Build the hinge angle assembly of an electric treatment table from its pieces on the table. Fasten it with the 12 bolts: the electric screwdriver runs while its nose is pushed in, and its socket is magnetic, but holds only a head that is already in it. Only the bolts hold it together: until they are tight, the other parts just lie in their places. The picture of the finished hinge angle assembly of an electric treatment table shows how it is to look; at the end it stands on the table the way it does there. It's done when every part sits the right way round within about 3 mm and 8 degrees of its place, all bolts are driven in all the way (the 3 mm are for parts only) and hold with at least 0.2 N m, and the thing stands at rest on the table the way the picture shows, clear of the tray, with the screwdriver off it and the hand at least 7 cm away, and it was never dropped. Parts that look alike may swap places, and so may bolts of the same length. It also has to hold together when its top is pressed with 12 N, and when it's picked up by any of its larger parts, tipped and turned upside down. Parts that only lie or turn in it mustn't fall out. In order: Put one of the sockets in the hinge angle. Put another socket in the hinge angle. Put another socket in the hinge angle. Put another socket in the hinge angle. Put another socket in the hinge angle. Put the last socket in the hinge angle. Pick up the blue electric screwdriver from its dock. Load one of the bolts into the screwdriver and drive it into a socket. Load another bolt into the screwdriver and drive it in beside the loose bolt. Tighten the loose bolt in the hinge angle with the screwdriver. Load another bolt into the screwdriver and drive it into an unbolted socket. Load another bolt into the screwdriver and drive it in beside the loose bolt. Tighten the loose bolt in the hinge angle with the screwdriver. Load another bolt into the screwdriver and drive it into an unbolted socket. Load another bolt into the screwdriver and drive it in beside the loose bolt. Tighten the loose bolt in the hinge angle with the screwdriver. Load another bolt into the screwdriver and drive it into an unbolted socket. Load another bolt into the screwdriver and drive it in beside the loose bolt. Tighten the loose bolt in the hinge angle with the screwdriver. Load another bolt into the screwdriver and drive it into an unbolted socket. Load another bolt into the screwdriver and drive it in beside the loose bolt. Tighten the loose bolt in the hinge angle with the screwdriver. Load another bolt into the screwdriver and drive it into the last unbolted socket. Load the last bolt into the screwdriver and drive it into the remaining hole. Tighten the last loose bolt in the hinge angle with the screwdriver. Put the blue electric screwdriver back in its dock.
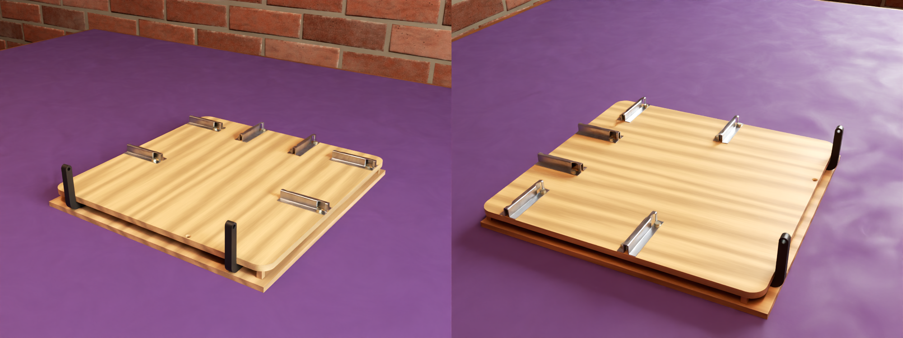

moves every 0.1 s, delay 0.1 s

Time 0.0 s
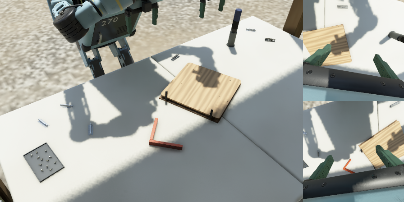C544 R491641502499600500581501558110e429620470 L569649552500600500582499557110e570591629

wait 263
L501500500
L502500501499500499500
L504500502499500498500
L506500503498500497500
L508500503498499497500e497498508
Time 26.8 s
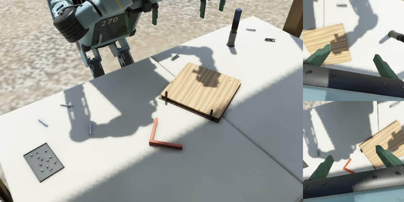C544 R491641502499600500581501558110e429620470 L570649552502600499582499557110e571591630

L510500504497499496500
L512499505496500495500e497498511
L514499506496500494500
L515499506496500494500e496500514
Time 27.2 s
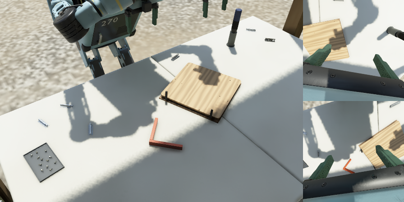C544 R491641502499600500581501558110e429620470 L575649554508600495581497558110e570591634

L516500507495500493500e495501516
L517499508494500492500e496501519
L517499508494500492500e496502519
L518500508493501492500e496504520
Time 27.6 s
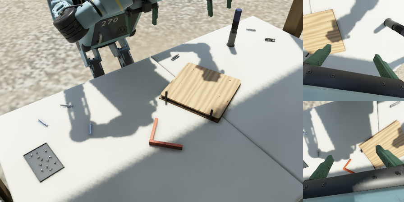C544 R491641502499600500581501558110e429620470 L582649557518598488581493559110e568591641

L518500508493502491500e496506521
L517499508493502491500e495507522
L515499507492503491500e495509522
L513499505491504491500e496511523
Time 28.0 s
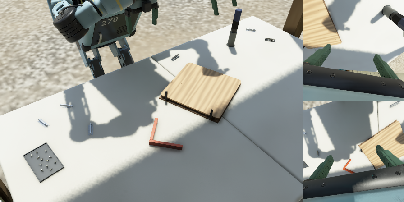C544 R491641502499600500581501558110e429620470 L589649561530593477581488558110e566593650

L511499502490506491500e496512522
L509499498489507490500e497514521
L505498493487509490500e498517520
L500495486485512490500e498520519
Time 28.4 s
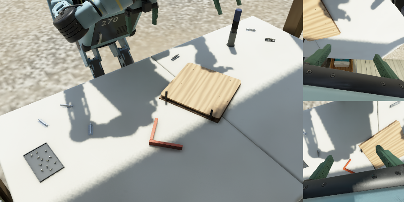C544 R491641502499600500581501558110e429620470 L594648561540583461584485553110e564599660

L493491479482516489500e499522517
L486486473479519488500e501524516
L481479471477520488500e503524512
L476474470477522487500
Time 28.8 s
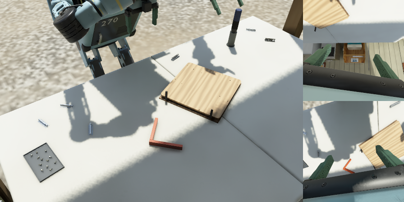C544 R491641502499600500581501558110e429620470 L592644553540562432591482537110e564608667

L472467472476523485500
L468462476475524484500
L464457481474524481500
L462456486474524478500
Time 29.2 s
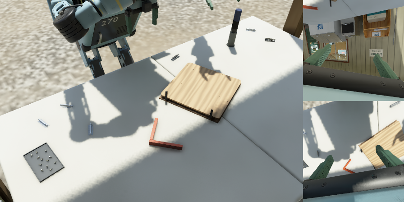C544 R491641502499600500581501558110e429620470 L580630541520525405595470513110e567620670

L459455491474524475500
L456457497474524472500
L453462503474524470500
L450471508474523468500
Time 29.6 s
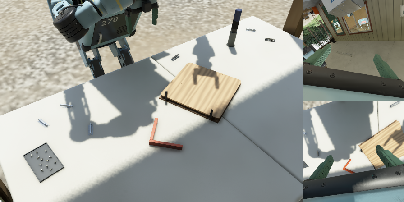C544 R491641502499600500581501558110e429620470 L562611537486486402578438498110e571630667

L449481511475522467500
L448491513477522466500e515517473
L450502514479522465500e514510472
L451513515481522464500e513505470
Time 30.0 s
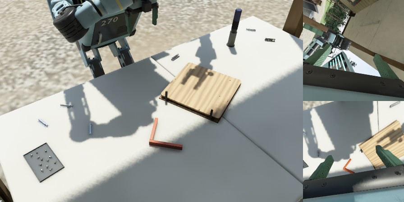C544 R491641502499600500581501558110e429620470 L539602541444471423539408506110e577639658

L456523514483522465500e512503469
L463528514485521465500
L471535512486520465500e510495470
L479539510488520465500
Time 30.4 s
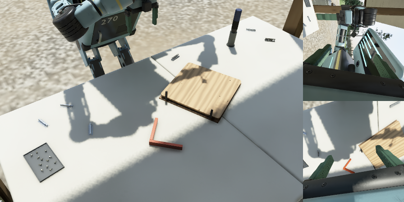C544 R491641502499600500581501558110e429619470 L520611547413494452491404527110e582641645

L485540509489520463500e507486469
L494539506491518464500
L503539503494516466500e503483474
L510536501495515467500
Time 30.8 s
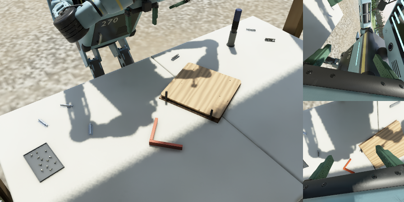C544 R491641502499600500581501558110e429620470 L513628551410537476456425549110e585636632

L516531500496514468500e500481477
L520526498498512470500
L523521497499510471500e498479481
Re502504500 L524517497500509473500
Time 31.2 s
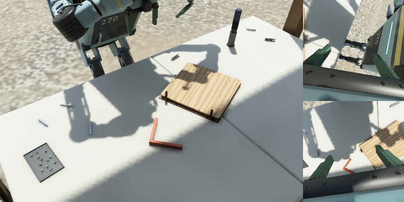C544 R491641502499600500581501558110e429619470 L520642551434574489438454564110e586629622

L526511497500508474500e496481486
Re501502500 L525507497501506477500
L524502497501505479500
L522500497501505481500
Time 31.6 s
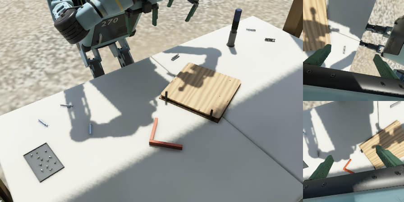C544 R491641502499600500581501558110e430621470 L531648550465594496433478571110e584621616

L520501498501504484500
L517497498501502486500
L513497499501501489500e496489495
L510497499501501491500
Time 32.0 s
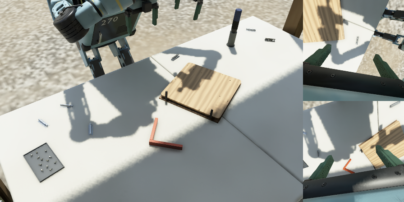C544 R491641502499600500581501558110e429620470 L540648548489599499434494574110e583616612

L508498499501501493500
L505499499
hold
hold
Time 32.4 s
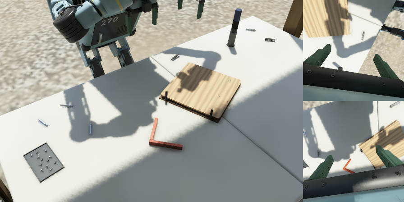C544 R491641502499600500581501558110e429621470 L543647548499600500434499575110e582613611

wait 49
L500502500500501499500
L500506500500503499500
L499514501500507500460
L498526501500512501460
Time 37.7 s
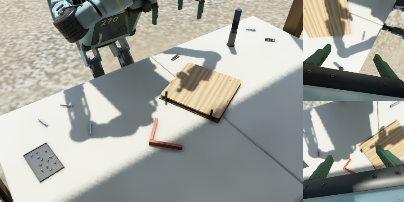C544 R491641502499600500581501558110e429621470 L543648548500600500436500577110e582614611

L498536501499516500460
L498543502500520500460e505519505
L498548503500525500460
L497550503500528500460
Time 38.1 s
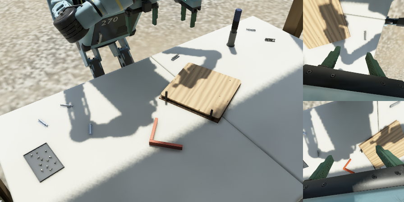C544 R491641502499600500581501558110e429621470 L542662549500600500455500589059e584621612

L496549504500529500472
L494549504500532500500e503522501
Re499498500 L493548504500535500500
L493545506499539500500
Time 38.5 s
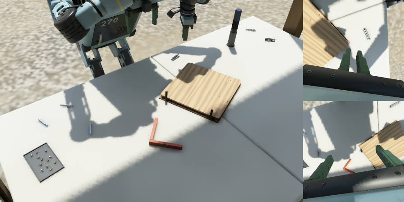C544 R491641502499600500581501558110e430621470 L541684550500600501498499600016e586632612

L493541507499541500500
L492537508500542500500
L492529507500543500500
L491524507500545500500
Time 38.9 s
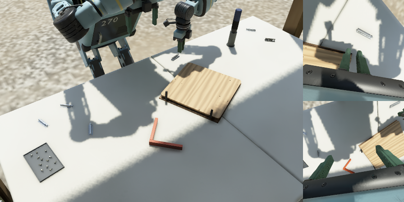C544 R491641502499600500581501558110e429620470 L537702553500600500556500583016e586640612

L491517508500544500500e500504498
L491510508500544500500
L492504507500544500500
L492499506500544500500
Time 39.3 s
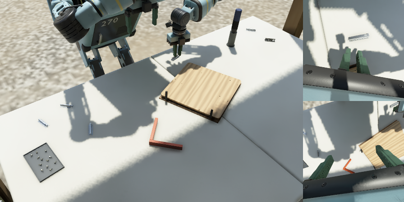C544 R491641502499600500581501558110e429621470 L534710556500600500595500531016e586643612

L493494506500544500500e500492498
L494489506500544500500
L495486505500542500500
L496485504501538500500
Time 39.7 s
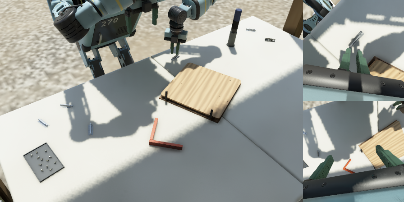C544 R491641502499600500581501558110e429621470 L530708558500600499594499465016e586641611

L497487502501530500500e499487498
L498491501500518500500e499479497
L498497500500508500500e497463493
Re501502500 L500499501500503500500e495462493
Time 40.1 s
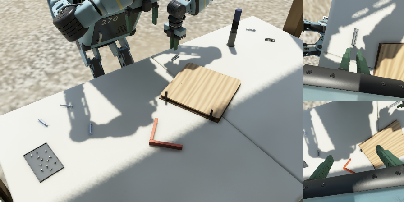C544 R491641502500600500581500558110e429620470 L529703559500600499570499428016e586635611

hold
hold
hold
hold
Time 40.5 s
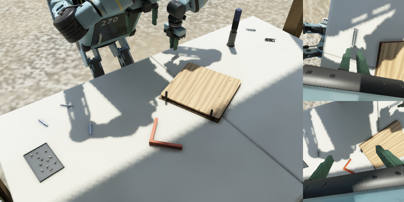C544 R491641502499600500581501558110e429620470 L529702560500600499568499426016e584625609

hold
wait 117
L500500500500498500500
L500500501500494500500
L501501501500488500540
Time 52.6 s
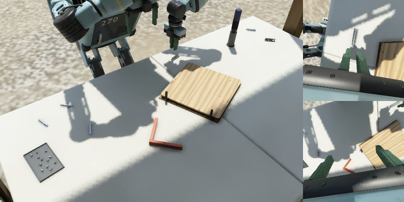C544 R491641502499600500581501558110e429620470 L529702560500600499569499427016e584625609

L502502501500478500540e500500502
L502504502500469500540
L503505503500462500540
L504508504500457500500e502506505
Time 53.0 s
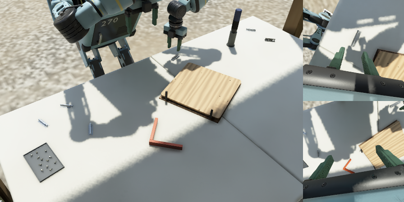C544 R491641502499600500581501558110e429621470 L530703560500600500587500452052e585626610

L504511504500455500500
L503514503500454500500
L503517504500454501500e502512504
L504515503500457500500
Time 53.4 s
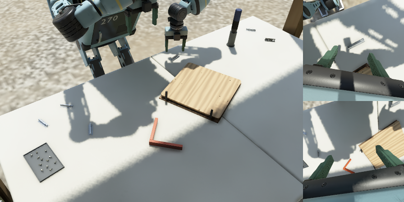C544 R491641502499600500581501558110e429620470 L531708562500600500599500516077e585630612

L503516503500462500500
L502516502500469500500
L501517502500479500500
L501514501500489500500
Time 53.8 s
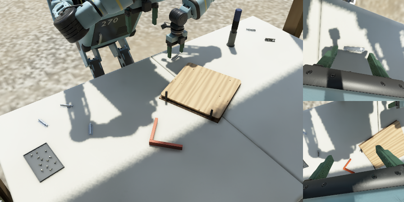C544 R491641503499600500581501558110e429621470 L533715563500600500574500567077e586635613

L500511500500495500500
L500507500500499500460
L500503500500500500460
L500501500500500500460
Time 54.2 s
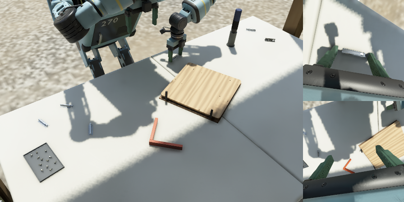C544 R491641502499600500581501558110e429621470 L533720564500600500567500575077e586638612

L500500500500500500460
L500500500500500500490
L500500500500500500490
L500500500500500500490
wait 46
R500500500501503499500e495495499 L500498500
R501500500502507497460e488489498 L500493500
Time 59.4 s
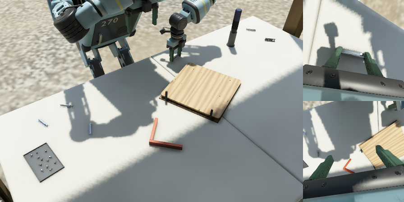C544 R491641502499600500581501558110e429621470 L533720564500600500566500575057e586639613

R501500499505515495460e480488496 L499486499
R502501498509523492460 L499478498499499501500
R502501497513531490460 L497469492498495502500
R503504497517536490460e471514490 L495464486498490504500
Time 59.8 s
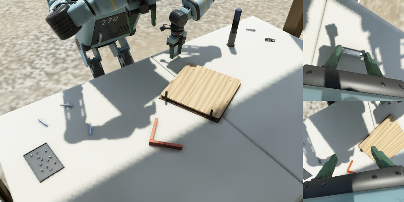C544 R492641502508599507592490539080e422618469 L533714563500600500566501575057e586635614

R503505496520538490460 L492461477498485507500
R503507495522538491471 L489461469496480509500
R503509495524536493500 L486464464496477511500
R504510495526535495500 L485465461497477512500e496486484
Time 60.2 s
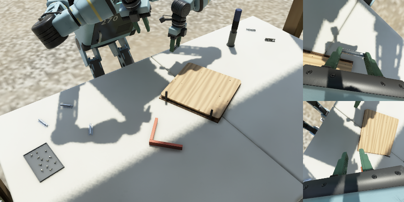C544 R493643500530592524594474480023e409625465 L529698554491599494548509587057e585628613

R504512494529534497500e468523497 L485468458497477512500
R503513494531532498500 L485470456498476513500
R502513494532530499500 L484473455499476515500
R503516494534528500500 L484477454500476515500
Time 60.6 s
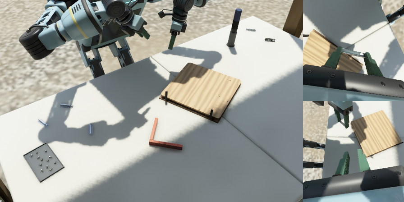C544 R495648498551576539569491428022e396636463 L523683536477596485511518598057e583623604

R503517494536526501500 L484481452501475517500e493497475
R502517493537523502500 L483484451501473519500
R501519493538520504500 L484490453502474519500
R501521493540518505500 L485497458503477518500
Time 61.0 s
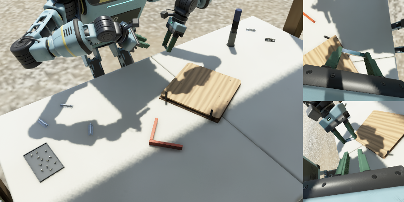C544 R496655495568553551536536414022e384647465 L515674515461588474469514594057e580622593

R502520493541516505500 L489500468503482515500
R501521493541513506500 L493502480502488510500
R501521495541510506500 L497502490501494505500
R502520496540508506500 L499501497
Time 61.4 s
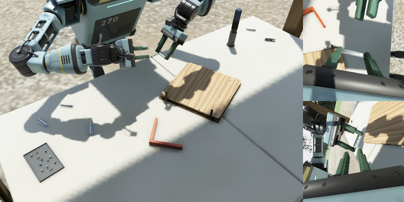C544 R496665492578526558512583446022e377660469 L510673501451580466443500582057e578626585

R507517500534505505500
R512513505526503503500 L500500501500500500500
R516508509515501502500
R517504511507500501500
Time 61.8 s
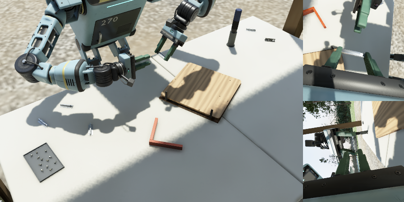C544 R499672492581502558502600494022e378672474 L510674500450579465442499581057e578626585

R515501510
R510500507e508499496
R505499503 Le500497500
R501500502
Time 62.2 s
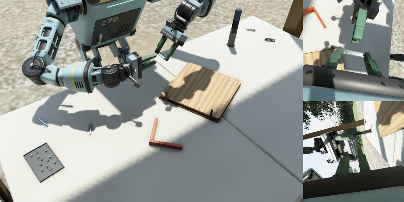C544 R505673496582499558501600500022e383674473 L510674500450579465442499581057e578626585

hold
hold
hold
hold
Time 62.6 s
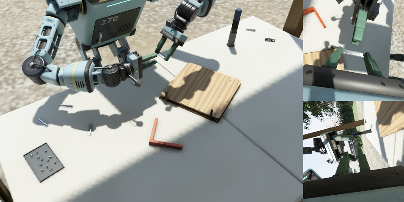C544 R505673496581499558501600500022e384673473 L510674500450579465442499581057e578625585

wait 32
R502500501
R503500502
R504500503
R505500503
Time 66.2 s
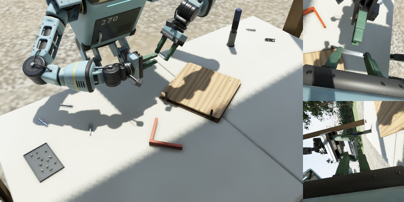C544 R506673497581499558501600500022e384673473 L510674500450579465442499581057e578625585

R505499503
R505500503
R504500503
R504500503
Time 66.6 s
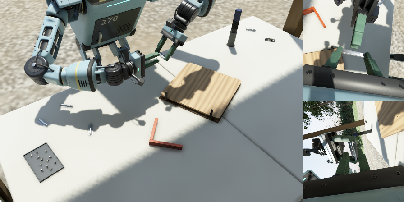C544 R508673498581499558501600500022e386674473 L510674500450579465442499581057e578625585

R505500503
R505500503
R504500503
R504500503
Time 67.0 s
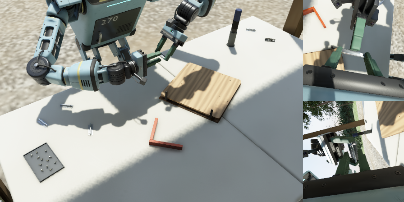C544 R510673499581499558501600500022e388674473 L510674500450579465442499581057e578625585

R503500502
R502500501
hold
hold
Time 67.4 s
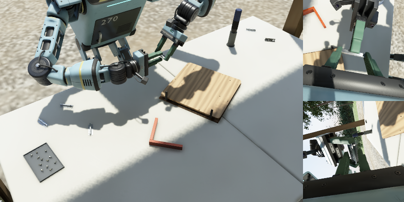C544 R511673500581499558501600500022e389674473 L510674500450579465442499581057e578625585

hold
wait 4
R500500500500500500478
hold
hold
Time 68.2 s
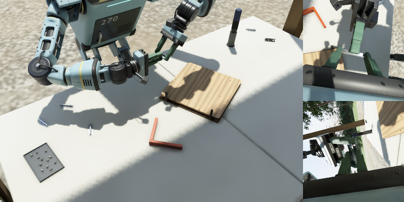C544 R511673500581499558501600500007e389674472 L510674500450579465442499581057e578625585

hold
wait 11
L500500500500500500521
hold
hold
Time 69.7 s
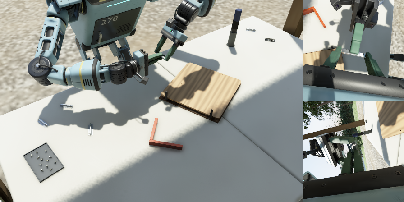C544 R511673500582499558501600500004e389674472 L510674500450579465442499581068e578625585

hold
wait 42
R498500499 L501498500
R496500498 L503495502
R492500495500500501500 L508488506
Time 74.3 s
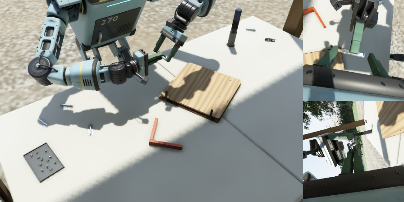C544 R511673500581499558501600500004e389674473 L510673500450579465442499581078e578625585

R487500491499500502500 L514481510500500499500
R482500487495500507500 L521477514502500497500
R477501485490500514500 L527478518505500493500
R473502483484499522500e481449487 L533482522508500489500
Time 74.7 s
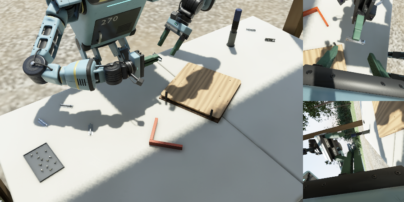C544 R506673497582505558496600497004e384670472 L516666504452581466442499581078e580623591

R471504481480499529500e488451489 L538488526510500485500
R470506478476500534500 L542495529512500482500e498478514
R467507475474500536500e505453493 L545500531514500480500
R464508473474500538500 L544503530514500481500
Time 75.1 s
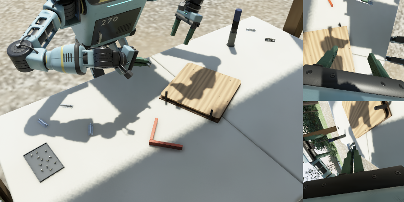C544 R493675488570551550459586469004e378649467 L532661515470593478441500581078e580614598

R463510472474500538500 L539506527513500482500
R464510474474500537500 L531507522511500485500
R468507477477500533500 L520505514507500489500
R476506483482500526500e524478498 L511504508505500494500
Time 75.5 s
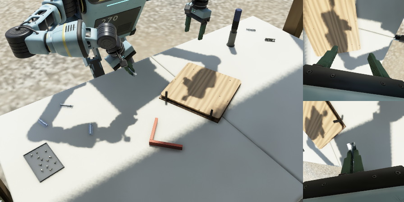C544 R477678476529594520424535445004e385633465 L548662527494600496441500581078e579609601

R484504490488500518500 L505502503502500497500
R491502495493499510500
hold
R500501501500500501500
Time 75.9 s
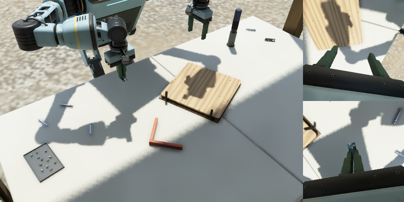C544 R470680471502600500419502442004e392626464 L551663529500600500441500581078e579608601

R500501501
hold
hold
hold
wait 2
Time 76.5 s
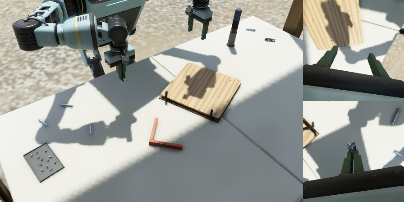C544 R469680471501600500419501442004e393626464 L551663529500600500441500581078e579608601

hold
B501503500
B504508500
B506513500
B509517500
L501500500 B511521500
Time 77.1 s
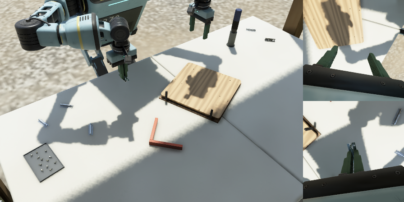C544 R472680471501600500419501442004e396626465 L554663530500600500441500581078e582608602

B512525500
B513529500
B515532500
B517534500
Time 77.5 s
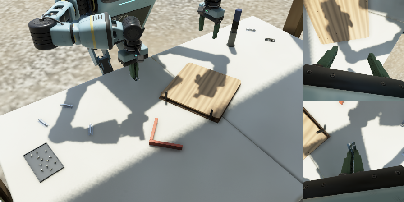C544 R484680473501600500419501442004e407626467 L566663531500600500441500581078e594608604

B517535500
B518536500
B518537500
B518537500
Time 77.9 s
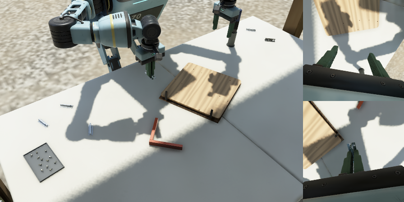C544 R501680476501600500419501442004e424626469 L583663534500600500441500581078e611608606

B518537500
B517536500
B516533500
B515530500
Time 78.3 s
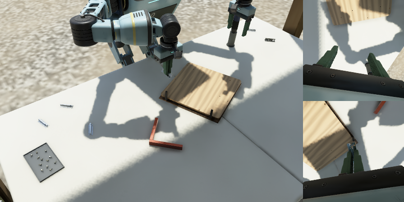C544 R519680479501600500419501442004e442626472 L601663537500600500441500581078e628608609

B513527500
B512524500
B510521500
R500500500 B508516500
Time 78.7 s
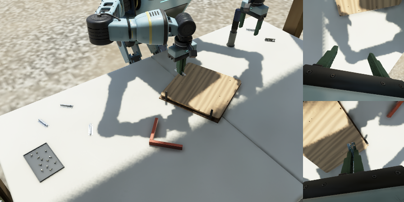C544 R532680481501600500419501442004e455626475 L614663539500600500441500581078e642608612

B505511500
B503507500
hold
hold
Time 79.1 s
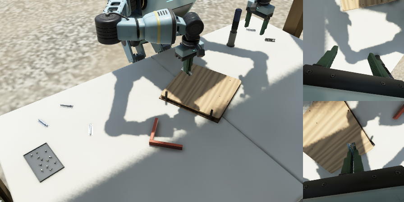C544 R538680482501600500419501442004e461626476 L620663540500600500441500581078e648608613

hold
hold
hold
hold
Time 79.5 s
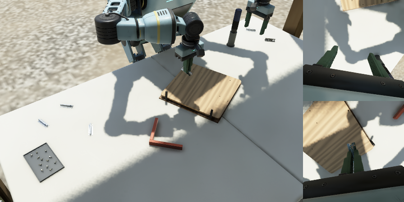C544 R538680482501600500419501442004e461626476 L620663540500600500441500581078e648608613

hold
hold
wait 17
R502499503500503500500 L502498502
R506499507500506500500 L504496505
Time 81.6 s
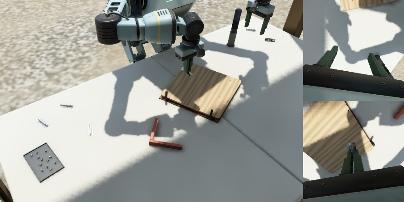C544 R538680482501600500418501442004e461626476 L620663541500600500441500581078e648608613

R513499514500512500500 L508493511
R519500521500519500500 L513489516
R525503528500524500500 L518487524
R530508532500527500500 L522486530
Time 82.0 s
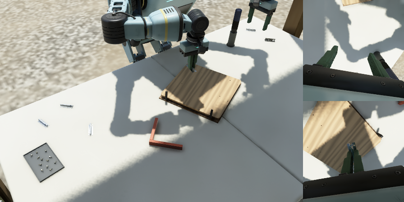C544 R544680490501600500408501462004e467626476 L624659546500600500441500581078e649608618

R531515534500527500500 L524488533
R531519534500526500500e539502505 L525492534e503506537
R529523532500525500500 L523496531
R528526532500524499500 L520498526
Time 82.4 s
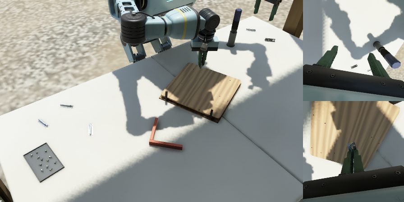C544 R558687504501600499400501501004e484626477 L635655560500600499441501581078e651611633

R526530530500523499500 L514501518
R524532527500523500500 L509502511
R521531523500521500500 L505501506
R518528520500519499500
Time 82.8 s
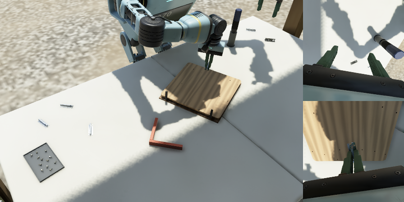C544 R568700517500600499406500535004e500632481 L640655568500600499441500581078e651615643

R513521515500514499500 L500500500
R508514509500508500500
R504507504500504500500
hold
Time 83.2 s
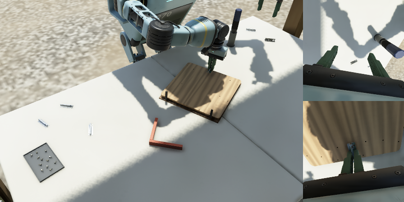C544 R573708523500600499414501551004e508638485 L640655568500600500441500581078e651615643

hold
hold
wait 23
R499501501
R498502502
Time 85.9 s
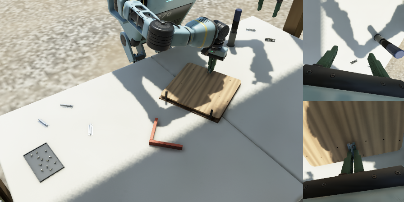C544 R574708523500600499414501552004e508639485 L640655568500600500441500581078e651615643

R496502503
R495502504
R496502504
R496503503
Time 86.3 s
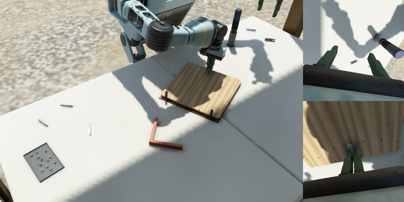C544 R572709525501600499414501552004e508639485 L640655568500600500441500581078e651615643

R496503503
R496502503e499498499
R496502503
R496502503
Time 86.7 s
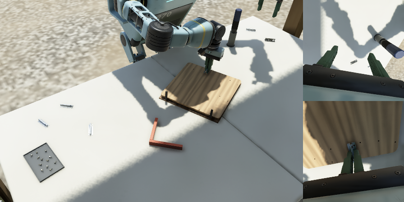C544 R570711526500600499414501552004e508639485 L640655568500600500441500581078e651615643

R496502503
R496502504
R496502504
R496503503
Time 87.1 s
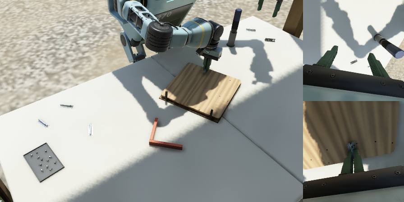C544 R568711527500600499414501552004e507639484 L640655568500600500441500581078e651615643

R496503502
R498502502
R499502501
R500502500
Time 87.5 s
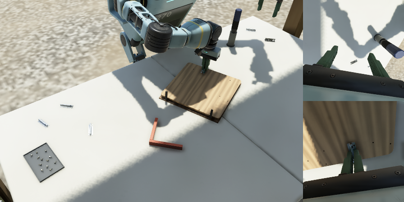C544 R567712528500600499414501551004e507640484 L640655568500600500441500581078e651615643

R500502500
hold
R500501500
R500501500
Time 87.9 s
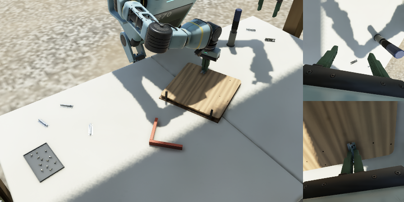C544 R567713528500600499414501552004e507640484 L640655568500600500441500581078e651615643

R500502500
hold
R500501500
R500501500
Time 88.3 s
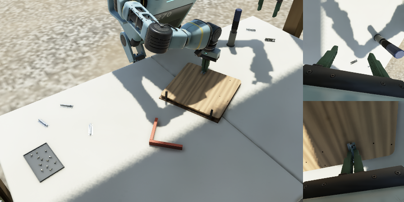C544 R567714528500600499414501552004e507641484 L640655568500600500441500581078e651615643

R500502500
hold
R500500500
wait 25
R500500499
R501500499
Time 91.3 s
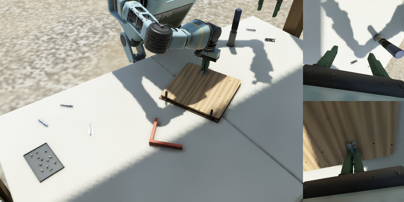C544 R567714528500600499414501552004e507641484 L640655568500600500441500581078e651615643

hold
hold
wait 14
R500500500501500500515
R500500500501500500511
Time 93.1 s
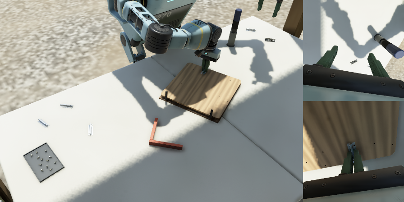C544 R567714528500600499414501552004e507641484 L640655568500600500441500581078e651615643

hold
hold
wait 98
R500496499
R499491499
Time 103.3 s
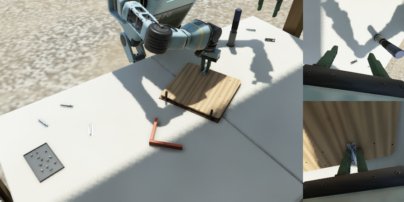C544 R567714528500600500414500552015e506641484 L640655568500600500441500581078e651615643

R497484498
R492479496500499500500
R484478489500497500500
R475480483500496500500
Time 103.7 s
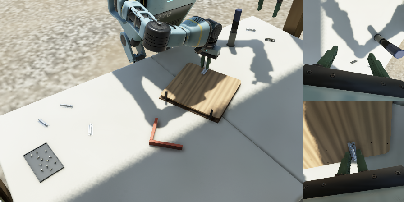C544 R566708527501600500414501551015e504638483 L640655568500600500441500581078e651615643

R465486477500495500500
R459491473500494500500e451490486
R457494471500494500500
R456494471500494501500
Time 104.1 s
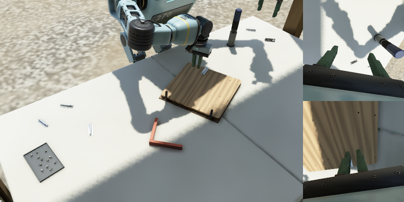C544 R552701517501600500410501544015e487633477 L640655568500600500441500581078e651615643

R456494471500494501500
R456495471500494501500
R457495470500495500500e444496505
R457496470500495500500 Le500498500
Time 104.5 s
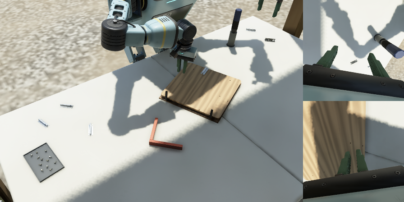C544 R533699504501600500407501536015e462632475 L640655568500600500441500581078e651616643

R457496470500495501500
R457497469499495500500
R455502471500495501500
R457499471500494500500
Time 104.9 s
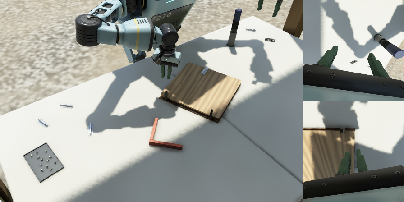C544 R514697491501600500404501529015e438631481 L640655568500600500441500581078e651615643

R457499471500494500500
R456499471499495501500
R456500471499495501500
R456501471500495500500
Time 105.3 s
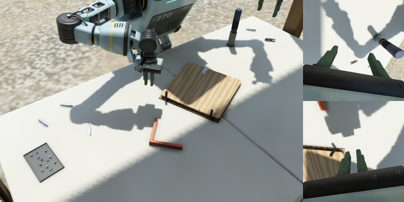C544 R495697478501600500402501521015e419635491 L640655568500600500441500581078e651615643

R455502470500495500500
R456502470500495501500
R456502470500494501500
R457502471499494500500
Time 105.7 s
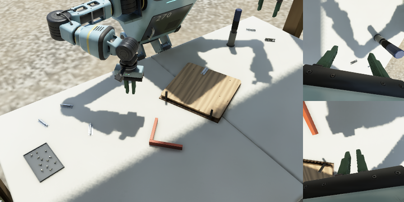C544 R476698465501600500401501513015e408637501 L640655568500600500441500581078e651615643

R457503471499494500500
R457503470500494500500
R457505470500494500500
R458506471499494501500
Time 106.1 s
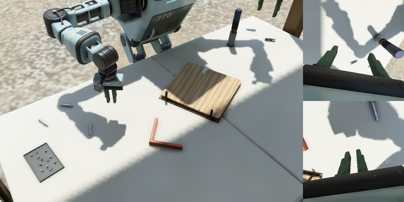C544 R457699452501600500400501504015e403638507 L640655568500600500441500581078e651615643

R461506474499494501500
R466505477499495500500
R476504484500497500500
R487503491500498501500
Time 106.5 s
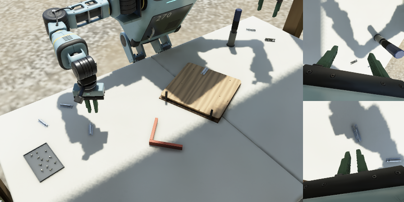C544 R440701440501600500400501496015e402638507 L640655568500600500441500581078e651615643

R495501496
R498500499
hold
hold
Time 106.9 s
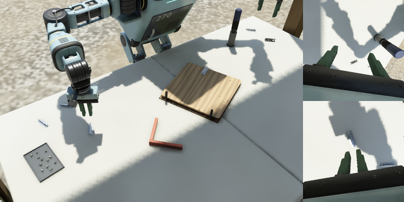C544 R436702438501600500400501494015e403638507 L640655568500600500441500581078e651615643

hold
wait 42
R500501499500499500500
R501505497500498500500
R502511495500496500500
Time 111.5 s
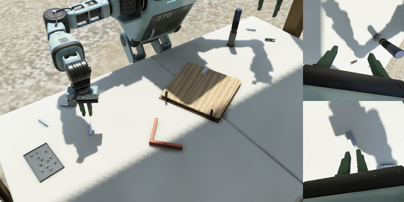C544 R436702438501600500400501493015e403638507 L640655568500600500441500581078e651615643

R502519493500495500500
R501525492500494500500
R501527493500494499500
R501526495500496500500
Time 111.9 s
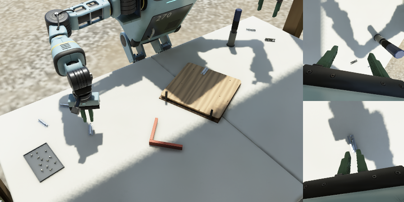C544 R437710435501600500401501486015e405639504 L640655568500600500441500581078e651615643

R501520497499498500500
R501513499
R499507500
R500504500500500500500
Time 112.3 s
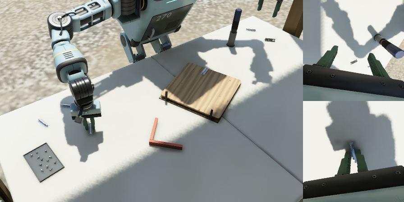C544 R437719433501600500402501482015e408640501 L640655568500600500441500581078e651615643

hold
hold
R500500500500500500484
hold
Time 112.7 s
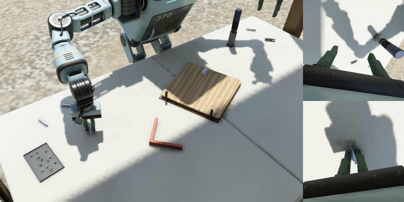C544 R437720433501600500402501482015e408640501 L640655568500600500441500581078e651615643

hold
hold
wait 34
R500499500
R500496500
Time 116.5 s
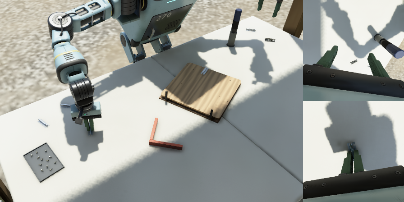C544 R437720433501600500402501482004e408640501 L640655568500600500441500581078e651615643

R500491500
R501483501
R504476502500501500500
R512473506500503500500
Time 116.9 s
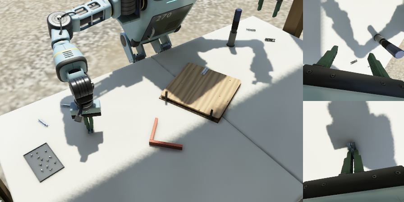C544 R437716434501600500402501482004e407640502 L640655568500600500441500581078e651615643

R522474511500505500500
R532477516500506500500
R540481520501507500500
R544486522501507500500
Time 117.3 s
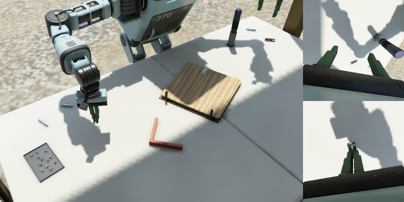C544 R446704438501600499401501489004e406638503 L640655568500600500441500581078e651615643

R545489522501507500500
R546491523500507500500
R547492523500506500500
R547494523501505499500e516496484
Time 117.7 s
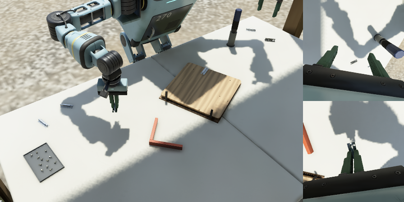C544 R466699448501600499400501500004e409638500 L640655568500600500441500581078e651615643

R547495523501505499500
R547495522500505500500
R547497523500505500500e526498480
R547497524500505500500 Le500503500
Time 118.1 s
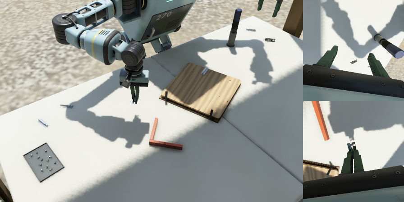C544 R486697458501600499400501507004e417637492 L640655568500600500441500581078e651615643

R546498524500505500500e531496480
R546499523501505500500 Le500503500
R548497522500505499500e538494481
R546502524500505500500
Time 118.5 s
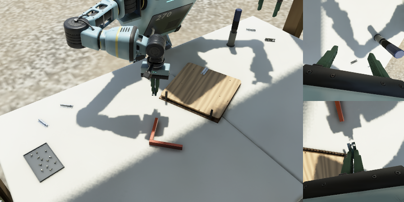C544 R507695469501600499401501515004e431636483 L640655568500600499441501581078e651615643

R547499523500504499500
R546502524501504500500
R546501524500505500500e547498489
R547502524500505499500
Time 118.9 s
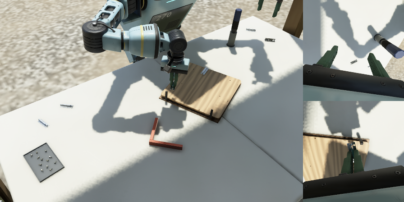C544 R527696479500600500402500522004e450636477 L640655568500600500441500581078e651615643

R547503524500505499500
R547503524500505500500
R546504523500505500500
R546505523500505499500e549501506
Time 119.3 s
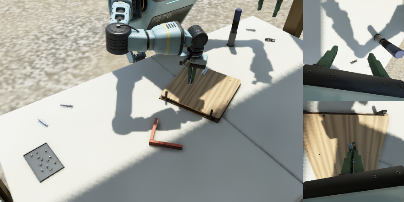C544 R547697490500600500404500529004e472636475 L640655568500600500441500581078e651616643

R546506523500505499500
R546508523500506500500
R545511524500507500500
R545511523500507499500
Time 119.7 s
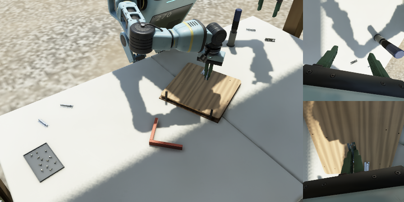C544 R567700500500600500407500537004e494638479 L640655568500600500441500581078e651615643

R543513522500507499500
R539514519499507499500
R533514516499506499500
R522510511500505499500
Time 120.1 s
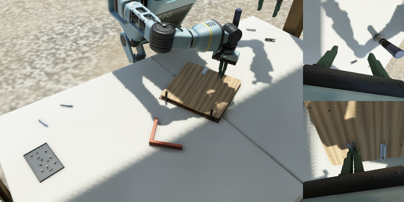C544 R585705510500600500412500547004e513642487 L640655568500600500441500581078e651615643

R512507506500503500500
R505503502
hold
hold
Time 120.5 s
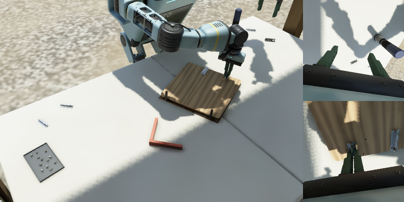C544 R592709513500600499414501551004e519644492 L640655568500600500441500581078e651615643

R500500500
hold
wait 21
R498501501
R496502502
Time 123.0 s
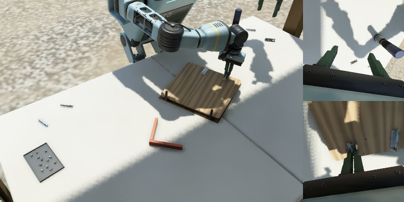C544 R592709513500600499414501551004e519644492 L640655568500600500441500581078e651615643

R495503503
R496503503
R496503503
R495503502
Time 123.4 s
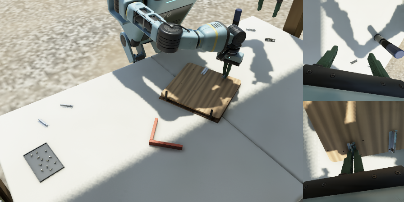C544 R590710515500600499414501551004e518645491 L640655568500600500441500581078e651615643

R495503502
R496502502
R496502503
R496503503
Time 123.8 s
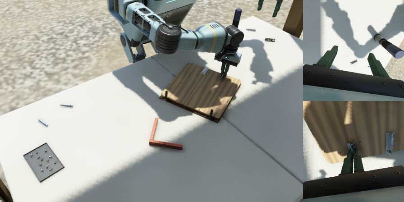C544 R588711516500600499414501551004e517645490 L640655568500600500441500581078e651615643

R496503503e497498498
R495502502
R495502502
R495503502
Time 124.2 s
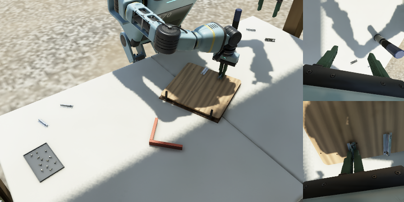C544 R586712517500600499414501551004e516645490 L640655568500600500441500581078e651615643

R496503502
R498502501
R500502500
R500502500
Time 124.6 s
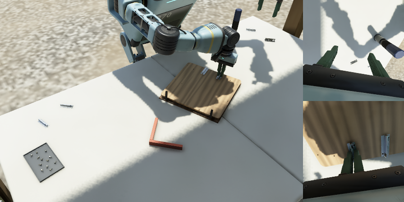C544 R585713517500600499414501551004e515646489 L640655568500600500441500581078e651615643

R500502500
hold
R501501500
R501502501
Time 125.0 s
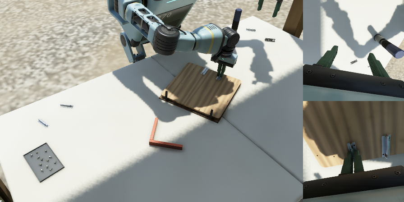C544 R585714517500600499414501551004e515646489 L640655568500600500441500581078e651615643

hold
R500500500
hold
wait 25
R500500500500500500514
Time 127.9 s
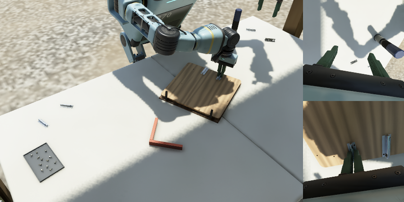C544 R585714517500600499414501551004e515646489 L640655568500600500441500581078e651615643

R500500500500500500511
hold
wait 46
R500499500
R500496500
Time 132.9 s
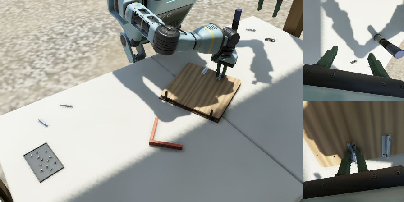C544 R585714517500600499414501551015e515646489 L640655568500600500441500581078e651615643

R499490500
R496484499
R491480497500498500500
R480479493500495500500
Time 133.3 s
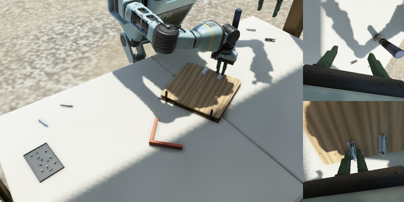C544 R584709517500600499414501551015e514644488 L640655568500600500441500581078e651615643

R470481490500492500500
R460487486500490500500
R454492483500489500500
R451495482501489500500
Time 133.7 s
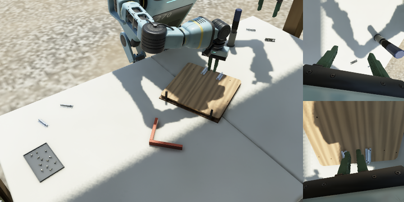C544 R570702512501600499408501540015e502639482 L640655568500600500441500581078e651615643

R451495483501489501500
R451495483500490501500e450493490
R451495483500490500500
R450497483500490501500
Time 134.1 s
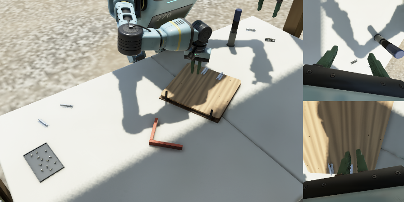C544 R548700504501600499403502524015e480637475 L640655568500600500441500581078e651615643

R450498483500490501500
R450498483500490501500e444497506
R450498483500491500500
R450498483500491500500
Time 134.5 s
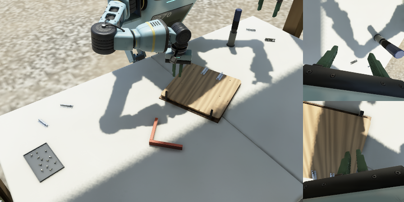C544 R527698496501600499400501509015e456637476 L640655568500600499441501581078e651615643

R450499484500491501500
R451497483500491501500
R450497483500491501500
R449498484500491500500
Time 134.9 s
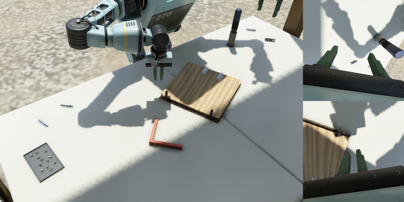C544 R505697489501600500400501496015e431637484 L640655568500600500441500581078e651614643

R450499483500491500500
R450500482500491501500
R451500483500491501500
R451500483500491500500e468504536
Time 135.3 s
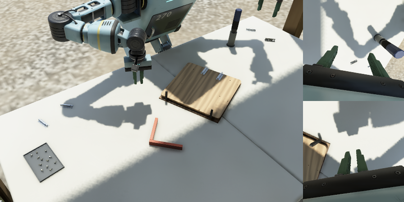C544 R483697481501600500402501482015e410637498 L640655568500600500441500581078e651614643

R451500483500490500500
R451500483500490500500e477505533
R452500482500491500500
R451501482500491501500
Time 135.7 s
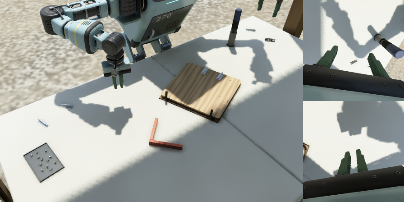C544 R462697474502600501405502468015e398638514 L640655568500600500441500581078e651616643

R450501482499491501500e487503525
R451502483499490500500 Le500496501
R451502483500490500500e492503518
R451502483500490501500
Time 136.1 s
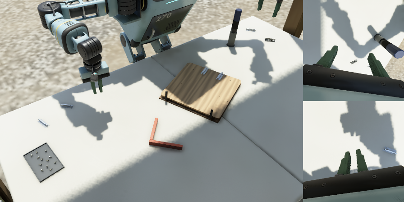C544 R440697465502600500411502455015e392639525 L640655568500600499441501581078e651616643

R451503483500490501500
R450501483499490500500e497501508
R450503483500490500500
R450503483500490501500
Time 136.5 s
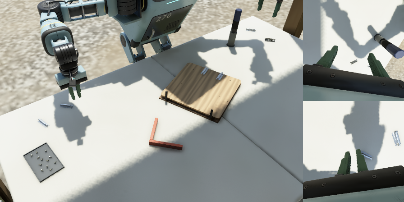C544 R419698458502600500418502443015e390639530 L640655568500600500441500581078e651616643

R451504482499489501500e501501496
R451504482499489500500
R452505483500489500500
R456505485500489501500
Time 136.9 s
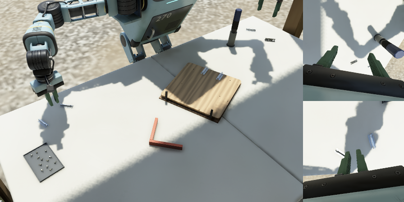C544 R397700450502600501428502430015e391640528 L640655568500600500441500581078e651615643

R463504487499490501500
R475503490499493501500
R486502494500496501500
R494501497
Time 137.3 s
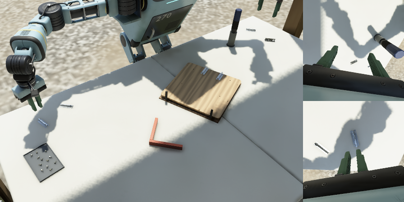C544 R383702445501600500438501422015e393639522 L640655568500600500441500581078e651616643

hold
hold
hold
hold
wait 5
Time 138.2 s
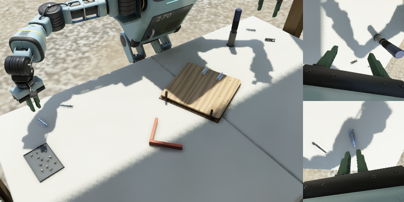C544 R382702445500600501438501422015e394639521 L640655568500600500441500581078e651616643

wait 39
R501502499
R503506497
R505514495
R506522494
R506527494
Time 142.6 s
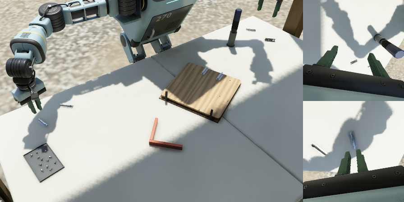C544 R383705444500600501438501422015e394639520 L640655568500600500441500581078e651616643

R505528494
R503524496
R502517498
R500510500
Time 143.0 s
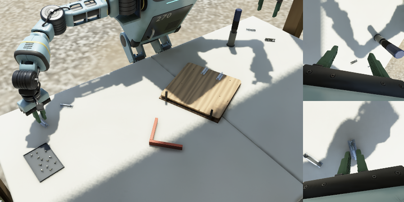C544 R386716441501600501438501422015e397640515 L640655568500600500441500581078e651616643

R501506500
R501503500
hold
hold
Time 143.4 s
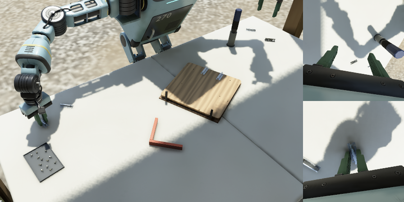C544 R386720441501600501438501422015e398640514 L640655568500600500441500581078e651616643

R499500500500500500484
hold
hold
hold
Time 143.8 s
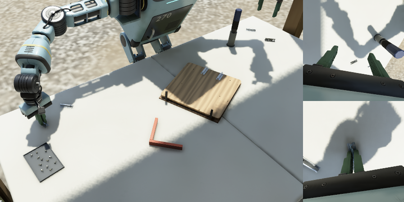C544 R386720441501600501438501422005e398640514 L640655568500600500441500581078e651616643

hold
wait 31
R500495500
R500489500
R500481500
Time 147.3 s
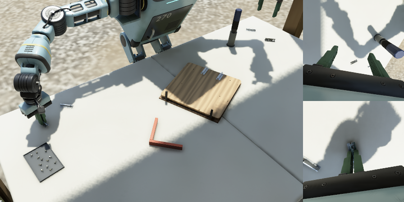C544 R386718441500600501438501422004e398640514 L640655568500600500441500581078e651616643

R500476500
R500479500
R500485500
hold
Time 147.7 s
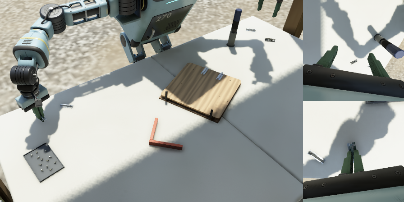C544 R386709441500600501438501422004e396639516 L640655568500600500441500581078e651616643

R500498500
hold
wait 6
B500503500
B500509500
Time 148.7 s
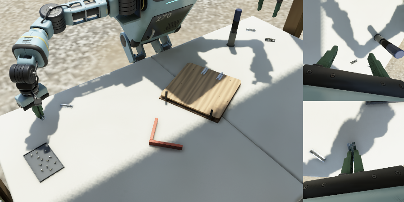C544 R386708441501600501438501422004e396638517 L640655568500600500441500581078e651616643

B500517500
B500524500
R502498501499500500500 B500529500
B500531500
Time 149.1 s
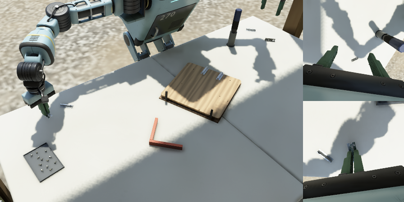C544 R392708446501600501438501422004e401638520 L647655573500600500441500581078e656616647

B500531500
B500528500
B500523500
B500516500
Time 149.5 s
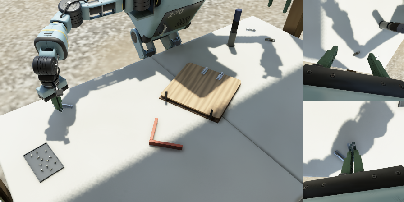C544 R403708454501600500438500422004e412638529 L658655580500600500441500581078e667616654

B500509500
hold
hold
hold
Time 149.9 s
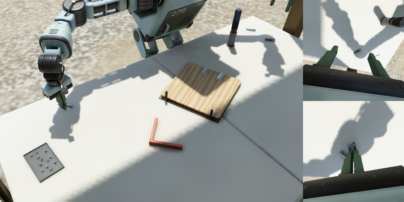C544 R406708456501600500438500422004e416638531 L660655582500600500441500581078e671616657

hold
hold
R500500500
hold
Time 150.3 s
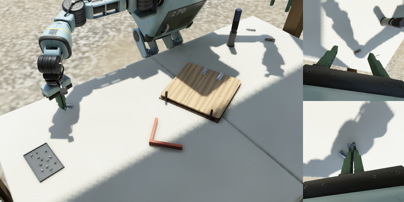C544 R406708455501600500438500422004e416638531 L660655582500600500441500581078e671616657

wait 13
R503498500
R507496501
R516493503500499500500
R526489504
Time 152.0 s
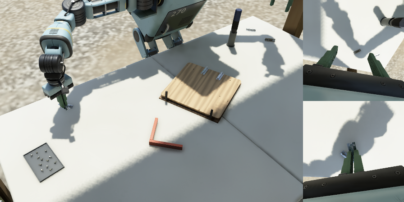C544 R408707456501600500438500421004e415638532 L660655582500600500441500581078e671616657

R536487506500499500500
R544487507
R548488508501499500500
R550490508e500502499
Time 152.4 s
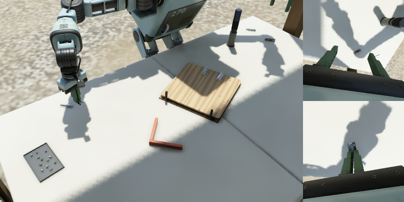C544 R424702459500600499439500421004e414637535 L660655582500600500441500581078e671616657

R550492507500499499500
R549493507500498499500
R550494508
R550495508
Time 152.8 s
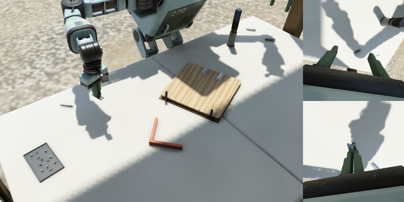C544 R446698462500600500441500419004e414637534 L660655582500600500441500581078e671615657

R550496507
R550496507500499500500
R550497507
R550497507500499499500
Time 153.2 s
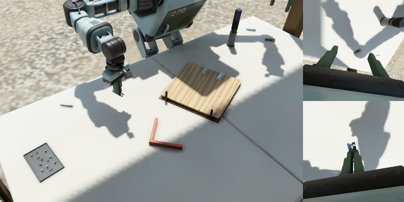C544 R468696466500600500442500419004e418637527 L660655582500600500441500581078e671615657

R549498506500499499500
R549499506
R550499507500499500500
R550500507
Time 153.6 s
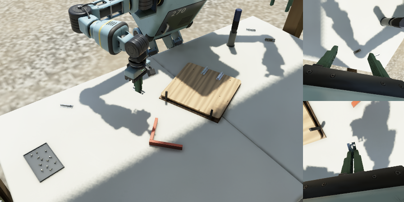C544 R489695468501600500443500418004e426638517 L660655582500600500441500581078e671615657

R550501507500499500500e529500473
R550501508
R551500508500499499500
R551501509
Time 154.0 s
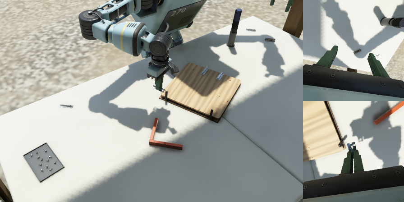C544 R511696472500600500444500417004e439639505 L660655582500600500441500581078e671615657

R550502508500499500500e539501477
R550503508500499500500
R550503507
R550503507500499499500
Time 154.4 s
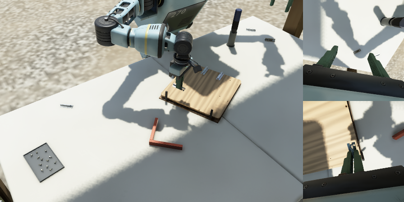C544 R533697476501600500445500417004e456640495 L660655582500600500441500581078e671616657

R550506507
R550506507500499500500
R549507507e547501493
R549508507499499499500
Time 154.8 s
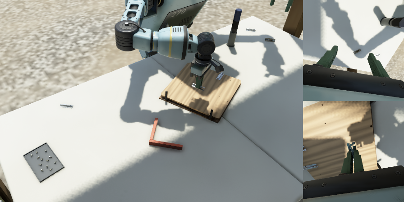C544 R555699479500600501446501416004e476642490 L660655582500600500441500581078e671616657

R548510507499498499500
R547513507
R544514506500499500500
R538514505500499500500
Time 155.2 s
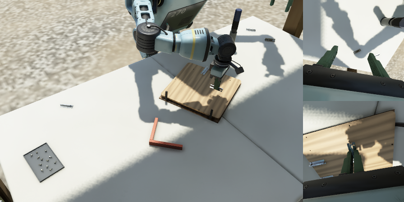C544 R576704482501600500447501415004e497644489 L660655582500600500441500581078e671616657

R528511504
R517507503500499499500
R508504501
hold
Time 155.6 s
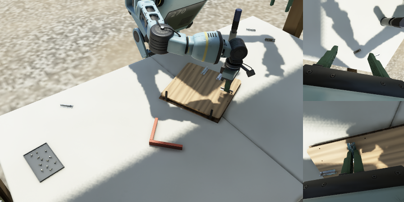C544 R587708484501600501449501414004e510646492 L660655582500600500441500581078e671616657

R501500500
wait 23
R499501499
R498502497
R498503496
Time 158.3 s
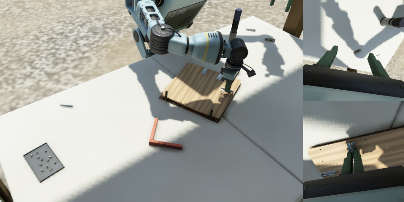C544 R587708484501600501449501414004e510647492 L660655582500600500441500581078e671616657

R498503496
R497502495
R497502495
R497503496
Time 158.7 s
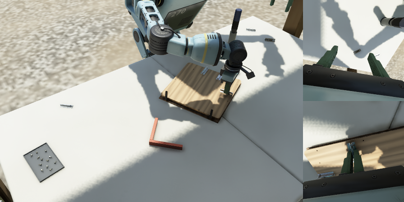C544 R586710482501600501449501414004e509647492 L660655582500600500441500581078e671616657

R497503496
R497502495
R497502496
R498503496
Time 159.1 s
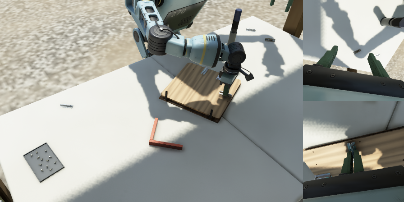C544 R585711480501600501449501414004e508648492 L660655582500600500441500581078e671616657

R498503496
R497503496
R497502496
R497502496
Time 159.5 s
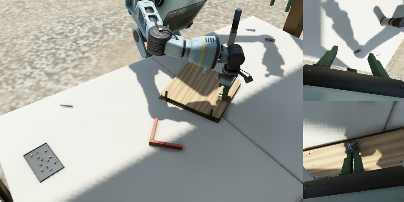C544 R583712478501600501449501414004e508648491 L660655582500600500441500581078e671616657

R498503497
R500503499
R501502500
R500501500
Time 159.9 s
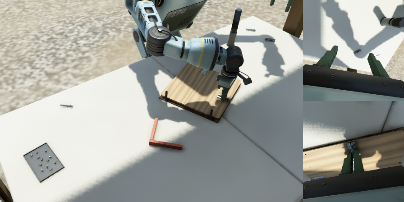C544 R583713477501600501449501414004e507649491 L660655582500600500441500581078e671616657

R500502500
hold
R500501500
R500501500
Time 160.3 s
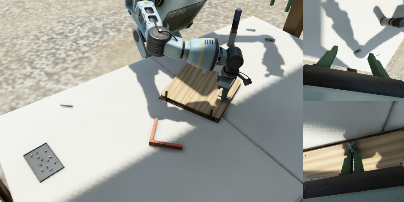C544 R583714477501600501449501414004e507649492 L660655582500600500441500581078e671616657

R500502500
hold
R500500500
hold
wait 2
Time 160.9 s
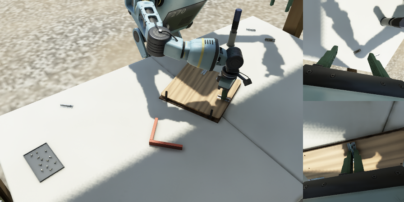C544 R583714477501600501449501414004e507649492 L660655582500600500441500581078e671616657

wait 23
R500500500500500500514
R500500500500500500511
hold
hold
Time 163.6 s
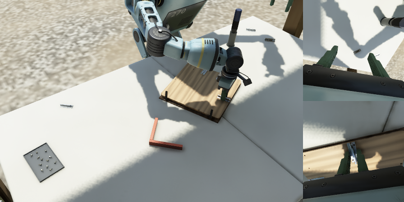C544 R583714477501600501449501414015e507649492 L660655582500600500441500581078e671616657

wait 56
R500499500 L500500501
R500496500 L502501504500497500500
R500491500 L505502509500493500500
R500484500 L510507517500488500500
R500479500 L513513524500484500500
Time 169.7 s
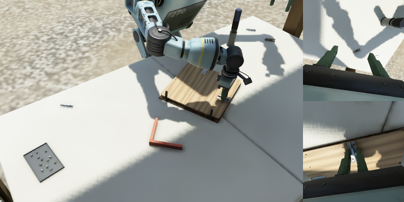C544 R583712477501600501449501414015e507648491 L661656584500600500437500578078e671617659

R500481500 L515521529500482500500
R500487500 L516528531500481500500
R500495500500500501500 L516534529500482500500
R500499500 L514538527500483500500
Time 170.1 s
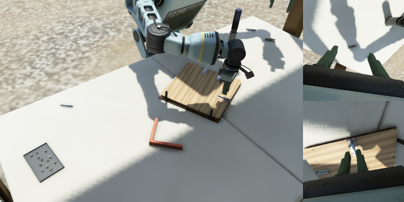C544 R583705477501600500449501414015e507645491 L667664596500600499419500559078e669625671

L513540525501485500500
L512542523501486500500
L511543520500487500500
L510543519500487500500
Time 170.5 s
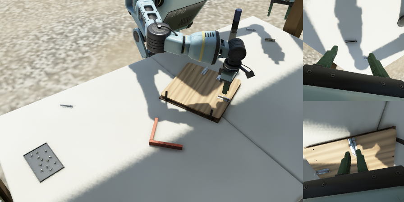C544 R583704477501600500449501414015e507645491 L673682607500600500408500538078e666635683

L509538516500489500500
L507532513500491500500
R500500500 L505523509500493499500
L502514506500496499500
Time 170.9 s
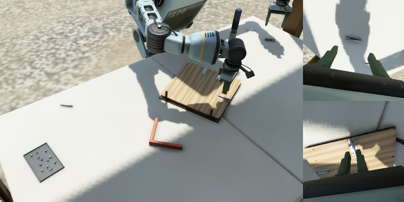C544 R583704477501600500449501414015e507645491 L677698614500600500403500522078e662640689

L501506503
hold
hold
hold
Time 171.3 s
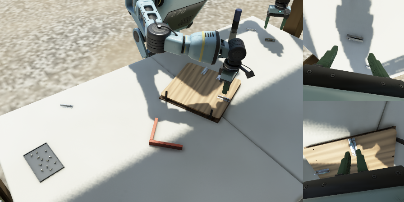C544 R583704477501600500449501414015e507645491 L678702616500600500402500519078e661640691

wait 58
L500501499
L499505497
L499511495500499500500
L499518494
L499524493
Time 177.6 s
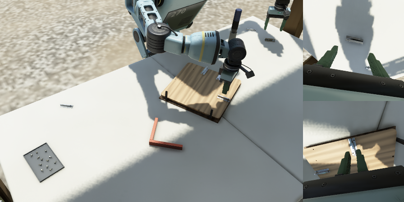C544 R583704477501600500449501414015e507645491 L677705614500600500402500518078e662640689

L499528494
L499526494499499500500
L499520497
L500513499
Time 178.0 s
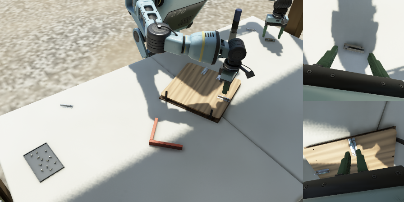C544 R583704477501600500449501414015e507645491 L677716612500600500402500517078e665640685

L500507500
L500504500
hold
hold
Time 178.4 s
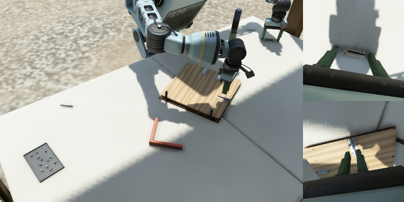C544 R583704477501600500449501414015e507645491 L677720611500600499401500517078e665640684

L500500500500500500460
L500500500500500500460
L500500500500500500460
L500500500500500500490
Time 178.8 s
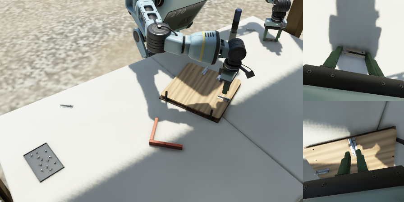C544 R583704477501600500449501414015e507645491 L677720611500600499401500517057e665640684

L500500500500500500490
L500500500500500500490
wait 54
R500498501500501498500 L500497500
R500496503500502496506 L499493500
R500492507502504493500 L498486499
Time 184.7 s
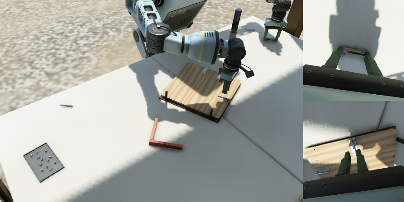C544 R583704477503600500448502415015e506645491 L677719611500600499401500517057e665640684

R501488511503506489500 L498478498500499501500
R501484514504508485500 L494471493500494503500
R501481517505510482500 L487468487500490504500
R501480519507511481500 L480468479501485505500
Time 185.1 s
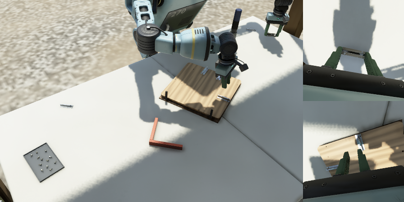C544 R583698483521598504441516421021e497645489 L675709609498600499401498511057e665640685

R501480520508510480500 L474470473501480507500e510488478
R501481520508510481500 L470472469501478508500
R501481522509510481500 L469473466501477508500e511484471
R500483523510509481500 L468476466502478509500
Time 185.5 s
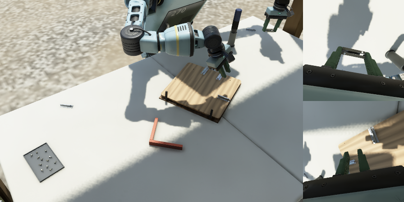C544 R584689491549587509438542434021e482647490 L663696597488599498402488482057e669635677

R501481522510508480500 L467477464502478509500e508484467
R500484523511508480500e471514506 L467480464503478508500
R499484523512508480500 L467479463503478508500e505484464
R498486524513507481500e473514509 L466480464504479509500
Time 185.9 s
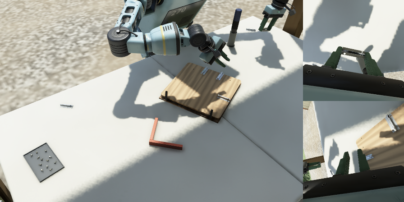C544 R584682502573567513446569451021e468651492 L649686581477597496416478450057e673630662

R499484523512506481500 L466480462504479508500e500480462
R498492523514505481500 L465486463506479509500
R498489521514505480500 L466483460505479509500
R498493521514504481500 L464488461506479509500
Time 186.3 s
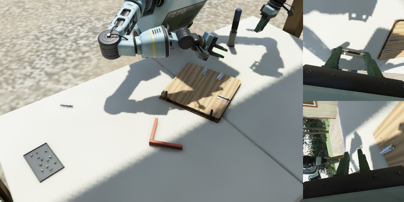C544 R583676511590540516466589471021e458657497 L634678565466594494439473425057e673622645

R498494521514503481500 L464490461507479509500e492489459
R499496518513502483500 L465491462508479510500
R501497515512501485500 L465492461509478510500
R506498513510501488500 L464495461510478511500
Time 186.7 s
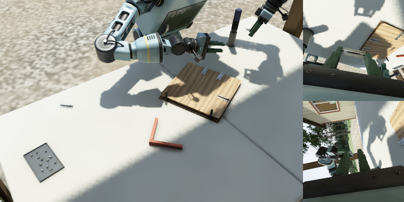C544 R582673520598512518490599491021e452665502 L619673547455589492470477407057e670618627

R510499509506501492500 L464497461511477511500
R513500505503500495500 L466500464511478511500e484499465
R516500503e516515501 L470501468511480510500
R516500503 L479502477509485508500
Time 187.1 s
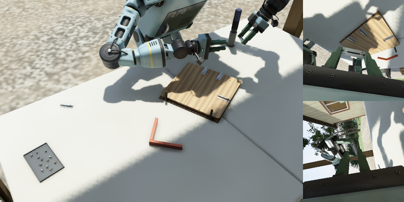C544 R587673523598499518501600500021e455678506 L604673531444582490505491401057e664617609

R514500503 L487502485505491505500
R510501502 L494503493502495503500
R506500501 L497500498501498501500
R503500501
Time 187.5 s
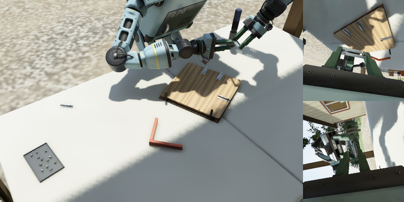C544 R592673524598499518501600499021e461683507 L598673525440579488518499402057e660618602

hold
L501500500
hold
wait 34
R502500500
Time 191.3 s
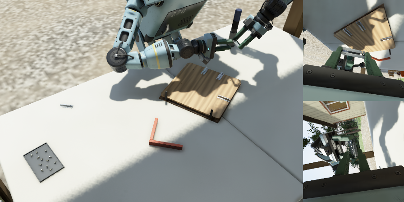C544 R593673525598499518501600499021e462684507 L598673525440579489518500402057e660618602

R505500501
R506500501
R505500501
R505500500
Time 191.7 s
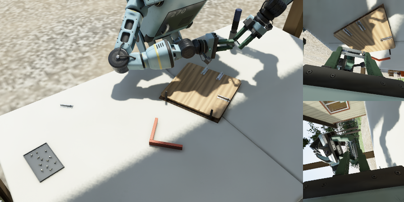C544 R595673525598499518501600499021e464685507 L599673525440579489518500402057e660618602

R505500500
R505500501
R505500501e506502499
R505500501
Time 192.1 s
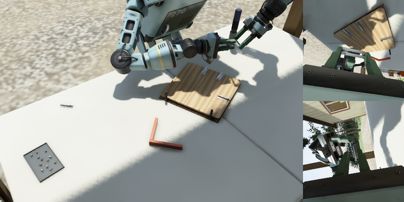C544 R597673525598499518501600499021e467687508 L598673525440579489518500402057e660618602

R506500501
R506500501
R505500501
R502500500
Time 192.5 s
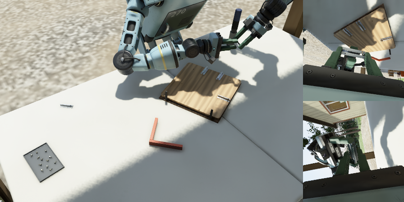C544 R599673526598499518501600499021e469688507 L598673525440579489518500402057e660618602

hold
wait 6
R500500500500500500478
hold
hold
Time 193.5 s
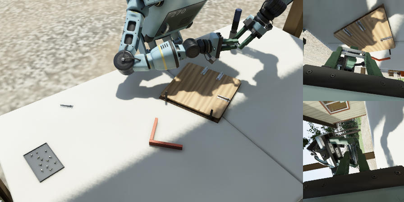C544 R600673526598499518501600499013e470688508 L598673525440579489518500402057e660618602

hold
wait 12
L500500500500500500521
hold
hold
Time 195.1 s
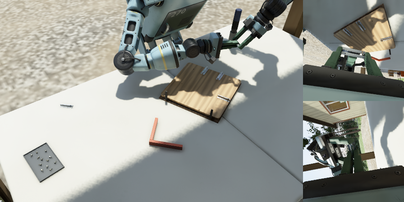C544 R600673526598499518501600499004e470688508 L598673525440579489518500402063e660618602

hold
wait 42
R499500500 L501498500
R496500499 L504495501
R492500499500500501500 L509489502
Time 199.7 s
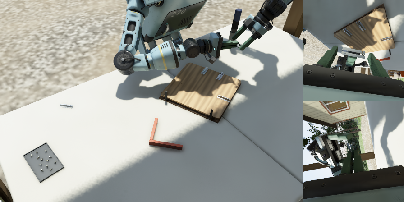C544 R599673526598499518501600499004e470688508 L599673525440579489518500402078e660618602

R488501498499500502500 L515481503
R487502496496500505500 L522475506500500498500
R490504495491499511500e491475486 L530473510501500495500
R496507495486497518500 L536474514501500493500
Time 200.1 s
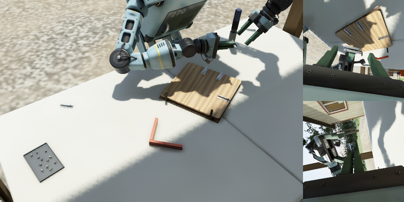C544 R595673524598503517497600497004e465685507 L605665527441580488518499402078e661615606

R505512493481495525500 L541479518502500490500
R511518491477493531500 L544483522502500488500
R513523490476491534500 L546486523502500487500
R513528490477489535500e557465481 L548489523503500487500
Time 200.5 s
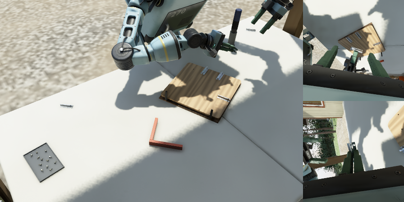C544 R596679521589541518465589469004e473671497 L622656534453588490518499402078e663608616

R512532490478486535500 L549493523503500488500
R511535489480484536500 L549496524503500488500
R511537490483483536500 L548498524502500487500
R509536491486483534500 L549500524502500487500e506503520
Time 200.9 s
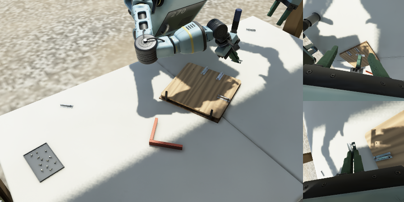C544 R601692517552584511439546435004e499657491 L643652545470595494518499402078e665605625

R506533492489484530500 L549502525503501486500
R504526494492487524500 L547505524503500487500
R502517496495491516500 L541506521502500488500
R500509498497495508500 L532507516502500490500
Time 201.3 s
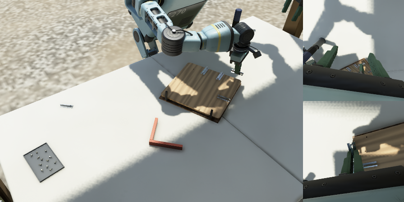C544 R604706513508600503445507417004e524652498 L664653556488599497518499402078e667606634

L521505510501500492500
L512503505501500495500
hold
L501501501
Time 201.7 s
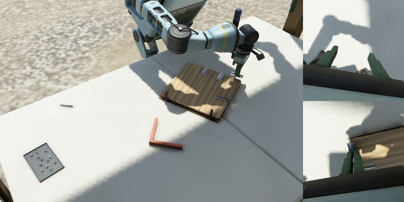C544 R604708513501600500449501414004e528651500 L674655561500600499518499402078e668607638

hold
hold
hold
R500501500500500501500
hold
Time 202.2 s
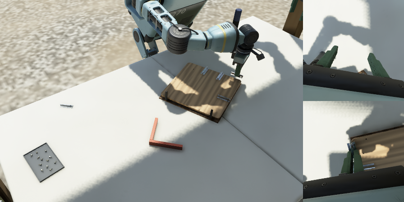C544 R604708513501600500449501414004e528651500 L675655561500600499518499402078e668608638

R500500500
hold
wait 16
R499501498
R498502496
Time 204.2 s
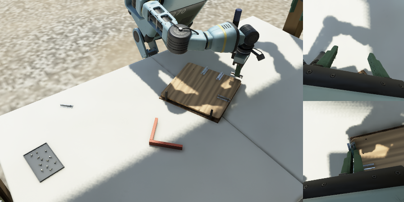C544 R604709513500600500449501414004e529651500 L675655561500600499518499402078e668608638

R497503495
R497502495
R497502496
R497502496
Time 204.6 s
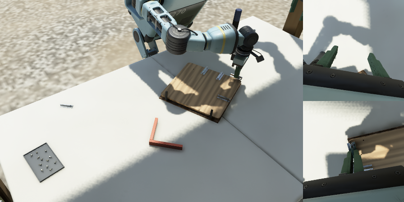C544 R603710511500600500449501414004e527652499 L675655561500600499518499402078e668608638

R497502496
R497502496
R498502495
R498502495
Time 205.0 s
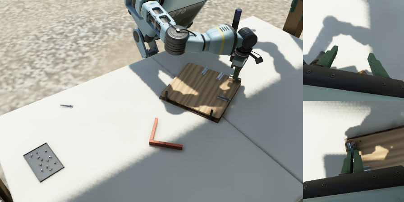C544 R602710509500600500449501414004e526652499 L675655561500600499518499402078e668608638

R497503495
R497503496
R497503496
R498502496
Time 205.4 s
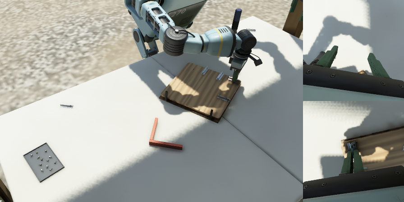C544 R601712507501600500449501414004e524653498 L675655561500600499518499402078e668608638

R498502496
R499502498
R500503500
R500502500
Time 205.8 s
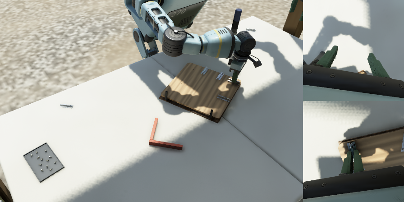C544 R600713506501600500449501414004e524653498 L675655561500600499518499402078e668608638

hold
R500501500
R500502500
hold
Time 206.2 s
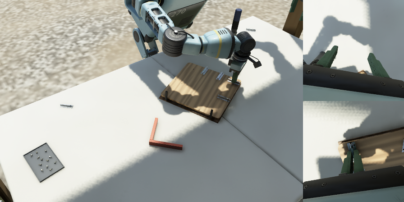C544 R600713506501600500449501414004e524653498 L675655561500600499518499402078e668608638

R500501500
R500502500
hold
R500500500
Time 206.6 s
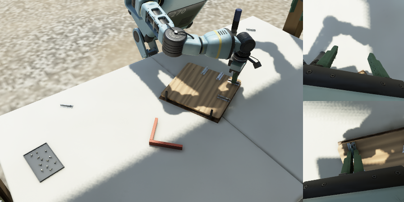C544 R600714506501600500449501414004e524654498 L675655561500600499518499402078e668608638

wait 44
R500500500500500500514
R500500500500500500511
hold
hold
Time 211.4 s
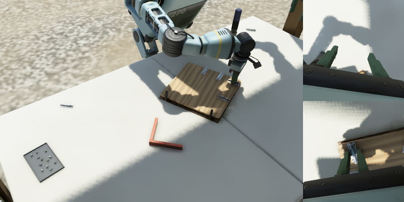C544 R600714506501600500449501414015e524654498 L675655561500600499518499402078e668608638

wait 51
R500498500
R500494500
R500488500
R500481500
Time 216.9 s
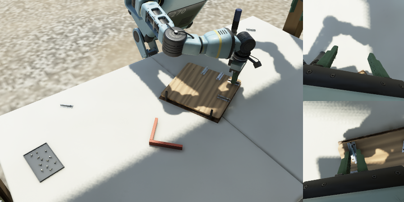C544 R600713506501600500449501414015e524653498 L675655561500600499518499402078e668608638

R500479500
R500483500
R500490500
R500495500
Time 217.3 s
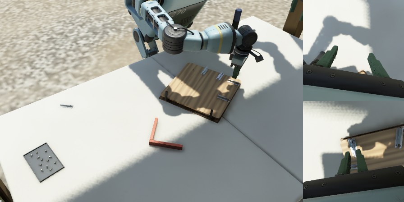C544 R600705506501600500449501414015e524649497 L675655561500600499518499402078e668608638

R500499500
hold
hold
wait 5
B498498500
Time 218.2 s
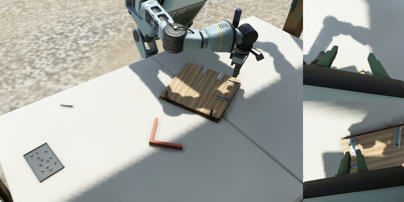C544 R600704506501600500449501414015e524649497 L675655561500600499518499402078e668608638

B494493500
B489487500
B484482500
B479477500
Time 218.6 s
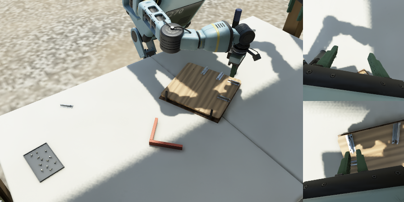C544 R595704506500600500449500414015e520649497 L670656562500600499518499402078e665608638

B476473500
B473470500
B471467500
B469465500
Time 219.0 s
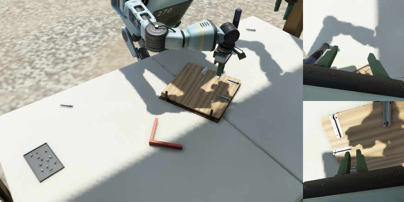C544 R579704508500600500449501414015e505649499 L654656563500600499518499402078e650608640

B468464501
B468464501
B468464500
B470466500
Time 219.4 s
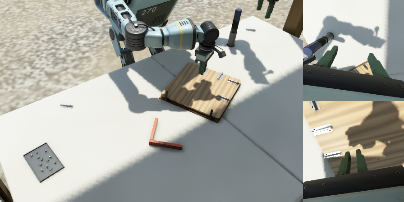C544 R558704510501600500449501414015e484649501 L633655566500600499518499402078e629608643

B472469500
B475472500
B478475500
B482480500
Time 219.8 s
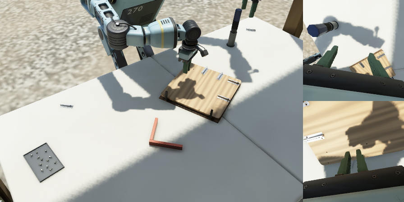C544 R540704512501600500449501414015e466649503 L615655568500600499518499402078e611608645

B486485500
B491490500
hold
hold
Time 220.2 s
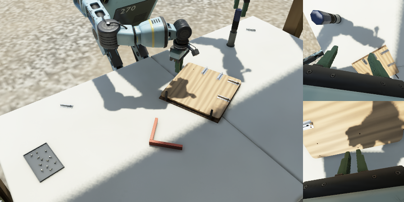C544 R532704513501600500449501414015e456649504 L607655569500600499518499402078e601608646

hold
hold
hold
hold
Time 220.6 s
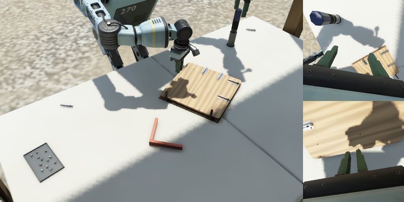C544 R533704513500600500449501414015e456649504 L608655569500600499518499402078e601608646

hold
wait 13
L501500501
L503499505500501500500
L507498511500502500460
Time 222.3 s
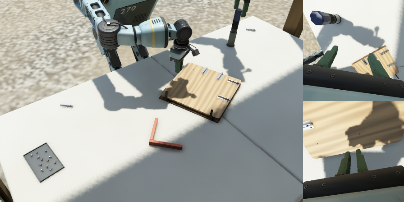C544 R533704513501600500449501414015e456649504 L608655569500600499518499402078e601608646

L513498521500504500460
L519500531500506500460e506516527
L523503538500507500460
L526508541500507500471
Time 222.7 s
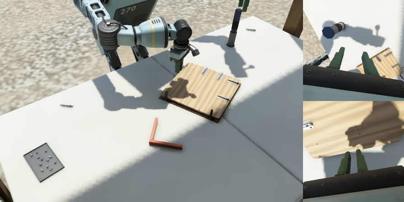C544 R533704513501600500449501414015e456649504 L614655580500600499511499401038e602611654

L526511541500507500500
L526516542500507500500
L525520541500507500500
L524522539501507500500
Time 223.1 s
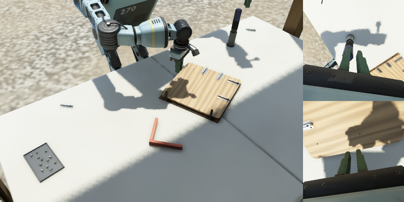C544 R533704513501600500449501414015e456649504 L625661598500600499500499400016e603620669

L524524538501506500500
L523526537500506500500
L523529537500506500500
L522530535500505499500
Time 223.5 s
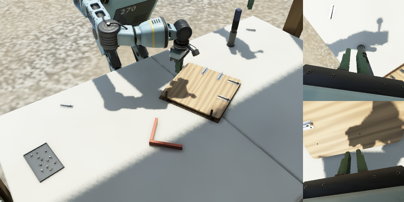C544 R533704513501600500449501414015e456649504 L635672615500600499490499400016e601629682

L521532534500505499500
L521534533500506500500
L521537532500506500500
L519537530500505500500
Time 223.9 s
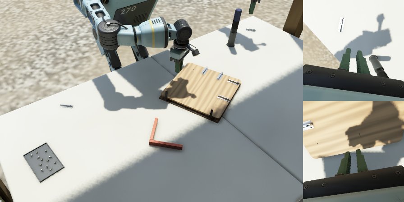C544 R533704513501600500449501414015e456649504 L645686630500600499482499402016e598636690

L516534526500505499500
L513529521500504499500
L509520515500503500500
L505512509
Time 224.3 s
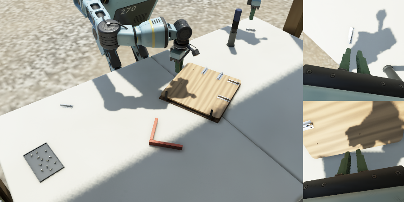C544 R533704513501600500449501414015e456649504 L651700640500600499475499403016e596639694

L502505503
hold
hold
hold
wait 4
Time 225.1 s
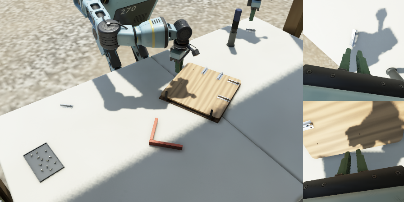C544 R533704513501600500449501414015e456649504 L652702642500600499474499403016e596640695

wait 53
L501502500
L503505500
L506512501
L507520500
L507526500
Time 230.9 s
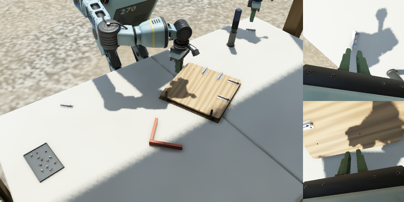C544 R533704513501600500449501414015e456649504 L653705642500600499474499403016e597640693

L507527500500501499500
L505524501
L502518500e503498493
L501512500
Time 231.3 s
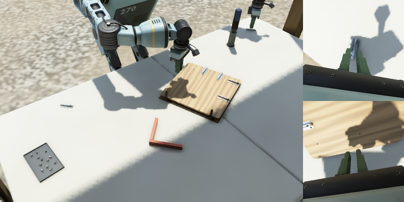C544 R533704513501600500449501414015e456649504 L656716642500600500474500404016e599640690

L500507500
L499504500
hold
L500500500
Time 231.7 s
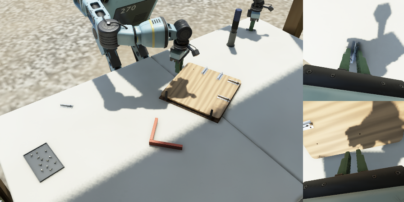C544 R533704513500600500449501414015e456649505 L656720642500600499474500404016e599639688

L500500500500500500484
hold
hold
hold
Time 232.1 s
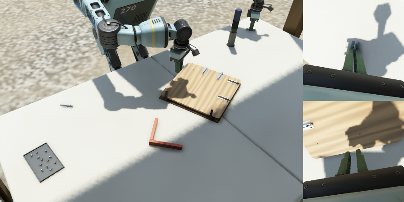C544 R533704513501600500449501414015e456649505 L656720642501600499474500404005e599639688

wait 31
R498499499 L500498500
R495497497 L500495500
R489493493 L500489500
R481488488 L498481501
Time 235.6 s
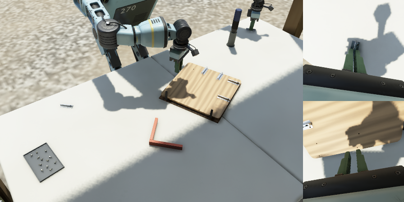C544 R532703512501600500449500414015e455648504 L656719642500600499474500404005e599639689

R473484482 L494473502
R466482478 L488468503500501500500
R462483475 L480467502
R460485473 L471468499501502501500e488507520
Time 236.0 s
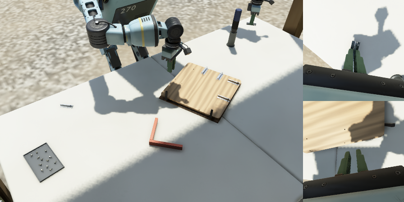C544 R521697505501600500449501414015e444645500 L653708643501600499473499404005e596639694

R460488473 L465471495501503501500
R459491473 L461475490500503501500
R459492472 L458478484500503501500
R459496473e462494500 L458481480500503501500e497504503
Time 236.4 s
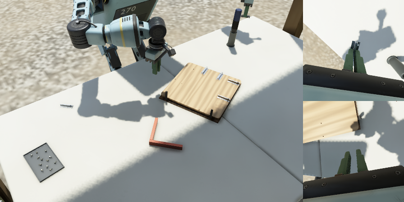C544 R503691493501600500449501414015e427644496 L639695641501600499470500405005e591642702

R459499473 L458484477500502501500
R459501473 L458486474500502501500
R461504475 L457488472500502501500
R466506478 L458490471500502501500
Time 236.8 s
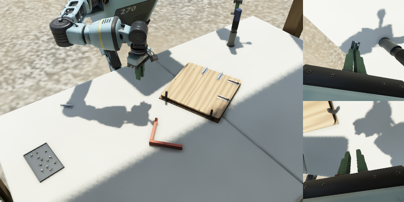C544 R485690481501600500449501414015e410642497 L621688631501600500466500406005e591642702

R473506482 L460492470500503501500
R483505488 L461493468
R491503494 L462495466500502501500e515483472
R496502497 L462497465500502500500
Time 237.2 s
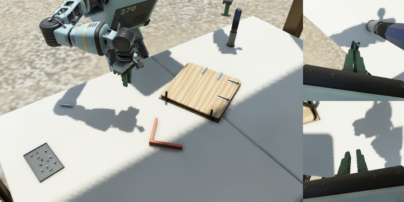C544 R474693474501600500449501414015e401643498 L603683618500600500463500407005e596638694

L463498465500502500500e514479463
L464499464500502501500
L465499463499502501500
L465501463499502501500e508482452
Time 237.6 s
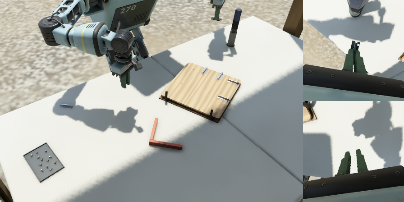C544 R473693473501600500449501414015e400642499 L587682602501600500461500408005e603629678

L465502462500502500500
L466503462500502500500
L467505461e498487446
L469506460499502500500
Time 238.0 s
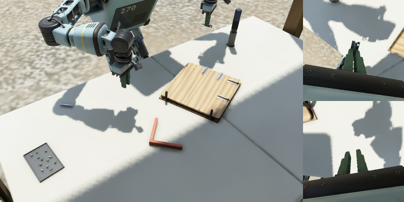C544 R473693473500600500449500414015e400643499 L572683586500600500458500409005e606622655

L471507460499503500500
L472509460
L473511459500502501500e485499449
L474513458500502500500
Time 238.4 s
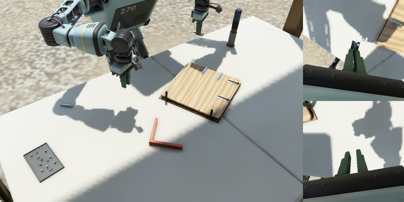C544 R473693473501600500449500414015e400643499 L559687568500600500455500411005e602619631

R500500500 L477516458499502500500
L480519458499503500500
L485521458499503500500
L490525459499503500500
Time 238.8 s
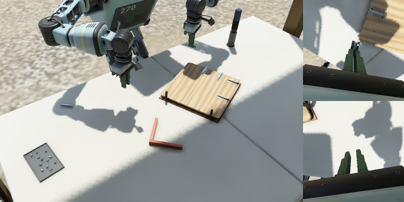C544 R473693473500600500449500414015e400642499 L549693550500600500452500412005e594622610

L495526462499503500500
L499526468
L502522476499502500500
L504515484
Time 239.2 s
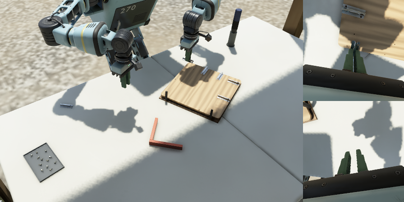C544 R473693473500600500449500414015e400642499 L546704533499600500449500414005e585630597

L503508491
L502503497
hold
hold
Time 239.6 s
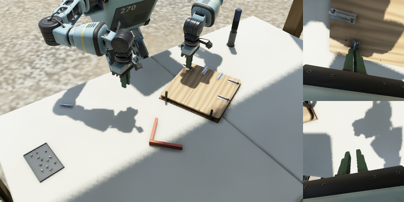C544 R473693473501600500449500414015e400642499 L547709529499600499448499415005e583633594

hold
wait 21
L501501501
L502502502
L502502504e501497501
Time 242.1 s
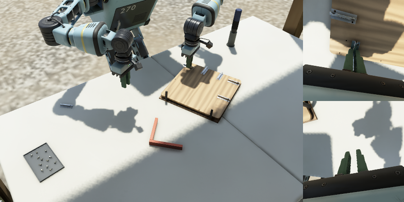C544 R473693473501600500449501414015e400642499 L547709529500600499448499415005e583633595

L502502505
L503502504
L503503504
L502503505
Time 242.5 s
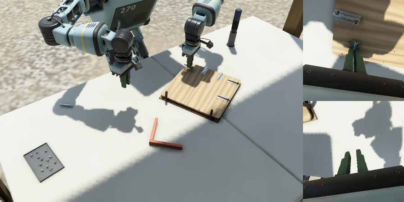C544 R473693473501600500449501414015e400642499 L548710531500600499448499415005e584633596

L502503505
L502502505
L502502505
L502502504
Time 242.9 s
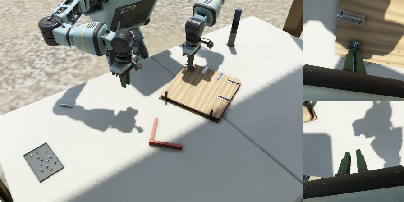C544 R473693473501600500449501414015e400642499 L549711533499600499448499415005e586633597

L502503504
L502503504
L502503505
L502502505
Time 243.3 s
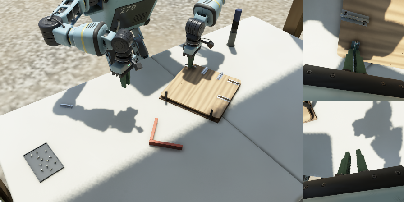C544 R473693473501600500449501414015e400642499 L550712535500600499448499415005e587633599

L501502503
L501502500
L500503500
L500502500
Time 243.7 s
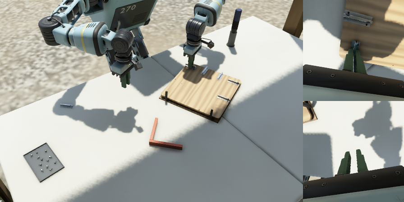C544 R473693473501600500449501414015e400642499 L550713536500600499448499415005e588634600

L500502500
hold
L500502500
hold
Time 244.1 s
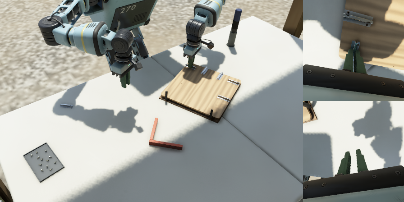C544 R473693473501600500449500414015e400642499 L550714536500600499448499415005e588634600

L500502500
hold
L500500500
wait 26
L500500500500500500514
L500500500501500500511
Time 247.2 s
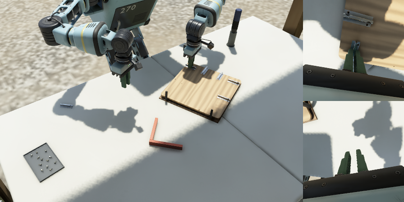C544 R473693473501600500449500414015e400642499 L550714536500600499448499415005e588634600

hold
hold
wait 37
R496499500500499500500 L500497500
R491497500 L499492500
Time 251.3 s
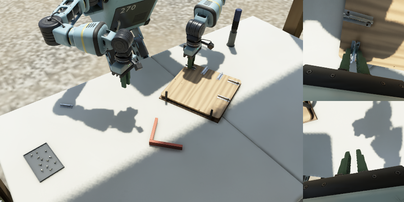C544 R473693473501600500449501414015e400642499 L550714536500600500448500415016e588634599

R481495499500497500500 L499485500
R471494499500495500500 L500479500
R460494498500494500500 L500480500
R454496497500494500500 L500485500
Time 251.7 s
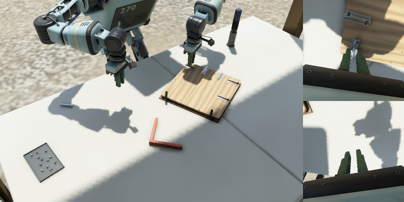C544 R465691472501600500453500412015e393641501 L550708536500600500448500415016e588631600

R451498497500493500500 L500492500
R450500498500493500500
R451502498501494500500
R452505497501494500500
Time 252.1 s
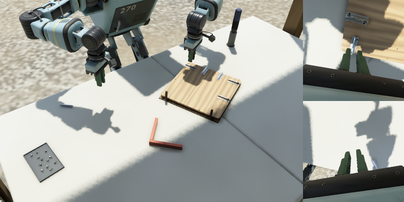C544 R444690471501600500462500407015e376640509 L550704536499600500448500415016e588629601

R452508497500494500500
R452511498500494501500
R452513498500493501500
R452515497500493500500
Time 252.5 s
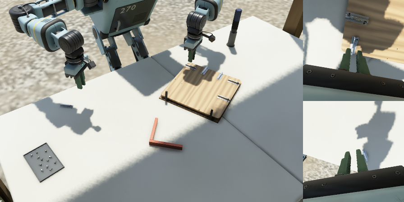C544 R423693470501600500471501404015e363639519 L550704536499600500448500415016e588629600

R458515498500494500500
R465515498500495500500
R476512499500496500500
R485508500
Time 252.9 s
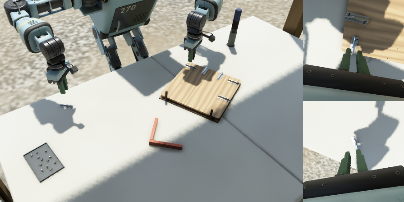C544 R405700469501600501480501402015e355637528 L550704536499600500448500415016e588629600

R493504500
hold
hold
hold
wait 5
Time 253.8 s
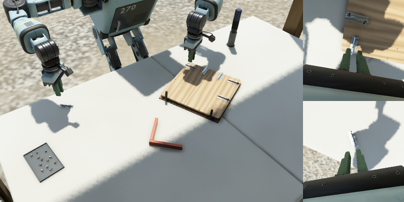C544 R401702469501600500482501402015e354637530 L550704536500600500448500415016e588629600

R499500500
hold
hold
hold
hold
hold
hold
hold
hold
R500500500500499500500
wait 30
R501500500
R502504499
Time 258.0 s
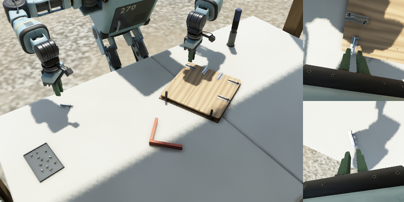C544 R401702469501600500482501402015e354637530 L550704536500600500448500415016e588629600

R504509499500499500500
R506517498500498500500
R507524498500498500500
R506528498500498500500
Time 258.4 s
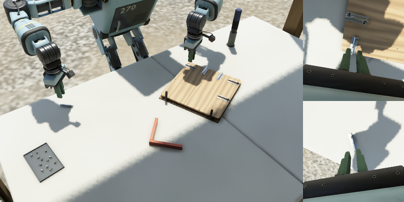C544 R402706468501600500484501401015e355638528 L550704536500600500448500415016e588629600

R505527499500498500500
R503521500
R501514500
R501508499
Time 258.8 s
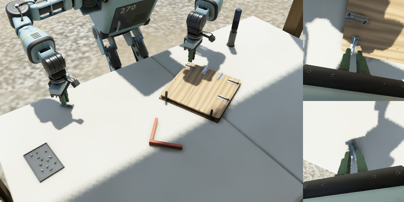C544 R404717468500600501486501401015e358640525 L550704536500600500448500415016e588629600

R500505500
hold
hold
R500500500500500500484
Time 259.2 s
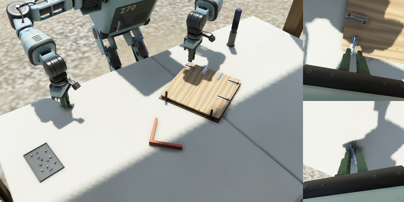C544 R405720468501600501486501401015e358640525 L550704536500600500448500415016e588629600

hold
hold
hold
hold
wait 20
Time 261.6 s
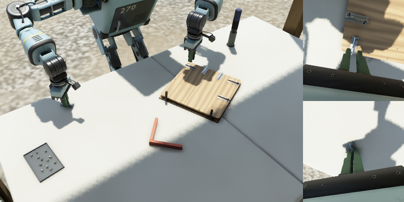C544 R405720468501600501486501401004e358640525 L550704536500600500448500415016e588629600

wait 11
R500497500 L503497501
R500492500 L506492503
R501485500 L513484507
R504479501 L519478511
R513477504500501500500 L526472515
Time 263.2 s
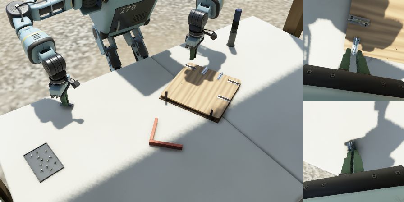C544 R405716467501600501486501401004e357640525 L553701538500600500448500415016e590628603

R522478508500503500500 L531470518
R533484511500503500500 L535471519
R542489514500504500500 L536473520e514486532
R546492516500504500500 L538475521500500499500
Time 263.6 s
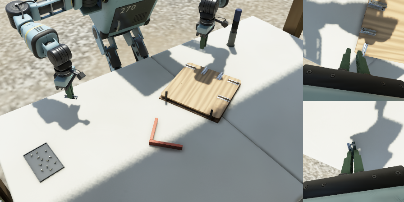C544 R414707471501600500483500401004e359639524 L566688545500600500448499415016e597622615

R547493516500504500500 L539477522
R548496517501504500500 L539483524
R550495516501504500500e526507477 L540484523
R549497517500504500500 L542488524e507500531
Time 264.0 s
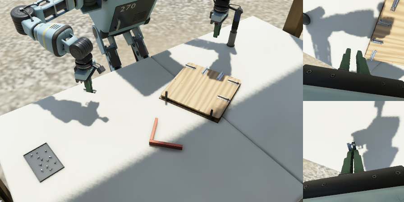C544 R434704478501600500477501403004e367641516 L583678555500600499447500415016e602618630

R549496517500504500500 L542492524
R549497517500504500500 L538494521
R549500517500504500500 L532502518
R549500517500504499500 L523503512
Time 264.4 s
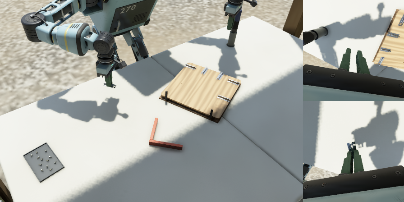C544 R456703486500600500471501404004e381644506 L600674565500600499447500415016e604619642

R549500516500503499500e542503484 L514503508
R548501516500503500500 L507501504
R549501517500504500500
R549503517500504500500
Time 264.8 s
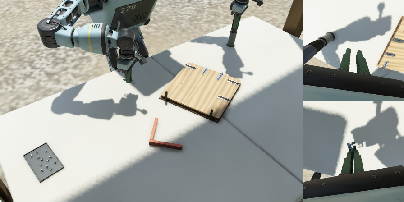C544 R477703493501600500466501406004e400646499 L607675569500600500447500415016e605621646

R549502516500504499500
R549502516500504499500e549502497
R549503517500504500500
R549503517500504500500
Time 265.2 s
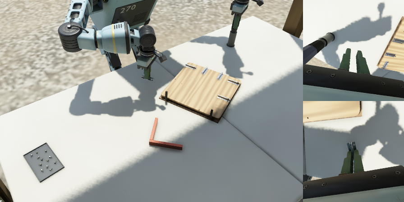C544 R498704500501600501460501408004e421648497 L607675569501600500448500415016e605621646

R549504517500504499500
R548505516500504499500
R546506516499504500500
R543506515499504500500
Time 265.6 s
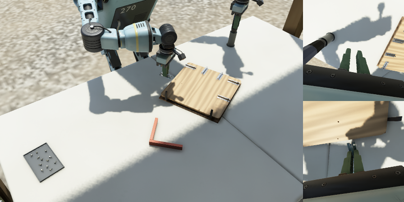C544 R519706508500600501454501411004e443650500 L607675569501600500448500415016e605621646

R537506513500503499500 L500501500
R526505509500503499500
R516503506
R507501502
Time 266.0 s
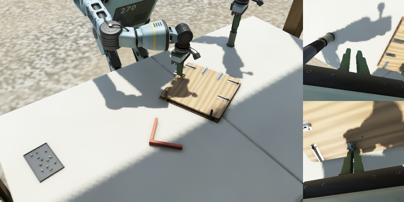C544 R535708514500600501450501414004e459651506 L607675569500600500448500415016e605621646

hold
R500500500
hold
hold
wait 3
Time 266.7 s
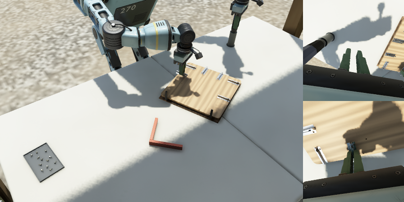C544 R537709514501600501449501414004e460652507 L607675569500600500448500415016e605621646

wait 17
R499501498
R498502496
R497503495
R497503496
R497503496
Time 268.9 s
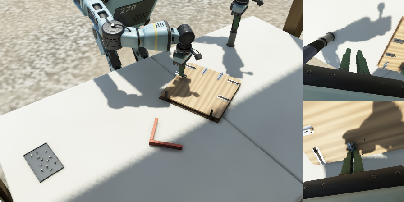C544 R536709513501600501449501414004e459652507 L607675569500600500448500415016e605621646

R498502496
R498502496
R497502495
R497503495
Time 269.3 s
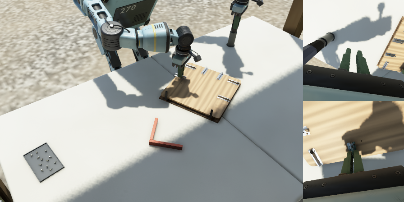C544 R535710511501600501449501414004e458652506 L607675569500600500448500415016e605621646

R497503495
R497503496500501500500
R497502496
R498502496
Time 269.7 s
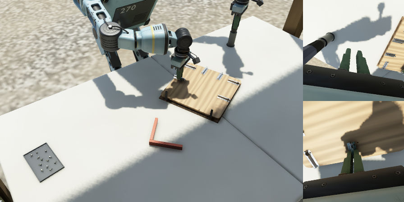C544 R534712509501600501449501414004e457653506 L607675569500600500448500415016e605621646

R498502495
R498503496
R498503498
R499502499
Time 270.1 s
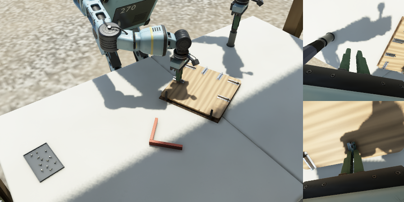C544 R533713507501600501449501414004e456653505 L607675569500600500448500415016e605621646

R500502500
hold
R500502500
hold
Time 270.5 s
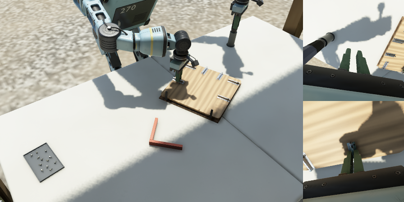C544 R533714507501600501449501414004e456654505 L607675569500600500448500415016e605621646

R500502500
hold
R500501500
R500500500
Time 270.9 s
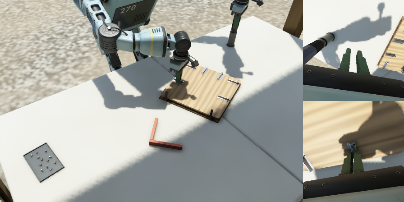C544 R533714507501600501448501414004e456654505 L607675569500600500448500415016e605621646

hold
hold
hold
hold
hold
hold
hold
hold
hold
hold
hold
hold
hold
hold
hold
hold
hold
hold
hold
hold
hold
hold
hold
hold
hold
R500500500500500500514
R500500500500500500511
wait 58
R500496500 L500496501
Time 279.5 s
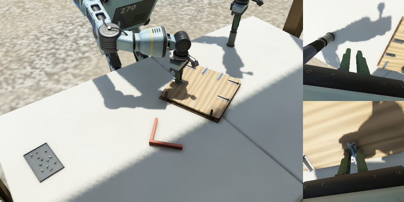C544 R533714507501600501448501414015e456654505 L607675569500600500448500415016e605621646

R500491500 L500490502500500500540
R500484500 L501481506500500500540
R500479501 L502473509500500500540
R500480501 L503465515500500500535
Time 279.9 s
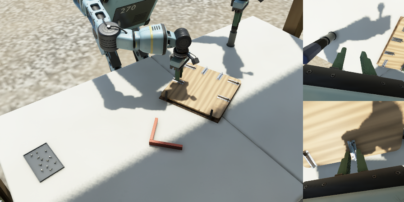C544 R533709507501600501448501414015e456652505 L607669571500600500448500415044e605620647

R500486500 L505461520
R500493500 L506463527
L507470533
L508482537
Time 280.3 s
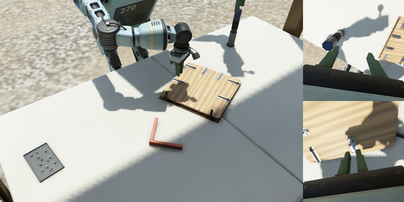C544 R533704507501600501449501414015e456649505 L610654581501600499448500415072e604616654

L508495537e498505532
L507507532
L506513526
L504514516
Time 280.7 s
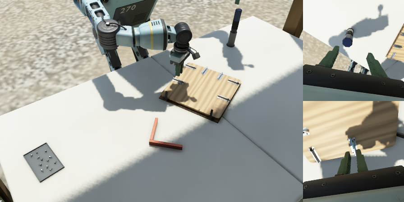C544 R533704507501600501449501414015e456649505 L613653596501600499448500415072e603618668

L502511508
L500507503
hold
hold
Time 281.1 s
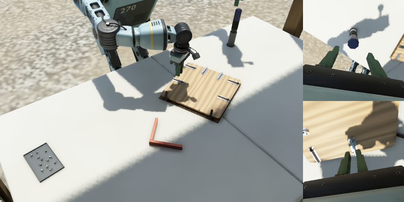C544 R533704507501600501448501414015e456649505 L613657599500600500447500415072e603622673

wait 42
L501502500500499500500
L502505500500497500492
L503510500500495500500
L504516499500494500500
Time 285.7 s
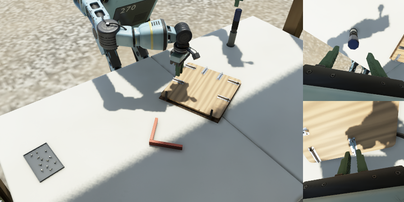C544 R533704507501600501449501414015e456649505 L614658599500600500449500414072e603622673

L504524499500494500500
L503530500500495500500
L502533500500497500500
L501534500
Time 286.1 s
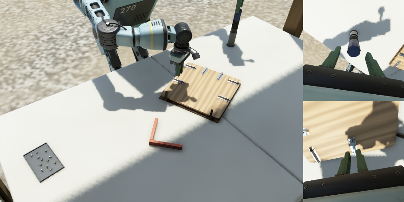C544 R533704507501600501449501414015e456649505 L615667599500600500457500410064e603625674

L500532500
L500528500e500504502
L500521500
L500515500
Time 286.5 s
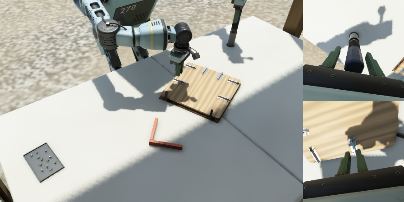C544 R533704507501600501448501414015e456649505 L616681599500600500458500409064e604629675

L499510500
L500505500
L500503500
hold
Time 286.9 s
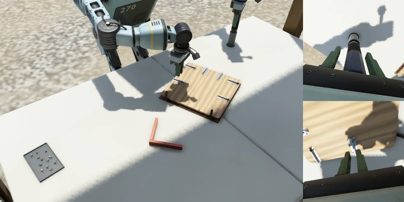C544 R533704507501600501449501414015e456649505 L615686599500600500458500409064e604630675

hold
L500499500500500500460
L500499500500500500460
L500500500500500500460
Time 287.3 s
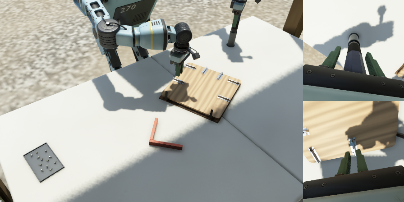C544 R533704507501600501449501414015e456649505 L615686599500600500458500409062e604630675

L500500500500500500460
L501500500500500500466
hold
hold
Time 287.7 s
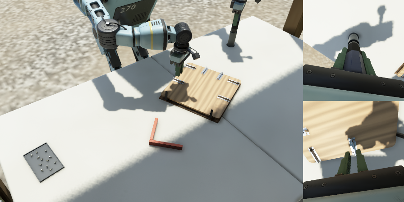C544 R533704507501600501449501414015e456649505 L615686599500600500458500409034e604630675

hold
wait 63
R500496500 L500498501
R500489500 L500495501
R500478500 L500486500
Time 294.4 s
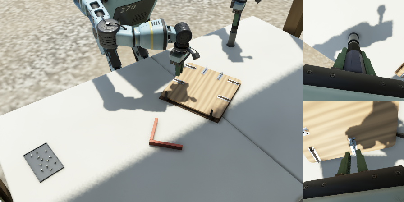C544 R533704507501600501449501414015e456648505 L615686599500600499458499409034e604630675

R499467500 L500476500
R499466500 L499467500
R499475500 L499462500
R500486500 L500460500
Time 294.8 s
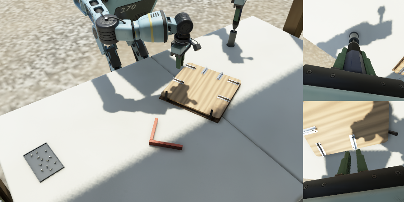C544 R533691507501600500448501414015e456643504 L615677599500600500458500409034e604628675

L500460499e499486495
L500463499
L500466500
L500473500
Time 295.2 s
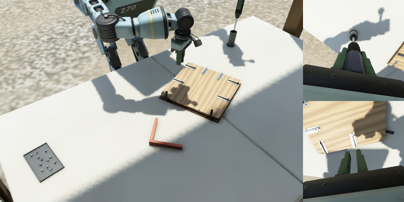C544 R533688507501600501449501414015e456641504 L615661599500600500458500409034e603623673

L500483500
L500491500
L500496500
hold
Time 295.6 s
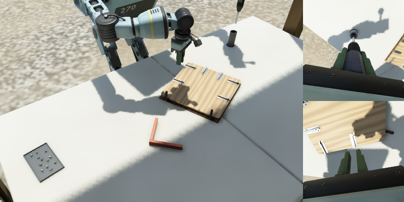C544 R533688507501600501449501414015e456641504 L615653599500600500458500409034e603621672

hold
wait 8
B501498500
B504495500
B508490500
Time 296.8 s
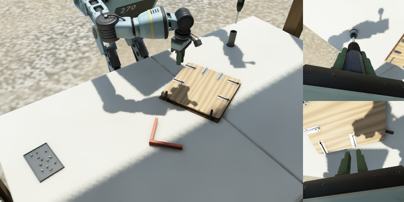C544 R533688507501600500449501414015e456641504 L615653599500600499458500409034e603621671

B511485500
B514480500
B517476500
B520473500
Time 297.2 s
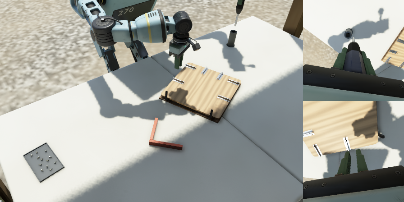C544 R530688498501600500449501414015e454641497 L613653590500600499458500409034e601621664

B523470500
B524467500
B526465500
B527464500
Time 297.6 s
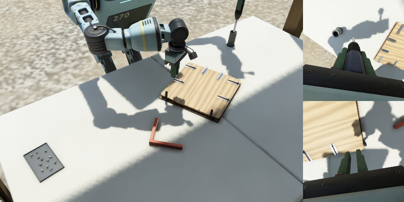C544 R525688482501600501449501414015e449641481 L607653574500600500458500409034e596621649

B527463500
B527463500
B527463500
B526465500
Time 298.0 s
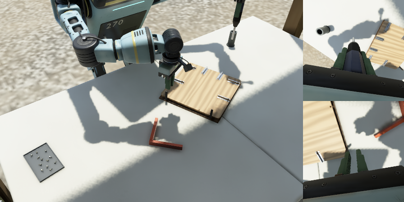C544 R518688463501600501449501414015e442641462 L601653555500600500458500409034e590621630

B525467500
B523469500
B520472500
B518475500
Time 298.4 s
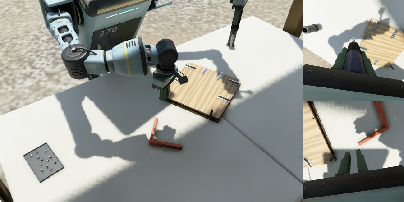C544 R513688446501600501449501414015e437641445 L596653537500600500458500409034e584621612

B515479500
B512483500
B509488500
B506493500
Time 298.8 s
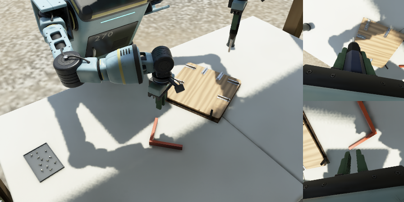C544 R509688436501600501449501414015e433641434 L592653527500600500458500409034e580621601

hold
hold
hold
hold
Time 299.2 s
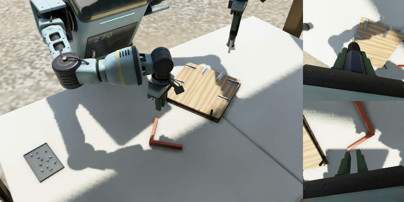C544 R509688435501600501449501414015e432641431 L592653526500600500458500409034e580621599

hold
hold
hold
hold
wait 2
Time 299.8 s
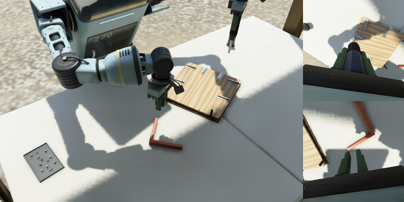C544 R509688435501600501449501414015e432641431 L592653526500600500458500409034e580621599

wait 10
R498500499500501500500
R494499498500504500500
R486497496499508501493
R475495492499515501500
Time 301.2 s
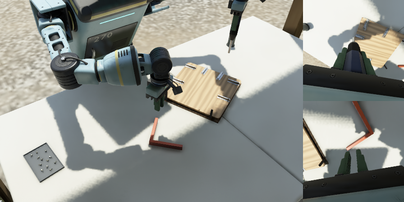C544 R507688434501600500445501417015e431641431 L592653526500600500458500409034e580621599

R465494488498520501500
R457494486498524502500
R452494485498526502500
R451496484498525501500
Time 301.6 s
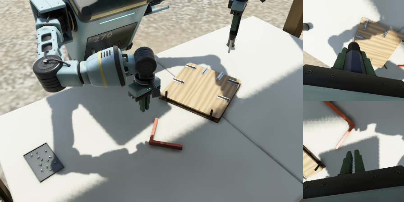C544 R491685429498600497422497438007e419640427 L592653526500600500458500409034e579621599

R451498485497524501500
R451500485497524502500
R451501485498523502500
R451502485497523501500
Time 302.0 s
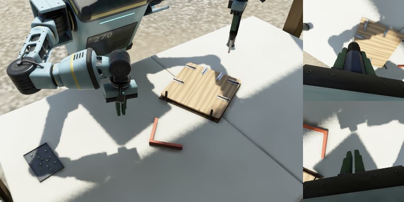C544 R470685422495600494405494470007e399641424 L592653526500600500458500409034e579621599

R451503485497522501500
R451504484497522501500e456498507
R451506484497523500500
R452507484496523500500
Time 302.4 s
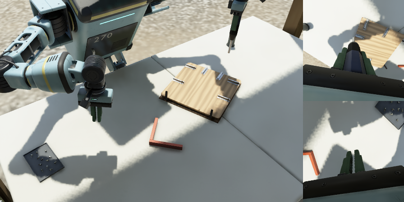C544 R448686415492599492400493504007e380641426 L592653526500600500458500409034e580621599

R452508484496523500500
R453510485496522500500
R452512485496523500500
R452513485495524500500e466497520
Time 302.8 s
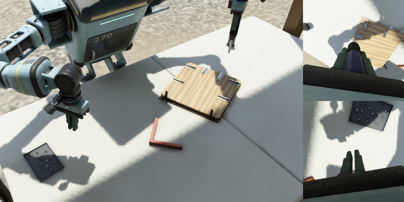C544 R428690408490599489408495538007e361642432 L592653526500600500458500409034e580621599

R454513486495524500500
R460512487495522500500
R468512490496519500500
R479507494497513499500
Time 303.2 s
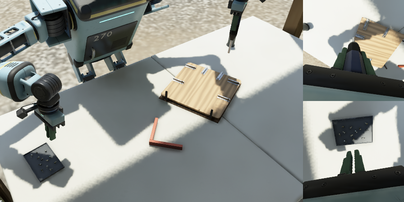C544 R409696402486598486427499568007e348641440 L592653526500600500458500409034e579620599

R488504497498507500500
R495502499499503500500
hold
hold
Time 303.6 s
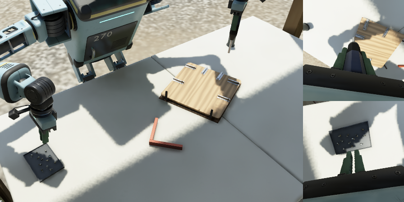C544 R405697401485598485434501575007e344641443 L592653526500600500458500409034e579620599

hold
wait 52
R499500499501496500500
R499500499502491501500
R497501498504482501500
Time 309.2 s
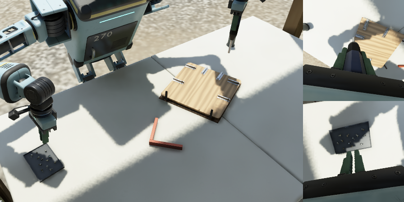C544 R405697401485598486430500572007e344640443 L592653526500600500458500409034e579620599

R495501496505473501500
R493502494506465502500
R493504494507459502500
R492506494508457501500
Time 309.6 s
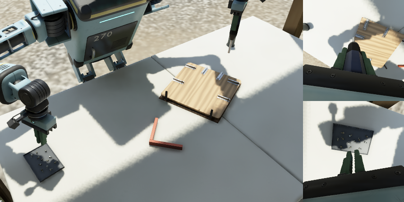C544 R402698399488599488407493535007e343640444 L592653526500600500458500409034e579620599

R490508493508456501500
R490510493507456501500
R491512493506456500500
R491514492505455500500
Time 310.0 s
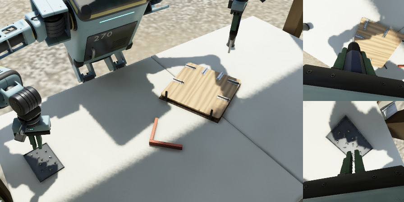C544 R399702396493600493405491470007e341641445 L592653526500600500458500409034e579620599

R491515492505455499500
R491517493504456499500
R492518494504456498500
R493517495503460498500
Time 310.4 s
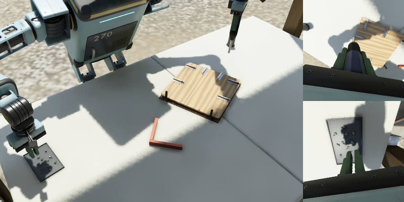C544 R395709392498600497444496417007e341641446 L592653526500600500458500409034e579620599

R494514495502466498500e501499499
R496510496502476499500
R498506498501485499500
R498504500500493500500
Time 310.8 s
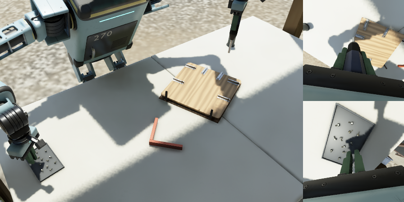C544 R393715390500600501485501401007e341642446 L592653526500600500458500409034e579619599

R499500500500498500500
hold
R500500500
hold
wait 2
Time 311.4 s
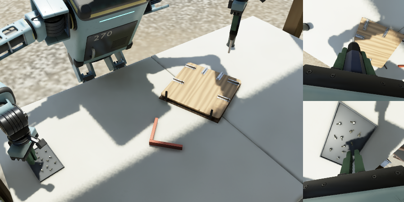C544 R393715390501600501489501401007e341642446 L592653526500600500458500409034e579619599

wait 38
R500500500500499500500
R502503499500497502500
R505505499500495503500
R507506499500494503500
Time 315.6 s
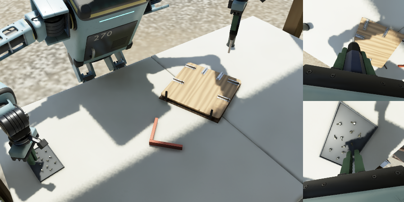C544 R394716390499600501492501400007e342642445 L592653526500600500458500409034e579619599

R506506498500494503500
hold
hold
hold
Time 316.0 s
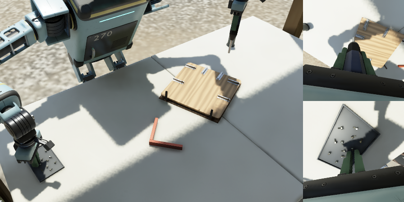C544 R396718389495600501498501400007e345644443 L592653526500600500458500409034e579619599

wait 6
R500502500
R500504500
R500504501
R500503500
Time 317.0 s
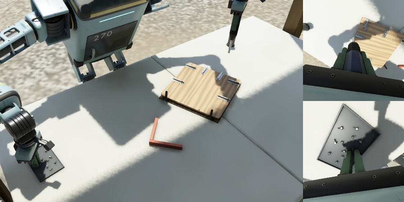C544 R396718390495600501498501400007e345644443 L592653526500600500458500409034e579619599

R500502500
hold
R500501500
hold
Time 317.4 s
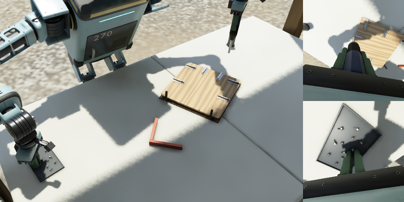C544 R396719390495600501498501400007e345644443 L592653526500600500458500409034e579619599

R499502500
hold
R500500500
hold
R500500500
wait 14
R500500500500500500493
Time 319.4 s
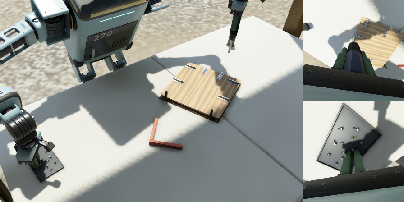C544 R396720390496600501498501400007e345644443 L592653526500600500458500409034e579619599

hold
hold
hold
hold
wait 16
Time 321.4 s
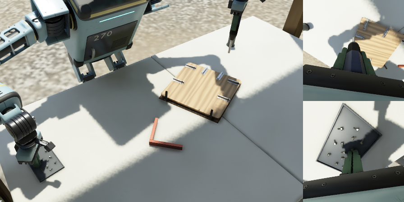C544 R396720390495600501498501400002e345644443 L592653526500600500458500409034e579619599

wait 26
R499497500 L496498497
R500494500 L492497494
R502488502501499499500 L484495488
R506484504502499498500 L476493482
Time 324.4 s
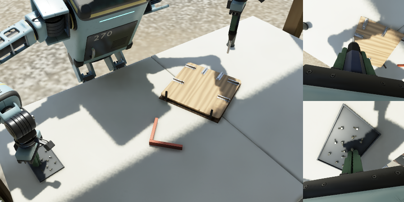C544 R396718390496600501499501400002e345644443 L589652524500600500458500409034e580619598

R513482508503498495500 L468493477
R521483513505496493500 L462494474
R529487520507494490500 L460495472e499485473
R536491523508493488500 L459495471
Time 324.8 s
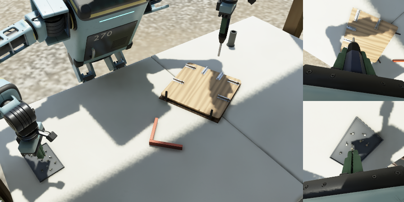C544 R403710394504600506503506400002e344643443 L575650514501600500458500409034e580615590

R538494525508493487500 L459496471
R537495525507494487500 L459499471
R537495525506494487500 L460499472e493486466
R538496525506494487500 L460500472
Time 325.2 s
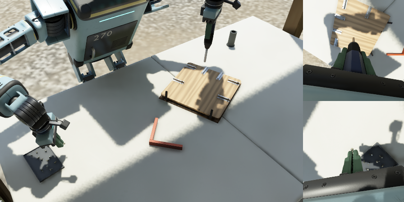C544 R419707405521596518515515402002e346644442 L557649501500600500458500409034e579609576

R539496525506494487500 L460501472
R538496524506495488500 L461502471
R538497525505495488500 L461503471e484490463
R537498525504495487500e509506494 L460504471
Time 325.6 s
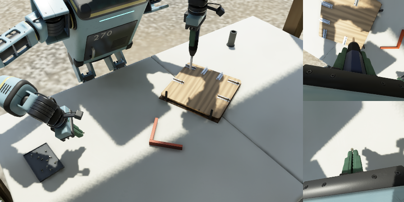C544 R436706416536589529527520406002e349646440 L540650488500600500458500409034e574605560

R537499524504495487500 L460505471
R538498523504496487500 L460505471
R538500525505496488500 L461507472
R537499524504496488500 L462508473
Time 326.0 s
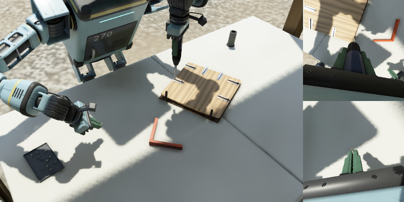C544 R452705427549579537537520409002e354650437 L523653476500600500458500409034e566602542

R537499524503496487500 L462510472e474499466
R536500524503496486500 L463512473
R536501524504496486500 L467514476
R536502524504496486500 L473517481
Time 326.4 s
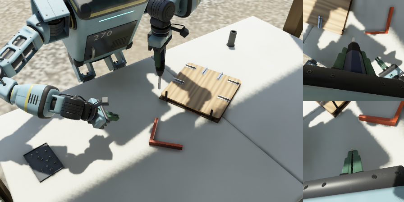C544 R469705438561565545547517413002e360655435 L506658464500600500457500409034e554602527

R537501524503497486500 L482515486
R537502524503497485500 L490514492
R536504524503497485500e521525501 L496510497
R535505523503498484500 L498505500
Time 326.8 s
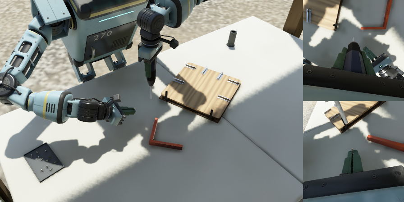C544 R485706449570548552554510417002e369666435 L499665458500600500458500409034e548606519

R532504520502498485500 L499501501
R527503517502498487500 L500499500
R519503512502499491500
R512502508501500494500
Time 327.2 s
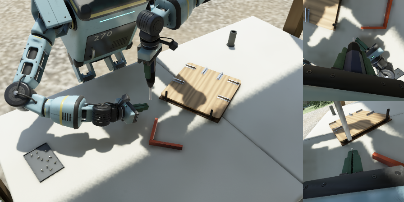C544 R497708457577531556558502419002e378677437 L499666458500600500458500409034e547607519

R506501504
hold
hold
hold
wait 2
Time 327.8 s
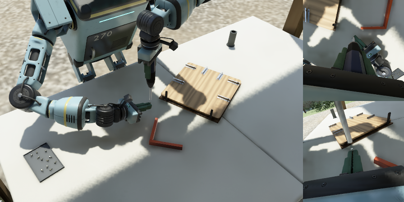C544 R500708458578528556558500419002e381681439 L499667458500600500458500409034e548607518

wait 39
L500499501500504500500
L500499501500510500500
L500499500500520500500
L499500500500530500500e501503499
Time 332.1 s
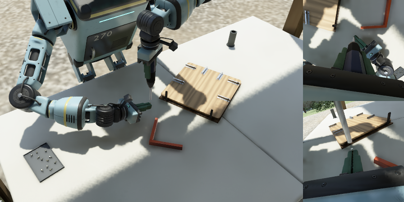C544 R500708458578528556558500419002e381681439 L499667459500600500451500413034e548607519

L499500500500538500500
L500500501500543500500
L500500501500546500500
L500500500500547501500
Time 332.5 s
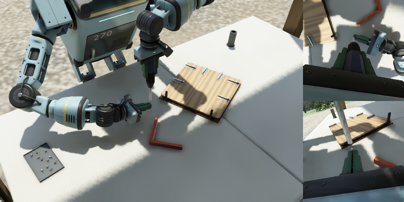C544 R500708458578528556558500419002e381681439 L499667459500600500413500450034e549610518

L500500500500546500500
L500500501500545500500
L499500501500542500500
L500501501500537500500e501504500
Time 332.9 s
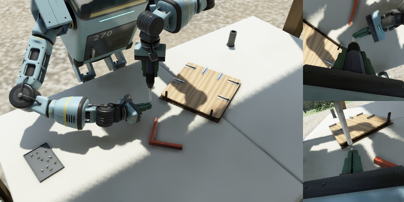C544 R500708458578528556558500419002e381681439 L499668459500600500401500517034e550614517

L500500500500526500500
L500499500500516500500
L499497500500508500500
hold
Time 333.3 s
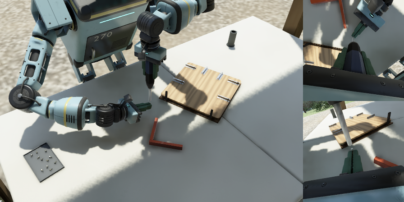C544 R500708458578528556558500419002e380681439 L499668459500600500417500555034e550616517

L500499500
hold
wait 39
L500500500
L500502500
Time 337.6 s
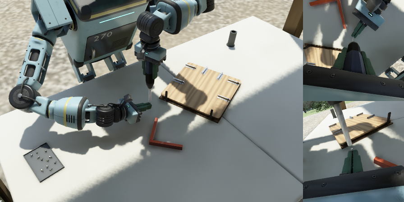C544 R500708458578528556558500419002e380681439 L499668459500600500418500557034e550616517

L500503500
R499499500 L500502500
L500501500
L500501500
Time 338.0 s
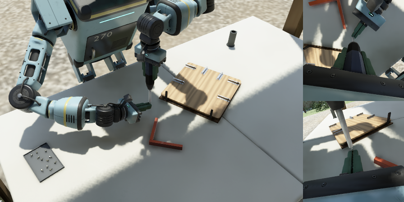C544 R500708458578528556558500419002e380681439 L499670459500600500418500557034e550617517

hold
L500500500
L500500500
L500501500
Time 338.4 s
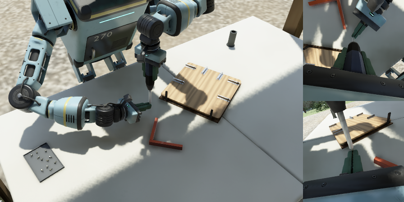C544 R500708458578528556558500419002e380681439 L499670459500600500418500557034e550617517

L500501500
hold
L500500500
L500500500
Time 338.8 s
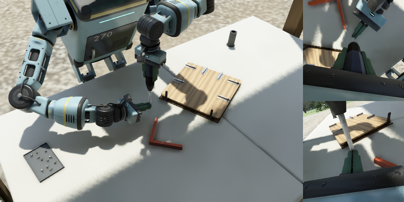C544 R500708458578528556558500419002e380681439 L499671459500600500418500557034e550617517

L500501500
hold
L500498500
hold
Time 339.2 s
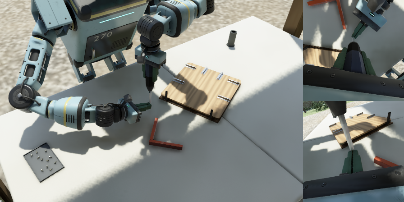C544 R500708458578529556558500419002e380681439 L499671459500600500418500557034e550618517

hold
hold
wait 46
L501499501500495500500
L501500502499482500500
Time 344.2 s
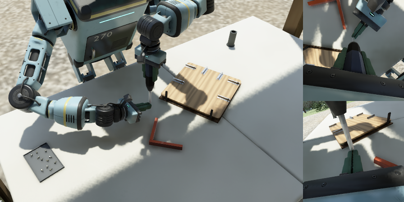C544 R500708458578528556558500419002e380681439 L499671459500600500417500556034e550617517

L501500502500470500500
L501500502500466500500
L500500501501465499500
L499499501501466499500
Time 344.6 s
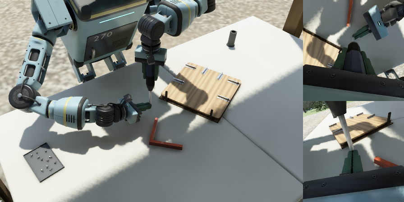C544 R500708459578528556558500419002e380681439 L499672459499600499401499516034e551617518

L499498501501466499500
L499499500501465500500
L500499500501465500500e496492500
L500499500501466500500
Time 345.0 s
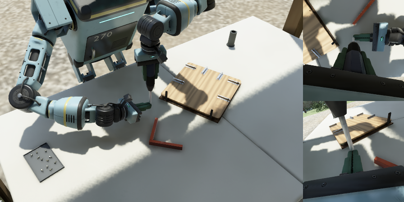C544 R500708459578528556558500419001e380681439 L499672459499600499407499464034e550615518

L500498500500466500500
L500498501500465499500
L500499501501465500500
L501499501501465500500
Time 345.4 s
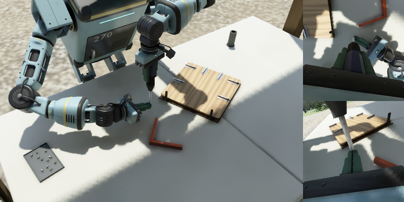C544 R500708458578528556558500419001e380681438 L499672459500600499436499423034e549612518

L500498500501466500500
L500498500501466499500
L500498500501471499500
L500498501501484500500
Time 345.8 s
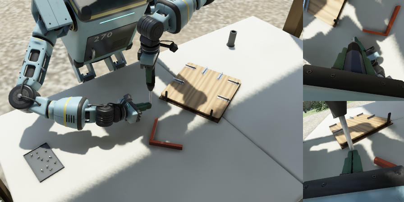C544 R500708458578528556558500419001e380681438 L499672459500600499482499402034e548609518

L500498501501495500500
hold
hold
hold
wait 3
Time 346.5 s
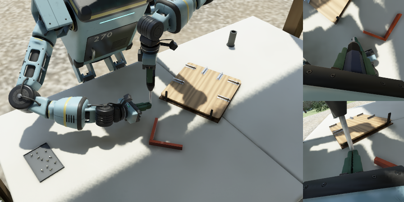C544 R500708458578528556558500419002e380682439 L499672459500600499491499400034e548609519

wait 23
L500500501
hold
L500500501
hold
hold
hold
hold
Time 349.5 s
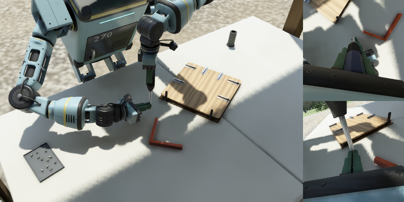C544 R500708459578528556558500419002e380681438 L499672459500600499491499400034e548609519

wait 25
R500500500500500500514
R500500500500500500508
hold
hold
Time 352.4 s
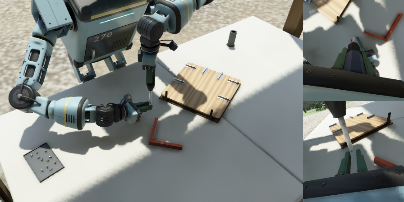C544 R500708458578529556558500419015e380681438 L499672459500600500491500400034e548609518

hold
L500499500499500500500
hold
hold
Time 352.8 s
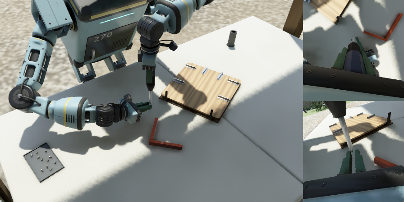C544 R500708458578528556558500419009e380681438 L499672459500600500491500400034e548609518

hold
hold
hold
hold
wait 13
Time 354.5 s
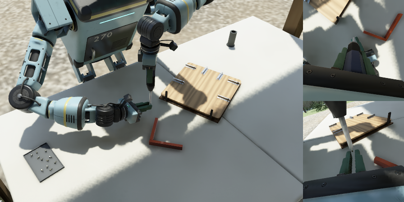C544 R500708458578528556558500419009e380681438 L499672459500600499491499400034e548609518

hold
hold
hold
hold
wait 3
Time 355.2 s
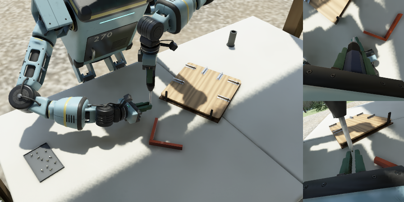C544 R500708458578528556558500419009e380681438 L499672459500600499491499400034e548609518

hold
hold
hold
hold
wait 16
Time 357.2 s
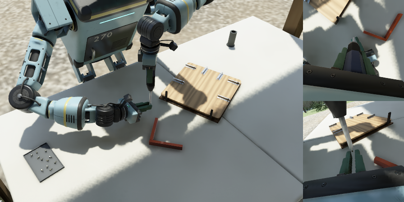C544 R500708458578528556558500419009e380681438 L499672459500600499491499400034e548609518

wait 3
L500498500
L500496500
L500494500
L501489501500502500500
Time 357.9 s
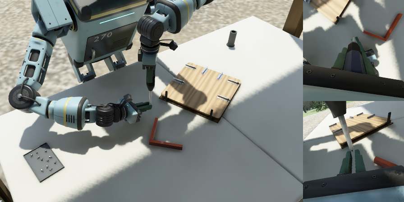C544 R500708458578528556558500419009e380681438 L499671459500600499491499400034e548609519

L503484503500505500500e501490505
R498499498 L507481509500512500500
R495498496500500500503 L513481516500521500500
R489497492502501503503 L520486524500530500500
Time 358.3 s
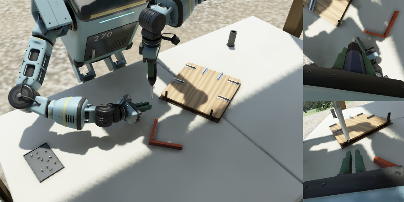C544 R499708458578528556558500419009e380681439 L501665462500600499478499403034e549605521

R483495487504503507497 L526490531500538500500
R475494481508507515500 L529495536500542500500
R469494476513510524500 L531498539501543500500
R465494473517514530500 L532501539501542500500
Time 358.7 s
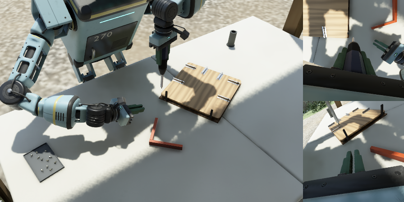C544 R490706451576536553551517415007e374675437 L513662476500600499428499431034e562607533

R463496471518518533500 L532503538500541500500e528512541
R460498469518521535500 L531506537500542500500
R458498468518524535500 L531508537501542500500
R456500466516526533500 L530511535501542500500e519518542
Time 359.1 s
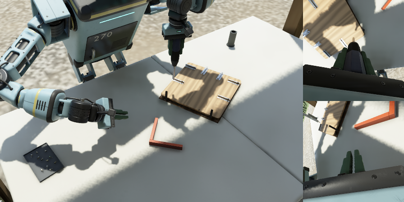C544 R473704438566559545507555417007e365659434 L526664493499600499401499487034e574613550

R456502465514527531500e486475502 L528514533500541500500
R456503465513529530500 L523515528500536500500
R457503466511531529500 L517513521500528500500
R456507466508533528500 L510511512501518500500
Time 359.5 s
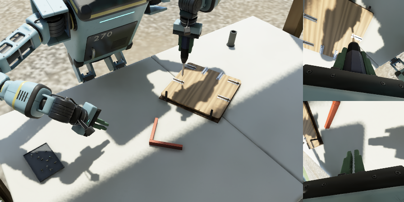C544 R454705423551579535448560439007e358648435 L538670506499600500409500542034e581621568

R456507465506534527500 L505507505500509500500
R456508465505536525500 L501503502
R456508466503537524500 L500500501
R457510466500539523500
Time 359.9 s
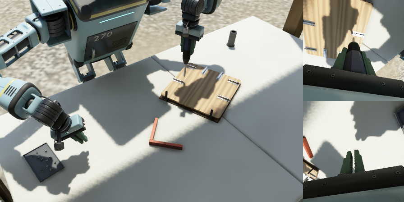C544 R435708408532593520408535483007e354644436 L540674508499600500415500553034e582624573

R460511467498540522500
R464511470496538519500e501496499
R469510475495534516500
R477508482496525511500
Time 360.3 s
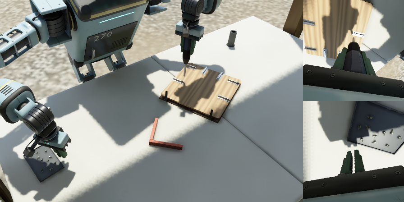C544 R418713394509599505408507538007e353643437 L540674508499600500415500553034e582624573

R486506489497516507500
R493503494498508504500
hold
L500499500
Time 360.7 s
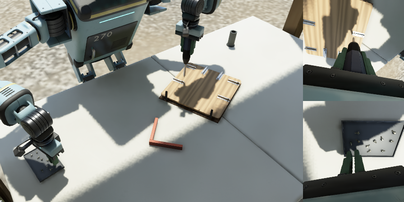C544 R412715390501600500418500557007e354643436 L540673508499600500415500552034e582624573

hold
hold
hold
hold
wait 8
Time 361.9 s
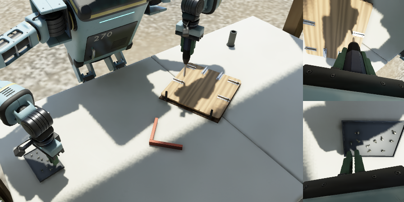C544 R413715390501600500417501556007e354643436 L540674508499600500415500552034e582624573

hold
hold
hold
hold
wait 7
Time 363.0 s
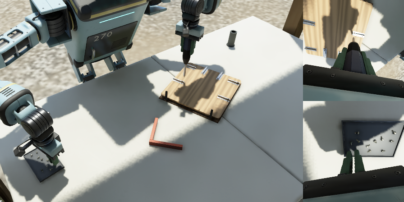C544 R413715390501600500417501556007e354643436 L540674508499600500415500552034e582624573

hold
hold
hold
hold
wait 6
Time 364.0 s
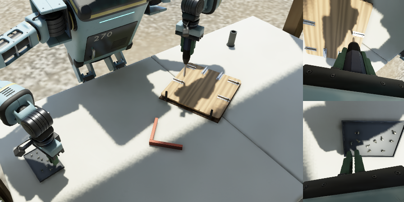C544 R413715390501600500417501556007e354643436 L540674508499600500415500552034e582624573

hold
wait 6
L499500499
L498501497
L497502496
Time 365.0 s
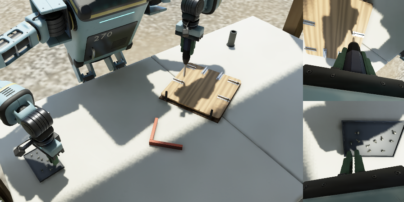C544 R413715390501600500417501556007e354643436 L539674508499600500415500553034e582624573

L497502496
L498502496
L498501496
L497501496
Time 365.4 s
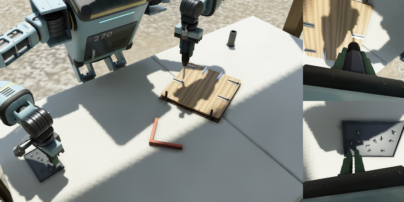C544 R412715390501600500417501556007e354643436 L539675506499600500415500552034e582625571

L497502496
L497502496
L497502496
L498502497
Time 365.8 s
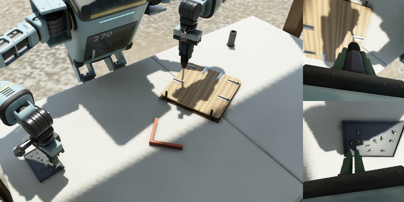C544 R413715390501600500417501556007e354643436 L537677504499600500415499552034e582625568

L499502499
L500502500
L500502501
L500502500
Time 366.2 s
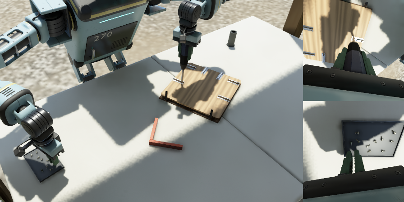C544 R413715390501600500417501556007e354643436 L537678504499600500415500552034e582626567

L500503500
L500502500
L500501500
L500501500
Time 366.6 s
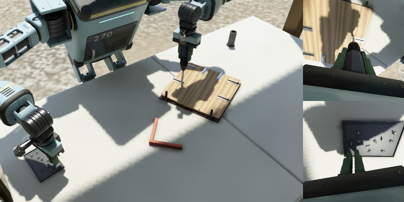C544 R413715390501600500417501556007e354643436 L537679504499600500415500552034e582627567

L500501500
L500501500
L500501500
L500499500
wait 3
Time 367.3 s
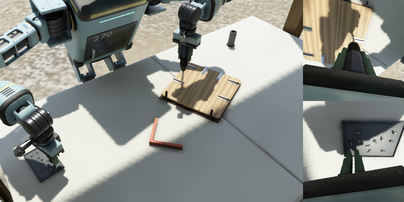C544 R412715390501600500417501556007e354643436 L537680504499600500415499552034e582627567

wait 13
L500498500
L500496500
L499495499
L498494498
L498495497
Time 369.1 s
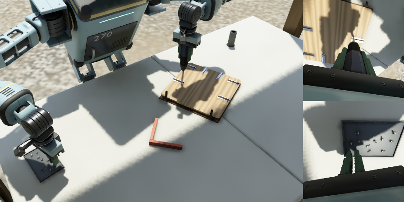C544 R413715390501600500417501556007e354643436 L537679504499600500415500553034e582627567

L498497497
L498499498
L499499499
hold
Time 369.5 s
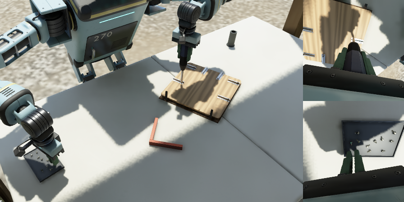C544 R412715390501600500417501556007e354643436 L536678503499600500415500553034e581626566

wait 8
L500500500
hold
L500500500
L500500500
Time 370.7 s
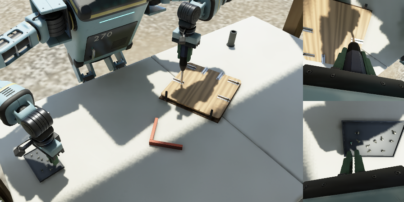C544 R413715390501600500417501556007e354643436 L536679503499600500415500552034e581626565

L499500500
L499500500
L500501500
hold
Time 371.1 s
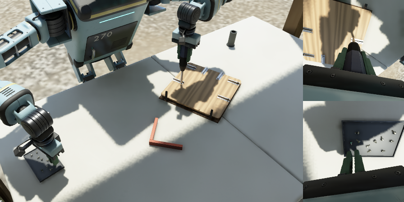C544 R412715390501600500417501556007e354643436 L536679503499600500415500553034e581626565

L500500500
L500500500
L499501500
hold
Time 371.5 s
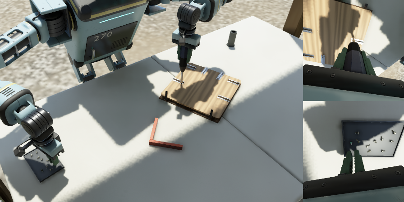C544 R412715390501600500417501556007e354643436 L536680503499600500415500552034e581627565

L500499500
hold
hold
hold
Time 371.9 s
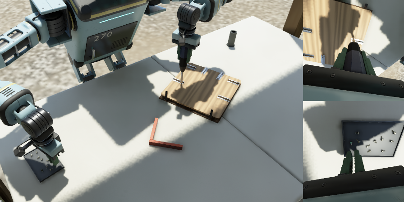C544 R413715390501600500417501556007e354643436 L536680503499600500415500553034e581627565

hold
hold
hold
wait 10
L500498500
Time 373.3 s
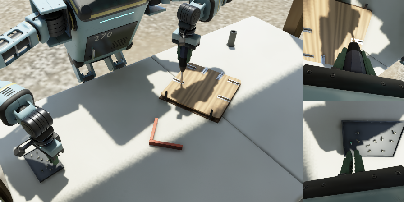C544 R412715390501600500417501556007e354643436 L536680503499600500415500552034e581627565

L500497500
L500496501
L501496503
L502497504
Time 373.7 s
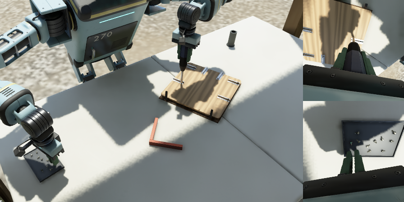C544 R412715390501600500417501556007e354643436 L536679503499600500415500552034e581627565

L502498503
hold
hold
L500499500
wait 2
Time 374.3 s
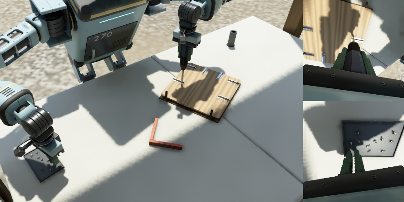C544 R413715390501600500417501556007e354643436 L537679504499600500415500553034e582627567

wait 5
L500500500
hold
L500501501
L500501501
L500501500
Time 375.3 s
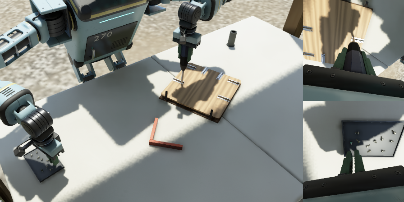C544 R413715390501600500417501556007e354643436 L537679504499600500415500552034e582627567

L500501500
L500501500
L500501500
L500501500
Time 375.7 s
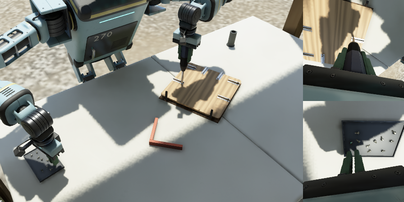C544 R413715390501600500417501556007e354643436 L537681504499600500415500552034e582628567

L499501500
L500499500
hold
L500499500
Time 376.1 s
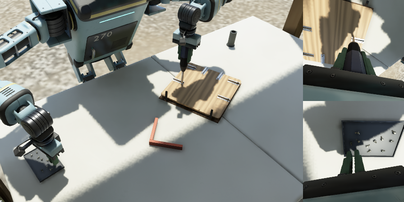C544 R412715390501600500417501556007e354643436 L537681504500600500415500553034e582628567

hold
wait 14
L499499499
hold
L499500498
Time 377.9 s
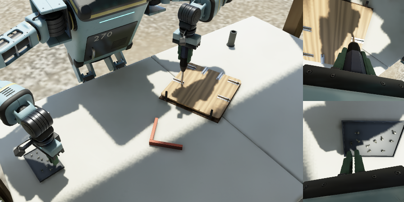C544 R413715390501600500417501556007e354643436 L537681504499600500415500553034e582628567

L500499498
L501499499
L502499500
L502499501
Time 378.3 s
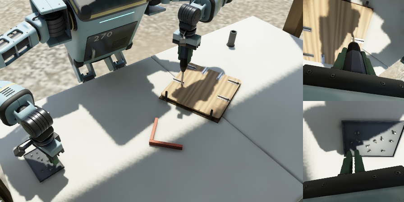C544 R412715390501600500417501556007e354643436 L537681503499600500415499553034e582628566

L501499501
L501499502500500499500
L500499502
L499499502
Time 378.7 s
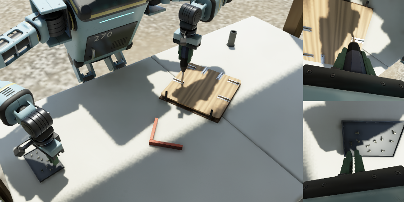C544 R412715390501600500417501556007e354643436 L537681504499600500415499553034e582628567

hold
L498499501
hold
L498500500
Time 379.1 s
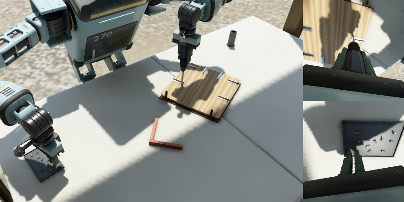C544 R413715390501600500417501556007e354643436 L537681504500600499415500553034e582628567

L498500499
L499500498
hold
L501499500
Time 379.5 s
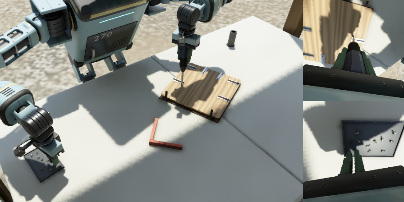C544 R413715390501600500417501556007e354643436 L537681504500600500415500553034e582628566

L501499502
L501499501
hold
hold
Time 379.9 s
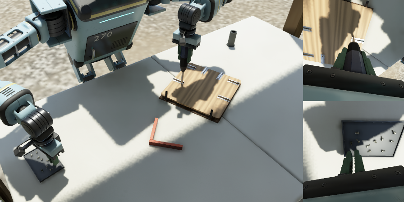C544 R413715390501600500417501556007e354643436 L537681504499600500415500552034e582628567

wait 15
L500500500
L500502500
L499503500
L500505500
hold
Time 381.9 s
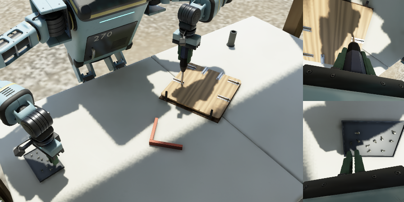C544 R412715390501600500417501556007e354643436 L537681504500600500415500552034e582628567

hold
hold
L500503500
hold
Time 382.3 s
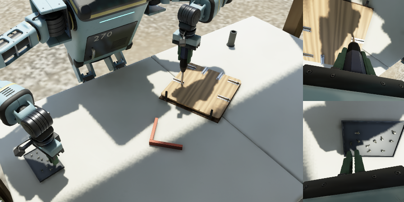C544 R412715390501600500417501556007e354643436 L537682504500600500415500553034e582628566

hold
hold
hold
hold
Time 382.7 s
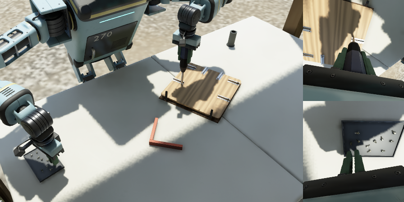C544 R412715390501600500417501556007e354643436 L537682504500600500415500553034e582628566

hold
hold
hold
hold
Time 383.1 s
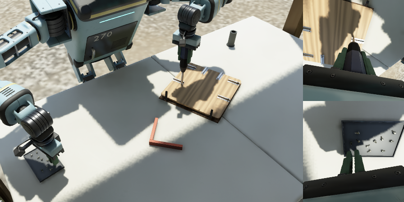C544 R412715390501600500417501556007e354643436 L537682504500600500415500553034e582628566

hold
hold
hold
hold
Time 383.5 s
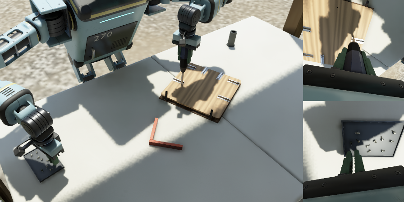C544 R412715390501600500417501556007e354643436 L537682504500600500415500553034e582628566

hold
hold
hold
hold
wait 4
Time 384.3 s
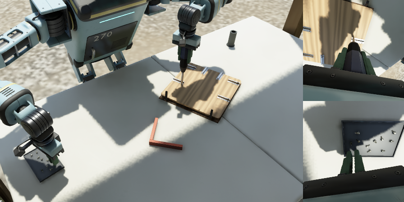C544 R412715390501600500417501556007e354643436 L537682504500600500415500553034e582628566

hold
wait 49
R500501499 L500484500
R499502498501501499500 L500448499
R498503497 L499435499e495469499
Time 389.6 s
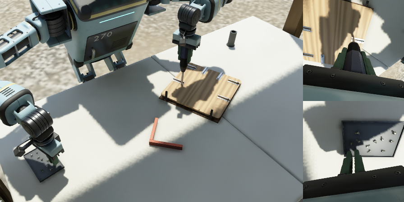C544 R412715390501600500417501556007e354643436 L537680504499600500415499553034e582628566

R497506496502502499500 L498461500
R497508496502502498500 L499489500
R498508496502502498500
R498507497 L501498500
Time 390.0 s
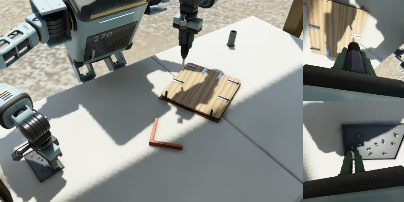C544 R412717388503600503419501558007e354644436 L536663504500600500415499553034e580619566

R499505499501501500500
R499504500
R500502500500500500500
R500501500500500500493
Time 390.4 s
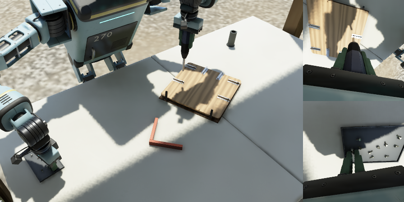C544 R411720387504600504420500560007e355645436 L537662504499600500415500553034e580619566

hold
R500501500500500500500
hold
hold
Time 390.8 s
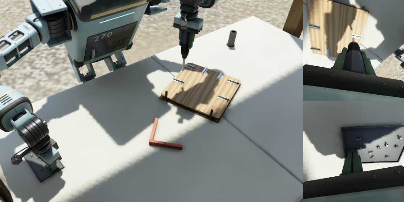C544 R411720387504600504420501560002e355645436 L537662504499600500415500553034e580619566

hold
hold
hold
hold
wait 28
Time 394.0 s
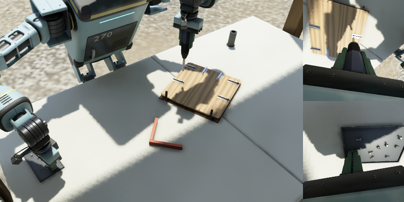C544 R411720387504600504420501560002e355645436 L537662504499600500415500553034e580619566

hold
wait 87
R500499501 L498498498
R500495501 L495497494
R502489501500498499500 L490495488
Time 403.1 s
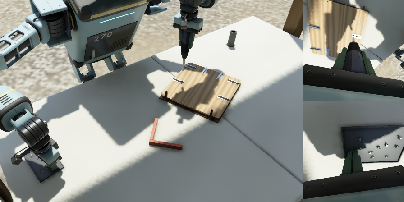C544 R411720388504600504420500560002e355645436 L536662503499600500415499553034e580619566

R505483503501494497500 L485493481
R512482509502487494500 L478492474
R520482516503479491500 L473492469
R529485524503471486500 L470493465e480489459
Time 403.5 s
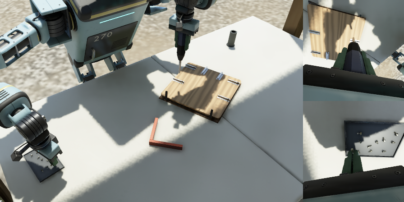C544 R414713390508600506414504551002e354643436 L530660495499600500415499552034e577617555

R537489529503465482500 L470495464
R541492533502463480500 L470498464
R542492534500464479500e504501498 L470501464
R542493534498465478500 L470504464
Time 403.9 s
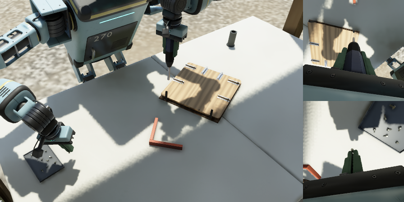C544 R429708401526595518403525506002e354644436 L517658480500600500415499553034e568614537

R543495534496467477500 L470505465
R543498534495469477500 L473509469
R544497534493470476500 L477512474
R543497534491472475500 L485514481
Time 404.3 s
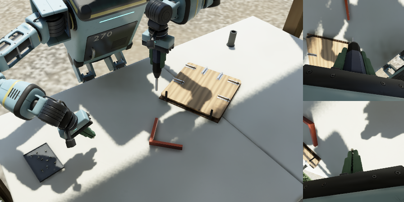C544 R447706416544584531426553459002e357646435 L505661465500600501415499553034e555614522

R543498534490473474500 L491513488
R542498534489474474500e514515495 L496510495
R542500534488475472500 L499507499e499502499
R542501534486477471500 L500503500
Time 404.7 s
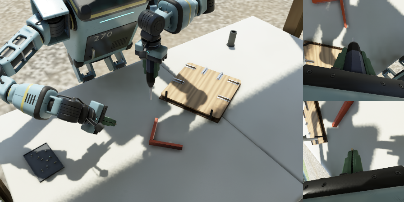C544 R466705431558570541473564428002e362653433 L500667459500600500415500553034e551617517

R541502533484478470500
R541504532483479468500 L500499500
R540505531482481466500
R536505529482484467500
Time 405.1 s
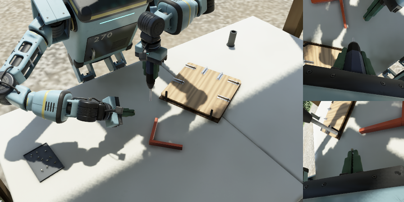C544 R485706446570551550527546415002e371665433 L500668459499600500415500553034e551617517

R530505525483487471500e520533513
R522504518486491478500
R514503511491494485500
R507502507495497492500
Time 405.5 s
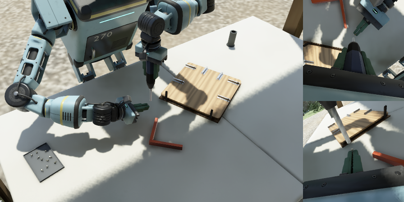C544 R498707456578532555556507417002e379679438 L500668459500600500415500553034e550617517

R503500502498499497500
hold
hold
hold
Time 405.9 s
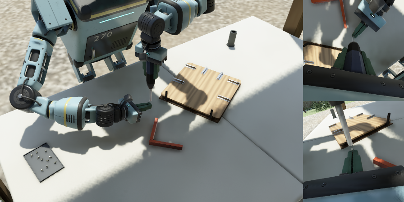C544 R500708458578528556558500419002e381682439 L500668459499600500415499553034e551617517

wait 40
L500501500
L499503500
L499505500
R500499500 L499504500
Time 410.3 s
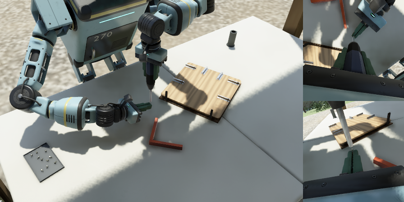C544 R500708458578528556558500419002e381682439 L500669459500600500415500553034e551617517

L500503500
hold
L500500500
L500500500
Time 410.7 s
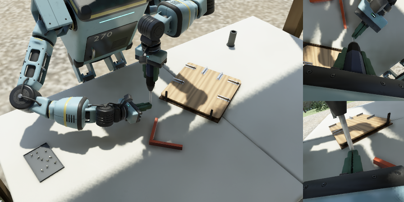C544 R500708458578528556558500419002e381682439 L500671459499600500415499553034e551618517

hold
L500501500
L500499500
L500498500
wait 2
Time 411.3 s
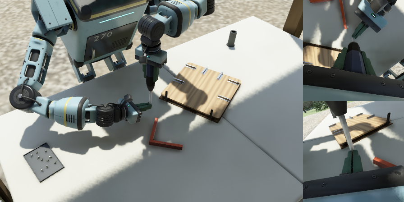C544 R500708458578528556558500419002e381682439 L500671459499600500415499553034e551618517

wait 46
L500499500500509500500
L499499501500523500500
L499500500500532500500
L499500499500535500500
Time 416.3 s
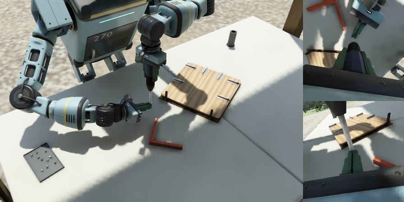C544 R500708458578528556558500419002e381682439 L500671459500600500429500570034e551619517

L500499499500535500500
L500499500500535500500
L501498500500534500500
L501498500500534500500
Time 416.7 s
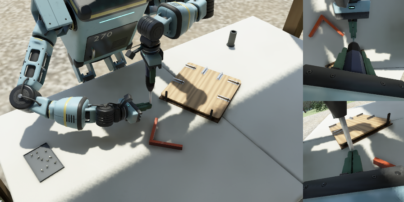C544 R500707458578528556558500419001e381682439 L500671459500600500474500597034e551621516

L501498501500535500500
L500498501500535500500
L499498501500534500500
L499498500500534500500e499499499
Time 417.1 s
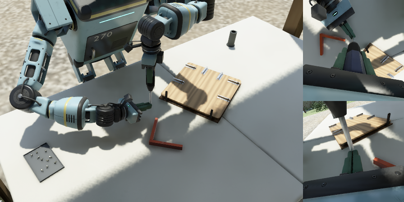C544 R500707458578528556558500419001e381682439 L500671459500600500525500597034e551623516

L499498500501535500500
L500498500501534500500
L500498500500534500500
L500498500500535500500
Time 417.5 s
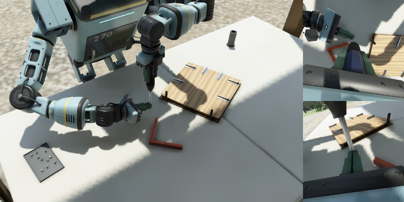C544 R500707458578528556558500419001e381682439 L500671458500600500570500571034e551624516

L500498500500526500500
L499497500500512500500
hold
hold
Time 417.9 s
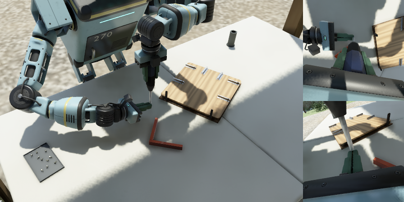C544 R500707458578528556558500419002e381682439 L500671458501600500588500547034e551625515

hold
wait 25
L500499501
L500500501
L500501500
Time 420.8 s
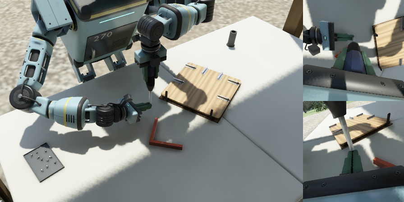C544 R500708458578528556558500419002e380682439 L500671458501600499588500547034e551625515

hold
L500500500
hold
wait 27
R500500500500500500514
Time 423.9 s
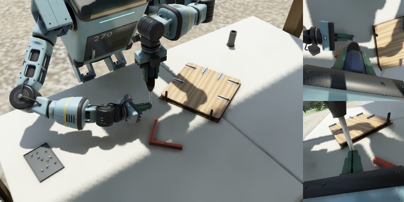C544 R500708458578529556558500419002e381682439 L500672458501600500588500547034e551626515

R500500500500500500508
hold
hold
hold
hold
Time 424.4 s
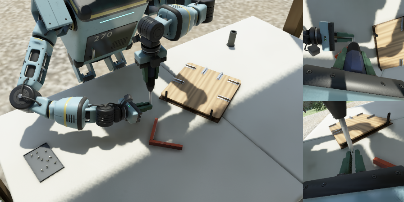C544 R500708458578529556558500419009e381682439 L500672458500600500588500547034e551626515

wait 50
L500498500
L500495500
L500491501500499500500
L501486503500497500500
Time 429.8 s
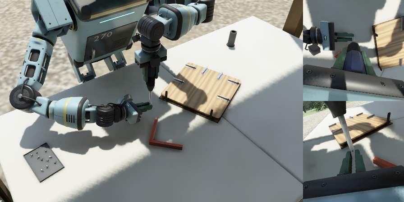C544 R500708458578529556558500419009e381682439 L500671458500600500588500547034e551625515

R499499500 L503483507500492500500
R497498498 L508481514500483500500
R492497496500500501503 L513483521500473500500
R484496491501501504503 L518487530500464500500e523488524
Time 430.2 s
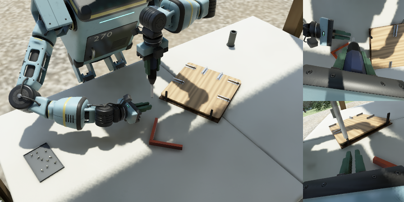C544 R499707457578529556558500419010e380682439 L502664463500600500578500563034e553622518

R475495486502503509496e479481495 L521492536501459500500
R465494482504505516500 L523496540500457500500e528491535
R458496482506507522500 L524501543501456500500
R454492478506510525500 L524499543500456500500
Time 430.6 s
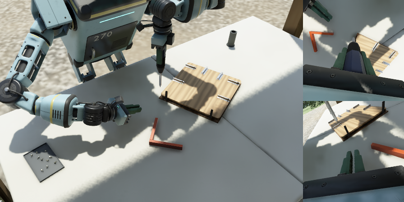C544 R487705451575540553552514416007e371674437 L511662479501600500527500596034e564619530

R451499479506512527500 L525507543501456501500e525499544
R451498478505513526500 L525508542500456500500
R450500478504513525500 L524510542501456500500
R449500478503514524500 L522512539500458500500
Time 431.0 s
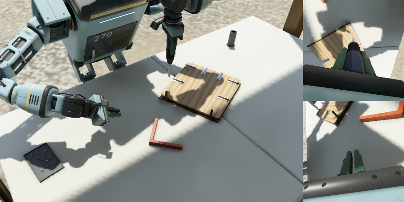C544 R466704441564563544526536410007e358658437 L522665498500600500462500592034e575617549

R448502478503515523500 L520515535500460500500e513506543
R449503478502516522500 L516515527501468500500
R450505477501516521500 L510513518501477500500
R450506477500517521500 L505509510500487500500
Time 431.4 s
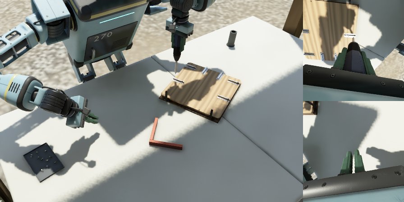C544 R443706432548581533491542410007e347649442 L530671511500600500420499560034e581620567

R449507477499518521500 L502505504500494500500
R449507477497519520500
R449508476496521520500 L500500500
R450510477495522520500 L500499500
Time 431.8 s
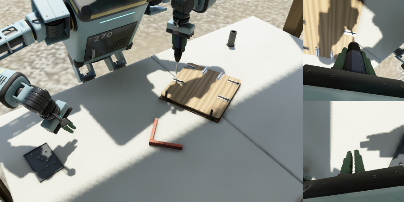C544 R421709421529594520455532417007e340643447 L530674513499600500415499553034e581622571

R452511478494522519500
R456511480493521516500
R464510484493518514500
R475507489495512510500
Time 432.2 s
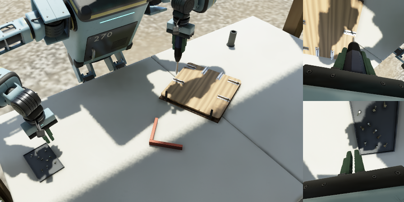C544 R401713412508600505424509435007e335640451 L530674513499600500415499553034e581622571

R486504494497507506500
R494502497
hold
R500500500500500500500
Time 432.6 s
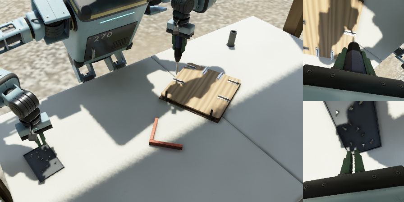C544 R395715410501600501418501442007e334640452 L530674513500600500415499553034e581622571

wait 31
L499500499
L498503498
L498504498
L498504498
L498503499
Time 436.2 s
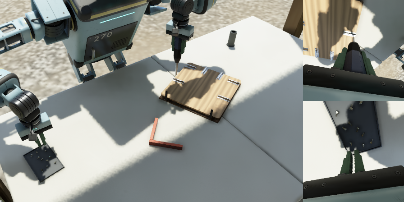C544 R395715409501600501418501442007e334640452 L530675512500600500415499553034e581623570

L499504500
L500504500
L500504500
L500504500
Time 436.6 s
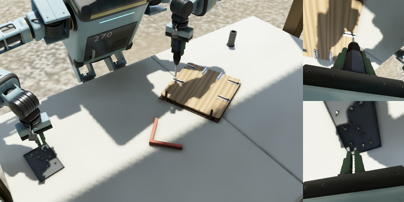C544 R395715410501600501418501442007e334640452 L529677512499600500415499553034e582624569

L500504500
L500503500
L499502500
L499501500
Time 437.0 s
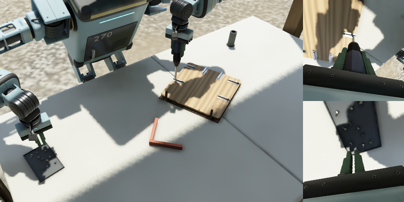C544 R395715410501600501418501442007e334640452 L529680512499600500415499553034e582625569

hold
L500501500e500497500
Re500498500 L500501500
L500501500e500499500
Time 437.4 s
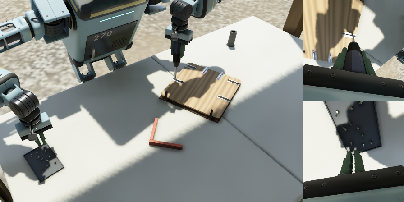C544 R395714409501600500418501442007e335639452 L529680512500600500415500553034e582625569

Re499503501 L500502501
R500500499 L500500500
hold
hold
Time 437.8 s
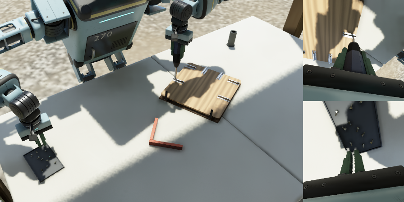C544 R395715410501600501418501442007e335640452 L529681512500600500415500553034e582626569

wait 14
L500500500
L500501500
L500502500
hold
L500502500
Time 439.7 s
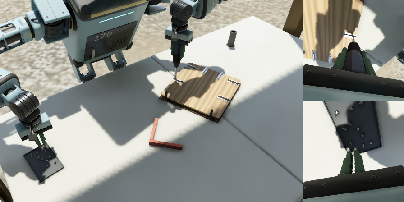C544 R395715409501600501418501442007e335639452 L529681512500600500415500553034e582626569

L500502500
L500503500
hold
hold
hold
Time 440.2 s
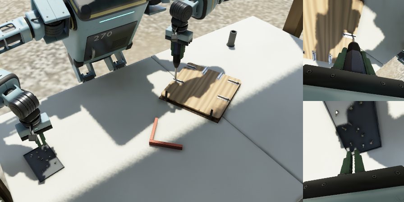C544 R395715409501600501418501442007e335639452 L529681512500600500415500553034e582626569

hold
hold
hold
L500503500
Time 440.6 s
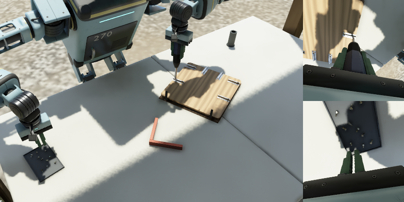C544 R395715409501600501418501442007e335639452 L529681512500600500415500553034e582626569

hold
hold
hold
hold
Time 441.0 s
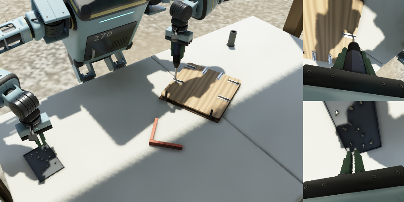C544 R395715409501600501418501442007e335639452 L529682512500600500415500553034e582626569

hold
hold
L500503500
hold
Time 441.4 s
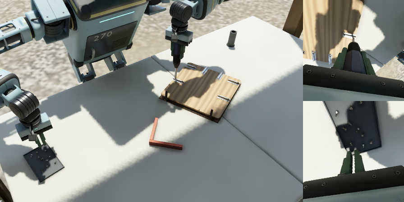C544 R395715409501600501418501442007e335639452 L529682512500600500415500553034e582626569

hold
hold
hold
hold
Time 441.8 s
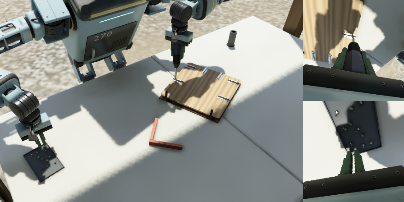C544 R395715409501600501418501442007e335639452 L529682512500600500415500553034e582626569

hold
Le500564492
hold
L501504500
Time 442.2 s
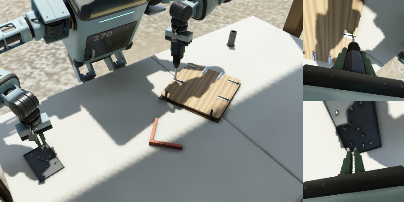C544 R395715409501600501418501442007e335639452 L529682512501600500415500553034e582631567

hold
L500501500
hold
R500500500 L500502500
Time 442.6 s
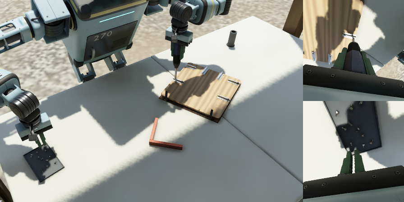C544 R395715409501600501418501442007e335639452 L529682512500600500415500553034e582642566

L500503500
hold
hold
hold
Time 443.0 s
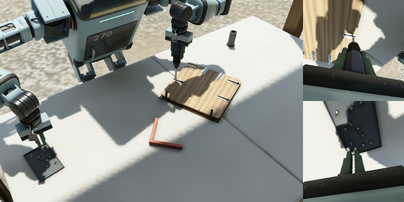C544 R395715410501600501418501442007e335639452 L529682512500600500415500553034e582642566

hold
L500503500
hold
hold
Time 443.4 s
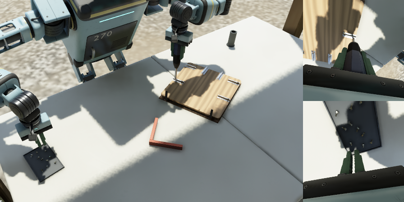C544 R395715410501600501418501442007e335639452 L529682512500600500415500552034e582642566

hold
hold
hold
hold
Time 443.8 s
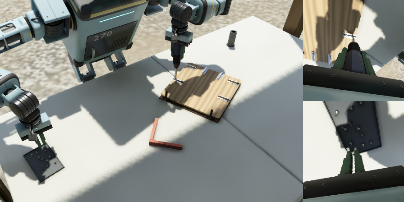C544 R395715410501600501418501442007e335639452 L529682512500600500415500553034e582642566

hold
hold
hold
hold
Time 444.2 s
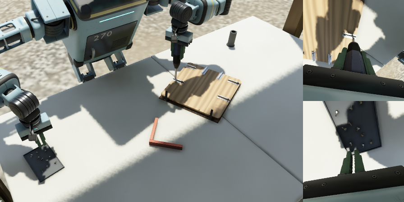C544 R395715410501600501418501442007e335639452 L529682512500600500415500553034e582642566

hold
hold
hold
hold
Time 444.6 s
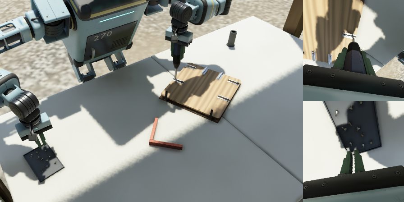C544 R395715410501600501418501442007e335639452 L529682512500600500415500553034e582642566

hold
hold
hold
hold
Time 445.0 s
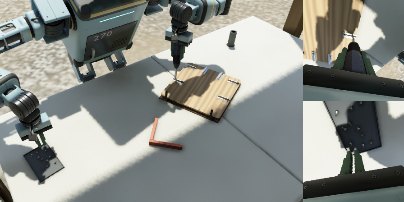C544 R395715410501600501418501442007e335639452 L529682512500600500415500553034e582642566

hold
hold
hold
hold
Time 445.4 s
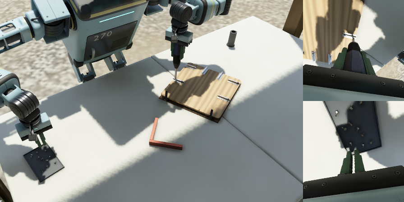C544 R395715410501600501418501442007e335639452 L529682512500600500415500553034e582642566

hold
hold
hold
hold
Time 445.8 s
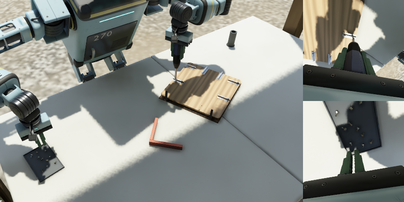C544 R395715410501600501418501442007e335639452 L529682512500600500415500553034e582642566

L500488500
L500452499
L499433499
L498456500
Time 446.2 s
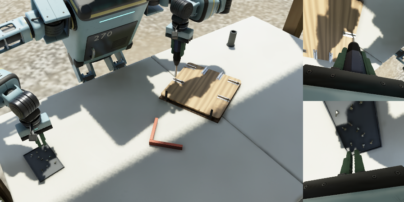C544 R395715409500600501418501442007e335639452 L530674512499600500415499553033e582638565

L500486500
hold
hold
hold
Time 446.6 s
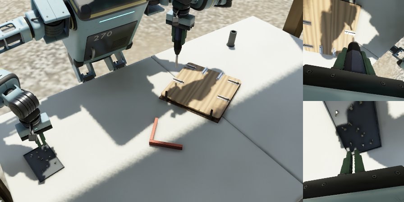C544 R395715409501600501418501442007e335639452 L529663512499600500415499553034e581633563

hold
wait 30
L500500499e500496502
L502503498
L505508494e501496504
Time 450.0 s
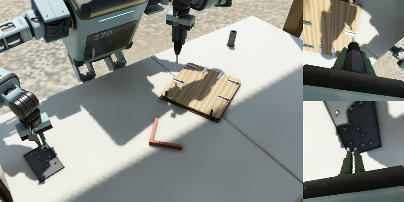C544 R395715409501600501418501442007e335639452 L530663511500600500415500553033e581632563

L508515490e501499503
L511517487
L512521486
L511522488
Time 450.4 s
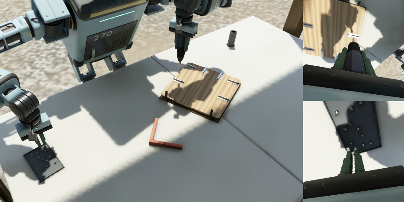C544 R395715409501600501418501442007e335639452 L533670507499600500415499553033e582633564

L508519491
L505514494
L502510497
L501505499
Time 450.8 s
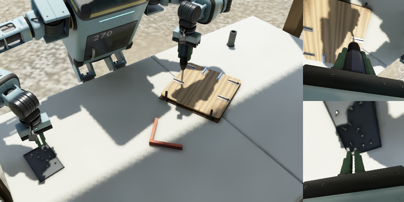C544 R395715409501600501418501442007e335639452 L537679503499600500415499553033e582638564

L500503500
L500501501
hold
L501499501
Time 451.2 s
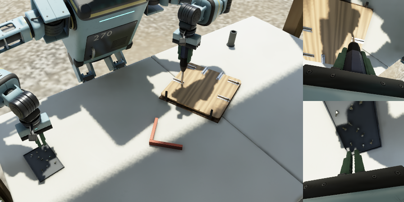C544 R395715409501600501418501442007e335639452 L537680503500600500415499553033e582639564

hold
hold
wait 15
L500500500
L500502500
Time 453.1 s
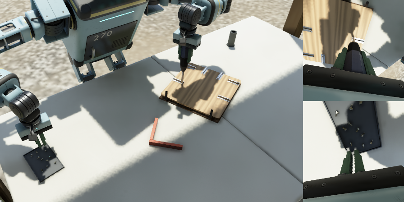C544 R395715409501600501418501442007e335639452 L537680503499600500415499553033e582639565

L501503500
L501503500
L500504500
L500503500
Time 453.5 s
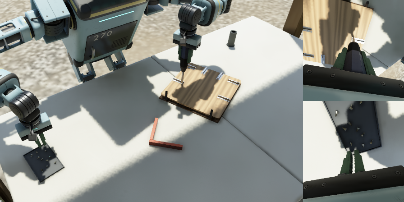C544 R395715410501600501418501442007e335639452 L537681503499600500415499553033e582639565

hold
hold
L501503501
hold
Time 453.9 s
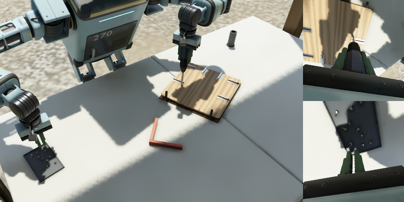C544 R395715409501600501418501442007e335639452 L537681503499600500415499553033e582640565

L501503500
L501504500
L501503500
hold
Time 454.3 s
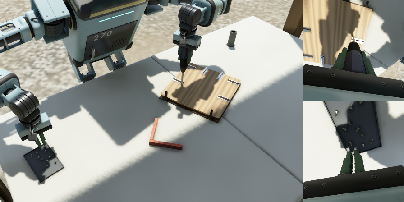C544 R395715410501600501418501442007e335639452 L537682504499600501415499553033e582640565

hold
L501503500
hold
hold
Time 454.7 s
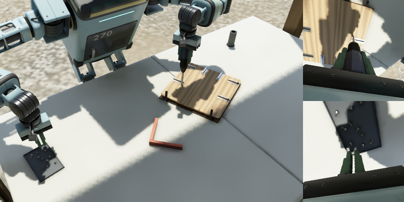C544 R395715410501600501418501442007e335639452 L537682504499600501415499553033e582640565

hold
L499503500
hold
hold
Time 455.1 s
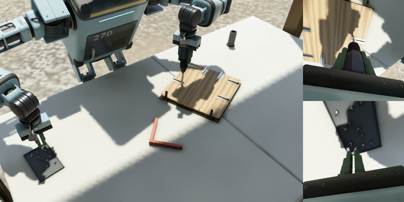C544 R395715410501600501418501442007e335639452 L537682504499600500415499553033e582640565

L500503500
hold
hold
hold
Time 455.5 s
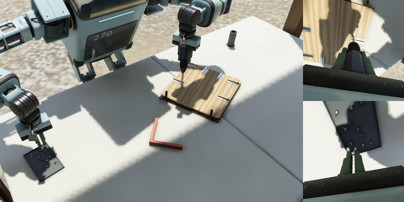C544 R395715410501600501418501442007e335639452 L537682504500600500415499553033e582640565

hold
hold
hold
Le494543493
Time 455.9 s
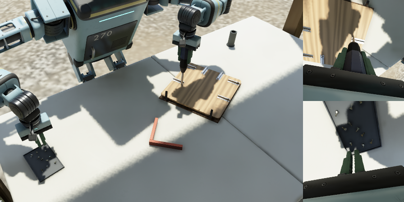C544 R395715410501600501418501442007e335639452 L537682504499600500415499553034e582640565

L500503500
hold
hold
hold
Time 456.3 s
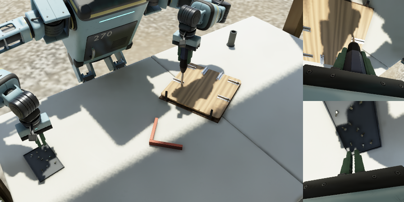C544 R395715409501600501418501442007e335639452 L537682504499600500414499552034e580651563

hold
L500503500
hold
hold
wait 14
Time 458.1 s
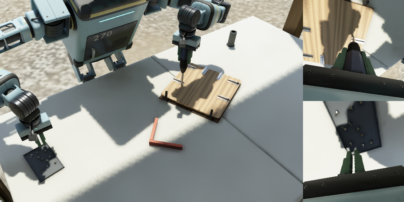C544 R395715410501600501418501442007e335639452 L537682504500600500415499553034e580651563

hold
hold
hold
hold
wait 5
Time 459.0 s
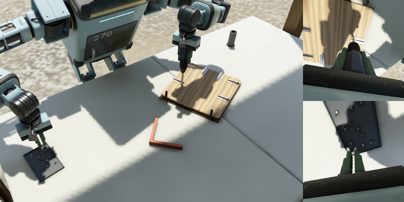C544 R395715410501600501418501442007e335639452 L537682504500600500415499553034e580651563

hold
hold
hold
hold
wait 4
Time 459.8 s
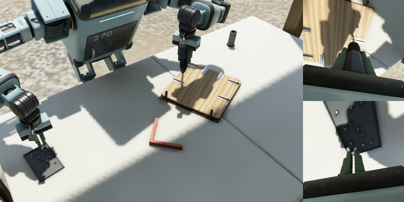C544 R395715410501600501418501442007e335639452 L537682504500600500415499553034e580651563

hold
hold
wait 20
L500494500
R501502499501499501500 L500461500
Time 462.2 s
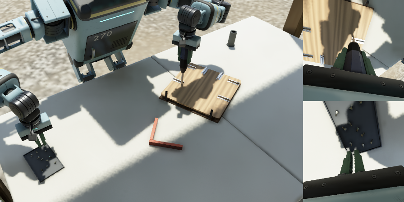C544 R395715410501600501418501442007e335639452 L537682504500600500415499553034e580651563

R502503497 L499435500
R502505496502499501500 L498450500
R502507497502498501500 L499482501
R503508497502498502500
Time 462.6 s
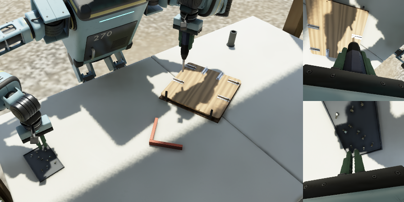C544 R396717408499600503419501441007e336641450 L536663504500600500415499553034e580642558

R502508498502498502500 L501499500
R501506499
R500504500 L499498500
R500502500
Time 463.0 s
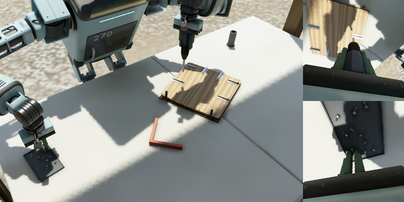C544 R397720408497600505421501439007e339643448 L537664504499600500415499553034e580641558

R500502500500500500493
hold
hold
hold
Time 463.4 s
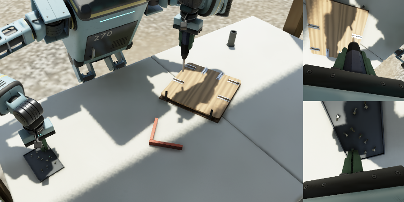C544 R397720408497600505421501439002e339643448 L537664504499600500415499553034e580641558

hold
hold
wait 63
L499499499
R499499500 L497497496e499493497
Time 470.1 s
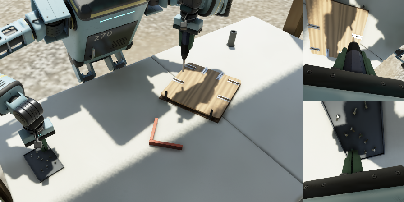C544 R397720408497600505421501439002e339643448 L537664504499600500415499553034e580641558

R500494501500500499500 L493495491e498487493
R504487502501498498500 L487493484e496480485
R510482504502495496500 L481492478e493474478
R520481509504491492500 L475490471e488467473
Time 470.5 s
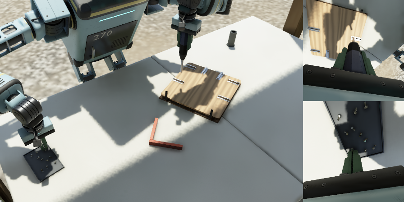C544 R398717408498600506421502438002e338642449 L534662500499600500415499553034e579637555

R530482514506486488500e503498497 L471490466e483461470
R540488519507482485500 L470494464e480464469
R546492523507480483500e509510492 L470498464
R548491522505481481500 L470496463e474487464
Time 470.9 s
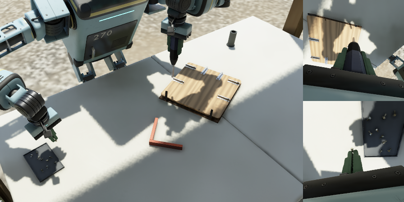C544 R410710414512598515437519425002e340642447 L522660486500600501415499553034e572622541

R548495525505481481500 L470502465
R549493523504482481500 L470500464
R549496524503483481500 L471506466
R550496524501484480500e516512490 L475510471
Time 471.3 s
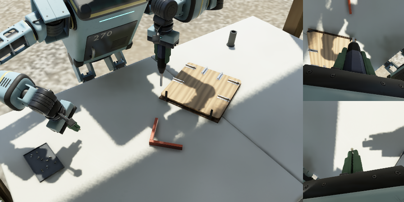C544 R431707424532590528468538413002e345647443 L509659470500600501415499553034e560619526

R549496524500485480500 L480512477
R549497524500485480500 L487513485
R548500524499486479500 L493513492
R548500523498487478500 L498509496
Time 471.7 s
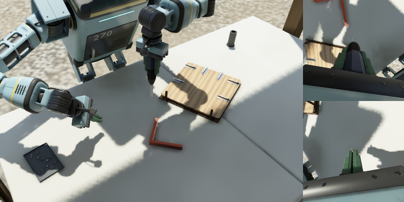C544 R453705435549578539502544410002e353653439 L500665460500600501415499553034e551621517

R547500523498488478500e523522494 L500505499
R547502523497489477500
R547503523496489477500 L500500501
R547504523495490475500
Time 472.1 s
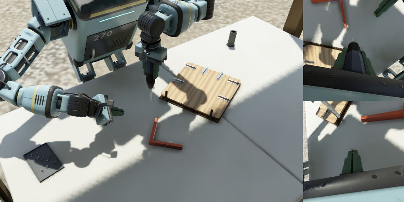C544 R474706445564560548533535412002e363664436 L500668459500600500415499553034e551623516

R545505522494491474500
R540506520494492476500
R533505516495494480500
R522503511496497485500
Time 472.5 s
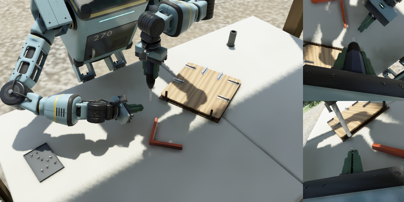C544 R493707455575538554554512417002e376679439 L500668459500600500415499553034e551623516

R512502507497498491500
R505501503499499496500
R502500501
hold
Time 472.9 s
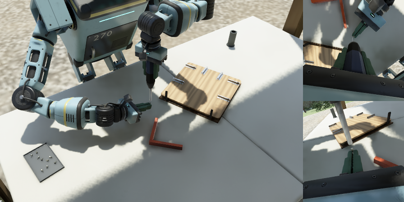C544 R500708458578528556558500419002e381686443 L500668459500600500415499553034e551623516

hold
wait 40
L500500500
L499502500
L499503500
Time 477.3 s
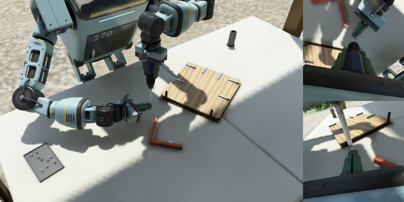C544 R500708458578528556558500419002e381686443 L500668459499600500415499553034e551623516

L499503500
L499503500
L499503500
L500502500
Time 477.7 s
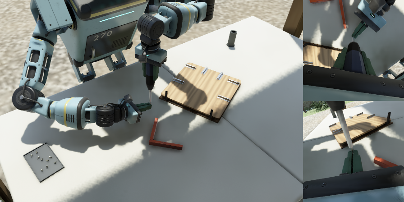C544 R500708458578529556558500419002e381686443 L499670459500600500415499553034e551624516

L500501500
hold
L500500501
L500500501
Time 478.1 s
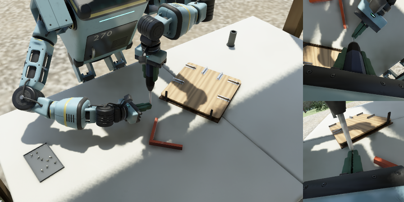C544 R500708458578528556558500419002e381686443 L499671459500600500415499553034e551624516

L500501500
R500499500 L500498500
L500498500
hold
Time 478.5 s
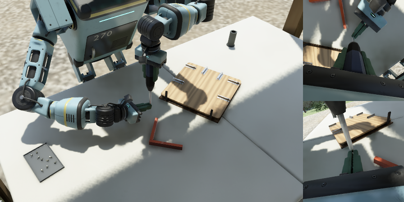C544 R500708458578529556558500419002e381686443 L499671459499600500415499553034e551625516

hold
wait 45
L500499500500502500500
L500499500500513500500
L499499500500526500500
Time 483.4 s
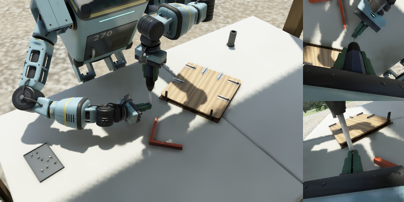C544 R500708458578529556558500419002e381686443 L499671459499600500416499554034e551625516

L499499499500533500500
L500500499500535500500
L501500500500535500500
L501499501500534500500
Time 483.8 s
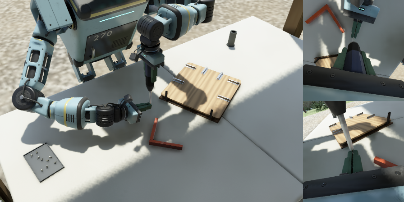C544 R500708458578529556558500419002e381686443 L499671459500600500448500585034e551626515

L501499501500534500500
L500499501500535500500
L499498500501535500500
L499498500501534500500
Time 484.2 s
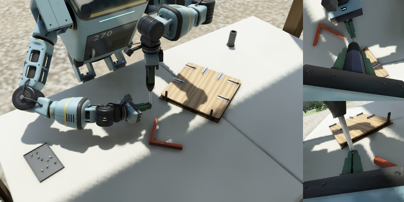C544 R500708458578528556558500419001e381686443 L500672459500600500497500600034e551627515

L499498500501534500500
L499498500500535500500
L500498500500535500500
L500498500501535501500
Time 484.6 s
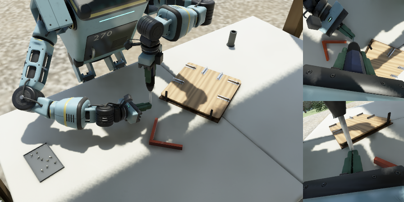C544 R500708458578528556558500419001e381686443 L500671459501600500547500588034e551628515

L500498500501535500500
L499498500500533500500
L499498501500521500500
L500497501500508500500
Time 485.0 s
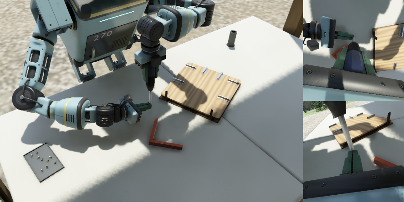C544 R500708458578528556558500419001e381686443 L500671458501600500585499553034e551629515

hold
L500497500
hold
hold
hold
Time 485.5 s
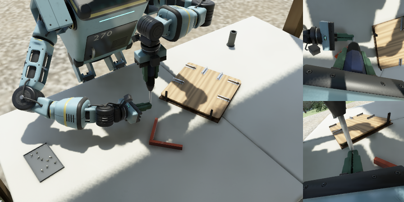C544 R500708458578528556558500419002e381686443 L500671458501600500588499547034e551629515

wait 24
L500499500
L500501500
hold
hold
hold
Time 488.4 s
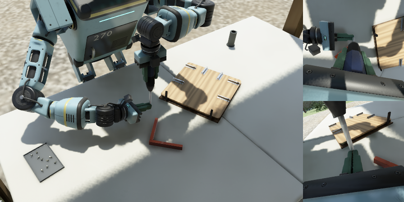C544 R500708458578529556558500419002e381686443 L500672458501600500588499547034e551629515

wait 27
R500500500500500500515
R500500500500500500508
hold
hold
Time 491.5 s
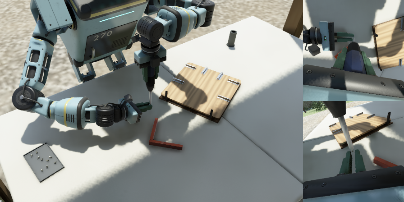C544 R500708458578529556558500419009e381686443 L500672458501600500588499547034e551629515

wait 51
L500496500
L500492501
L503487501500497500500
R499500500 L507483501500493500500
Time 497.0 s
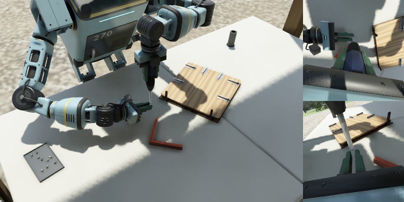C544 R500708458578529556558500419009e381686443 L500671459501600500588499547034e551629515

R497499499 L518481503500486500500e510483510
R494498496 L529482506500479500500e516476518
R487496491498500501500 L539485508500472500500
R479493485495499502503 L545488509499468500500
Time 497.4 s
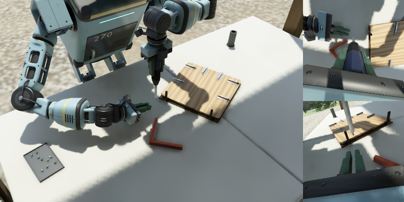C544 R498708457578529556558501419009e379686442 L507664460501600500577499564034e555622519

R469495481492498505503 L549496510500467500500
R461493476488497507503 L550496510500467500500e523497527
R456495474485496509496e471467493 L550498510500468500500
R455497473484496510500 L551499511500469500500e519499527
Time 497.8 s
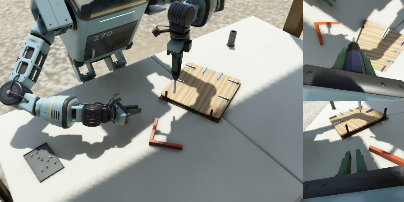C544 R486705449574540553560495420013e370677440 L528661464500600500537500593034e565620530

R454502474485495511500e474474498 L551503512501470500500
R454497471484495510500 L550498510499470500500e514497525
R453503473486495510500 L549508511501470500500
R453499470486495509500 L549503510500470500500
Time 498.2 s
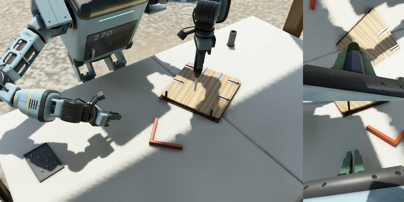C544 R466705437563563546567486427007e358664439 L550662469500600501492499600034e572621542

R453502471487494510500 L549507510500469500500
R453503472487494511500 L549509509500468499500
R454504472488494510500 L547511509500468499500
R453505471488493510500 L544514509500469500500
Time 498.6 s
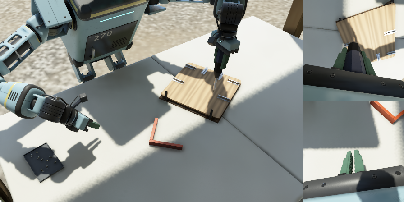C544 R446706425550579536575482436007e350655442 L571665474500600501447499585034e576623549

R453505471488493511500 L536515508500473500500
R453506471488493512500 L527513506500479500500
R453507472488493512500 L515509503500487499500
R453509472489493512500 L506506501500494499500
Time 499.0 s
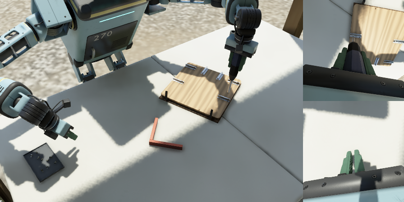C544 R425708412533591524584484448007e344650444 L587672477499600500418499557034e578627553

R453510472489492513500
R454511472488491513500 L500499500
R458510475489492513500
R464509479491493512500
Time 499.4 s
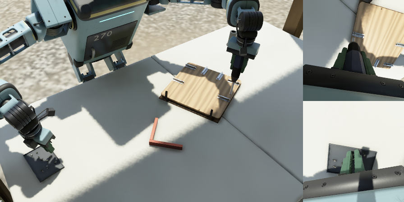C544 R405712399513599510591492460007e341647446 L589674477500600500415500552034e578627553

R475506485494495508500
R484504491496497505500 L500499500
R492502495
R498500498499500501500
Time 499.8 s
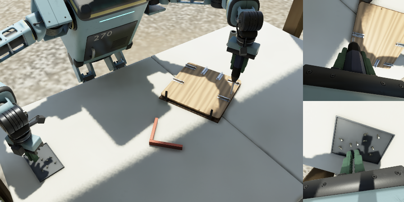C544 R393715392500600501595500468007e340646447 L589674477500600500415500552034e578627553

hold
hold
hold
hold
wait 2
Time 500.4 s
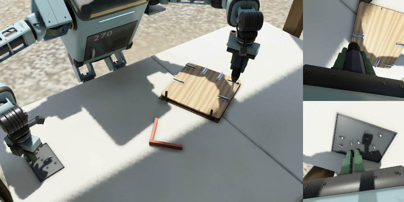C544 R393715392499600500595501468007e340646447 L589674477500600500415500553034e578627553

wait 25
L499499499
L498500498
L497501496
L497502496
L497502496
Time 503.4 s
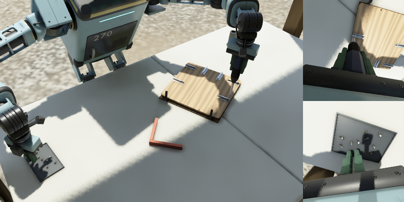C544 R393715392499600500595501468007e340646447 L588674476500600500415500553034e578628552

L497501496
L497501496
L498502496
L498502496
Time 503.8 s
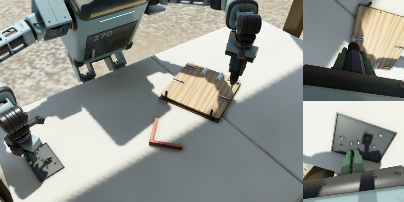C544 R393715392499600500595501468007e340646447 L587676474500600500415500553034e577628551

L498502498e499497498
L499502499
L500502500
L500503500
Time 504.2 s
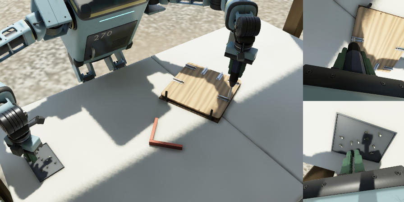C544 R393715392499600500595501468007e340646447 L587677474500600500415500553034e577628550

L500503500
L499502500
L499502501
L500501501
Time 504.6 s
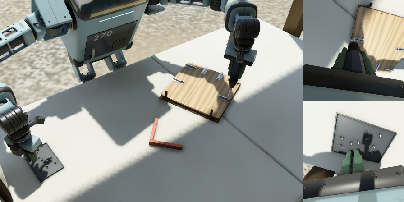C544 R393715392499600500595501468007e340646447 L586679473500600500415500553034e577629550

L500501501
L500500500
L500501500
L500501500
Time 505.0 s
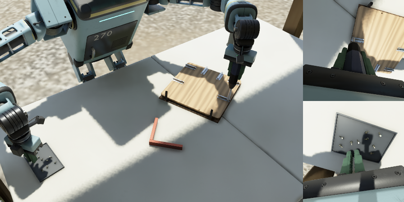C544 R393715392499600500595501468007e340646447 L587680474500600500415500552034e577629550

L500501500
L500500500
L500501500
L500499500
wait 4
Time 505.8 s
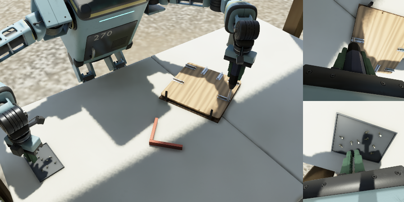C544 R393715392499600500595501468007e340646447 L587681474500600500415500553034e577630550

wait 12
L499499499
L498499499
L498500498
L499499498
hold
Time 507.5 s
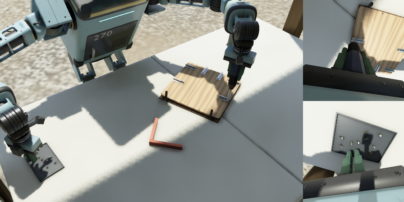C544 R393715392499600500595501468007e340646447 L586681473500600501415500552034e577630550

L501499499
hold
L502499500
hold
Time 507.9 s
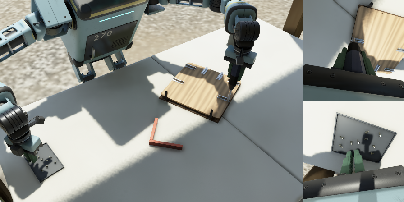C544 R393715392499600500595501468007e340646447 L587681473500600501415499553034e577630549

L501499501
L501499502
L500499502
L499499502
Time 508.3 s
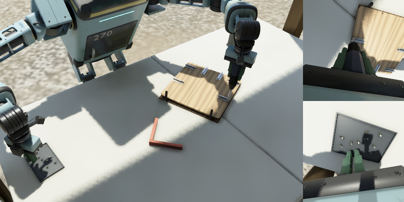C544 R393715392499600500595501468007e340646447 L587681474499600500415499553034e577630550

hold
L498499501
L498499500
L498499500
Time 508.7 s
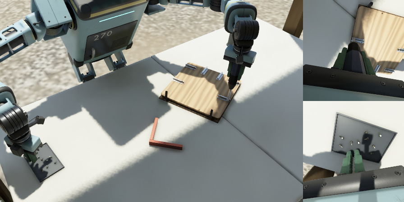C544 R393715392499600500595501468007e340646447 L586681474500600500415500552034e577630551

L498499499
L499499499
L501499500
hold
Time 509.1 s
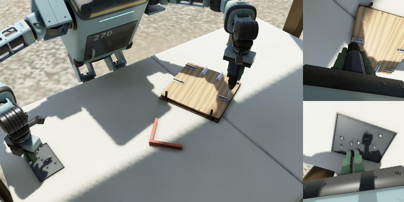C544 R393715392499600500595501468007e340646447 L586681473500600500415500552034e577630550

hold
L500499500
hold
hold
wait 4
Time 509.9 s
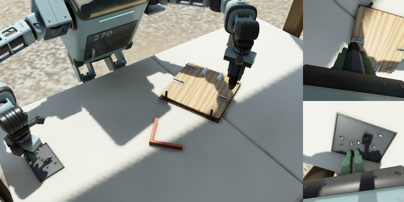C544 R393715392499600500595501468007e340646447 L586681473500600500415500553034e577630550

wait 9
L499500500
L499501500
L500503500
L500505500
L500505500
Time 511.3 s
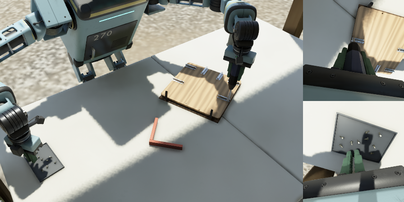C544 R393715392499600500595501468007e340646447 L586681473500600500415500553034e577630550

hold
hold
hold
hold
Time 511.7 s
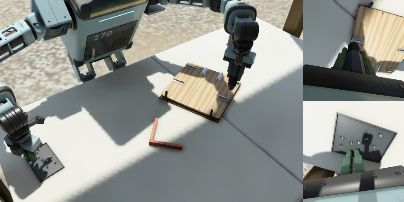C544 R393715392499600500595501468007e340646447 L586681473500600500415500552034e577630550

hold
hold
hold
hold
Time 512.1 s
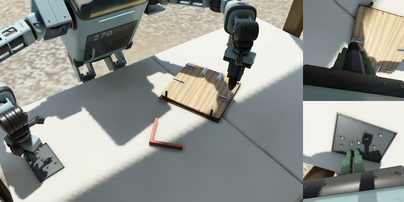C544 R393715392499600500595501468007e340646447 L586681473500600500415500553034e577630550

hold
hold
hold
hold
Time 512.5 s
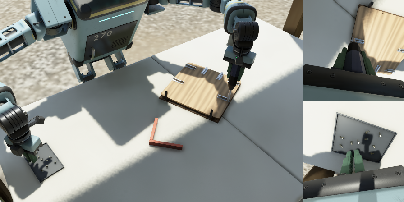C544 R393715392499600500595501468007e340646447 L586682473500600500415500552034e577630550

hold
hold
hold
hold
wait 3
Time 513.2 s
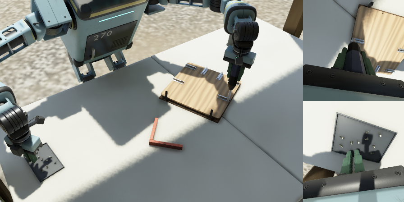C544 R393715392499600500595501468007e340646447 L586682473500600500415500553034e577630550

hold
hold
hold
hold
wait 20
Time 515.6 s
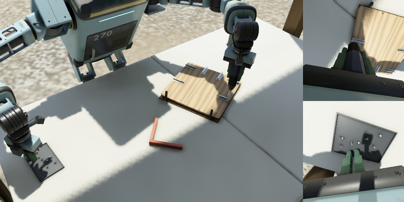C544 R393715392499600500595501468007e340646447 L586682473500600500415500553034e577630550

hold
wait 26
L500491500
R501502502499501500500 L500457500
R501503503498502501500 L499433500
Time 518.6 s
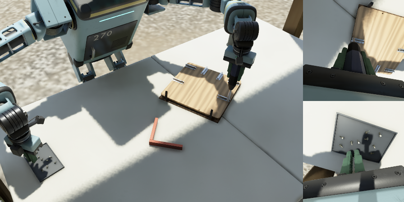C544 R393715392499600500595501468007e340646447 L586681473500600500415500553034e577630550

R500505505498503501500 L498450500
R501508506498503501500
R502508505498503501500
R502507503498502500500
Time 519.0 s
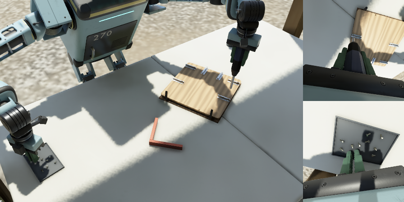C544 R393717394498600497593501465007e339645448 L586663474500600500415500552034e575622548

R500506502499501500500
R499504501
R500502500
R500502500500500500493
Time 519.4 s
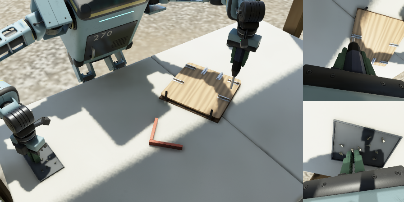C544 R394720395498600496593501463007e339646448 L586663473500600500415500553033e576622548

hold
hold
hold
hold
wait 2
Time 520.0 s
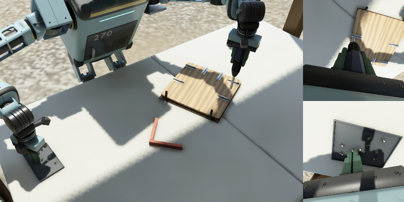C544 R394720395497600496593501463002e339646448 L586663473500600500415500553033e576622548

hold
hold
hold
hold
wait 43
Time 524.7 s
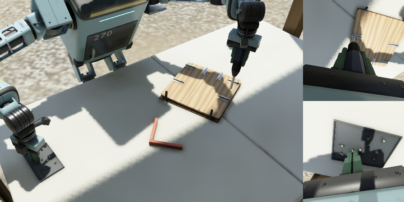C544 R394720395498600496593501463002e339646448 L586663473500600500415500553033e576622548

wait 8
R500500500 L497497499
R500496500 L492496498
R502490501500500499500 L481493497
R506484503501501498500 L471491496
R513482508504502496500 L461490494
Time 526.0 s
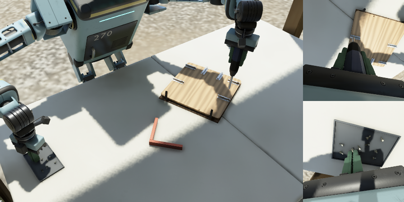C544 R394718395498600496593500463002e339645448 L582662473500600500415500552033e575621548

R522482514506504493500 L454490493
R533485520508506489500 L450491492e493491489
R541490524510506487500e505505495 L450493493
R546493526511507487500 L450496492e490494485
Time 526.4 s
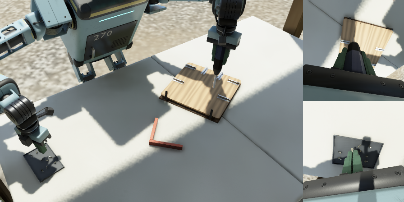C544 R403710401508600503590494457002e339644448 L563658470500600500415500553034e573619544

R546495528512507487500 L450500493
R547491527511507487500 L449494491
R546497528511506488500 L449500493
R546497528511505489500 L449500492
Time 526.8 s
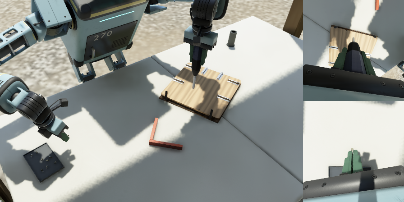C544 R423707412528594518583486446002e343648445 L541657466500600500415500552034e568617537

R546497527511505489500 L450501492
R546497526511506489500 L450503493e480496478
R546498527512505489500 L450506493
R545499527512505490500 L454508493
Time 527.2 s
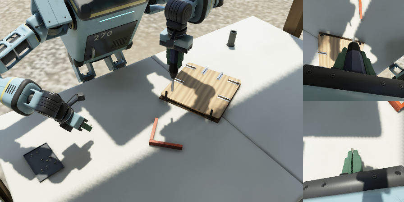C544 R444706424544584530576483437002e349655442 L519658462500600500415500552034e560615527

R546499526512505490500 L460511493
R546499527512505490500e521520495 L470514495
R545500527512504490500 L481515497
R544501527513504490500 L491512499
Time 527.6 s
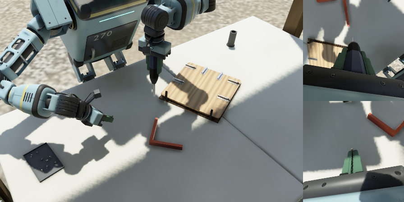C544 R463705436558570541568485429002e358665440 L502663459500600501415500553033e551617518

R544502527514504490500 L498507500
R544502526514504490500 L500503500
R544503525515504490500
R540505524514503490500
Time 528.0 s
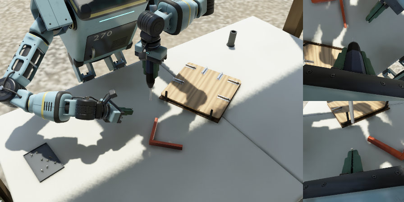C544 R483706448570551550562491422002e369676440 L500667459500600500415500553033e551619517

R535505521513502491500 L500499500
R526504515510502493500
R517503510507502496500
R508501505503501498500
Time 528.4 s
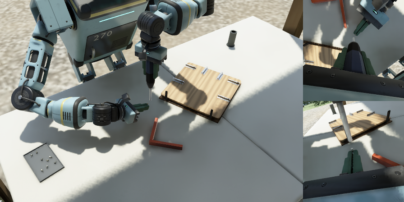C544 R498708457577531556559499419002e380688445 L500668459500600500415500553033e551619517

R502500502501500499500
R500500500
hold
hold
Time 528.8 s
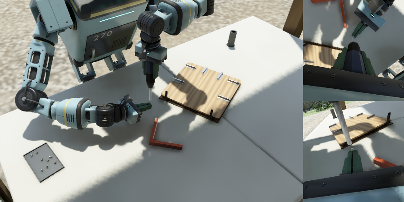C544 R500708458578528556558500419002e381690446 L500668459500600500415500553033e551619516

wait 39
L500500500
L501502500
L501504500
L500504500
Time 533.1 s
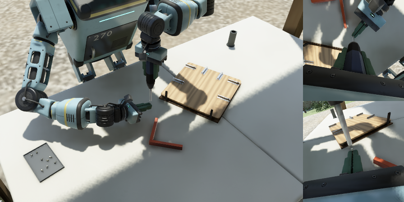C544 R500708458578528556558500419002e381690446 L500669459500600500415500553033e551619517

L500503500
L500503500
L500502500
L500501500
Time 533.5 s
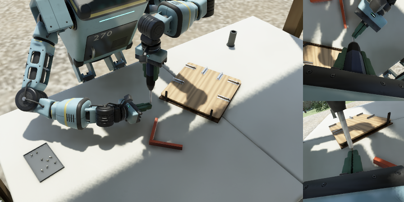C544 R500708458578528556558500419002e381690446 L500671459500600500415500553033e551620516

L500500500
L500500500
L500500500
L500501500
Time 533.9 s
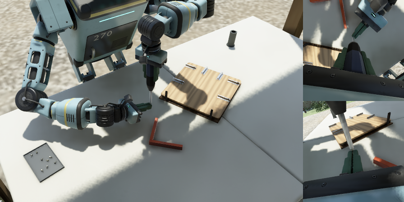C544 R500708458578528556558500419002e381690446 L500671459500600500415500553033e551621516

hold
R500499500 L500498500
L500498500
hold
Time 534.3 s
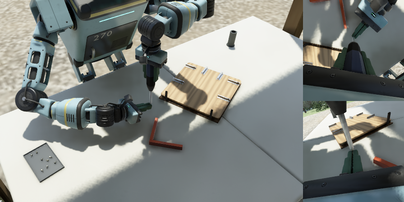C544 R500708458578528556558500419002e381690446 L500671459500600500415500553033e551621516

hold
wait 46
L500499500500505500500
L500499501500519500500
L499500501500530500500
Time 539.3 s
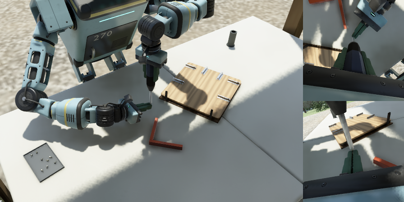C544 R500708458578528556558500419002e381690446 L500671459500600500419499558033e551621516

L499500501500534500500
L499500500500535500500
L500499499500535500500
L501499499500534500500
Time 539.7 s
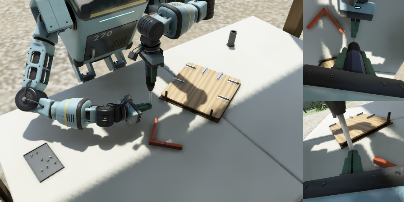C544 R500708458578528556558500419002e381690446 L500671459500600500458500591033e551623516

L501500500500534501500
L501500501500535500500
L500500502500535500500
L499499501501535500500
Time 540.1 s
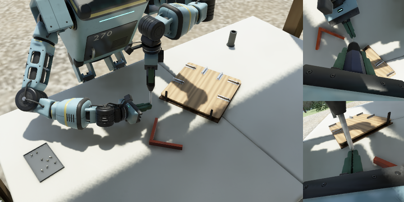C544 R500708458578528556558500419002e381690446 L500671459500600500509500600033e552624516

L499499500501535500500
L499500499500534500500
L500500500500534500500e500500500
L500500500500535500500
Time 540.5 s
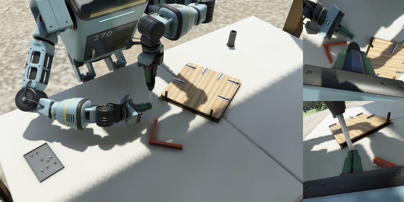C544 R500708458578529556558500419002e381690446 L500671459500600500557499582033e551626516

L500499500500535500500
L500499500500529500500
L500499500500516500500
L500498500
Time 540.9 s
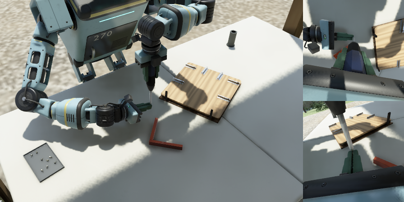C544 R500708458578528556558500419002e381690446 L500671459500600500587500549033e551626516

hold
hold
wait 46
L500499501500496500500
L501500501500483500500
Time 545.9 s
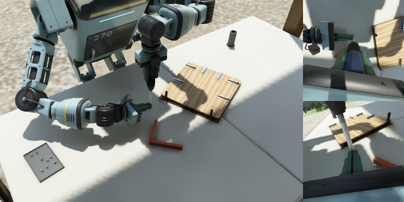C544 R500708458578528556558500419002e381690446 L500671459501600500588500548033e551626515

L501500501500471500500
L500500501500466500500
L499500500500465500500
L499500499500465500500
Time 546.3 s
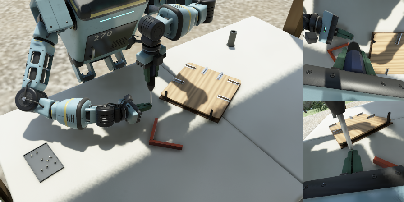C544 R500708458578528556558500419002e381690446 L500671459500600500565500576034e552626516

L499500499500465500500e499494500
L500499499500466500500
L501499500500466500500
L501499500499465500500
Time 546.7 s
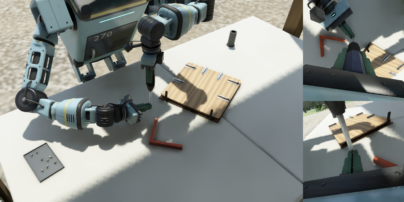C544 R500708458578528556558500419002e381691446 L500671459500600501518499598034e551624516

L501500501500465500500
L500500501500465499500
L500500501500466499500
L499500500500466500500
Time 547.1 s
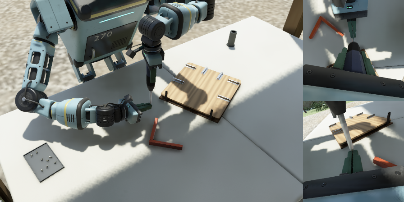C544 R500708458578529556558500419002e381690446 L500671459500600500466499594034e551623516

L500500500500465500500
L500500500500465500500
L500499500500470500500
L500499500500483500500
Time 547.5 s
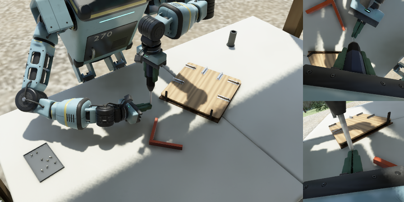C544 R500708458578529556558500419001e381690446 L500671459499600500424499565034e551622516

L500498500
hold
hold
hold
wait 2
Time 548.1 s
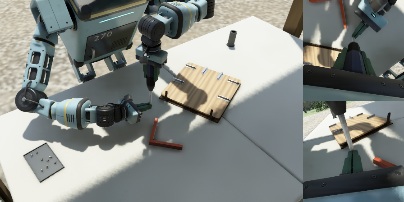C544 R500708458578528556558500419002e381691446 L500671459499600500415499553033e551622516

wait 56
L500499500500508500500
L500500500500521500500
L500500500500531500500
L501500501500534500500e501500501
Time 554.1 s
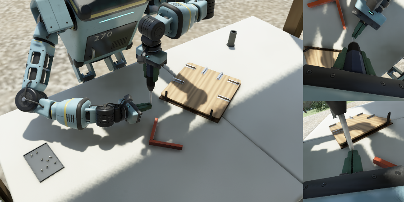C544 R500708458578528556558500419002e381691446 L500671459499600501424499565033e551622516

L501499502500535500500
L500499502500535500500
L498500500500535500500
R500500500 L498500499500534500500
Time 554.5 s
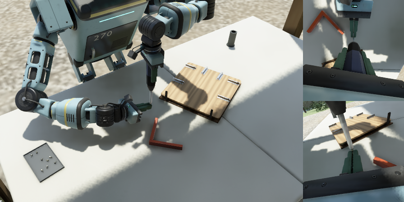C544 R500708458578528556558500419002e381690446 L500671459500600500466499594033e552623516

R500499500 L499500499500534500500
L500499499500535500500
L501499499500535500500
L501500500500534500500
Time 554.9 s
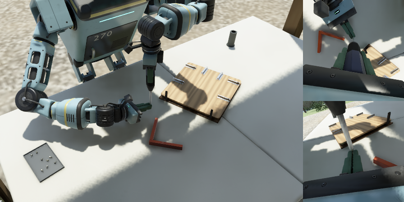C544 R500708458578528556558500419002e381690446 L500671459500600500518499598033e551625516

L500500501500534500500
L500500501500535500500
L500500501500535500500
L500500500500534500500e500499500
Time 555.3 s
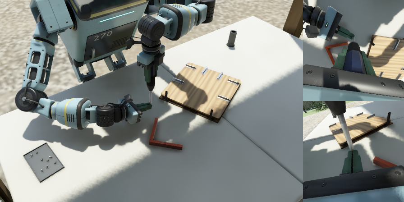C544 R500708458578529556558500419002e381690446 L500671459500600500564500576033e551626516

L500499500501527500500
L500498500501513500500
hold
hold
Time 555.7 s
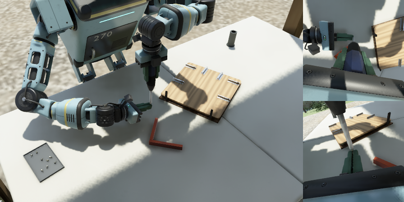C544 R500708458578528556558500419002e381690446 L500671459500600500588500547033e551626516

hold
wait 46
L500499501500495500500
L501499501500481500500
L501499501500470500500
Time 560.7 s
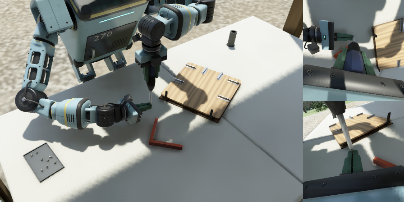C544 R500708458578528556558500419002e381690446 L500671459500600500585500553033e551626516

R500501500 L500500501500466499500
L499500501500465499500
L498499500500466500500
L499498499500466500500
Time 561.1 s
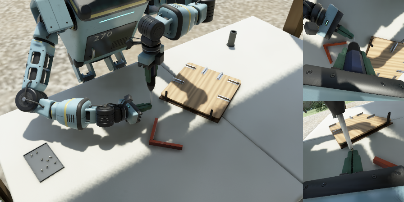C544 R500708458578528556558500419002e381691446 L500671459501600501547499588034e552625516

L500498499500466500500
R499499500 L500499499499465500500
L501499500499465500500
R500499500 L501499501500465500500
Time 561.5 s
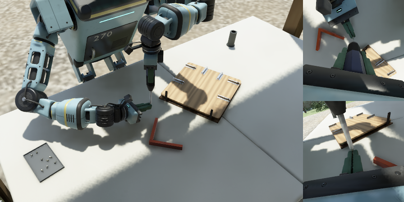C544 R500708458578528556558500419002e381691446 L500671459500600500497500600034e551624516

L500499501500466500500
R500500500 L500499500500466500500e500494501
L500499500500466500500
L500499500500465500500
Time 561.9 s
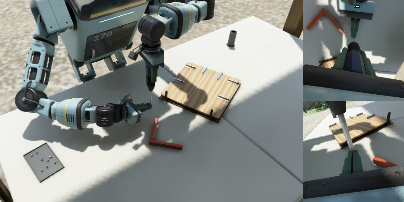C544 R500708458578528556558500419002e381690446 L500671459500600500448500585034e551623516

L500499500500465500500
L500499500500471500500
R500499500 L500498500500484500500
hold
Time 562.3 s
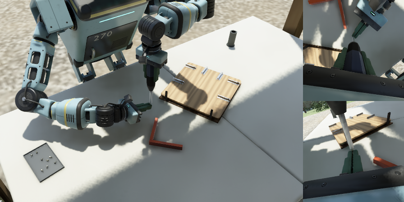C544 R500708458578528556558500419002e381690446 L500671459499600500416499554033e551622516

L500498501
hold
hold
R500501501
hold
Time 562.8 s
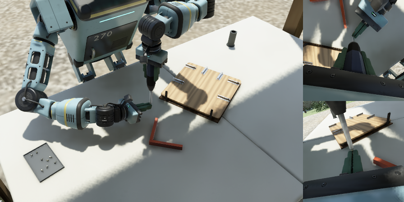C544 R500708458578528556558500419002e381690446 L500671459499600500415499552033e551621517

hold
R500499500
hold
hold
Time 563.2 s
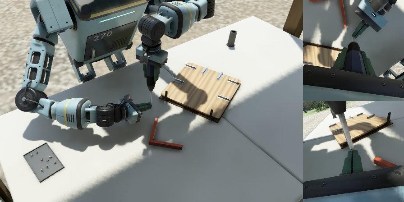C544 R500708458578528556558500419002e381690446 L500671459499600500415499553033e551621517

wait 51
L500497500
L499494500
R500501500 L499492500
R500500500 L500491500
L500492500
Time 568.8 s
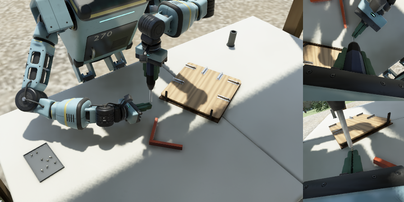C544 R500708458578528556558500419002e381690446 L500669459499600501415499553033e551621517

R500500500 L500494500
hold
hold
hold
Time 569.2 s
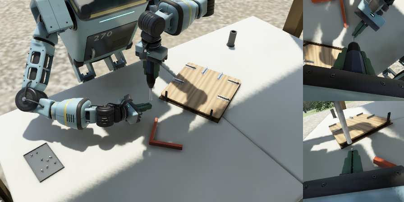C544 R500708458578528556558500419002e381690446 L500667459499600500415499553033e551620517

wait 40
L500500500
L500502500
L500504500
L500504500
L500504500
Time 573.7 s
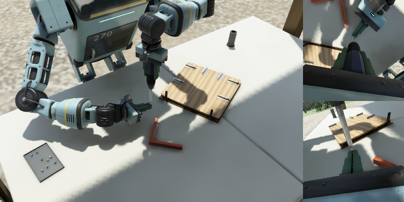C544 R500708458578528556558500419002e381690446 L500669459499600501415499553033e551620517

R500499500 L500504500
L500503501
L500502501
hold
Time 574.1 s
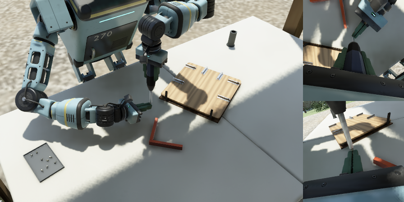C544 R500708458578528556558500419002e381690446 L500671459499600500415499553033e551622516

L500500500
L500501500
L500499500
L500498500
hold
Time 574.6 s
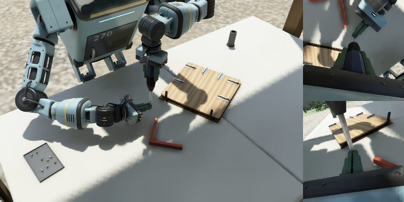C544 R500708458578529556558500419002e381690446 L500671459499600501415499553033e551622517

hold
hold
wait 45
L500499500500503500500
L499499500500516500500
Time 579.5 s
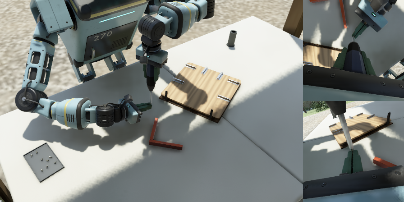C544 R500708458578528556558500419002e381690446 L500671459499600501415499553033e551622516

L499499499500528500500
L499499499500534500500
L500500499500535500500
L501500499500534500500
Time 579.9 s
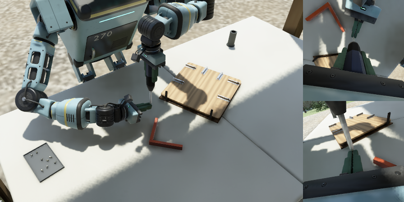C544 R500708458578528556558500419002e381690446 L500671459500600501444499583034e551623516

L502499500500534500500
L501499501500535500500
L500499502500535500500
L499499501500535500500
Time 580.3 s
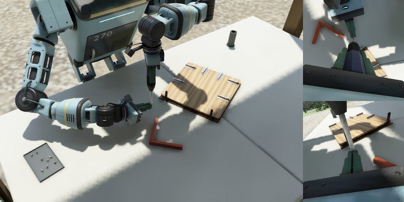C544 R500708458578528556558500419002e381690446 L501671459500600501493499600034e551625516

L498499500500534500500
L499499499500534500500
L500499499500535500500
L500500500500535500500
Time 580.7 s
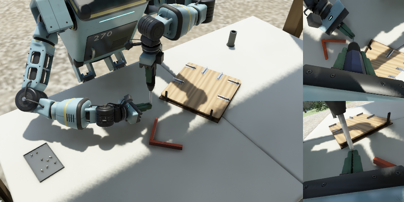C544 R500708458578528556558500419002e381690446 L500671459501600500544500590034e551626516

L500500501500535500500e500499500
L500499501500534500500
L500499500501531500500
L500499500501519500500
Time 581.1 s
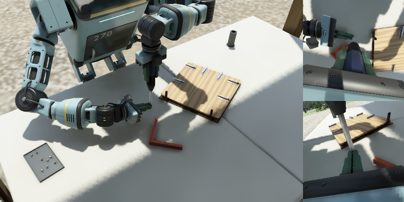C544 R500708458578528556558500419002e381690446 L500671459501600500582500557033e551626516

L500498500
hold
hold
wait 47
L500499501500490500500
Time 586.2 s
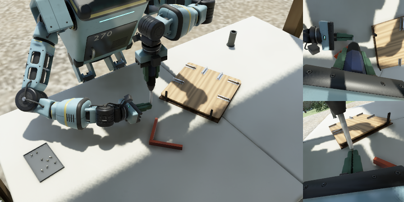C544 R500708458578528556558500419002e381690446 L500671459501600500588499548033e551627515

L499500501500476500500
L499500500500467500500
L499500499500465500500
L500500499499466500500
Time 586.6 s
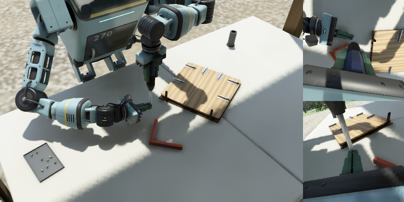C544 R500708458578528556558500419002e381690446 L500671459500600501570499572034e551626515

L501500499499466500500
L502500500500465500500
L502500501500465500500
L501500501500466500500
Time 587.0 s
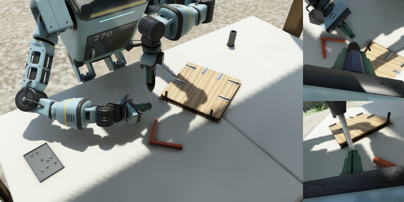C544 R500708458578529556558500419002e381690446 L500671459500600500525500597034e551626516

L499499501500466500500e500494501
L499499501500465500500
L499500500500465500500
L500501500500466500500
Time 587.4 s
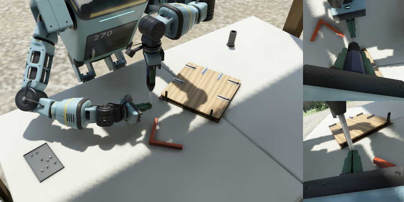C544 R500708458578528556558500419001e381690446 L500671459499600500473500596034e552624516

L500500500500466499500
L500499500500465499500
L500500500500466500500
L500500500500476500500
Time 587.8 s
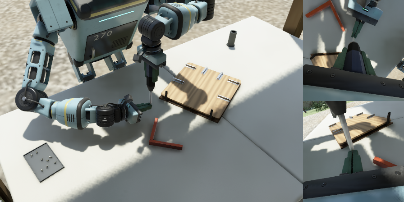C544 R500708458578528556558500419001e382690446 L500671459500600500428499570034e551623516

L500499500500490500500
hold
hold
hold
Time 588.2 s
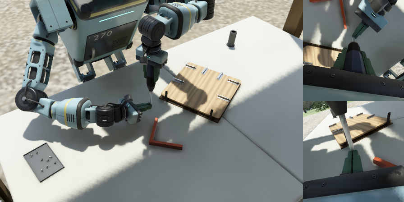C544 R500708458578528556558500419001e381690446 L500671459499600500415499553033e551623516

hold
hold
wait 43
L500499500500509500500
L501499500500523500500
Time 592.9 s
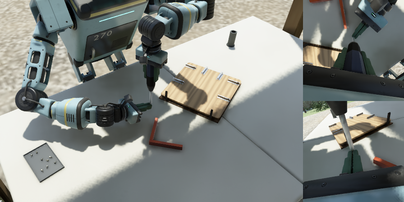C544 R500708458578528556558500419002e381690446 L500671459499600500415499553033e551623516

L501499500500532500500
L501499501500534500500
L500499502500534500500e501499501
L499499502500535500500
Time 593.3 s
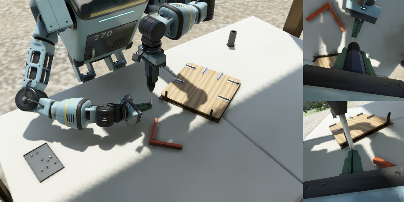C544 R500708458578528556558500419002e381690446 L500671459499600501444499583034e552624516

L498499500500535500500
L498499499500534500500
L499499499500534500500
L501499499500534500500
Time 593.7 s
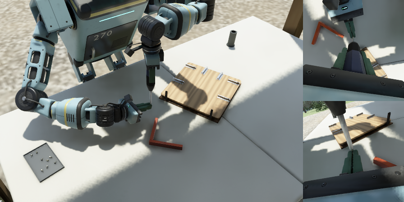C544 R500708458578528556558500419002e381690446 L500671459500600501493499600034e551625516

L501499499500535500500
L500499500500535500500
L500499501500534500500
L500499501500534500500
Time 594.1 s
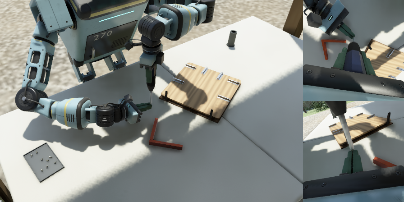C544 R500708458578528556558500419002e381690446 L500671459500600500544500590034e551626516

L500499500500534500500
L499499500500534500500
L499499500500526500500
L499498500500512500500
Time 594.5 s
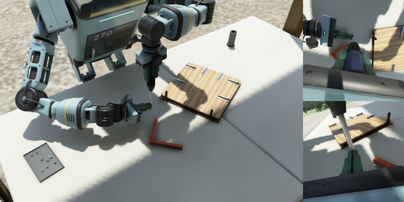C544 R500708458578528556558500419002e381690446 L500671459500600500582500557034e551627515

hold
L500498500
hold
hold
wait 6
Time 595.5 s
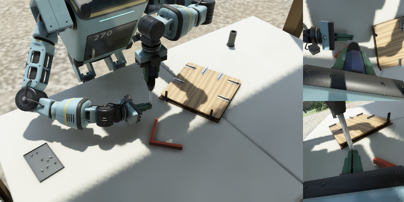C544 R500708458578528556558500419002e381690446 L500671459500600500588500548033e551627515

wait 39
L500499500500491500500
L501499500500477500500
L501499500500468500500
L500500501500466500500e501495501
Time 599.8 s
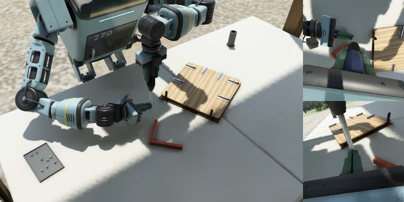C544 R500708458578528556558500419002e381690446 L501671459500600500575500566034e551627515

L499500502500466500500
L499498501500466500500
L499497499500465500500
L500500499500465500500
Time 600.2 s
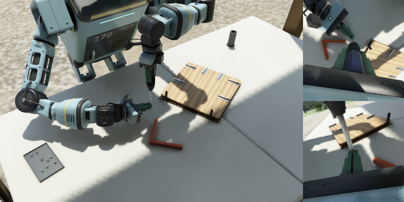C544 R500708458578528556558500419002e381691445 L500671459500600500532500595034e551625516

L500500499500465500500
L501499500500466500500
L501499501500466500500
L501499501500465500500
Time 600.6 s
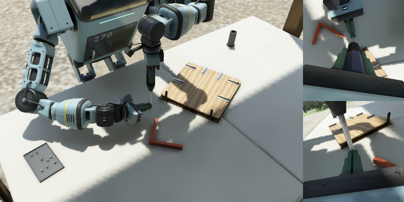C544 R500708458578528556558500419002e381691445 L500671459500600501481499598034e551625516

L500499501500465500500
L500499500500465500500
L500499500500465500500
L500499500500466500500
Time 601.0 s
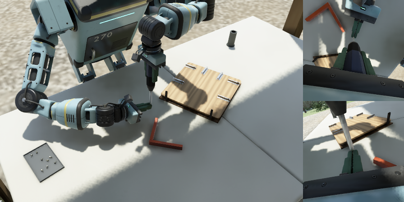C544 R500708458578528556558500419002e381691445 L500671459499600501434499575034e551624516

L500499501500475500500
L500498501
L500498500500498499500
hold
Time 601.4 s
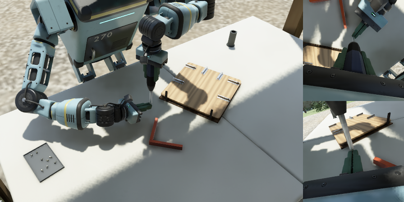C544 R500708458578528556558500419002e381691445 L500671459499600500415499553033e552623516

L499498500500500500500
hold
L500499500
hold
hold
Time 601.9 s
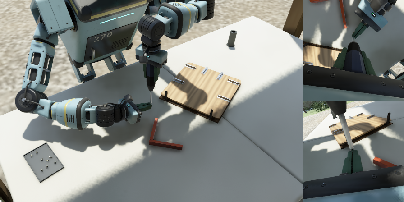C544 R500708458578528556558500419002e381691445 L500671459499600501415499553033e551623516

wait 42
L500497500
L500495500
L500492500
L500491500
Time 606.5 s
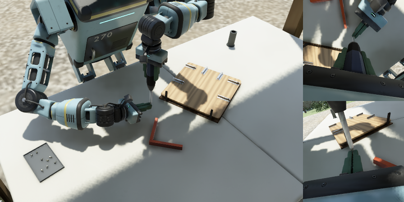C544 R500708458578528556558500419002e381691445 L500670459499600501415499553033e551623516

L500491501
hold
hold
hold
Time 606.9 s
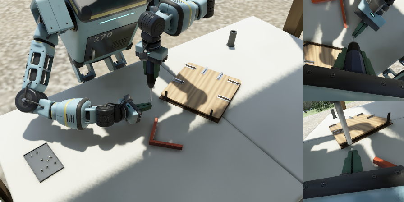C544 R500708458578528556558500419002e381691445 L500668459499600501415499553033e551621516

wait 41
L500500500
L500502500
L500504500
L500504501
L500503501
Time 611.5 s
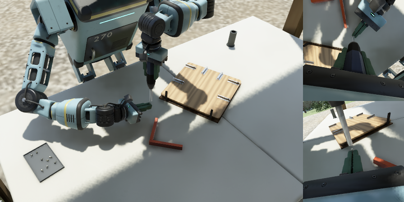C544 R500708458578528556558500419002e381691445 L500669459499600501415499553033e551622516

L500503500
L500502500
L500501500
L500500500
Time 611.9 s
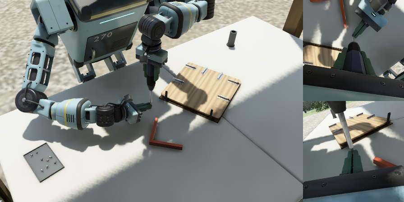C544 R500708458578528556558500419002e381691445 L500671459499600501415499553033e551623516

L500501500
hold
L500500500
L500498500
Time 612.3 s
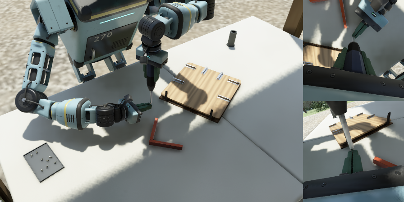C544 R500708458578528556558500419002e381691445 L500671459499600501415499553033e552623516

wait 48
L500499501500501500500
L499500501500513500500
L499500500500526500500
L499500499500533500500
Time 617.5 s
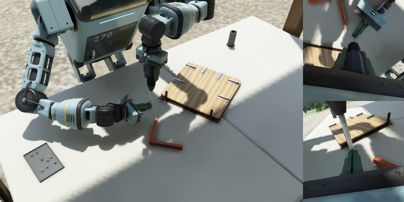C544 R500708458578528556558500419002e381691445 L500671459500600500419499559033e552623516

L500500498500534500500
L501500499500535500500
L501499500500535500500
L501499501500535500500
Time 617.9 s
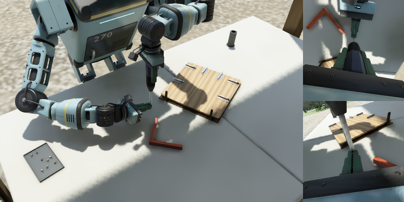C544 R500708458578529556558500419002e381691445 L500672459500600501459499591034e551625516

L500500502500534500500
L500500501500534500500
L499499500500535500500
L499499500500535500500
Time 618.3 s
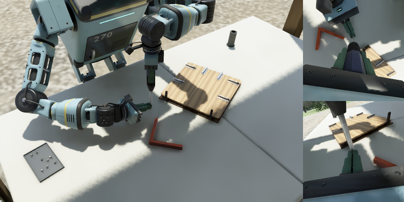C544 R500708458578529556558500419002e381691445 L501672459500600500509500600034e552627516

L499500499500535500500
L500500499501535500500
R500499500 L500500500501534500500
L500500501500534500500
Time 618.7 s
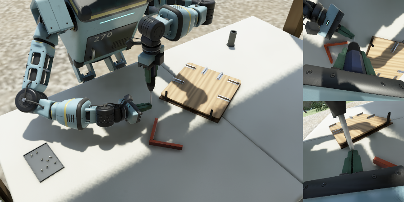C544 R500708458578529556558500419002e381691445 L500671459500600500559500581034e551628515

L500500501500533500500e500499501
Re500500500 L500499500500521500500
L500499500500508500500e500498500
hold
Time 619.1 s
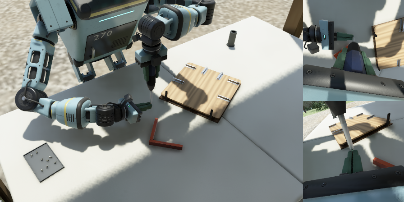C544 R500707458578528556558499419002e382690446 L501671458500600500587500549033e551628515

hold
hold
L500499500
hold
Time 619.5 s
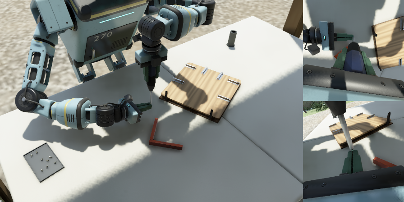C544 R500708458578528556558500419002e381691446 L501671459500600500588500547033e551628515

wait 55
L500499500500499500500
L500499500500488500500
L500498499500475500500
L501498500500467500500
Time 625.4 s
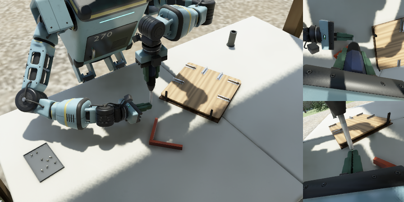C544 R500708458578528556558500419002e381691446 L501671459500600500584500554033e551628515

L501499501500465500500
L500499502500466500500
L499499501500466500500
L499499500500466500500
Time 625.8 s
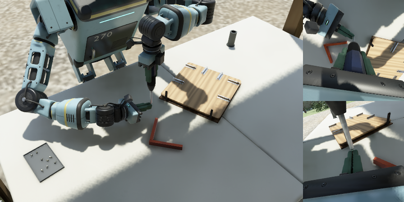C544 R500708458578528556558500419002e381691446 L501671459500600500548500588034e552627516

L499499499500466500500
L500499500500465500500
L501499500500465500500e500494501
Re500502499 L501499500500465500500
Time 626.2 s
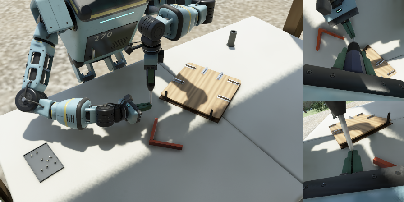C544 R500708458578528556558500419002e381691446 L500671459500600501498499600034e551626516

L501499501500466500500e501495501
L500499501500466500500
L499497500499465500500
L499499501500465500500
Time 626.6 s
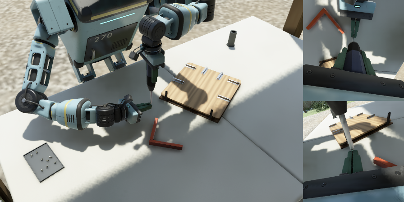C544 R500708458578528556558500419002e381692445 L501671459499600500448499585034e552624516

L500499501501467500500
L500498500500477500500
L500498500
hold
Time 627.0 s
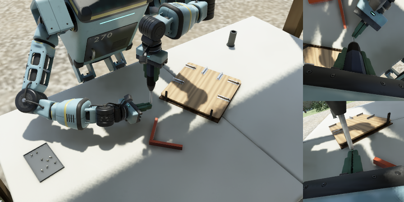C544 R500708458578528556558500419002e381691445 L500671459499600500416499554033e552623516

hold
hold
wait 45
L500498500500501500500
L500499500500513500500
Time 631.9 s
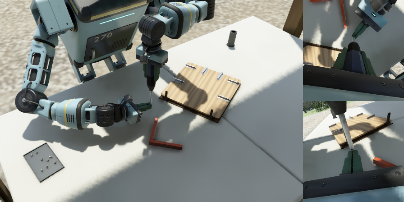C544 R500708458578528556558500419002e381691445 L500671459499600500415499553033e552623516

L499500501500526500500
L499501500500533500500
L499500499500534500500
L500499499500534500500
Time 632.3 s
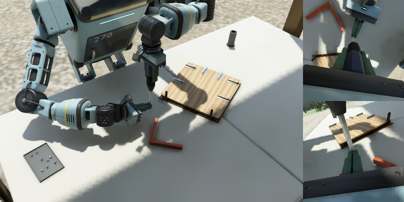C544 R500708458578528556558500419002e381691445 L500671459499600500442499581034e552625516

L501499499500535500500
L502499499500535500500
L501500500500535500500
L500499501500534500500e500499500
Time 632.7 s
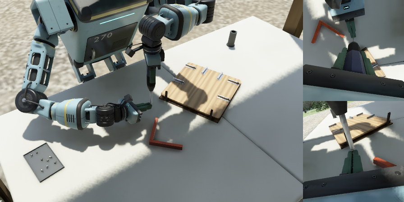C544 R500708458578528556558500419002e381691445 L501671459500600500490500600034e552626516

L499499502500534500500
L499499501500535500500
L499500500500535500500
L500500499500534500500
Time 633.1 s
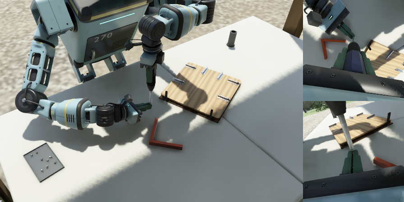C544 R500708458578528556558500419002e381691445 L501671459500600500541500591034e552627516

L500499500500535500500
L500499500500535499500
L499499500500533499500
L499499500500521500500
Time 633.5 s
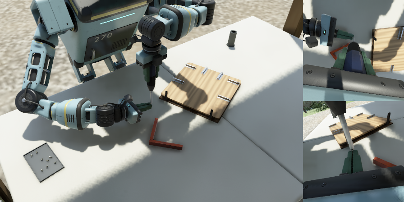C544 R500708458578528556558500419002e381691445 L501671459501600500581500558033e552628515

L500499500500508500500
hold
hold
hold
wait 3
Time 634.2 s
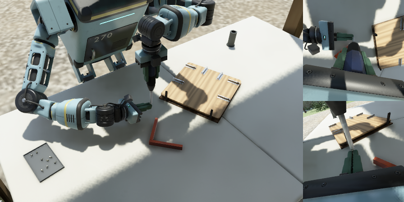C544 R500708458578528556558500419002e381691445 L501671458501600500588499548033e551628515

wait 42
L500499500500495500500
L501499501500481500500
L501499501500470500500
R500500500 L500499501500466500500e501495501
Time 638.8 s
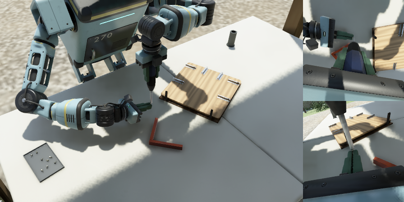C544 R500708458578528556558500419002e381691445 L501671459501600500578500563034e551628515

Re500499501 L499499501500465500500
L499499500500465500500e499496500
L499497499500466500500
L500502499501466501500
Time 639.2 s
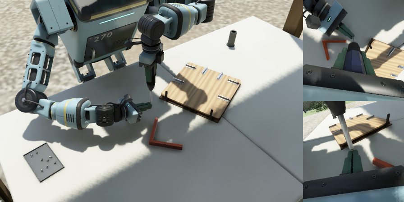C544 R500708458578528556558500419002e381691445 L500671459500600500535499594034e551626516

R500498500 L501498499499466500500
L501499501499465500500
L501499501500465500500
L500499501500466500500
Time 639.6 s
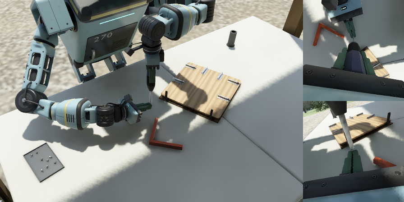C544 R500708458578528556558500419002e381691445 L501671459500600500484500599033e552626516

L499499501500466500500
L500499500500465500500
L500499500500465500500
L500499500500465500500
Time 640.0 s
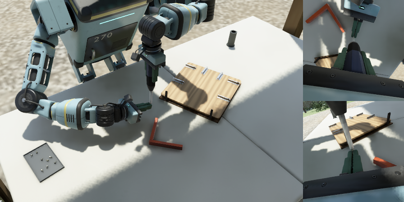C544 R500708458578528556558500419002e381691445 L500671459499600500437499578033e552625516

L500499500500471500500
L500498501500484500500
hold
hold
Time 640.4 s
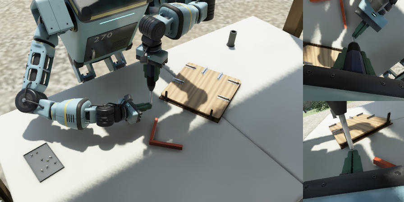C544 R500708458578528556558500419002e381691445 L500671459499600500415499552033e552624516

hold
hold
R500501500
hold
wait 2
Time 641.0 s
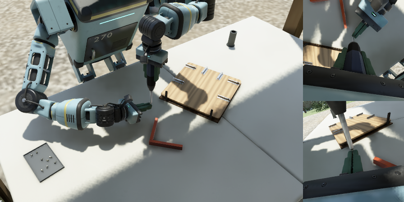C544 R500708458578528556558500419002e381691445 L500671459499600500415499552033e552624516

hold
L500498500
R500499500 Le499496500
R500500500
hold
R500500501
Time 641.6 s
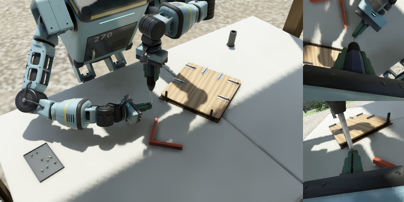C544 R500708458578528556558500419002e381691445 L500671459499600500415499552033e552623516

hold
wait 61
L500496500
L500493500
L500491500
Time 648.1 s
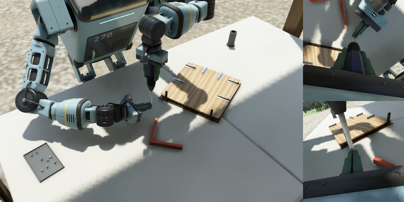C544 R500708458578528556558500419002e381691445 L500671459499600500415499552033e552623516

L500491500
L500493500
hold
hold
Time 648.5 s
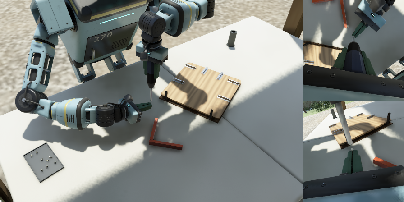C544 R500708458578528556558500419002e381691445 L500668459499600500415499552033e551622516

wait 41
L500501500
L500503500
L500504500
L499504500
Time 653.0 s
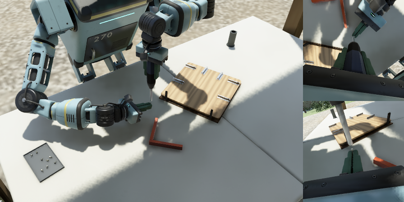C544 R500708458578528556558500419002e381691445 L500668459499600500415499552033e551622516

L499504501
L500503501
L500502500
L500501500
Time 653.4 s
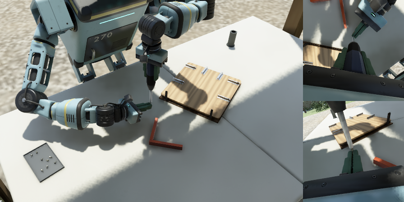C544 R500708458578528556558500419002e381691445 L500670459499600500415499552033e552623516

L500500500
L500500500
hold
L500500500
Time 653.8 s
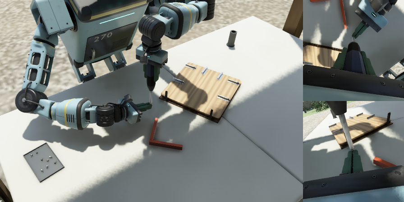C544 R500708458578528556558500419002e381691445 L500671459499600500415499552033e552624516

L500501500
L500499500
L500498500
hold
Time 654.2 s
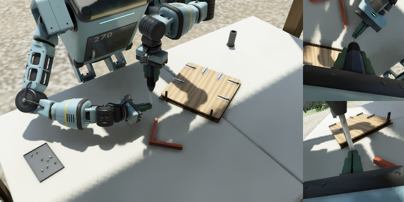C544 R500708458578528556558500419002e381691445 L500671459499600500415499552033e552624516

hold
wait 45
L500499500500503500500
L500499500500516500500
L500499500500529500500
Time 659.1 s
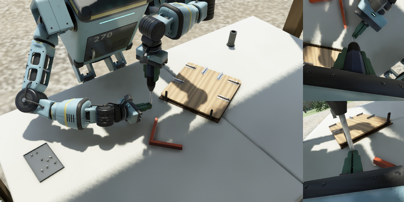C544 R500708458578528556558500419002e381691445 L500671459499600500418499557033e552624516

L500499501500534500500
L500499502500534500500
L499499501500534500500
L498499500500535500500
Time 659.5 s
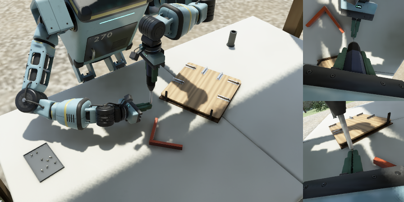C544 R500708458578528556558500419002e381691445 L500671459500600501455499589034e552625516

L498500499500535500500
L500499499500535500500
L501499499500534500500
L501499500500534500500
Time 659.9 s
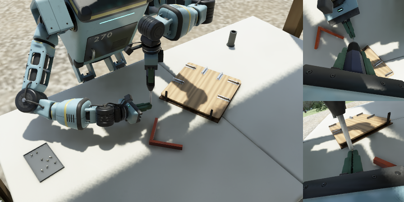C544 R500708458578528556558500419002e381691445 L500671459500600501506499600034e551627515

L500499501500535500500
L500499501500535500500
L500500500500535500500
L500500500500534500500
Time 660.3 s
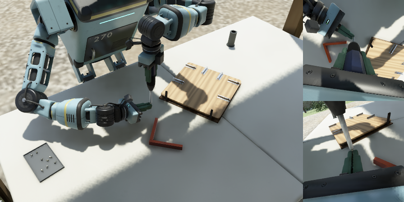C544 R500708458578528556558500419002e381691445 L500671459500600500555500583034e552628515

L500499500500534500500e500499500
L500499500500531500500
L500498500500519500500
hold
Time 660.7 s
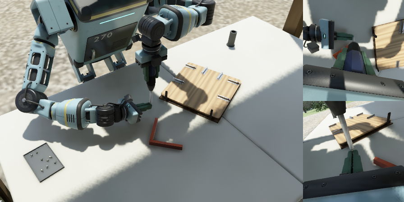C544 R500708458578528556558500419002e381691445 L501671459500600500587500549033e552628515

hold
hold
hold
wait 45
L500498500500491500500
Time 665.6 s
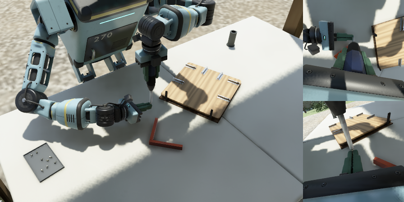C544 R500708458578528556558500419002e381691445 L501671459500600500588500548033e552628515

L501499500500477500500
L501499500500468500500
L500499501500466500500
L499499501500466500500
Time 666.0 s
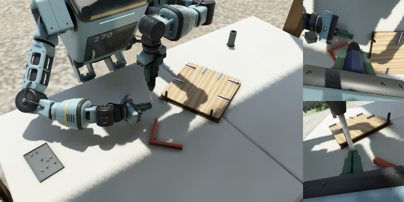C544 R500708458578528556558500419002e381691445 L501671459500600500566500575034e552628515

L499499501500465500500
L499499500500465500500
L500499499500466500500
L500499499500466500500e500494501
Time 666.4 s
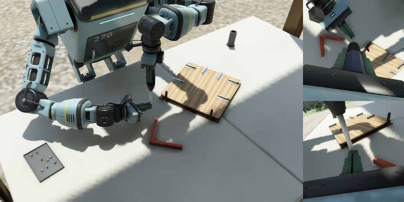C544 R500708458578528556558500419002e381691445 L500671459500600501519499598034e552627515

L501499500500465500500
L501498501500465500500
L501499501500466500500
L500499501500466500500
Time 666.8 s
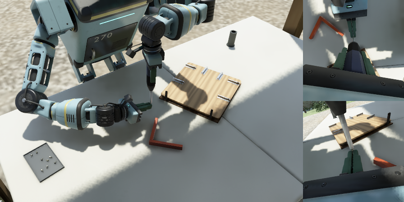C544 R500708458578528556558500419002e381692445 L501671459500600501468499595033e552626516

L499499500500465500500
L499499500500465500500
L499499500500466500500
L500498500500475500500
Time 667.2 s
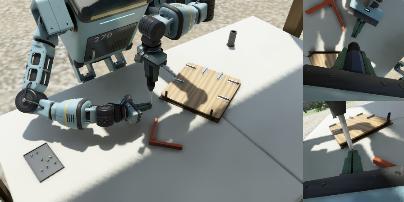C544 R500708458578528556558500419002e381691445 L500671459499600501425499566034e552625516

L500497500500488500500
hold
hold
hold
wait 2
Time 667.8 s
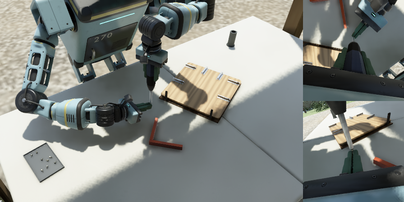C544 R500708458578528556558500419002e381691445 L500671459499600501415499552033e552624516

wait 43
L500499500500507500500
L500501500500520500500
L500501499499530500500
L501500500499534500500
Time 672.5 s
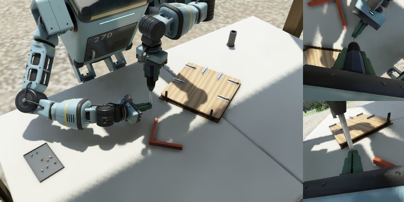C544 R500708458578528556558500419002e381692445 L500671459499600501423499564033e552625516

L501500501500535500500
L500500502500535500500
L499500501500534500500e499499500
Re500499501 L498500500500535500500
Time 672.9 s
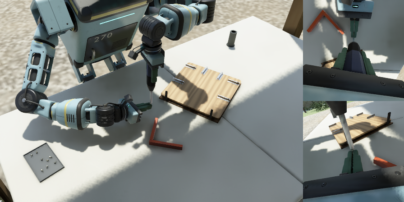C544 R500708458578529556558500419002e381691445 L501671459499600500465500594034e552626516

L499500499500535500500e498501498
L500502500501534500500
L501497499500534500500
L500501500500535500500
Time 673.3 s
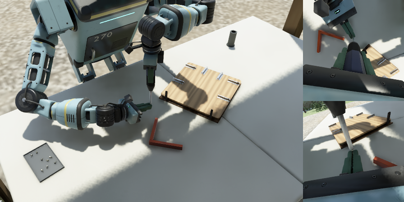C544 R500708458578528556558500419002e381691446 L500671459500600500516500599034e552627516

L500500500500535500500
L500500501500535500500
L500500501500534500500
L500500501500534500500
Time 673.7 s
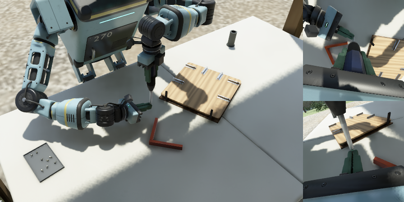C544 R500708458578529556558500419002e381691446 L501672459500600500564500577034e552628515

L500499500500528500500
L500498500500514500500
hold
hold
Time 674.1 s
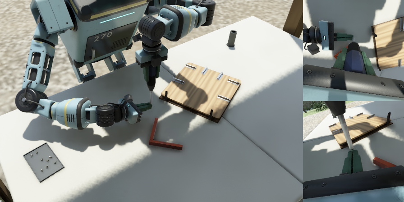C544 R500708458578528556558500419002e381691446 L501671459500600500588500548033e552629515

hold
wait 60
L500499500500498500500
L500499500500486500500
L501499500500473500500
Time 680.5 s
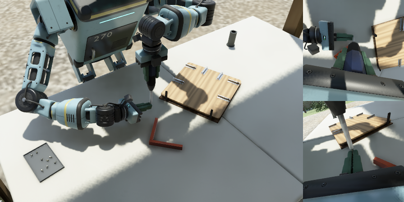C544 R500708458578528556558500419002e381691446 L501671459500600500587500549033e552629515

L501499500500467500500
L500499501500465500500
L499499501500465500500e500494501
L499499501500466500500
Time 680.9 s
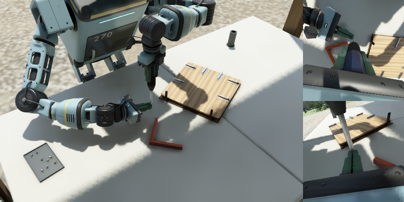C544 R500708458578528556558500419002e381691446 L501671459500600500556500583034e552628516

L499499500500466500500
L499500499500465500500
L500499499500465500500
L501499500500465500500
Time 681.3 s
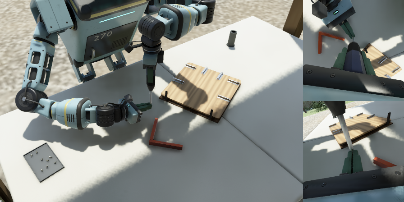C544 R500708458578528556558500419002e381691446 L500671459500600500508500600034e552627516

L501499501500466500500
L501499501500466500500
L500499501500465500500
L500499501500465500500e500494501
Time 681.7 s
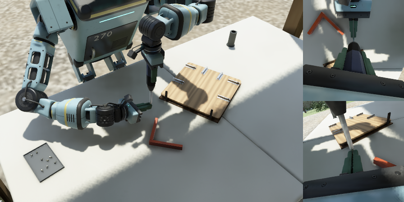C544 R500708458578528556558500419002e381691446 L501671459499600500457499590034e552626516

Re499503498 L499499500500466500500
L500499500500468500500e499495500
L500499500501479500500
hold
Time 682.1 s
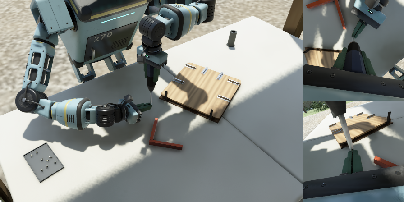C544 R500709458578528556558501419002e381691446 L500672459499600501419499558033e552625516

hold
hold
hold
hold
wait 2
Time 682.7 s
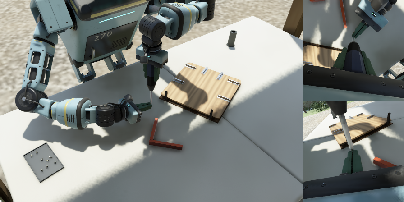C544 R500708458578528556558500419002e381690446 L500671459499600501415499553033e552624516

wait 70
L500497500
L500494500
L499491500
L499490500
L500492500
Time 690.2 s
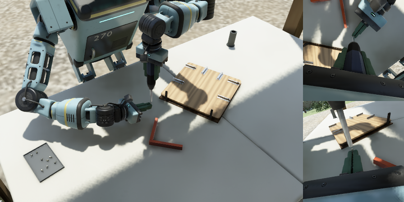C544 R500708458578528556558500419002e381690446 L500669459499600501415499553033e552623516

L500495500
hold
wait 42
L500500500
L499502500
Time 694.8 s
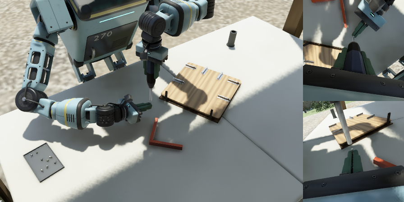C544 R500708458578528556558500419002e381690446 L500668459499600501415499553033e551622516

L499503500
L499503499
L499503499
L499503500
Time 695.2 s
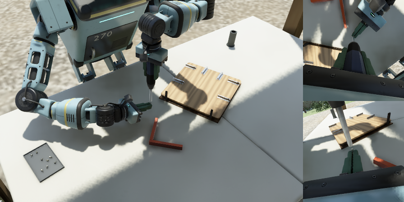C544 R500708458578528556558500419002e381690446 L500669459499600501415499553033e551623516

L499503500
L500502500
hold
L500500500
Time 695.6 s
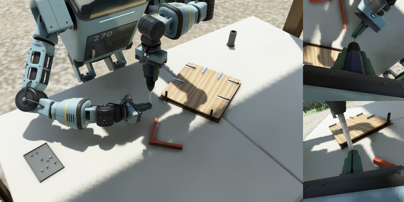C544 R500708458578528556558500419002e381690446 L500671459499600501415499553033e551624516

L500500500
L500500501
L500500501
L500501500
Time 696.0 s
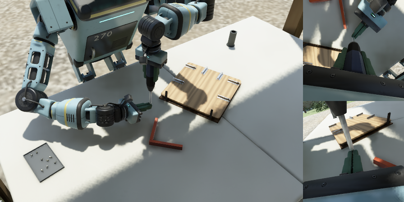C544 R500708458578528556558500419002e381690446 L500671459499600501415499553033e551624516

L500501500
L500498500
hold
hold
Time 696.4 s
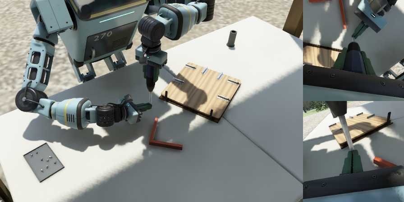C544 R500708458578528556558500419002e381690446 L500672459499600500415499553033e551624516

hold
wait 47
L500499500500503500500
L500500500500516500500
L501500500500528500500
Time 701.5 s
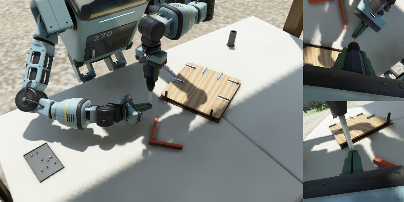C544 R500708458578528556558500419002e381690446 L500671459499600500418499557033e551624516

L501500501500533500500
L501499501500535500500
L500499501500535499500
L499500501500534499500
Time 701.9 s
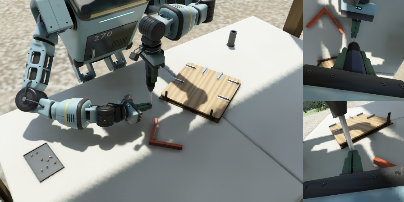C544 R500708458578528556558500419002e381690446 L500671459499600500455499590034e552626516

L499500501500534499500
L499500500501535500500
L500499499501535500500
L500499500501534500500
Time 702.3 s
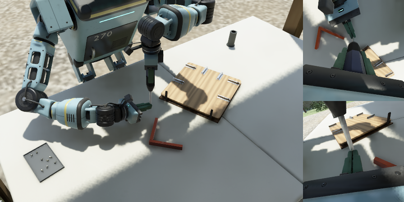C544 R500708458578528556558500419001e382690446 L500672459500600500506500600034e551627515

L500499500500535500500
L500500501500535500500
L500500501500535500500
L500499501501534500500
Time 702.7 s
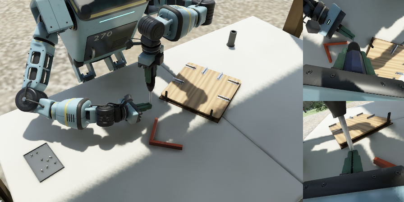C544 R500708458578528556558500419002e381690446 L500672459500600500555500583033e551628515

L500499500501534500500
L499499500501531500500
L500499501501519499500
L500498501
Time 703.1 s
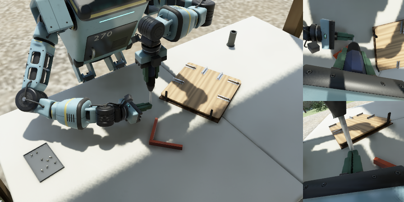C544 R500708458578528556558500419002e381690446 L500672458500600500587500550033e551629515

L500498501501501500500
hold
hold
hold
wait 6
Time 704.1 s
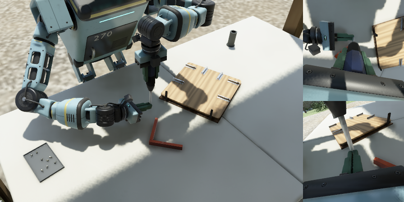C544 R500708458578528556558500419002e381690446 L500671458500600500588500547033e551629515

hold
hold
hold
L500499500499500500500
hold
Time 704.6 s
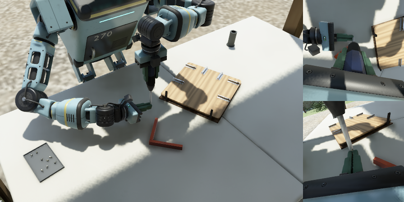C544 R500708458578528556558500419002e381690446 L500671459501600501588499547033e551629515

hold
hold
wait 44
L500499500500497500500e500496500
L500499500500485500500
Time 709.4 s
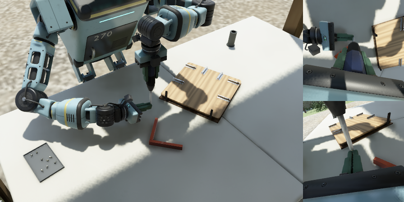C544 R500708458578528556558500419002e381690446 L500671459501600500588500548033e551629515

L499499500500473500500
L499499499500467500500
L500501499500466500500
L501500499500465500500
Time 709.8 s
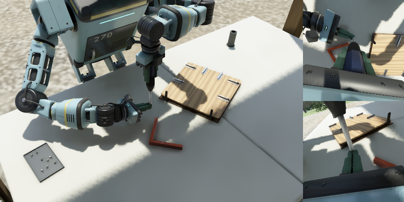C544 R500708458578528556558500419002e381691445 L500672458500600500562499578034e551628515

L501500500500465500500
L501500501500466500500
L501500502500466500500
L500499502500465500500
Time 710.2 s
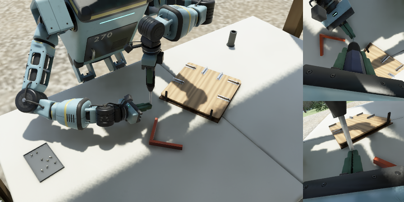C544 R500708458578528556558500419002e381691445 L500672459500600501514499599034e551627515

L500499501500465500500
L499499500500465500500
L499499500501466500500
L500499500500466500500
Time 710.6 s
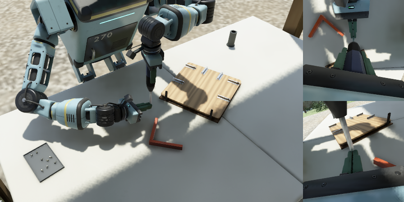C544 R500708458578528556558500419001e381691445 L500672459500600500463500593034e552627516

L500499500500465500500
L500499500500465500500
L500498500500468500500
L500498500500480500500
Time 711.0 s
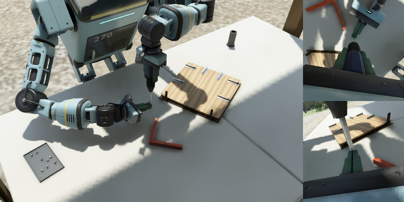C544 R500708458578528556558500419001e381691445 L500672459499600500422499562033e551626516

L500497500
hold
hold
hold
hold
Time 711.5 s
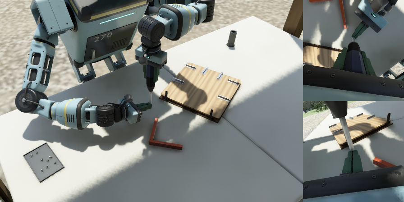C544 R500708458578528556558500419001e381691445 L500672459499600500415499553033e551625516

hold
hold
hold
hold
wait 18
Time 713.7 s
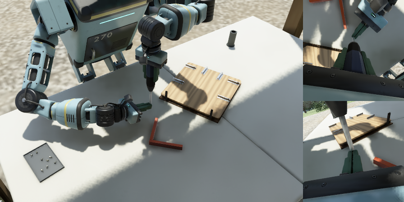C544 R500708458578528556558500419001e381691445 L500672459499600500415499553033e551625516

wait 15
L500499501
L500501501
L500502500
hold
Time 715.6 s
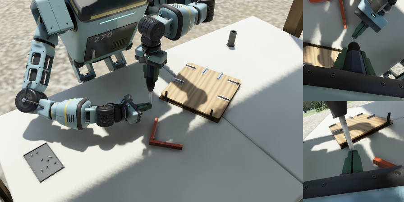C544 R500708458578528556558500419001e381691445 L500672459499600500415499553033e552625516

hold
hold
hold
hold
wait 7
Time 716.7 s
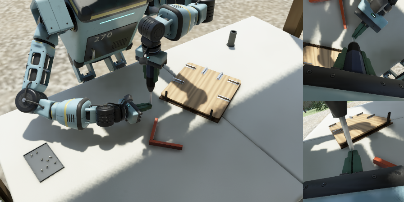C544 R500708458578529556558500419001e381691445 L500672459499600500415499553033e551625516

hold
hold
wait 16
R500500500500500500514
R500500500500500500509
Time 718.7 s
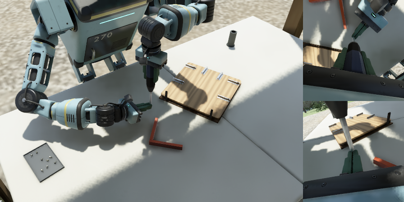C544 R500708458578528556558500419001e381691445 L500672459499600500415499553033e551626516

hold
hold
hold
hold
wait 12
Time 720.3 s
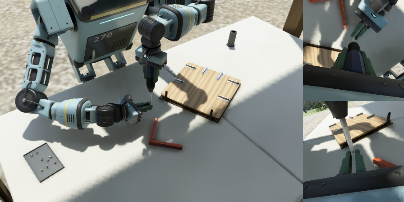C544 R500708458578528556558500419010e381691445 L500672459499600500415499553033e551626516

hold
hold
hold
hold
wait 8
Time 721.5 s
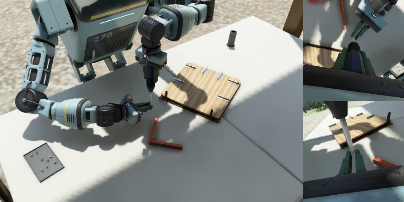C544 R500708458578528556558500419010e381691445 L500672459499600500415499553033e551626516

hold
hold
hold
hold
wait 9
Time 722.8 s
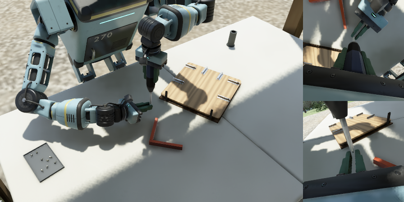C544 R500708458578528556558500419010e381691445 L500672459499600500415499553033e551626516

hold
hold
hold
hold
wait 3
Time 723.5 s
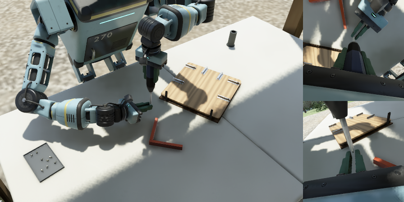C544 R500708458578528556558500419010e381691445 L500672459499600500415499553033e551626516

hold
hold
hold
hold
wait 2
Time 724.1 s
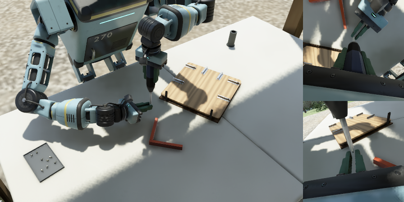C544 R500708458578528556558500419010e381691445 L500672459499600500415499553033e551626516

hold
hold
hold
hold
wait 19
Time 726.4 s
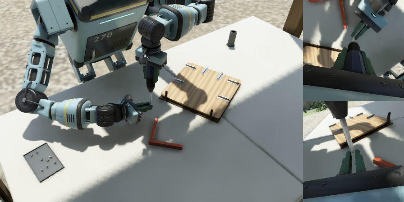C544 R500708458578528556558500419010e381691445 L500672459499600500415499553033e551626516

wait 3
L500496501
L500492501
L503486501
L508482501
R497499499 L518481505
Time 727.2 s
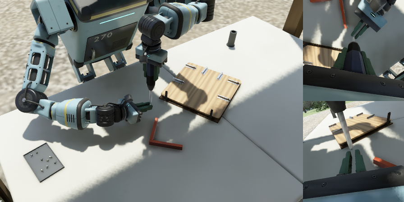C544 R500708458578528556558500419010e381691445 L500670459499600500415499553033e552624516

R494498497500500500503 L529482509
R487496492502501504500 L539485512
R478495486504503509500 L546489514
R468493481507507517495 L549494515
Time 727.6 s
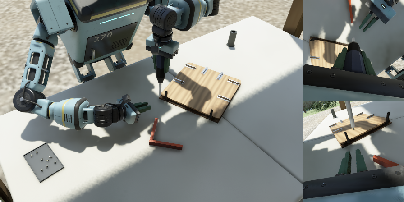C544 R497707456578530556558502418013e379690445 L512662463499600500415499553033e558622523

R461493478511510524500 L549497515
R456495475513513529500 L550499515
R454497474513515531500 L550501515
R452499473513518531500 L550503515
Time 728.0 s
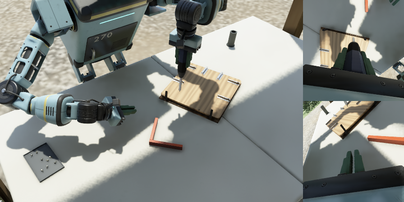C544 R481705447572547550540531414007e366676440 L534661469499600500415499553033e569623536

R452500474512519530500 L550505514e516503528
R452501474510520528500 L549507514
R452502474508522527500 L549508514
R451505475507523526500 L547512514500499500500
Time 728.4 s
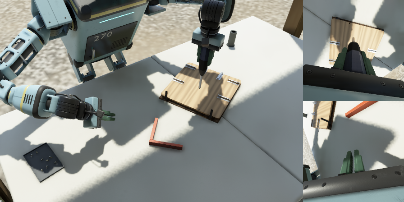C544 R460705435560569541495554416007e355661439 L555663475499600500415499553033e576625548

R451504474506523525500 L545513513
R451506474505525524500 L538514511
R451506474503526523500 L529514509
R451508473501528522500 L517511506
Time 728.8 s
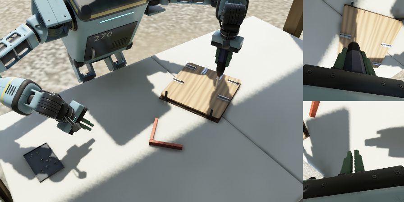C544 R439707424543585530447550432007e347652442 L575670481499600500415499552033e580630557

R451509473500529521500 L508507502
R451510472498531521500
R452510473496532520500 L500499500
R456510476495531518500
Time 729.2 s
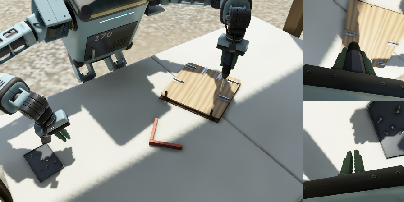C544 R417710411523596515411527464007e341646446 L580674483499600500415499552033e580631559

R462510480495528516500
R473508486495520512500
R484505491496513507500
R492502496498506503500
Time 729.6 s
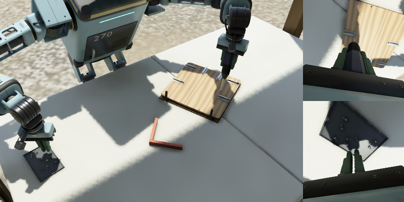C544 R401714403504600502400504502007e339645448 L580674483499600500415499552033e580631559

hold
hold
R501500500500500500500
hold
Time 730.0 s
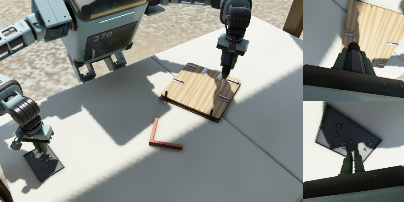C544 R399715402501600500400501508007e339645448 L580674483499600500415499552033e580631559

hold
hold
hold
hold
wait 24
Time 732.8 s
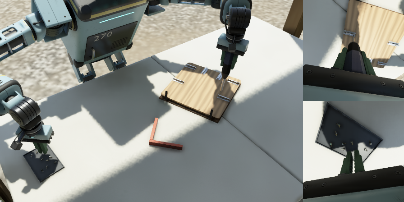C544 R399715402501600500400501508007e339645448 L580674483499600500415499552033e580631559

hold
L500500499
L499503498
L499504498
L499504498
L499504499
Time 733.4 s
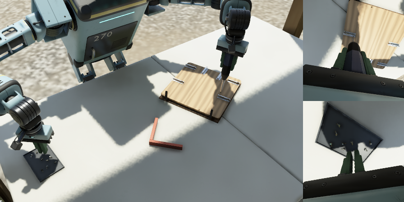C544 R399715402501600500400501508007e339645448 L579675482499600500415499552033e580632558

L499504500
L499504500
L500504500
L500504500
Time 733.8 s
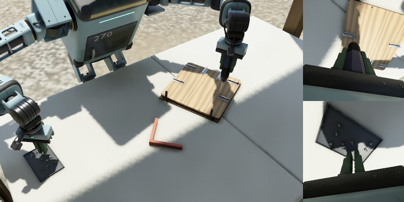C544 R399715402501600500400501508007e339645448 L579677482499600500415499552033e580633558

L500503501
L500502501
L500501500
L500501500
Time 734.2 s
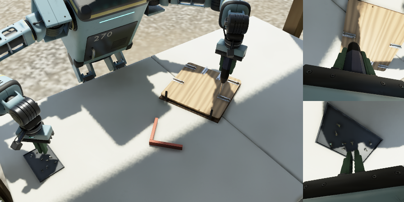C544 R399715402501600500400501508007e339645448 L579679482499600500415499552033e580634559

L500501500
hold
L500500500
L500501500
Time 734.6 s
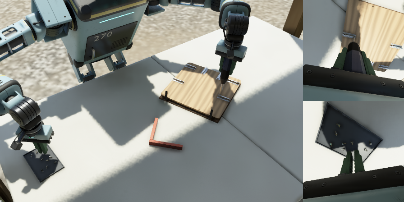C544 R399715402501600500400501508007e339645448 L579680482499600500415499552033e580634559

L500501500
L500501500
L500502500
L500499500
hold
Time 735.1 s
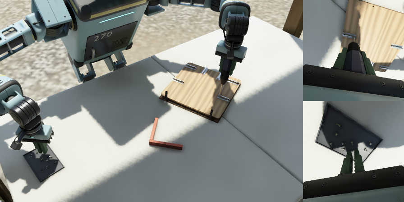C544 R399715402501600500400501508007e339645448 L579681482499600500415500552033e580635559

hold
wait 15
L500501501
L500503501
L500504500
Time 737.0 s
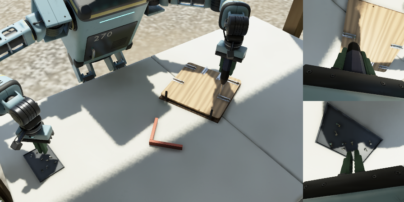C544 R399715402501600500400501508007e339645448 L579681482499600500415499552033e580635559

L500504500
hold
hold
L500504500
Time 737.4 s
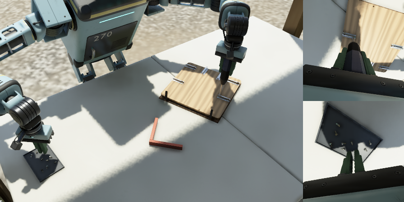C544 R399715402501600500400501508007e339645448 L579681482499600500415500552033e580635559

hold
hold
hold
hold
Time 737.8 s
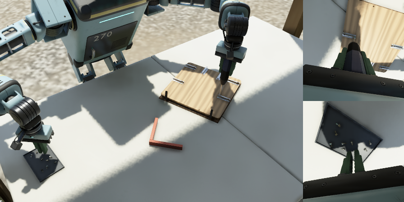C544 R399715402501600500400501508007e339645448 L579681482499600500415500552033e580635559

hold
hold
L500504500
hold
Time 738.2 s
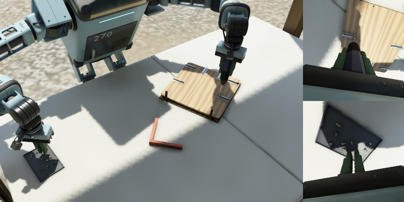C544 R399715402501600500400501508007e339645448 L579682482499600500415500552033e580635559

hold
hold
hold
hold
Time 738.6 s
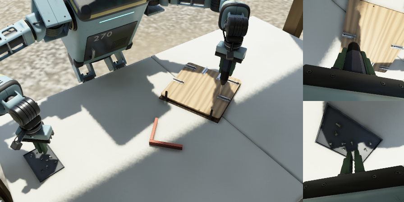C544 R399715402501600500400501508007e339645448 L579682482499600500415500552033e580635559

L500504500
hold
hold
hold
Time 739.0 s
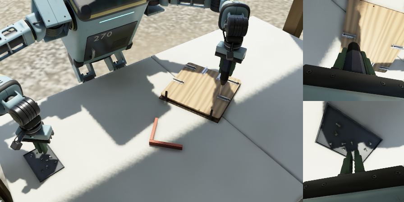C544 R399715402501600500400501508007e339645448 L579682482499600500415500552033e580635559

hold
hold
hold
Le498528497
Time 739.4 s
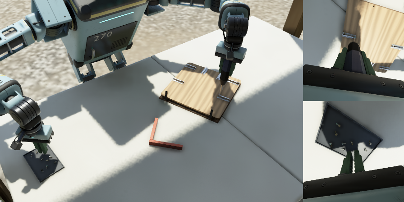C544 R399715402501600500400501508007e339645448 L579682482499600500415500552033e580635559

hold
L501505501
hold
hold
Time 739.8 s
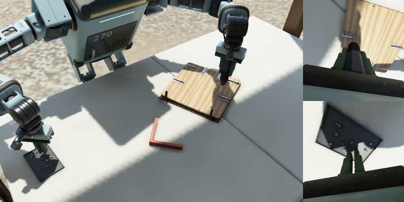C544 R399715402501600500400501508007e339645448 L579682482499600500415499552033e580642558

L500503500
hold
hold
L500504500
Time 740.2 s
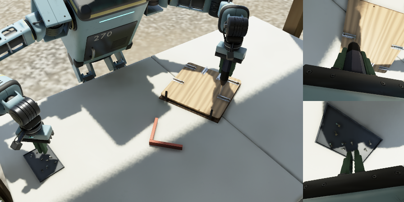C544 R399715402501600500400501508007e339645448 L579682482499600500414500552034e580642558

hold
hold
hold
hold
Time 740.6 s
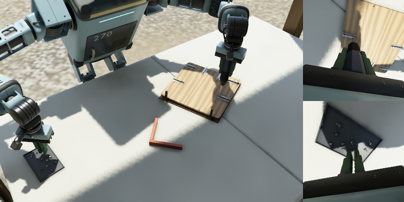C544 R399715402501600500400501508007e339645448 L579682482499600500414500552034e580642558

hold
hold
hold
hold
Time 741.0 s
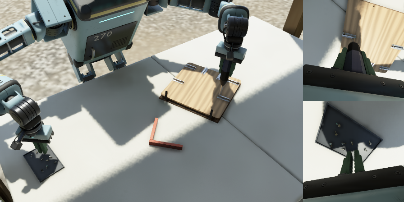C544 R399715402501600500400501508007e339645448 L579682482499600500415500552034e580642558

hold
hold
hold
hold
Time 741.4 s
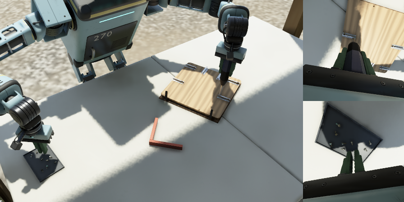C544 R399715402501600500400501508007e339645448 L579682482499600500415500552034e580642558

hold
hold
hold
L500503500
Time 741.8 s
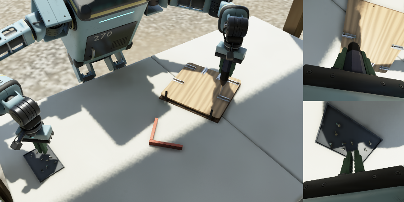C544 R399715402501600500400501508007e339645448 L579682482499600500415500552034e580642558

L500479500
L500442499
L499437499
L498466500
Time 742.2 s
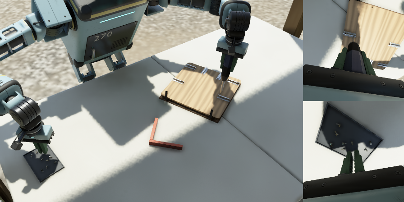C544 R399715402501600500400501508007e339645448 L580672482499600500414499552033e580637556

hold
L501499500
hold
hold
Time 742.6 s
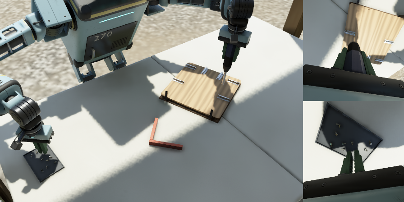C544 R399715402501600500400501508007e339645448 L579664482499600500415499552034e579634555

hold
L500499500
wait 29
L500499500
L501502498e500497500
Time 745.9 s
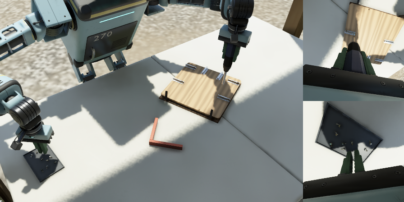C544 R399715402501600500400501508007e339645448 L579663482499600500415499552034e579634555

L504506495
L507510492e499497496
L510515488
L512520486
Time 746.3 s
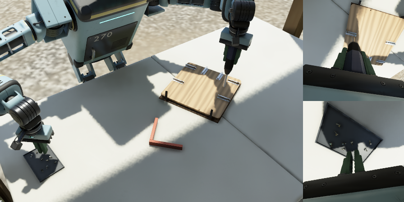C544 R399715401501600500400501508007e339645448 L581666480499600500415499552034e579633554

L511521485
L509520488
L506516492
L502511497
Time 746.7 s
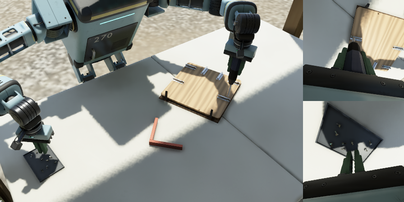C544 R399715401501600500400501508007e339646448 L586676474499600500415499552034e577636549

L501507499
L501503500
hold
L500499501
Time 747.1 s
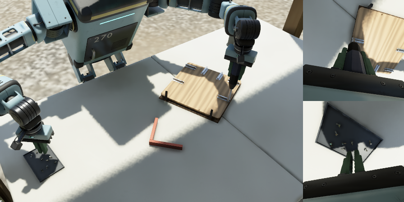C544 R399715402501600500400501508007e339646448 L587680473499600500415499552034e577638548

L500499502
hold
L501499500
L500499500
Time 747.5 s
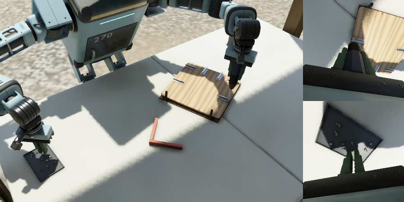C544 R399715402501600500400501508007e339646448 L587680473499600500415499552034e577638549

hold
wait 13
L500499500
L500501500
L500503500
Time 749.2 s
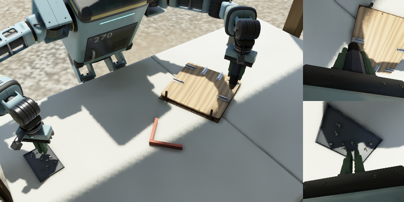C544 R399715402501600500400501508007e339646448 L587680473499600500415499552034e577638549

L500504500
L500505500
hold
hold
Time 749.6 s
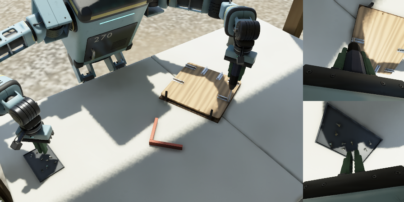C544 R399715402501600500400501508007e339646448 L587681473499600500415500552034e577638549

L501504500
hold
L501504501
L501504501
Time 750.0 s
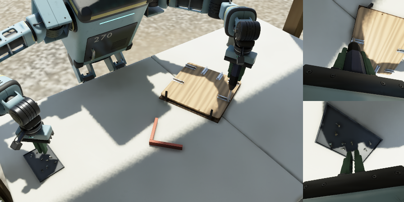C544 R399715402501600500400501508007e339646448 L587681473499600500415499552034e577639549

hold
hold
hold
hold
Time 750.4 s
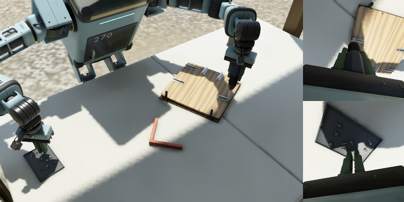C544 R399715402501600500400501508007e339646448 L587681473499600500415499552033e577639549

L501503500
L501504500
hold
hold
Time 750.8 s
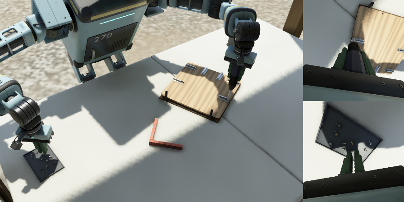C544 R399715402501600500400501508007e339646448 L587682474499600500415499552033e577639549

L500503500
L499504500
hold
hold
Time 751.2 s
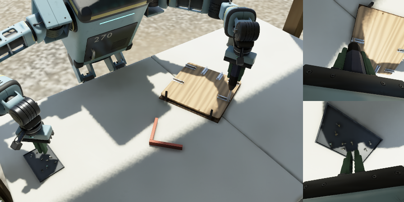C544 R399715402501600500400501508007e339646448 L587682474499600500415499552033e577639549

hold
hold
hold
hold
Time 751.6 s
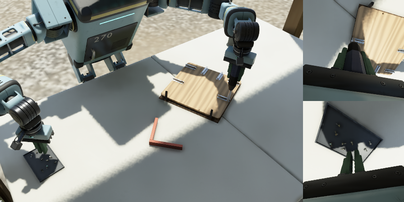C544 R399715402501600500400501508007e339646448 L587682474500600500415500552033e577639549

hold
hold
Le499514499
L500504500
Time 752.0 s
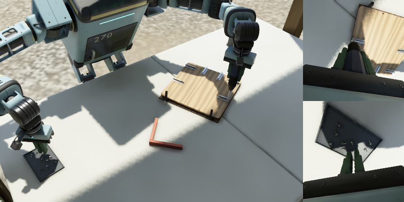C544 R399715402501600500400501508007e339646448 L587682474500600500414500552033e577639549

hold
hold
hold
hold
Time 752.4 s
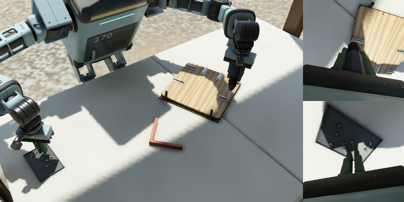C544 R399715402501600500400501508007e339646448 L587682474499600500414500551034e577642548

hold
L500504500
hold
hold
hold
hold
L500504500
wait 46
L500500500
L500469500
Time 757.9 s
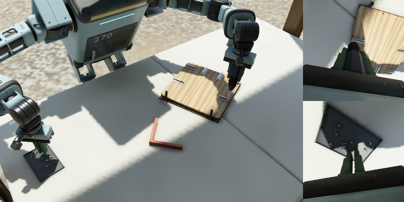C544 R399715402501600500400501508007e339646448 L587682474500600500415500552034e577642549

L500436501
L499441501
L498476501
hold
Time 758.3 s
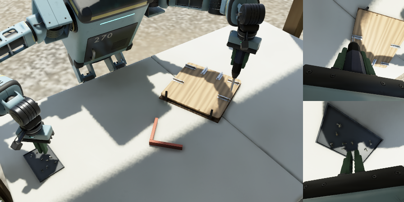C544 R399715402501600500400501508007e339646448 L587664474499600500415500552034e576633546

hold
hold
hold
hold
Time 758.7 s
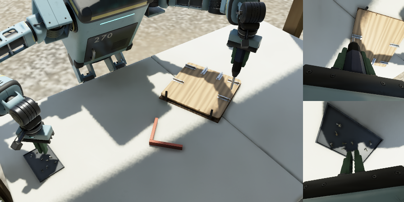C544 R399715402501600500400501508007e339646448 L587664474499600500415499552034e576633546

hold
hold
hold
hold
hold
hold
hold
L500498500
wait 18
R500501499501500500500
R500504496502500500500
R499506494503500500500
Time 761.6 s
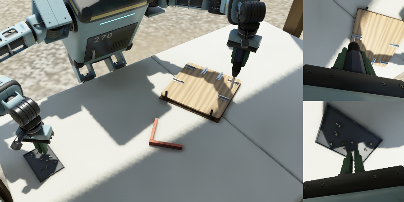C544 R399715401501600501400501508007e339646448 L587663474499600500415499552034e576633546

R499507494503500500500
R500505495503500499500
hold
R500500499500500500500
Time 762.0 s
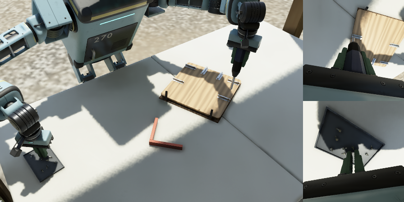C544 R399718399502600505400501508007e341649446 L587664474499600500415499552034e576633546

hold
hold
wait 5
R499501500
R499504500
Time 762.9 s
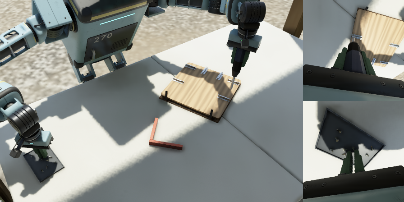C544 R399718399502600505400501508007e342649446 L587664474499600500415499552034e576633546

R499504500
R500503500
hold
R500501500
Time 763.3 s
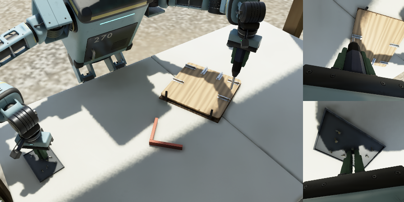C544 R399719399502600505400501508007e342649446 L587664474499600500415499552034e576633546

R500501500
R500502500
hold
R500500500
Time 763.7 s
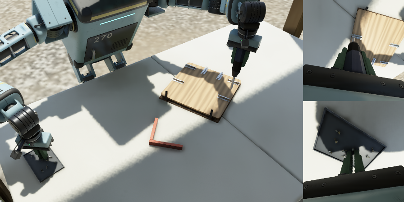C544 R399720399502600505400501508007e342649446 L587663474499600500415499552034e576633546

hold
hold
hold
hold
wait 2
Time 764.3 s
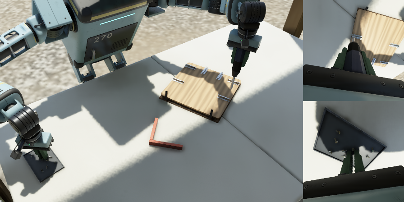C544 R399720399502600505400501508007e342649446 L587664474499600500415499552034e576633546

hold
hold
hold
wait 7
R499500500500500500493
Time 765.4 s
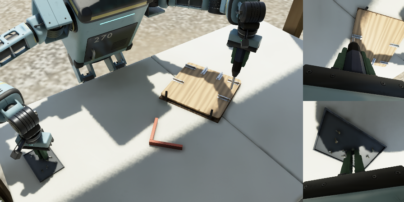C544 R399720399502600505400501508007e342649446 L587664474499600500415499552034e576633546

hold
hold
hold
hold
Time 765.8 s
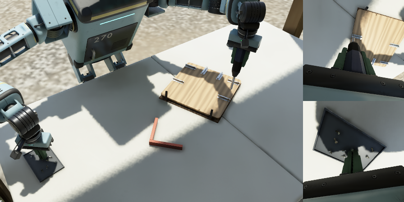C544 R399720399502600505400501508002e342649446 L587664474499600500415499552034e576633546

hold
hold
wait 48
R500497500 L495497499
R501493501 L489496499e500495500
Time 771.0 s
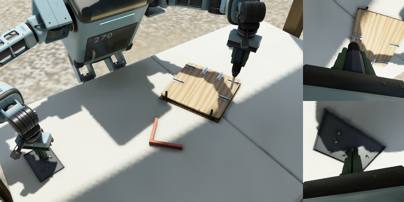C544 R399720399502600505400501508002e342649446 L587664474499600500415499552034e576633546

R504487503501498498500 L479493497e499489501
R508482506502494496500 L469490496e498483500
R518481511503487493500e499498500 L458488493e496477498
R529484517504480489500 L452492493e494476495
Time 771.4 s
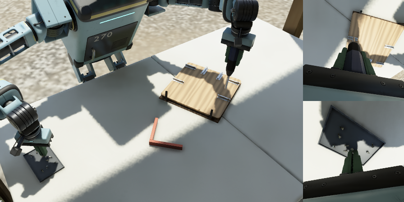C544 R401714400504600506400504504002e341647446 L578661472500600500415500552034e576629546

R539486522505474484500e504506497 L449492492
R546488525504470481500 L449490491e490486486
R547495529503470481500 L450496492
R548493528502472479500 L449493491
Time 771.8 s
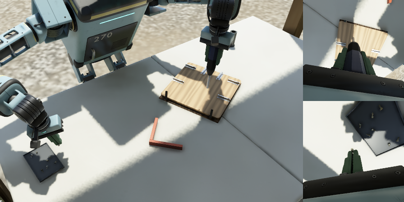C544 R416709409521596517408525469002e343649445 L557659469500600500415499552034e572622542

R547495528501474479500 L449497492
R548495527499475479500 L449499492
R547497527497476479500 L450501492
R547498527496477478500e515516493 L450502492
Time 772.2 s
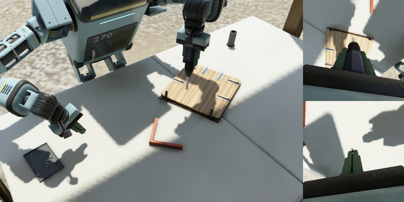C544 R437706421539587531440549437002e348655442 L535657465500600500415500552034e566619533

R547498527495479477500 L450504492e479496477
R547498527495480477500 L451506492
R547498528493480476500 L455510492
R546500528492481475500 L463514493
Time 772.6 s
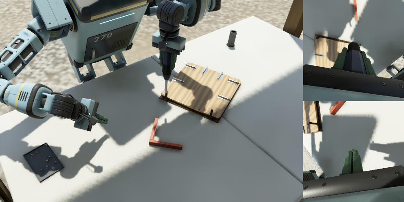C544 R458705433554573541483558420002e356663439 L513659461500600500415500552034e557618523

R546501527491483474500 L474514495
R546503526490484473500 L485513497
R546504526488484471500 L493511499
R545505526487485470500 L498507500
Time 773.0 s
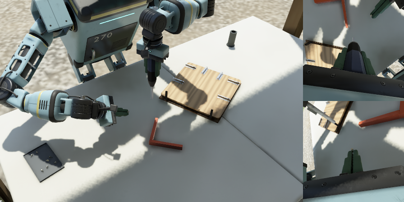C544 R478705445567555549526545414002e367676439 L501666459499600500415499552034e551621517

R541506524487488471500
R534506520488491474500
R524504514491493481500 L500499500
R514502509494496488500
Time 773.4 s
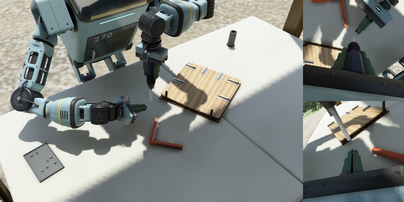C544 R496707456577534555555511417002e379691446 L500668459499600500415499552034e551622516

R507501504497498494500
R502501501
hold
hold
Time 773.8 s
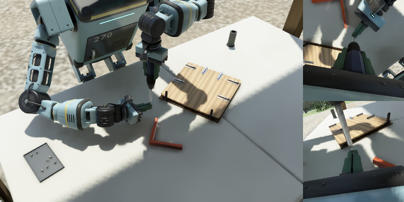C544 R500708458578528556559500419002e382695448 L500668459499600500415499552034e551622516

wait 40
L500500501
L499502501
L499503500
R500499500 L500502500
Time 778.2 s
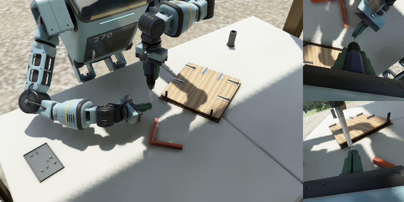C544 R500708458578528556559500419002e382695448 L500669459499600500415499552034e551622516

L500502500
L500503500
L500502500
L500501501
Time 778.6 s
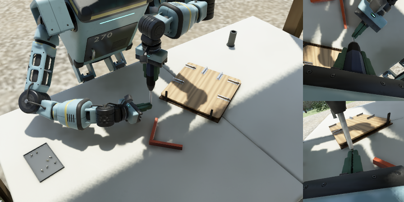C544 R500708458578528556559500419002e382695448 L500671459499600500415499552034e551623516

L500500501
L500500501
L500501500
hold
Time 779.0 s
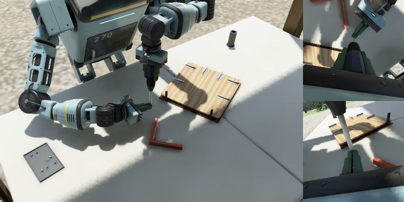C544 R500708458578528556559500419002e382695448 L500671459499600500415499552034e552624516

L500498500
hold
hold
hold
hold
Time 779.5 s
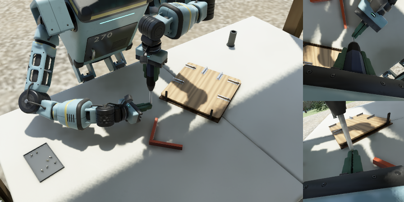C544 R500708458578528556559500419002e382695448 L500671459499600500415499552034e552624516

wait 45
L499499500500510500500
L499500500500525500500
L499500500500533500500
L500500499500534500500
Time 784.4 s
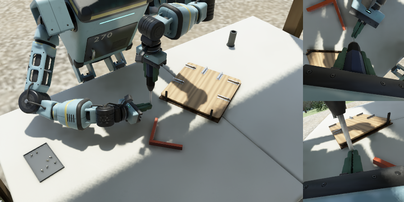C544 R500708458578528556559500419002e382695448 L500671459499600500430499571034e551624516

L500500499500534500500
L500500499500535500500
L500500500500535500500
L501499501500534500500
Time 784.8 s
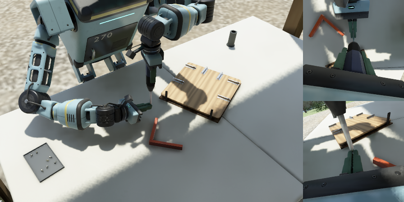C544 R500708458578528556559500419002e382695448 L500671458500600500475500597034e551626515

L500499501500534500500
L499500501500535500500
L499500500500535500500
L499499499500535500500
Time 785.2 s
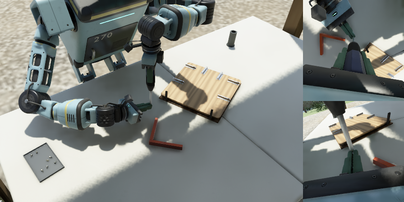C544 R500708458578528556559500419002e382695448 L500671459500600500526500597034e551627515

L500499499500535500500
L500500500500534500500
L500500501500534500500
L499499501501534500500
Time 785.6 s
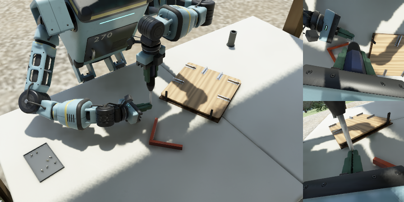C544 R500708458578528556559500419002e382695448 L500671458500600500571500571034e551629515

L500499500501524500500
L500498500500511500500
hold
hold
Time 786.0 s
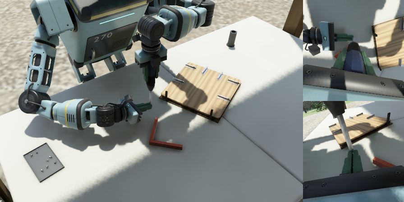C544 R500708458578528556559500419002e382695448 L500671458501600500588500548034e551629515

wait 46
L499499500500499500500
L499499500500489500500e500496500
Re500500500 L499500500500476500500
L500499500500468500500
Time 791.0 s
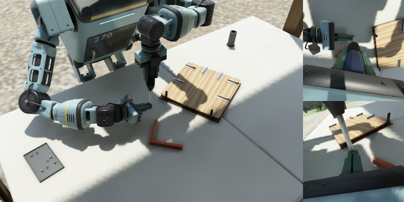C544 R500708458578528556559500419002e382696448 L500671458501600500584500554034e551628515

L500498499500466500500
L501503500501465501500
L501499500500465500500
L501499501500465500500
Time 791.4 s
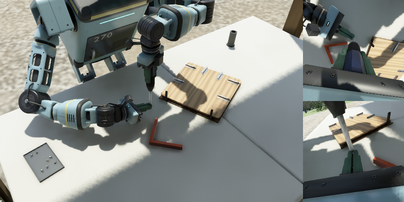C544 R500708458578528556559500419002e382695448 L500671458500600501548499587034e551626515

L501499502500466500500
L501499501500466500500
L499499501500465500500
L499500500500465500500
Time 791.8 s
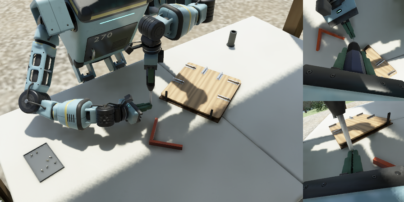C544 R500708458578528556559500419002e382695448 L500671459500600500498500600034e551626516

L499500500500466500500
L500500500500466500500
L500499500500465500500
L500499500500465500500
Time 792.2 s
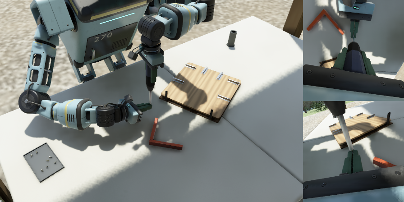C544 R500708458578528556559500419002e382695448 L500671459499600500448499586034e551625516

L500499500500466500500
L500499501500476500500
hold
hold
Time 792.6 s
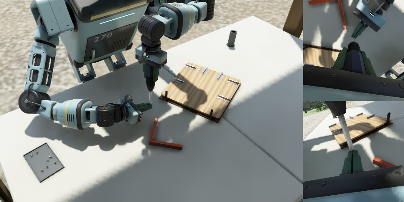C544 R500708458578528556559500419002e382695448 L500671459499600500415499553034e551624516

L500499500501500500500
hold
hold
hold
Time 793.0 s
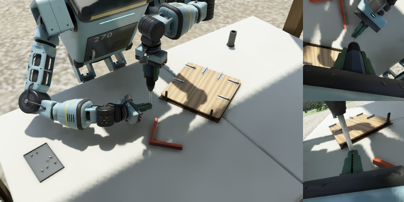C544 R500708458578528556559500419002e382695448 L500671459499600501415499552034e551624516

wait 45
L500499500500506500500
L500499499500520500500
L500499499499531500500
L501499499499534500500
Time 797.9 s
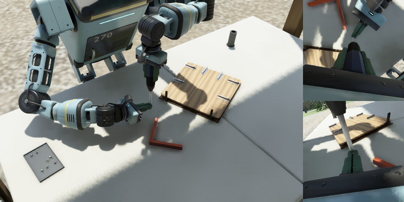C544 R500708458578528556559500419002e382695448 L500671459499600501423499563034e551624516

L501499500500534500500
L501499501500534500500
L500499502500535500500
L499499502500535499500
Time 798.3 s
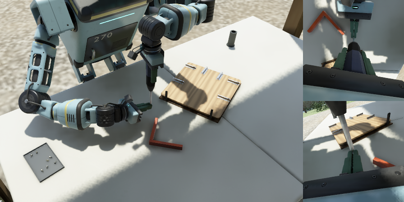C544 R500708458578528556559500419002e382695448 L500671458499600500464500593034e551626516

L499499501500534499500
L499499499500534500500
L499499498501534500500
L500499499500535500500
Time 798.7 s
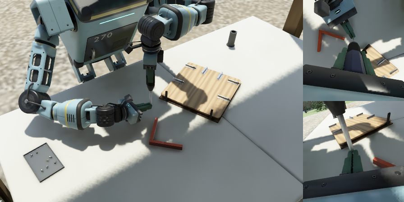C544 R500708458578528556559500419002e382695448 L500671459500600500515500599034e551627515

L500499500500535500500
L500499500500534500500
L500499500500535500500
L500499500500535500500
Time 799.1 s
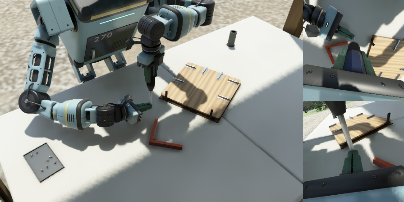C544 R500708458578528556559500419002e382695448 L500671458501600500563499578034e551628515

L500499500500528500500
L499498500500514500500
hold
hold
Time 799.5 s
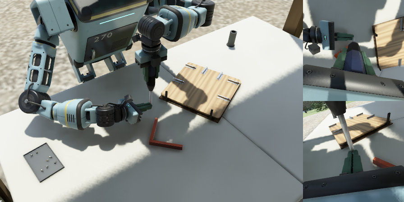C544 R500708458578528556559500419002e382695448 L500671458501600500588500548034e551629515

L500498500500500500500
hold
hold
hold
hold
hold
hold
L500499501
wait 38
L500499500500498500500
L500499500500486500500
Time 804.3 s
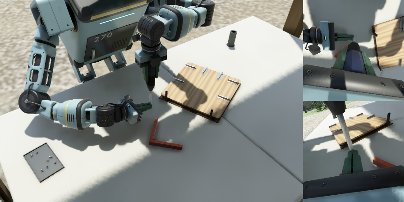C544 R500708458578528556559500419002e382695448 L500671458501600500588500548034e551629515

L499500501500472500500e500496501
Re500500500 L499500500500466500500
L500500499500466500500e500496500
Re500503499 L501501499500466500500
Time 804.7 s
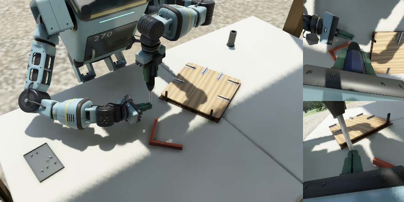C544 R500708458578528556559500419002e383694448 L500671458501600500566500575034e551628515

L501497499500465500500
L501498501500465500500
L501501502500465500500
L501499502500466500500
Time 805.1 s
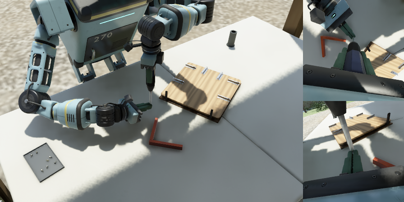C544 R500708458578528556559500419002e382695448 L500671458500600501520499598033e551626515

L499499502500466500500
L499499501500466500500
L499499500501465500500
L500499500501465500500
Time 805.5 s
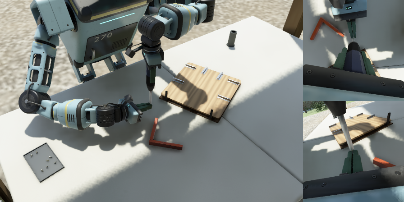C544 R500708458578528556559500419002e382695448 L500671459500600500469500595033e551625516

L500499500500466500500
L500499500500466500500
L500499501500467500500
L500498501500479500500
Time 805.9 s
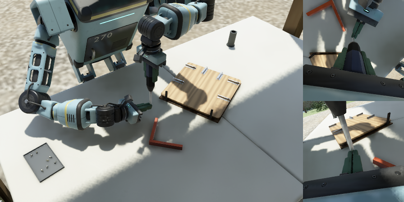C544 R500708458578528556559500419001e382695448 L500671459499600500426500567033e551624516

hold
L500498500
hold
hold
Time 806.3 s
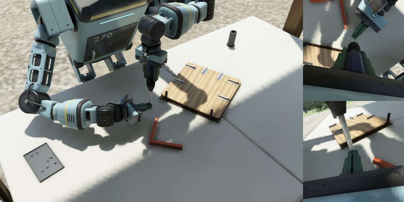C544 R500708458578528556559500419002e382695448 L500671459499600500415500552034e551624516

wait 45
L500497500
L500494500
L500492500
L500491500
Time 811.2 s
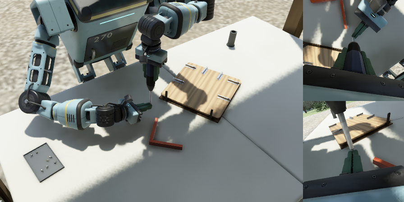C544 R500708458578528556559500419002e382695448 L500670459499600500415500552033e551623516

L500492500
L500495500
hold
hold
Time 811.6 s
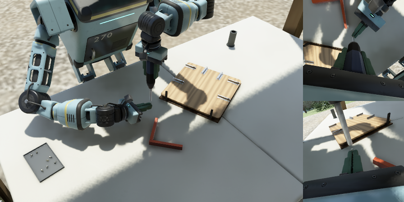C544 R500708458578528556559500419002e382695448 L500668459499600500415500552033e551622516

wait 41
L500499500
L500501500
L500503500
L500504501
L500503501
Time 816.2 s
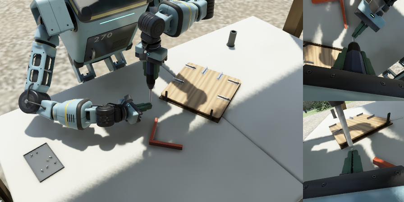C544 R500708458578528556559500419002e382695448 L500669459499600500415500552033e551623516

L500503500
L500503500
hold
L500500500
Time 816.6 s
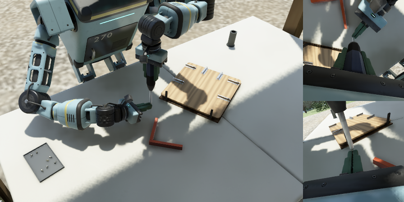C544 R500708458578528556559500419002e382695448 L500670459499600500415500552033e551624516

L500500500
L499501501
hold
R500499500 L500498500
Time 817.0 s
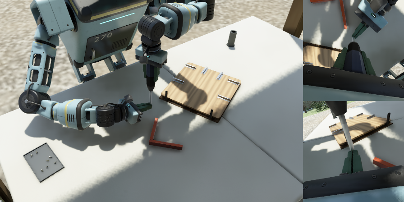C544 R500708458578528556559500419002e382695448 L500671459499600500415500552033e551624516

hold
hold
hold
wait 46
L500499500500502500500
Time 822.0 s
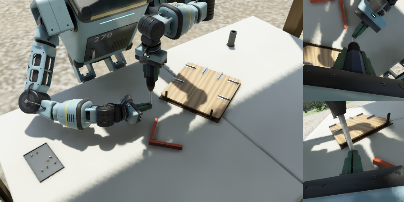C544 R500708458578528556559500419002e382695448 L500671459499600500415500552033e551624516

L499500499500514500500
L499500499500528500500
L500500499500534500500
L501499499500534500500
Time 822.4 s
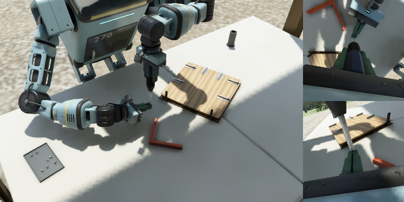C544 R500708458578528556559500419002e382695448 L500671458500600500432500574034e551625515

L501499500500534500500
L501500501500535500500
L500500501500535500500
L500499501500535500500
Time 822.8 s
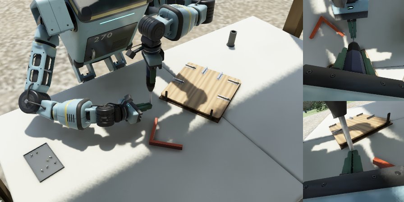C544 R500708458578528556559500419002e382695448 L500672458499600500478500598034e551626515

L499498500500534500500
L499498500500534500500
L499499499501534500500
L500499500501535500500
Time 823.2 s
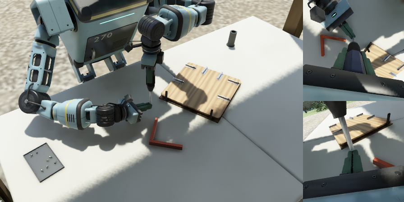C544 R500707458578528556559500419001e382695448 L500671458500600500529500596034e551628515

L500499500500535500500
L500498501500534500500
L500498501500535500500
L499498500501532500500
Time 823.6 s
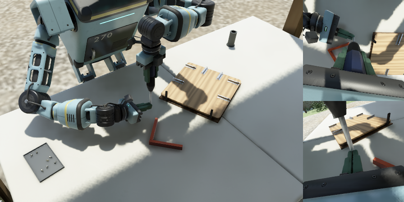C544 R500708458578528556559500419001e382695448 L500671458500600500573500568034e551629515

L500498500501520500500
L500497500
hold
hold
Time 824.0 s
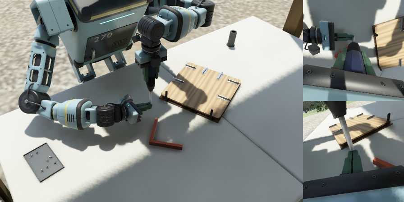C544 R500707458578528556559500419001e382695448 L500671458500600500588500548033e551630515

hold
hold
hold
hold
hold
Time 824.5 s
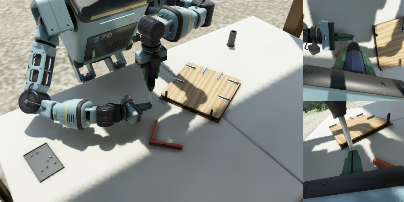C544 R500707458578528556559500419001e382695448 L500671458500600500587500549033e551629515

hold
hold
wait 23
L500499501500501500500
hold
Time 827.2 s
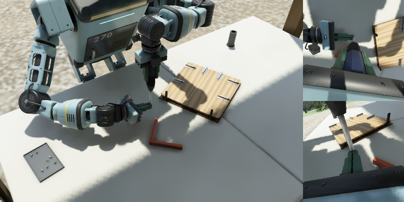C544 R500708458578528556559500419001e382695448 L500671458500600500587500549033e551629515

hold
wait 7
L499500500
L499502500
hold
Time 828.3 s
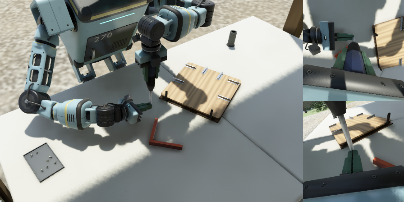C544 R500708458578528556559500419001e382695448 L500671458501600500588500548033e551629515

hold
hold
hold
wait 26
R500499500500500500514
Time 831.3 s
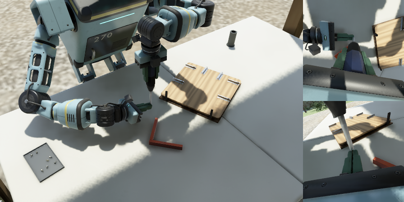C544 R500708458578529556559500419001e382695448 L500671458501600500588499548033e551630515

R500499500500500500509
hold
hold
hold
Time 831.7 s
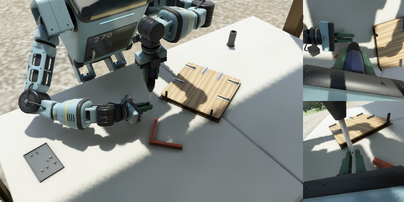C544 R500707458578529556559500419010e383695448 L500672458500600500588500548033e551630514

hold
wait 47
L500496500
L501492501500499500500e501492501
Re500501501 L502486503500497500500
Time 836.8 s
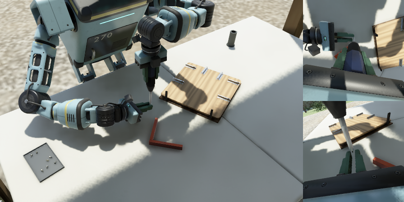C544 R500708458578529556559500419010e382695448 L500672458500600500588500548033e551630515

R499500500 L505482507500494500500e504490505
R498497498500500499500 L510479514499488500500e511486512
R494502498501500501500e494499499 L517487523501481500500e519483520
R488495491500501502500 L522486530500474500500
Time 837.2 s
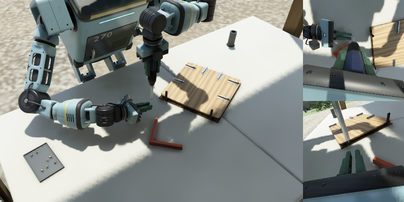C544 R500708458578528556559500419010e382694449 L502665461500600500582500557033e553625517

R479496488500501506503 L526492536501470500500
R471490480499502510500 L528491538500469500500e530492537
R463494478500503514500e472472489 L530495540500470500500
R459496476500505518495 L530497539500471500500e527497543
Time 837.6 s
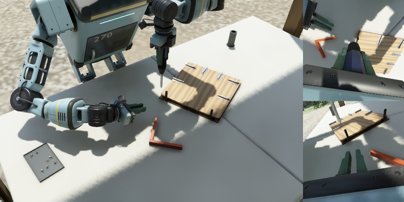C544 R491705452576535555557505418013e375688445 L513661476500600500552500585033e565620531

R457499476499506521500 L529500540501472500500
R457496473498506520500 L529497539500472500500
R456500475499506520500 L530501540500472500500
R455501474499507519500 L530502539501473500500e516502550
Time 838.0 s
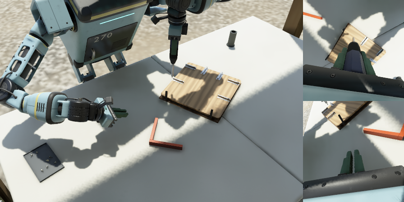C544 R473704441567557548546518413006e363675441 L526661493500600500511500599033e576620550

R455502473498508518500 L529503539501473500500
R454502473497508518500 L528505540500472500500
R455502474497508517500 L528507540500472500500
R455505474497508517500 L529509539501471500500e503510554
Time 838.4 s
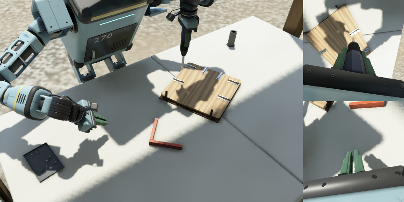C544 R453705429554575538529526408006e353664441 L538663511500600500470500595033e582622573

R455506473496509517500 L529510538501471500500
R455506473495510517500 L527511536500471500500
R455507473495510516500 L524513533500472500500
R454507472494510516500 L520512526500477499500
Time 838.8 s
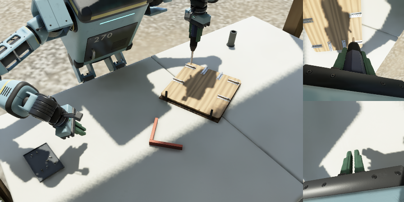C544 R433707417538588527509526404006e347656443 L550668527499600500432499573033e581628597

R454509472494511516500 L513511519501484500500
R454511473493512517500 L507507510501491500500
R456511475492512516500 L503504504500496500500
R461510477492511514500
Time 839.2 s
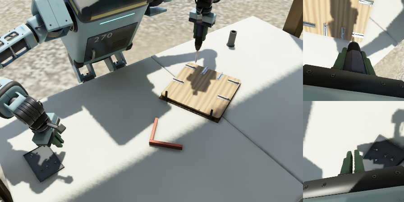C544 R413711405519597514487516402006e342651446 L557673536499600500415499553033e578632609

R468508482493509512500
R478506487495507509500
R488503492497504505500
hold
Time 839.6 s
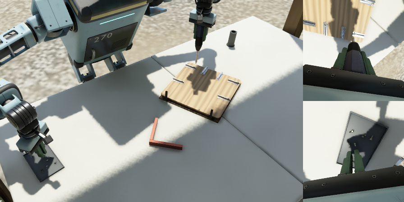C544 R399714397502600502472503404006e341649447 L557674537499600500415499552033e578633609

R499500500
hold
hold
hold
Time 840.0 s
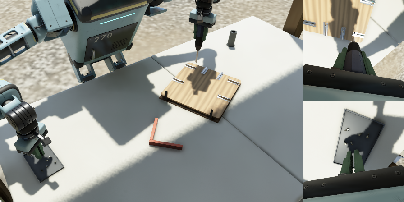C544 R398715396501600501471501404006e341649447 L557674537499600500415499552033e578633609

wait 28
L499500499
L498501497
L497502496
L497502496
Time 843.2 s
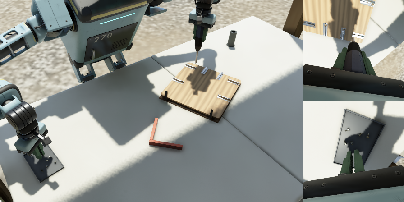C544 R398715396501600501471501404006e341649447 L556674536499600500415499552033e578632609

L497502496
L497502496
L497501496
L497501496
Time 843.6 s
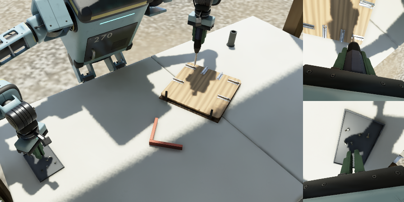C544 R398715396501600501471501404006e341649447 L555676534499600500415499552033e579632607

L498502496
L499503498
L499503499
L499503500
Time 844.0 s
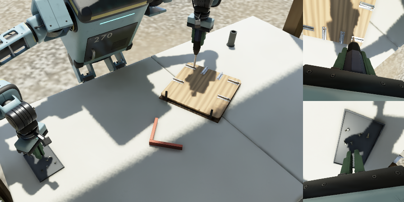C544 R398715396501600501471501404006e341649447 L554677533499600500415499552033e580633605

L500502500
L500502500
L500503500
L500502500
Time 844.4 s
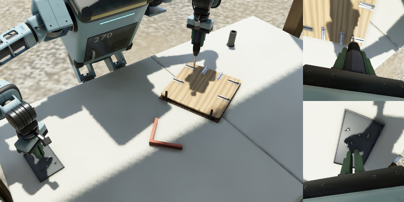C544 R398715396501600501471501404006e341649447 L554679533499600500415499552033e580633605

L500501500
L500501500
L500501500
L500501500
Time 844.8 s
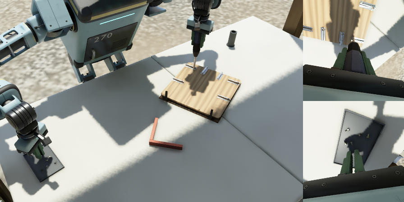C544 R398715396501600501471501404006e341649447 L554680532499600500415499552033e580633605

L499501500
L499501500
L500501500
L500501500
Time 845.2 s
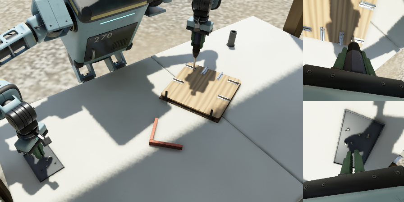C544 R398715396501600501471501404006e341649447 L554681533500600500415500552033e580634605

L500499500
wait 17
L500501500
L500503500
L500504500
L500504500
hold
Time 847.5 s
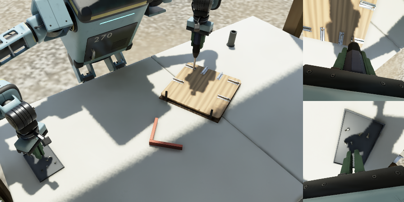C544 R398715396501600501471501404006e341649447 L554681533500600500415500552033e580634605

hold
hold
L500503500
hold
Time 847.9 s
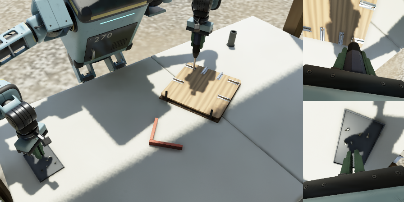C544 R398715396501600501471501404006e341649447 L554682533500600500415500552033e580634605

hold
hold
hold
hold
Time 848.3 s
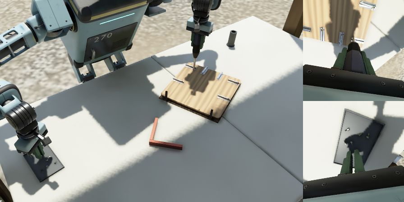C544 R398715396501600501471501404006e341649447 L554682533499600500415499552033e580634605

hold
hold
hold
hold
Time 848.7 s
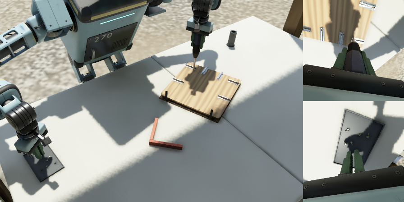C544 R398715396501600501471501404006e341649447 L554682533499600500415499552033e580634605

hold
hold
hold
hold
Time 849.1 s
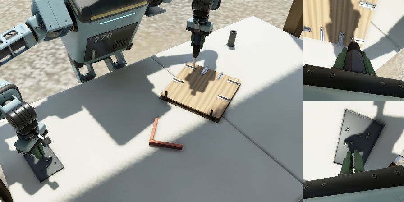C544 R398715396501600501471501404006e341649447 L554682533499600500415499552033e580634605

hold
hold
hold
hold
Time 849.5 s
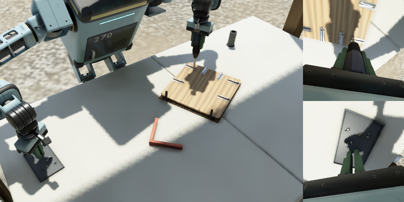C544 R398715396501600501471501404006e341649447 L554682533499600500415499552033e580634605

hold
hold
hold
hold
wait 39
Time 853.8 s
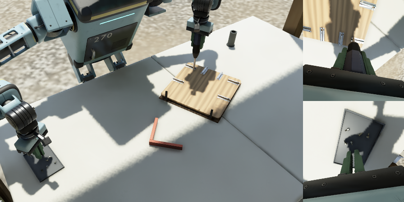C544 R398715396501600501471501404006e341649447 L554682533499600500415499552033e580634605

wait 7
L500501500
R501501500 L500474500
R502503499500500501500 L501438499
R504505499501500502500 L500439499
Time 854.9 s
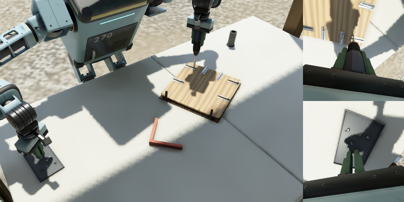C544 R398715396501600501471501404006e341649447 L555674533499600500415499552033e580633605

R505507498501499503500 L499470499
R505508498501499503500
R504508498
R503507499500500501500
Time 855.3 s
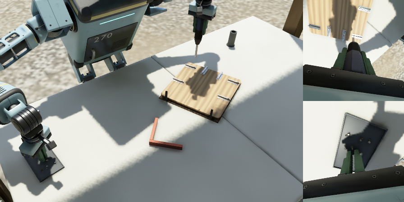C544 R400718395497600503472502404006e344653445 L555663532499600500415499552033e580629602

R501505500500500501500
hold
R499501500500500500493
hold
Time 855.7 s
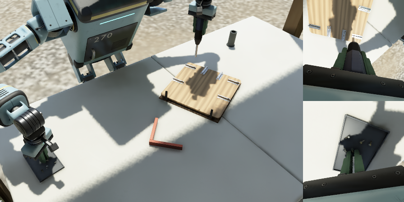C544 R401720395496600503472501404006e345655444 L554663532499600500415499552033e580629602

hold
R500501501
hold
hold
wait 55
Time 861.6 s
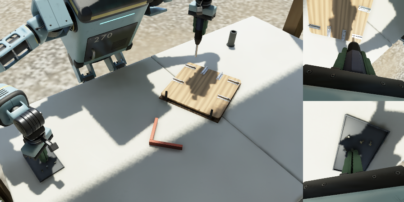C544 R401720395496600502472501404002e345654444 L554663532499600500415499552033e580629602

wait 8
R500498500 L497497496
R500494501 L494496491
R504487502501499499500 L490494481e504490476
R508482504502497497500e500496499 L485492471
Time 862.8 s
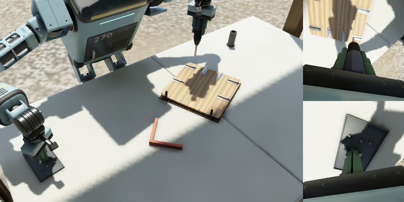C544 R401718396496600503472502404002e345654444 L553662530499600500415499552033e581628599

R518482508504495494500 L480491462e503484454
R528485515506493491500 L476492458
R538484517507491487500 L475490454
R545493523508489485500 L476496454e492488446
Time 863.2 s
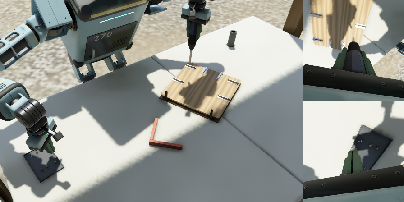C544 R410710400506599509481510402002e346652443 L544658513499600500415499552033e582622580

R548493524508489484500 L476496453
R548493525507490484500 L476496454
R548493524506490484500 L476497454
R548496525506490485500 L476499454e479493453
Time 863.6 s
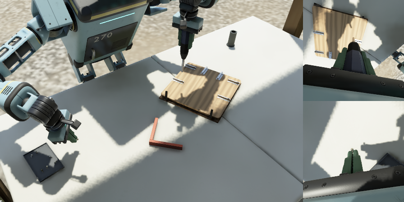C544 R431707411526594523501523403002e351658441 L534657492499600501415499552033e578618557

R548498524505491485500 L476501454
R549498523504492484500 L476502454
R548498523504492484500 L476504455
R547498524504492485500 L476506456
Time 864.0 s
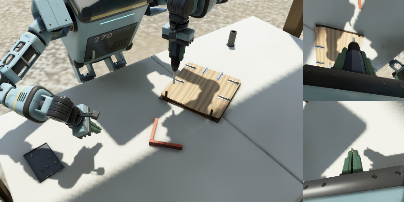C544 R453706421543584534520528406002e359666438 L523658472499600501415499552033e568616537

R547498524503493484500 L479509459
R548499524503493483500 L482512465
R547500524502494483500 L488514476
R547501524502494483500e525521503 L493514485
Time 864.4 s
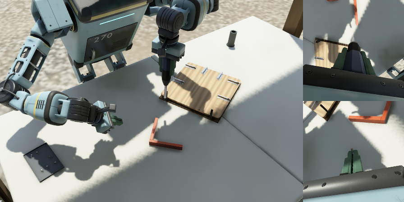C544 R473705432557570544537526411002e370676438 L514663456499600501415499552033e556618522

R547501524501494482500 L498511493e496503495
R547502523501494482500 L500507498
R546504523501495481500 L501503500
R545505523501495480500 L500502501
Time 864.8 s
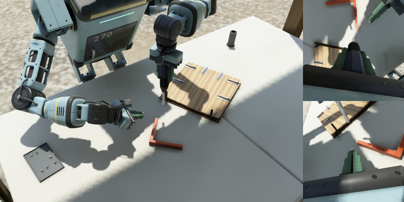C544 R494706442569552551551516415002e382685441 L513668453499600500415499552033e553620519

R541504519501496481500
R535504517501497484500
R525503513500498488500
R515501507500500492500
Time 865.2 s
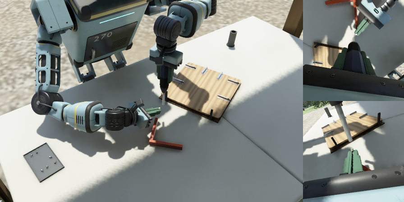C544 R511708451576532556558503419002e395695448 L513668453499600500415499552033e553620519

R506501503500500496500
hold
R500500500
hold
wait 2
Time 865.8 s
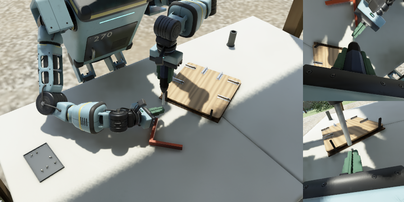C544 R513708452578528556559500419002e398698450 L513668453499600500415499552033e553620519

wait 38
L500499500
L500502499
L499504499
L499505500
R500499500 L500504500
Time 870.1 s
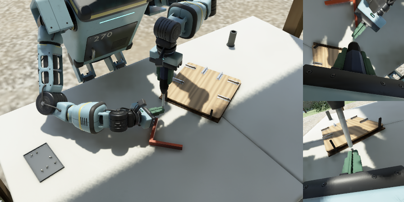C544 R513708452578528556559500419002e398698450 L513669453499600500415499552033e553621518

hold
L500500500
L500500500
hold
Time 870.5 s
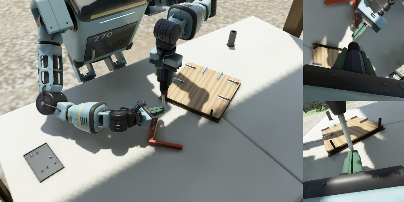C544 R513708452578528556559500419002e398698450 L513671453499600500415499552033e554622518

L500500501
L500501501
hold
L500498500
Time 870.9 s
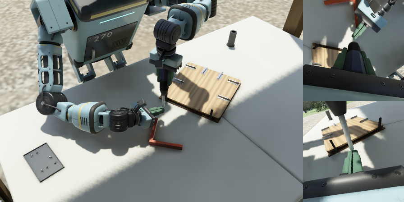C544 R513708452578528556559500419002e398698450 L513671453499600500415500552033e554622518

hold
hold
hold
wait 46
L500499500501503500500
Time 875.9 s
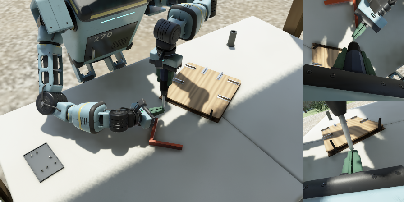C544 R513708452578528556559500419002e398698450 L513671453499600500415499552033e554622518

L500499500501516500500
L500500500500528500500
L501500501500534500500
L501500502500534500500
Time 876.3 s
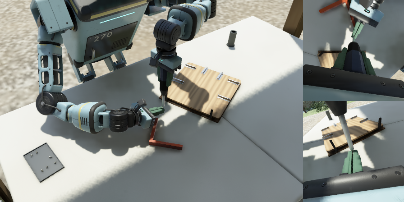C544 R513708452578528556559500419002e398698450 L513671453499600500433500574034e554623518

L500500502501535499500
L500500501501535499500
L499499500501535499500
L499499500501534500500
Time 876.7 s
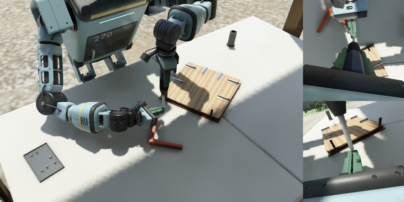C544 R513708452578528556559500419002e398698450 L513671453500600500480500598034e554624518

L500500500501534500500
L501500500501535500500
L501500500501535500500
L500499500501535500500
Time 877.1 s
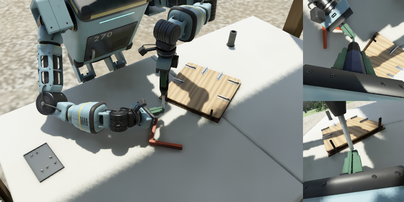C544 R513708452578528556559500419001e398698450 L513671452500600500531500595034e554625518

L500499500501534500500
L500499500500534500500e500498500
L500500501500535500500
L499499501500532499500
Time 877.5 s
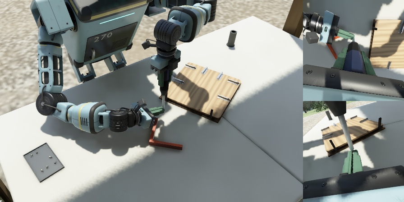C544 R513708452578528556559500419002e398698450 L514671452500600500574500567034e554626517

L499497500501519499500
L500499500501506500500
hold
L500499501
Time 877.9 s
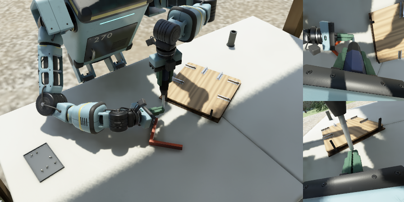C544 R513708452578528556559500419002e398699450 L513671452500600500588500547033e553626517

hold
hold
hold
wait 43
L500499500500498500500
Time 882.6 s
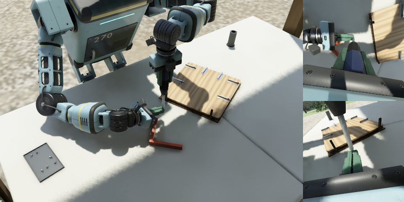C544 R513708452578528556559500419002e398699450 L513671452500600500588500548033e554626517

L500499500501486500500
L500499500501472500500
L501499500500466500500
L501499501500466500500
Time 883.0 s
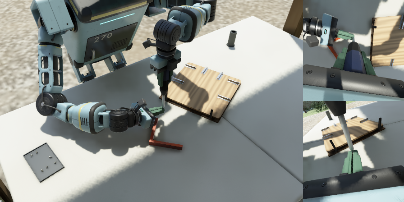C544 R513708452578528556559500419002e398699450 L513671452500600500571500570034e553626517

L501499502500466500500
L500499502500465499500
L500499502501465499500
L499499501501466500500
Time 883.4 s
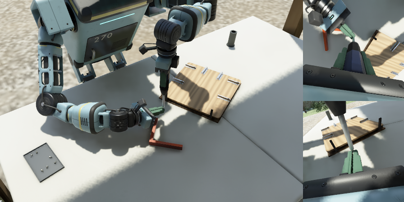C544 R513708452578528556559500419002e398699450 L514671453500600500527500596034e554625518

L499500500501466500500
L500500499501465500500
L501500500500465499500
L501499501500465499500e501494502
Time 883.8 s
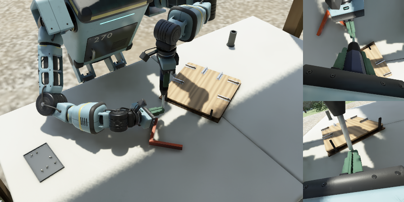C544 R513708452578528556559500419002e398699450 L513671453500600501475499597034e553625517

L500499501500466500500
L500500500500466500500
L500501500500465500500
L500499500500467499500
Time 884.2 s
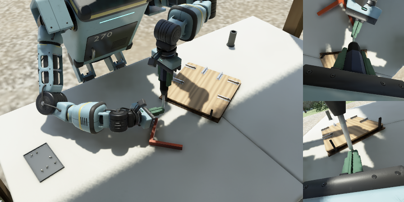C544 R513708452578528556559500419002e398698450 L513671453499600501430499572034e554623518

L499498500500480499500
L499498500500493500500
hold
hold
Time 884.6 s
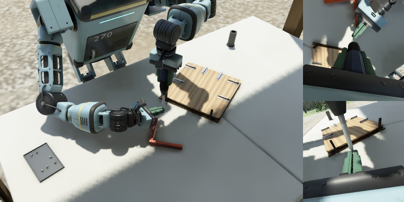C544 R513708452578528556559500419002e398698450 L513671453500600501415499552033e553622518

hold
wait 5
L500499500499500500500
hold
hold
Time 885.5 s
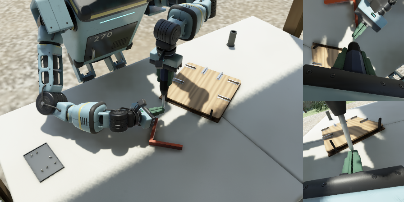C544 R513708452578528556559500419002e398698450 L513671453499600500415499552033e554622518

hold
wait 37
L500499500500510500500
L499499500500525500500
L499499500500533500500
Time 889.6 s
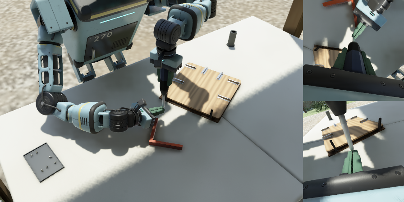C544 R513708452578528556559500419002e398698450 L513671453500600500421499561034e554623518

L501499499500534500500
L501499499500534500500
L502499501500534500500
L501499501500535500500
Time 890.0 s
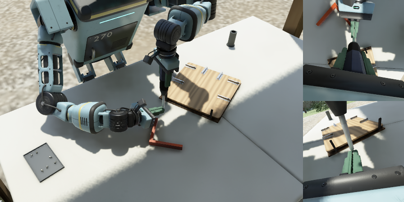C544 R513708452578528556559500419002e398698450 L513671452500600500462500592034e554624518

L500499501500535500500
L498499500500535499500
L498499500500535500500
L499499499500534500500
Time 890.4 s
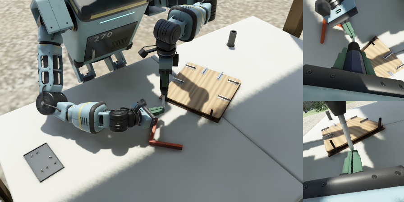C544 R513708452578528556559500419002e398698450 L513671453500600500513500599034e554625518

L501499499500534500500
L501499500500534500500
L500499500500535500500
L500499500500535499500
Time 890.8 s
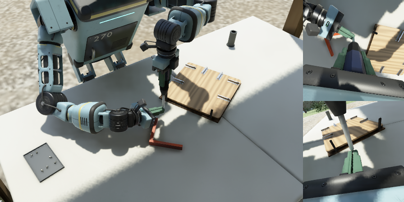C544 R513708452578528556559500419002e398698450 L514671452500600500561500579034e554627517

L500499500500534499500e499498500
Re500500500 L500499500500524500500
L500498500500510500500e500498500
hold
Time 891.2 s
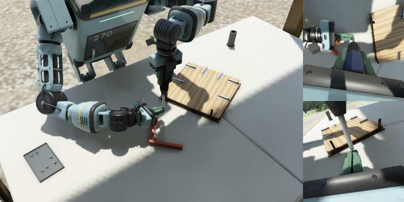C544 R513708452578528556559500419002e399697450 L514671452500600500587500548033e554627517

hold
hold
hold
hold
hold
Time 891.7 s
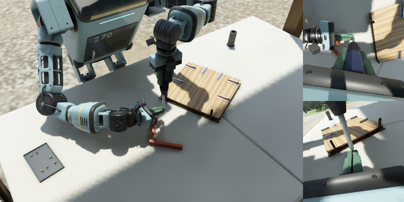C544 R513708452578528556559500419002e398698450 L513671452500600500588500548033e554627517

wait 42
L500498501500498500500
L501499501500486500500
L501500500500473500500
L501500501500466500500
L500499501500465500500
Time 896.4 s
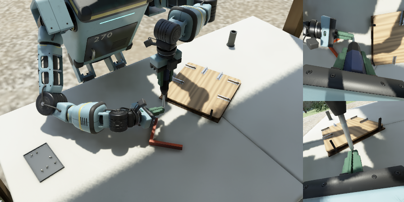C544 R513708452578528556559500419002e398698450 L514671452500600500576500565034e554626518

L499499501500466500500
L498499500500466500500
L499499499500465500500
L500499499500465500500
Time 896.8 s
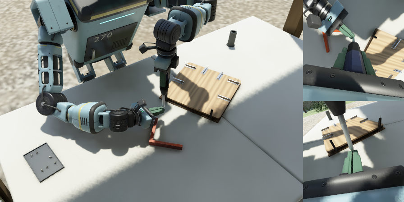C544 R513708452578528556559500419002e398698450 L513671453500600500533500594034e554626518

L501500500500465500500
L501499501500466500500e501495502
L501499501500466500500
L500499501500465500500
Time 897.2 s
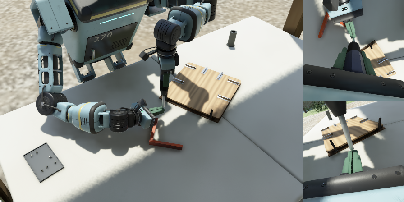C544 R513708452578528556559500419001e398698450 L513671453500600500482500598034e554625518

L499500501500465499500
L499499501501466499500
L500498501501466500500
L500498501500468500500
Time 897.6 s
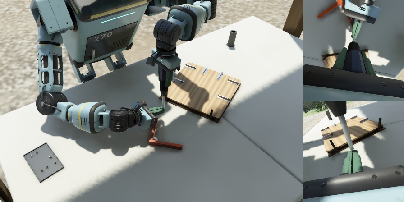C544 R513708452578528556559500419002e398698450 L513671453500600500435500576034e554624518

L500498500500480500500
L500498500500493500500
hold
hold
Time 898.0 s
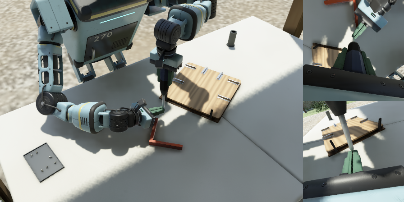C544 R513708452578528556559500419002e398698450 L513671453499600500415499552033e554623518

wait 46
L500498500
L500495500
L499492501
L499491501
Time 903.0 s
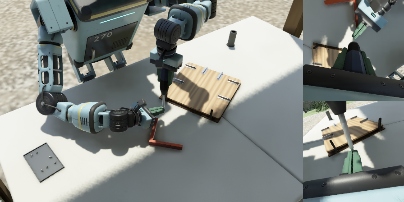C544 R513708452578528556559500419002e398698450 L513670453499600500415499552033e554623518

L499491500
L500494500
hold
hold
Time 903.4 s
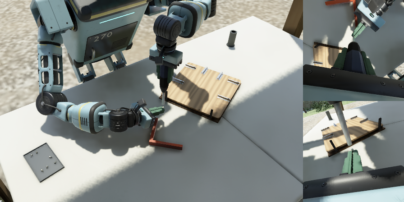C544 R513708452578528556559500419002e398698450 L513667453499600500415499553033e553621518

hold
L500498500
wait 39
L500499500
L500501500
L500503500
L499504500
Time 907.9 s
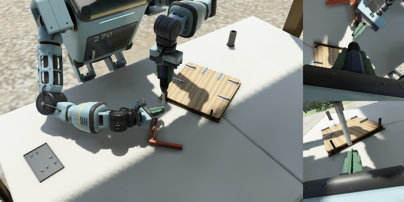C544 R513708452578528556559500419002e398698450 L513668453499600500415500552033e553622518

L499503499
L500503500
L500503500
L500502500
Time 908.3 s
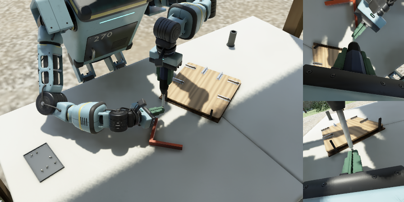C544 R513708452578528556559500419002e398698450 L513670453499600500415500553033e554623518

L500501500
hold
L500500500
L500500500
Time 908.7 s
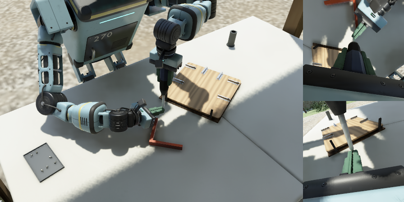C544 R513708452578528556559500419002e398698450 L513671453499600500415499552033e554623518

L500500500
L500500500
L500501500
L500499500
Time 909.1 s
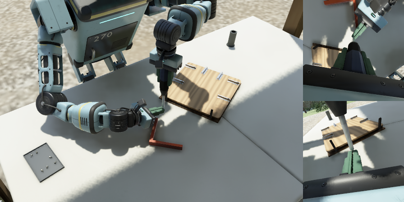C544 R513708452578528556559500419002e398698450 L513671453499600500415499552033e554624518

L500498500
hold
hold
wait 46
L500499500500504500500
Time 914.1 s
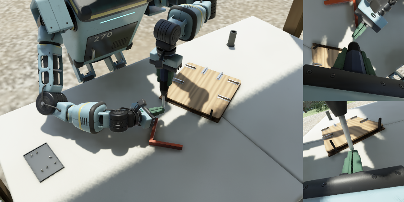C544 R513708452578528556559500419002e398698450 L513671453499600500415499552033e554624518

L501499499500517500500
L501499499500529500500
L501499500500534499500
L501499501499534499500
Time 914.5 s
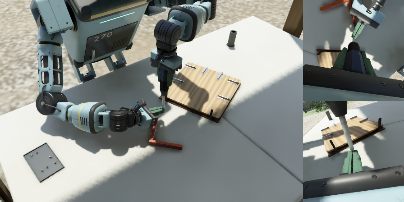C544 R513708452578528556558500419002e398698450 L513671452499600501430499571034e554624518

L501499502499535500500
L500499501500535500500
L499499500500534499500
L498499499500535499500
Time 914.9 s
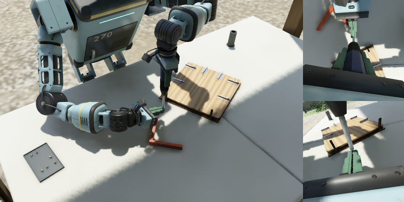C544 R514708452578528556559500419001e398698450 L514671453499600500474500597034e554626518

L499499499500535500500
L500498499500534500500
L501498500500534500500
L501499500500535500500
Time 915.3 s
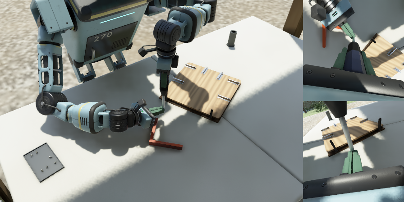C544 R513707452578528556559500419001e398698450 L513671452500600500526500597034e554627517

L500499500500535500500
L500498500500534499500
L500498500500535499500
L500498500500530500500
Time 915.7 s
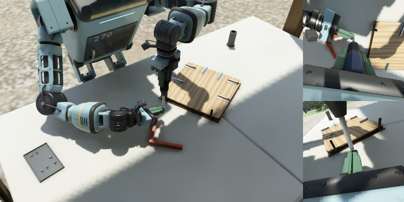C544 R513708452578528556559500419001e398698450 L514672452500600500571500571034e554628517

L500498500500517500500
L500497500
hold
hold
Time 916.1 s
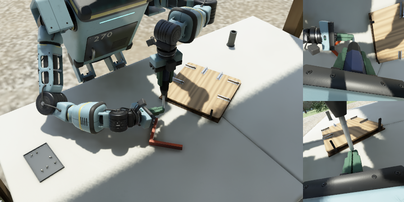C544 R513707452578528556559500419001e398698450 L514671452500600500588500548033e554628517

hold
hold
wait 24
L500499500
L500501500
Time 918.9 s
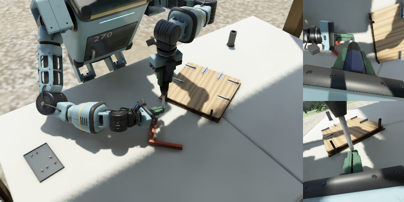C544 R513707452578528556559500419002e398698450 L514671452500600500588500548033e554628517

L500501500
hold
hold
hold
hold
L500500500
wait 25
R500499500500500500514
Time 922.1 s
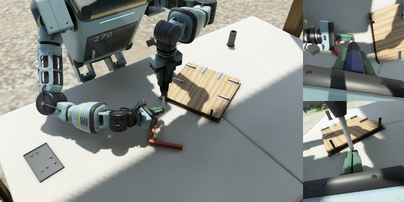C544 R513708452578528556559500419002e398698450 L514672452500600500588500548033e554628517

R500499500500500500508
hold
hold
hold
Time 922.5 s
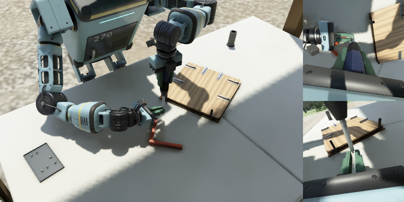C544 R514707452578528556559500419009e398698450 L514672452500600500588500548033e554629517

hold
hold
hold
hold
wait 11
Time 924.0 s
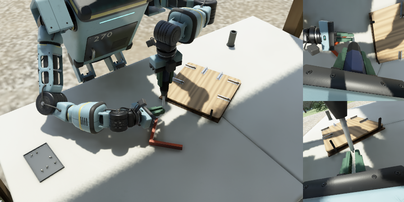C544 R513708452578528556559500419009e398698450 L514672452500600500588500548033e554628517

hold
hold
hold
hold
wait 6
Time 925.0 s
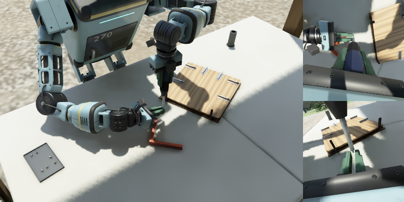C544 R513708452578528556559500419009e398698450 L514672452500600500588500548033e554628517

hold
hold
hold
hold
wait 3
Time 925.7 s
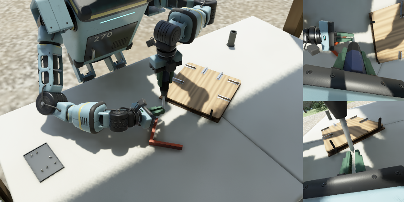C544 R513708452578528556559500419009e398698450 L514672452500600500588500548033e554628517

hold
hold
hold
hold
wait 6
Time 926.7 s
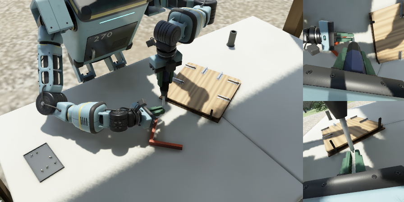C544 R513708452578528556559500419009e398698450 L514672452500600500588500548033e554628517

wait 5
L500497500
L500495500
L500491501
L501485505500497500500e502489503
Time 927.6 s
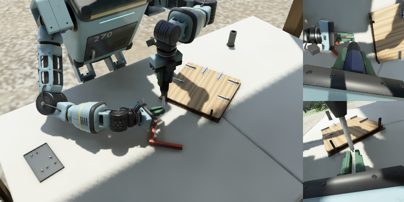C544 R513708452578528556559500419009e398698450 L514671452500600500588500548033e554628517

R499500500 L504481511500491500500
R497499499 L508481521500484500500
R494497496 L511482531500477500500
R488496492498499500500 L516487541500470500500
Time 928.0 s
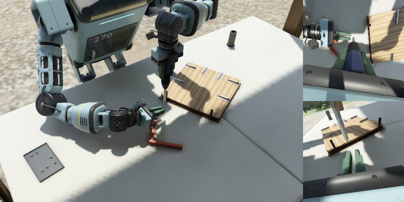C544 R513707452578528556559500419009e398698449 L515665457500600500581500559033e557624521

R480495486494498500503 L518491547500467500500
R471493480488496501503 L520494550501467500500
R464493476483495502496 L520496551501468500500
R460496474479493503500 L519498550501469500500e524497545
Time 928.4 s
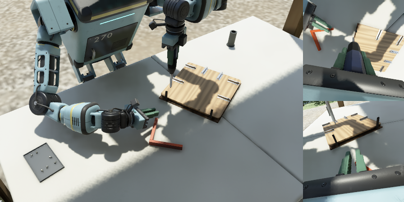C544 R504705446576534555561492421012e392695446 L523661476501600500545500589033e569622536

R458498472477491504500 L518500550500470501500
R458498471477490504500 L519502550500470501500
R458499471478489504500 L520503550501470500500
R456500472480488504500 L519505549501470500500e512502554
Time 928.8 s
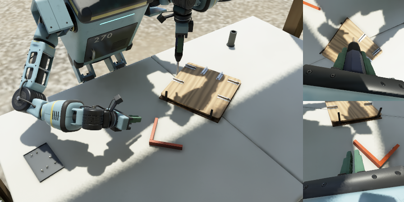C544 R487704434568555549571471435007e380685440 L531661498500600499501501600033e579622557

R456501472481488504500e479476496 L519507549501469500500
R456502472481488505500 L519508549501468500500
R457502471482487505500 L519509548500468500500
R456505471483487506500 L519513547501468500500
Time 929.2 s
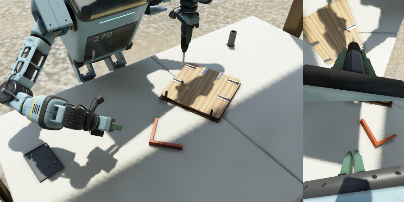C544 R468704421556572540582459460007e371675438 L539664519500600500456500590033e582623582

R457502470484487506500 L518513543500469500500
R456504471484486507500 L514514535500474500500
R456506471485485507500 L509513526500481500500
R457506470485484507500 L505509514501489500500
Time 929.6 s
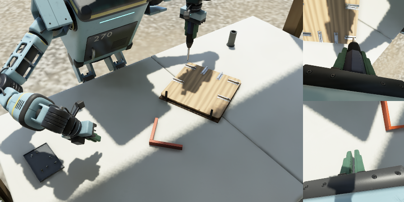C544 R449706408542586531591460488007e364668438 L546670538500600500421500561033e579630606

R457507470485484508500 L502505506501495500500
R456508470486483509500 L501501501500498500500
R456508470487482510500
R456508470487481511500
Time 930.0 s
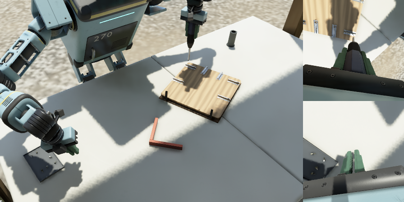C544 R430709395525595519594471518007e359663438 L547673542500600500415500552033e577632612

R459509472487481511500
R463509475489483511500
R469508479491485510500
R479506486494489507500
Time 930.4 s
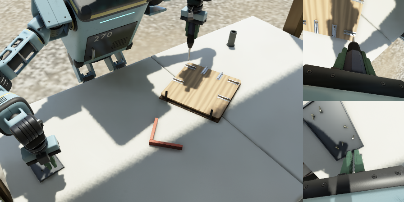C544 R412713383506600506588492547007e357660438 L548673542500600500415500552033e577632612

R488503492497494504500
R495501496
R499500499
R500500500499500500500
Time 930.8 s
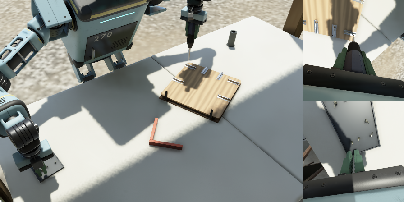C544 R406715379499600500582501557007e356659438 L548673542500600500415500552033e577632612

hold
hold
hold
hold
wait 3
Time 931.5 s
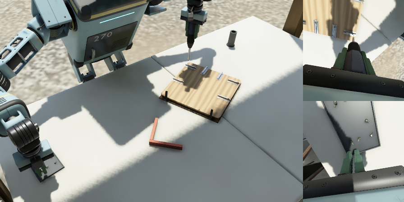C544 R406715379499600499582501557007e356659438 L548673542500600500415500552033e577632612

Re499496499
Re498490498
Re498486497
Re498485497
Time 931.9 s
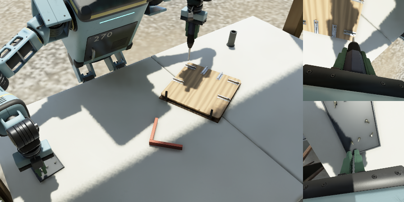C544 R406715379499600499582501557007e356657438 L548673542500600500415500552033e577632612

R500500500e498486497
Re499487498
Re500488498
Re500488498
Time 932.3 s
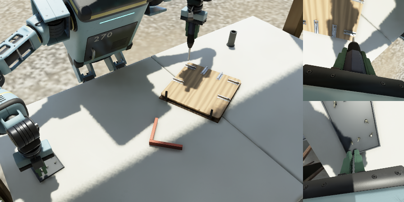C544 R406714379499600499582501557007e355651437 L548673542500600500415500552033e577632612

Re500488498
Re500488498
Re501488498
Re501489498
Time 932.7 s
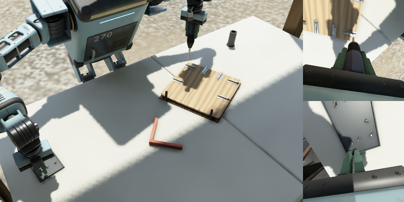C544 R406715379499600499582501557007e355646436 L548673542500600500415500552033e577632612

Re502489498
Re502489498
Re502488498
Re503489498
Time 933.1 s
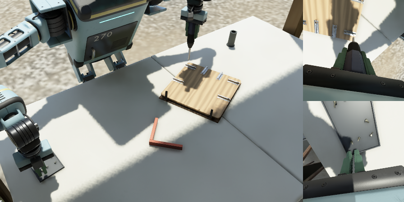C544 R406715379499600499582501557007e356641435 L548673542500600500415500552033e577632612

Re503488498
Re504487498
Re503489498 Le500502499
Re504487498
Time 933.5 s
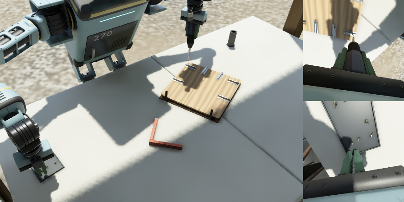C544 R406714379499600499582501557007e357636434 L548673542500600500415500552033e577631612

Re505488498
Re506485498 Le500501500
Re507486497
hold
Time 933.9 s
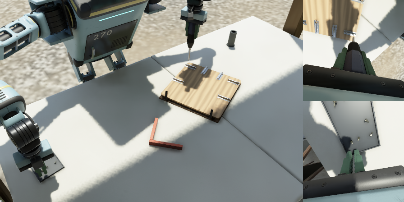C544 R406715379499600500582501557007e359630433 L547674542499600500415499552033e577631612

hold
hold
hold
hold
hold
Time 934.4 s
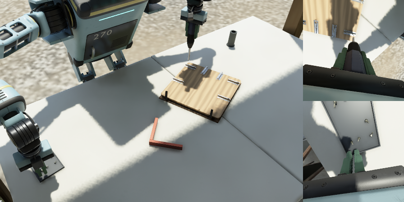C544 R406715379499600499582501557007e360628433 L548673542500600500415500552033e577631612

hold
hold
hold
hold
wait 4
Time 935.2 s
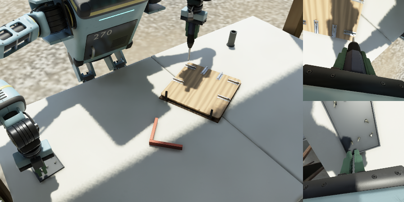C544 R406715379499600499582501557007e360628433 L548673542500600500415500552033e577631612

hold
hold
hold
hold
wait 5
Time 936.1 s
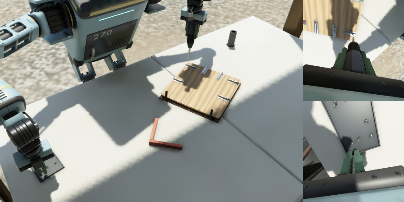C544 R406715379499600499582501557007e360628433 L548673542500600500415500552033e577631612

hold
hold
hold
hold
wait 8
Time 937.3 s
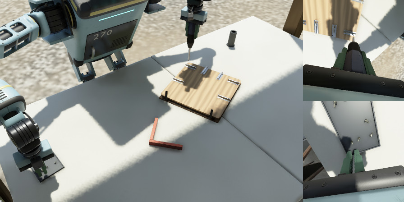C544 R406715379499600499582501557007e360628433 L548673542500600500415500552033e577631612

hold
L500500499
L500502498
L499504497
L499504497
L499504498
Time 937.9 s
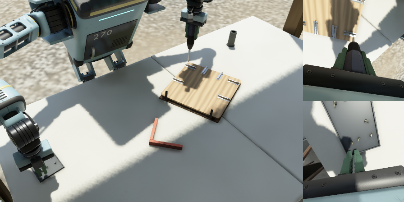C544 R406715379499600499582501557007e360628433 L547675541500600500415500552033e577631611

L500503499
L500503500
hold
hold
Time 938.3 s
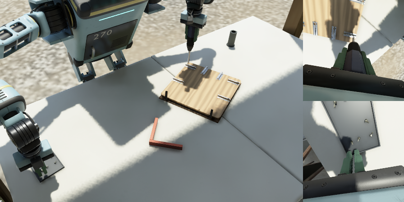C544 R406714379499600499582501557007e360628433 L547677540500600500415499552033e578632611

hold
hold
hold
hold
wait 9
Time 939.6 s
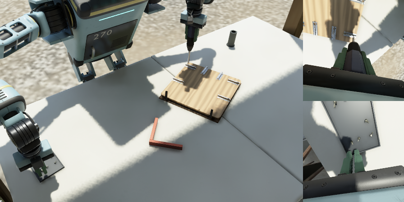C544 R406715379499600499582501557007e360628433 L547677540500600500415500552033e578632611

hold
hold
hold
hold
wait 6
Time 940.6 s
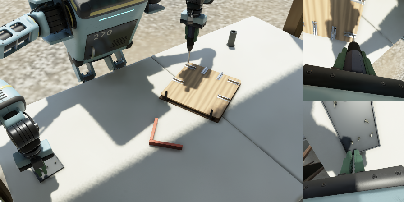C544 R406715379499600499582501557007e360628433 L547677540500600500415500552033e578632611

hold
hold
hold
hold
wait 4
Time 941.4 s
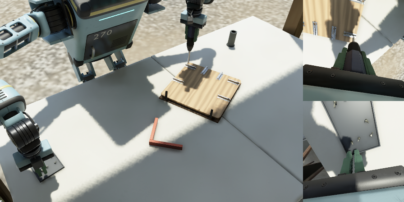C544 R406715379499600499582501557007e360628433 L547677540500600500415500552033e578632611

hold
hold
hold
hold
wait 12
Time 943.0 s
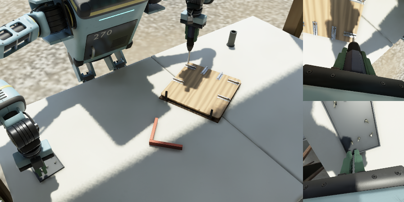C544 R406715379499600499582501557007e360628433 L547677540500600500415500552033e578632611

hold
hold
hold
hold
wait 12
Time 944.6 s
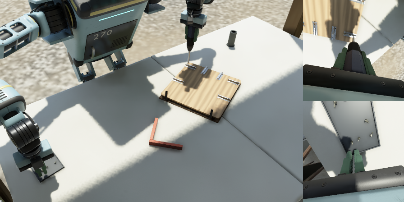C544 R406715379499600499582501557007e360628433 L547677540500600500415500552033e578632611

hold
hold
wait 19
L500498500
L500496500
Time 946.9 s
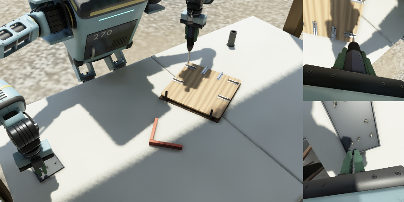C544 R406715379499600499582501557007e360628433 L547677540500600500415500552033e578632611

L500494500
L501492502
L501492503
L501494503
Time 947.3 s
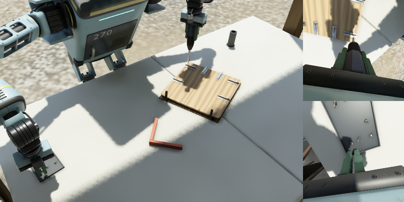C544 R406715379499600499582501557007e360628433 L548675541500600500415500552033e577631611

L500496502
hold
L500498500
hold
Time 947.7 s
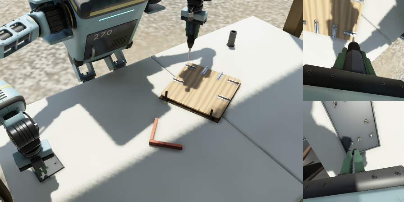C544 R406715379499600499582501557007e360628433 L548673542500600500415500552033e577631612

hold
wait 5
R501500499 L501499499 B499500500
R502500497 L503499496 B496500500
R504500494 L504499494 B493500500
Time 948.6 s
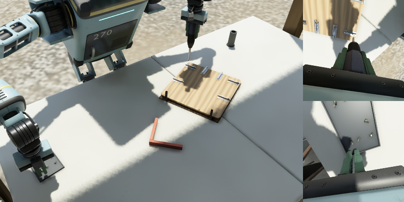C544 R406715379499600499582501557007e360628433 L548673542500600500415500552033e577631612

R505500492 L505498493 B490500500
R506500491 L506498491 B488500500
R506500491 L506499490 B488500500
R506500492 L505499492 B490500500
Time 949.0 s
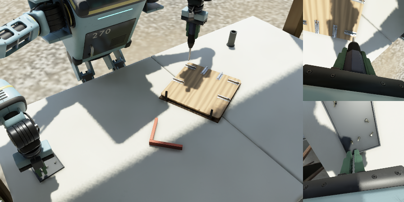C544 R406715379499600500582501557007e362629434 L548673541499600500415499552033e576631612

R504500494 L504499494 B492500500
R503500496
L501499499
hold
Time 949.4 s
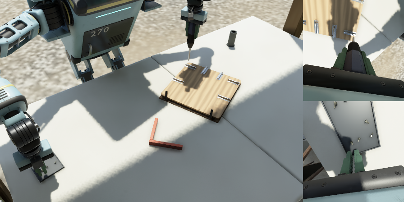C544 R406715379499600499582501557007e363629436 L548673542500600500415500552033e575631613

hold
hold
hold
hold
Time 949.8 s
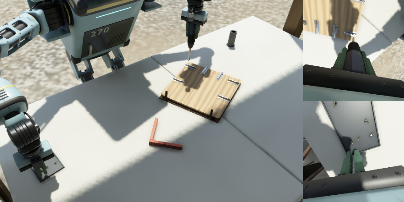C544 R406715379499600499582501557007e363629436 L548673541500600500415500552033e575631613

hold
hold
hold
hold
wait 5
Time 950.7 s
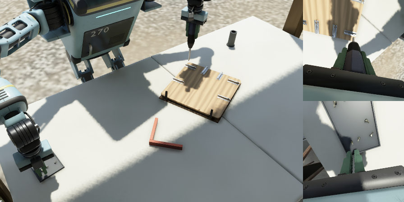C544 R406715379499600499582501557007e363629436 L548673541500600500415500552033e575631613

hold
hold
hold
hold
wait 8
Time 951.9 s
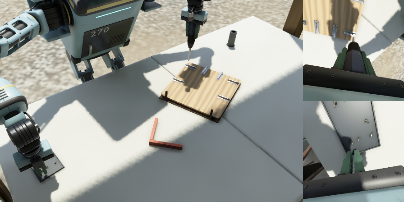C544 R406715379499600499582501557007e363629436 L548673541500600500415500552033e575631613

hold
hold
hold
hold
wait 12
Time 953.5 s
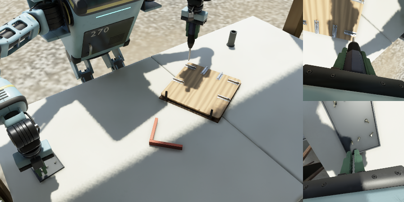C544 R406715379499600499582501557007e363629436 L548673541500600500415500552033e575631613

hold
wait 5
L499499501
R500500501e498504501
R500501501 L499499501e500500500
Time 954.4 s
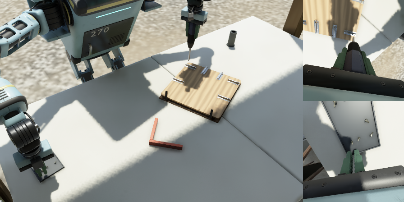C544 R406715379499600499582501557007e363629436 L548673542500600500415500552033e575631613

hold
hold
R501496499500500499500
hold
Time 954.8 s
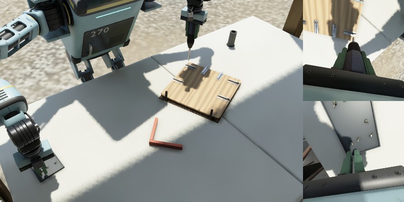C544 R406715379499600499582501557007e362631436 L548673542500600500415500552033e575631613

hold
hold
hold
hold
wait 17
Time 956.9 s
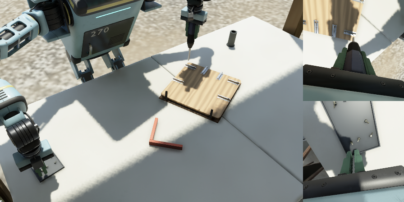C544 R406715379499600500582500557007e362631436 L548673542500600500415500552033e575631613

hold
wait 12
L499501499
L498503498
L498504497
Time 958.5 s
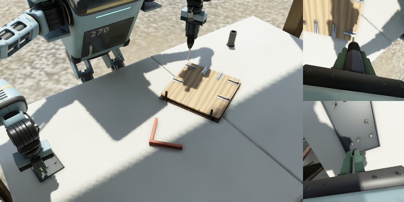C544 R406715379499600500582501557007e362631436 L547674542500600500415500552033e575631613

L498504497
L499504498
L500504500
L500504501
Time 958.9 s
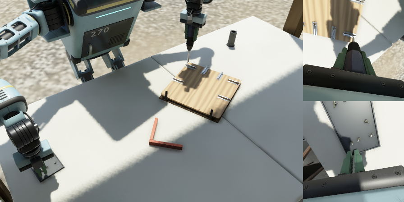C544 R406715379499600500582500557007e362631436 L547676541500600500415500552033e575632611

L499504501
L499504500
L499503500
L500502500
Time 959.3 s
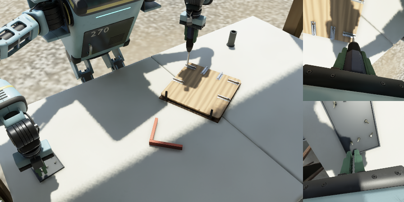C544 R406715379499600500582500557007e362631436 L547679541500600500415500552033e575633612

L500502500
L500501500
L500501500
hold
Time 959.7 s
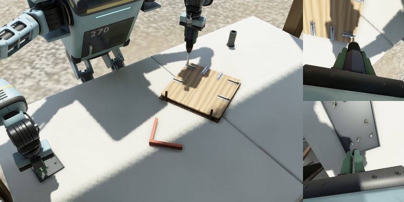C544 R406715379499600500582501557007e362631436 L547680541500600500415500552033e575633612

L500501500
hold
L500501500
L500501500
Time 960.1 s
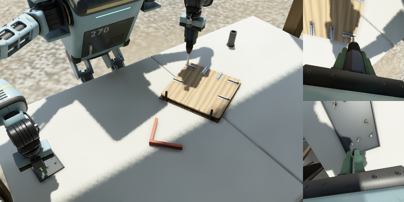C544 R406715379499600500582500557007e362631436 L547681541500600500415500552033e575633612

L500499500
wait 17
L500500500
L500501500
L500502500
hold
L500502500
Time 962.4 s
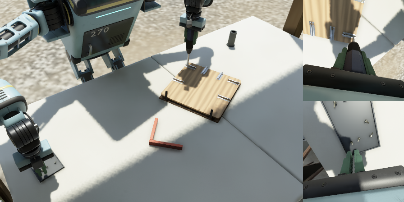C544 R406715379500600500582500557007e362631436 L547681541500600500415500552033e575634612

hold
L500503500
hold
hold
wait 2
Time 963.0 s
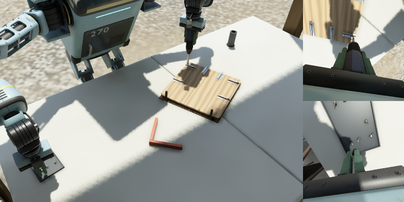C544 R406715379500600500582500557007e362631436 L547681541500600500415500552033e575634612

hold
hold
L500503500
hold
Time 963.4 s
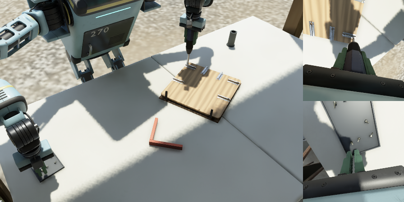C544 R406715379500600500582500557007e362631436 L547681541500600500415500552033e575634612

hold
hold
hold
hold
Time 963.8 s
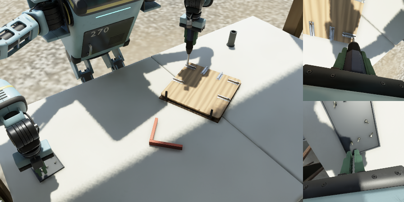C544 R406715379500600500582500557007e362631436 L547682541500600500415500552033e575634612

hold
L500503500
hold
hold
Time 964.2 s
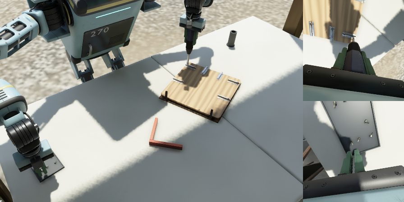C544 R406715379500600500582500557007e362631436 L547682541500600500415500552033e575634612

hold
hold
hold
Le500534495
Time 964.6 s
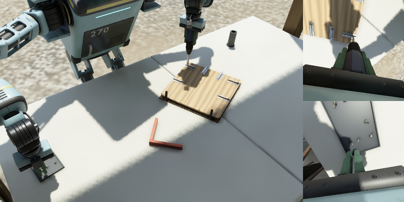C544 R406715379500600500582500557007e362631436 L547682541500600500415500552033e575634612

hold
L500502500
hold
hold
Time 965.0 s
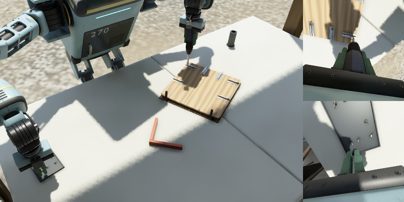C544 R406715379500600500582500557007e362632436 L547682541500600501415500552033e575642611

L500502500
hold
L500503500
hold
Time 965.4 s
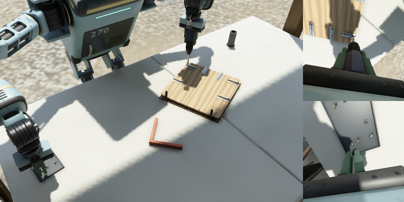C544 R406715379500600500582500557007e362632436 L547682541500600500415500552033e575642611

hold
hold
hold
L500503500
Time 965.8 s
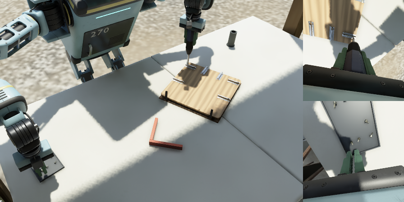C544 R406715379500600500582500557007e362632436 L547682541500600500415500552034e575642611

hold
hold
hold
hold
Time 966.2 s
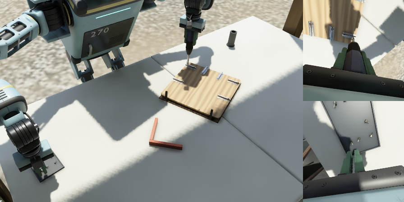C544 R406715379500600500582500557007e362632436 L547682541500600500415500552034e575642611

hold
hold
hold
hold
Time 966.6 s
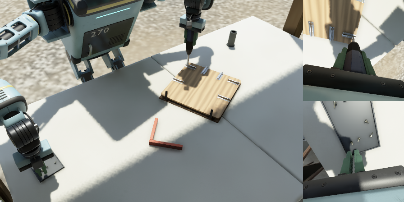C544 R406715379500600500582500557007e362632436 L547682541500600500415500552034e575642611

hold
hold
hold
hold
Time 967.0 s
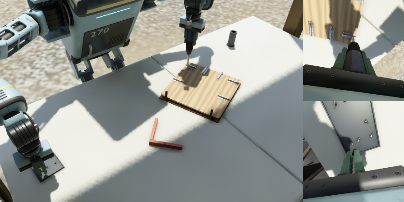C544 R406715379500600500582500557007e362632436 L547682541500600500415500552034e575642611

hold
L500493500
L500460499
L500433500
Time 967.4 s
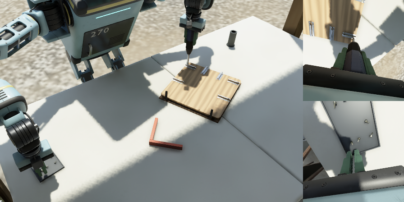C544 R406715379499600500582500557007e362632436 L547681541500600500415499552034e575642611

L499449501
hold
L500498500
L501499500
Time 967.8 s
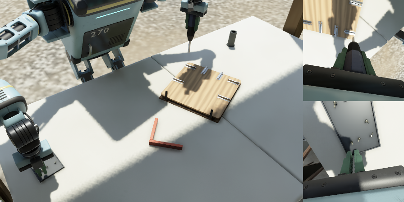C544 R406715379500600500582500557007e362632436 L547663541500600500415500552034e577638605

hold
hold
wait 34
L501500499
L502503497
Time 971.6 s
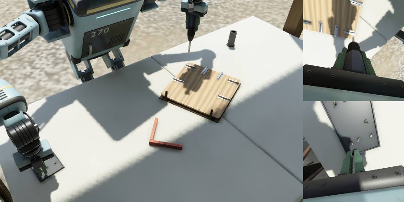C544 R406715379499600500582500557007e362632436 L547663541500600500415500552034e577638605

L505509493
L508514489e500503497
L511518486
L512522485
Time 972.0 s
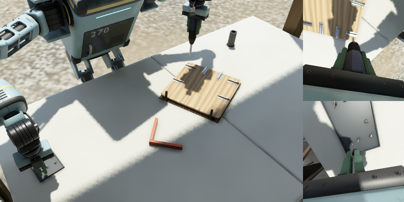C544 R406715379499600500582501557007e362631436 L549667538500600500415499552034e577640604

L511522487
L508518490
L505514494
L502509498
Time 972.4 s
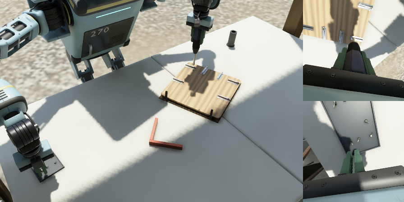C544 R406715379499600500582501557007e362631436 L554677532499600500415499552034e577643603

L500505500
L500502500
hold
L500499501
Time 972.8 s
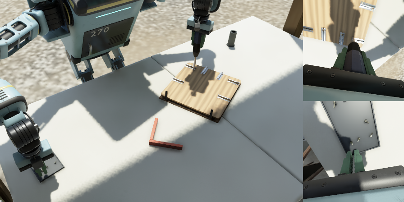C544 R406715379499600500582500557007e362631436 L554680532500600500415500552034e577644603

hold
L500499501
hold
hold
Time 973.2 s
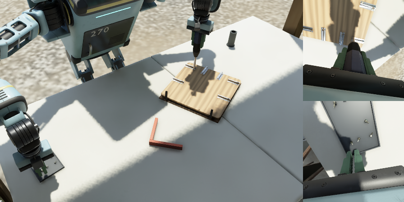C544 R406715379499600500582500557007e362631436 L555680532500600500415500552034e577644603

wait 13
L500499500
L500501500
L500503500
L500503500
L500503500
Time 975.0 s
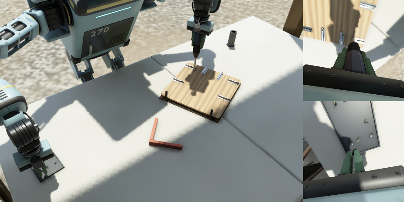C544 R406715379499600500582500557007e362631436 L555681532500600500415500552034e576645604

L500504500
hold
hold
L500503501
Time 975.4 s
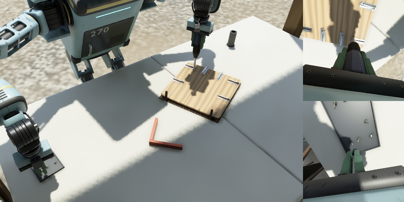C544 R406715379500600500582500557007e362631436 L554681532499600500415499552034e576645604

hold
hold
hold
hold
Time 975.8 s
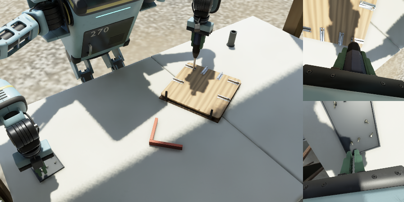C544 R406715379500600500582500557007e362631436 L554681532499600500415499552034e576645604

hold
L501502499
L501503499
hold
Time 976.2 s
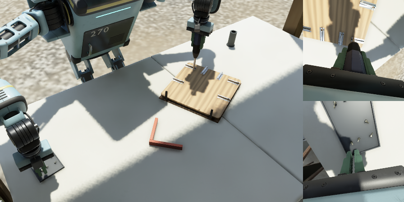C544 R406715379500600500582500557007e362631436 L554682532499600501415499552033e576645604

hold
hold
L500502500
L499503500
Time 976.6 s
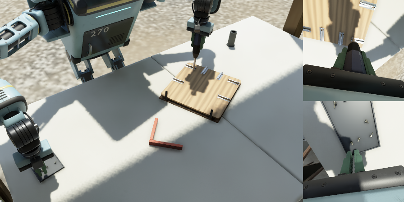C544 R406715379500600500582500557007e362631436 L554682532499600501415499552033e576645604

hold
hold
hold
hold
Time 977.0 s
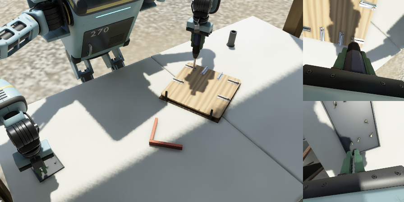C544 R406715379500600500582500557007e362631436 L554682533500600500414499552033e576645604

hold
hold
hold
hold
Le496529494
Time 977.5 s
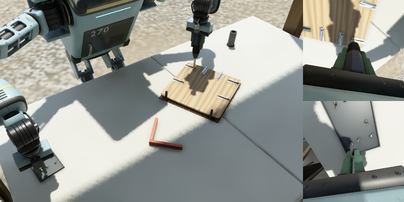C544 R406715379500600500582500557007e362631436 L554682532500600500415499552033e576645604

L500503500
hold
L500502500
hold
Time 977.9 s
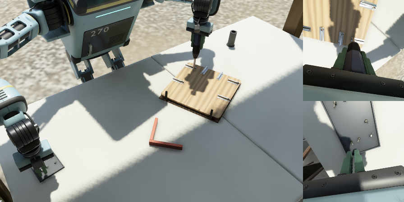C544 R406715379500600500582500557007e362631436 L554682533499600500414499551033e575652602

hold
L500503499
hold
hold
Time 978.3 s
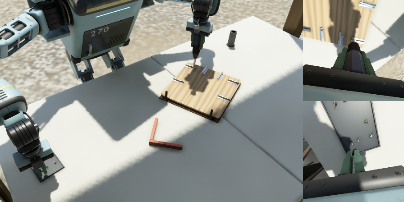C544 R406715379500600500582500557007e362631436 L554682533500600500415500552033e575652602

hold
L500503500
hold
hold
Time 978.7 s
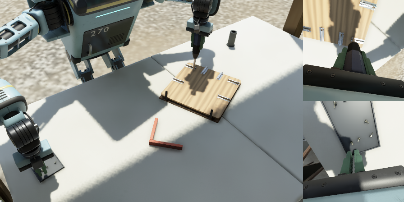C544 R406715379500600500582500557007e362631436 L554682533500600500415500552033e575652602

hold
hold
hold
hold
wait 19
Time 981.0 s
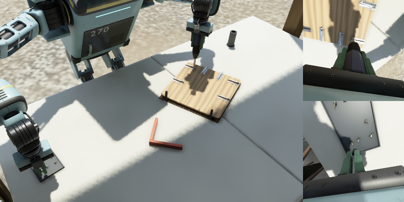C544 R406715379500600500582500557007e362631436 L554682533500600500415500552033e575652602

hold
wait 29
L500492500
R500501501500501500500 L500473500
R499502501499503500500 L500457500e505485487
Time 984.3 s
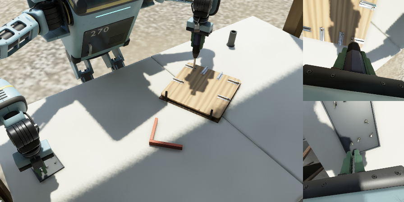C544 R406715379499600500582500557007e362631436 L554681533500600500415500552033e576652602

R498502501499503499500e495504502 L500451500e506472489
R498503502499504499500 L500463500e505473494
R496506504498507499500 L500483501
R497507505497509499500
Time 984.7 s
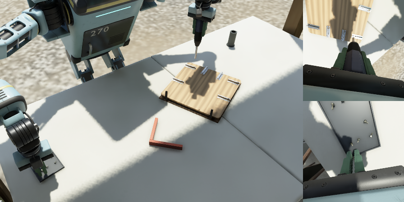C544 R405716379500600499585500553007e360632437 L554664533500600500415500552033e578642598

R497507504498508499500
R497507502499505499500
R498506501
R500504501
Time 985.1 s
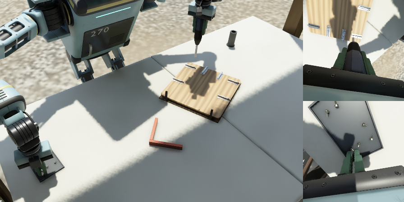C544 R404719381501600496590501543007e357633438 L554663533500600500415500552033e578642598

R500502501500500500493
R500501500
hold
hold
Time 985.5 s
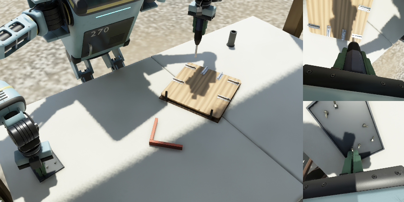C544 R404720381502600495590501543002e357634438 L554663533500600500415500552033e578642598

hold
hold
hold
hold
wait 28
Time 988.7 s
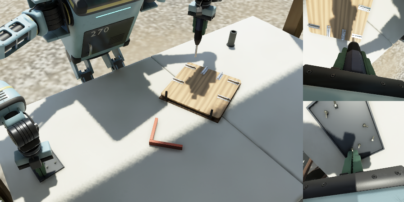C544 R404720381502600495590501543002e357634438 L554663533500600500415500552033e578642598

hold
hold
hold
hold
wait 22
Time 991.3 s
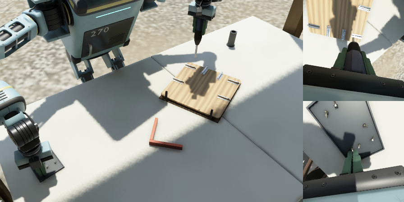C544 R404720381502600495590501543002e357634438 L554663533500600500415500552033e578642598

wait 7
R500499500 L499498498
R500496500 L496497494e501497492
R501491501500501499500 L492495487e502495484
R505485504501503498500 L487493478e503493472
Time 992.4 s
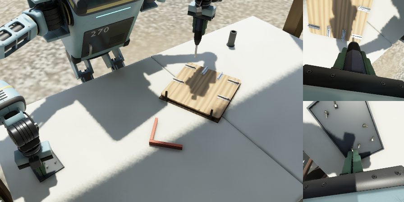C544 R404719381502600495590501543002e357633438 L554663532500600500415499552033e578642597

R512482508503505496500 L482491470e502487464
R521483515507509493500 L477490463e500479458
R531484521509513490500 L474490459e497472457
R538489529511515489500 L472493458e493470458
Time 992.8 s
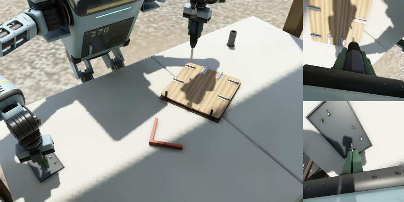C544 R409712385508600500593493535002e355632439 L546660519500600500415499552033e579636582

R543490531512516488500e503499499 L472493458e490468460
R545493532514516488500 L473496458e487467461
R544498534515516490500 L473500458e484477459
R546494533514515490500 L472497457
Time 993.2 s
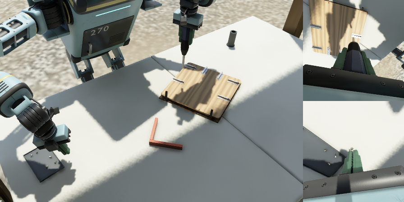C544 R427708398525596514596473509002e356632439 L535658501500600501415499552033e575623563

R546496533514514491500 L472500457
R546497533515513491500 L472503457
R545498533515513492500 L472504457
R544499533515513493500 L472506457
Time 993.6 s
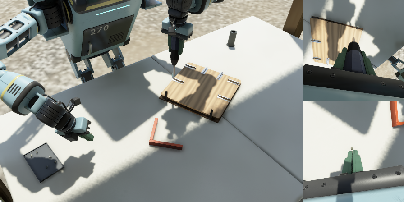C544 R447705413542587527591462481002e361633437 L523658482500600501415499552033e565619544

R544499532516512493500e516507493 L475508460
R544499532517511493500 L478511465e474502471
R544499533517510494500 L482513472
R545498533517510494500 L488511481
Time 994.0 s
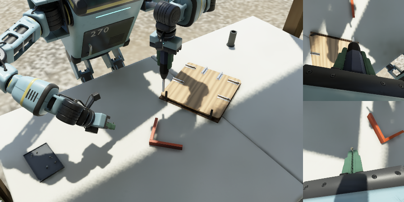C544 R466706427556574538581462456002e368637434 L512663465500600501415499552033e553621528

R543503533519510495500 L494514491
R543503532520510495500 L498509496
R543504532521509495500 L499505499
R543504532521508495500e527528500
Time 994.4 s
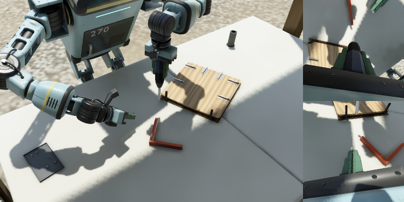C544 R486705441567558547570472435002e378645432 L509668460500600500415500552033e549622524

R541504531522508495500
R536505528521507496500
R529504521517505497500
R519503515512503498500
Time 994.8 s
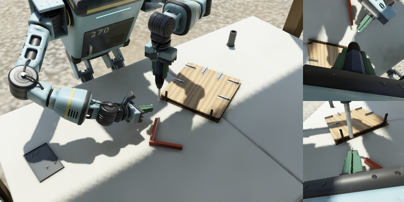C544 R503707454575537554561491421002e390658433 L509668460500600500415500552033e549623524

R511502508507502498500
R504501503
hold
R499499500
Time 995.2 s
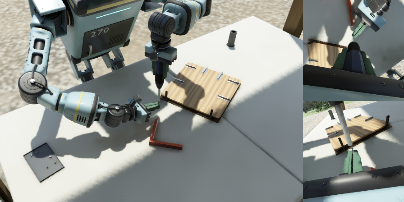C544 R509708459578528556558500419002e394664436 L509668460500600500415500552033e549623524

hold
hold
hold
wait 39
L499501500
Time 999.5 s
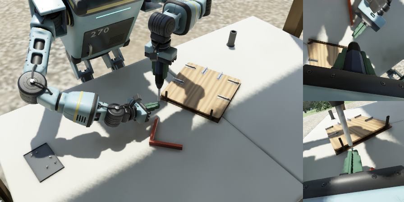C544 R509708459578528556558500419002e393664435 L509668460500600500415500552033e549623524

L499503499
L499504499
L499504500
L500503500
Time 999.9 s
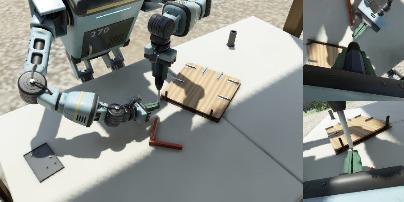C544 R509708459578528556558500419002e393664435 L508670459500600500415500552033e549624524

L500501500
hold
R500499500
hold
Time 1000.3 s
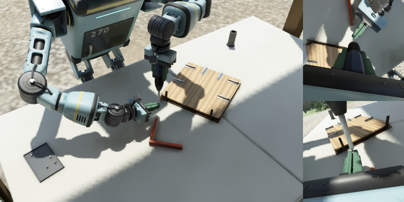C544 R509708459578528556558500419002e393664435 L508671459500600500415500552033e549625524

hold
hold
L500499500
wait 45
L499499500500507500500
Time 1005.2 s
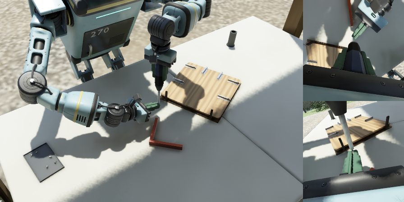C544 R509707459578528556558500419002e393664435 L508671459500600500415500552033e549624524

L499499500500520500500
L499500500500531501500
L500500500500535501500
L500500499500534501500
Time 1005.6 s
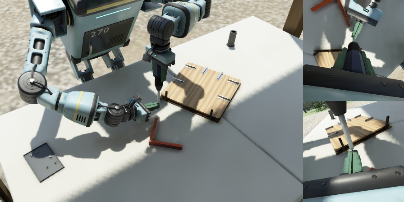C544 R509708459578528556558500419001e393664435 L508671459500600500437500577034e549625524

L501499499500534500500
L501499500500535500500
L501500500500535500500
L500500500500534500500
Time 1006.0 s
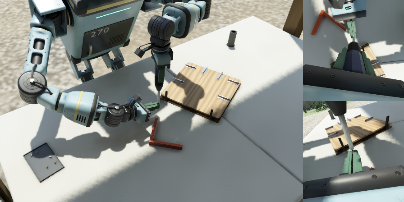C544 R509707459578528556558500419002e393664435 L509671459500600501484499599034e549626523

L499500500500534500500
L499499500500535500500
L499499499500535500500
L500499499500535500500
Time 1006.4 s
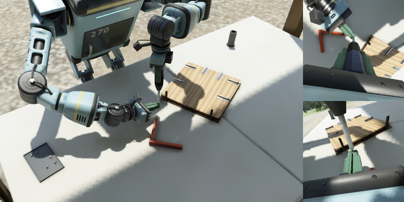C544 R509707459578528556558500419001e393664435 L509671459501600500535499594034e549627523

L500500499500534500500
L500500500499534500500
L500499500499535500500
L500499499500528500500
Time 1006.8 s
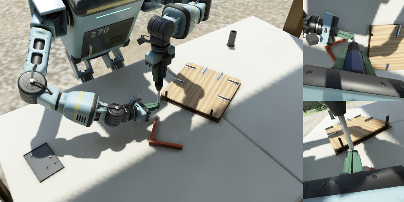C544 R509708458578528556558500419001e393664435 L509671459501600500577500563034e549628523

L500498499500514500500
hold
hold
L500498500
hold
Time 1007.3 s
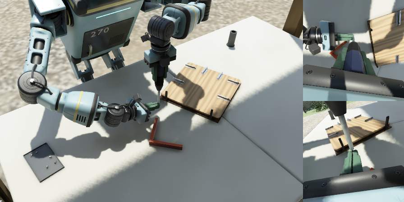C544 R509707459578528556558500419001e393664435 L509671458501600500588499548033e549628523

hold
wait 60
L500499500499498500500
L499499500499486500500
L499500499499473500500
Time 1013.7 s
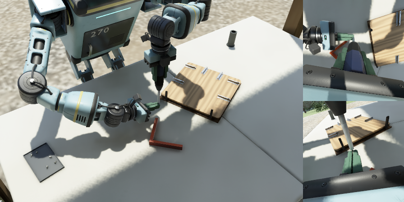C544 R509707458578528556558500419001e393664435 L509671458500600500587500549033e549628523

L500500499499466500500
L501500499499465500500e500496501
L502499500499466500500
L502499501499465500500
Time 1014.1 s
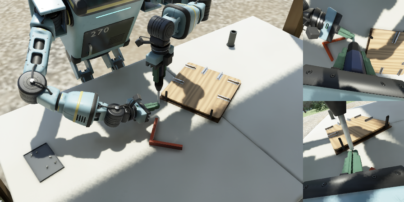C544 R509708458578528556558500419001e393664436 L508671458500600501556499583034e549627523

L500502502499465500500
L500499501499466499500
L499499500500466499500
L499499500500465500500
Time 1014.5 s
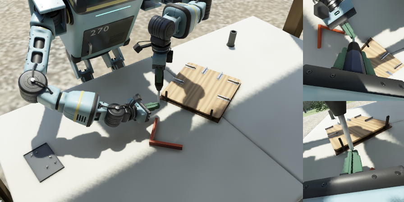C544 R509708459578528556558500419001e394663436 L509671459500600500508500600034e549627524

L500499500499465500500
L500499500499466500500e501496500
L500499500500466500500
L500499500500465500500
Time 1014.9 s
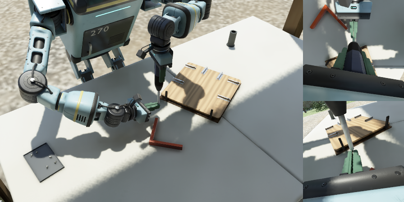C544 R509708458578528556558500419001e393664435 L508671459500600500457500590033e549626524

L500497500499465499500
L500501501500468500500
L500499500500480500500
hold
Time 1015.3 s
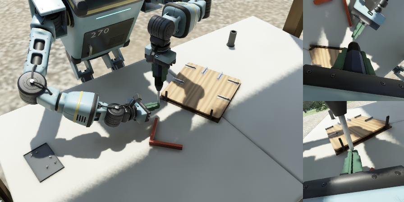C544 R509708459578528556558500419001e393664435 L508671459499600500418499558033e549625524

hold
hold
hold
hold
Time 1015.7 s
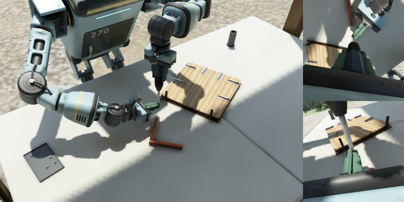C544 R509707459578528556558500419001e393664435 L508671459499600500415499552033e549625524

hold
hold
hold
hold
hold
hold
hold
L500498500
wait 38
L500499500500511500500
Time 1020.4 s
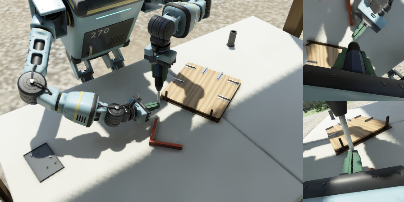C544 R509707459578528556558500419002e393664435 L508671459499600500415499553033e549625524

L500499500500526500500
L501499500500533500500
L501499500499535500500
L501500500499535500500
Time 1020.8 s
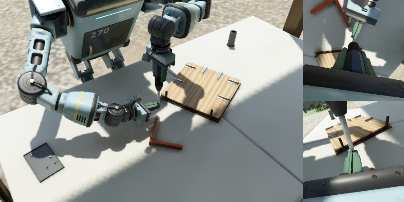C544 R509707459578528556558500419001e393664435 L508671459499600501441499580034e549626523

L500499500500534499500
L500499500500534499500
L499499499500535499500
L500499499500535500500
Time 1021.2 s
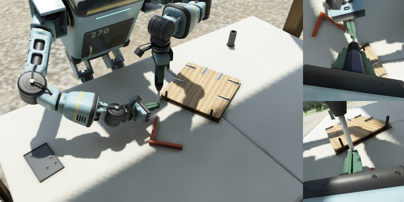C544 R509708459578528556558500419001e393664435 L509671459500600501489499599034e549627523

L500499499500535500500e500498500
Re500500501 L500499500499535500500
L500499500499534500500
L500497499499534500500
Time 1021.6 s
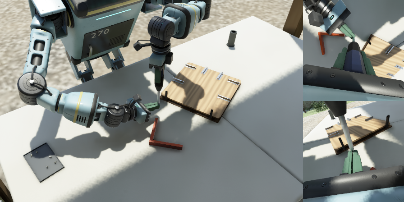C544 R509707458578528556558500419001e393665435 L509670459500600500540500592034e549626523

L500503500501534500500
L500499499500535499500
L500499499499534500500
L500498500499523500500
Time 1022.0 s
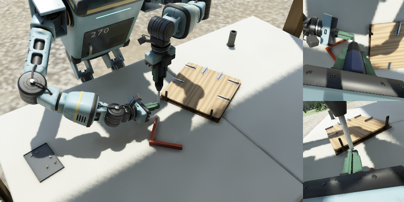C544 R509708458578528556558500419001e393664435 L509671458501600500580499560033e549626523

L500498500499509500500
hold
L500498499
hold
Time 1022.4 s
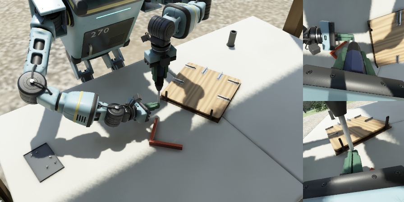C544 R509707458578528556558500419001e393664435 L509671458500600500588500548033e549627523

hold
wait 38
L500500500
L500501500
hold
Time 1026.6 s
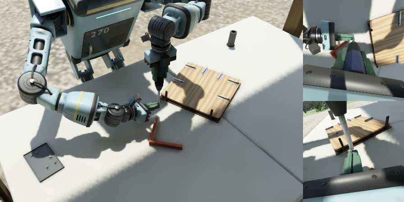C544 R509707458578528556558500419001e393664435 L509671458500600500588500548033e549627523

hold
L500500499
hold
hold
hold
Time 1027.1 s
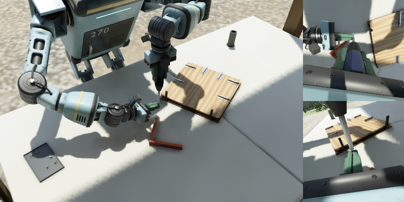C544 R509708458578528556558500419001e393664435 L509671458500600501588500548033e549627523

hold
hold
hold
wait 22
R500500501500500500515
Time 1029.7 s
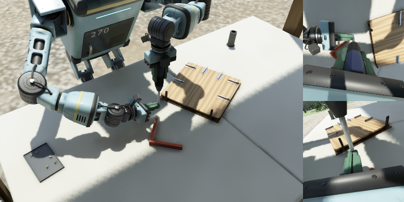C544 R509707458578528556558500419001e393664435 L509671458500600500588500548033e549627523

R500500501500500500509
hold
hold
hold
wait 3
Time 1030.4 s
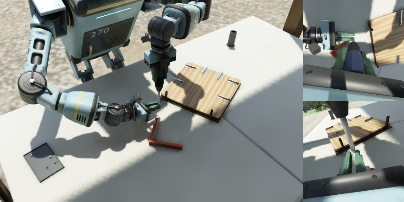C544 R509707459578528556558500419010e393664435 L509671458500600500588500548033e549627523

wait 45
L500498501
L500496501
L500492501
L502487502
R499500500 L505483505500499500500
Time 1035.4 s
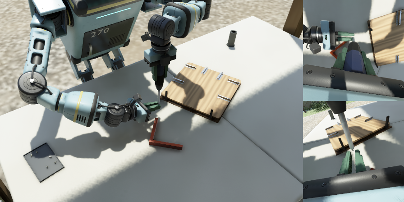C544 R509707459578528556558500419010e393664435 L509670458500600500588500548033e549626523

R497499498 L511481513500497500500
R492498495499500500503 L517482521500495500500
R485495490497499501500 L525486528500494500500e524489526
R476494483494498502497 L530490533501493500500e527487534
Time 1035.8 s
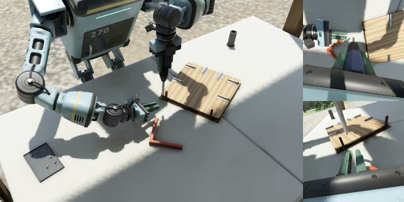C544 R506707457578529556558499419013e392664435 L514662465500600499585500552033e554623528

R468493476489497504500e477474494 L532493536501492500500
R462495472484495505500 L532497536500492500500e527498539
R457498471481494507500 L533500538501493500500
R459492467480493506500 L533494537500493500500
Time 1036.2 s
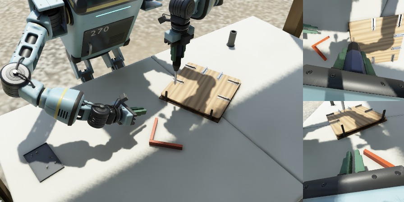C544 R492704446573544553563487423008e382654433 L528660481501600499579500562033e566621544

R456501469481492508500 L533502539501493500500
R457498467481492508500 L533500537500493500500
R456500466482492508500 L533502536500493500500
R455502466483491508500 L533504536501493500500
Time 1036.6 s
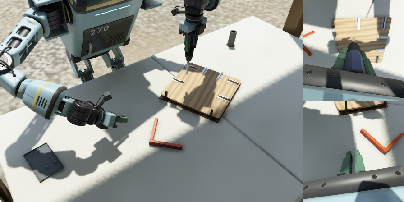C544 R473704432561565544573474437008e372642434 L543661497500600500572500570033e574622563

R455503466484490508500 L533505537501493500500
R456503467485490508500e486488503 L532506536500493500500
R456503467485490508500 L532508536500493500500e503506546
R456503467486490509500 L531510536501493500500
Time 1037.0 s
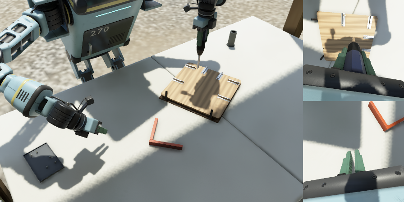C544 R453706418547581535584471454008e364636435 L557665513500600500564500577033e578627583

R457503466486489509500 L530509534500493499500
R456508467487488510500 L527515532501493500500
R456506466487488511500 L523513525500494500500
R455507466487488512500 L516512518500496500500
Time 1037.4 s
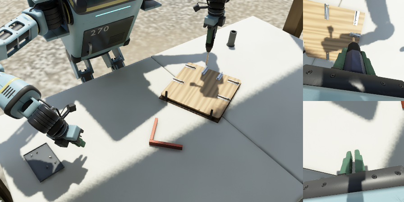C544 R434708403531592523594475475008e360633437 L570670528500600500555500583033e577629601

R455509466487487512500 L509509510
R456511467487486512500 L504505504500499500500
R460511470489487512500
R467509475491489511500e502498498
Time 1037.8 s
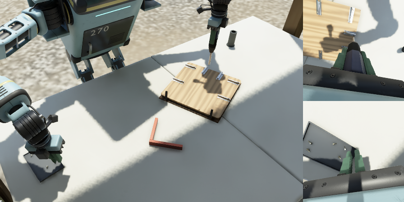C544 R415712388511599509599490498008e358633438 L573674532500600500553500585033e576631608

R478506482493492508500 Le500500499
R487503489495495505500e501499499
R495500494497497502500 Le500494501
R496505501500499502500e499505500
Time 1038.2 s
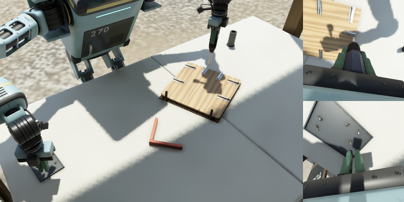C544 R406715382500600500600500509008e360632437 L573674532500600500553500585033e576632608

hold
hold
hold
hold
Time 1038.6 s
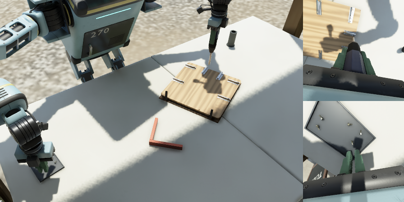C544 R406715381499600500600501509008e359633437 L573674532500600500553500585033e576632608

hold
hold
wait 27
L499501501
L498503501
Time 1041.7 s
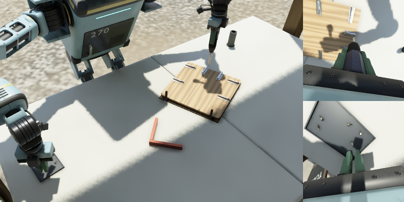C544 R406715381499600500600501509008e359633437 L573674532500600500553500585033e576632608

L498504501
L498503501
L498503501
L499504500
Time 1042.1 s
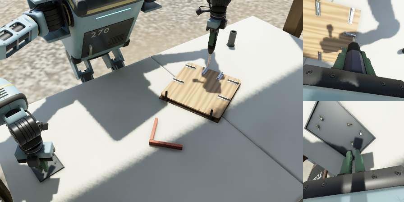C544 R406715381499600500600501509008e359633437 L572676532500600500553500585033e576632608

L499504500
L499504500
L500504500
L500504500
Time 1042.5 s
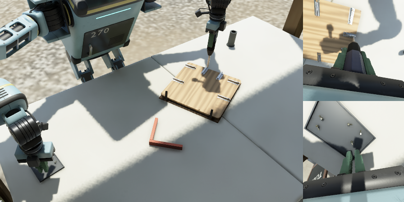C544 R406715381499600500600501509008e359633437 L572678532500600500553500585033e576633608

L500503500
hold
L500500500
L500501500
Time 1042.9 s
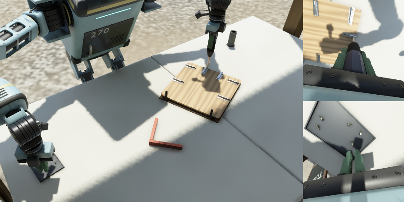C544 R406715381499600500600501509008e359633437 L572680532500600500553500585033e576634609

L500501501
L499501501
L499501500
L500501500
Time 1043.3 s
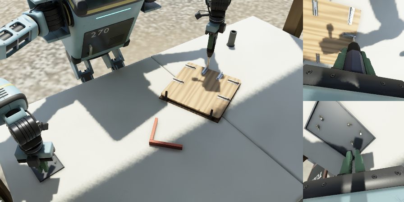C544 R406715381499600500600501509008e359633437 L572681532500600500553500585033e576634609

L500499500
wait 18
L500500501
L499500502
hold
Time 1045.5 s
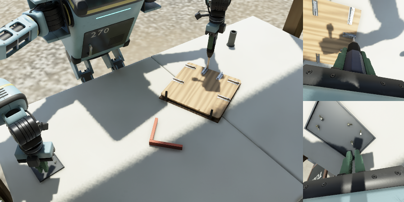C544 R406715381499600500600501509008e359633437 L572681532500600500553500585033e576634609

L498500501
L498500499
hold
L499500498
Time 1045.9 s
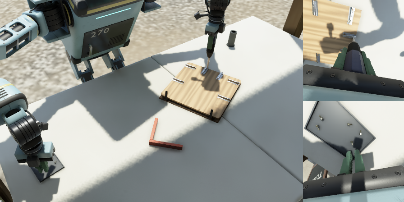C544 R406715381499600500600501509008e359633437 L572681532501600499553500585033e576634609

L500500498
L501500498
L501500499
L501500500
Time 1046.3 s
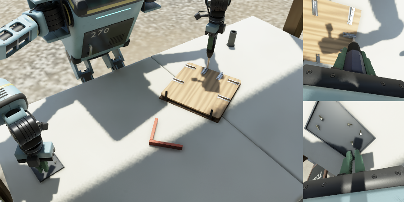C544 R406715382499600500600501509008e359633437 L572681532501600501553499585033e576634608

L502500500
L502499501
hold
L501500502
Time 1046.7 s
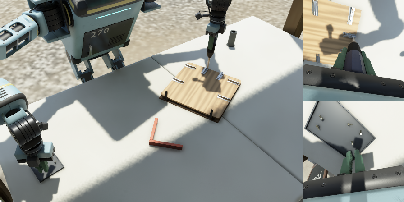C544 R406715381499600500600501509008e359633437 L572681532500600500553500585033e576634608

L500499502
L499499502
L499499501
L499500499
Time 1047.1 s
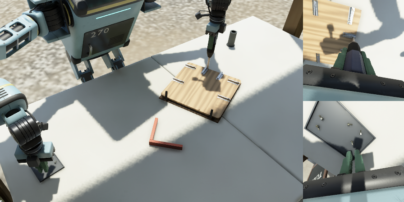C544 R406715381499600500600501509008e359633437 L572681532500600499553501585033e576634610

hold
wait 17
L500501500
L500502500
L500503500
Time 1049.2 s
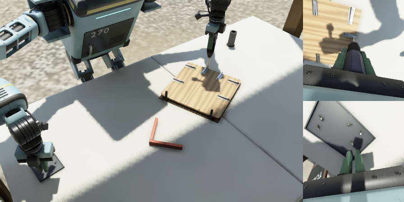C544 R406715381499600500600501509008e359633437 L572681532501600500553500585033e576634609

L500504500
L500504500
hold
hold
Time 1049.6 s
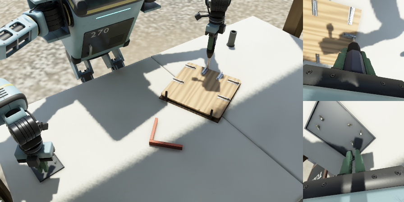C544 R406715382499600500600501509008e359633437 L572681532501600500553500585033e576634609

hold
hold
hold
hold
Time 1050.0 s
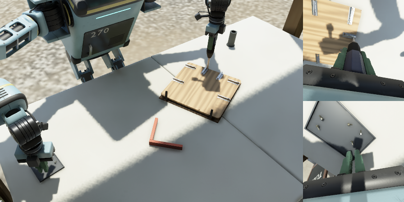C544 R406715382499600500600501509008e359633437 L572682532501600500553500585033e576634609

hold
hold
hold
hold
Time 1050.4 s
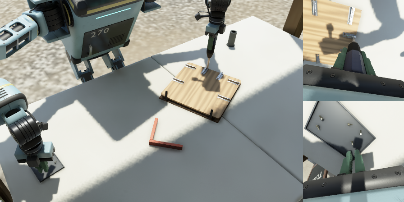C544 R406715382499600500600501509008e359633437 L572682532501600500553500585033e576634609

L500502500
hold
hold
hold
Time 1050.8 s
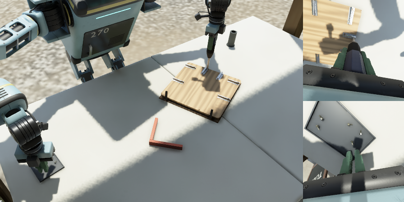C544 R406715382499600500600501509008e359633437 L572682532501600500553500585033e576634609

hold
hold
hold
hold
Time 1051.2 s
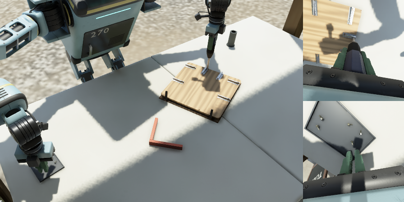C544 R406715382499600500600501509008e359633437 L572682532501600500553500585033e576634609

hold
hold
hold
hold
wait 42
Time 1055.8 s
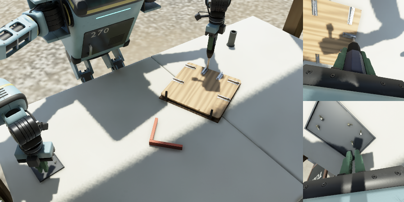C544 R406715381499600500600501509008e359633437 L572682532501600500553500585033e576634609

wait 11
R500501501 L500484500
R500502502499500500500 L500447499
R500504503498499500500 L499434499
R499506505497499500500 L499460500
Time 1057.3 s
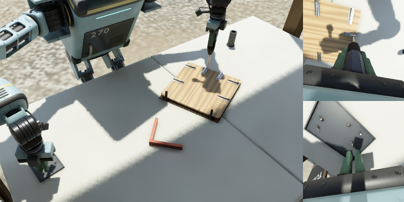C544 R406715382499600500600501509008e359633437 L572672532500600500553500585033e576632607

R499508506497499500500 L500489500
R501508505498499499500
R501508504
R500506502499500500500
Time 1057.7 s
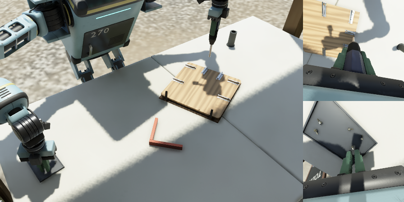C544 R406718384500600496599501511008e356634438 L572662532500600500553500585033e577630606

R499503500 L499498500
R499501500
R500501500500500500492
hold
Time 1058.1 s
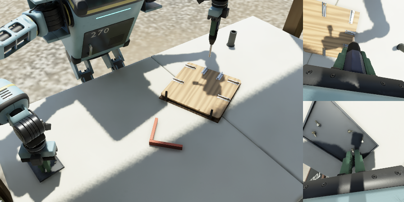C544 R406720384500600495599501511008e356634438 L572662532500600500553500585033e577630606

hold
hold
hold
hold
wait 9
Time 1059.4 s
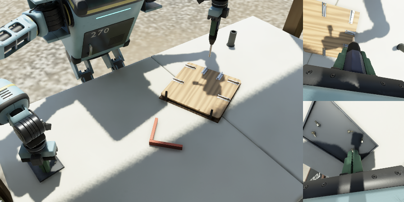C544 R406720384500600495599501511002e356634438 L572662532500600500553500585033e577630606

hold
hold
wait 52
R499499500 L499498498
R499496500 L496497494
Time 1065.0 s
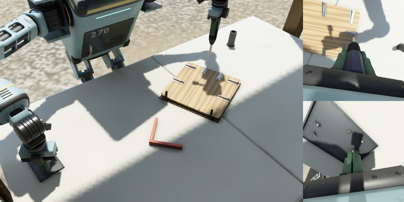C544 R406720384500600495599501511002e356634438 L572662532500600500553500585033e577630606

R501491501500500499500 L491496488
R505485503501501498500 L485493480e503492478
R512482507503504496500 L479492472
R522482513506507493500 L473492464
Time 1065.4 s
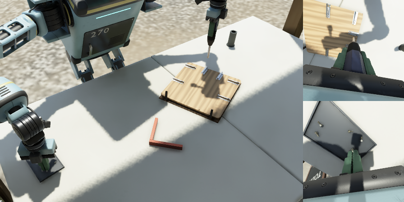C544 R407716385501600495599500510002e355633439 L568661527500600500553500585033e578628600

R530486520509509491500 L470494460e501491454
R539487524511512488500 L469493458
R545491528512513487500 L470494459
R545495529512512488500 L470496460e492492454
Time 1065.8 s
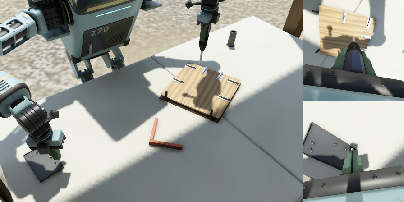C544 R420709393514599506599486496002e356631439 L556658510500600500553499585033e578624580

R545494528512512489500 L469497460
R546495529513512489500 L469498460
R546496529513511489500 L469499460
R546496529514510490500 L469500460e480493457
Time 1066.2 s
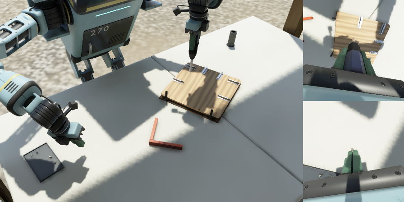C544 R440706406532592520593473474002e360632437 L543657492500600500553499585033e573622560

R545497529514509491500 L469501460
R546497529514509491500 L469502460
R545499529514509492500 L470504460
R545499528514509492500e519510493 L470505460
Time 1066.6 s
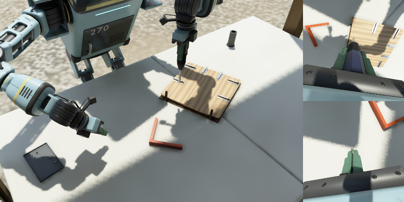C544 R460705419548581533583469455002e367636434 L529658475500600501553499585033e564620541

R545500528515509492500 L471507462e469500466
R545499528516508493500 L474510467
R546498527516507492500e525516496 L479508473
R545502528517507493500 L487513482
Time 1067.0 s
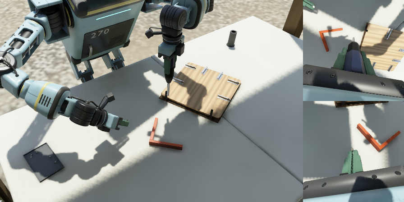C544 R479705431561567543573473437002e376642432 L517662458500600501553499585033e551621526

R545504529518507493500 L494513490
R544504529519507493500 L499509497
R541505527519506493500 L500505500
R536505524518505494500
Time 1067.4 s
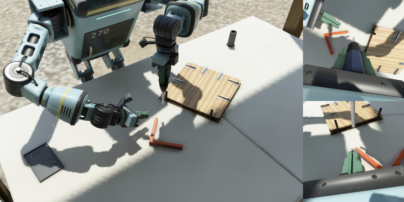C544 R499706443572547552564485425002e388653432 L513667453500600500553500585033e546623522

R529504519515504495500
R520503513510503496500e515517507
R511502507506502498500 L500498500
R505501503
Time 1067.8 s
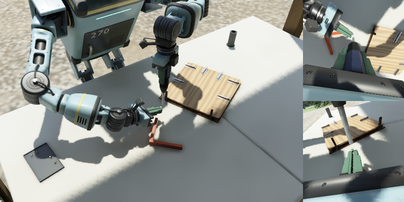C544 R512707452577530556559498419002e397664435 L513668453500600500553500585033e547623522

hold
hold
hold
hold
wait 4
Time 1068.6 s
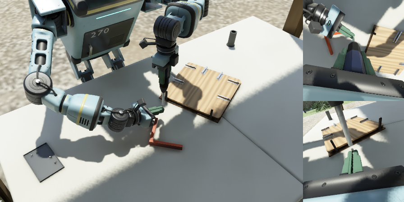C544 R513708452578528556558500419002e398665435 L513668453500600500553500585033e546623522

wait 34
L500499500
L500501499
L499503499
R499499500 L499504499
L499504500
hold
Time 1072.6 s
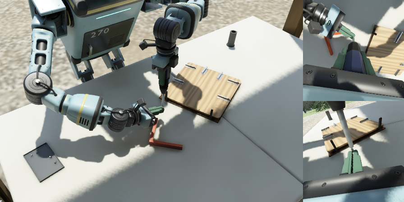C544 R513707452578528556558500419002e398665435 L513670452500600500553500585033e546624521

L500501500
hold
L500500500
L500500501
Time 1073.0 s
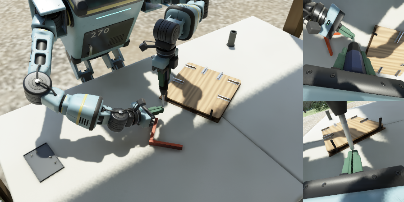C544 R513708452578528556558500419002e398665435 L513671452500600500553500585033e546625521

L500499500
hold
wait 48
L500499501
L500499501500491500500
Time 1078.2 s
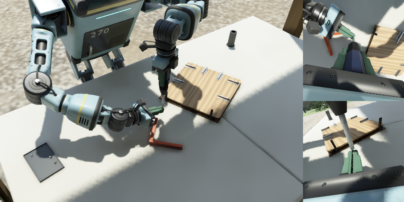C544 R513707452578528556558500419002e398665435 L513671452500600500553500585033e546625521

L499499501500476500500
L499499501500468500500
L498499501500466500500
L499499500500465500500
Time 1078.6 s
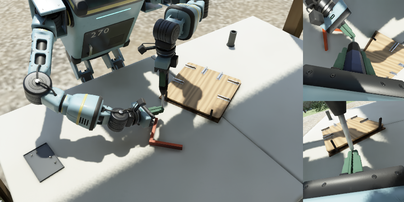C544 R513707452578528556558500419002e398665435 L513671453500600500526500597033e546624521

L499499500500465500500
L500499500500465500500
L501499500500466500500
L501499500500466500500
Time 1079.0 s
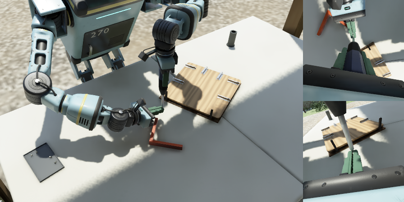C544 R513707452578528556558500419002e398665435 L512671453500600501474500597034e546624521

L500498501500465500500
L499498501500465500500
L499498501500466500500
L499499501500466500500
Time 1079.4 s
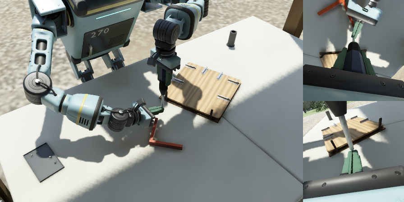C544 R513707452578528556558500419001e398665435 L512671453500600501429499571033e546623522

L499499501500465500500
L500499500500465500500
L500498500500466501500e500495501
L499498500500474500500
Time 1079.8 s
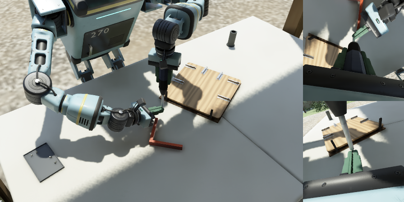C544 R513707452578528556558500419001e398665435 L512671453500600500403500526033e546623522

R500500500 L499497500500488500500
hold
hold
hold
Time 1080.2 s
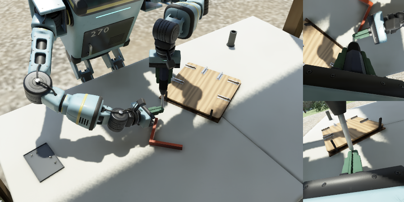C544 R513707452578528556558500419002e398664436 L512670453499600500400499503033e546622522

hold
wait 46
L500499500500505500500
L499499500500519500500
L499500500500530500500
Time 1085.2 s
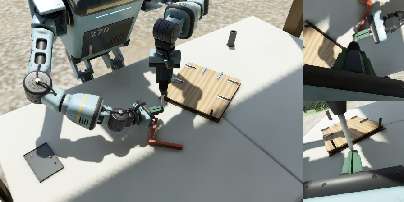C544 R513707452578528556558500419002e398664436 L512670453499600500400499510033e546622522

L500500499500534500500
L502499500500535500500
L502499501500534500500
L501499501500534500500
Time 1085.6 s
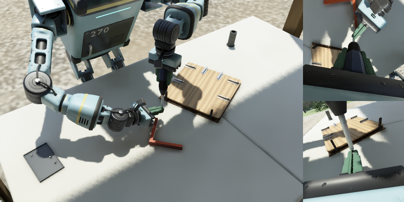C544 R513707452578528556558500419002e398664436 L512671453500600501418499557034e546623521

L500499501500535500500
L499499501500535500500
L499499500500534500500
L499499499501534500500
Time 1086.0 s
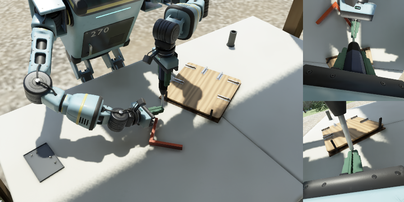C544 R513707452578528556558500419002e398664436 L512671453500600500458500591034e547624522

L500499499501534500500
L500499499500535500500
L500499500500535500500
L500499500500534500500
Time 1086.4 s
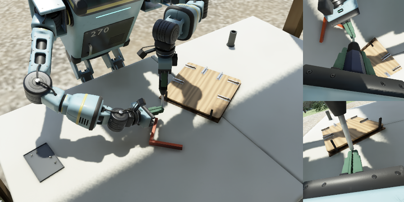C544 R513707452578528556558500419002e398664436 L513671453501600501508499600034e546625521

L500499500500534500500
L501498500500529500500
L501498500500516500500
L500498500
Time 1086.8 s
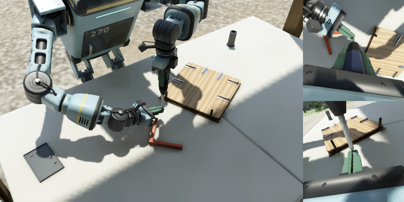C544 R513707452578528556558500419002e398664436 L513671452501600500551499586033e546625521

hold
hold
L500498500
hold
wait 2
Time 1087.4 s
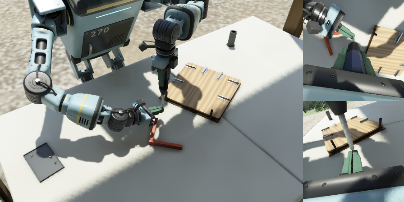C544 R513707452578528556558500419002e398664436 L513670452501600500552499585033e546625521

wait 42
L500499501500492500500
L499499502500477500500
L499500501500468500500
L499499500500466500500
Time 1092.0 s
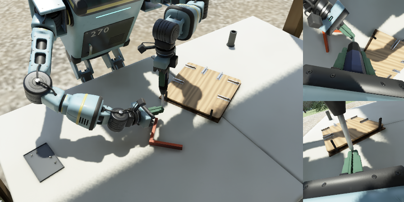C544 R513707452578528556558500419002e398664436 L513671453501600501532499595034e546625521

L499499499500466500500e499495500
L500499499500465500500
L501499500500465500500
L501498501499466500500
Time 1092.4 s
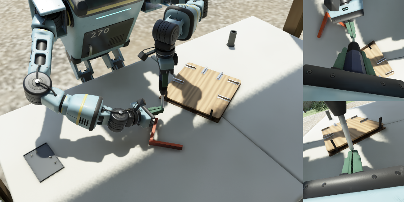C544 R513708452578528556558500419002e398665435 L512671453500600501480499598034e546624521

L501499501499465500500
L500499501500466500500
L499498501500466500500
L498498501500465500500
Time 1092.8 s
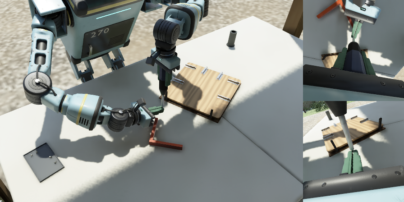C544 R513707452578528556558500419001e398665435 L513671453500600501434499575033e546624522

L499498500500465500500
L499499500500465500500
L500499500500466500500
L500499500500466500500
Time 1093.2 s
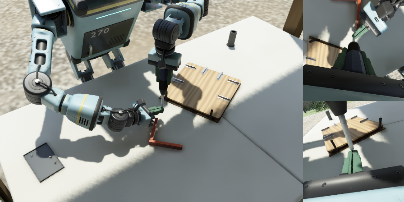C544 R513707452578528556558500419002e398665435 L512671453500600500405500532033e546623522

L500499500500474500500
L499498500500488500500
hold
hold
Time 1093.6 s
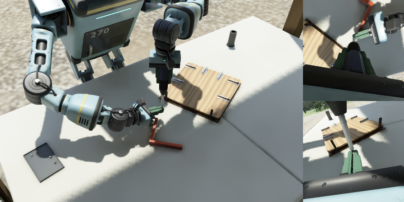C544 R513707452578528556558500419002e398665435 L512671453499600500400499503033e546622522

hold
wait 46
L500498500500504500500
L500499500500517500500
L500500500500529500500
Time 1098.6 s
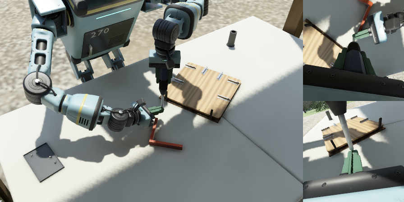C544 R513707452578528556558500419002e398665435 L512670453499600500400499505033e546622522

L501500500500534500500
L502500501500535500500
L501500501500534500500e502499501
L500499501500534500500
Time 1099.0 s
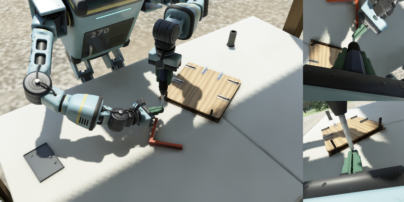C544 R513707452578528556558500419002e398665435 L512671453500600500414499551034e546623522

L499499501500534500500
L499497500500535500500
L499499499501535500500
L500499499501534500500
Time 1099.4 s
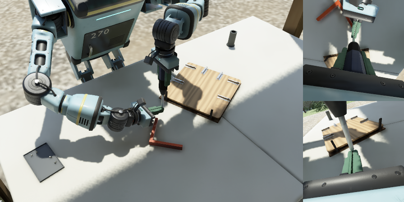C544 R513707452578528556558500419001e398665435 L512671453500600500451500587034e546624522

L500499499500534501500
L501498500500535501500
L500498500500535500500
L500498500500534500500
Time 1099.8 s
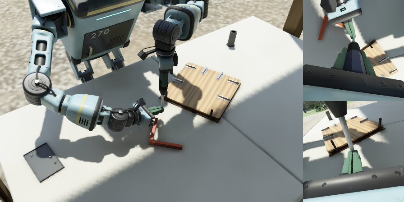C544 R513707452578528556558500419001e398665435 L513671453500600501501499600034e546625521

L500498500500535500500
L500498500500531500500
L500497500500517500500
L500497500500505500500
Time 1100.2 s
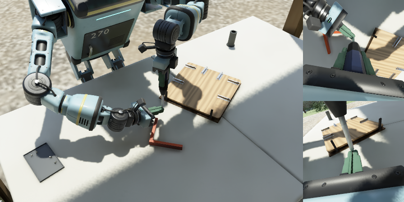C544 R513707452578528556558500419001e398665435 L513671452500600500548499588033e546626521

hold
hold
hold
hold
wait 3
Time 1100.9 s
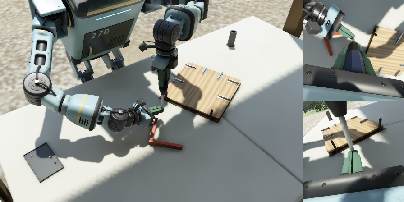C544 R513707452578528556558500419002e398665435 L513671452500600501552499585033e546626521

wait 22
L500499500
L499501500
hold
hold
hold
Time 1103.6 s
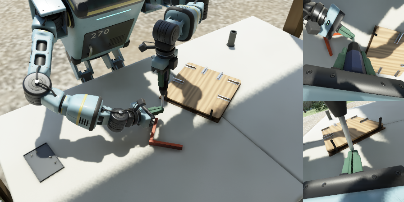C544 R513708452578528556558500419002e398665435 L513671452501600501552499585033e546626521

hold
hold
L500499500
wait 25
R500500500500500500515
R500500500500500500508
hold
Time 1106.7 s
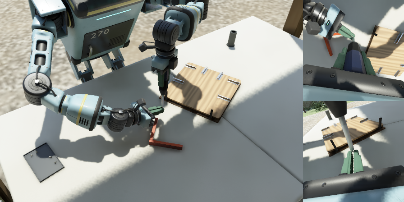C544 R513707452578528556558500419011e398665435 L513671452500600501552499585033e546626521

hold
hold
hold
hold
hold
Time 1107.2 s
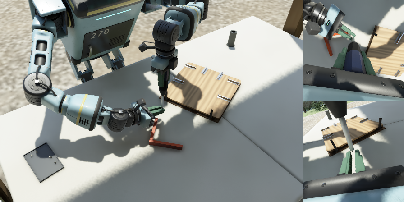C544 R513707452578528556558500419009e398665435 L513671452500600500552499585033e546626521

hold
hold
hold
hold
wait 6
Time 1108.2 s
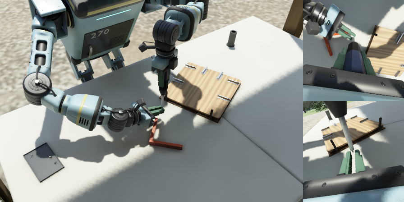C544 R513707452578528556558500419009e398665435 L513671452500600500552499585033e546626521

hold
hold
hold
hold
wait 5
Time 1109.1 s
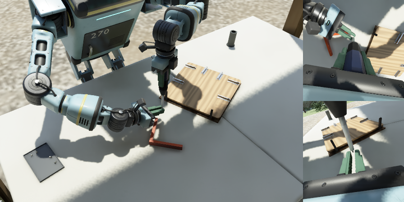C544 R513707452578528556558500419009e398665435 L513671452500600500552499585033e546626521

hold
hold
hold
hold
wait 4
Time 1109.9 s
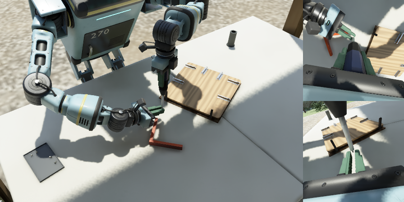C544 R513707452578528556558500419009e398665435 L513671452500600500552499585033e546626521

hold
hold
hold
hold
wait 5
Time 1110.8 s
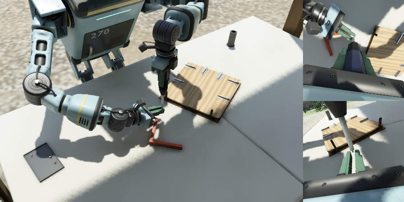C544 R513707452578528556558500419009e398665435 L513671452500600500552499585033e546626521

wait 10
L500498500
L500495500
L500491501
L502486503
R499500500 L506482507
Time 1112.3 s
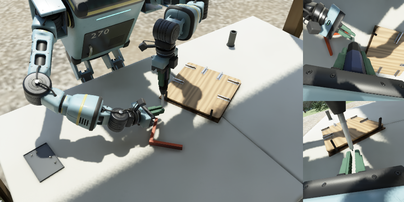C544 R513708452578528556558500419009e398665435 L513670452500600501552499585033e546625521

R497499499 L512481515
R493497496499500500500 L518482524
R485495491497499501500 L525486532
R476494487493498501503 L529491536500500500500
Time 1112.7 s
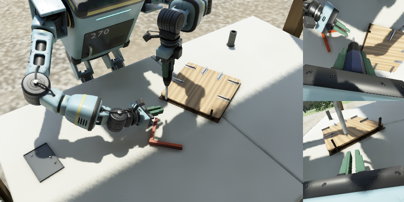C544 R511707451578529556558499419009e396665435 L518662459501600500552500585033e552622526

R466494482488496502503 L531494539
R458494480483495503497 L531496540
R453495479480493504500e467468496 L531499540
R452497479479492505500 L531502540
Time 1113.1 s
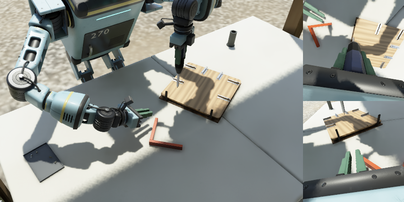C544 R497704444574540553562487423008e385656433 L531660475501600500552500585033e565622542

R451498478479491505500 L532503540e521504543
R451500478480490505500 L532504539
R450501477481489505500 L531505539
R450503478482489506500 L530508539
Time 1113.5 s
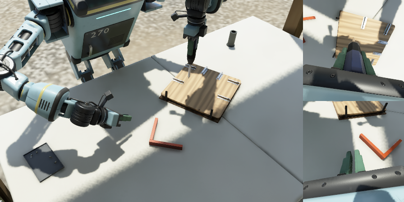C544 R476703434565561546572469438008e371644433 L544661492501600500552500585033e574625561

R451502477483489506500 L530508539
R452502478483488506500 L530510538
R452503478484488506500 L528512536
R451503478485488507500 L526513533
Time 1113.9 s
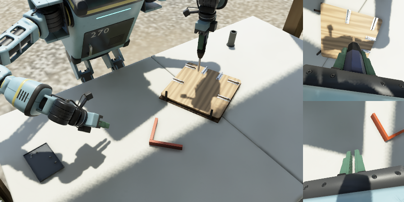C544 R455705425552577538584462460008e359640437 L557666510501600500552500585033e579629581

R450504477485487507500 L521514527
R451505477486486507500e482493509 L515512519
R451506477486486508500 L508509510e499501513
R451506477486486509500e485498510 L503504504
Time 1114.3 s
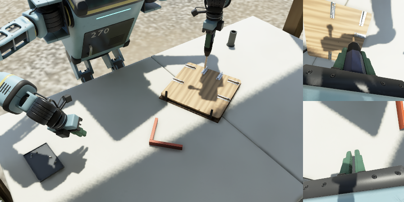C544 R434707415538588528592464486008e350637442 L567672521501600500552500585033e578634596

R451506477487485509500 L501499501
R450510478488485510500
R451507477487484511500
R452509478488483512500
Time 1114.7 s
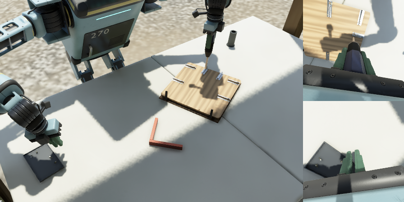C544 R412710405521596516596477513008e344637446 L567674523501600500552500585033e578633598

R458510480490484511500
R464509483492487510500
R476506489494491507500
R486504493496494504500
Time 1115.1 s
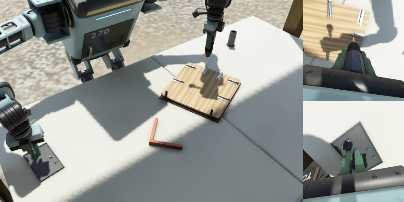C544 R394714396503600503593496537008e340638449 L567673523501600500552500585033e578633598

R494502497
hold
hold
hold
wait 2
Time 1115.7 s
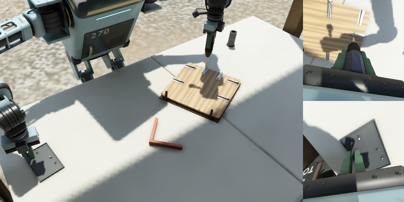C544 R390715394500600500591500542008e339638449 L568673523501600500552500585033e578633598

hold
hold
hold
hold
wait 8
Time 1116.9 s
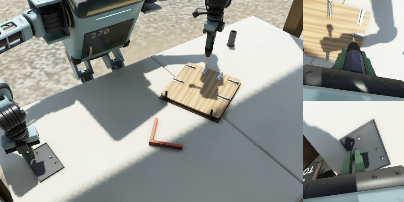C544 R390715394500600500591500542008e339638449 L568673523501600500552499585033e578633598

hold
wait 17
L499500500
L497501501
L496502503
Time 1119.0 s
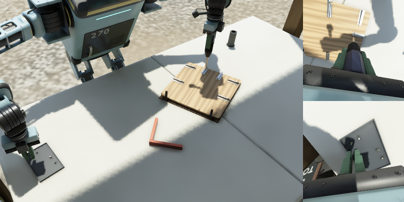C544 R390715394500600500591500542008e339638449 L567674523501600500552499585033e578633598

L496502503
L496502502
L496502502
L496502503
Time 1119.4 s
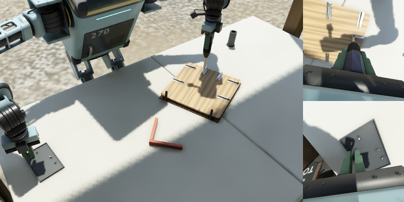C544 R390715394500600500591500542008e339638449 L565675524501600500552499585033e578634598

L495502503
L496502502
L498502501
L500503500
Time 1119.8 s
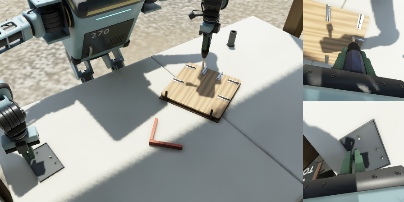C544 R390715394500600500591500542008e339638449 L564677525501600500552500585033e578634599

L500503500
L500503500
L500503500
L500502500
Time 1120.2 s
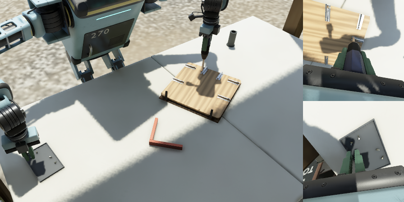C544 R390715394500600500591500542008e339638449 L564679525501600500552499585033e578635600

L500502500
hold
L500501500
L500501500
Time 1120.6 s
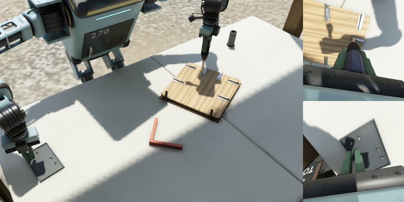C544 R390715394500600500591500542008e339638449 L564680525501600500552499585033e578635600

L500501500
L500500500
L500501500
L499501500
L500499500
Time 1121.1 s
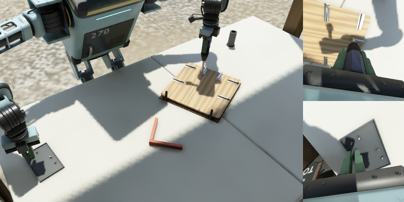C544 R390715394500600500591500542008e339638449 L564681525501600500552500585033e578635600

hold
hold
hold
hold
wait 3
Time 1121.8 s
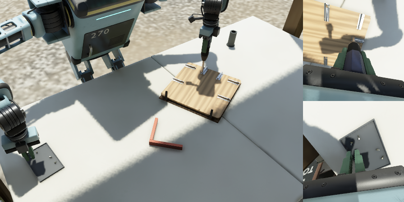C544 R390715394500600500591500542008e339638449 L564681525501600500552500585033e578636600

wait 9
L499499501
L498499501
L497500501
hold
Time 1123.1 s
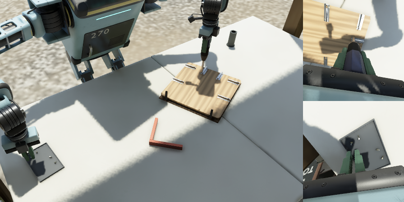C544 R390715394500600500591500542008e339638449 L564681525501600500552500585033e578636600

L498499500
hold
L499499499
L500499498
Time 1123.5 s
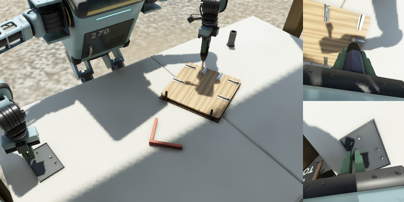C544 R390715394500600500591500542008e339638449 L563681525501600500552499585033e578636600

L501499498
L501499499
L501499500
L502499501
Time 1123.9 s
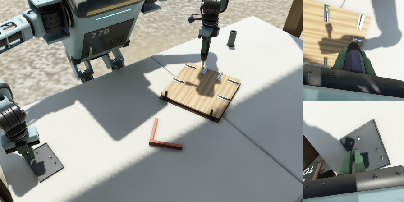C544 R390715394500600500591500542008e339638449 L564681524501600501552499585033e578636599

hold
L501499501
L500499502
L499499502
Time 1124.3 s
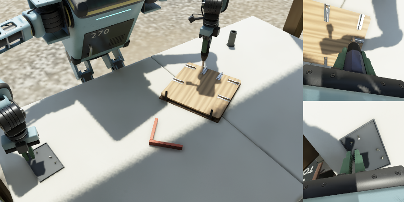C544 R390715394500600500591500542008e339638449 L564681525500600500552500585033e578636600

L499499502
L498499501
hold
L500500499
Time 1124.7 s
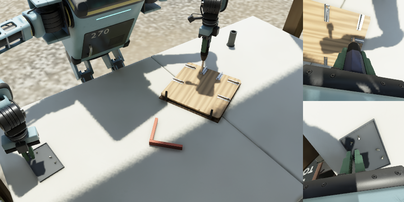C544 R390715394500600500591500542008e339638449 L564681525501600499552500585033e578636601

hold
L500499499
hold
hold
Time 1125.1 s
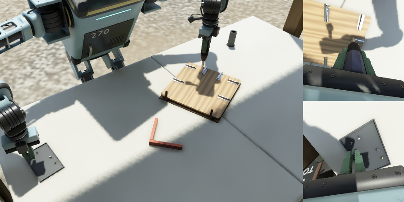C544 R390715394500600500591500542008e339638449 L564681525501600500552499585033e578636600

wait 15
L499501500
L499503500
L500504500
hold
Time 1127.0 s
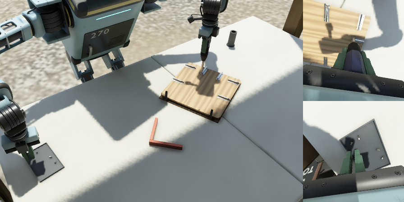C544 R390715394500600500591500542008e339638449 L564681525501600500552499585033e578636600

L500503500
hold
hold
hold
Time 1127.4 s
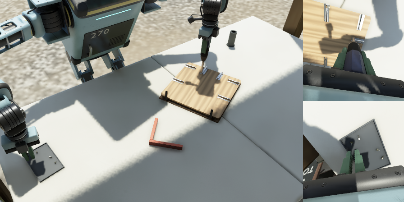C544 R390715394500600500591500542008e339638449 L564681525501600500552499585033e578636600

L500503500
hold
hold
L500503501
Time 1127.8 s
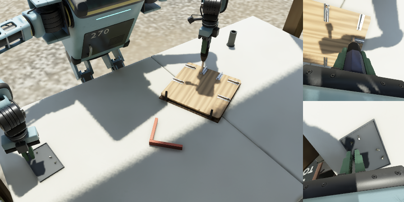C544 R390715394500600500591500542008e339638449 L564681525501600500552499585033e578636600

hold
L500503500
hold
L500504500
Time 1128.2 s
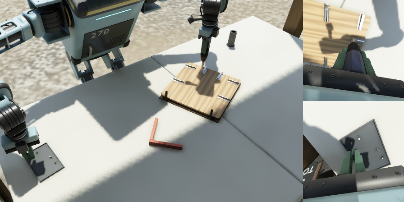C544 R390715394500600500591500542008e339638449 L564682525501600500552499585033e578636600

hold
hold
hold
hold
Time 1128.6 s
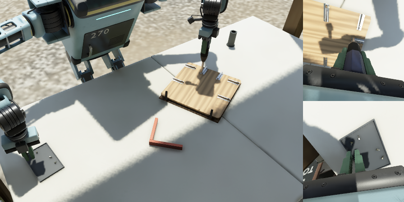C544 R390715394500600500591500542008e339638449 L564682525501600500552499585033e578636600

hold
hold
hold
hold
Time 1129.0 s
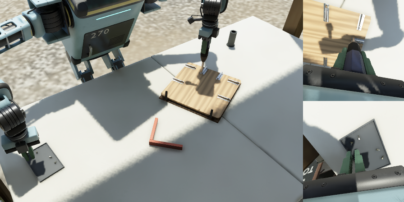C544 R390715394500600500591500542008e339638449 L564682525501600500552499585033e578636600

hold
hold
Le499540494
hold
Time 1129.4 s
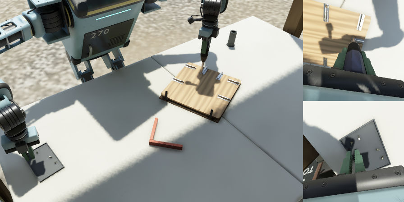C544 R390715394500600500591500542008e339638449 L564682525501600500552499585033e578636600

hold
L500503501
hold
hold
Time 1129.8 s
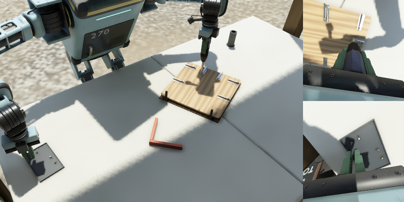C544 R390714394500600500591500542008e339638449 L564682525501600500552499585033e578646598

hold
L500503500
hold
hold
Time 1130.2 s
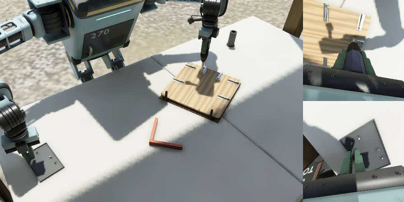C544 R390715394500600500591500542008e339638449 L564682525501600500552499585033e578646598

hold
hold
hold
hold
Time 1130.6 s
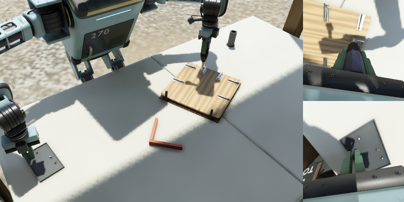C544 R390715394500600500591500542008e339638449 L564682525501600500552499585033e578646598

hold
hold
hold
hold
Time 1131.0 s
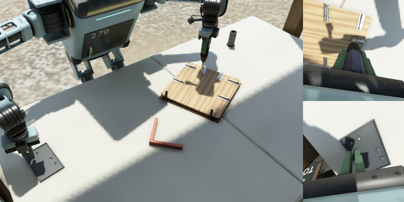C544 R390715394500600500591500542008e339638449 L564682525501600500552499585033e578646598

hold
hold
hold
hold
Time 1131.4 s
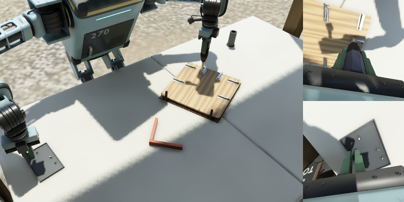C544 R390715394500600500591500542008e339638449 L564682525501600500552499585033e578646598

hold
hold
hold
L500489500
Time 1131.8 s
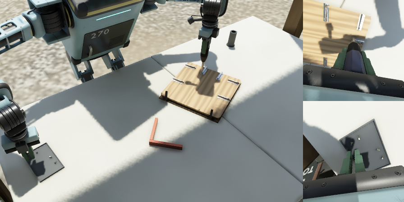C544 R390715394500600500591500542008e339638449 L564682525501600500552499585033e578646598

L500453500
L500434500
L499456501
L499487501
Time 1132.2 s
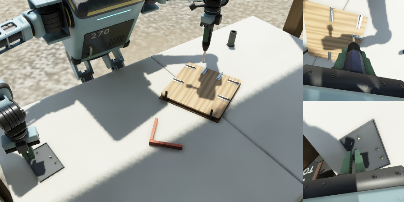C544 R390715394500600500591500542008e339638449 L564664525501600500552500585033e579642594

hold
hold
L500498499
hold
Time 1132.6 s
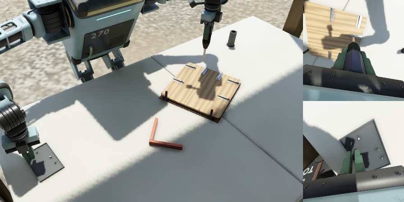C544 R390715394500600500591500542008e339638449 L564664525501600500552499585033e579641593

hold
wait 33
L500499501
L502501502e500497505
L504505503
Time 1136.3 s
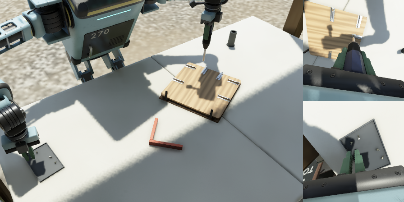C544 R390715394500600500591500542008e339638449 L564664525501600500552500585033e579641593

L508511507e498496515
L512516510
L516520512
L516523512
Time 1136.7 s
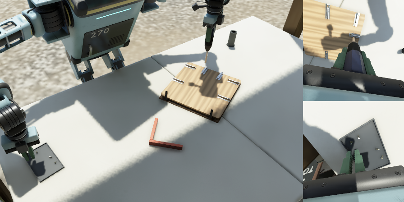C544 R390715394500600500591500542008e339637449 L568670528501600500552500585033e578639599

L513519509
L508515506
L504510503
L501507501
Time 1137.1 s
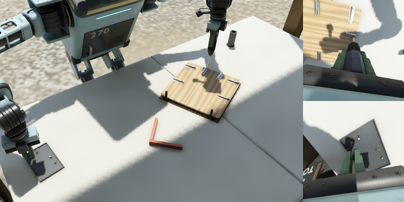C544 R390715394500600500591500542008e339637449 L573678532501600500552500585033e576641606

L500503501
L499501501
hold
hold
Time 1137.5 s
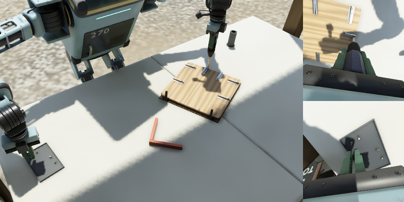C544 R390715394500600500591500542008e339637449 L573680532501600500552500585033e576642607

L499499500
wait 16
L500499501
L500501501
L500502500
L500503500
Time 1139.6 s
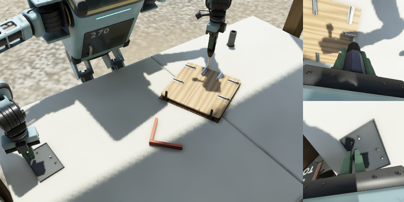C544 R390715394500600500591500542008e339637449 L573680532501600500552500585033e576642607

L500504500
L500505500
L500503500
hold
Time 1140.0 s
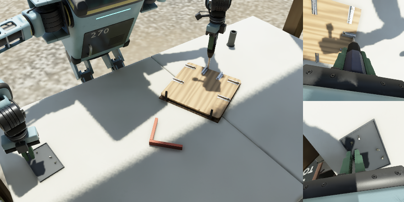C544 R390715394500600500591500542008e339637449 L573681532501600500552500585033e576642608

L500503501
hold
hold
hold
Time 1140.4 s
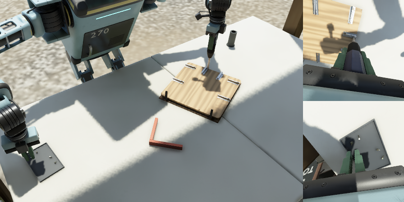C544 R390715394500600500591500542008e339637449 L572681532500600499552501585033e576642608

L500504501
hold
hold
hold
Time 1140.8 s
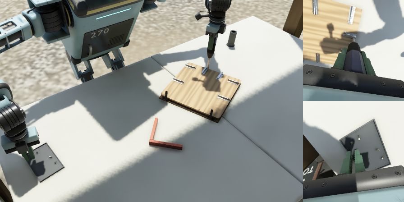C544 R390715394500600500591500542008e339637449 L572681532500600499552501585033e576642608

L501503501
hold
hold
hold
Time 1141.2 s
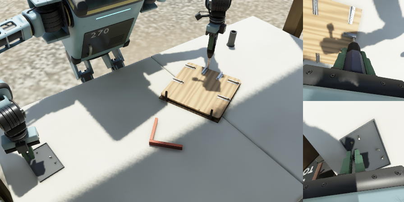C544 R390715394500600500591500542008e339637449 L572681532500600499552501585033e576642608

L500504500
hold
L500503500
hold
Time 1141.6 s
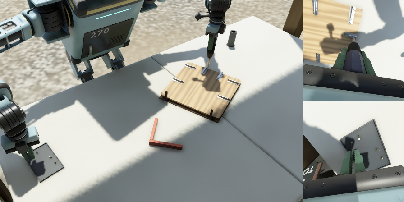C544 R390715394500600500591500542008e339637449 L572682532500600499552501585033e576642608

hold
L501504501
hold
hold
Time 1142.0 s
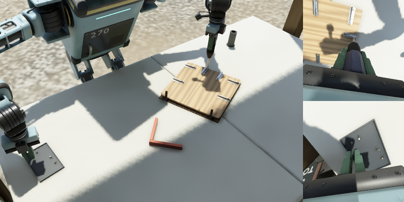C544 R390715394500600500591500542008e339637449 L572682532500600500552500585033e576642607

hold
Le499528494
hold
hold
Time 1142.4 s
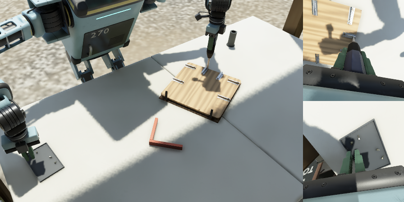C544 R390715394500600500591500542008e339638449 L572682532500600501552499585033e576646606

L501502500
hold
hold
hold
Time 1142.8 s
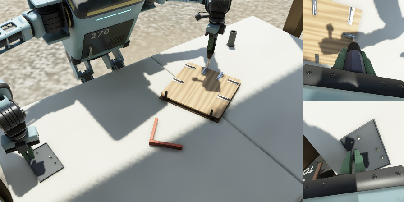C544 R390715394500600500591500542008e339638449 L572682532500600500552500585033e576649606

hold
L501503500
hold
hold
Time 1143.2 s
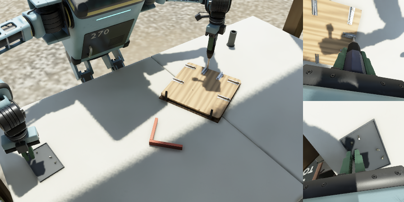C544 R390715394500600500591500542008e339638449 L572682532500600500552500585033e576649606

L501503499
hold
hold
L500503500
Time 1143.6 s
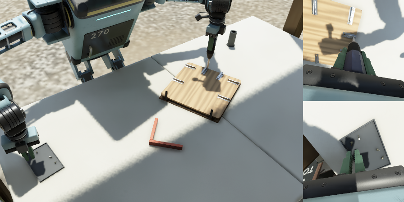C544 R390715394500600500591500542008e339638449 L572682532500600500552500586033e576650605

hold
hold
hold
hold
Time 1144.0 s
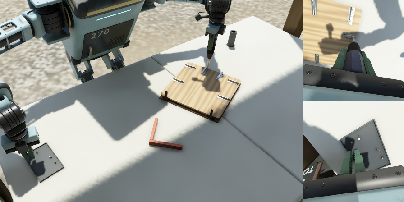C544 R390715394500600500591500542008e339638449 L572682532500600500552500585033e576649606

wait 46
L500503500
hold
hold
L500495500
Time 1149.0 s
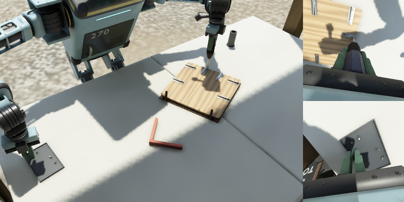C544 R390715394500600500591500542008e339638449 L572682532500600500552500585033e576649606

L500479500
L500465499
L500457499e504487488
L501461500e503478492
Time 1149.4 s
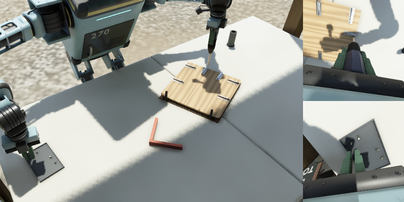C544 R390715394500600500591500542008e339638449 L572672532500600500552500585033e577648603

L501475500
L500490500
hold
hold
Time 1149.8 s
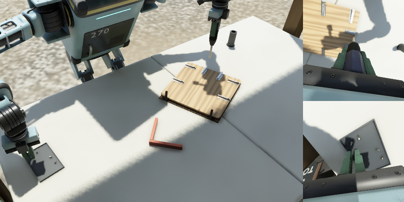C544 R390715394500600500591500542008e339638449 L572664532501600500552499585033e577642601

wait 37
R499500501500501500500
R499501503500503500500
R498503505500505500500
R496505508500508500500
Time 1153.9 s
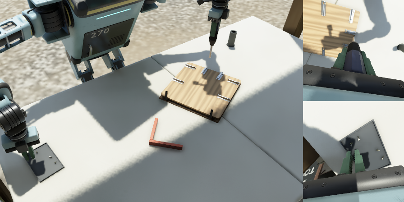C544 R390715395500600500592500539008e339638450 L572664532501600500552500585033e577642601

R495506510500510500500
R496507509500510500500
R497507506500507500500
R499506503500504500500
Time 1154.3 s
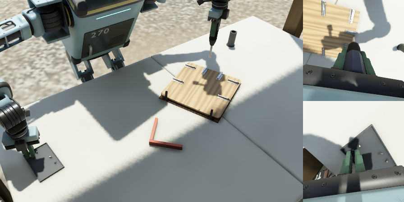C544 R388718399500600500596500526008e337638452 L572664532501600500552500585033e577642601

R500504501
R500502500
R500501500
hold
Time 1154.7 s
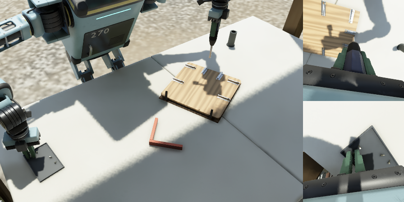C544 R388719399500600500597500524008e336638452 L572664532501600500552500585033e577642601

R500500500500500500492
hold
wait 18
R502499502
R504499504
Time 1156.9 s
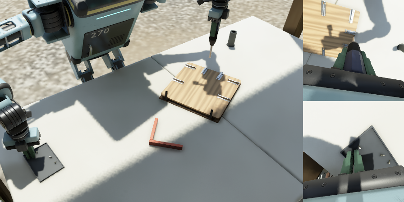C544 R388719399500600500597500524006e336638452 L572664532501600500552500585033e577642601

R505499505
R504501504
R503501502
R502501501500500500514
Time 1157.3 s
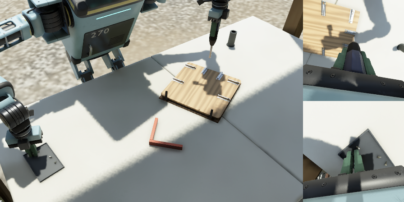C544 R390719401500600499597501524006e336638452 L572664532501600500552500585033e577642601

R500501501500500500505
hold
hold
R500500500
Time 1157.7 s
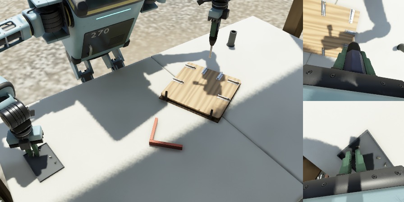C544 R390719401500600500597501524011e337639452 L572664532501600500552500585033e577642601

R500498499
R500494498
R500491494
R499490489500500500503
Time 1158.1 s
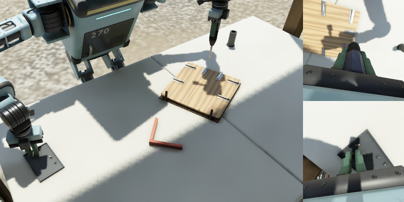C544 R390718401500600500597500524011e336638452 L572664532501600500552500585033e577642601

R500492487
R500495489500500500495
R500498494
R500499498
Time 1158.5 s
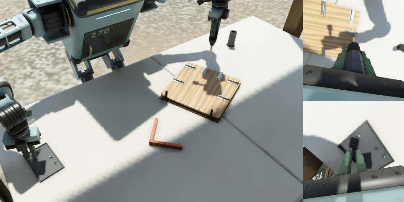C544 R390715396500600500597500524008e338638450 L572664532501600500552500585033e577642601

hold
hold
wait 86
R500501501500502500500
R500502502499504500500
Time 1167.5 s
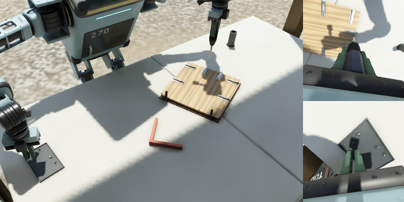C544 R390715396500600500597501524008e339638450 L572664532501600500552500585033e577642601

R499504503498508499500
R499506505497512499500
R500507505497512500500
R500508504498510500500
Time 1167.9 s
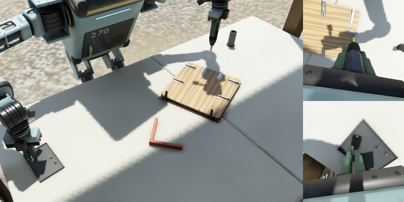C544 R390717397500600496599500510008e337638451 L572664532501600500552500585033e577642601

R500508502499506500500
R499506501500503500500
R500503500
R500502500
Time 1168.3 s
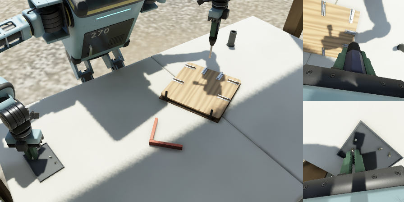C544 R390720398499600495600501502008e337639452 L572664532501600500552500585033e577642601

R500501500499500500492
hold
hold
hold
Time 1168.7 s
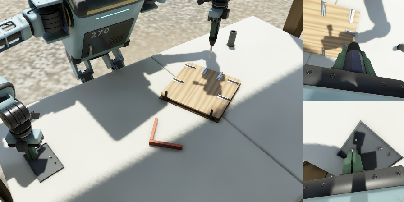C544 R390720398499600494600501502002e337639452 L572664532501600500552500585033e577642601

hold
hold
hold
hold
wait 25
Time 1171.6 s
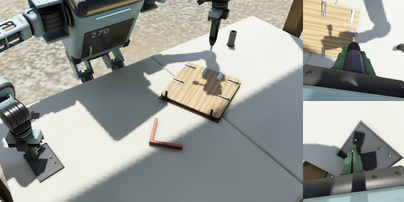C544 R390720398499600494600501502002e337639452 L572664532501600500552500585033e577642601

hold
hold
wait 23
R500499500 L498498497e501496498
R500495500 L494496493
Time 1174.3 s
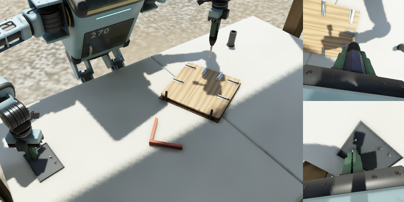C544 R390720398499600494600501502002e337639452 L572664532501600500552500585033e577642601

R502489501501501499500 L488493485e503495483
R506483503502502498500 L481491476e503492473
R515482507504504495500 L476491468e503487465
R525482510506506492500 L472491462e501481462
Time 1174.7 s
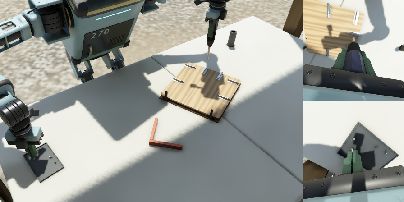C544 R391715399501600496600499501002e336638452 L567661525501600500552499585033e579640594

R535486516508508490500 L469492460e499476460
R544489519510510489500e510498491 L469492459e496471461
R547495522512511489500 L469495461e492472462
R549492520511511488500e513496489 L469493460e489467463
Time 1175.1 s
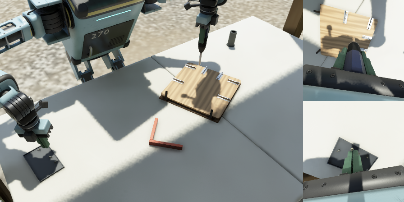C544 R405709406514599507598487488002e339638450 L555659508501600501552499585033e578630576

R548498522511510489500 L469498460e486475461
R547498522511510490500e514507489 L469499460
R549493520511509490500 L469496459
R549497521512509491500 L470500459
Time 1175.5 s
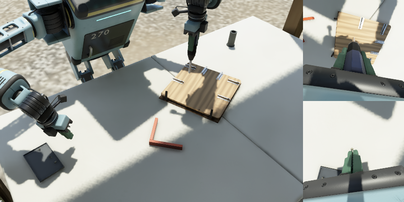C544 R427707415532593519592475469002e345638445 L541657491501600501552499585033e572620559

R548500522513508491500 L470503460
R549499521513508491500 L469503459
R548499520512508492500e524505488 L469505460
R548499521512508492500 L469507460
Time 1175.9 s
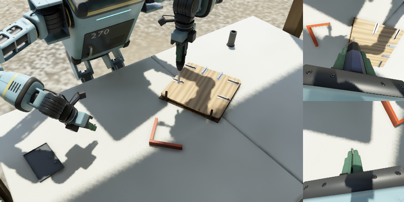C544 R448705424546583531583471453002e354640439 L528658473501600501552499585033e562618540

R548500521513507492500 L472509463
R548501520514507493500 L476513468
R549500520514507493500e529513491 L483514476
R548501520514507493500 L490515486
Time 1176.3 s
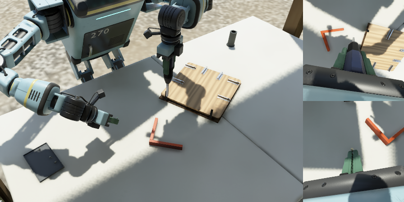C544 R469705433558570541574474439002e366645435 L516662457501600501552499585033e549619525

R547502521515506493500 L496512494
R547502521515506493500 L499507498
R547503521516506493500 L500504500
R546503521517506493500e533529503
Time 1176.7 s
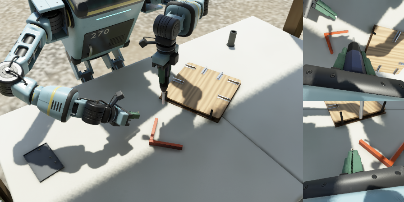C544 R490706442569554549566482427002e380653433 L513667453501600500552500585033e546622522

R542504518517505493500
R536504515515504494500
R526504512511503495500
R516502508507502497500
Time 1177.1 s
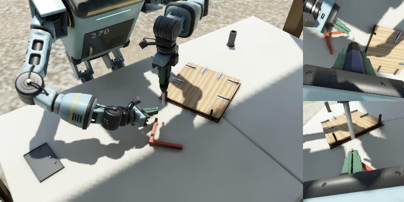C544 R509707450576534555559496420002e393666435 L513668453501600500552500585033e546623522

R508501503504501498500
hold
hold
hold
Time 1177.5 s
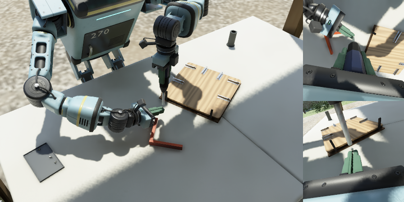C544 R513708452579528555558500418002e397670437 L513668453501600500552500585033e546623522

hold
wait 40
L499501500
L499503499
L499504499
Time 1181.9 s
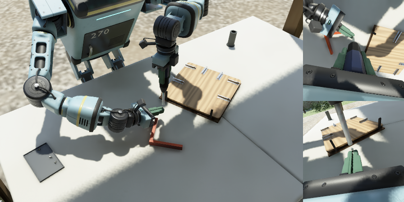C544 R513708452578528555558499418002e397670437 L513668453501600500552500585033e546623522

L500504499
L500503500
L500501500
L500500500
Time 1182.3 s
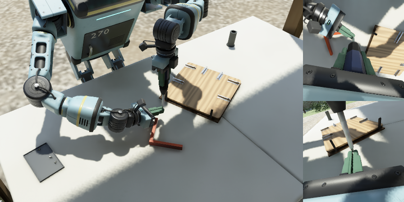C544 R513708452578528555558499418002e397670437 L513670452501600500552499585033e546624521

L500500500
L500500500
L500500500
L500500500
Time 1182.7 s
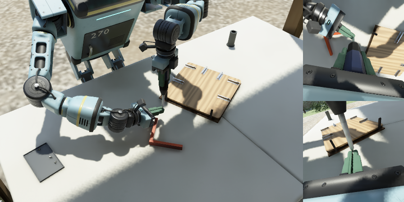C544 R513708452578528555558499418002e397670437 L513671452501600500552499585033e546624521

L500501500
L500499500
hold
hold
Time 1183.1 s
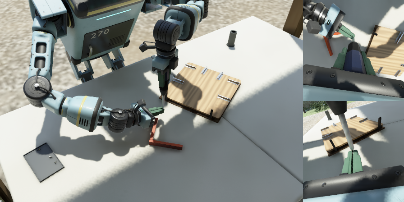C544 R513708452578528555558500418002e397670437 L513671452501600500552499585033e546625521

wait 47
L500499500500498500500
L500499501500487500500
L500499501500474500500
L499499501500467500500
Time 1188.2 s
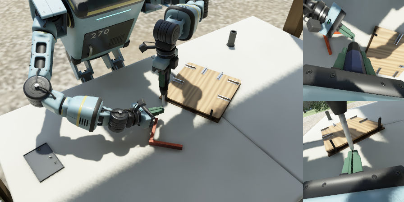C544 R513708452578528555558499418002e397670437 L513671452501600500545499589033e546624521

L499499501500465500500
L499499500500465500500
L500499500500465500500
L500499500500466500500
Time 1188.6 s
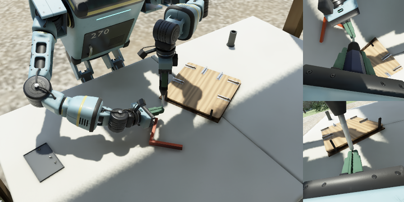C544 R513708452578528555558499418002e397670437 L513671453500600501496499600034e546624521

L501499500500466500500
L500499501500465500500
L500499502500465500500
L499499501500466500500
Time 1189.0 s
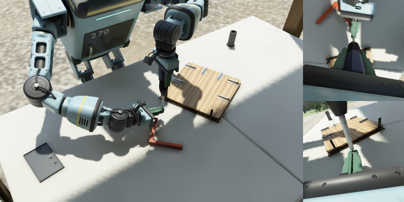C544 R513708452578528555558499418001e397670437 L513671453500600501446499584034e546624521

L499498500500466500500
L499498500500465500500
L499498500500465500500e499494501
L499498500500466500500
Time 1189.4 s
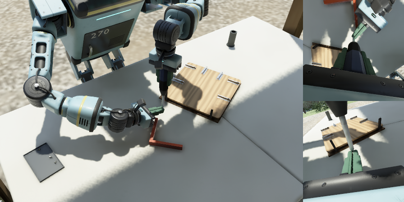C544 R513708452578528556558499419001e397670437 L513671453500600500411500546034e546623522

L499498500500467500500
L499498501500479500500
L500497501500492500500
hold
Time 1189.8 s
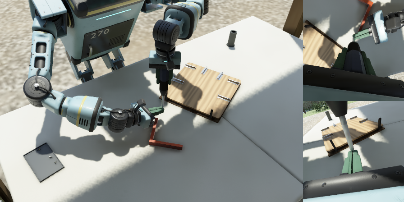C544 R513708452578528556558500419001e397670437 L512671453500600500400500504033e546621522

L500497500
hold
hold
hold
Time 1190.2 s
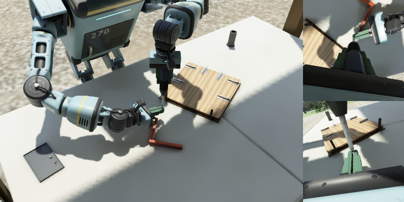C544 R513708452578527556558499418002e397670437 L512671453500600500400500502033e546621522

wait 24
L500499500
L500500500
L500501500
hold
hold
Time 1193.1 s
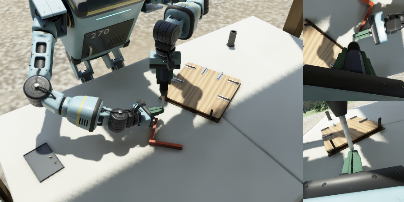C544 R513708452578528555558500418002e397670437 L512672453499600500400499503033e546621522

hold
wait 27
R500500500500500500515
R500500500500500500508
hold
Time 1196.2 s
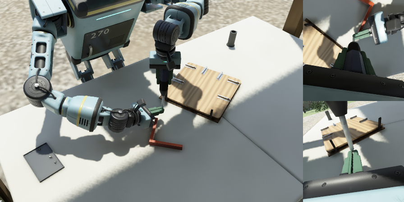C544 R513708452578528555558500418007e397670437 L512672453500600500400500503033e546621522

hold
hold
hold
hold
hold
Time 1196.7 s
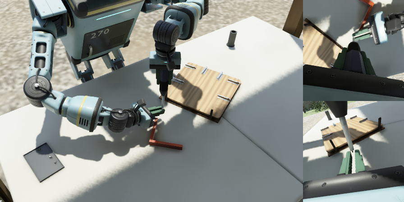C544 R513708452578528555558500418009e397670437 L512672453500600500400500503033e546622522

hold
hold
hold
hold
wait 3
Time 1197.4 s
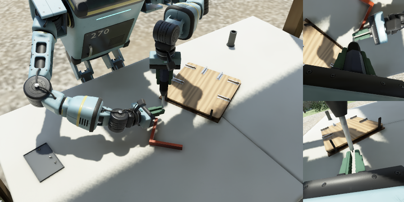C544 R513708452578528555558500418009e397670437 L512672453500600500400500503033e546622522

hold
hold
hold
hold
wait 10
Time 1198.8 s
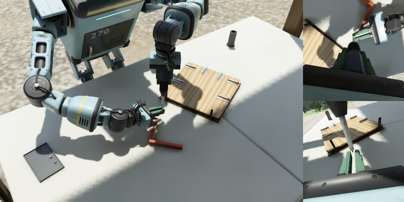C544 R513708452578528555558500418009e397670437 L512672453500600500400500503033e546622522

hold
hold
hold
hold
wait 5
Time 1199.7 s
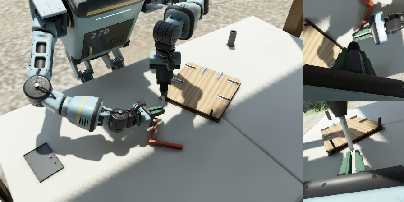C544 R513708452578528555558500418009e397670437 L512672453500600500400500503033e546622522

hold
hold
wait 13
L500497501
L499494501
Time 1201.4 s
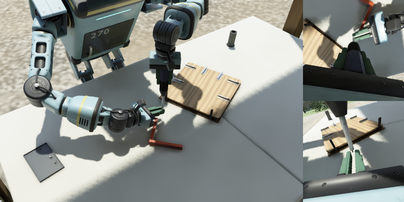C544 R513708452578528555558500418009e397670437 L512672453500600500400500503033e546622522

L501488502500499500500
L503483503500498500500
R498499499 L510481509500495500500
R496499498 L517482517500492500500
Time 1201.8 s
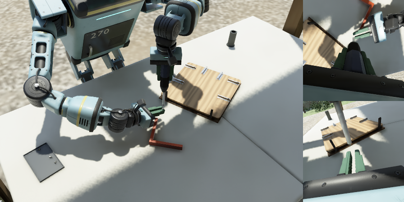C544 R513708452578528555558500418009e397670437 L513667454500600500400500500033e546619522

R491497495501501502500 L526485525500488500500
R484495491502502504503 L532489531500486500500
R474494486505504510503 L535492535500485501500
R465494484508506517496 L535494535500485501500e529496538
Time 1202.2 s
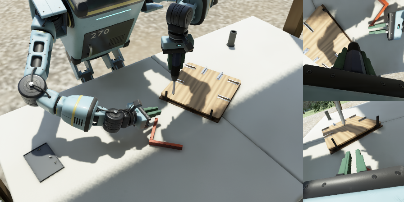C544 R508707449578530554556504417012e393668436 L525661465500600500402500482033e556616533

R458494483510509522500 L536496535500486500500
R454495483512511526500 L537498535500486500500
R451500484512513528500 L538501536501486500500
R452498483511515527500 L538500535501487500500
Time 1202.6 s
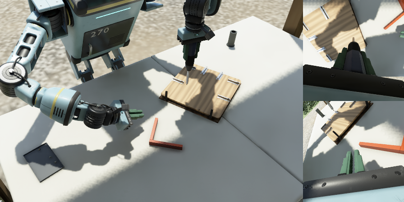C544 R489705441572548549536534413007e380653433 L541661481499600499408499461033e568616550

R451499483510516526500 L537501535501487500500
R450500483509516525500 L536502535500486500500
R449501482509517524500e475472506 L536504535500486500500
R450502482508518523500 L537505535500486500500e508505541
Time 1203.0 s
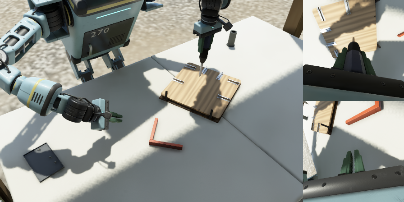C544 R468705434561567541498554416007e368639434 L557662496499600499418499443033e575619568

R450502482506519522500e474486511 L537506535501486500500
R451501481505519521500 L536505533500486499500e503504538
R449507482505520521500e473503513 L534513534501486500500
R452502480503521520500 L533510532500486500500e500508535
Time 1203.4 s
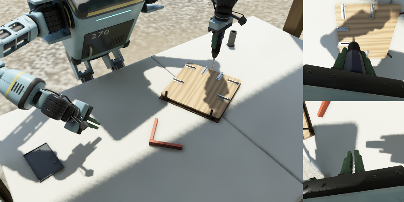C544 R446706426548582532457554428007e356632438 L573666511499600500432499427033e578623585

R450504480502522520500e476504514 L529514529500487500500
R450504480501523519500 L523513522500489499500e499507522
R449507481500524518500e480504514 L514511514501493500500
R450507481499525518500 L507505505500497500500e499500507
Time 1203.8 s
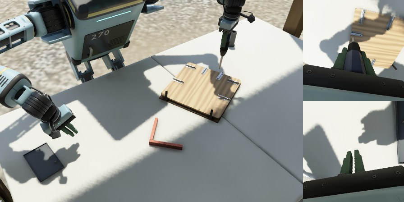C544 R424708417532592521422539450007e346633445 L584671523499600499446499416033e578627598

R448511482498527518500e482510514 L503506503
R451508481496528517500
R454510483495528516500
R461508484494525514500
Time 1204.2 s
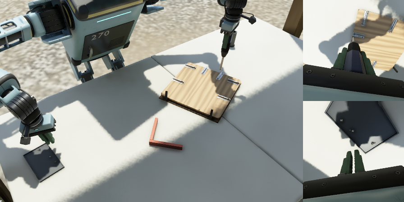C544 R402712410514599508402515486007e338636451 L586674524499600500447499415033e578629600

R470507488495519511500
R480504492497513507500e498498502
R489502496498507504500
hold
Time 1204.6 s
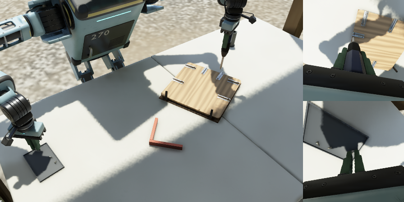C544 R390715405501600500401501512007e335637453 L586673524499600500447499415033e577628600

L500499500500499500500
L500498500
hold
hold
hold
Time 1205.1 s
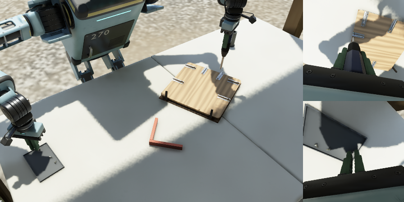C544 R390715405500600499401500512007e335637453 L586674524499600500448499414033e577628600

hold
hold
hold
hold
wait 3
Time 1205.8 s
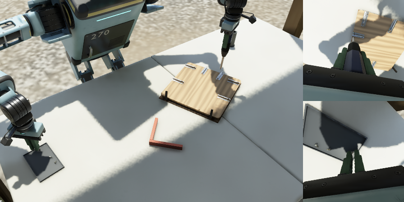C544 R390715405500600499401501512007e335637453 L586674524499600500448499414033e577628600

hold
hold
hold
hold
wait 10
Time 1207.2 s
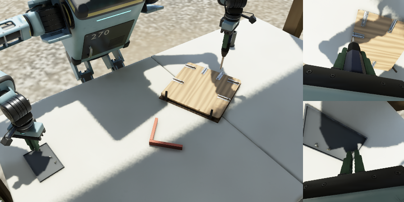C544 R390715405500600499401501512007e335637453 L586674524499600500448499414033e577628600

hold
hold
hold
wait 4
L500499499
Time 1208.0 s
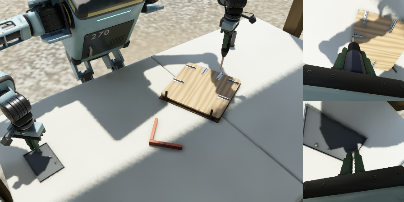C544 R390715405500600499401501512007e335637453 L586674524499600500448499415033e577628600

L502500498
L503502498
L503502498
L503502498
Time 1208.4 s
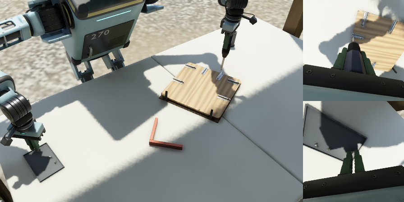C544 R390715405500600499401501512007e335637453 L587674523499600500448499415033e578628599

L504502498
L504502498
L503501497
L502502497
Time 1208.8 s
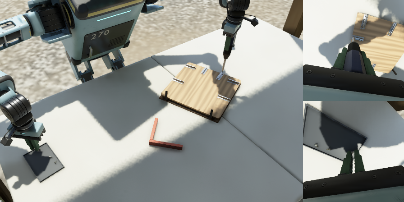C544 R390715405500600499401500512007e335637453 L588676522499600500448499414033e578628598

L501503499
L500503500
L500502500
L500503500
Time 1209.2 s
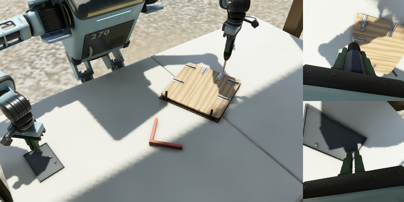C544 R390715405500600499401501512007e335637453 L589678521499600500448499414033e578629598

L500503500
L500502500
L500501500
L500501500
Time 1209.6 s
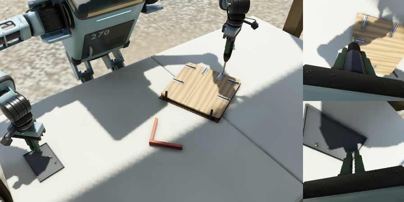C544 R390715405500600499401501512007e335637453 L589679521499600500448499415033e578629598

L500501500
L500501500
L499501500
L499501501
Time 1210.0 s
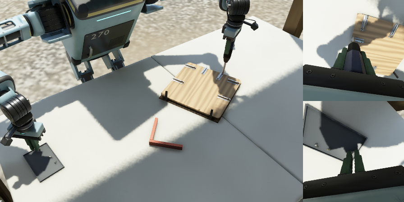C544 R390715405500600499401501512007e335637453 L589680521499600500448499415033e578630598

L500501500
L500501500
L500499500
hold
hold
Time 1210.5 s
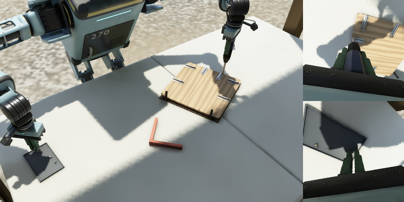C544 R390715405500600499401501512007e335637453 L589681521499600500448499415033e578630598

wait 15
L500499499
L501500498
hold
L502499499
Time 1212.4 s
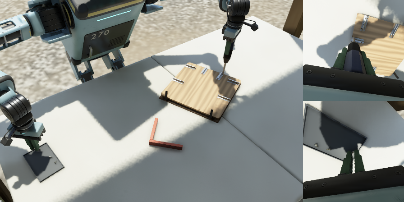C544 R390715405500600499401501512007e335637453 L589681521499600500448500414033e578630597

L502499501
hold
L500499502
hold
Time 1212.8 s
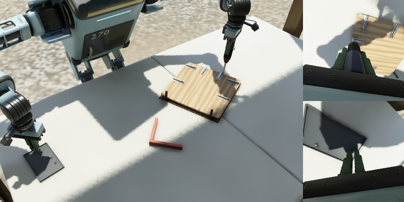C544 R390715405500600499401501512007e335637453 L590681521498600500448499415033e578630597

L499499502
L499499501
L498499500
hold
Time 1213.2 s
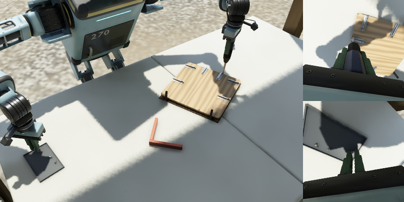C544 R390715405500600499401501512007e335637453 L589681522499600499448499414033e578630598

L498499499
hold
L499499498
L500499498
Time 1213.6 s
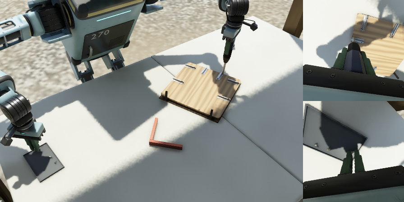C544 R390715405500600499401501512007e335637453 L589681521500600500448500414033e578630598

hold
L501499499
L500499501
L500499502
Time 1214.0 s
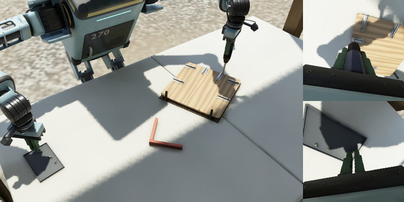C544 R390715405500600499401501512007e335637453 L589681521499600500448500415033e578630597

hold
L500499500
hold
hold
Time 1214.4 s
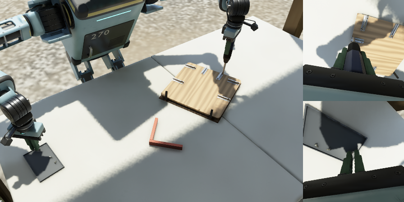C544 R390715405500600499401501512007e335637453 L589681521499600500448499415033e578630598

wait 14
L499499501
L498500501
L498500500
hold
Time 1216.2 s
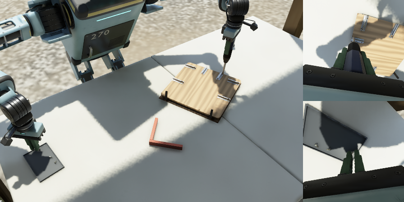C544 R390715405500600499401501512007e335637453 L589681521500600499448499414033e578630598

L499500499
L500499498
L501500498
hold
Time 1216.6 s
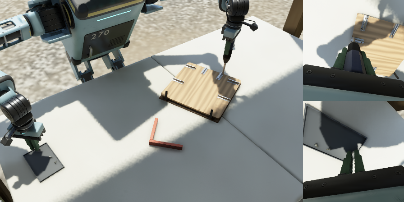C544 R390715405500600499401501512007e335637453 L589681521500600500448500414033e578630597

L502500499
L502500500
L502500501
L502500502
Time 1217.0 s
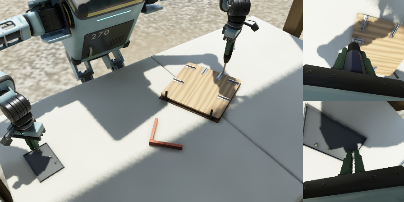C544 R390715405500600499401501512007e335637453 L589681521498600500448499415033e578630597

L501500502
L500500502
L499500502
L499500502
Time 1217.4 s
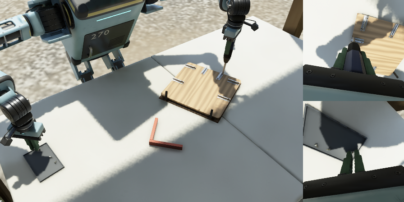C544 R390715405500600499401501512007e335637453 L589681522499600499448498415033e578630598

L498500501
L498500500
L500500499
L501500499
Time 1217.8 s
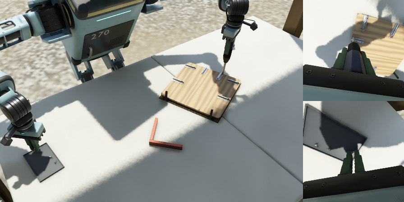C544 R390715405500600499401501512007e335637453 L589681522500600499448499414033e578630599

hold
hold
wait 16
L500502500
L500503500
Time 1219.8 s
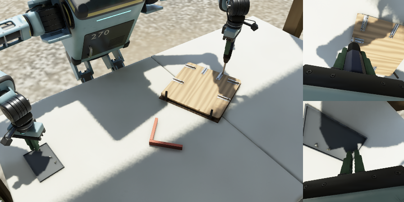C544 R390715405500600499401501512007e335637453 L589681521499600499448499415033e578630598

L500504500
L500504499
hold
L500503500
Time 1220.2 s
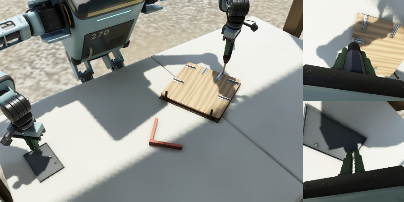C544 R390715405501600499401501512007e335637453 L589681521499600500448499414033e578630598

hold
hold
hold
hold
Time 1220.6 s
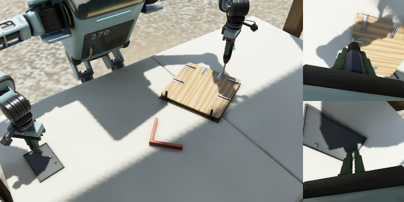C544 R390715405500600499401501512007e335637453 L589681521499600500448499414033e578630598

hold
hold
hold
hold
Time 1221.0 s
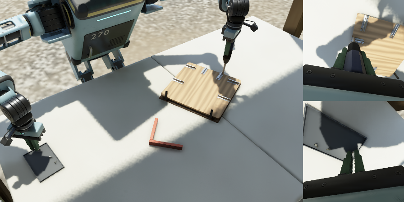C544 R390715405500600499401501512007e335637453 L589682521499600500448499414033e578630598

hold
hold
hold
hold
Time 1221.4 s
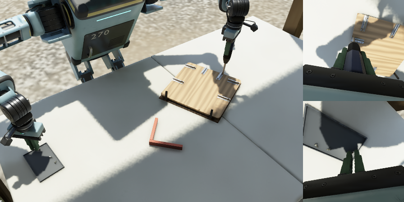C544 R390715405500600499401501512007e335637453 L589682521499600500448499414033e578630598

hold
hold
hold
hold
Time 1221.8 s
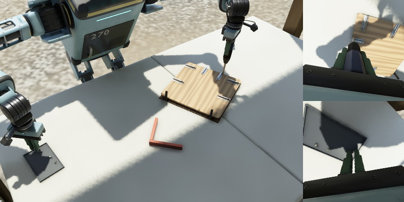C544 R390715405500600499401501512007e335637453 L589682521499600500448499414033e578630598

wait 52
L500499500
L500470500
L500435500
L499440499e498479494
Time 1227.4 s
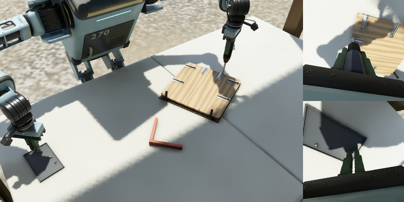C544 R390715405500600499401500512007e335637453 L589677521499600500448499414033e578629597

L499473500
hold
hold
hold
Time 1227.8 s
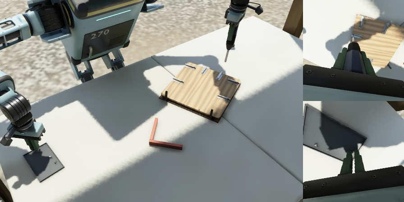C544 R390715405500600499401500512007e335636453 L589662521499600500448499415033e578624596

hold
hold
hold
hold
L499498500
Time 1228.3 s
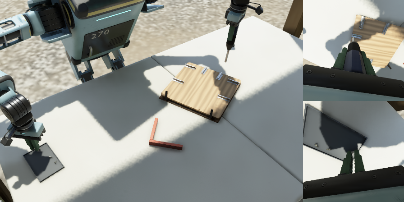C544 R390715405500600499401501512007e335636453 L589662521499600500448499414033e578624596

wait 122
R500500500500501500500
R502499499500504500500
R504499499500509500500e502503498
R507498497500518500500
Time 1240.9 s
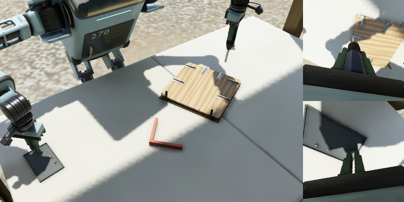C544 R390715405500600499401501515007e335636453 L589662521499600500448499414033e578624596

R511497496500526500500
R517496494500534500500
R519498493500540500500
R521499492500543500500
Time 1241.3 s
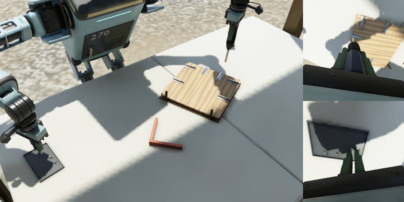C544 R395714403500600499413500550007e339636450 L589662521499600500448499414033e578625596

R521500492500543500500 L500499500
R521501492500543500500
R520502493500541500500
R518503494500537500500
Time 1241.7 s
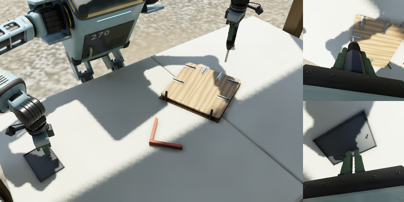C544 R405714400500600500461500592007e347634444 L589662521499600500448499414033e578625596

R514503495500531500500
R509502496499522500500
R505501498500514500500
R502500499500506499500
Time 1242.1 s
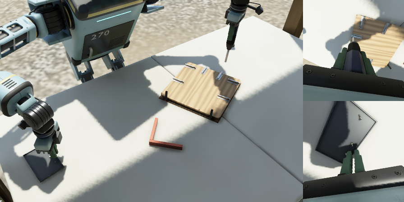C544 R411715398499600500506500600007e352634440 L589662521499600500448499414033e578625595

R500500500
R499500500500500500500
R500500500
hold
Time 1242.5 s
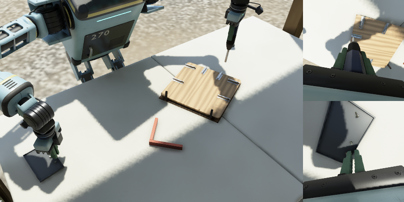C544 R412715398500600500512500599007e353634440 L589662521499600500448499415033e578625596

hold
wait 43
R498501501
R495501501500500500503
R491503501500499500500
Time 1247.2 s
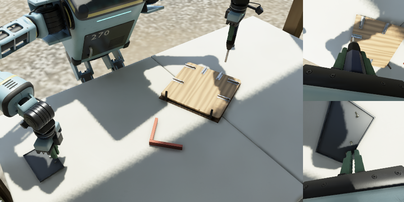C544 R412715398500600500511500599007e353634440 L589662521499600500448499414033e578625596

R488505501
R487506502
R489507502
R493507501
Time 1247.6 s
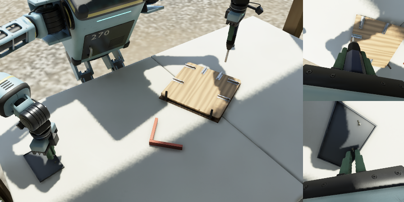C544 R407717398500600500511500599010e350635442 L589662521499600500448499414033e578625596

R497506500
R499504500
R500502500
hold
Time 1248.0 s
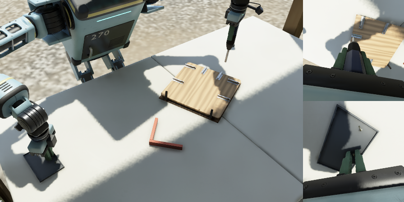C544 R405719399500600500511500599010e349636442 L589662521499600500448499414033e578625596

hold
R500500500500500500490
hold
hold
hold
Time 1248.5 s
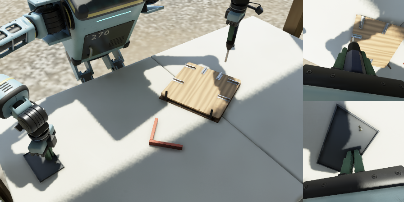C544 R405720399500600500511500599006e349636442 L589662521499600500448499414033e578625596

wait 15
R499499500
R498498499
R496498497
R495499496
R495501496
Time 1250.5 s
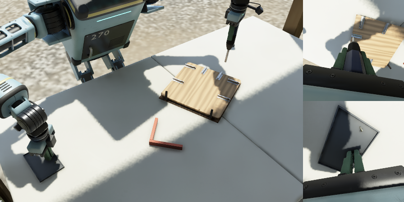C544 R404719398499600500511500599006e348636443 L589662521499600500448499414033e578625596

R496502497
R498501498
R499500499500500500514
R500500500500499500505
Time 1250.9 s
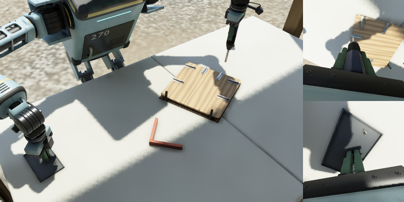C544 R403719397500600500511500599006e348636443 L589662521499600500448499414033e578625596

hold
hold
hold
hold
R500498500
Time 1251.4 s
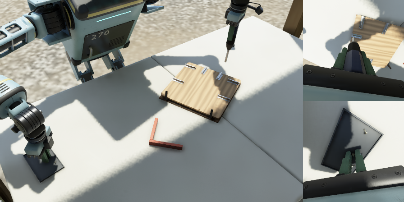C544 R403719397500600500510500600011e348636443 L589662521499600500448499414033e578625596

R502494500
R506491499500500500503
R512490498
R514492498500501500495
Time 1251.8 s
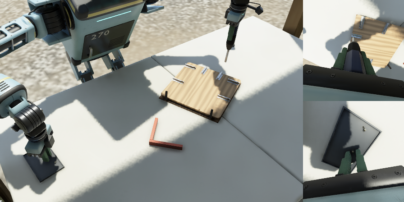C544 R405717396500600500510500600014e348635443 L589662521499600500448499414033e578625596

R512495499
R507498499500500500500
R503500500
R501500500
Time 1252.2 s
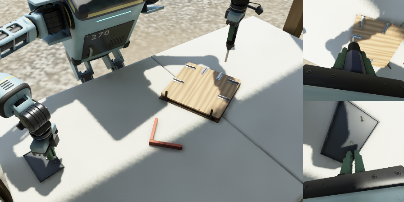C544 R409715396499600500510500599007e352634441 L589662521499600500448499414033e578625596

R500500500
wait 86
R498501500500499499500
R497503500500498498500
R495506501499497498500
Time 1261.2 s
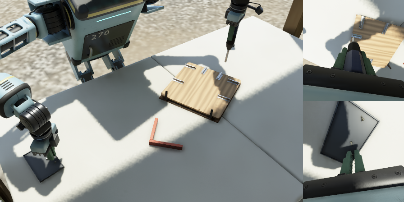C544 R409715396500600500510500600007e352635441 L589662521499600500448499414033e578625596

R495507501499496497500
R495507501500496497500
R495507501500497498500
R497506501
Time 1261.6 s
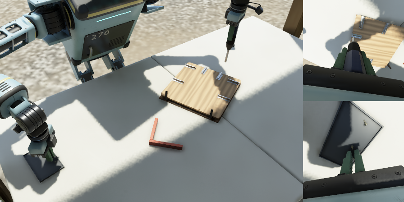C544 R407718396504600499505501600007e349636442 L589662521499600500448499414033e578625596

R499504500
R500502500
hold
R500501500500500500492
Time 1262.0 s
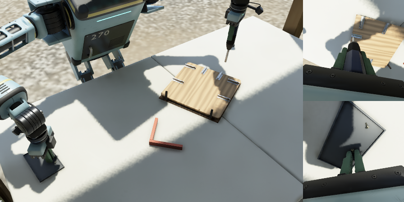C544 R406720396505600499503501600007e348637443 L589662521499600500448499414033e578625596

hold
hold
hold
hold
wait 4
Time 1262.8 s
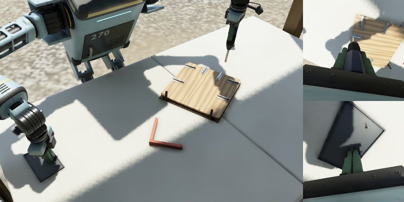C544 R406720396505600499503501600002e348637442 L589662521499600500448499414033e578625596

hold
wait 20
R500499500 L498498498
R500496500 L494497494
R501490501500498499500 L486495488e500493491
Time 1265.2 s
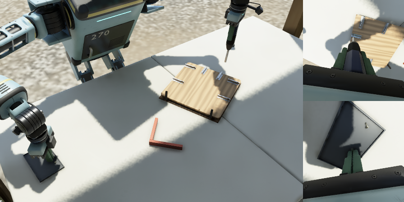C544 R406719396505600499503501600002e348637443 L589662521499600500448499414033e578625595

R504485502501495498500 L477493481
R510482505501488496500 L469492474
R517484509501479494500 L464492469
R526486513502471491500 L462491466e496488466
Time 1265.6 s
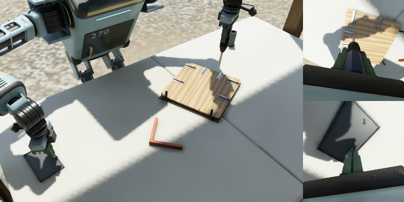C544 R409713398509600501490500599002e348635443 L578660511499600500448499414033e578622588

R533490517502463488500 L461493465
R537493519500460486500 L462495465
R540493520498459484500e510499494 L461496464
R542494522497459482500 L461498464
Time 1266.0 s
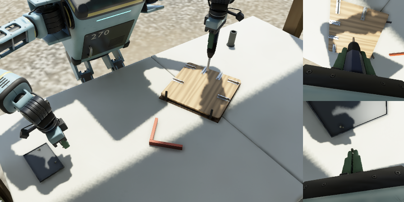C544 R424709406524597511439506579002e350635442 L561657496499600500448500414033e575618573

R543495523495460481500 L461498465
R544496523493461480500 L461500466
R545495523492462479500 L461501466e481493462
R545496523490463478500 L461502466
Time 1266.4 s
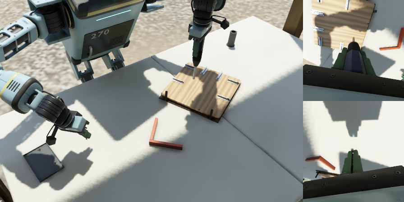C544 R443706415540589523410533530002e355637439 L544657480499600500448499414033e570615555

R546497524489464476500 L460502465
R545499524487466475500e519512492 L460503465
R546499523486467475500 L460503466
R546499523484468474500 L463506468
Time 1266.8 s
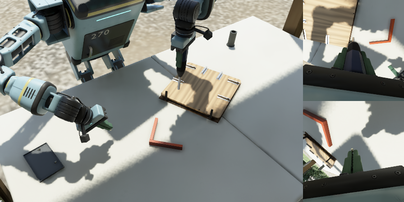C544 R463706426554577534426563476002e363641435 L527659465499600500448500414033e559614537

R545500523483470472500 L467509471
R544501523481471471500 L475514478e478504479
R544501523480473470500 L484515485
R543502522479475470500 L492512492
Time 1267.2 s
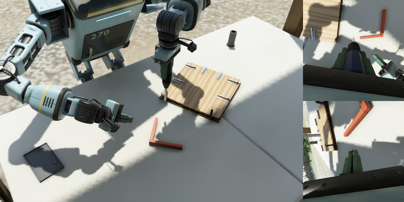C544 R483705436566562544476572434002e374651433 L514664453499600500448499414033e547615524

R541503522478476469500 L497508498
R539503521477478468500 L500504500
R538504520477480468500
R534504518478483469500
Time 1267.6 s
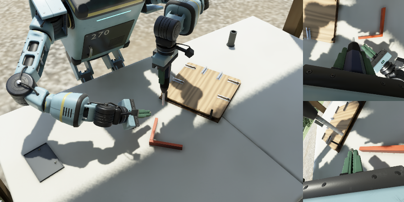C544 R501706445574544551532544416002e385666435 L513668452499600500448499415033e545617522

R529504516480487472500
R522503512484491478500
R514502507489494486500
R507501503494496492500
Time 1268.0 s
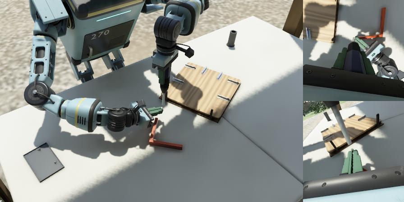C544 R513708451578529555556505418002e394680441 L513668452499600500448499415033e545617522

R502501501
hold
hold
hold
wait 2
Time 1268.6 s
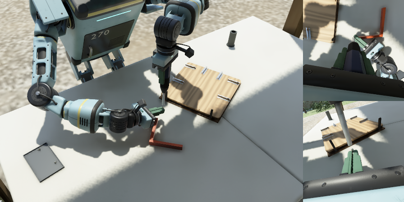C544 R514708452578528556559500419002e396682443 L513668452499600500448499415033e545617522

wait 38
L500500500
L500502500
L500503500
L500503500
R500499500 L499503500
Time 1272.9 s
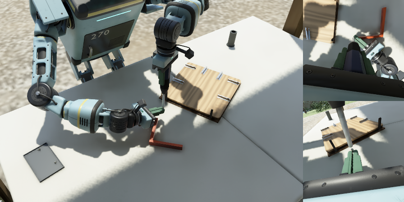C544 R514708452578528556558500419002e396682442 L513669452499600500448499415033e546618522

L499503500
L500502500
L500501500
L500500500
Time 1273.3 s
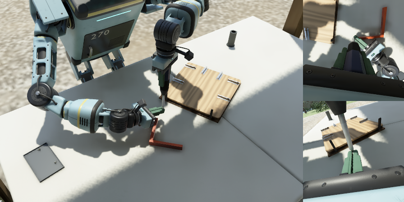C544 R514708452578528556559500419002e396682442 L513671452499600500448499415033e546619522

L500500500
L500501500
L500499500
hold
hold
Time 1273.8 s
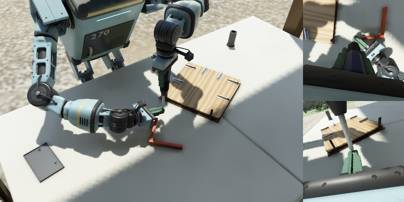C544 R514708452578528556558500419002e396682442 L513671452499600500448499414033e546619522

hold
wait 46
L500499500500504500500
L499499500500516500500
L499499500500528500500
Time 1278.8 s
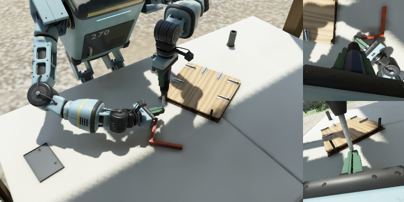C544 R514708452578528556558500419002e396682442 L513671452499600500444499417033e546619522

L500499500499534500500
L502499500499535500500
L502499501500535500500
L501499501500534500500
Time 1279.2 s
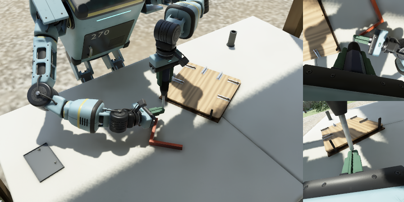C544 R514708452578528556558500419002e396682442 L513671452499600500411499455034e546621522

L500499501500534500500
L499499501500535500500
L499499500500535500500
L500499500500534500500
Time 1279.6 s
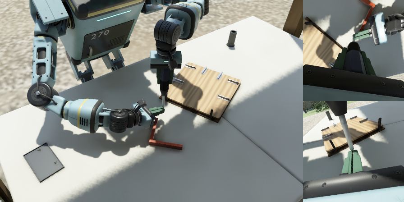C544 R514708452578528556559500419002e396682442 L513671453499600500400499506034e546622522

L500499499500534500500
L501499500500535500500
L500499500500535500500
L500499500500535500500
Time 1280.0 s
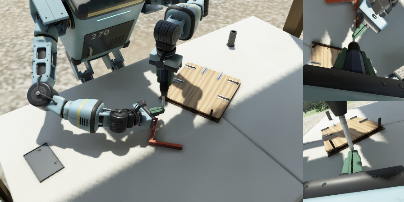C544 R514708452578528556558500419002e396682442 L513671452500600500416499555034e546623521

L500499500500534500500
L500499500500531500500
L500498500500519500500
hold
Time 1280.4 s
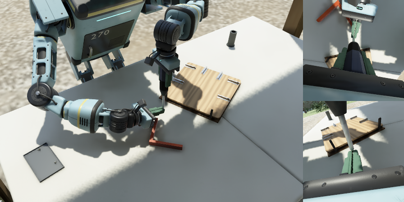C544 R514708452578528556558500419001e396682442 L513671452500600501450500587033e546624521

hold
L500498500500500500500
hold
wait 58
L500499501500496500500
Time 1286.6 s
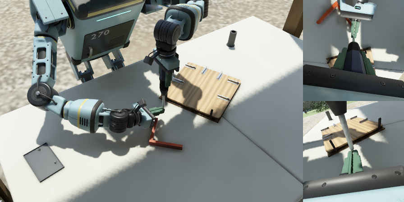C544 R514708452578528556558500419002e396682442 L513671452500600501452499588033e546624521

L499499501500483500500e500496501
L499499501500471500500
L499499500500466500500
L500500499500465500500
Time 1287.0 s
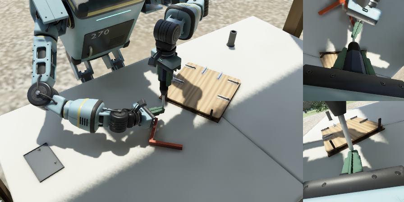C544 R514708452578528556559500419002e396682443 L513671453500600501428499570034e546623522

L501499499500466500500
L501499500500466500500
L500499501500465500500
L500499501499465500500
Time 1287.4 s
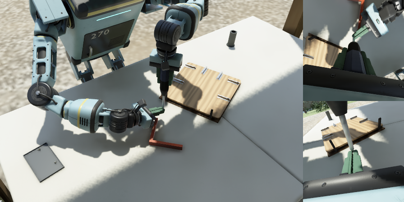C544 R514708452578528556558500419002e396682443 L513671452499600501403499525034e546623521

L499499501500465499500e500494502
L499499501500466500500
L499499500500466500500
L499499499500465500500
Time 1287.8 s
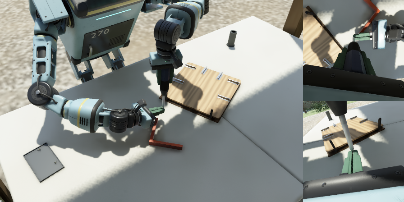C544 R514708452578528556559500419002e397681443 L513671452499600500404499473034e546621522

R500499500 L499498499500466500500
L499498500500466500500
L499499500500465500500
L499499500500470500500
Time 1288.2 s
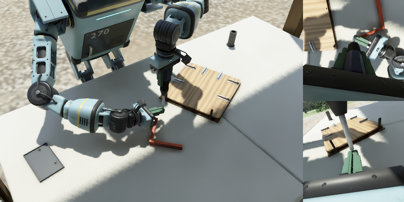C544 R514708452578528556559500419002e397681443 L513671452499600500430499428034e546620522

L499498500500483500500
hold
L500498500
hold
hold
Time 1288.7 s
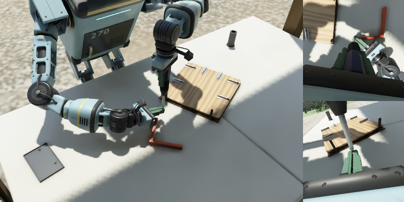C544 R514708452578528556559500419002e397681443 L512671452499600500447499415033e546620522

hold
L500499500500499500500
hold
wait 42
L500499500500509500500
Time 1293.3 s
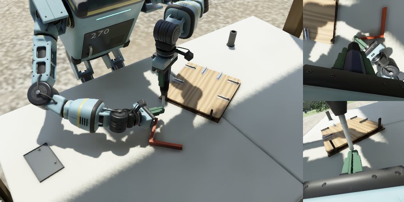C544 R514708452578528556559500419002e397681443 L512671452499600500448499415033e546620522

L500499500500523500500
L500500500499532500500
L501500500499535500500
L501500501500535500500
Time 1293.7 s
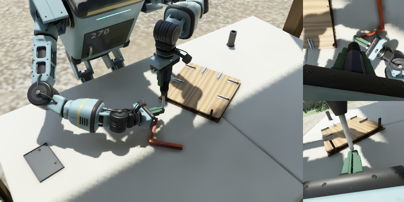C544 R514708452578528556558500419002e397681443 L512671452499600500426499433034e546621522

L501499502500534500500
L500499502500534500500
L499499501500535500500
L499499500500535500500
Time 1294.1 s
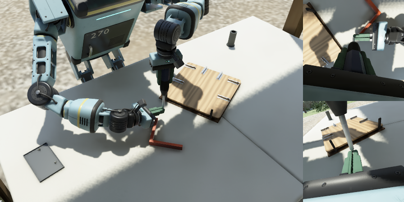C544 R514708452578528556559500419002e397681443 L513671453499600500402499479034e547622522

L499499499500535500500
L500499499500534500500
L501500499500534500500
L501499500500535501500
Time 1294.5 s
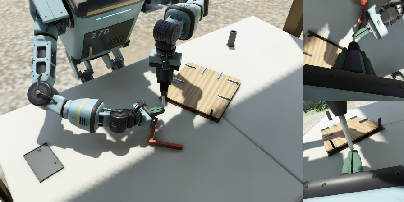C544 R514708452578528556558500419002e397681443 L513671452500600500405500531034e546623521

L501499500500535500500
L500499500500535500500
L500499500500534500500
L500498500500525500500
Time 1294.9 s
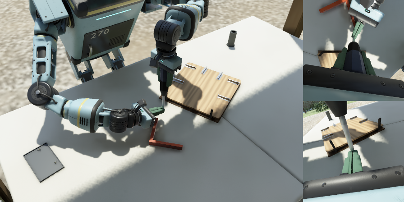C544 R514708452578528556558500419001e397681443 L513671452500600501433499574034e546624521

L500497500500512500500
hold
hold
hold
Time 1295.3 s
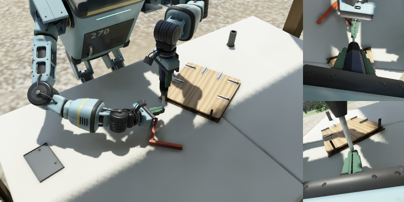C544 R514707452578527556559500419001e397681443 L513671452500600501452499588033e546625521

hold
hold
hold
hold
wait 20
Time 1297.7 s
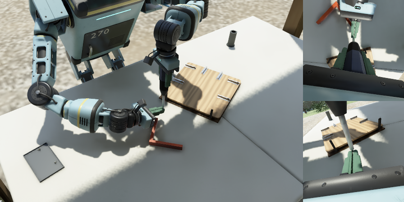C544 R514708452578528556558500419001e397681443 L513671452500600501452499588033e546625521

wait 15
L500500500
L500502500
hold
hold
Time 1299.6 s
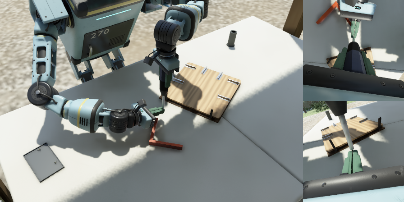C544 R513708452578528556558500419001e397681443 L513671452500600501452499588033e546625521

hold
hold
hold
hold
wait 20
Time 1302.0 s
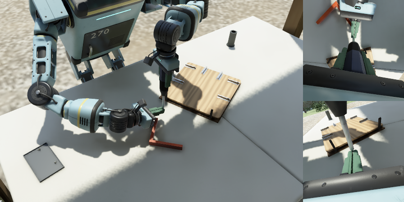C544 R514708452578528556559500419001e397681443 L513672452500600501452499588033e546625521

hold
hold
hold
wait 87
L500498501500492500500
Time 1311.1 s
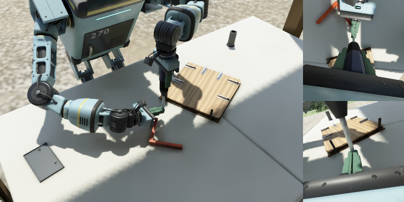C544 R514708452578528556558500419001e397681443 L513672452500600501452499588033e546625521

L499497501500478500500
L499497500500469500500e499494501
Re500500500 L499497500500466500500
L500498500500465500500e500496500
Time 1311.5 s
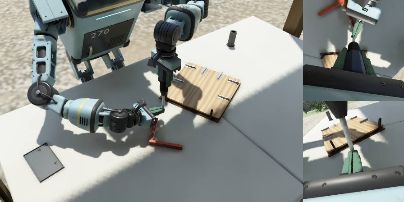C544 R514708452578527556559500419002e397681443 L513672452500600501430499571034e546624521

L500500500500466500500
L500494500499466500500
L500498501500465500500
L500499501500465500500
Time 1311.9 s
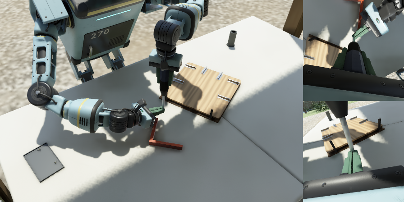C544 R514707452578527556559500419001e396681443 L513671452499600500404499527034e546623522

L499499500500465500500
L499498500500466500500
L499498500500465500500
L499498500500465500500
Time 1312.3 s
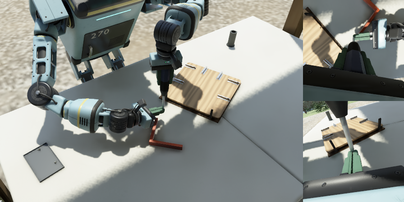C544 R514708452578527556559500419001e396681443 L513672452499600500403499475033e546622522

L500498500500465500500
L500498499500466500500
L500498499500465500500
L499498500500473500500e499494501
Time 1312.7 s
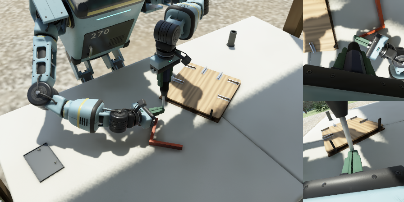C544 R514708452578528556559500419001e396681443 L513672452499600500429499430033e546622522

L500497500499487500500
hold
L500496500
hold
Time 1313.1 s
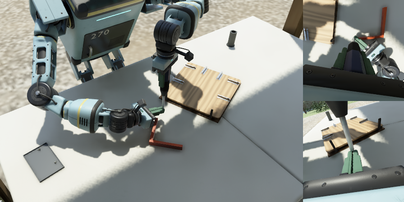C544 R514707452578527556558500419001e396682443 L513671452499600499448499415033e546620522

hold
L500498500500500500500
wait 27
L499500500
L499501500
hold
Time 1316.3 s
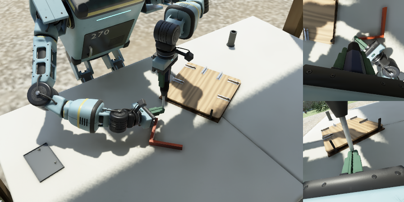C544 R513708452578528556558500419002e396682443 L513672452499600500448499415033e546620522

L500500500
hold
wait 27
R500500500500500500514
R500500500500500500508
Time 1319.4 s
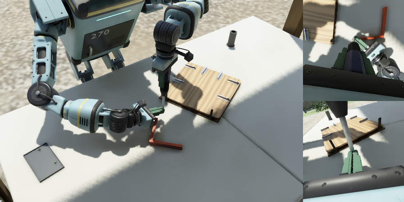C544 R514708452578528556558500419002e396682443 L513672452499600500448499415033e546620522

hold
hold
hold
hold
hold
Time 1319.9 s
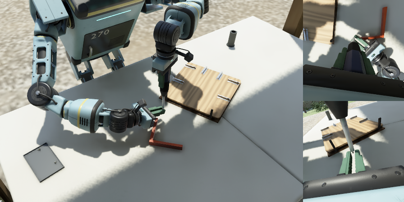C544 R514708452578528556558500419009e396682443 L513672452499600499448499415033e546621522

hold
hold
hold
hold
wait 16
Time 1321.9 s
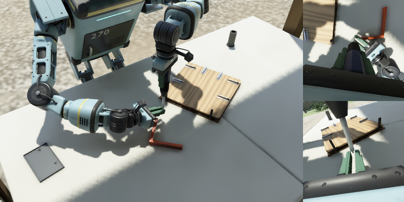C544 R514708452578528556558500419009e396682443 L513672452499600499448499415033e546621522

hold
hold
hold
hold
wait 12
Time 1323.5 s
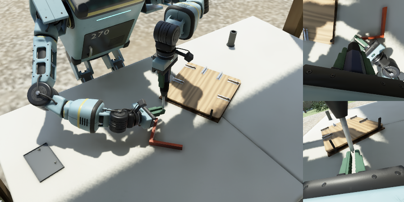C544 R514708452578528556558500419009e396682443 L513672452499600499448499415033e546621522

hold
hold
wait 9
L500498500
L500495500
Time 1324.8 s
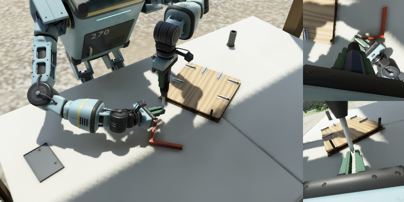C544 R514708452578528556558500419009e396682443 L513672452499600499448499415033e546621522

L500492501
L502487503
L506482505
R497499499 L513480512
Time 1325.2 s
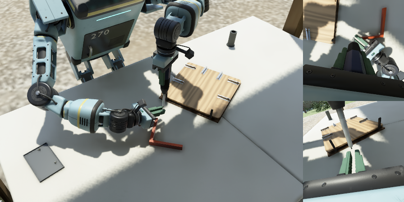C544 R514708452578528556558500419009e396682443 L513668453499600499448499415033e546619522

R494497496500500500503 L521482520
R487496492502501504503 L530486528
R479494488505503509503 L535490532
R469493482509507517503 L538494535
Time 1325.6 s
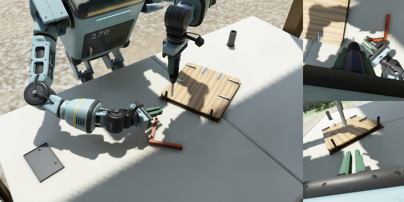C544 R509707449577530556557504418009e394680442 L524662462499600499448499415033e554616531

R461493478512511525503 L538495535
R457495477514515531497 L537497535
R454496476516518533500e472456489 L538499534e523501539
R453498476516520533500 L538501535
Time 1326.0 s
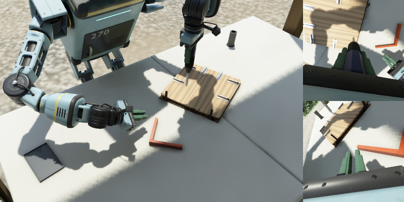C544 R492705440572550549533538413007e381667436 L540661478499600499448499415033e566617547

R452500475514521532500 L537502535
R451503475512522530500 L537505535
R451502474510524528500 L537505534
R451503474509526527500 L537507534
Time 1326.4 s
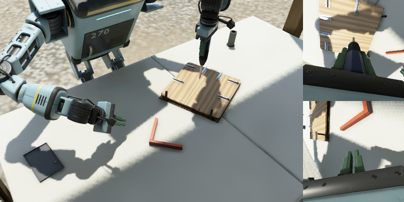C544 R471705429558571539482559421007e370652435 L556663493499600499448499415033e574619565

R451504474508527526500 L536508534e508507539
R451506475506528525500 L536511533
R452506474504529524500 L533513531
R451510476503531524500 L526516526
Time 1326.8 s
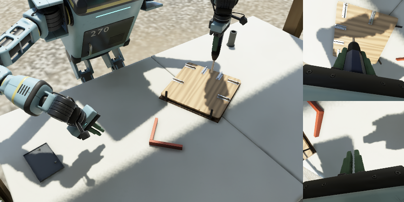C544 R450707417541587527432549445007e361642437 L572667507499600499448499415033e578623582

R450509474501533523500 L520511519
R450511474499535522500 L512509511
R451511474497536521500 L505506505
R457511477495534518500 L502502501
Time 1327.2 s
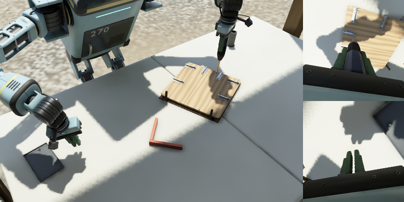C544 R428711406520597512403521489007e355639439 L579673515499600499448499415033e578627591

R464510481494530515500
R476507487496521511500
R485504492497513507500
R493501496498506503500
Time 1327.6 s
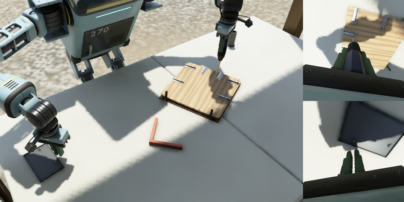C544 R414715399502600501404502527007e352639441 L580673515499600499448499415033e578627592

R498500499
hold
hold
hold
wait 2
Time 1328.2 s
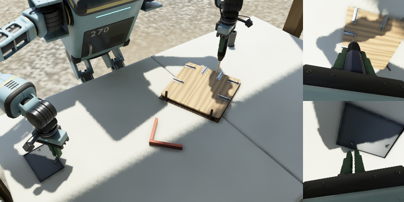C544 R413715398501600499404501529007e352639441 L580673515499600499448499415033e578627592

hold
hold
hold
hold
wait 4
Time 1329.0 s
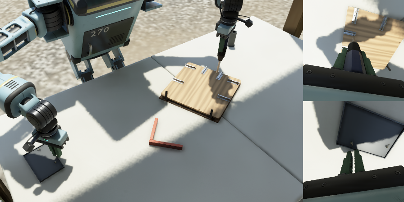C544 R413715398501600499404501529007e352639441 L580673515499600499448499415033e578627592

hold
hold
hold
hold
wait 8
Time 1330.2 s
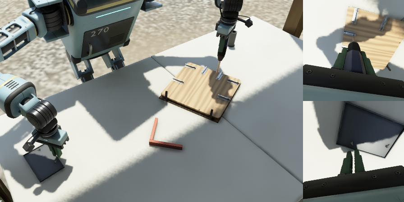C544 R413715398501600499404501529007e352639441 L580673515499600499448499415033e578627592

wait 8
L500499500
L501501500
L501504499
L502505498
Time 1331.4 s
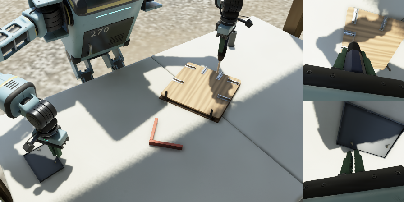C544 R413715398501600499404501529007e352639441 L580674515499600499448499415033e578627592

L502504498
L501504499
L500504500
L500504500
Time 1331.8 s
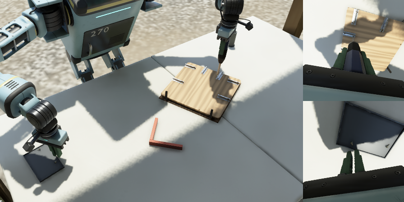C544 R413715398501600499404501529007e352639441 L581676514499600500448499415033e578628591

L500504500
L500504500
L499503500
L499502501
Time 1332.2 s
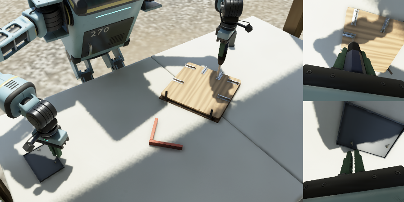C544 R413715398501600499404501529007e352639441 L581679514499600499448499415033e579629591

L500502501
L500501500
L500501500
L500501500
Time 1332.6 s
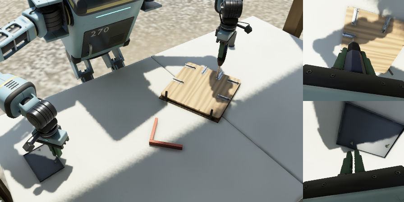C544 R413715398501600499404501529007e352639441 L581680514499600499448499415033e579630591

L500501500
hold
L499501500
L499501500
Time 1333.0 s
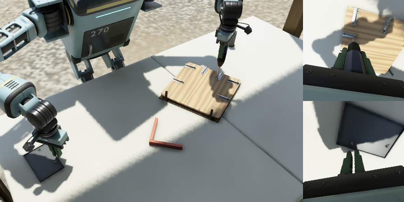C544 R413715398501600499404501529007e352639441 L581681514499600499448499415033e579630591

L500499500
hold
hold
hold
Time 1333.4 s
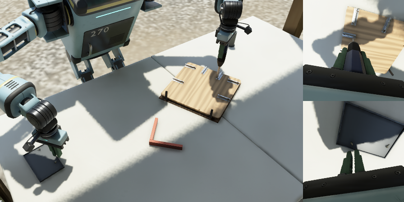C544 R413715398501600499404501529007e352639441 L581681514499600500448499415033e579630591

hold
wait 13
L499501500
L499502500
L500504500
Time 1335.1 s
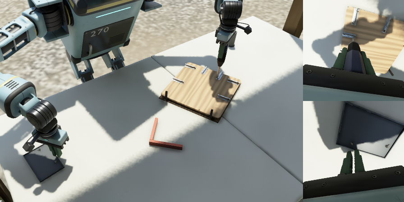C544 R413715398501600499404501529007e352639441 L581681514500600499448499415033e579630591

hold
hold
hold
L500503500
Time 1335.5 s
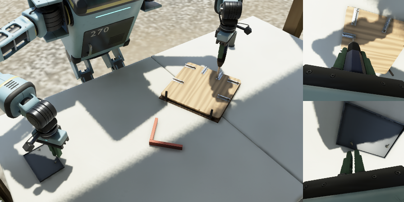C544 R413715398501600499404501529007e352639441 L581681514500600499448499415033e579630591

hold
hold
L500504500
hold
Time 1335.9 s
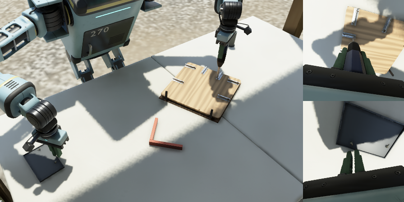C544 R413715398501600499404501529007e352639441 L581681514500600500448499415033e579630591

L500503500
hold
L500503500
hold
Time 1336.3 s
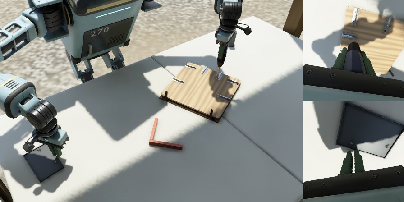C544 R413715398501600499404501529007e352639441 L581682514500600500448499415033e579630591

L500504500
hold
L500503500
L500503500
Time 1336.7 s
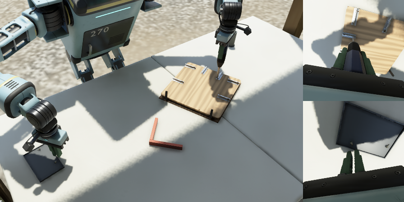C544 R413715398501600499404501529007e352639441 L581682514500600500448499415033e579631591

hold
hold
L500504500
hold
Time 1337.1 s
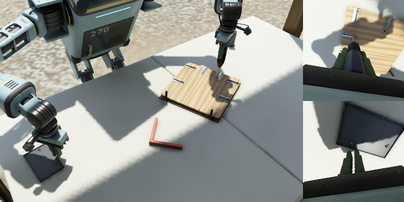C544 R413715398501600499404501529007e352639441 L581682514500600500448499415033e579631591

hold
hold
hold
Le499543496
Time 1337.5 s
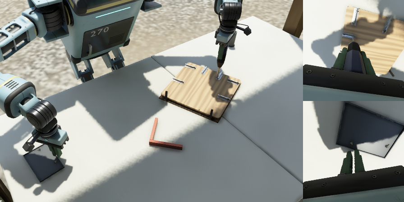C544 R413715398501600499404501529007e352639441 L581682514500600500448499415033e579631591

hold
hold
hold
hold
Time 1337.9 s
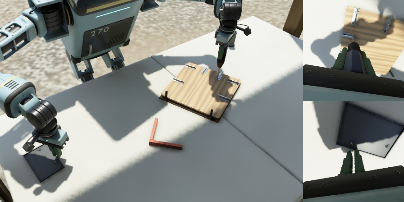C544 R413715398501600499404501529007e352639441 L581682514500600500449499414033e578641590

hold
hold
hold
hold
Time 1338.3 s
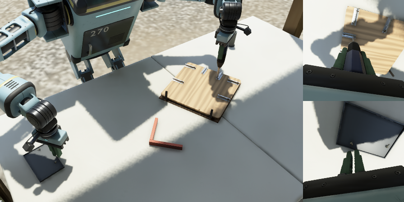C544 R413715398501600499404501529007e352639441 L581682514500600499448499415033e578641590

L500504500
hold
L500503500
L500503500
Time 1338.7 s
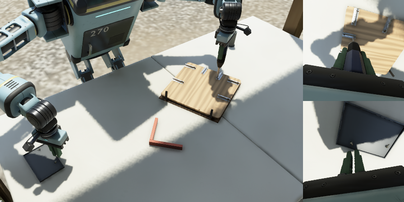C544 R413715398501600499404501529007e352639441 L581682514500600499448499415033e578641590

hold
hold
hold
hold
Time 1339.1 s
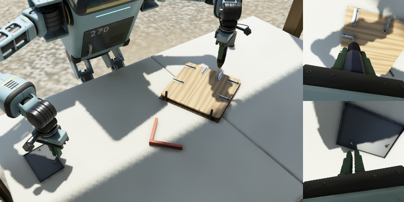C544 R413715398501600499404501529007e352639441 L581682514500600499448499415033e578641590

hold
hold
hold
hold
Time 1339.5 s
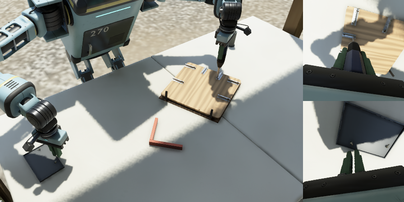C544 R413715398501600499404501529007e352639441 L581682514500600499448499415033e578641590

hold
hold
hold
hold
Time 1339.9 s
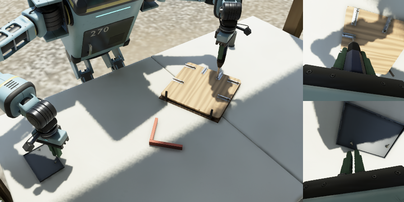C544 R413715398501600499404501529007e352639441 L581682514500600499448499415033e578641590

L500479500
L501442499
L501438499
L499468500
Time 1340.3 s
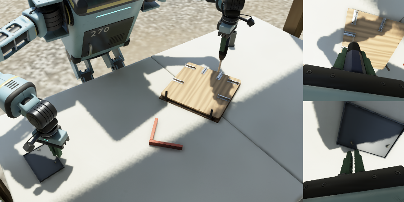C544 R413715398501600499404501529007e352639441 L581667514499600499448499415033e579638588

L499493500
hold
L501498500
hold
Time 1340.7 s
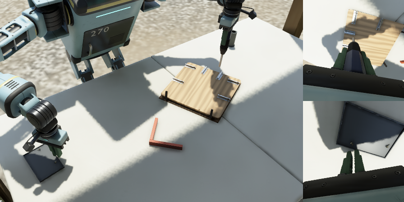C544 R413715398501600499404501529007e352639441 L581664514499600500448499415033e579635586

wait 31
L500499501
L502502502e500496504
L505506504
L509510508e500497512
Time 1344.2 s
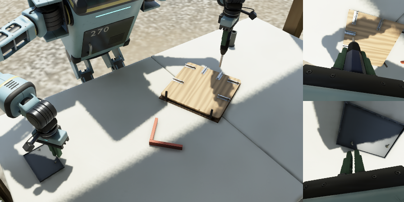C544 R413715398501600499404501529007e352639441 L582665515499600500448499415033e579635587

L512516511
L514519513
L513521513
L511519510
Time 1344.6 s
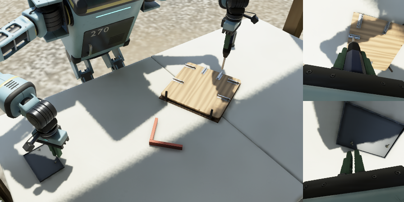C544 R413715398501600499404501529007e352639441 L587672519499600499448499415033e579635593

L507515506
L503511503
L500507501
L499503500
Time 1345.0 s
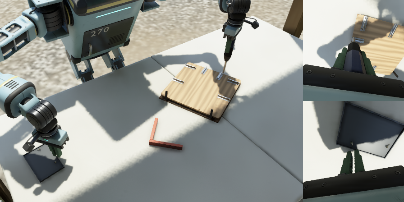C544 R413715398501600499404501529007e352639441 L590679522499600499448499415033e578638597

hold
L499499501
L499499501
hold
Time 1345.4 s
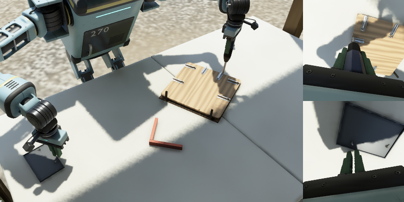C544 R413715398501600499404501529007e352639441 L589680522499600499448499415033e578638597

L499499500
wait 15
L500500500
L500502500
L500504500
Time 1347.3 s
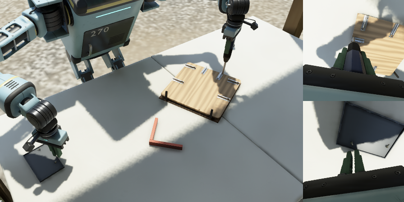C544 R413715398501600499404501529007e352639441 L589680522499600499448499415033e578638597

L500504500
L500505500
hold
hold
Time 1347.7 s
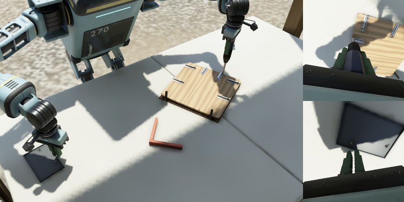C544 R413715398501600499404501529007e352639441 L589681522499600499448499415033e578639597

L500504501
L500504501
hold
hold
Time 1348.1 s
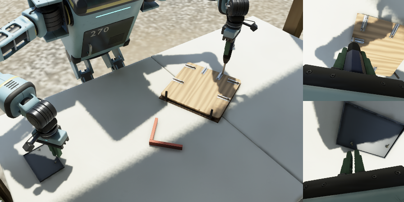C544 R413715398501600499404501529007e352639441 L589682522499600499448499415033e578639598

L500503501
hold
L500504501
hold
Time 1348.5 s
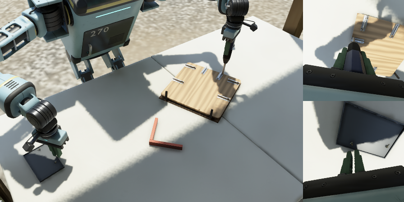C544 R413715398501600499404501529007e352639441 L589682522499600499448499415033e578639598

hold
hold
hold
L500504500
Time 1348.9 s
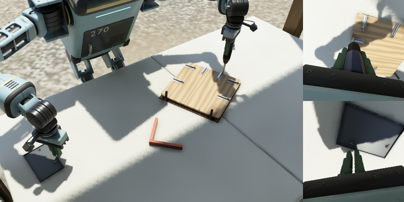C544 R413715398501600499404501529007e352639441 L589682522499600499448499415033e578639598

hold
L499503499
hold
L500504500
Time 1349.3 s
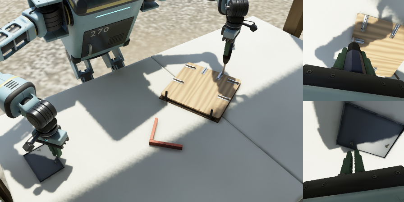C544 R413715398501600499404501529007e352639441 L589682521500600499449499414033e578639597

hold
hold
hold
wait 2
Le498531495
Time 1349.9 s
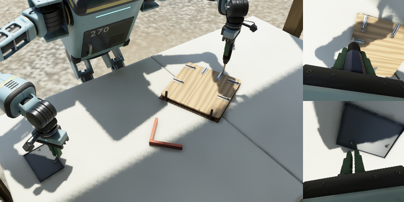C544 R413715398501600499404501529007e352639441 L589682521500600499448499415033e578639597

hold
hold
hold
L500503500
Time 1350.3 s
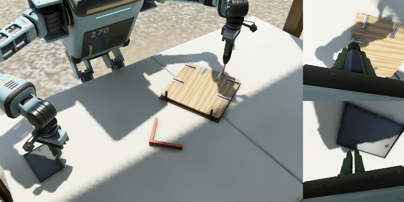C544 R413715398501600499404501529007e352639441 L589682521500600499448499415033e578646596

hold
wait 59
L500501500
L499472500
L499437500
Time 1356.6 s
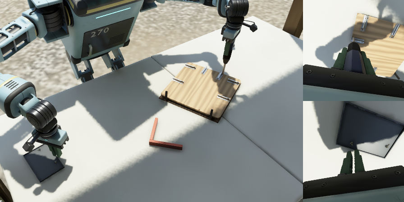C544 R413715398501600499404501529007e352639441 L589681521499600500448499415033e578646595

L499440500
hold
L500495500
hold
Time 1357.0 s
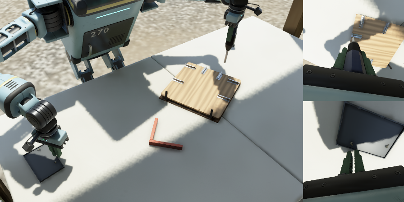C544 R413715398501600499404501529007e352639441 L588664522499600500448499415033e579641591

hold
hold
hold
hold
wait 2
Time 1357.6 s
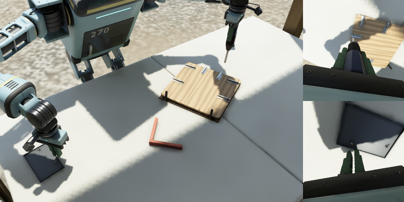C544 R413715398501600499404501529007e352639441 L589663521499600499448499415033e579641591

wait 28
R499500498500498500500
R499501496500496500503
R498503492500493500500
R497504487500489500500
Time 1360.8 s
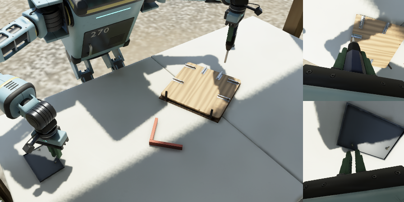C544 R413715397501600499403501525010e352640441 L589663521499600499448499415033e579641591

R496505485500487500500
R497507487500488500500
R498507491500492500500
R498506496
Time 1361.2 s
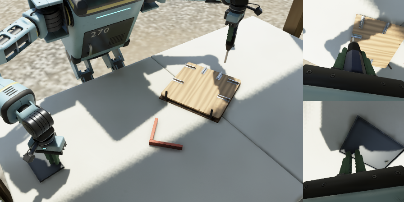C544 R412718391501600500400501508010e355641439 L589663521499600499448499415033e579641591

R499504499500499500500
R500503500
hold
hold
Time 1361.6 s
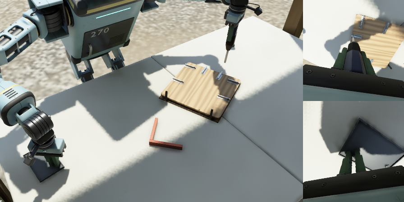C544 R412719390501600500400501506010e356641439 L589663521499600499448499415033e579641591

R499500500500500500490
hold
hold
R500500500
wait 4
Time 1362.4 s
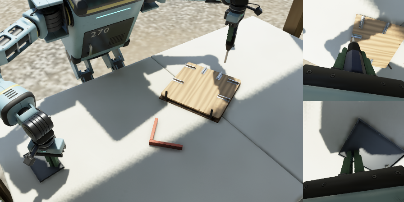C544 R411720390501600500400501506006e356641439 L589663521499600499448499415033e579641591

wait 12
R499499499
R497498497
R495498496
R494499495
R494501495
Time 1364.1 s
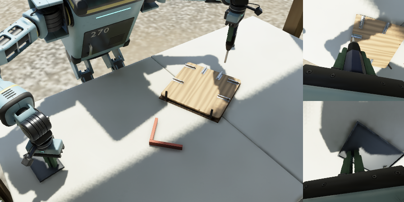C544 R410719389501600500400501506006e356641439 L589663521499600499448499415033e579641591

R495502496
R498502498499500500515
R499501499499500500505
hold
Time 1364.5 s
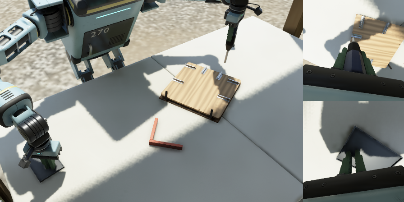C544 R409719388501600499400501506017e355642439 L589663521499600499448499415033e579641591

hold
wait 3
R500498501
R500496501500500500503
R500493503
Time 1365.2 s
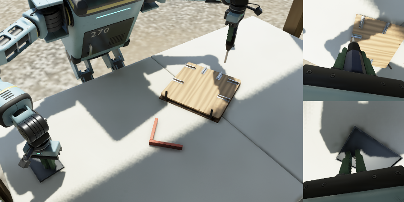C544 R408719388501600499400501506011e355642439 L589663521499600499448499415033e579641591

R500491507500500500495
R501491513
R502493518e491494505
R502497516
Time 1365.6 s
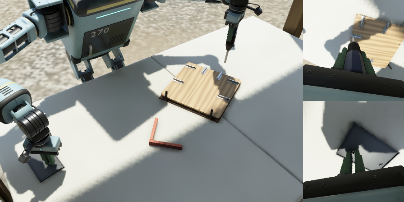C544 R409716391501600499400501506008e353640440 L589663521499600499448499415033e579641591

R501499511
hold
hold
hold
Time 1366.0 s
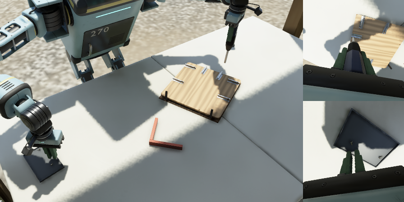C544 R409715396501600499400501506008e350639442 L589663521499600500448499415033e578640591

hold
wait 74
R499502499501501500500
R500504497502502500500
R500506496503503499500
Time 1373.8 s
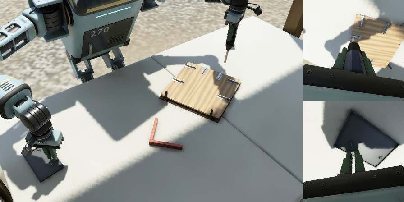C544 R409716395501600500400501508008e351639442 L589663521499600499448499415033e578640591

R500506496503504499500
R500507496502504500500
R500507496502503500500
R500506498
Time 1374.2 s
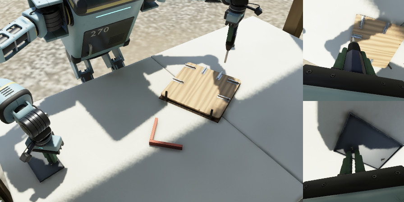C544 R409718394502600504401501513008e353640440 L589663521499600499448499415033e578640591

R500504499
hold
R499501500
R499501500500500500492
hold
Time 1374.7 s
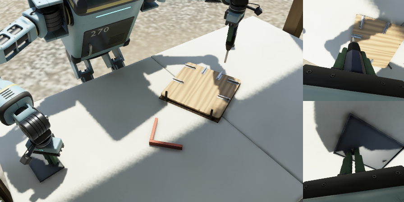C544 R409720393502600505401501514008e354641440 L589663522499600499448499415033e578640591

hold
hold
hold
hold
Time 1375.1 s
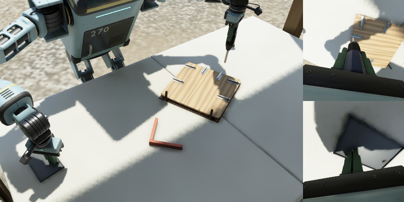C544 R409720393502600505401501514002e354641440 L589663522499600499448499415033e578640591

hold
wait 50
R500500500 L499499499
R500497500 L495497496
R501492501 L490495491
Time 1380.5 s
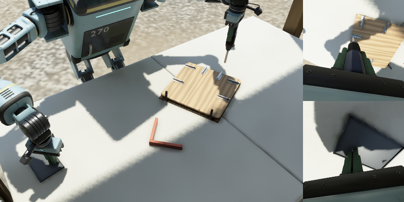C544 R409720393502600505401501514002e354641440 L588663521499600499448499415033e578640591

R504485503501497498500 L481493484e501494486
R510482506502492495500e498494501 L473492477e501488481
R522481512503484491500 L466490470e500482476
R533483517504477487500 L463489467e498476473
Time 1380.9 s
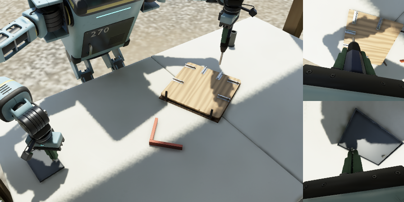C544 R413713395507600507400506505002e353640440 L579661513499600500448499415033e579638585

R540488524505472484500 L462492466e496475471
R546489526504470481500 L461492465e494472470
R548494529503470481500 L461496466e491473469
R548494528501472480500e512507495 L461495466e489477467
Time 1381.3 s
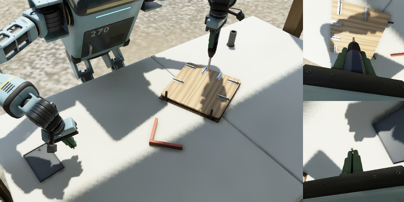C544 R431708406525595520411530465002e355640439 L562658498499600500448500415033e577627572

R549495526499474479500 L461497465
R546500528499475479500 L461501466
R548495527497476477500 L460496464
R547499529496477478500 L460501465
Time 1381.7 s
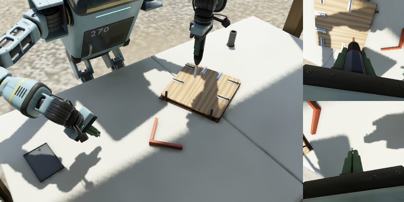C544 R452706418543584532445553435002e361643437 L545657483499600500448499415033e572621556

R548498527494478477500 L460503466e477495462
R548498526494479477500e521516496 L461503466
R547500527493480476500 L461503465
R547501527491482475500 L462505466
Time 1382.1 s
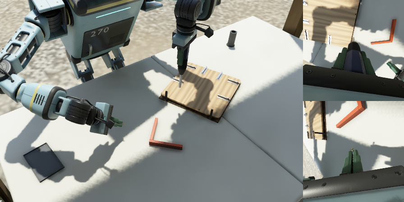C544 R473705430557570543489558419002e370651435 L528658467499600500448499415033e562619538

R547502527490483473500 L465510470
R548502527489483472500 L471513475
R547504527487484471500 L481514483
R546505527486485470500 L489514490
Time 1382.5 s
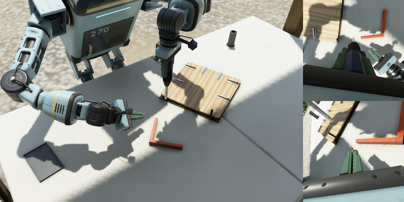C544 R494706442570551550532540414002e381663436 L514663455499600500448499415033e549620524

R541505523487488471500 L495510496
R534505519488490475500 L499506499
R523504513491494482500 L500502500
R513503508494497489500e511511507
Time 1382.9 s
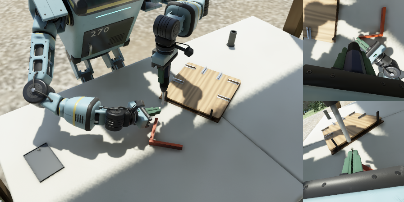C544 R511708451577531556557507418002e393678443 L512668453499600499448499415033e546623522

R505501503497499495500
hold
R500500500
hold
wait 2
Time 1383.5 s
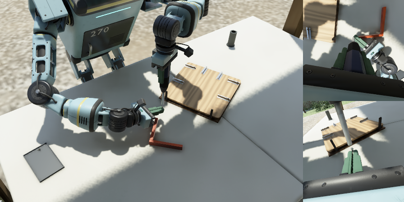C544 R513708453578528556558500419002e396681445 L512668453499600499448499415033e546623522

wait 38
L500500500
L500502500
L500503500
R500499500 L500503500
L499503500
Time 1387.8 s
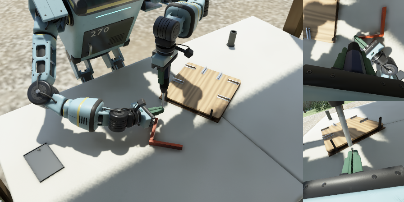C544 R513708453578528556558500419002e396681445 L512669453499600499448499415033e547623522

L499503500
L500502500
hold
L500500500
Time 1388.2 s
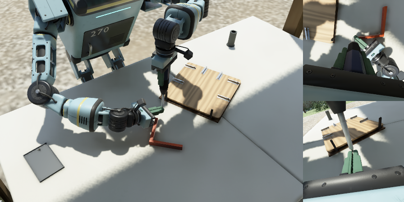C544 R513708452578528556558500419002e396681444 L512671453499600499448499415033e547624522

hold
L500501500
L500501500
L500498500
hold
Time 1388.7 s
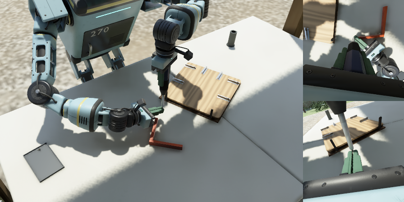C544 R513708452578529556558500419002e396681444 L512671453499600500448499415033e547624522

hold
hold
hold
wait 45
L500499500500506500500
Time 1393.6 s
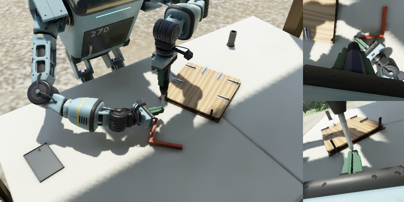C544 R513708452578528556558500419002e396681444 L512671453499600499448499415033e547624522

L499499500500520500500
L499499500500531500500
L500500500500535500500
L501500500499534500500
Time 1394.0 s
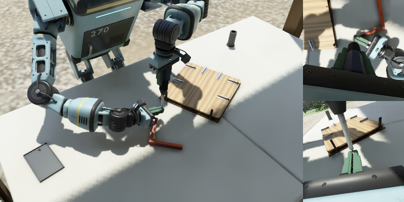C544 R513708452578528556558500419002e396681444 L512671453499600500423499436034e546625521

L501499500499534500500
L501499501500535500500
L501499501500535500500
L500500501500535500500
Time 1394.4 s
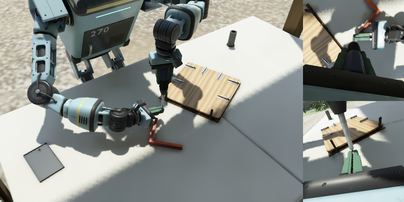C544 R513708452578528556558500419002e396681444 L512671453499600500401499483034e547625522

L500500500500535500500
L499500500500534500500
L500499500500534500500
L500499500500535500500
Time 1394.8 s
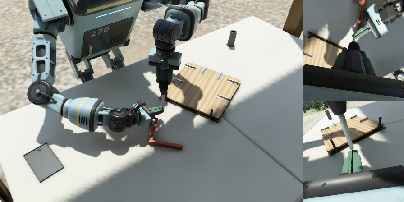C544 R513708452578528556558500419002e396681444 L512671453500600500406500534034e547626521

L501499500500535501500
L500499500500535500500
L500499500500534500500
L500498500500527500500
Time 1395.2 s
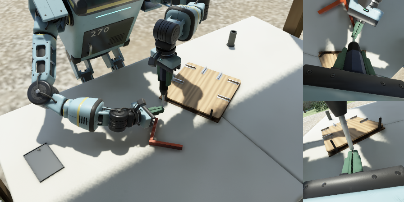C544 R513708452578528556558500419001e396681444 L513671453500600500436500577034e547627521

L500497500501514501500
hold
L500497500500500500500
hold
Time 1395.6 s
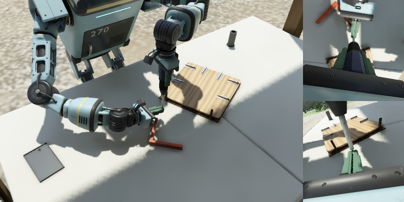C544 R513708453578528556558500419002e396681444 L513671453500600501452499588033e547627521

L500497500500500500500
hold
hold
hold
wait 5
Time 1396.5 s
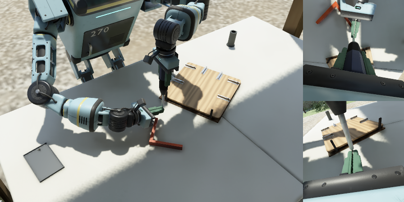C544 R513708452578528556558500419002e396681444 L513671453500600501452499588033e546627521

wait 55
L500500500
L500501500
L500502501
hold
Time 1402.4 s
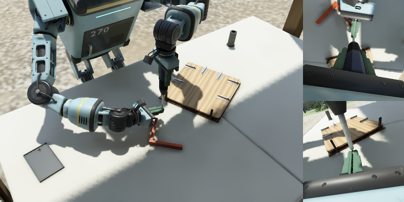C544 R513708452578528556558500419002e396681444 L513671453500600501452499588033e546627521

hold
L500499500
hold
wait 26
R500500500500500500514
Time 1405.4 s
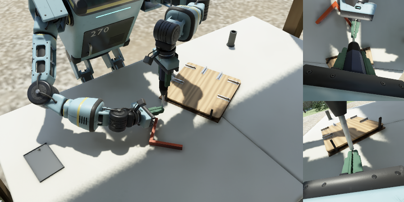C544 R513708453578528556558500419002e396681444 L513671453500600501452499588033e547627521

R500500500500500500508
hold
hold
hold
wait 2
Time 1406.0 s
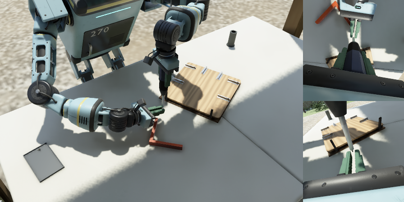C544 R513708452578528556558500419009e396681444 L513672453500600501452499588033e547627521

hold
hold
hold
hold
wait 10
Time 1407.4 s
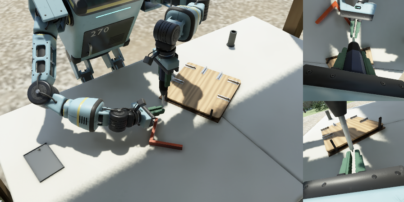C544 R513708452578528556558500419009e396681444 L513672453500600501452499588033e547627521

hold
hold
hold
hold
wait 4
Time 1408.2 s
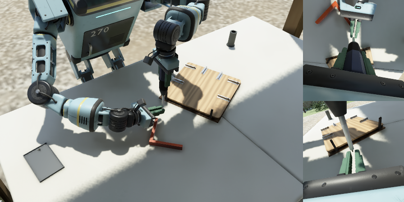C544 R513708452578528556558500419009e396681444 L513672453500600501452499588033e547627521

hold
hold
hold
hold
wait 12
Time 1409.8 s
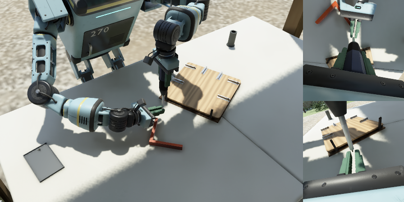C544 R513708452578528556558500419009e396681444 L513672453500600501452499588033e547627521

hold
hold
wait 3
L500496500
L500493500
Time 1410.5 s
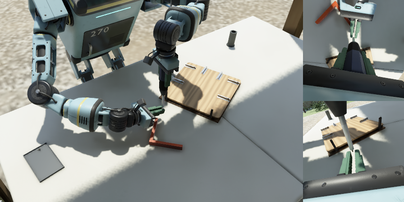C544 R513708452578528556558500419009e396681444 L513672453500600501452499588033e547627521

L502487502
L506483504500499500500
R498499499 L516481509500497500500
R495498497 L525482515500495500500
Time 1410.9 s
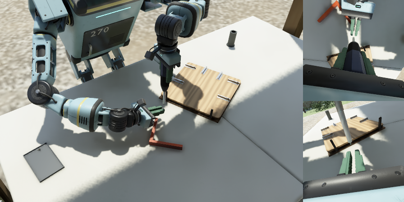C544 R513708452578528556558500419009e396681444 L515666454500600501451499587033e547625522

R488496493500500502500 L535486521500494500500
R480495489499500504503 L542491524500493500500
R469494486498501507503 L545494526500492500500
R460494484497502511496 L545495526500492500500
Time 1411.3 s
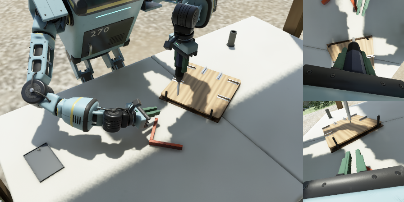C544 R506706449577532555558501418012e392679443 L531661463500600500443500582033e557623532

R454495483496502514500 L545496526501493500500
R453496483496502515500 L545498526501493500500e520499532
R451498483496503516500 L545500526500493500500
R450499483495503516500 L546501526500494500500
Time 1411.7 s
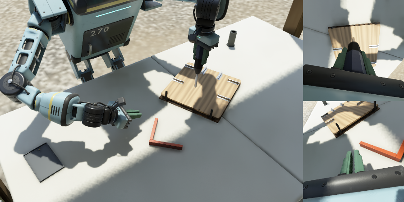C544 R486704441570551550553508416007e377667439 L551660475500600501434499575033e567623546

R449502484495503516500 L545503526500494500500
R449500483495503515500 L546502526500493500500
R449501483495503514500 L545504526500493500500
R449502482495503514500 L545506525500493500500
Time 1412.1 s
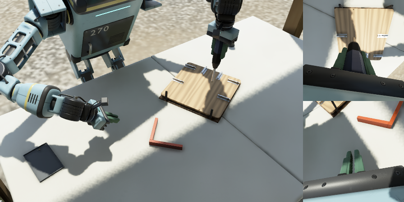C544 R464705433559569541546513412007e362656440 L570662487499600501427499568033e574625560

R449503482496504514500 L545507525500493500500
R449504483495504514500 L545509526500493500500
R449505483495504513500 L544511526500493499500
R449505483495504513500 L542512525500493499500
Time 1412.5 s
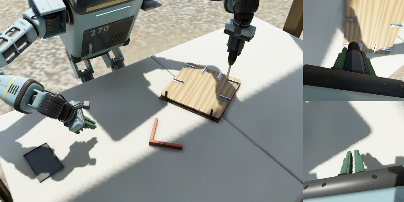C544 R442706426546583532538515409007e350649443 L590666498499600500420499560033e577628571

R449505482494505514500 L535513521500493500500
R450505482493505514500 L528512515500494500500
R450507482493505514500 L517510509
R449508482493505514500 L508506505
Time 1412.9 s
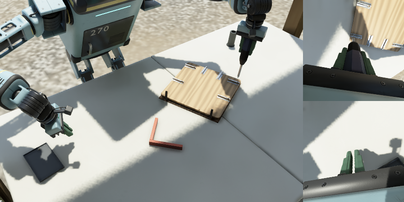C544 R420708418530593521528513405007e341643449 L604672506499600500415499552033e578630577

R449509482493506514500 L503502502
R449509482492506514500 L500500500500499500500
R453509483492506513500 L499499500
R460508485493505512500
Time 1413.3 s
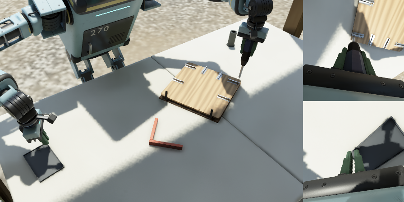C544 R398712409511599508518506402007e335640454 L606674507499600500414499552033e578631578

R471506490495504509500 L500498500
R482504494496502506500
R491502497
hold
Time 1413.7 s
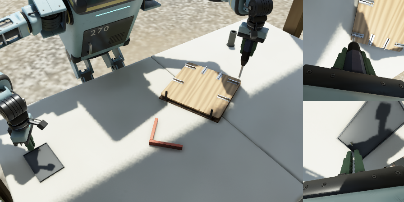C544 R387715405500600501512501401007e332638456 L606674507499600500414499552033e578631578

hold
hold
hold
hold
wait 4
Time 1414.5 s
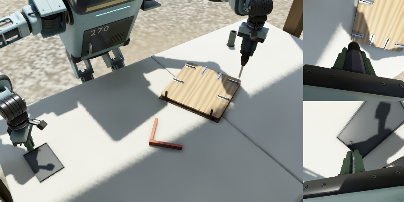C544 R387715405500600501512501401007e332638456 L606674507499600500414499552033e578631578

hold
hold
hold
hold
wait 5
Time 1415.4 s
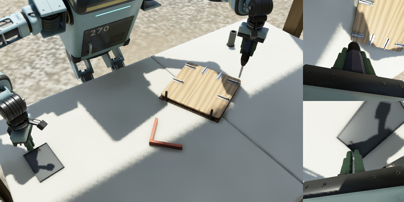C544 R387715405500600501513501401007e332638456 L606674507499600500414499552033e578631578

hold
hold
hold
hold
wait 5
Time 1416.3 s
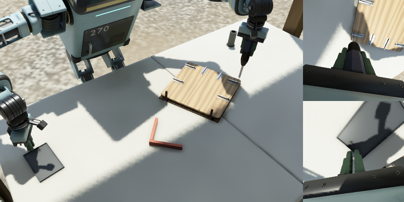C544 R387715405500600501512501401007e332638456 L606674507499600500414499552033e578631578

hold
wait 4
L499500498
L498501497
L498502496
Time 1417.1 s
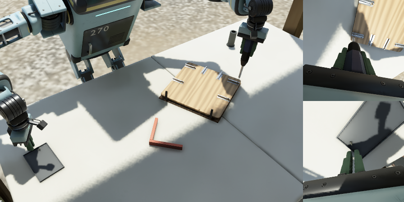C544 R387715405500600501512501401007e332638456 L605674506499600500414499552033e578631577

L497502495
L497502495
L497501496
L498501496
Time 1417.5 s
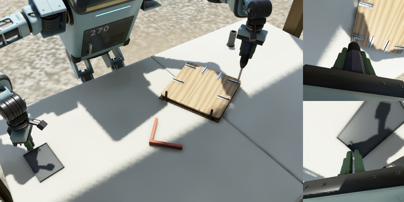C544 R387715405500600501512501401007e332638456 L604675504499600500414499552033e578632576

L498502496
L499502497
L499502499
L500503500
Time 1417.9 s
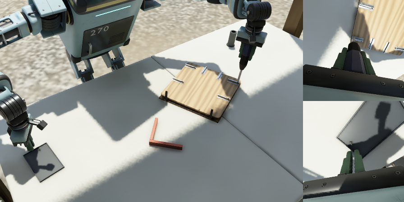C544 R387715405500600501512501401007e332638456 L604677503499600500414499552033e578632574

L500503500
L500502500
L500502500
L500502500
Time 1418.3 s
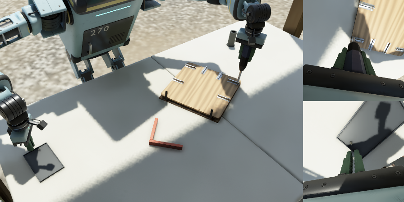C544 R387715405500600501513501401007e332638456 L604679503499600500414499552033e578633574

L500502500
L500501500
L500501500
L499501500
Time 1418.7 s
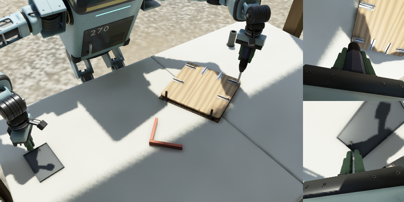C544 R387715405500600501512501401007e332638456 L604680503499600500414499552033e578633575

L499501501
L500500501
L500500500
L499501500
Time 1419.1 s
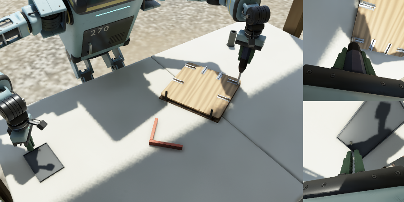C544 R387715405500600501512501401007e332638456 L604681503499600500414499552033e578634575

L499502500
L500499500
hold
hold
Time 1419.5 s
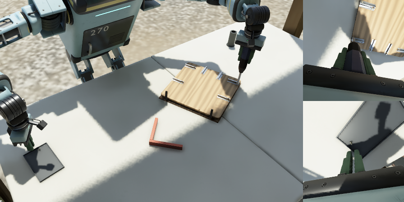C544 R387715405500600501512501401007e332638456 L604681503499600500414499552033e578634575

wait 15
L500500501
L500502501
L499504500
L499505500
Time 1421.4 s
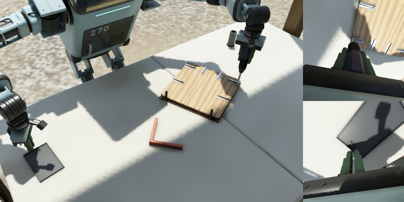C544 R387715405500600501512501401007e332638456 L604681503499600500414499552033e578634575

L500505500
hold
hold
hold
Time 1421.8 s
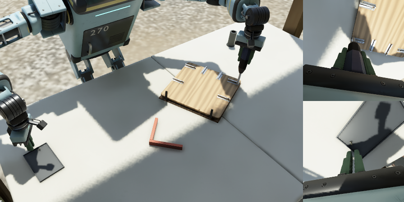C544 R387715405500600501512501401007e332638456 L604682503500600500414500552033e578634575

hold
hold
hold
hold
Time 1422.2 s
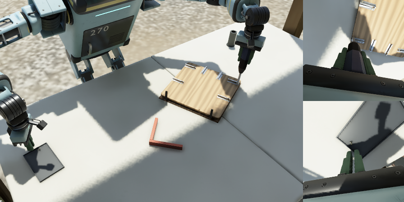C544 R387715405500600501513501401007e332638456 L604682503500600500414500552033e578634575

hold
hold
hold
hold
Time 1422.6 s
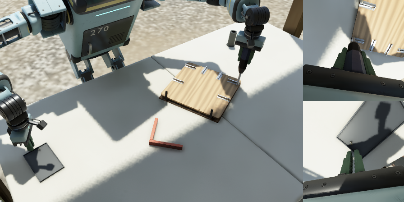C544 R387715405500600501513501401007e332638456 L604682503500600500414500552033e578634575

hold
hold
hold
hold
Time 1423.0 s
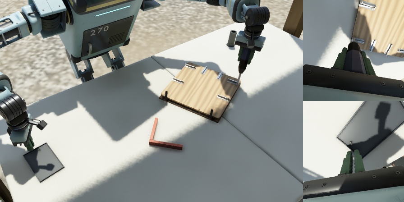C544 R387715405500600501513501401007e332638456 L604682503500600500414500552033e578634575

hold
hold
hold
hold
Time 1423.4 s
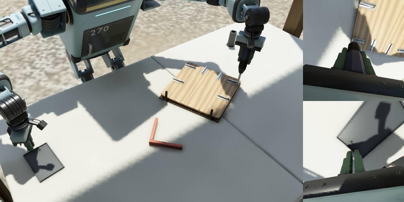C544 R387715405500600501512501401007e332638456 L604682503500600500414500552033e578634575

hold
hold
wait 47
L500498500
L500468500
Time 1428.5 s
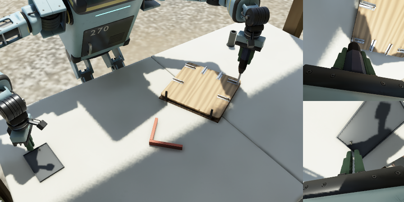C544 R387715405500600501512501401007e332638456 L604682503500600500414500552033e578634575

L500435501
L499441501
L499475500
hold
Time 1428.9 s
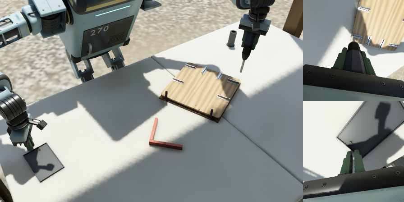C544 R386715405500600501512501401007e332638456 L604663503499600500414499552033e577627573

hold
hold
hold
hold
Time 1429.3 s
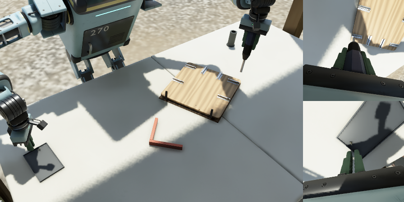C544 R387715405500600501513501401007e332638456 L604663503499600500414499552033e577627572

hold
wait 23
R500500500500500500503
R502500500500502500500
R505501500500504500500
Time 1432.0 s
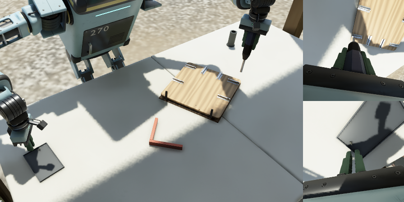C544 R387715405500600501512501401010e332638456 L604663503499600500414499552033e577627572

R510503501500508500500
R514504502500512500500
R515505502500512500500
R513506501500511500500
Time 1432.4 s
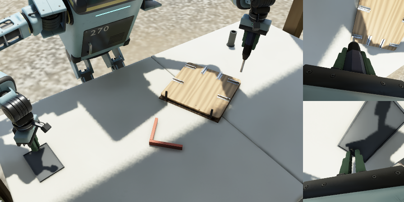C544 R392716406500600501499501400010e334640454 L604663503499600500414499552033e577627572

R509507500500508500500
R504507500500504500500
R501505500
hold
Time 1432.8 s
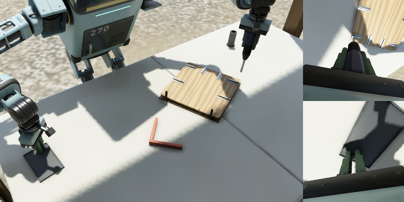C544 R395719406500600501489501401010e337642452 L604663503499600500414499552033e577627572

R500501500
R500501500500500500490
hold
hold
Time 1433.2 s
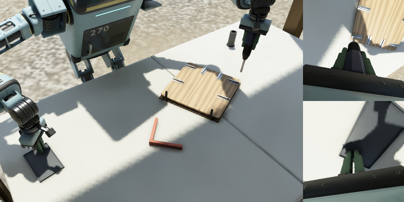C544 R395719406500600501489501401006e337642452 L604663503499600500414499552033e577627572

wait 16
R500499500
R501499499
R503498497
R504499495
R505500494
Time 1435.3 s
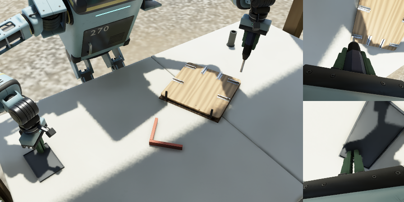C544 R396719405500600501489501401006e337643452 L604663503499600500414499552033e577627572

R504501494
hold
R501501499500500500514
R501501500500500500505
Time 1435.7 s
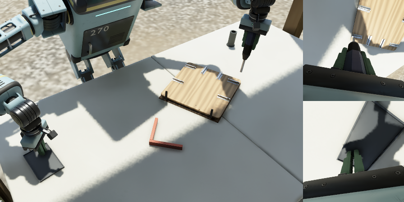C544 R397719403500600501489501401006e339644450 L604663503499600500414499552033e577627572

R500500500
hold
hold
R500500500
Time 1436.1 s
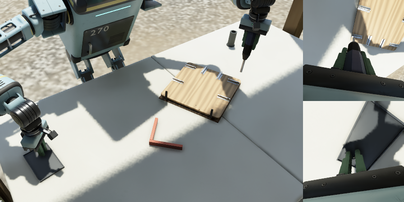C544 R397719403500600501489501401011e340644450 L604663503499600500414499552033e577627572

hold
R500499500
R499496500500499500503
R495492500500497500500
R490491500500494500496
R485492499500489500500
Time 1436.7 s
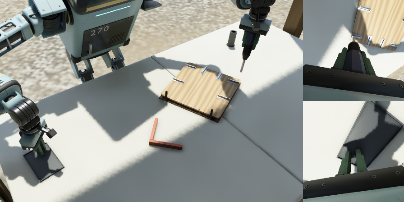C544 R396717403500600501492501400014e339643451 L604663503499600500414499552033e577627572

R482494499500487500500
R485497500500490499500
R491499500500493499500
R496500500
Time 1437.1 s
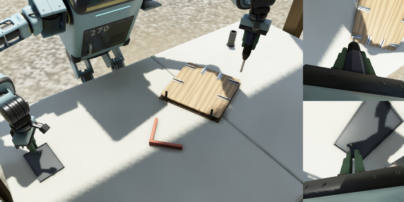C544 R390715403501600501508501400007e335640454 L604663503499600500414499552033e577627572

hold
hold
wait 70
R501501500500499501500
R502503500500497502500
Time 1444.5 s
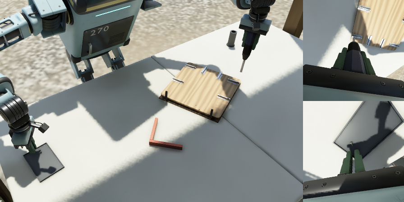C544 R389715403500600501510501400007e334640454 L604663503499600500414499552033e577627572

R504505500499496503500
R505507500499495503500
R505508500500495502500
R503508500500497502500
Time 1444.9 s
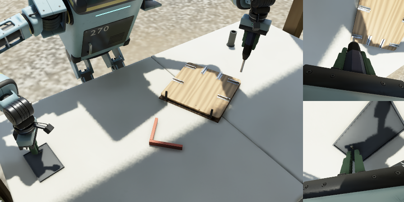C544 R391717403496600500516500401007e336642453 L604663503499600500414499552033e577627572

R501506500500498501500
R500504500
R500502500500500500500
hold
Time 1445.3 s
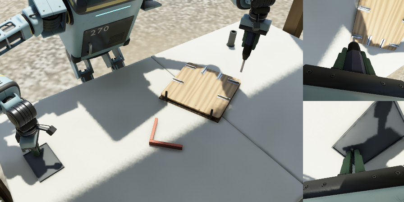C544 R392720403495600500519501402007e338643452 L604663503499600500414499552033e577627572

R500501500500500500492
hold
hold
hold
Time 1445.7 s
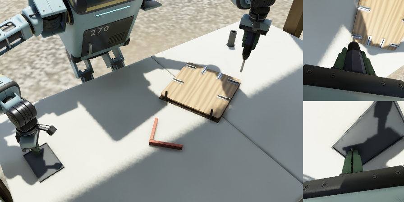C544 R392720403495600500519501402002e338643452 L604663503499600500414499552033e577627572

hold
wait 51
L499498500
R500498500 L496498498
R500494501 L491496495
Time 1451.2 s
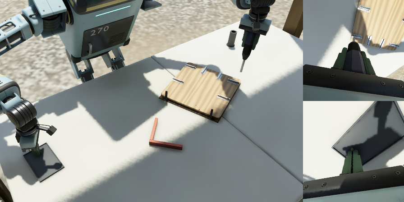C544 R392720403495600500519501402002e338643452 L604663503499600500414499552033e577627572

R504487502501500499500 L482494491
R509482504502499497500 L474493486
R520482509504497494500 L466492481
R531483514506496490500 L459491478e496491486
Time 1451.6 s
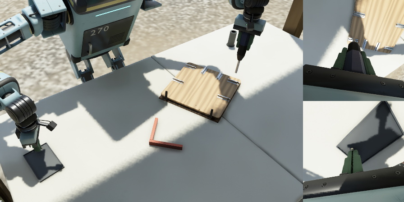C544 R395714404498600502520502402002e337642452 L595661498499600500414499552033e577626571

R542487517508496487500 L456491477e495486485
R548490519509495486500e513504490 L457492478
R553492521509495486500 L457493478
R553494521508495486500 L457496478
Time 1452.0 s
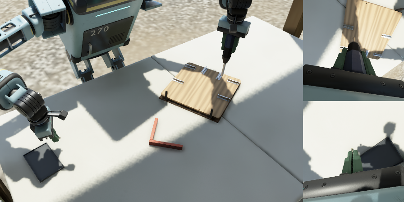C544 R414708412516598514528509404002e341643449 L576657488500600500414500552033e575622564

R552497522508495486500 L456498478
R551496521507496485500 L456497477e488492475
R550497521507496486500 L457497477e486487475
R550498520506496486500e520515490 L458499477
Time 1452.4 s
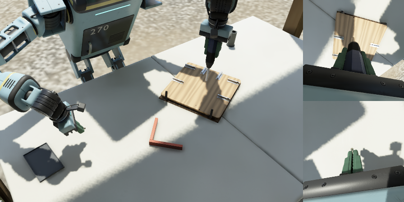C544 R436706422535590527537513408002e349647445 L557656478499600501414499552033e570620553

R551500521506496486500 L458503477e484496473
R551498521506496486500 L457503478
R552494519506497485500 L456496477
R549502521506497486500 L457505479
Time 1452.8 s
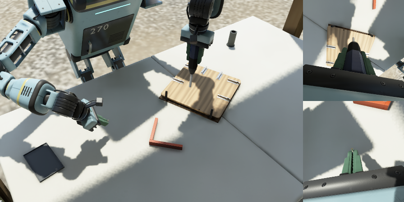C544 R459705431550578538545513412002e359654441 L539657468499600500414499552033e563617541

R550501520505497486500 L458505478
R551501520505497485500e529524496 L459506478
R551502520505498485500 L463509480e476501476
R549502520505498485500 L470511484
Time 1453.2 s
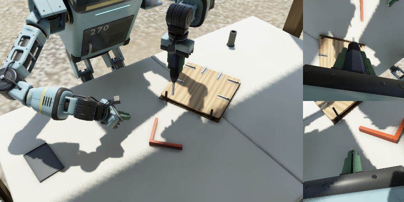C544 R481706440563562547552511415002e371664440 L521661458499600501414499552033e553618529

R549501520505498483500 L480510489
R549505520506498483500 L489513494
R545505518505498484500 L495510497
R538504515504499486500 L498506499
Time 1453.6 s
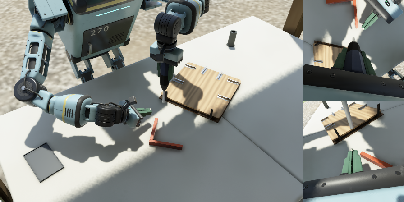C544 R502707449574541554557505418002e386676443 L513666454499600500414499552033e547620523

R527503511503500490500 L499502500
R517503507502500493500
R508501503
hold
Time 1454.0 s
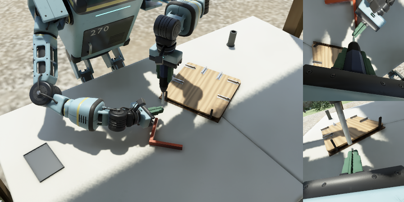C544 R513708453578528556558500419002e396684448 L513668454499600500414499552033e547621522

hold
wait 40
L500499500
L500501500
L500502500
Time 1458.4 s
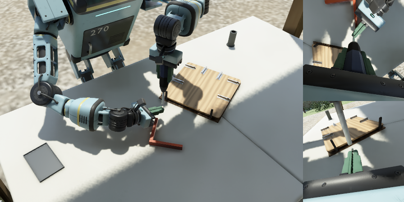C544 R513708453578528556558500419002e397685448 L513668454499600500414499552033e547621522

L499503500
L499503499
R500499500 L499503499
L500503500
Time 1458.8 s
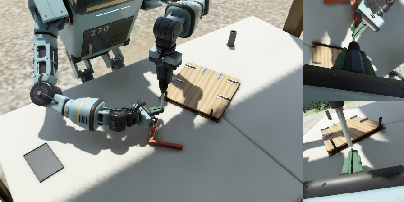C544 R513708453578528556558500419002e397685448 L512669453499600500414499552033e547622522

L500502501
L500501500
L500500500
L500501500
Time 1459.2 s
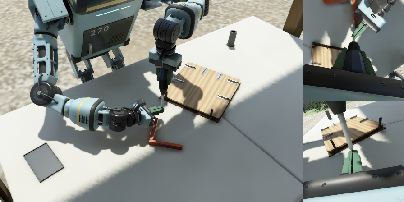C544 R513708453578528556558500419002e397685448 L513671453499600500414499552033e547623522

hold
L500500500
L500499500
hold
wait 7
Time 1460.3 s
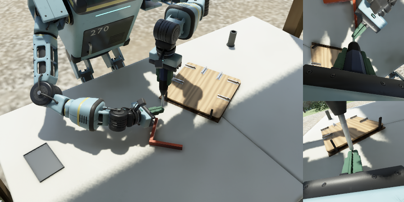C544 R513708453578528556558500419002e397685448 L513671453499600500414499552033e547623522

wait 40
L500499500500506500500
L500499500500519500500
L500499499500530499500
L500499499500534499500
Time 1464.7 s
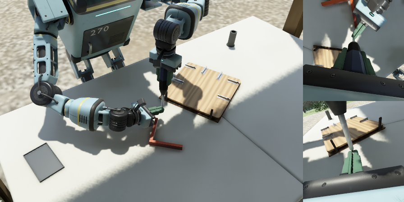C544 R513708453578528556558500419002e397685448 L513671453499600501422499562034e547623522

L500499500500534500500
L501499501499534500500
L500499501500535500500
L500499500500535500500
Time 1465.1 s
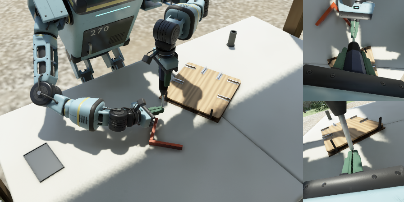C544 R513708453578528556558500418002e397685448 L513671453500600500463500593034e547624522

L499499500500535500500
L499499499500534500500
L499499499500534500500
L500499499500534500500
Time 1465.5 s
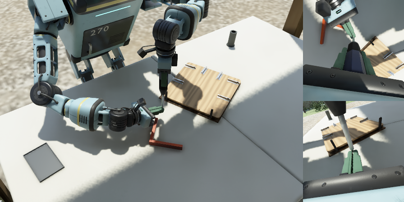C544 R513708453578528556558500419002e397685448 L513671453501600500514499599034e547624522

L500499500500535500500
L500498500500535500500
L500498500500534500500
L500498500500534500500
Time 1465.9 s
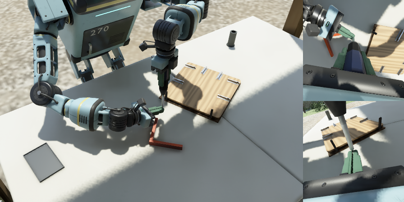C544 R513708453578528556558500418001e397685448 L513671453501600500562499579034e546625522

L500498500500530500500
L500498500500516500500
L500497500
hold
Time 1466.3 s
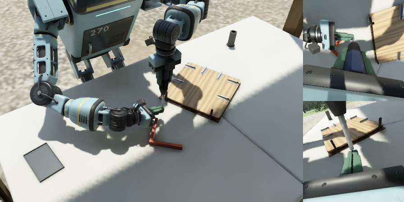C544 R513708453578528556558500418002e397685448 L513671453501600500587499549033e546625522

hold
hold
hold
L500499500500501500500
hold
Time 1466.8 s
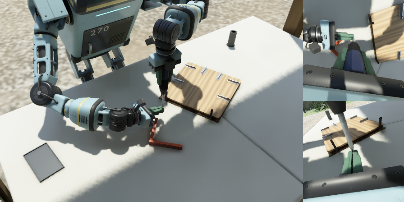C544 R513708453578528556558500419002e397685448 L513671453501600500587499549033e546625522

hold
hold
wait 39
L500499501500495500500
L500500501500482500500
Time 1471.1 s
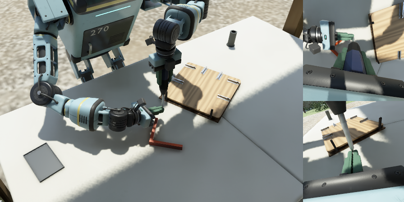C544 R513708453578528556558500419002e397685448 L513671453501600500587499549033e546625521

L500500501500471500500
L500500501500466500500
L499499501500466500500
L499499500500466500500
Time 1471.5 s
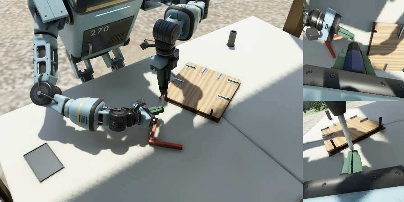C544 R513708453578528556558500419002e397685448 L513671453501600500559500581034e547625522

L500499499500465500500e499496499
Re500500500 L500499499500465501500
L501499500500466500500
L500497500499466500500
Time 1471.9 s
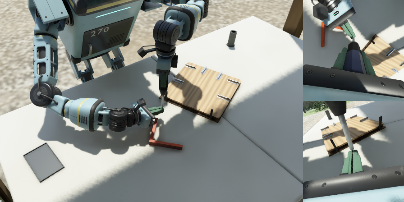C544 R513708453578528555558500418002e396685448 L513671453500600501511499599033e546624522

L500502502500465500500
L500498501499465500500
L499497500500466500500
L499498500500465500500
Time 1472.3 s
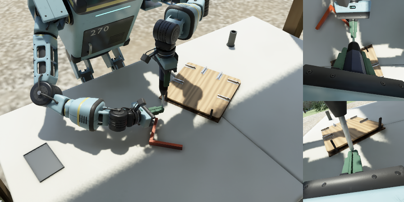C544 R513708453578528556558500419001e397685448 L513671453500600500460500592033e547623522

L499498500500465500500
L500498500500465500500
L500498500500470500500
L500498500499483500500
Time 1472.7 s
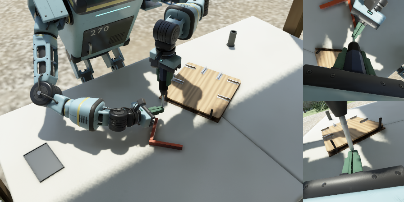C544 R513708453578528556558500419001e397685448 L513671453500600501420499559033e546623522

L500497500
L500497500
hold
hold
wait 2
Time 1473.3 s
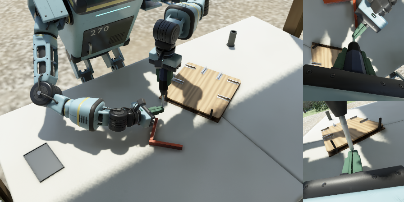C544 R513708453578528556558500418001e397685448 L513671453500600501414499552033e547622522

hold
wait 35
L500499500
L500501500
L500502500
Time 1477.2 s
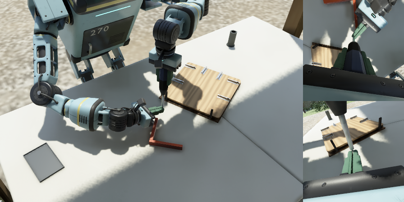C544 R513708453578528556558500418001e397685448 L513671453500600500415500552033e547622522

hold
L500500500500500500500
hold
hold
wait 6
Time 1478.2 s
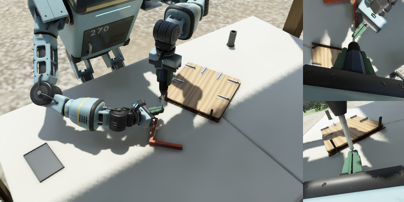C544 R513708453578529556558500419001e397685448 L513671453500600501415499552033e547623522

hold
hold
hold
hold
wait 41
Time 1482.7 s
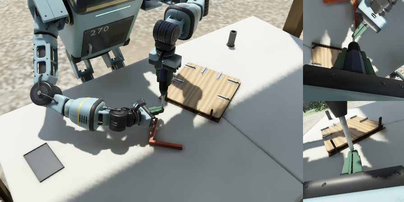C544 R513708453578528556558500419001e397685448 L513672453500600501415500552033e547623522

hold
hold
hold
hold
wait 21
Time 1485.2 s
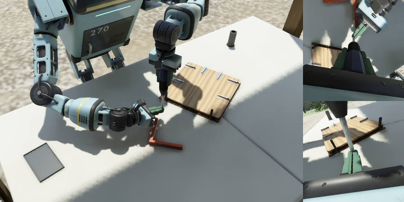C544 R513708453578528556558500419001e397685448 L513672453500600501415499552033e547623522

hold
hold
hold
hold
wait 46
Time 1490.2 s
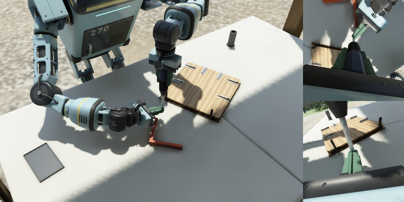C544 R513708453578528556558500419001e397685448 L513672453500600501415499552033e547623522

hold
hold
hold
hold
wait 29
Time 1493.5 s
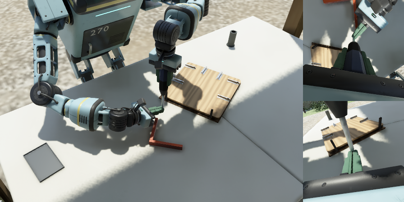C544 R513708453578528556558500419001e397685448 L513672453500600501415499552033e547623522

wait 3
L500499500500506500500
L500498500500520500500
L499497500500531500500
L499498500500534500500
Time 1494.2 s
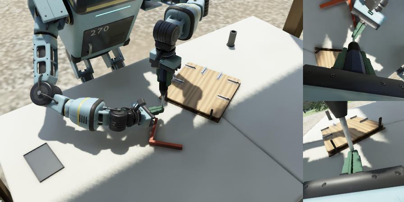C544 R513708453578528556558500419002e397685448 L513672453500600501426499568034e547623522

L500498499500534500500
L501498500500535501500
L501498500500535501500
L500498501499535500500
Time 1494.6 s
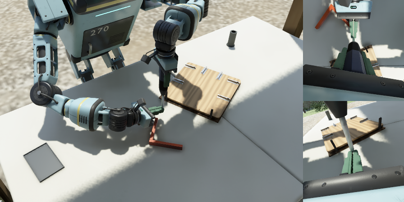C544 R513708453578528556558500419001e397685448 L513672453500600501470499595034e546624522

L499498500500534500500
L499498500500534500500
L500498500500535500500
L500498500500535500500
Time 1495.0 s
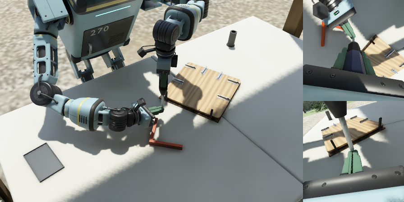C544 R513708453578528556558500419001e397685448 L513672453501600500522500598034e547624522

L500498500500534500500
L500499500500535500500
L500498500500535500500
L500498500500535500500
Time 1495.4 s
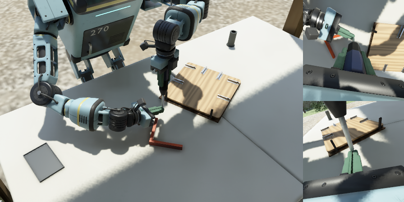C544 R513708453578528556558500418001e397685448 L513672453501600500568500573034e547625522

L500498500500528500500
L500497499500514500500
hold
hold
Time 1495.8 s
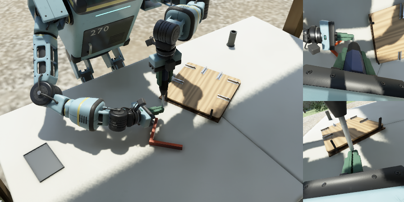C544 R513708453578528556558500418001e397685448 L513672453500600500588500548033e547626522

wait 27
L500499500
L500501500
hold
L500500500
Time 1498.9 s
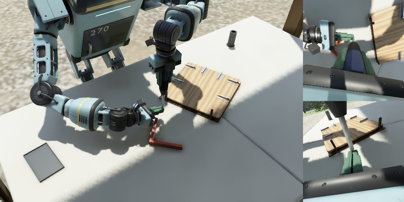C544 R513708453578528555558500418002e397685448 L513672453500600500587500548033e547626522

hold
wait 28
R500500500500500500514
R500500500500500500508
hold
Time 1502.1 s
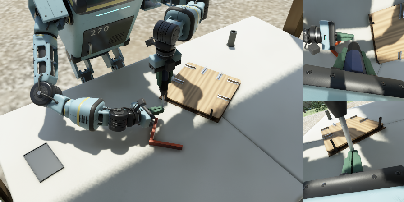C544 R513708453578529555558500418007e397685448 L513672453501600500587499548033e547626522

hold
hold
hold
hold
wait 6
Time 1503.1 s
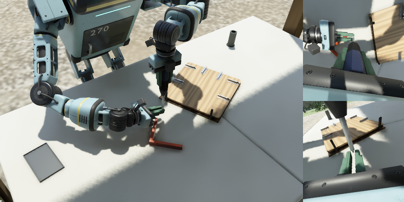C544 R513708453578529555558500418009e397685448 L513672453501600500587500548033e547626522

hold
hold
hold
hold
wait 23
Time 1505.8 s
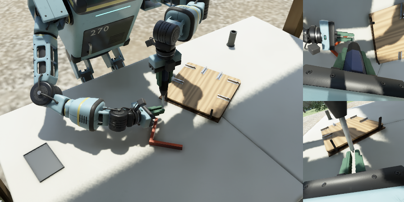C544 R513708453578529555558500418009e397685448 L513672453501600500587500548033e547626522

hold
hold
hold
hold
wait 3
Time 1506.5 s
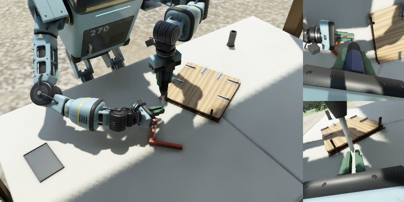C544 R513708453578529555558500418009e397685448 L513672453501600500587500548033e547626522

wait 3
L499497500
L499494500
L502488502500499500500
L505483504500496500500
R498499500 L513481509500490500500
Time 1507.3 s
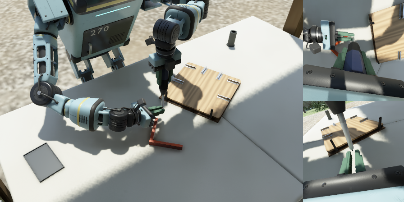C544 R513708453578529555558500418009e397685448 L513670453501600500587500549033e547625522

R496498498 L521482514500483500500
R491496494499500501500 L530485520500476500500
R485493490498500503500 L537489526500471500500
R478489484496500506500 L541492529500470500500
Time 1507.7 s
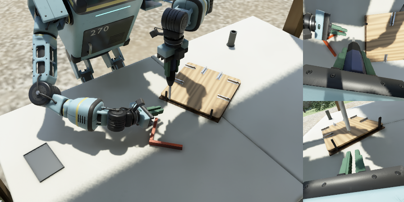C544 R511707452578529555558500419009e395684448 L522663459501600500573500569033e553621528

R472484481493500510500 L542494529501471500500e527496534
R466481477490500515500 L541496529501472500500
R463480476488500518500 L541498530500472500500
R462481475487499519500 L541499530500473500500
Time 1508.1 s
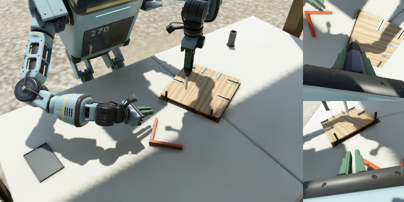C544 R499701443573546551558500418009e386674441 L540661472501600500536499593033e565621543

R460484475487499519500 L542500529500473500500
R458486473487500519500 L542501529500474500500
R456488472487500520500e486467494 L542503529500474500500e513501535
R456491471486499520500 L542505530500473500500
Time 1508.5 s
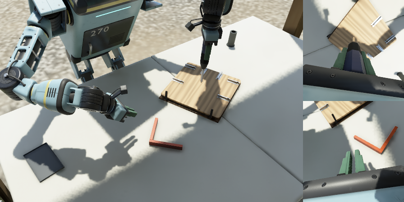C544 R482694432556573539558500418009e378658435 L558661485500600500496500600033e573622559

R456493471486499520500 L542505529500473500500
R454498471486500521500 L542508529501472500500
R454500470485500522500 L541508528501471500500
R457503472486500521500 L540510528500471500500
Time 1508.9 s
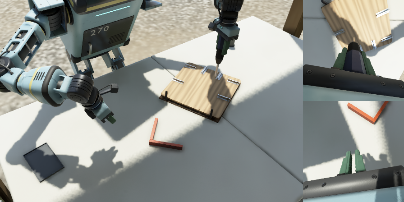C544 R463691419531593521558500418009e373647434 L576664497500600500456500590033e577624573

R464504477488499519500 L538511527500471500500
R473505483491499515500 L532512523500474500500
R483504489493500510500 L525511518500479499500e501502515
R491503494496500505500 L516509511500487499500
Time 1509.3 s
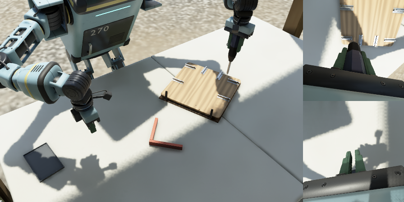C544 R447692409505600504558500418009e372643434 L592670509499600501422499563033e578627583

L508506505500494500500
L502504502
L500500500500499500500
hold
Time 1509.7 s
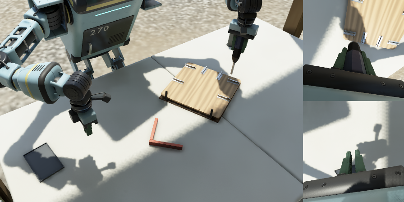C544 R445693407500600500558500418009e371642434 L597673512500600501415499553033e578628586

L500498500
hold
hold
hold
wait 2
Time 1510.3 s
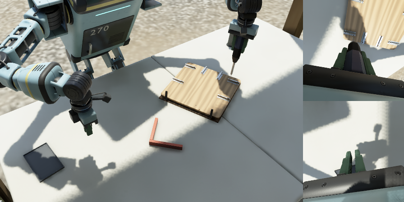C544 R445693407500600500558500418009e372642434 L597673512500600501415499552033e578628586

hold
hold
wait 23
L499500500
L499502498
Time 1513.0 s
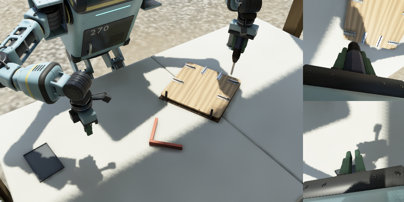C544 R445693407500600500558500418009e372642434 L597673512500600501415499552033e578628586

L498504498
L498504498
L499504498
L499504499
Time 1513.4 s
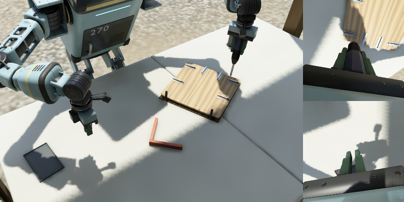C544 R445693407500600500558500418009e372642434 L596675511500600501415499552033e579629586

L500504500
L500504500
L500504500
L500504500
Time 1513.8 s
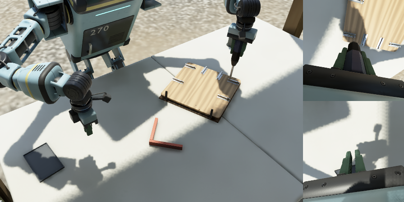C544 R445693407500600500558500418009e372642434 L596677511500600501415499552033e579630586

L500503500
L500502500
L499501500
hold
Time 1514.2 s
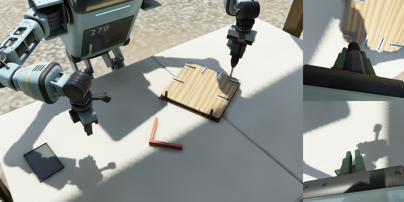C544 R445693407500600500558500418009e372642434 L596679511500600501415499552033e579630586

L500500500
L500501500
L500502500
hold
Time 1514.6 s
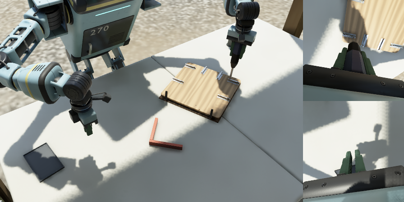C544 R445693407500600500558500418009e372642434 L596680511500600501415499552033e579631586

L500501501
L500499500
hold
hold
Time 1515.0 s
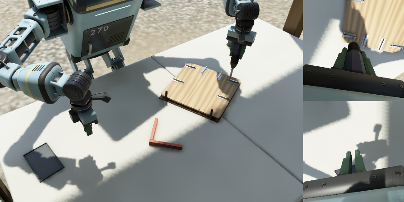C544 R445693407500600500558500418009e372642434 L596681511500600501415499552033e579631586

hold
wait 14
L500499499
L501499499
hold
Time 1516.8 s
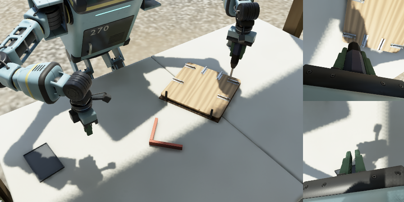C544 R445693407500600500558500418009e372642434 L596681511500600501415499552033e579631585

L501499501
L501499502
hold
L499499502
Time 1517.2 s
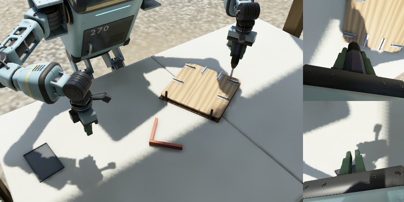C544 R445693407500600500558500418009e372642434 L597681511500600501415499552033e579631586

hold
L498499501
L498499500
L498499499
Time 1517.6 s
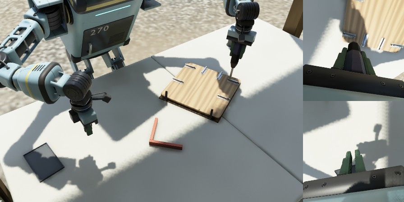C544 R445693407500600500558500418009e372642434 L596681512500600501415500552033e579631586

L498499498
L499499498
L500499498
L501499498
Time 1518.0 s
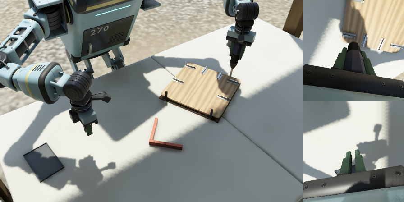C544 R445693407500600500558500418009e372642434 L596681511500600501415499552033e579631586

hold
L501499499
L501499500
L500499502
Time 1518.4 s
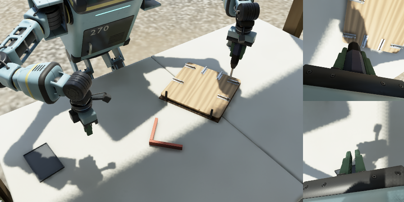C544 R445693407500600500558500418009e372642434 L596681510500600501415499552033e579631585

hold
hold
hold
hold
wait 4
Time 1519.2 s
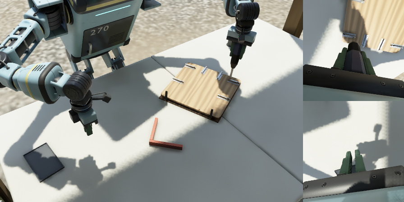C544 R445693407500600500558500418009e372642434 L596681511500600501415499552033e579631586

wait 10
L500500501
hold
L499500501
L498500501
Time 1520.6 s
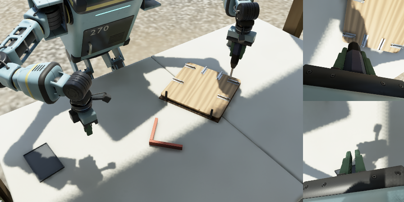C544 R445693407500600500558500418009e372642434 L596681511500600500415500552033e579631586

L498500500
L498500499
L499500498
L500500498
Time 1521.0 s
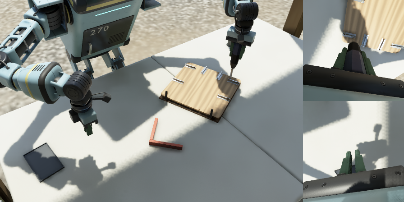C544 R445693407500600500558500418009e372642434 L596681511501600501415500552033e579631586

L501500498
L501500498
L502500499
L502500500
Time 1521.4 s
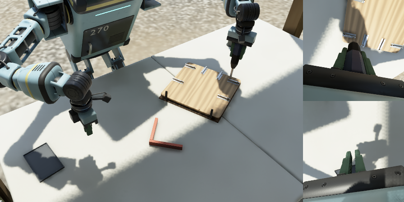C544 R445693407500600500558500418009e372642434 L596681511500600502415499552033e579631585

L502500501
L501499501
L501499502
L500499502
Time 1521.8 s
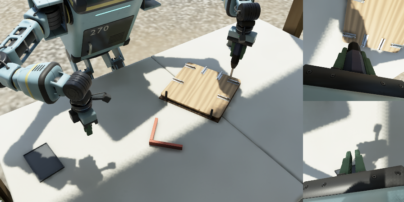C544 R445693407500600500558500418009e372642434 L597681511499600501415499552033e579631585

L499499502
hold
L500499500
L500499498
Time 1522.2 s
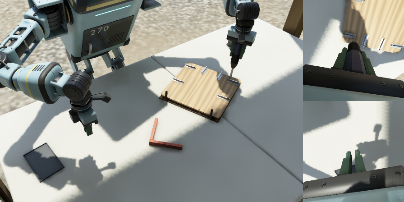C544 R445693407500600500558500418009e372642434 L597681511500600500415500552033e579631586

hold
L499499499
hold
hold
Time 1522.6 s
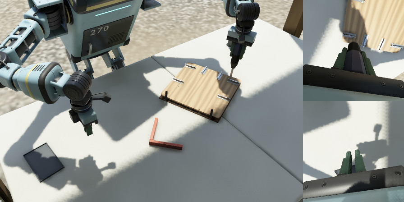C544 R445693407500600500558500418009e372642434 L596681511500600501415499552033e579631585

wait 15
L500501500
L500502500
L500503500
L500504500
hold
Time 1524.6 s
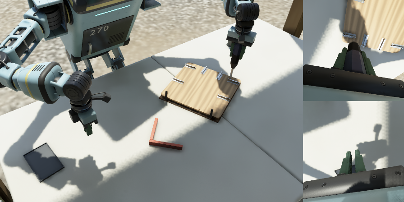C544 R445693407500600500558500418009e372642434 L596681511500600501415499552033e579631585

hold
hold
L500503500
hold
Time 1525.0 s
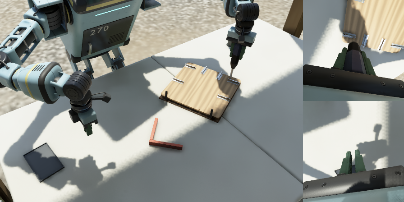C544 R445693407500600500558500418009e372642434 L596681511500600501415499552033e579631585

hold
L500503500
hold
L500503500
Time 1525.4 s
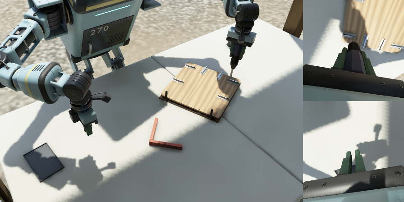C544 R445693407500600500558500418009e372642434 L596681511500600501415499552033e579631585

hold
L500504500
hold
L500503500
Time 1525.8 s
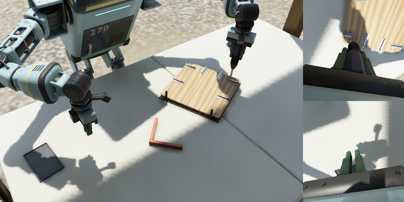C544 R445693407500600500558500418009e372642434 L596682511500600501415499552033e579631585

hold
hold
L500503500
hold
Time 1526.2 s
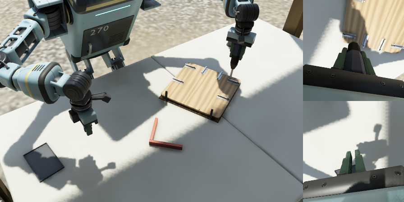C544 R445693407500600500558500418009e372642434 L596682511500600501415499552033e579631585

hold
L500503500
hold
L500503500
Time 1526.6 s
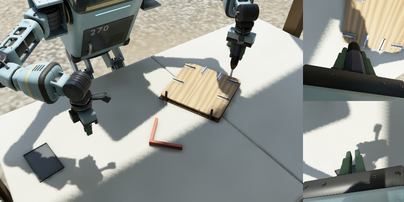C544 R445693407500600500558500418009e372642434 L596682511500600501415499552033e579631585

hold
Le499533498
L500503500
hold
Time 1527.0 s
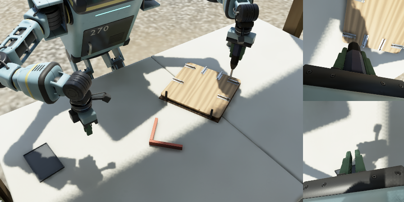C544 R444693407500600500558500418009e372643434 L596682511500600501415500552033e579635585

hold
hold
hold
hold
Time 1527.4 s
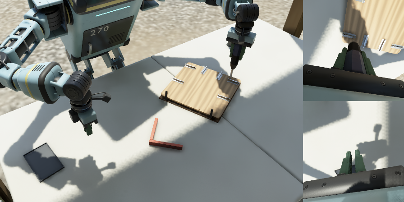C544 R445693407500600500558500418009e372643434 L596682511500600501415499552033e578640585

L500504500
hold
hold
hold
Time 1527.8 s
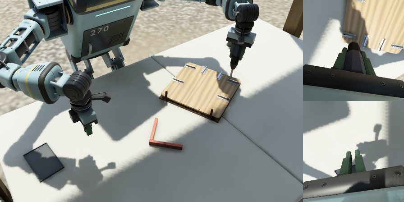C544 R445693407500600500558500418009e372643434 L596682511500600501415499552033e578640585

hold
hold
hold
hold
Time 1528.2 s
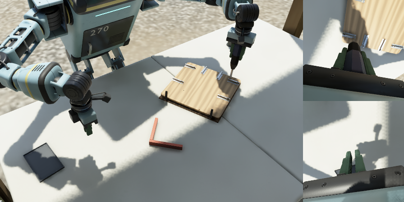C544 R445693407500600500558500418009e372643434 L596682511500600501415499552033e578640585

hold
hold
hold
hold
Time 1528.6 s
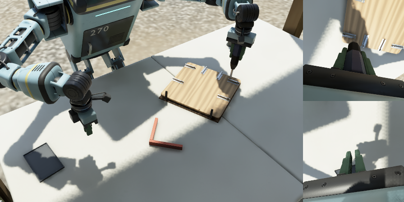C544 R445693407500600500558500418009e372643434 L596682511500600501415499552033e578640585

hold
hold
hold
hold
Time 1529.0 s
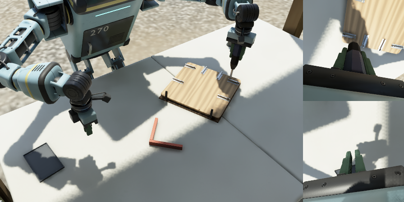C544 R445693407500600500558500418009e372643434 L596682511500600501415499552033e578640585

hold
hold
hold
L500478499
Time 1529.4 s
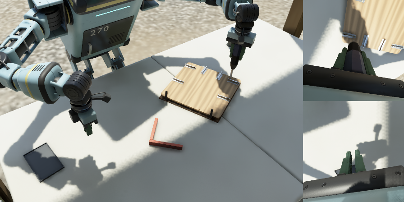C544 R445693407500600500558500418009e372643434 L596682511500600501415499552033e578640585

L500441499
L500437499
L499466500
hold
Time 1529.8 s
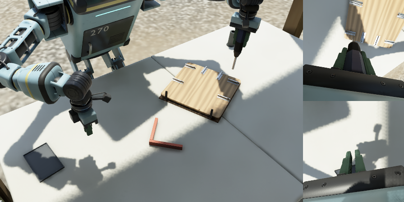C544 R445693407500600500558500418009e372643434 L596663511500600500415499552033e579633582

L500499500
hold
hold
hold
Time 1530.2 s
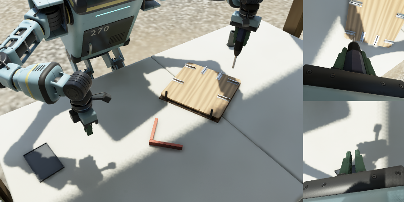C544 R445693407500600500558500418009e372643434 L596663511500600501415499552033e579633581

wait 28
L500499500
L501501499
L503504497e500496499
L506510493
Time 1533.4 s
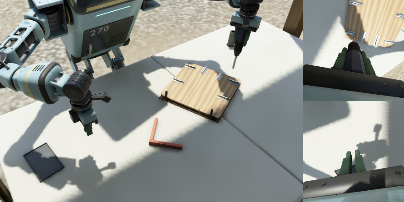C544 R445693407500600500558500418009e372643434 L597664510500600501415499552033e578633581

L509515489e499499492
L511520486
L512522485
L510522488
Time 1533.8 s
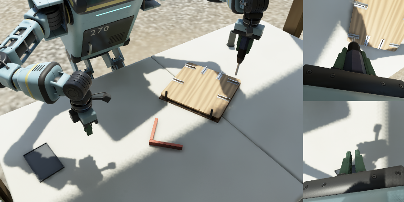C544 R445693407500600500558500418009e372643434 L601671505499600501415499552033e578633578

L507518491
L504512496
L501508499
L500504500
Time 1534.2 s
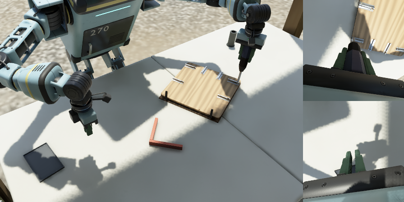C544 R445693407500600500558500418009e372643434 L604679502500600501415499552033e578636573

hold
L500500501
L501499501
L501499501
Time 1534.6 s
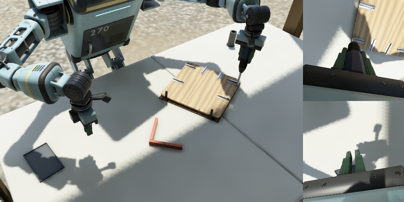C544 R445693407500600500558500418009e372643434 L604680503500600501415499552033e578636574

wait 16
L500499500
L500501500
L500503500
L500504500
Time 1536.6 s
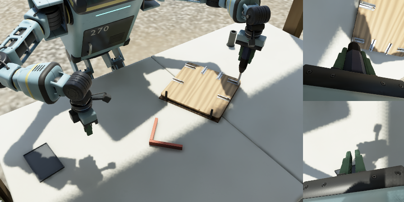C544 R445693407500600500558500418009e372643434 L604681503499600501415499552033e578637574

L500505500
hold
hold
L500504501
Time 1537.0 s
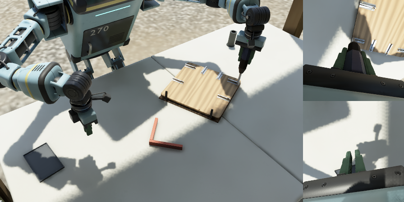C544 R445693407500600500558500418009e372643434 L604681502500600500415499552033e578637574

hold
L502504501
hold
hold
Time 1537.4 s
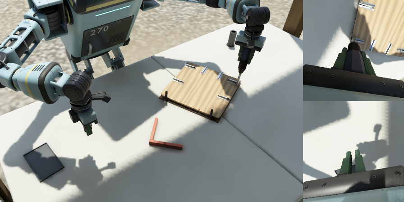C544 R444693407500600500558500418009e372643434 L604681503499600501415499552033e577637574

hold
L500503500
hold
L501504500
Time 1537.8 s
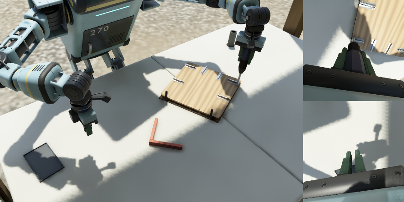C544 R445693407500600500558500418009e372643434 L604682503499600501415499552033e578637574

hold
hold
hold
L500504500
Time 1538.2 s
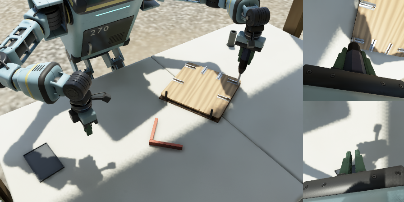C544 R445693407500600500558500418009e372643434 L604682503499600501415499552033e577637574

L499504500
hold
hold
hold
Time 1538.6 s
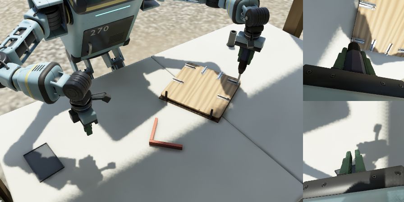C544 R445693407500600500558500418009e372643434 L604682503500600501415499552033e578637574

hold
L500504500
hold
hold
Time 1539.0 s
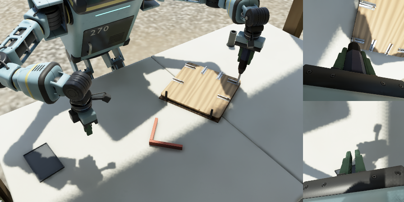C544 R445693407500600500558500418009e372643434 L604682503500600501415499552033e578637574

hold
Le498515498
hold
hold
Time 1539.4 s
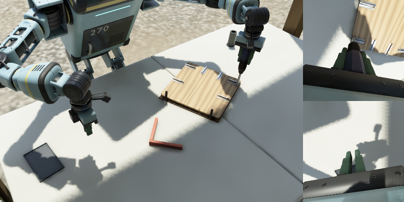C544 R444693407500600500558500418009e372643434 L604682503500600501415500552033e577639574

hold
hold
hold
hold
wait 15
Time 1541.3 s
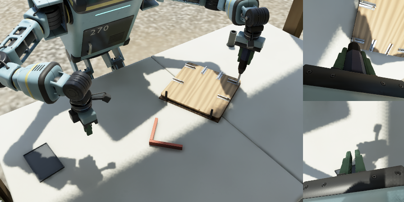C544 R445693407500600500558500418009e372642434 L604682503500600501415499552033e577641573

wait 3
L500495500
L500462499
L500435499
L500448500
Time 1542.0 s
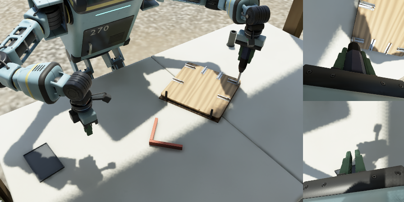C544 R445693407500600500558500418009e371642434 L604677503499600501415499552033e577638573

L499482501
hold
hold
hold
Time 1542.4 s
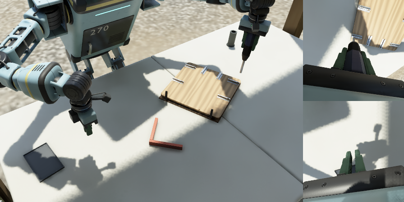C544 R445693407500600500558500418009e372642434 L604664503500600501415499552033e577633571

L499498500
hold
hold
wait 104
B495502500
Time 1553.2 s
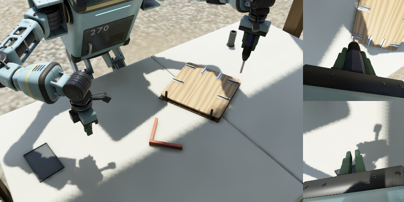C544 R445693407500600500558500418009e372642434 L604664503500600501415499552033e577633571

B483506500
B468511500
B456515500
B449518500
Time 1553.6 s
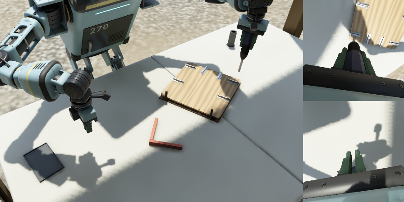C544 R443694413500600501558501418009e370642441 L602664509499600501415499552033e575633577

B447519500
B450518500
B458515500
B471510500
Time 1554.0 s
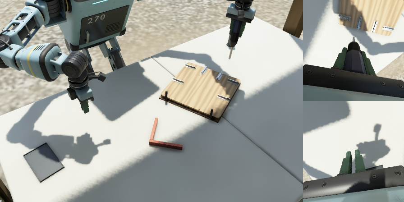C544 R436693437500600500558500418009e363642463 L595664533500600501415499552033e568633600

B486505500
hold
hold
hold
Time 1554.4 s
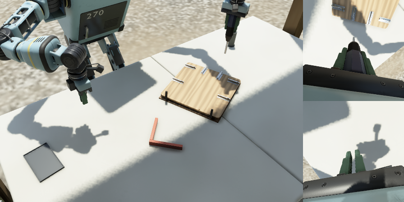C544 R434693446500600500558500418009e361642472 L593664541500600500415500552033e566633609

hold
hold
hold
hold
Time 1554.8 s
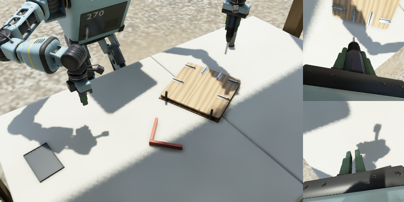C544 R434693445500600500558500418009e361642471 L593664541500600501415499552033e566633608

hold
hold
hold
hold
hold
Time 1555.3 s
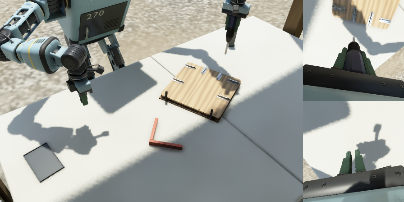C544 R434693445500600500558500418009e361642472 L593664541500600501415499552033e566633608

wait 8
L501497503
L502495506
L505492513e502490513
L509488522e503484521
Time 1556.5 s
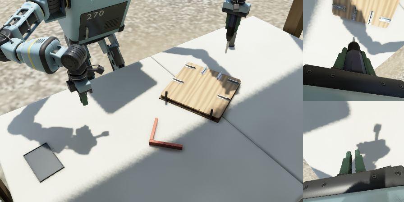C544 R434693445500600500558500418009e361642472 L594663542500600501415499552033e566633609

L513485531
L515484537e502487530
L517484541
L517486542
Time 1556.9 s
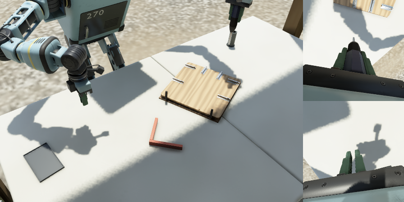C544 R434693445500600500558500418009e361642472 L600657557500600500415500552033e567627620

L517491543
L517492543
L517494544
L518496544
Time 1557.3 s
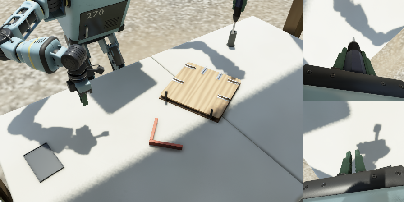C544 R434693445500600500558500418009e361642472 L607654575500600500415499552033e567626633

L518498544
L518501543
L516504539
L514505533
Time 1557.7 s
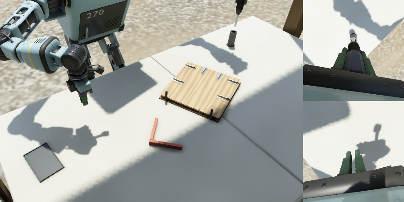C544 R434693445500600500558500418009e361642472 L615654594500600500415499552033e565626645

L510504525
L506503515
L503501507
hold
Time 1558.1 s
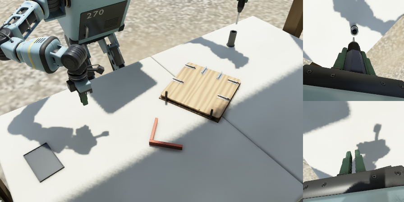C544 R434693445500600500558500418009e361642472 L619656604500600501415499552033e564627650

L500499501
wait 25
L499499499
L498500497
L496502494
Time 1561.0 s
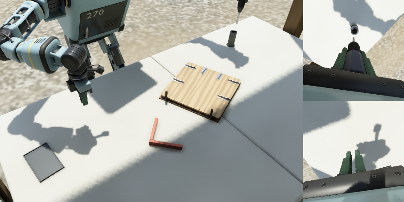C544 R434693445500600500558500418009e361642472 L619656604500600501415499552033e564627651

L494504492
L493509491
L494514492
L496519494
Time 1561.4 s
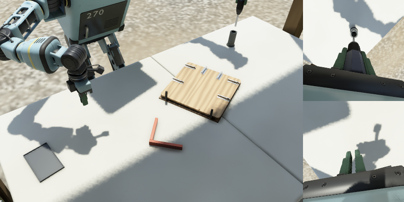C544 R434693445500600500558500418009e361642472 L617659601500600501415499552033e564628651

L498523497
L499526499
L500527500
L500525500
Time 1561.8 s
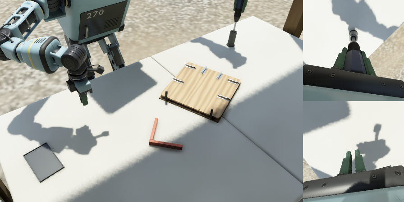C544 R434693445500600500558500418009e361642472 L616669599500600501415499552033e563631653

L499521500
L499514500
L500508500
L500504500
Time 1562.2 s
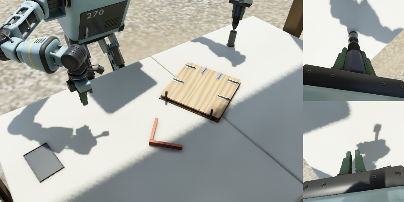C544 R434693445500600500558500418009e361642472 L616679599500600501415499552033e563633654

hold
hold
hold
hold
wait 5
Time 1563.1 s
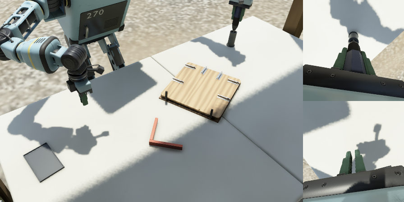C544 R434693445500600500558500418009e361642472 L616680599500600501415499552033e563633654

L500501500
L499503500
L499504500
L499503500
L500503501
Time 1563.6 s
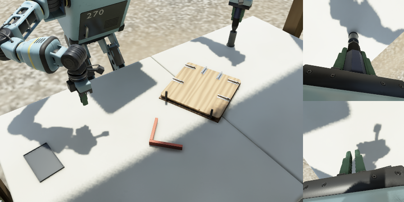C544 R434693445500600500558500418009e361642472 L616682599500600501415499552033e562633654

L500504501
L500504500
L500503499
L500502500
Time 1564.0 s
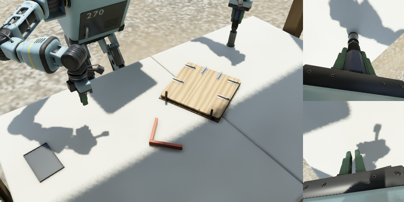C544 R434693445500600500558500418009e361642472 L616684599500600501415499552033e562633654

hold
L499500500
L499500500
L500500500
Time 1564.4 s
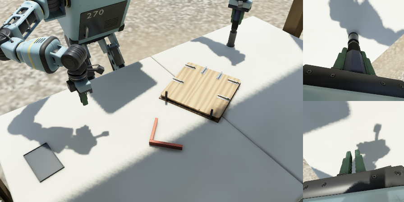C544 R434693445500600500558500418009e361642472 L616685599500600501415499552033e562634654

L500500500
L499501500
hold
L500498500
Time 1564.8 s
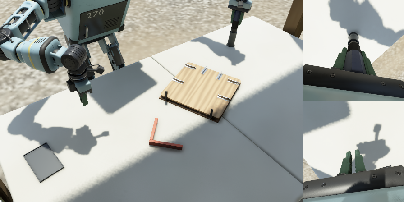C544 R434693445500600500558500418009e361642472 L616686599500600501415500552033e562634654

hold
L499498500
hold
hold
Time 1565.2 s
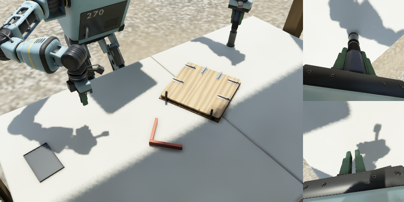C544 R434693445500600500558500418009e361642472 L616686599500600501415499552033e562634654

hold
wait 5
L499500500500500500533
hold
hold
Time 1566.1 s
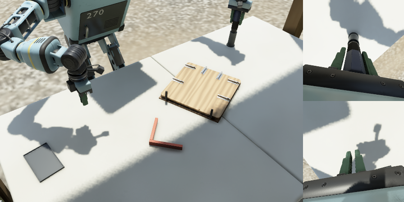C544 R434693445500600500558500418009e361642472 L616686599500600501415500552048e562634655

hold
hold
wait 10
R500500500500500500540
R500500500500500500540 L500497500
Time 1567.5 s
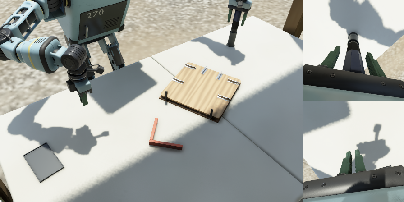C544 R434693445500600500558500418009e361642472 L616686599500600501415500552066e562634655

R500500500500500500540 L500493500
R500500500500500500529 L500485500
L500478500
L500470500
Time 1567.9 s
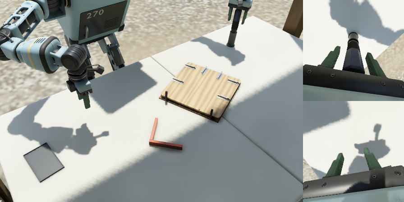C544 R434693445500600500558500418059e361642472 L616682599500600501415500552066e562633654

L500465500
L500461500
L500462500
L500466500
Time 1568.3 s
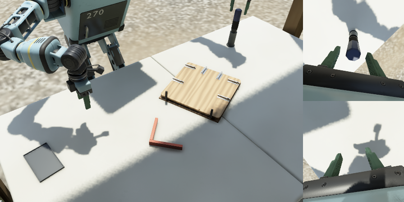C544 R434693445500600500558500418060e361642472 L616668599500600500415500552066e563631653

L500473500
L500481500
L500489500
L500495500
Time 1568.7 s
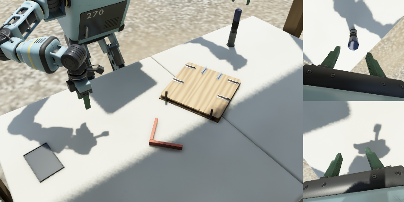C544 R434693445500600500558500418060e361642472 L615655599500600500415500552066e564628649

hold
hold
hold
hold
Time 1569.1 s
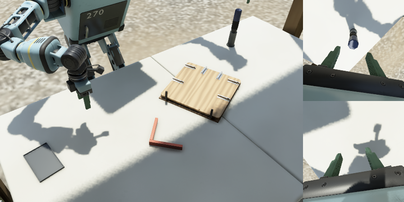C544 R434693445500600500558500418060e361642472 L615654599500600501415500552066e564628649

hold
hold
hold
hold
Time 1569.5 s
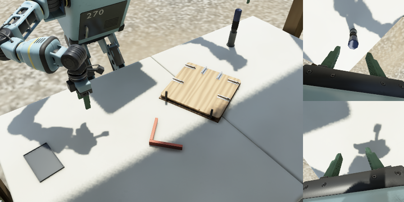C544 R434693445500600500558500418060e361642472 L615654599500600501415500552066e564628649

hold
hold
hold
hold
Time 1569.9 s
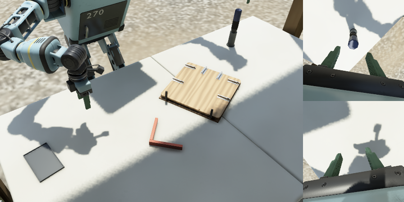C544 R434693445500600500558500418060e361642472 L615654599500600501415500552066e564628649

done
